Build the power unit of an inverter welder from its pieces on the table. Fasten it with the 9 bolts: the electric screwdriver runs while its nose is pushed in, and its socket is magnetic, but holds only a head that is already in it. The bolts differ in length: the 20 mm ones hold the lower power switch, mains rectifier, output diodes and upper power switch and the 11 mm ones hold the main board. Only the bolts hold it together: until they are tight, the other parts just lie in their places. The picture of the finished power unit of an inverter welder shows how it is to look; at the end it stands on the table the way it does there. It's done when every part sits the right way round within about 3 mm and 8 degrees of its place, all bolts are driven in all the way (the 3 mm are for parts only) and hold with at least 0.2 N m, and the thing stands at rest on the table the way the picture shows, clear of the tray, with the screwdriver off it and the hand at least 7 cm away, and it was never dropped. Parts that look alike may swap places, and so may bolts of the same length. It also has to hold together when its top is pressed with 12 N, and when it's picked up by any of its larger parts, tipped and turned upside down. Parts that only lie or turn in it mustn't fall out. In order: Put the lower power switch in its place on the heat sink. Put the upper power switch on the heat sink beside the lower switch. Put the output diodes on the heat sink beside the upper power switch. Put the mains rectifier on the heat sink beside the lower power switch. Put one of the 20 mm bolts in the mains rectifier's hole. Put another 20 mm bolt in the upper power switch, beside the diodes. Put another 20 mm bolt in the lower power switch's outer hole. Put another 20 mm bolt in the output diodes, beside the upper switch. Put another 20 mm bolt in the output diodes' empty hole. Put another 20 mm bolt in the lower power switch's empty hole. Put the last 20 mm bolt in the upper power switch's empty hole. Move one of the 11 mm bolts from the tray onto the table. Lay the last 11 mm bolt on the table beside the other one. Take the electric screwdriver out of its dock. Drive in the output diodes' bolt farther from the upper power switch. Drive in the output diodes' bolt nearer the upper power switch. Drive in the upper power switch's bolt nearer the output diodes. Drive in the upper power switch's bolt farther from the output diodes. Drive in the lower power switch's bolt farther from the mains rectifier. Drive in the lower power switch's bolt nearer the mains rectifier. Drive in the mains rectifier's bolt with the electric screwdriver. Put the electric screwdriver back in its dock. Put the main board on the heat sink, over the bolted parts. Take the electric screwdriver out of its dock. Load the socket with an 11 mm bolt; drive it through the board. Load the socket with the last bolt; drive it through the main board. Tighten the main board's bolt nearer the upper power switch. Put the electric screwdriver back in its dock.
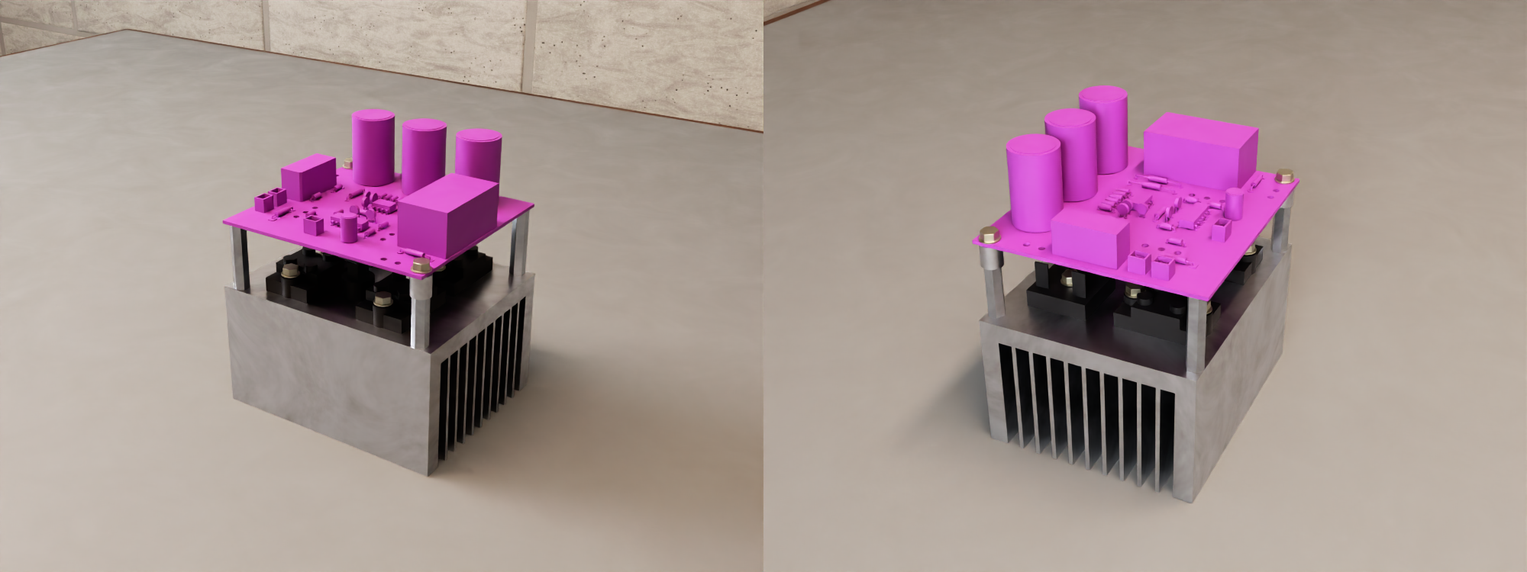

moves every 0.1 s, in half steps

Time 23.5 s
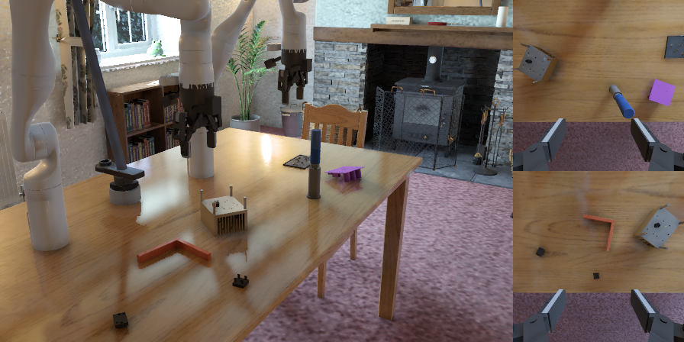C519 R469582520501600500552500586086e392492519 L529575630500600498554501584085e491489698

hold
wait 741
R498502497 L498502501500498500500
R494508490 L496506500500492500500
R487518480500502500460 L493512500500480500500
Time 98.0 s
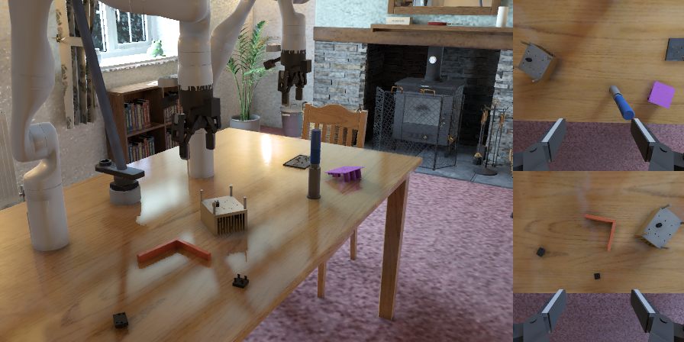C519 R468583519501600500552500586086e392492519 L528576630500600498549501587085e491489698

R477528467500506500460 L489520497500468500500
R468540452500510500460 L485524498500456500500e475490487
R464550442500516500460 L483526499500446500500e458484477
R461558437500520500475 L483526499500442500500e446482470
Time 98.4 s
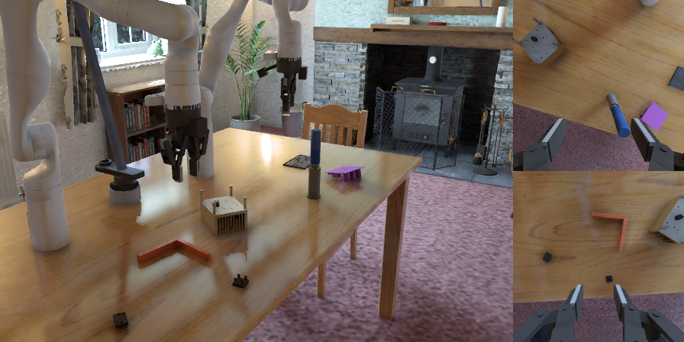C519 R462593508500600500560500580043e388492516 L524581629500600499516501599085e485487694

R456562436500520500500 L484524501500440500500e448484469
R454564437500520500500 L484524501499440498500e452488471
R456564436500522500500 L485526498499440498500e457490472
R456564436499522498500 L485526498498440501500e464492473
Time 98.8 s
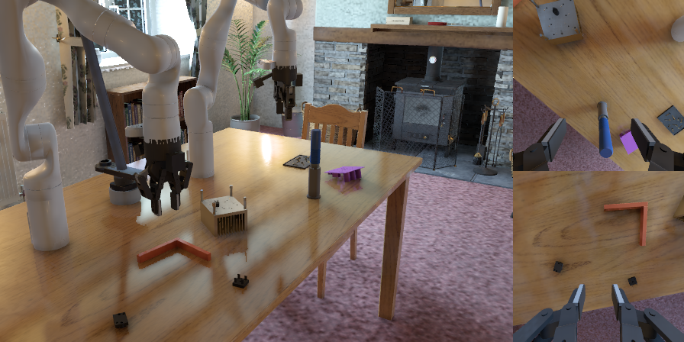C519 R452607494500600500572500570039e384493511 L520587629501600499470501596085e476484687

R457562437499522498500 L485524498498440501500e468494475
R458562439500520500500 L486524499499442498500e469496477
R458566439500520500500 L486526499499442498500e472496477
R457568437499522498500 L486526499500446500500
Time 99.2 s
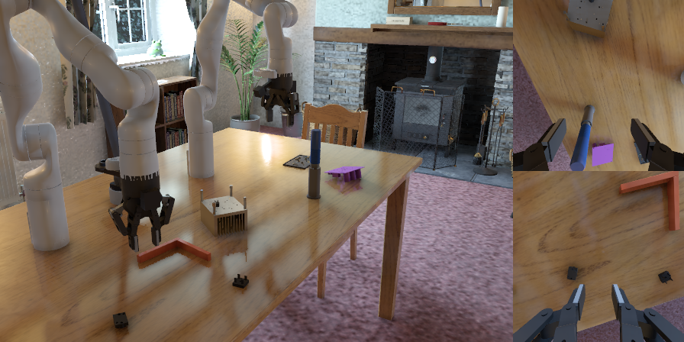C519 R443621481500600500582500558039e382497503 L517593628501600499432502573085e469483682

R458570439500522500500 L487526498500454500500e489500486
R463570440500520500500 L487522498500464500500
R467572447500518500500 L488516500500476500500
R473572456497516499500 L494510499499486498500
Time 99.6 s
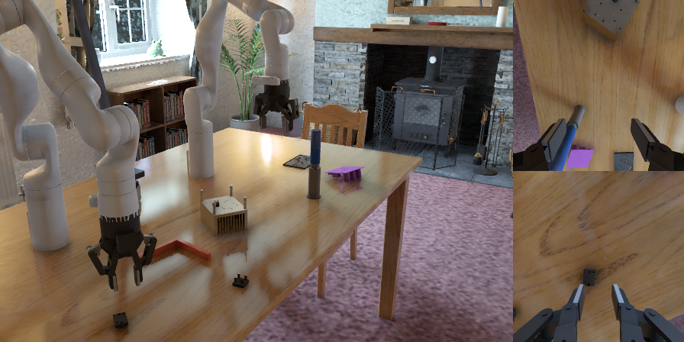C519 R435637469500600501589500545039e382503493 L515597627502600500416502555085e468484680

R479568470497512499500
R487554482 L500500500
R495536491
R498520497
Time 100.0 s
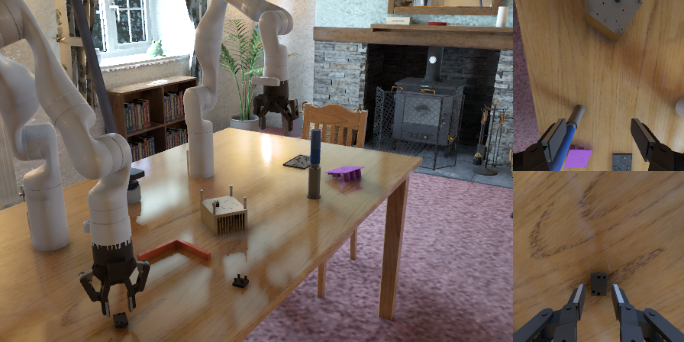C519 R432647465500600500591500541039e385509487 L515597627502600499416502554085e467483680

R501508502
R500502500
hold
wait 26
R500502500
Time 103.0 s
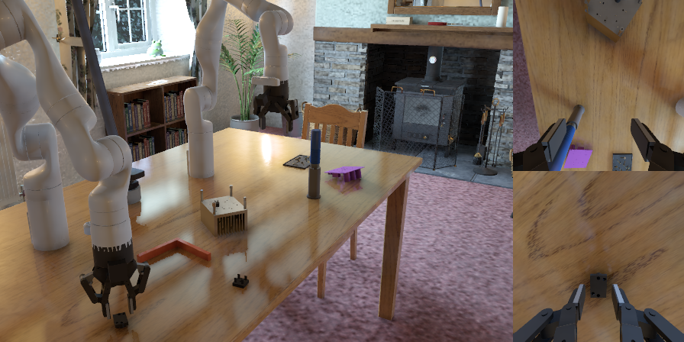C519 R432648465500600499591500542039e385509487 L515597627502600499416502554085e467483680

R500512500
R500520500
R500524500
R502518499
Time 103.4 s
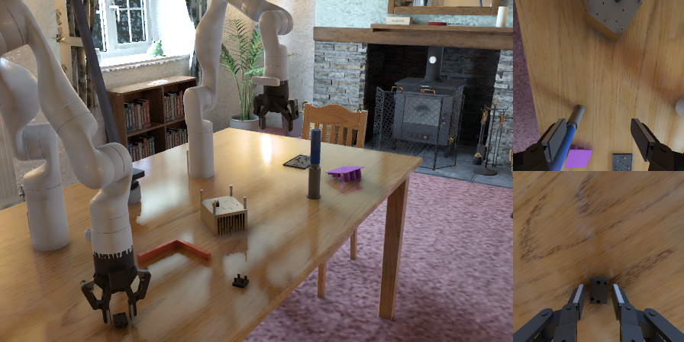C519 R432652465500600500591500541039e387511485 L515597627502600499416502554085e467483680

R500510500500502500500
hold
R502500499
R502500499500500500468
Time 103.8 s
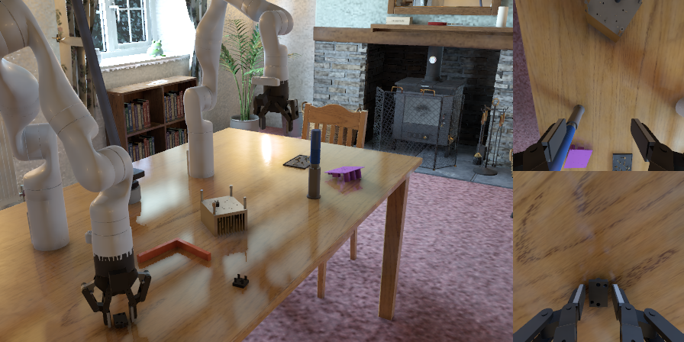C519 R432653465500600499591500541039e387512484 L515597627502600499416502554085e467483680

hold
hold
hold
R498498501
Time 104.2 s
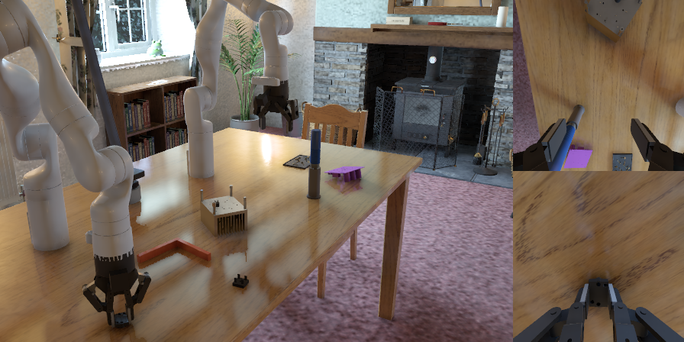C519 R432653465500600500591500541025e387512484 L515597627502600499416502554085e467483680

R500492500
R500484500
R500474500
R497470499
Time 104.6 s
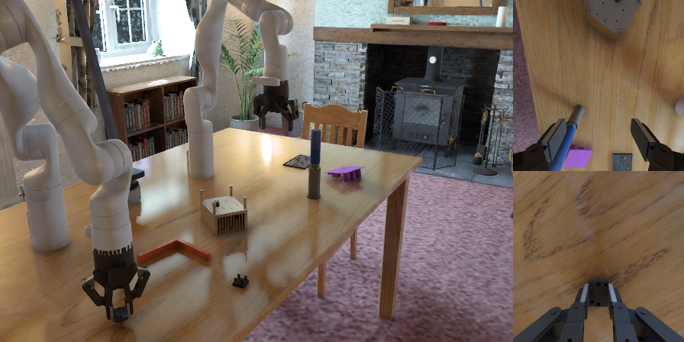C519 R432649465500600499591500541025e386510486 L515597627502600499416502554085e467483680

R501476497
R500486500
hold
hold
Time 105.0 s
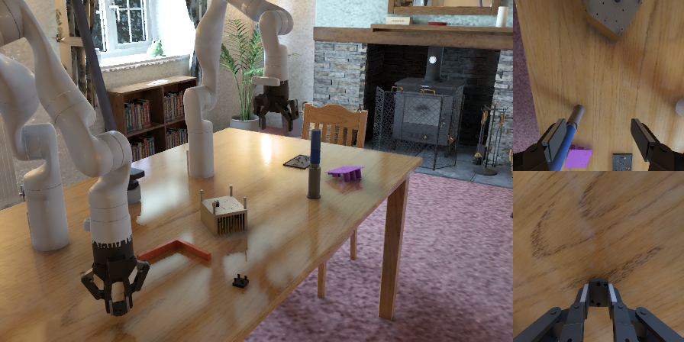C519 R432646465500600500591500541025e384509487 L515597627502600499416502554085e467483680

hold
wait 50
R502494503 L498496497498498501500
R502486508502502499500 L496492490497496502467
R508472516503508498500 L493484481491494505500
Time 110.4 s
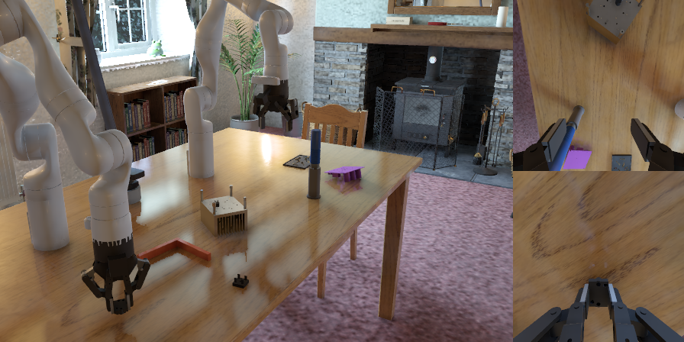C519 R433645466501600500592499540025e384508488 L514596626501600498415502552085e467483680

R511460526509516495500 L485474472484490512500
R520452537515528493500 L481468465477482519500
R523450545523540491500 L480466460468476524500
R527454551528548492500 L482464455464474529500
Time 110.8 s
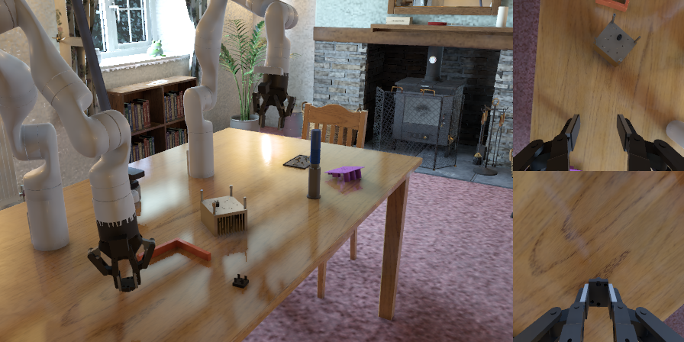C519 R436635474506599509598492520025e379504492 L511590619490598481409499541052e467483683

R527458551531552493500 L482464455464474534500e517500520
R528464553534552493500 L479466454464474536500
R527462551535552495500 L478466453463474539500
R528462553537552499500 L477464451465476543500
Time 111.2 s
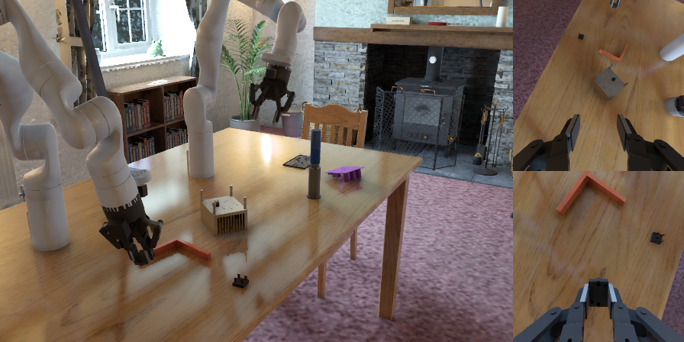C519 R442627485517595527597488479025e375502492 L506582609473585454405484525052e470483686

R527462556540552501500 L477464451466476544500
R527462556543552504500 L475466447466478547500
R527464556544550506500 L475468445467480549500
R528466558546548509500 L475472445468482550500
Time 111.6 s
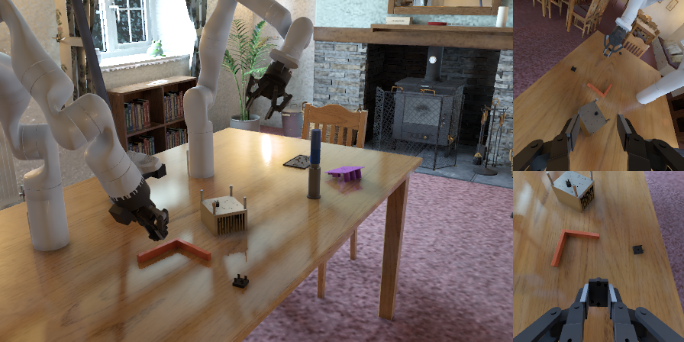C519 R448618498528585545582503443025e372502492 L501574598458559431411457517052e479485686

R527466559547546511500 L472476447469486549500
R527464556548544513500 L474486450475490544500
R528464558549542514500 L472494451481492533500
R528464558551538518500 L477502458488494522500
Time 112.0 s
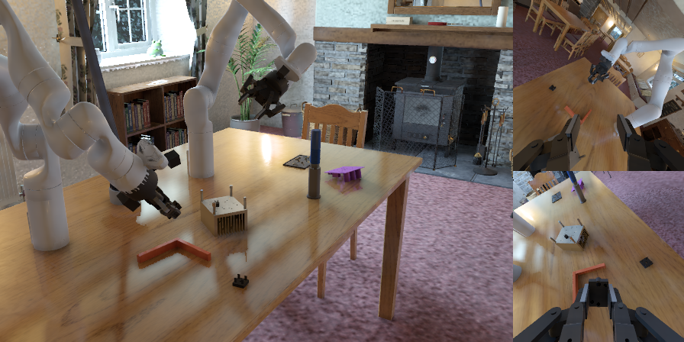C519 R454610510538570561557534425025e372504490 L496570587451532419426436520052e491490682

R530466559552536520500 L481504469
R531466558553534521500 L490504483
R530464557554532523500 L493502493
R528462558552528524500
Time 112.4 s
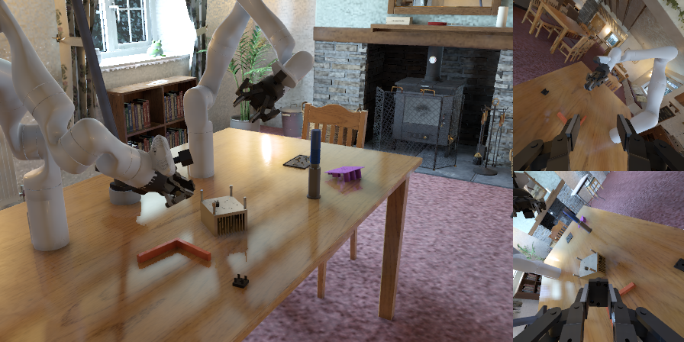C519 R461602523545551574530569434025e374507486 L494571583450528418429433521052e494492680

R528464558553524526500
R528468558556522526500
R531468554557520528500 L500500500
R532466556556516529500
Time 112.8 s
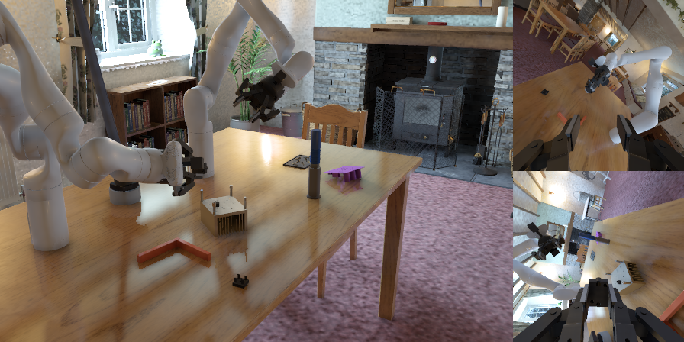C519 R468594535550528582504594465025e379512482 L494571583450528418429433521052e493492680

R529466555556512529500
R526468557556508529500
R526466557557506531500
R528464558557504531500
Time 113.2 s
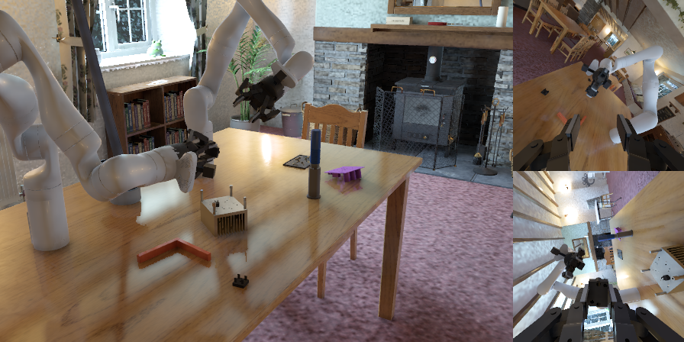C519 R474587547552505586480598507025e387520477 L494571583450528418429433521052e493492680

R528466558557500531500
R528468560556496529500
R531468565553494529500
R534468566542494523500
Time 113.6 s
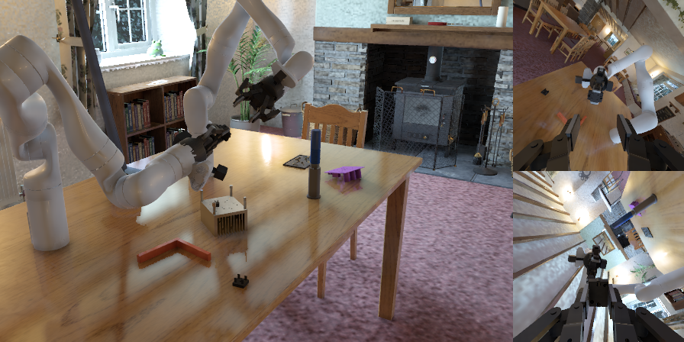C519 R481580559551481584458580543025e398532473 L494571583450528418429433521052e493492680

R532472563528494515500
R526478554517496508500
R520486540
R512492523
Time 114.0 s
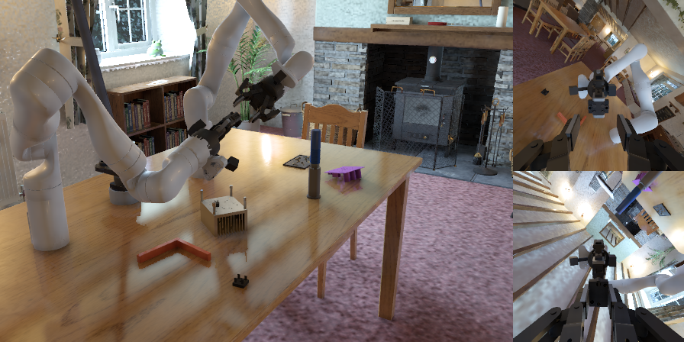C519 R487575571550473582450569553025e408536475 L494571583450528418429433521052e493492680

hold
hold
hold
hold
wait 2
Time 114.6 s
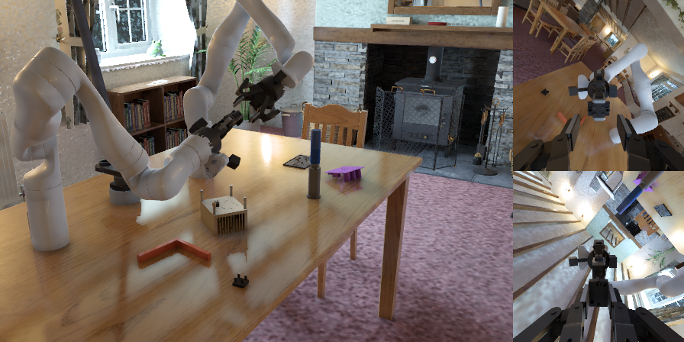C519 R488574572550473582451569553025e409536475 L494571583450528418429433521052e493492680

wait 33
L499502498
L495504491
L490506483
L485506476
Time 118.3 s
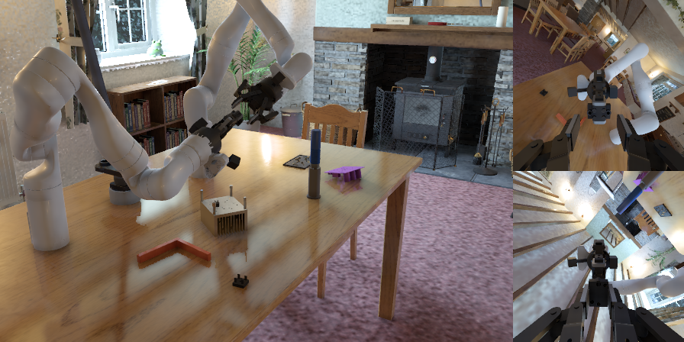C519 R488574572550473582451569553025e409535475 L492572580450528418429433521052e494492679

L484506474
L486506478
L491506485
L493502493
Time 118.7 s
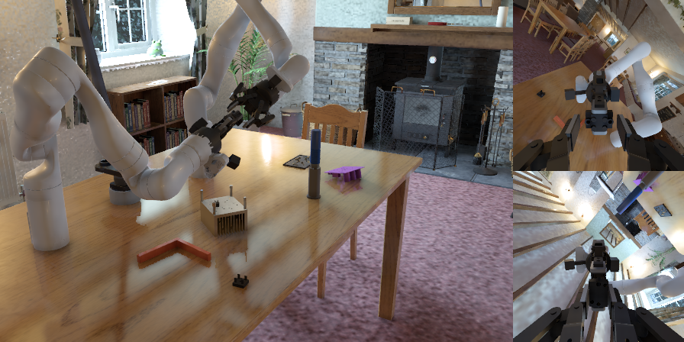C519 R488574572550473582451569553025e409535475 L489573576450528418429433521052e494493677

hold
hold
L501500502500498500466
hold
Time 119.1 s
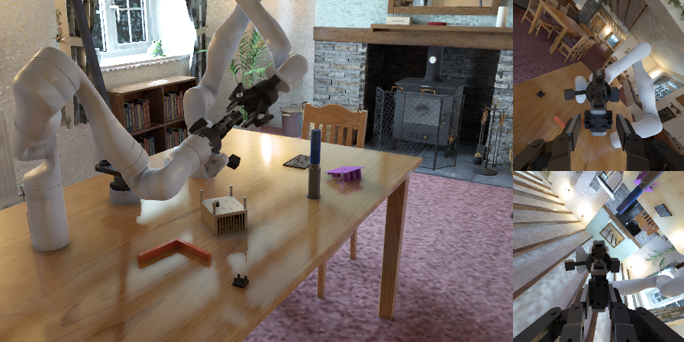C519 R488574572550473582451569553025e409535475 L489573576451528418429433520041e494492677

L502500499
hold
hold
R499500503501500502500
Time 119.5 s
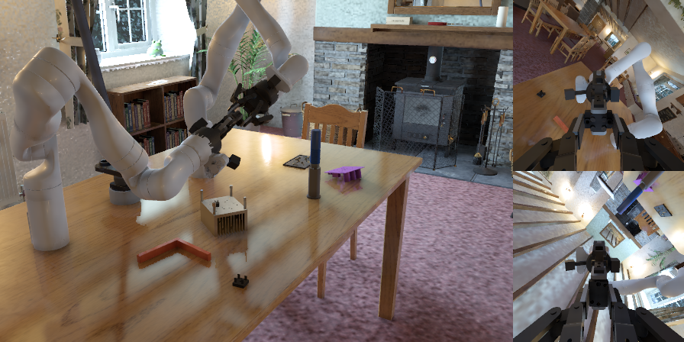C519 R488574572550473582451569553025e409536475 L489573576451528418429433520039e494492677

hold
L500500500499500498500
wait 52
R500500500500500500514
R500500500500500500511
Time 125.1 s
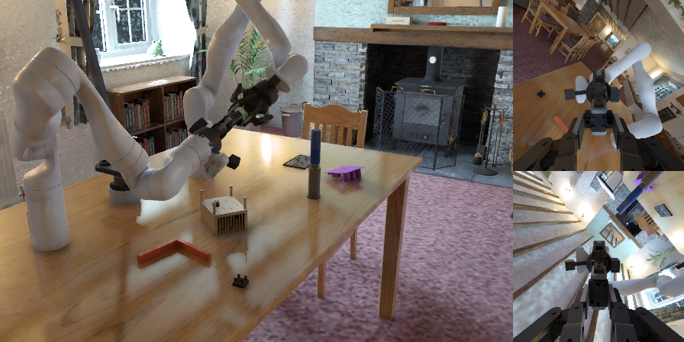C519 R488574572550473582451569553025e409536475 L489573576451528418429433520039e494492677

hold
hold
R501502497 L501500502
R494504490 L505498509
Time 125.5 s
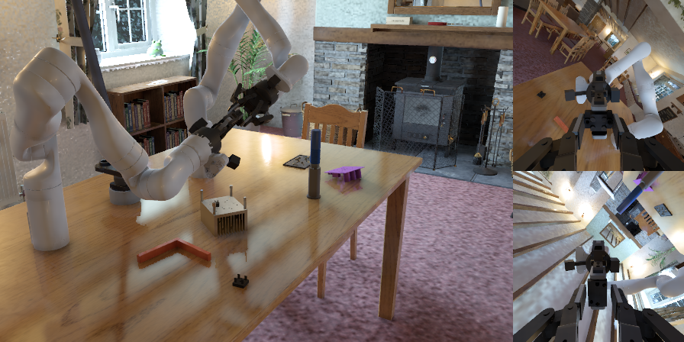C519 R488575572550473582451569553036e409536475 L489573576451528417428433521039e494492677

R486506478 L509500518
R474510462499500503500 L504508526506500499500
R463516448498500504506 L496522528513500494500
R452522433494500506500 L488536526524500490500
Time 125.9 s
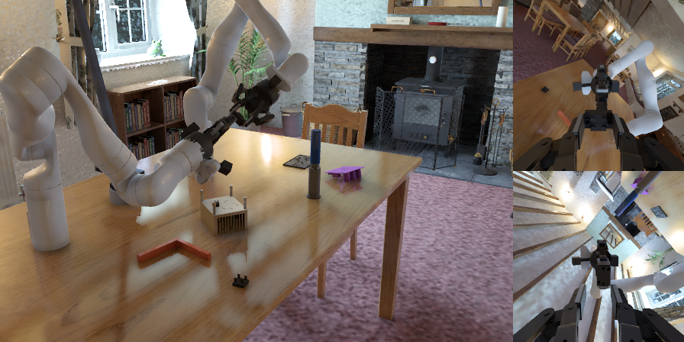C519 R482577564551474582450569553037e402535472 L490575581452532419427434517039e492491679

R445526426490498511500 L476550522535498485500
R442530421487496517497 L468558517542498481500
R441534419483496522500 L469560514544496480500
R437532417478498525500 L473556510542494481500e433482490
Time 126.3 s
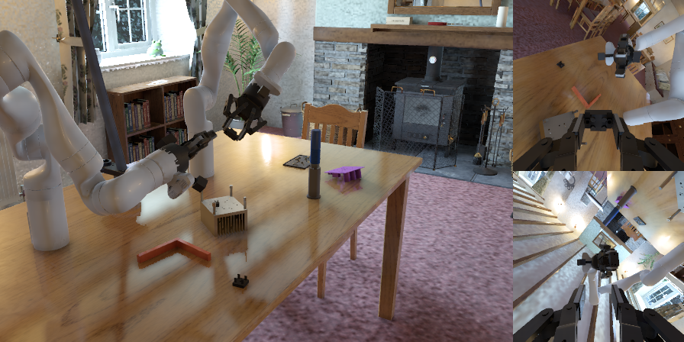C519 R470583548552488584441566546039e388526473 L484587584458559431420440498039e480486679

R435530418476498526500 L474550507538496481500
R436532419477498528500 L477546505533496482500
R437536421477500528500 L479542504532496483500e457494480
R437536421477500528500 L480536503530496484500
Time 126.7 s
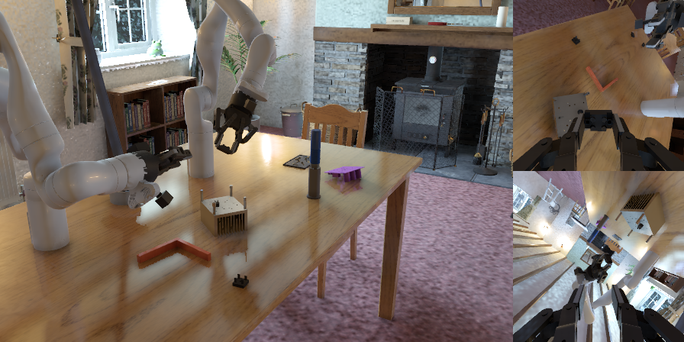C519 R456590530553513584428560536038e376513481 L479598585468579447414453482039e470485675

R435534421477500528500 L483534503528496485500e463500474
R434534419476502526500 L483536503527496486500
R434536416476502526500 L483538503527496486500
R433536419477502528500 L483540503525496487500e470508460
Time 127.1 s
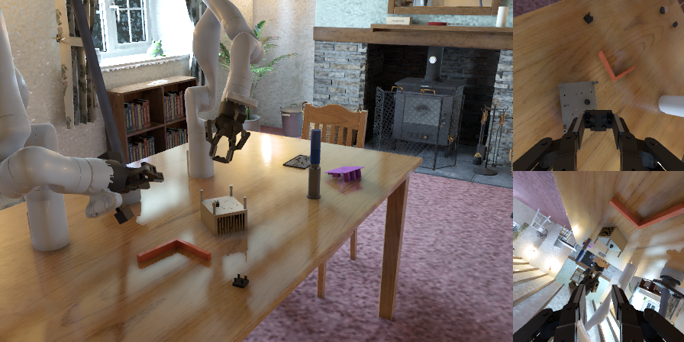C519 R442598513549536579418549529038e371506487 L475606586478591464410467471039e464485669

R433534422477504528500 L483538503527496486500
R434532423478504525500 L482540504528496485500
R436532422478504525500 L484540501527494483500
R435534418476506526500 L483548503529494482500
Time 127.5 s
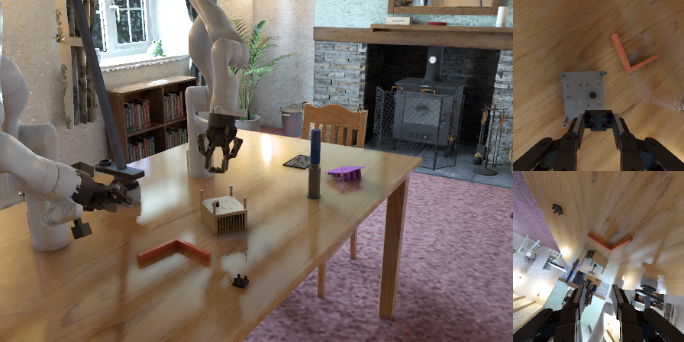C519 R427605497543557570410537525038e369503491 L472614586489598481409483463039e457488659

R434534416475506525500 L484552505529496482500
R431536415475506525500 L486558504526496484500
R431536415474508526500 L489560502519496488500e464536430
R434534416474508526500 L491558501510498494500
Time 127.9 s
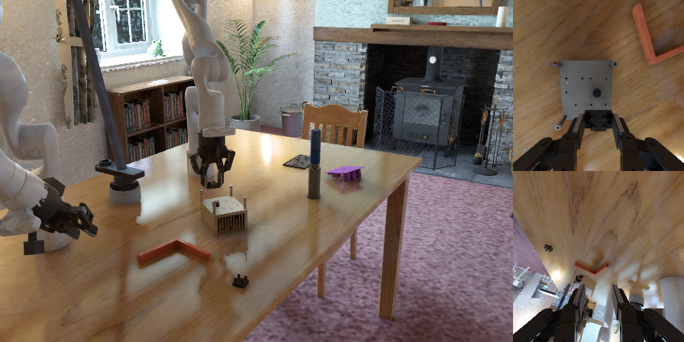C519 R413613479535575556406524525038e369502492 L469626586500600499409500458039e449494644

R435532418475508525500 L496548500
R435536421475508525500 L498536501
R435538421473510524500 L498526501
R435540421471510522500 L498512501
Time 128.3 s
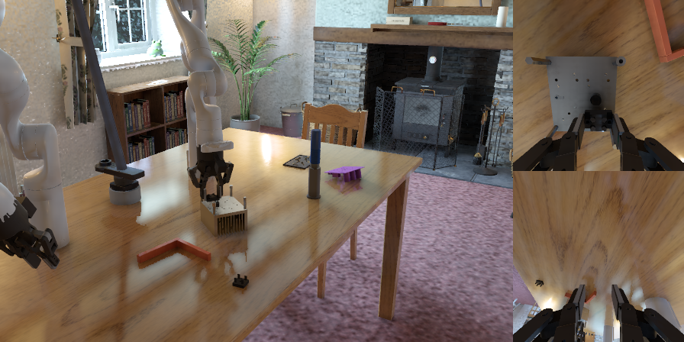C519 R399621462524589539405513529038e370502493 L469635586501600500409501458039e449498638

R433540419473510521500
R436540419473510521500 L500500500
R438540418473510521500
R439540420472510520500e506508491
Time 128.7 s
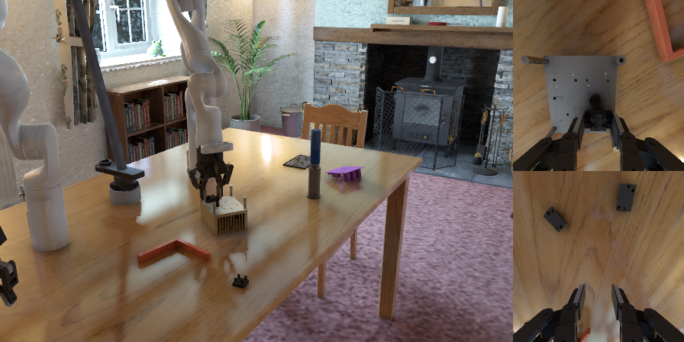C519 R384630445512597520406504534038e372503491 L468635586501600500409501458039e449498638

R439544425474510519500
R438548426476510515500
R443550430481506512500
R451550443486504508500
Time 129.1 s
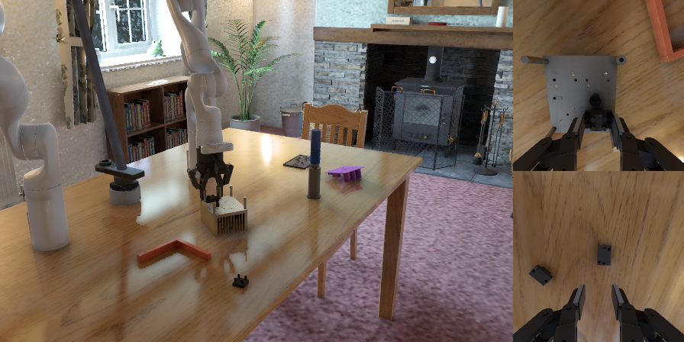C519 R371640429502600504408500540038e372508485 L468635586501600500409501458039e449498638

R467548462
R479538478
R494526490
R502512496
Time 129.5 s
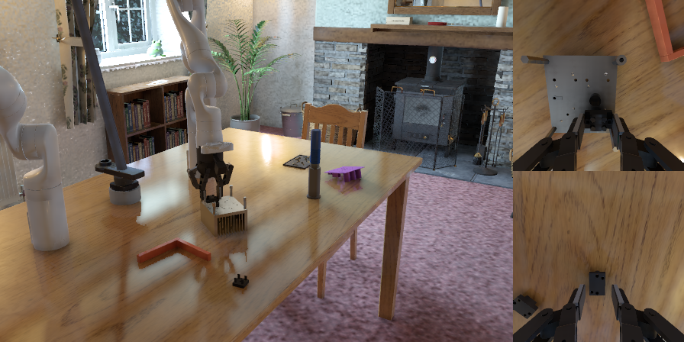C519 R366648423500600502409500541038e370514479 L468635586501600500409501458039e449498638

R500504500498502501500
hold
hold
hold
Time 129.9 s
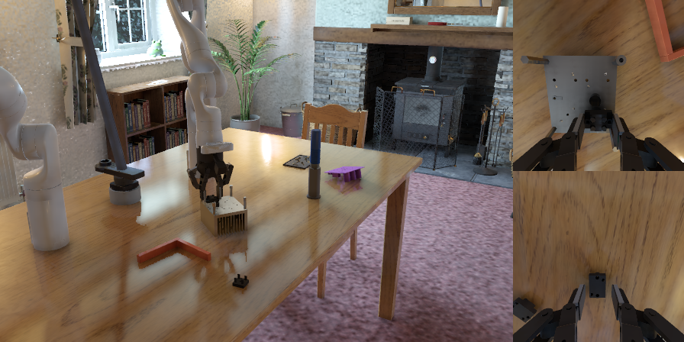C519 R366649423500600501409500542038e371514479 L468635586501600500409501458039e449498638

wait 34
L503504501
L503508501
L503508501
L502506499
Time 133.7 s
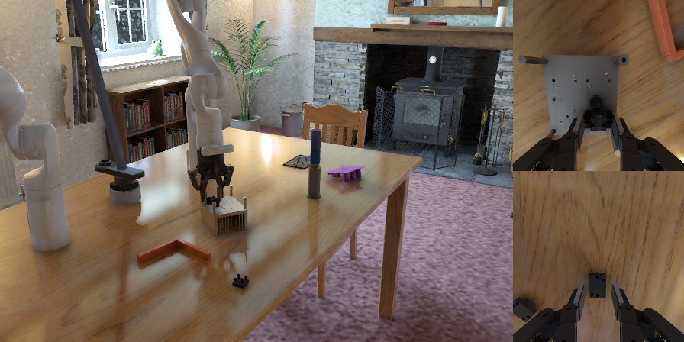C519 R366649423500600501409500542038e371514479 L469637586501600500409501458039e449499637

L502504499
L500504500
hold
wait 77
R500504500
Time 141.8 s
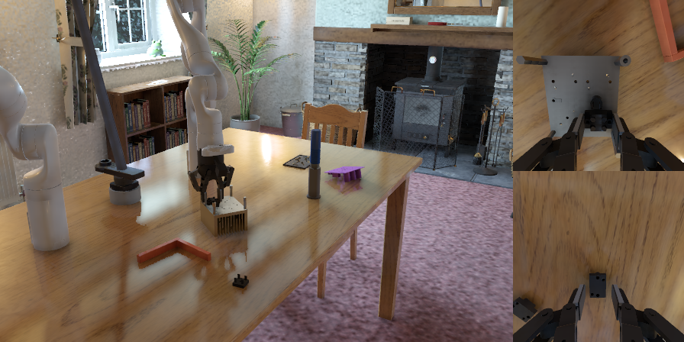C519 R366649423500600501409500542038e371514479 L469637586501600500409501458039e449499636

R502512499
R502520499
R502520499
R500516500
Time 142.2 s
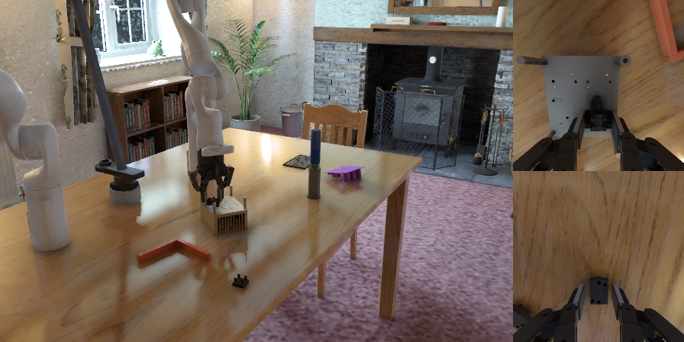C519 R366652423500600501409500542038e371515478 L469637586501600500409501458039e449499636

hold
hold
hold
R500500500500498500468
hold
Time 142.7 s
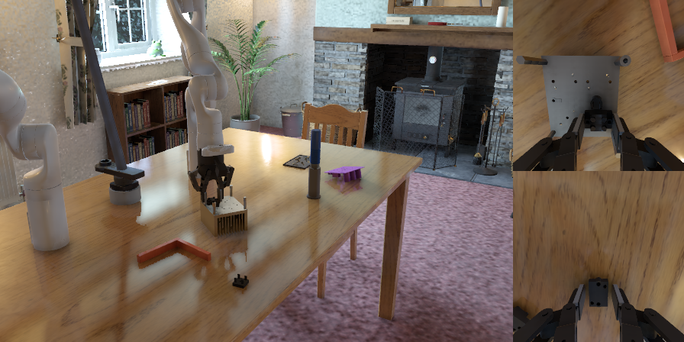C519 R366653423500600501409500541038e371516477 L469637586501600500409501458039e449499636

R500500500500500500500
hold
hold
hold
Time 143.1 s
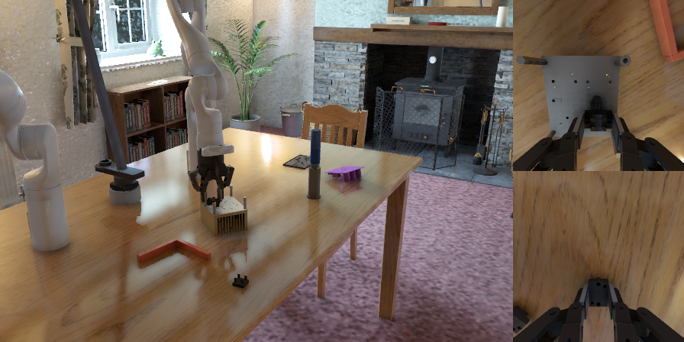C519 R366653423500600501409500541025e371516477 L469637586501600500409501458039e449499636

hold
hold
R500498500
R499492498
R499484498
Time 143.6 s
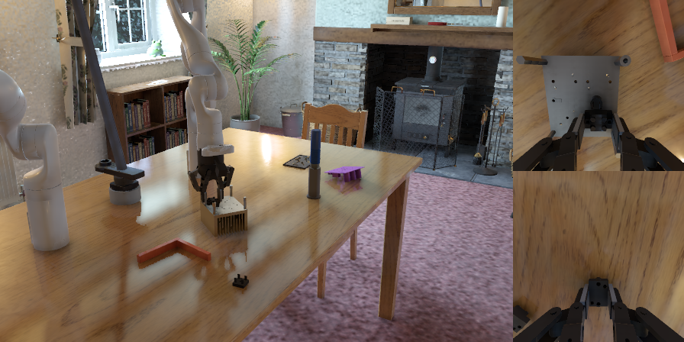C519 R366652423500600501409500541025e371516477 L469637586501600500409501458039e449499636

R499474498
R500470500
R502474499
R502484499
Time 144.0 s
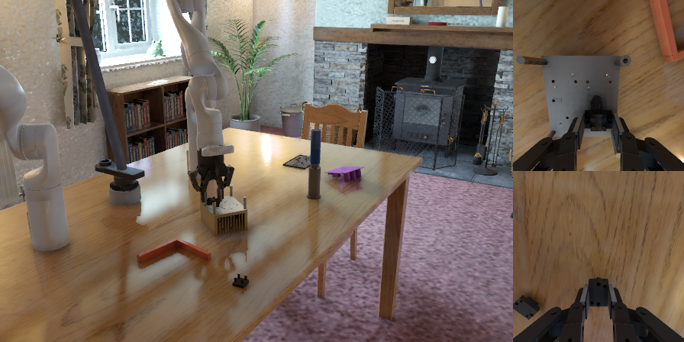C519 R366647423500600500409500541025e371513480 L469637586501600500409501458039e449499636

hold
hold
hold
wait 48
L500502500500500500515
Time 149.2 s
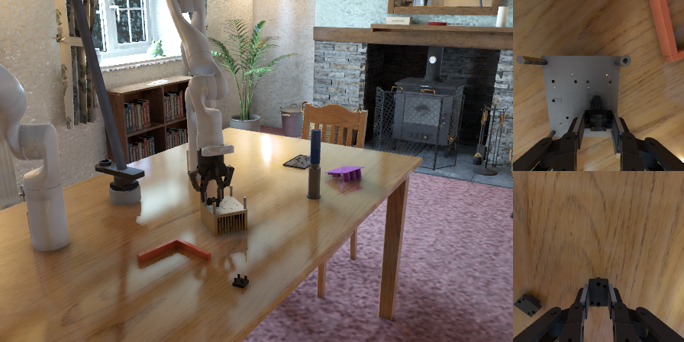C519 R366646423500600501409500541025e371513480 L469637586501600500409501458039e449499636

R502492503 L500502500500500500507
R507482507 L500500500
R520470518501496497500 L500490500
R532460532506494494500 L502478499
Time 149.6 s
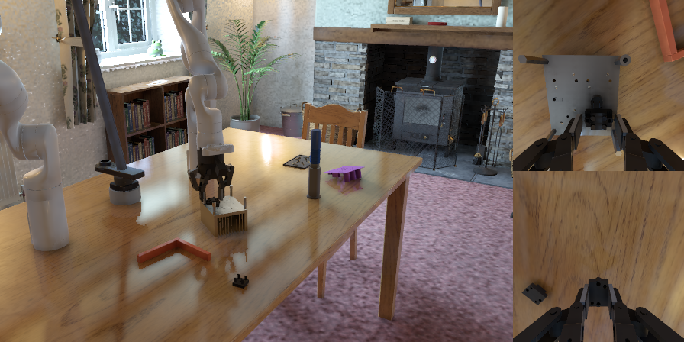C519 R369641426501600502408501540025e371510483 L469636586501600500409501458046e449499637

R544454545510488489500 L501460497500502500500
R555450555513482483500 L501448497499506503506
R562452565516476476500 L503444493494512509500
R564450569517472471500 L507450493490520511500
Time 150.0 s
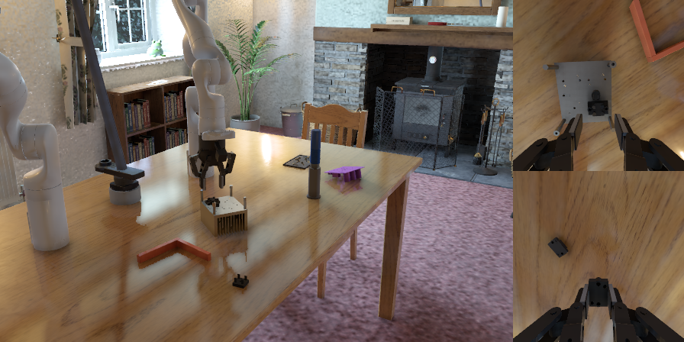C519 R382631438514598512404511526025e368503490 L470625586498600497407497464046e451494644

R565452571517472466500 L508456490485528514500
R565454571517472463500 L507460489484532517500e567484543
R566458572517472463500 L511464491483532518500e581488544
R567460574515474463500 L509464488480532517500e578492546
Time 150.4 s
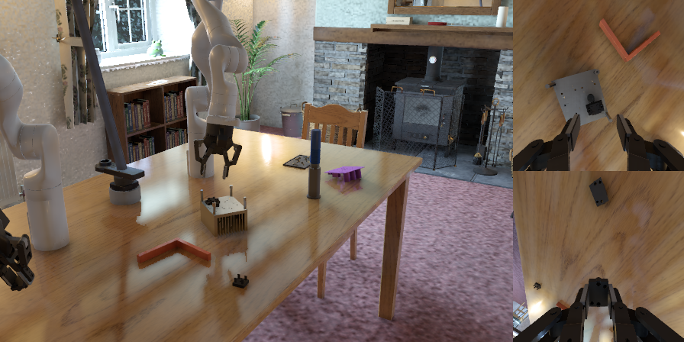C519 R396621454534590528406533508025e361501493 L471616583485598487402484488052e463491653

R564460573512474462500 L510466489479530515500e574496544
R561460573511476460500 L509466488476530515500e573500542
R562460574510476459500e460504499 L510468486476530515500e575504541
R563462576509478457500 L512468485475532513500e578510539
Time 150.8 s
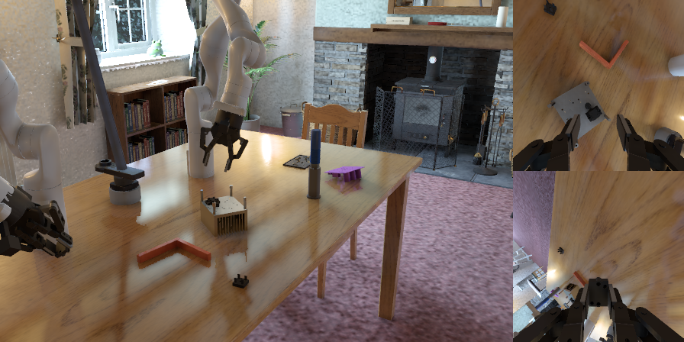C519 R409612470551576541419558494025e354500495 L473609581472593476404475515052e478490662

R562464574507480458500 L511466484473532514500e581516539
R560462571505482459500 L513464483472530512500e578520539
R559462572505482459500 L513466483471530511500e581526539
R558464575506484456500 L513464483467530511500
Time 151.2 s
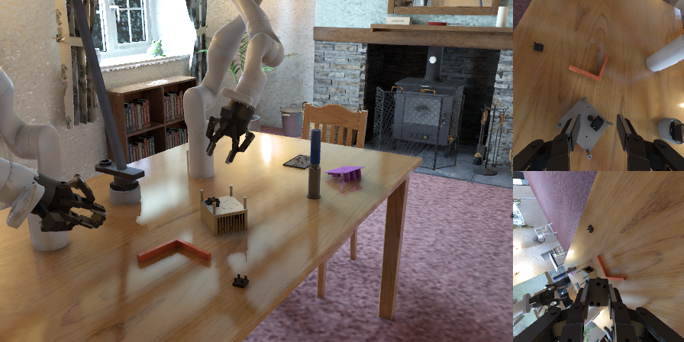C519 R422604486564557552441579487025e349501494 L475601578459584465413475542052e494494671

R560462578505486455500 L514464484465530512500e586538541
R561460575502486454500 L515462482464530510500
R562462577500488455500 L513460480461530510500
R560464578502492454500 L514456477458530507500
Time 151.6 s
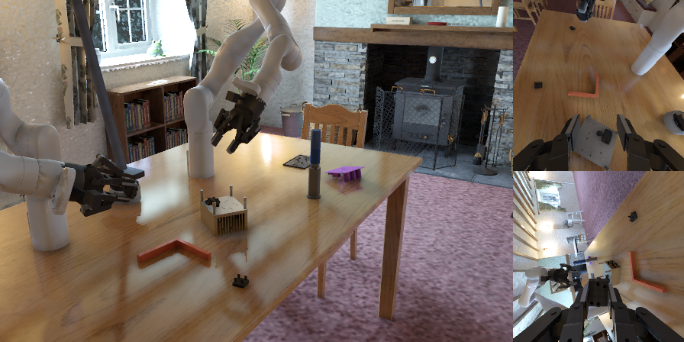C519 R435595503573533560471594483025e344506490 L478592574445570454426486566052e510502679

R559464576502494454500 L516456476455528507500
R559466572500496455500 L515458474453526508500
R556468569500498458500e481564443 L516460473452524506500
R551470567499498461500e480576437 L515458472451522504500
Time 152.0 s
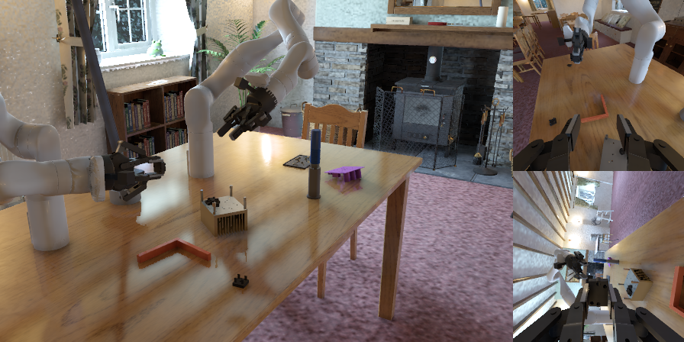C519 R447588519577508563503598482025e341516479 L482582569434550445441510580052e526515685

R548472562499500463500 L513456471450520503500
R544472560500502465500 L512458469452518502500
R542474556501502467500 L508460467456514501500
R541476552501504471500 L498466466468510501500
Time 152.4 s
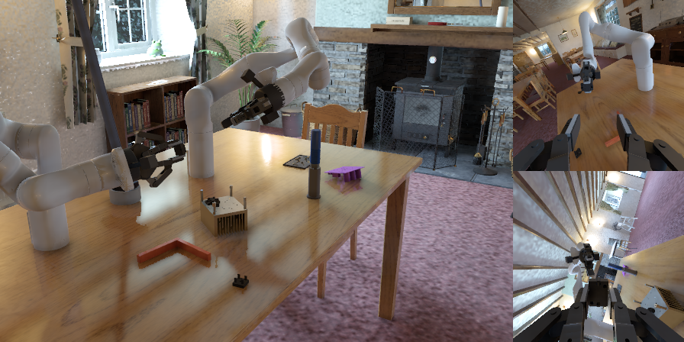C519 R456582531577489563528594482025e342533466 L484573563426530439451537579052e539531686

R541476552500504474500 L491476466479506501500
R546476556500504477500e543590452 L485488472489502502500
R550476558499504479500e546604453 L487500482
R546478556499502487500 L490502492
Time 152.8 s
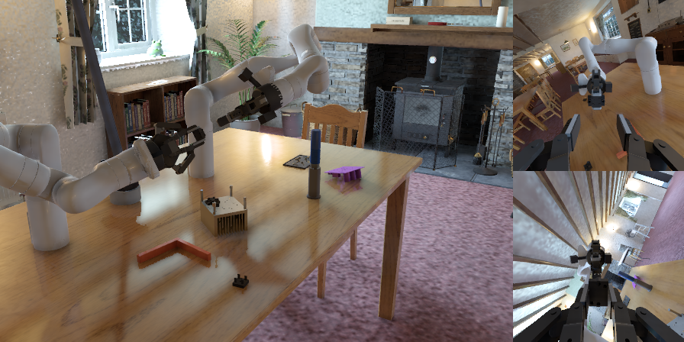C519 R467577544576476561543588481025e352553456 L482571558425526439452542577052e541536682

R540482546500502493500e558544483
R529488532 L500500500500500500500
R519496519
hold
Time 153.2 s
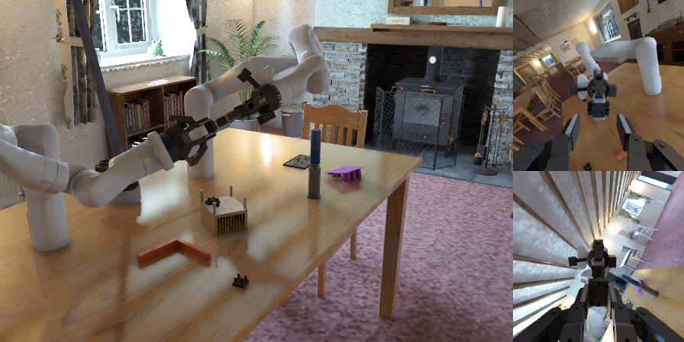C519 R472574550575475561545587480025e362558454 L481571558425526439452542577052e541536681

R504500502
hold
hold
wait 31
L496502498
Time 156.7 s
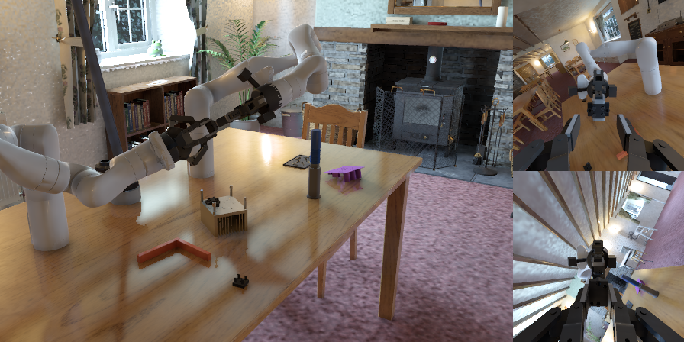C519 R472574550576475560545587480025e362558454 L481571558425526439452542577052e541536682

L491504494
L484506489
L478508483
L477508481
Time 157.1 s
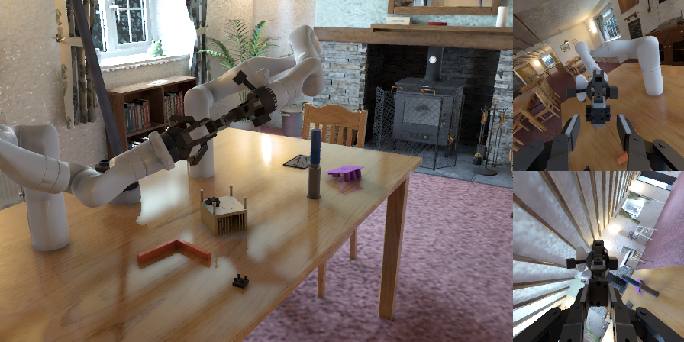C519 R472574550576475560545587480025e362558454 L477573555425526439452542577052e541537679

L481506484
L491502489
hold
hold
L500500500500500500466
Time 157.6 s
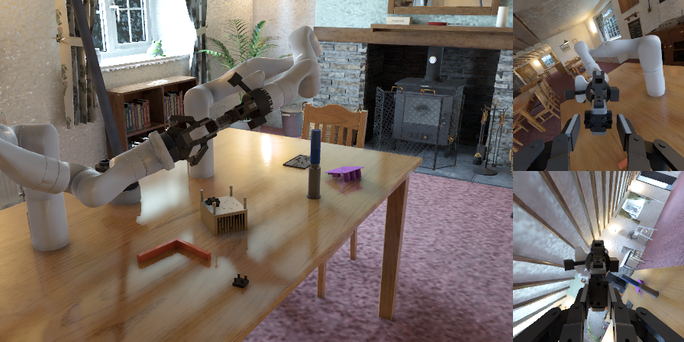C519 R472574550576475560545587480025e362558454 L476573553425526439452542577052e540537676

hold
hold
hold
hold
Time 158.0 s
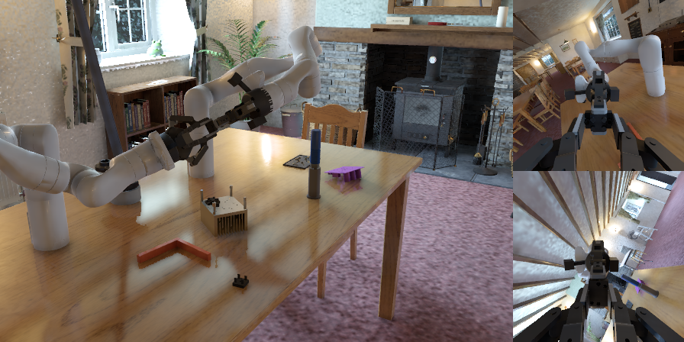C519 R472574550576475560545587480025e362558454 L476573553425526439452542577039e540537676

hold
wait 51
R500500500500500500514
R500500500500500500511
hold
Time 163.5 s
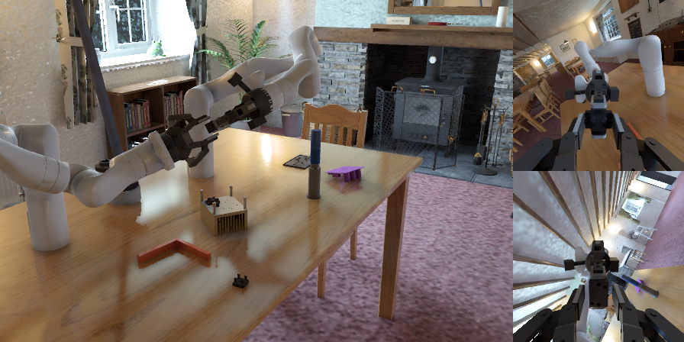C519 R472574550576475560545587480035e362558454 L475574553425526439452542577039e540537676

hold
L503500501
R492502495 L508498505
R483506487 L516498511499500498500
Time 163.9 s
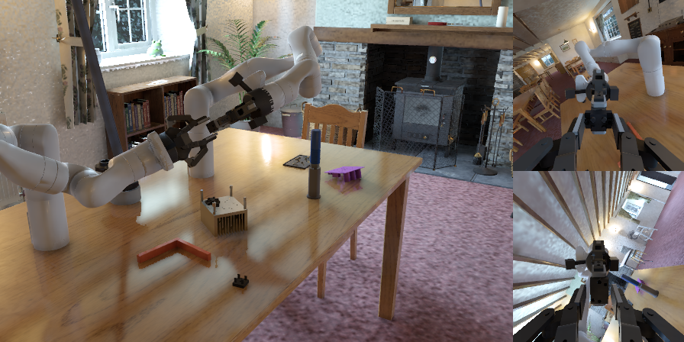C519 R471575549576475560545587480036e362558454 L477573554425526439452542577039e541537677

R470512474 L521506522499502491500
R461516463502498503518 L519518531498504482500
R459520452502498511500 L513534532496508467500
R461522449502496515500 L503546531495514454500
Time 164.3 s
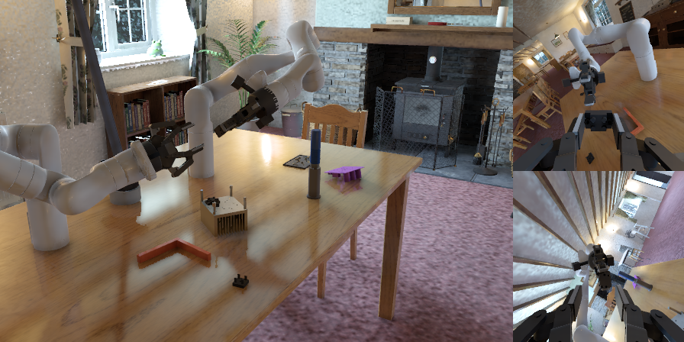C519 R463578540576478561540590482055e349555456 L480579560428538441464552577039e539533681

R465522451504496518500 L496550531497518445500
R472522454506496525500 L495552526498522443500
R474522455506496529500 L494554525499526442500
R475522452508496532500e503402550 L492558526500530443500
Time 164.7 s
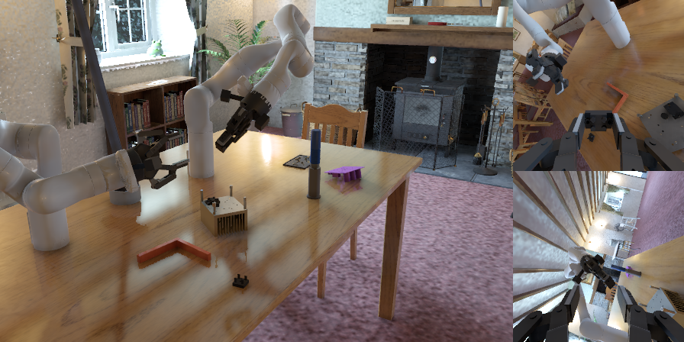C519 R456583530578490562523596487054e340541463 L479591566441564452503561579039e530520679

R473522453509496534500e521392557 L492558521503532444500
R474520457508498535500 L493558519504532446500
R473522453509500537500e527414559 L491556520506536449500
R472524447509500541500e545416562 L492556521509538450500
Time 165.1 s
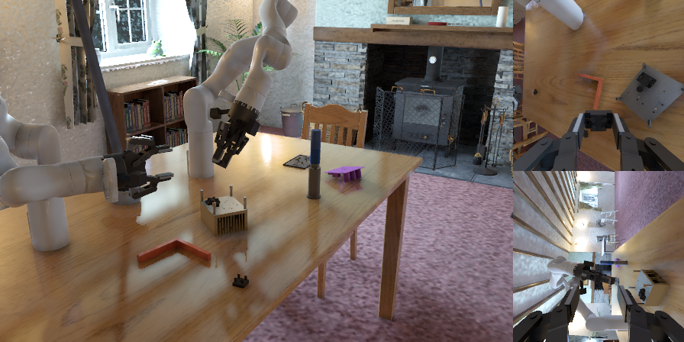C519 R451588519578507562496600494054e344520475 L478604571459585468545550574039e518511670

R473526444510502543500e558422560 L492558521512540450500
R472528442510504543500e565434556 L490558518514542451500
R469532439509508546500e566448551 L493560519517544455500
R466534434511510548500e565458544 L493558516519544458500
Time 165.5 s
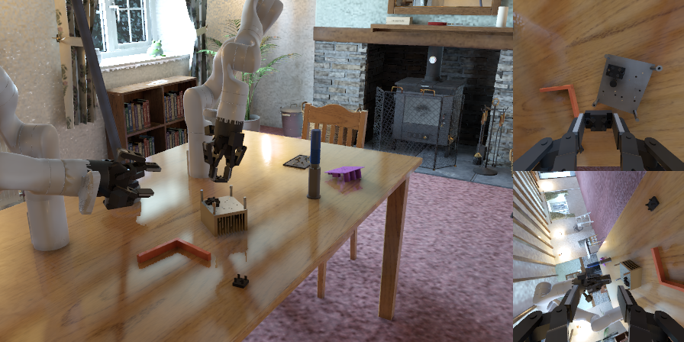C519 R444594506575528560463593503054e357506487 L477616575484598487579521557039e506507655

R464534430511512548500e565468537 L494560513518538465500
R465536428510514550500e567476532 L491562508516530473500
R464536426508516551500e572484529 L494560506511518484500
R464538423508520551500e576492524 L495556503505508492500
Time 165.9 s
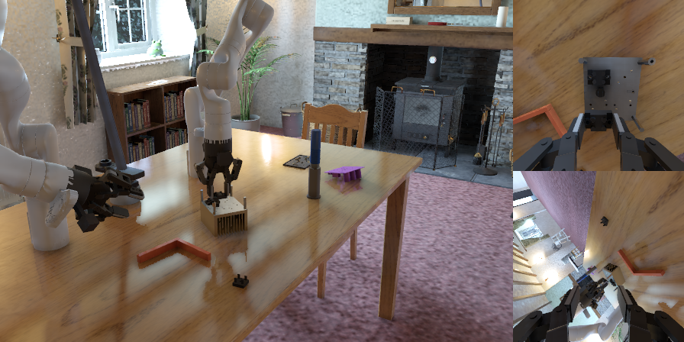C519 R436602491568550554433573516054e371501494 L476629576499600499591502542039e499511641

R464536423507522550500e564496517 L498544501
R464536426506524548500 L497530499
R464538426503526547500 L501516502
R465540428503528547500
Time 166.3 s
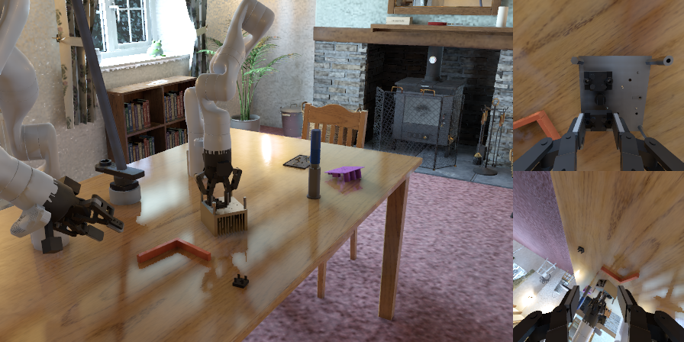C519 R428610474556569545417545534054e380501496 L476635576499600498591501542039e499514638

R467540427501532547500 L500502500
R464542423500534545500
R462542423497536544500
R457544423497538544500
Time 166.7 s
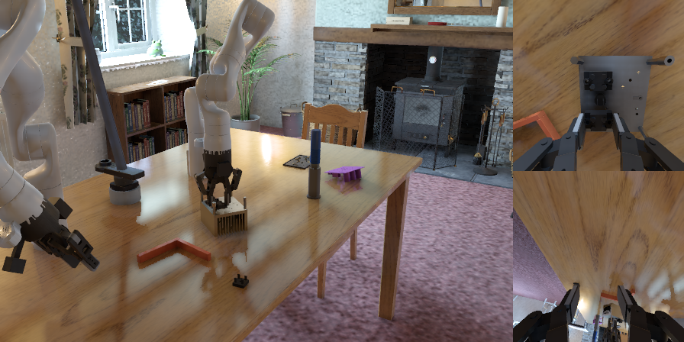C519 R420619458540585533419517556054e388503495 L476635576499600498591501542039e500514638

R458542420494540544500
R457546419490542541500
R460546419487544541500
R458550420486546539500
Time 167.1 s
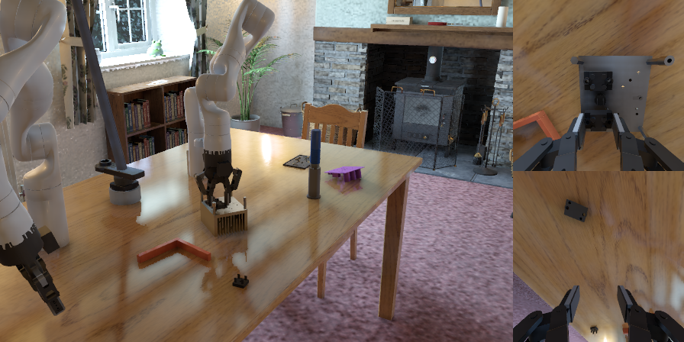C519 R410629440521596517439499579054e398508494 L476635576499600498591502542039e500514638

R459552422484546536500
R459554422484540531500
R464556426484532524500
R469556439489522516500
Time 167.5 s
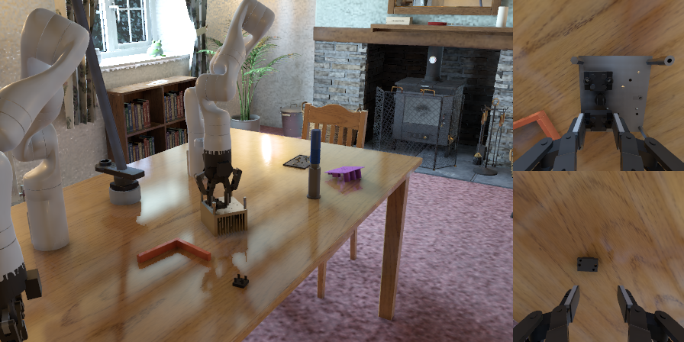C519 R401641424503600503464498593054e409518489 L476635576499600498591502542039e500514638

R479554454492512510500
R489542474496506505500
R496528490
R499514498
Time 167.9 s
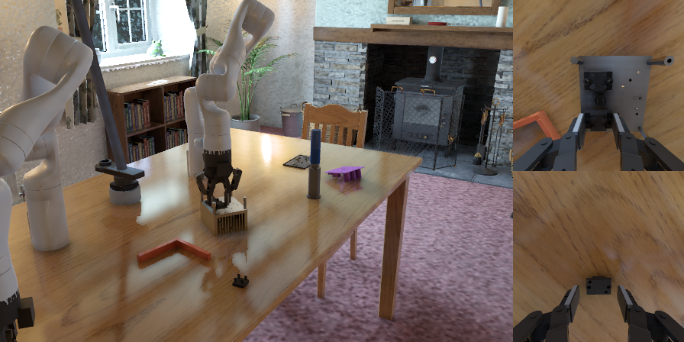C519 R399649419500600501468499595054e411526484 L476635576499600498591502542039e500514638

hold
hold
hold
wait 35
L500504500
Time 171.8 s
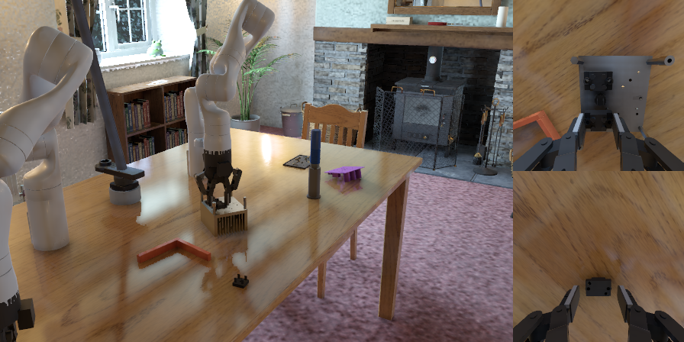C519 R399649419500600501468499595054e411526484 L476635576499600498591502542039e500514638

L498508501
L499510503
L498508501
L500506500
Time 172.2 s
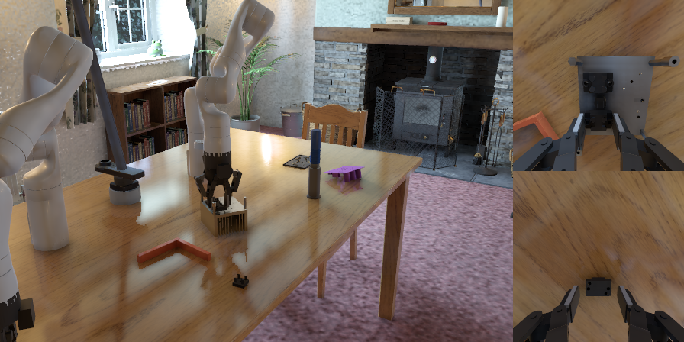C519 R399649419500600501468499595054e411526484 L476636576499600498591502542039e500515637

L500506500
hold
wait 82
R500504500
R500512500
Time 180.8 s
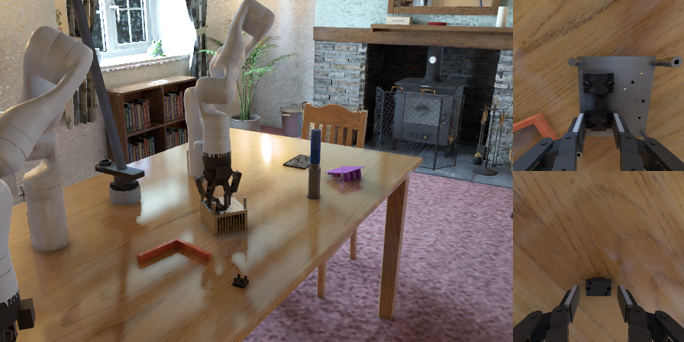C519 R399649419500600501468499595054e411526484 L475637577499600498591501541039e500515637

R501520502
R501520502
R500514500e509508499
hold
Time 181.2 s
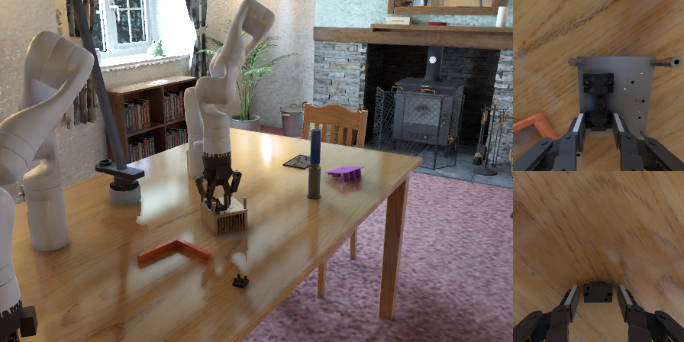C519 R399653419500600501468499595054e412528483 L475637577499600498591501541039e500515637

hold
hold
R500500500500500500464
hold
hold
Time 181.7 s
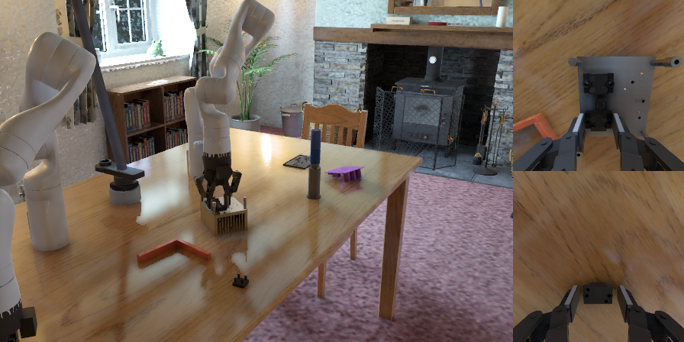C519 R399653419500600501468499595052e413528483 L475637577499600498591501541039e500515637

hold
hold
hold
R502496499
R502490499
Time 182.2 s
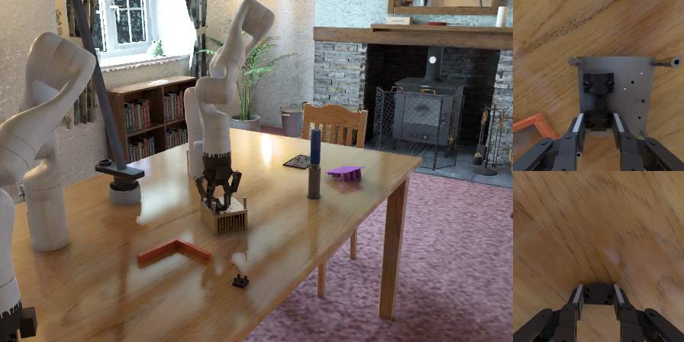C519 R399653419500600501468499595039e413528483 L475637577499600498591501541039e500515637

R502480499
R500472500
R500470500
R500478500
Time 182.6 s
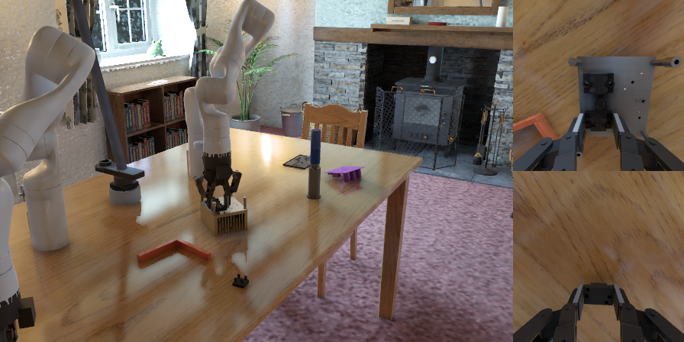C519 R399648419500600501468499595039e412525485 L475637577499600498591501541039e500515637

R500488500
hold
hold
hold
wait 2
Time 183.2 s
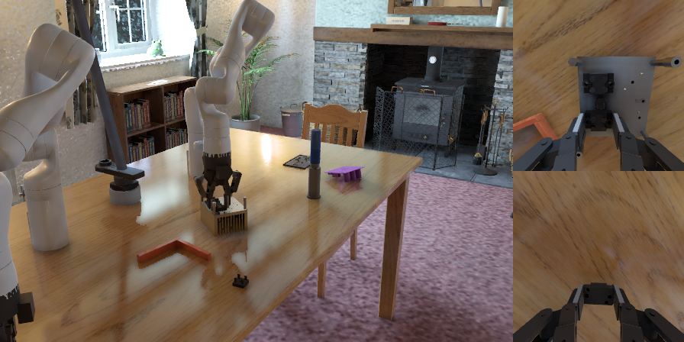C519 R399646419500600501468499595039e412525485 L475637577499600498591501541039e500515637

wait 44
R501498502 L500504500500500500514
R503492505 L500504500500500500507
R510482513499500498500
R517470524502502496500 L500492500
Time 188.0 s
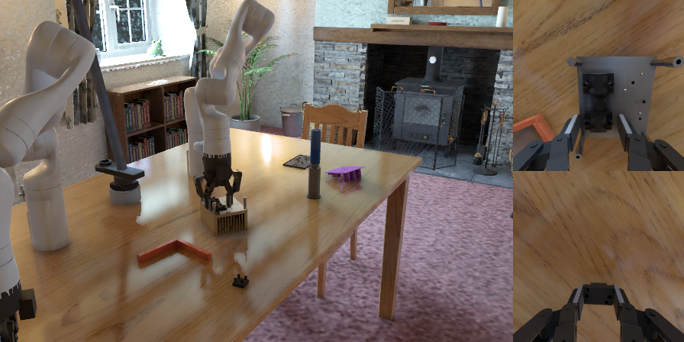C519 R400644420501600501468500595039e412523487 L475637577499600499591501541050e500515636

R527460540507504493500 L500476500
R539456556512510485500 L501458497498498501500
R552458569517514478500 L501450497498496504491
R556462579524516474500 L506446494493486511500
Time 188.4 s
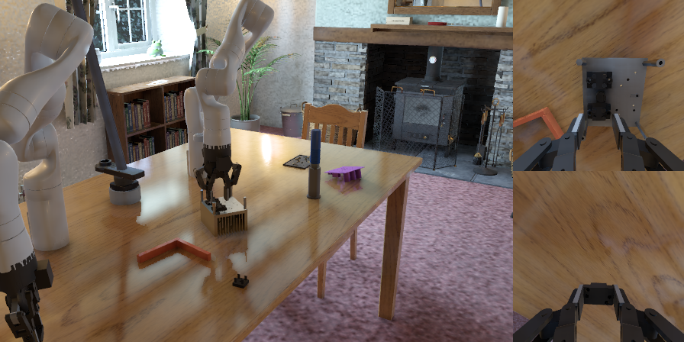C519 R408636432511599508474495596039e409515493 L475630576498600497590503543036e499511641

R556462583527516472500 L511450491489476521500
R557466585529516470500 L519452486485466528500
R559468584531518469500 L522454482481460538500
R557468585532518471500 L528456480481456542500
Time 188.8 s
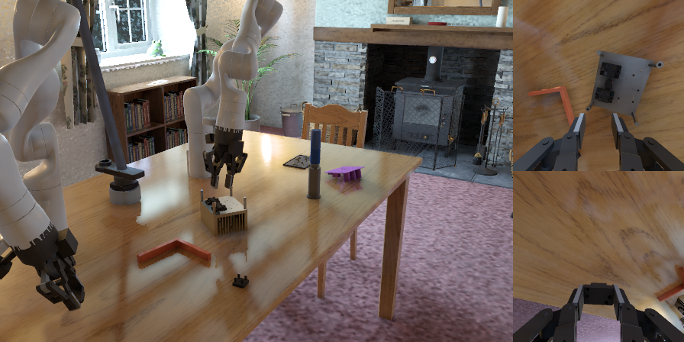C519 R420628450533591525484480597039e403510495 L478619574481597484576525561037e508509654

R557466585533516473500 L531458481483456545500
R558466586534514472500 L531460478487458548500
R561470587535514473500e490502492 L535462476491460550500
R561468584535514473500 L533464473493462554500
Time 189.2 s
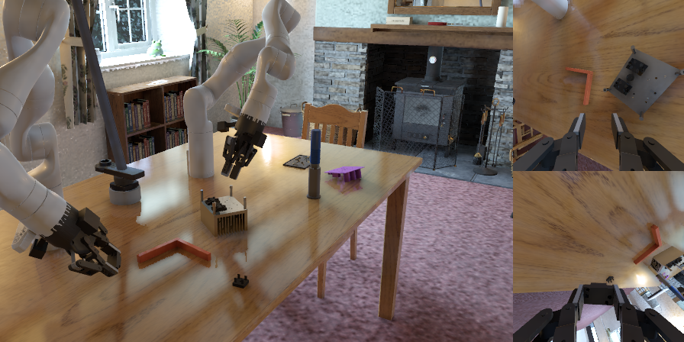C519 R433621469553575540489460591039e399508495 L484610569458584466541551576037e522516668

R562468586535512474500 L534466475494464555500
R560470585536512475500 L533466473497466556500
R562472586537512477500 L534464472498468558500
R561474584537510477500 L533466470499472559500
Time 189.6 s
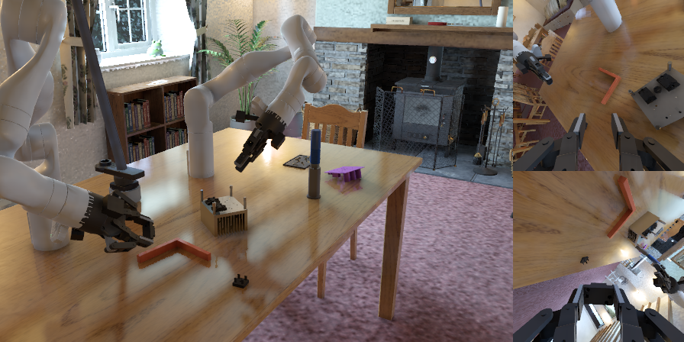C519 R447615487569552551488439579039e399509493 L491602563439562451497560580037e537531676

R559474584537508477500 L535468469502474560500
R559472581537508477500 L531470467503480559500
R559472581538506479500 L527474464503484555500
R559472581538504479500e534548472 L516482462503488543500
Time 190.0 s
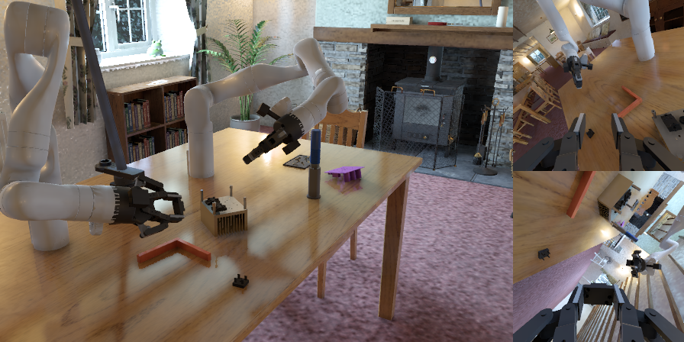C519 R460609505578525558480423560039e402515489 L498595556427536441461549578037e546549677

R560472578539504479500 L501488460502494529500
R561476580539504479500 L489494467501498516500
R562478582538502479500 L486502481501498506500
R562478582535500481500 L492502491
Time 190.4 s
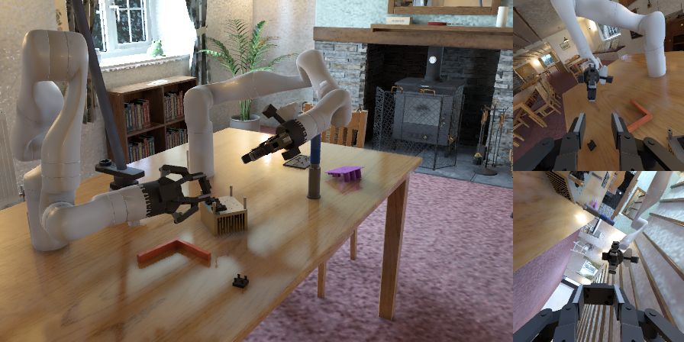C519 R473603523580496560468413537039e411527483 L497593550425526439452542577037e547556672

R561478580528500485500
R555482570520500490500
R548488555511500495500 L500500500
R534492536
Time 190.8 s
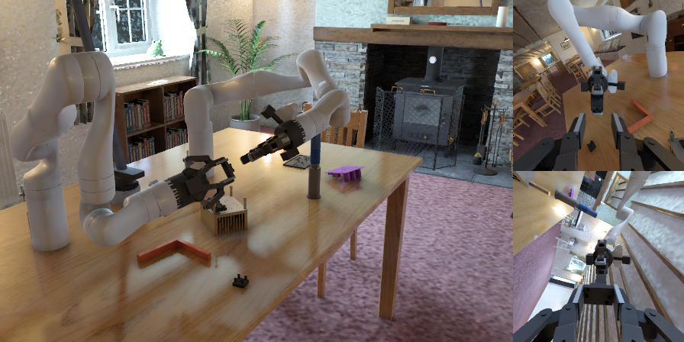C519 R485599538579480558461411523039e422535485 L497594549425526439452542577037e547556672

R523494521
R511498510
hold
hold
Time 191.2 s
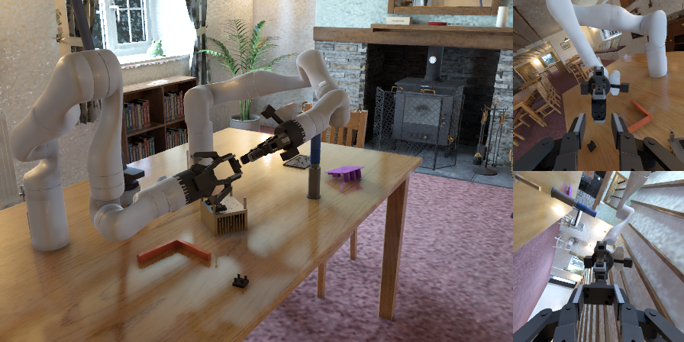C519 R488598541579480558461411523039e424534487 L497594549425526439452542577037e547556672

hold
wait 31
L496502498
L490504492
L482506485
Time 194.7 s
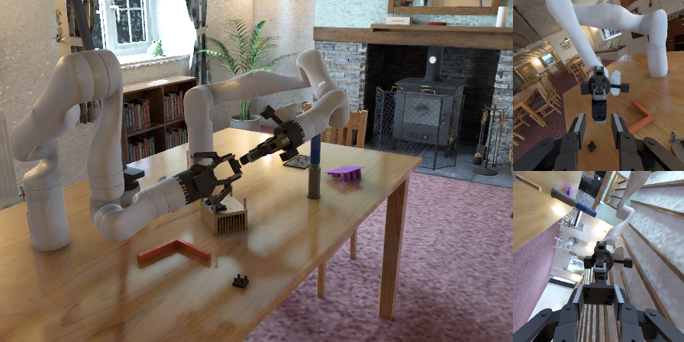C519 R488598541579480558461411523039e424534487 L496594548425526439452542577037e547556671

L475508482
L476508484
L480508487
L486504490
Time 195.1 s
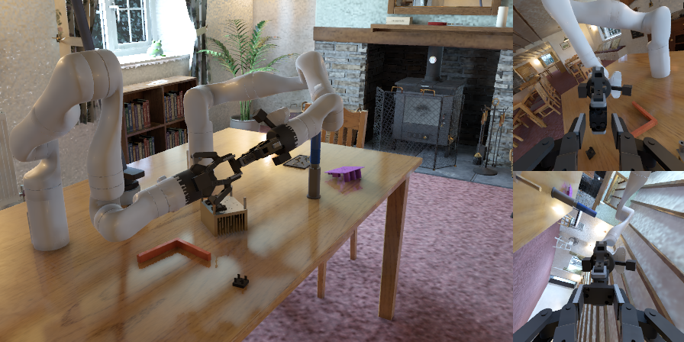C519 R488598541579480558461411523039e424534487 L491596545425526439452542577037e546557668

hold
hold
L503500501500498500469
hold
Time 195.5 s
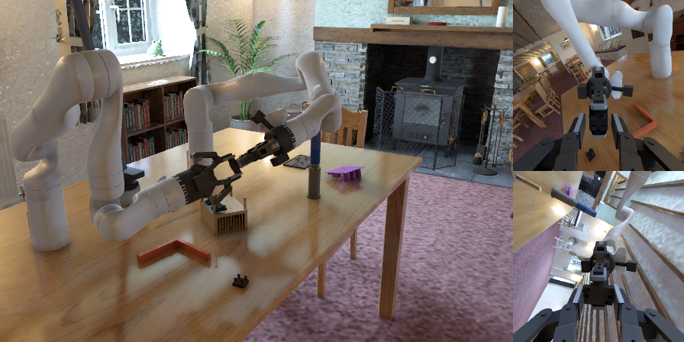C519 R488598541579480558461411523039e424534487 L490596544425526439452542577033e546557667

L500500500
hold
hold
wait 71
R501500502500500500515
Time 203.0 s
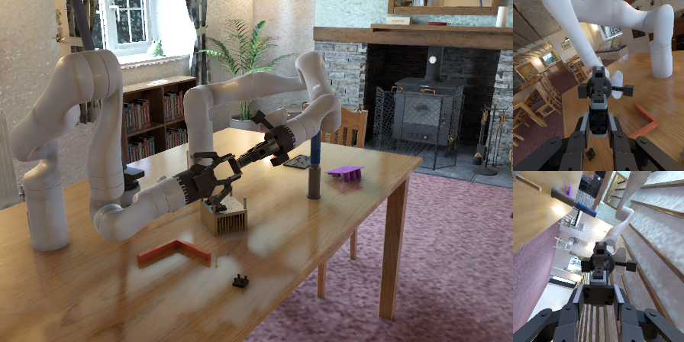C519 R488598541579480558461411523039e424534487 L490596544426526438451542577025e546557668

R501500502500500500511
hold
hold
hold
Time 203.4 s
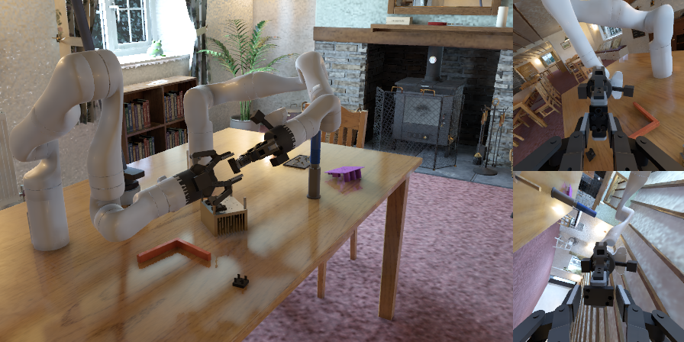C519 R488598541579480558461411523050e424535487 L490596544426526439451542577025e546557668

R494502494 L508498505
R488504488 L514498510
R478508480497500499500e492504491 L524498523504500495500
R470510474493500500492 L526500535513500490500
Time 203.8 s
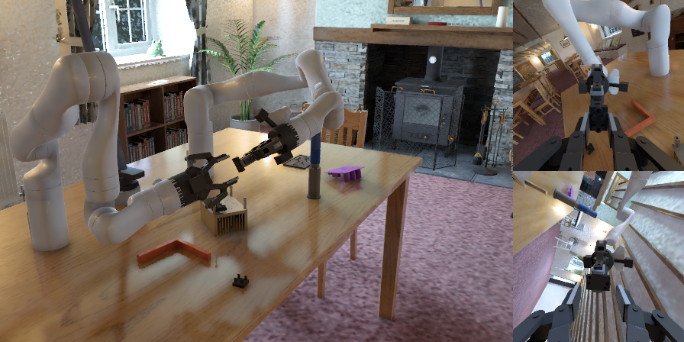C519 R485600538579481558461411525050e423535486 L494596548426529439452541577025e547555670

R469514469482500502500 L522504547522498479500
R477518470466498502500 L511516556530498469500
R487520471452496502500 L495526560538498462500
R495522473442492501500 L486538561545496458500
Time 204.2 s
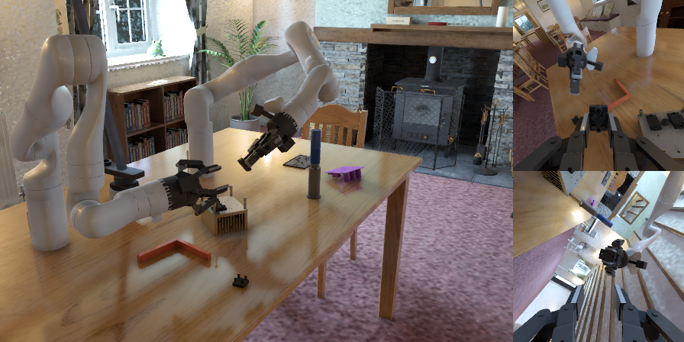C519 R480603531578499562461421548042e417527487 L495600560437558448459532585025e538533674

R500524477437488501500 L477544559545494456500
R501524476436484499500 L479548558546494453500
R504524476438482498500 L479548553543494452500
R505524478442480498500 L477546547540492454500
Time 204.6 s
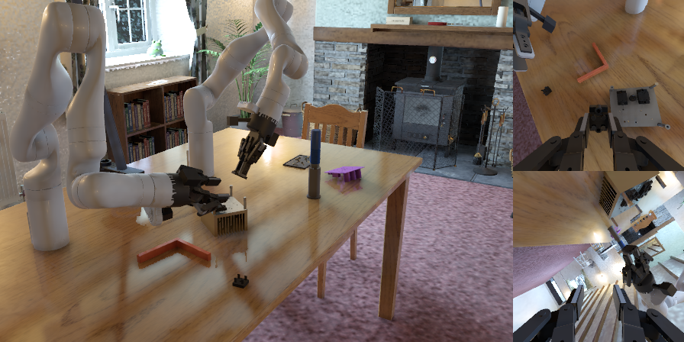C519 R481609526571527565452451572042e414513499 L490611572464588470462516591025e515509666

R506522480445476499500 L477546542538492455500
R506522480447474498500 L478548537536492459500
R507524481447472495500 L479550531532494461500
R509526480447468495500 L484554524527496467500
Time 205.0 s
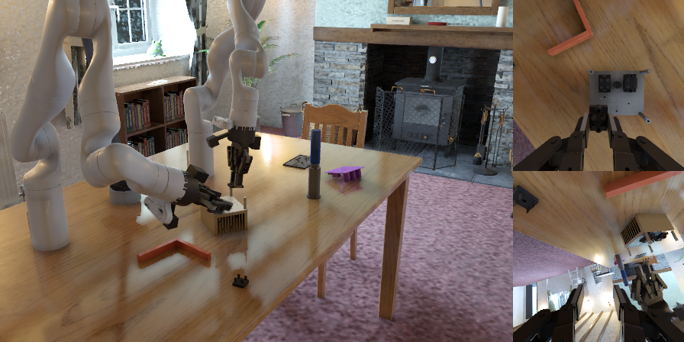C519 R482613522560548564438478575042e415507509 L486620578489599490460505591025e494501652

R510524478447464495500 L488556515518496475500
R511526479449460494500 L493556507510498486500
R509528480452458494500 L495548503
R510526482454456493500 L497536499
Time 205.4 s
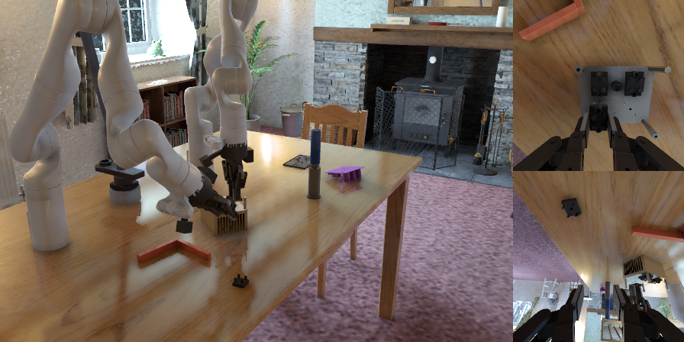C519 R484619517543570556415511552042e417505516 L485632580501600499459502591025e488504642

R512524481454454493500e525500536 L496526500
R512526481456452494500 L498514501
R512526481460450496500
R511528479461450498500
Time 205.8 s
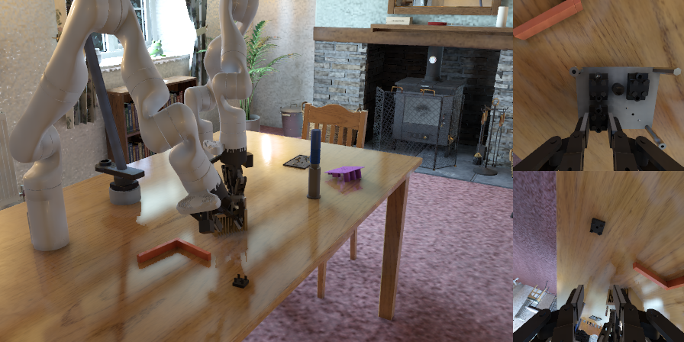C519 R487624513528585545404526512042e423506522 L484635580501600499459502591025e488505641

R513526483463448497500
R510528482465446496500
R511528484466444498500
R510528486467444499500
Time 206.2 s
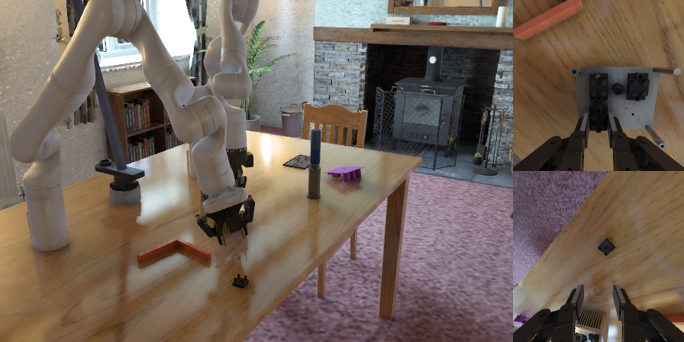C519 R490630510515594530410525466042e428508527 L484635580501600499459502591025e488505641

R512530488469444500500
R510530486471444502500
R510530486471442502500
R509532488473442502500
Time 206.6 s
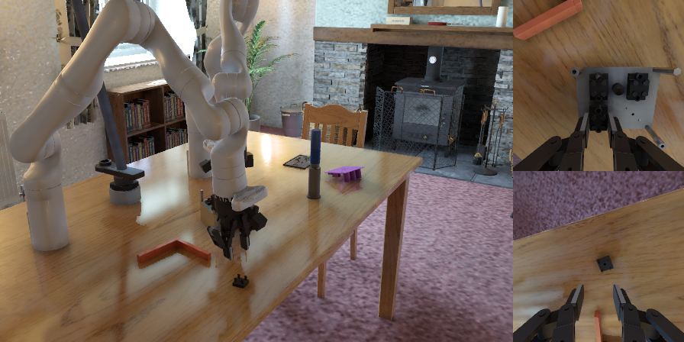C519 R492636507505599513434513426042e433512532 L484635580501600499459502591025e488505641

R509536488474446504500
R508540490480454505500
R507542496486466504500
R501536494491482501500
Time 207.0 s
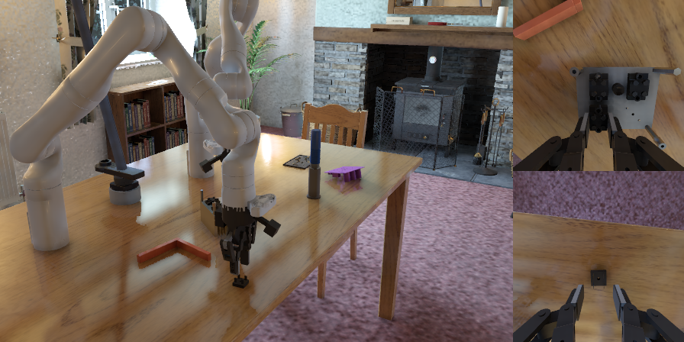C519 R493645505500600501459501409042e439516535 L484635580501600499459502591025e488505641

R501526502
R499514498498500501500
hold
hold
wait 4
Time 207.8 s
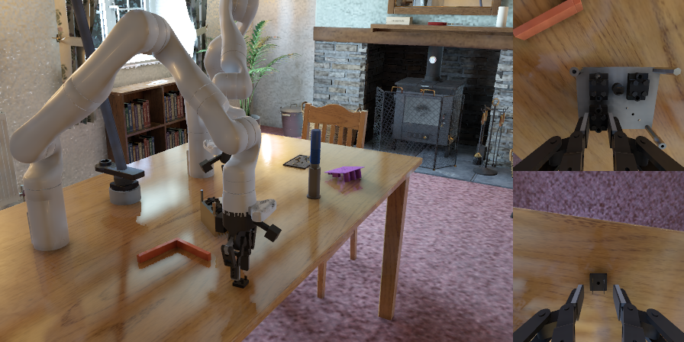C519 R493648505499600500460500408042e441518536 L484635580501600499459502591025e488505641

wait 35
L500502500
L500506500
L501510502
L501508502499500498500
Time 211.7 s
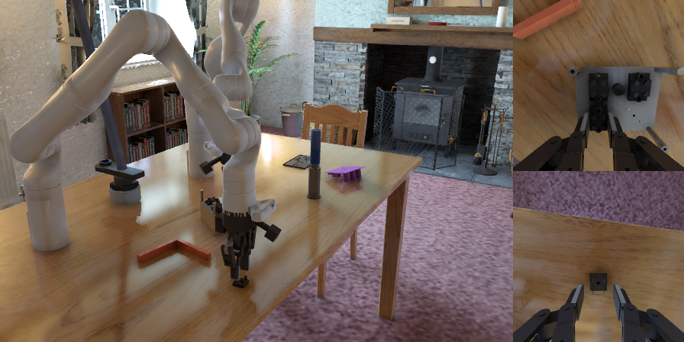C519 R493648505499600500460500408042e441518536 L485636580501600499459502591025e489506640

L500506500
L499506498
hold
hold
L500504500500500500500
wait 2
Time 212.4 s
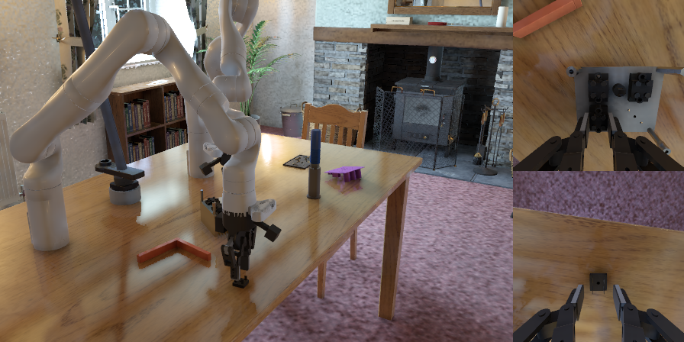C519 R493648505499600500460500408042e441518536 L484636580502600499459502591025e488506640

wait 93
R501504502
R501510502
R499516503
R500520500e509510504
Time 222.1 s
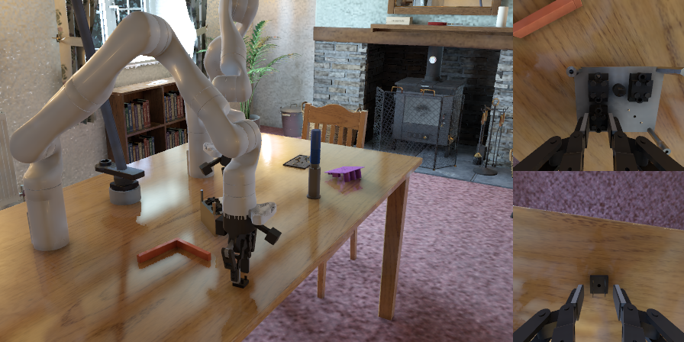C519 R493650505499600500460500408042e441519536 L484636580502600499459502591025e488506640

R500520500
R500518500
R502510499
hold
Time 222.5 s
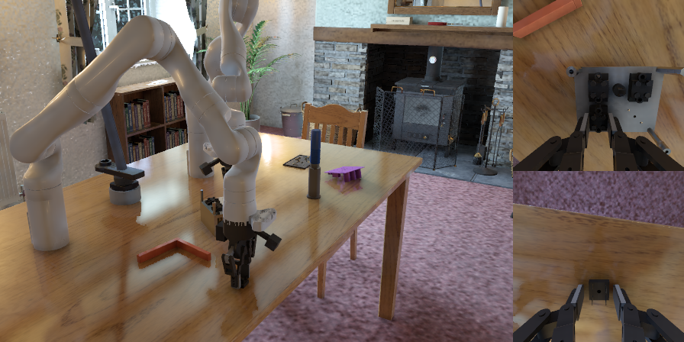C519 R493653505499600500460500408042e443521536 L484636580502600499459502591025e488506640

hold
R500500500500500500467
hold
hold
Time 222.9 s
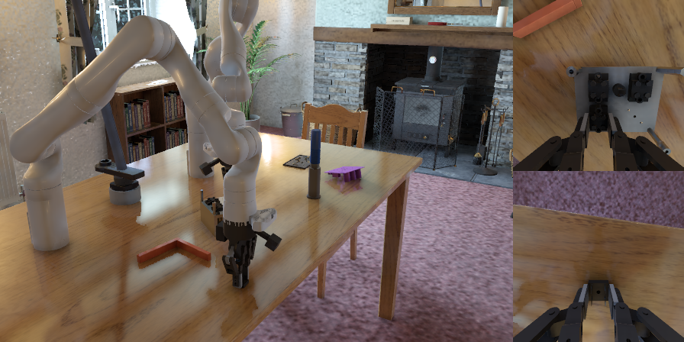C519 R493653505499600500460500408028e443521536 L484636580502600499459502591025e488506640

hold
R500498500
R500492500
R500484500
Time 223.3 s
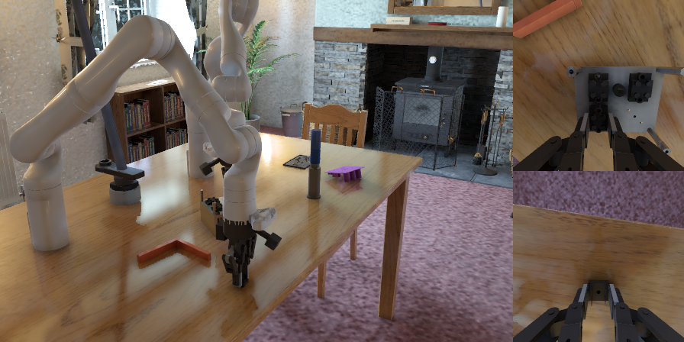C519 R493652505499600500460500408028e443521536 L484636580502600499459502591025e488506640

R500474500
R500470500
R500472500
R500482500
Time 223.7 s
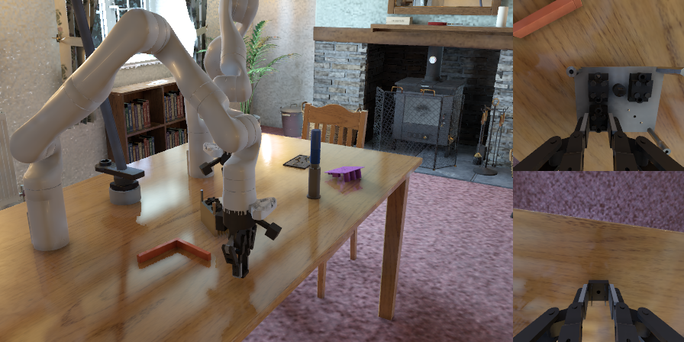C519 R493646505499600500460500408028e441518537 L484636580502600499459502591025e488506640

hold
hold
hold
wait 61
R499494503 L499504498500500500514
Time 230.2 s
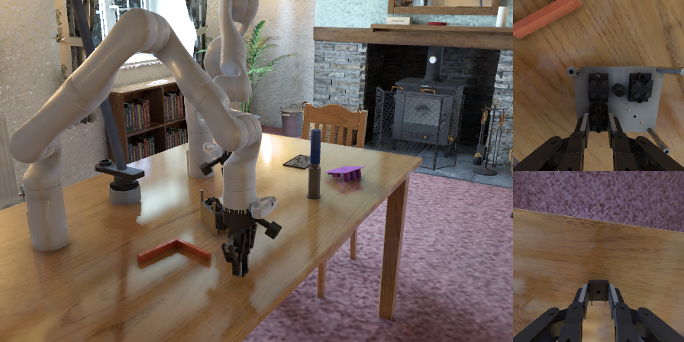C519 R493646505499600500460500408028e440518537 L484636580502600499459502591025e488506640

R499488506500498500500 L499504498500500500506
R496474517501496497500 L500498500
R493464530502492496500 L500488500
R493452546502484492500 L500470500
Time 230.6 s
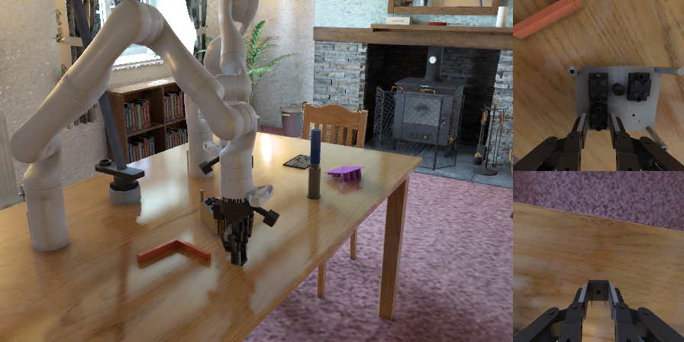C519 R492640510502600501465501406028e437513539 L484635580502600499459502591031e488505640

R490448565503476489500 L500458500498498501500
R487448578502468485500 L504452507493492504540
R487450586501464483500 L507456515485484509540
R486454588500462481500 L510464524478476518540
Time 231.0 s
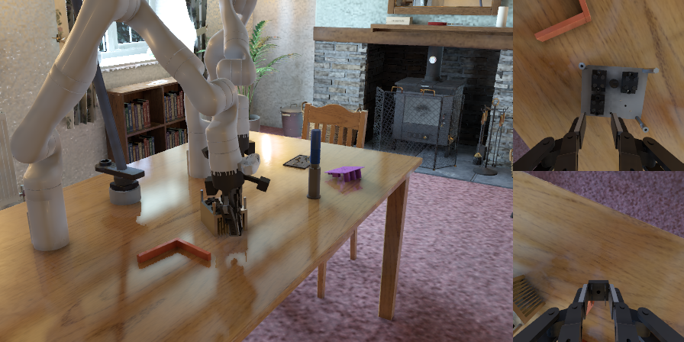C519 R489629527513599504489505401028e424501544 L485625583497600491451507587047e488500649

R486456588500462481500 L515474533471468525540
R484460588500464481500 L519482538469464531527
R487464586500466481500 L516488537472466531500
R489464582498468482500 L515492535474470530500
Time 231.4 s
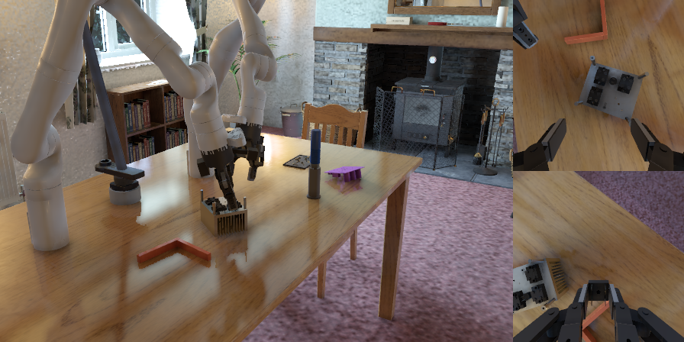C519 R486620546525596508516504401028e409492547 L489621590483593468429511570085e496495670

R488464580496468482500 L513496537475472532500
R489462582496468482500 L513498537476472534500
R489464585496468482500 L513500537478472537500
R487466586495468480500 L514500538478472540500
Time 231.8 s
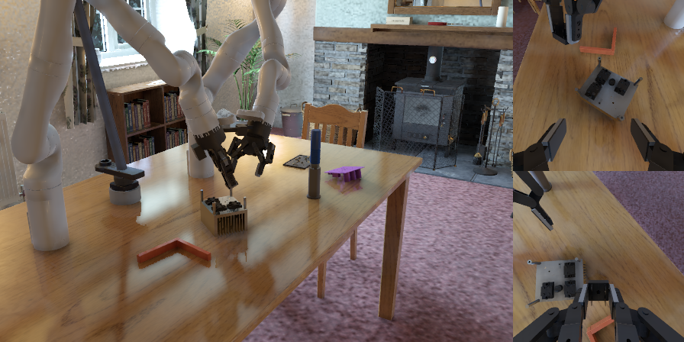C519 R483613564536592511540496408028e397487551 L492621598470581449415502552085e511501691

R483466590492468479500 L515502543476472545500
R484462592491466477500 L514502545475472551500
R485460594490466476500 L515502547475472555500
R486462596488468477500 L512500547477476554500
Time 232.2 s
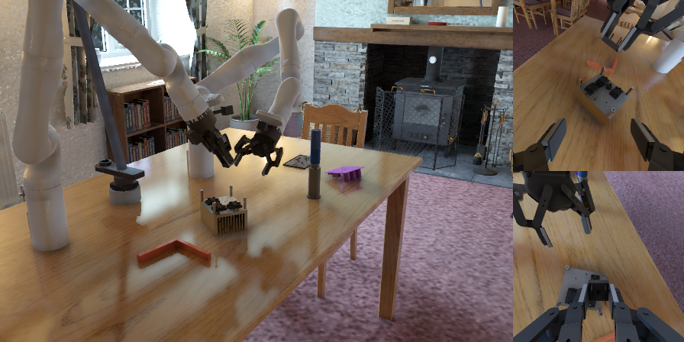C519 R480605583548586515559481422028e386483555 L495621607458557429409477535085e531525722

R487464593488470477500 L511498545481482549500
R488468580487474480500 L510500543485488540500
R488474568489478483500 L510502536487492529500e502572564
R492476566491482485500 L505502527493494519500
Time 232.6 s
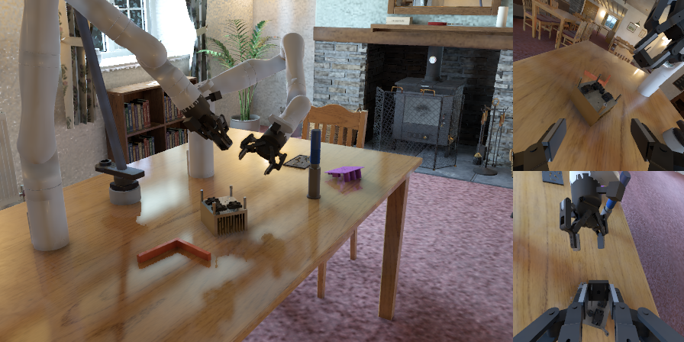C519 R477598600557580518569465436028e379482561 L498620616452537420415457531085e535547743

R492480559493486488500 L503502517497498511500
R489478558495488491500
R491478550496492493500 L501500502
R494486539
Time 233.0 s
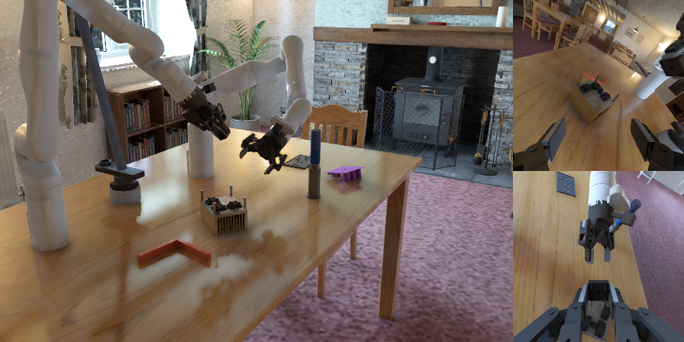C519 R475594612561577520571458443028e375482565 L498621618451535420417454531085e534550746

R496494521
R498498508
hold
hold
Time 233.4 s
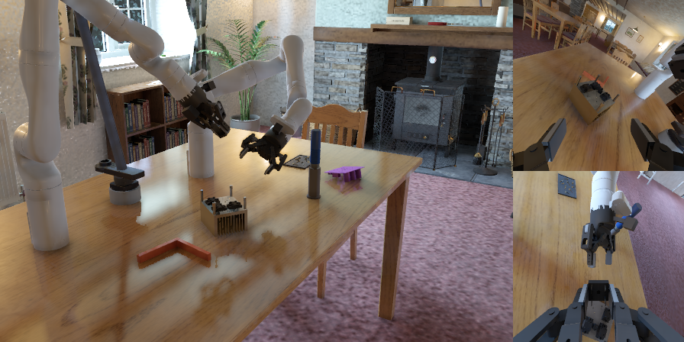C519 R475594614561577519571458443028e375482567 L498621618451535420416454531085e534549746

hold
hold
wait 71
R498500501496496498500
R498500501493490497500
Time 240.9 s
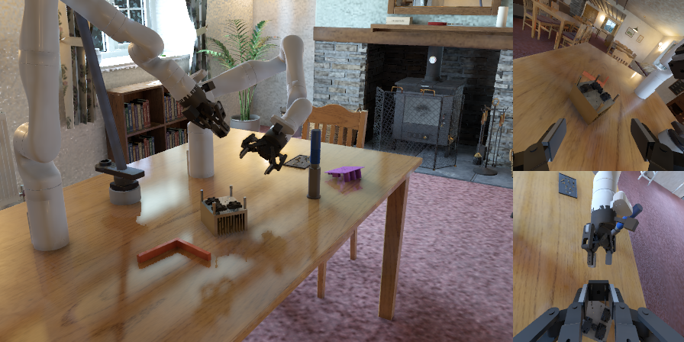C519 R474594614561577519572457446028e375482567 L498621618451535420416455531085e534549746

R497500499486482492500
R496500498478472490500
R494502499470460486500
R496500500464454484500
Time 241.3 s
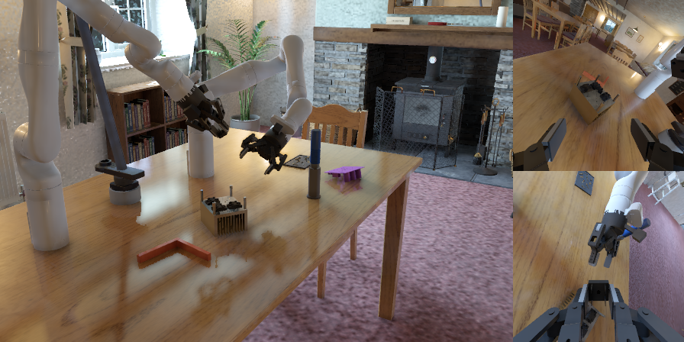C519 R474594613563575520578443474028e374482566 L498621618451535420416455531085e534549746

R494500499462454484500
R496498498462454484500
R496500498461452482500
R497500499461452482500
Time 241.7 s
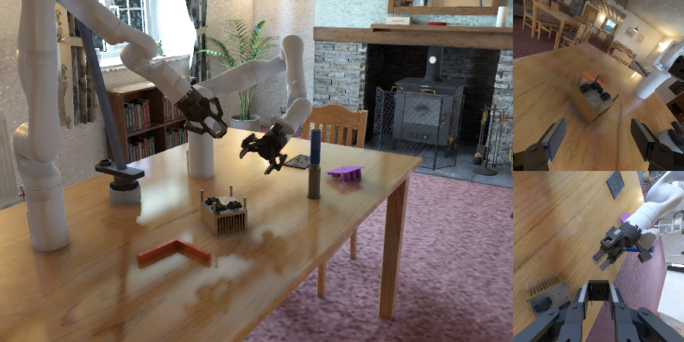C519 R473594612565573521570432520028e373482565 L498621618451535420416455531085e534549746

R496500500462456484500e491500508
R497500499464460484500
R497500499466462483500
R497498499467464485500
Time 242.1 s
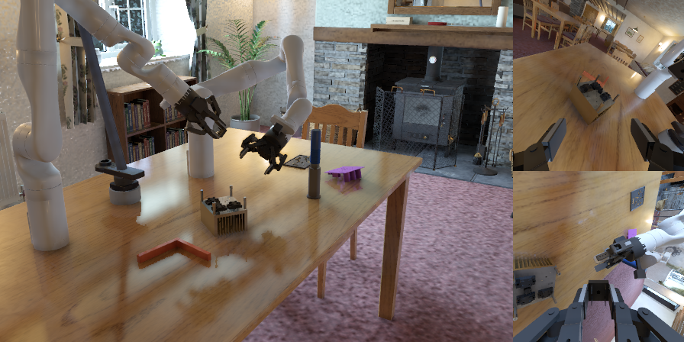C519 R472594612567571522551435556028e371482566 L498621618451535420416454531085e534549746

R497500499467464485500
R499500498470468486500
R496500498471468487500
R497498499470468486500
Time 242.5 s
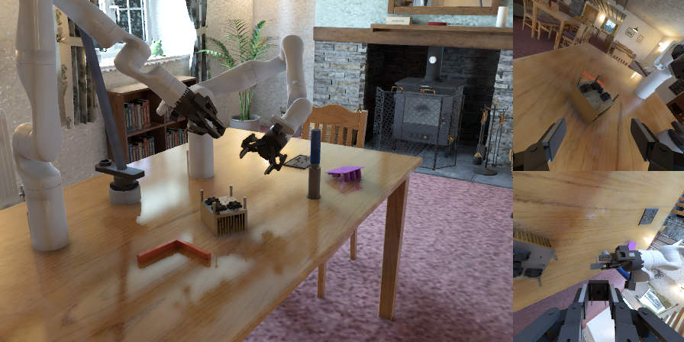C519 R472593612569569523526447580028e371481566 L498621618451535420416454531085e534549746

R498500497464464484500
R496500498459458483500e505500490
R496498498458456481500
R494502499457458480500
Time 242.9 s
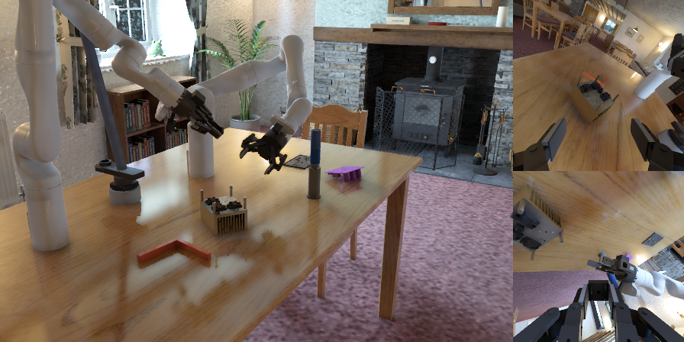C519 R472593611570567524493473596028e371481564 L498621618451535420416454531085e534549746

R497500499457458480500
R497502499455458481500
R497500499456458482500
R496500500455460481500
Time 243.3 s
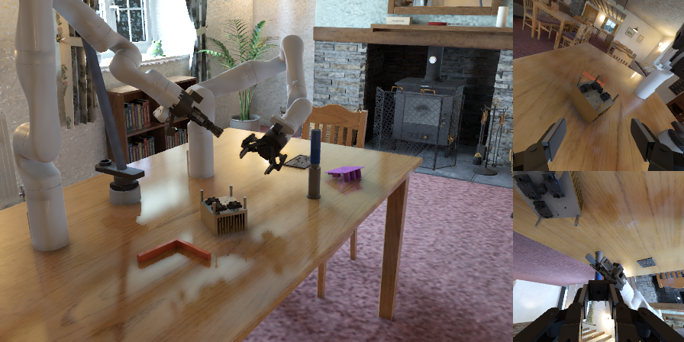C519 R471593611572565525461509592028e371481564 L498621618451535420416455531085e534549746

R496500498457460480500
R494500499457460480500
R496500498461464482500
R494500499464470484500
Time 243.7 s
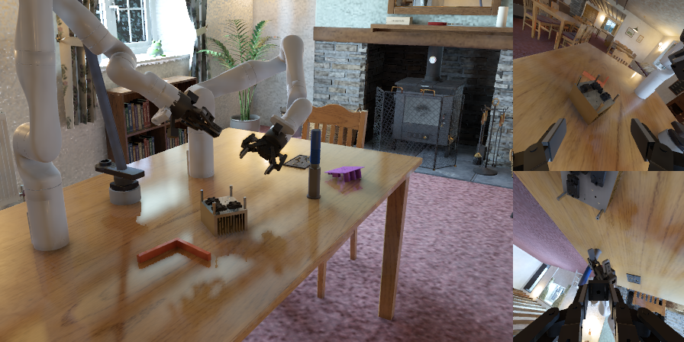C519 R470593611574562526441541569028e371481564 L498621618451535420416455531085e534549746

R496500498475480490500
R497500499486488492500
R497500499493496497500
hold
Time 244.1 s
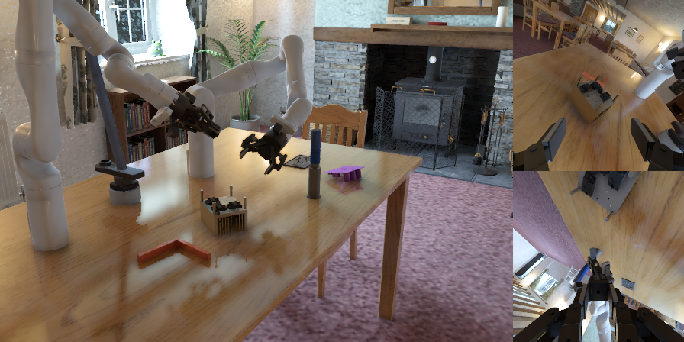C519 R470592611575561526438551560028e371481564 L498621618451535420416454531085e534549746

R500500500500500500500
hold
R500500500
hold
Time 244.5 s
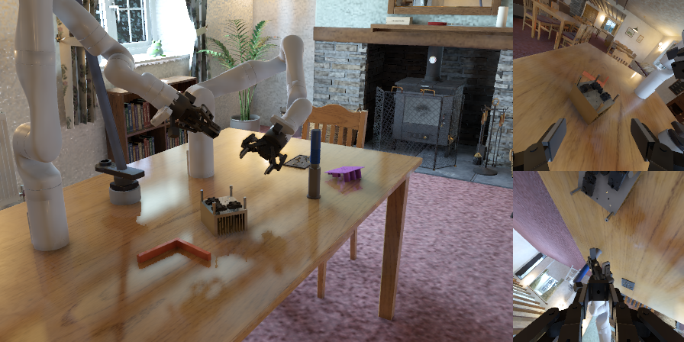C519 R470593611575561526438551560028e371481564 L498621618451535420416454531085e534549746

hold
hold
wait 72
R502500499501502502500 L502500503
R503502498504506502500 L506500513
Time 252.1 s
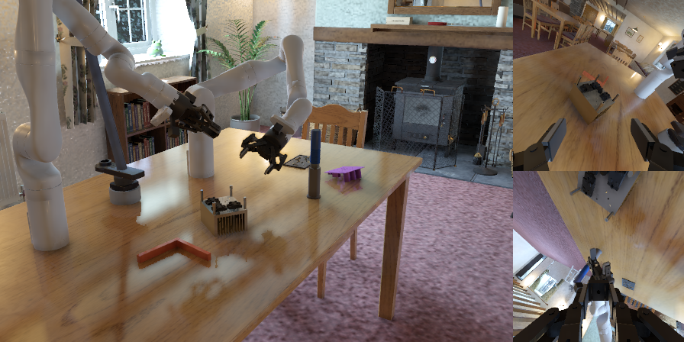C519 R470592611575562525438550561028e370481564 L498621618451535420417454531085e534549746

R508506498508510505500 L511500526503500498500
R510510496513516506500 L517500546507500496500
R511510495517524508500 L524498565510500494500
R510510494521530511500 L534500582517500490500
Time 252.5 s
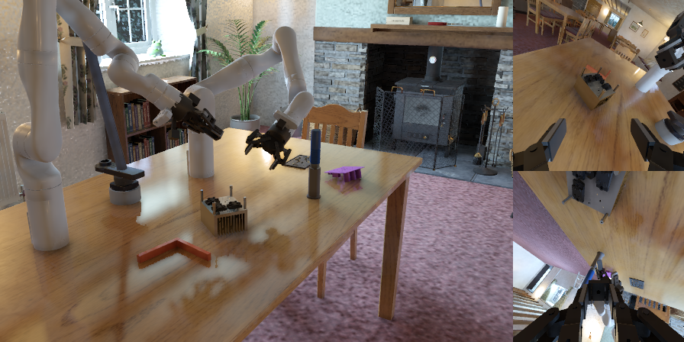C519 R472594610575563521446540574028e372482567 L503620630453542422415456528085e528542750

R510508494523534511500 L536500588524500485500
R507508493525536510500e500504526 L536498586527500483500
R506506494527538509500 L533496581527502483500
R505510492527540509500 L534498582528502485500
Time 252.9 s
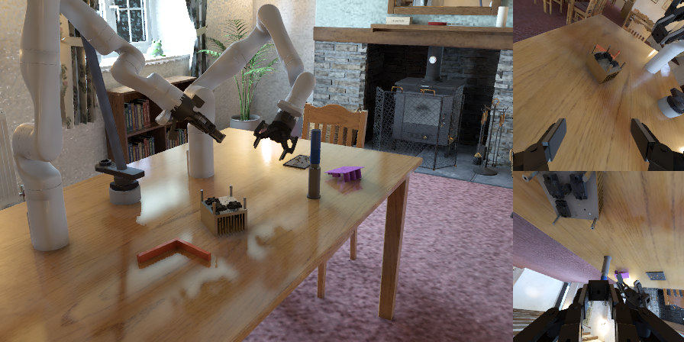C519 R473596608574566513467519592028e373482572 L510620648460561432409462519085e512521750

R509508495530544510500 L538500585528502485500
R506510494533548508500 L538500589527502483500
R506508494536550508500 L539500594529502482500
R505510492536550506500 L540498600532500483500
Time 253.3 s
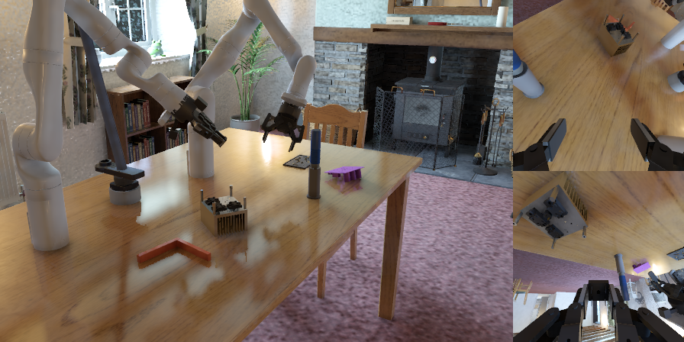C519 R474598606573568503502493600028e374483576 L519620667469579447405471513085e499507745

R507508493538550505500 L541496601532500483500
R505512492535552504500 L541496601531502481500
R506508494537552503500e505508527 L543498600531502481500
R505510492536552501500 L543496600532500483500
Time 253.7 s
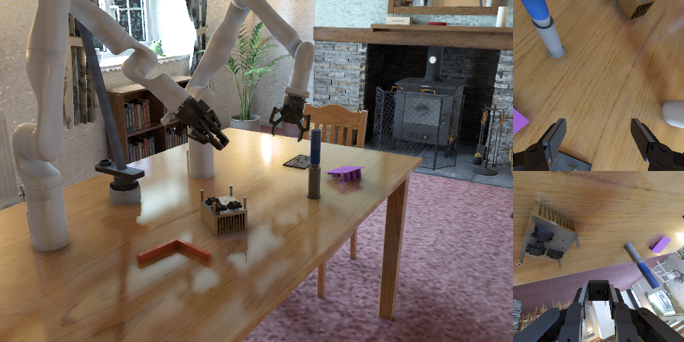C519 R475601605571570494540467586028e376485581 L528620689480592466402482507085e489498738

R506510491536550501500 L542494603532500483500
R506510491536550501500 L543492600531500481500
R506510491537552499500 L545492597531500481500
R506508491536552497500 L546492594529502482500
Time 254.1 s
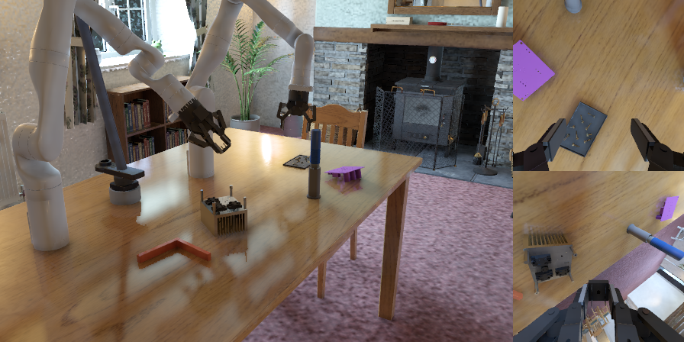C519 R476604603567573487567447552028e378486586 L537618710493599486400493504085e482493733

R506508491536550497500 L544494590528502485500
R506510494536550497500 L539496582522500486500
R506510494536552494500e502510527 L530496568514500492500
R504508495536552494500 L520498551507500496500
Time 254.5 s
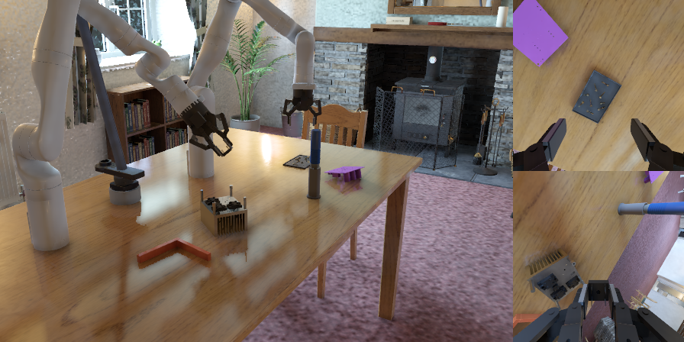C519 R477606603564575482577436507028e379488591 L544617727501600499400501504085e481492731

R502510492535552495500 L512498530503500498500
R505508492535552495500 L506500513
R504510491534552493500 L503500505
R505510492535552492500
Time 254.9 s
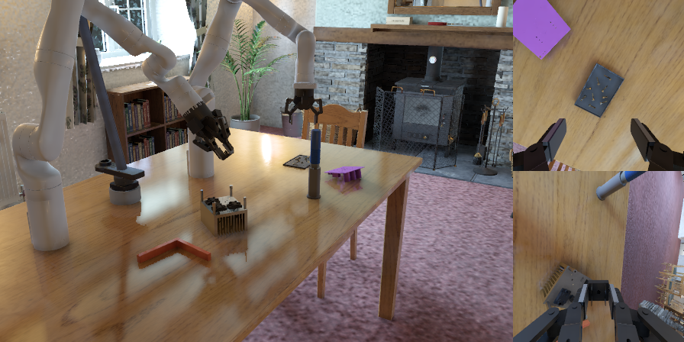C519 R478608601559577477567437460028e380490595 L545617730501600500400501504085e482493732

R503510493535552492500
R503510493534552493500e502510522
R502510492534552493500 L500500500
R501510494534554493500
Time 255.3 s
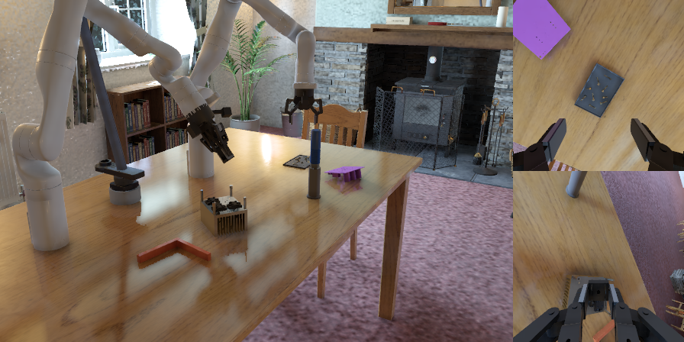C519 R479610600554581475540450423028e381492599 L545617730501600500400501504085e482493732

R502510492531554493500
R502510492531554493500
R503512493531554493500
R503510493531554493500
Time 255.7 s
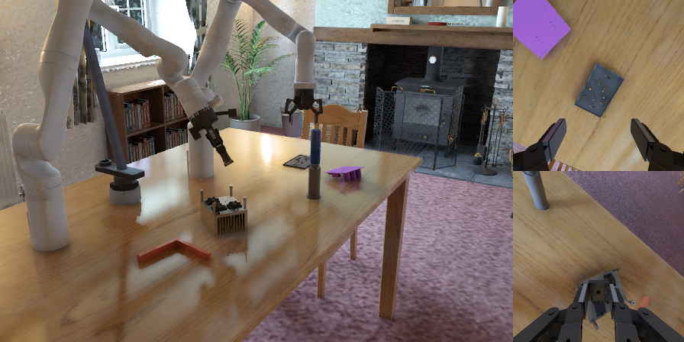C519 R480612599548584474501470405028e383494602 L545617730501600500400501504085e482493732

R501510494532554494500
R500510493532554494500
R501510494529556494500
R501510494529556494500
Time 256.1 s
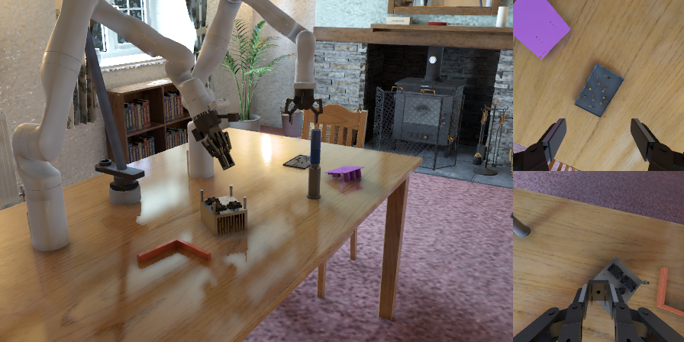C519 R480614598541588475460493409028e385496604 L545617730501600500400501504085e482493732

R501510494527556495500
R503510493527556495500
R500510496528556497500
R500510493527558498500
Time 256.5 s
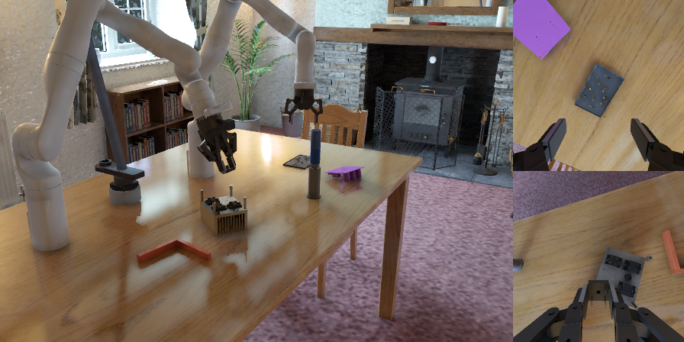C519 R481616596534591477425512435028e388498606 L545617730501600500400501504085e482493732

R500510496527558498500
R500512496525558499500
R500510493524558497500
R500510496523558500500
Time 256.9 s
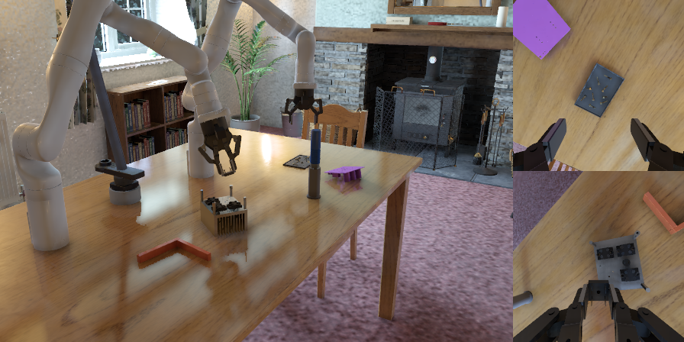C519 R481618595528594481407521471028e392500608 L545617730501600500400501504085e482493732

R500510496522558501500
R501510494523558502500
R500512496521558504500
R499512494519560505500e526520512
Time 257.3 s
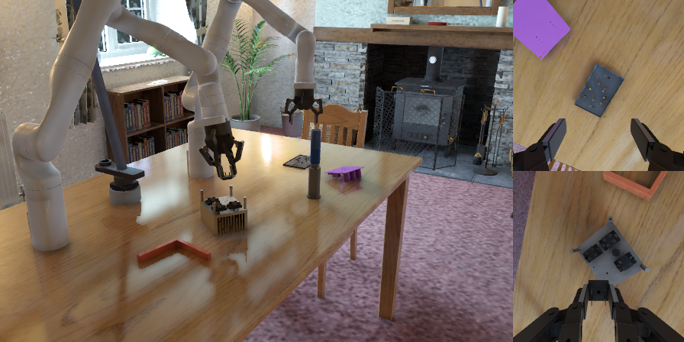C519 R481620593518597486405521524028e397503610 L545617730501600500400501504085e482493732

R499510498519560505500
R498510497519560507500
R500512496519560507500
R498514497517560508500
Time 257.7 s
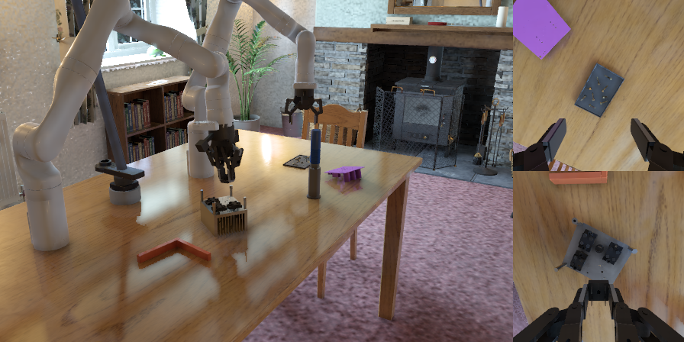C519 R481623592509599493426511566028e404507612 L545617730501600500400501504085e482493732

R500516496515558509500
R501520497512552509500
R499526498511544510500
R497532499506528506500
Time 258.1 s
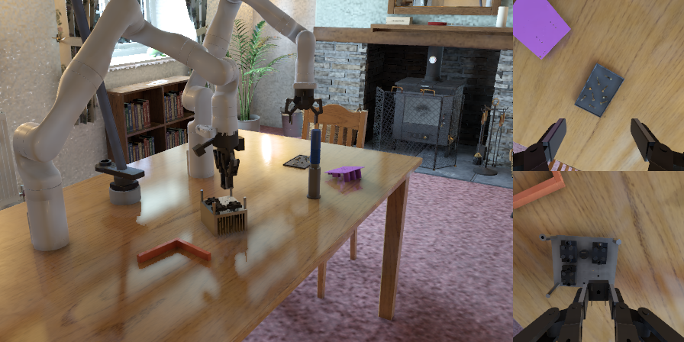C519 R480628592501600500454500589028e411512612 L545617730501600500400501504085e482493732

R498538497504512502500
R499538498
R500530500500500500500
R498516501
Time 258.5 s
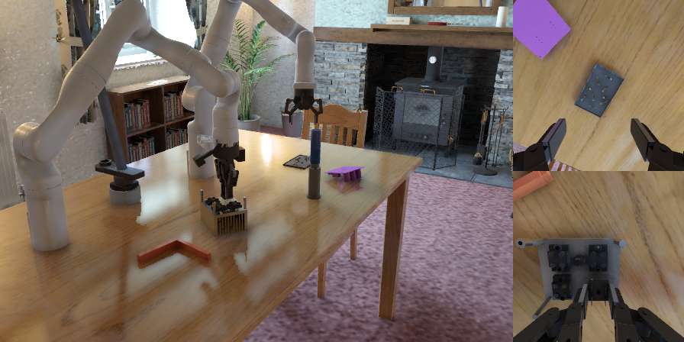C519 R480635591500600501456499590028e415515613 L545617730501600500400501504085e482493732

R500506500
R500500500
hold
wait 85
R500502500
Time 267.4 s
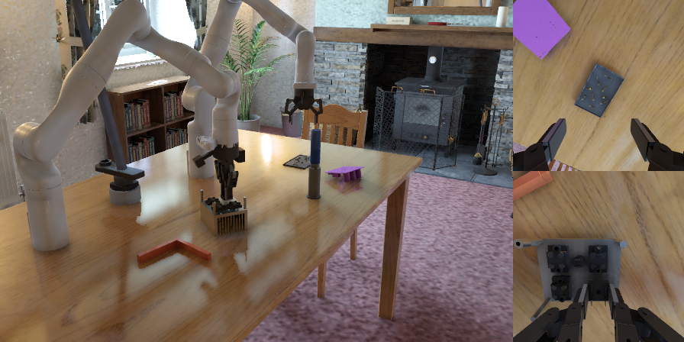C519 R480635591500600501456499590028e415516613 L545617730501600500400501504085e482493732

R502504499500502500500
R502508499
R503508501
R501508502
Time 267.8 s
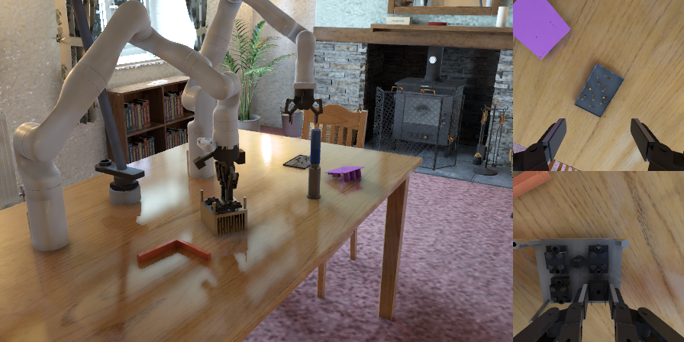C519 R480637591500600501457499590028e416516614 L545617730501600500400501504085e482493732

R500506500
R500506500
hold
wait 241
R500504500500500500514 L499502498
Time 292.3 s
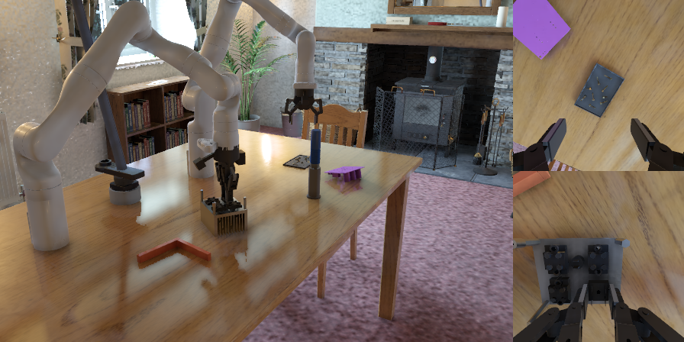C519 R480637591500600501457499590028e416517614 L545617730501600500400501504085e482493732

R500504500500500500507 L499510498494498499500
R500500500 L498520497486496497460
R500488500 L495534496474492495460
R502472499e490490499 L496544490461490491460
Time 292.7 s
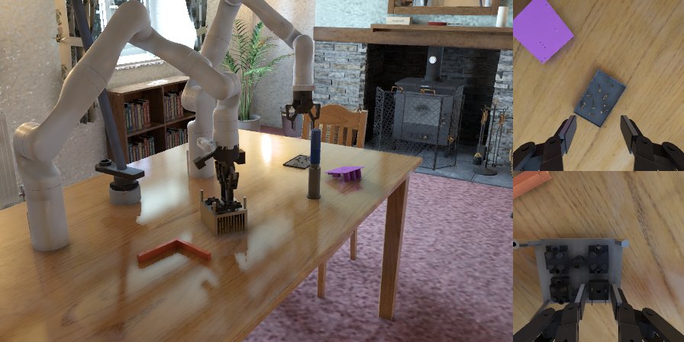C519 R480636591500600501457499590035e416516614 L545623729504599487400504500051e481495738

R502456496502498499500 L496550490449488489460
R500450488502494499515 L498552489440486490472e465596656
R499454475500486500500 L498554492435484491500
R496464463501476502500 L496554490434484492500
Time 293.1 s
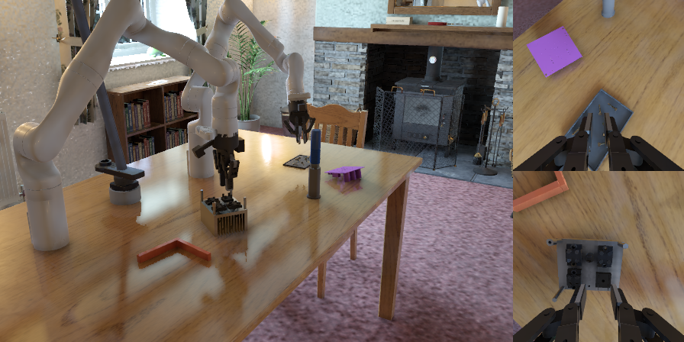C519 R480626588501600501450499587041e413511610 L544634727514584447401508486016e475514768

R496474455504464500500 L499554491435486493500
R492484453504456500500 L499554491439488496500
R492490453503454498500e503464432 L500550493449490497500
R494492452503454498500e503458414 L500544496463494497500
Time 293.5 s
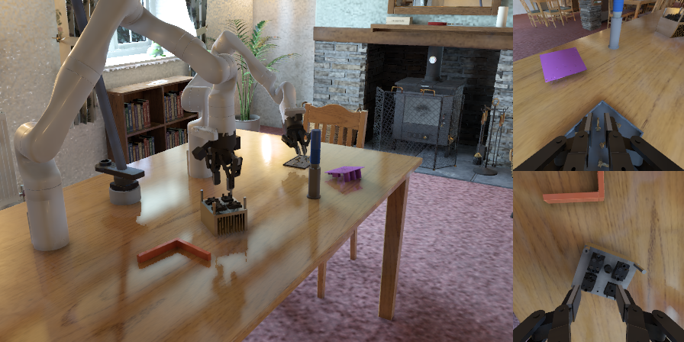C519 R479623577501600505425497566050e413504598 L544644726522556420403503476016e468548792

R494492452505452497500e503462409 L501536497478498499500
R492494453505452497500e500468413 L500524500491498501500
R493494450504454495500e498472412 L502510499
R493494450502454496500e497476415 L500504500
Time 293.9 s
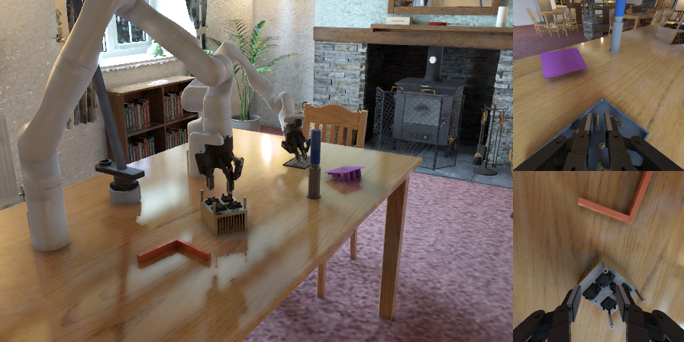C519 R478621567501600509406498535050e414497579 L544649726523550417403501475016e467560796

R493496450502454496500e496482418
R493496450504456495500e496486420
R493496450504456495500e492488423
R492496453504454495500e492492423
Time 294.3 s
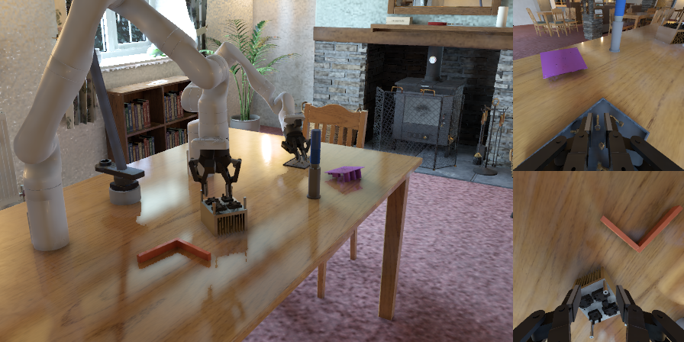C519 R476621557501599511400500500050e413494561 L544649726522551417403501475016e467559796

R493498455506454494500e492494425
R494500452505456492500e490498426
R491502451503456493500e489500425
R492500453503456493500e487502426
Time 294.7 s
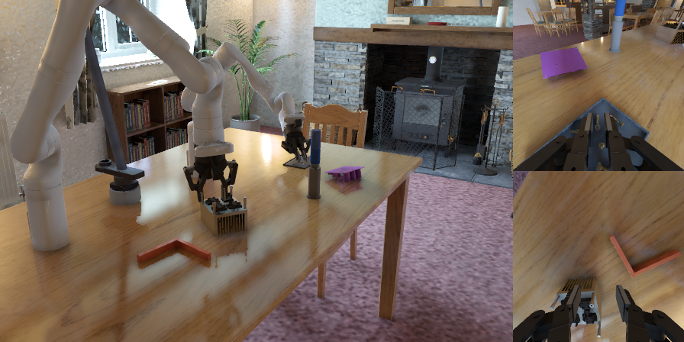C519 R474620547501599514406506466050e411493545 L544649726522551417403501475016e467559796

R494500452505456492500e487506426
R495500454505456492500e486508424
R494502452505456492500e485512422
R495502454505456492500e485514427
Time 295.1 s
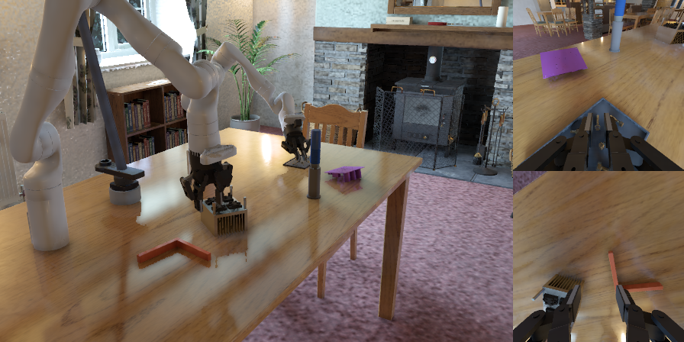C519 R473621537501598518423512437050e408495529 L544649726522551417403501475016e467560796

R492502453504458491500
R493500455504458491500
R492504456502458492500
R493504455504458491500
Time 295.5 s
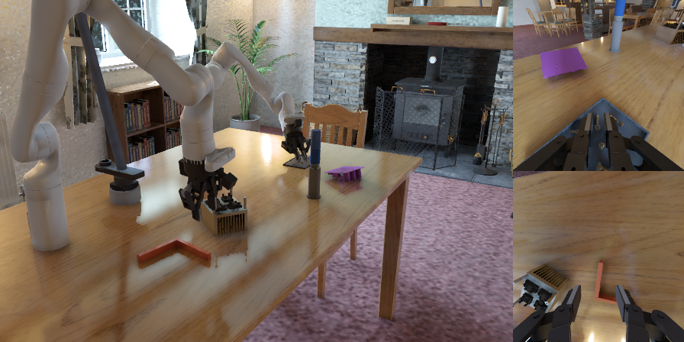C519 R471621528502598520448518416050e405497518 L544649726522551417403501475016e467559796

R495502454504456491500
R493502450504456491500e485520446
R494502452503456489500
R494504448503460489500
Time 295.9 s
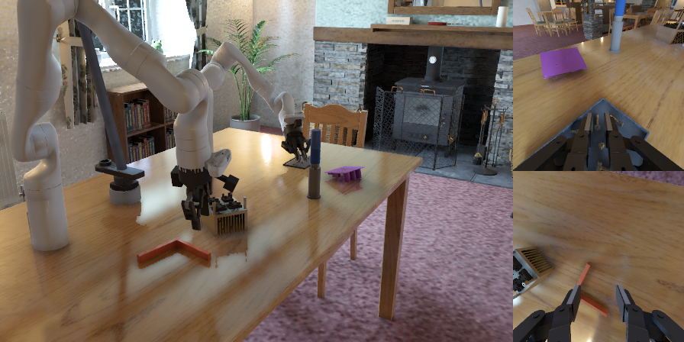C519 R470621517503597523480523405050e402501507 L544649726522551417403501475016e467559796

R494504448504466491500
R494504448503474493500
R494504459501484497500
R497504472501492497500
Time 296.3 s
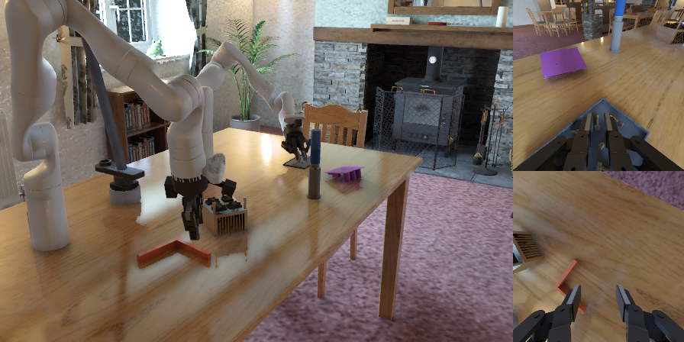C519 R468622507503597525498525403050e399505499 L544649726522551417403501475016e467559796

hold
R500500496
hold
hold
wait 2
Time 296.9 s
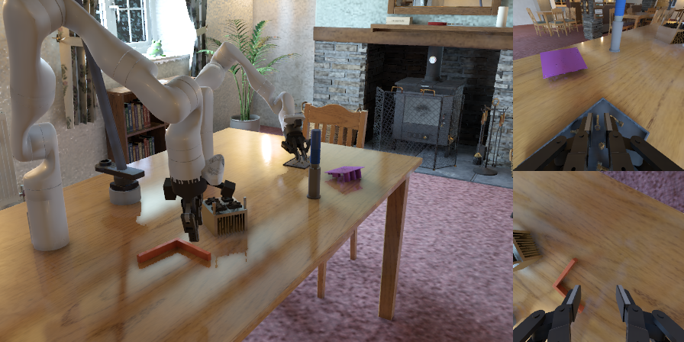C519 R468622506503597525498525403050e399505498 L544649726522551417403501475016e467559796

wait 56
L500504500
L502510499
L503514501
L501514502
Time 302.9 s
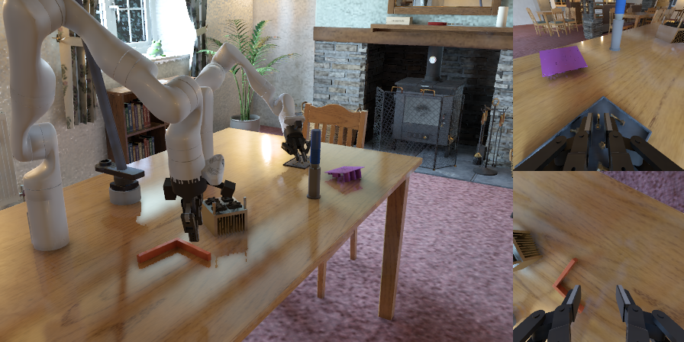C519 R468622506503597525498525403050e399505498 L544650726522551417403501475016e468561796

hold
L500504500
hold
L500500500500500500484
hold
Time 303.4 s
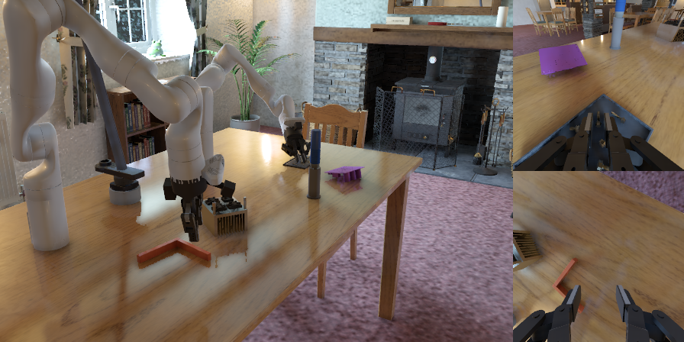C519 R468622506503597525498525403050e399505498 L544651726522550417403501475016e468562796

hold
hold
hold
hold
L500494500
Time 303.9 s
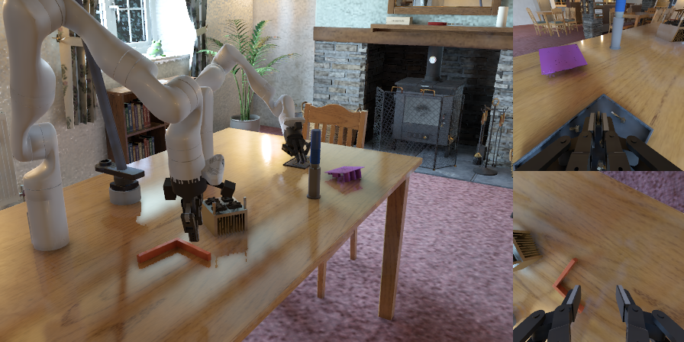C519 R468622506503597525498525403050e399505498 L544651726522550417403501475008e468562796

L499484498
L500474500
L500472500
L500480500
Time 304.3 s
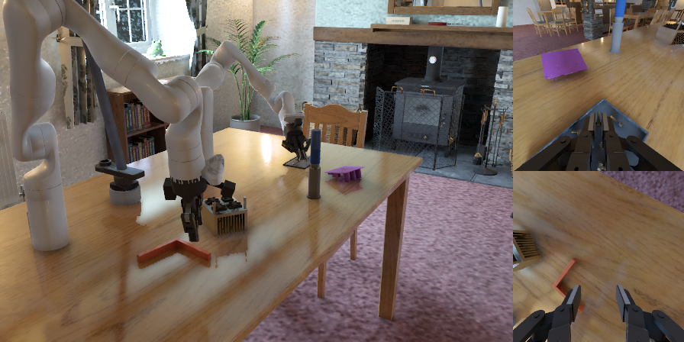C519 R468622506503597525498525403050e399505498 L544647726522551417403501475008e467558796

L499490498
hold
hold
hold
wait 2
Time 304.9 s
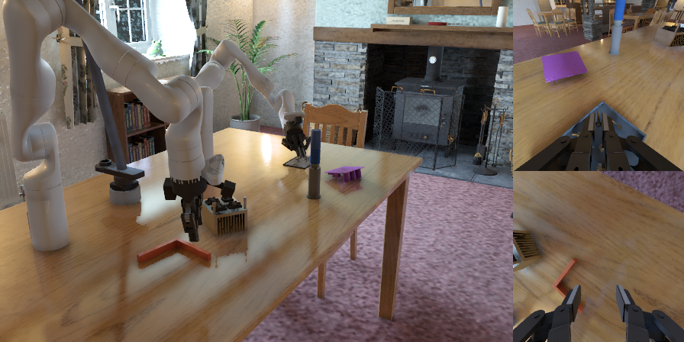C519 R468622506503597525498525403050e399505498 L544646726522551417403501475008e467557795

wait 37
L500498500
L501490497
L502478492501500502500
L504462479504500502500
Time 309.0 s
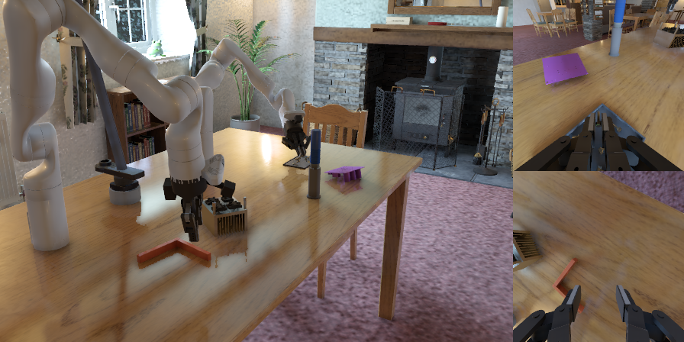C519 R468622506503597525498525403050e399505498 L544644725522551417403501475008e467555795

L505448462506498506500
L500444439510496513500
L498444424514494519500
L494448410517492524500
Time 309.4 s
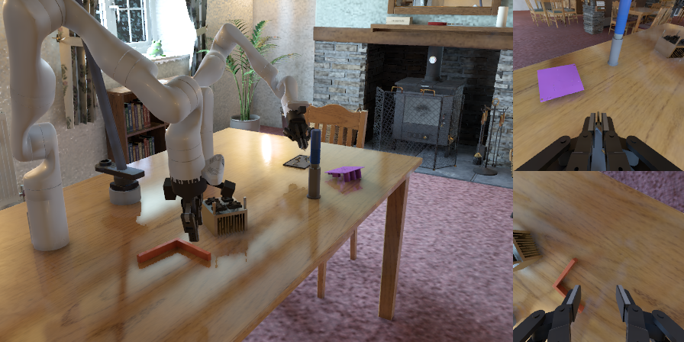C519 R468622506503597525498525403050e399505498 L545632713519558421404494472008e471537786

L489454406520492525500
L482462403520490525500
L481466404521488527500
L476472404523488526500
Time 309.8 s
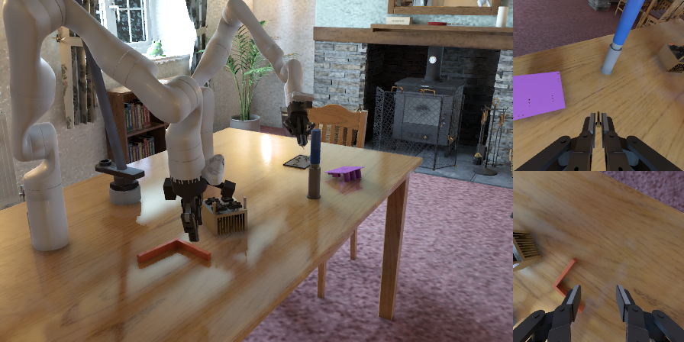C519 R468622506503597525498525403050e399505498 L542623691511573432409480463008e480513765

L474476408522490524500
L471480412520488521500
L472482416519488519500
L472484421518490517500
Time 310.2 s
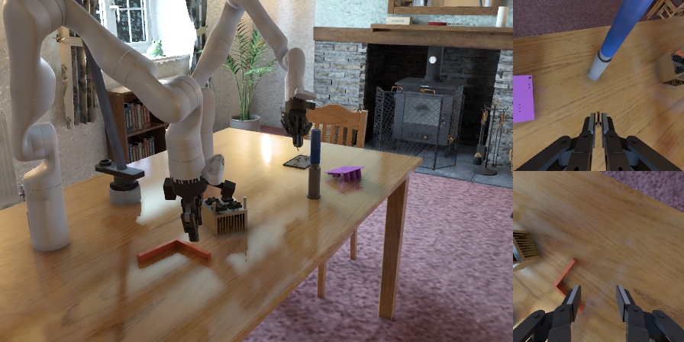C519 R468622506503597525498525403050e399505498 L536619671504584445417472452008e485496738

L472486428518492517500
L472488432517492516500
L470490436517490513500e493470401
L469490439517490513500e487474400
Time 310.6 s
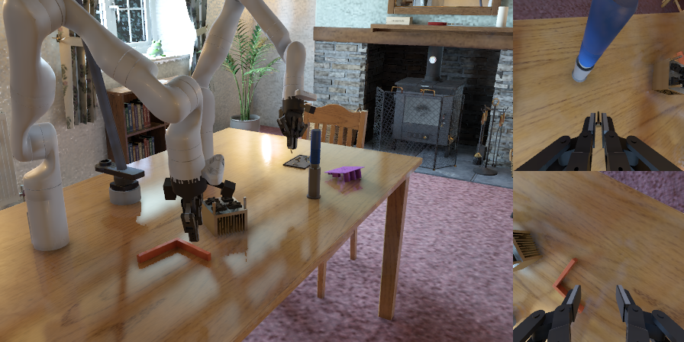C519 R468622506503597525498525403050e399505498 L530617656496590456425469442008e485489718

L469488439517490513500e485480408
L469488439517490513500e487486419
L467492438517492513500e489492425
L466494441516492511500e492494430
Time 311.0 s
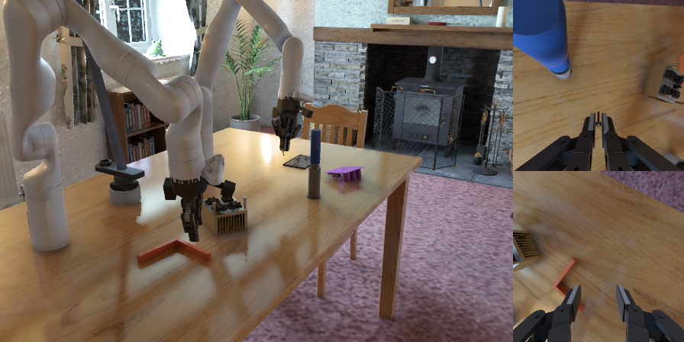C519 R468622506503597525498525403050e399505498 L523615643490594468432470433008e482486700

L463496440516490511500e494498433
L462496439519490512500e496502432
L460498435519490512500e498504428
L458502432519490512500e499508423
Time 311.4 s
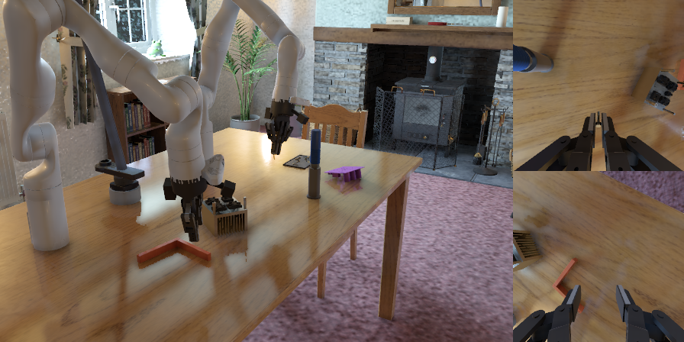C519 R468622506503597525498525403050e399505498 L516614630484596479441473424008e481486685

L455502431522490512500e496512418
L454500432522488512500e491516414
L450500430523488511500e484520406
L440506426523488511500e485526403
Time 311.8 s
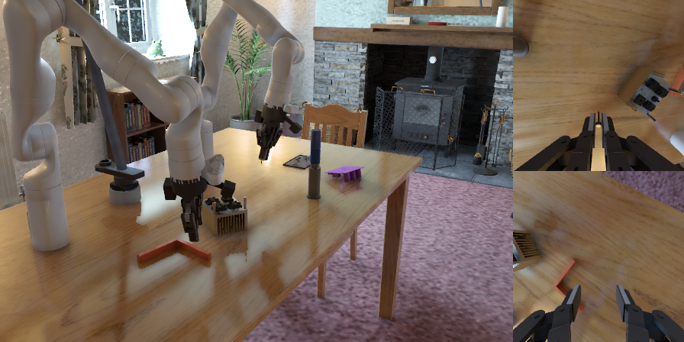C519 R468622506503597525498525403050e399505498 L506614615476597493451481415008e480489666

L434512423526488512500
L432520424526486512500
L434526428525488510500
L437534436520490509500
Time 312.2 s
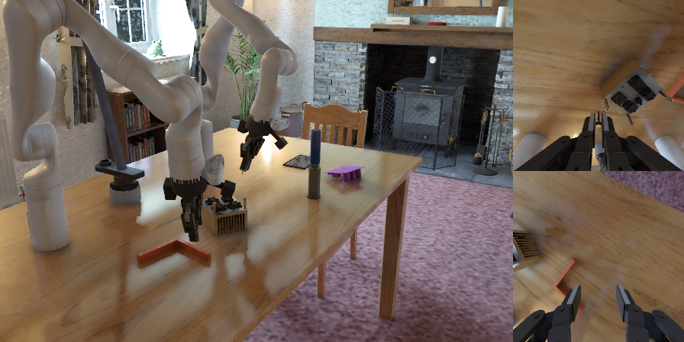C519 R468622506503597525498525403050e399505498 L492618599468594509461495408008e479498646

L447540448513494506500
L462548465507496503500
L477546481
L490536492
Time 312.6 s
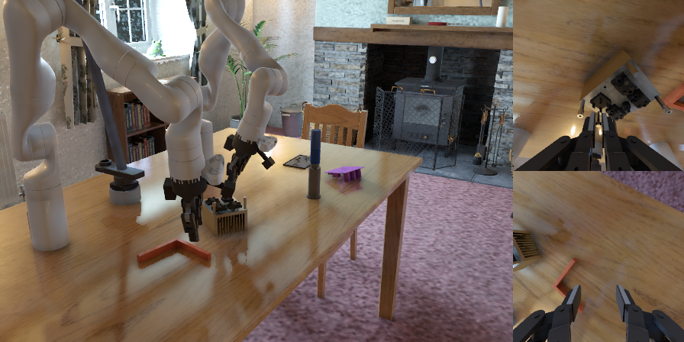C519 R468622506503597525498525403050e399505498 L483628591465593515464501407008e479505635

L498522497
hold
hold
hold
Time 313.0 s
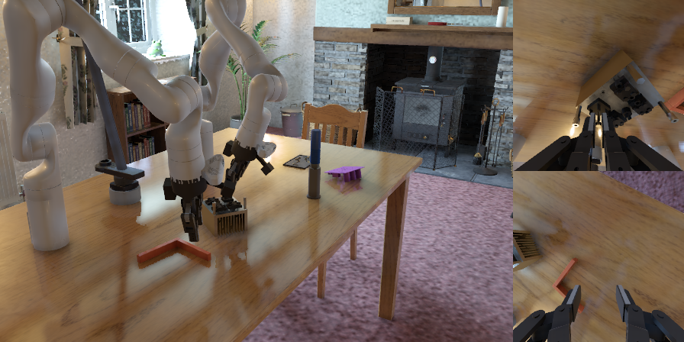C519 R468622506503597525498525403050e399505498 L483631590465593514464500407008e479506634

hold
hold
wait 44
L499502498501500502500
L499504498
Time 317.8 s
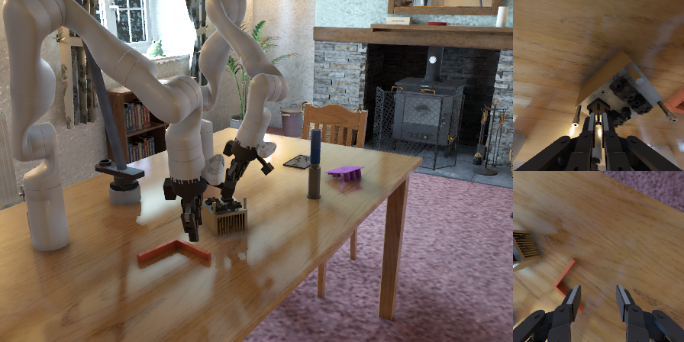C519 R468622506503597525498525403050e399505498 L483631590465593514464500407008e479506634

L502506499501500502500
L502504499501500502500
L502504499
L501506497
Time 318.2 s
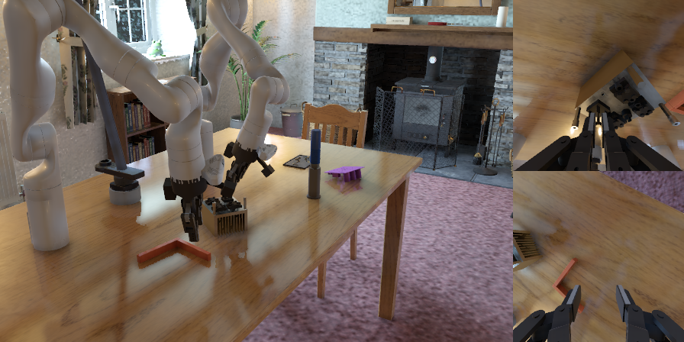C519 R468622506503597525498525403050e399505498 L483632590464592515464501407008e480508633

L502506499
L500504500
L500502500
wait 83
L500502500
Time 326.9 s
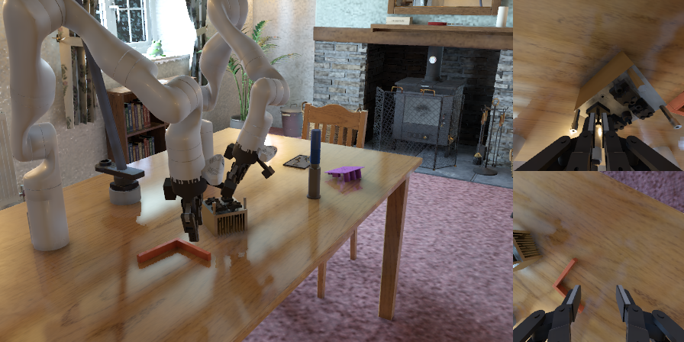C519 R468622506503597525498525403050e399505498 L483633590464592515464501407008e481508632

L500504500500500500515
L500504500500500500505
hold
hold
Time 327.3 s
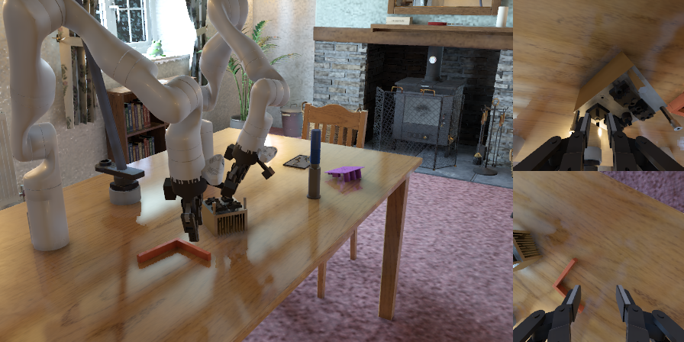C519 R468622506503597525498525403050e399505498 L483633590464592514464500407022e481508632

hold
hold
L500496500
L498486501
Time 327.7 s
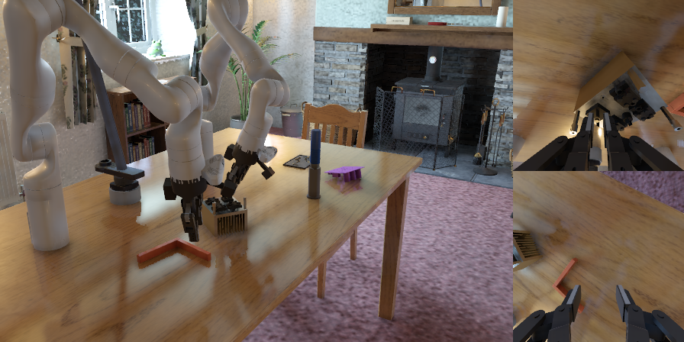C519 R468622506503597525498525403050e399505498 L483633590464592515464501407013e481508632

L501470502
L502450503500498500505
L507432512
L512418528498496501500
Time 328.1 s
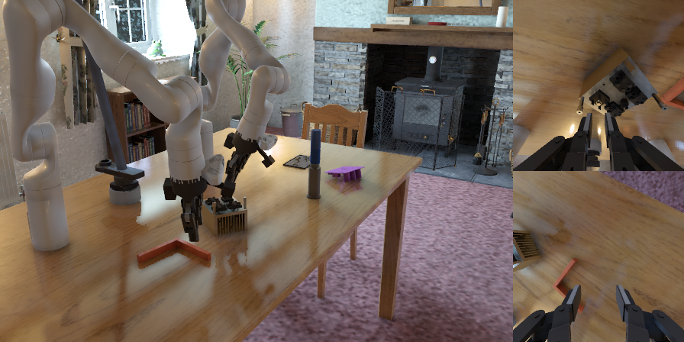C519 R468622506503597525498525403050e399505498 L483623591464592514465500407018e479504637

L518418545499492503497
L524430562500490504500
L531446577500488504500
L537460587499488506500
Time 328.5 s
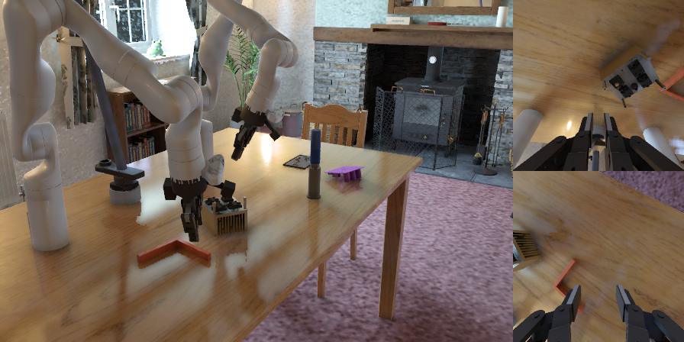C519 R468622506503597525498525403050e398505498 L489608604461592511472499404015e477495651

L541472592499488506500
L543486596500488507500
L541492597501488506500
L539500598501488506500
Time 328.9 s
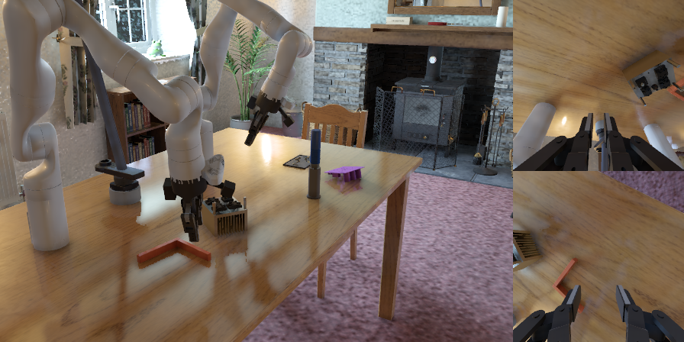C519 R468622506503597525498525403050e398505498 L498604625456590506481497402015e479490664

L542504599500488504500e512494530
L544510598500488504500
L542512594499488506500
L540518595501488506500
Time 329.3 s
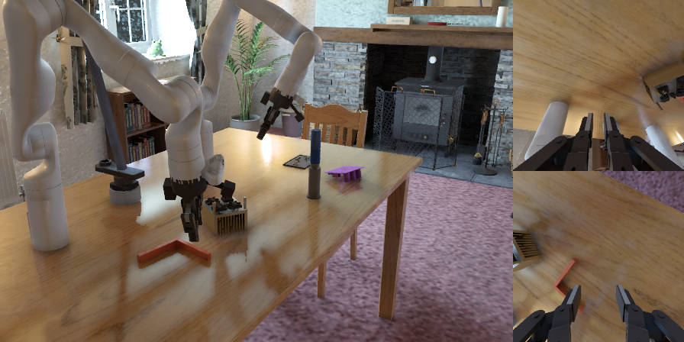C519 R468622506503597525498525403050e398505498 L507605646453588501490496401015e483490670

L540522595501488506500
L539524594501488506500
L540526595500490504500
L540526595500490504500
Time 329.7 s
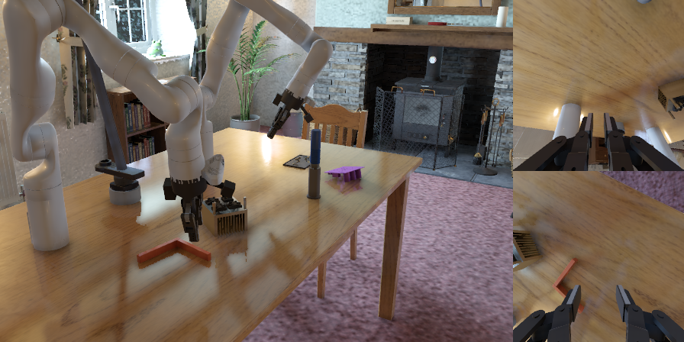C519 R468622506503597525498525403050e398505498 L516611667449586497499495400015e494493675

L539526594501488506500
L535530591501488506500
L535532591501488506500
L535534591501488506500
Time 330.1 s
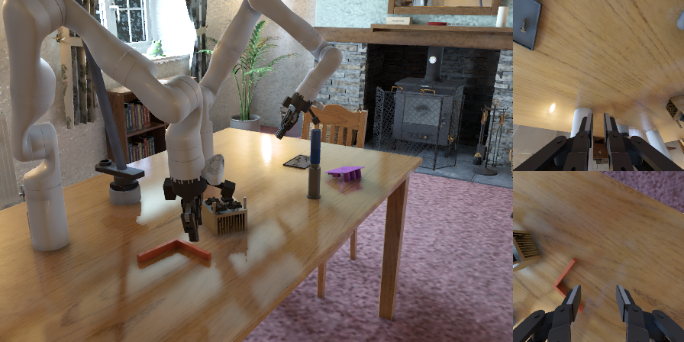C519 R468622506503597525498525403050e398505498 L524617687446584492508496400015e507499681

L535536591501490506500
L537538590501490506500
L538538589501488506500
L537542590501488506500
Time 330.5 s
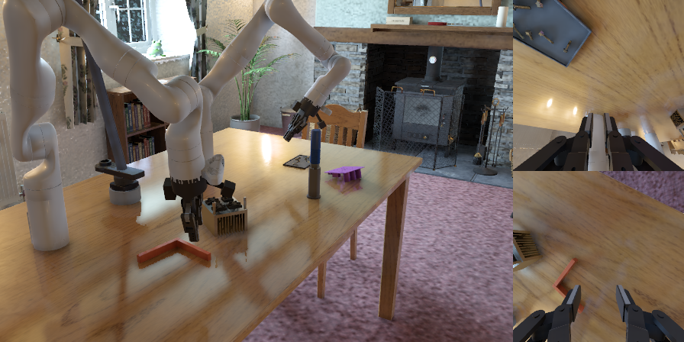C519 R468622506503597525498525403050e398505498 L532625707442581488516497401015e522510691

L536546588500490507500
L535548587501490509500
L535548584501490506500e557578554
L534552582502492503500
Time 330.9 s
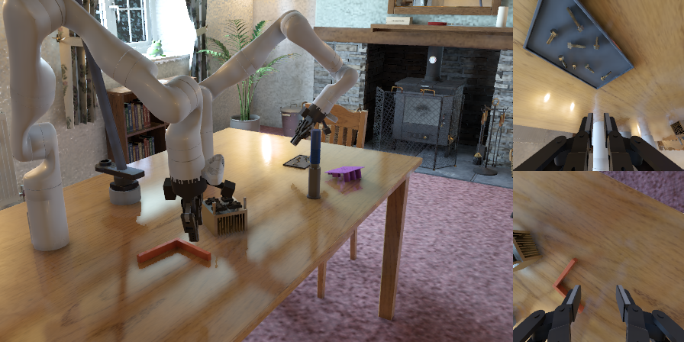C519 R468622506503597525498525403050e398505498 L540635726439577484524499403015e535526704

L532554574502494503500
L525556560
L518552541
L511540521500500500500
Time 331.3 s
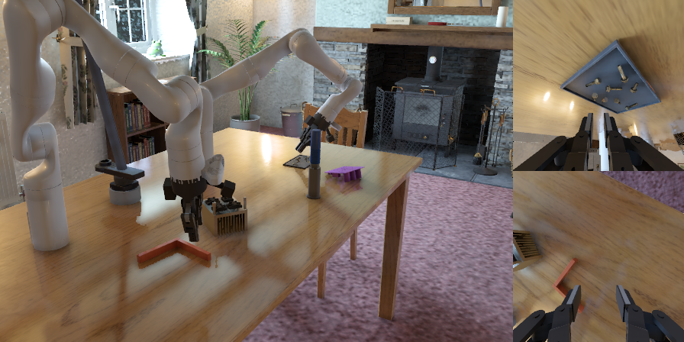C519 R468622506503597525498525403050e398505498 L546646739438576482527500404015e542541714

L506524506
L502510499
hold
hold
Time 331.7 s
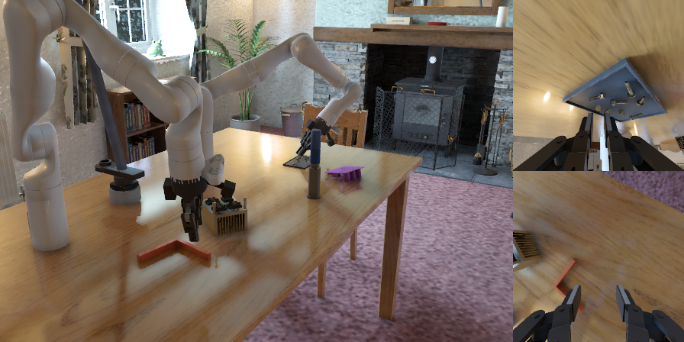C519 R468622506503597525498525403050e399505498 L546650740437576482527500404015e544544716

hold
hold
L500500500
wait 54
L500504500
L500510500
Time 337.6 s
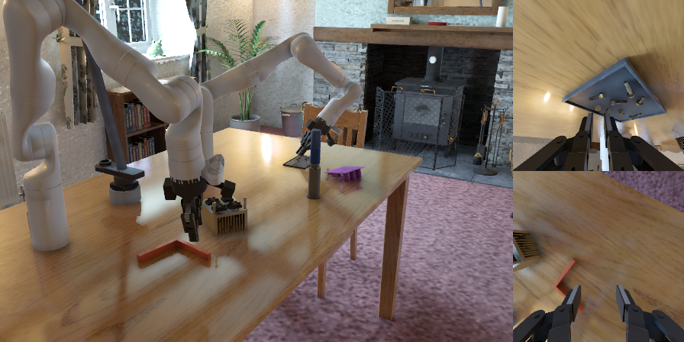C519 R468622506503597525498525403050e399505498 L546650740438576483527500404015e543543715

L500514500
L498514501
L499510503
L500504500
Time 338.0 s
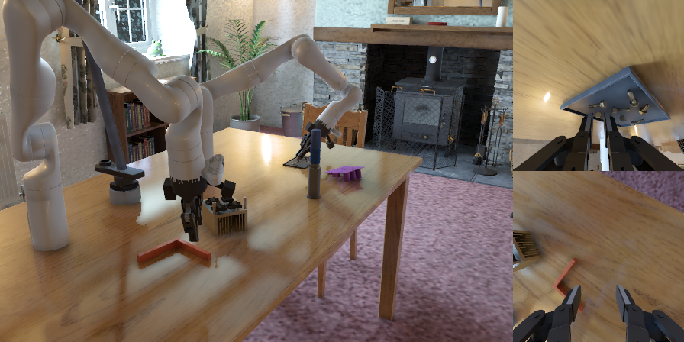C519 R468622506503597525498525403050e399505498 L546652740438576482527500404015e544545716

hold
L500500500500500500485
hold
hold
hold
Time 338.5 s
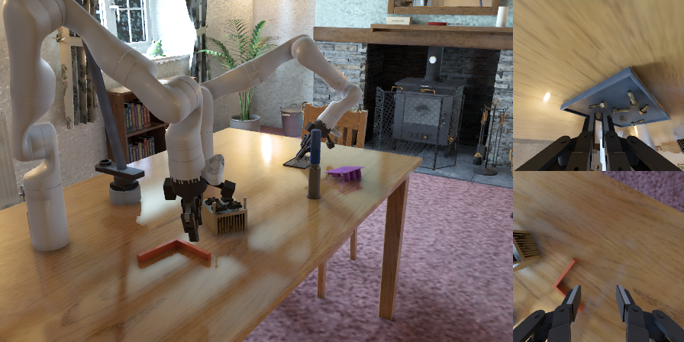C519 R468622506503597525498525403050e399505498 L546652740438576482527500404008e544545716

L500498500
L500488500
L500478500
L501472502
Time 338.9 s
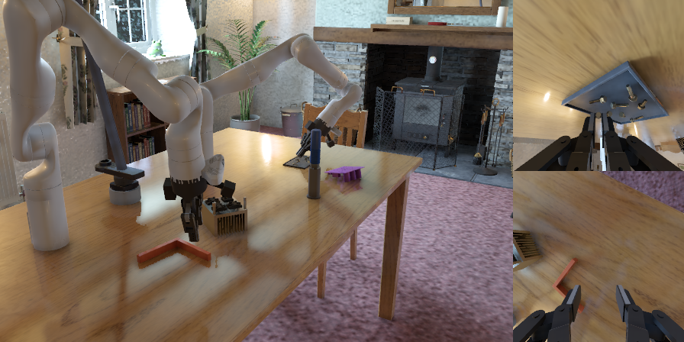C519 R468622506503597525498525403050e399505498 L546650740438576482527500404008e543543716

L500476500
L500486500
hold
hold
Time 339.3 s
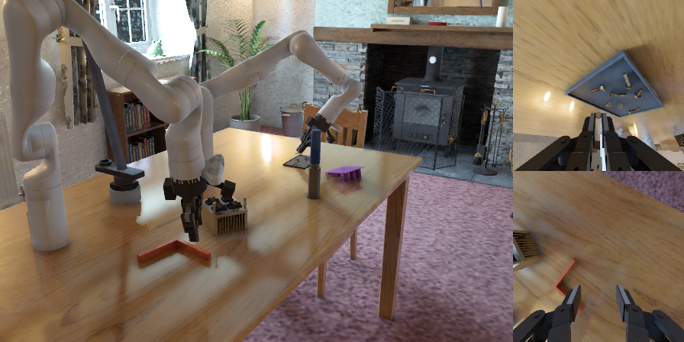C519 R468622506503597525498525403050e399505498 L546647740438576482527500404008e543542715

hold
hold
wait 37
L499494498
L497486495
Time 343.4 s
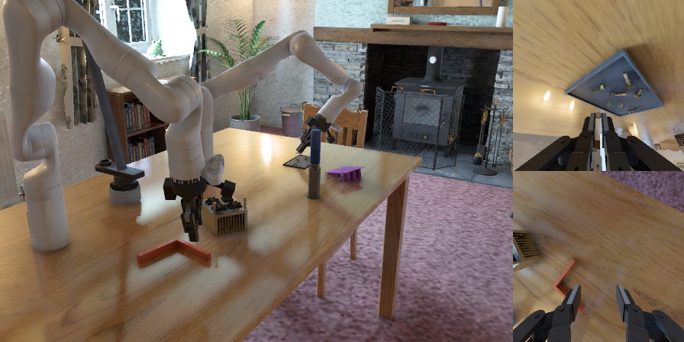C519 R468622506503597525498525403050e399505498 L546646740437576482527500404008e543541715

L496470490499502498500
L494452483494506499500
L489438467489512497500
L479434447482522494500
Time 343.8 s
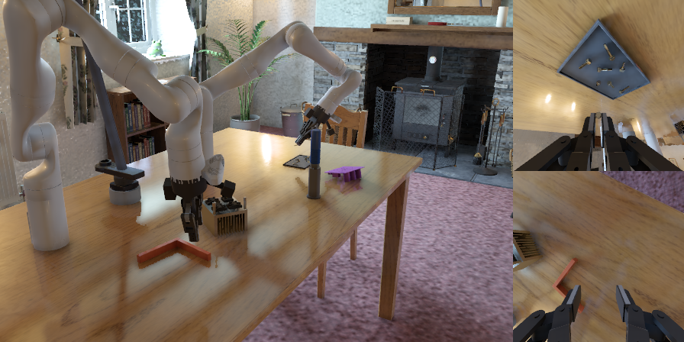C519 R468622506503597525498525403050e399505498 L544635734438576482521494402008e539533713

L471438431474530492500
L468446418469536491500
L468456409464540492500
L466464403463542490500
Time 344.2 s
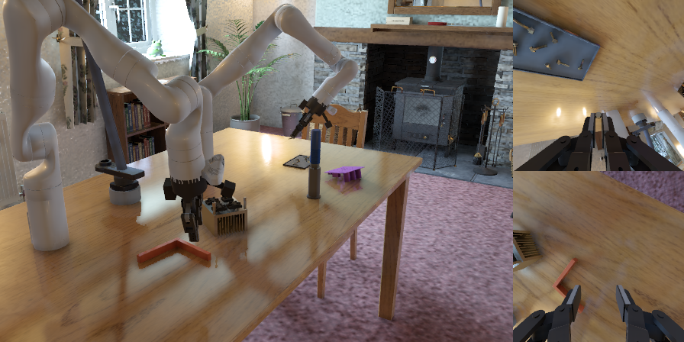C519 R468622506503597525498525403050e399505498 L537624716438577482491470405008e529518706

L462468404463542490500
L461472402463542490500e456454471
L461478402463542490500
L461484402462542488500
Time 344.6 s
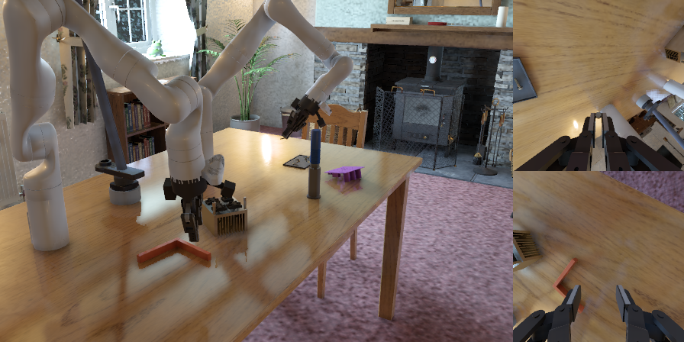C519 R468622506503597525498525403050e399505498 L527619694438576481460448425008e519508700

L463488403462540488500
L463490403464540487500
L464492400464540487500
L464492400464540487500
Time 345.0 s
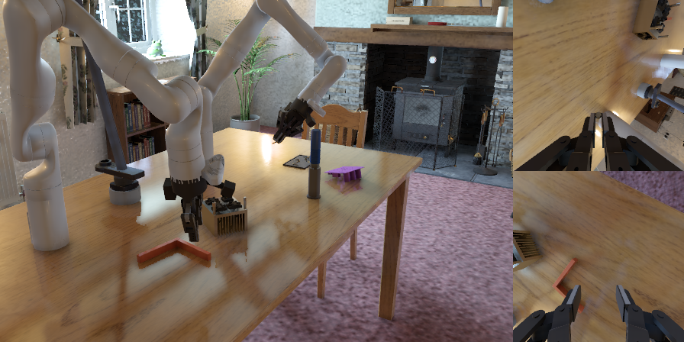C519 R468622506503597525498525403050e399505498 L519616673439577479435437457008e512502696

L465494402462540488500
L463496403462540488500
L463496403464540487500
L462496401463540485500
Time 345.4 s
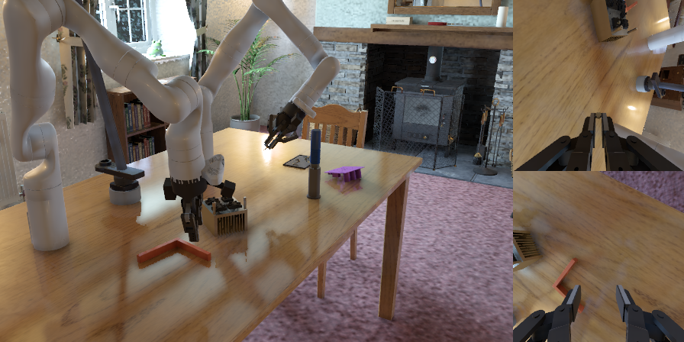C519 R468622506503597525498525403050e399505498 L510615652439576477422437498008e510500693

L461496402463540485500
L461500402464540487500
L461502402464540487500
L462504401463538485500
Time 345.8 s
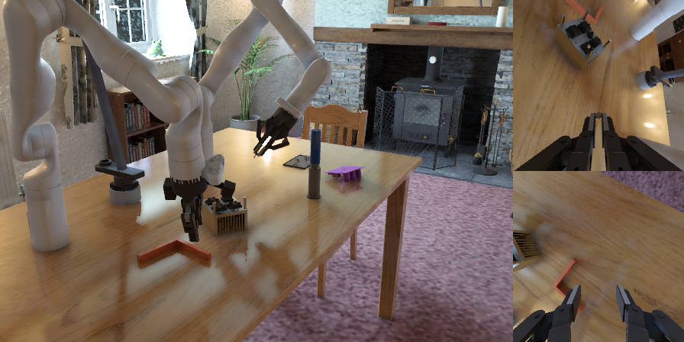C519 R468622506503597525498525403050e399505498 L501615631439576475422450538008e510500688

L463504403463538485500e508510471
L462506404463540485500
L461510402463540485500
L461512402463538485500
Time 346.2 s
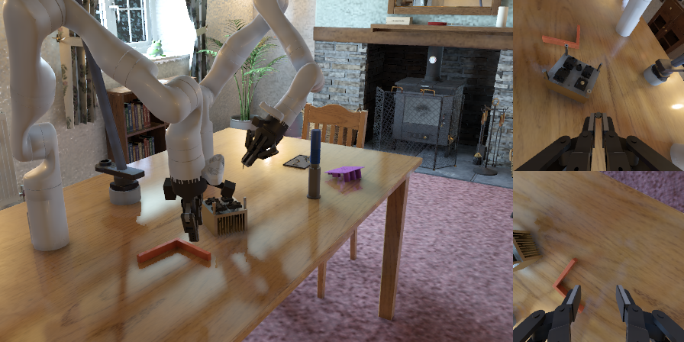C519 R468622506503597525498525403050e399505498 L492617610440575473435473571008e513503681

L462514404464538484500
L463518403466536486500
L465524404471530487500
L468528409478522490500
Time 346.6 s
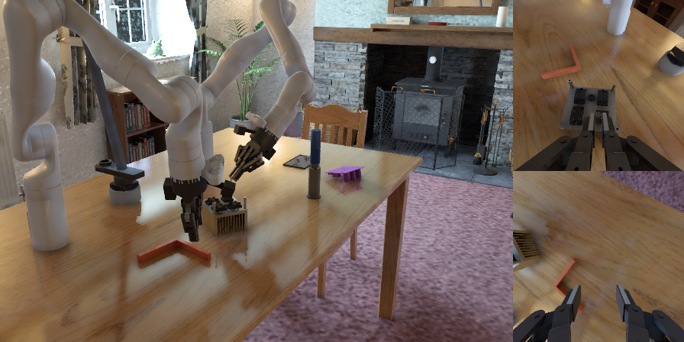C519 R468622506503597525498525403050e399505498 L484621590440574471455497589008e518510670

L472532421484516493500
L483536442491508496500
L492536465
L498532485e506518480
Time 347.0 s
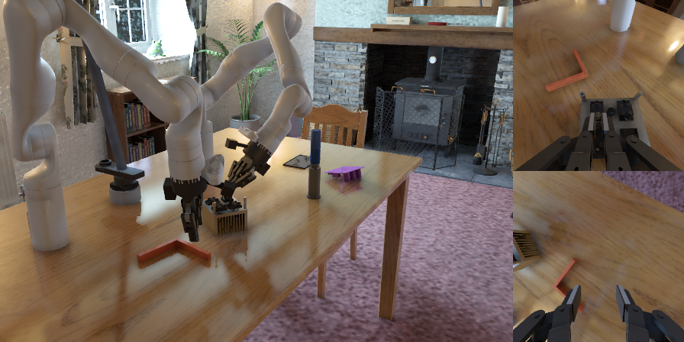C519 R468622506503597525498525403050e399505498 L480628579440574471460503592008e521518660

L500522496
L500510500
hold
L501500502500500500500
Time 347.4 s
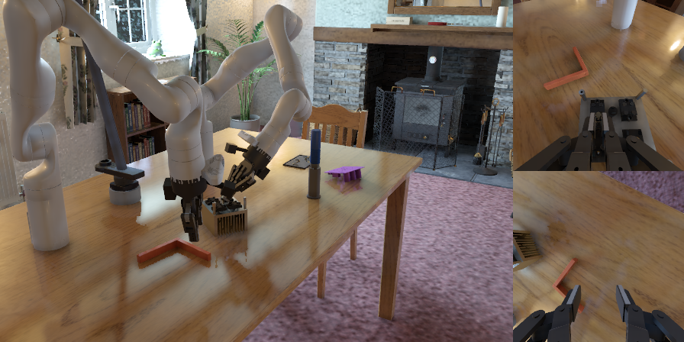C519 R468622506503597525498525403050e399505498 L480630579440574470459504591008e522519659

L502500499
hold
hold
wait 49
L500502500499500498500
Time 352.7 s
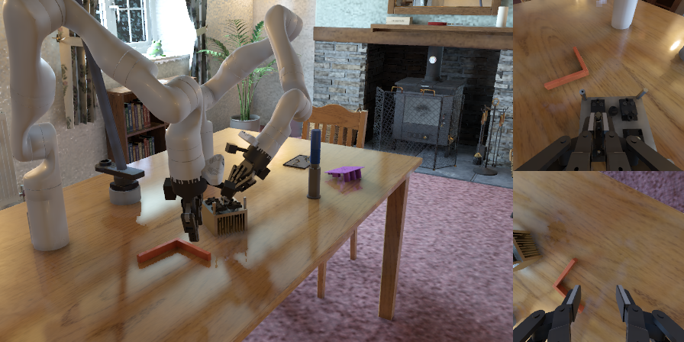C519 R468622506503597525498525403050e399505498 L480630579440574470459504591008e522520659

L500504500501500497500
L500504500501500497500
L501504497
L502506499
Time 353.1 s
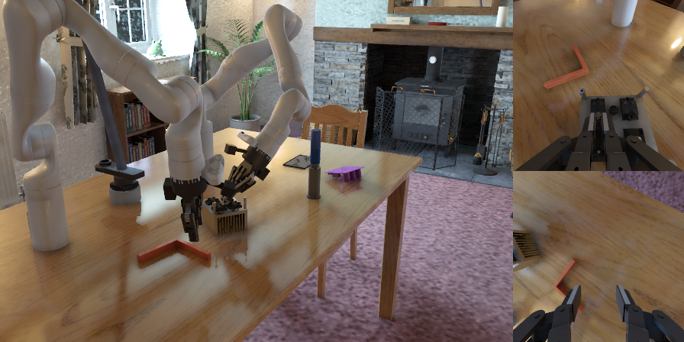C519 R468622506503597525498525403050e399505498 L480631579441575470460504591008e522519658

L500506500
hold
hold
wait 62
L500504500
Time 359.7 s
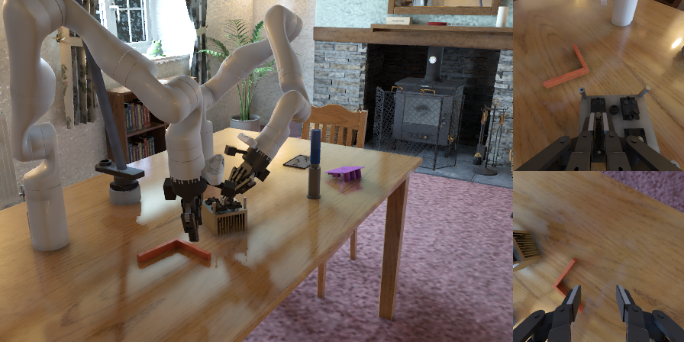C519 R468622506503597525498525403050e399505498 L480632579441575470460504591008e522520658

L500508500500500500514
L500508500500500500505
hold
hold
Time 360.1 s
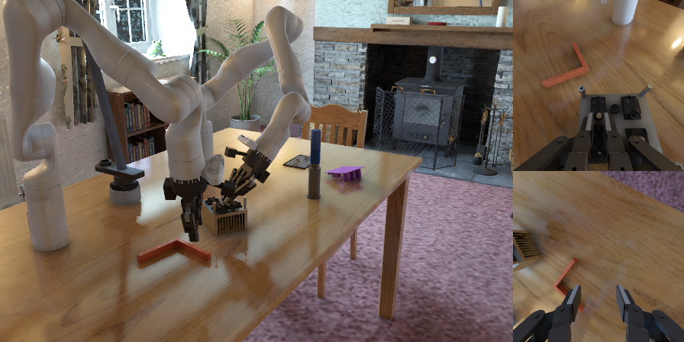C519 R468622506503597525498525403050e399505498 L480633579441575470460504591013e522520658

L500496500
L500488500
L501478502
L507470515500500500505
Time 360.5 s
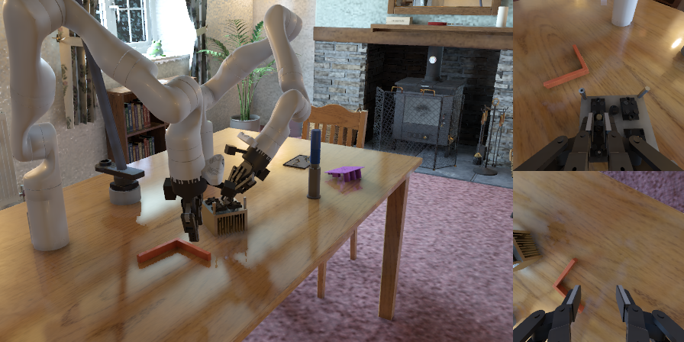C519 R468622506503597525498525403050e399505498 L480631579441575470460504591013e521519659

L514466531
L524468554500498500500
L530474575500496500497
L537480590500494500500
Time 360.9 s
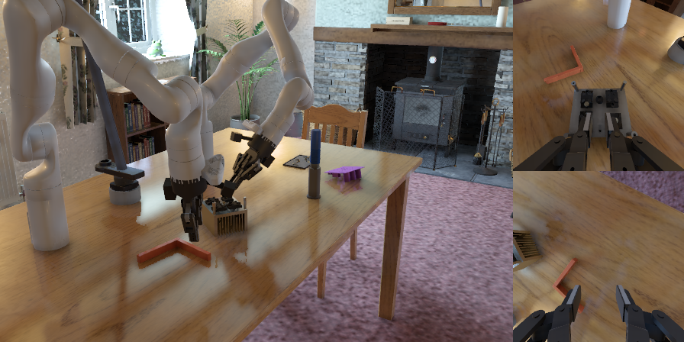C519 R468622506503597525498525403050e399505498 L485624590442576469458505591018e520512670

L538484596501494502500
L539488598501494502500e491476574
L539492598501494502500
L537494597501494502500
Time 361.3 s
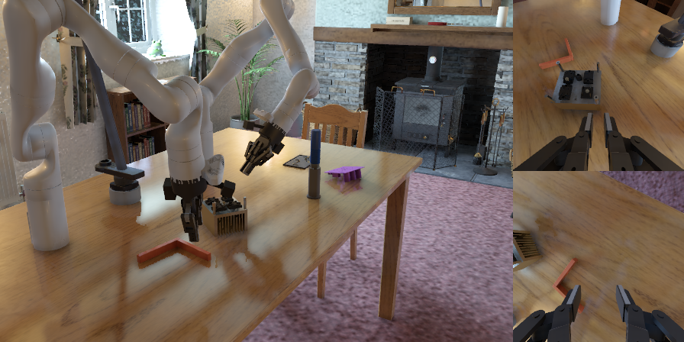C519 R468622506503597525498525403050e398505498 L494621611443575466453504588015e518507687

L538498599501494502500
L539500598501494502500
L542502599501492502500
L541502597499492503500
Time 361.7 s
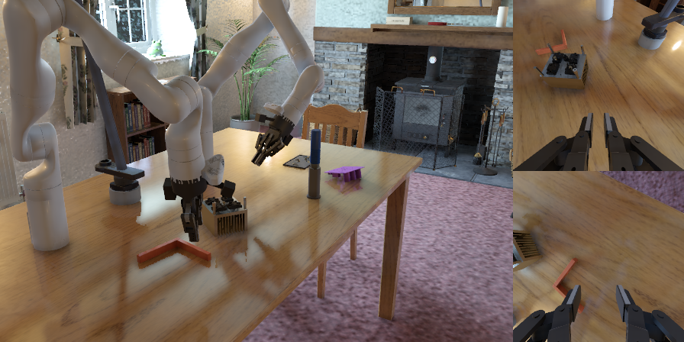C519 R468622506503597525498525403050e399505498 L502621632445575463448504586015e516504702

L541502597501494502500e490500553
L543504596501494502500
L543506596501494502500
L540510600501494502500
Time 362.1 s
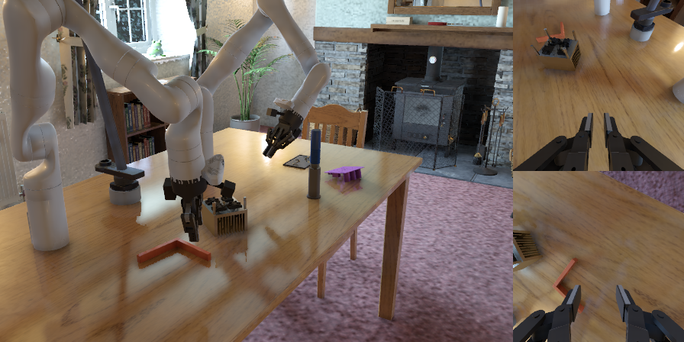C519 R468622506503597525498525403050e398505498 L511622654446574460444504583015e514505715

L539510598501494502500
L539510598499494503500
L539510598499494503500
L539512598501492502500
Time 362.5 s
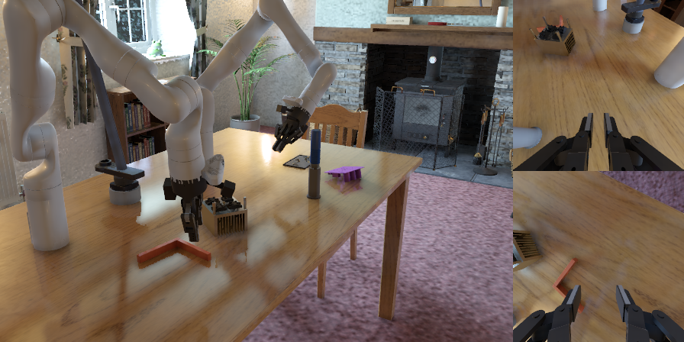C519 R468622506503597525498525403050e399505498 L520623675447573457440504580015e513509727

L538514596501494502500e506524541
L537516597501494502500
L537518597499494503500
L539522598499494503500
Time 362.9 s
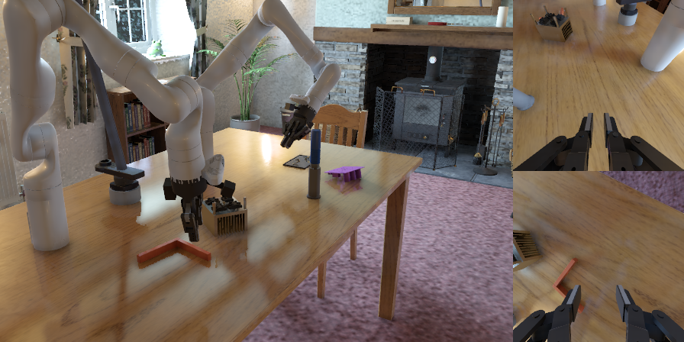C519 R468622506503597525498525403050e399505498 L528626696449573454435503576015e514515737

L541526597501494502500
L540530595501494502500
L536536593499494503500
L532546586499494503500
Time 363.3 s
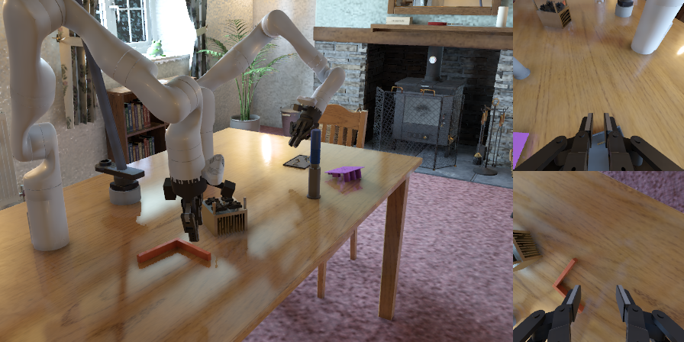C519 R468622506503597525498525403050e399505498 L536633718450572451432502573015e518526748

L530552575501496502500
L525556555501498502500
L518554533
L509544515
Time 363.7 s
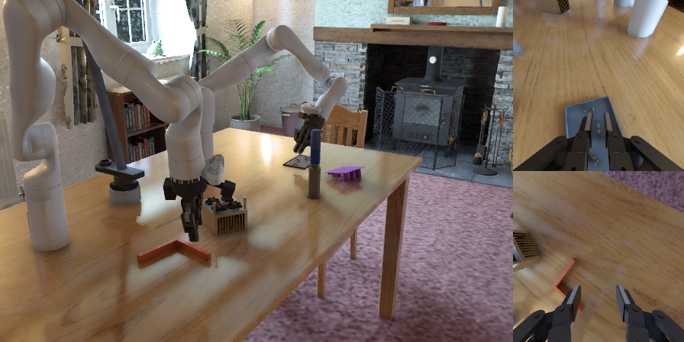C519 R468622506503597525498525403050e399505498 L541644730451571450430502571015e523540755

L506530506
L503516501
hold
hold
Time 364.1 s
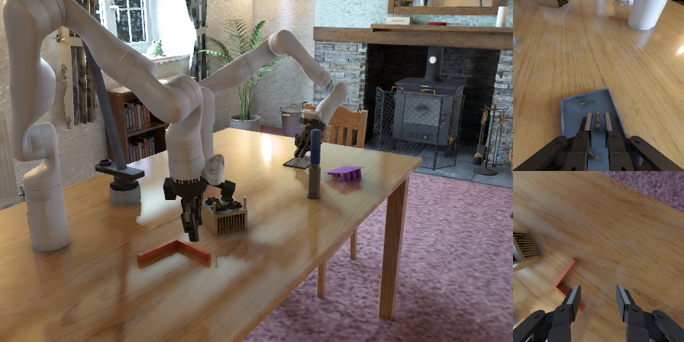C519 R468622506503597525498525403050e399505498 L542648731451571450430501571015e524543756

L500498500
hold
hold
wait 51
L500504500
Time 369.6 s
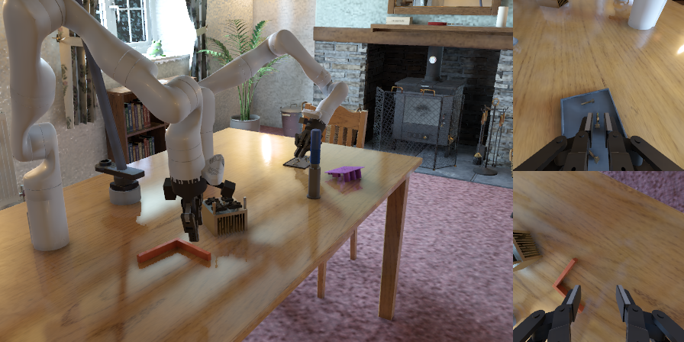C519 R468622506503597525498525403050e399505498 L542648731451571450430501571015e524542756

L502512499
L502518499500498500500
L502518499
L501512502
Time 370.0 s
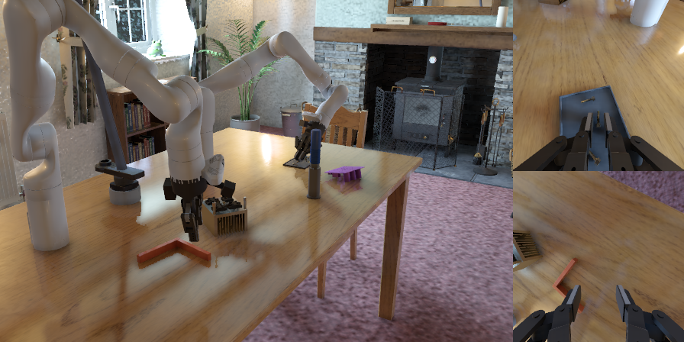C519 R468622506503597525498525403050e399505498 L542651731451571450429501571015e525544756

hold
L500502500
L500502500500500500492
L500502500500500500492
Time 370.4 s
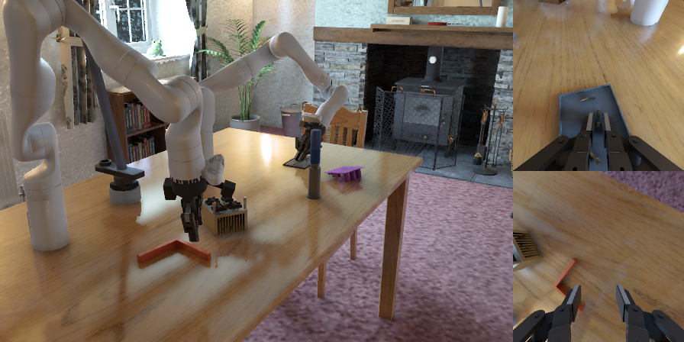C519 R468622506503597525498525403050e399505498 L542651731451571450429502571009e525545756

L500502500500500500494
L500498500
L500496500
L500486500e501488490
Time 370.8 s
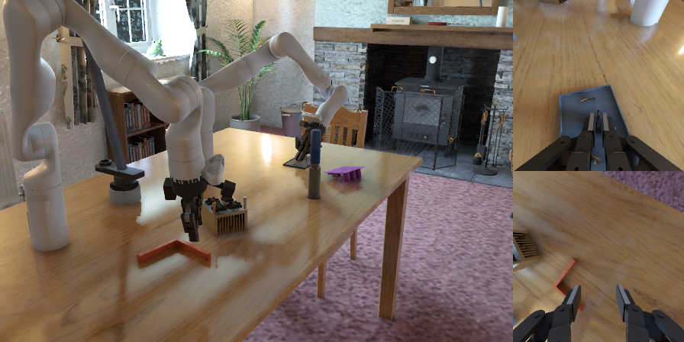C519 R468622506503597525498525403050e399505498 L542651731451571449429502571008e525545756

L500480500
L502476499
L500478500
L500486500
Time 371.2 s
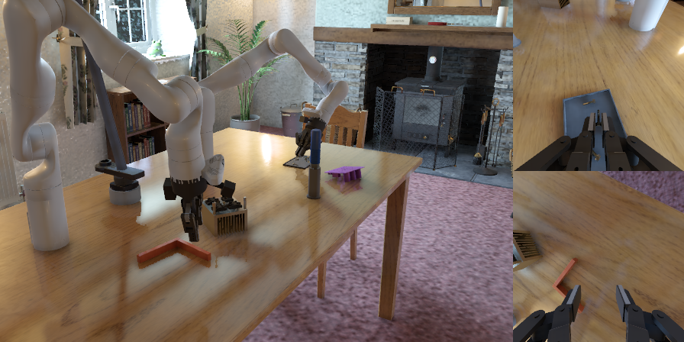C519 R468622506503597525498525403050e399505498 L542646731451571450429502571008e524541755

hold
L499500498
hold
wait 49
L500494496
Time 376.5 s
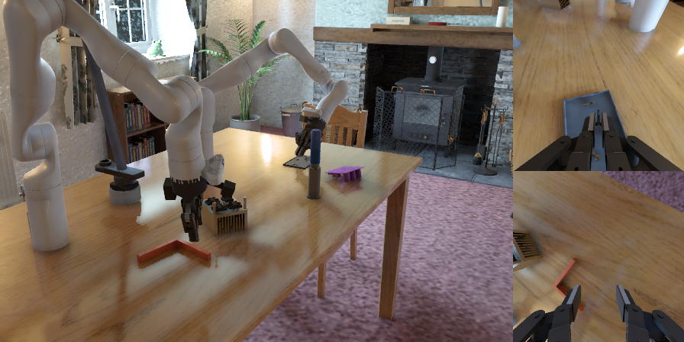C519 R468622506503597525498525403050e399505498 L542646731451571450429502571008e524541755

L499486487
L499474468502500496500
L496466448504502495500
L490462426508502490500
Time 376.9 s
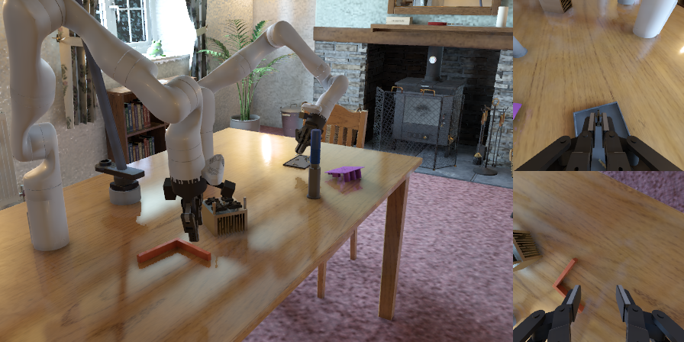C519 R468622506503597525498525403050e399505498 L542640722453573451430502571008e522534751

L485464411512500488500
L483464405516500483500
L481468404516500481500
L476472404517500478500
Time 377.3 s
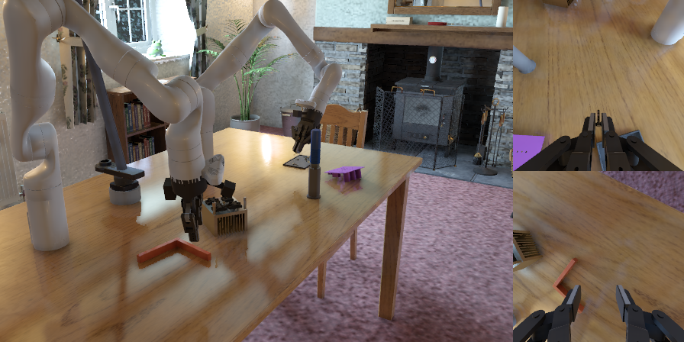C519 R468622506503597525498525403050e399505498 L537633702462584460430503572008e515515737

L471476403517500478500
L470474401520500478500
L470476406520500478500
L469474404517502478500
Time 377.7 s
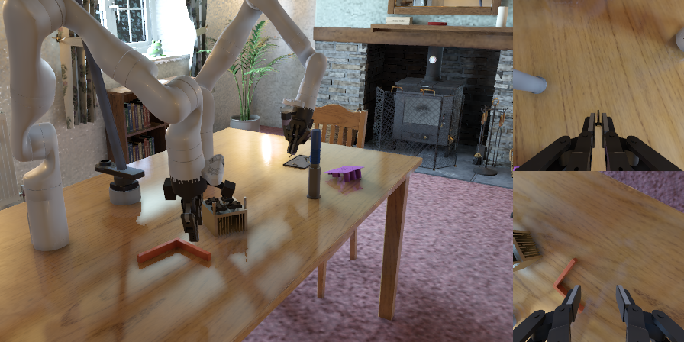C519 R468622506503597525498525403050e399505498 L530629680476593473431503572008e503498719

L466474406518502480500
L466474411516502481500
L466478418515500482500
L467482427513500483500
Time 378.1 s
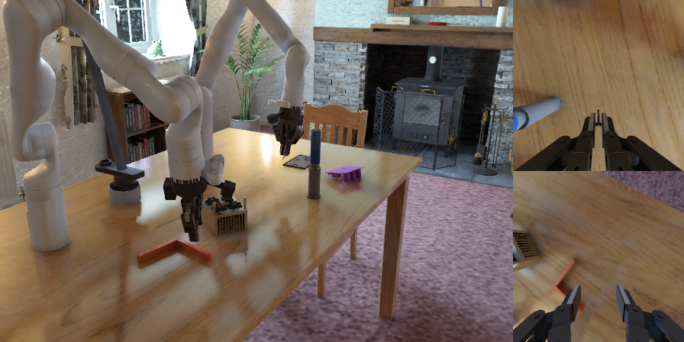C519 R468622506503597525498525403050e399505498 L523624661490598485432504573008e489489702

L466484434514502484500
L468488440512500485500
L469492442510500486500
L470494443510500489500
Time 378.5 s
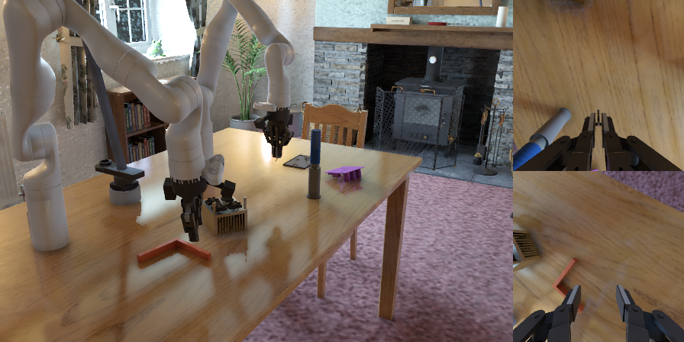C519 R468622506503597525498525403050e399505498 L516622648500600494433504574008e481485691

L471492445512502488500
L469490446510502486500
L469490446510500486500
L467492447512500488500
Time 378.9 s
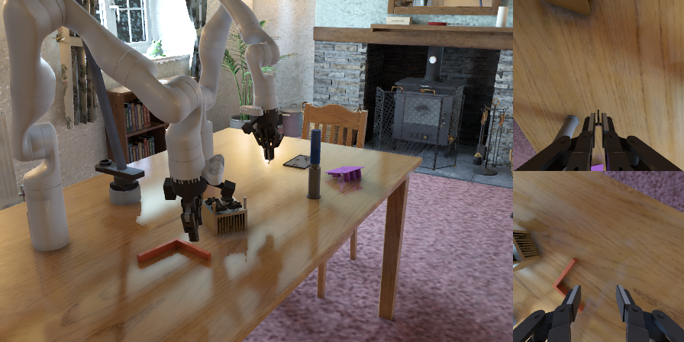C519 R468622506503597525498525403050e399505498 L509620636509600502434504575008e476485683

L466492446512502488500
L464492442512502488500
L463492440512500485500
L457494437514500484500
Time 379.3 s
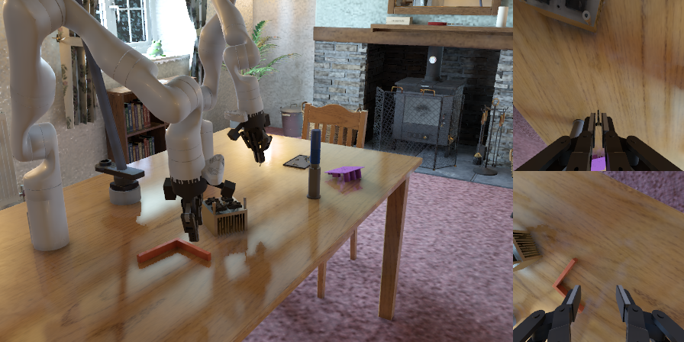C519 R468622506503597525498525403050e399505498 L501618624519598511434504575008e475487672

L451496432516502483500
L443496427517502482500
L437496424519500481500
L431498423519500481500
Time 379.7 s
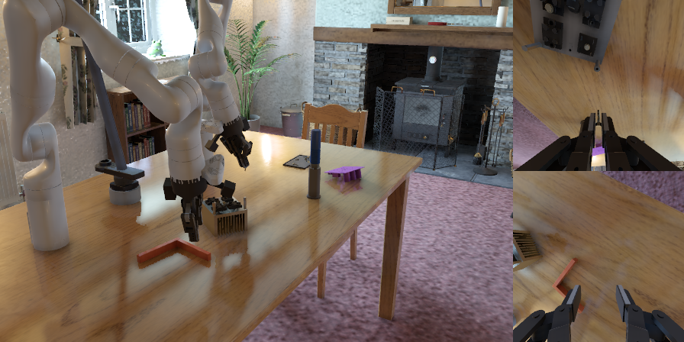C519 R468622506503597525498525403050e399505498 L488617608531592523435503576008e471493652

L429502424518502480500
L430508425518502480500
L427516427519502481500
L431524437517500485500
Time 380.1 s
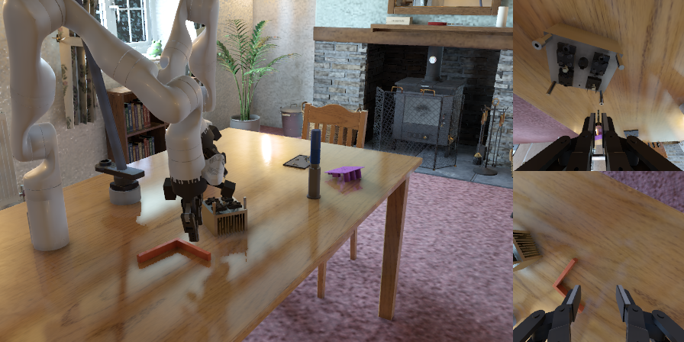C519 R468622506503597525498525403050e399505498 L473619592544583534436502577008e461506628

L436532446512500488500
L451540459507500493500
L464548473
L483544487502500499500
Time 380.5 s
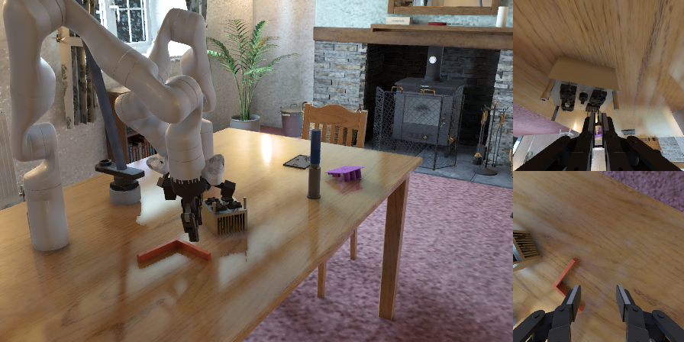C519 R468622506503597525498525403050e399505498 L463628584547579538436501577008e451519614

L492534495
L499518498
L500506500
hold
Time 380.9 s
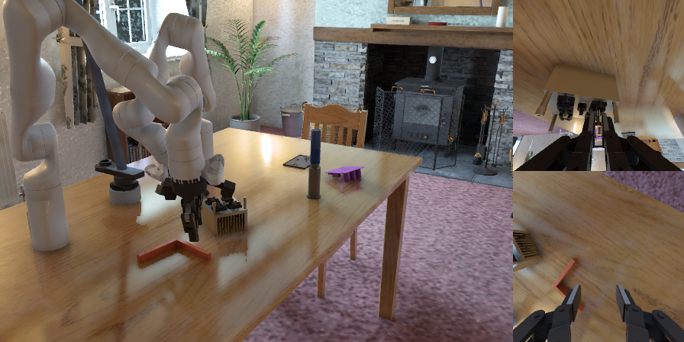C519 R468622506503597525498525403050e399505498 L462631583548579538436501577008e450522612

hold
L501500502
hold
hold
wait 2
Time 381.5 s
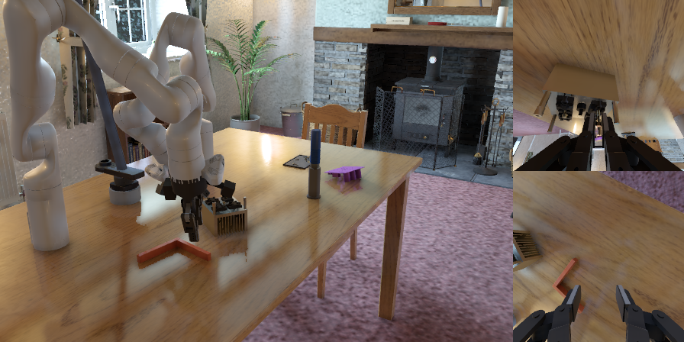C519 R468622506503597525498525403050e399505498 L462631584547579538436501577008e450522612

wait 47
L500504500
L500506500503500501500
L500506500
L500506500
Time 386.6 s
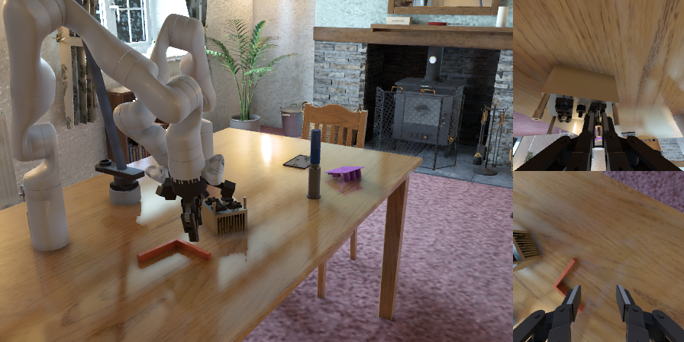C519 R468622506503597525498525403050e399505498 L462632584547579539436500577008e450523611

L498506501
hold
L500502500
hold
hold
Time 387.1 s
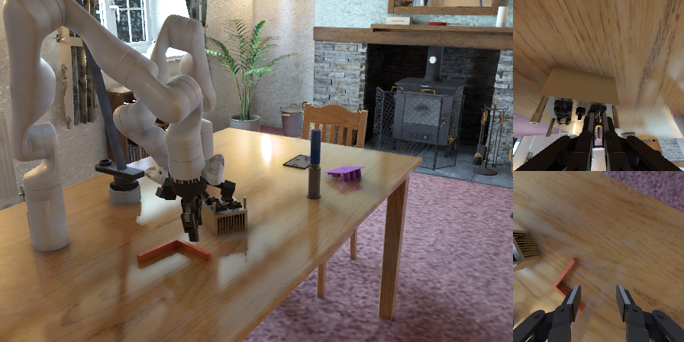C519 R468622506503597525498525403050e399505498 L462633584547579539436500577008e450524611

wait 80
L500504500
L498508501
L499512503
L498510501500500500504
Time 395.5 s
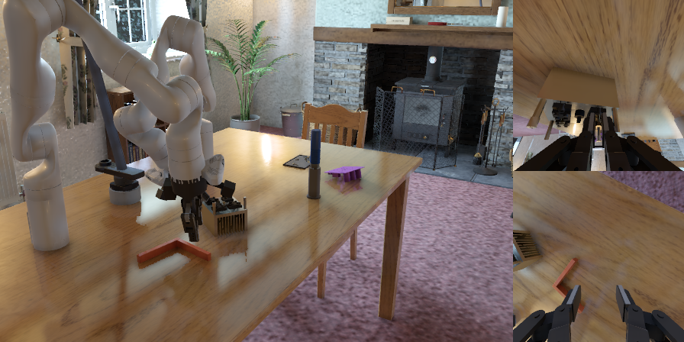C519 R468622506503597525498525403050e399505498 L462635584547579539436500577008e450524610

L500506500
hold
hold
hold
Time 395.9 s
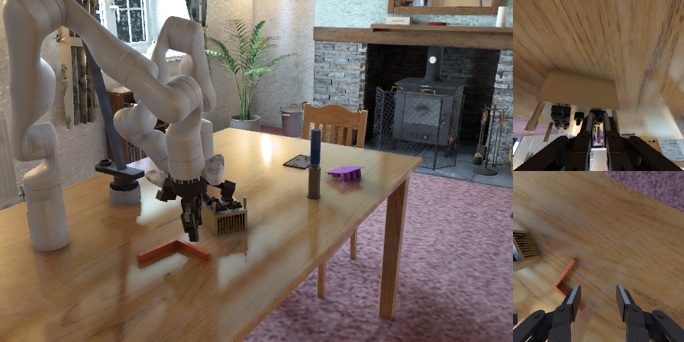C519 R468622506503597525498525403050e399505498 L462635584547579539436500577013e450525610

L499492498
L499480498
L502462499
L506448501498500501503
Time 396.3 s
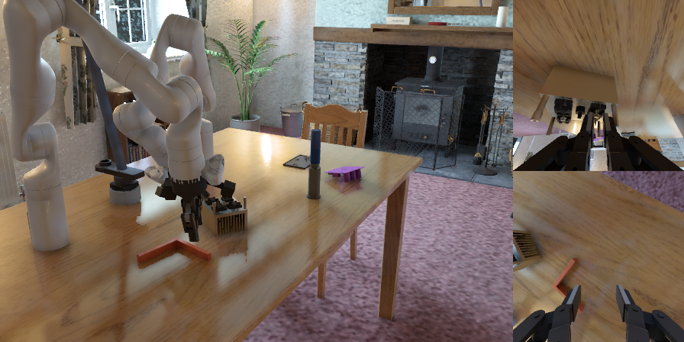C519 R468622506503597525498525403050e399505498 L462631584547579539436500577013e450523612

L519430505498498501500
L532420511498496504500
L552418515495494508500
L566422520494492509500
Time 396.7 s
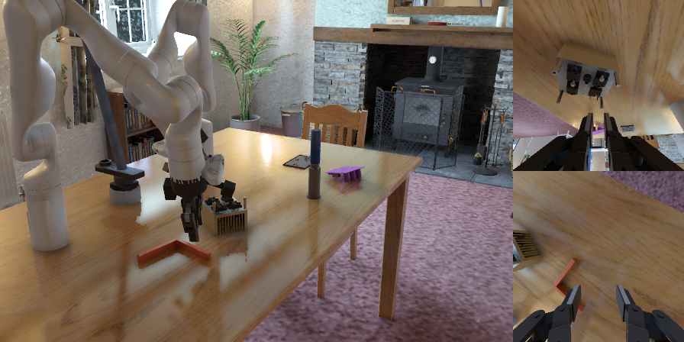C519 R468622506503597525498525403050e399505498 L469615586544582538434500576016e456512621

L580432523491488512500
L583442524490486514500
L587450531490486514500
L586454536488486515500
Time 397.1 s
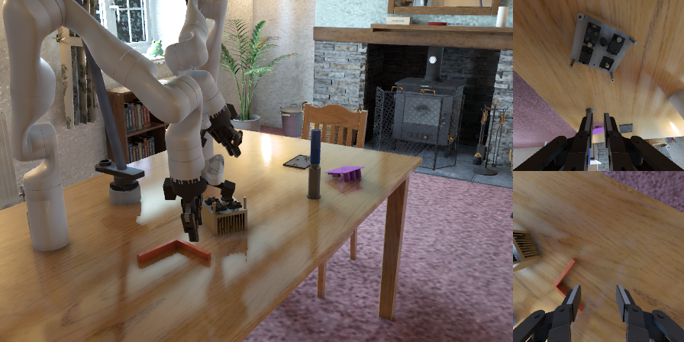C519 R468622506503597525498525403050e399505498 L486602591533588535428499569016e468502635

L591460540487486513500
L587466545486486511500
L588470551486486511500
L588472556486486511500
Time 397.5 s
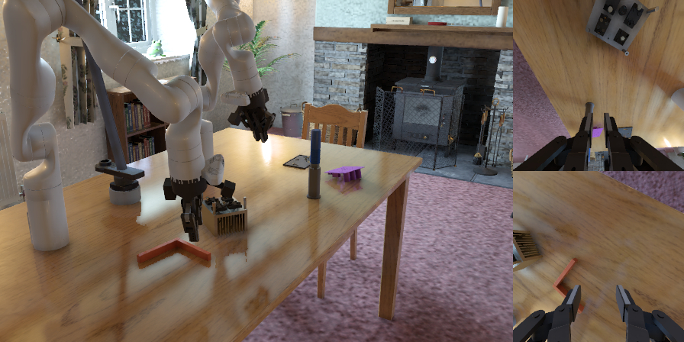C519 R468622506503597525498525403050e398505498 L506594601521594528421499561016e477495652

L588478559486486511500
L583482559485486509500
L581486563484486508500
L579490567484486508500
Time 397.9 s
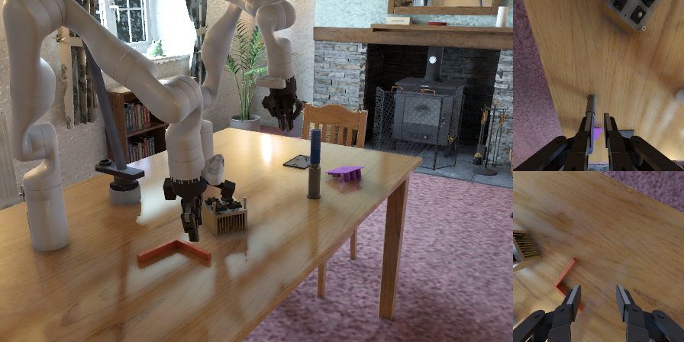C519 R468622506503597525498525403050e398505498 L524590614512597519415500553016e482491666

L577492575484486508500
L573494580482486509500
L569496585481486507500
L565500589481486507500
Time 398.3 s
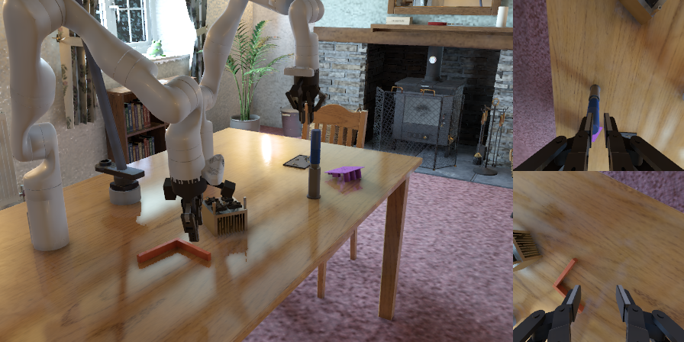C519 R468622506503597525498525403050e399505498 L540588631504600507410501544016e485488679

L556506590481488507500
L549510592480486505500
L545512592478486506500
L543514596478486506500
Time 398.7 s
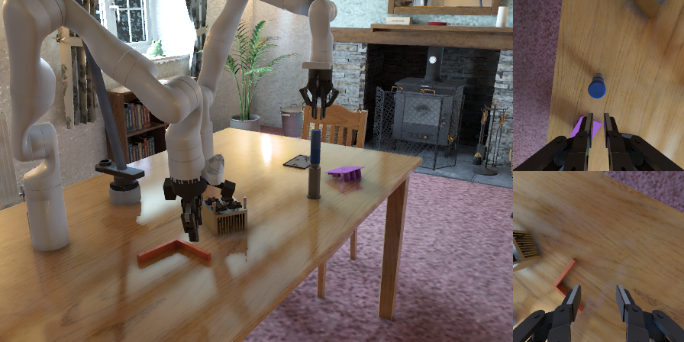C519 R468622506503597525498525403050e399505498 L551590650500600492406502535016e486488690

L537516597477486505500
L528518595477486505500
L521524600477486505500
L517530600474488504500
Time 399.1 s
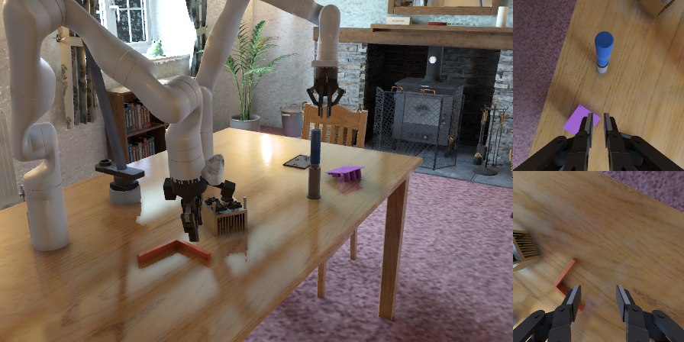C519 R468622506503597525498525403050e399505498 L558594671498597475403504524016e490489702

L511532601474488504500
L504532601474486504500
L500534599473486502500
L498538600472486503500e529532578
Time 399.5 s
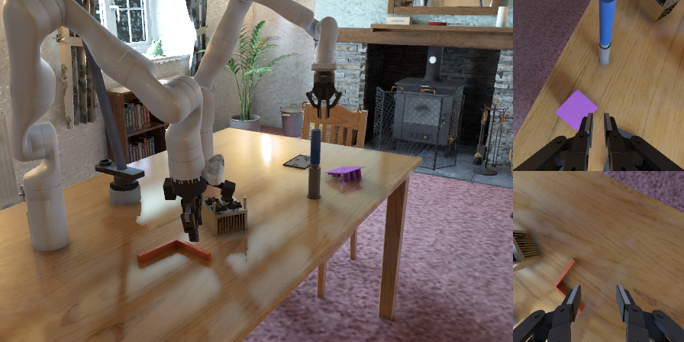C519 R468622506503597525498525403050e399505498 L560601694499590457401505514016e494493717

L492540594470488504500
L488540592469488503500
L483546590469488503500
L477554589469486503500
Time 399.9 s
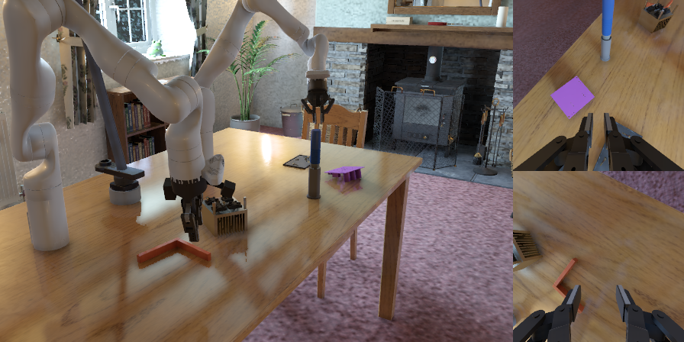C519 R468622506503597525498525403050e399505498 L557609714501578438400505504016e500503737

L476562583469488503500
L476568576471490502500
L480574566475492501500
L480582559480494503500
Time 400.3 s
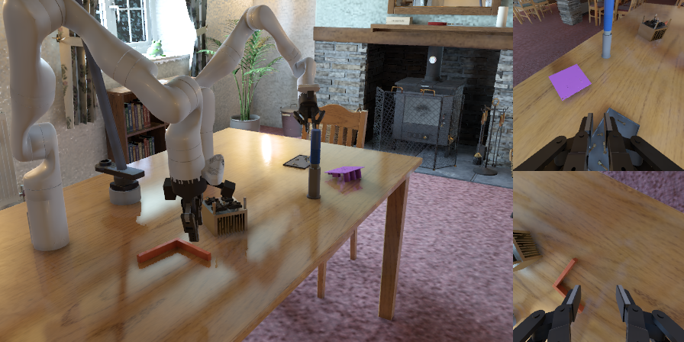C519 R468622506503597525498525403050e399505498 L552624731506563423400503495016e502521760

L480586540487496501500
L482584525494496501500
L491572512498498501500
L496560505
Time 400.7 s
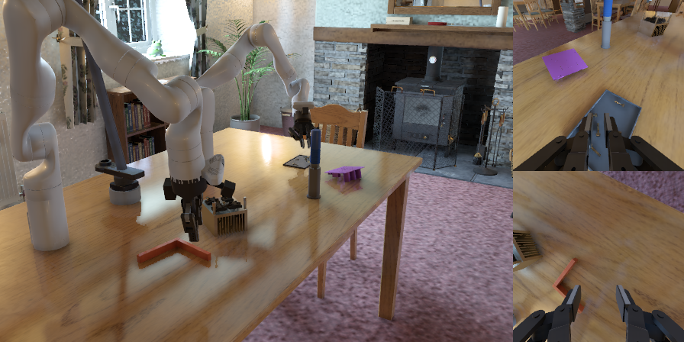C519 R468622506503597525498525403050e399505498 L549641737507558419400502492016e504537771

L499544503
L500528500
L502514499
L502506499
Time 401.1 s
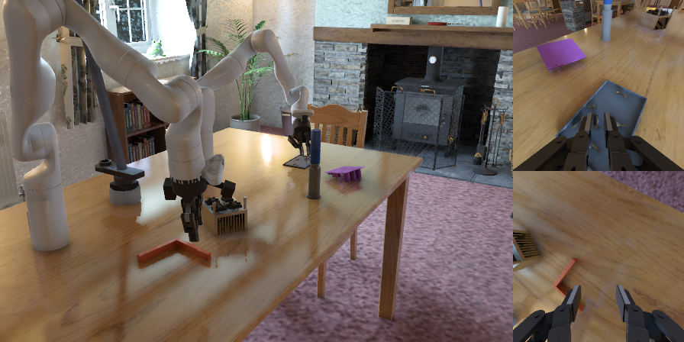C519 R468622506503597525498525403050e399505498 L549648738507558419400502492016e506542773

hold
hold
hold
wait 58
L500504500
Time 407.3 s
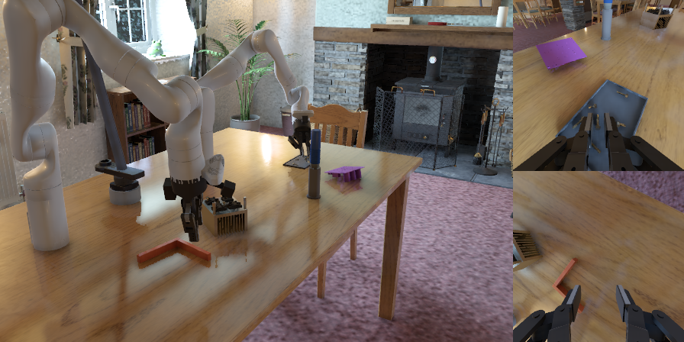C519 R468622506503597525498525403050e399505498 L549648738507558419400502492016e506542773

L501510502
L501514502
L501516502
L500512500
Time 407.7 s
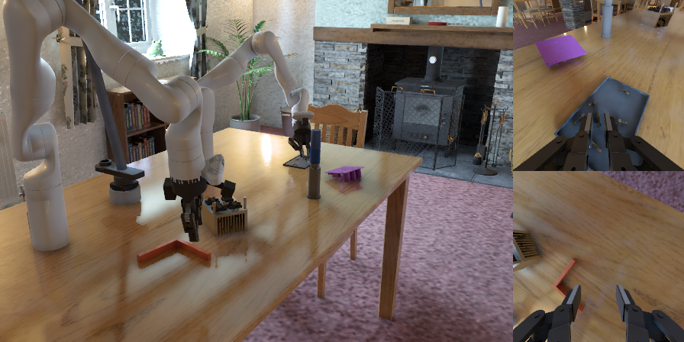C519 R468622506503597525498525403050e399505498 L549651738507558419400502492016e506544774

L500506500
hold
L500502500500500500492
L500502500500500500492
L500502500500500500492
hold
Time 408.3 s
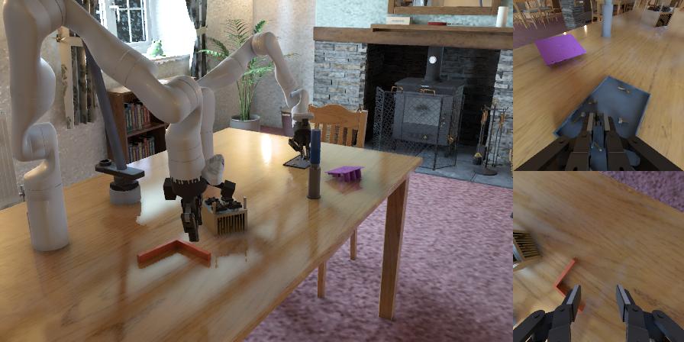C519 R468622506503597525498525403050e399505498 L549651738507558419400502492009e506545774

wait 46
L500500500
L500490500
L500478500
L500470500e500478488
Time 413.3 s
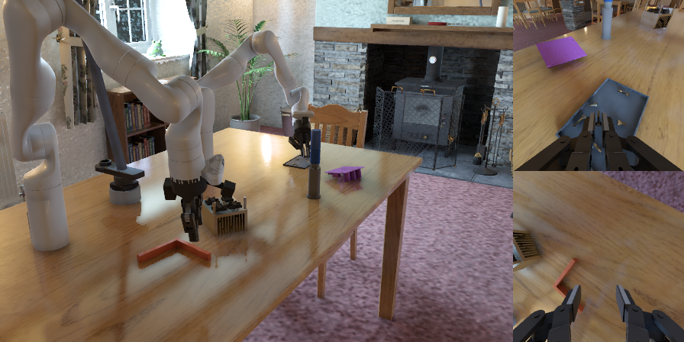C519 R468622506503597525498525403050e399505498 L549648738507558419400502492009e506543774

L500474500
L500486500
hold
hold
hold
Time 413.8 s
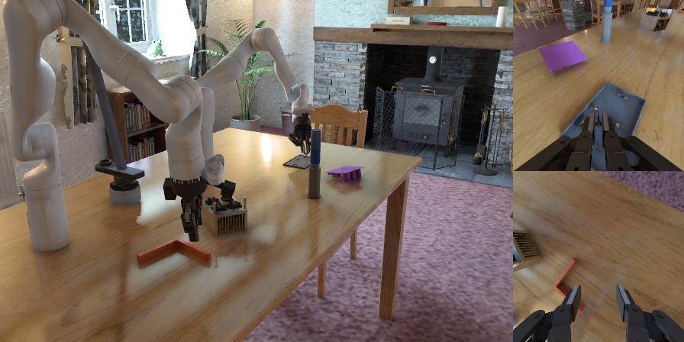C519 R468622506503597525498525403050e399505498 L549646738507558419400502492009e506541772

hold
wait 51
L501492497
L501480494
L499460487502498503500
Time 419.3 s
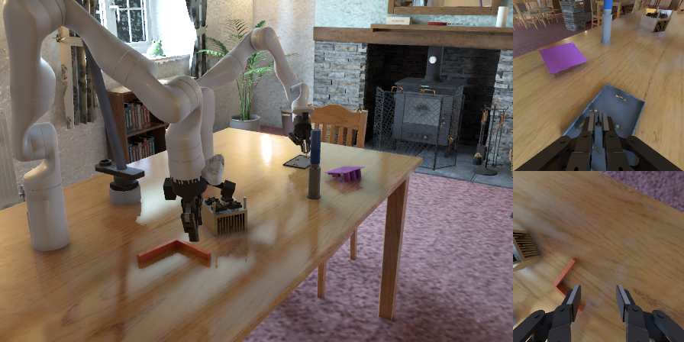C519 R468622506503597525498525403050e399505498 L549644738507558419400502492009e505539771

L495446477502496508500
L491434459504494514500
L483432438506490522500
L478436419511486529500
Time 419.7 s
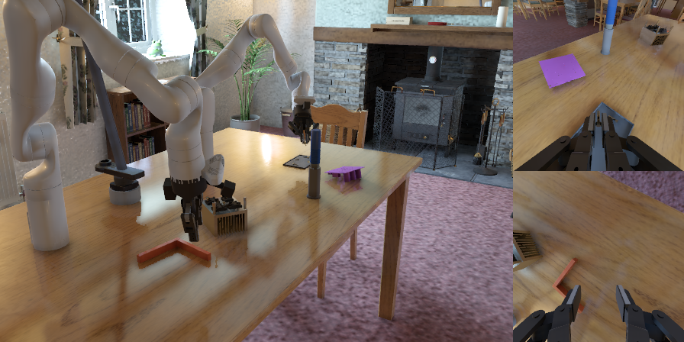C519 R468622506503597525498525403050e399505498 L547631729505561421401491487009e503524762

L474444413514482534500
L471454407514482534500
L470460406514480534500
L467466405514480534500
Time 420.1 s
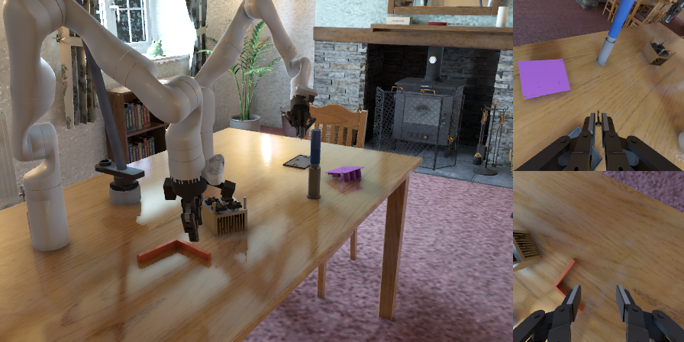C519 R468622506503597525498525403050e399505498 L542620708499569428409469471009e501506741

L464470407514480531500e481440397
L464476412515480528500
L469480416514482527500
L471484422514482527500
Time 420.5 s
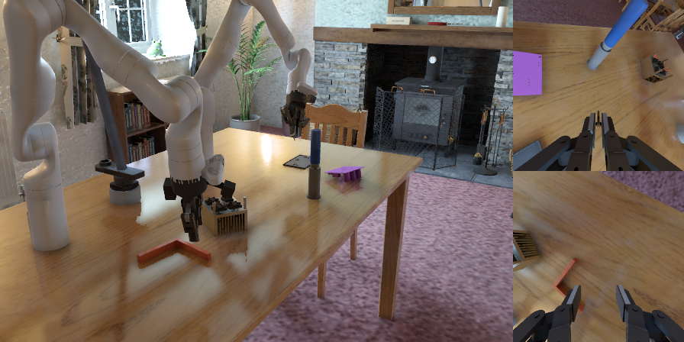C519 R468622506503597525498525403050e399505498 L535615689493576435424454454009e496495721

L472484424515482524500
L472484428513482520500
L472486432513484520500
L472488432513484520500e472482442
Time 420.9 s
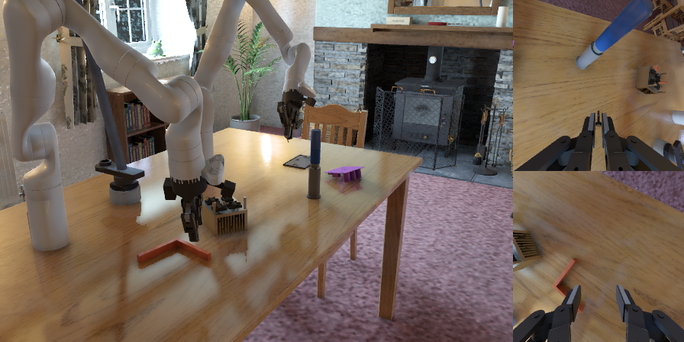C519 R468622506503597525498525403050e399505498 L529612673488580442439448440009e489489708

L472490432513482520500e474484439
L473494434513482518500
L473496434513482518500e474490446
L474494431514482519500e477492439
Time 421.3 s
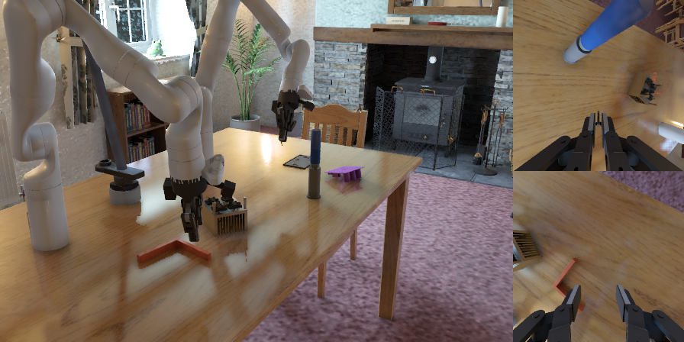C519 R468622506503597525498525403050e399505498 L523611658484584448456447428009e484486696

L473496430514482519500e478494441
L473498430515482517500e477496444
L471500433515482517500e476498446
L471500433514482515500e476500446
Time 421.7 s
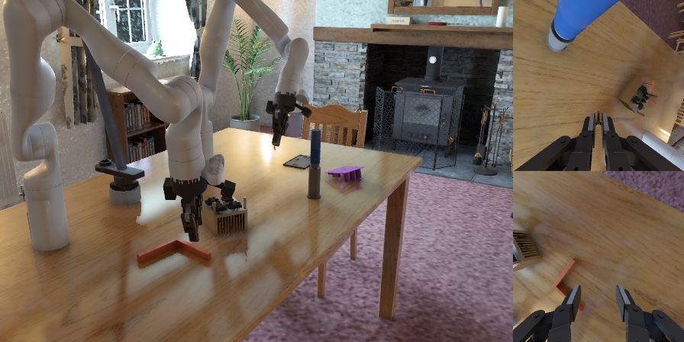C519 R468622506503597525498525403050e399505498 L517610643478587455475450417009e479486684

L472500432514482515500e478502445
L471500433514484515500e480504444
L470500436516484514500e478506445
L470498436516482514500
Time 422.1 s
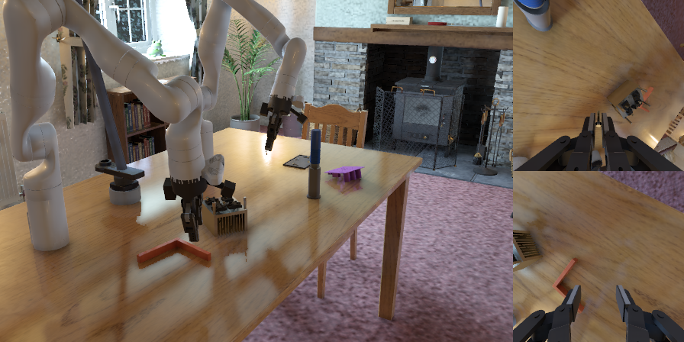C519 R468622506503597525498525403050e399505498 L511610629474588461491458410009e474486672

L470502436516482514500
L469506435516482514500
L468508433516482514500
L467508431516482514500e490516450
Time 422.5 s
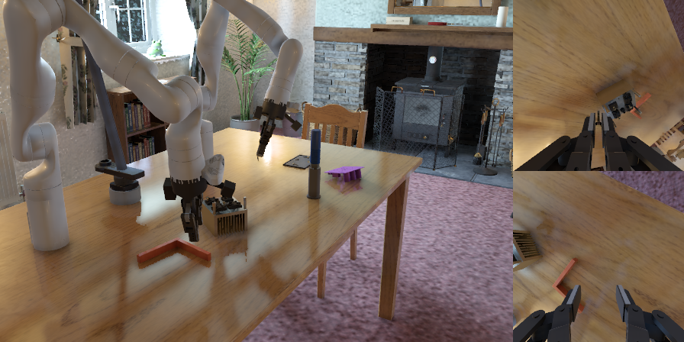C519 R468622506503597525498525403050e399505498 L505612615469590468508469405009e472488663

L464510430516480514500
L464512430517480513500
L464514430517480513500
L460518428517480513500
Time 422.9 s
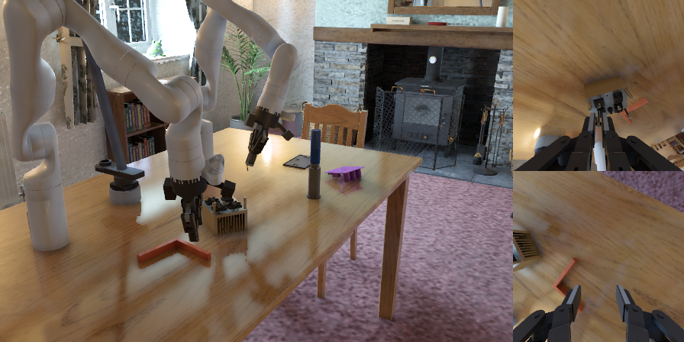C519 R468622506503597525498525403050e399505498 L497614600465590475525484405009e470493651

L458520425519480512500
L457530426516482511500
L461540430512486509500e490540434
L472548447508490505500
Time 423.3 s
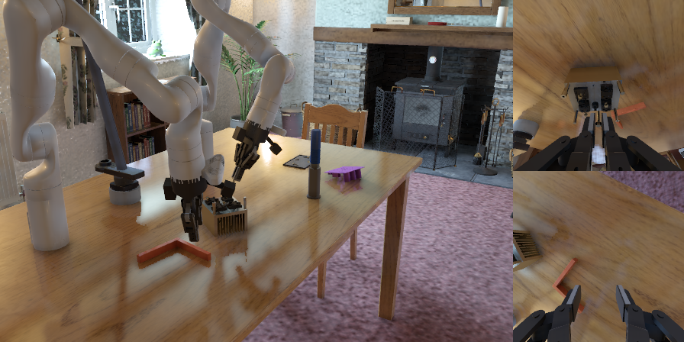C519 R468622506503597525498525403050e399505498 L488621584460590482538498408009e468501637

L481550465504494502500
L491544482
L496530493
L502514499
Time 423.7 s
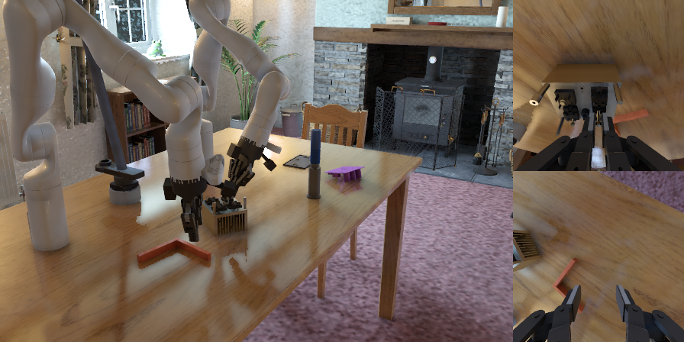C519 R468622506503597525498525403050e399505498 L485630579460590483541501409009e468506630

hold
hold
hold
hold
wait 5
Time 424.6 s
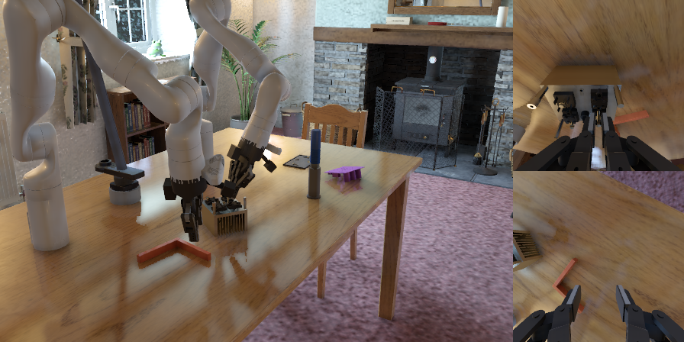C519 R468622506503597525498525403050e399505498 L485631579460590482541500409009e469506630

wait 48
L502502499
L502504499499500503500
L503504501
L503504501
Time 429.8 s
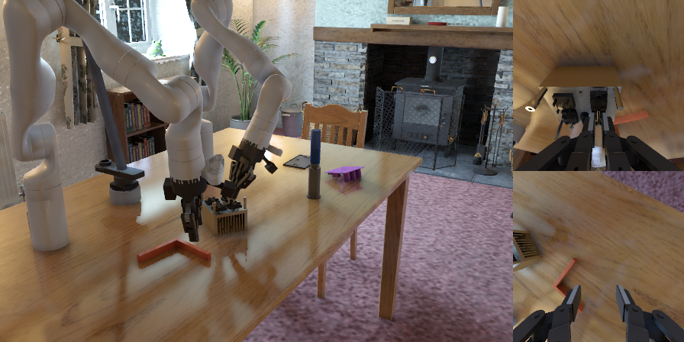C519 R468622506503597525498525403050e399505498 L486631579459589482541500409009e470507629

L500504500
L500506500
L500506500
hold
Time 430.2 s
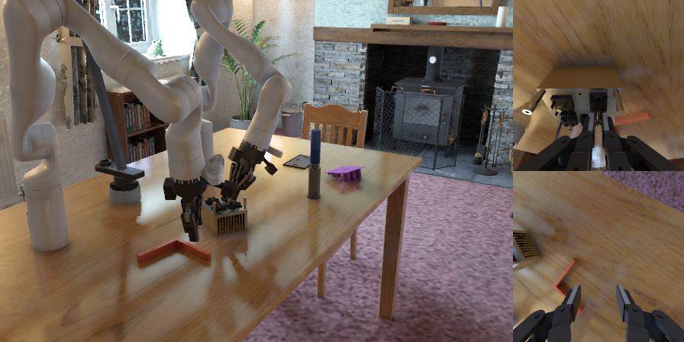C519 R468622506503597525498525403050e399505498 L486632579459589482541501409009e470507629

L500502500
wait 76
L500502500
L500506500
L500508500500500500504
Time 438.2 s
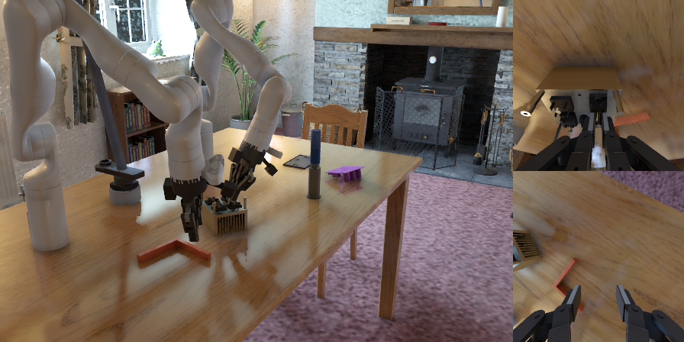C519 R468622506503597525498525403050e399505498 L486633579459589482541500409009e470508629

hold
hold
hold
L500494500
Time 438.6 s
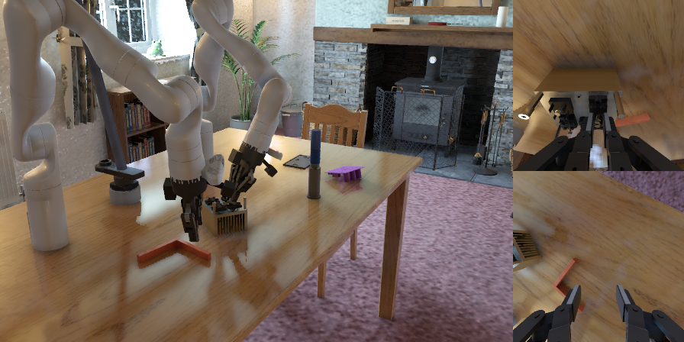C519 R468622506503597525498525403050e399505498 L486634579459589482541500409013e471508628

L501484502
L502466503
L504444507500502500503
L508426516501504502503
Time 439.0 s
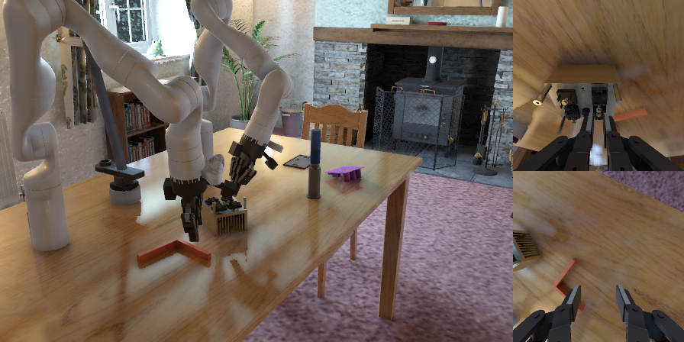C519 R468622506503597525498525403050e399505498 L486626580459589482540500409014e469504632

L515414533501508502503
L524416554503512501495e493466546
L531424570502514499500
L534444582503518501500
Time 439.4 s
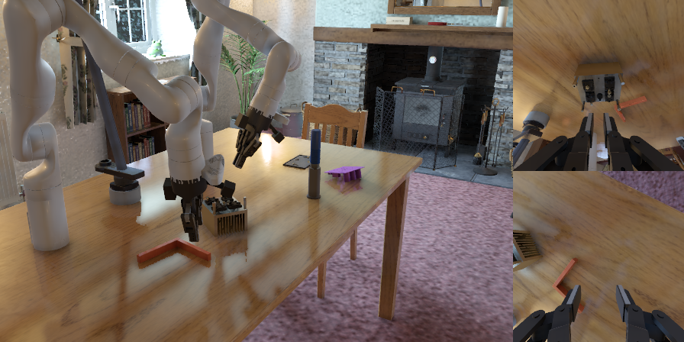C519 R468622506503597525498525403050e399505498 L491609590458589486533501406010e468497643

L540460591504518502500
L539472594504518502500
L540482595504520502500
L539490598504520502500
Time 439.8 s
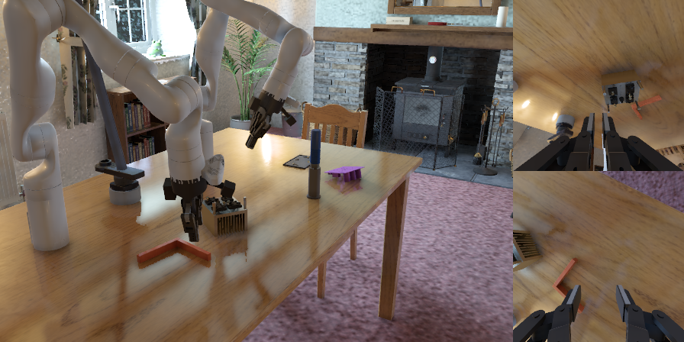C519 R468622506503597525498525403050e399505498 L499602610456589493520502402011e472493651

L540496600504520502500
L540500600502518503500e526502512
L540506602503518505500
L542510603505518504500
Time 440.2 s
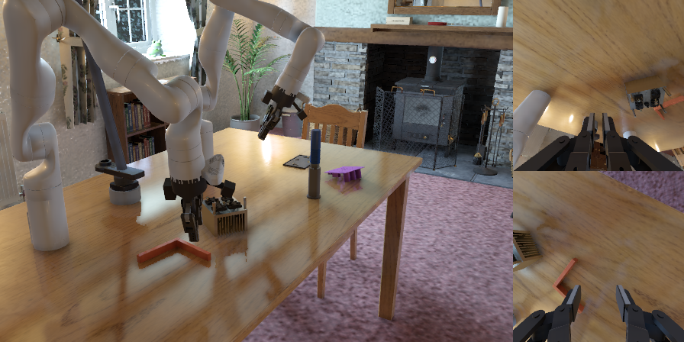C519 R468622506503597525498525403050e399505498 L508601632453589500507504400011e478493655

L542510603504520502500
L544512602502520503500
L544516602503518505500
L544520598503518505500
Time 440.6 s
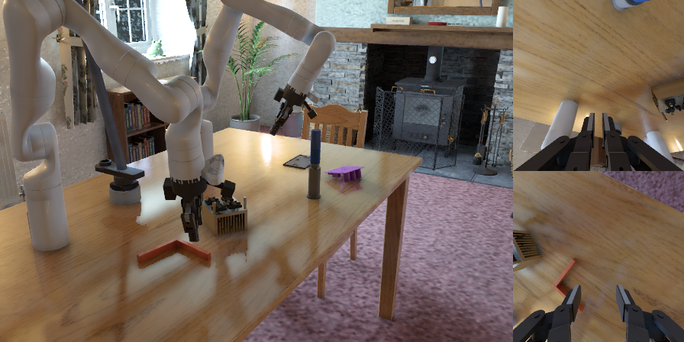C519 R468622506503597525498525403050e399505498 L517604654452587508492505400011e487495659

L543522596502518503500
L543524596502518503500
L543526596503518505500
L542528594503518505500e554528507
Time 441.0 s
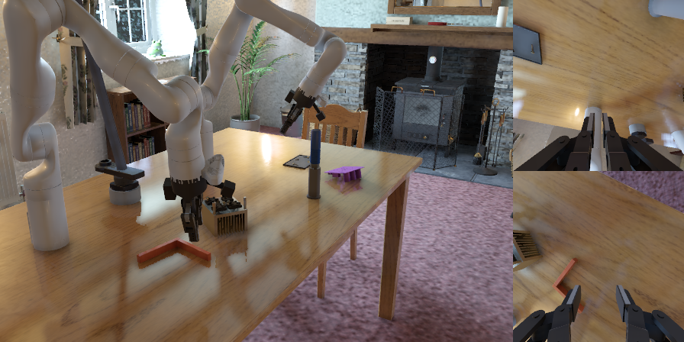C519 R468622506503597525498525403050e398505498 L527609675450585516479506402011e499499662

L542528594502518503500
L540528595501516506500
L539532594501516506500
L540538591501518506500
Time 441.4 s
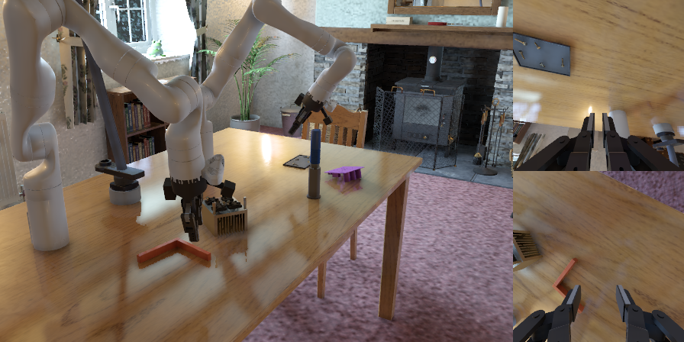C519 R468622506503597525498525403050e398505498 L535616695448583522467505406011e511506666

L540540591501518506500
L537542590501516506500
L538542589501516506500e555546525
L537546587501516506500
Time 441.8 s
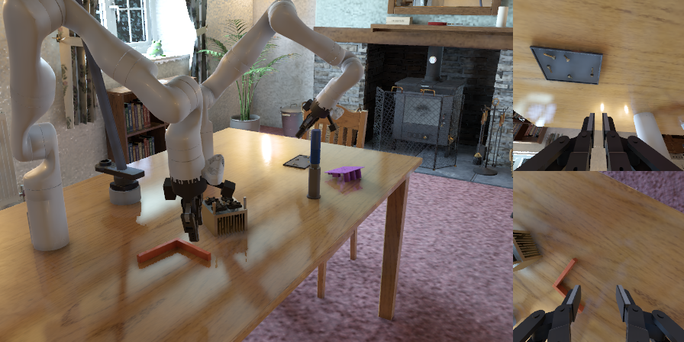C519 R468622506503597525498525403050e398505498 L544624715447580529455503411011e524516672

L536550586501516506500
L533554581501514506500
L534562578501512506500
L528566568500510504500
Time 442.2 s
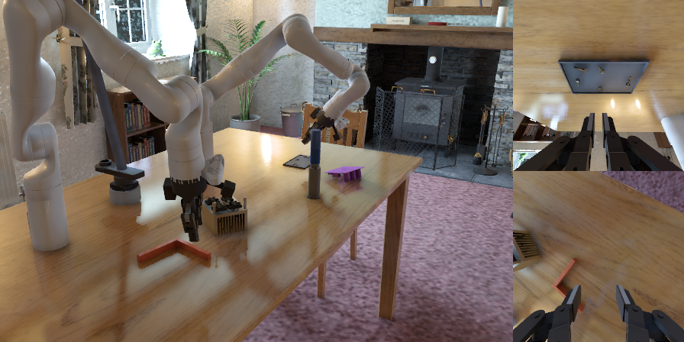C519 R468622506503597525498525403050e399505498 L551636733446577535446501416011e536528680

L517568551
L511558529
L504540514
L502520503
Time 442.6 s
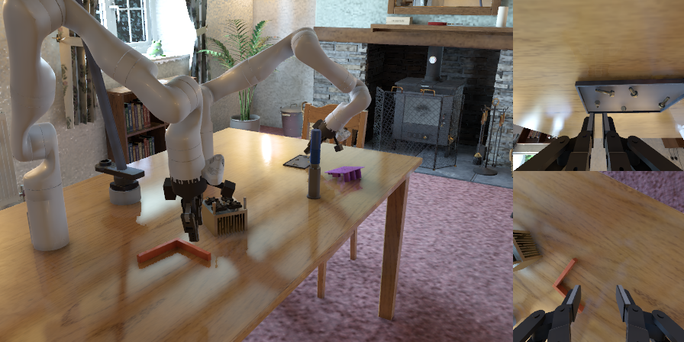C519 R468622506503597525498525403050e399505498 L554649740446576536444500417011e542538685

hold
L499502498
hold
hold
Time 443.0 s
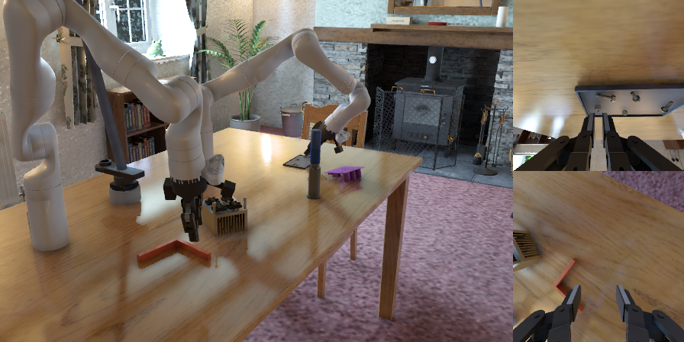C519 R468622506503597525498525403050e399505498 L554650740447576536444500417011e542538685

hold
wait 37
L500502500
L501506502
L501512502
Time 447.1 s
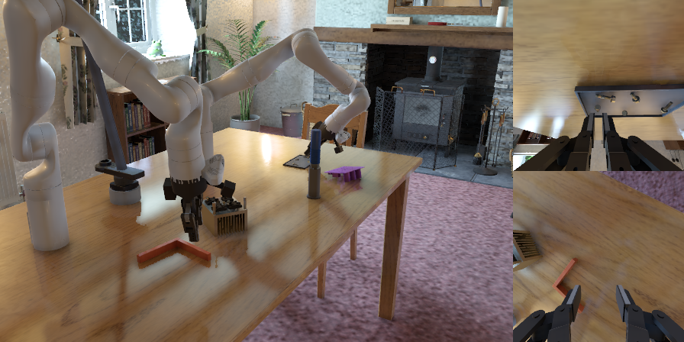C519 R468622506503597525498525403050e399505498 L554650740447576536444501417011e543538685

L503516501
L502516499
hold
hold
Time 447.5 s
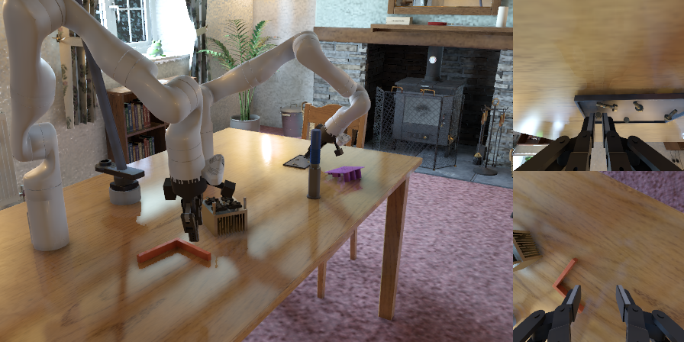C519 R468622506503597525498525403050e399505498 L554652740447576536444501417011e543540685

L500504500500502500495
L500504500500502500495
L500504500500500500495
L500504500500500500491
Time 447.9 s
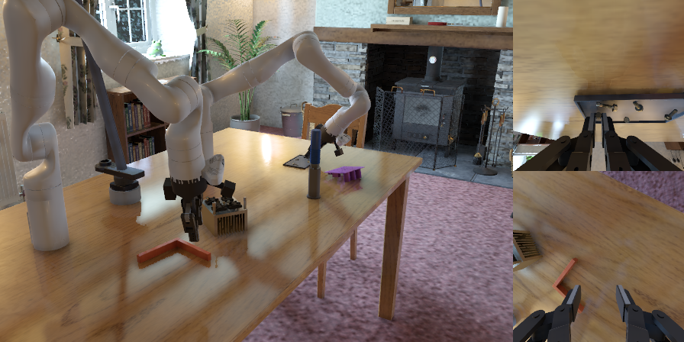C519 R468622506503597525498525403050e399505498 L554652740447576537444500417008e543540685

L500496500
L500486500e498496492
L500476500
L500476500
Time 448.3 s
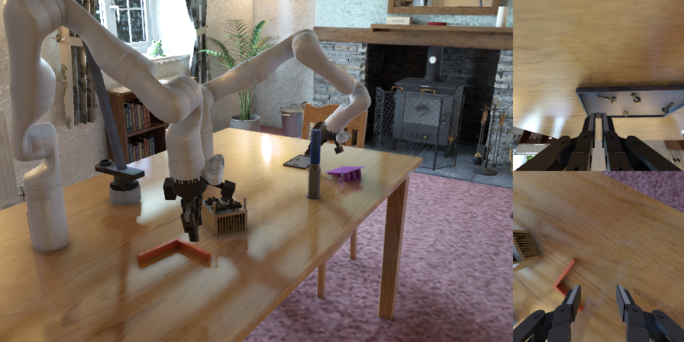C519 R468622506503597525498525403050e399505498 L554649740447576537443501418008e543539683

L498480501
L500488500
hold
L500500500
hold
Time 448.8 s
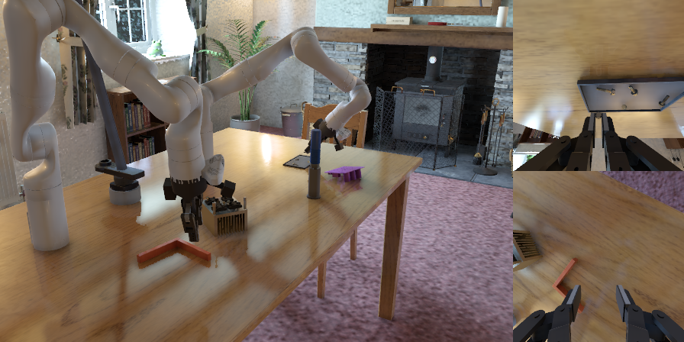C519 R468622506503597525498525403050e399505498 L554647740447576537443500418008e542537683

hold
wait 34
L500494500
L500484500
L500466496498502501500
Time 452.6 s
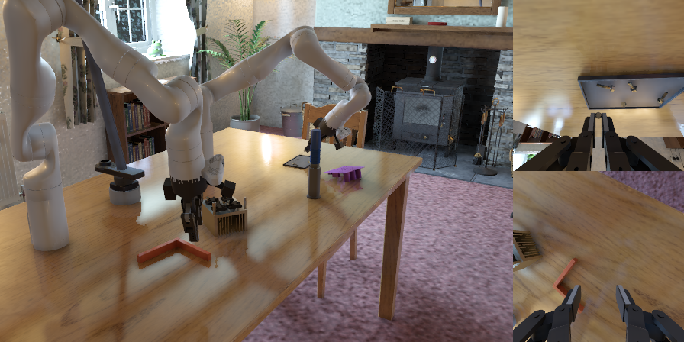C519 R468622506503597525498525403050e399505498 L554645740447576537443500418008e541536684

L495444489494502501500
L490426476489506502500
L484416463484510505500
L481416446479516508500
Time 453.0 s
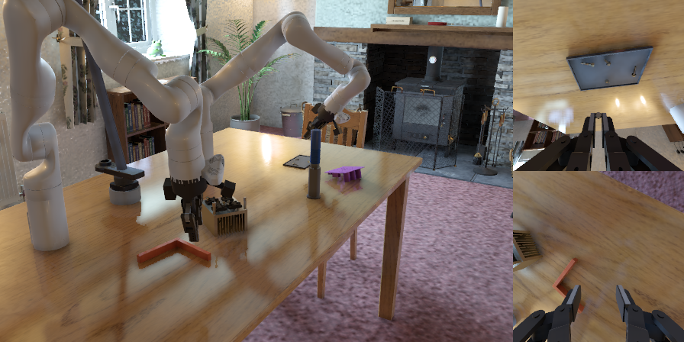C519 R468622506503597525498525403050e399505498 L551628734448578533438491422008e534525684

L477420439473518510500
L471430431469520510500
L469438423468520508500
L466446415469522507500
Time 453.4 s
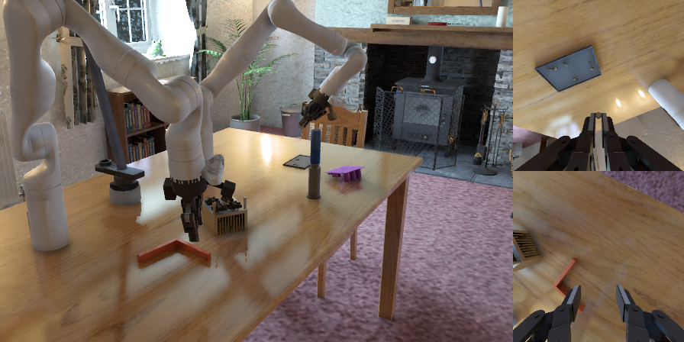C519 R468622506503597525498525403050e399505498 L545613718448582523428472437008e522511684

L468454409469522507500
L467462405469520507500e457466491
L466466406468520506500
L465468404467522504500
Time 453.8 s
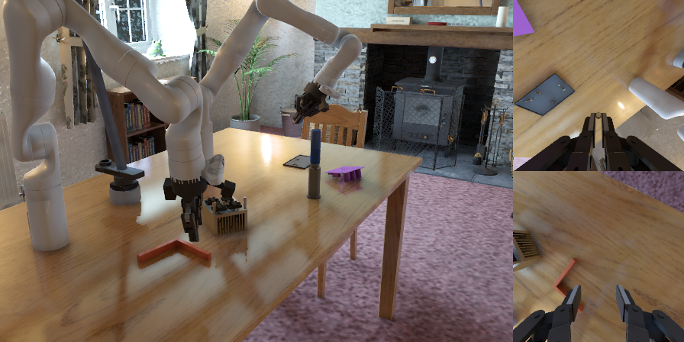C519 R468622506503597525498525403050e399505498 L537605698447584513420457458008e512502683

L461472402467522504500
L457478400469522503500
L458482401468522501500
L459486403468522501500
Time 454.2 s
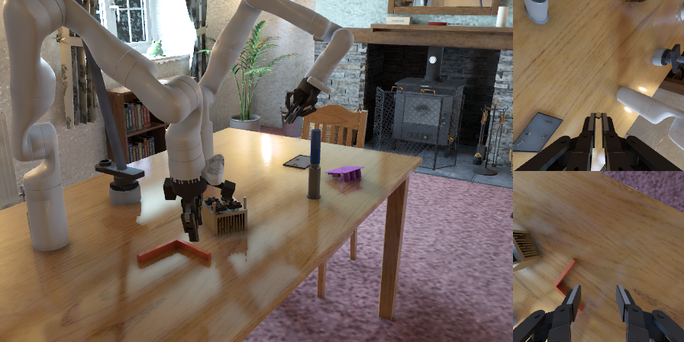C519 R468622506503597525498525403050e399505498 L528599677448585503416449484008e503496683

L461488402468522501500
L461492402468522498500
L461492402467522497500e471486492
L461496399467522497500
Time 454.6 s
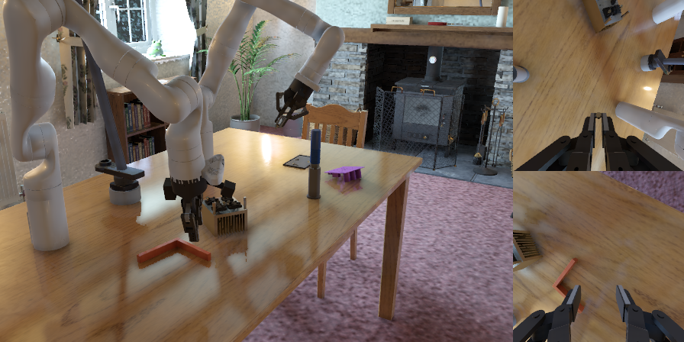C519 R468622506503597525498525403050e399505498 L519597656448585492415449512008e496493681

L461500399467522497500
L463504398469520496500
L463506398468520494500
L463512398468522494500
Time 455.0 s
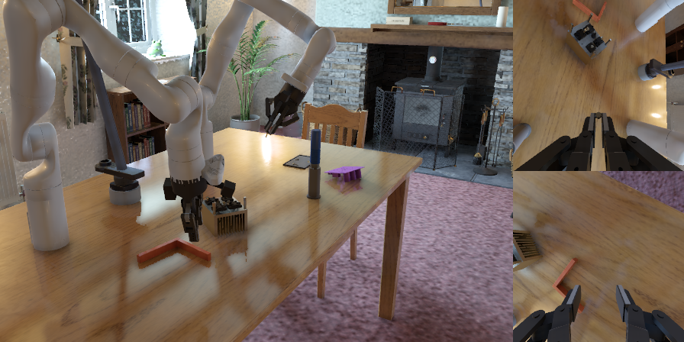C519 R468622506503597525498525403050e399505498 L510598634449584481417457537008e493492680

L464516400467522492500
L464520400469520491500
L464522400469520491500
L465526402469520491500
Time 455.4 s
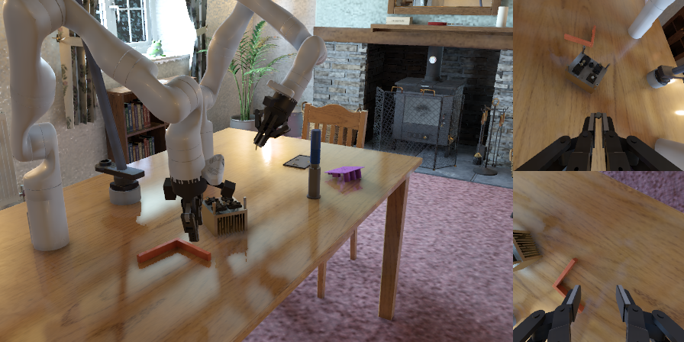C519 R468622506503597525498525403050e399505498 L502602613449581471424473559008e494493676

L467534405469520491500
L468544407469518488500e522518470
L467552412471516487500
L468562421475514490500
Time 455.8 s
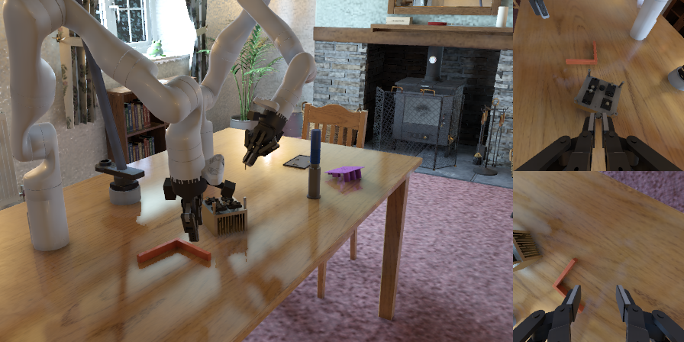C519 R468622506503597525498525403050e399505498 L494612594450578461432493573008e499497670

L473572434480510491500
L480574452487506494500
L491568470491502496500
L499556487
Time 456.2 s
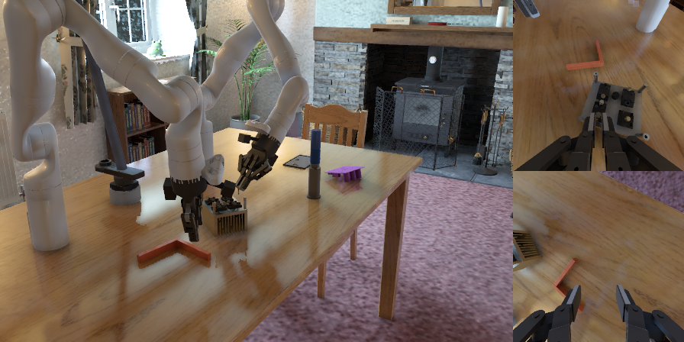C519 R468622506503597525498525403050e399505498 L490627584451576457436501577008e508505663

L501540497
L502524499
L503510501502500499500
hold
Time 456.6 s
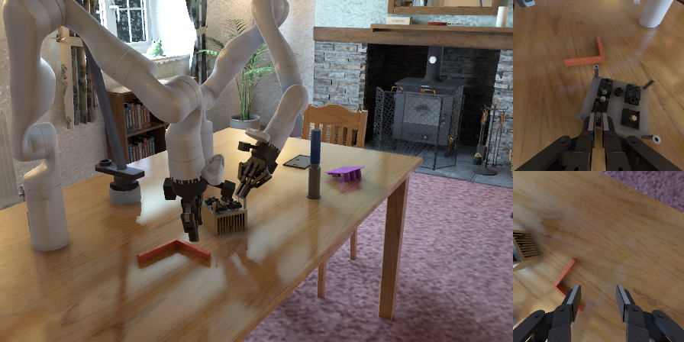C519 R468622506503597525498525403050e399505498 L490631584451576457435502576008e512509661

L502500499
hold
hold
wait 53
L500500500499500503500
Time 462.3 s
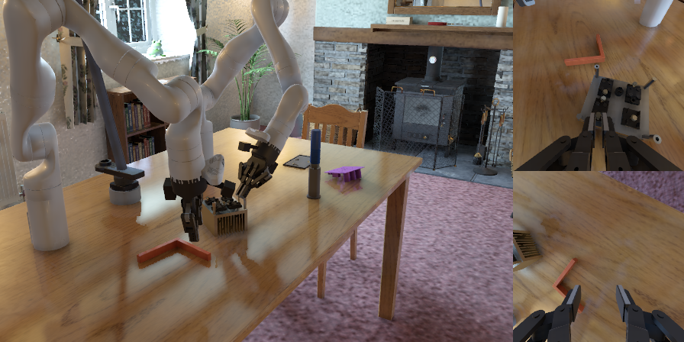C519 R468622506503597525498525403050e399505498 L490631584451576457435502576008e512509661

L500502500500500504500
L503504501
L502504499
L500506500
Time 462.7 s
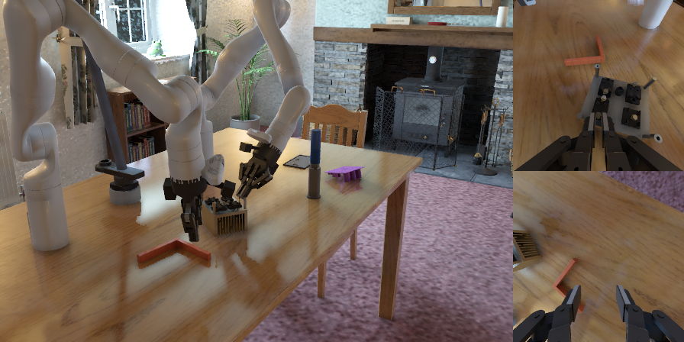C519 R468622506503597525498525403050e399505498 L490631584450575457435500576008e513510660

hold
hold
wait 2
L499500498
hold
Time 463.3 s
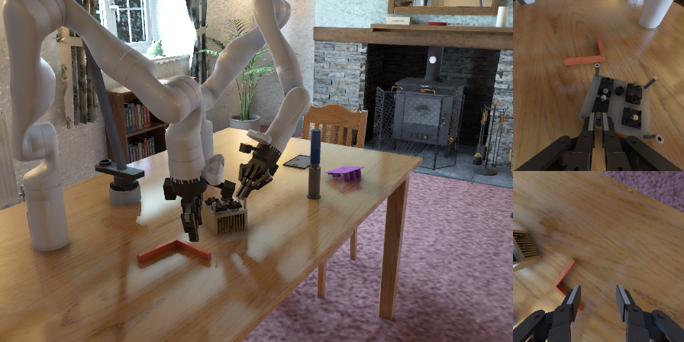C519 R468622506503597525498525403050e399505498 L490632584450575457435500576008e513510660

hold
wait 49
L500502500
L500506500e498502492
L500510500
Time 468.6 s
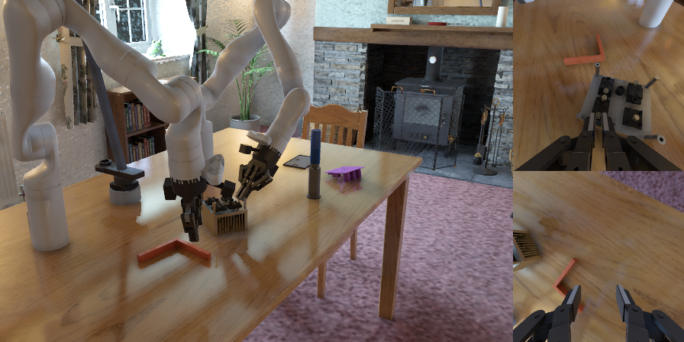C519 R468622506503597525498525403050e399505498 L490633584450575457435500576008e513510659

L500510500
L501508502500500500514
L500504500500500500505
hold
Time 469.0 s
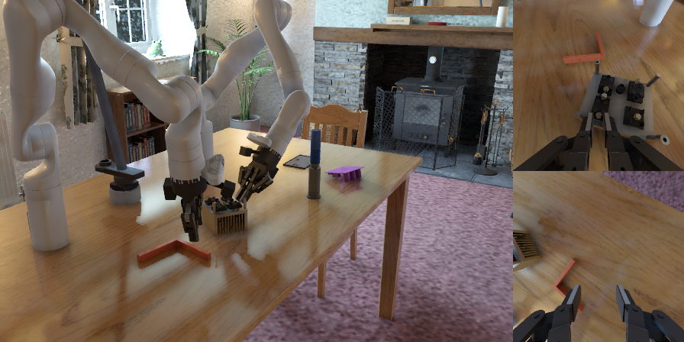C519 R468622506503597525498525403050e399505498 L490634584449575457435500576023e514511659

L500500500
hold
hold
L500496500
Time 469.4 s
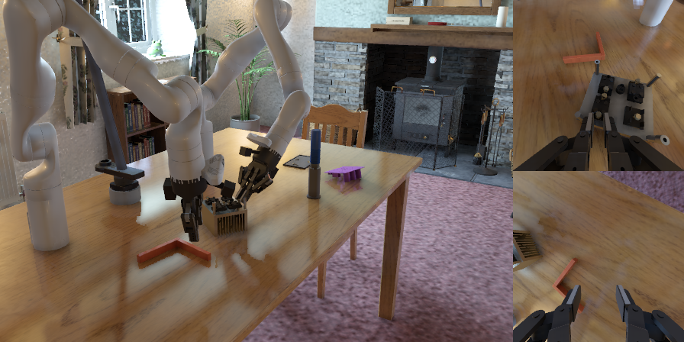C519 R468622506503597525498525403050e399505498 L490634584450575457435500576013e514511659

L500488500
L503474501500500500487
L506454506
L510436520502500499500
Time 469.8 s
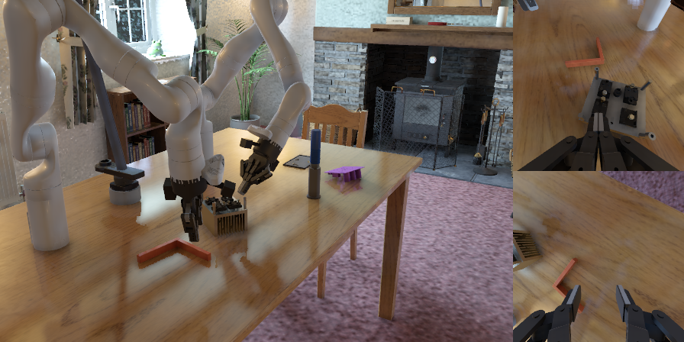C519 R468622506503597525498525403050e399505498 L491627585450575457435500576000e511508661

L517426539503500498500
L524426558506500494500
L530434571507500493500
L534444578507500493500
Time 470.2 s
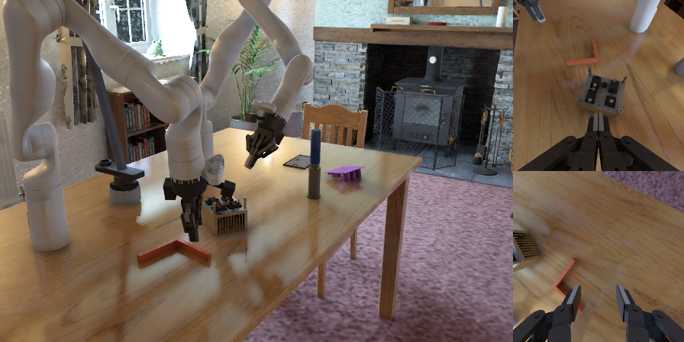C519 R468622506503597525498525403050e399505498 L497612598454579460435500576000e500497672

L538456585509500492500
L538464589509500492500
L540472595509500492500
L541476597509500492500
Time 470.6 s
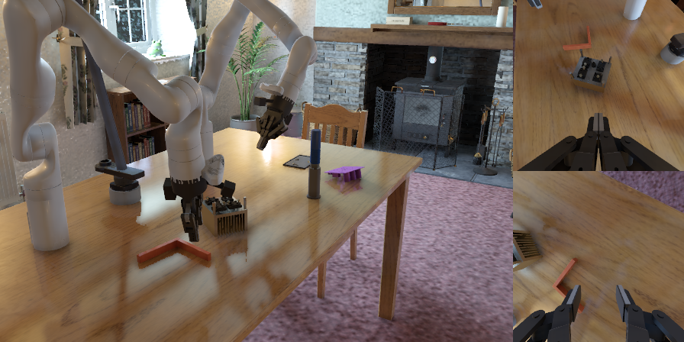C519 R468622506503597525498525403050e399505498 L505604617460584465434500575000e491490682

L542478594511500491500
L543482593511498491500e470486521
L543486593509498492500
L543490596509500492500
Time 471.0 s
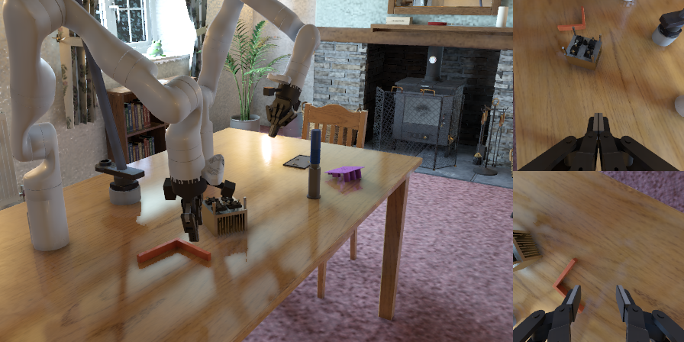C519 R468622506503597525498525403050e399505498 L514600638466589470433500574000e484487688

L541494597511500491500
L541498597511500491500
L543500596511500491500
L543500596509498492500
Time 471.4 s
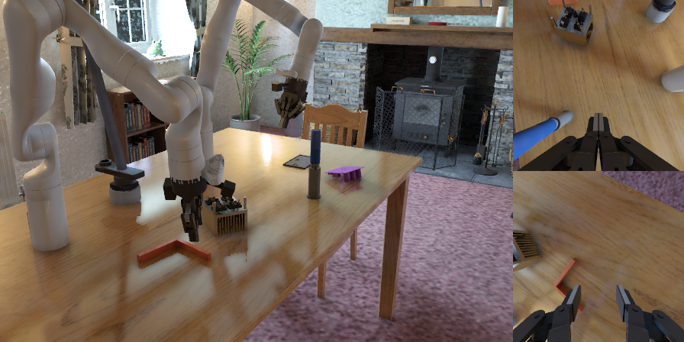C519 R468622506503597525498525403050e399505498 L523599658473593476433499574000e481486692

L542504599508498490500
L543510600510500489500
L544512595511500491500
L545516592509498492500
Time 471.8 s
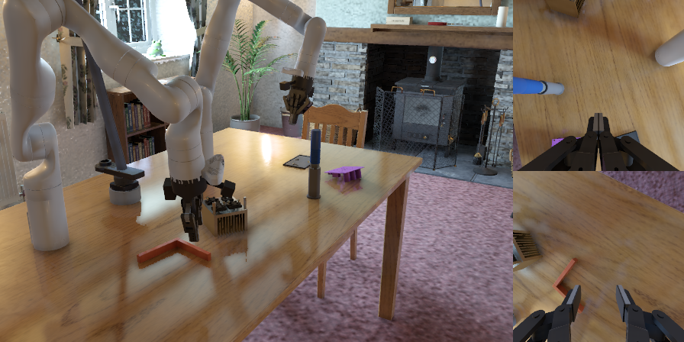C519 R468622506503597525498525403050e399505498 L532601679479596482432500573000e482486696

L544520595508498490500
L544522595510498489500
L543526593510498489500
L542532591510500489500
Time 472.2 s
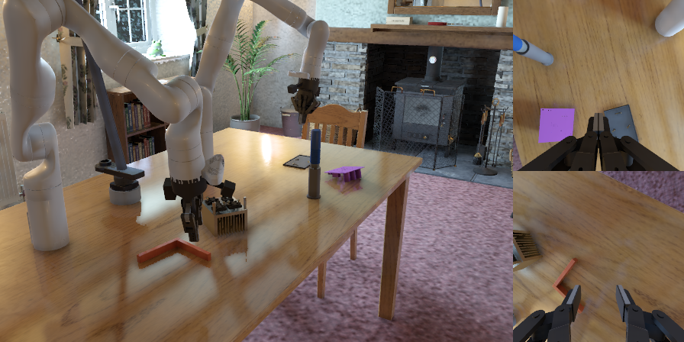C519 R468622506503597525498525403050e399505498 L542607700487598487431500572000e487488700

L537542590508500490500
L536546588510498489500
L534552585510498489500e536518516
L532556579508498490500
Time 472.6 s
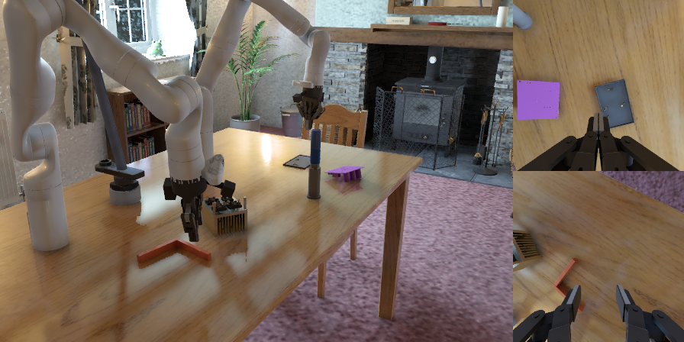C519 R468622506503597525498525403050e399505498 L550617719494600493430501572000e495491705

L528566572508498490500
L526576561508498490500
L520588548506498491500
L516590537506500491500
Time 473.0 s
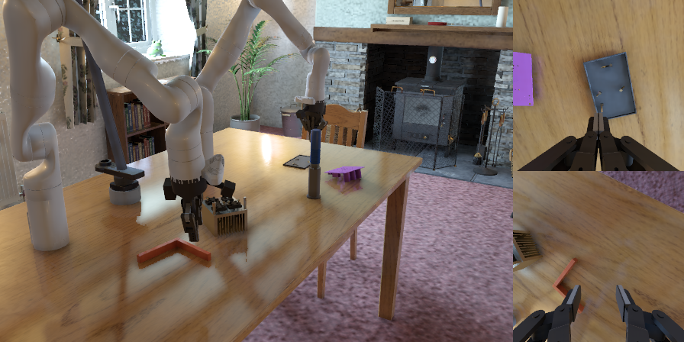C519 R468622506503597525498525403050e399505498 L555635732500600498429501571000e505498711

L511584521
L506570510
L504548502e523522519
L502526496
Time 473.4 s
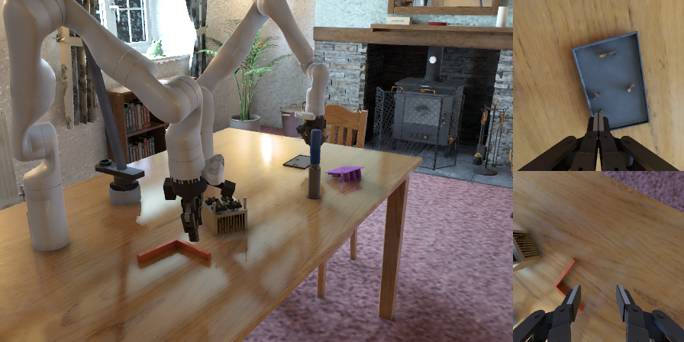C519 R468622506503597525498525403050e399505498 L556648734501600499430501571000e513505717

L501510497
hold
hold
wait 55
L500502500
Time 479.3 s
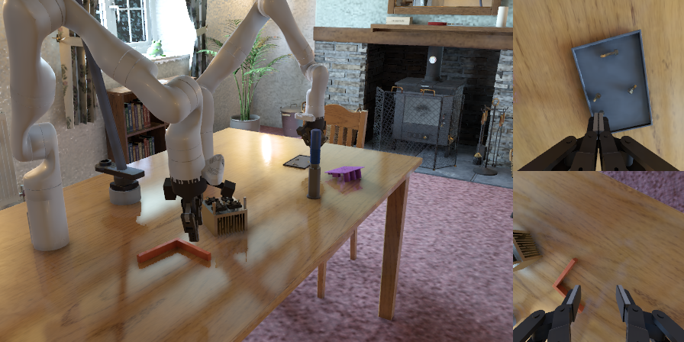C519 R468622506503597525498525403050e399505498 L556649734501600499430502571000e514506717

L500504500
L500506500500498500500
L500508500
L500508500
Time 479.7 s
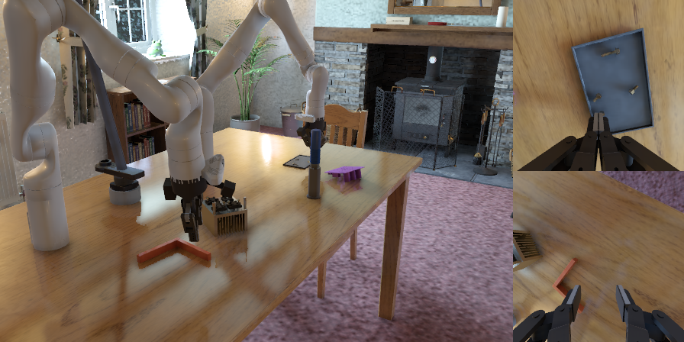C519 R468622506503597525498525403050e399505498 L556650734502600499429502571000e515506717

L500508500
L498504501
L495502503
L494500506
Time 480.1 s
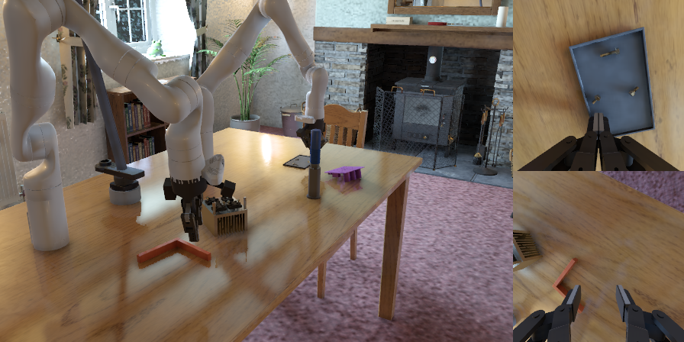C519 R468622506503597525498525403050e399505498 L556651734502600499429502571000e515507718

L494502509
L492502510
L492502510e492498517
L491502508
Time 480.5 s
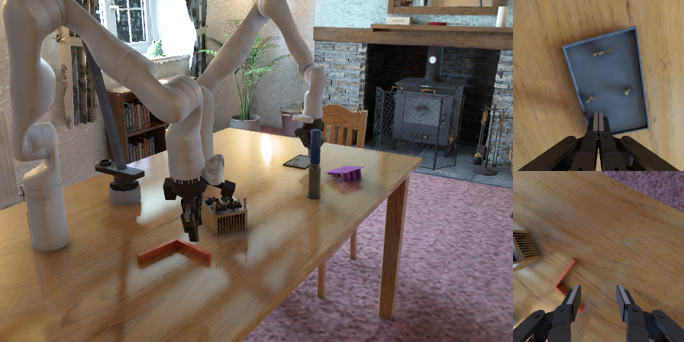C519 R468622506503597525498525403050e399505498 L554651736502600499429502571000e514506720

L493502507e492500517
L493498504
L497492502
L500482500
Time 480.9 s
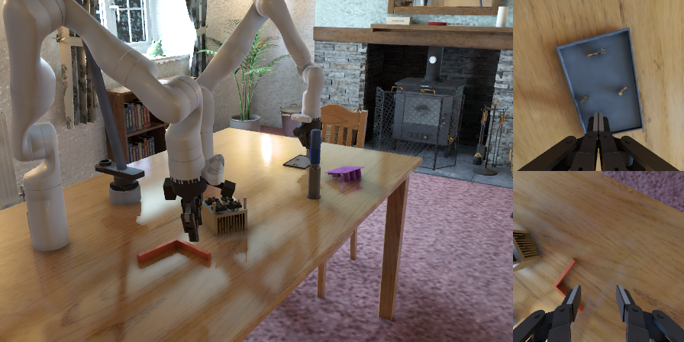C519 R468622506503597525498525403050e399505498 L553650737501600499429502571000e512506722

L501470502
L501466502
L500474500
L499486498
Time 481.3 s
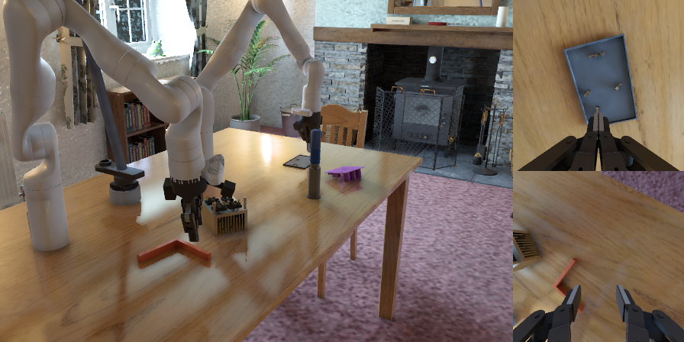C519 R468622506503597525498525403050e399505498 L553644737502600499429502571000e508502721

hold
hold
hold
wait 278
L499498498
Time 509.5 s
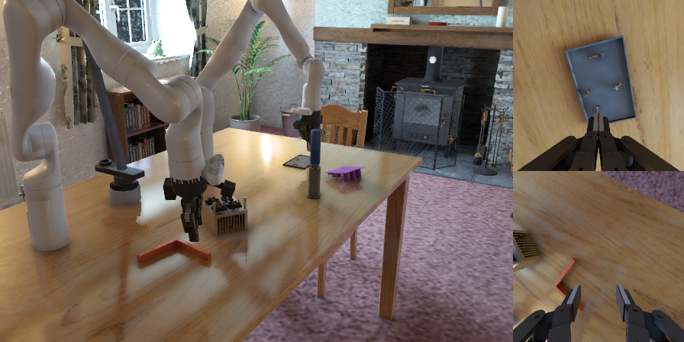C519 R468622506503597525498525403050e399505498 L553643737502600499429502571000e508502720

L494494494500498500500
L485490483500494500531
L471490468500488500500
L459496452500482500500
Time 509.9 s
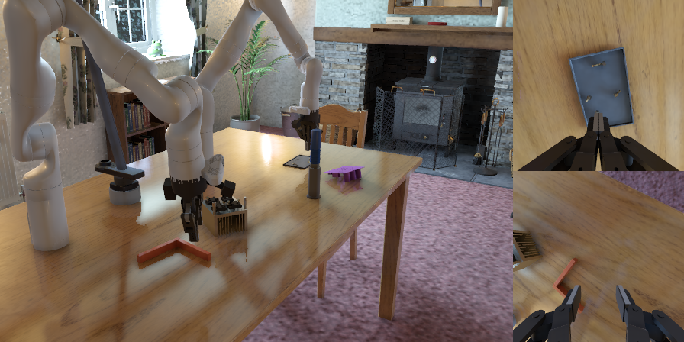C519 R468622506503597525498525403050e399505498 L550642733502600499426502567002e505500718

L449508444500476500500
L448520445500474500500
L458530455500478500500
L472532470500486500500
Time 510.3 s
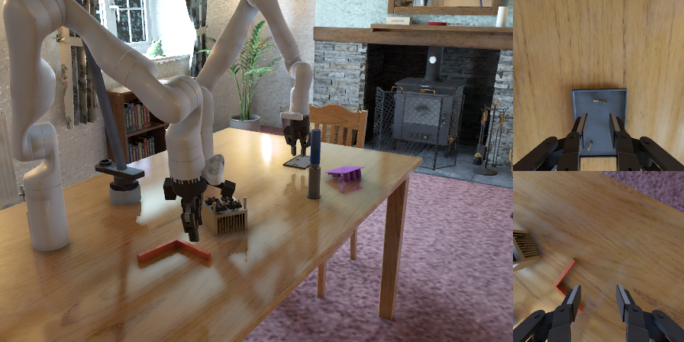C519 R468622506503597525498525403050e399505498 L540645722502600500415502553031e504497711

L484528486500494500500
L494518494500498500500
L501510497
hold
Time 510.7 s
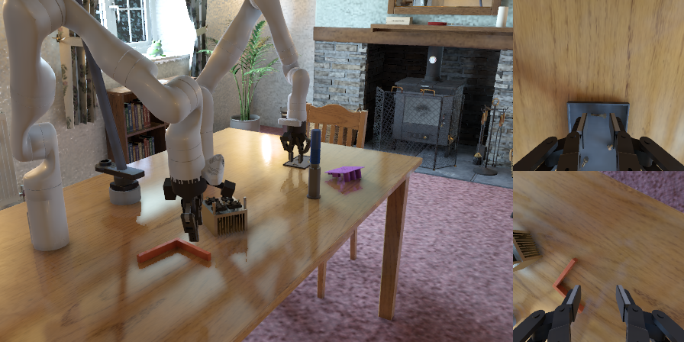C519 R468622506503597525498525403050e399505498 L538650720502600500414502550031e507499711

hold
hold
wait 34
L498504501
L498510501
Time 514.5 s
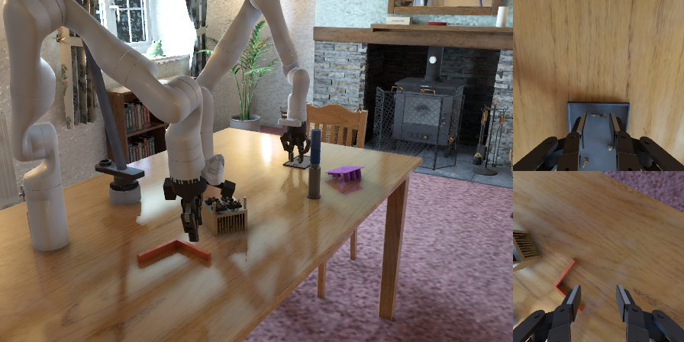C519 R468622506503597525498525403050e399505498 L538650720502600500414502551031e507499711

L498516501
L500514500
L500510500
hold
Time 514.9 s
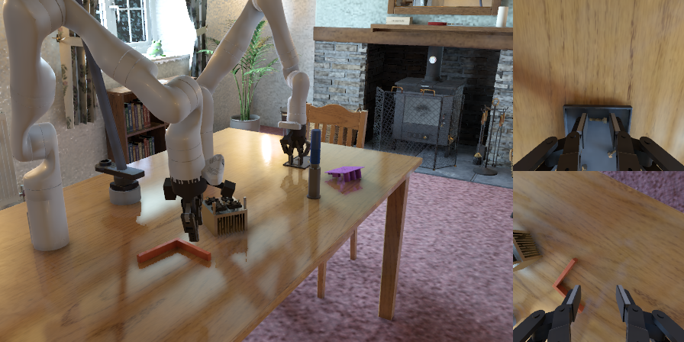C519 R468622506503597525498525403050e399505498 L538653720502600500414502551031e509501712

hold
L500500500500500500482
hold
hold
hold
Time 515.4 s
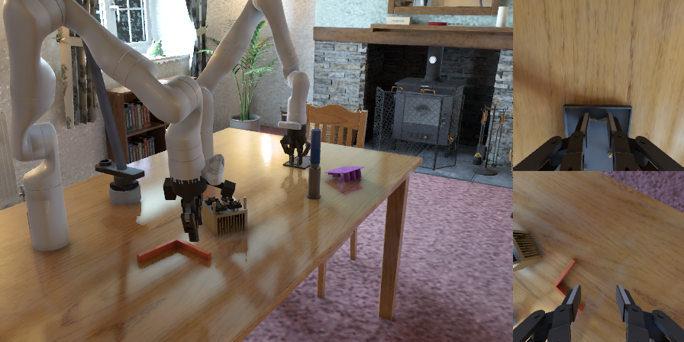C519 R468622506503597525498525403050e399505498 L538653720502600500414502550024e509501712

L500496500
L500486500
L502476499
L500474500
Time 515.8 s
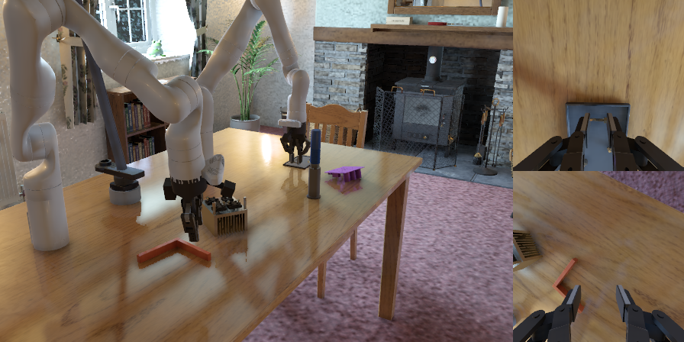C519 R468622506503597525498525403050e399505498 L538650720502600500414502550023e507499711

L500480500
L500490500
L500498500
hold
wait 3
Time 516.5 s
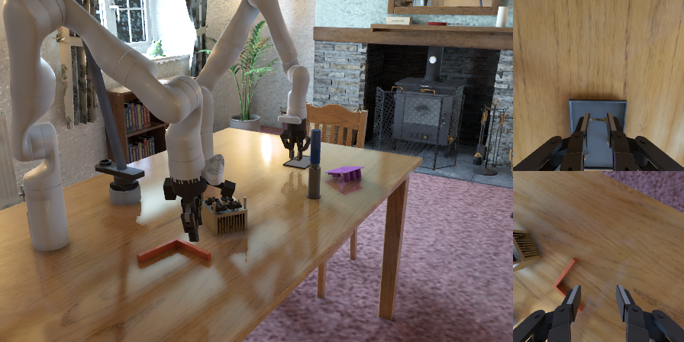C519 R468622506503597525498525403050e399505498 L538647720502600500414502550023e505498710

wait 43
L501494494500498500500
L502486485500496500500
L503478467500490500500
L503476451500482500500
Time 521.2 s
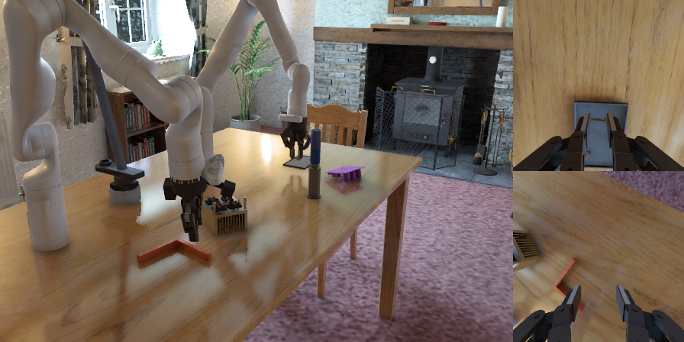C519 R468622506503597525498525403050e399505498 L538645716502600500412502547023e503496707

L501478436501474502500e486486431
L496482429501466502500
L493486427500462500500
L488490427500462500500
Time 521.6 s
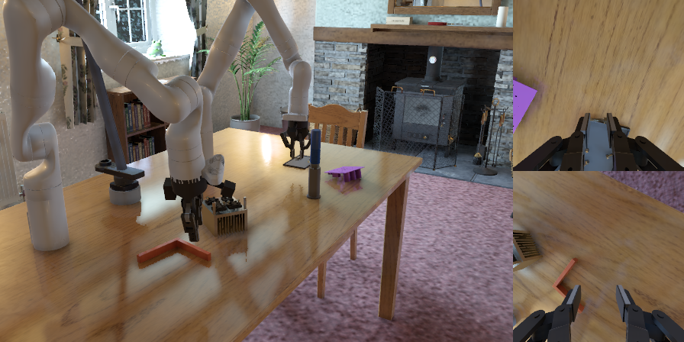C519 R468622506503597525498525403050e399505498 L537641701501600500403501524023e499493694

L486492428500462500500
L482496429500464500500
L478498429500464500500e475496433
L474498427500460500500e471500419
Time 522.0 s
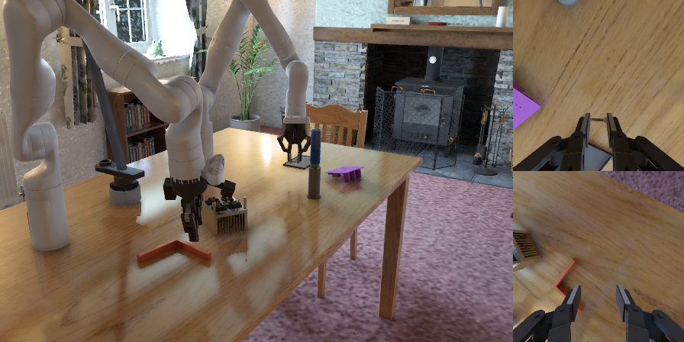C519 R468622506503597525498525403050e399505498 L534640685501600500400501496023e495492681

L471498426500458500500e467500419
L468502428500460500500
L465506432502462499500
L461506437500464500500
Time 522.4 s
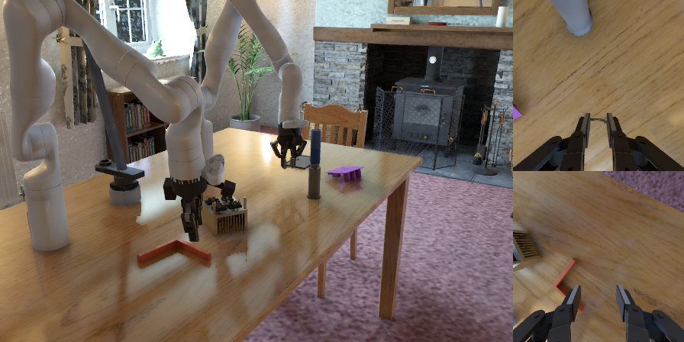C519 R468622506503597525498525403050e399505498 L527640670501600501406501466023e488492666

L458506439500464500500
L455508438499462498500
L451514436500460500500
L452522441500462500500e469512446
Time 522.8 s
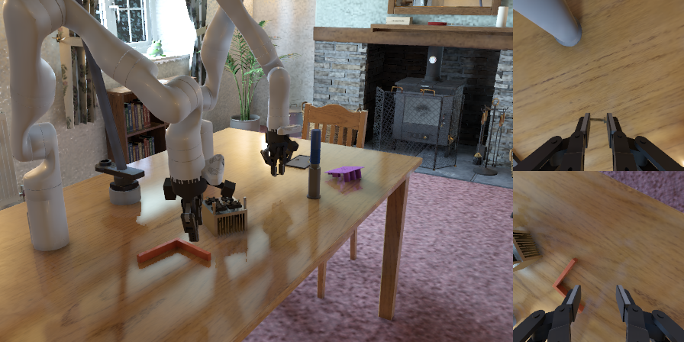C519 R468622506503597525498525403050e399505498 L518642656501600501420501440023e480493657

L452532449500468500500
L458538462500478500500
L474540476498488501500
L486534490497494499500
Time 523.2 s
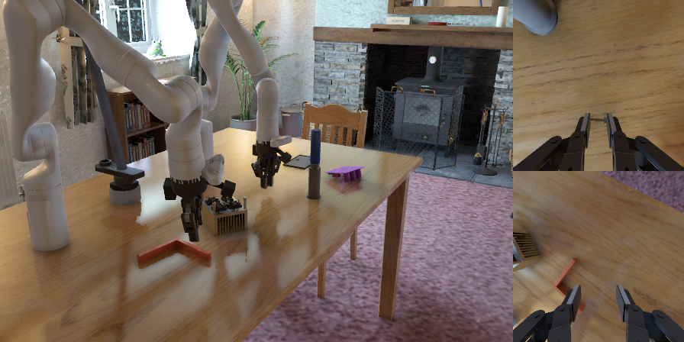C519 R468622506503597525498525403050e399505498 L510650647500600502432502427023e479497647

L496524498
L500514500
hold
hold
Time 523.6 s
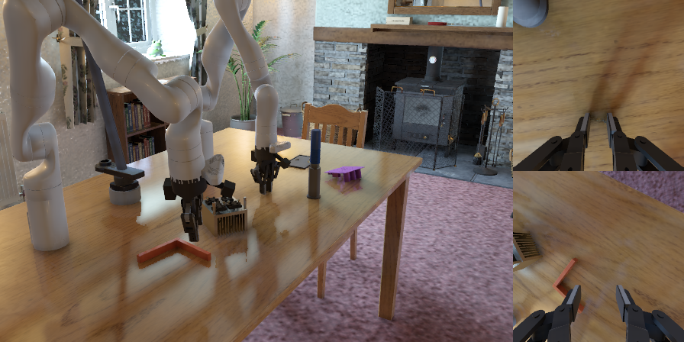C519 R468622506503597525498525403050e399505498 L509654647501600501433501426023e484499647

hold
hold
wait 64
L500500500500500500515
L500500500500500500506
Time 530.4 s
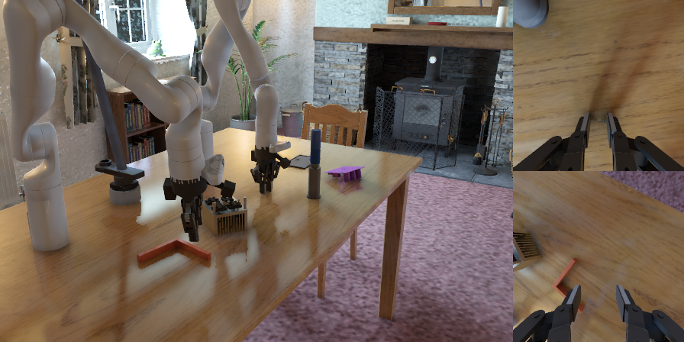C519 R468622506503597525498525403050e399505498 L509653647501600501433501426027e484499647

hold
hold
hold
L500492500
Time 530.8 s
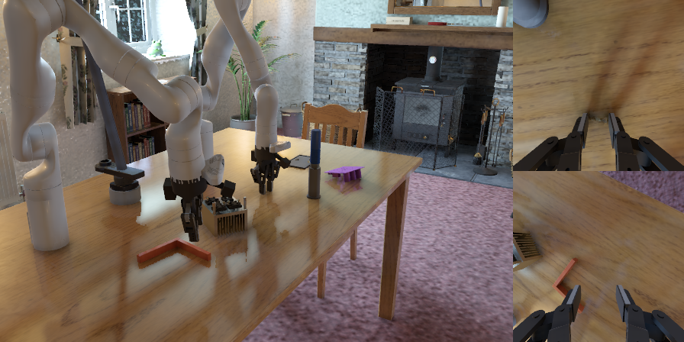C519 R468622506503597525498525403050e399505498 L509653647501600501433501426030e484499647

L501482497
L501480494503508498500
L502484496509520495486
L503490493515536491500
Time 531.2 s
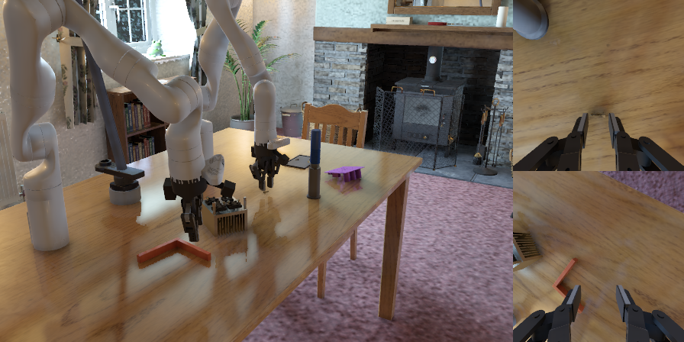C519 R468622506503597525498525403050e399505498 L509649646504600504425506434030e477497646

L507494489520548487500
L506498487525554487500
L504498488529556487500e413530431
L503498489532558487500
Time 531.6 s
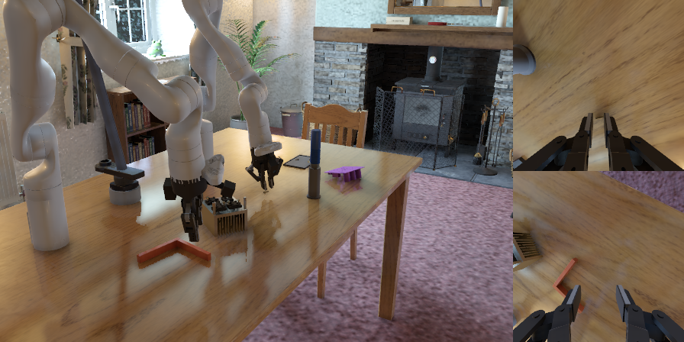C519 R468622506503597525498525403050e399505498 L510649644517597519407522471016e462501635

L504498488532558492500e409542436
L501498490536556494500
L497498495537554496500
L493498497538552497500
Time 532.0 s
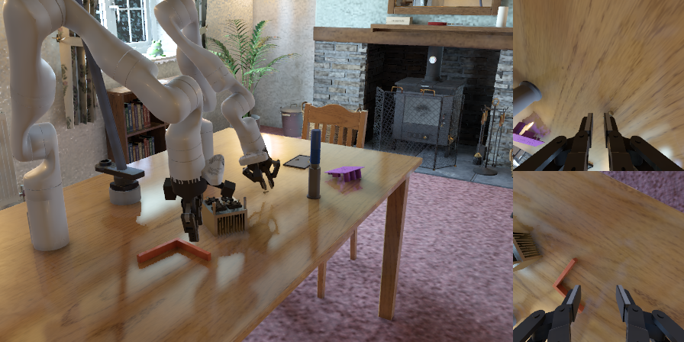C519 R468622506503597525498525403050e399505498 L509648643532589533405527517016e444510623

L492498502542552500500
L490498506543550502500
L490500511544548503500
L492502510543542504500
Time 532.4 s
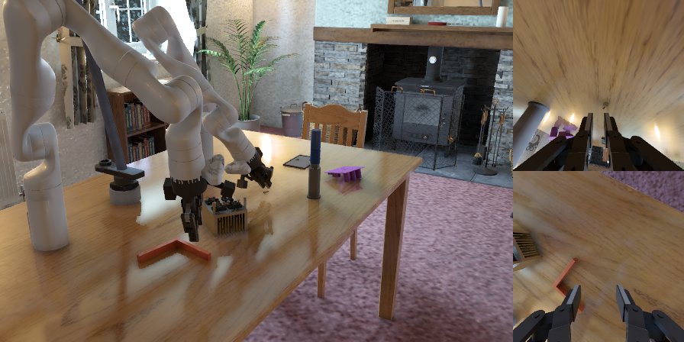C519 R468622506503597525498525403050e399505498 L507648645545577545419513558016e430520616

L493504511538534505500
L494508509526522505500
L496514505514512503500
L499512503
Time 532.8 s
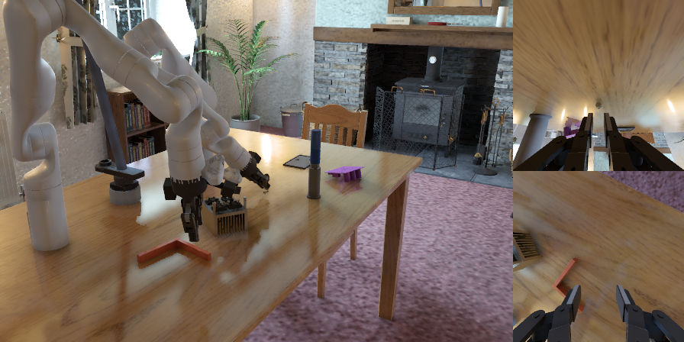C519 R468622506503597525498525403050e399505498 L506650646550571550429500570016e424528612

hold
L498500501500500500500
hold
L500500500
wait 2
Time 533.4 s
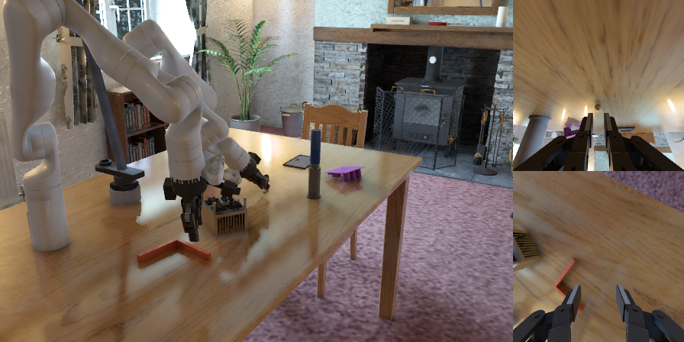C519 R468622506503597525498525403050e399505498 L506650646550570550429500570016e424528611

hold
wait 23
L500502500500498500500
L500508500500496500500
L502514499500492500500
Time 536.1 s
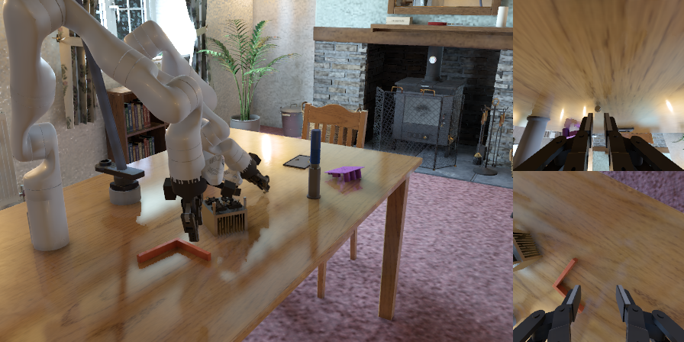C519 R468622506503597525498525403050e399505498 L506652646549570552427500569016e425529611

L501516497500490500500
L499512498500492500500
L498506501
hold
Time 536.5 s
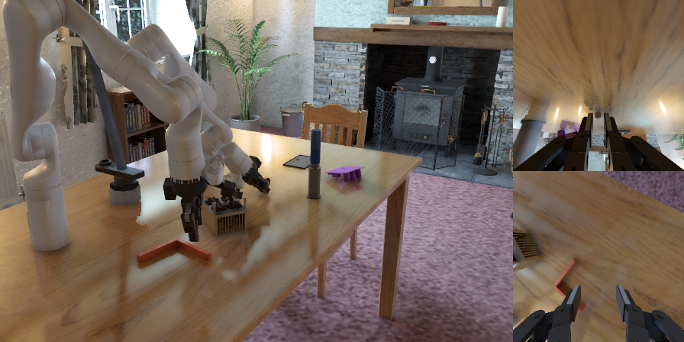C519 R468622506503597525498525403050e399505498 L506653646546570554424500565016e427531609

L500504500500500500484
hold
hold
hold
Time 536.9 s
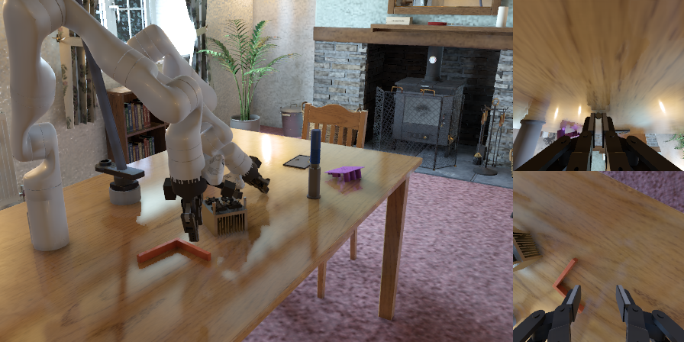C519 R468622506503597525498525403050e399505498 L506653646546570554424500565008e427531608

L500502500
L500494500
L500482500
L500474500e493480516
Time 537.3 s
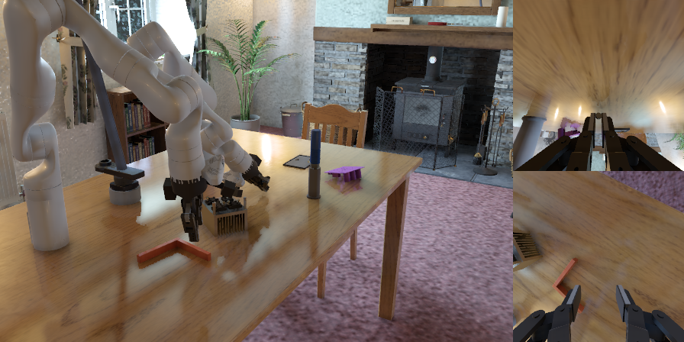C519 R468622506503597525498525403050e399505498 L506651646546570554424500565008e427530610

L500474500
L500482500
hold
hold
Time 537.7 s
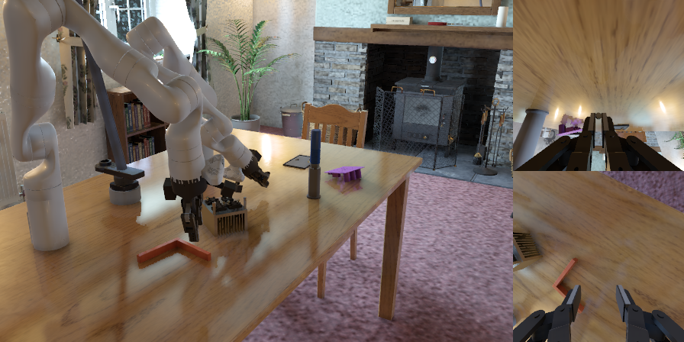C519 R468622506503597525498525403050e399505498 L506648646546570554424500565008e426527612

hold
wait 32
L500498500
L498490497499500503500
L495478491497502507500
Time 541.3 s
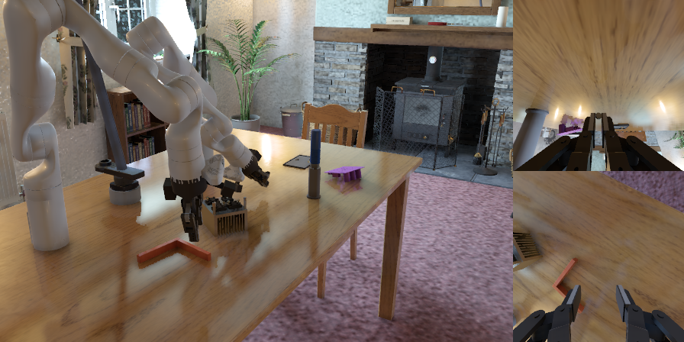C519 R468622506503597525498525403050e399505498 L506647646546571554424500565008e426526612

L491466482493502511500
L485456472488502519500
L478452460483504529500
L471452450479506539500e573406591
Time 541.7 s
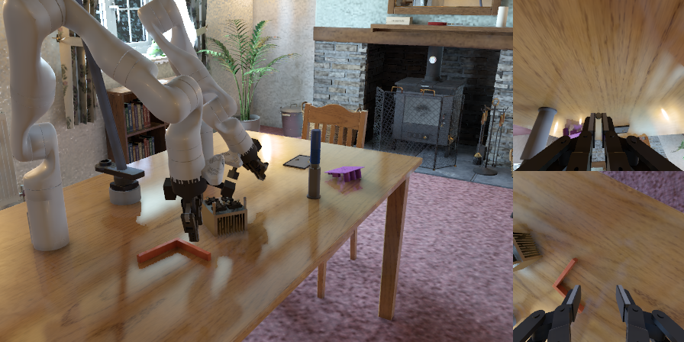C519 R468622506503597525498525403050e399505498 L502638640537581546426495567008e435509625

L466450441475508544500
L462450434470510547500
L460452428468510548500
L459456426468510548500
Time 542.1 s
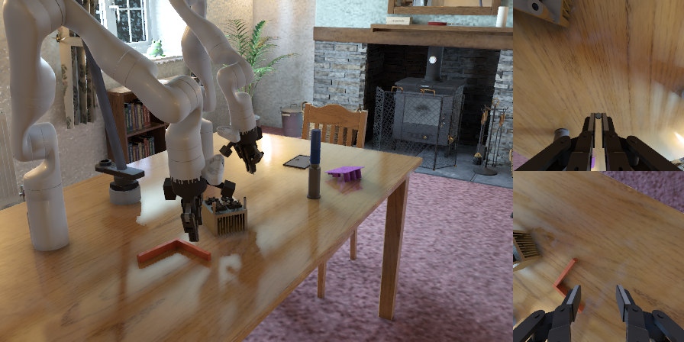C519 R468622506503597525498525403050e399505498 L495628629514595529434488574008e451494645

L457462426467510546500e558480544
L457466426466510544500
L456474424465510543500
L454480422462510542500
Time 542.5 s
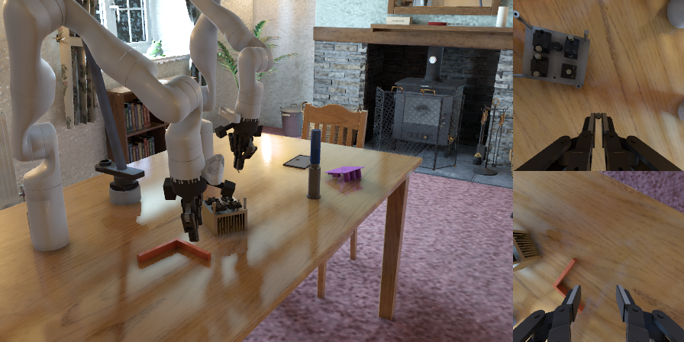C519 R468622506503597525498525403050e399505498 L485619611481598502446487583008e462491653

L456492421462510542500
L460504424463508539500e566526478
L467522436467506534500
L473536453472504527500
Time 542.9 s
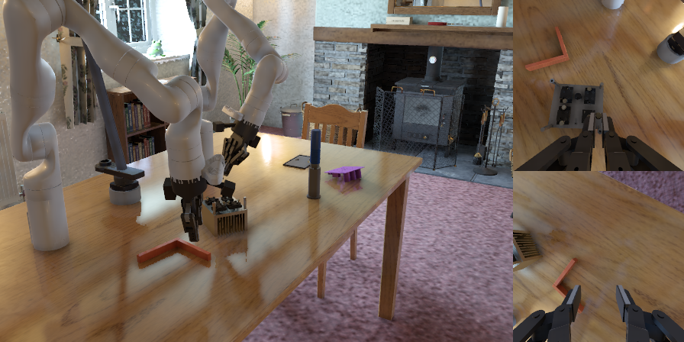C519 R468622506503597525498525403050e399505498 L477619595455587481455496589008e475495649

L482548471481502519500
L490550483488502512500
L496542493494500506500
L497530499
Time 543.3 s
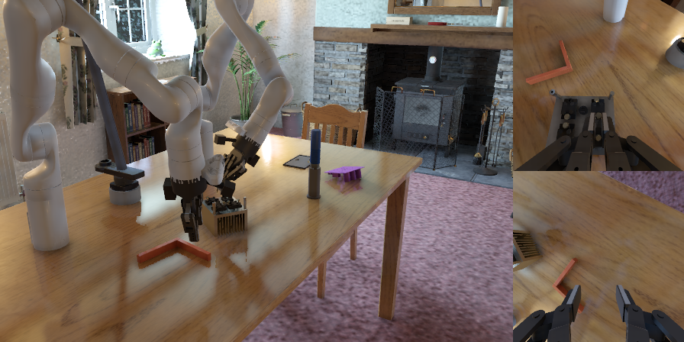C519 R468622506503597525498525403050e399505498 L474628591446580474456500590008e486502644

L498516501
hold
hold
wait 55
L500502500
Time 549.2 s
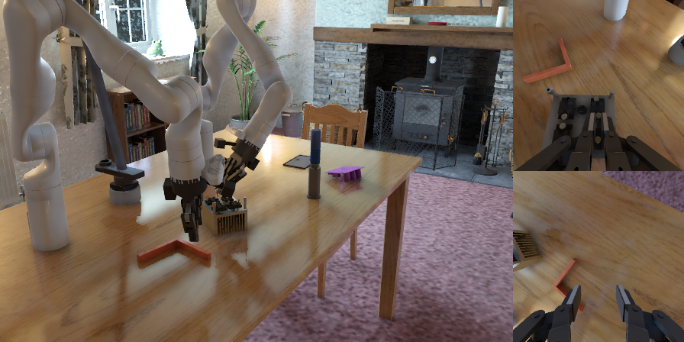C519 R468622506503597525498525403050e399505498 L474630591446580473456500590008e486503643

L502504499503500501500
L501506497506500501500
L501506497504500500500
L500508500
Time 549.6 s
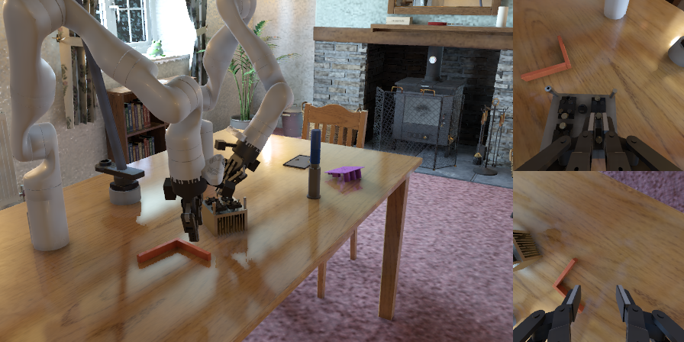C519 R468622506503597525498525403050e399505498 L474631591446581476456498590008e486504641

L500506500
L500504500
L500502500
hold
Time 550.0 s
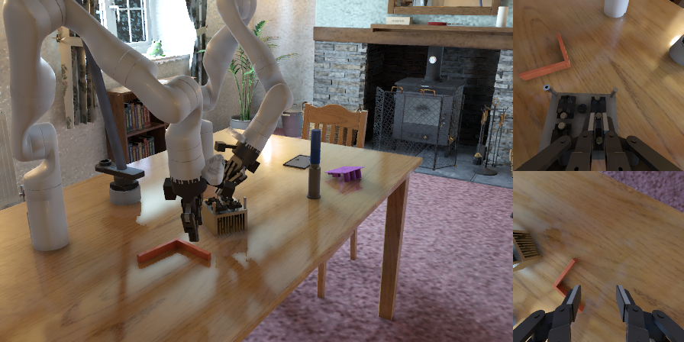C519 R468622506503597525498525403050e399505498 L474632591446581476456498590008e487504641

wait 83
L500502500
L499504498500500500514
L497504499500500500505
hold
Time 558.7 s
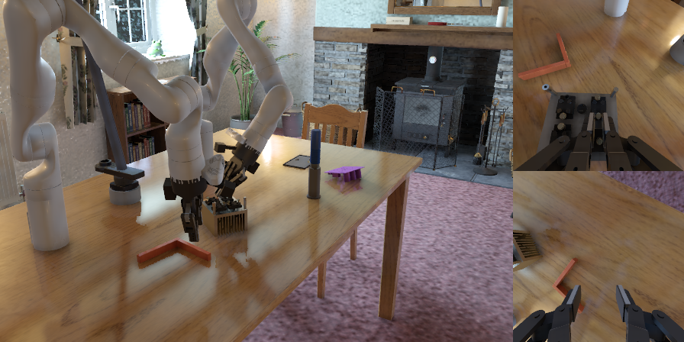C519 R468622506503597525498525403050e399505498 L474633591446581476456498590014e487505640

hold
L503496501
L503486501
L504472502e482486509
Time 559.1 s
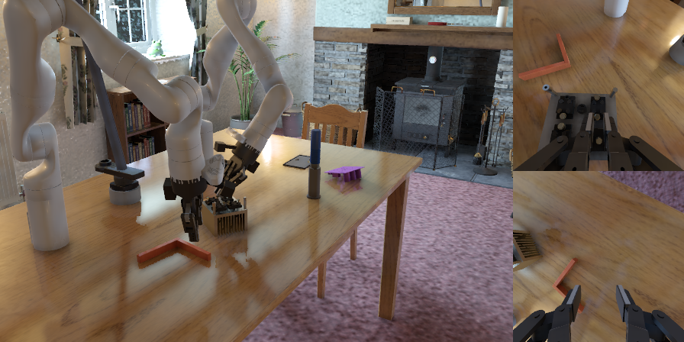C519 R468622506503597525498525403050e399505498 L474631591447581475456498590013e487504641

L506452506502500499505
L516438514504502500500
L533428527506502499500
L548430543508502498500
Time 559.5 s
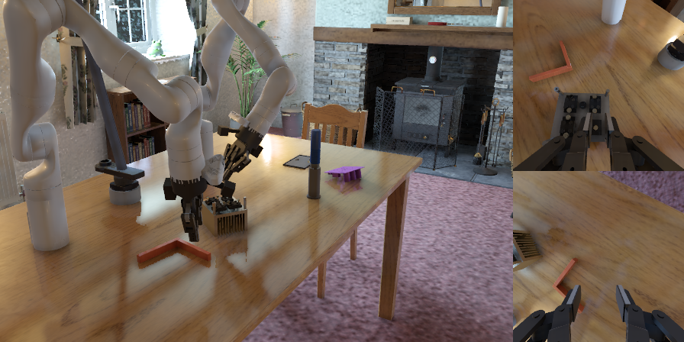C519 R468622506503597525498525403050e399505498 L478619594447582478457496590018e482498647

L561436557511502495497
L565450568516502495500
L567458571515502493500
L567464574514504492500e499492517
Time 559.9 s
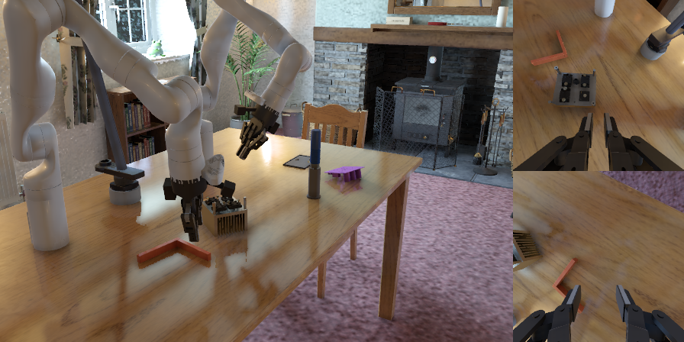C519 R468622506503597525498525403050e399505498 L492607608451586486457491590015e481494656

L569468577515504491500
L568474580515504491500
L568480583514502489500
L564484585514502489500
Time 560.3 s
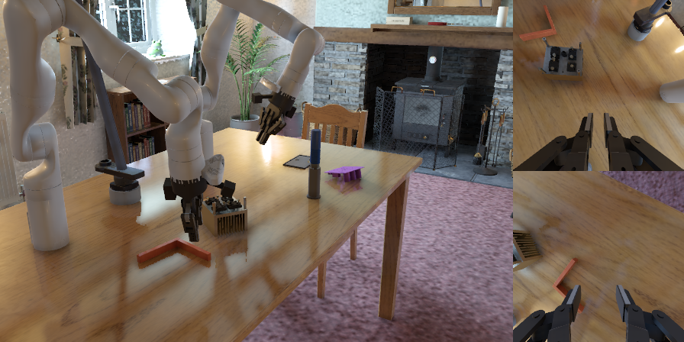C519 R468622506503597525498525403050e399505498 L506601625458590495458485589015e481492660

L562490586513502487500
L563496590514502484500e499494514
L561498592514502484500
L557498592513502483500
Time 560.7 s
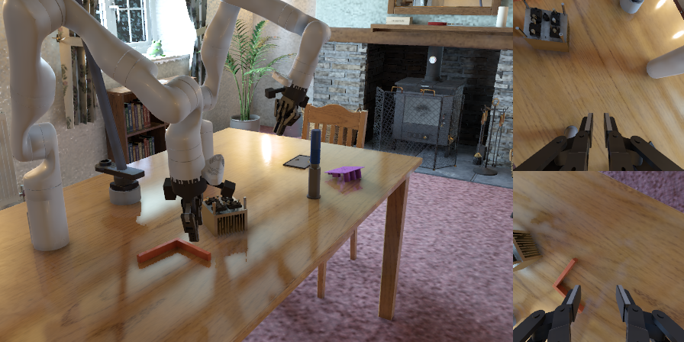C519 R468622506503597525498525403050e399505498 L519599644467594504457481588015e481491664

L555498593512502481500
L552500592510502482500
L549502594510502482500e487490520
L547506595511502479500
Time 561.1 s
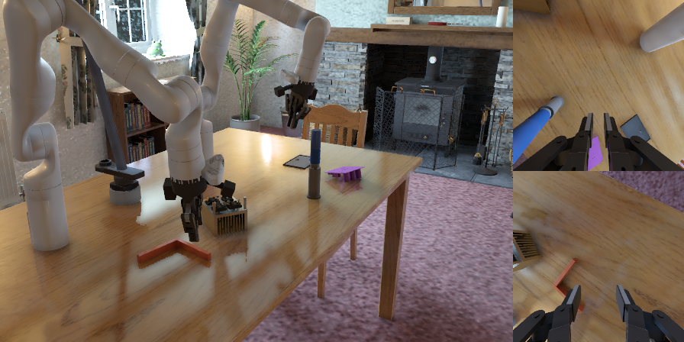C519 R468622506503597525498525403050e399505498 L531599664480597511455481587015e480489670

L545510592510502478500
L544514595510502478500
L542518599509502476500
L540522600508502474500
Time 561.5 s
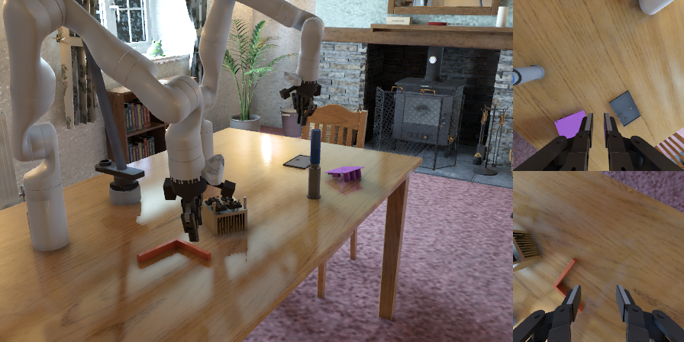C519 R468622506503597525498525403050e399505498 L540603684496598517453483587015e477486676

L539528598509502473500
L534532594509502473500e491496512
L527534589508502474500
L520534582506502475500e496494531
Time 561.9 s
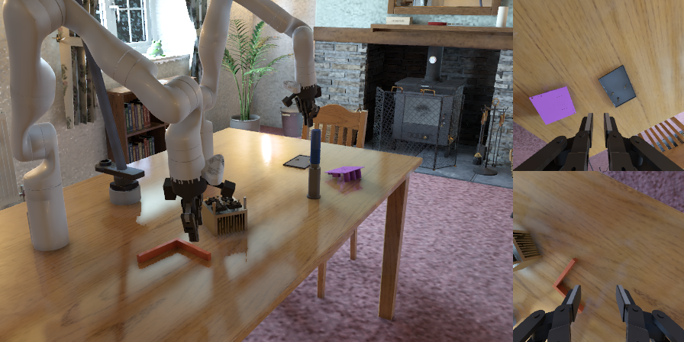C519 R468622506503597525498525403050e399505498 L548610705514596523452487586015e476485679

L517536574504502476500
L516538563504504476500e508498532
L512538558505502478500
L509536549504502479500e522504520
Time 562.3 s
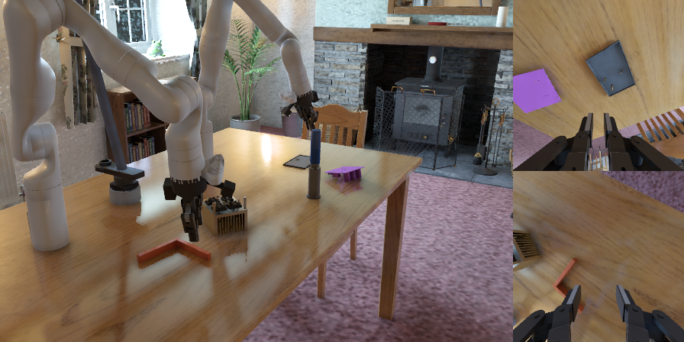C519 R468622506503597525498525403050e399505498 L551618720530592526451491587015e479485686

L506538543503502482500
L503540538501502483500
L503540536502502485500
L503540531501502486500
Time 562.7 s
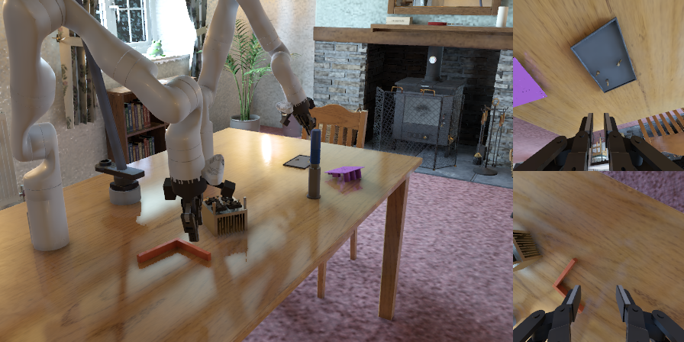C519 R468622506503597525498525403050e399505498 L552626729541587527452496587015e487488687

L502542529502502487500
L501550528502500487500
L499556524501500490500
L498560520502502492500
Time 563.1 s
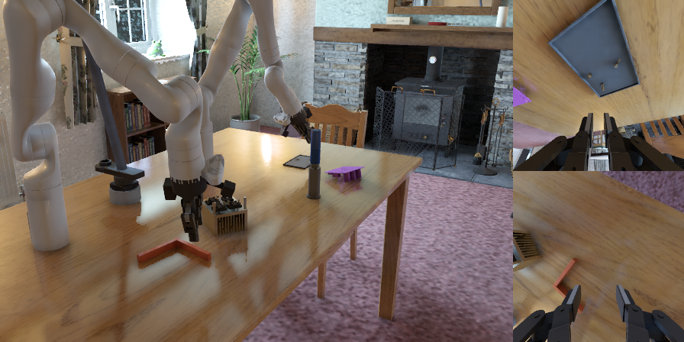C519 R468622506503597525498525403050e399505498 L553637735548583527452499588015e504496686

L499564514500502493500
L500558507500500496500
L502540503
L500522500
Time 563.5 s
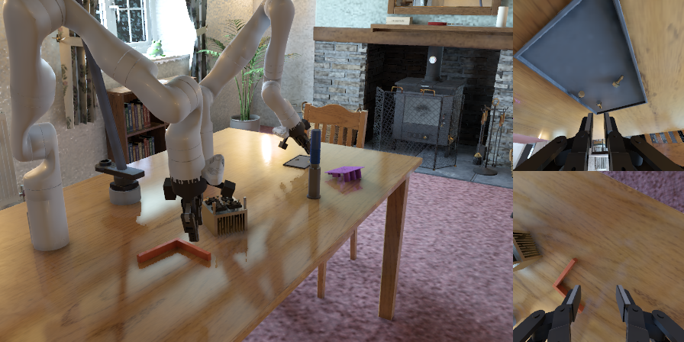C519 R468622506503597525498525403050e399505498 L553648737551582527452501588015e520509686

hold
hold
hold
hold
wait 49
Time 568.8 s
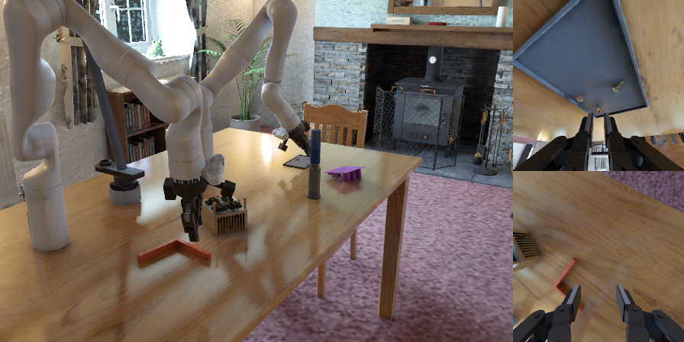C519 R468622506503597525498525403050e399505498 L553649737551582527452501588015e522510686

L502506499
L503512501
L502516499
L500516500
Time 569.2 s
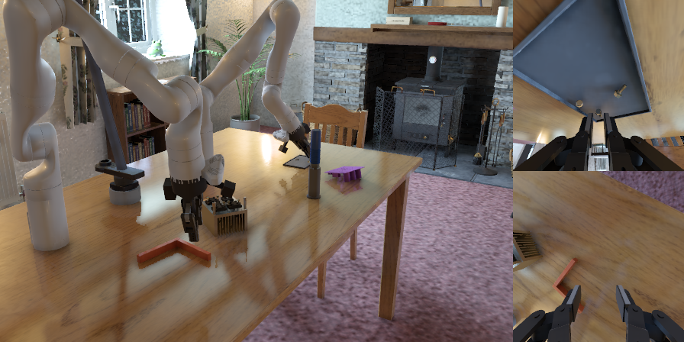C519 R468622506503597525498525403050e399505498 L553652737551582527452501588015e524513686

L502512499
hold
hold
L500502500500500500485
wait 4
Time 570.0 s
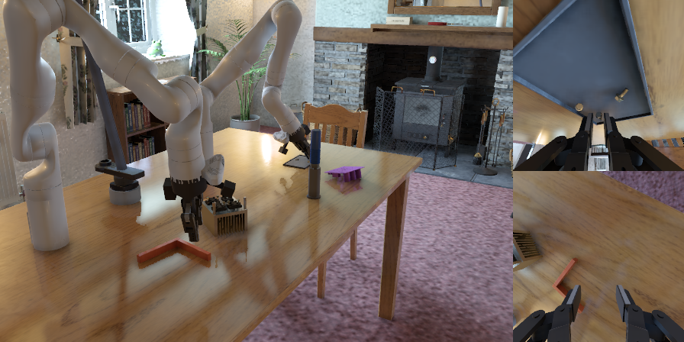C519 R468622506503597525498525403050e399505498 L553652737551581527452501588015e526514685

hold
hold
L501498497
L499494498
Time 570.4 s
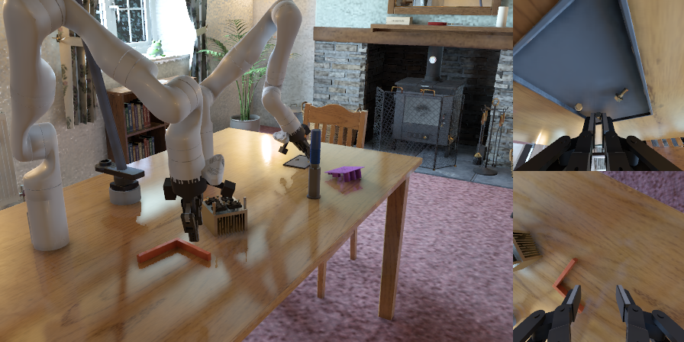C519 R468622506503597525498525403050e399505498 L553652737551582527452501588008e525514685

L502490499
L501482502
L501476502
L501476502
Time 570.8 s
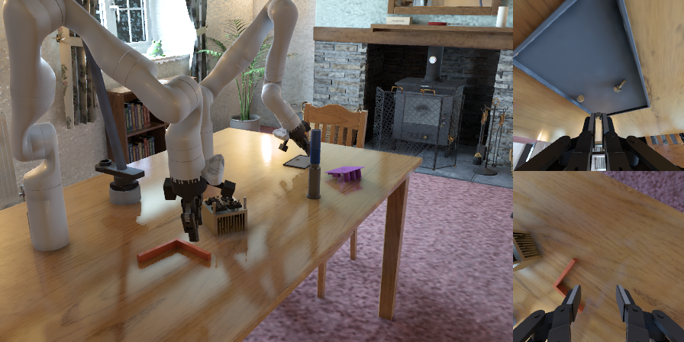C519 R468622506503597525498525403050e399505498 L553649737551581527452501588008e521510686

L501486502
hold
hold
hold
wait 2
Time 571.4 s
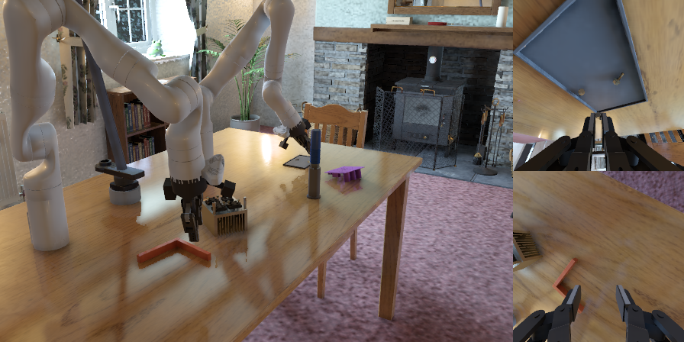C519 R468622506503597525498525403050e399505498 L554647737551582527452501588008e519508686

hold
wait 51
L499490498
L500478496501500502500
L501456490
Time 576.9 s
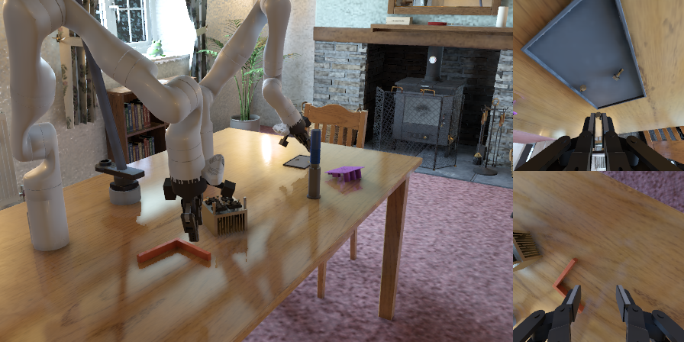C519 R468622506503597525498525403050e399505498 L553644736551582527452500588008e516505685

L501442486500500504500
L501436478499502510500
L500440469500502512500
L498446466500502512500
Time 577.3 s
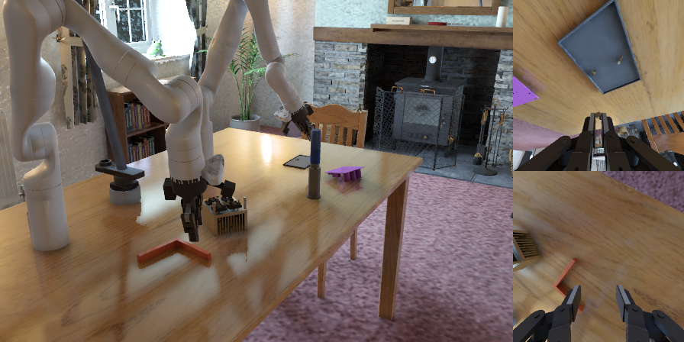C519 R468622506503597525498525403050e399505498 L553630731546585527454498589008e496492685

L496454467500502512500
L498460466499502514500
L499462461499502514500e447478525
L497462457499502514500
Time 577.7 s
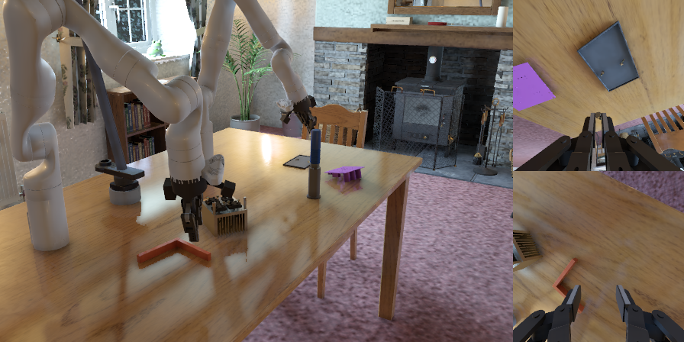C519 R468622506503597525498525403050e399505498 L553621723538589526456493589008e482486688

L496462451501502516500
L494464445500502519500
L491464435498504520500
L487466430498504523500
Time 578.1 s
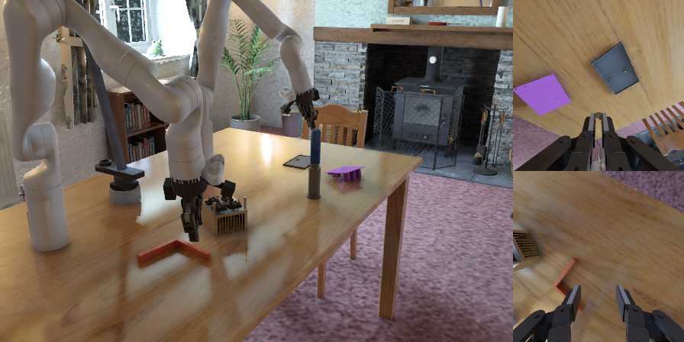C519 R468622506503597525498525403050e399505498 L550613711527593525459488590008e475484690

L487466421496504524500
L481468413495506526500
L478472403495506526500
L476476400496506528500
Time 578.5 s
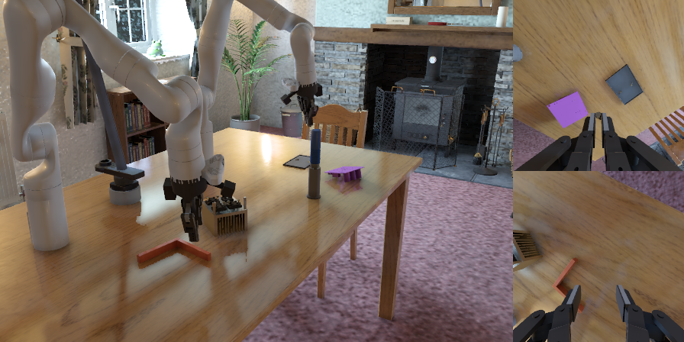C519 R468622506503597525498525403050e399505498 L546605692511597521465484592008e475484688

L473478399493506528500
L469482400493506528500
L464484400493506528500
L461486399492506526500
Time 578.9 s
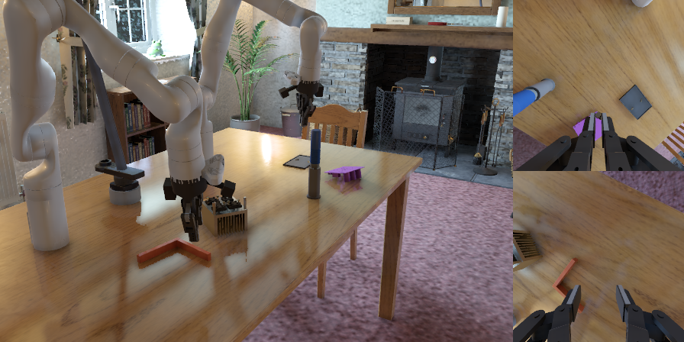C519 R468622506503597525498525403050e399505498 L539600671493598517473481594008e481486683

L460488400491506524500
L458494401491506527500
L455500401491506527500
L454502402490506525500
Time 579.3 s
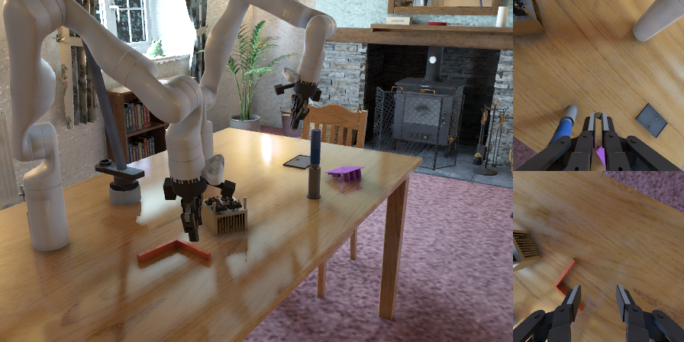C519 R468622506503597525498525403050e399505498 L530598650476596512481483597008e488490677

L451504401489506523500
L452504403489506523500e530524461
L447508403489506523500
L446510404488506522500
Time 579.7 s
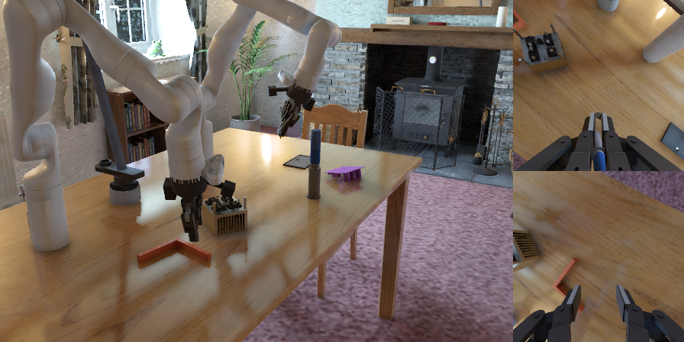C519 R468622506503597525498525403050e399505498 L519598629461592506488488599008e494495669

L443512408488504522500
L443512411485504521500
L440516415485504521500
L440516415485504518500
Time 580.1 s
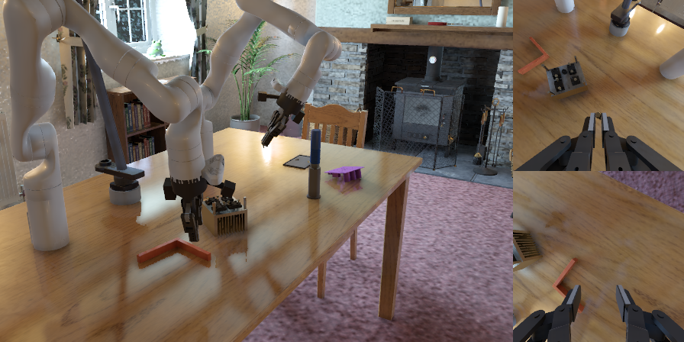C519 R468622506503597525498525403050e399505498 L506601610448585500493496600008e500500662

L439520416485504518500e521528461
L437524417484504519500
L436530419484504519500
L433534422484502519500
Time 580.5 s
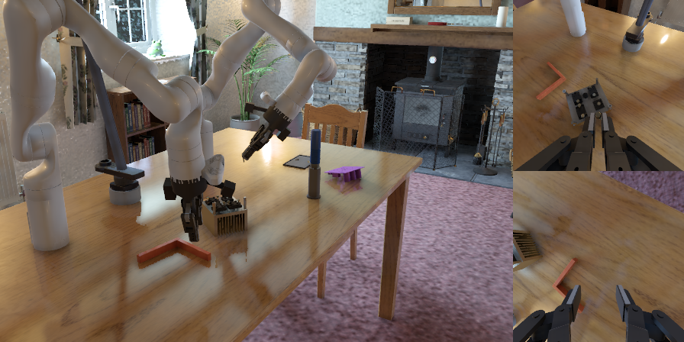C519 R468622506503597525498525403050e399505498 L492606593436576493497506600008e505507654

L434540428484502517500
L437550433485502514500
L443562439487500510500e516542457
L451572448491500508500
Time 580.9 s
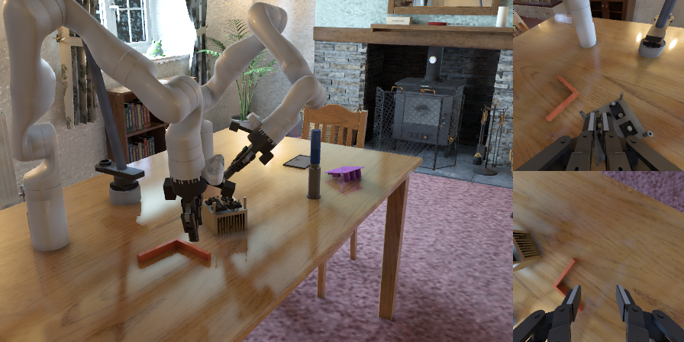C519 R468622506503597525498525403050e399505498 L479617579428569488497515599008e509516645

L465570463494500506500
L481564481495498503500
L491548494
L497534499
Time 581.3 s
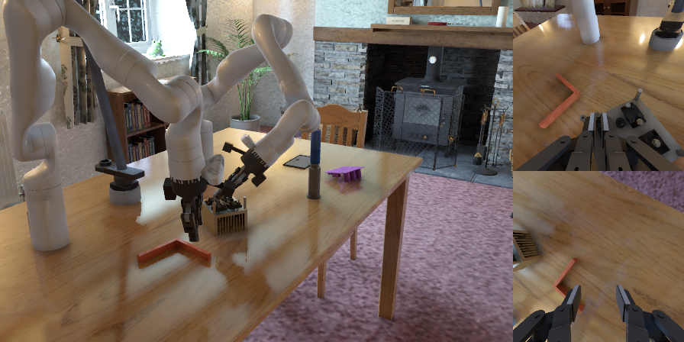C519 R468622506503597525498525403050e399505498 L475629575427566486497517598008e513524639

L500518500
hold
hold
hold
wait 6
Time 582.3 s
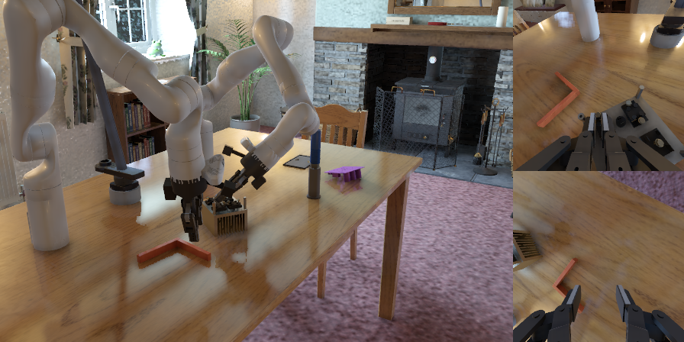C519 R468622506503597525498525403050e399505498 L475631575427567485497518598008e514525639

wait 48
L500502500
L499504498
L497504499
L497504499
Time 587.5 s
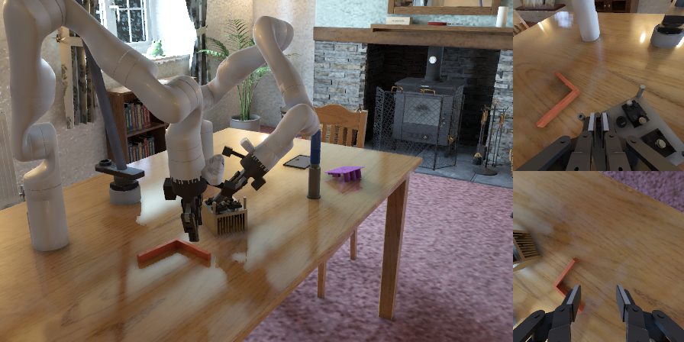C519 R468622506503597525498525403050e399505498 L475632575427567486497518598008e514526638

L498504501
L498506501
hold
hold
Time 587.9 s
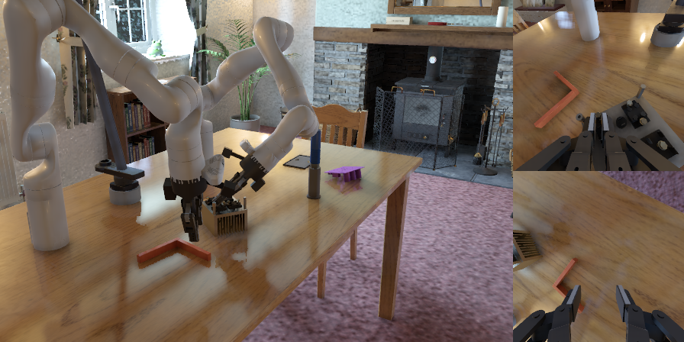C519 R468622506503597525498525403050e399505498 L474632575427567486497518598008e514526638

hold
hold
hold
hold
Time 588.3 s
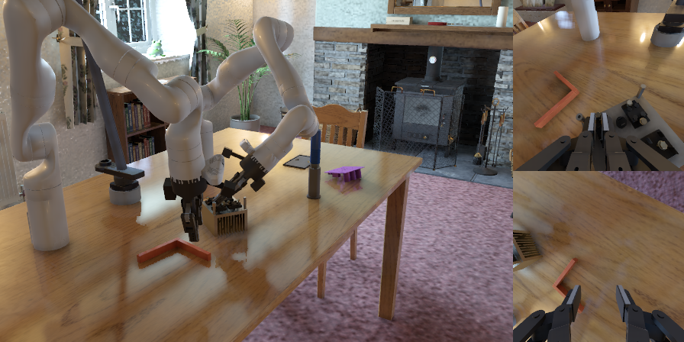C519 R468622506503597525498525403050e399505498 L474632575427567486497518598008e514526638

hold
hold
hold
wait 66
L500500500500500500514
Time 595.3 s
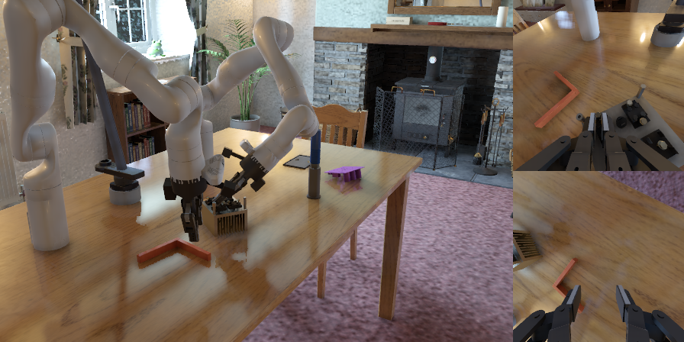C519 R468622506503597525498525403050e399505498 L474632575427567485497518598008e514526638

L500500500500500500505
hold
hold
hold
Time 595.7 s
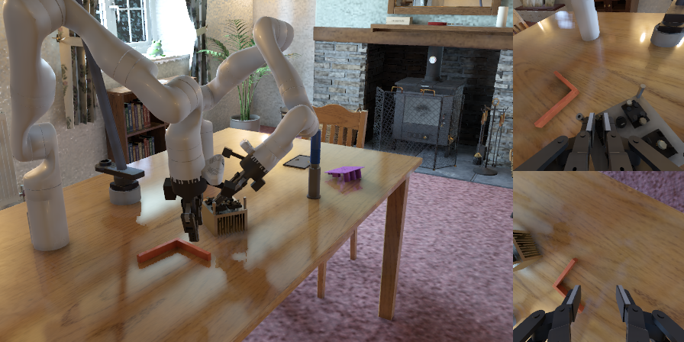C519 R468622506503597525498525403050e399505498 L474632575427567485497518598014e514526638

hold
L500498500
L500490500
L501478502
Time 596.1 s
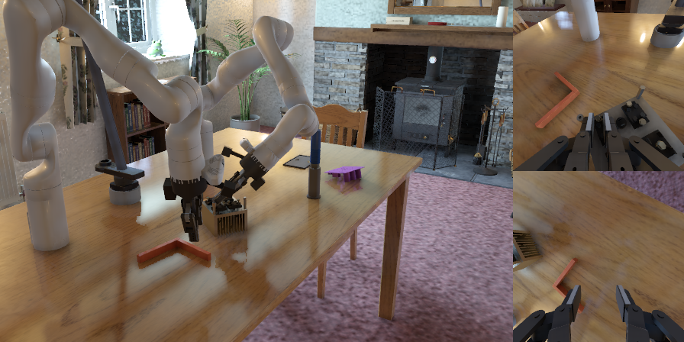C519 R468622506503597525498525403050e399505498 L474631575427567485497518598013e514526638

L504462502502500499500e484476508
L508448509504498500505
L514432519506494499500
L529426536511490495500
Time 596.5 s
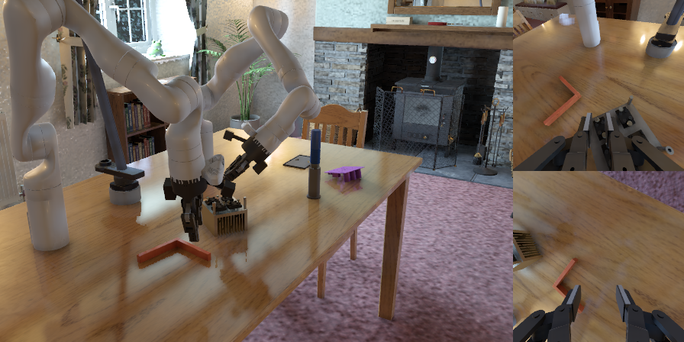C519 R468622506503597525498525403050e399505498 L477619578429568486493514599018e510518642

L543430551519482493497
L552438565525474491500
L559448572531468490500e459444549
L559456576533464489500
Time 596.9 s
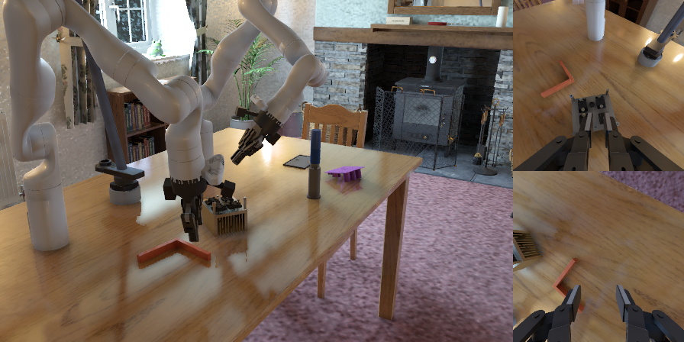C519 R468622506503597525498525403050e399505498 L488606592437576486473496596015e502505654

L557466578533462489500
L557472580532460487500
L553478582531460486500
L558484586529458487500
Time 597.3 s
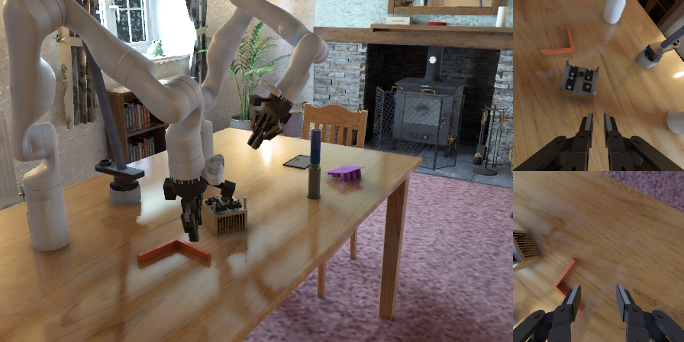C519 R468622506503597525498525403050e399505498 L500600609449585487444479580015e493496664

L557488589528458488500
L554490591525458487500e459474532
L552492592524456485500
L551494593524454485500
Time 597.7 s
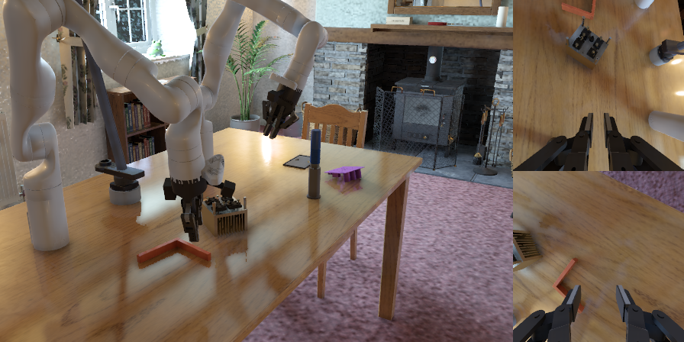C519 R468622506503597525498525403050e399505498 L512598629462592488419473552015e485490672

L551498593522454486500
L551500591519454486500
L549502592517454485500
L548504593514454484500
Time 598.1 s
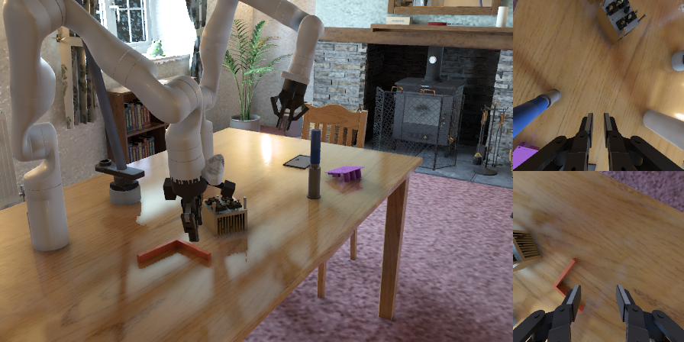C519 R468622506503597525498525403050e399505498 L523598648476596489404478517015e479486679

L547510595514452484500
L544512595512450485500
L542514594509450485500
L541514592508452486500
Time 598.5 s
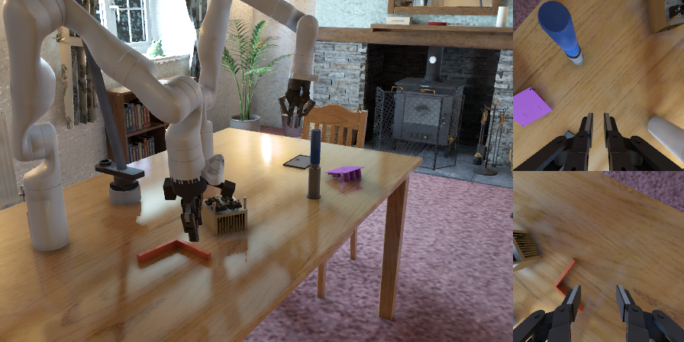C519 R468622506503597525498525403050e399505498 L533601668490599490403488479015e475484684

L540518595507452484500
L541522597506450482500
L539526598502450485500
L538532599501450486500
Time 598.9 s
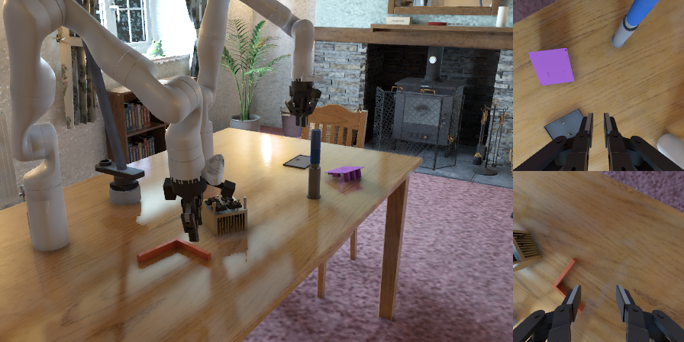C519 R468622506503597525498525403050e399505498 L542607689504600491417499444015e474484688

L534538597499450484500
L528542591497450483500e523506507
L525546586495452484500
L524552581495452484500
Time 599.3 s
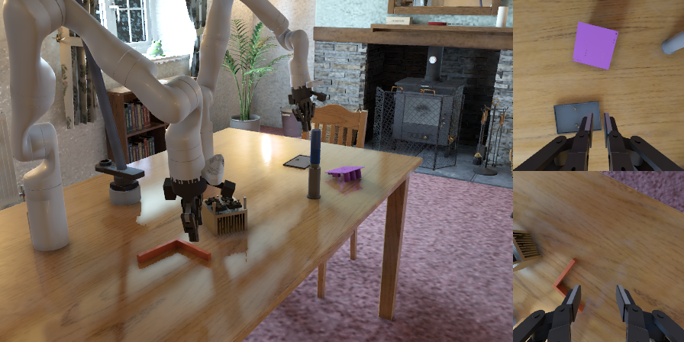C519 R468622506503597525498525403050e399505498 L549616709518598493443504418015e481486690

L521556572492456484500
L517560562493462485500
L513560551494468487500e543518551
L511560540494474490500
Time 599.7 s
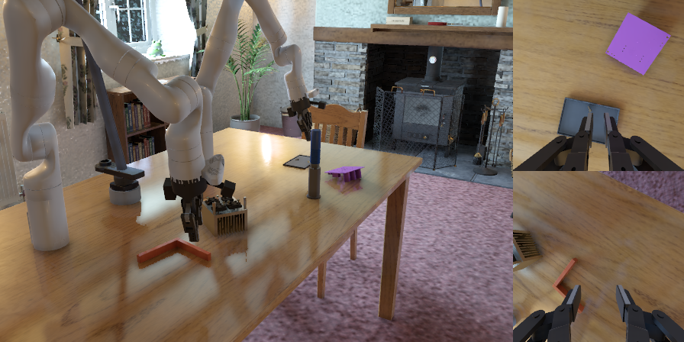C519 R468622506503597525498525403050e399505498 L552629722529596494469504405015e491489698

L507562531495480491500
L505562523496486493500e535526572
L501560513497490495500
L500554507498494497500
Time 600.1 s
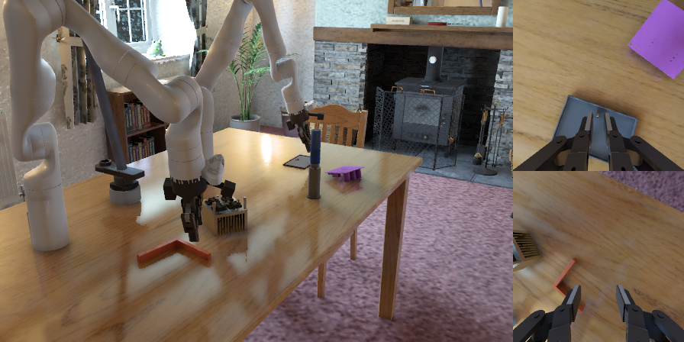C519 R468622506503597525498525403050e399505498 L553642727533594495479502402015e499495712

L498546501
L500534500499500498500e516520544
L501520497
hold
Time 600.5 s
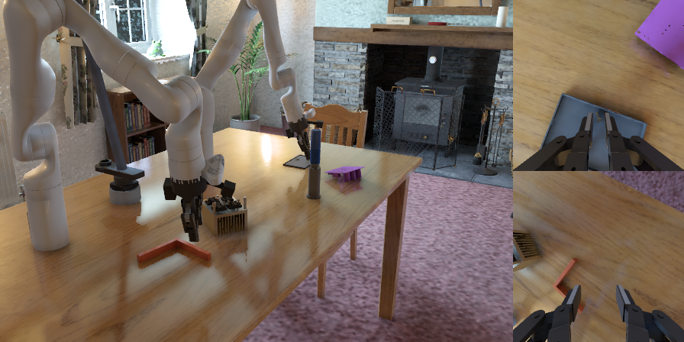C519 R468622506503597525498525403050e399505498 L553648728533594495479502402015e503499722

L502500499
hold
hold
hold
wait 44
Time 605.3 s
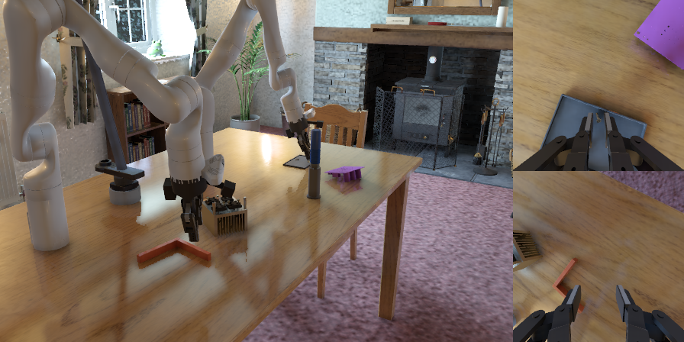C519 R468622506503597525498525403050e399505498 L553649727533594494479502402015e503500722

L500504500
L500510500
L499516498
L500516500
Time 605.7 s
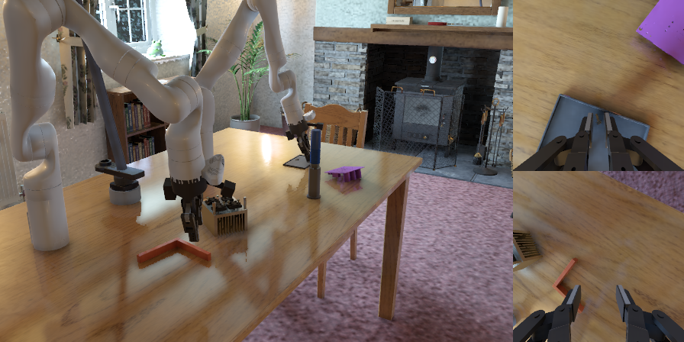C519 R468622506503597525498525403050e399505498 L553651727533594494479501402015e504501725

L500510500
hold
hold
L500500500500500500492
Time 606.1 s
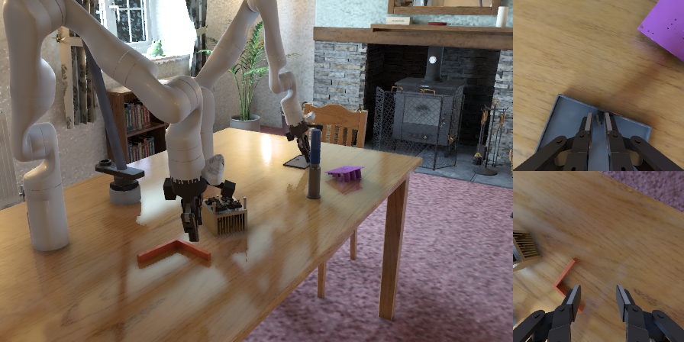C519 R468622506503597525498525403050e399505498 L553652727533594494479502402015e505502726

L500500500500500500492
L500502500500500500485
hold
hold
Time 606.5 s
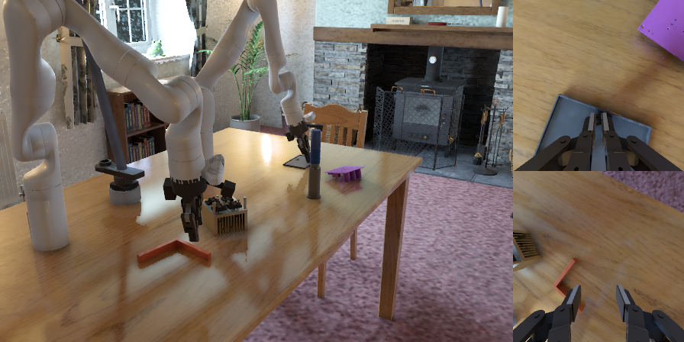C519 R468622506503597525498525403050e399505498 L553652727533594494479502402008e505502727

hold
L499500498
L499492498
L500482500
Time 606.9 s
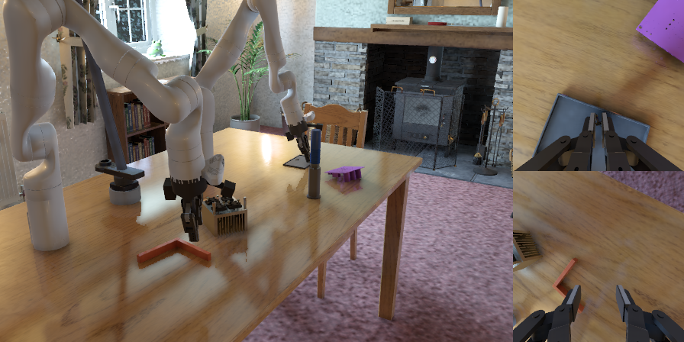C519 R468622506503597525498525403050e399505498 L553650727533594494479501402008e504501726

L504474502
L500476500
L500482500
L500492500
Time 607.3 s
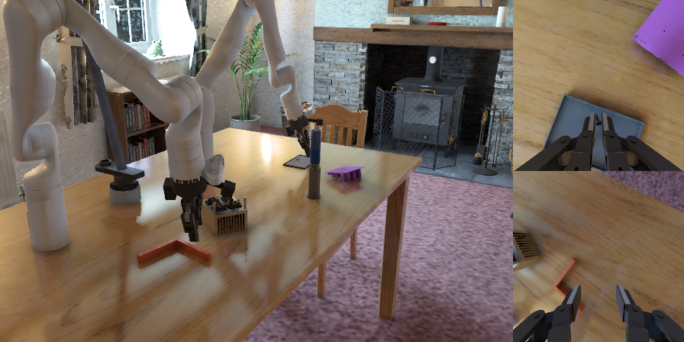C519 R468622506503597525498525403050e399505498 L553646727533594494479501402008e502498720

hold
hold
hold
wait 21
L500498496
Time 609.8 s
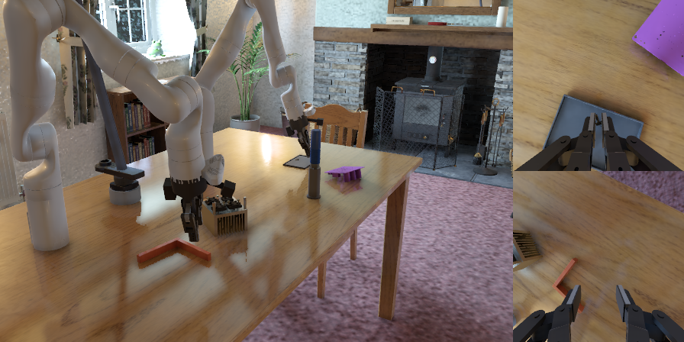C519 R468622506503597525498525403050e399505498 L553646727533594494479502402008e502498720

L500494488
L500488477503504501500
L498482459506512501500
L497480441509520504500
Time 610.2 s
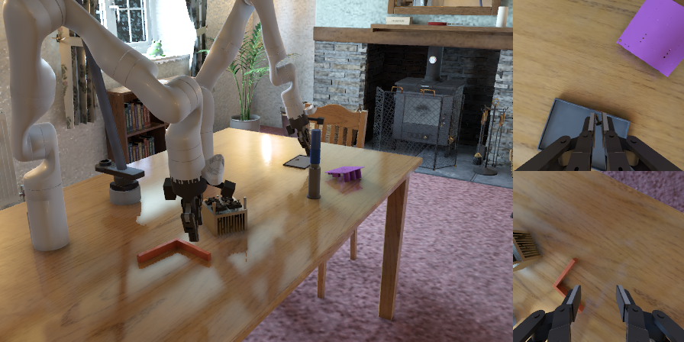C519 R468622506503597525498525403050e399505498 L553643720532594495473504404008e500496715

L490484426513534506500
L483488419517546508500
L475492417518554510500
L470492417518558510500
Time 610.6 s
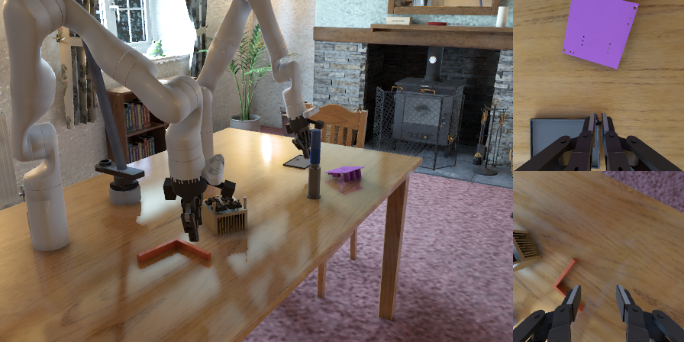C519 R468622506503597525498525403050e399505498 L548641703525597496441512420008e498493697

L464494419516560511500
L461494421516562511500
L454498425515562512500
L449498425513560513500
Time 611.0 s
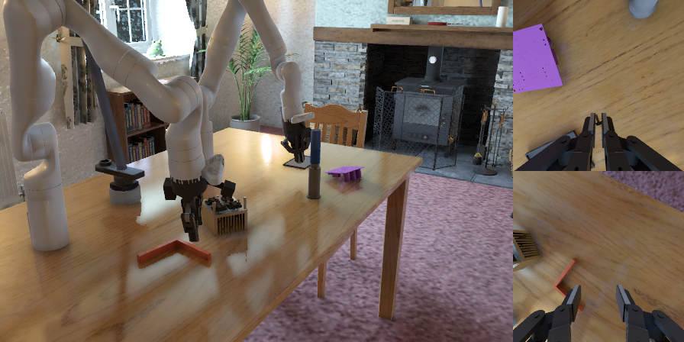C519 R468622506503597525498525403050e399505498 L538640686516599498411513457008e493491683

L446498428511560514500
L444498429510562513500
L441498431507562512500
L437498433506560513500e475498471
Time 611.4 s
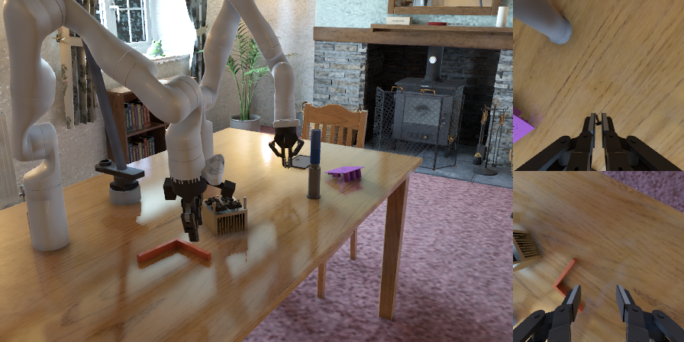C519 R468622506503597525498525403050e399505498 L525639671506600500400506503008e487490674

L435500437504560514500
L433502440502562515500
L432502443501562516500
L431502446499562514500
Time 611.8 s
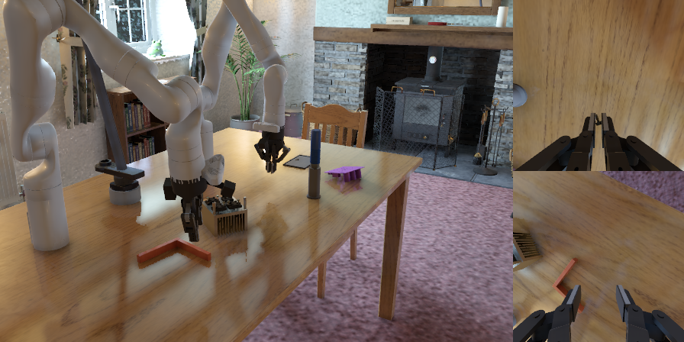C519 R468622506503597525498525403050e399505498 L510639659496600501412496547008e483490670

L428502448498562515500
L425504450496560517500e498504485
L426504449493560516500
L426504452492560517500
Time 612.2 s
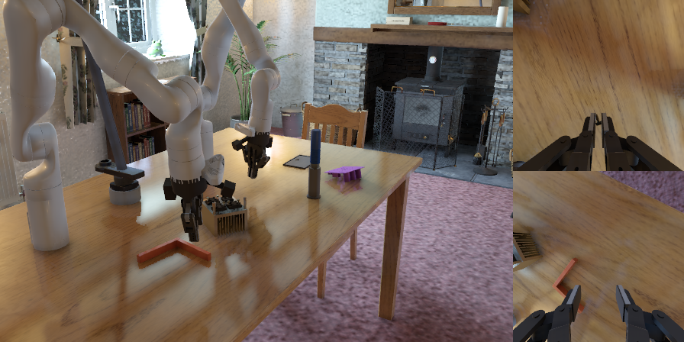C519 R468622506503597525498525403050e399505498 L494640648486599503444490582008e482490667

L425504455492560517500
L423506458490560518500
L424510460488560519500
L423512463487558517500
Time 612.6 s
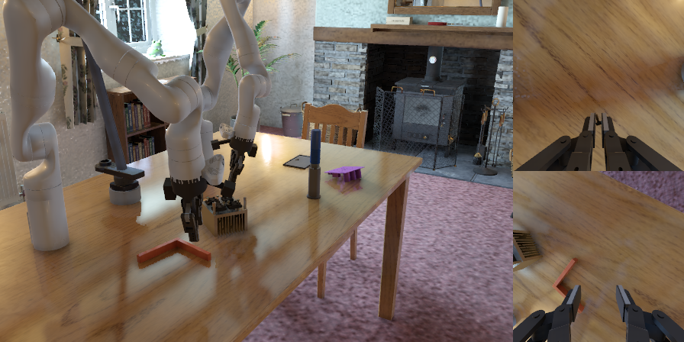C519 R468622506503597525498525403050e399505498 L478641640475597505487492599008e485492663

L417514464484554517500e520518471
L416518467486546516500
L427524472490532511500
L441530480493518507500
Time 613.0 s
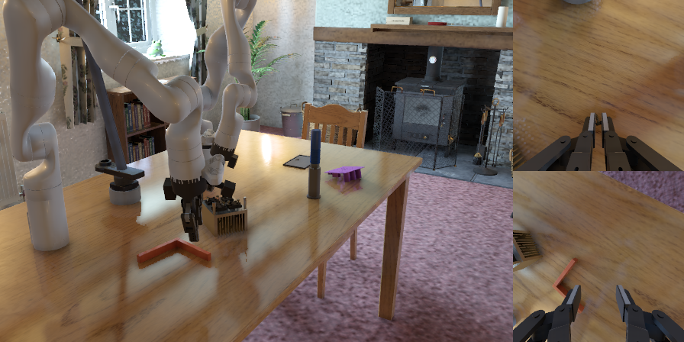C519 R468622506503597525498525403050e399505498 L461646634468595506518500598008e488497656

L460534489496508505500
L478532495
L492524495498500501500
L499514498
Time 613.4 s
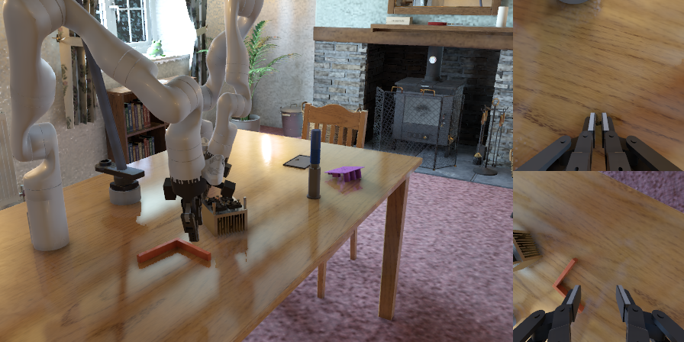C519 R468622506503597525498525403050e399505498 L457652632467594505521502598008e492502648

hold
hold
L500500500
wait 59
L500500500500500500514
L500500500500500500505
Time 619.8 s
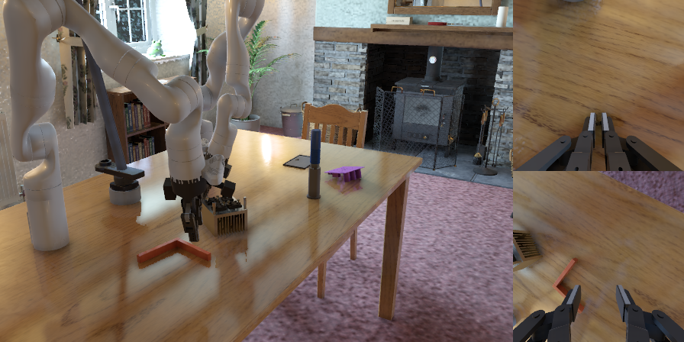C519 R468622506503597525498525403050e399505498 L457652633467594505521502598008e493503648

hold
hold
L500496500
L500486500
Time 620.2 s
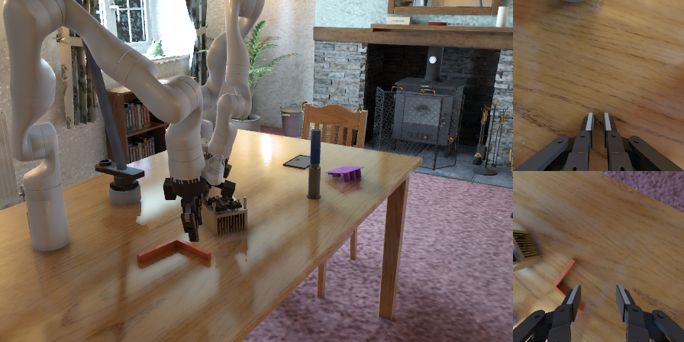C519 R468622506503597525498525403050e399505498 L457652633467594505521502598013e492503648

L507476500
L518472506502496499500
L535470511503490498505
L554472519507482496500
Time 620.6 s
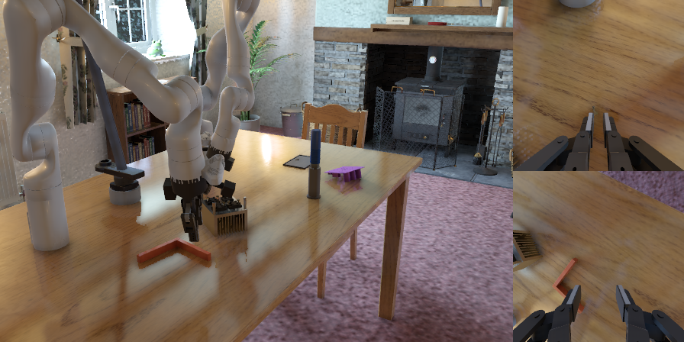C519 R468622506503597525498525403050e399505498 L461646634468594505517501598014e490498655

L567478525511470495500
L576484531515456493500
L578486534515446491500e488486522
L574488536517442490497
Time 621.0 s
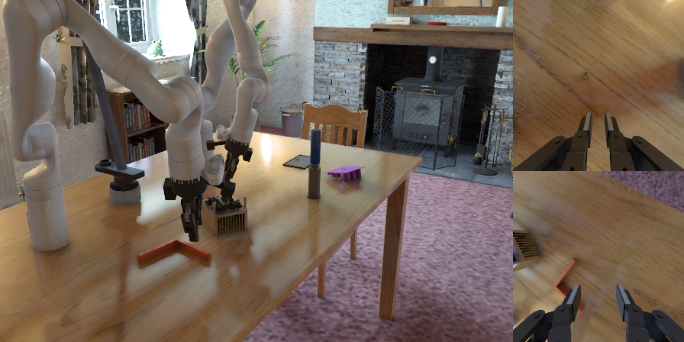C519 R468622506503597525498525403050e399505498 L477642640471596504486491599018e488494662

L569492540518442491500
L570494541517442490500
L569494544515442491500
L569496544515442491500
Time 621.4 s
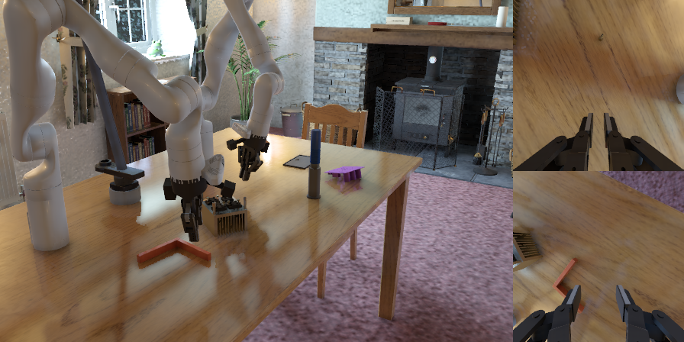C519 R468622506503597525498525403050e399505498 L491640648475597504445483581015e488493666

L569498547514442489500
L566498551514442489500
L566498553513442490500e506502501
L563498557513440490500
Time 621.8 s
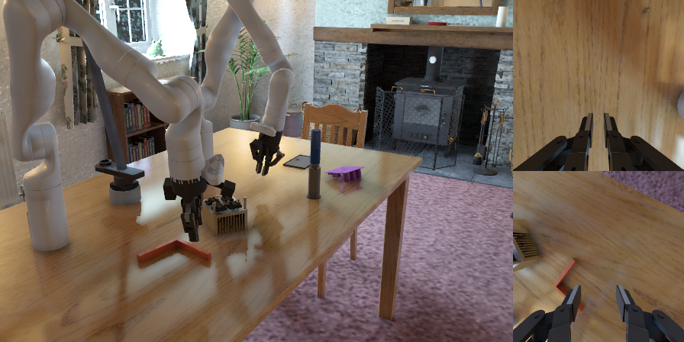C519 R468622506503597525498525403050e399505498 L506640658480598504414481547015e489493667

L560498559511440491500
L558496563511442491500
L556496564511442491500
L553498563509440492500
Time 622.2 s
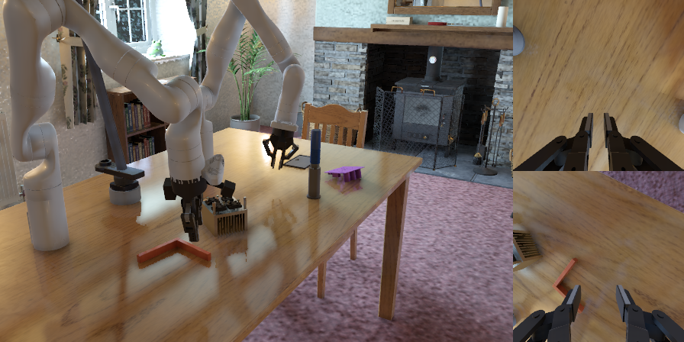C519 R468622506503597525498525403050e399505498 L519639671485599504401485503015e492493669

L550500566507440493500
L546502568506440491500
L546502568508440490500e524512504
L543504570506440491500
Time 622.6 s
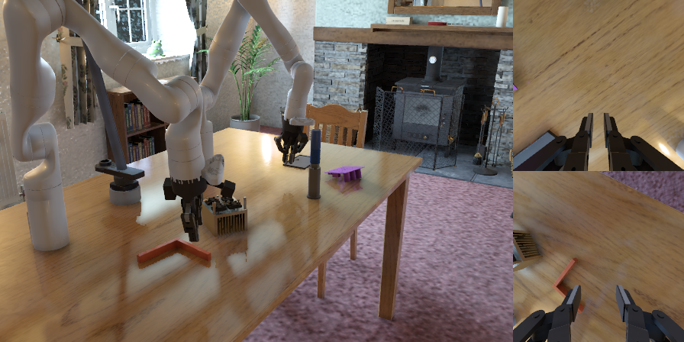C519 R468622506503597525498525403050e399505498 L530639686489599503410492458015e498495672

L540506572505440492500
L537506576505440492500
L533506576505440492500
L528508579504440491500e533516519
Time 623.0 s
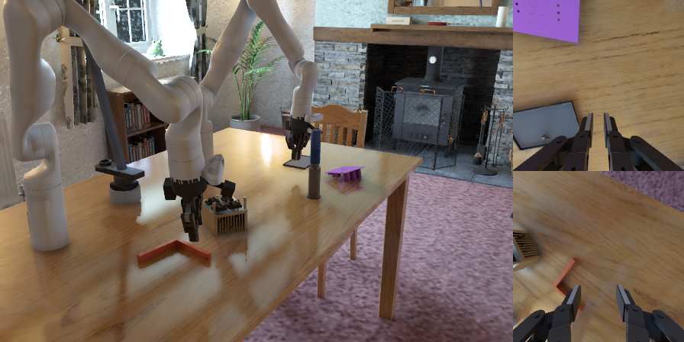C519 R468622506503597525498525403050e399505498 L539641702493600502437498422015e505499676

L523510580502440492500
L515512582500440493500
L511512583500444493500
L505514584501454494500
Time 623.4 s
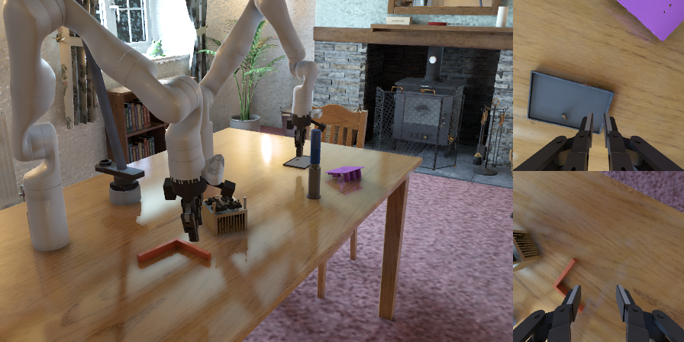C519 R468622506503597525498525403050e399505498 L543643720498600501477500403015e512503683

L502514576500468496500
L496520561501480497500
L495522541
L496524521500496500500
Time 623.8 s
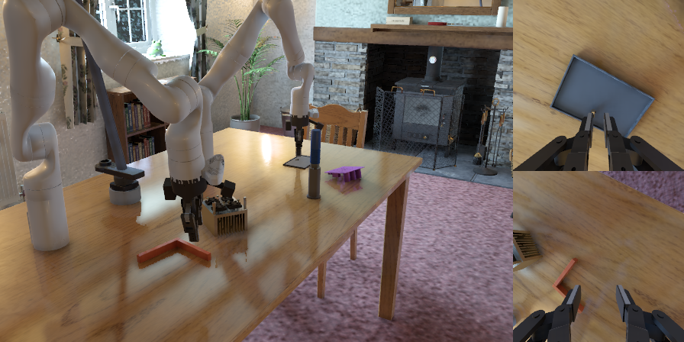C519 R468622506503597525498525403050e399505498 L543647733499600501494501400015e518506692

L501516509
hold
hold
L500500500
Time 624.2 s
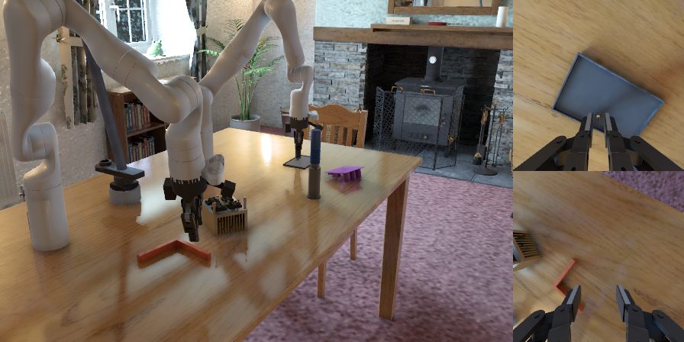C519 R468622506503597525498525403050e399505498 L543649734499600501495501400015e520508694

Le501502494
hold
hold
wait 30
L500502500
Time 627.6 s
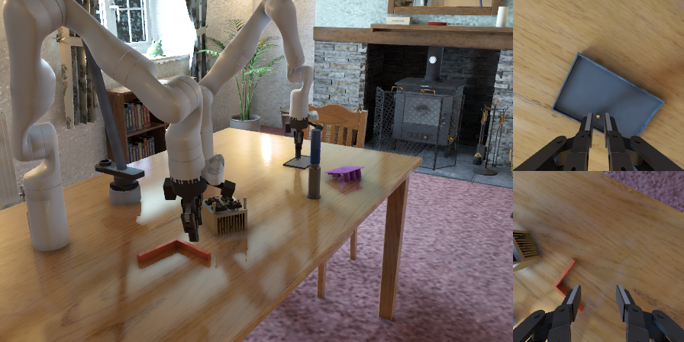C519 R468622506503597525498525403050e399505498 L543650734499600501495501400015e520508693

L500508500
L500514500
L500516500
L498514501
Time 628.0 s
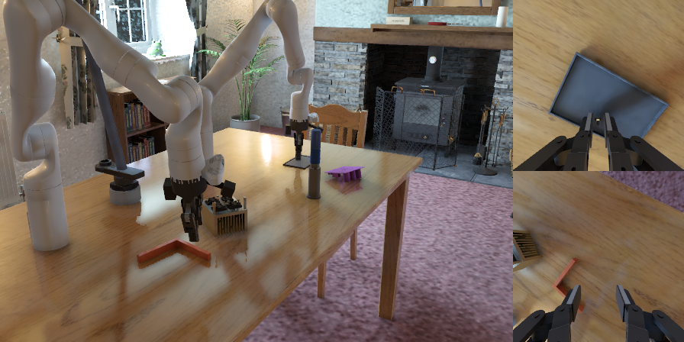C519 R468622506503597525498525403050e399505498 L543652734499600501495501400015e521509694

hold
hold
hold
L500502500500500500485
hold
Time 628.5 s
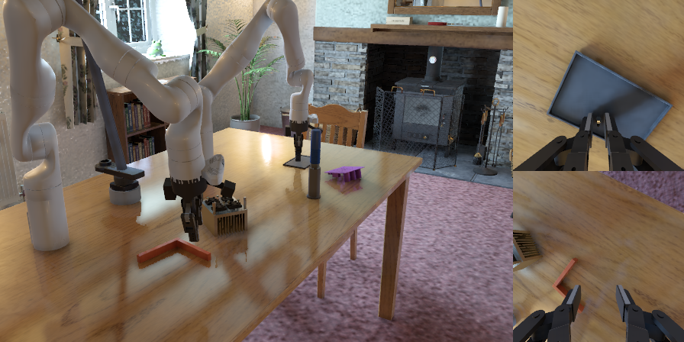C519 R468622506503597525498525403050e399505498 L543653734499600501495501400015e522509694

hold
hold
L499498498
L499488498
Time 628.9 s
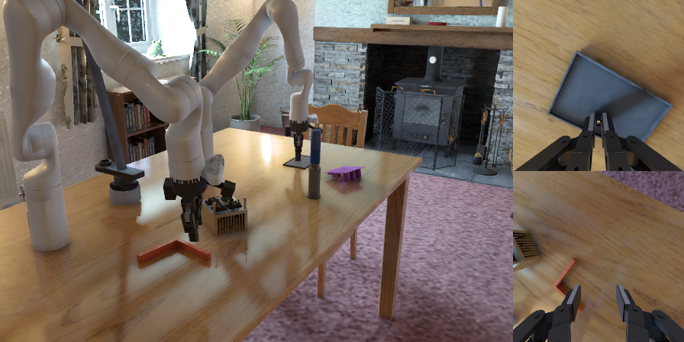C519 R468622506503597525498525403050e399505498 L543653734499600501495501400008e522509694

L500476500
L501472502
L501476502
L501486502
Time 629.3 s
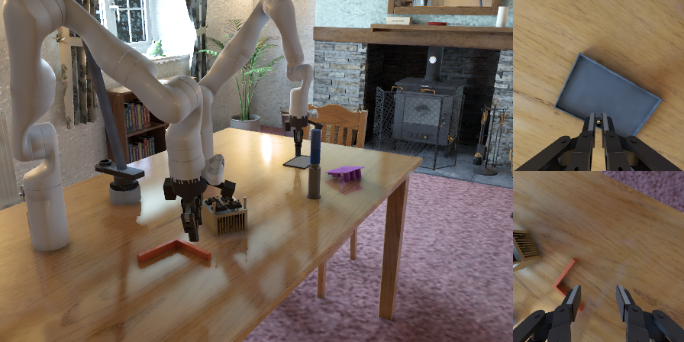C519 R468622506503597525498525403050e399505498 L543647735500600501495501400008e518506693

L500496500
hold
hold
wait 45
L501498497
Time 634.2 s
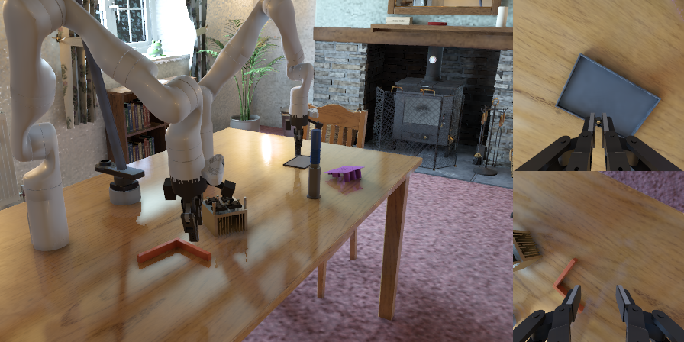C519 R468622506503597525498525403050e399505498 L543647735499600501495501400008e518506692

L504494491
L506486480
L511478460
L514472439
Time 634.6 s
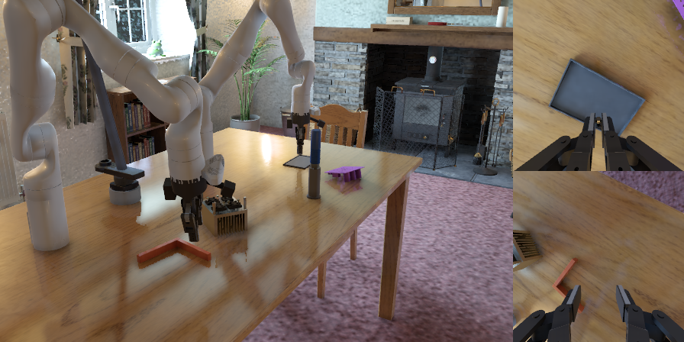C519 R468622506503597525498525403050e399505498 L545643728500600501495501400008e516504689

L514470416501498502500e468486428
L511472407
L506474400500496500500
L500476397500496500500e453486431
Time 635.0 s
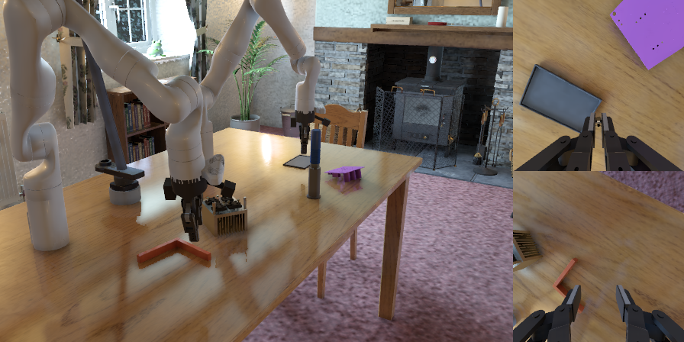C519 R468622506503597525498525403050e399505498 L547637708500600501498501400008e507501674

L493476396500496500500
L483478400
L477478401500496500500
L470480401
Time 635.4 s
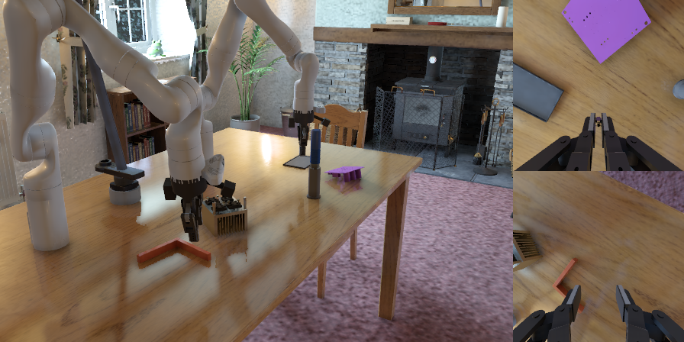C519 R468622506503597525498525403050e399505498 L543632686500600501501501400008e495497662

L463482403500496500500e432488455
L457484404500496500500
L449488407500496500500
L446490409
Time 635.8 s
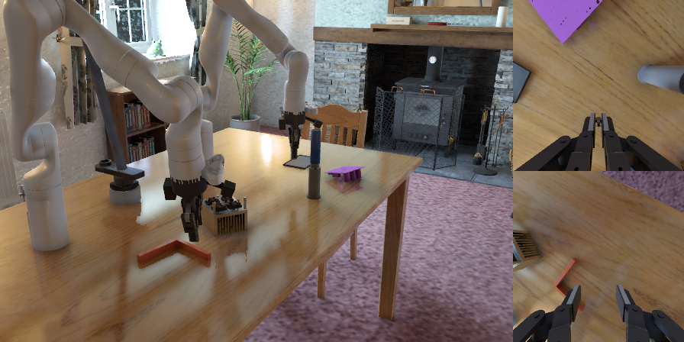C519 R468622506503597525498525403050e399505498 L533629665500600501504501400008e479494653

L438492414499496503500
L432494420e429492480
L429496424500496500500
L426500426500496500500
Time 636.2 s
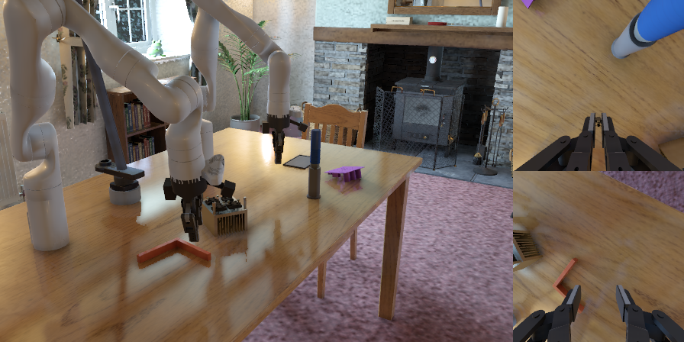C519 R468622506503597525498525403050e399505498 L518628648500600501507501400008e463492650

L421504433500496500500
L414508440
L412510444498496501500e434498500
L410512450498496501500
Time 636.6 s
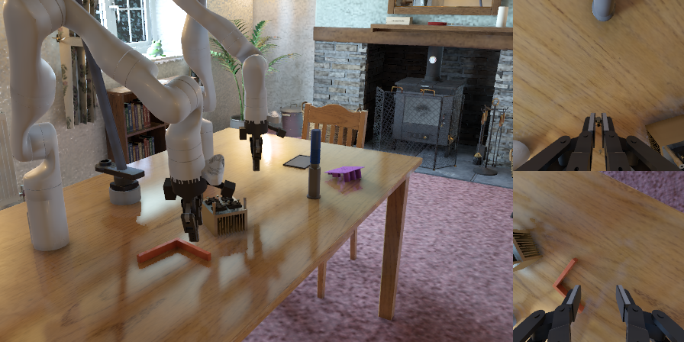C519 R468622506503597525498525403050e399505498 L499630635499600501510501400008e449491649

L409520455500496500500
L408528458
L410538464500498500500
L417548469498496501500
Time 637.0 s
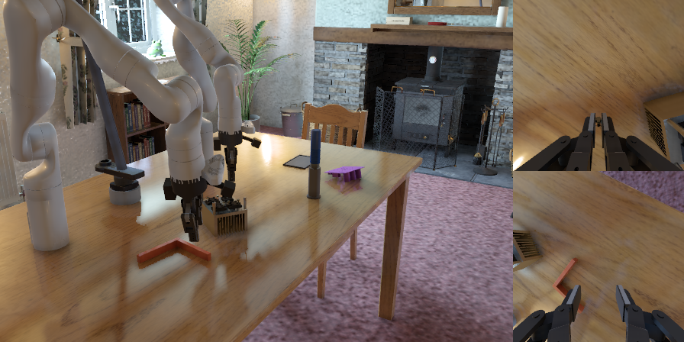C519 R468622506503597525498525403050e399505498 L480637627500600502512502401008e436493647

L431560476
L451566486e492532449
L474560492
L491546496
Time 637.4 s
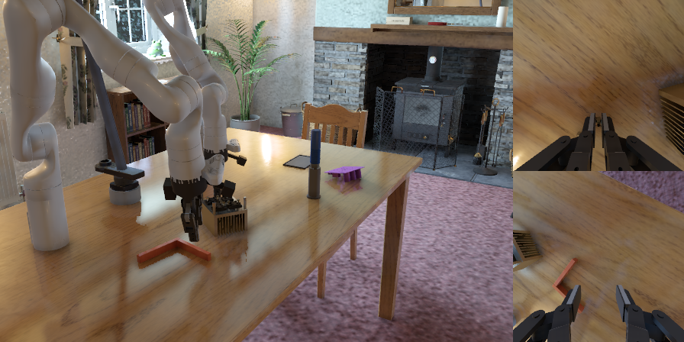C519 R468622506503597525498525403050e399505498 L470650624499600502513502401008e433500636

L500530500
L502516503
L503506501
hold
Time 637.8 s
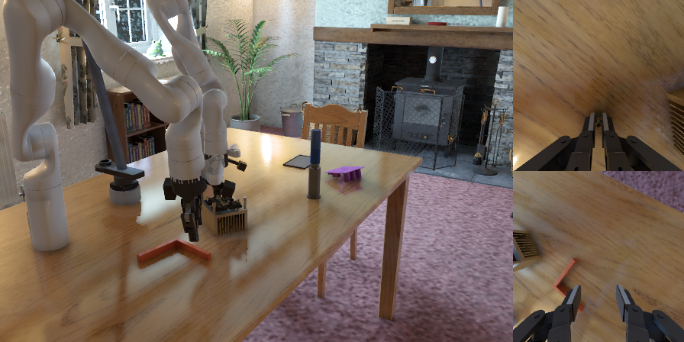C519 R468622506503597525498525403050e399505498 L471653624499600501513501401008e437502633

hold
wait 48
L500500500500500500514
L500500500500500500505
hold
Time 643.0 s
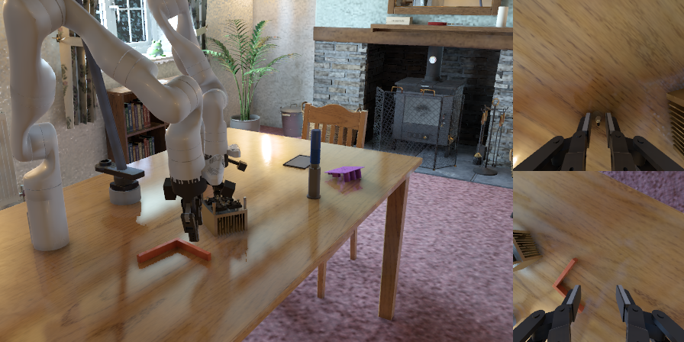C519 R468622506503597525498525403050e399505498 L471653624499600501513501401023e437502633

L500494500
L502486499500500500536
L503466498
L505448497500504500500
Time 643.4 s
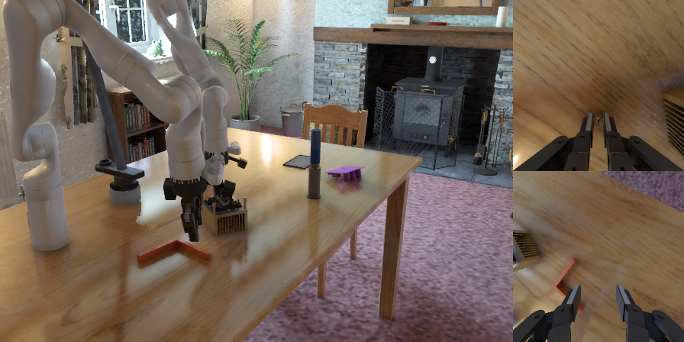C519 R468622506503597525498525403050e399505498 L471649624499600501513501401017e435500636

L517432497500510500500
L531424493502516499500
L544420492502522499500
L555422494502526499500e515474547
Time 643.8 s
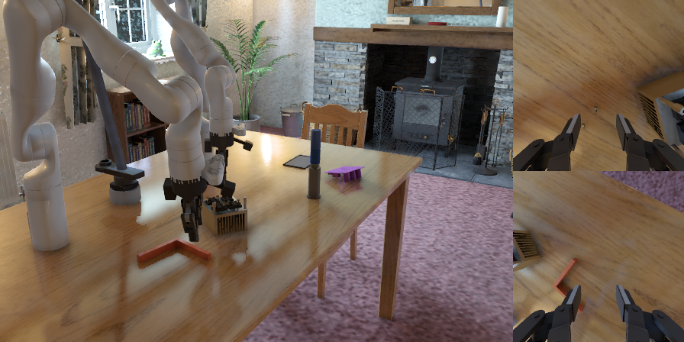C519 R468622506503597525498525403050e399505498 L477633622499600500502500400051e434492650

L565424495502528499500
L571428496503530501500
L578434497503530501500
L581438497500530500500
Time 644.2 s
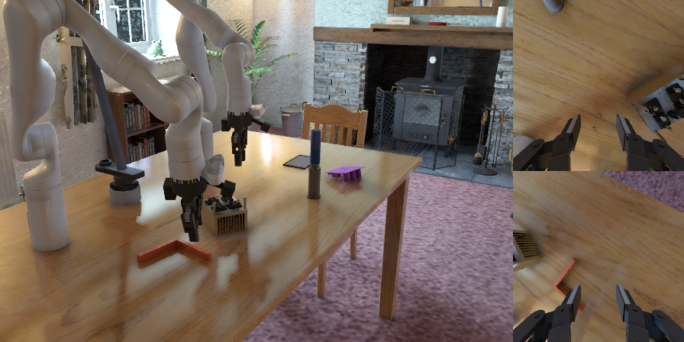C519 R468622506503597525498525403050e399505498 L491618621499600501480501402051e441488657

L584442500500530500500
L586446503502528499500
L586450510502528499500e537504487
L587452515500530500500
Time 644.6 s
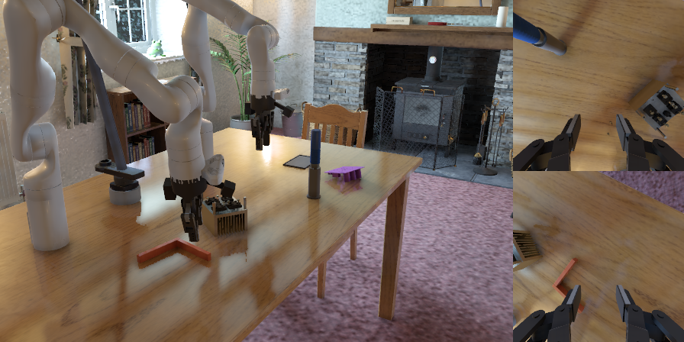C519 R468622506503597525498525403050e399505498 L509606622500600501459501409051e449488658

L591456522500528500500
L590458524500528500500
L588462528500528500500
L587464534500528500500
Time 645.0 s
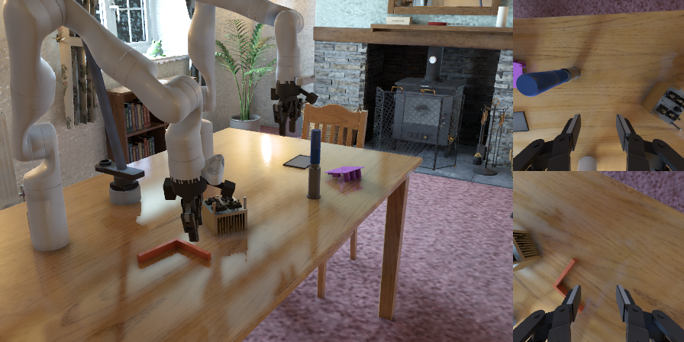C519 R468622506503597525498525403050e399505498 L528596627500600501440501420051e459489656

L584472537500526500500
L581480539500522500500e553516486
L565492537500516500500
L550504535500508500500
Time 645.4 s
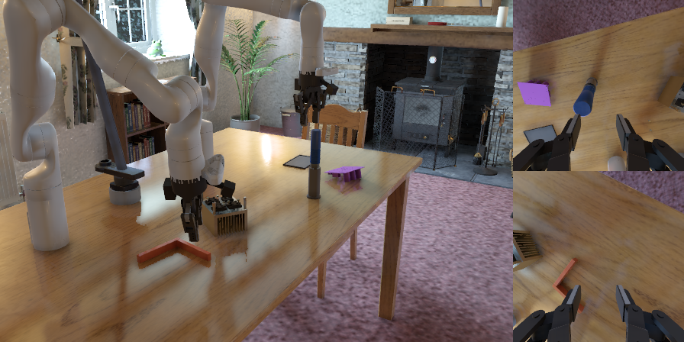C519 R468622506503597525498525403050e399505498 L544591636500600501428501431051e470492654

L530514522500504500500
L515518509
L504512502
L500506500
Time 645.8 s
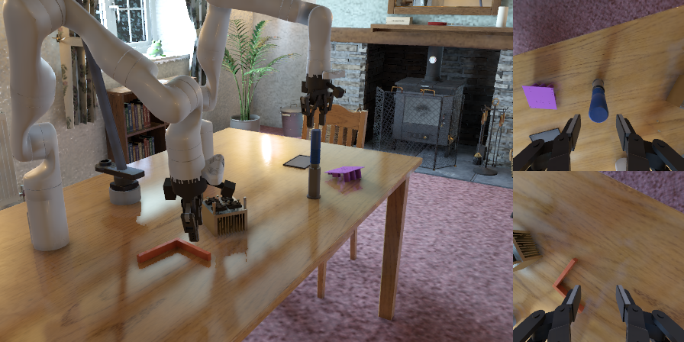C519 R468622506503597525498525403050e399505498 L549594639500600501426501432051e475493653

hold
hold
hold
hold
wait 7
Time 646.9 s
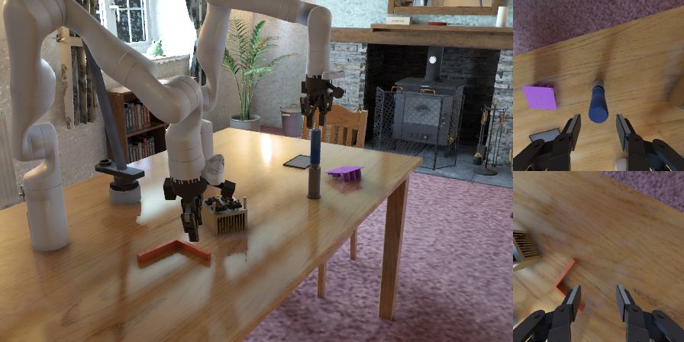C519 R468622506503597525498525403050e399505498 L549595638500600501427501432051e474493653

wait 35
L500502500
L500512500
L500524500
L500540500
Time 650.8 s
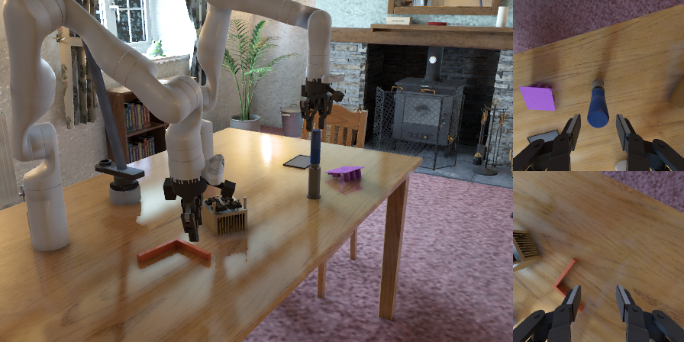C519 R468622506503597525498525403050e399505498 L549598638500600501426501432051e475493652

L502548499
L500552500
L500546500
L500536500
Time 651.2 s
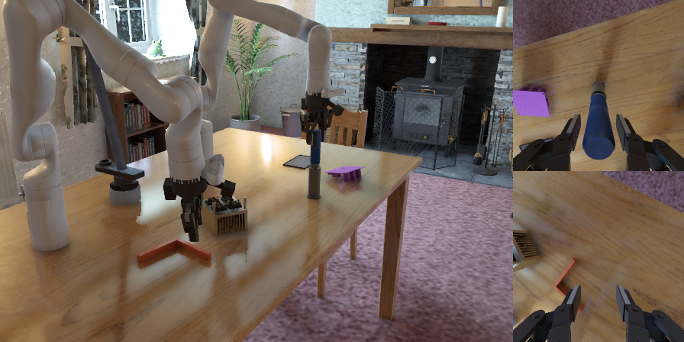C519 R468622506503597525498525403050e399505498 L549609638500600501427501432051e478496649

L499522498e502508487
hold
L500502500
hold
L500500500500500500460
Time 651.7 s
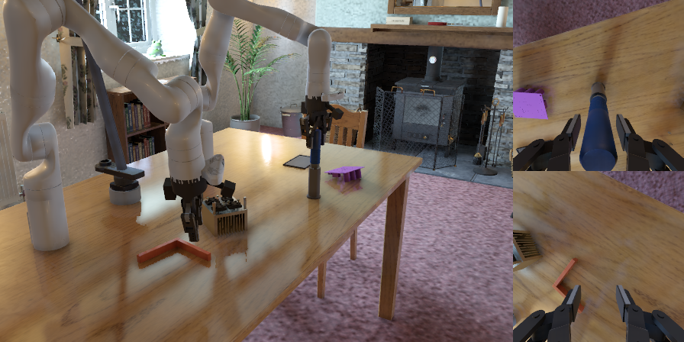C519 R468622506503597525498525403050e399505498 L549611638500600501427501432051e478497648

hold
hold
hold
hold
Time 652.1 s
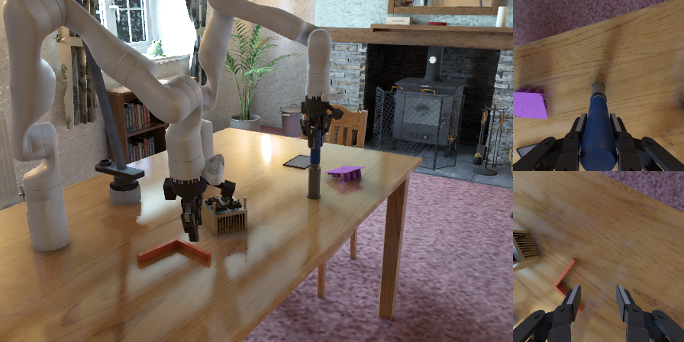C519 R468622506503597525498525403050e399505498 L549611638500600501427501432034e478497648

hold
L500498500
L500492500
L500484500
L500470500
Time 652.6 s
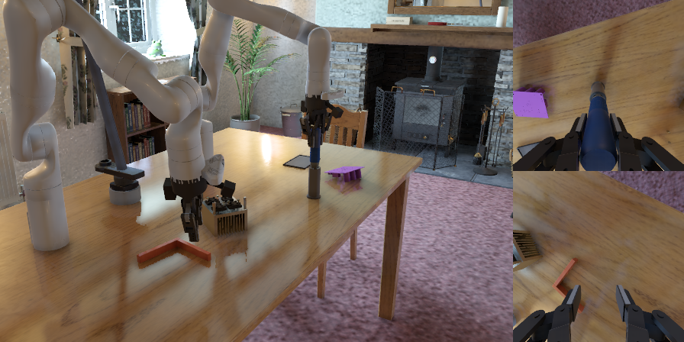C519 R468622506503597525498525403050e399505498 L548609638500600501427501432034e478496648

L502468499
L502474499
L500486500
hold
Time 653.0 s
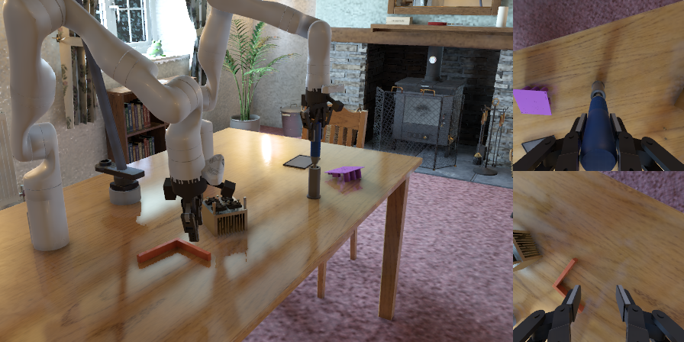C519 R468622506503597525498525403050e399505498 L549605638500600501427501432034e477495650

hold
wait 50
L500492500
L500482500
L502462499
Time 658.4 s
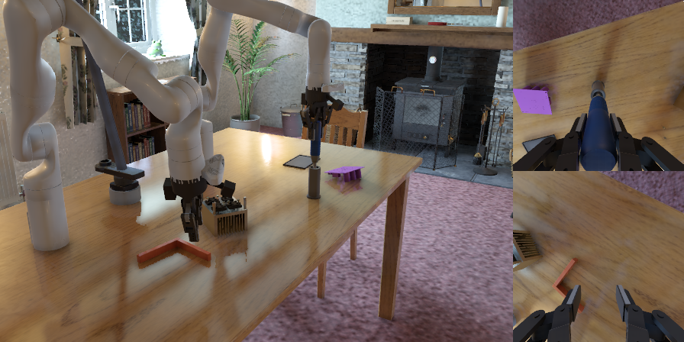C519 R468622506503597525498525403050e399505498 L549603638500600501427501432034e476495650

L503444501
L503426501
L500418500
L495422496500502500500e483490515
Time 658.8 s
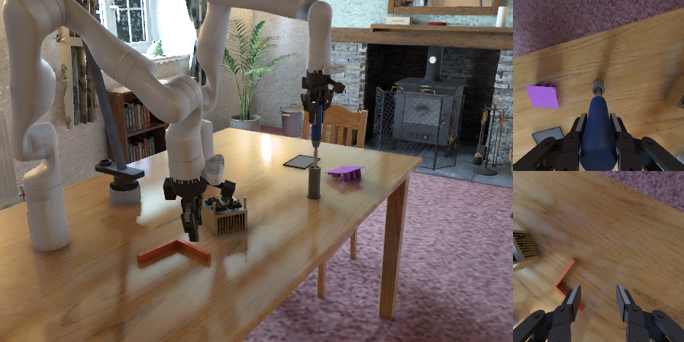C519 R468622506503597525498525403050e399505498 L549589638501600501427501432034e474492655

L487436487500504500500
L472452473500510500500
L458460458500516500500
L441468442500522500500
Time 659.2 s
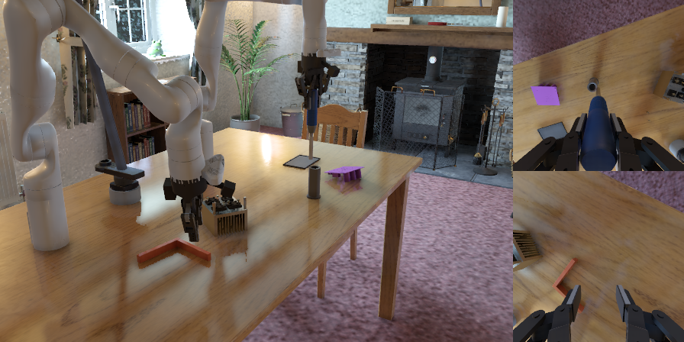C519 R468622506503597525498525403050e399505498 L543577633501600501422501437034e468490658

L432472432500526500500
L429478426500530500500
L429482426501530502500e469498496
L426488426501530502500
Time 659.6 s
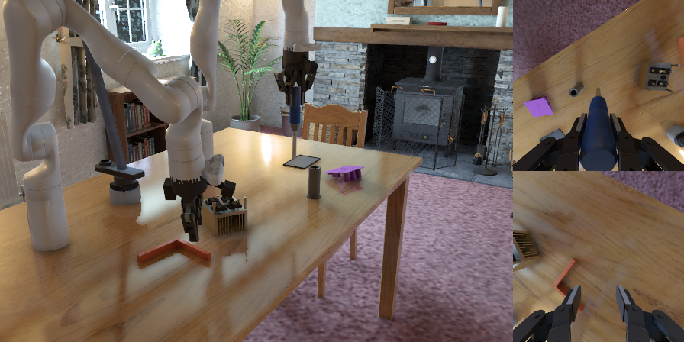C519 R468622506503597525498525403050e399505498 L528572618501600501411501455034e461488659

L427492427500530500500
L425494429498530501500
L425494431498530501500
L424498430500530500500
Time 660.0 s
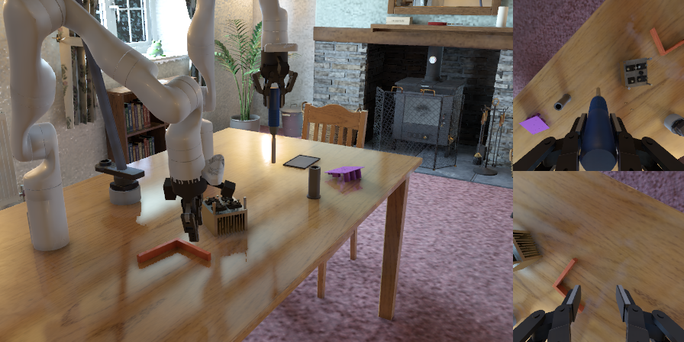C519 R468622506503597525498525403050e399505498 L511571602501600500403501477034e456488658

L424502427500530500500e475510475
L425510429501528502500
L430514435498526501500
L440518445498520501500
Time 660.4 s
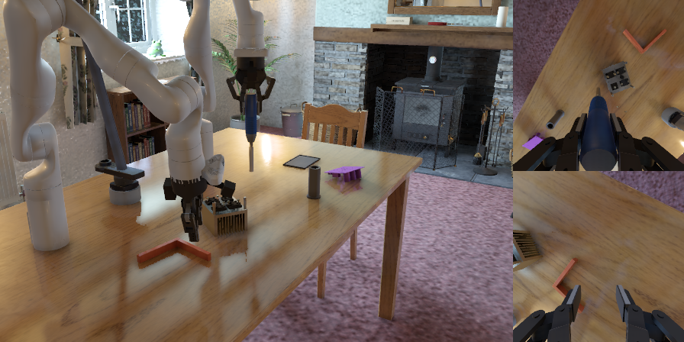C519 R468622506503597525498525403050e399505498 L495573587501600501400501498034e451490652

L454520456498512501500
L470522471500506500500
L485522488
L496514498
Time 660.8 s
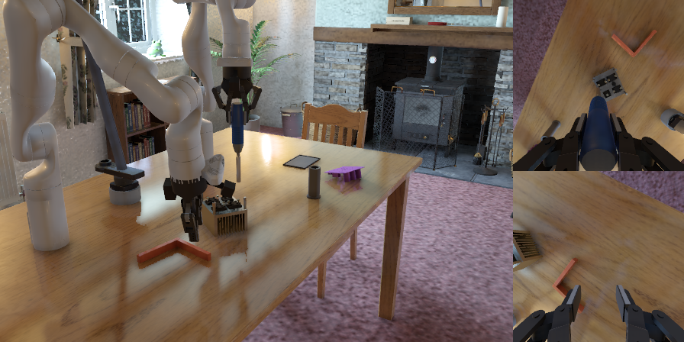C519 R468622506503597525498525403050e399505498 L488578581501600501400501504034e449492649

hold
L500498500
L500498500
hold
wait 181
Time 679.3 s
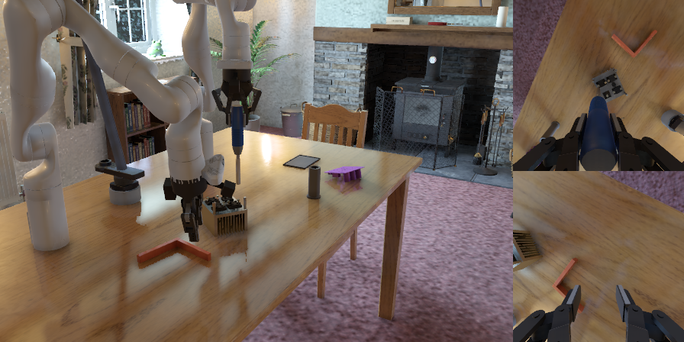C519 R468622506503597525498525403050e399505498 L488579581501600500400501504034e449492649

hold
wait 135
L500502500
L501510502
L499518503
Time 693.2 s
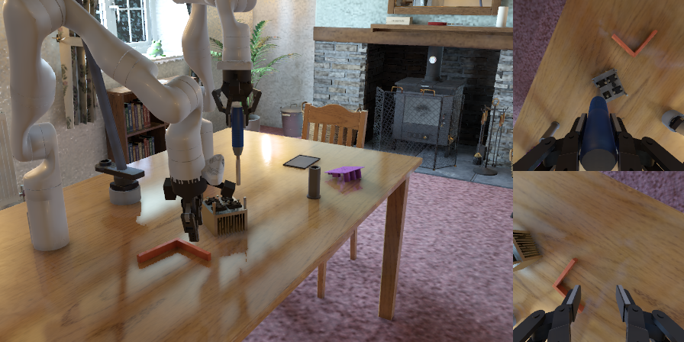C519 R468622506503597525498525403050e399505498 L488580581501600500400501504034e449492649

L500522500
L499524498
L500526500
L498524501e493504493
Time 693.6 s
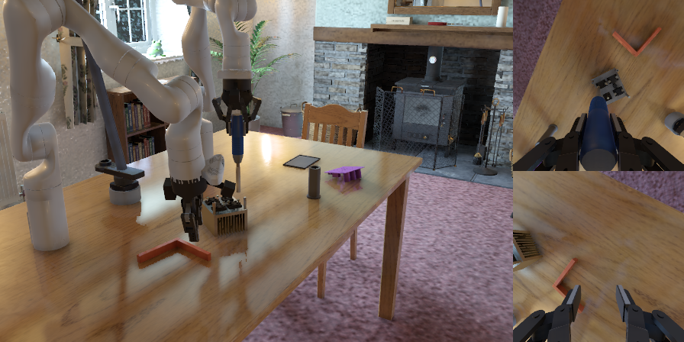C519 R468622506503597525498525403050e399505498 L488586581501600500400501504034e449492648

L498520501
L498516501
L501510502
L500504500
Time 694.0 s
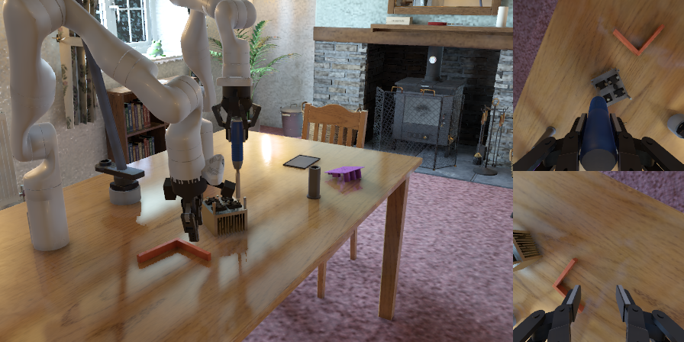C519 R468622506503597525498525403050e399505498 L487590581501600500400501504034e448493647

L500502500
L500502500
L502504499
hold
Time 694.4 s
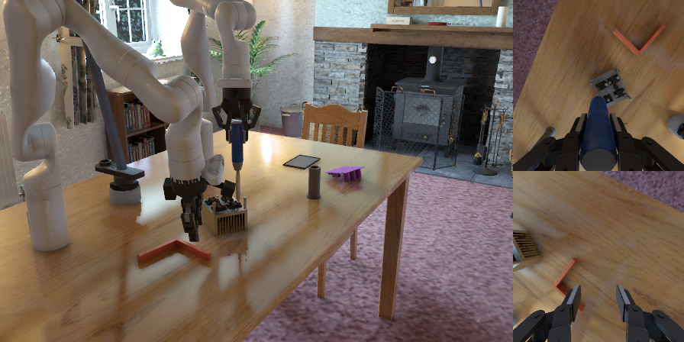C519 R468622506503597525498525403050e399505498 L487591581501600500400501504034e448493647

hold
hold
hold
hold
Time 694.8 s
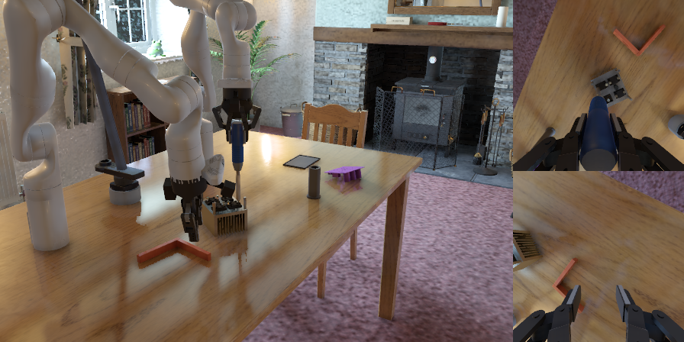C519 R468622506503597525498525403050e399505498 L488591581501600500400501504034e448493647

hold
hold
hold
hold
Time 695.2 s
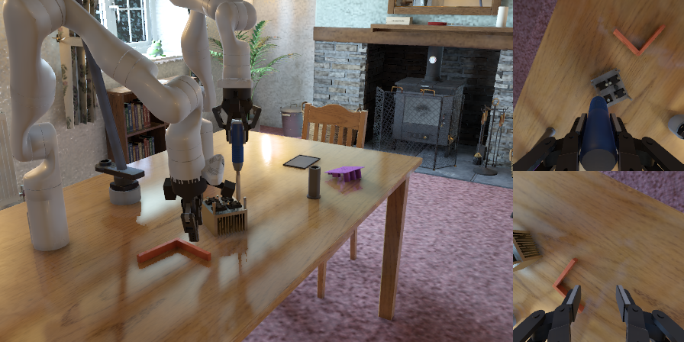C519 R468622506503597525498525403050e399505498 L488591581501600500400501504034e448493647

hold
hold
hold
hold
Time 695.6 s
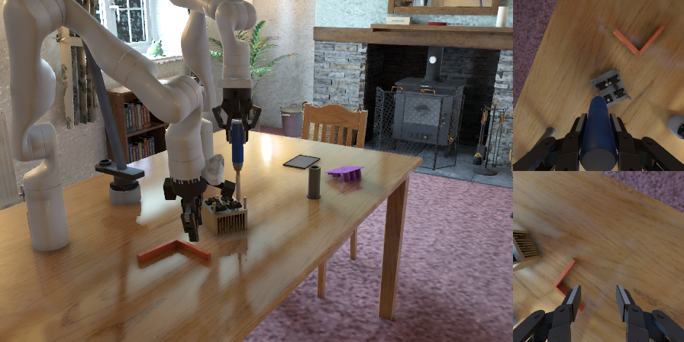C519 R468622506503597525498525403050e399505498 L488591581501600500400501504034e448493647

hold
hold
hold
hold
hold
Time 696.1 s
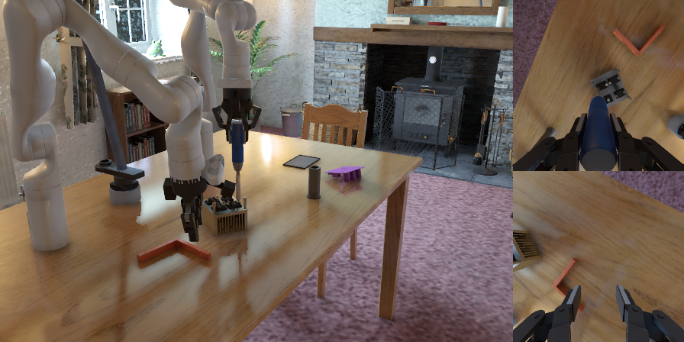C519 R468622506503597525498525403050e399505498 L488591581501600500400501504034e448493647

hold
hold
L502500499
hold
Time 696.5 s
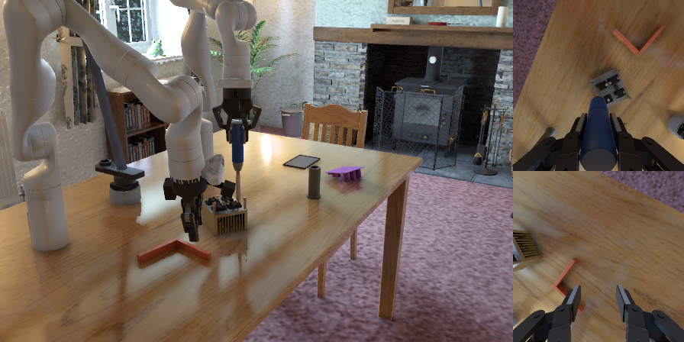C519 R468622506503597525498525403050e399505498 L488591581501600500400501504034e448493647

L504502500
L503504501
L503506501
L500508500
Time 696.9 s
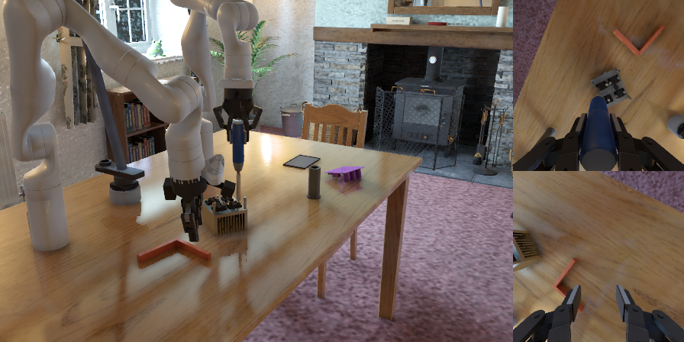C519 R468622506503597525498525403050e399505498 L488591581500600500400500504034e449493646

L502510499
hold
hold
L500504500
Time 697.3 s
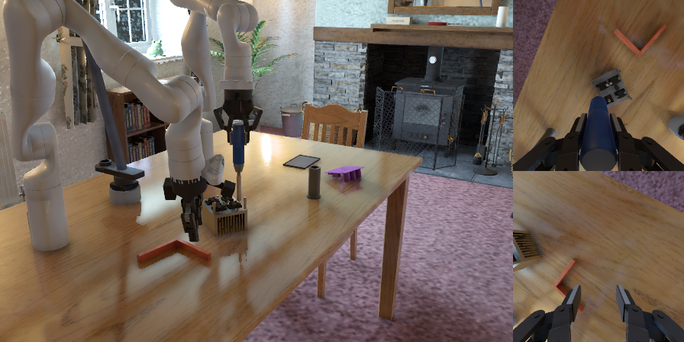C519 R468622506503597525498525403050e399505498 L488592581500600500400500504034e449493646

hold
L500500500
L500498500
L500496500
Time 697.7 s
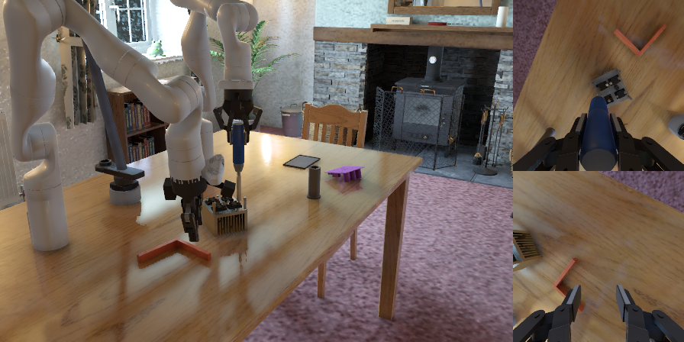C519 R468622506503597525498525403050e399505498 L488592581501600500400501504034e449493646

hold
hold
hold
hold
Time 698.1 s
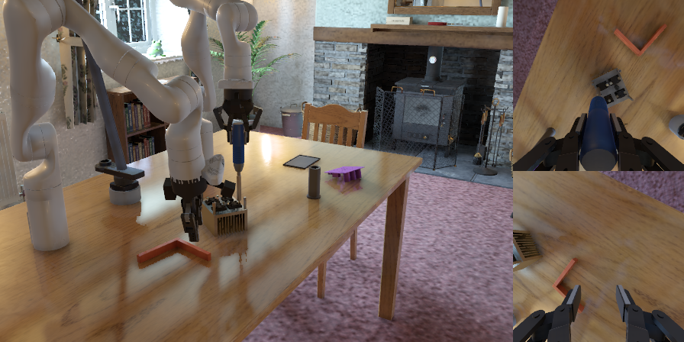C519 R468622506503597525498525403050e399505498 L488591581501600500400501504034e449493646

L500498500
hold
hold
hold
hold
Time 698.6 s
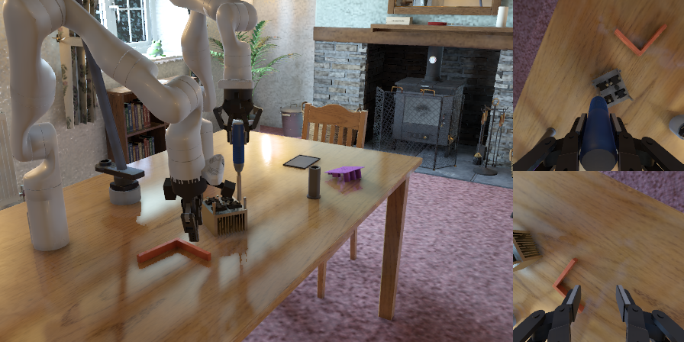C519 R468622506503597525498525403050e399505498 L488591581501600500400501504034e449493646

hold
hold
hold
hold
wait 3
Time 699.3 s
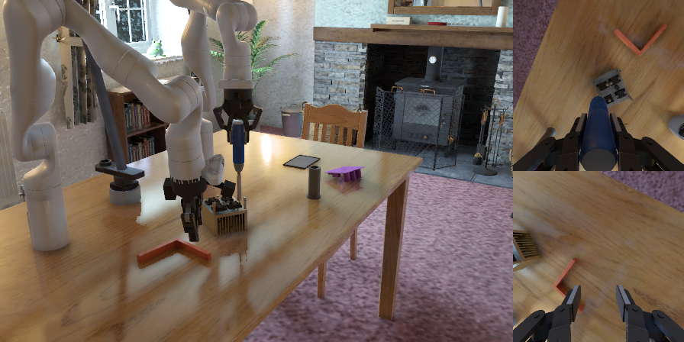C519 R468622506503597525498525403050e399505498 L488591581501600500400501504034e449493646

hold
hold
hold
hold
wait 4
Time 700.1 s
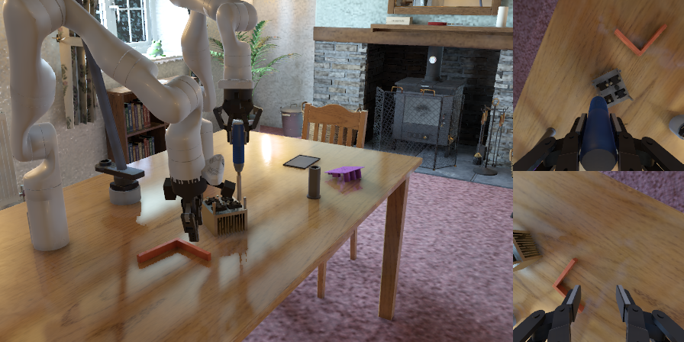C519 R468622506503597525498525403050e399505498 L488591581501600500400501504034e449493646

hold
hold
hold
hold
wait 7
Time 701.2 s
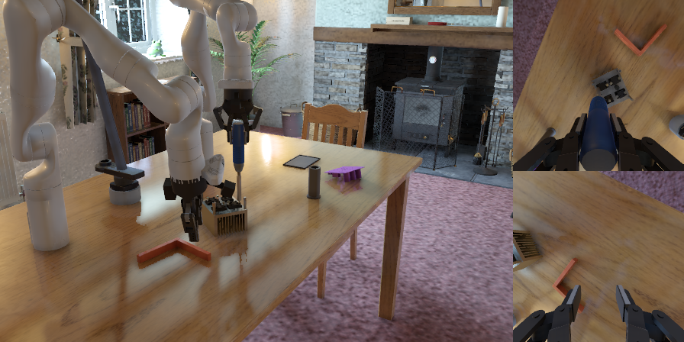C519 R468622506503597525498525403050e399505498 L488591581501600500400501504034e449493646

L498500501
L497502499
L497504499
L497508499
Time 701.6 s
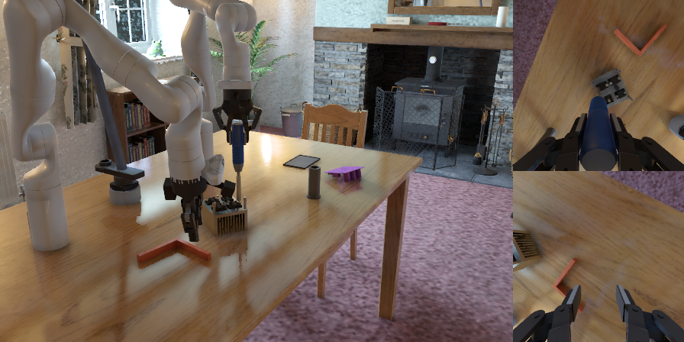C519 R468622506503597525498525403050e399505498 L488592581501600500400501504034e448493646

L500508500
L500510500
L500510500
L498510501
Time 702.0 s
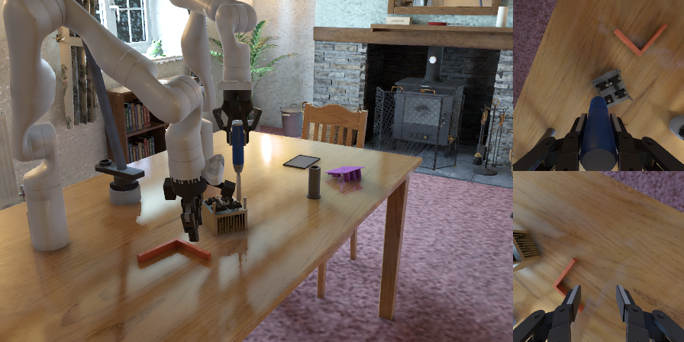C519 R468622506503597525498525403050e399505498 L488592581501600500400501504034e448493646

L498510501
hold
L500510500
hold
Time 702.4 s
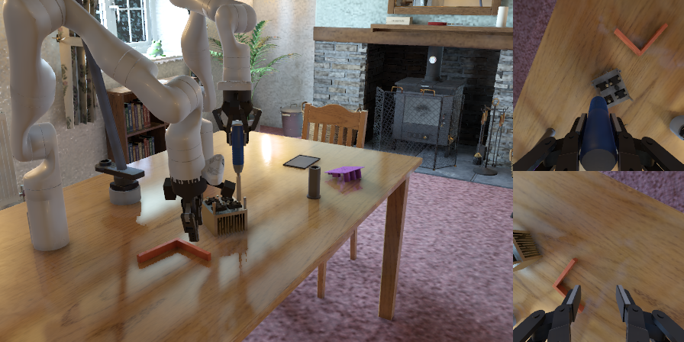C519 R468622506503597525498525403050e399505498 L488592581501600500400501504034e448493646

hold
hold
L498510501
hold
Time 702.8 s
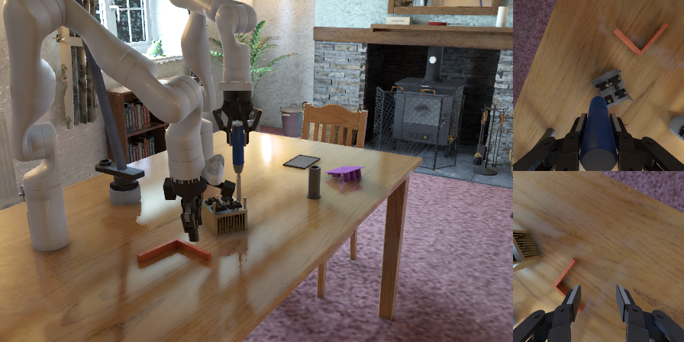C519 R468622506503597525498525403050e399505498 L488593581501600500400501504034e448493646

hold
L500510500
hold
L498510501
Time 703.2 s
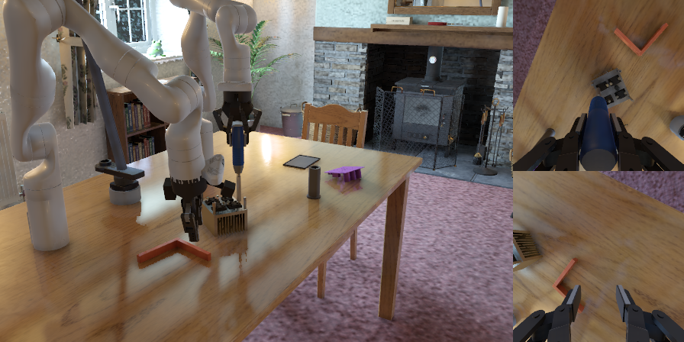C519 R468622506503597525498525403050e399505498 L488593581501600501400501504034e449493646

L498510501
L498510501
hold
hold
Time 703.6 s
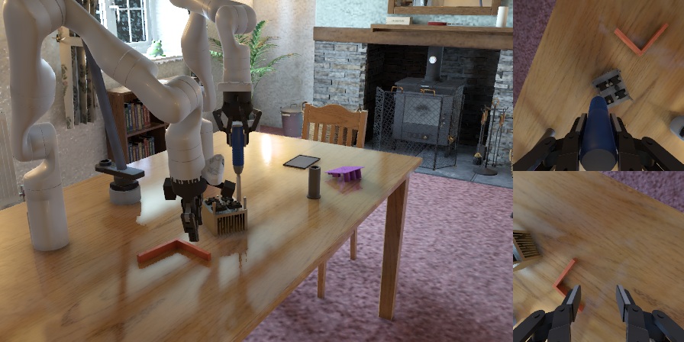C519 R468622506503597525498525403050e399505498 L488593581501600500400501504034e448493646

L500512500
hold
hold
L498510501
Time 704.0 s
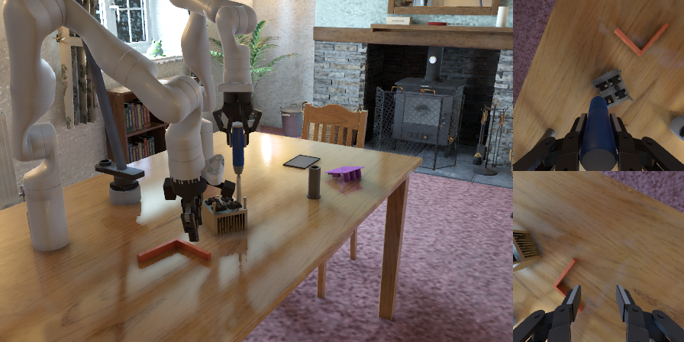C519 R468622506503597525498525403050e399505498 L488593581501600501400501504034e449493646

hold
hold
hold
L498510501
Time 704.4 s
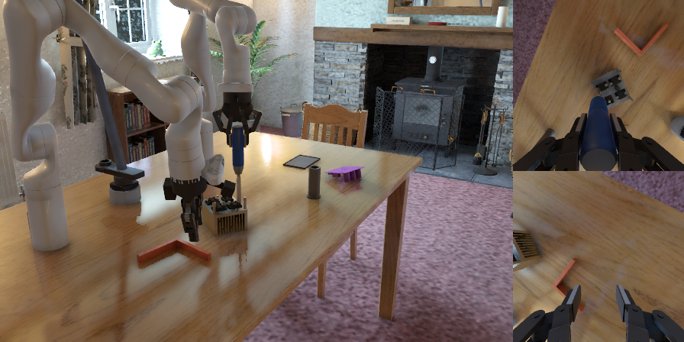C519 R468622506503597525498525403050e399505498 L488593581501600500400501504034e448493646

hold
hold
L498510501
hold
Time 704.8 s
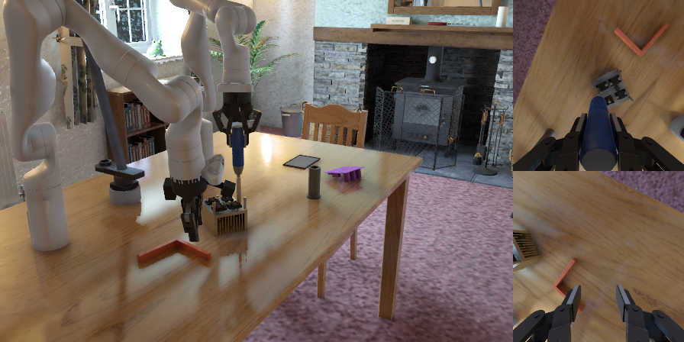C519 R468622506503597525498525403050e399505498 L488594581501600500400501504034e448493646

L500510500
L500510500
hold
hold
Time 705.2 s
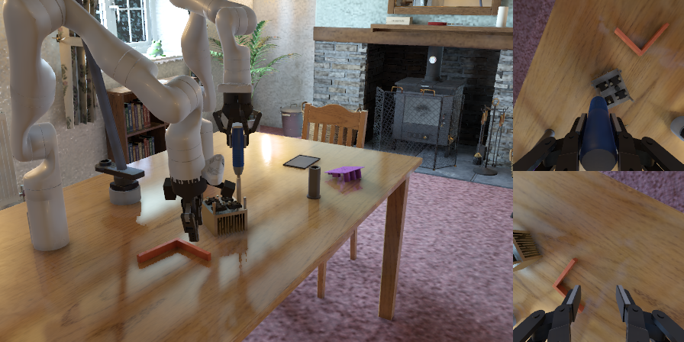C519 R468622506503597525498525403050e399505498 L488594581501600500400501504034e449493646

L498510501
hold
hold
hold
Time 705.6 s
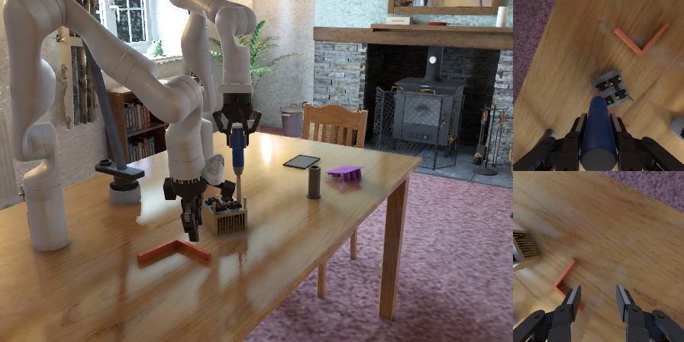C519 R468622506503597525498525403050e399505498 L488594581501600500400501504034e448493646

hold
hold
hold
hold
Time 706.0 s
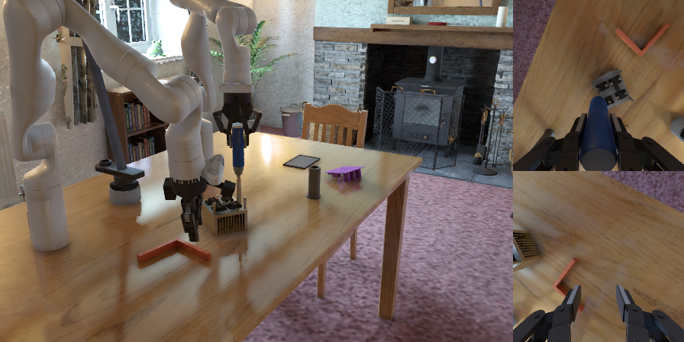C519 R468622506503597525498525403050e399505498 L488594581501600500400501504034e448493646

hold
hold
hold
L500500500
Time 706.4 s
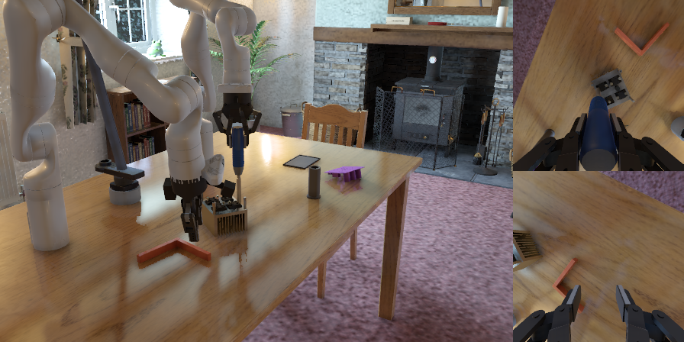C519 R468622506503597525498525403050e399505498 L488594581501600500400501504034e448493646

L500488500
L497476499
L490464499
L477468493
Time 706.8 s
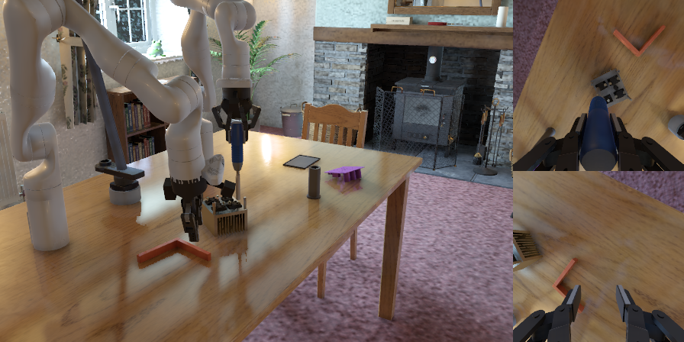C519 R468622506503597525498525403050e399505498 L487589581501600500400501504034e448492647

L467486488
L466496486
L477498489
L490498495
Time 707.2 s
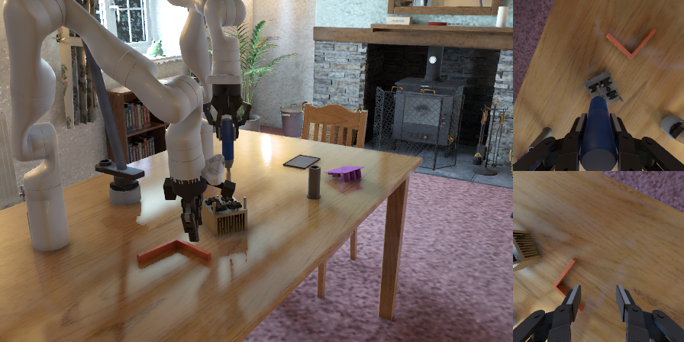C519 R468622506503597525498525403050e399505498 L481588578501600500400501504034e446492647

hold
hold
hold
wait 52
L500498500500502500500
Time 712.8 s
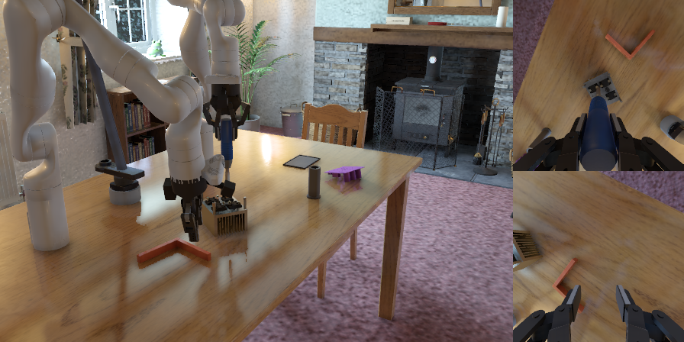C519 R468622506503597525498525403050e399505498 L480588578501600500400501504033e446492647

L500498500500506500500
L500500500500512500500
L503500498500524500500
L505502497500534500500e504502495
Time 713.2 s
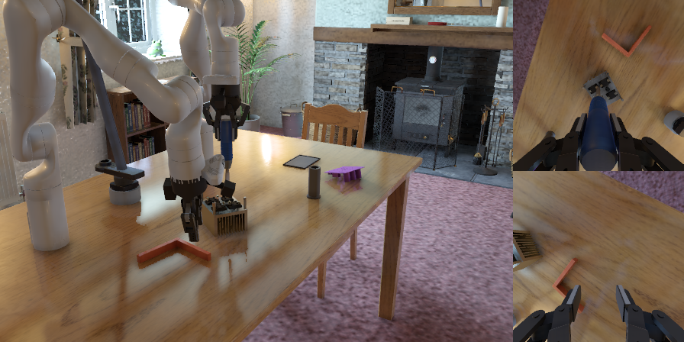C519 R468622506503597525498525403050e399505498 L480588578501600500401501514033e447492647

L505502497500538500500
L502504499500536500500
L502502499500526500500
L503500501500514500500
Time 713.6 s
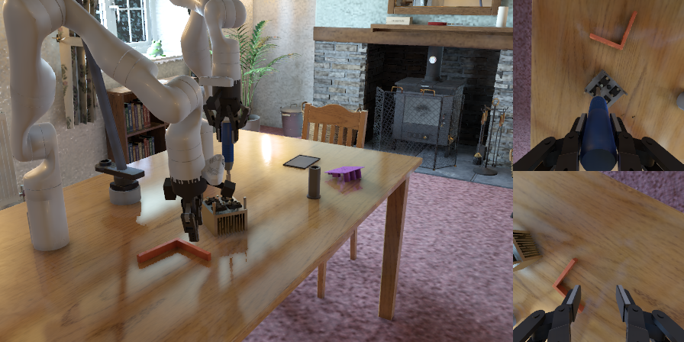C519 R468622506503597525498525403050e399505498 L481589578501600500408501539033e448493647

L502498499500506500500
hold
hold
hold
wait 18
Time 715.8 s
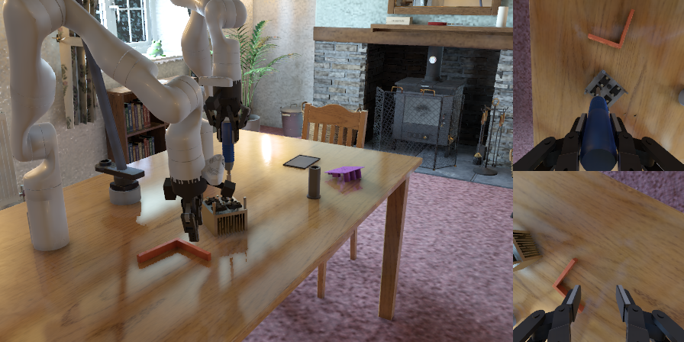C519 R468622506503597525498525403050e399505498 L481589578501600500409501541033e448493647

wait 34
L500502500
L500504500
L499504498
L500502500
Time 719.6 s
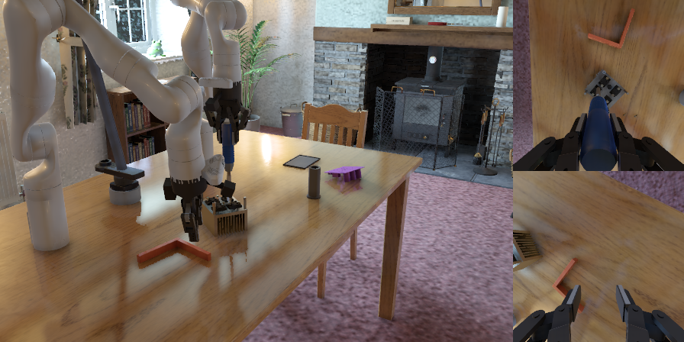C519 R468622506503597525498525403050e399505498 L481590578501600500409501541033e448493647

L500502500
hold
L498502501
hold
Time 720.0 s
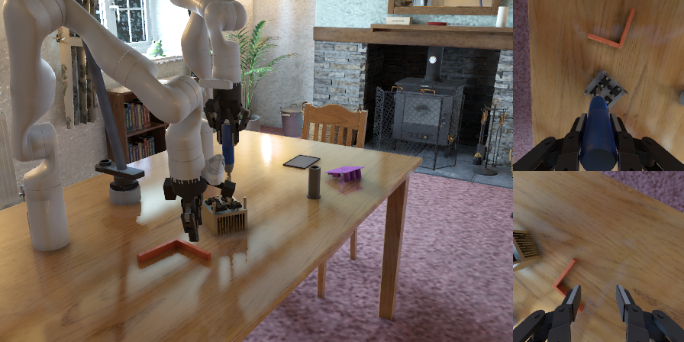C519 R468622506503597525498525403050e399505498 L481591578501600500409501541033e448493646

L498500501
hold
hold
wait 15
L500500500
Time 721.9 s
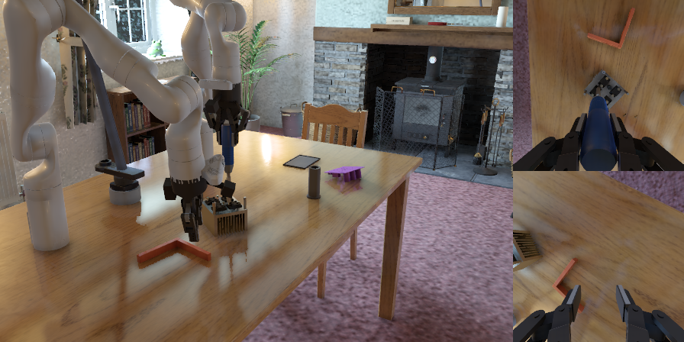C519 R468622506503597525498525403050e399505498 L481591578501600500409501541033e448493646

L500502500
L499504503
L501504502
L500508500
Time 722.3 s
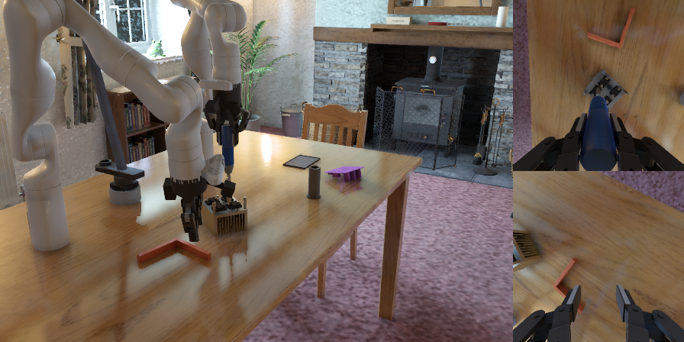C519 R468622506503597525498525403050e399505498 L481592578501600500409501541033e448493647

L500510500
L498512501
hold
L500510500
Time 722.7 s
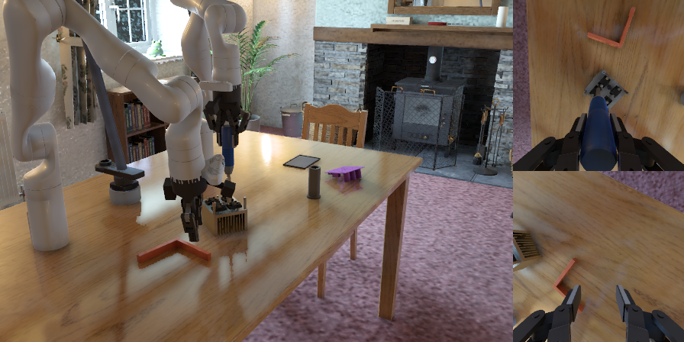C519 R468622506503597525498525403050e399505498 L481592578501600500409501541033e448493647

hold
L500512500
hold
hold
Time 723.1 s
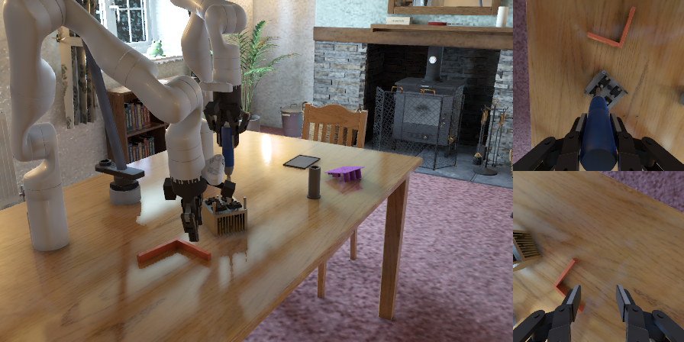C519 R468622506503597525498525403050e399505498 L481593578501600500409501541033e449493646

hold
hold
hold
L498510501
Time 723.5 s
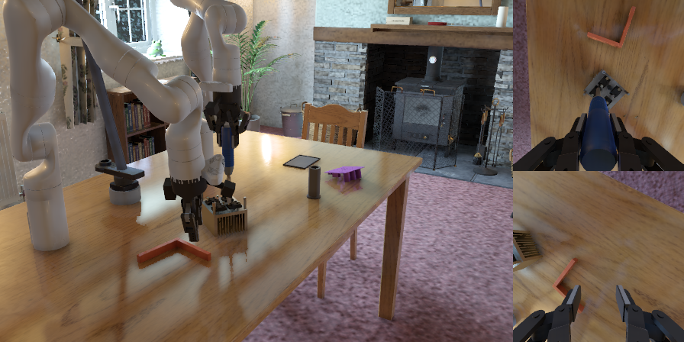C519 R468622506503597525498525403050e399505498 L481593578501600500409501541033e449493646

hold
L498512501
hold
hold
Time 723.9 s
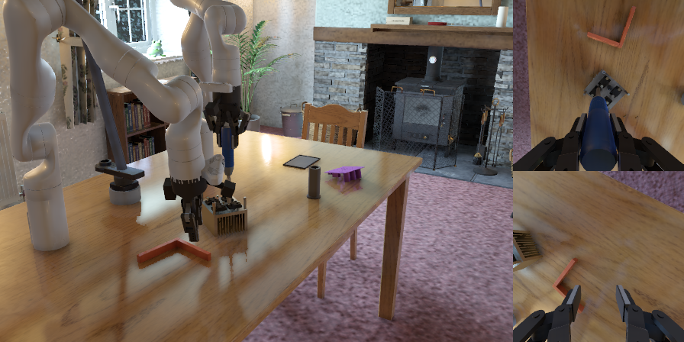C519 R468622506503597525498525403050e399505498 L481593578501600500409501541033e448493646

hold
hold
L501512502
hold
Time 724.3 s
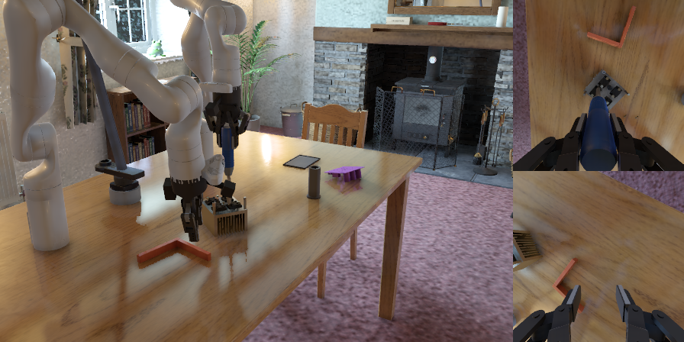C519 R468622506503597525498525403050e399505498 L481593578501600500409501541033e448493646

hold
L500510500
L500512500
hold
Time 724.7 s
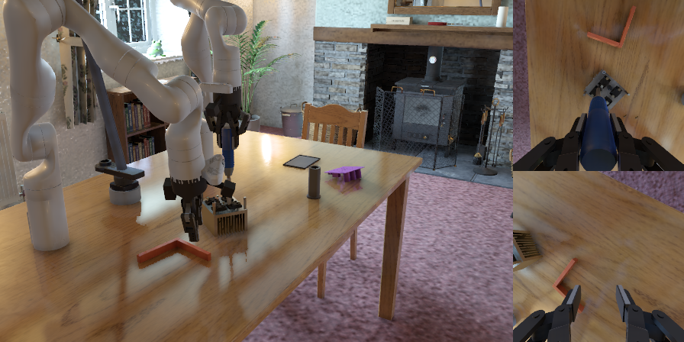C519 R468622506503597525498525403050e399505498 L481593578501600500409501541033e449493646

L498510501
L498510501
hold
hold
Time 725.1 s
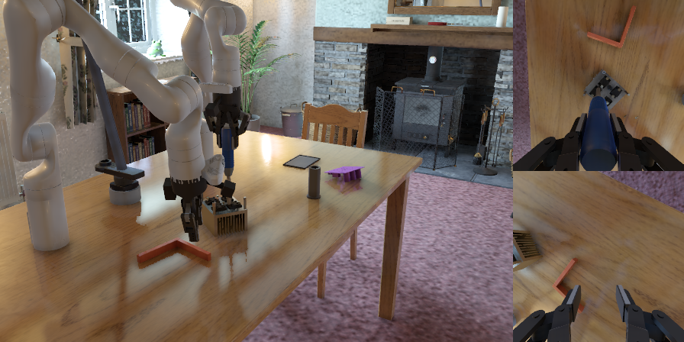C519 R468622506503597525498525403050e399505498 L481593578501600500409501541033e449493646

L500512500
hold
hold
hold
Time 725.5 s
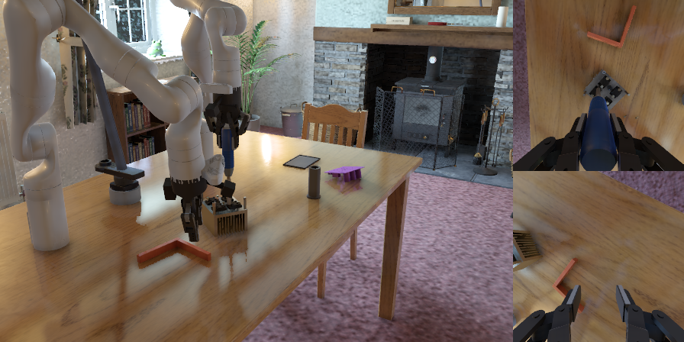C519 R468622506503597525498525403050e399505498 L481594578501600500409501541033e449493646

hold
L499512503
hold
hold
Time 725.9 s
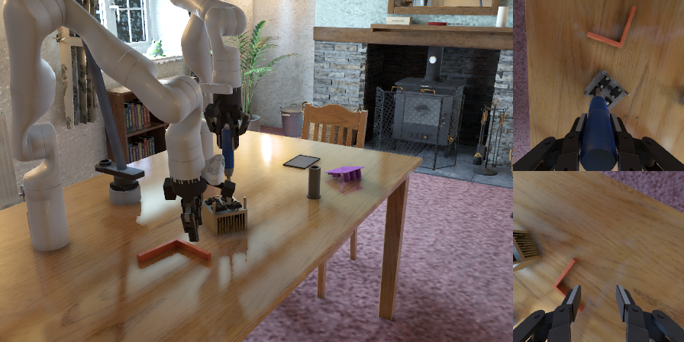C519 R468622506503597525498525403050e399505498 L481594578501600500409501541033e449493646

L500510500
hold
L500512500
hold
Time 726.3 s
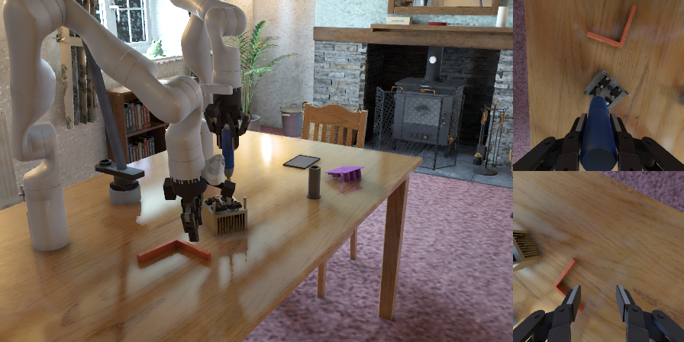C519 R468622506503597525498525403050e399505498 L481594578501600500409501541033e449493646

hold
hold
hold
L500510500500502500500
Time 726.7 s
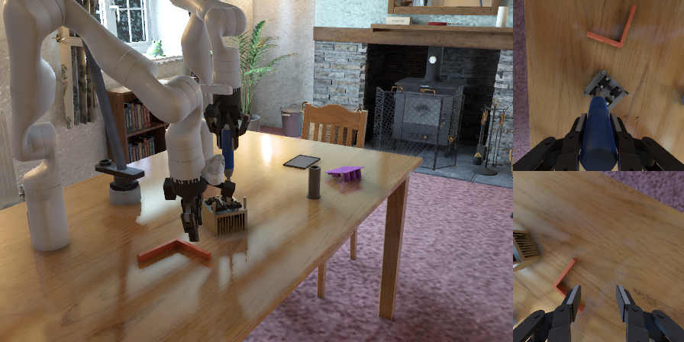C519 R468622506503597525498525403050e399505498 L481594578501600500409501541033e449493646

hold
hold
hold
L499506503
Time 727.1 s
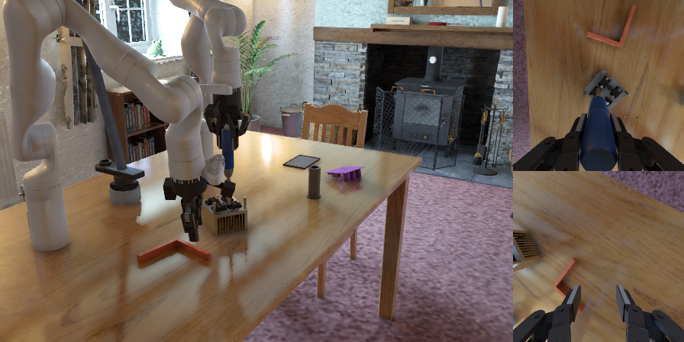C519 R468622506503597525498525403050e399505498 L481594578501600500409501541033e449493646

L499500503
L498490501
L500478500
L496468500
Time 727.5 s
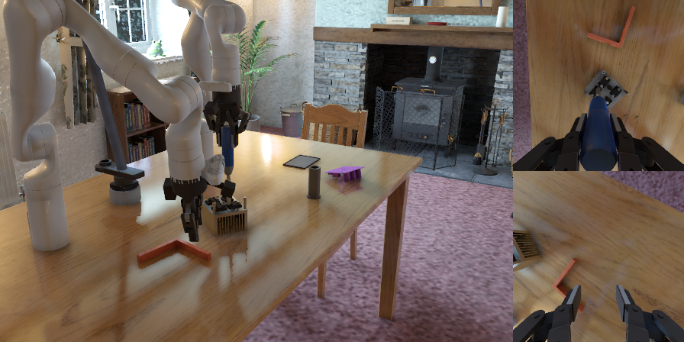C519 R468622506503597525498525403050e399505498 L481591578501600500409501542034e449493647

L488468496
L484486493
L483496492
L490498495
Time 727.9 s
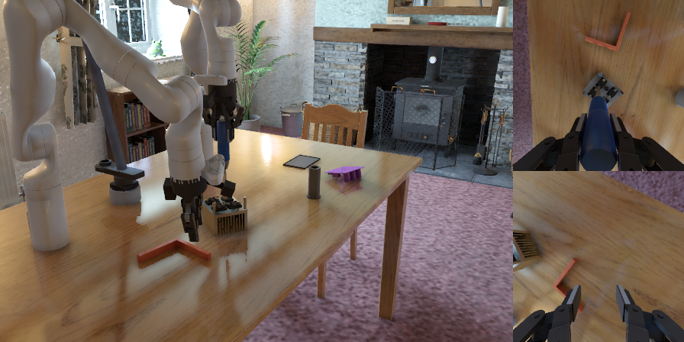C519 R468622506503597525498525403050e399505498 L478588577501600500409501542033e448492647

hold
hold
hold
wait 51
L500498500500498500500
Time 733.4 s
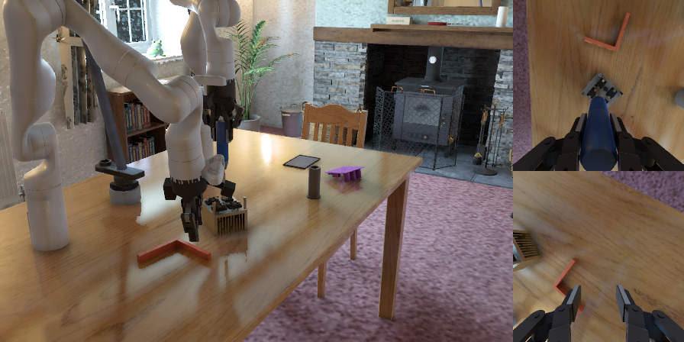C519 R468622506503597525498525403050e399505498 L477588577501600500409501542033e448492647

L500500500500492500500
L500502500500486500500
L498504501500484500500
L500502500500488500500
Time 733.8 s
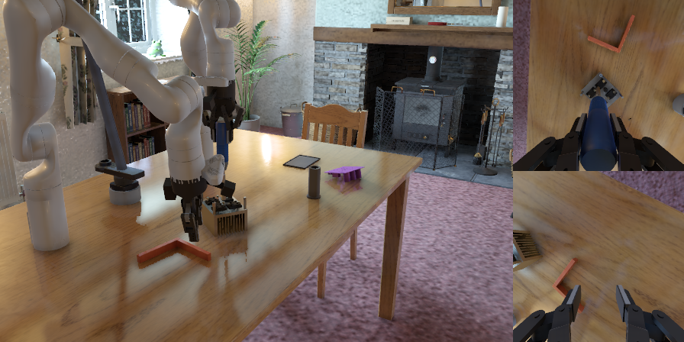C519 R468622506503597525498525403050e399505498 L477589577501600500406501533033e447493647

L500500500500494500500
L500498500e492502498
hold
hold
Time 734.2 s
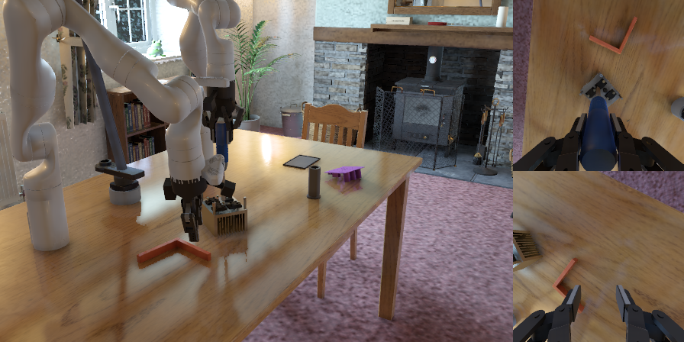C519 R468622506503597525498525403050e399505498 L477589577501600500405501531033e446493647

hold
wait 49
L500500500
L502502499
hold
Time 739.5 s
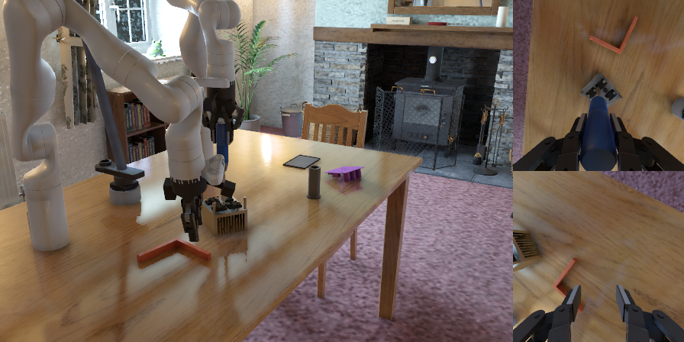C519 R468622506503597525498525403050e399505498 L477590576501600500405501531033e446493646

L500502500
L499502498
L499502498
L500502500
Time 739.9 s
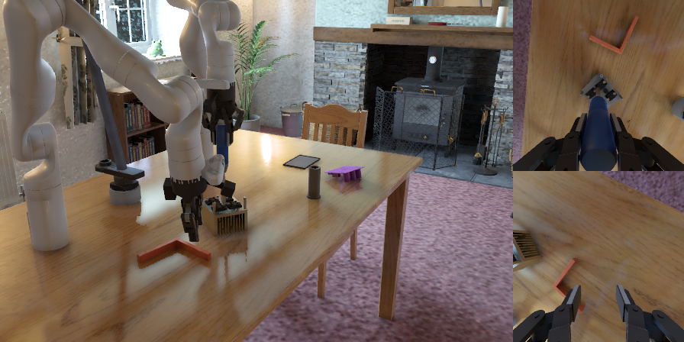C519 R468622506503597525498525403050e399505498 L477591576501600500405501531033e446493646

L500502500
L500502500
hold
hold
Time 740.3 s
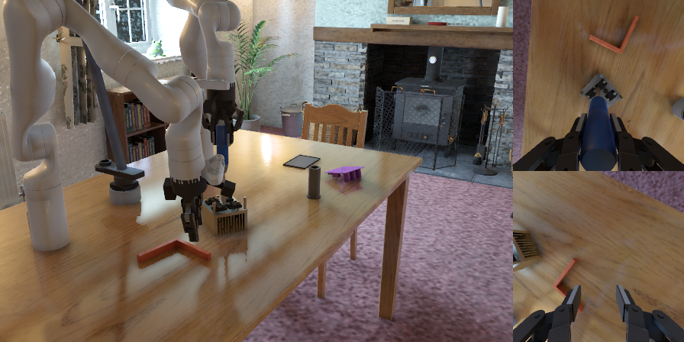C519 R468622506503597525498525403050e399505498 L477591576501600500405501531033e446493646

hold
hold
hold
hold
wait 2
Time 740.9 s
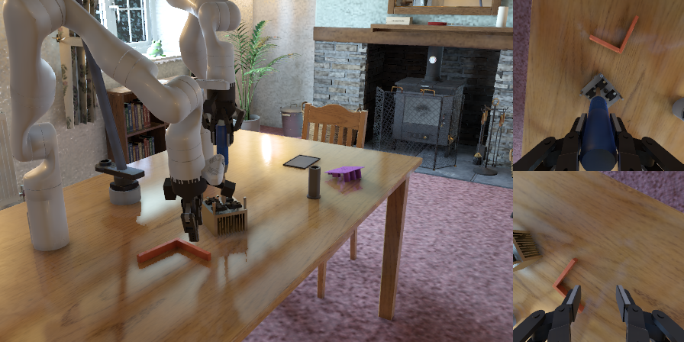C519 R468622506503597525498525403050e399505498 L477591576501600501405501531033e446493646

hold
hold
hold
hold
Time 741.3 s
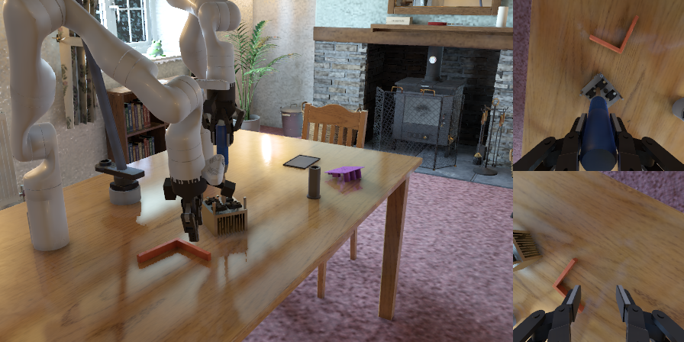C519 R468622506503597525498525403050e399505498 L477591576501600501405501531033e446493646

hold
hold
hold
hold
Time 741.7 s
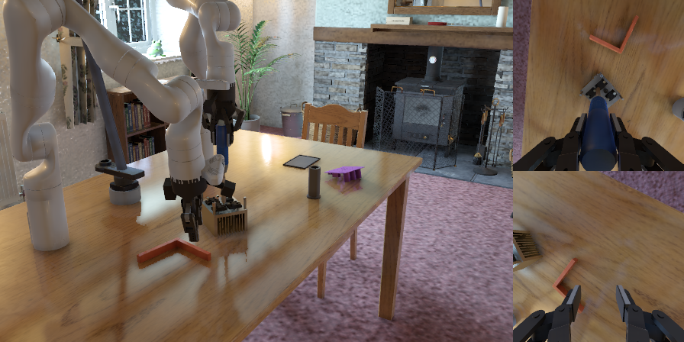C519 R468622506503597525498525403050e399505498 L477591576501600501405501531033e446493646

hold
hold
L501502497
hold
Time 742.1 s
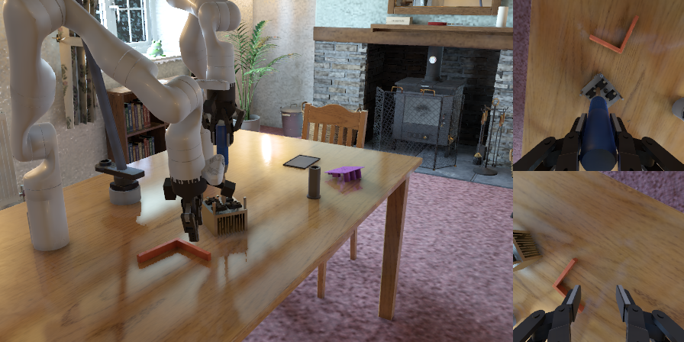C519 R468622506503597525498525403050e399505498 L477591576501600501405501531033e446493645

L500502496
L501504497
L501506497
L499508498
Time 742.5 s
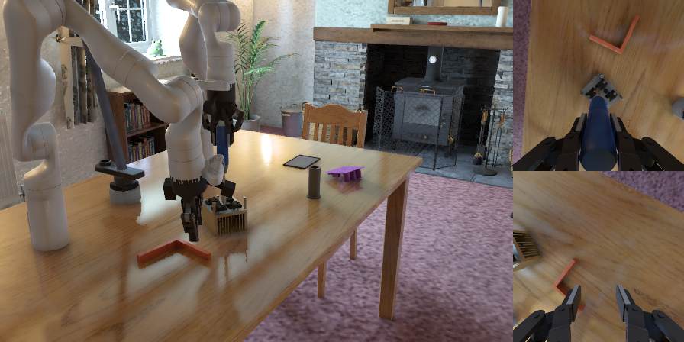C519 R468622506503597525498525403050e399505498 L477591576501600501405501531033e446494645

L499508498
L499508498
hold
hold
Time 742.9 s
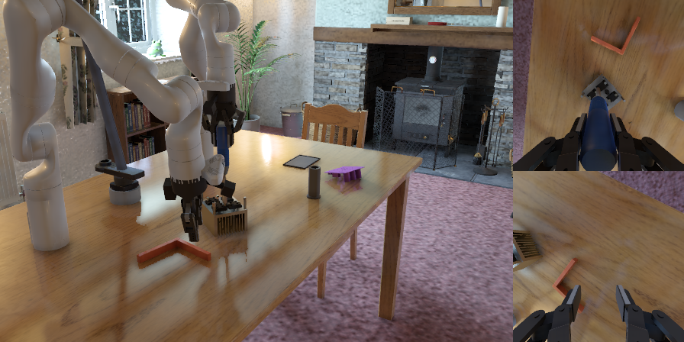C519 R468622506503597525498525403050e399505498 L478591575502600499405502531033e446494645

L497504502
L495502503
L495500503
L497500502
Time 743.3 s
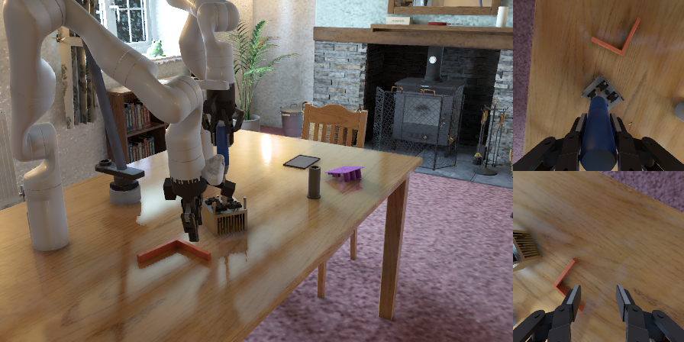C519 R468622506503597525498525403050e399505498 L477591575502600499405502531033e446493646

L497500502
hold
hold
hold
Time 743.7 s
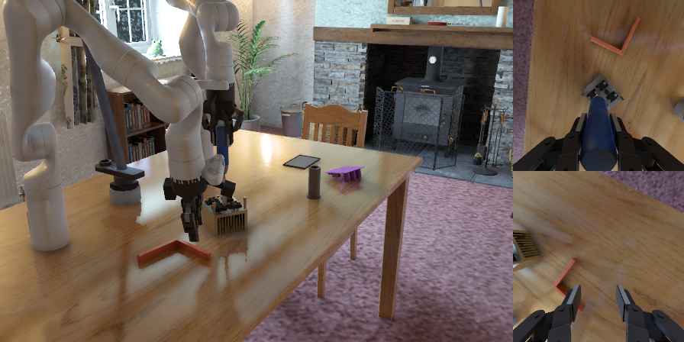C519 R468622506503597525498525403050e399505498 L477591575502600499405502531033e446493646

hold
hold
hold
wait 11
L500500500
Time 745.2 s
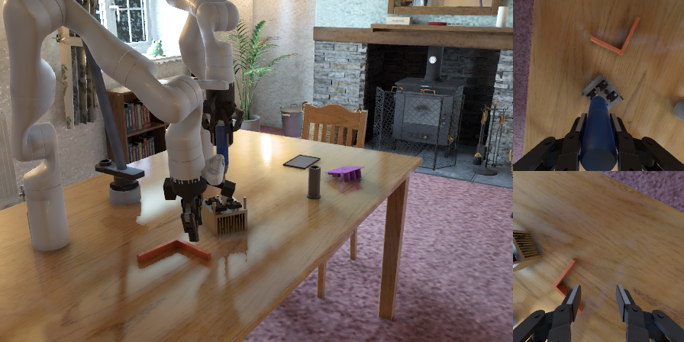C519 R468622506503597525498525403050e399505498 L477591575502600500405502531033e446493646

L501494502
L501490502
L502484499
L502484499
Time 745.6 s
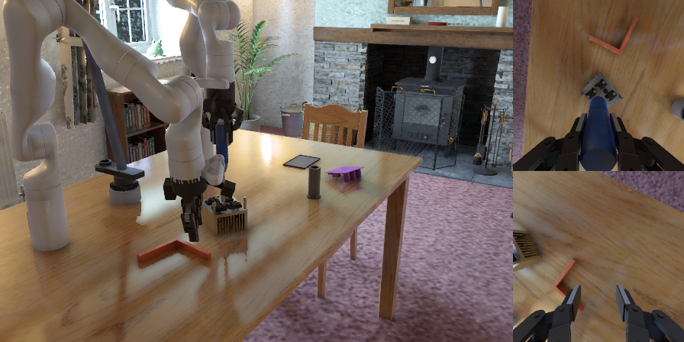C519 R468622506503597525498525403050e399505498 L477590576501600500405501531033e446493646

L502488499
hold
hold
L500498500
hold
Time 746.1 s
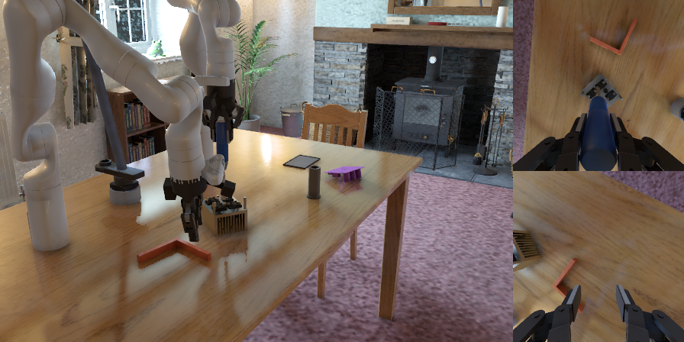C519 R468622506503597525498525403050e399505498 L477588576501600500405501531033e446493646

hold
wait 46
L501502502
L502506503
L500508504
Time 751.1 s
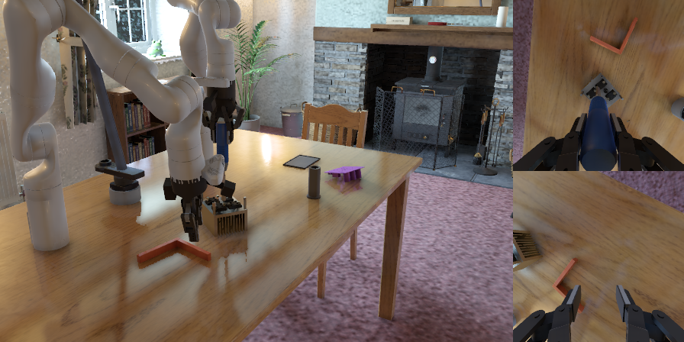C519 R468622506503597525498525403050e399505498 L477590576501600500405501531033e446493646

L501506502
L500504500
L500502500
L500504500
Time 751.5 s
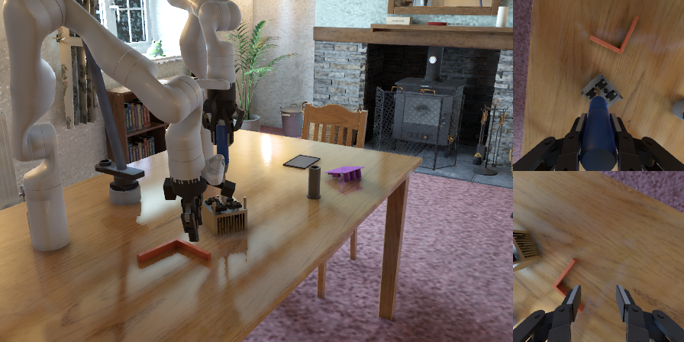C519 R468622506503597525498525403050e399505498 L477591576501600500405501531033e446493646

L500502500
hold
L498502501
hold
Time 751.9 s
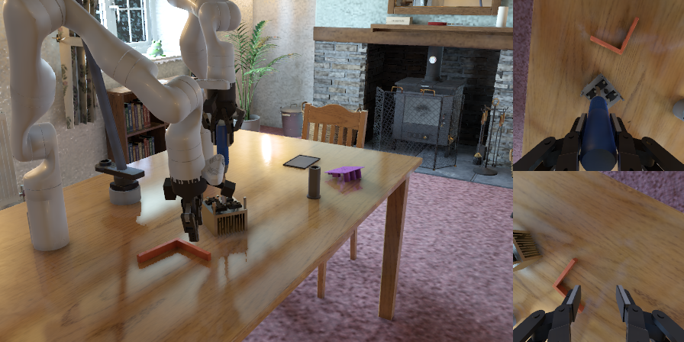C519 R468622506503597525498525403050e399505498 L477591576501600500405501531033e446493646

hold
hold
hold
hold
hold
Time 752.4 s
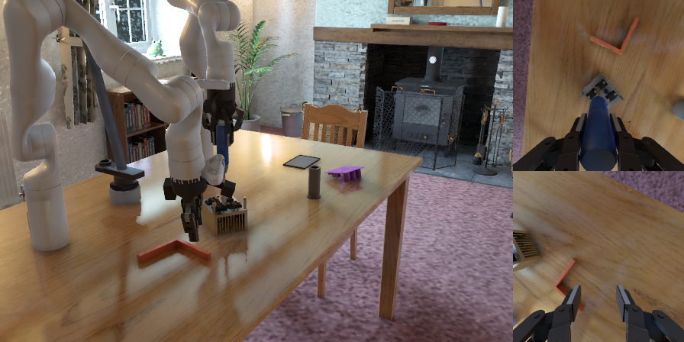C519 R468622506503597525498525403050e399505498 L477591576501600500405501531033e446493646

hold
hold
hold
hold
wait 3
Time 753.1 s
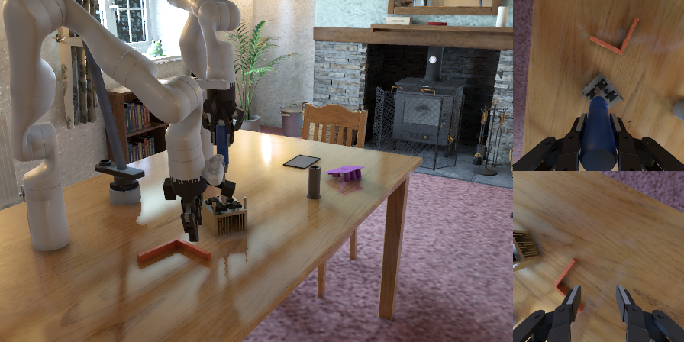C519 R468622506503597525498525403050e399505498 L477591576501600500405501531033e446493646

hold
hold
hold
hold
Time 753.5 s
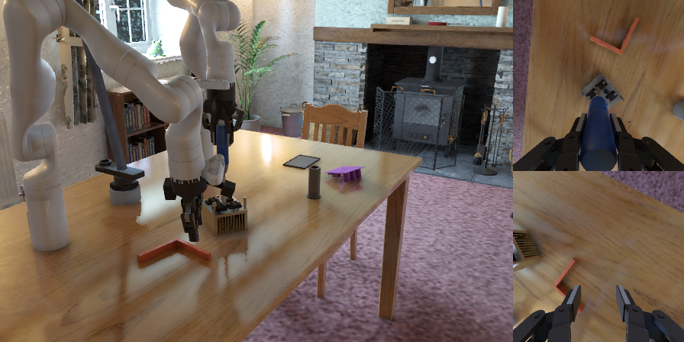C519 R468622506503597525498525403050e399505498 L477591576501600500405501531033e446493646

L499502503
L499504503
L498506501
L498508501
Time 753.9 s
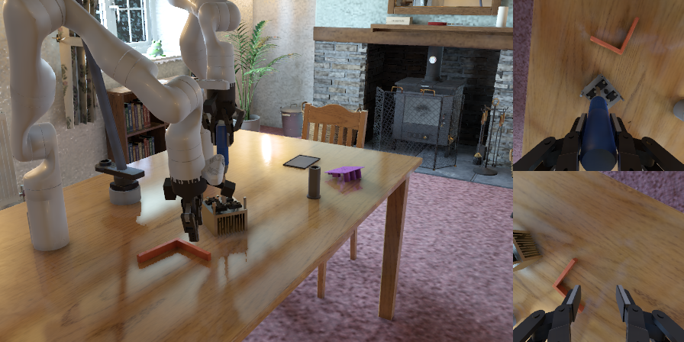C519 R468622506503597525498525403050e399505498 L477591576501600499405501531033e446493647

L498508501
L498508501
hold
hold
L499504503
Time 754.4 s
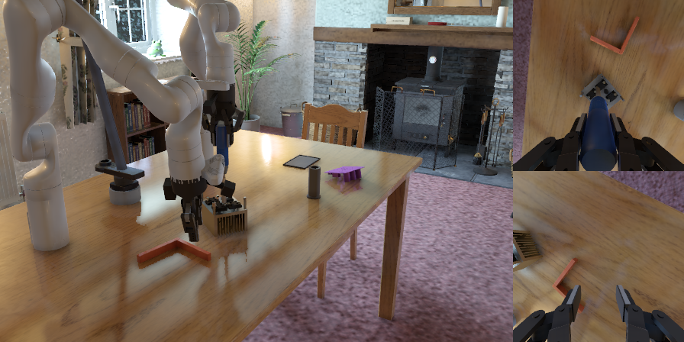C519 R468622506503597525498525403050e399505498 L477591576502600499405502531033e446493646

L499502503
L499500503
L498500501
hold
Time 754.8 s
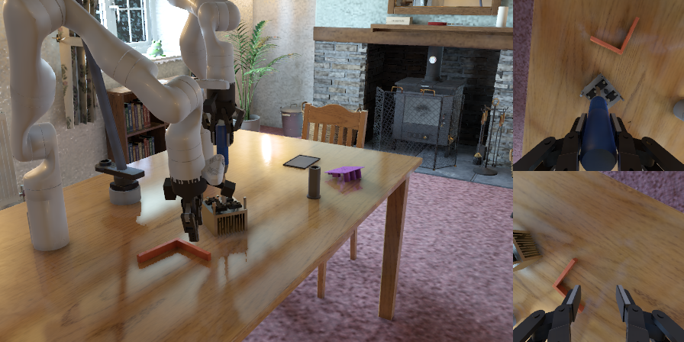C519 R468622506503597525498525403050e399505498 L477591576501600499405502531033e446493647

hold
hold
hold
hold
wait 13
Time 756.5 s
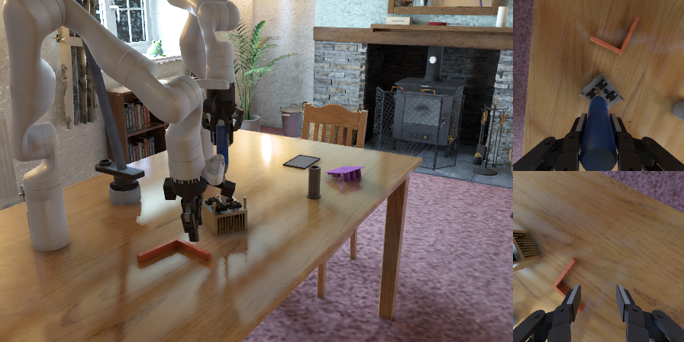C519 R468622506503597525498525403050e399505498 L477591576502600499405502531033e446493647

L499498503
L499492503
L500488500
L501482497
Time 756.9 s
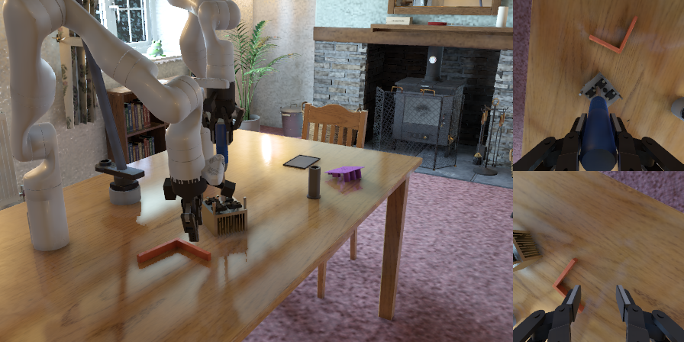C519 R468622506503597525498525403050e399505498 L477590577501600501405501531033e446493646

hold
L500492500
hold
hold
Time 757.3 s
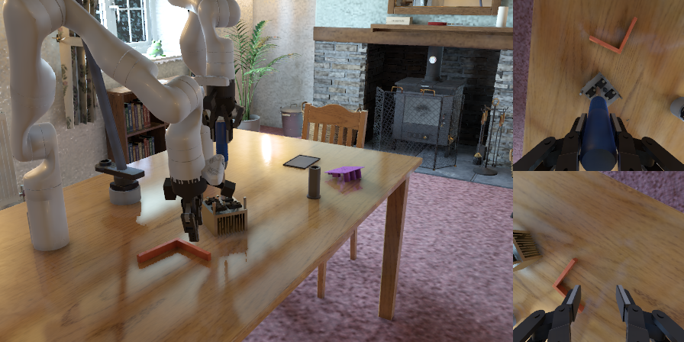C519 R468622506503597525498525403050e399505498 L477589577501600500405501531033e447493647

hold
hold
hold
hold
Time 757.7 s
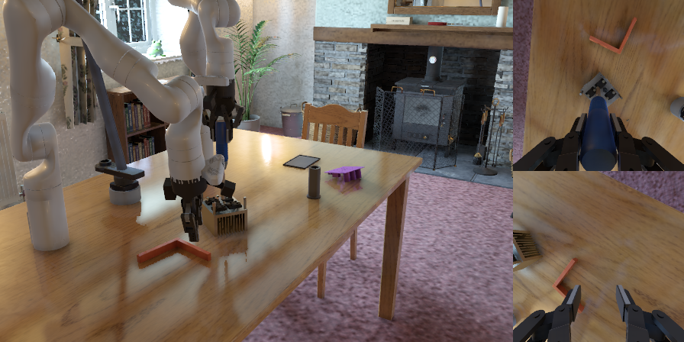C519 R468622506503597525498525403050e399505498 L477589577501600500405501531033e446493647

hold
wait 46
L502500499
L503506498
L503508498
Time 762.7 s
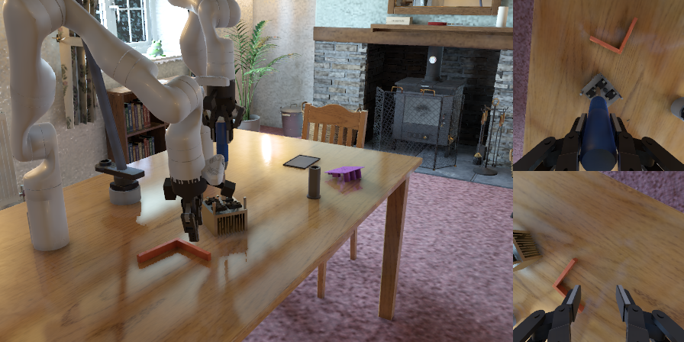C519 R468622506503597525498525403050e399505498 L477589576501600500405501531033e447493647

L502508499
L499504498
L500504500
L499502498
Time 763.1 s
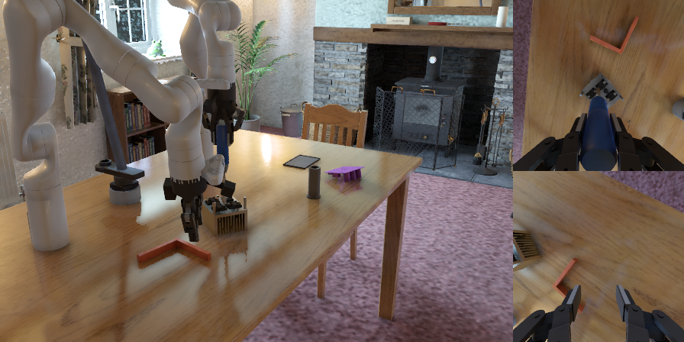C519 R468622506503597525498525403050e399505498 L477591576501600500405501531033e447493646

L499502498
hold
L500504500
hold
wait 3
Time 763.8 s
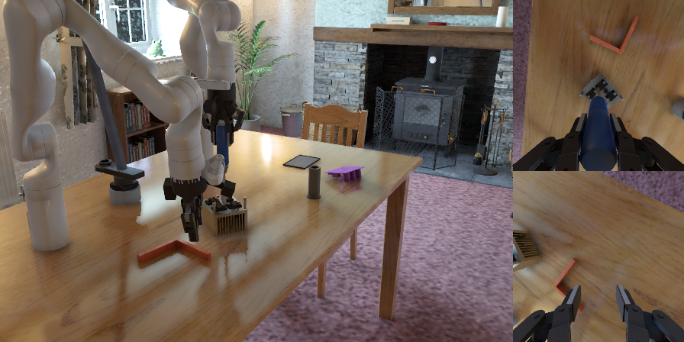C519 R468622506503597525498525403050e399505498 L477591576501600500405501531033e447493646

hold
hold
hold
hold
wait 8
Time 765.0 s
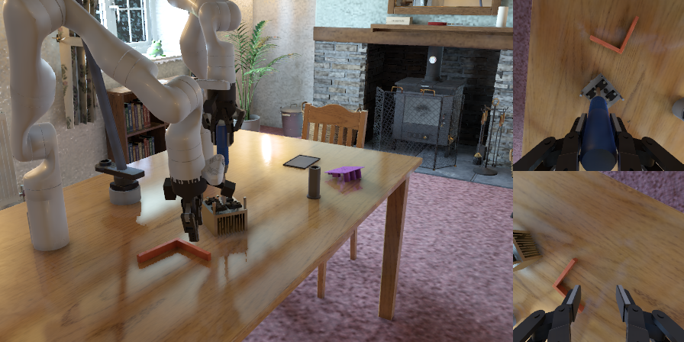C519 R468622506503597525498525403050e399505498 L477591576501600500405501531033e447493646

hold
hold
L499506498
L500508500
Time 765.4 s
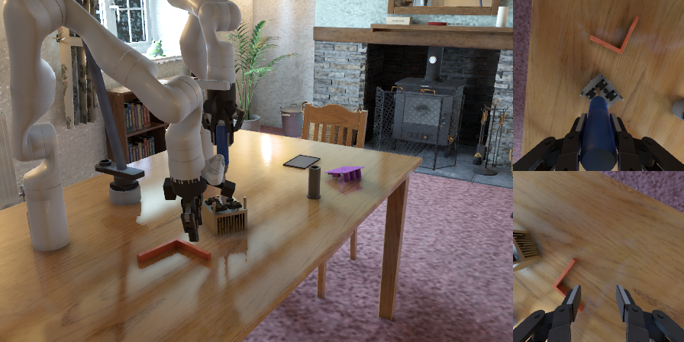C519 R468622506503597525498525403050e399505498 L477591576501600501405501531033e447493645

L500508500
L498508501
L498510501
hold
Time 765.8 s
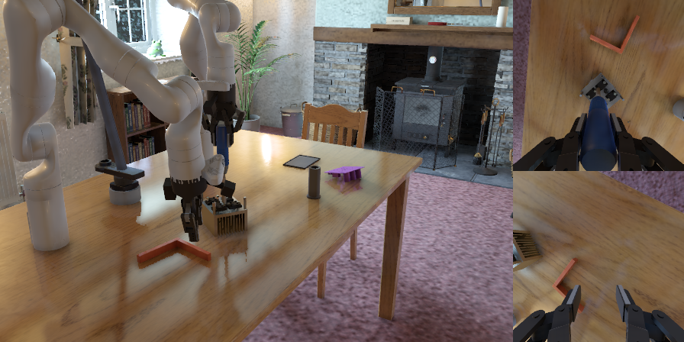C519 R468622506503597525498525403050e399505498 L477592576501600501405501531033e447493645

hold
L500502500
L500500500
L500500500
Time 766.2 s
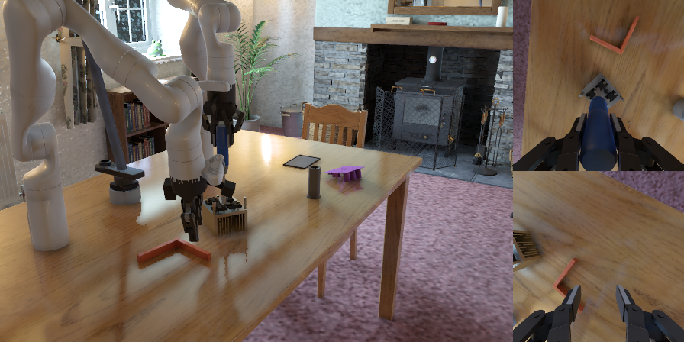C519 R468622506503597525498525403050e399505498 L477592576501600500405501531033e447493645

L498496501
hold
hold
hold
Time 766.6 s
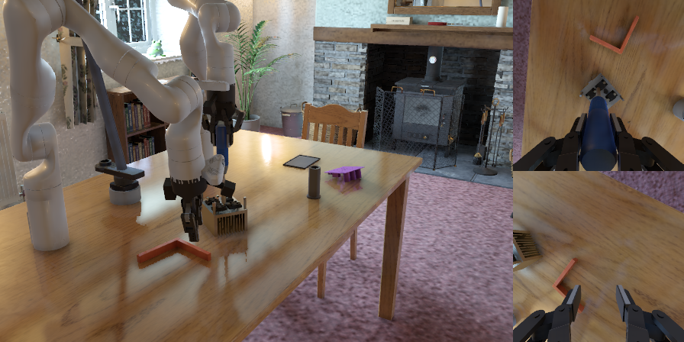C519 R468622506503597525498525403050e399505498 L477591576501600500405501531033e447493646

hold
hold
hold
hold
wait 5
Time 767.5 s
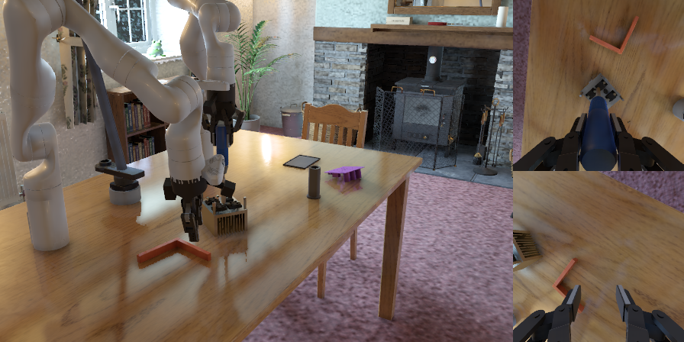C519 R468622506503597525498525403050e399505498 L477591576501600500405501531033e447493646

hold
hold
hold
hold
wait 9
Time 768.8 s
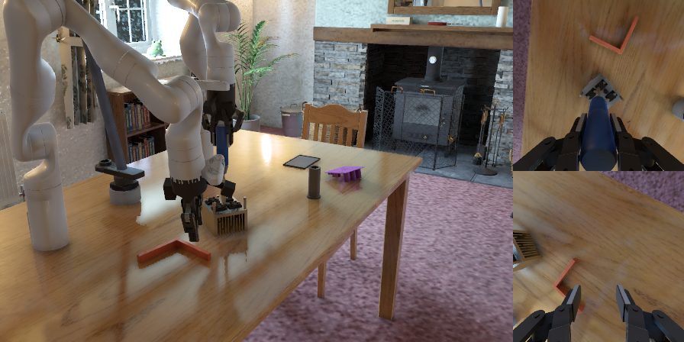C519 R468622506503597525498525403050e399505498 L477591576501600500405501531033e447493646

hold
hold
hold
hold
hold
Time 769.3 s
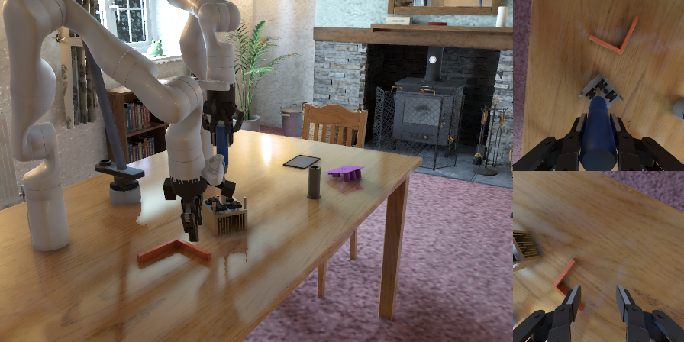C519 R468622506503597525498525403050e399505498 L477591576501600500405501531033e447493646

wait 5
L500500500
L500502500
L500504500
L500506500
L500510500
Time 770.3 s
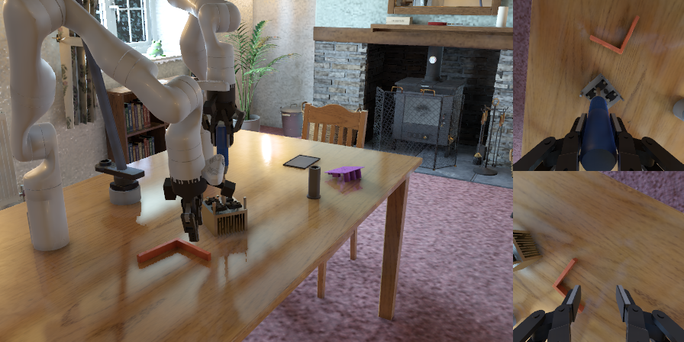C519 R468622506503597525498525403050e399505498 L477592576501600500405501531033e447493646

L500512500
hold
L500510500
hold
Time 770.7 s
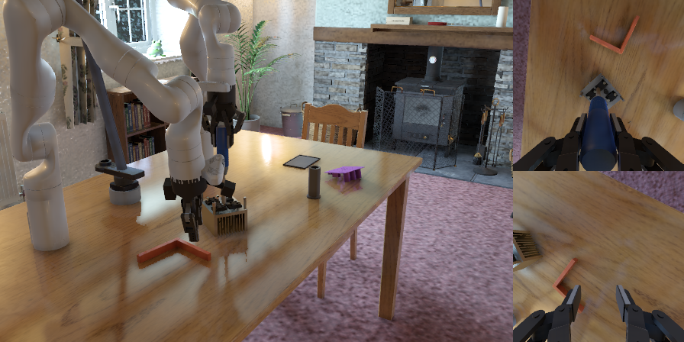C519 R468622506503597525498525403050e399505498 L477592576501600500405501531033e447493645

hold
L500510500
hold
L500512500
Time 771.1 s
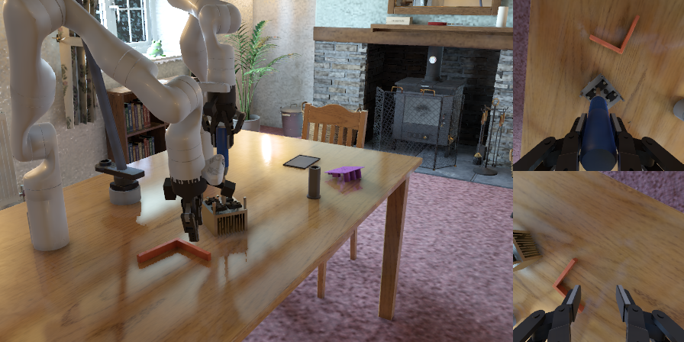C519 R468622506503597525498525403050e399505498 L477592576501600500405501531033e447494645

hold
hold
hold
hold
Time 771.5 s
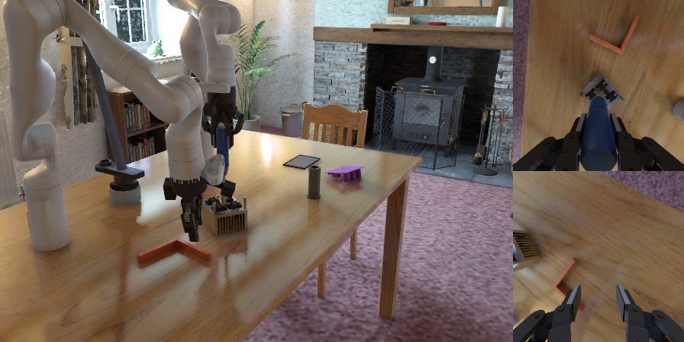C519 R468622506503597525498525403050e399505498 L477593576501600500405501531033e447494645

L498512501
hold
hold
hold
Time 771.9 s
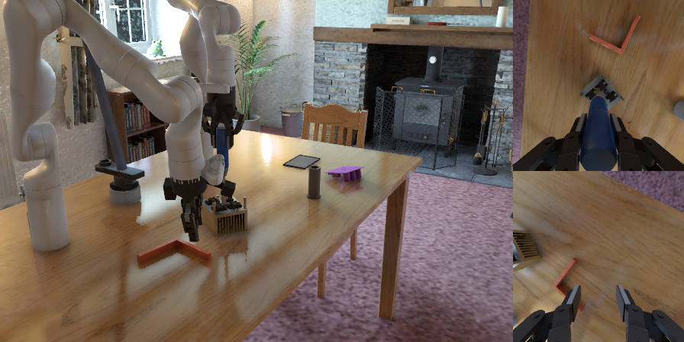C519 R468622506503597525498525403050e399505498 L477593576501600500405501531033e447494645

hold
hold
L500512500
hold
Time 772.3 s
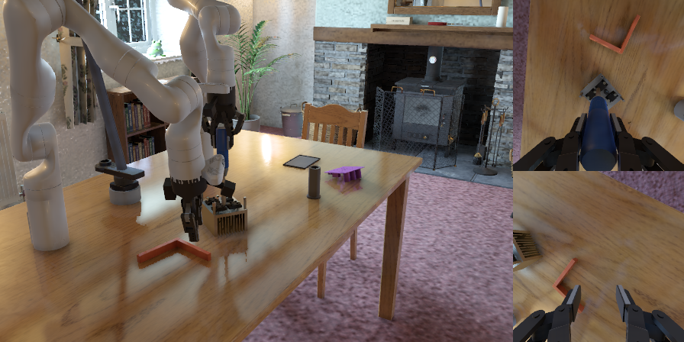C519 R468622506503597525498525403050e399505498 L477593576501600500405501531033e447494645

hold
hold
L498512501
hold
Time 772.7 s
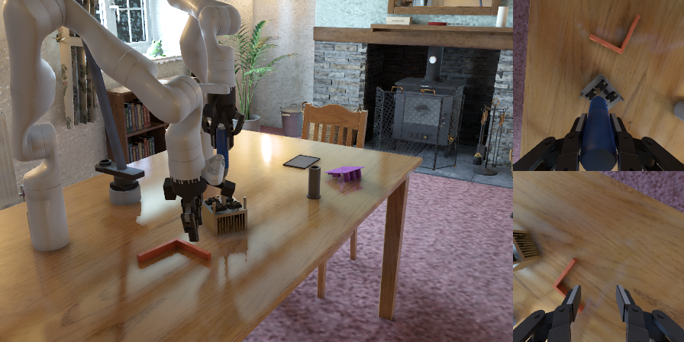C519 R468622506503597525498525403050e399505498 L477593576501600500405501531033e447494645

hold
L500510500
hold
hold
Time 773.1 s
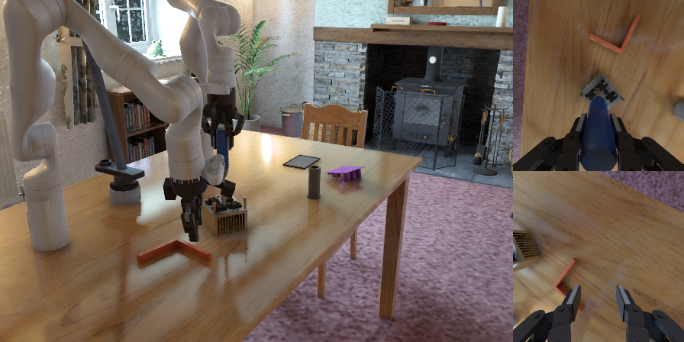C519 R468622506503597525498525403050e399505498 L477594576501600501405501531033e447494645

hold
hold
hold
hold
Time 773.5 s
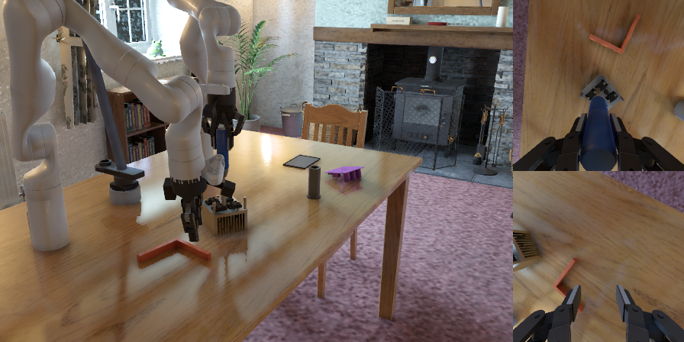C519 R468622506503597525498525403050e399505498 L477594576501600501405501531033e447494645

hold
L500510500
hold
hold
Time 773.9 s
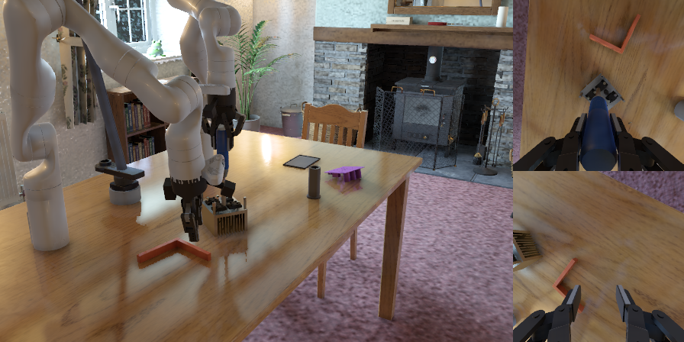C519 R468622506503597525498525403050e399505498 L477594576501600501405501531033e447494645

L501510502
hold
hold
hold
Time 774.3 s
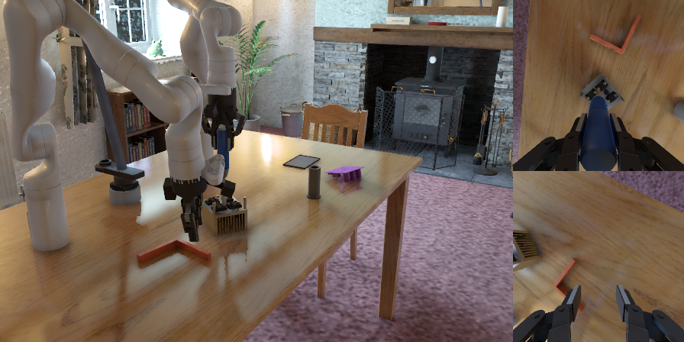C519 R468622506503597525498525403050e399505498 L478594576500600500405500530033e447494645

hold
hold
hold
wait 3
L500504500
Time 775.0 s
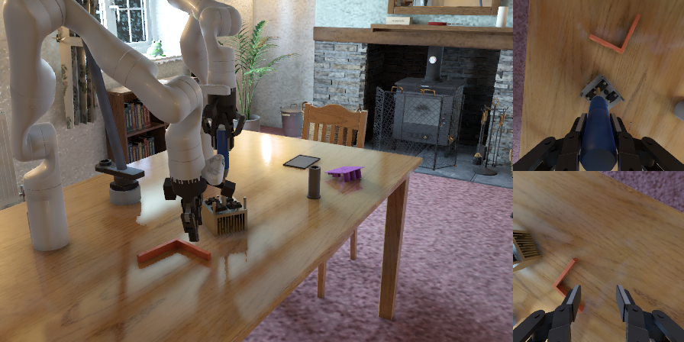C519 R468622506503597525498525403050e399505498 L478594576501600500405500531033e447494645

L498494501
L497480499e491498505
L494468499
L486466492
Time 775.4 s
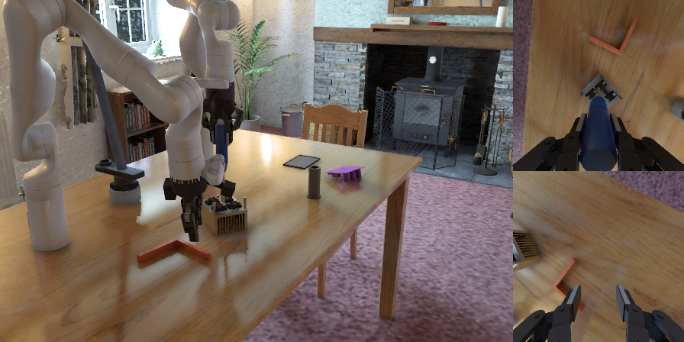C519 R468622506503597525498525403050e399505498 L477589576501600500405501531033e446493646

L474484485
L468498482500500500500
L474498485
L488496491
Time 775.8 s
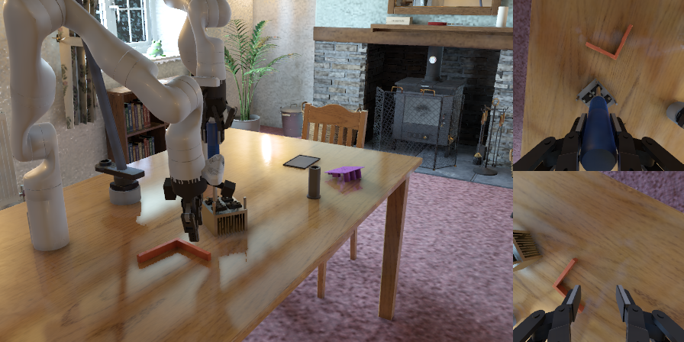C519 R468622506503597525498525403050e399505498 L471588572501600500405501531033e444494645

hold
hold
hold
hold
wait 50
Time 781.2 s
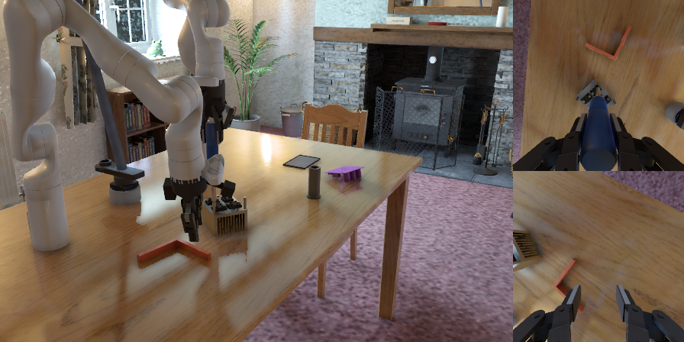C519 R468622506503597525498525403050e399505498 L471588572501600500405501531033e444494645

L500500500500502500500
L500500500500506500500
L501502502500514500500
L501502502500520500500
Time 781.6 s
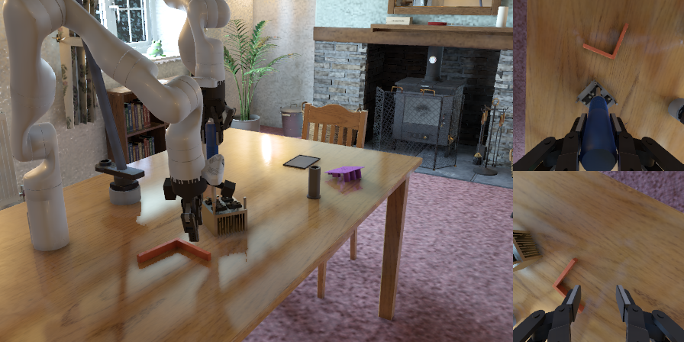C519 R468622506503597525498525403050e399505498 L471589572501600500407501538033e444494645

L501502502500520500500
L503500501500514500500
L502500499500508500500
hold
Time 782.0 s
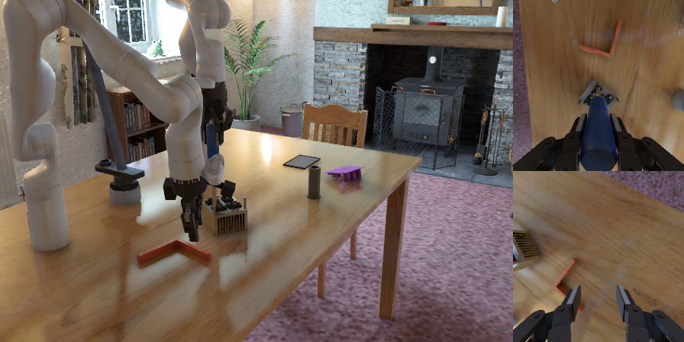C519 R468622506503597525498525403050e399505498 L471589573501600500411501546033e445494645

hold
hold
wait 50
L498502501
L498504504
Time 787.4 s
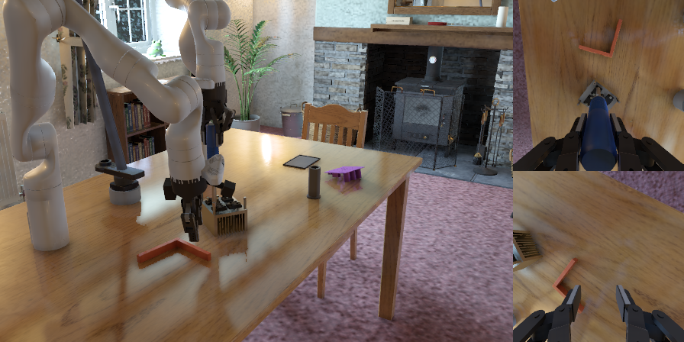C519 R468622506503597525498525403050e399505498 L471590573501600500411501546033e445494645

L498504504
L500500500
L500500500
L498502501
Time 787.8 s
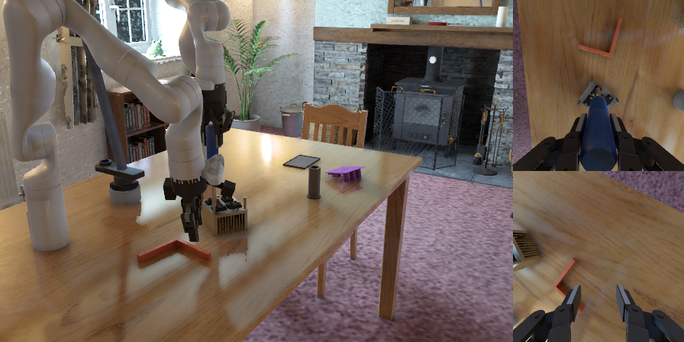C519 R468622506503597525498525403050e399505498 L471591573501600500411501546033e445494645

hold
L497502502
hold
hold
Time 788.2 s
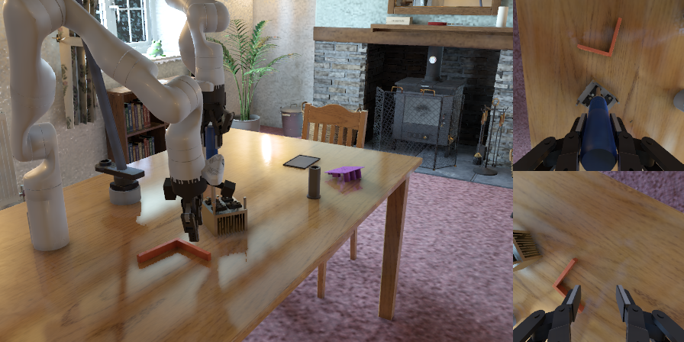C519 R468622506503597525498525403050e399505498 L470591573501600500411501546033e445494645

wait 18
L500500500
L500502500
L500504500
L500506500
L500508500
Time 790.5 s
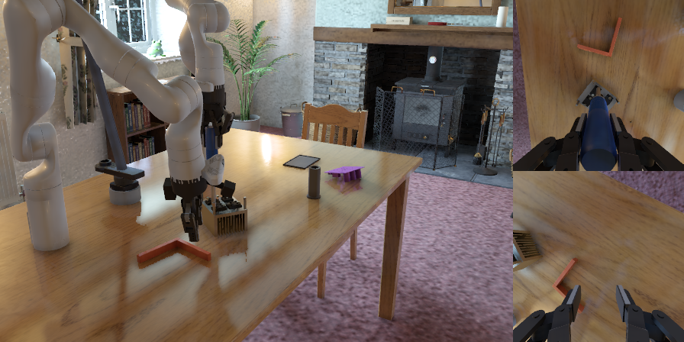C519 R468622506503597525498525403050e399505498 L470592573501600500411501546033e445494645

L498512501
L498512501
hold
L500510500
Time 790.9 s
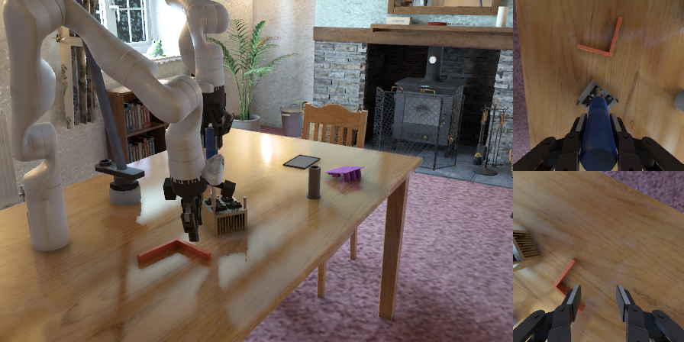C519 R468622506503597525498525403050e399505498 L470592573501600500411501546033e445494645

hold
hold
L501510502
hold
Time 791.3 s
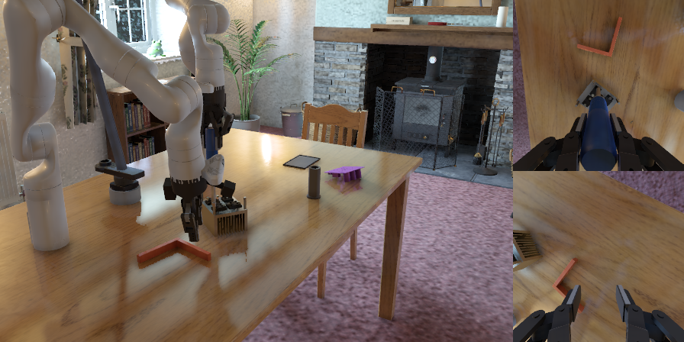C519 R468622506503597525498525403050e399505498 L470592573501600500411501546033e445494645

hold
L498510501
hold
L500512500
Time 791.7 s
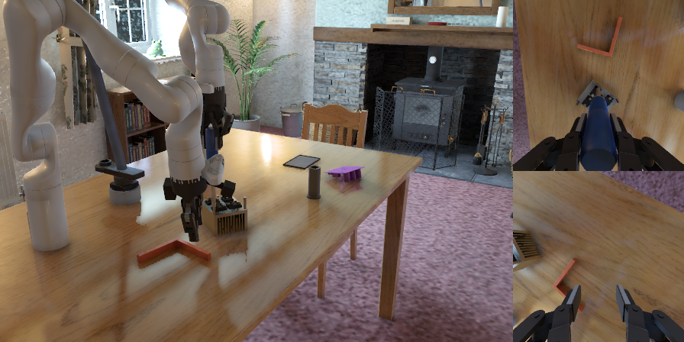C519 R468622506503597525498525403050e399505498 L470593573501600499411501546033e445494645

hold
hold
L498510501
hold
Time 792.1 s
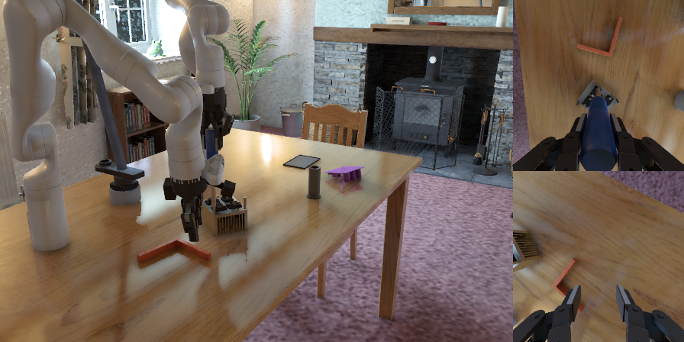C519 R468622506503597525498525403050e399505498 L470593573501600500411501546033e445494645

L498510501
L500512500
hold
hold
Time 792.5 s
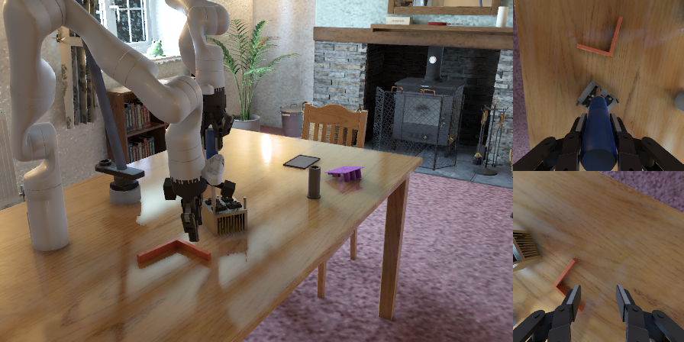C519 R468622506503597525498525403050e399505498 L470593573501600500411501546033e445494645

hold
hold
hold
L500512500
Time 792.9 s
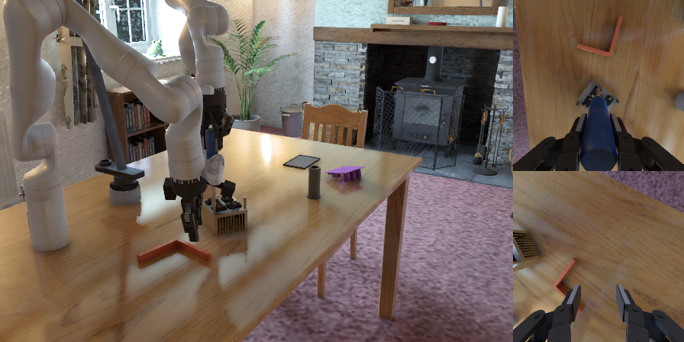C519 R468622506503597525498525403050e399505498 L470593573501600500411501546033e445494645

hold
hold
L498510501
L498512501
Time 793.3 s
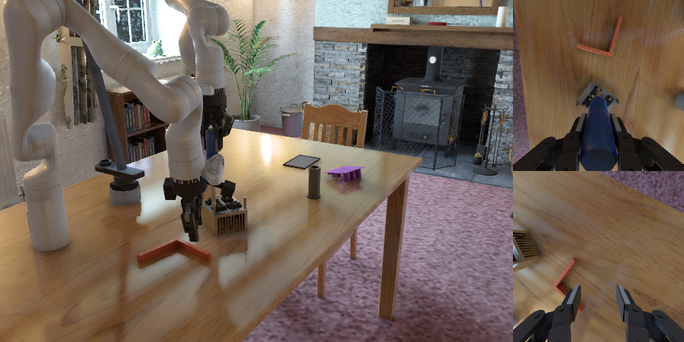C519 R468622506503597525498525403050e399505498 L470594573501600500411501546033e445494645

hold
hold
hold
hold
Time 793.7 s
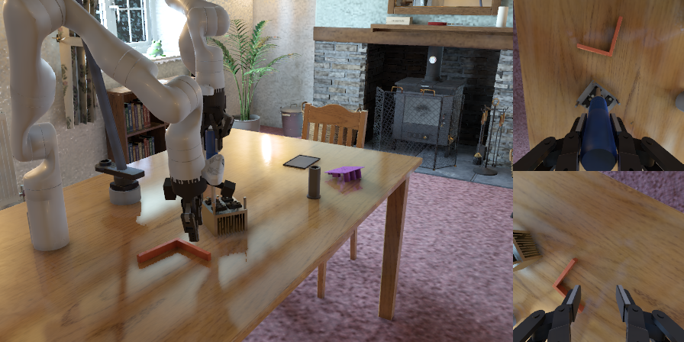C519 R468622506503597525498525403050e399505498 L470594573501600500411501546033e445494645

hold
hold
hold
L500510500
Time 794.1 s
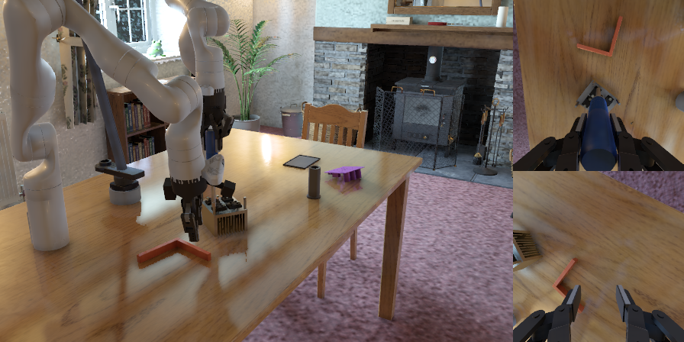C519 R468622506503597525498525403050e399505498 L470594573501600500411501546033e445494645

hold
L500510500
hold
hold
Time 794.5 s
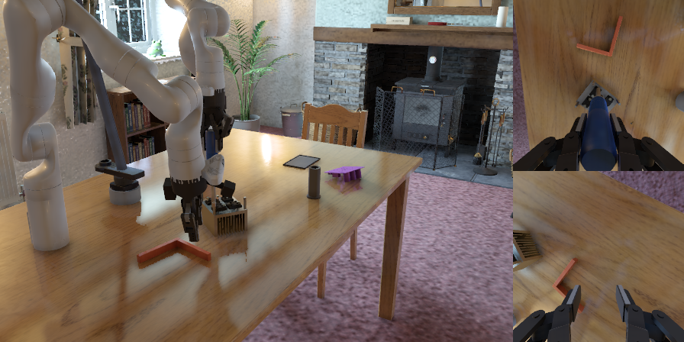C519 R468622506503597525498525403050e399505498 L470594573501600500411501546033e445494644

hold
hold
hold
hold
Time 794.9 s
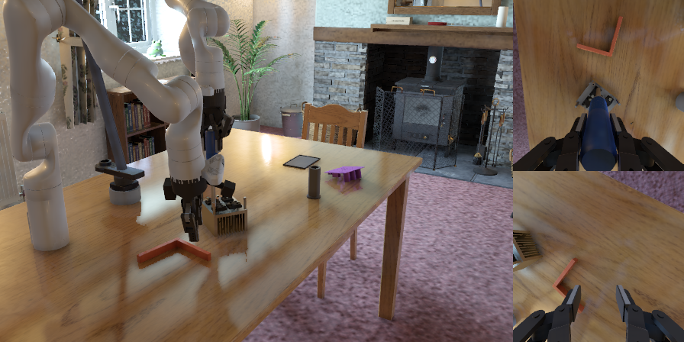C519 R468622506503597525498525403050e399505498 L470594573501600500411501546033e445494644

hold
hold
L501504502
L501496502
L499484503
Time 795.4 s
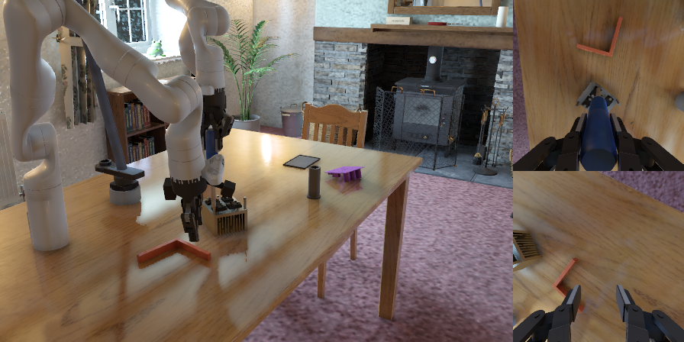C519 R468622506503597525498525403050e399505498 L470593573501600500411501546033e445494645

L498472504
L493466511
L488478522e489490521
L484492538
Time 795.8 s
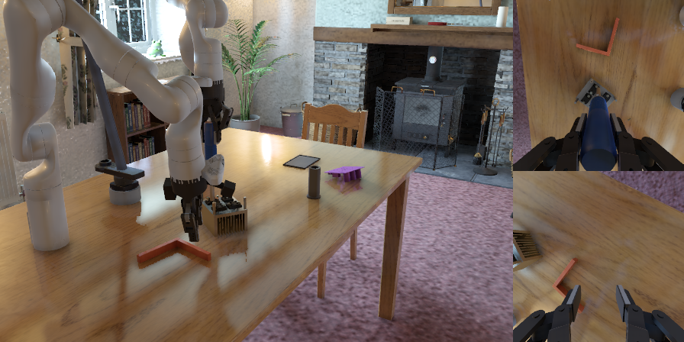C519 R468622506503597525498525403050e399505498 L469589576501600500411501546033e444492648

L482494547
L482496544
L486498530
L492496514
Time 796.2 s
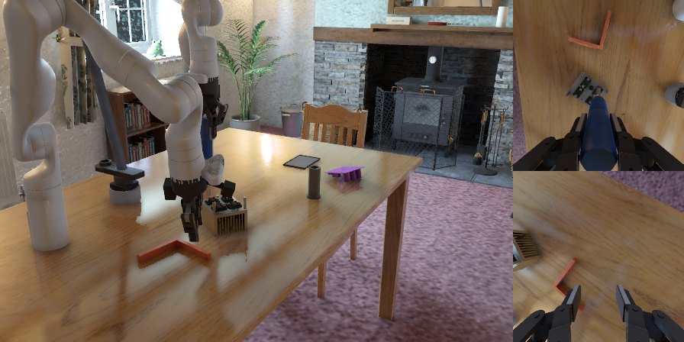C519 R468622506503597525498525403050e399505498 L465588584501600499411501546033e443488657

hold
hold
L500500500
hold
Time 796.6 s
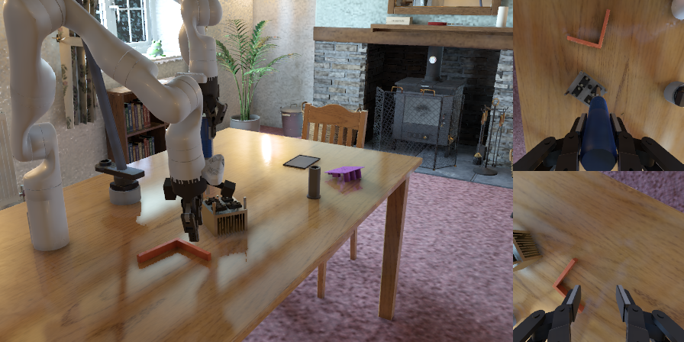C519 R468622506503597525498525403050e399505498 L465588585501600500411501546033e443488658

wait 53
L500502500
L500508500
L500510500
L500506500
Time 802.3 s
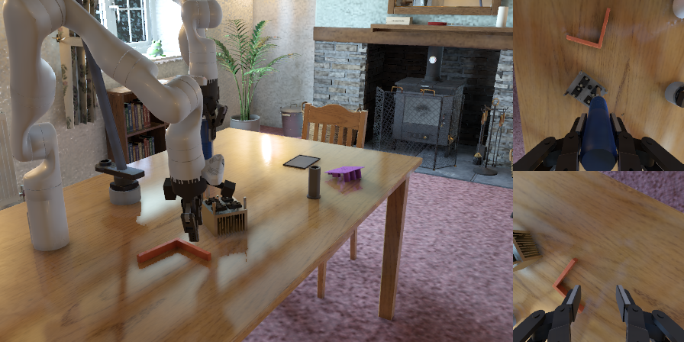C519 R468622506503597525498525403050e399505498 L465590585501600500411501546033e443488657

L500502500
L498502501
L498502501
L498502504
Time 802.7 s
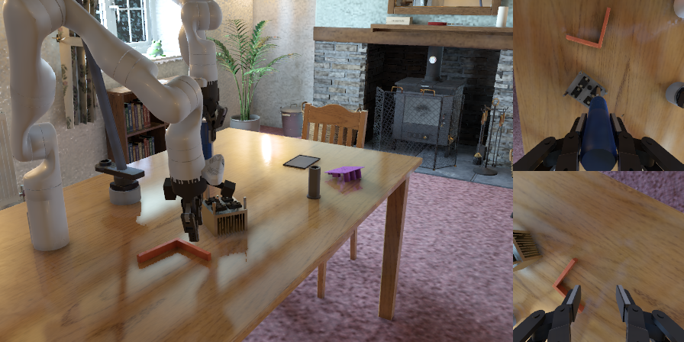C519 R468622506503597525498525403050e399505498 L465591585501600499411501546033e443488657

L498502504
hold
hold
hold
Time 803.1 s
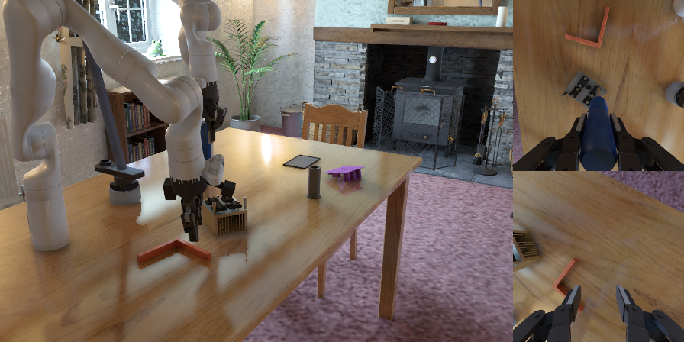C519 R468622506503597525498525403050e399505498 L464591585501600500411501546033e443488657

hold
hold
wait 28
L500500500
L500502500
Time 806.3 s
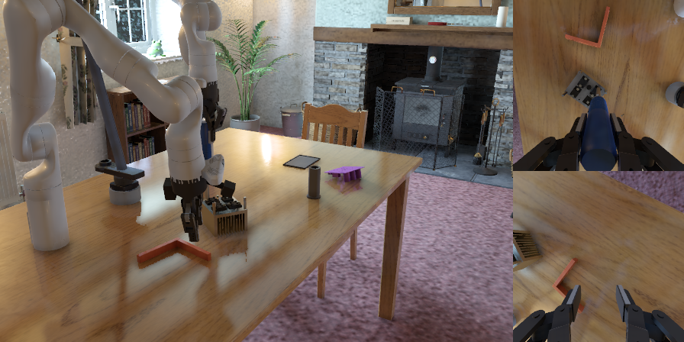C519 R468622506503597525498525403050e399505498 L465591585501600500411501546033e443488657

L500504500
L500506500
L500508500
L500510500
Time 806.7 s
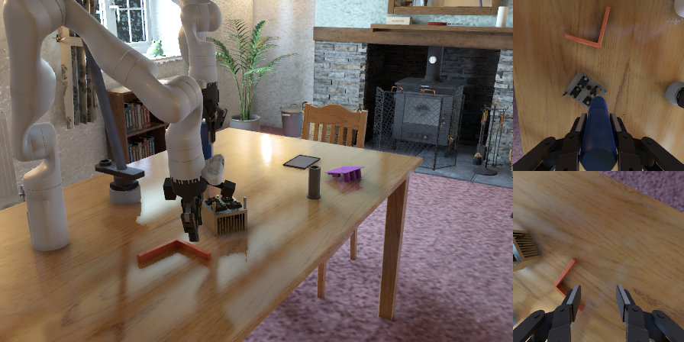C519 R468622506503597525498525403050e399505498 L465592585501600500411501546033e443488657

L498510501
L500510500
L501510502
L501510502
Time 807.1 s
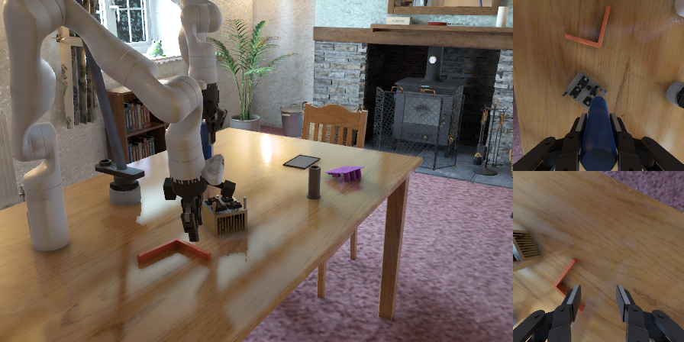C519 R468622506503597525498525403050e399505498 L465592585501600500411501546033e443488657

hold
hold
L500510500
hold
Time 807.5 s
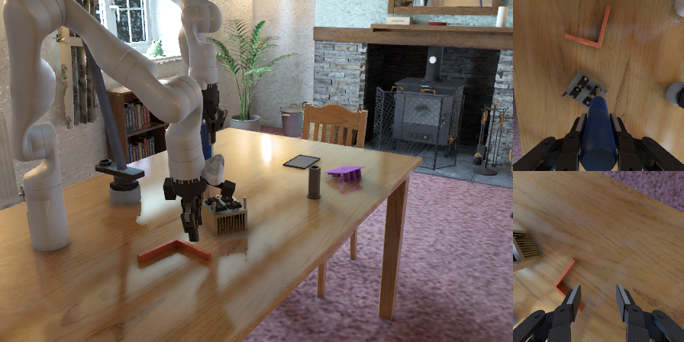C519 R468622506503597525498525403050e399505498 L465593585501600500411501546033e443488657

hold
hold
L500510500
hold
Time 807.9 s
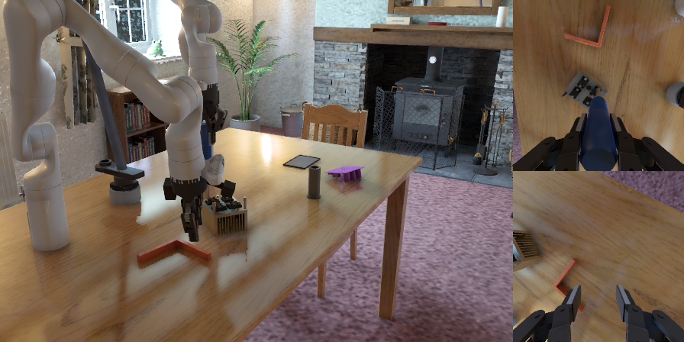C519 R468622506503597525498525403050e399505498 L465593585501600500411501546033e443488656

L500510500
hold
hold
L500510500
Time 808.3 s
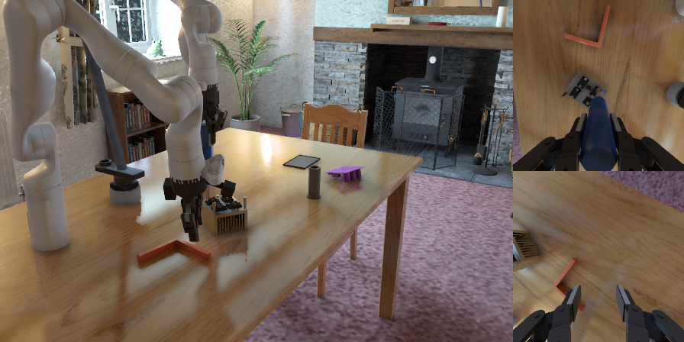C519 R468622506503597525498525403050e399505498 L465593585501600500411501546033e443489656

hold
L500510500
hold
L500510500
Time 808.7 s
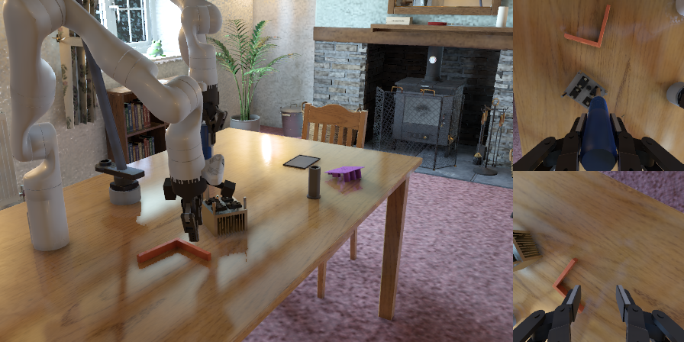C519 R468622506503597525498525403050e399505498 L465593585501600500411501546033e443489656

hold
L500510500
hold
L500512500
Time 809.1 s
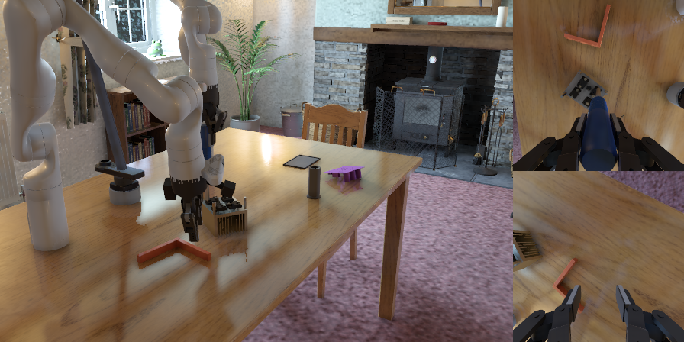C519 R468622506503597525498525403050e399505498 L465593585501600500411501546033e443489656

hold
hold
hold
L498510501
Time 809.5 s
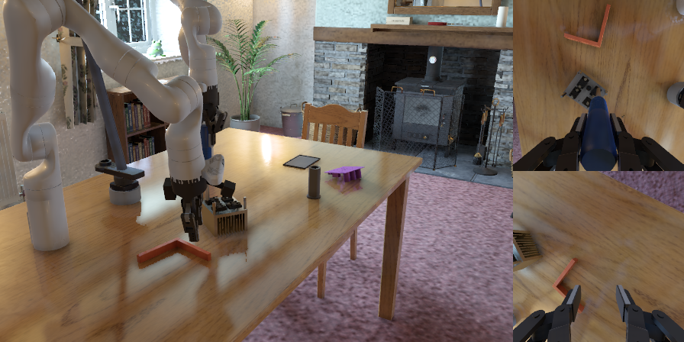C519 R468622506503597525498525403050e399505498 L465594585501600500411501546033e443489656

hold
L498510501
L500510500
hold
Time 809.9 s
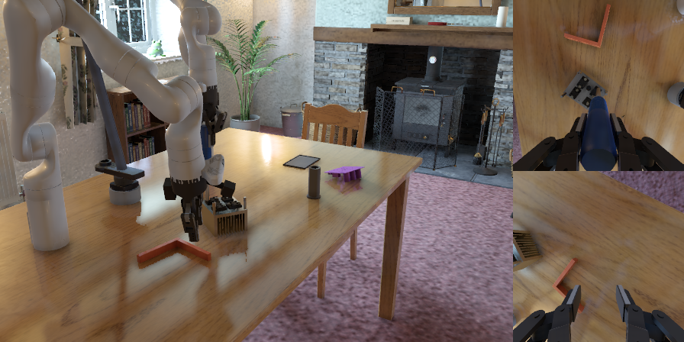C519 R468622506503597525498525403050e399505498 L465594585501600500411501546033e443489656

hold
hold
hold
hold
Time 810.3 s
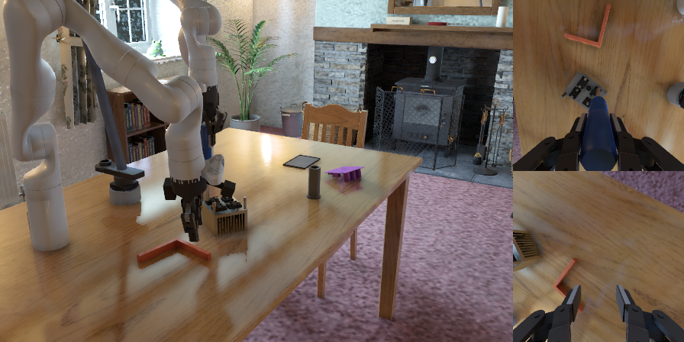C519 R468622506503597525498525403050e399505498 L465594585501600500411501546033e443489656

L501510502
hold
hold
L500510500
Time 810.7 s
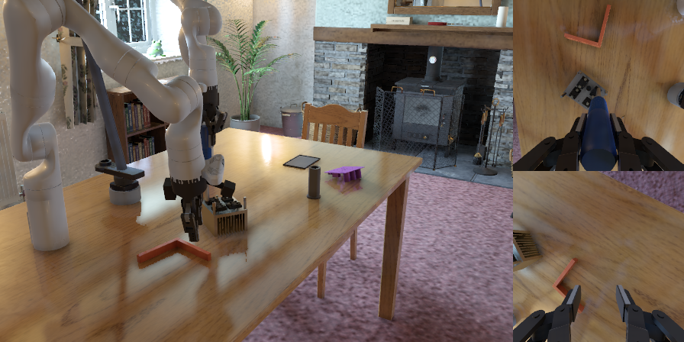C519 R468622506503597525498525403050e399505498 L465594585501600500411501546033e443488656

hold
hold
hold
hold
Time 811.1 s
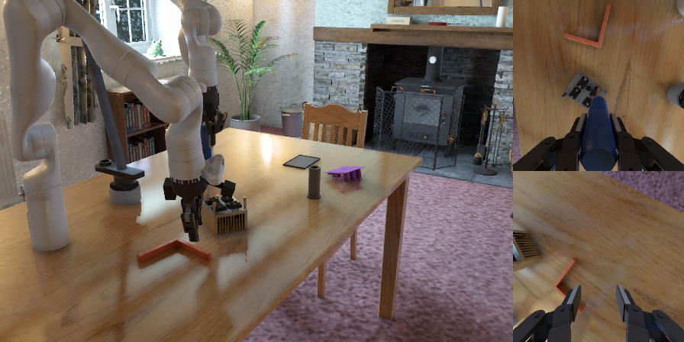C519 R468622506503597525498525403050e399505498 L465594585501600500411501546033e443489656

hold
L500506500
L500498500
L501486502
L502472503
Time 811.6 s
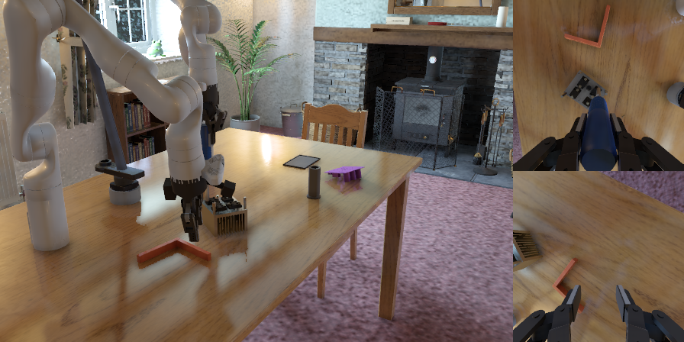C519 R468622506503597525498525403050e399505498 L465593585501600500411501546033e443488656

L509460506
L522470510
L533492515
L531496512
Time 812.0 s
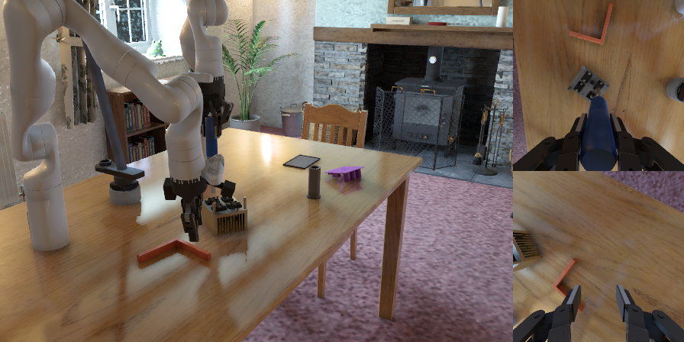C519 R468622506503597525498525403050e399505498 L470588588501600500411501546033e445487659

L523496507
hold
hold
hold
hold
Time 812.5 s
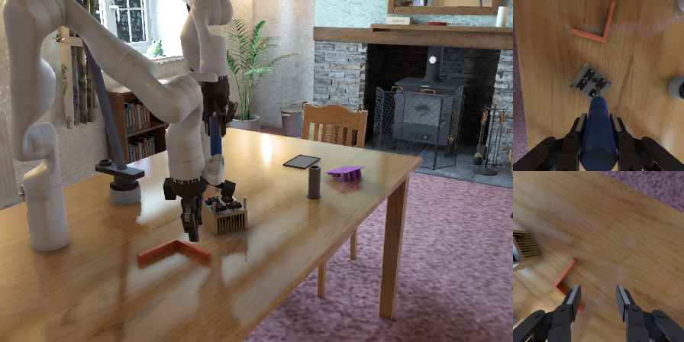C519 R468622506503597525498525403050e399505498 L472588588501600500411501546033e446487660

hold
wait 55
L500500500500496500500
L500500500500488500500
L500504500500480500500e490502495
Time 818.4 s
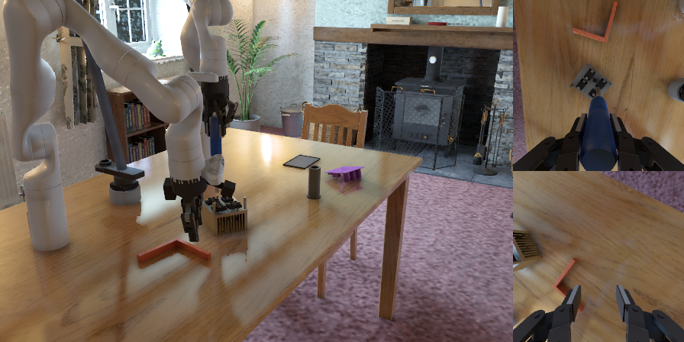C519 R468622506503597525498525403050e399505498 L472588588501600500409501542033e446487659

L500504500500476500500
L501504502500478500500
L500502500500484500500
L500500500
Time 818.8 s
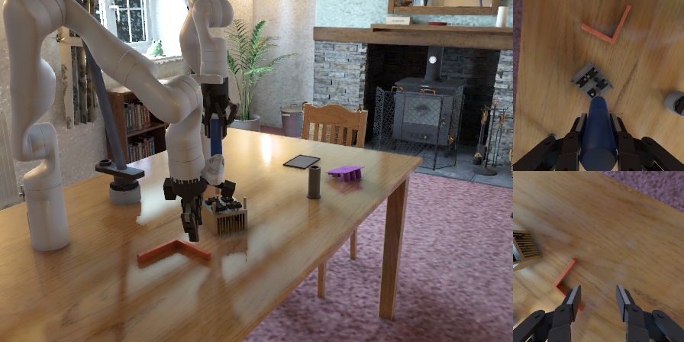C519 R468622506503597525498525403050e399505498 L472589588501600500404501528033e444487659

hold
hold
hold
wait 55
L500502500
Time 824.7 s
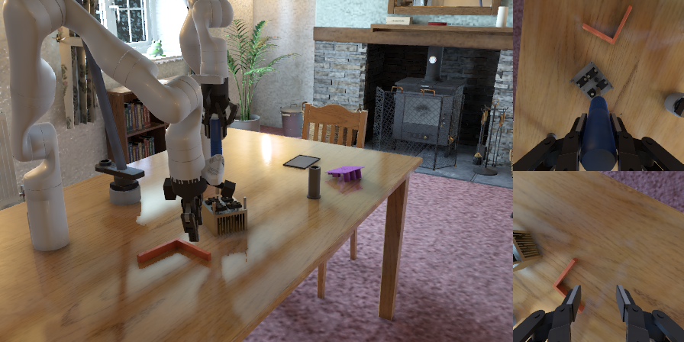C519 R468622506503597525498525403050e399505498 L472589588501600500404501527033e444488658

L499506498
L498506501
L500502500
L500502500
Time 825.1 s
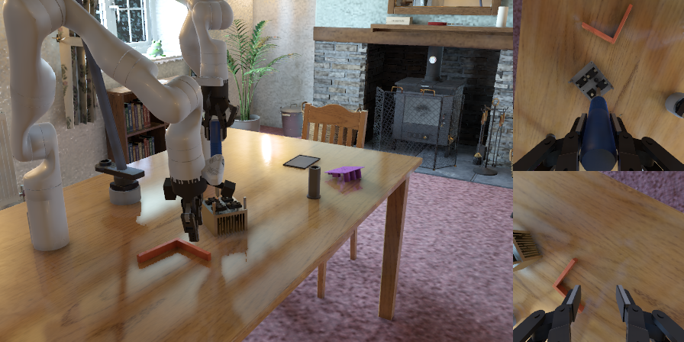C519 R468622506503597525498525403050e399505498 L472591588501600500404501527033e444488658

L497502499
hold
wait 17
L500500500
L500502500
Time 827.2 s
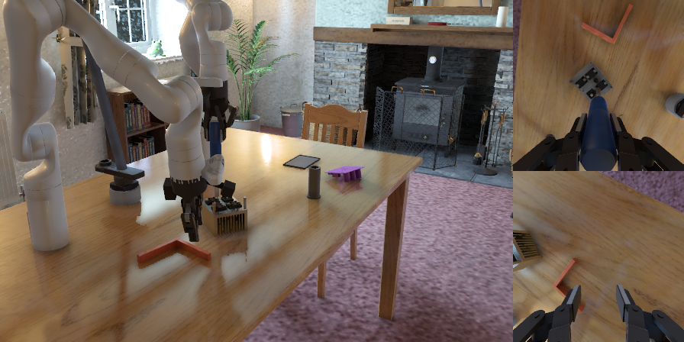C519 R468622506503597525498525403050e399505498 L472591588501600500404501527033e444488658

L500504500
L500508500
L500510500
L499512503
L501512502
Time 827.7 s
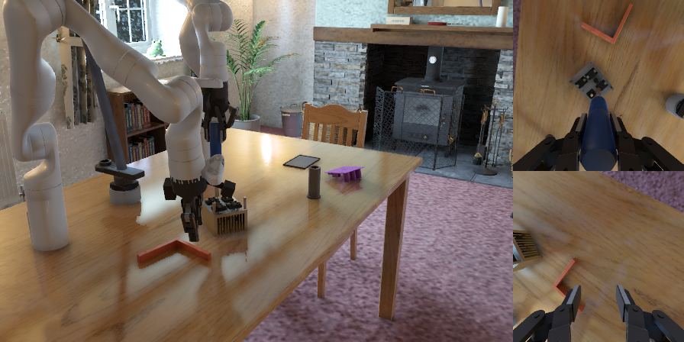C519 R468622506503597525498525403050e399505498 L472592588501600500404501527033e444488658

hold
L500510500
hold
hold
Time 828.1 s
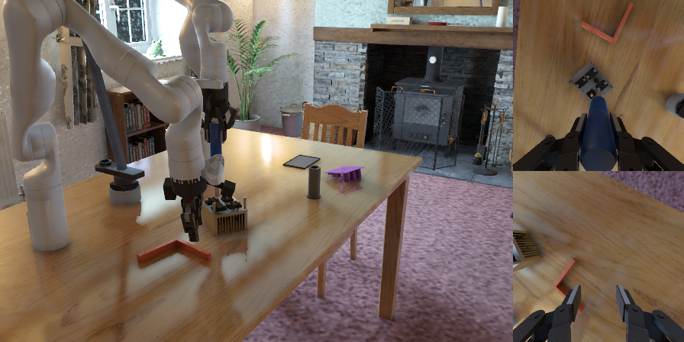C519 R468622506503597525498525403050e399505498 L472592588501600500404501527033e444488657

L498510501
hold
L498510501
hold
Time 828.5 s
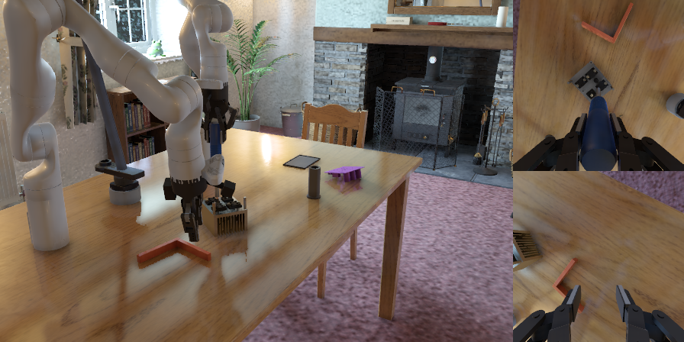C519 R468622506503597525498525403050e399505498 L472593588501600500404501527033e444488657

L498510501
hold
hold
L500510500
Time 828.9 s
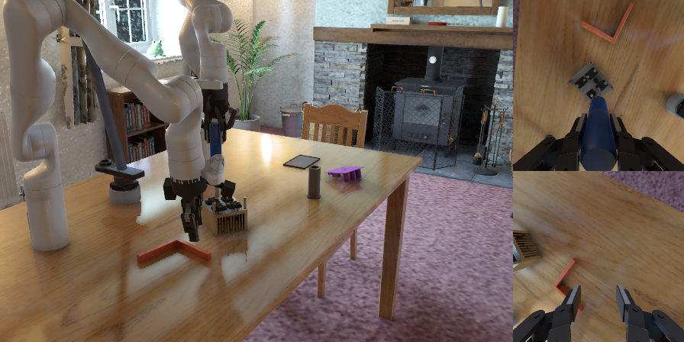C519 R468622506503597525498525403050e399505498 L472593588501600500404501527033e444488657

hold
L498510501
hold
L498510501
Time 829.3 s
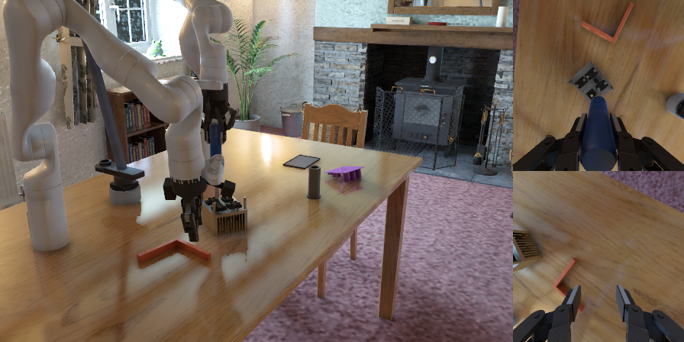C519 R468622506503597525498525403050e399505498 L472593588501600500404501527033e444488657

hold
L499512503
hold
hold
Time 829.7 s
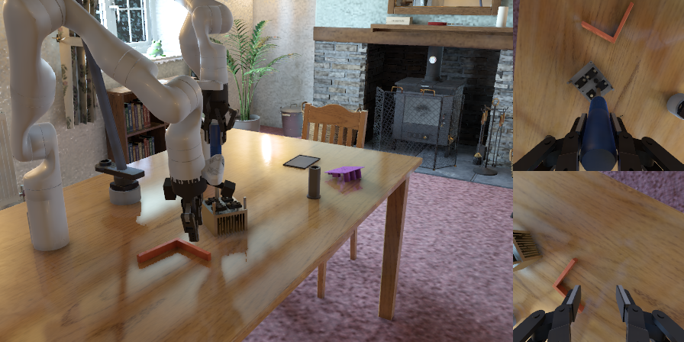C519 R468622506503597525498525403050e399505498 L472593588501600500404501527033e444488657

L500510500
hold
L500512500
hold
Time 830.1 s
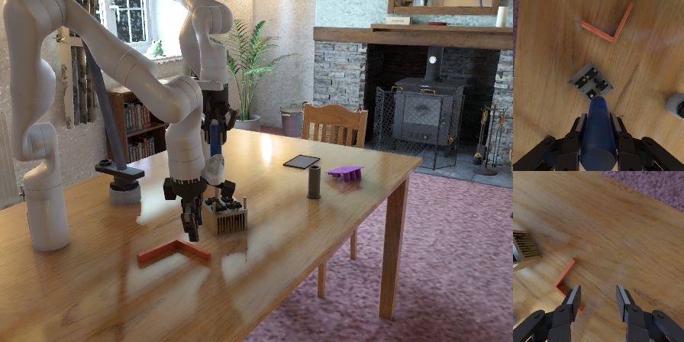C519 R468622506503597525498525403050e399505498 L472593588501600500404501527033e444488657

hold
hold
hold
hold
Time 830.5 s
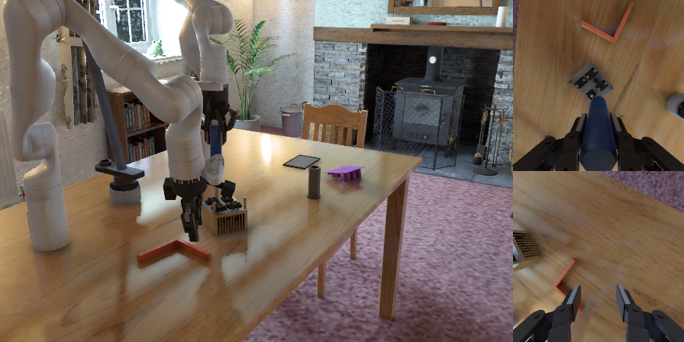C519 R468622506503597525498525403050e399505498 L472594588501600500404501527033e444488657

hold
hold
hold
L501510502
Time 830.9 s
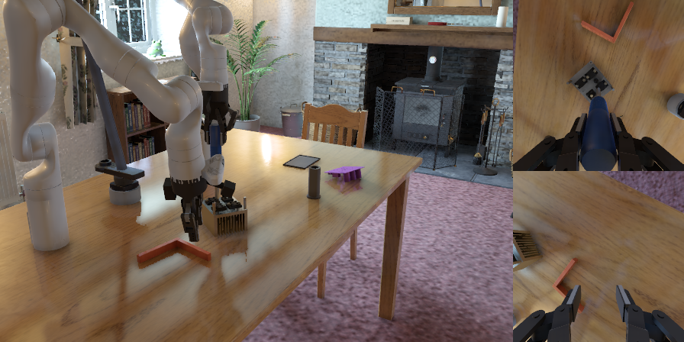C519 R468622506503597525498525403050e399505498 L472594588501600500404501527033e444488657

hold
L498510501
hold
L500510500
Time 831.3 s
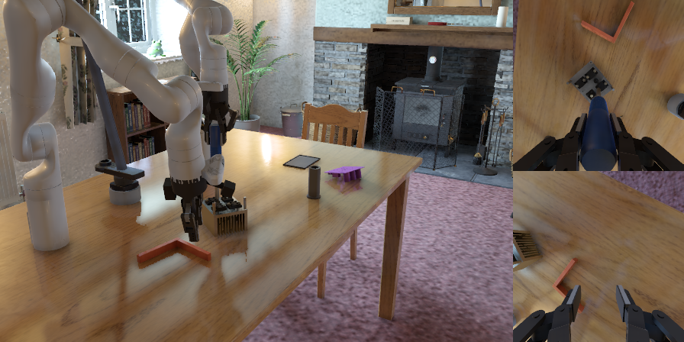C519 R468622506503597525498525403050e399505498 L472594588501600500404501527033e444488657

hold
hold
L498510501
hold
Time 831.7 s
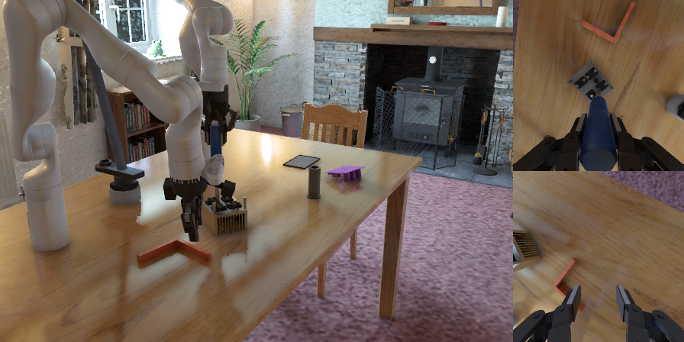C519 R468622506503597525498525403050e399505498 L472594588501600500403501526033e444488657

hold
hold
hold
hold
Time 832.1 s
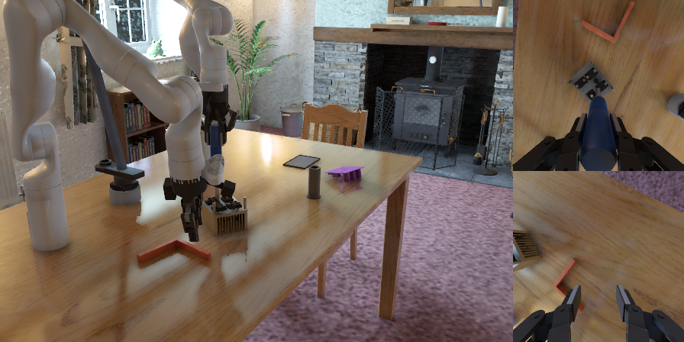C519 R468622506503597525498525403050e399505498 L472594588501600500404501527033e444488657

L500508500
L500500500
L501488502
L502476503
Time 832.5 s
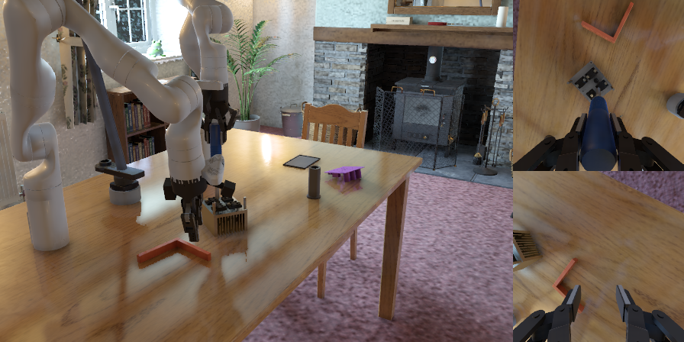C519 R468622506503597525498525403050e399505498 L472593588501600500404501527033e444488657

L508466505
L521470511
L530488519
L532494518
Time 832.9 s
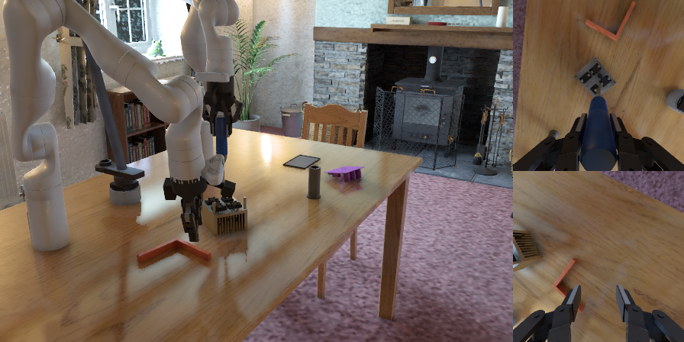C519 R468622506503597525498525403050e399505498 L477588591501600500404501527033e446487660

L521496511
L509500506
L504498502
hold
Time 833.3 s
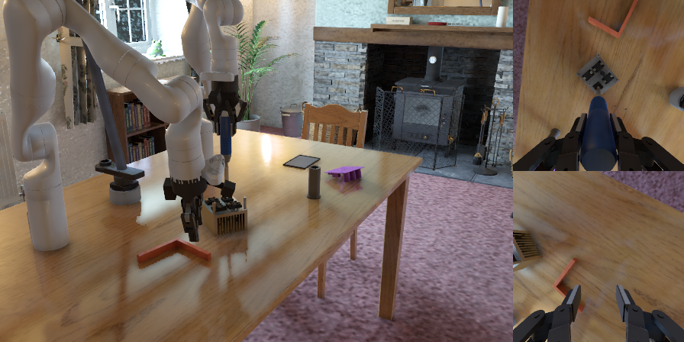C519 R468622506503597525498525403050e399505498 L479588592501600500404501527033e447487661

hold
hold
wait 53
L499500498500506500500
L499502498500514500500
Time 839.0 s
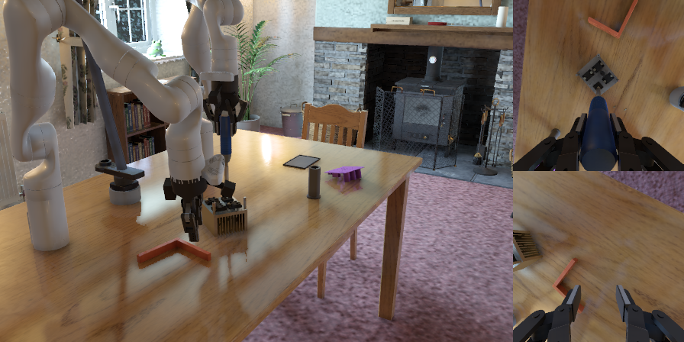C519 R468622506503597525498525403050e399505498 L479588592501600500404501529033e447487661

L500506500500522500500
L502506499500528500500
L500504500500524500500e498502497
L500502500500516500500
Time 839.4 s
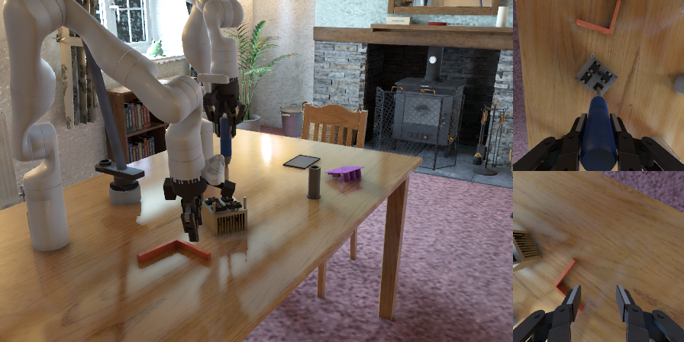C519 R468622506503597525498525403050e399505498 L479590592501600500411501546033e448487660

hold
hold
hold
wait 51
L500500500
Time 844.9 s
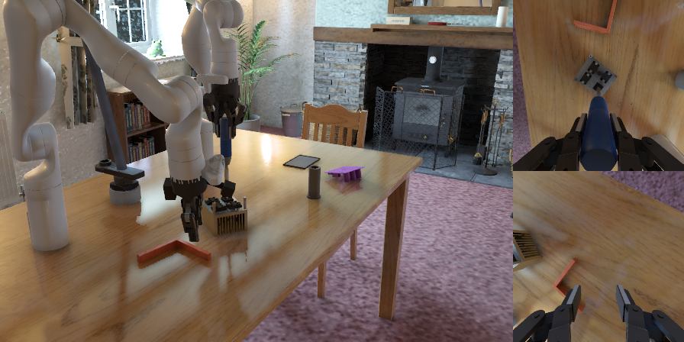C519 R468622506503597525498525403050e399505498 L478590592501600500412501548033e447487660

L500502500
L500504500
L500504500
L502502499
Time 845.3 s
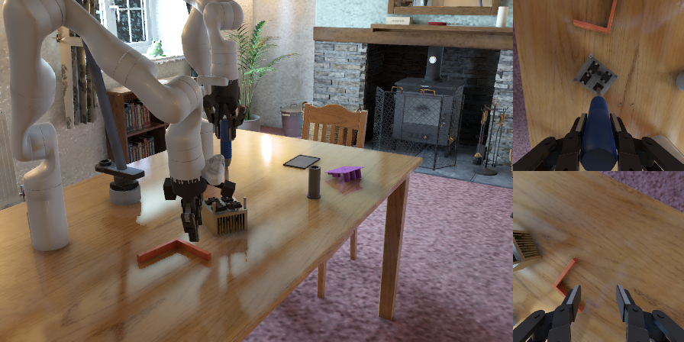C519 R468622506503597525498525403050e399505498 L478591592501600500412501548033e447487660

L502502499
hold
L499502498
hold
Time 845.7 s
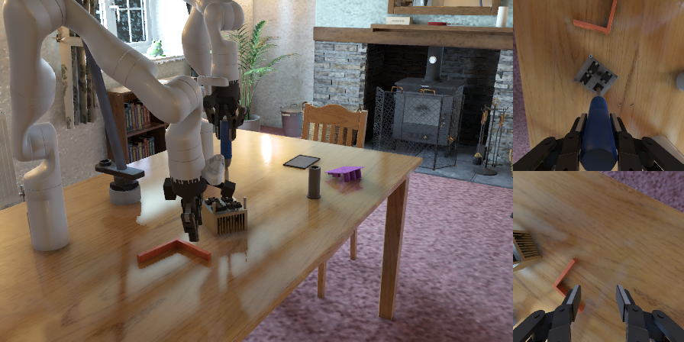C519 R468622506503597525498525403050e399505498 L479591592501600500412501548033e448487659

hold
hold
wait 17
L501504497
L502506496
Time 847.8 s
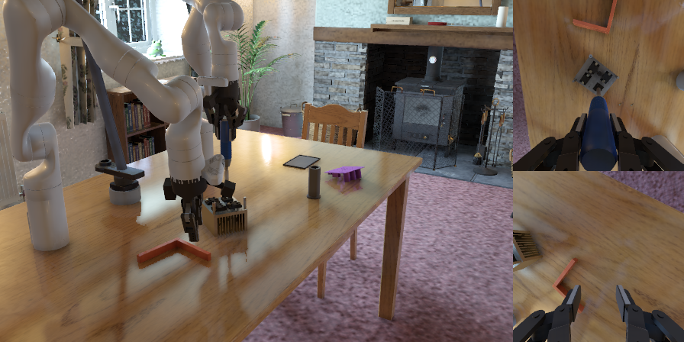C519 R468622506503597525498525403050e399505498 L479592592501600500412500548033e447487659

L501508497
L502508499
L500510500
hold
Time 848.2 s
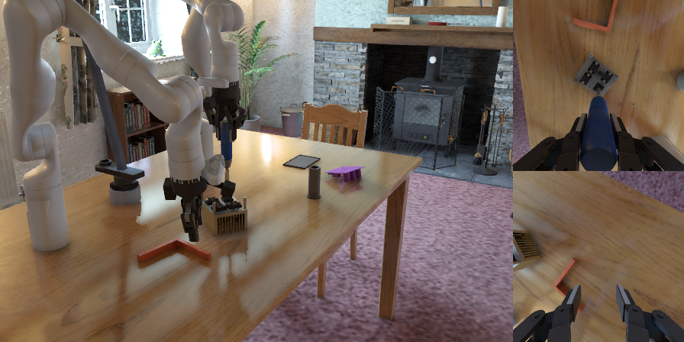C519 R468622506503597525498525403050e399505498 L479592592501600501412501548033e448488658

hold
hold
L499504503
L502500499
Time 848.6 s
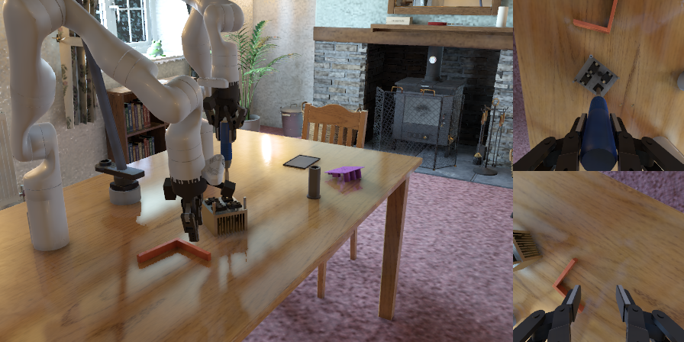C519 R468622506503597525498525403050e399505498 L479592592501600500412501548033e448487659

L502496499
hold
hold
hold
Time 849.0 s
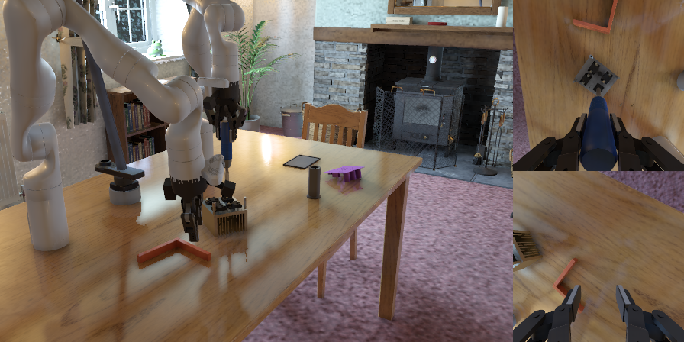C519 R468622506503597525498525403050e399505498 L479592592501600500412501548033e448487658

hold
hold
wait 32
L498500501
L498502501
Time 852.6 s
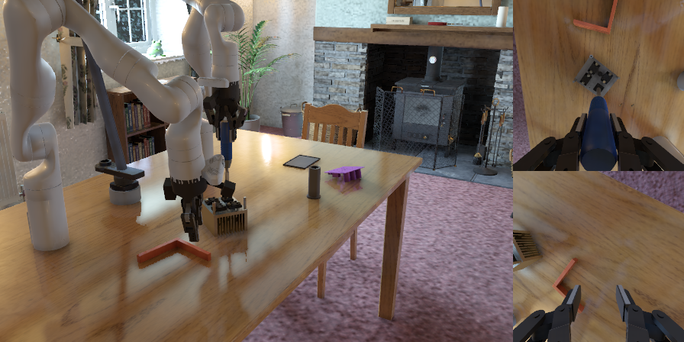C519 R468622506503597525498525403050e399505498 L479592592501600500412501548033e448487659

L498504501
L499506498
L499510498
L500510500
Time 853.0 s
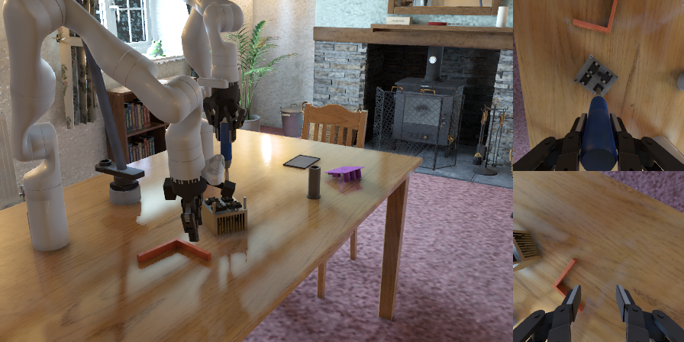C519 R468622506503597525498525403050e399505498 L479593591501600500412501548033e448488658

L500510500
L500510500
L500510500
L500510500
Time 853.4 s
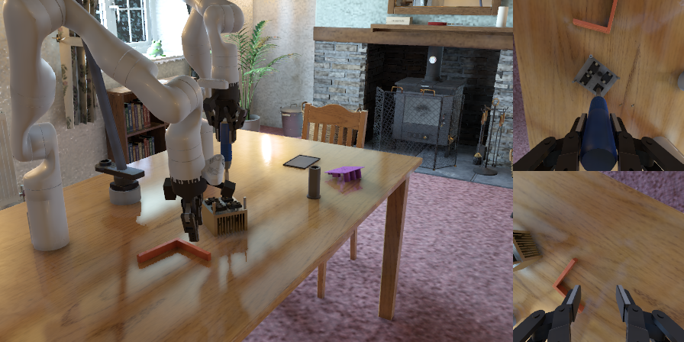C519 R468622506503597525498525403050e399505498 L479593591501600500412501548033e448488658

L500510500
L500510500
hold
L500510500
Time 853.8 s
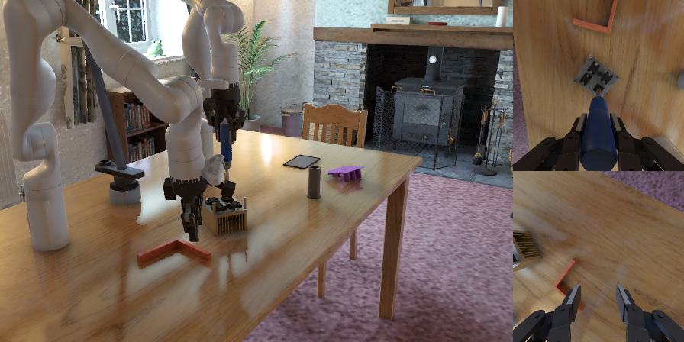C519 R468622506503597525498525403050e399505498 L479593591501600500412501548033e448488658

hold
L500510500
L500512500
hold
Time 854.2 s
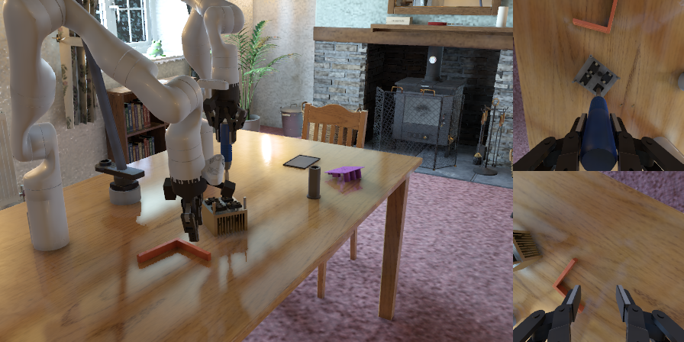C519 R468622506503597525498525403050e399505498 L479593591501600500412501548033e448488658

hold
hold
hold
L498510501
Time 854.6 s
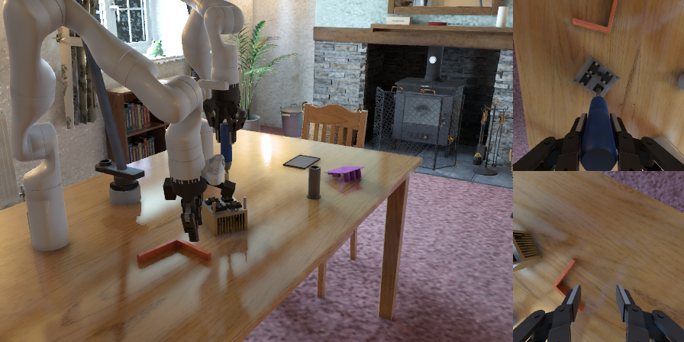C519 R468622506503597525498525403050e399505498 L479594591501600500412501548033e448488658

hold
L500510500
L500510500
hold
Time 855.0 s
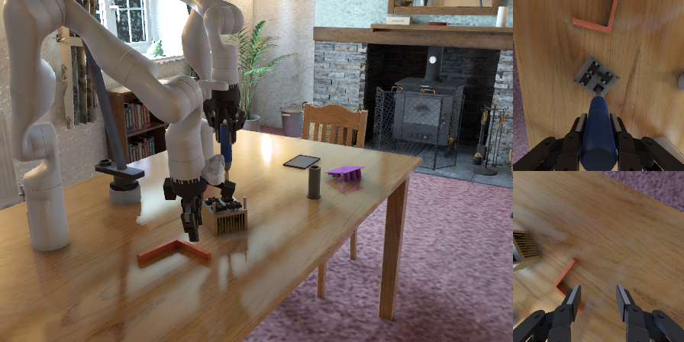C519 R468622506503597525498525403050e399505498 L479594591501600500412501548033e448488658

L498510501
L498510501
hold
L500512500
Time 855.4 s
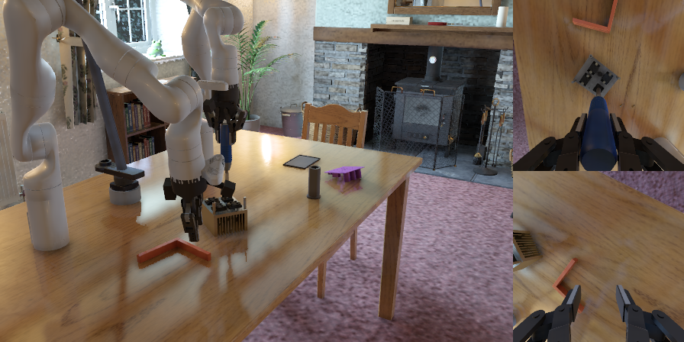C519 R468622506503597525498525403050e399505498 L479594592501600500412501548033e448488658

hold
hold
hold
hold
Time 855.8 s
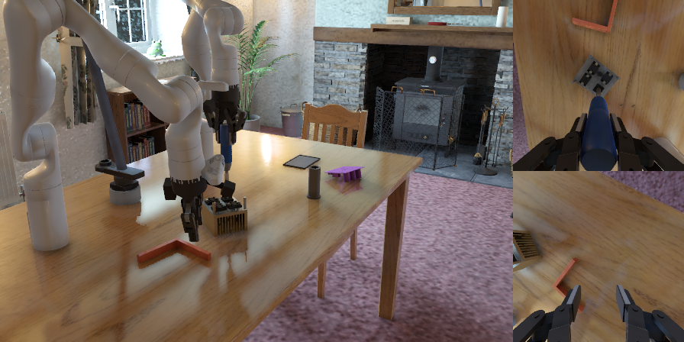C519 R468622506503597525498525403050e399505498 L479594591501600500412501548033e448488658

hold
hold
hold
hold
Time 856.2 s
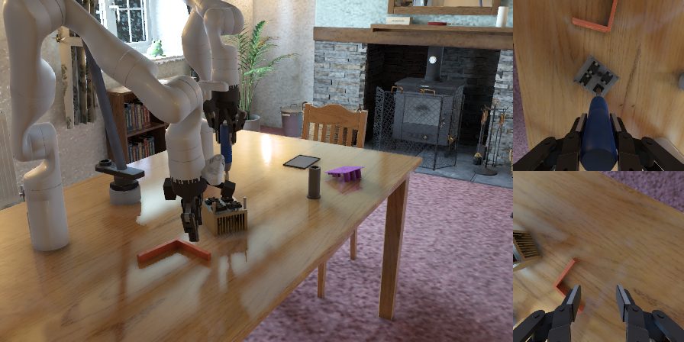C519 R468622506503597525498525403050e399505498 L479594591501600500412501548033e448488658

L500510500
hold
L500510500
hold
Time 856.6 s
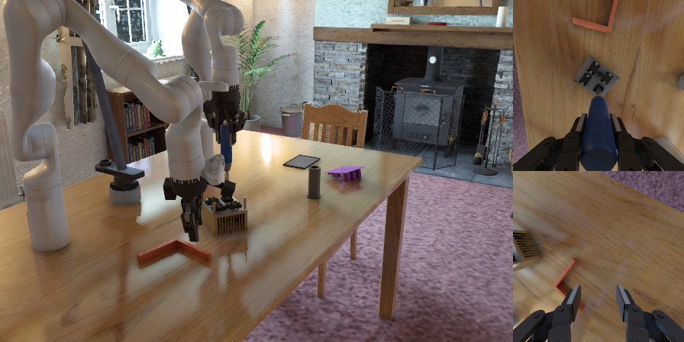C519 R468622506503597525498525403050e399505498 L479595591501600500412501547033e448488658

hold
L500510500
hold
hold
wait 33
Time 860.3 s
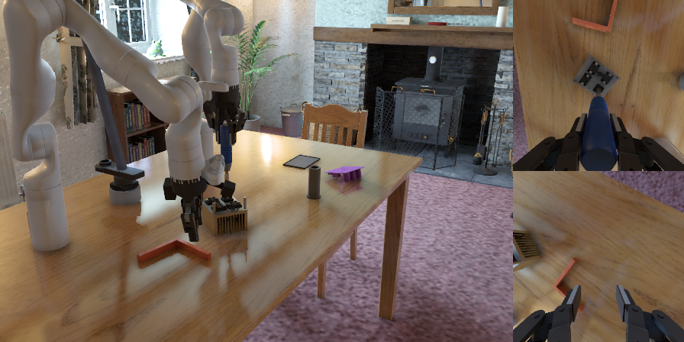C519 R468622506503597525498525403050e399505498 L479595591501600500412501548033e448488658

hold
hold
hold
hold
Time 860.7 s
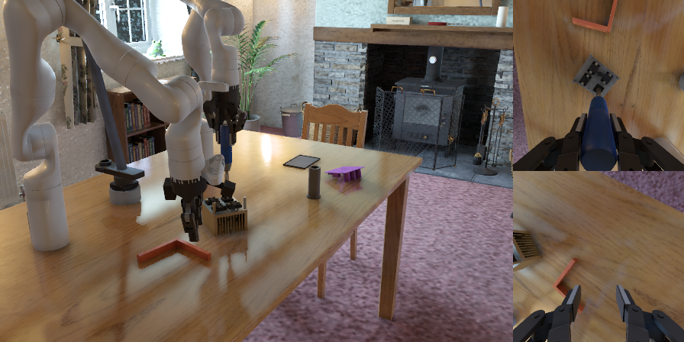C519 R468622506503597525498525403050e399505498 L479595591501600500412501548033e448488658

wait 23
L498502501
L498494501
L500478500
L503462501
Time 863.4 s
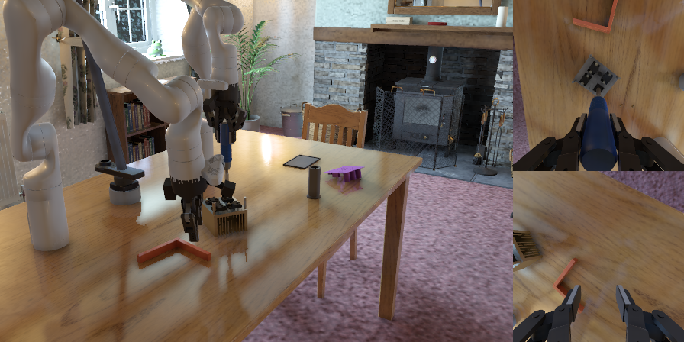C519 R468622506503597525498525403050e399505498 L478593592501600500412501548033e448487659

L514446508500504500500
L528448518500508500500
L547456530500514500500
L562464544500520500500
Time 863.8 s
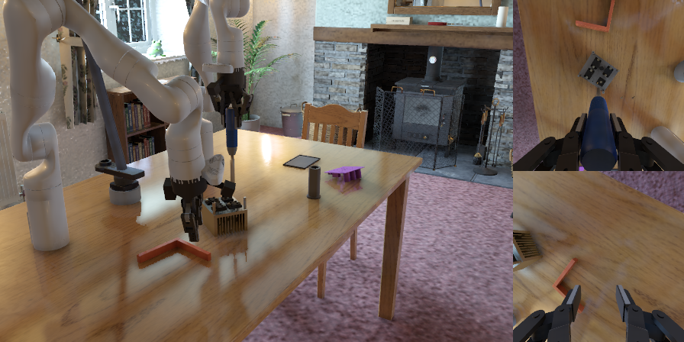C519 R468622506503597525498525403050e399505498 L484582595501600499416502554033e450486664

L575472553500524500500
L579478555500528500500e537494529
L580482554500528500500e546496528
L580486554500528500500e546498528
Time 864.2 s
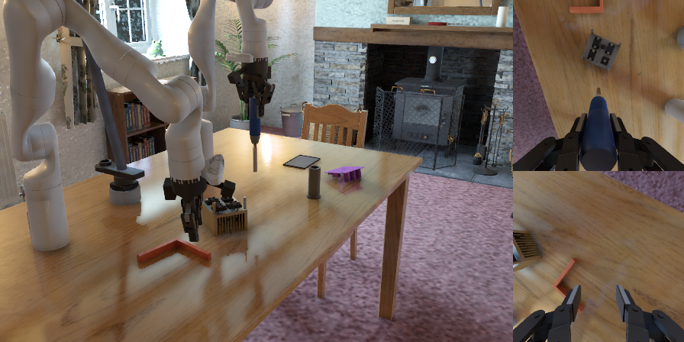C519 R468622506503597525498525403050e399505498 L501578607501600499428501569033e457484670

L580490554500528500500e545498527
L579496555500526500500e542500523
L579498555502526499500e544502522
L580500554502526499500e547504523
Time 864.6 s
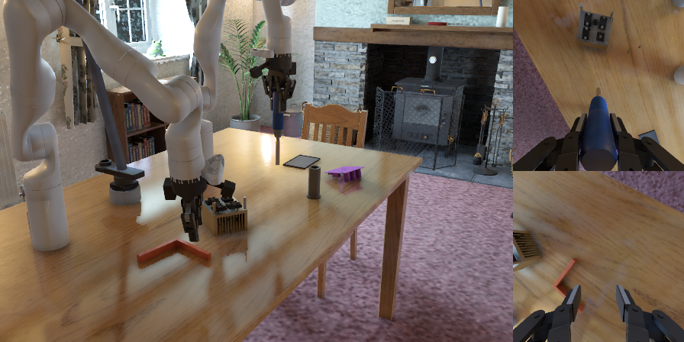C519 R468622506503597525498525403050e399505498 L518577619501600499444501583033e467484676

L579502555500526500500e548506524
L577502556500526500500
L574508555500526500500
L573512554500524500500
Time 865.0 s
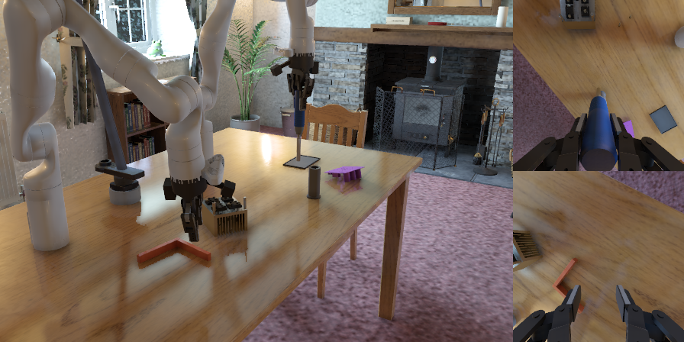C519 R468622506503597525498525403050e399505498 L535578631501600499462502593033e476485679

L565518549500518500500
L554522537502512499500
L537530522501506497500
L520540509
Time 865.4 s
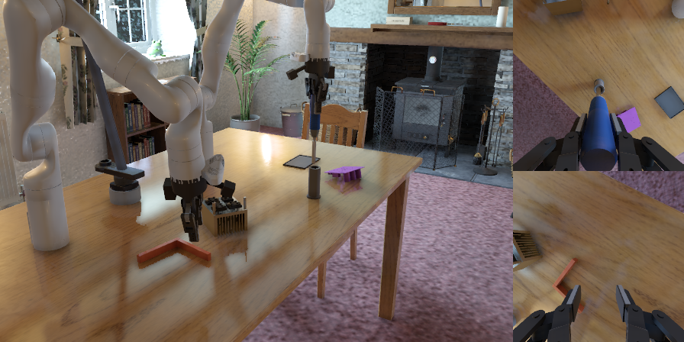C519 R468622506503597525498525403050e399505498 L547583640501600499472501596033e483487680

L507552503
L500564500
L497568499
L497566499
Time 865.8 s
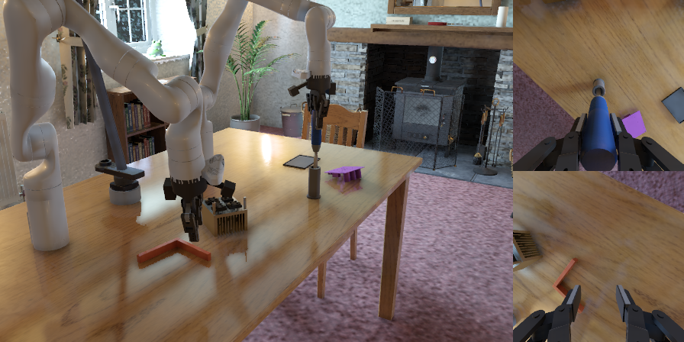C519 R468622506503597525498525403050e399505498 L548597640501600499472501596033e486489678

L497552499
L498534501
L500516500
hold
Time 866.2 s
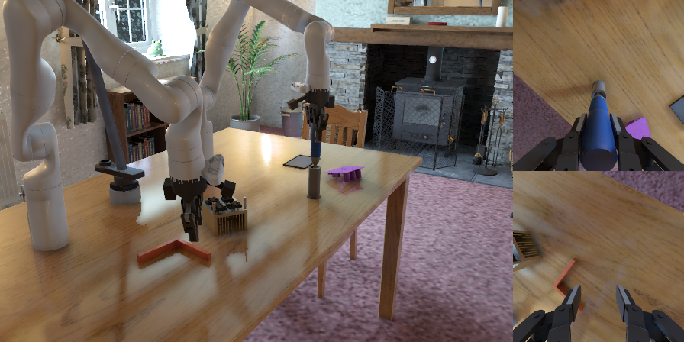C519 R468622506503597525498525403050e399505498 L548605640501600499472502596033e489490677

hold
hold
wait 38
L500500500
L500504500
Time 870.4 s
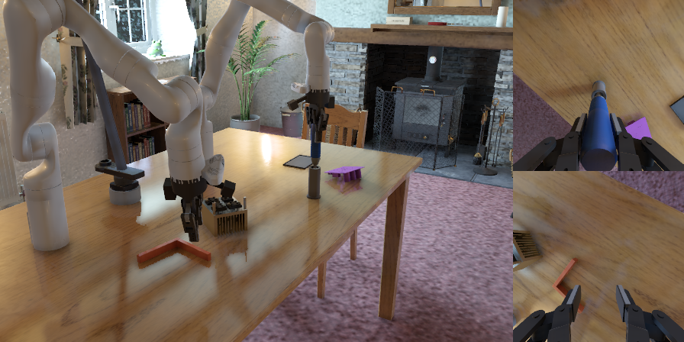C519 R468622506503597525498525403050e399505498 L548606640501600499472502596033e489490677

L498508501
L498510501
L500510500500502500500
L500512500
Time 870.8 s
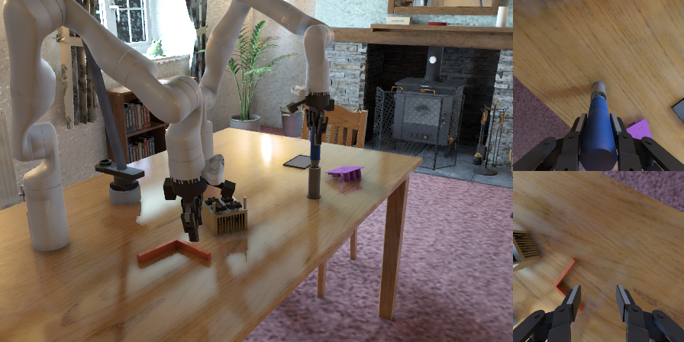C519 R468622506503597525498525403050e399505498 L547608640501600499472501596033e490491676

L501512502
L500510500
L500506500
hold
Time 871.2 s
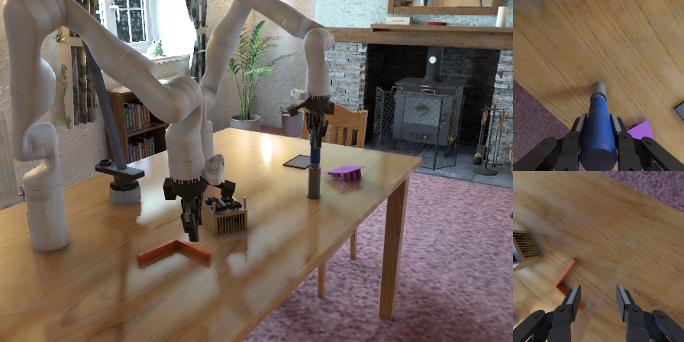C519 R468622506503597525498525403050e399505498 L547611640501600499473501596033e491491676

hold
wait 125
L500500500500500500514
hold
hold
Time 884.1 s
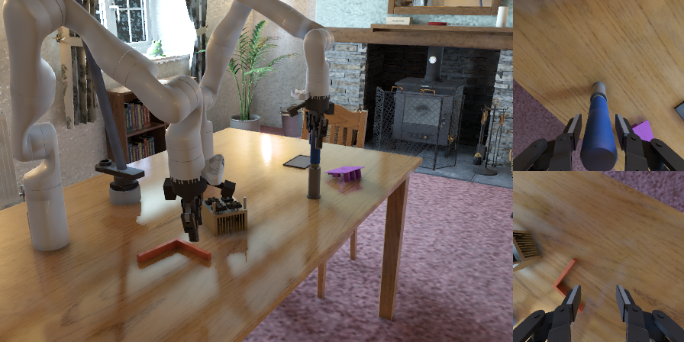C519 R468622506503597525498525403050e399505498 L547610640501600499473501596048e491491676

hold
L500498500
L498488501
L498470501
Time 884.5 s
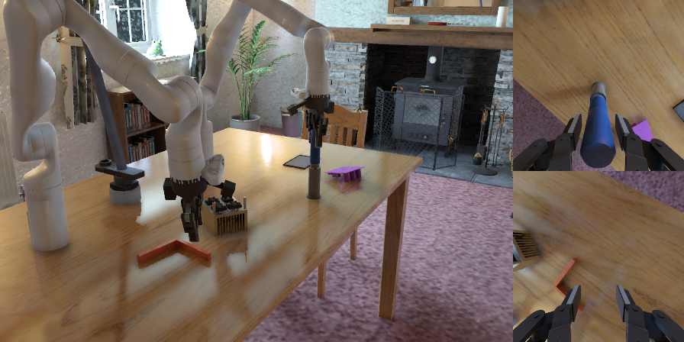C519 R468622506503597525498525403050e399505498 L547609640501600499473501596048e491491676

L500448500
L500434500
L500426500
L502432496501494502468
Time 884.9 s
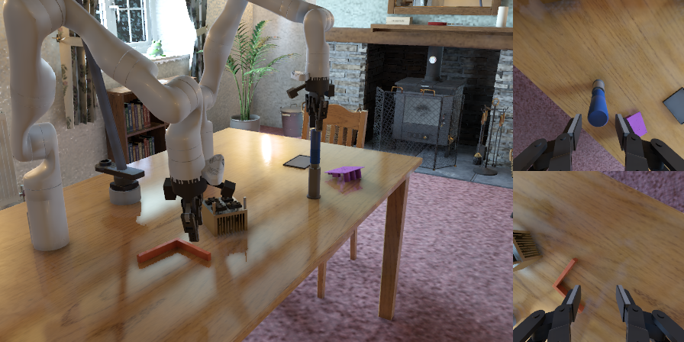C519 R468622506503597525498525403050e399505498 L547594640502600499472502596048e486489679

L509444488504486500500
L514466477509476499500
L518484472511468498500
L521502473512460497500
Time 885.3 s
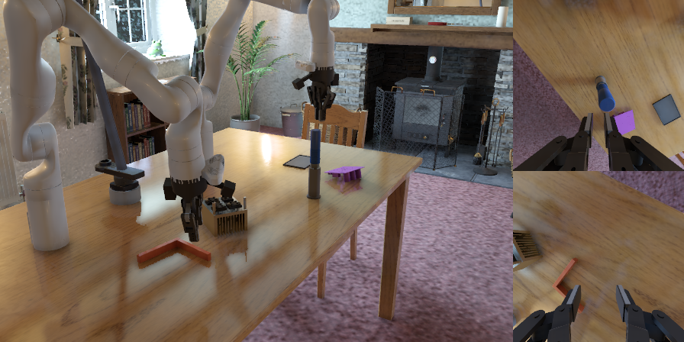C519 R468622506503597525498525403050e399505498 L550587635502600505453497588016e487490675

L522512475515454493500e510522433
L521522477514452492500e499524418
L522526482513454490500e498526421
L522528486514454489500
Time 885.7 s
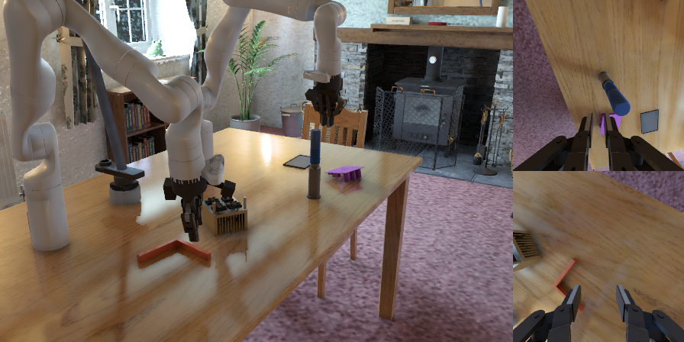C519 R468622506503597525498525403050e399505498 L555592631505599516425493566016e488495660

L521530489513454487500
L520530495514452484500
L521532499513452483500
L519536500513452483500
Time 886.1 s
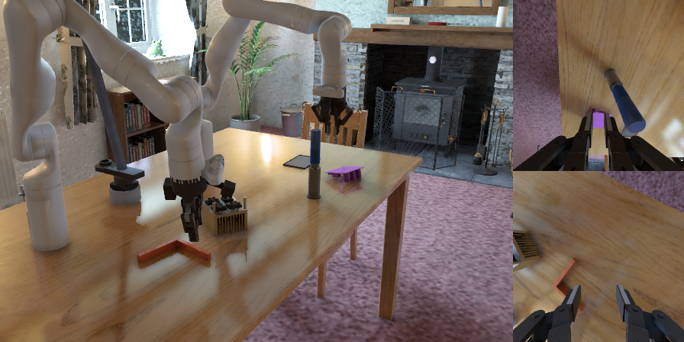C519 R468622506503597525498525403050e399505498 L560599629508596528406497534016e491502648

L520536506512452481500
L518536506512452478500
L517536508511454477500e498536447
L515538512511454477500
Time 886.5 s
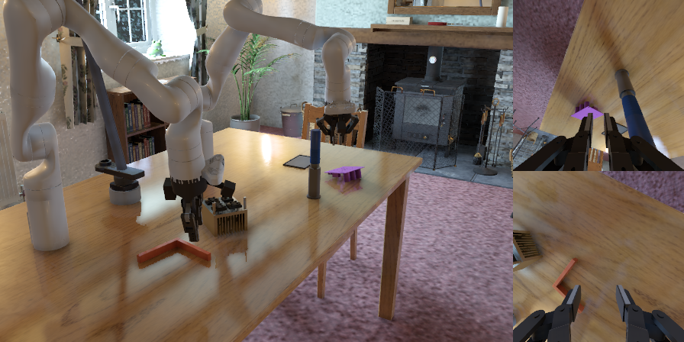C519 R468622506503597525498525403050e399505498 L564607630510591539401511499016e492509637

L516536518510454475500
L518536517511454472500
L516536518513452471500
L514534522512452469500
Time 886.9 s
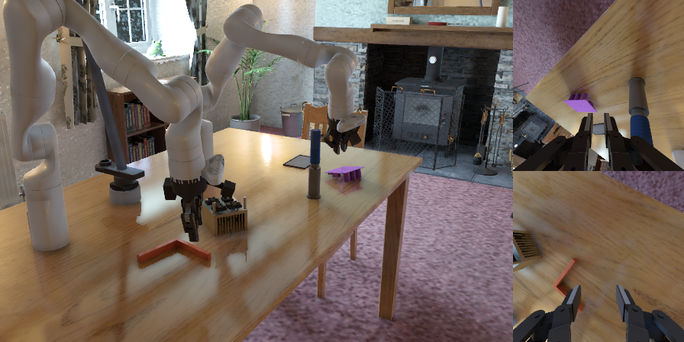C519 R468622506503597525498525403050e399505498 L568615634512585551412533466016e492518627

L514532527511454468500
L514532527511456465500
L513534525511458465500
L511530526510458463500e491556454
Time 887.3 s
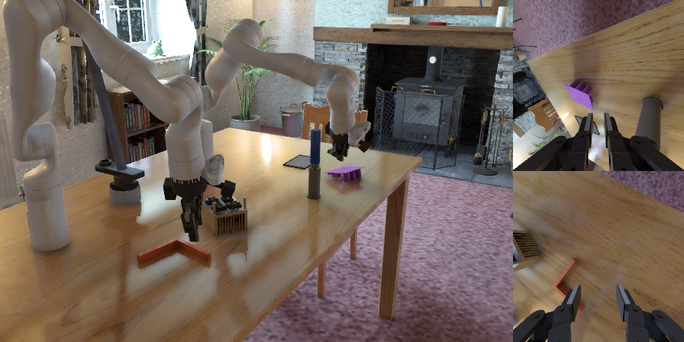C519 R468622506503597525498525403050e399505498 L571622640514578562439556443016e492529618

L512530530509458461500
L510532531510460459500
L511530533509460457500
L509530534509462457500
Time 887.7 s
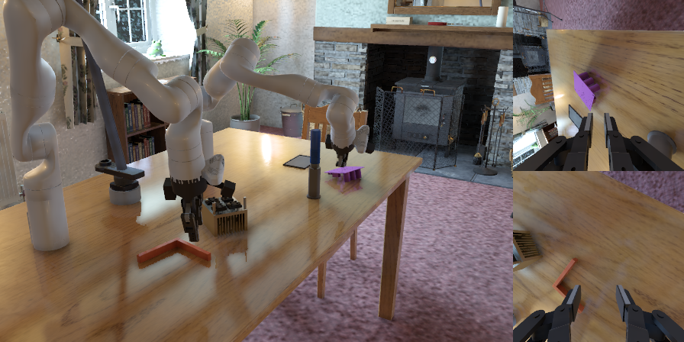C519 R468622506503597525498525403050e399505498 L574629647516569571479573434016e490541610

L510530536508466460500
L510536539507476470500
L510536543504484479500
L507538542501492490500
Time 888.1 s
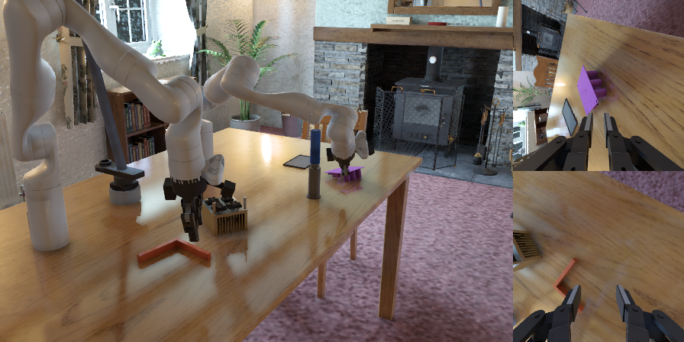C519 R468622506503597525498525403050e399505498 L576637656516563576506577436016e490553605

L507532538
L504524530
L504516518
L504508510
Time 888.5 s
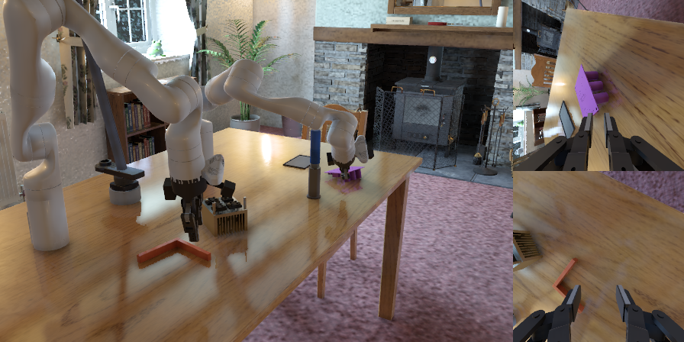C519 R468622506503597525498525403050e399505498 L578641661516562576506577436016e493555605

hold
hold
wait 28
L500502504
L502506511
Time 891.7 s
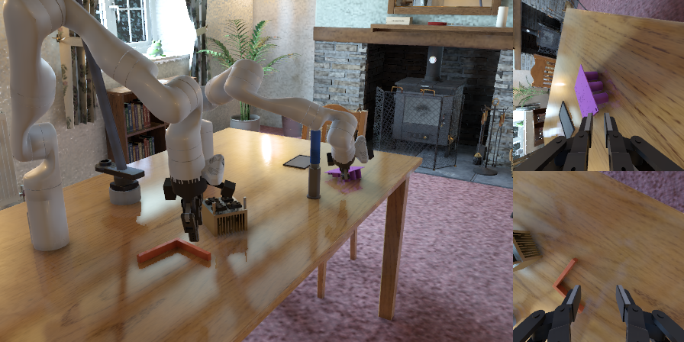C519 R468622506503597525498525403050e399505498 L578642662516563576506577436016e493555605

L503510517
L505514520
L505516523
L505516523
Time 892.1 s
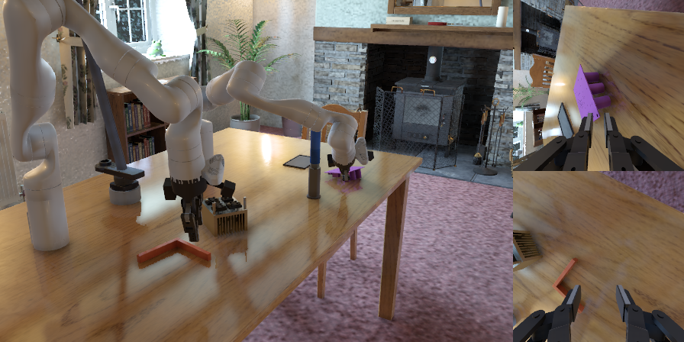C519 R468622506503597525498525403050e399505498 L579644666516562576506577436016e495556606

L503514520
L502510515
L504506510e501512497
L502502503
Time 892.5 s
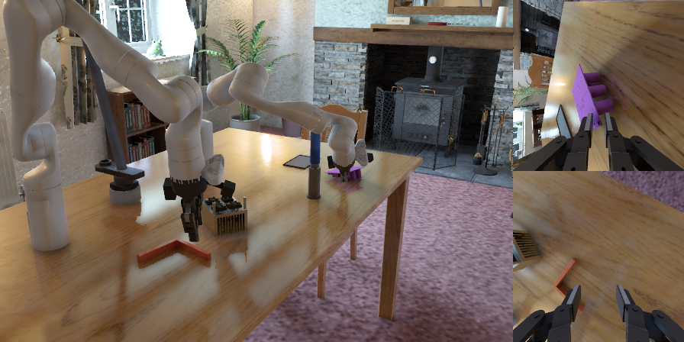C519 R468622506503597525498525403050e399505498 L580647669516562576506577436016e496558606

hold
L499498498502500499484
L500500500
L502502499500500500500
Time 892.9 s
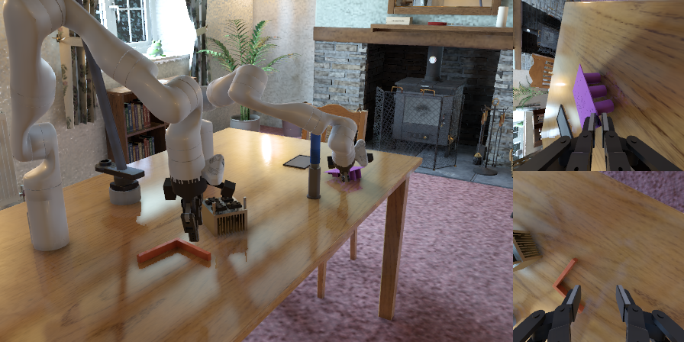C519 R468622506503597525498525403050e399505498 L579647669516562577506577437008e496559605

L502502499
hold
hold
hold
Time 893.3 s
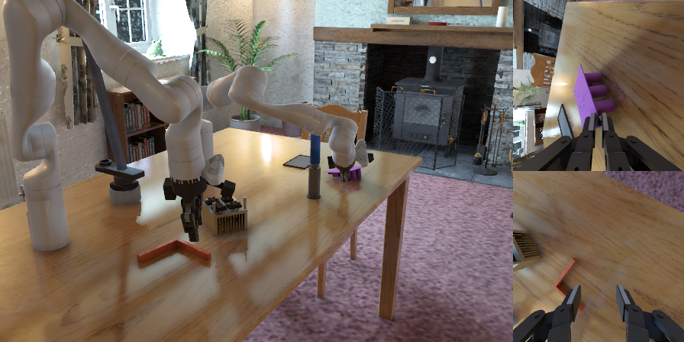C519 R468622506503597525498525403050e399505498 L580646669516561578507578438008e496560605

hold
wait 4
L499496498
L500486500
L501468497
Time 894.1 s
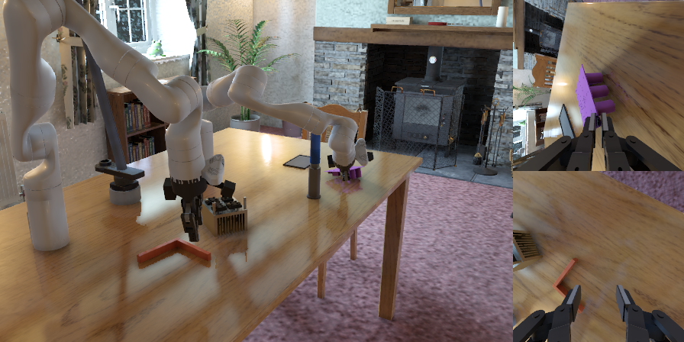C519 R468622506503597525498525403050e399505498 L579645670516561578507578438007e495559605

L501452494
L500444496
L499446498
L500458500
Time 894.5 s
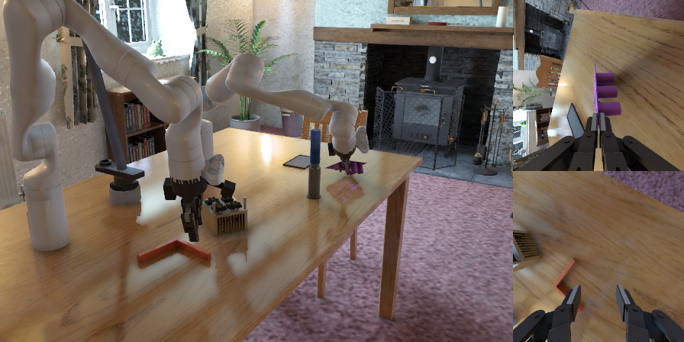C519 R468622506503597525498525403050e399505498 L579634669516562577506577437002e493550607

L500472500
L500486504
hold
hold
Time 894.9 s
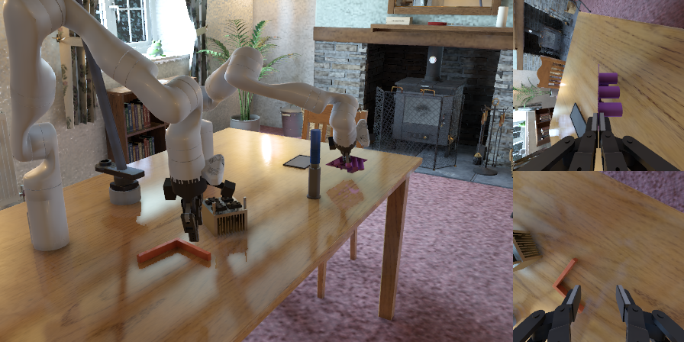C519 R468622506503597525498525403050e399505498 L580630669516562576506577436001e493547608

hold
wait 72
L500496500
L500486500
L500470500
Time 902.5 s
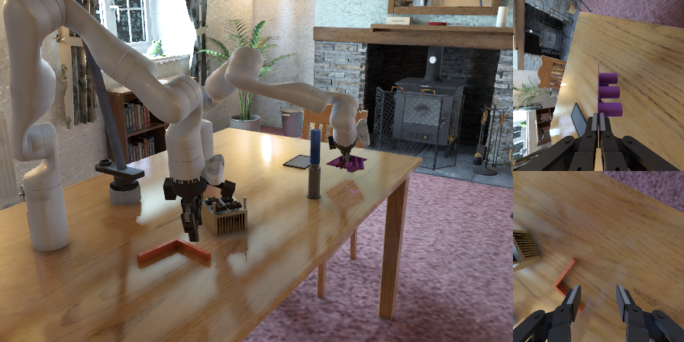C519 R468622506503597525498525403050e399505498 L579629669516562577506577436001e493547608

L499448498497500502500
L498426497490502506500
L496408500478504514500
L490402504467508523500
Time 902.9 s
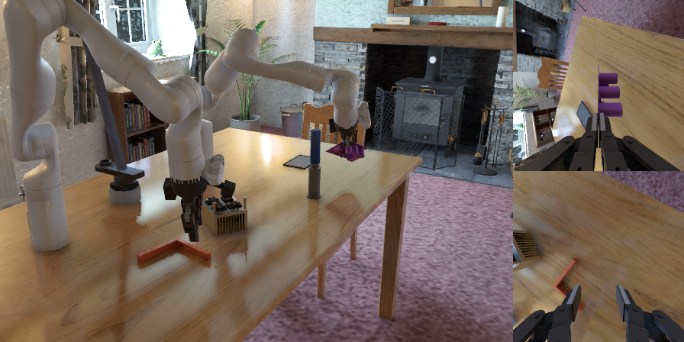C519 R468622506503597525498525403050e399505498 L579614669514569571501572430001e492532616

L486398504458510528500
L482396504452512529500e510388623
L476396507450514529500
L472396508449514527500
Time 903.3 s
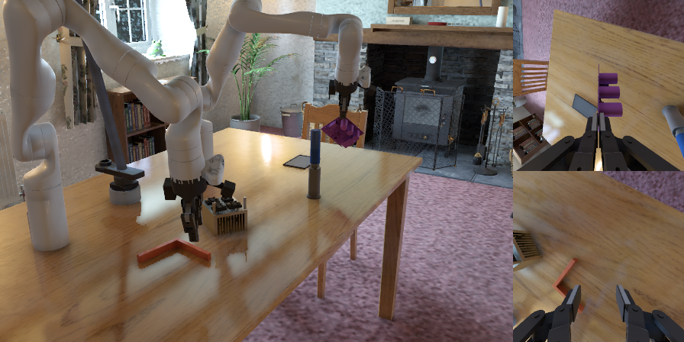C519 R468622506503597525498525403050e399505498 L575592670503590543481543412001e494507641

L465400508447516525500
L455404507446516524500
L445410503445516522500
R501498502 L433418494444516520500
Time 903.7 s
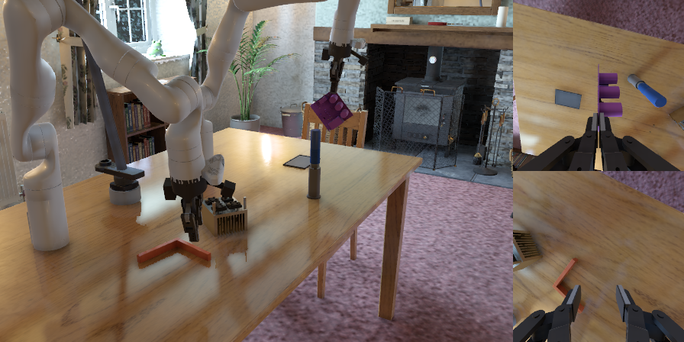C519 R468622506503597525498525403050e399505498 L565570671490599507465503406001e494496665

R504492510 L418432485444518520500
R506482522500498500488 L409450474443518519500
R511468540501498494500 L404476463442516517500e467476549
R514458557501496490500 L406498450441516515500
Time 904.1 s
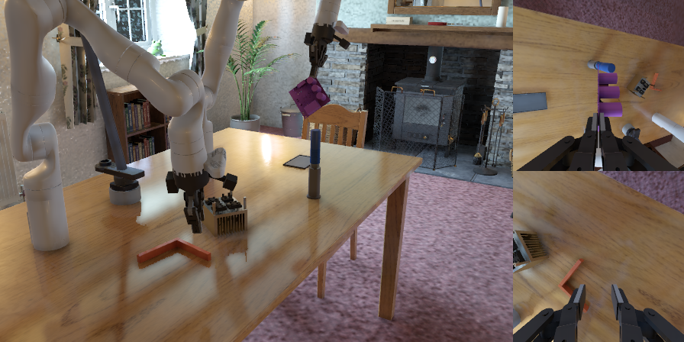C519 R469618511504596526500526403039e398503501 L546559666476592469456461419001e487489680

R518446571502494487500 L412518434440514513500
R521440583504494483500 L422532423439514512500
R523436582504494479500 L432542420442512510500
R520438582504492479500 L441544424450508507500
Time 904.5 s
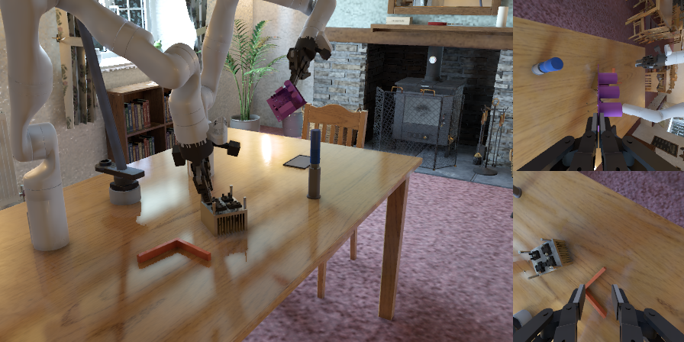C519 R473606528515595528507527404038e391495510 L529565652465569437452429449001e484487685

R522438585505492481500e463474535 L451546429465504505500
R522440590505492481500 L461544437479502504500
R523444591504494479500 L469538446
R523446591504494479500 L475534456
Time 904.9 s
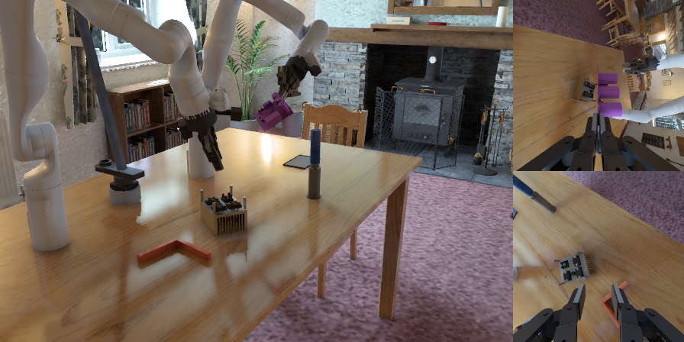C519 R478593547527591531517527405038e384489519 L520573638462556427453420463001e486488683

R523446591502494480500 L477530458e497502480
R524446593502492480500 L478530460500500500500
R527450594502492480500 L478530460
R531460589503494482500 L475530459
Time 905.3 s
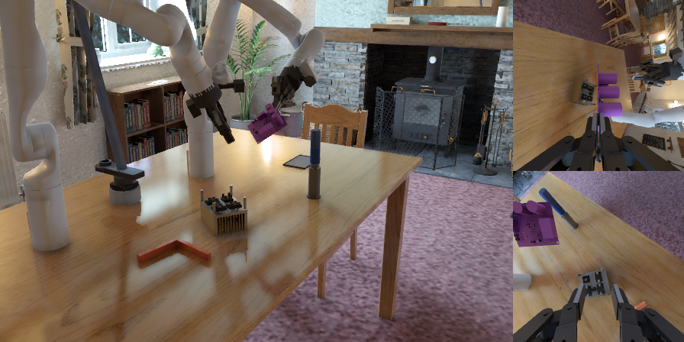C519 R484582567538586533525525407038e380486528 L515580629461556427453420463001e485488680

R533476583502496485500 L478528457
R534494571500498488500 L480528460
R530514549 L480530460
R527530533501500497500 L482528464
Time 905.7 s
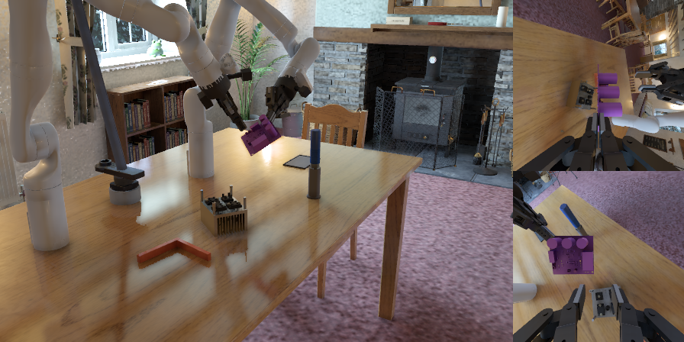C519 R490580582544583535530523407038e385486532 L511587620461556427453420463001e485489677

R525540522 L484522470
R522542517 L488514481
R518534510
R512524504
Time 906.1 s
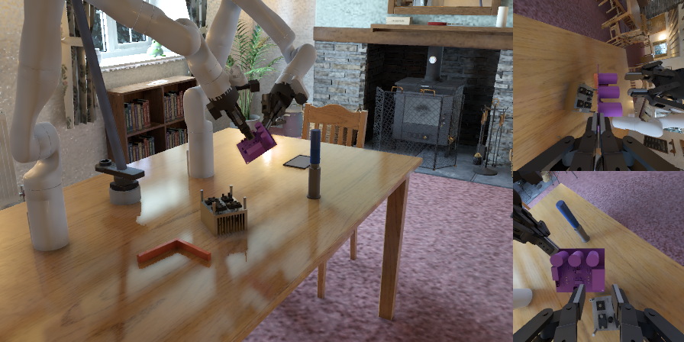C519 R495588587544582535530523407038e394488531 L508590616461556427453420463001e486489675

R507512503
hold
L500500500498500501500
hold
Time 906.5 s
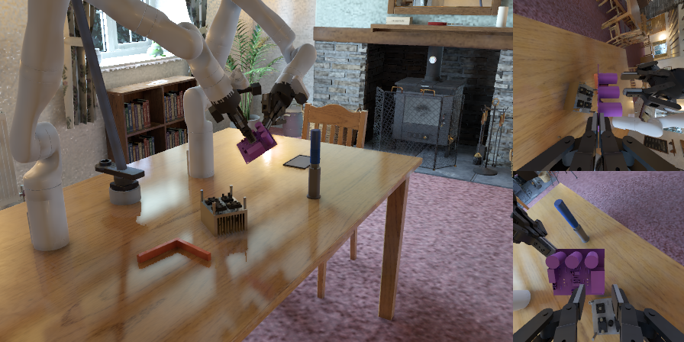C519 R496589587545582535530523407038e395489531 L508590616461556427453420464001e486489675

L500500500
hold
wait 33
R501502502
R505508504
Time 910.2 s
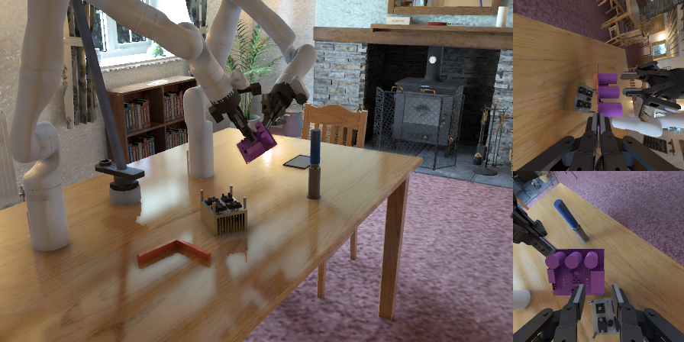C519 R496589587545582535530523407038e395489531 L508590616461556426453419464001e486490675

R510518508
R514524510
R516526514502498499500
R516528514
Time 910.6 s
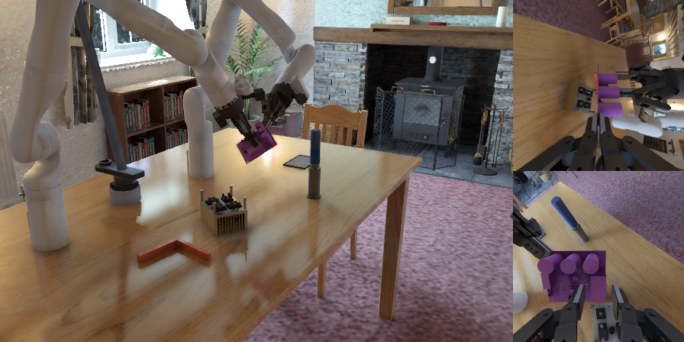C519 R499594589545582536530524408038e401491531 L508590616461556427453419464001e486489675

R515528512
R512522512
R510516508
R505510504
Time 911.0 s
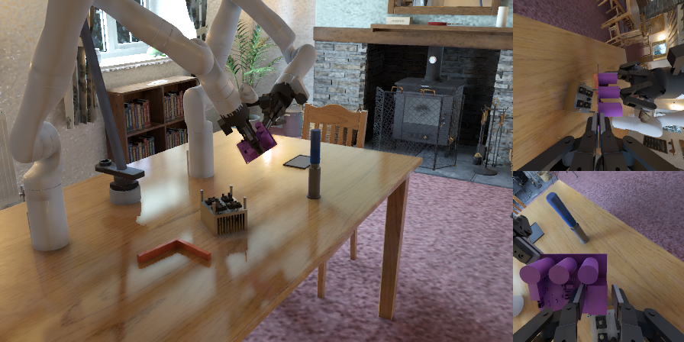C519 R502599591545582536530524408038e406493532 L508590616461556427453419464001e486489675

hold
hold
R500498500500500500469
hold
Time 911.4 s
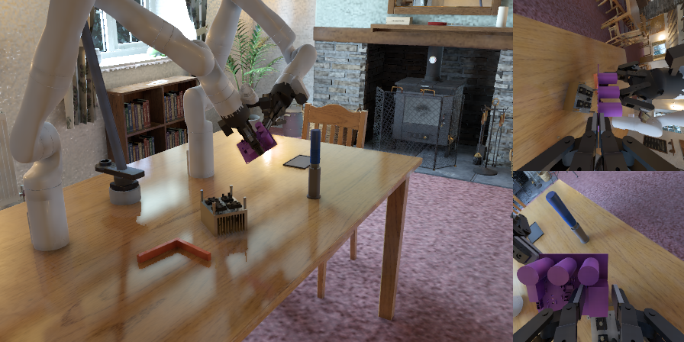C519 R502599592545582536530524408038e406493532 L508590616461556426453419464001e486490675

hold
R500500500
hold
hold
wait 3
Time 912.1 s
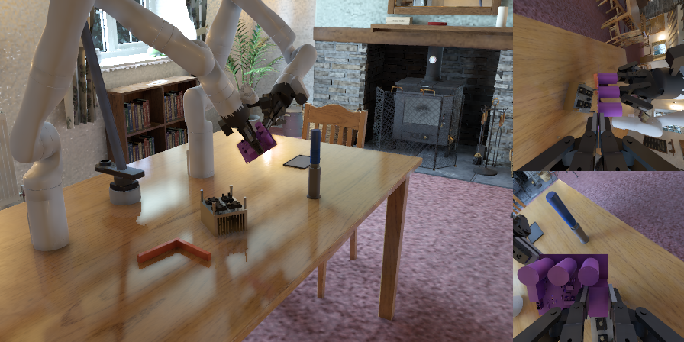C519 R502599592545582536530524408025e406493532 L508590616461556427453419464001e486489675

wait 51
L500500500500500500514
L500500500500500500506
hold
hold
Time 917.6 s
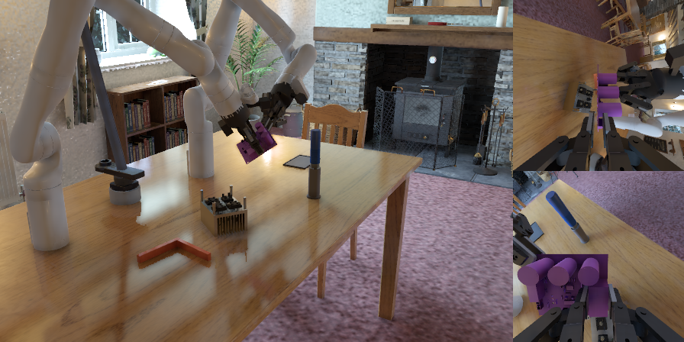C519 R502600592544582536530524408025e407493532 L508590616461556427453419464012e486489675

R498502497 L502496503
R493508488 L506492510
R485516476495500503500 L513482525
R476526465487496510500 L521470539
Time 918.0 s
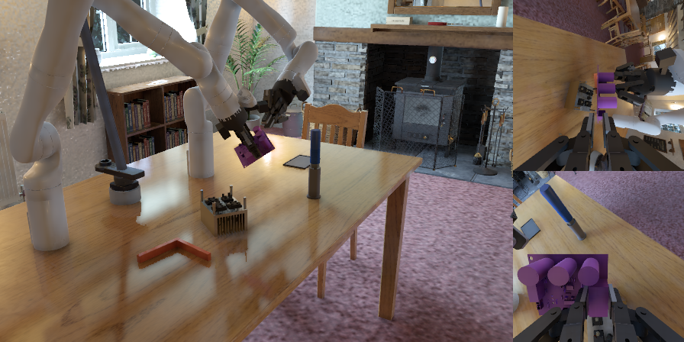C519 R499602588543584534530522407025e406493531 L510587620461556426453419464012e486489676

R465532458479492520500 L527466544
R456538455472488527500 L527470544502500499500
R448544457466486533500e526500557 L526476545507502496500
R442556463462486538500 L527488556520502490500
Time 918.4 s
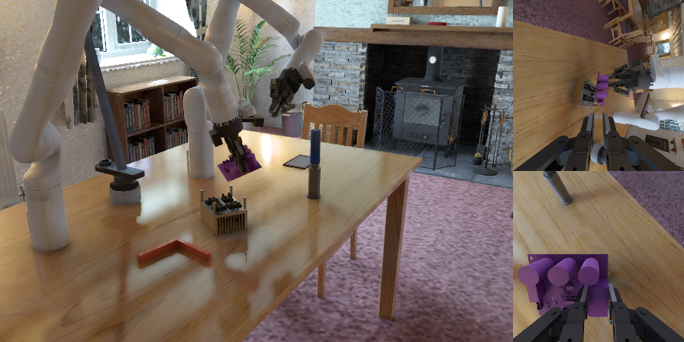C519 R489611579522596518536509407025e409493537 L516581630463560429451422460012e484488680

R445562468463484539500 L532504567533500485500
R458564477469486533500 L537518578543500478500
R474558488479492523500 L540532588551500473500
R487542498488496512500 L541542590557502470500e447488498
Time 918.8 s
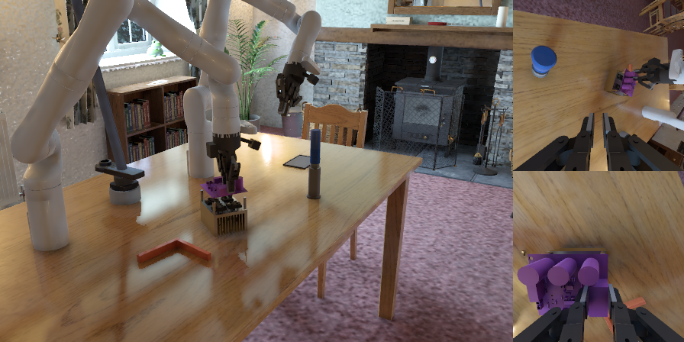C519 R481624575500600500543500410025e421499546 L524586647475585453440448439012e475485683

R496526500 L540546588558502469500
R500510500498498501500 L537550583558500471500
L536548577553500472500
L530542564542502477500
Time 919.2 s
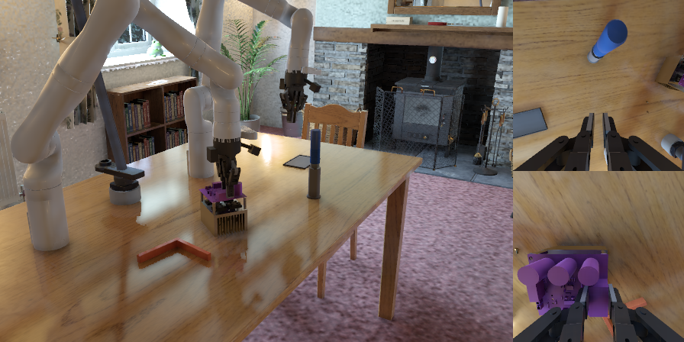C519 R481626575499600498544499410025e424501547 L532597664494599488434487426012e467483682

R501500502 L525534553532502483500
L516528537520500490500
L510520520510500494500
L504510510
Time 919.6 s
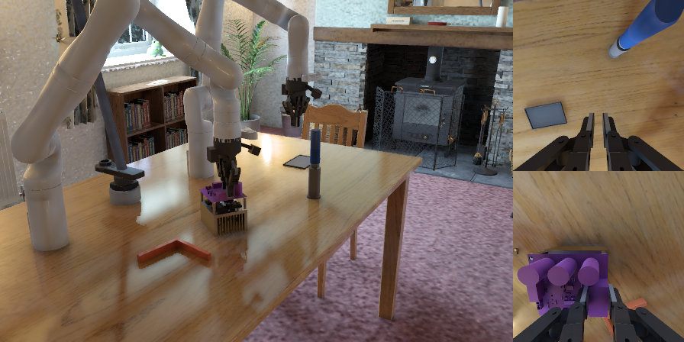C519 R481627575499600498544499410025e424501547 L535602671500600500433500425012e467483680

L501502502503500498500
L500500500
hold
hold
L500500500
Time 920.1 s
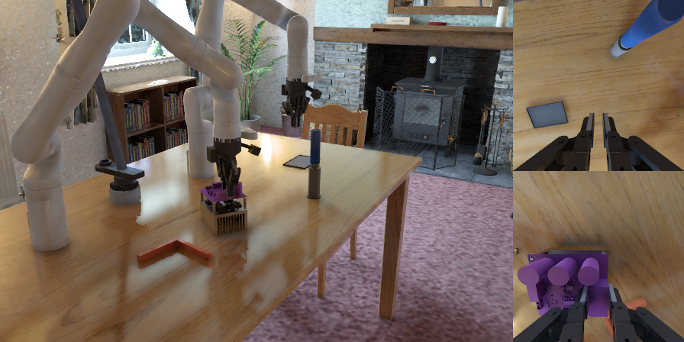C519 R481627575499600498544499410025e424501547 L535602671501600501434501425012e467483680

Le499502491
hold
hold
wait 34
R502502499
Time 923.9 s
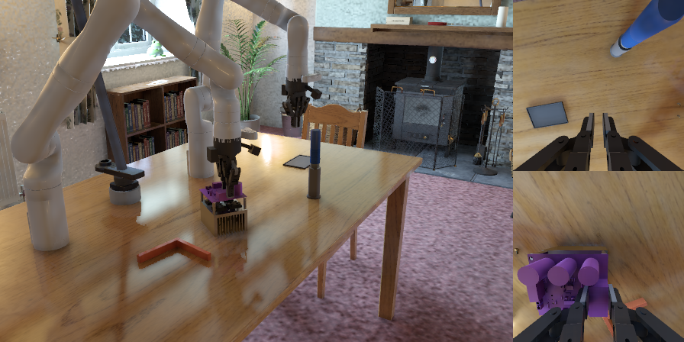C519 R481627575499600498544499410025e424501547 L535602671501600501433501425012e467483679

hold
R500504500
hold
R501504502500502500500
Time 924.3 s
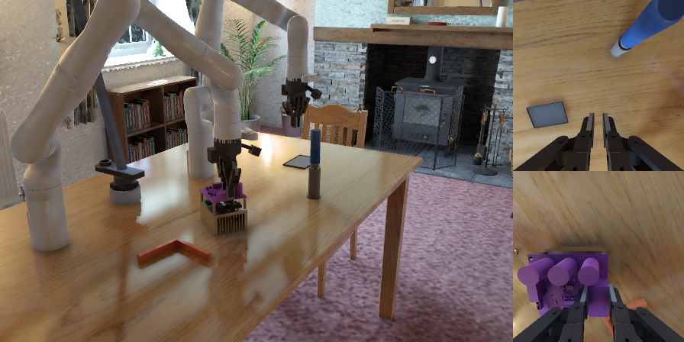C519 R481627575499600499544499410025e425501547 L535602671501600501433501425012e467483679

hold
R500504500500500500500
hold
hold
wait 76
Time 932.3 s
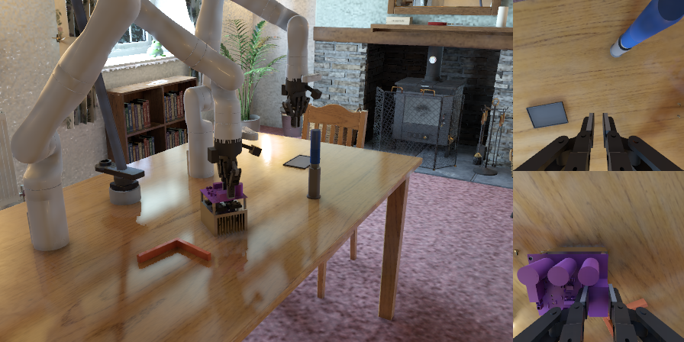C519 R482627575499600498543499410025e425501547 L535602671501600501433501425012e467483679

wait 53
R498504501500500500514
R498504501500500500507 L503498493500502500500
R498502501 L506494487500506500538
R498494501 L509488473500512500500
R503480501 L515484460500518500500
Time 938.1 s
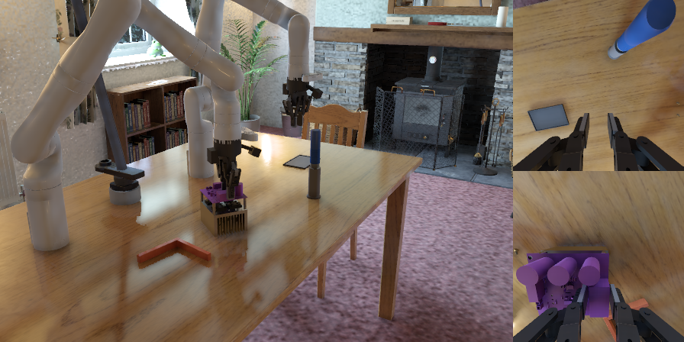C519 R481627575498600498543499410032e425501547 L536601668501600501430501429038e467484678

R502462499 L520478448500526500500
R497450495 L526474439500534500500
R490444483 L530472430500542500500
R477450470 L532474422501546502500
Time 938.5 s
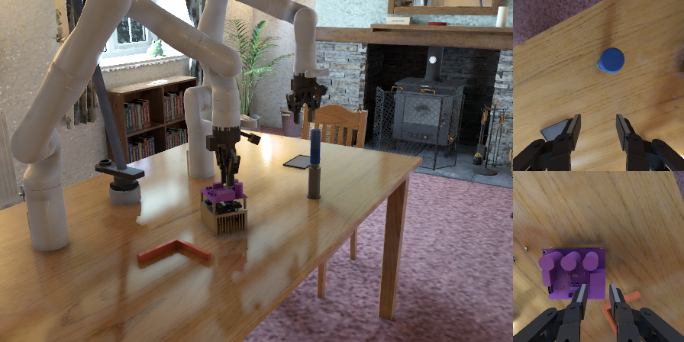C519 R481617574499600498543499410032e419498546 L541595656501600501415502448050e470485674

R460462450 L531478424501542502500
R444472436 L527486434498536501500
R435480425 L525496449498528501500
R436482422 L518506461500518500500
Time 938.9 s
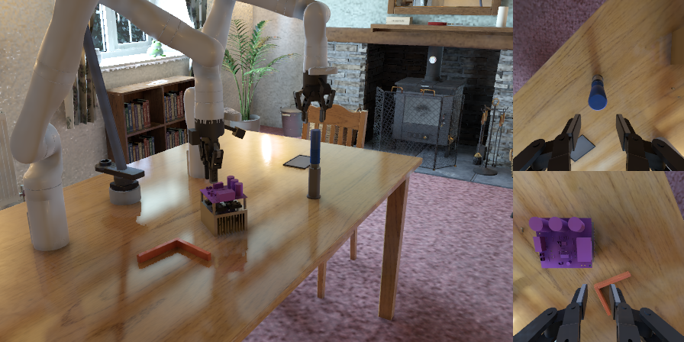C519 R469610561499600498543499410032e405491542 L547592641501600501404501474050e477488667

R435488421 L511514477500510500500
R434494419 L505516490
R432496420 L502512499
R432498420
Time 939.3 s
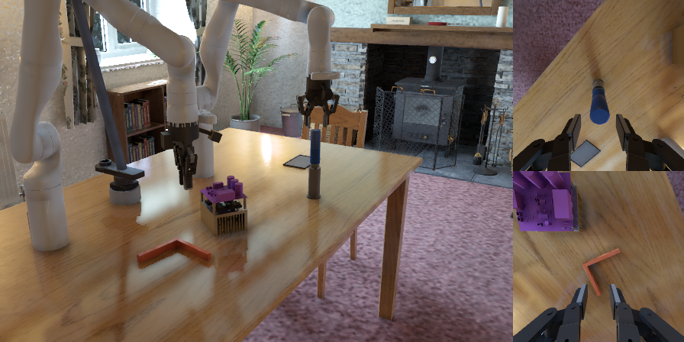C519 R455608543499600499543499410032e390486539 L548595638501600501402501478050e479490664

R432500420
R431504418
R430504416502500499500
R431504418
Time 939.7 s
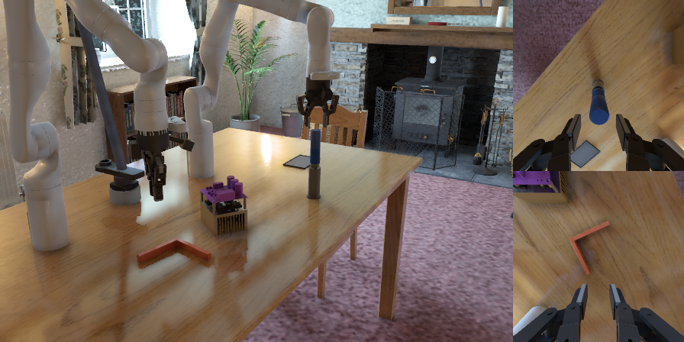C519 R440609525500600499543499410032e378483539 L548595638501600501402501478050e479490665

R438504426
R448506438
R463506455
R476504473
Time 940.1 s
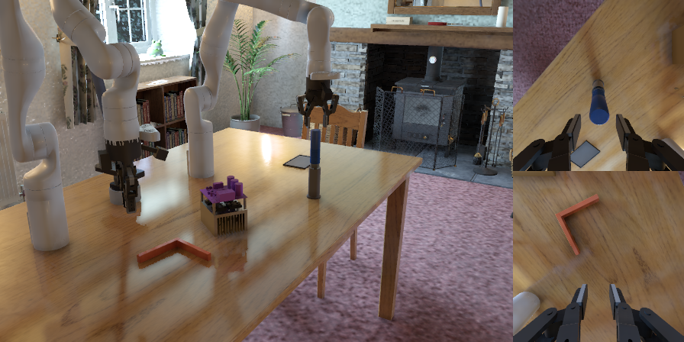C519 R429610512500600500543500410032e373482539 L548595638501600501402501478050e479490665

R489500486
hold
hold
hold
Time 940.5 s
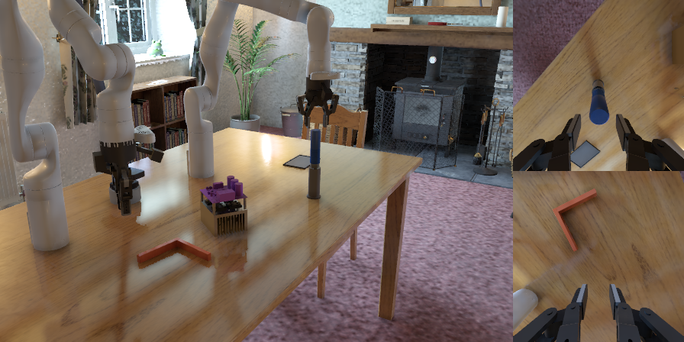C519 R427610510500600500543500410032e373482539 L548595638501600501402501478050e479490665

hold
hold
hold
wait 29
L500504500
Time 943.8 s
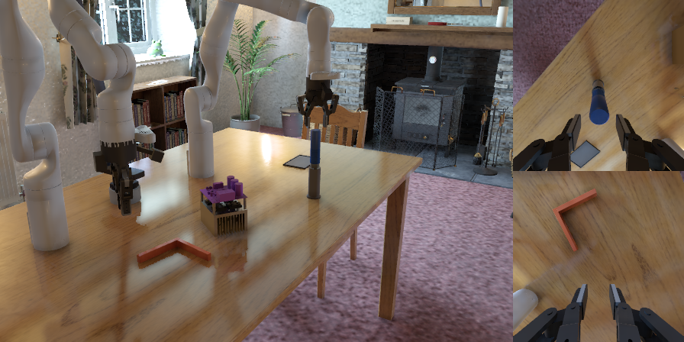C519 R427610510500600499543500410032e373482539 L548595638501600501402501478050e479490665

L500514500
L500528500
L501544502
L500552500
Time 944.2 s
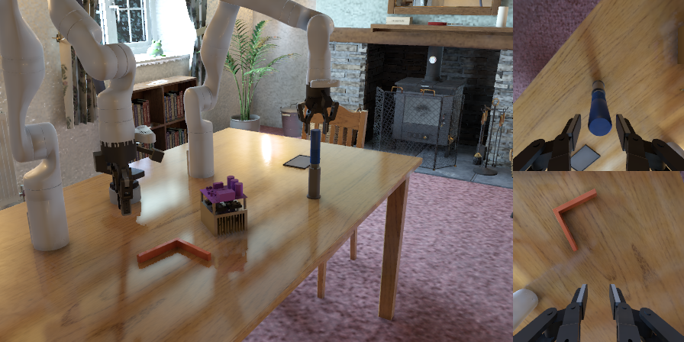C519 R427610510500600499543500410032e373482539 L548602638501600501403501478050e481491663

L499554498
L497544499
L499532503
L501516502e499504491
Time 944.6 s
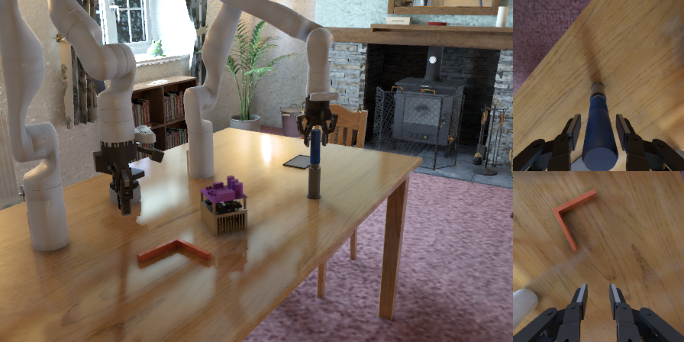C519 R427610510500600499543500410032e373482539 L548610638501600501402501478050e484493661

L500506500
hold
hold
L501500502499500498460
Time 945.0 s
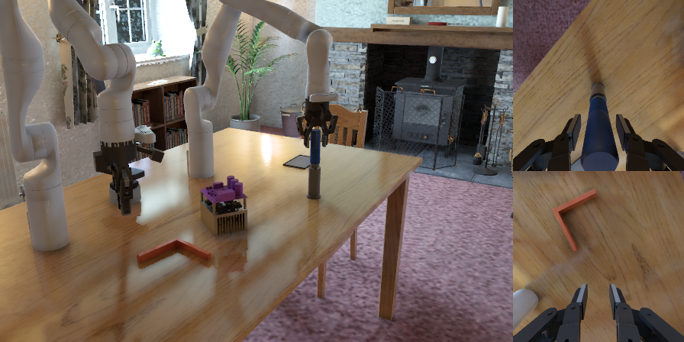C519 R427610510500600499543500410032e373482539 L548611638501600501402501478050e483493660

hold
L500500500500500500500
hold
hold
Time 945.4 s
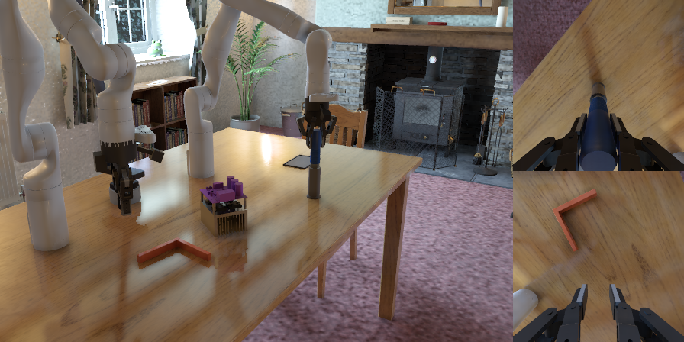C519 R427610510500600499543500410032e373482539 L548611638501600501402501478034e483493660

hold
L500496500
L500490500
L500480500
L501470502
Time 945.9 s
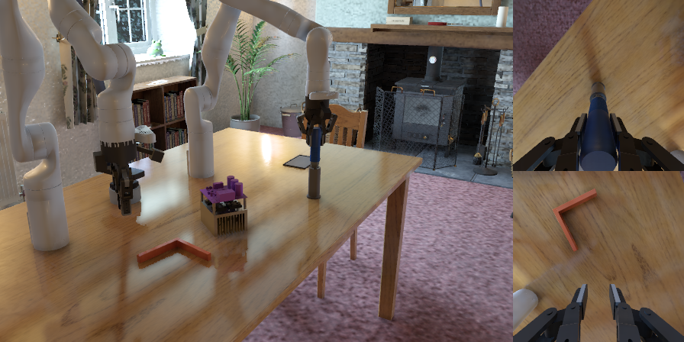C519 R427610510500600499543500410032e373482539 L548609638501600501402501478034e483492661

L501468502
L498476501
L499486498
L499492498
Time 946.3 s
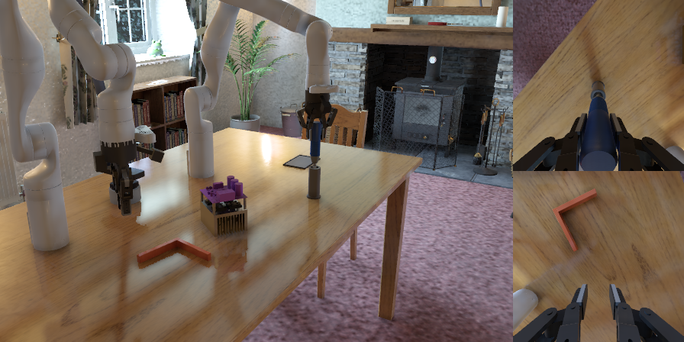C519 R427610510500600499543500410032e373482539 L548604638501600501402501478034e481491662

hold
hold
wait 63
R502500508 L500492500
R506500517500500500482 L500482500
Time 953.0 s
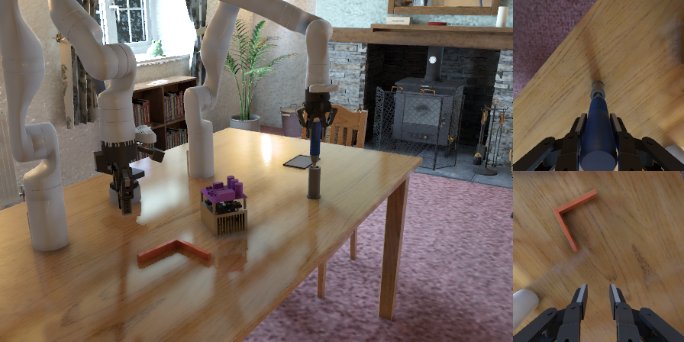C519 R428610511500600500543500410032e373482539 L548604638501600501402501478034e481491662

R513500537 L502462499
R519502554500502500500 L500444500
R525504574500504500500 L500428500
R530506590500506500500 L498422501
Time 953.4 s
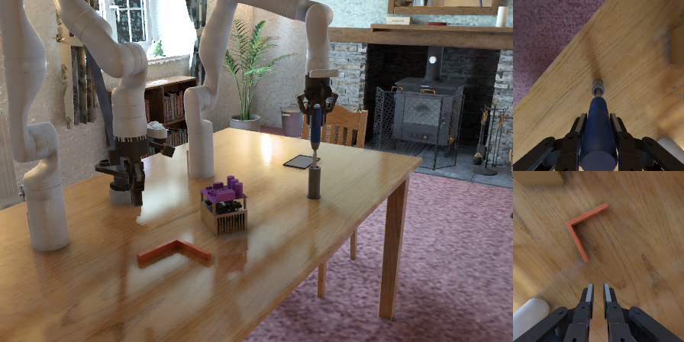C519 R432611525500600500541500409014e374482541 L548591638501600501402501478034e478489665

R531508596500506500500 L494424501
R531508596500506500500 L486438504
R532508598500506500500 L468456506
R535506598500506500500 L449472508
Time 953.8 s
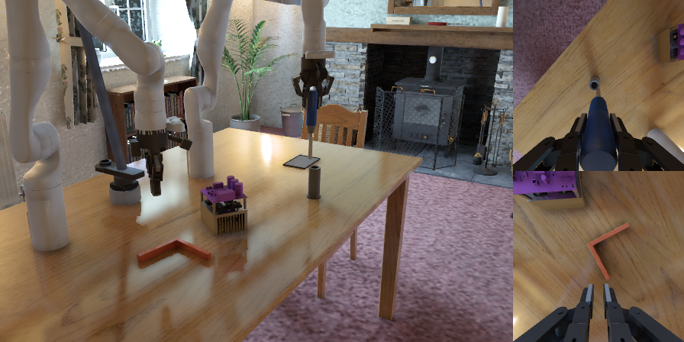C519 R439613546499600499537499407014e378483543 L543579639501600500403501478034e473487670

R532508598500508500500 L429490511
R530514599502508499500 L418504515
R530516599502506499500 L421512513
R530516599500506500500 L435510512
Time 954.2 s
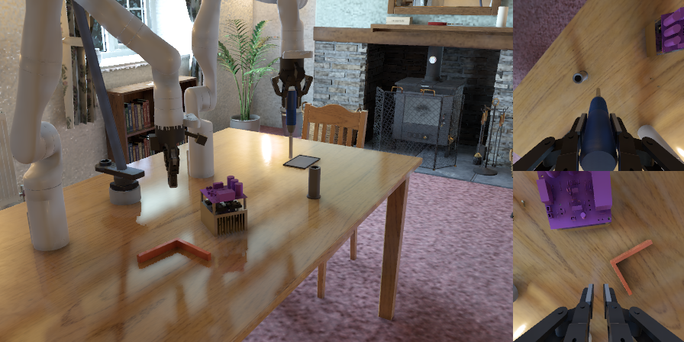C519 R446616567499600499531500405014e389485545 L526580642502600500402502478034e461482681

R530516599500506500500 L451508509
R534518597502506499500 L471506506
R534522594502508499500 L485504502
R534524594499508498500
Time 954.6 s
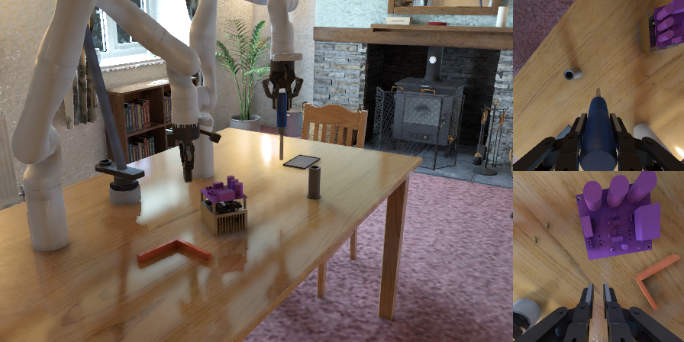C519 R453620588499600499526500403014e403489551 L521582643501600501402501478034e457481686

R533526595499506498500
R533528595502506499500
R532532591502506499500 L501500502
R531536589502506499500
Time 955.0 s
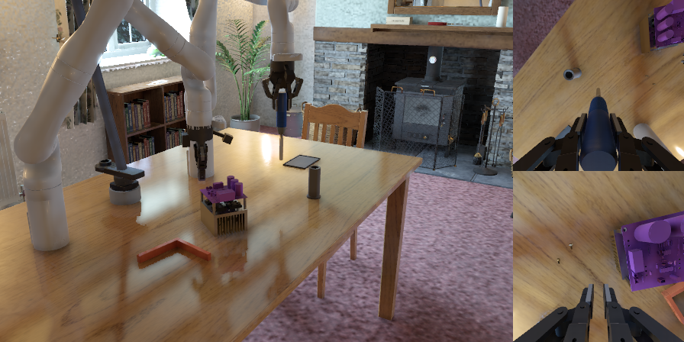C519 R460626608499600500521500402014e417496563 L521582644501600501402501478034e457481686

R527546586499506498500
R527556578499506498500
R517562562502504499500
R514564538
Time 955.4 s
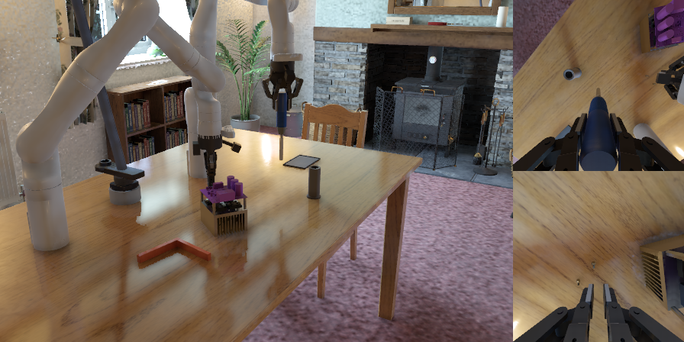C519 R465639623498600499517500402014e428506576 L521582644501600501402501478034e457481686

R507560519
R501552506
R500538500
R499528498
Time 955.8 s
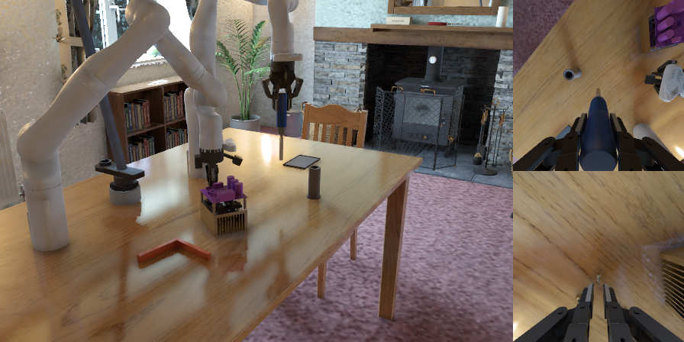C519 R466649625499600500518500402014e433512581 L521582644501600501402501478034e457481686

R503514498
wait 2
R500500500
hold
R500500500
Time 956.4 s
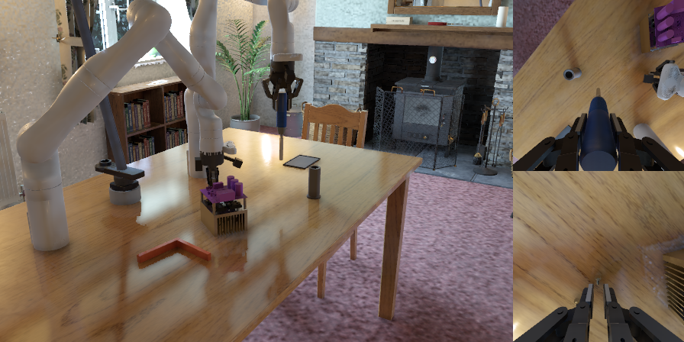C519 R466650625499600500518500402014e434513582 L521582644501600501402501478034e457481686

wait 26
R500504500
R500512500
R498518501
R498516501
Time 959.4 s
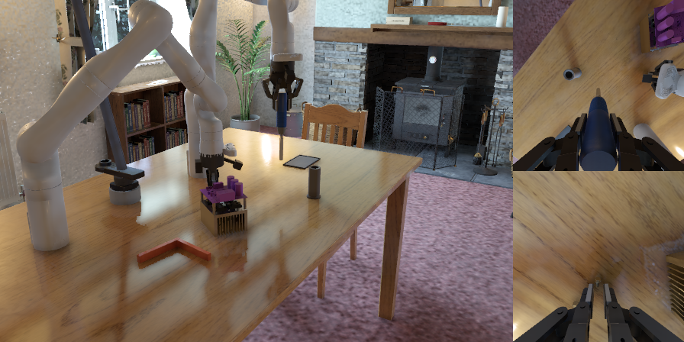C519 R466653625499600500518500402014e435514582 L521582644501600501402501478034e457481686

R498510501
hold
hold
R500502500500500500486
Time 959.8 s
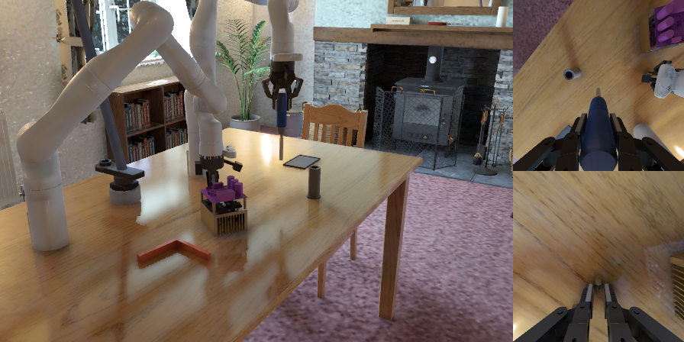C519 R466654625499600500518500402014e435515583 L521582644501600501402501478034e457481686

hold
hold
hold
hold
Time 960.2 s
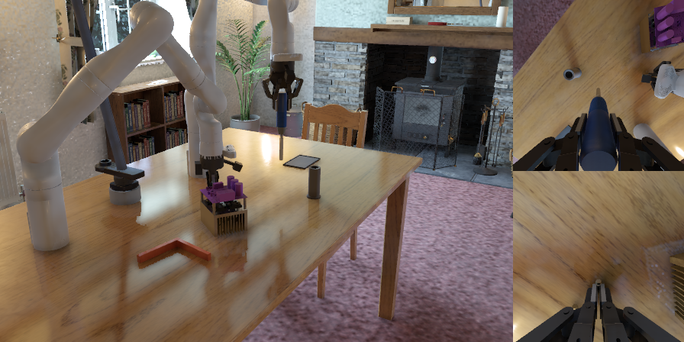C519 R466654625499600500518500402003e435515583 L521582644501600501402501478034e457481686

R500502500
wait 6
R500494500
R498484501
R500474500
R499472498
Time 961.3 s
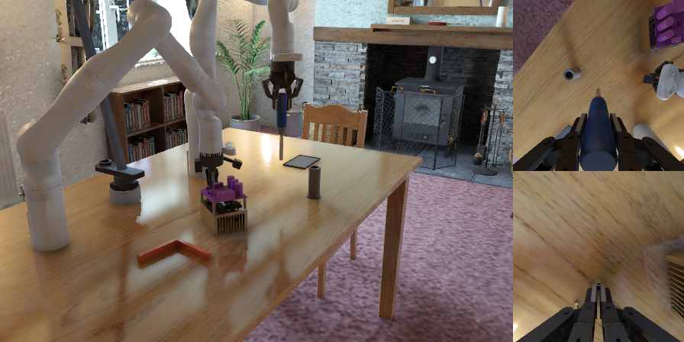C519 R466651625499600500518500402003e433513582 L521582644501600501402501478034e457481686

R502480499
hold
hold
hold
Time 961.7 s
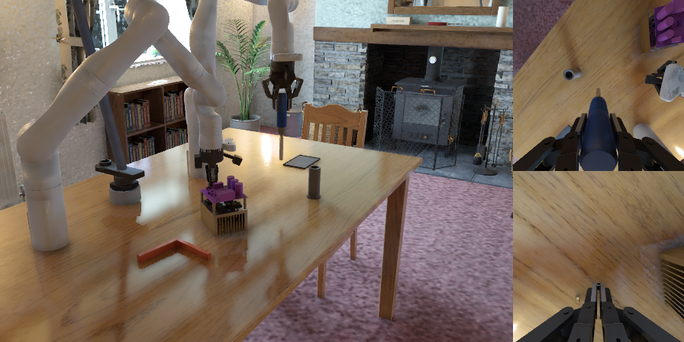C519 R466648625499600500518500402003e432512581 L521582644501600501402501478034e457481686

hold
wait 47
R500494500
R500482500
R503460501
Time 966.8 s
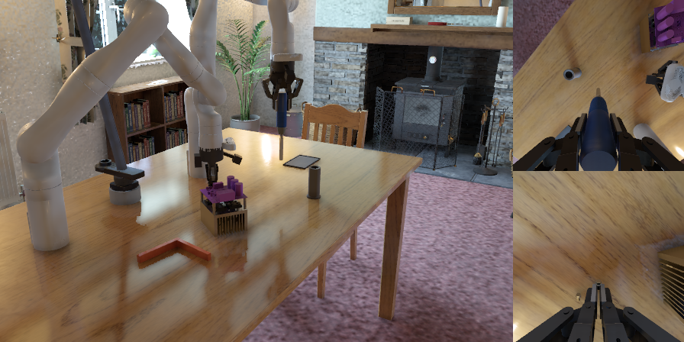C519 R466647625499600500518500402003e432511581 L521582644501600501402501478034e457481686

R504440500502498499500
R509424492508490498500
R516418481513480494500
R522424467518474491500e473462406
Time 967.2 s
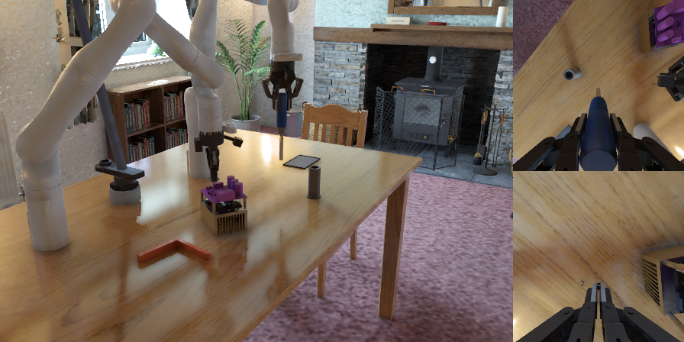C519 R468631623502600505525504403003e425503572 L521582644501600501402501478034e457481686

R524438459520472490500e483474388
R523450450520472490500 L496496498
R520456445519474488500 L490494492
R516466443519476488500e474492401 L481490484498500501500
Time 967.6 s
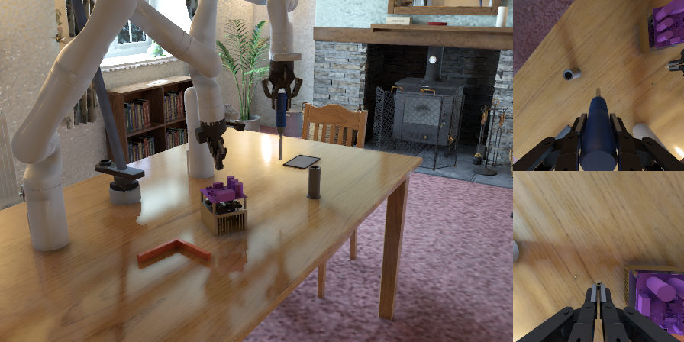C519 R472619613508598519545514412003e420498550 L520582643501600500403501478034e457481686

R514474439516476488500 L466484476497500502500
R508482436516476488500 L455480465492500502500
R499486437516476488500 L440478452486502504500
R491490433515478486500 L430478444484500508500
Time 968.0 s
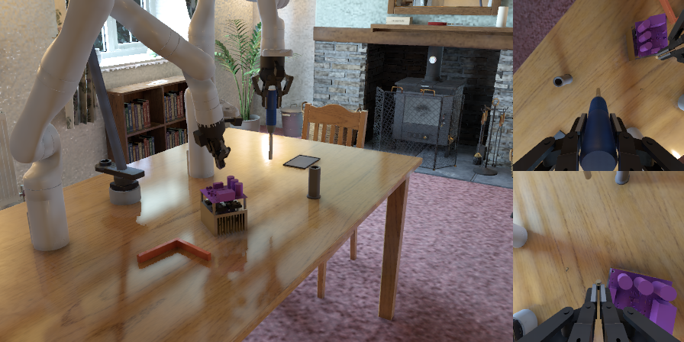C519 R474614599513594532562517424003e413497530 L510578636499600495402498478034e454481691

R482496433517476485500 L424474441482500509500
R477502432517476482500 L421472441479500508500
R467504431517476482500 L418472440479500508500
R458506432518474480500 L418476440479500508500
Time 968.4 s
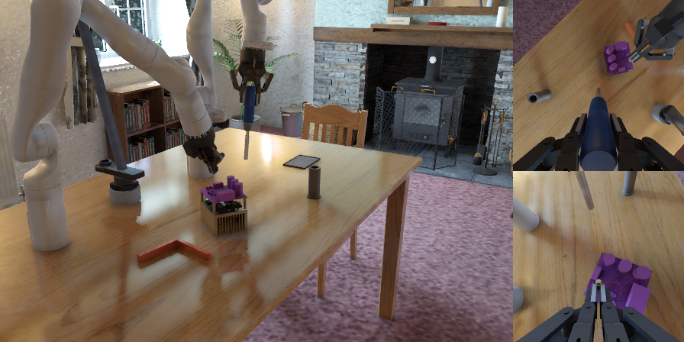C519 R469614584519587545577516438003e402502506 L493573623493598481403489479034e450481698

R449510433519472477500 L424478441479500508500
R441514435518474475500e416590357 L427478442479500508500
R437518440516476473500 L427480442481500507500
R434524447515478474500 L424482438481502507500
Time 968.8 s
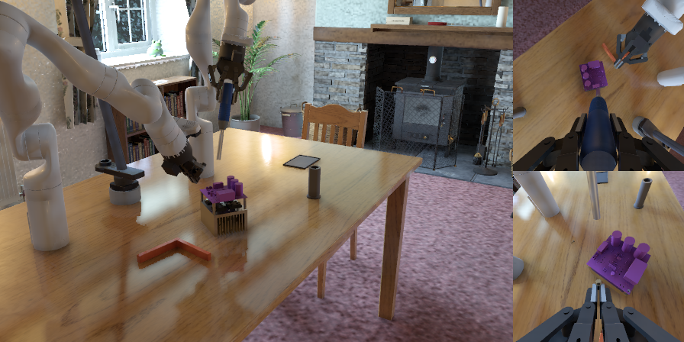C519 R456616570525577559589506456003e384518477 L477569610488594467404481481034e447481704

R440528460512484481500e419580423 L423490437479500508500
R451526474506490491500 L426498437481500507500
R470522493502494496500 L440510445486500504500
R485518502 L456522455490500504500
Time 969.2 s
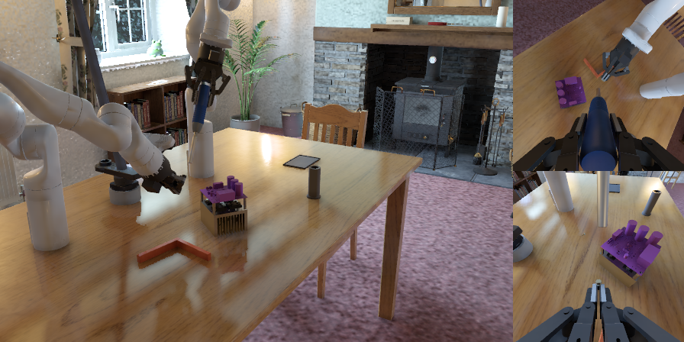C519 R446621564527570566593499464003e371531466 L461569597484588456405474484034e448481705

R496510505 L477524470
L491518485
L499508494
hold
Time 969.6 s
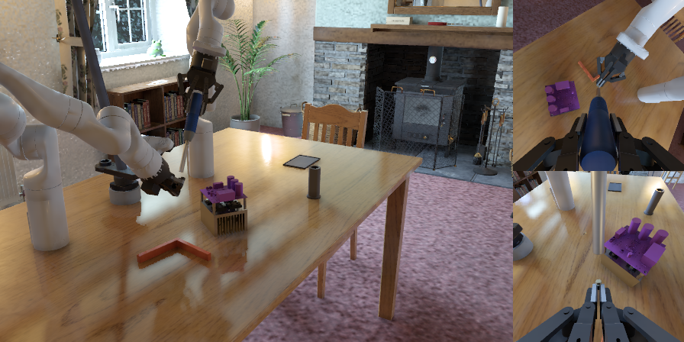C519 R445623564526570566593499464003e372531466 L458573593483587454405473485034e449481702

hold
hold
hold
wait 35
L499502498
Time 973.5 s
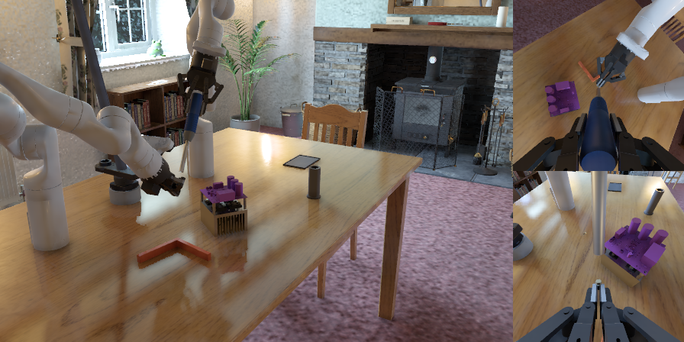C519 R446623564526570566593499464003e372531466 L458573593483587454405473485034e449481702

L497510495
L494522490
L492528484
L492528484
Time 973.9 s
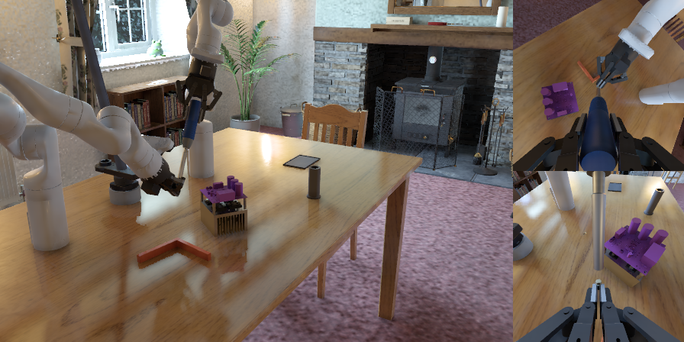C519 R446623564526570566593499464003e372531466 L456578590483587454405473485034e450481698

L493522488498500501500
L495514491
L498508497
L501502497
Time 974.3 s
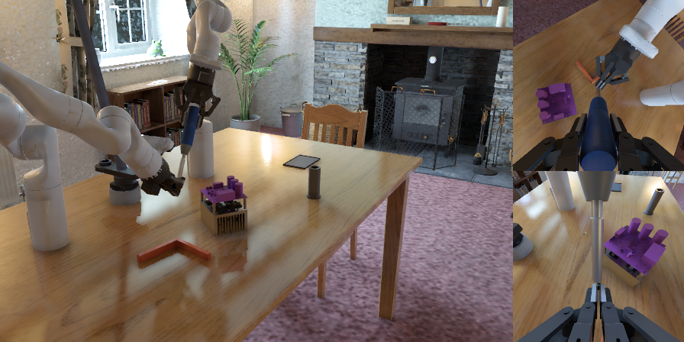C519 R446623564526570566593499464003e372531466 L456581588482587454405473485034e451481695

L501502497
L501502497499504498500
L499502498497512495500
L499500498495520489500
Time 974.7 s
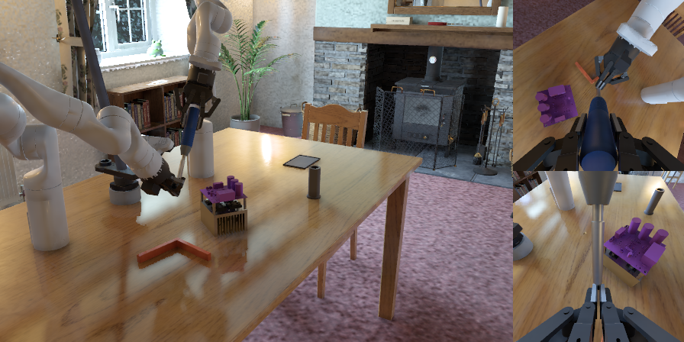C519 R445623564526570566593499464003e372531466 L456582588482587453404475491034e451481694

R500498500 L499500498493526485500
L499500498495530484500
L500500500494532483500
L498502501492532484500
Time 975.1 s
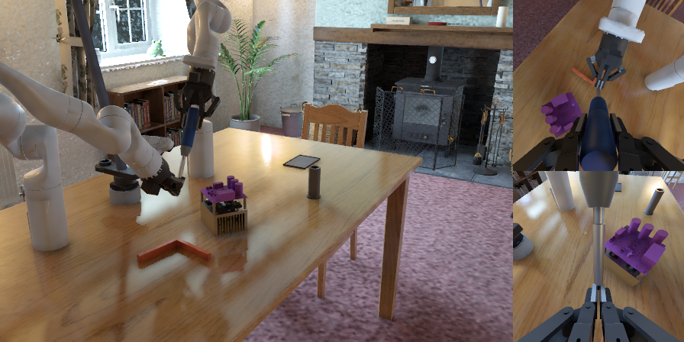C519 R445623564526570566593499464003e372531466 L455582588483587453402488514034e451481694

L498498501492532484500
L499496498495532484500
L499496498495532484500
L498498501493532485500
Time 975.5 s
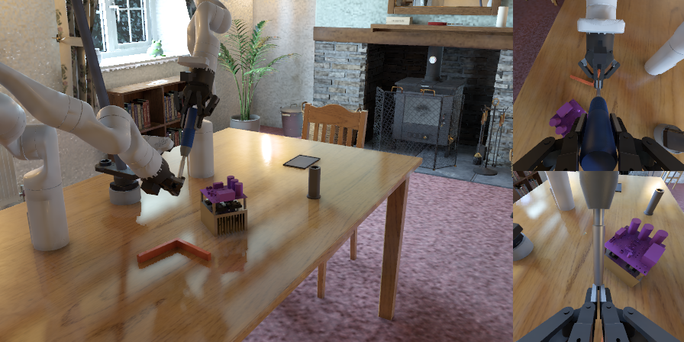C519 R445623564526570566593499464003e372531466 L455582588483587453407502537034e451481694

L498498501492534484500
L500498500492534484500
L500498500493532485500
L498498501495532484500
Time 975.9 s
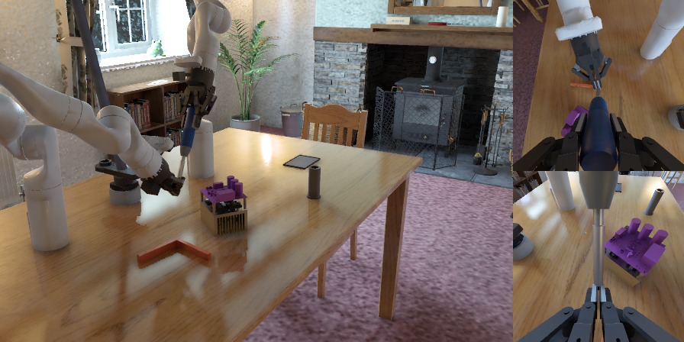C519 R445623564526570566593499464003e372531466 L455582588483587453420516558034e451481694

L498498501495532484500
L498500501493532485500
L498500501493532485500
L498498501496528486500
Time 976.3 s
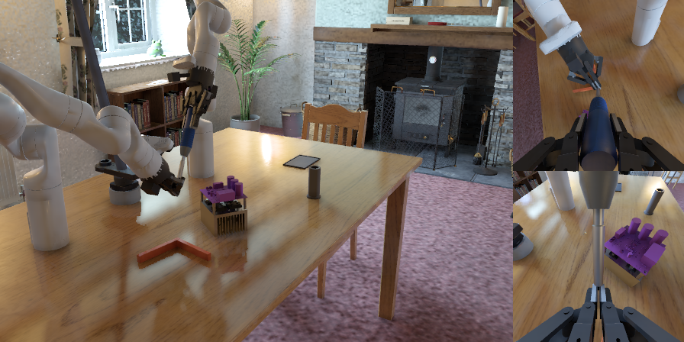C519 R445623564526570566593499464003e372531466 L454583588483586453439528574034e451481694

L498498501498522489500
L498500501500512496500
L498500501500506500500
hold
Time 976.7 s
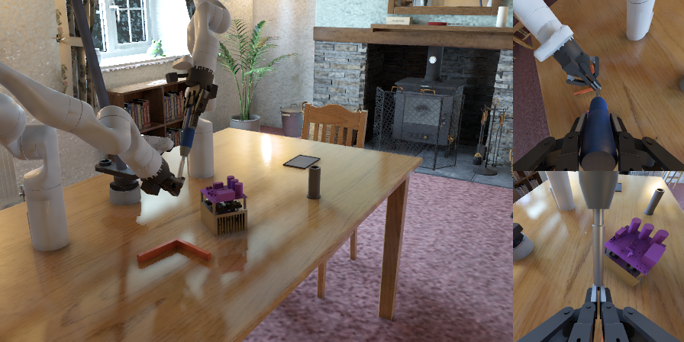C519 R445623564526570566593499464003e372531466 L454583589483586453446532578034e451481694

hold
R502500499
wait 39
R500500500500500500514
R500500500500500500510
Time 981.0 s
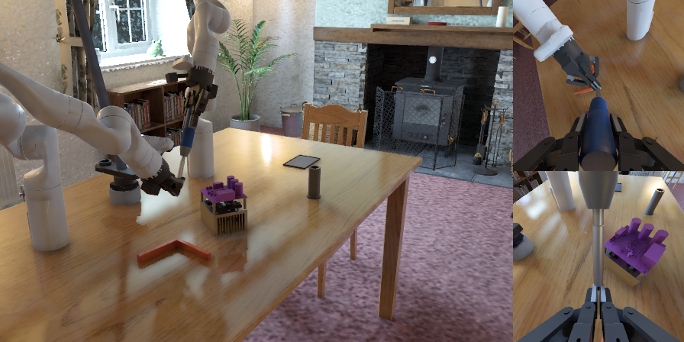C519 R445623564526570566593499464003e372532466 L454583589483586453446532578034e451481694

hold
hold
hold
R497494495 L504490502
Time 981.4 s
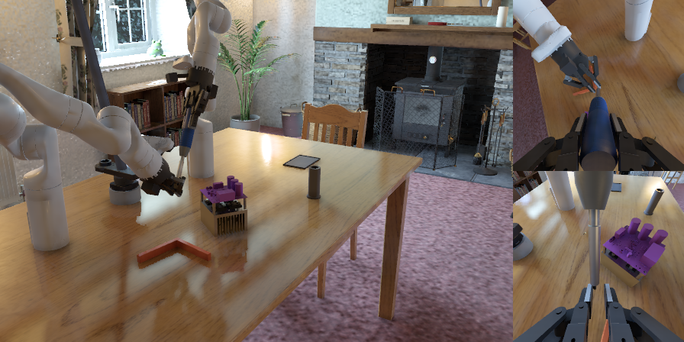C519 R446623564526570566593499464016e372532466 L454583589482587454446530579034e451481693

R494486487 L504482507499498498500
R490478473497502502500 L509476504501498497500
R484472458491502505500 L512476497507500496500
R479468440481504512500 L522476482516502495500
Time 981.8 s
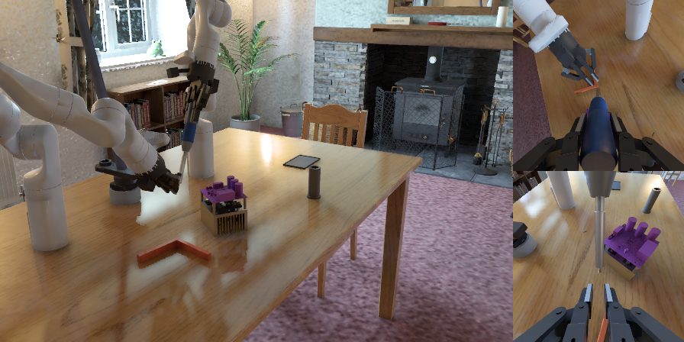C519 R443618559526573564593499463016e364528467 L456579589484588455446530579034e451481694

R474472427471506518500 L528478466524500493500e513504426
R473476418464508522500 L533484454529500489500
R470480413460508522500 L536490447531500486500
R468486407457508522500 L539496445532500487500
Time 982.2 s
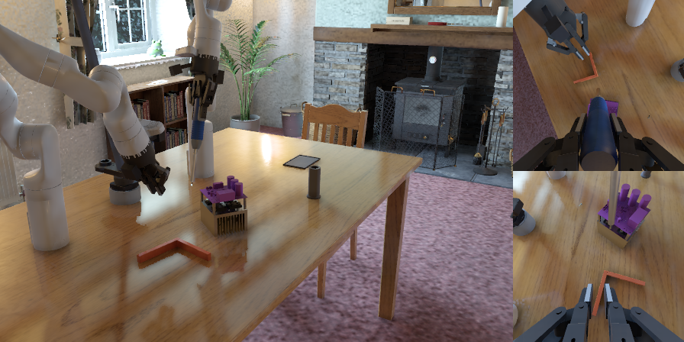C519 R437612541518589542591502458016e357509484 L463575581491596474448517584034e454483675

R467490401457508522500 L536502445532500487500
R470492401457510522500 L531510448528500488500
R472494409460510520500 L524516455523500491500
R476496423467508515500 L518522468515500493500
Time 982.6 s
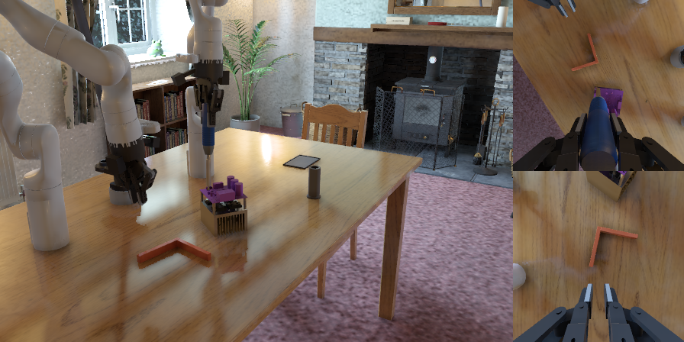C519 R431611522506599513587501451016e358495502 L469576570499600496449503586034e457492649

R480498433474504511500 L512528481
R485498453484502508500 L505526492502500499500
R490498469490502504500 L503520498
R497498483 L502512499
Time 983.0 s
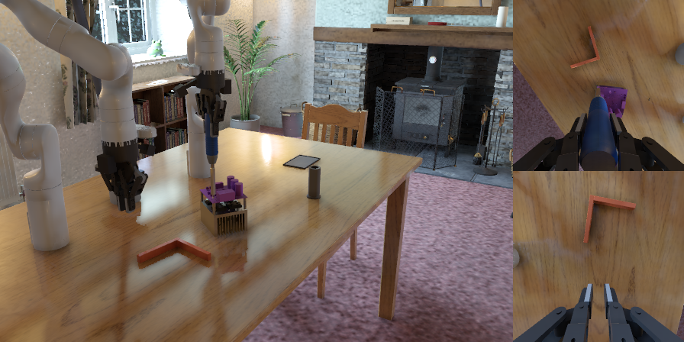C519 R427610511500600500586500448016e359492507 L471582567500600499449501586034e457495644

R499500494
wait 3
L500498500
hold
hold
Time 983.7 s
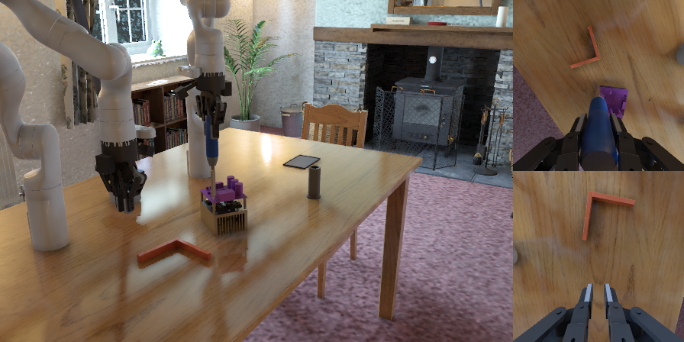C519 R427610510500600499586499448016e359492507 L471583567500600499449501586034e457495644

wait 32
L500502500
L499504503
L501506502
L500504500
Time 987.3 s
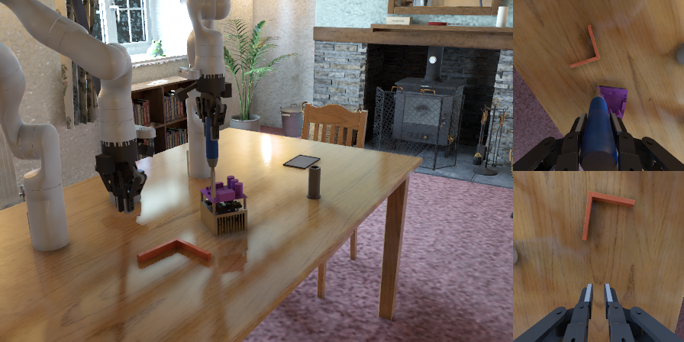C519 R427610510500600499586499448016e359492507 L471584567500600499449501586034e457495644

L500502500
L500504500
hold
L500502500
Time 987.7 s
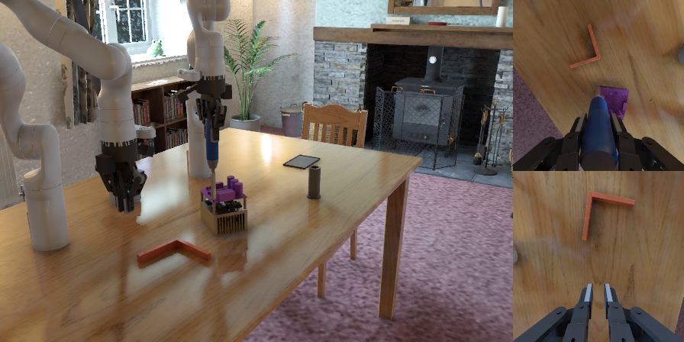C519 R427610510500600499586499448016e359492507 L471585567500600499449501586034e457495643

hold
hold
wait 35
L500500500
L500502500
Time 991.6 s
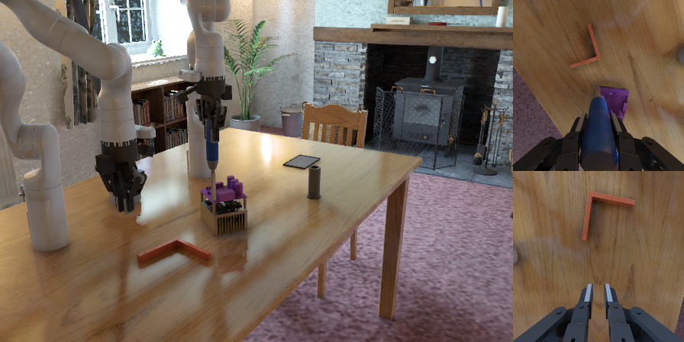C519 R427610510500600499586499448016e359492507 L471585567500600499449501586034e457495643

L500506500
hold
hold
hold
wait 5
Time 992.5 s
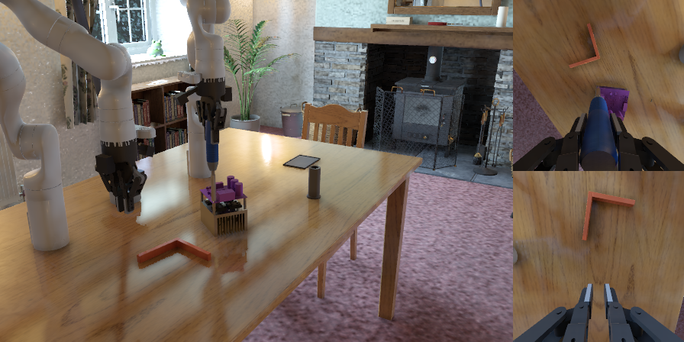C519 R427610510500600499586499448016e359492507 L471586567500600499449501586034e457495643

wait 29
L500500500
hold
L501504502
L501506502
L502508499
L502510499
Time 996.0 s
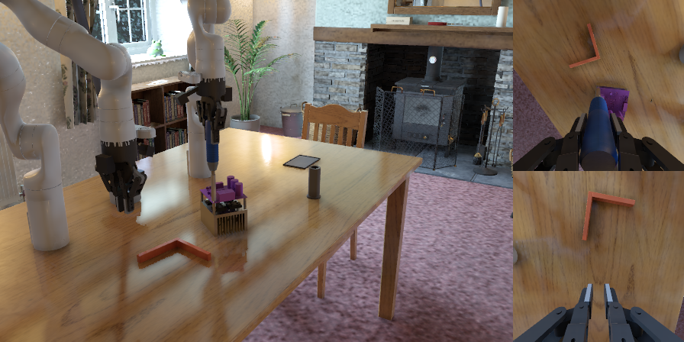C519 R427610510500600499586499448016e359492507 L471586567500600499449501586034e458495643

L500512500
hold
L500510500
hold
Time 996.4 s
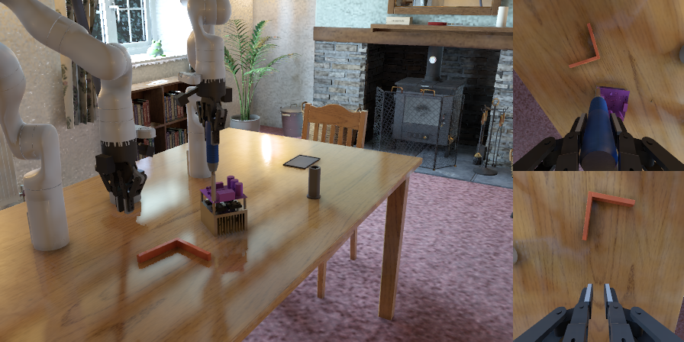C519 R427610510500600499586499448016e359492507 L471586567500600499449501586034e458495643

hold
hold
hold
L500510500
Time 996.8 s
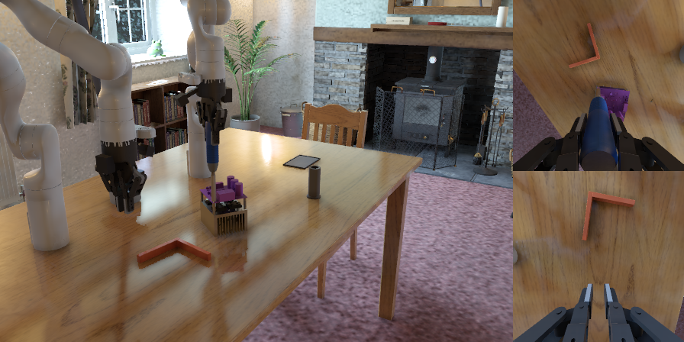C519 R427610510500600499586499448016e359492507 L471587567500600499449501586034e458495643

hold
hold
L501508502
L501504502
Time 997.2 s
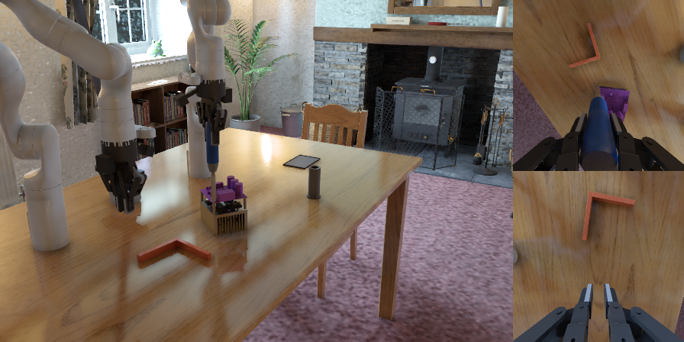C519 R427610510500600499586499448016e359492507 L471587567500600499449501586034e458495643

L501500502
L500498500
L500496500
hold
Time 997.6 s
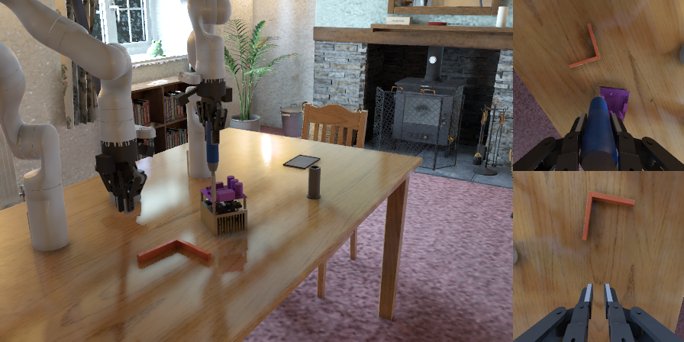C519 R427610510500600499586499448016e359492507 L471586567500600499449501586034e458495643

hold
hold
hold
hold
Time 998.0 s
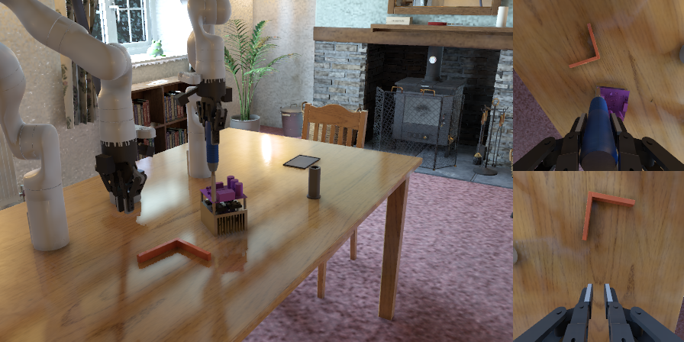C519 R427610510500600499586499448016e359492507 L471586567500600499449501586034e458495643

hold
hold
hold
hold
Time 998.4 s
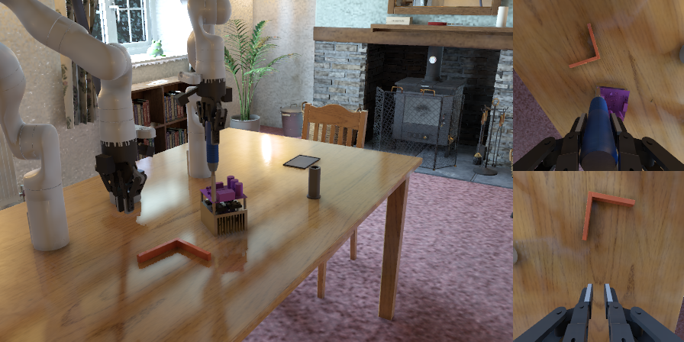C519 R427610510500600499586499448016e359492507 L471586567500600499449501586034e458495643

hold
hold
hold
hold
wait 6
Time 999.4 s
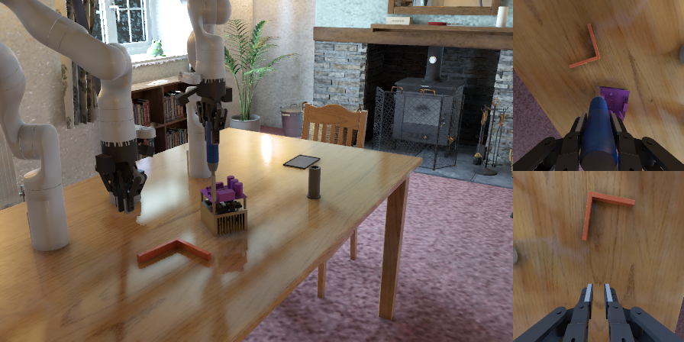C519 R427610510500600499586499448016e359492507 L471586567500600499449501586034e458495643

hold
hold
hold
hold
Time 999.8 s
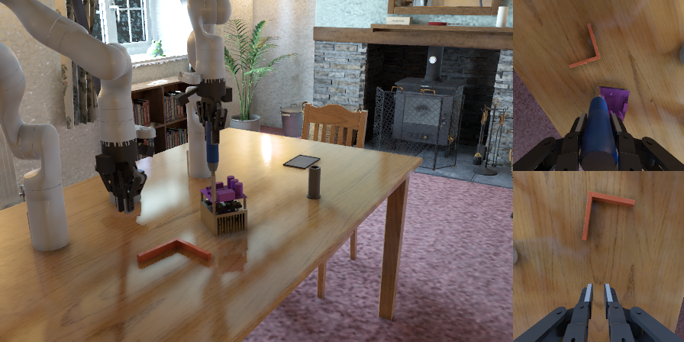C519 R427610510500600499586499448016e359492507 L471586567500600499449501586034e458495643

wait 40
R501500502
R504502510 L500488500
R506504522500502500497 L500478500
R512508542500504500500 L502464503
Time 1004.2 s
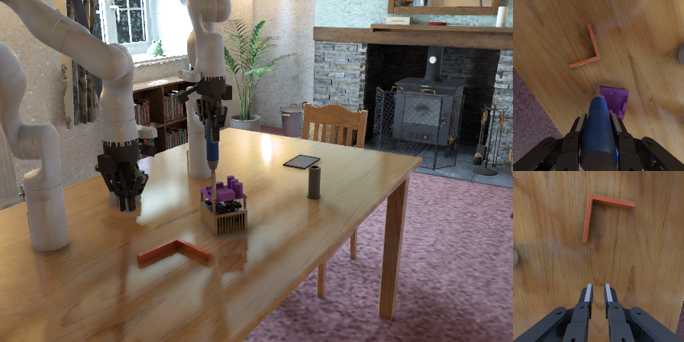C519 R428611512500600499585500448016e360492508 L471584567500600498449501586034e458495644

R517512562500506500500 L506460510e494494509
R520516582500512500500 L516462526500498500500
R522516592500518500500e554490530 L525466544500494500500
R523516594500522500500 L535476561500490500500
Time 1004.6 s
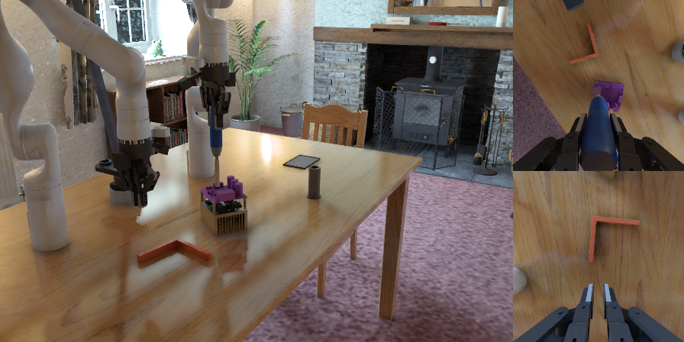C519 R432614529499600499580500440013e370490513 L474576573501600499447501585034e457492649

R522518590500522500500 L542482568500488500500
R523518587502520499500 L544486571502488499500
R521518583501518497500 L547486572502486499500
R521518583499518498500 L548488574500486500500
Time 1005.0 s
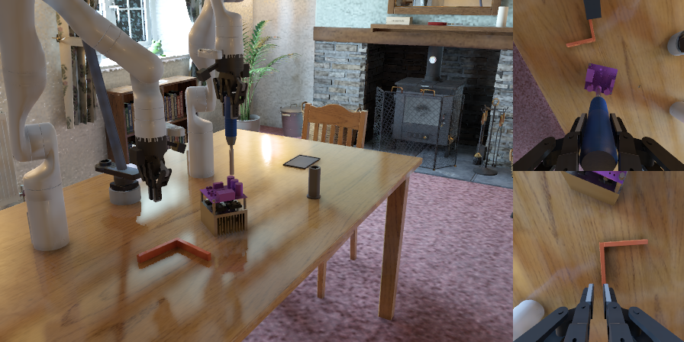C519 R437618548499600499570500428013e383489520 L484573588501600499439502580034e458487661

R521518583500518500500 L549490576500486500500
R520518582502518499500 L546492575503486501500
R520520582502518499500 L546496575503486501500
R521520583501520497500e563514537 L547498577500486500500
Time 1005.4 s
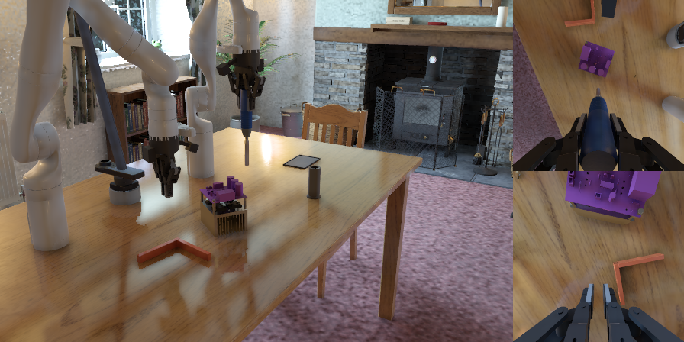C519 R442623566499600499559500419013e398491528 L494572604501600500431501573034e459484672

R518522586499520498500 L550498577499484498500
R517524588500520500500 L548498578502484499500
R517524593502522499500 L549504580503484501500
R517526595501522497500 L552508585500484500500
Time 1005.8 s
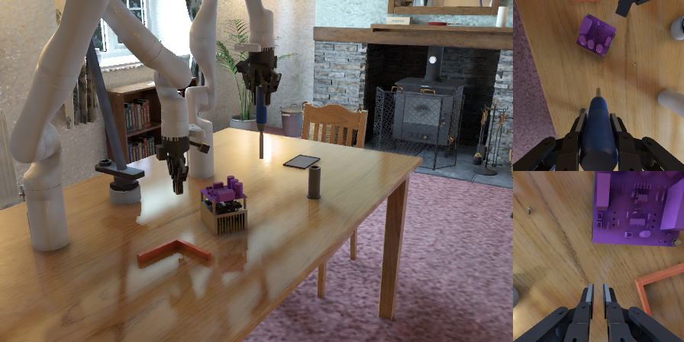C519 R446628585499600499545500411013e412494538 L505573621501600500423501564034e458482681

R520528601499522498500 L554512587500484500500
R524526603500522500500 L553516582502486499500
R520528601502524499500 L544524571502488499500
R516530598501524497500 L534530559500492500500
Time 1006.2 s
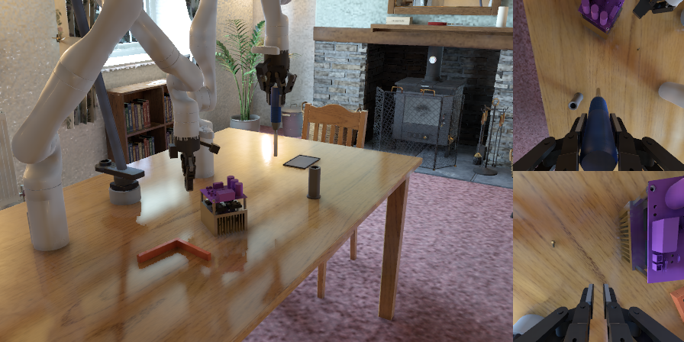C519 R450634607499600500529500404013e424501555 L516577638501600500417501556034e457481686

R514536595499522498500e540536581 L522528540500494500500
R515540592499518498500 L514520522
R512548580500514500500 L506512510
R510550566502510499500
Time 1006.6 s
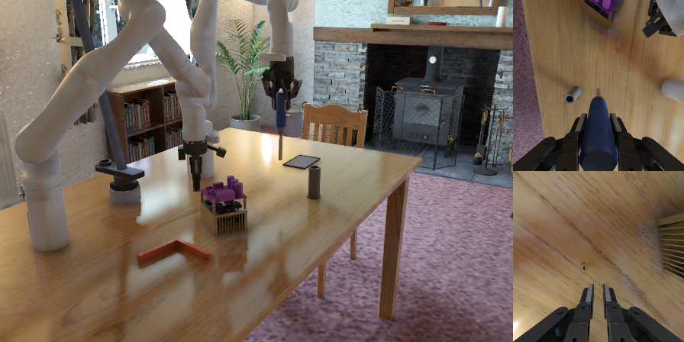C519 R453643627498600499515499401013e433510573 L519582645501600500415501553034e458481686

R507544538
R503530517
R505518504
hold
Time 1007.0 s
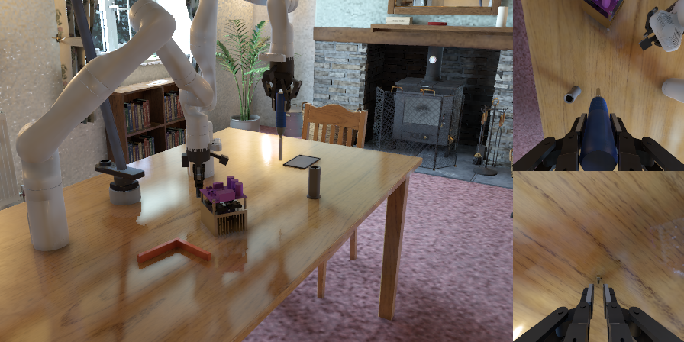C519 R455650632499600499512500401013e436515579 L519582645501600500415501553034e458481686

hold
R499498498
hold
hold
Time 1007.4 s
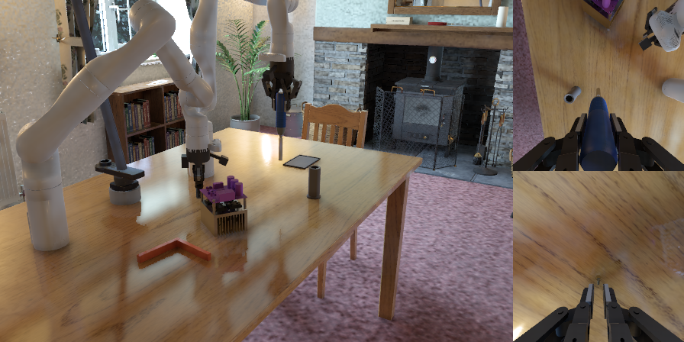C519 R454650632499600500513500401013e436515579 L519582645501600500415501553034e458481686

hold
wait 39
R500506500
R500512500
R500516500
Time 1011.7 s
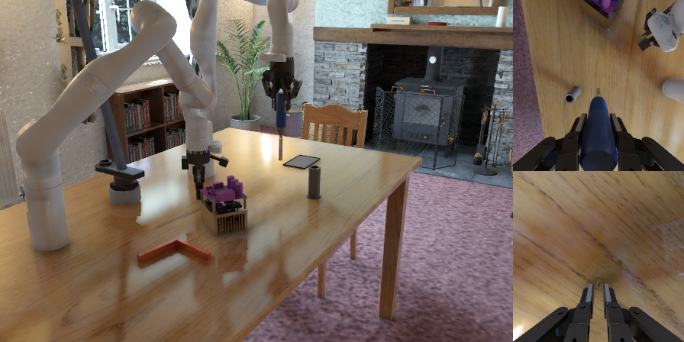C519 R454652632499600500513500401013e437515580 L519582645501600500415501553034e458481686

R500516500
R497510499
R497504499
hold
R498502501500500500494
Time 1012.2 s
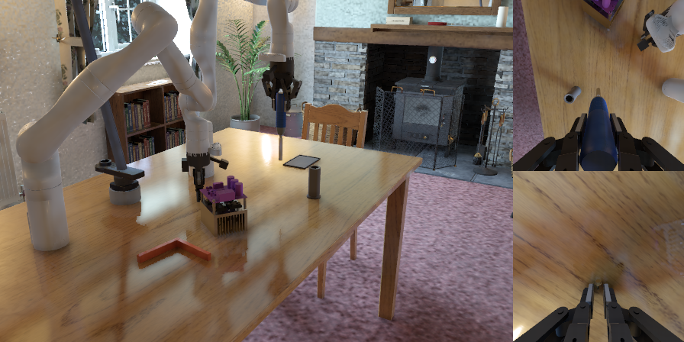C519 R455654632499600500513500401013e437516581 L519582645501600500415501553034e458481686

R498502501500500500494
R498502501500500500487
hold
hold
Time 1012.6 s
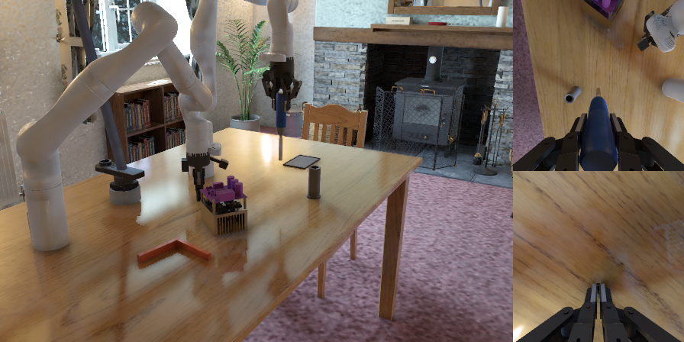C519 R455654632500600500512500401003e437516581 L519582645501600500415501553034e458481686

hold
hold
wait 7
R499496498
R499484498
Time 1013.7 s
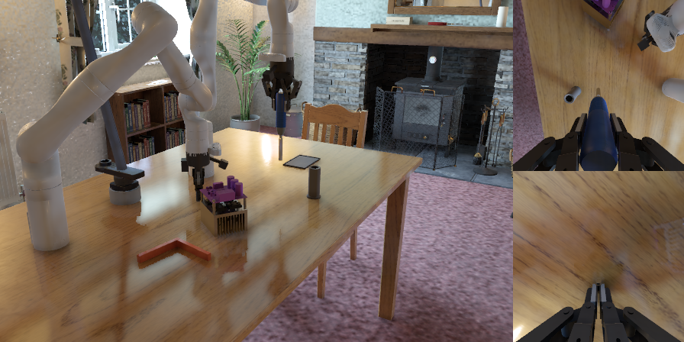C519 R454653632499600499513500401003e437516581 L519582645501600500415501553034e458481686

R503474501
R501472502
R499482498
hold
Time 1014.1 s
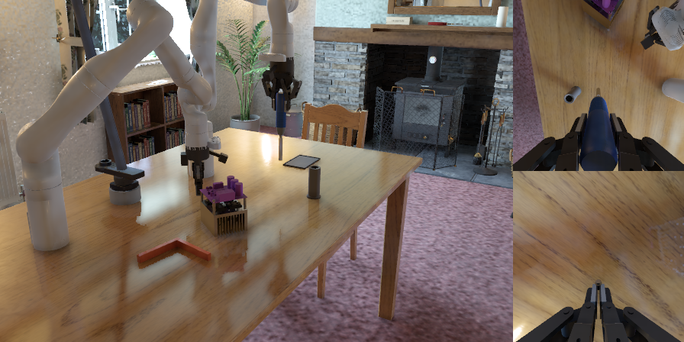C519 R454648632500600500512500401003e435513579 L519582645501600500415501553034e458481686

hold
hold
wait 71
R500498500
R503492501501500497500
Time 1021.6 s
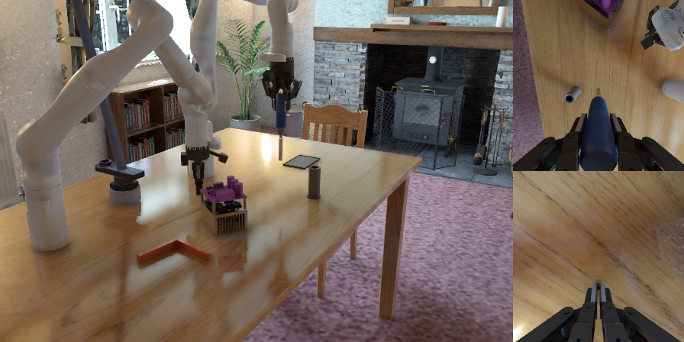C519 R454648632499600500512500401003e435513579 L519582645501600500415501553034e458481686

R504482500499502494500
R507464496498504485500e463466504
R509448492497508476500
R519434488498510466500 L499494494503502501500
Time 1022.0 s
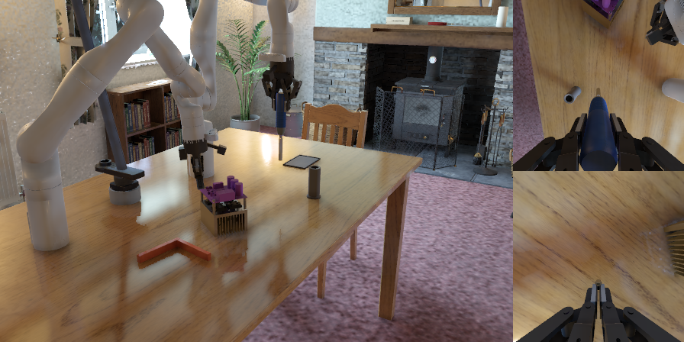C519 R456641631510599499509498400003e427506579 L519582645501600500415501553034e458481686

R522430482496512460500e383432535 L496486486506504501500
R524430478497512457500e371438542 L492478472510508505500
R523434481498510459500e380452541 L489468462515510509500
R523444481499510463500e395468536 L485462453519514516500e534516425
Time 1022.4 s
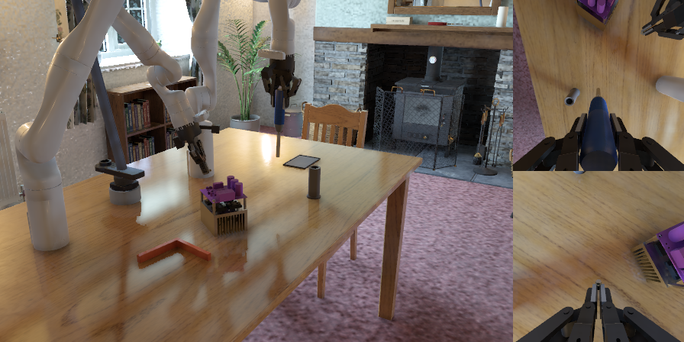C519 R461627627538592495499495400003e402494586 L518578639497600507418494558034e461482680

R522450482500510465500e407480536 L482458448518518522500
R525454480501508467500e419488536 L480458444511520529500
R528456480500506469500e428494535 L478458441500518535500
R532462480501506471500 L478460441494516539500
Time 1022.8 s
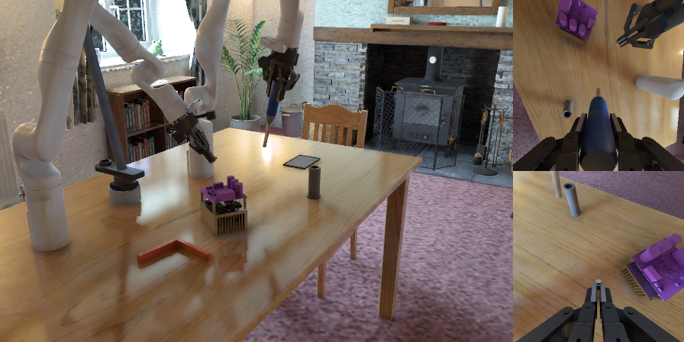C519 R466617623558581493492497400003e385490593 L513568628480597516430474567034e471488664

R538470481500506474500 L474464439486516542500
R538482481499506479500 L473472444480512540500
R529496487499502487500 L474482455481508533500
R517504494500500493500 L477494470485504521500
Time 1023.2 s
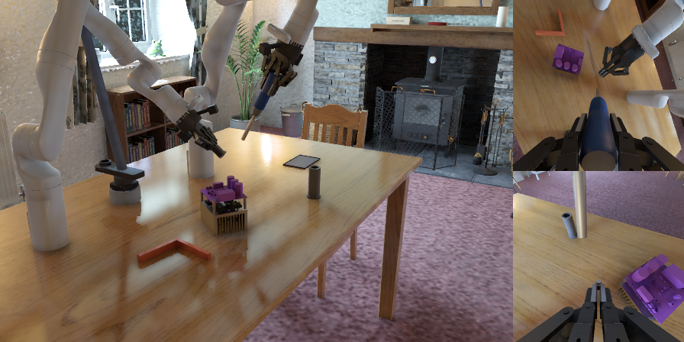C519 R474612619569572491489499401003e381491598 L508562616455589508446466577034e483494657

L481504484492500510500
L488508496496500505500
L494504499
hold
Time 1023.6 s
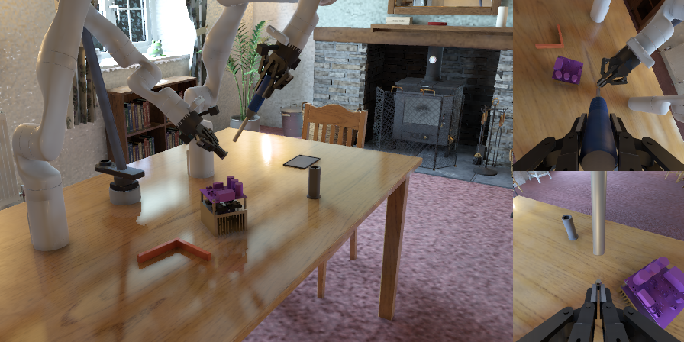C519 R475613619570571492489499401003e381492599 L505563614451587505448466579034e484494657

hold
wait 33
L498504501
L494512501
L487518501
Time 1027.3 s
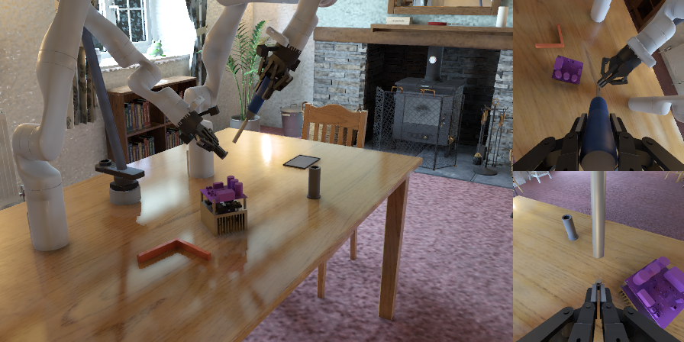C519 R475613619570571492489499401003e381492599 L505565614451587505448466578034e484494657

L480524503
L480526503
L485522502
L488514500
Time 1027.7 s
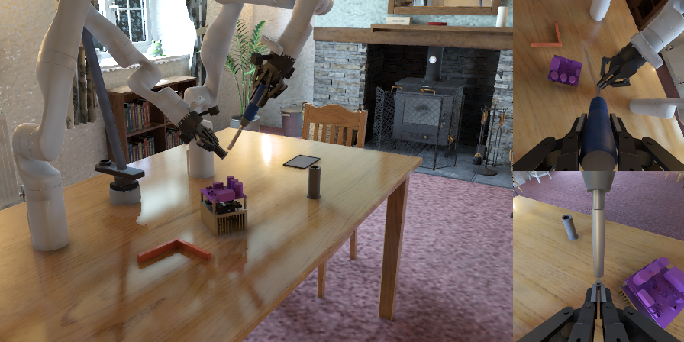C519 R475613619570571492489499401003e381492599 L501570615451587505448466578034e481493658

R500498500 L493506500
L496502500
L498502501
L498502501498504501500
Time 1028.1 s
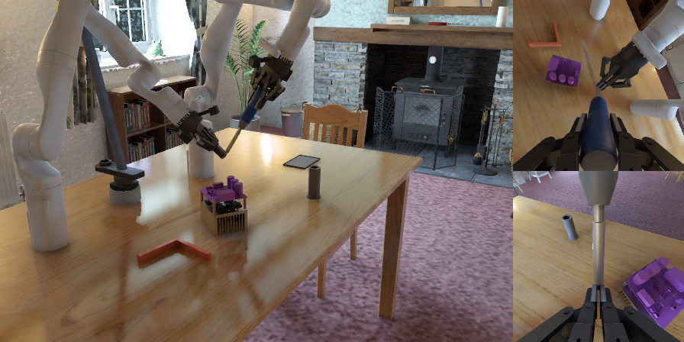C519 R475613619570571492489499401003e381492599 L500572615451587505448466579034e480492659

L498502501494510501500
L498502501489518502500
R502498499 L500500500485526502500
L500500500483530503500
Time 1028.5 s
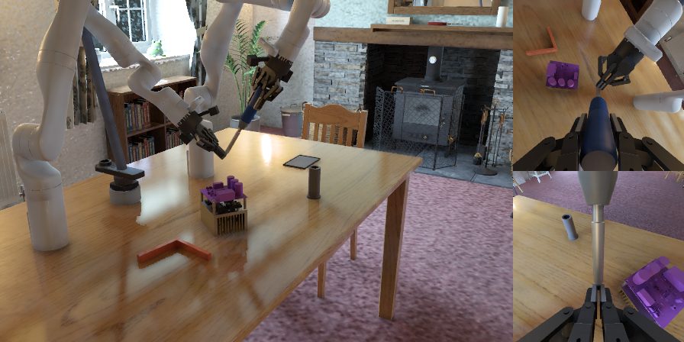C519 R474613619570571492489499401003e381492599 L499572615451587505459472587034e481492660

L500502500483532503500
L500502500483532503500e503502498
L500502500482532504500
L498500501480532503500
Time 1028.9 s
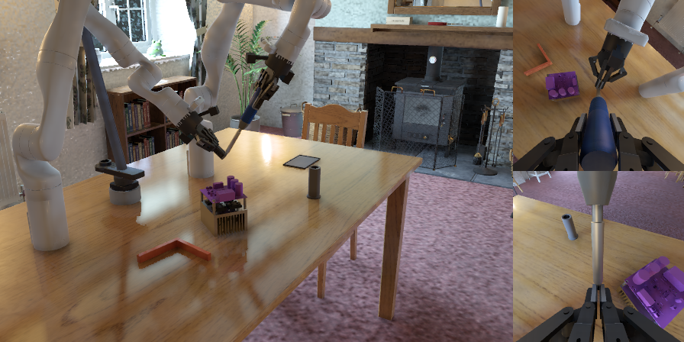C519 R475613619570571492489499401003e381492599 L500572615451587505482484597034e482492660

L498500501482532502500
L498500501483532503500
L501500502483532503500
L500500500482532504500
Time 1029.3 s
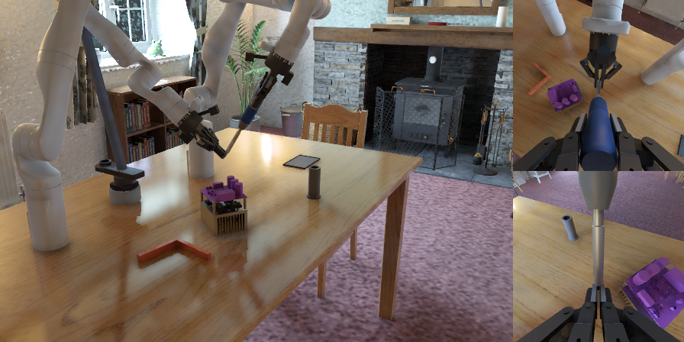C519 R475613619570571492489499401003e381492599 L500572616450587505506498600034e483492662

L500500500483532503500
L501500502483532503500
L501500502482532502500
L500500500482532502500
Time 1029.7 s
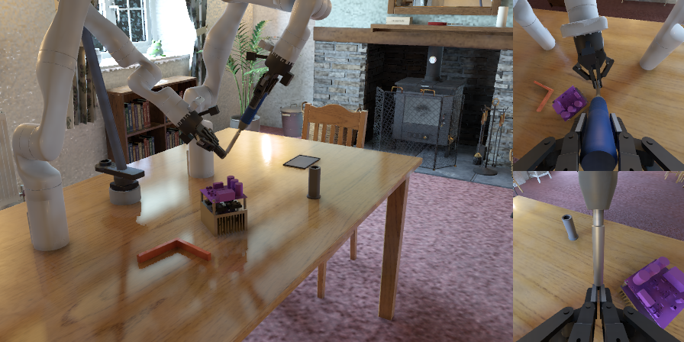C519 R475613619570571492489499401003e381492599 L500573616450586505530512595034e485492663

L499498498482532502500
L500500500485528502500
L500500500489520502500
L500500500494512501500
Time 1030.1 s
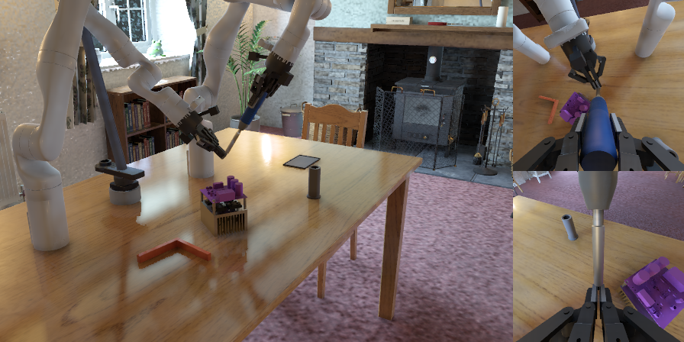C519 R475613619570571492489499401003e381492599 L500573616450586505548523585034e486492664

hold
hold
hold
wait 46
R500500500500500500514
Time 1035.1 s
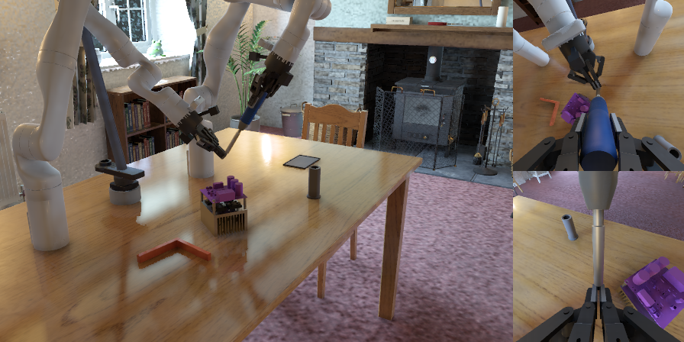C519 R475613619570571492489499401003e381492599 L500573616450586505550524583034e486492664

R500500500500500500510
hold
hold
R498500501
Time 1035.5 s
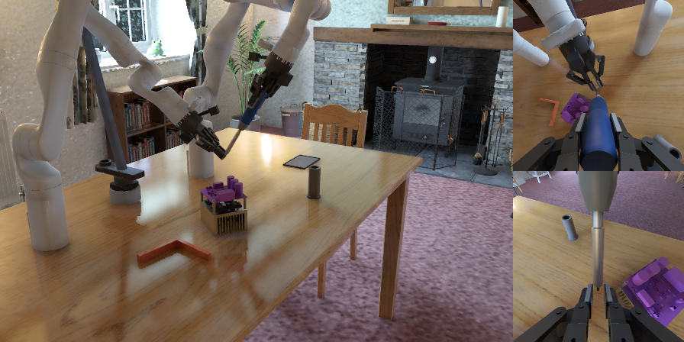C519 R475613619570571492489499401016e381492599 L500573616450586505550524583034e486492664

R493494500
R486486499
R480478491
R477474479500500504500
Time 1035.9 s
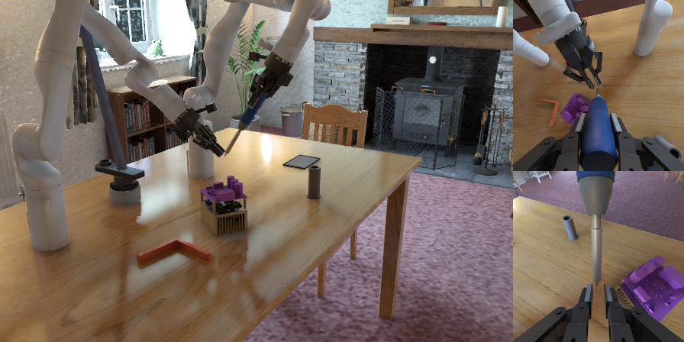C519 R472610618570571492489499401016e379490595 L500573616450586505550524583034e486492664

R481476465501500509500
R488482453501500513500
R492488453501500516500
R495492461501500516500
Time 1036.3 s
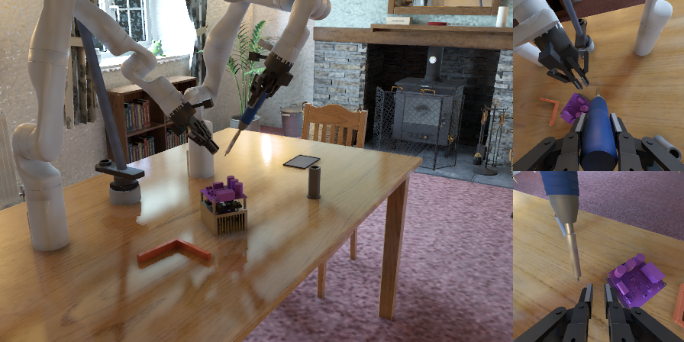C519 R469606609564577492489499401016e378485582 L500573616450586505550524583034e486492665

R495496465502502515500e509490450
R496496467503502517500 L500498500
R496496467502500518500e511494453
R496498467501500516500
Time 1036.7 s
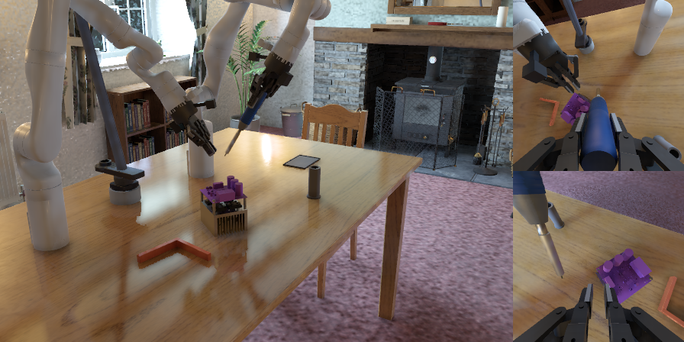C519 R468605602554584493489499401016e380483572 L500573616450586505550524583034e486492665

R495498465502500515500e508496460
R494496464503500517500
R493496462504500518500e505498462 L504490500
R492498460503500520500 L508482498e510502505
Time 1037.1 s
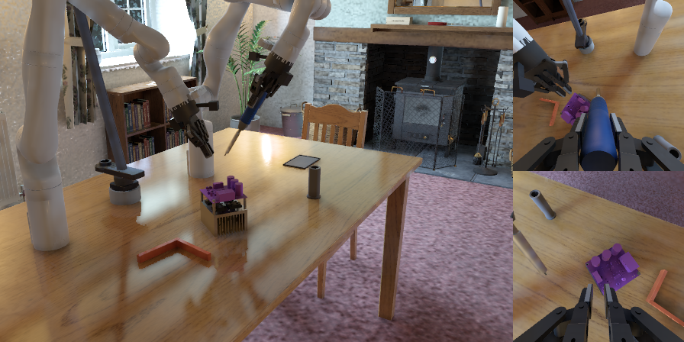C519 R466604594544590495489499401016e381483564 L500572616450586505550524583034e486492664

R491498454503500520500e509500469 L505478492500500496500
R489498452503500520500 L492480486499500491500e488492512
R486498443502500522500e509500469 L474486476497500480500
R485498434503500524500 L459496469496500470500
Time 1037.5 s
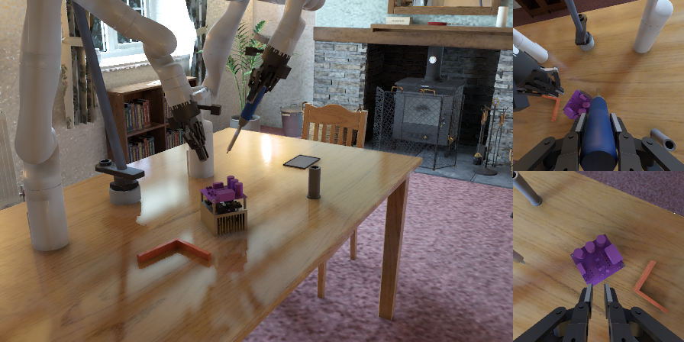C519 R464603584530595496489499401016e382482557 L499569613457590504551521583034e483490667

R482498429504500526500 L446508463495500461500
R481500427502500527500 L442514463494500457500
R477498418501500525500 L446520465495500458500
R471502403502500527500 L455526469496500463500
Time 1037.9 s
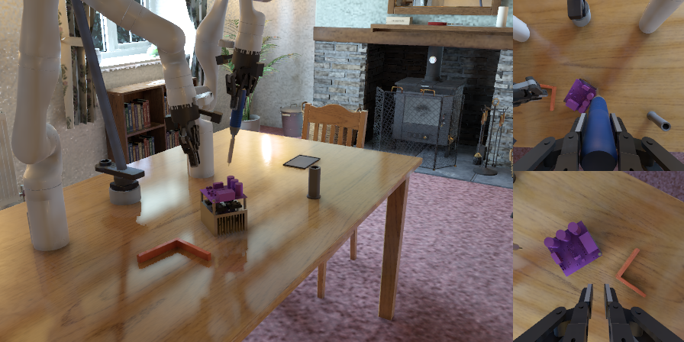C519 R460603568512599498490499401016e384483553 L487572605486599501556507583034e466485673

R468500398503502524500 L467534478496500474500
R469500400502502522500 L481536488496502486500
R466500403503500520500 L493532497499500494500
R461502402501500516500 L497526499
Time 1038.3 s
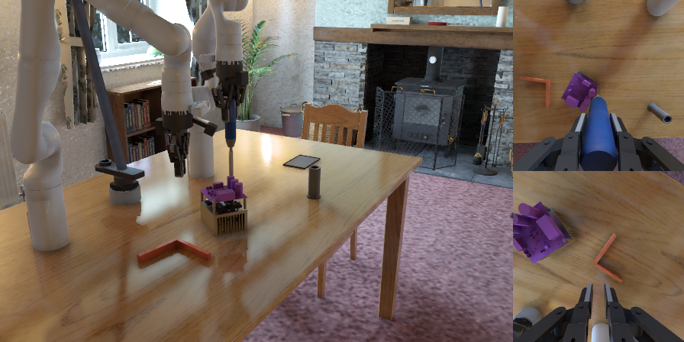C519 R453602547497600501489500401016e387484547 L482580602500600499556501583034e462484674

R457500404500500512500 L497516499
R458498406501500509500 L500506500
R457498407
R454500411
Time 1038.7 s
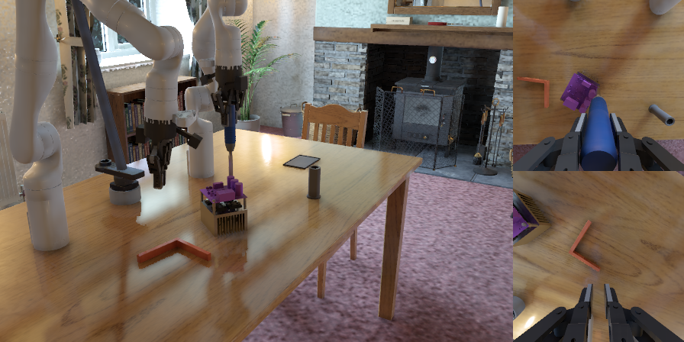C519 R443602526490600502490501401016e385484543 L482583602500600499556501583034e462484674

R450500411498502497500
R446500413497502495500
R445498414498500492500
R447496418498500489500
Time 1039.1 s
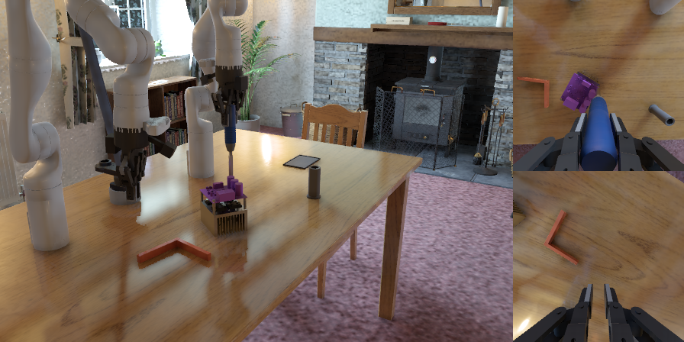C519 R432602507494600501489500401016e379483542 L482583602499600499556501583034e462484674

R448498424499500491500
R457502435499500494500
R470502451
R480502468
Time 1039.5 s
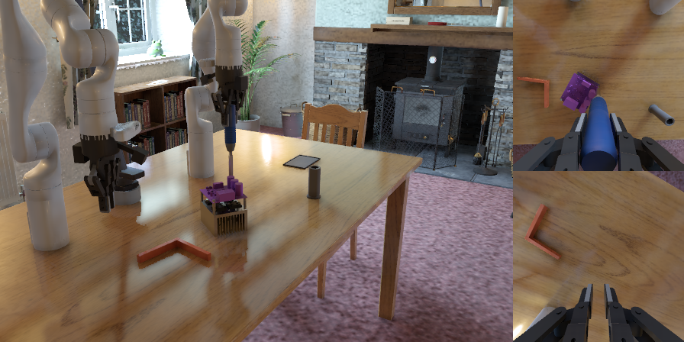C519 R423602493499600500489500401016e376483540 L482583602500600499556501583034e462484674

R491500485
hold
R500500500
R500500500
hold
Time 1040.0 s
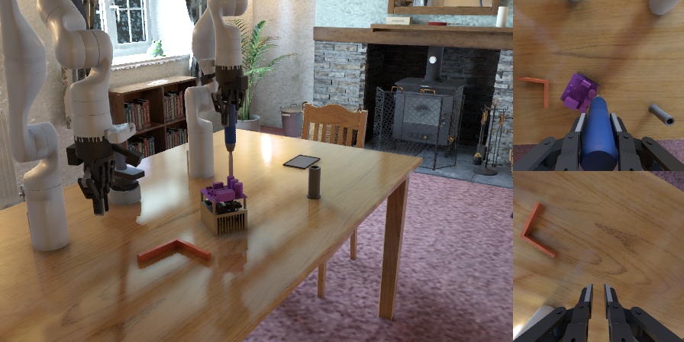C519 R422602491499600500489500401016e376483540 L482583602500600499556501583034e462484673

R500500500499500498500
hold
hold
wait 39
L500500500
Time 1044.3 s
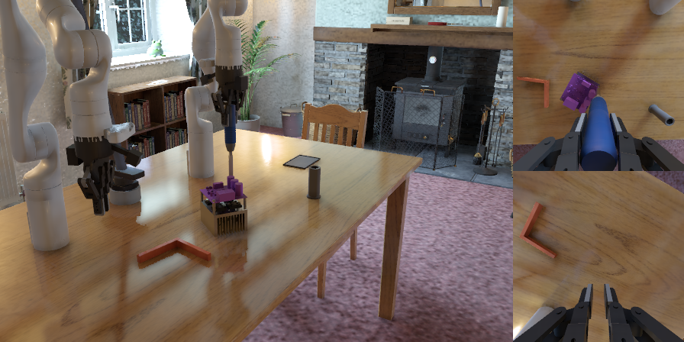C519 R422602491500600500489500401016e375483540 L482583602500600499556501583034e462484673

L500502500
L500504500
L500504500
L500504500
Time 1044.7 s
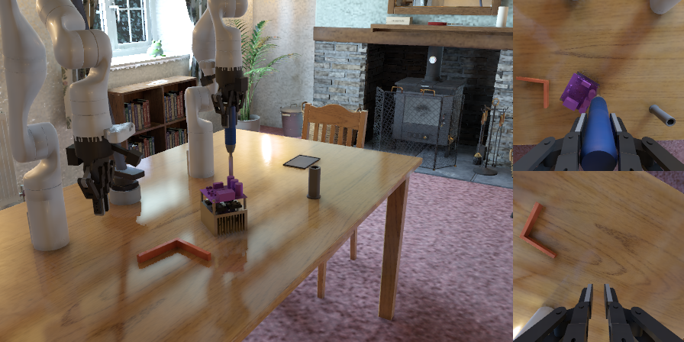C519 R422602491500600500489500401016e375483540 L482584602500600499556501583034e463484673

L500504500
L500504500
L499502498
hold
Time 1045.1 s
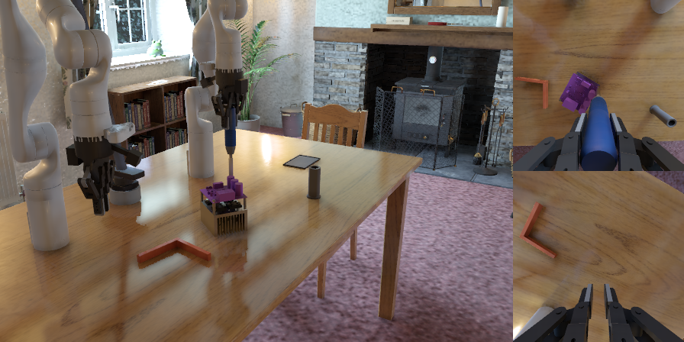C519 R422602491500600500489500401016e375483540 L482585602500600499556501583034e463484673

hold
hold
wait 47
L500500500
L500504500
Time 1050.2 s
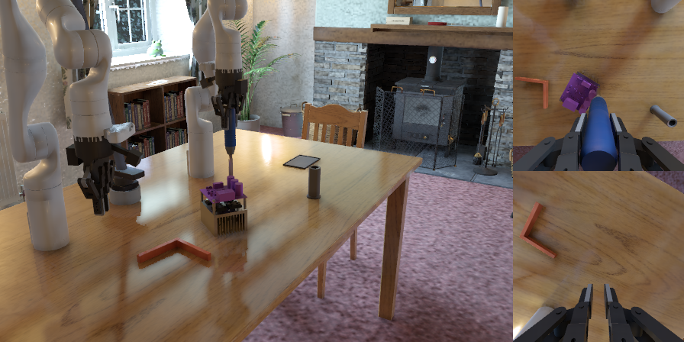C519 R422602491500600500489500401016e375483540 L482585602500600499556501583034e463484673

L500506500
L500504500
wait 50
L500502500
L500504500
L500508500
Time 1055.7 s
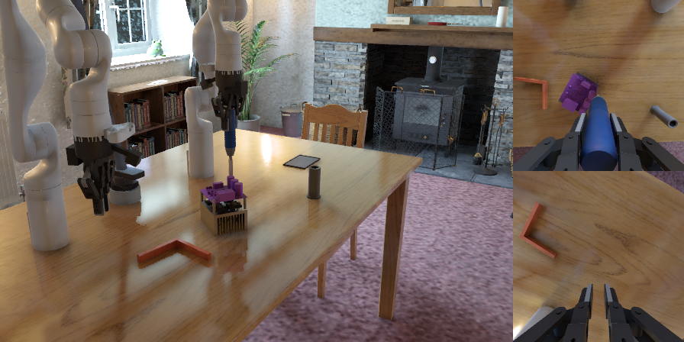C519 R422602491500600500489500401016e375483540 L482586602499600499556501583034e463484672

L500510500
L500510500
L499510498
hold
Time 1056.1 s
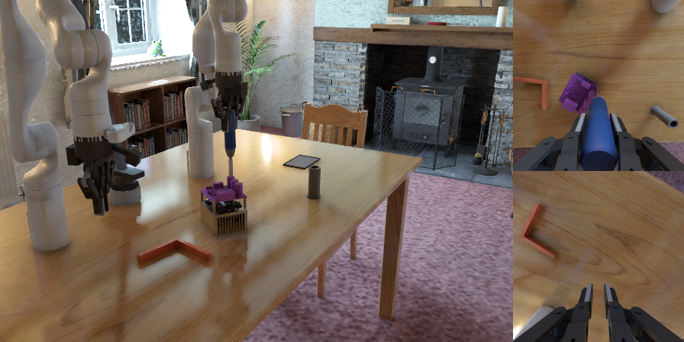C519 R422602491500600500489500401016e375483540 L482587601500600500556501583034e463484672

hold
L500508500
hold
hold
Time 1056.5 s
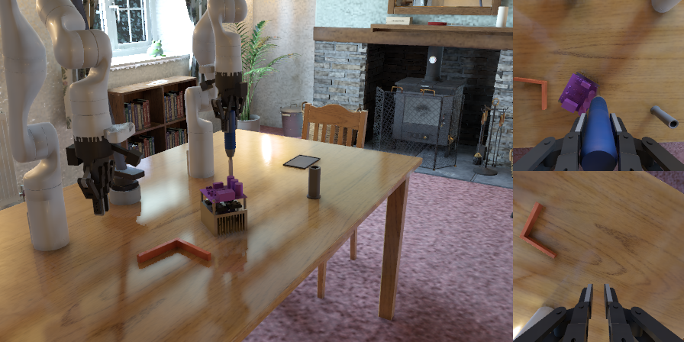C519 R421602491500600500489500401016e375483540 L482587601500600500556500583034e463484672

L500508500
hold
hold
hold
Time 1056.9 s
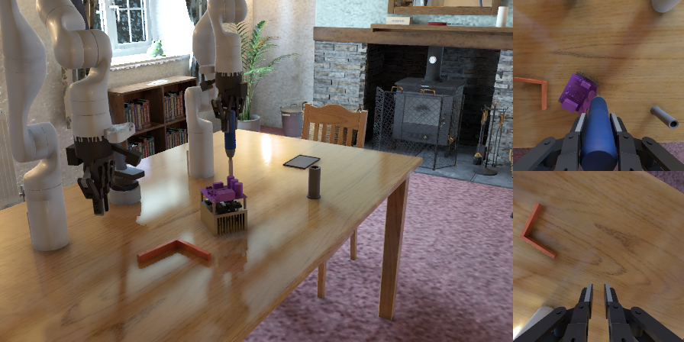C519 R422602491500600500489500401016e375483540 L482587601500600500556500583034e463484672

hold
hold
hold
L498508501
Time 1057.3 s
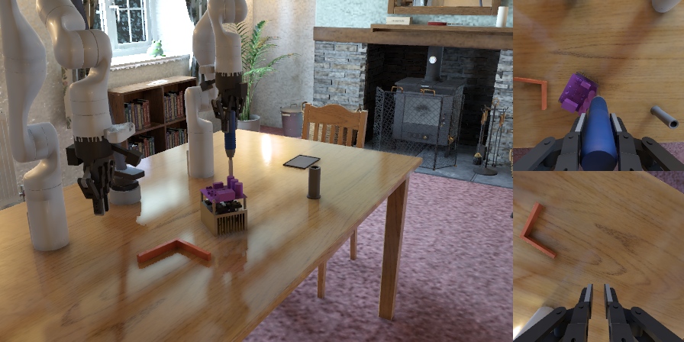C519 R422602491500600500489500401016e375483540 L482587601500600500556501583034e463484672

hold
L498510501
hold
L500512500
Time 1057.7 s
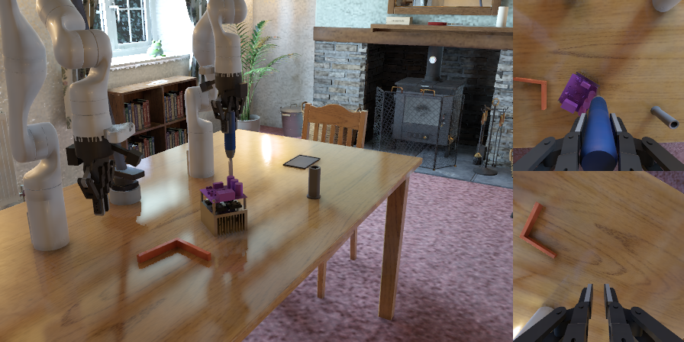C519 R422602491500600500489500401016e375483540 L482587602500600499556501583034e463484672

hold
hold
L500510500
L500512500
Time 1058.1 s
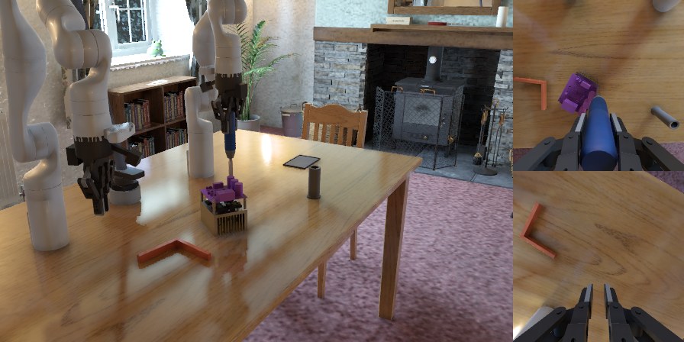C519 R422602491500600500489500401016e375483540 L482588602500600500556501583034e463484672

hold
hold
hold
hold
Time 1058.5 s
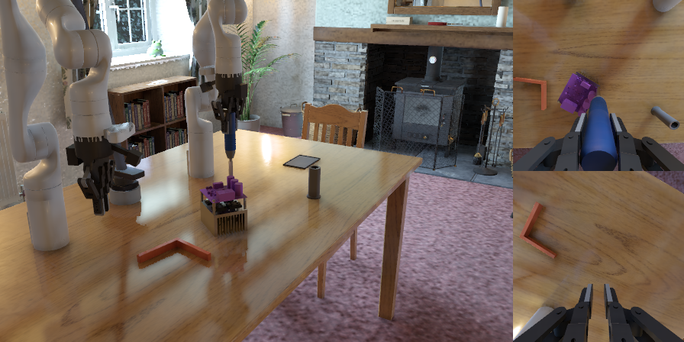C519 R421602491500600500489500401016e375483540 L482588602500600499556501583034e463484672

hold
hold
hold
hold
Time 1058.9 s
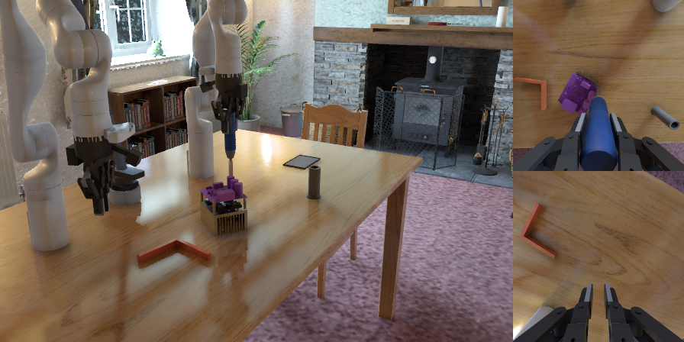C519 R422602491500600500489500401016e375483540 L482588602500600499556501583034e463484672

hold
hold
hold
hold
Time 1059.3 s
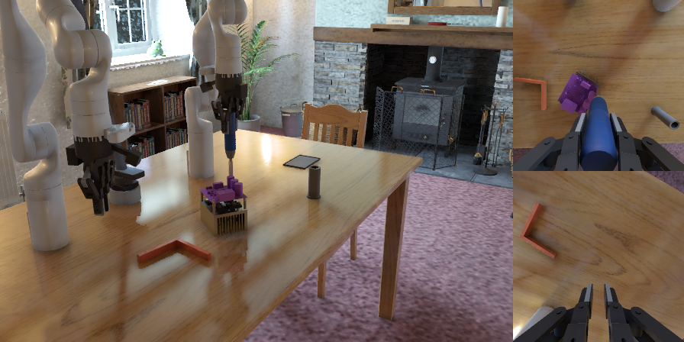C519 R422602491500600500489500401016e375483540 L482588602500600499556501583034e463484672

hold
hold
hold
hold
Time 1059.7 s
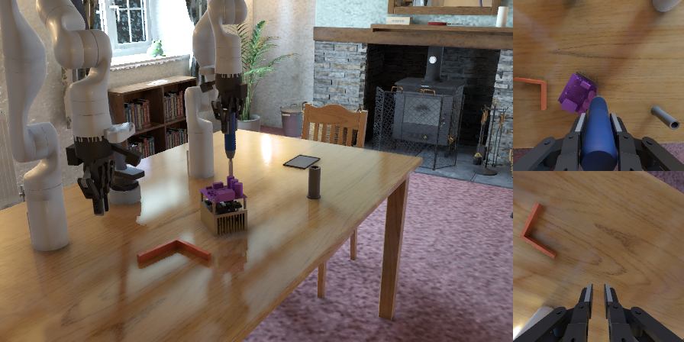C519 R422602491500600500489500401016e375483540 L482588602500600499556501583034e463484672

L498506501
L498496501
L498482501
L498468501
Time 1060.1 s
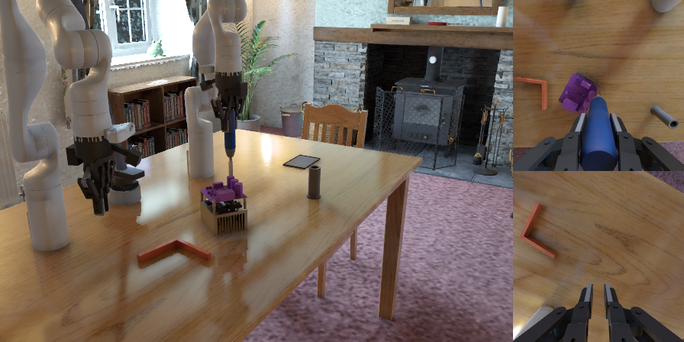C519 R422602491500600500489500401016e375483540 L482586602500600499556501583034e463484672

L498448501
L500442500
L499450494
L495458480
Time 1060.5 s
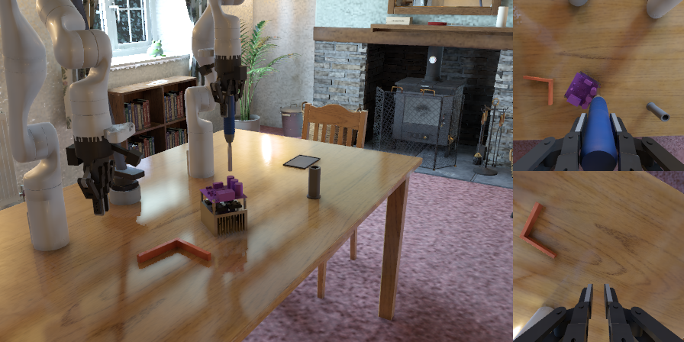C519 R421602491500600500489500401016e375483540 L481575601500600499556501583034e462484675

L489470462
L484480439
L478490419
L474500408
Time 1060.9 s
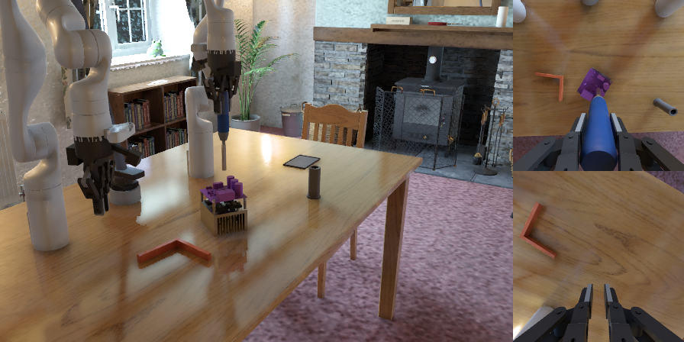C519 R422602491500600500489500401016e375483540 L477571587499600500556501583034e465487664

L474512408
L474524415
L479534431e494530438
L486540455
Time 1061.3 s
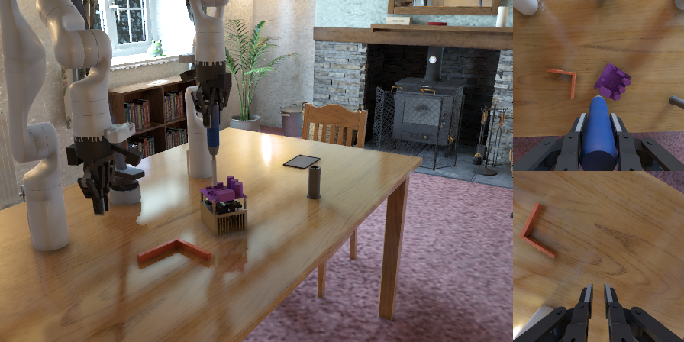C519 R422602491500600500489500401016e375483540 L472577570499600500556500583034e466494647

L494538475
L499530491
L500516500
L501504502
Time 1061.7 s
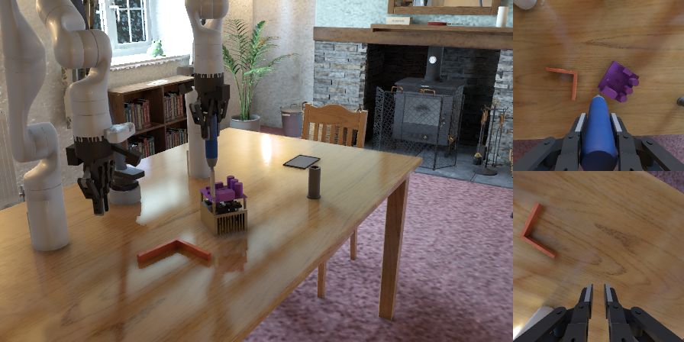C519 R421602491500600500489500401016e375483540 L472583568499600499556501583034e466496644

hold
hold
hold
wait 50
L500500500
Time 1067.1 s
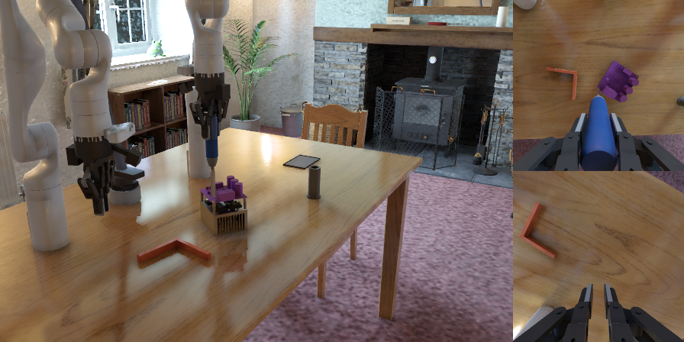C519 R422602491500600500489500401016e375483540 L472583568499600499556501583034e466496644

L500504500
L501508502
L501508502
L500506500
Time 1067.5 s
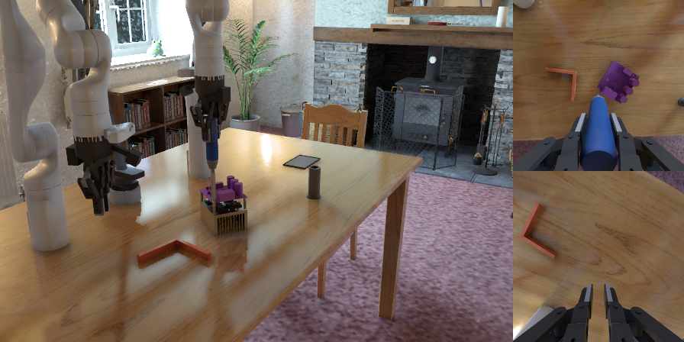C519 R422602491500600500489500401016e375483540 L472585568499600499556501583034e466496644

L500504500
L498506501
L500506500
L500506500
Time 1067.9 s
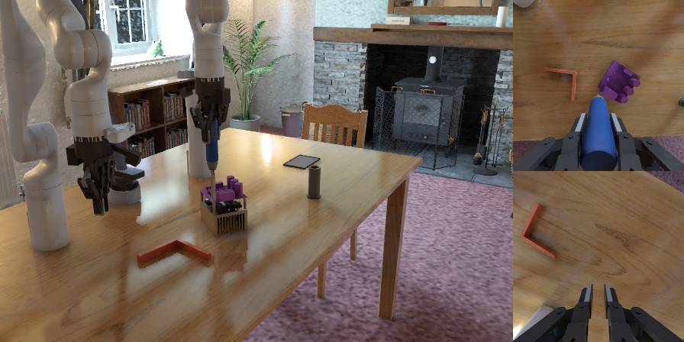C519 R422602491500600500489500401016e375483540 L472586568500600499556501583034e466496644

L500510500
L501512502
L501514502
L501514502
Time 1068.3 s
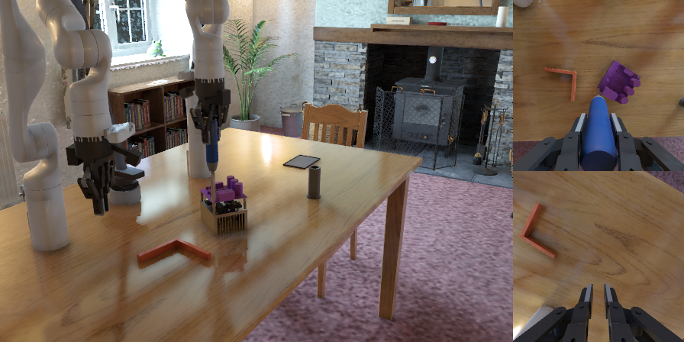C519 R421602491500600500489500401016e375483540 L472586569500600499556501583034e466496644

hold
L498512501
hold
L500510500
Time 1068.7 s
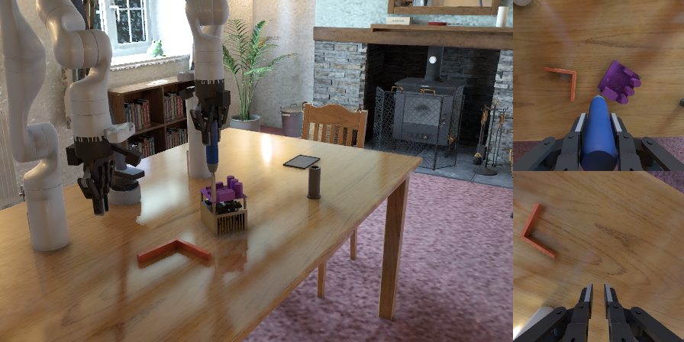C519 R422602491500600500489500401016e375483540 L472587569500600499556501583034e466496644

L500512500
hold
hold
hold
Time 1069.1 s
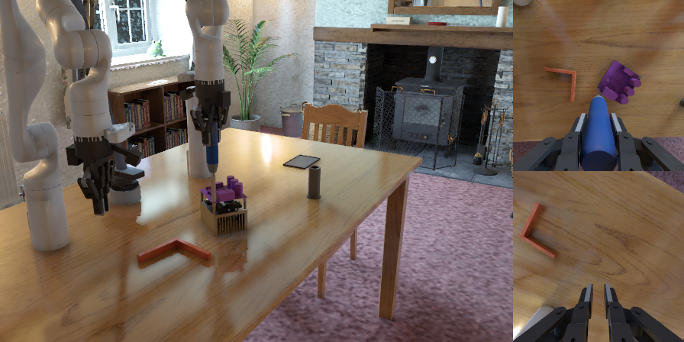C519 R422602491500600500489500401016e375483540 L472587569500600499556501583034e466496644

L500512500
hold
hold
L498512501
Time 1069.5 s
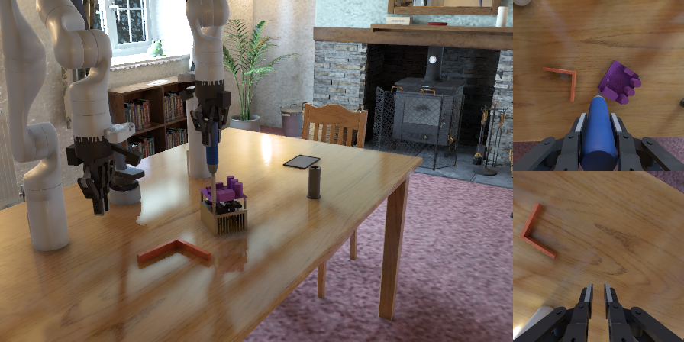C519 R422602491500600500489500401016e375483540 L472588568500600499556501583034e466496644

hold
hold
hold
hold
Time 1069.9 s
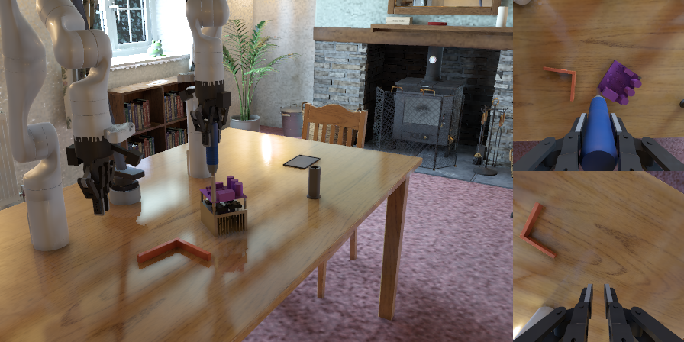C519 R422602491500600500489500401016e375483540 L472588569500600499556501583034e466496644

hold
hold
hold
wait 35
L500506500
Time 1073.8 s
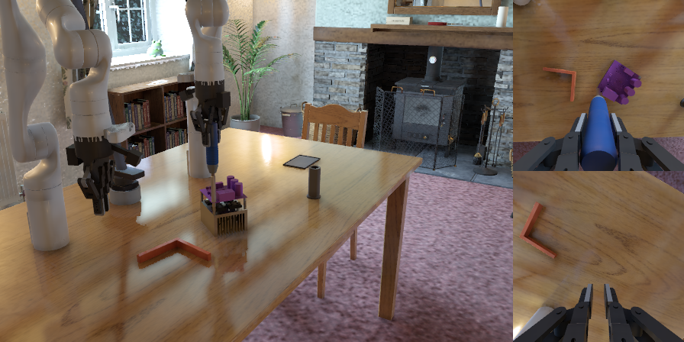C519 R422602491500600500489500401016e375483540 L472588569500600499556501583034e466496644

L500496500
L500480500
L499462503
L503444505
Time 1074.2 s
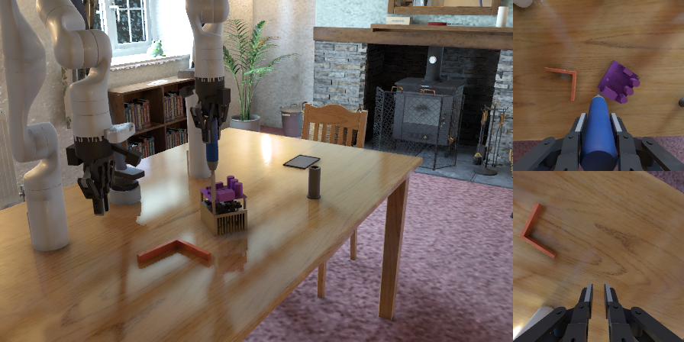C519 R422602491500600500489500401016e375483540 L472584569499600499556501583034e466495645

L510452508
L524466520500498500500
L536470536500496500500
L553476552500492500500
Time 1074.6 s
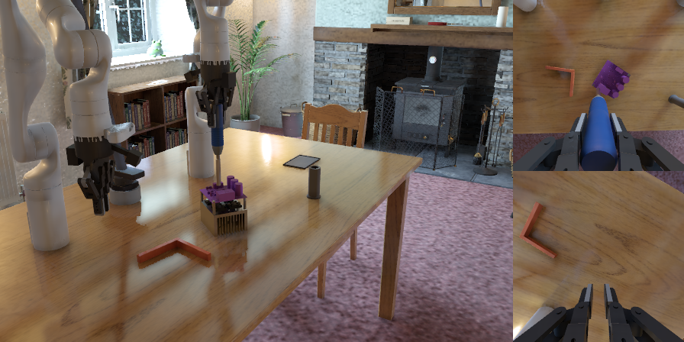C519 R422602491500600500489500401016e375483540 L477575573500600499555501583034e467493649

L566484561500486500500
L574488567500484500500
L576488570500484500500
L576490570500484500500
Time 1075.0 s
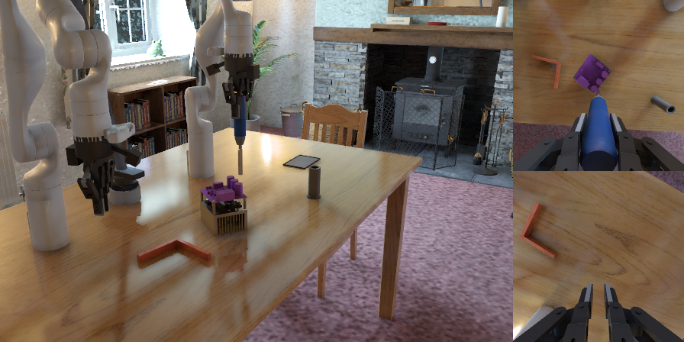C519 R421602491500600500489500401016e375483540 L492573587500600498546502589034e470489661

L575492571502484499500
L572496571503484501500
L574496570500484500500e502492529
L575498571500484500500
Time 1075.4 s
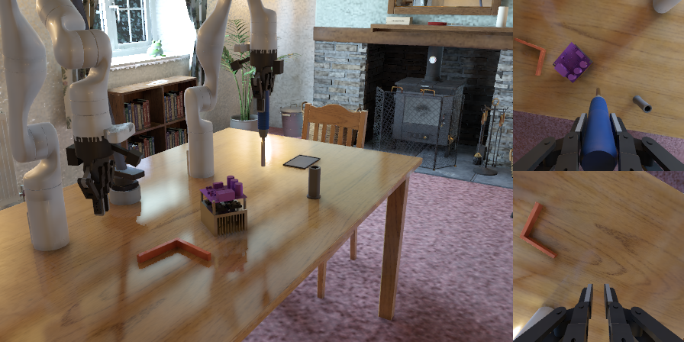C519 R422602491500600500489500401016e375483540 L508572603500600499535501594034e471486669

L577500575502484499500
L576504573502484499500
L575502571500484500500
L574506570500484500500
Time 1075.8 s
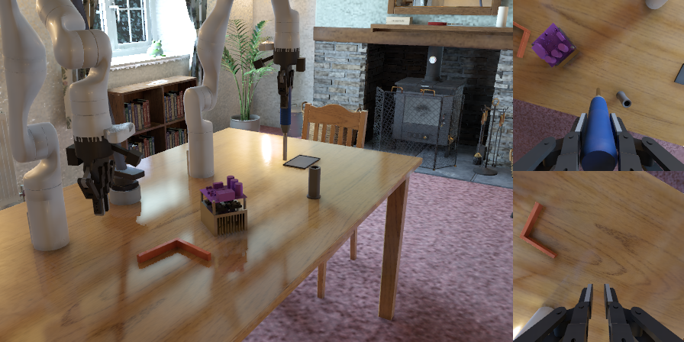C519 R422602491500600500489500401016e375483540 L524573618500600499524501597034e473485675

L575510569500482500500
L571516566502484499500
L571518566502486499500
L562524558500488500500
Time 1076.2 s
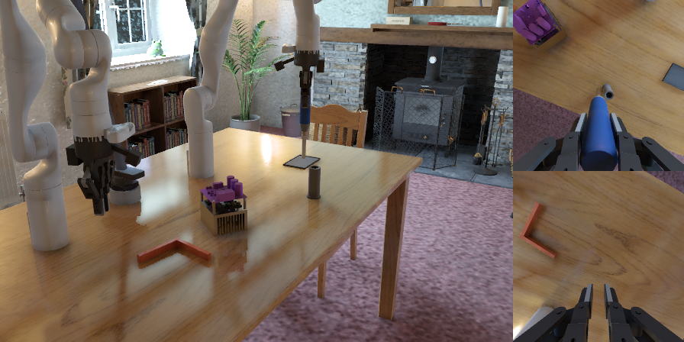C519 R422602491500600500489500401016e375483540 L539576633500600499512501599034e478486677

L548534548500492500500
L531544530
L516550514501498497500
L505560504e509506488
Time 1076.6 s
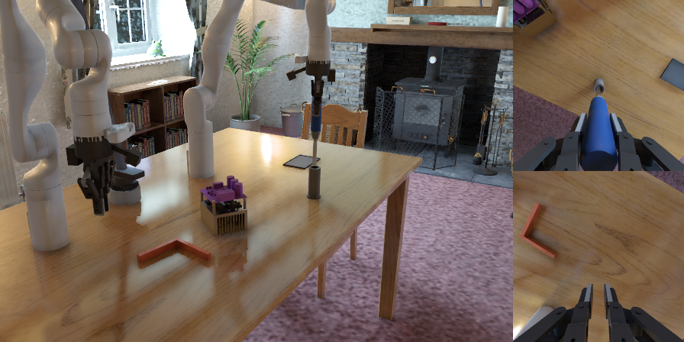C519 R422602491500600500489500401016e375483540 L547586640500600499508501600034e483488677

L500568500
L500568500
L497564499
L498552501
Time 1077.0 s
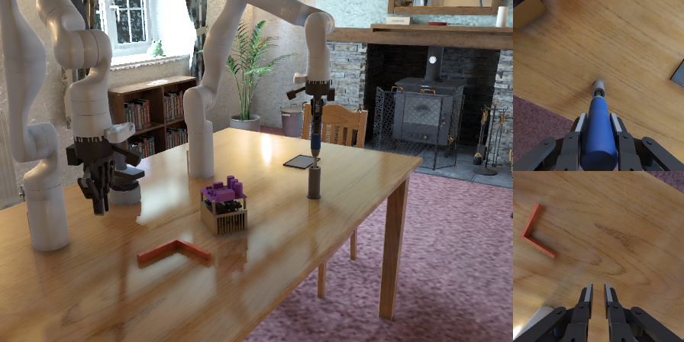C519 R422602491500600500489500401016e375483540 L547601640500600500508500600034e486490674

L498534501
L498516501
hold
hold
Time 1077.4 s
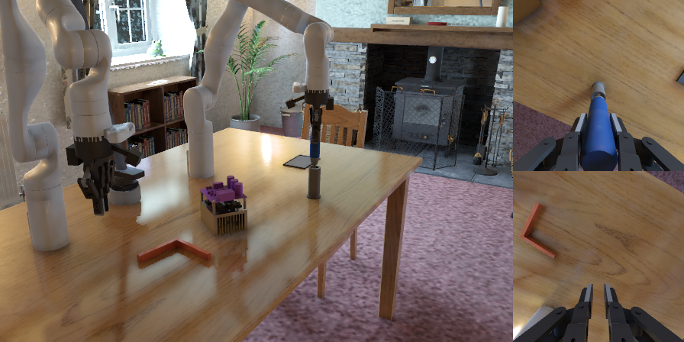C519 R422602491500600500489500401016e375483540 L547606640500600499508501600034e487490674

hold
hold
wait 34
L500500500
L502504499
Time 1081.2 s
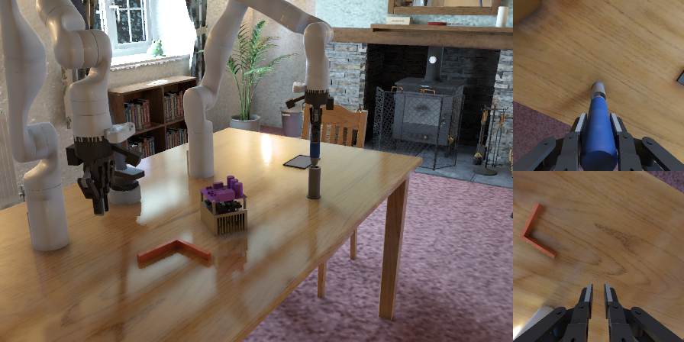C519 R421602491500600500489500401016e375483540 L547606640501600499508501600034e487490674

L502508499
L500510500
L500510500
L503510501
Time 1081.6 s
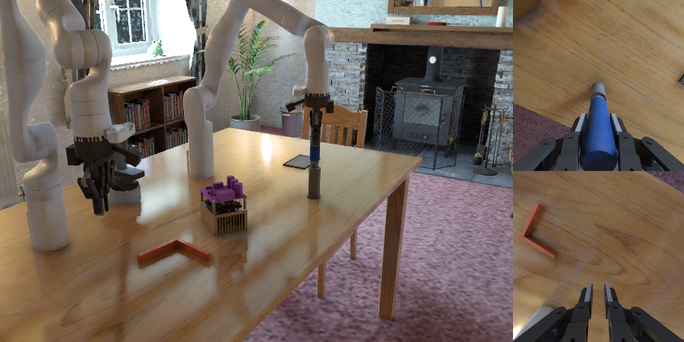C519 R422602491500600500489500401016e375483540 L547609640500600499508501600034e489491673

L503510501
L500510500
L499508498
hold
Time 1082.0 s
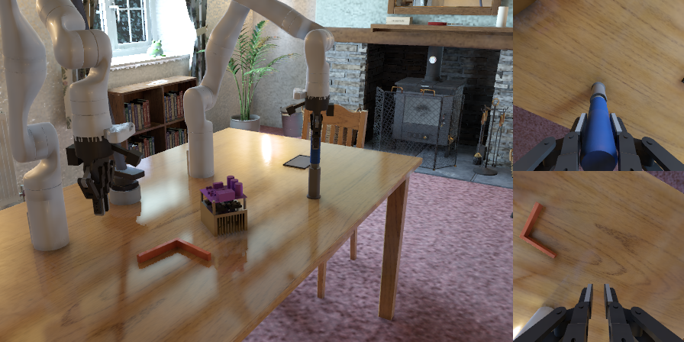C519 R422602491500600500489500401016e375483540 L547611640500600500508500600034e490491673

hold
L499498498498500501500
hold
hold
hold
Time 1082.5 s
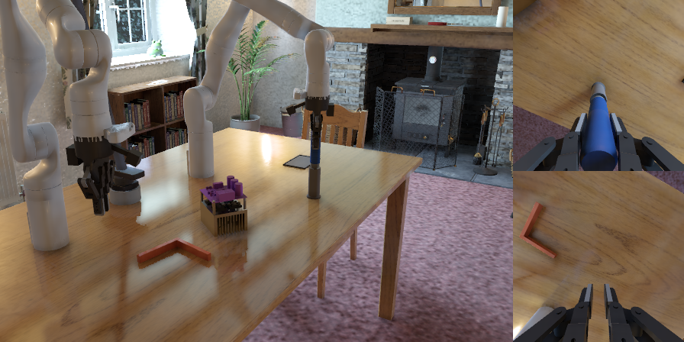C519 R422602491500600500489500401016e375483540 L548611640500600499507501600034e490492673

hold
hold
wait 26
L499500498498500501515
L499500498498500501514
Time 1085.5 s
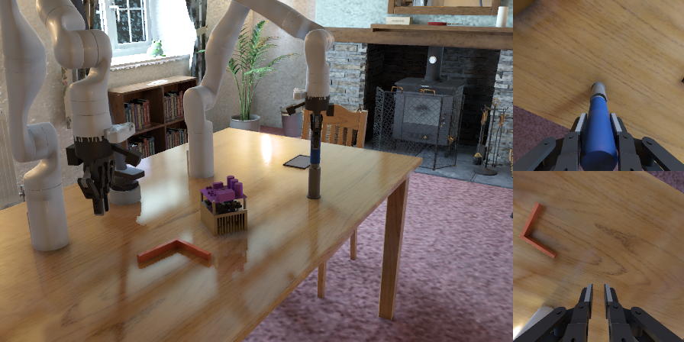C519 R422602491500600500489500401016e375483540 L547611640500600499508501600040e490492673

hold
L502502503500500500500
L501500502
L500492500
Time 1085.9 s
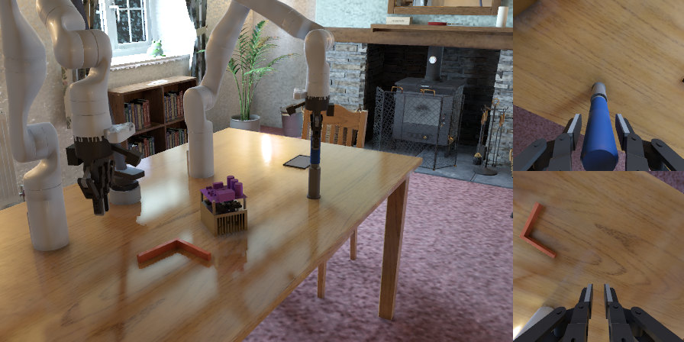C519 R422602491500600500489500401016e375483540 L547611640500600499508501600049e490492673

L500480500
L501462502
L501448502
L503432501
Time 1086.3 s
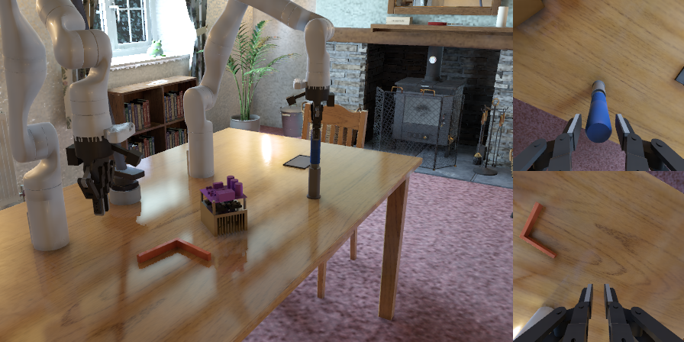C519 R422602491500600500489500401016e375483540 L548601640501600499508501600049e487490675

L502430499
L502432499e480492503
L500446500
L498466501
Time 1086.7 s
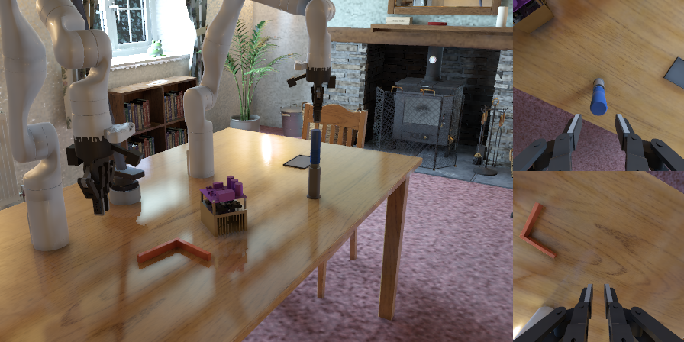C519 R422602491500600500489500401016e375483540 L548588640501600499508501600049e483488676

L498482501
hold
hold
hold
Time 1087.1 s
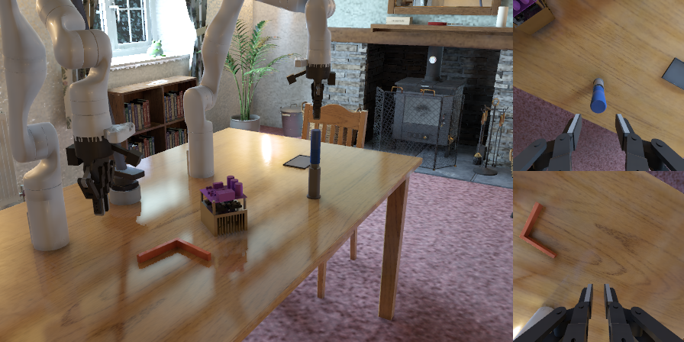C519 R421602491500600500489500401016e375483540 L548587640500600499508501600049e482488677

hold
hold
hold
hold
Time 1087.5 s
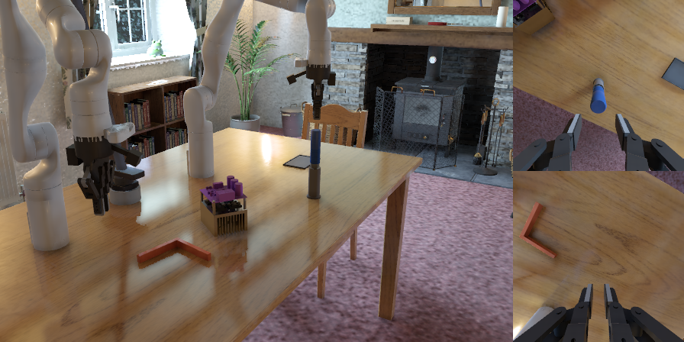C519 R421602491500600500489500401016e375483540 L548587640500600499508501600049e482488677

hold
hold
hold
hold
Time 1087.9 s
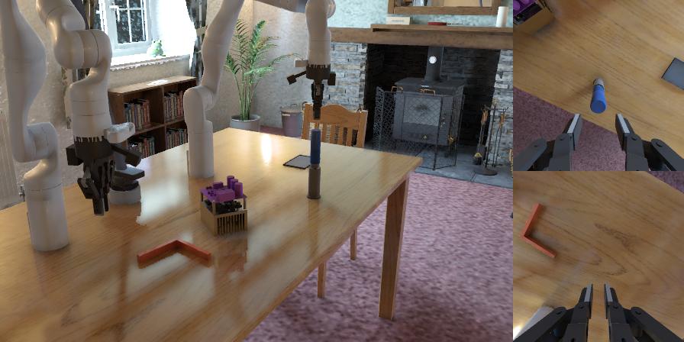C519 R421602491500600500489500401016e375483540 L548587640500600499508501600049e482488677

done
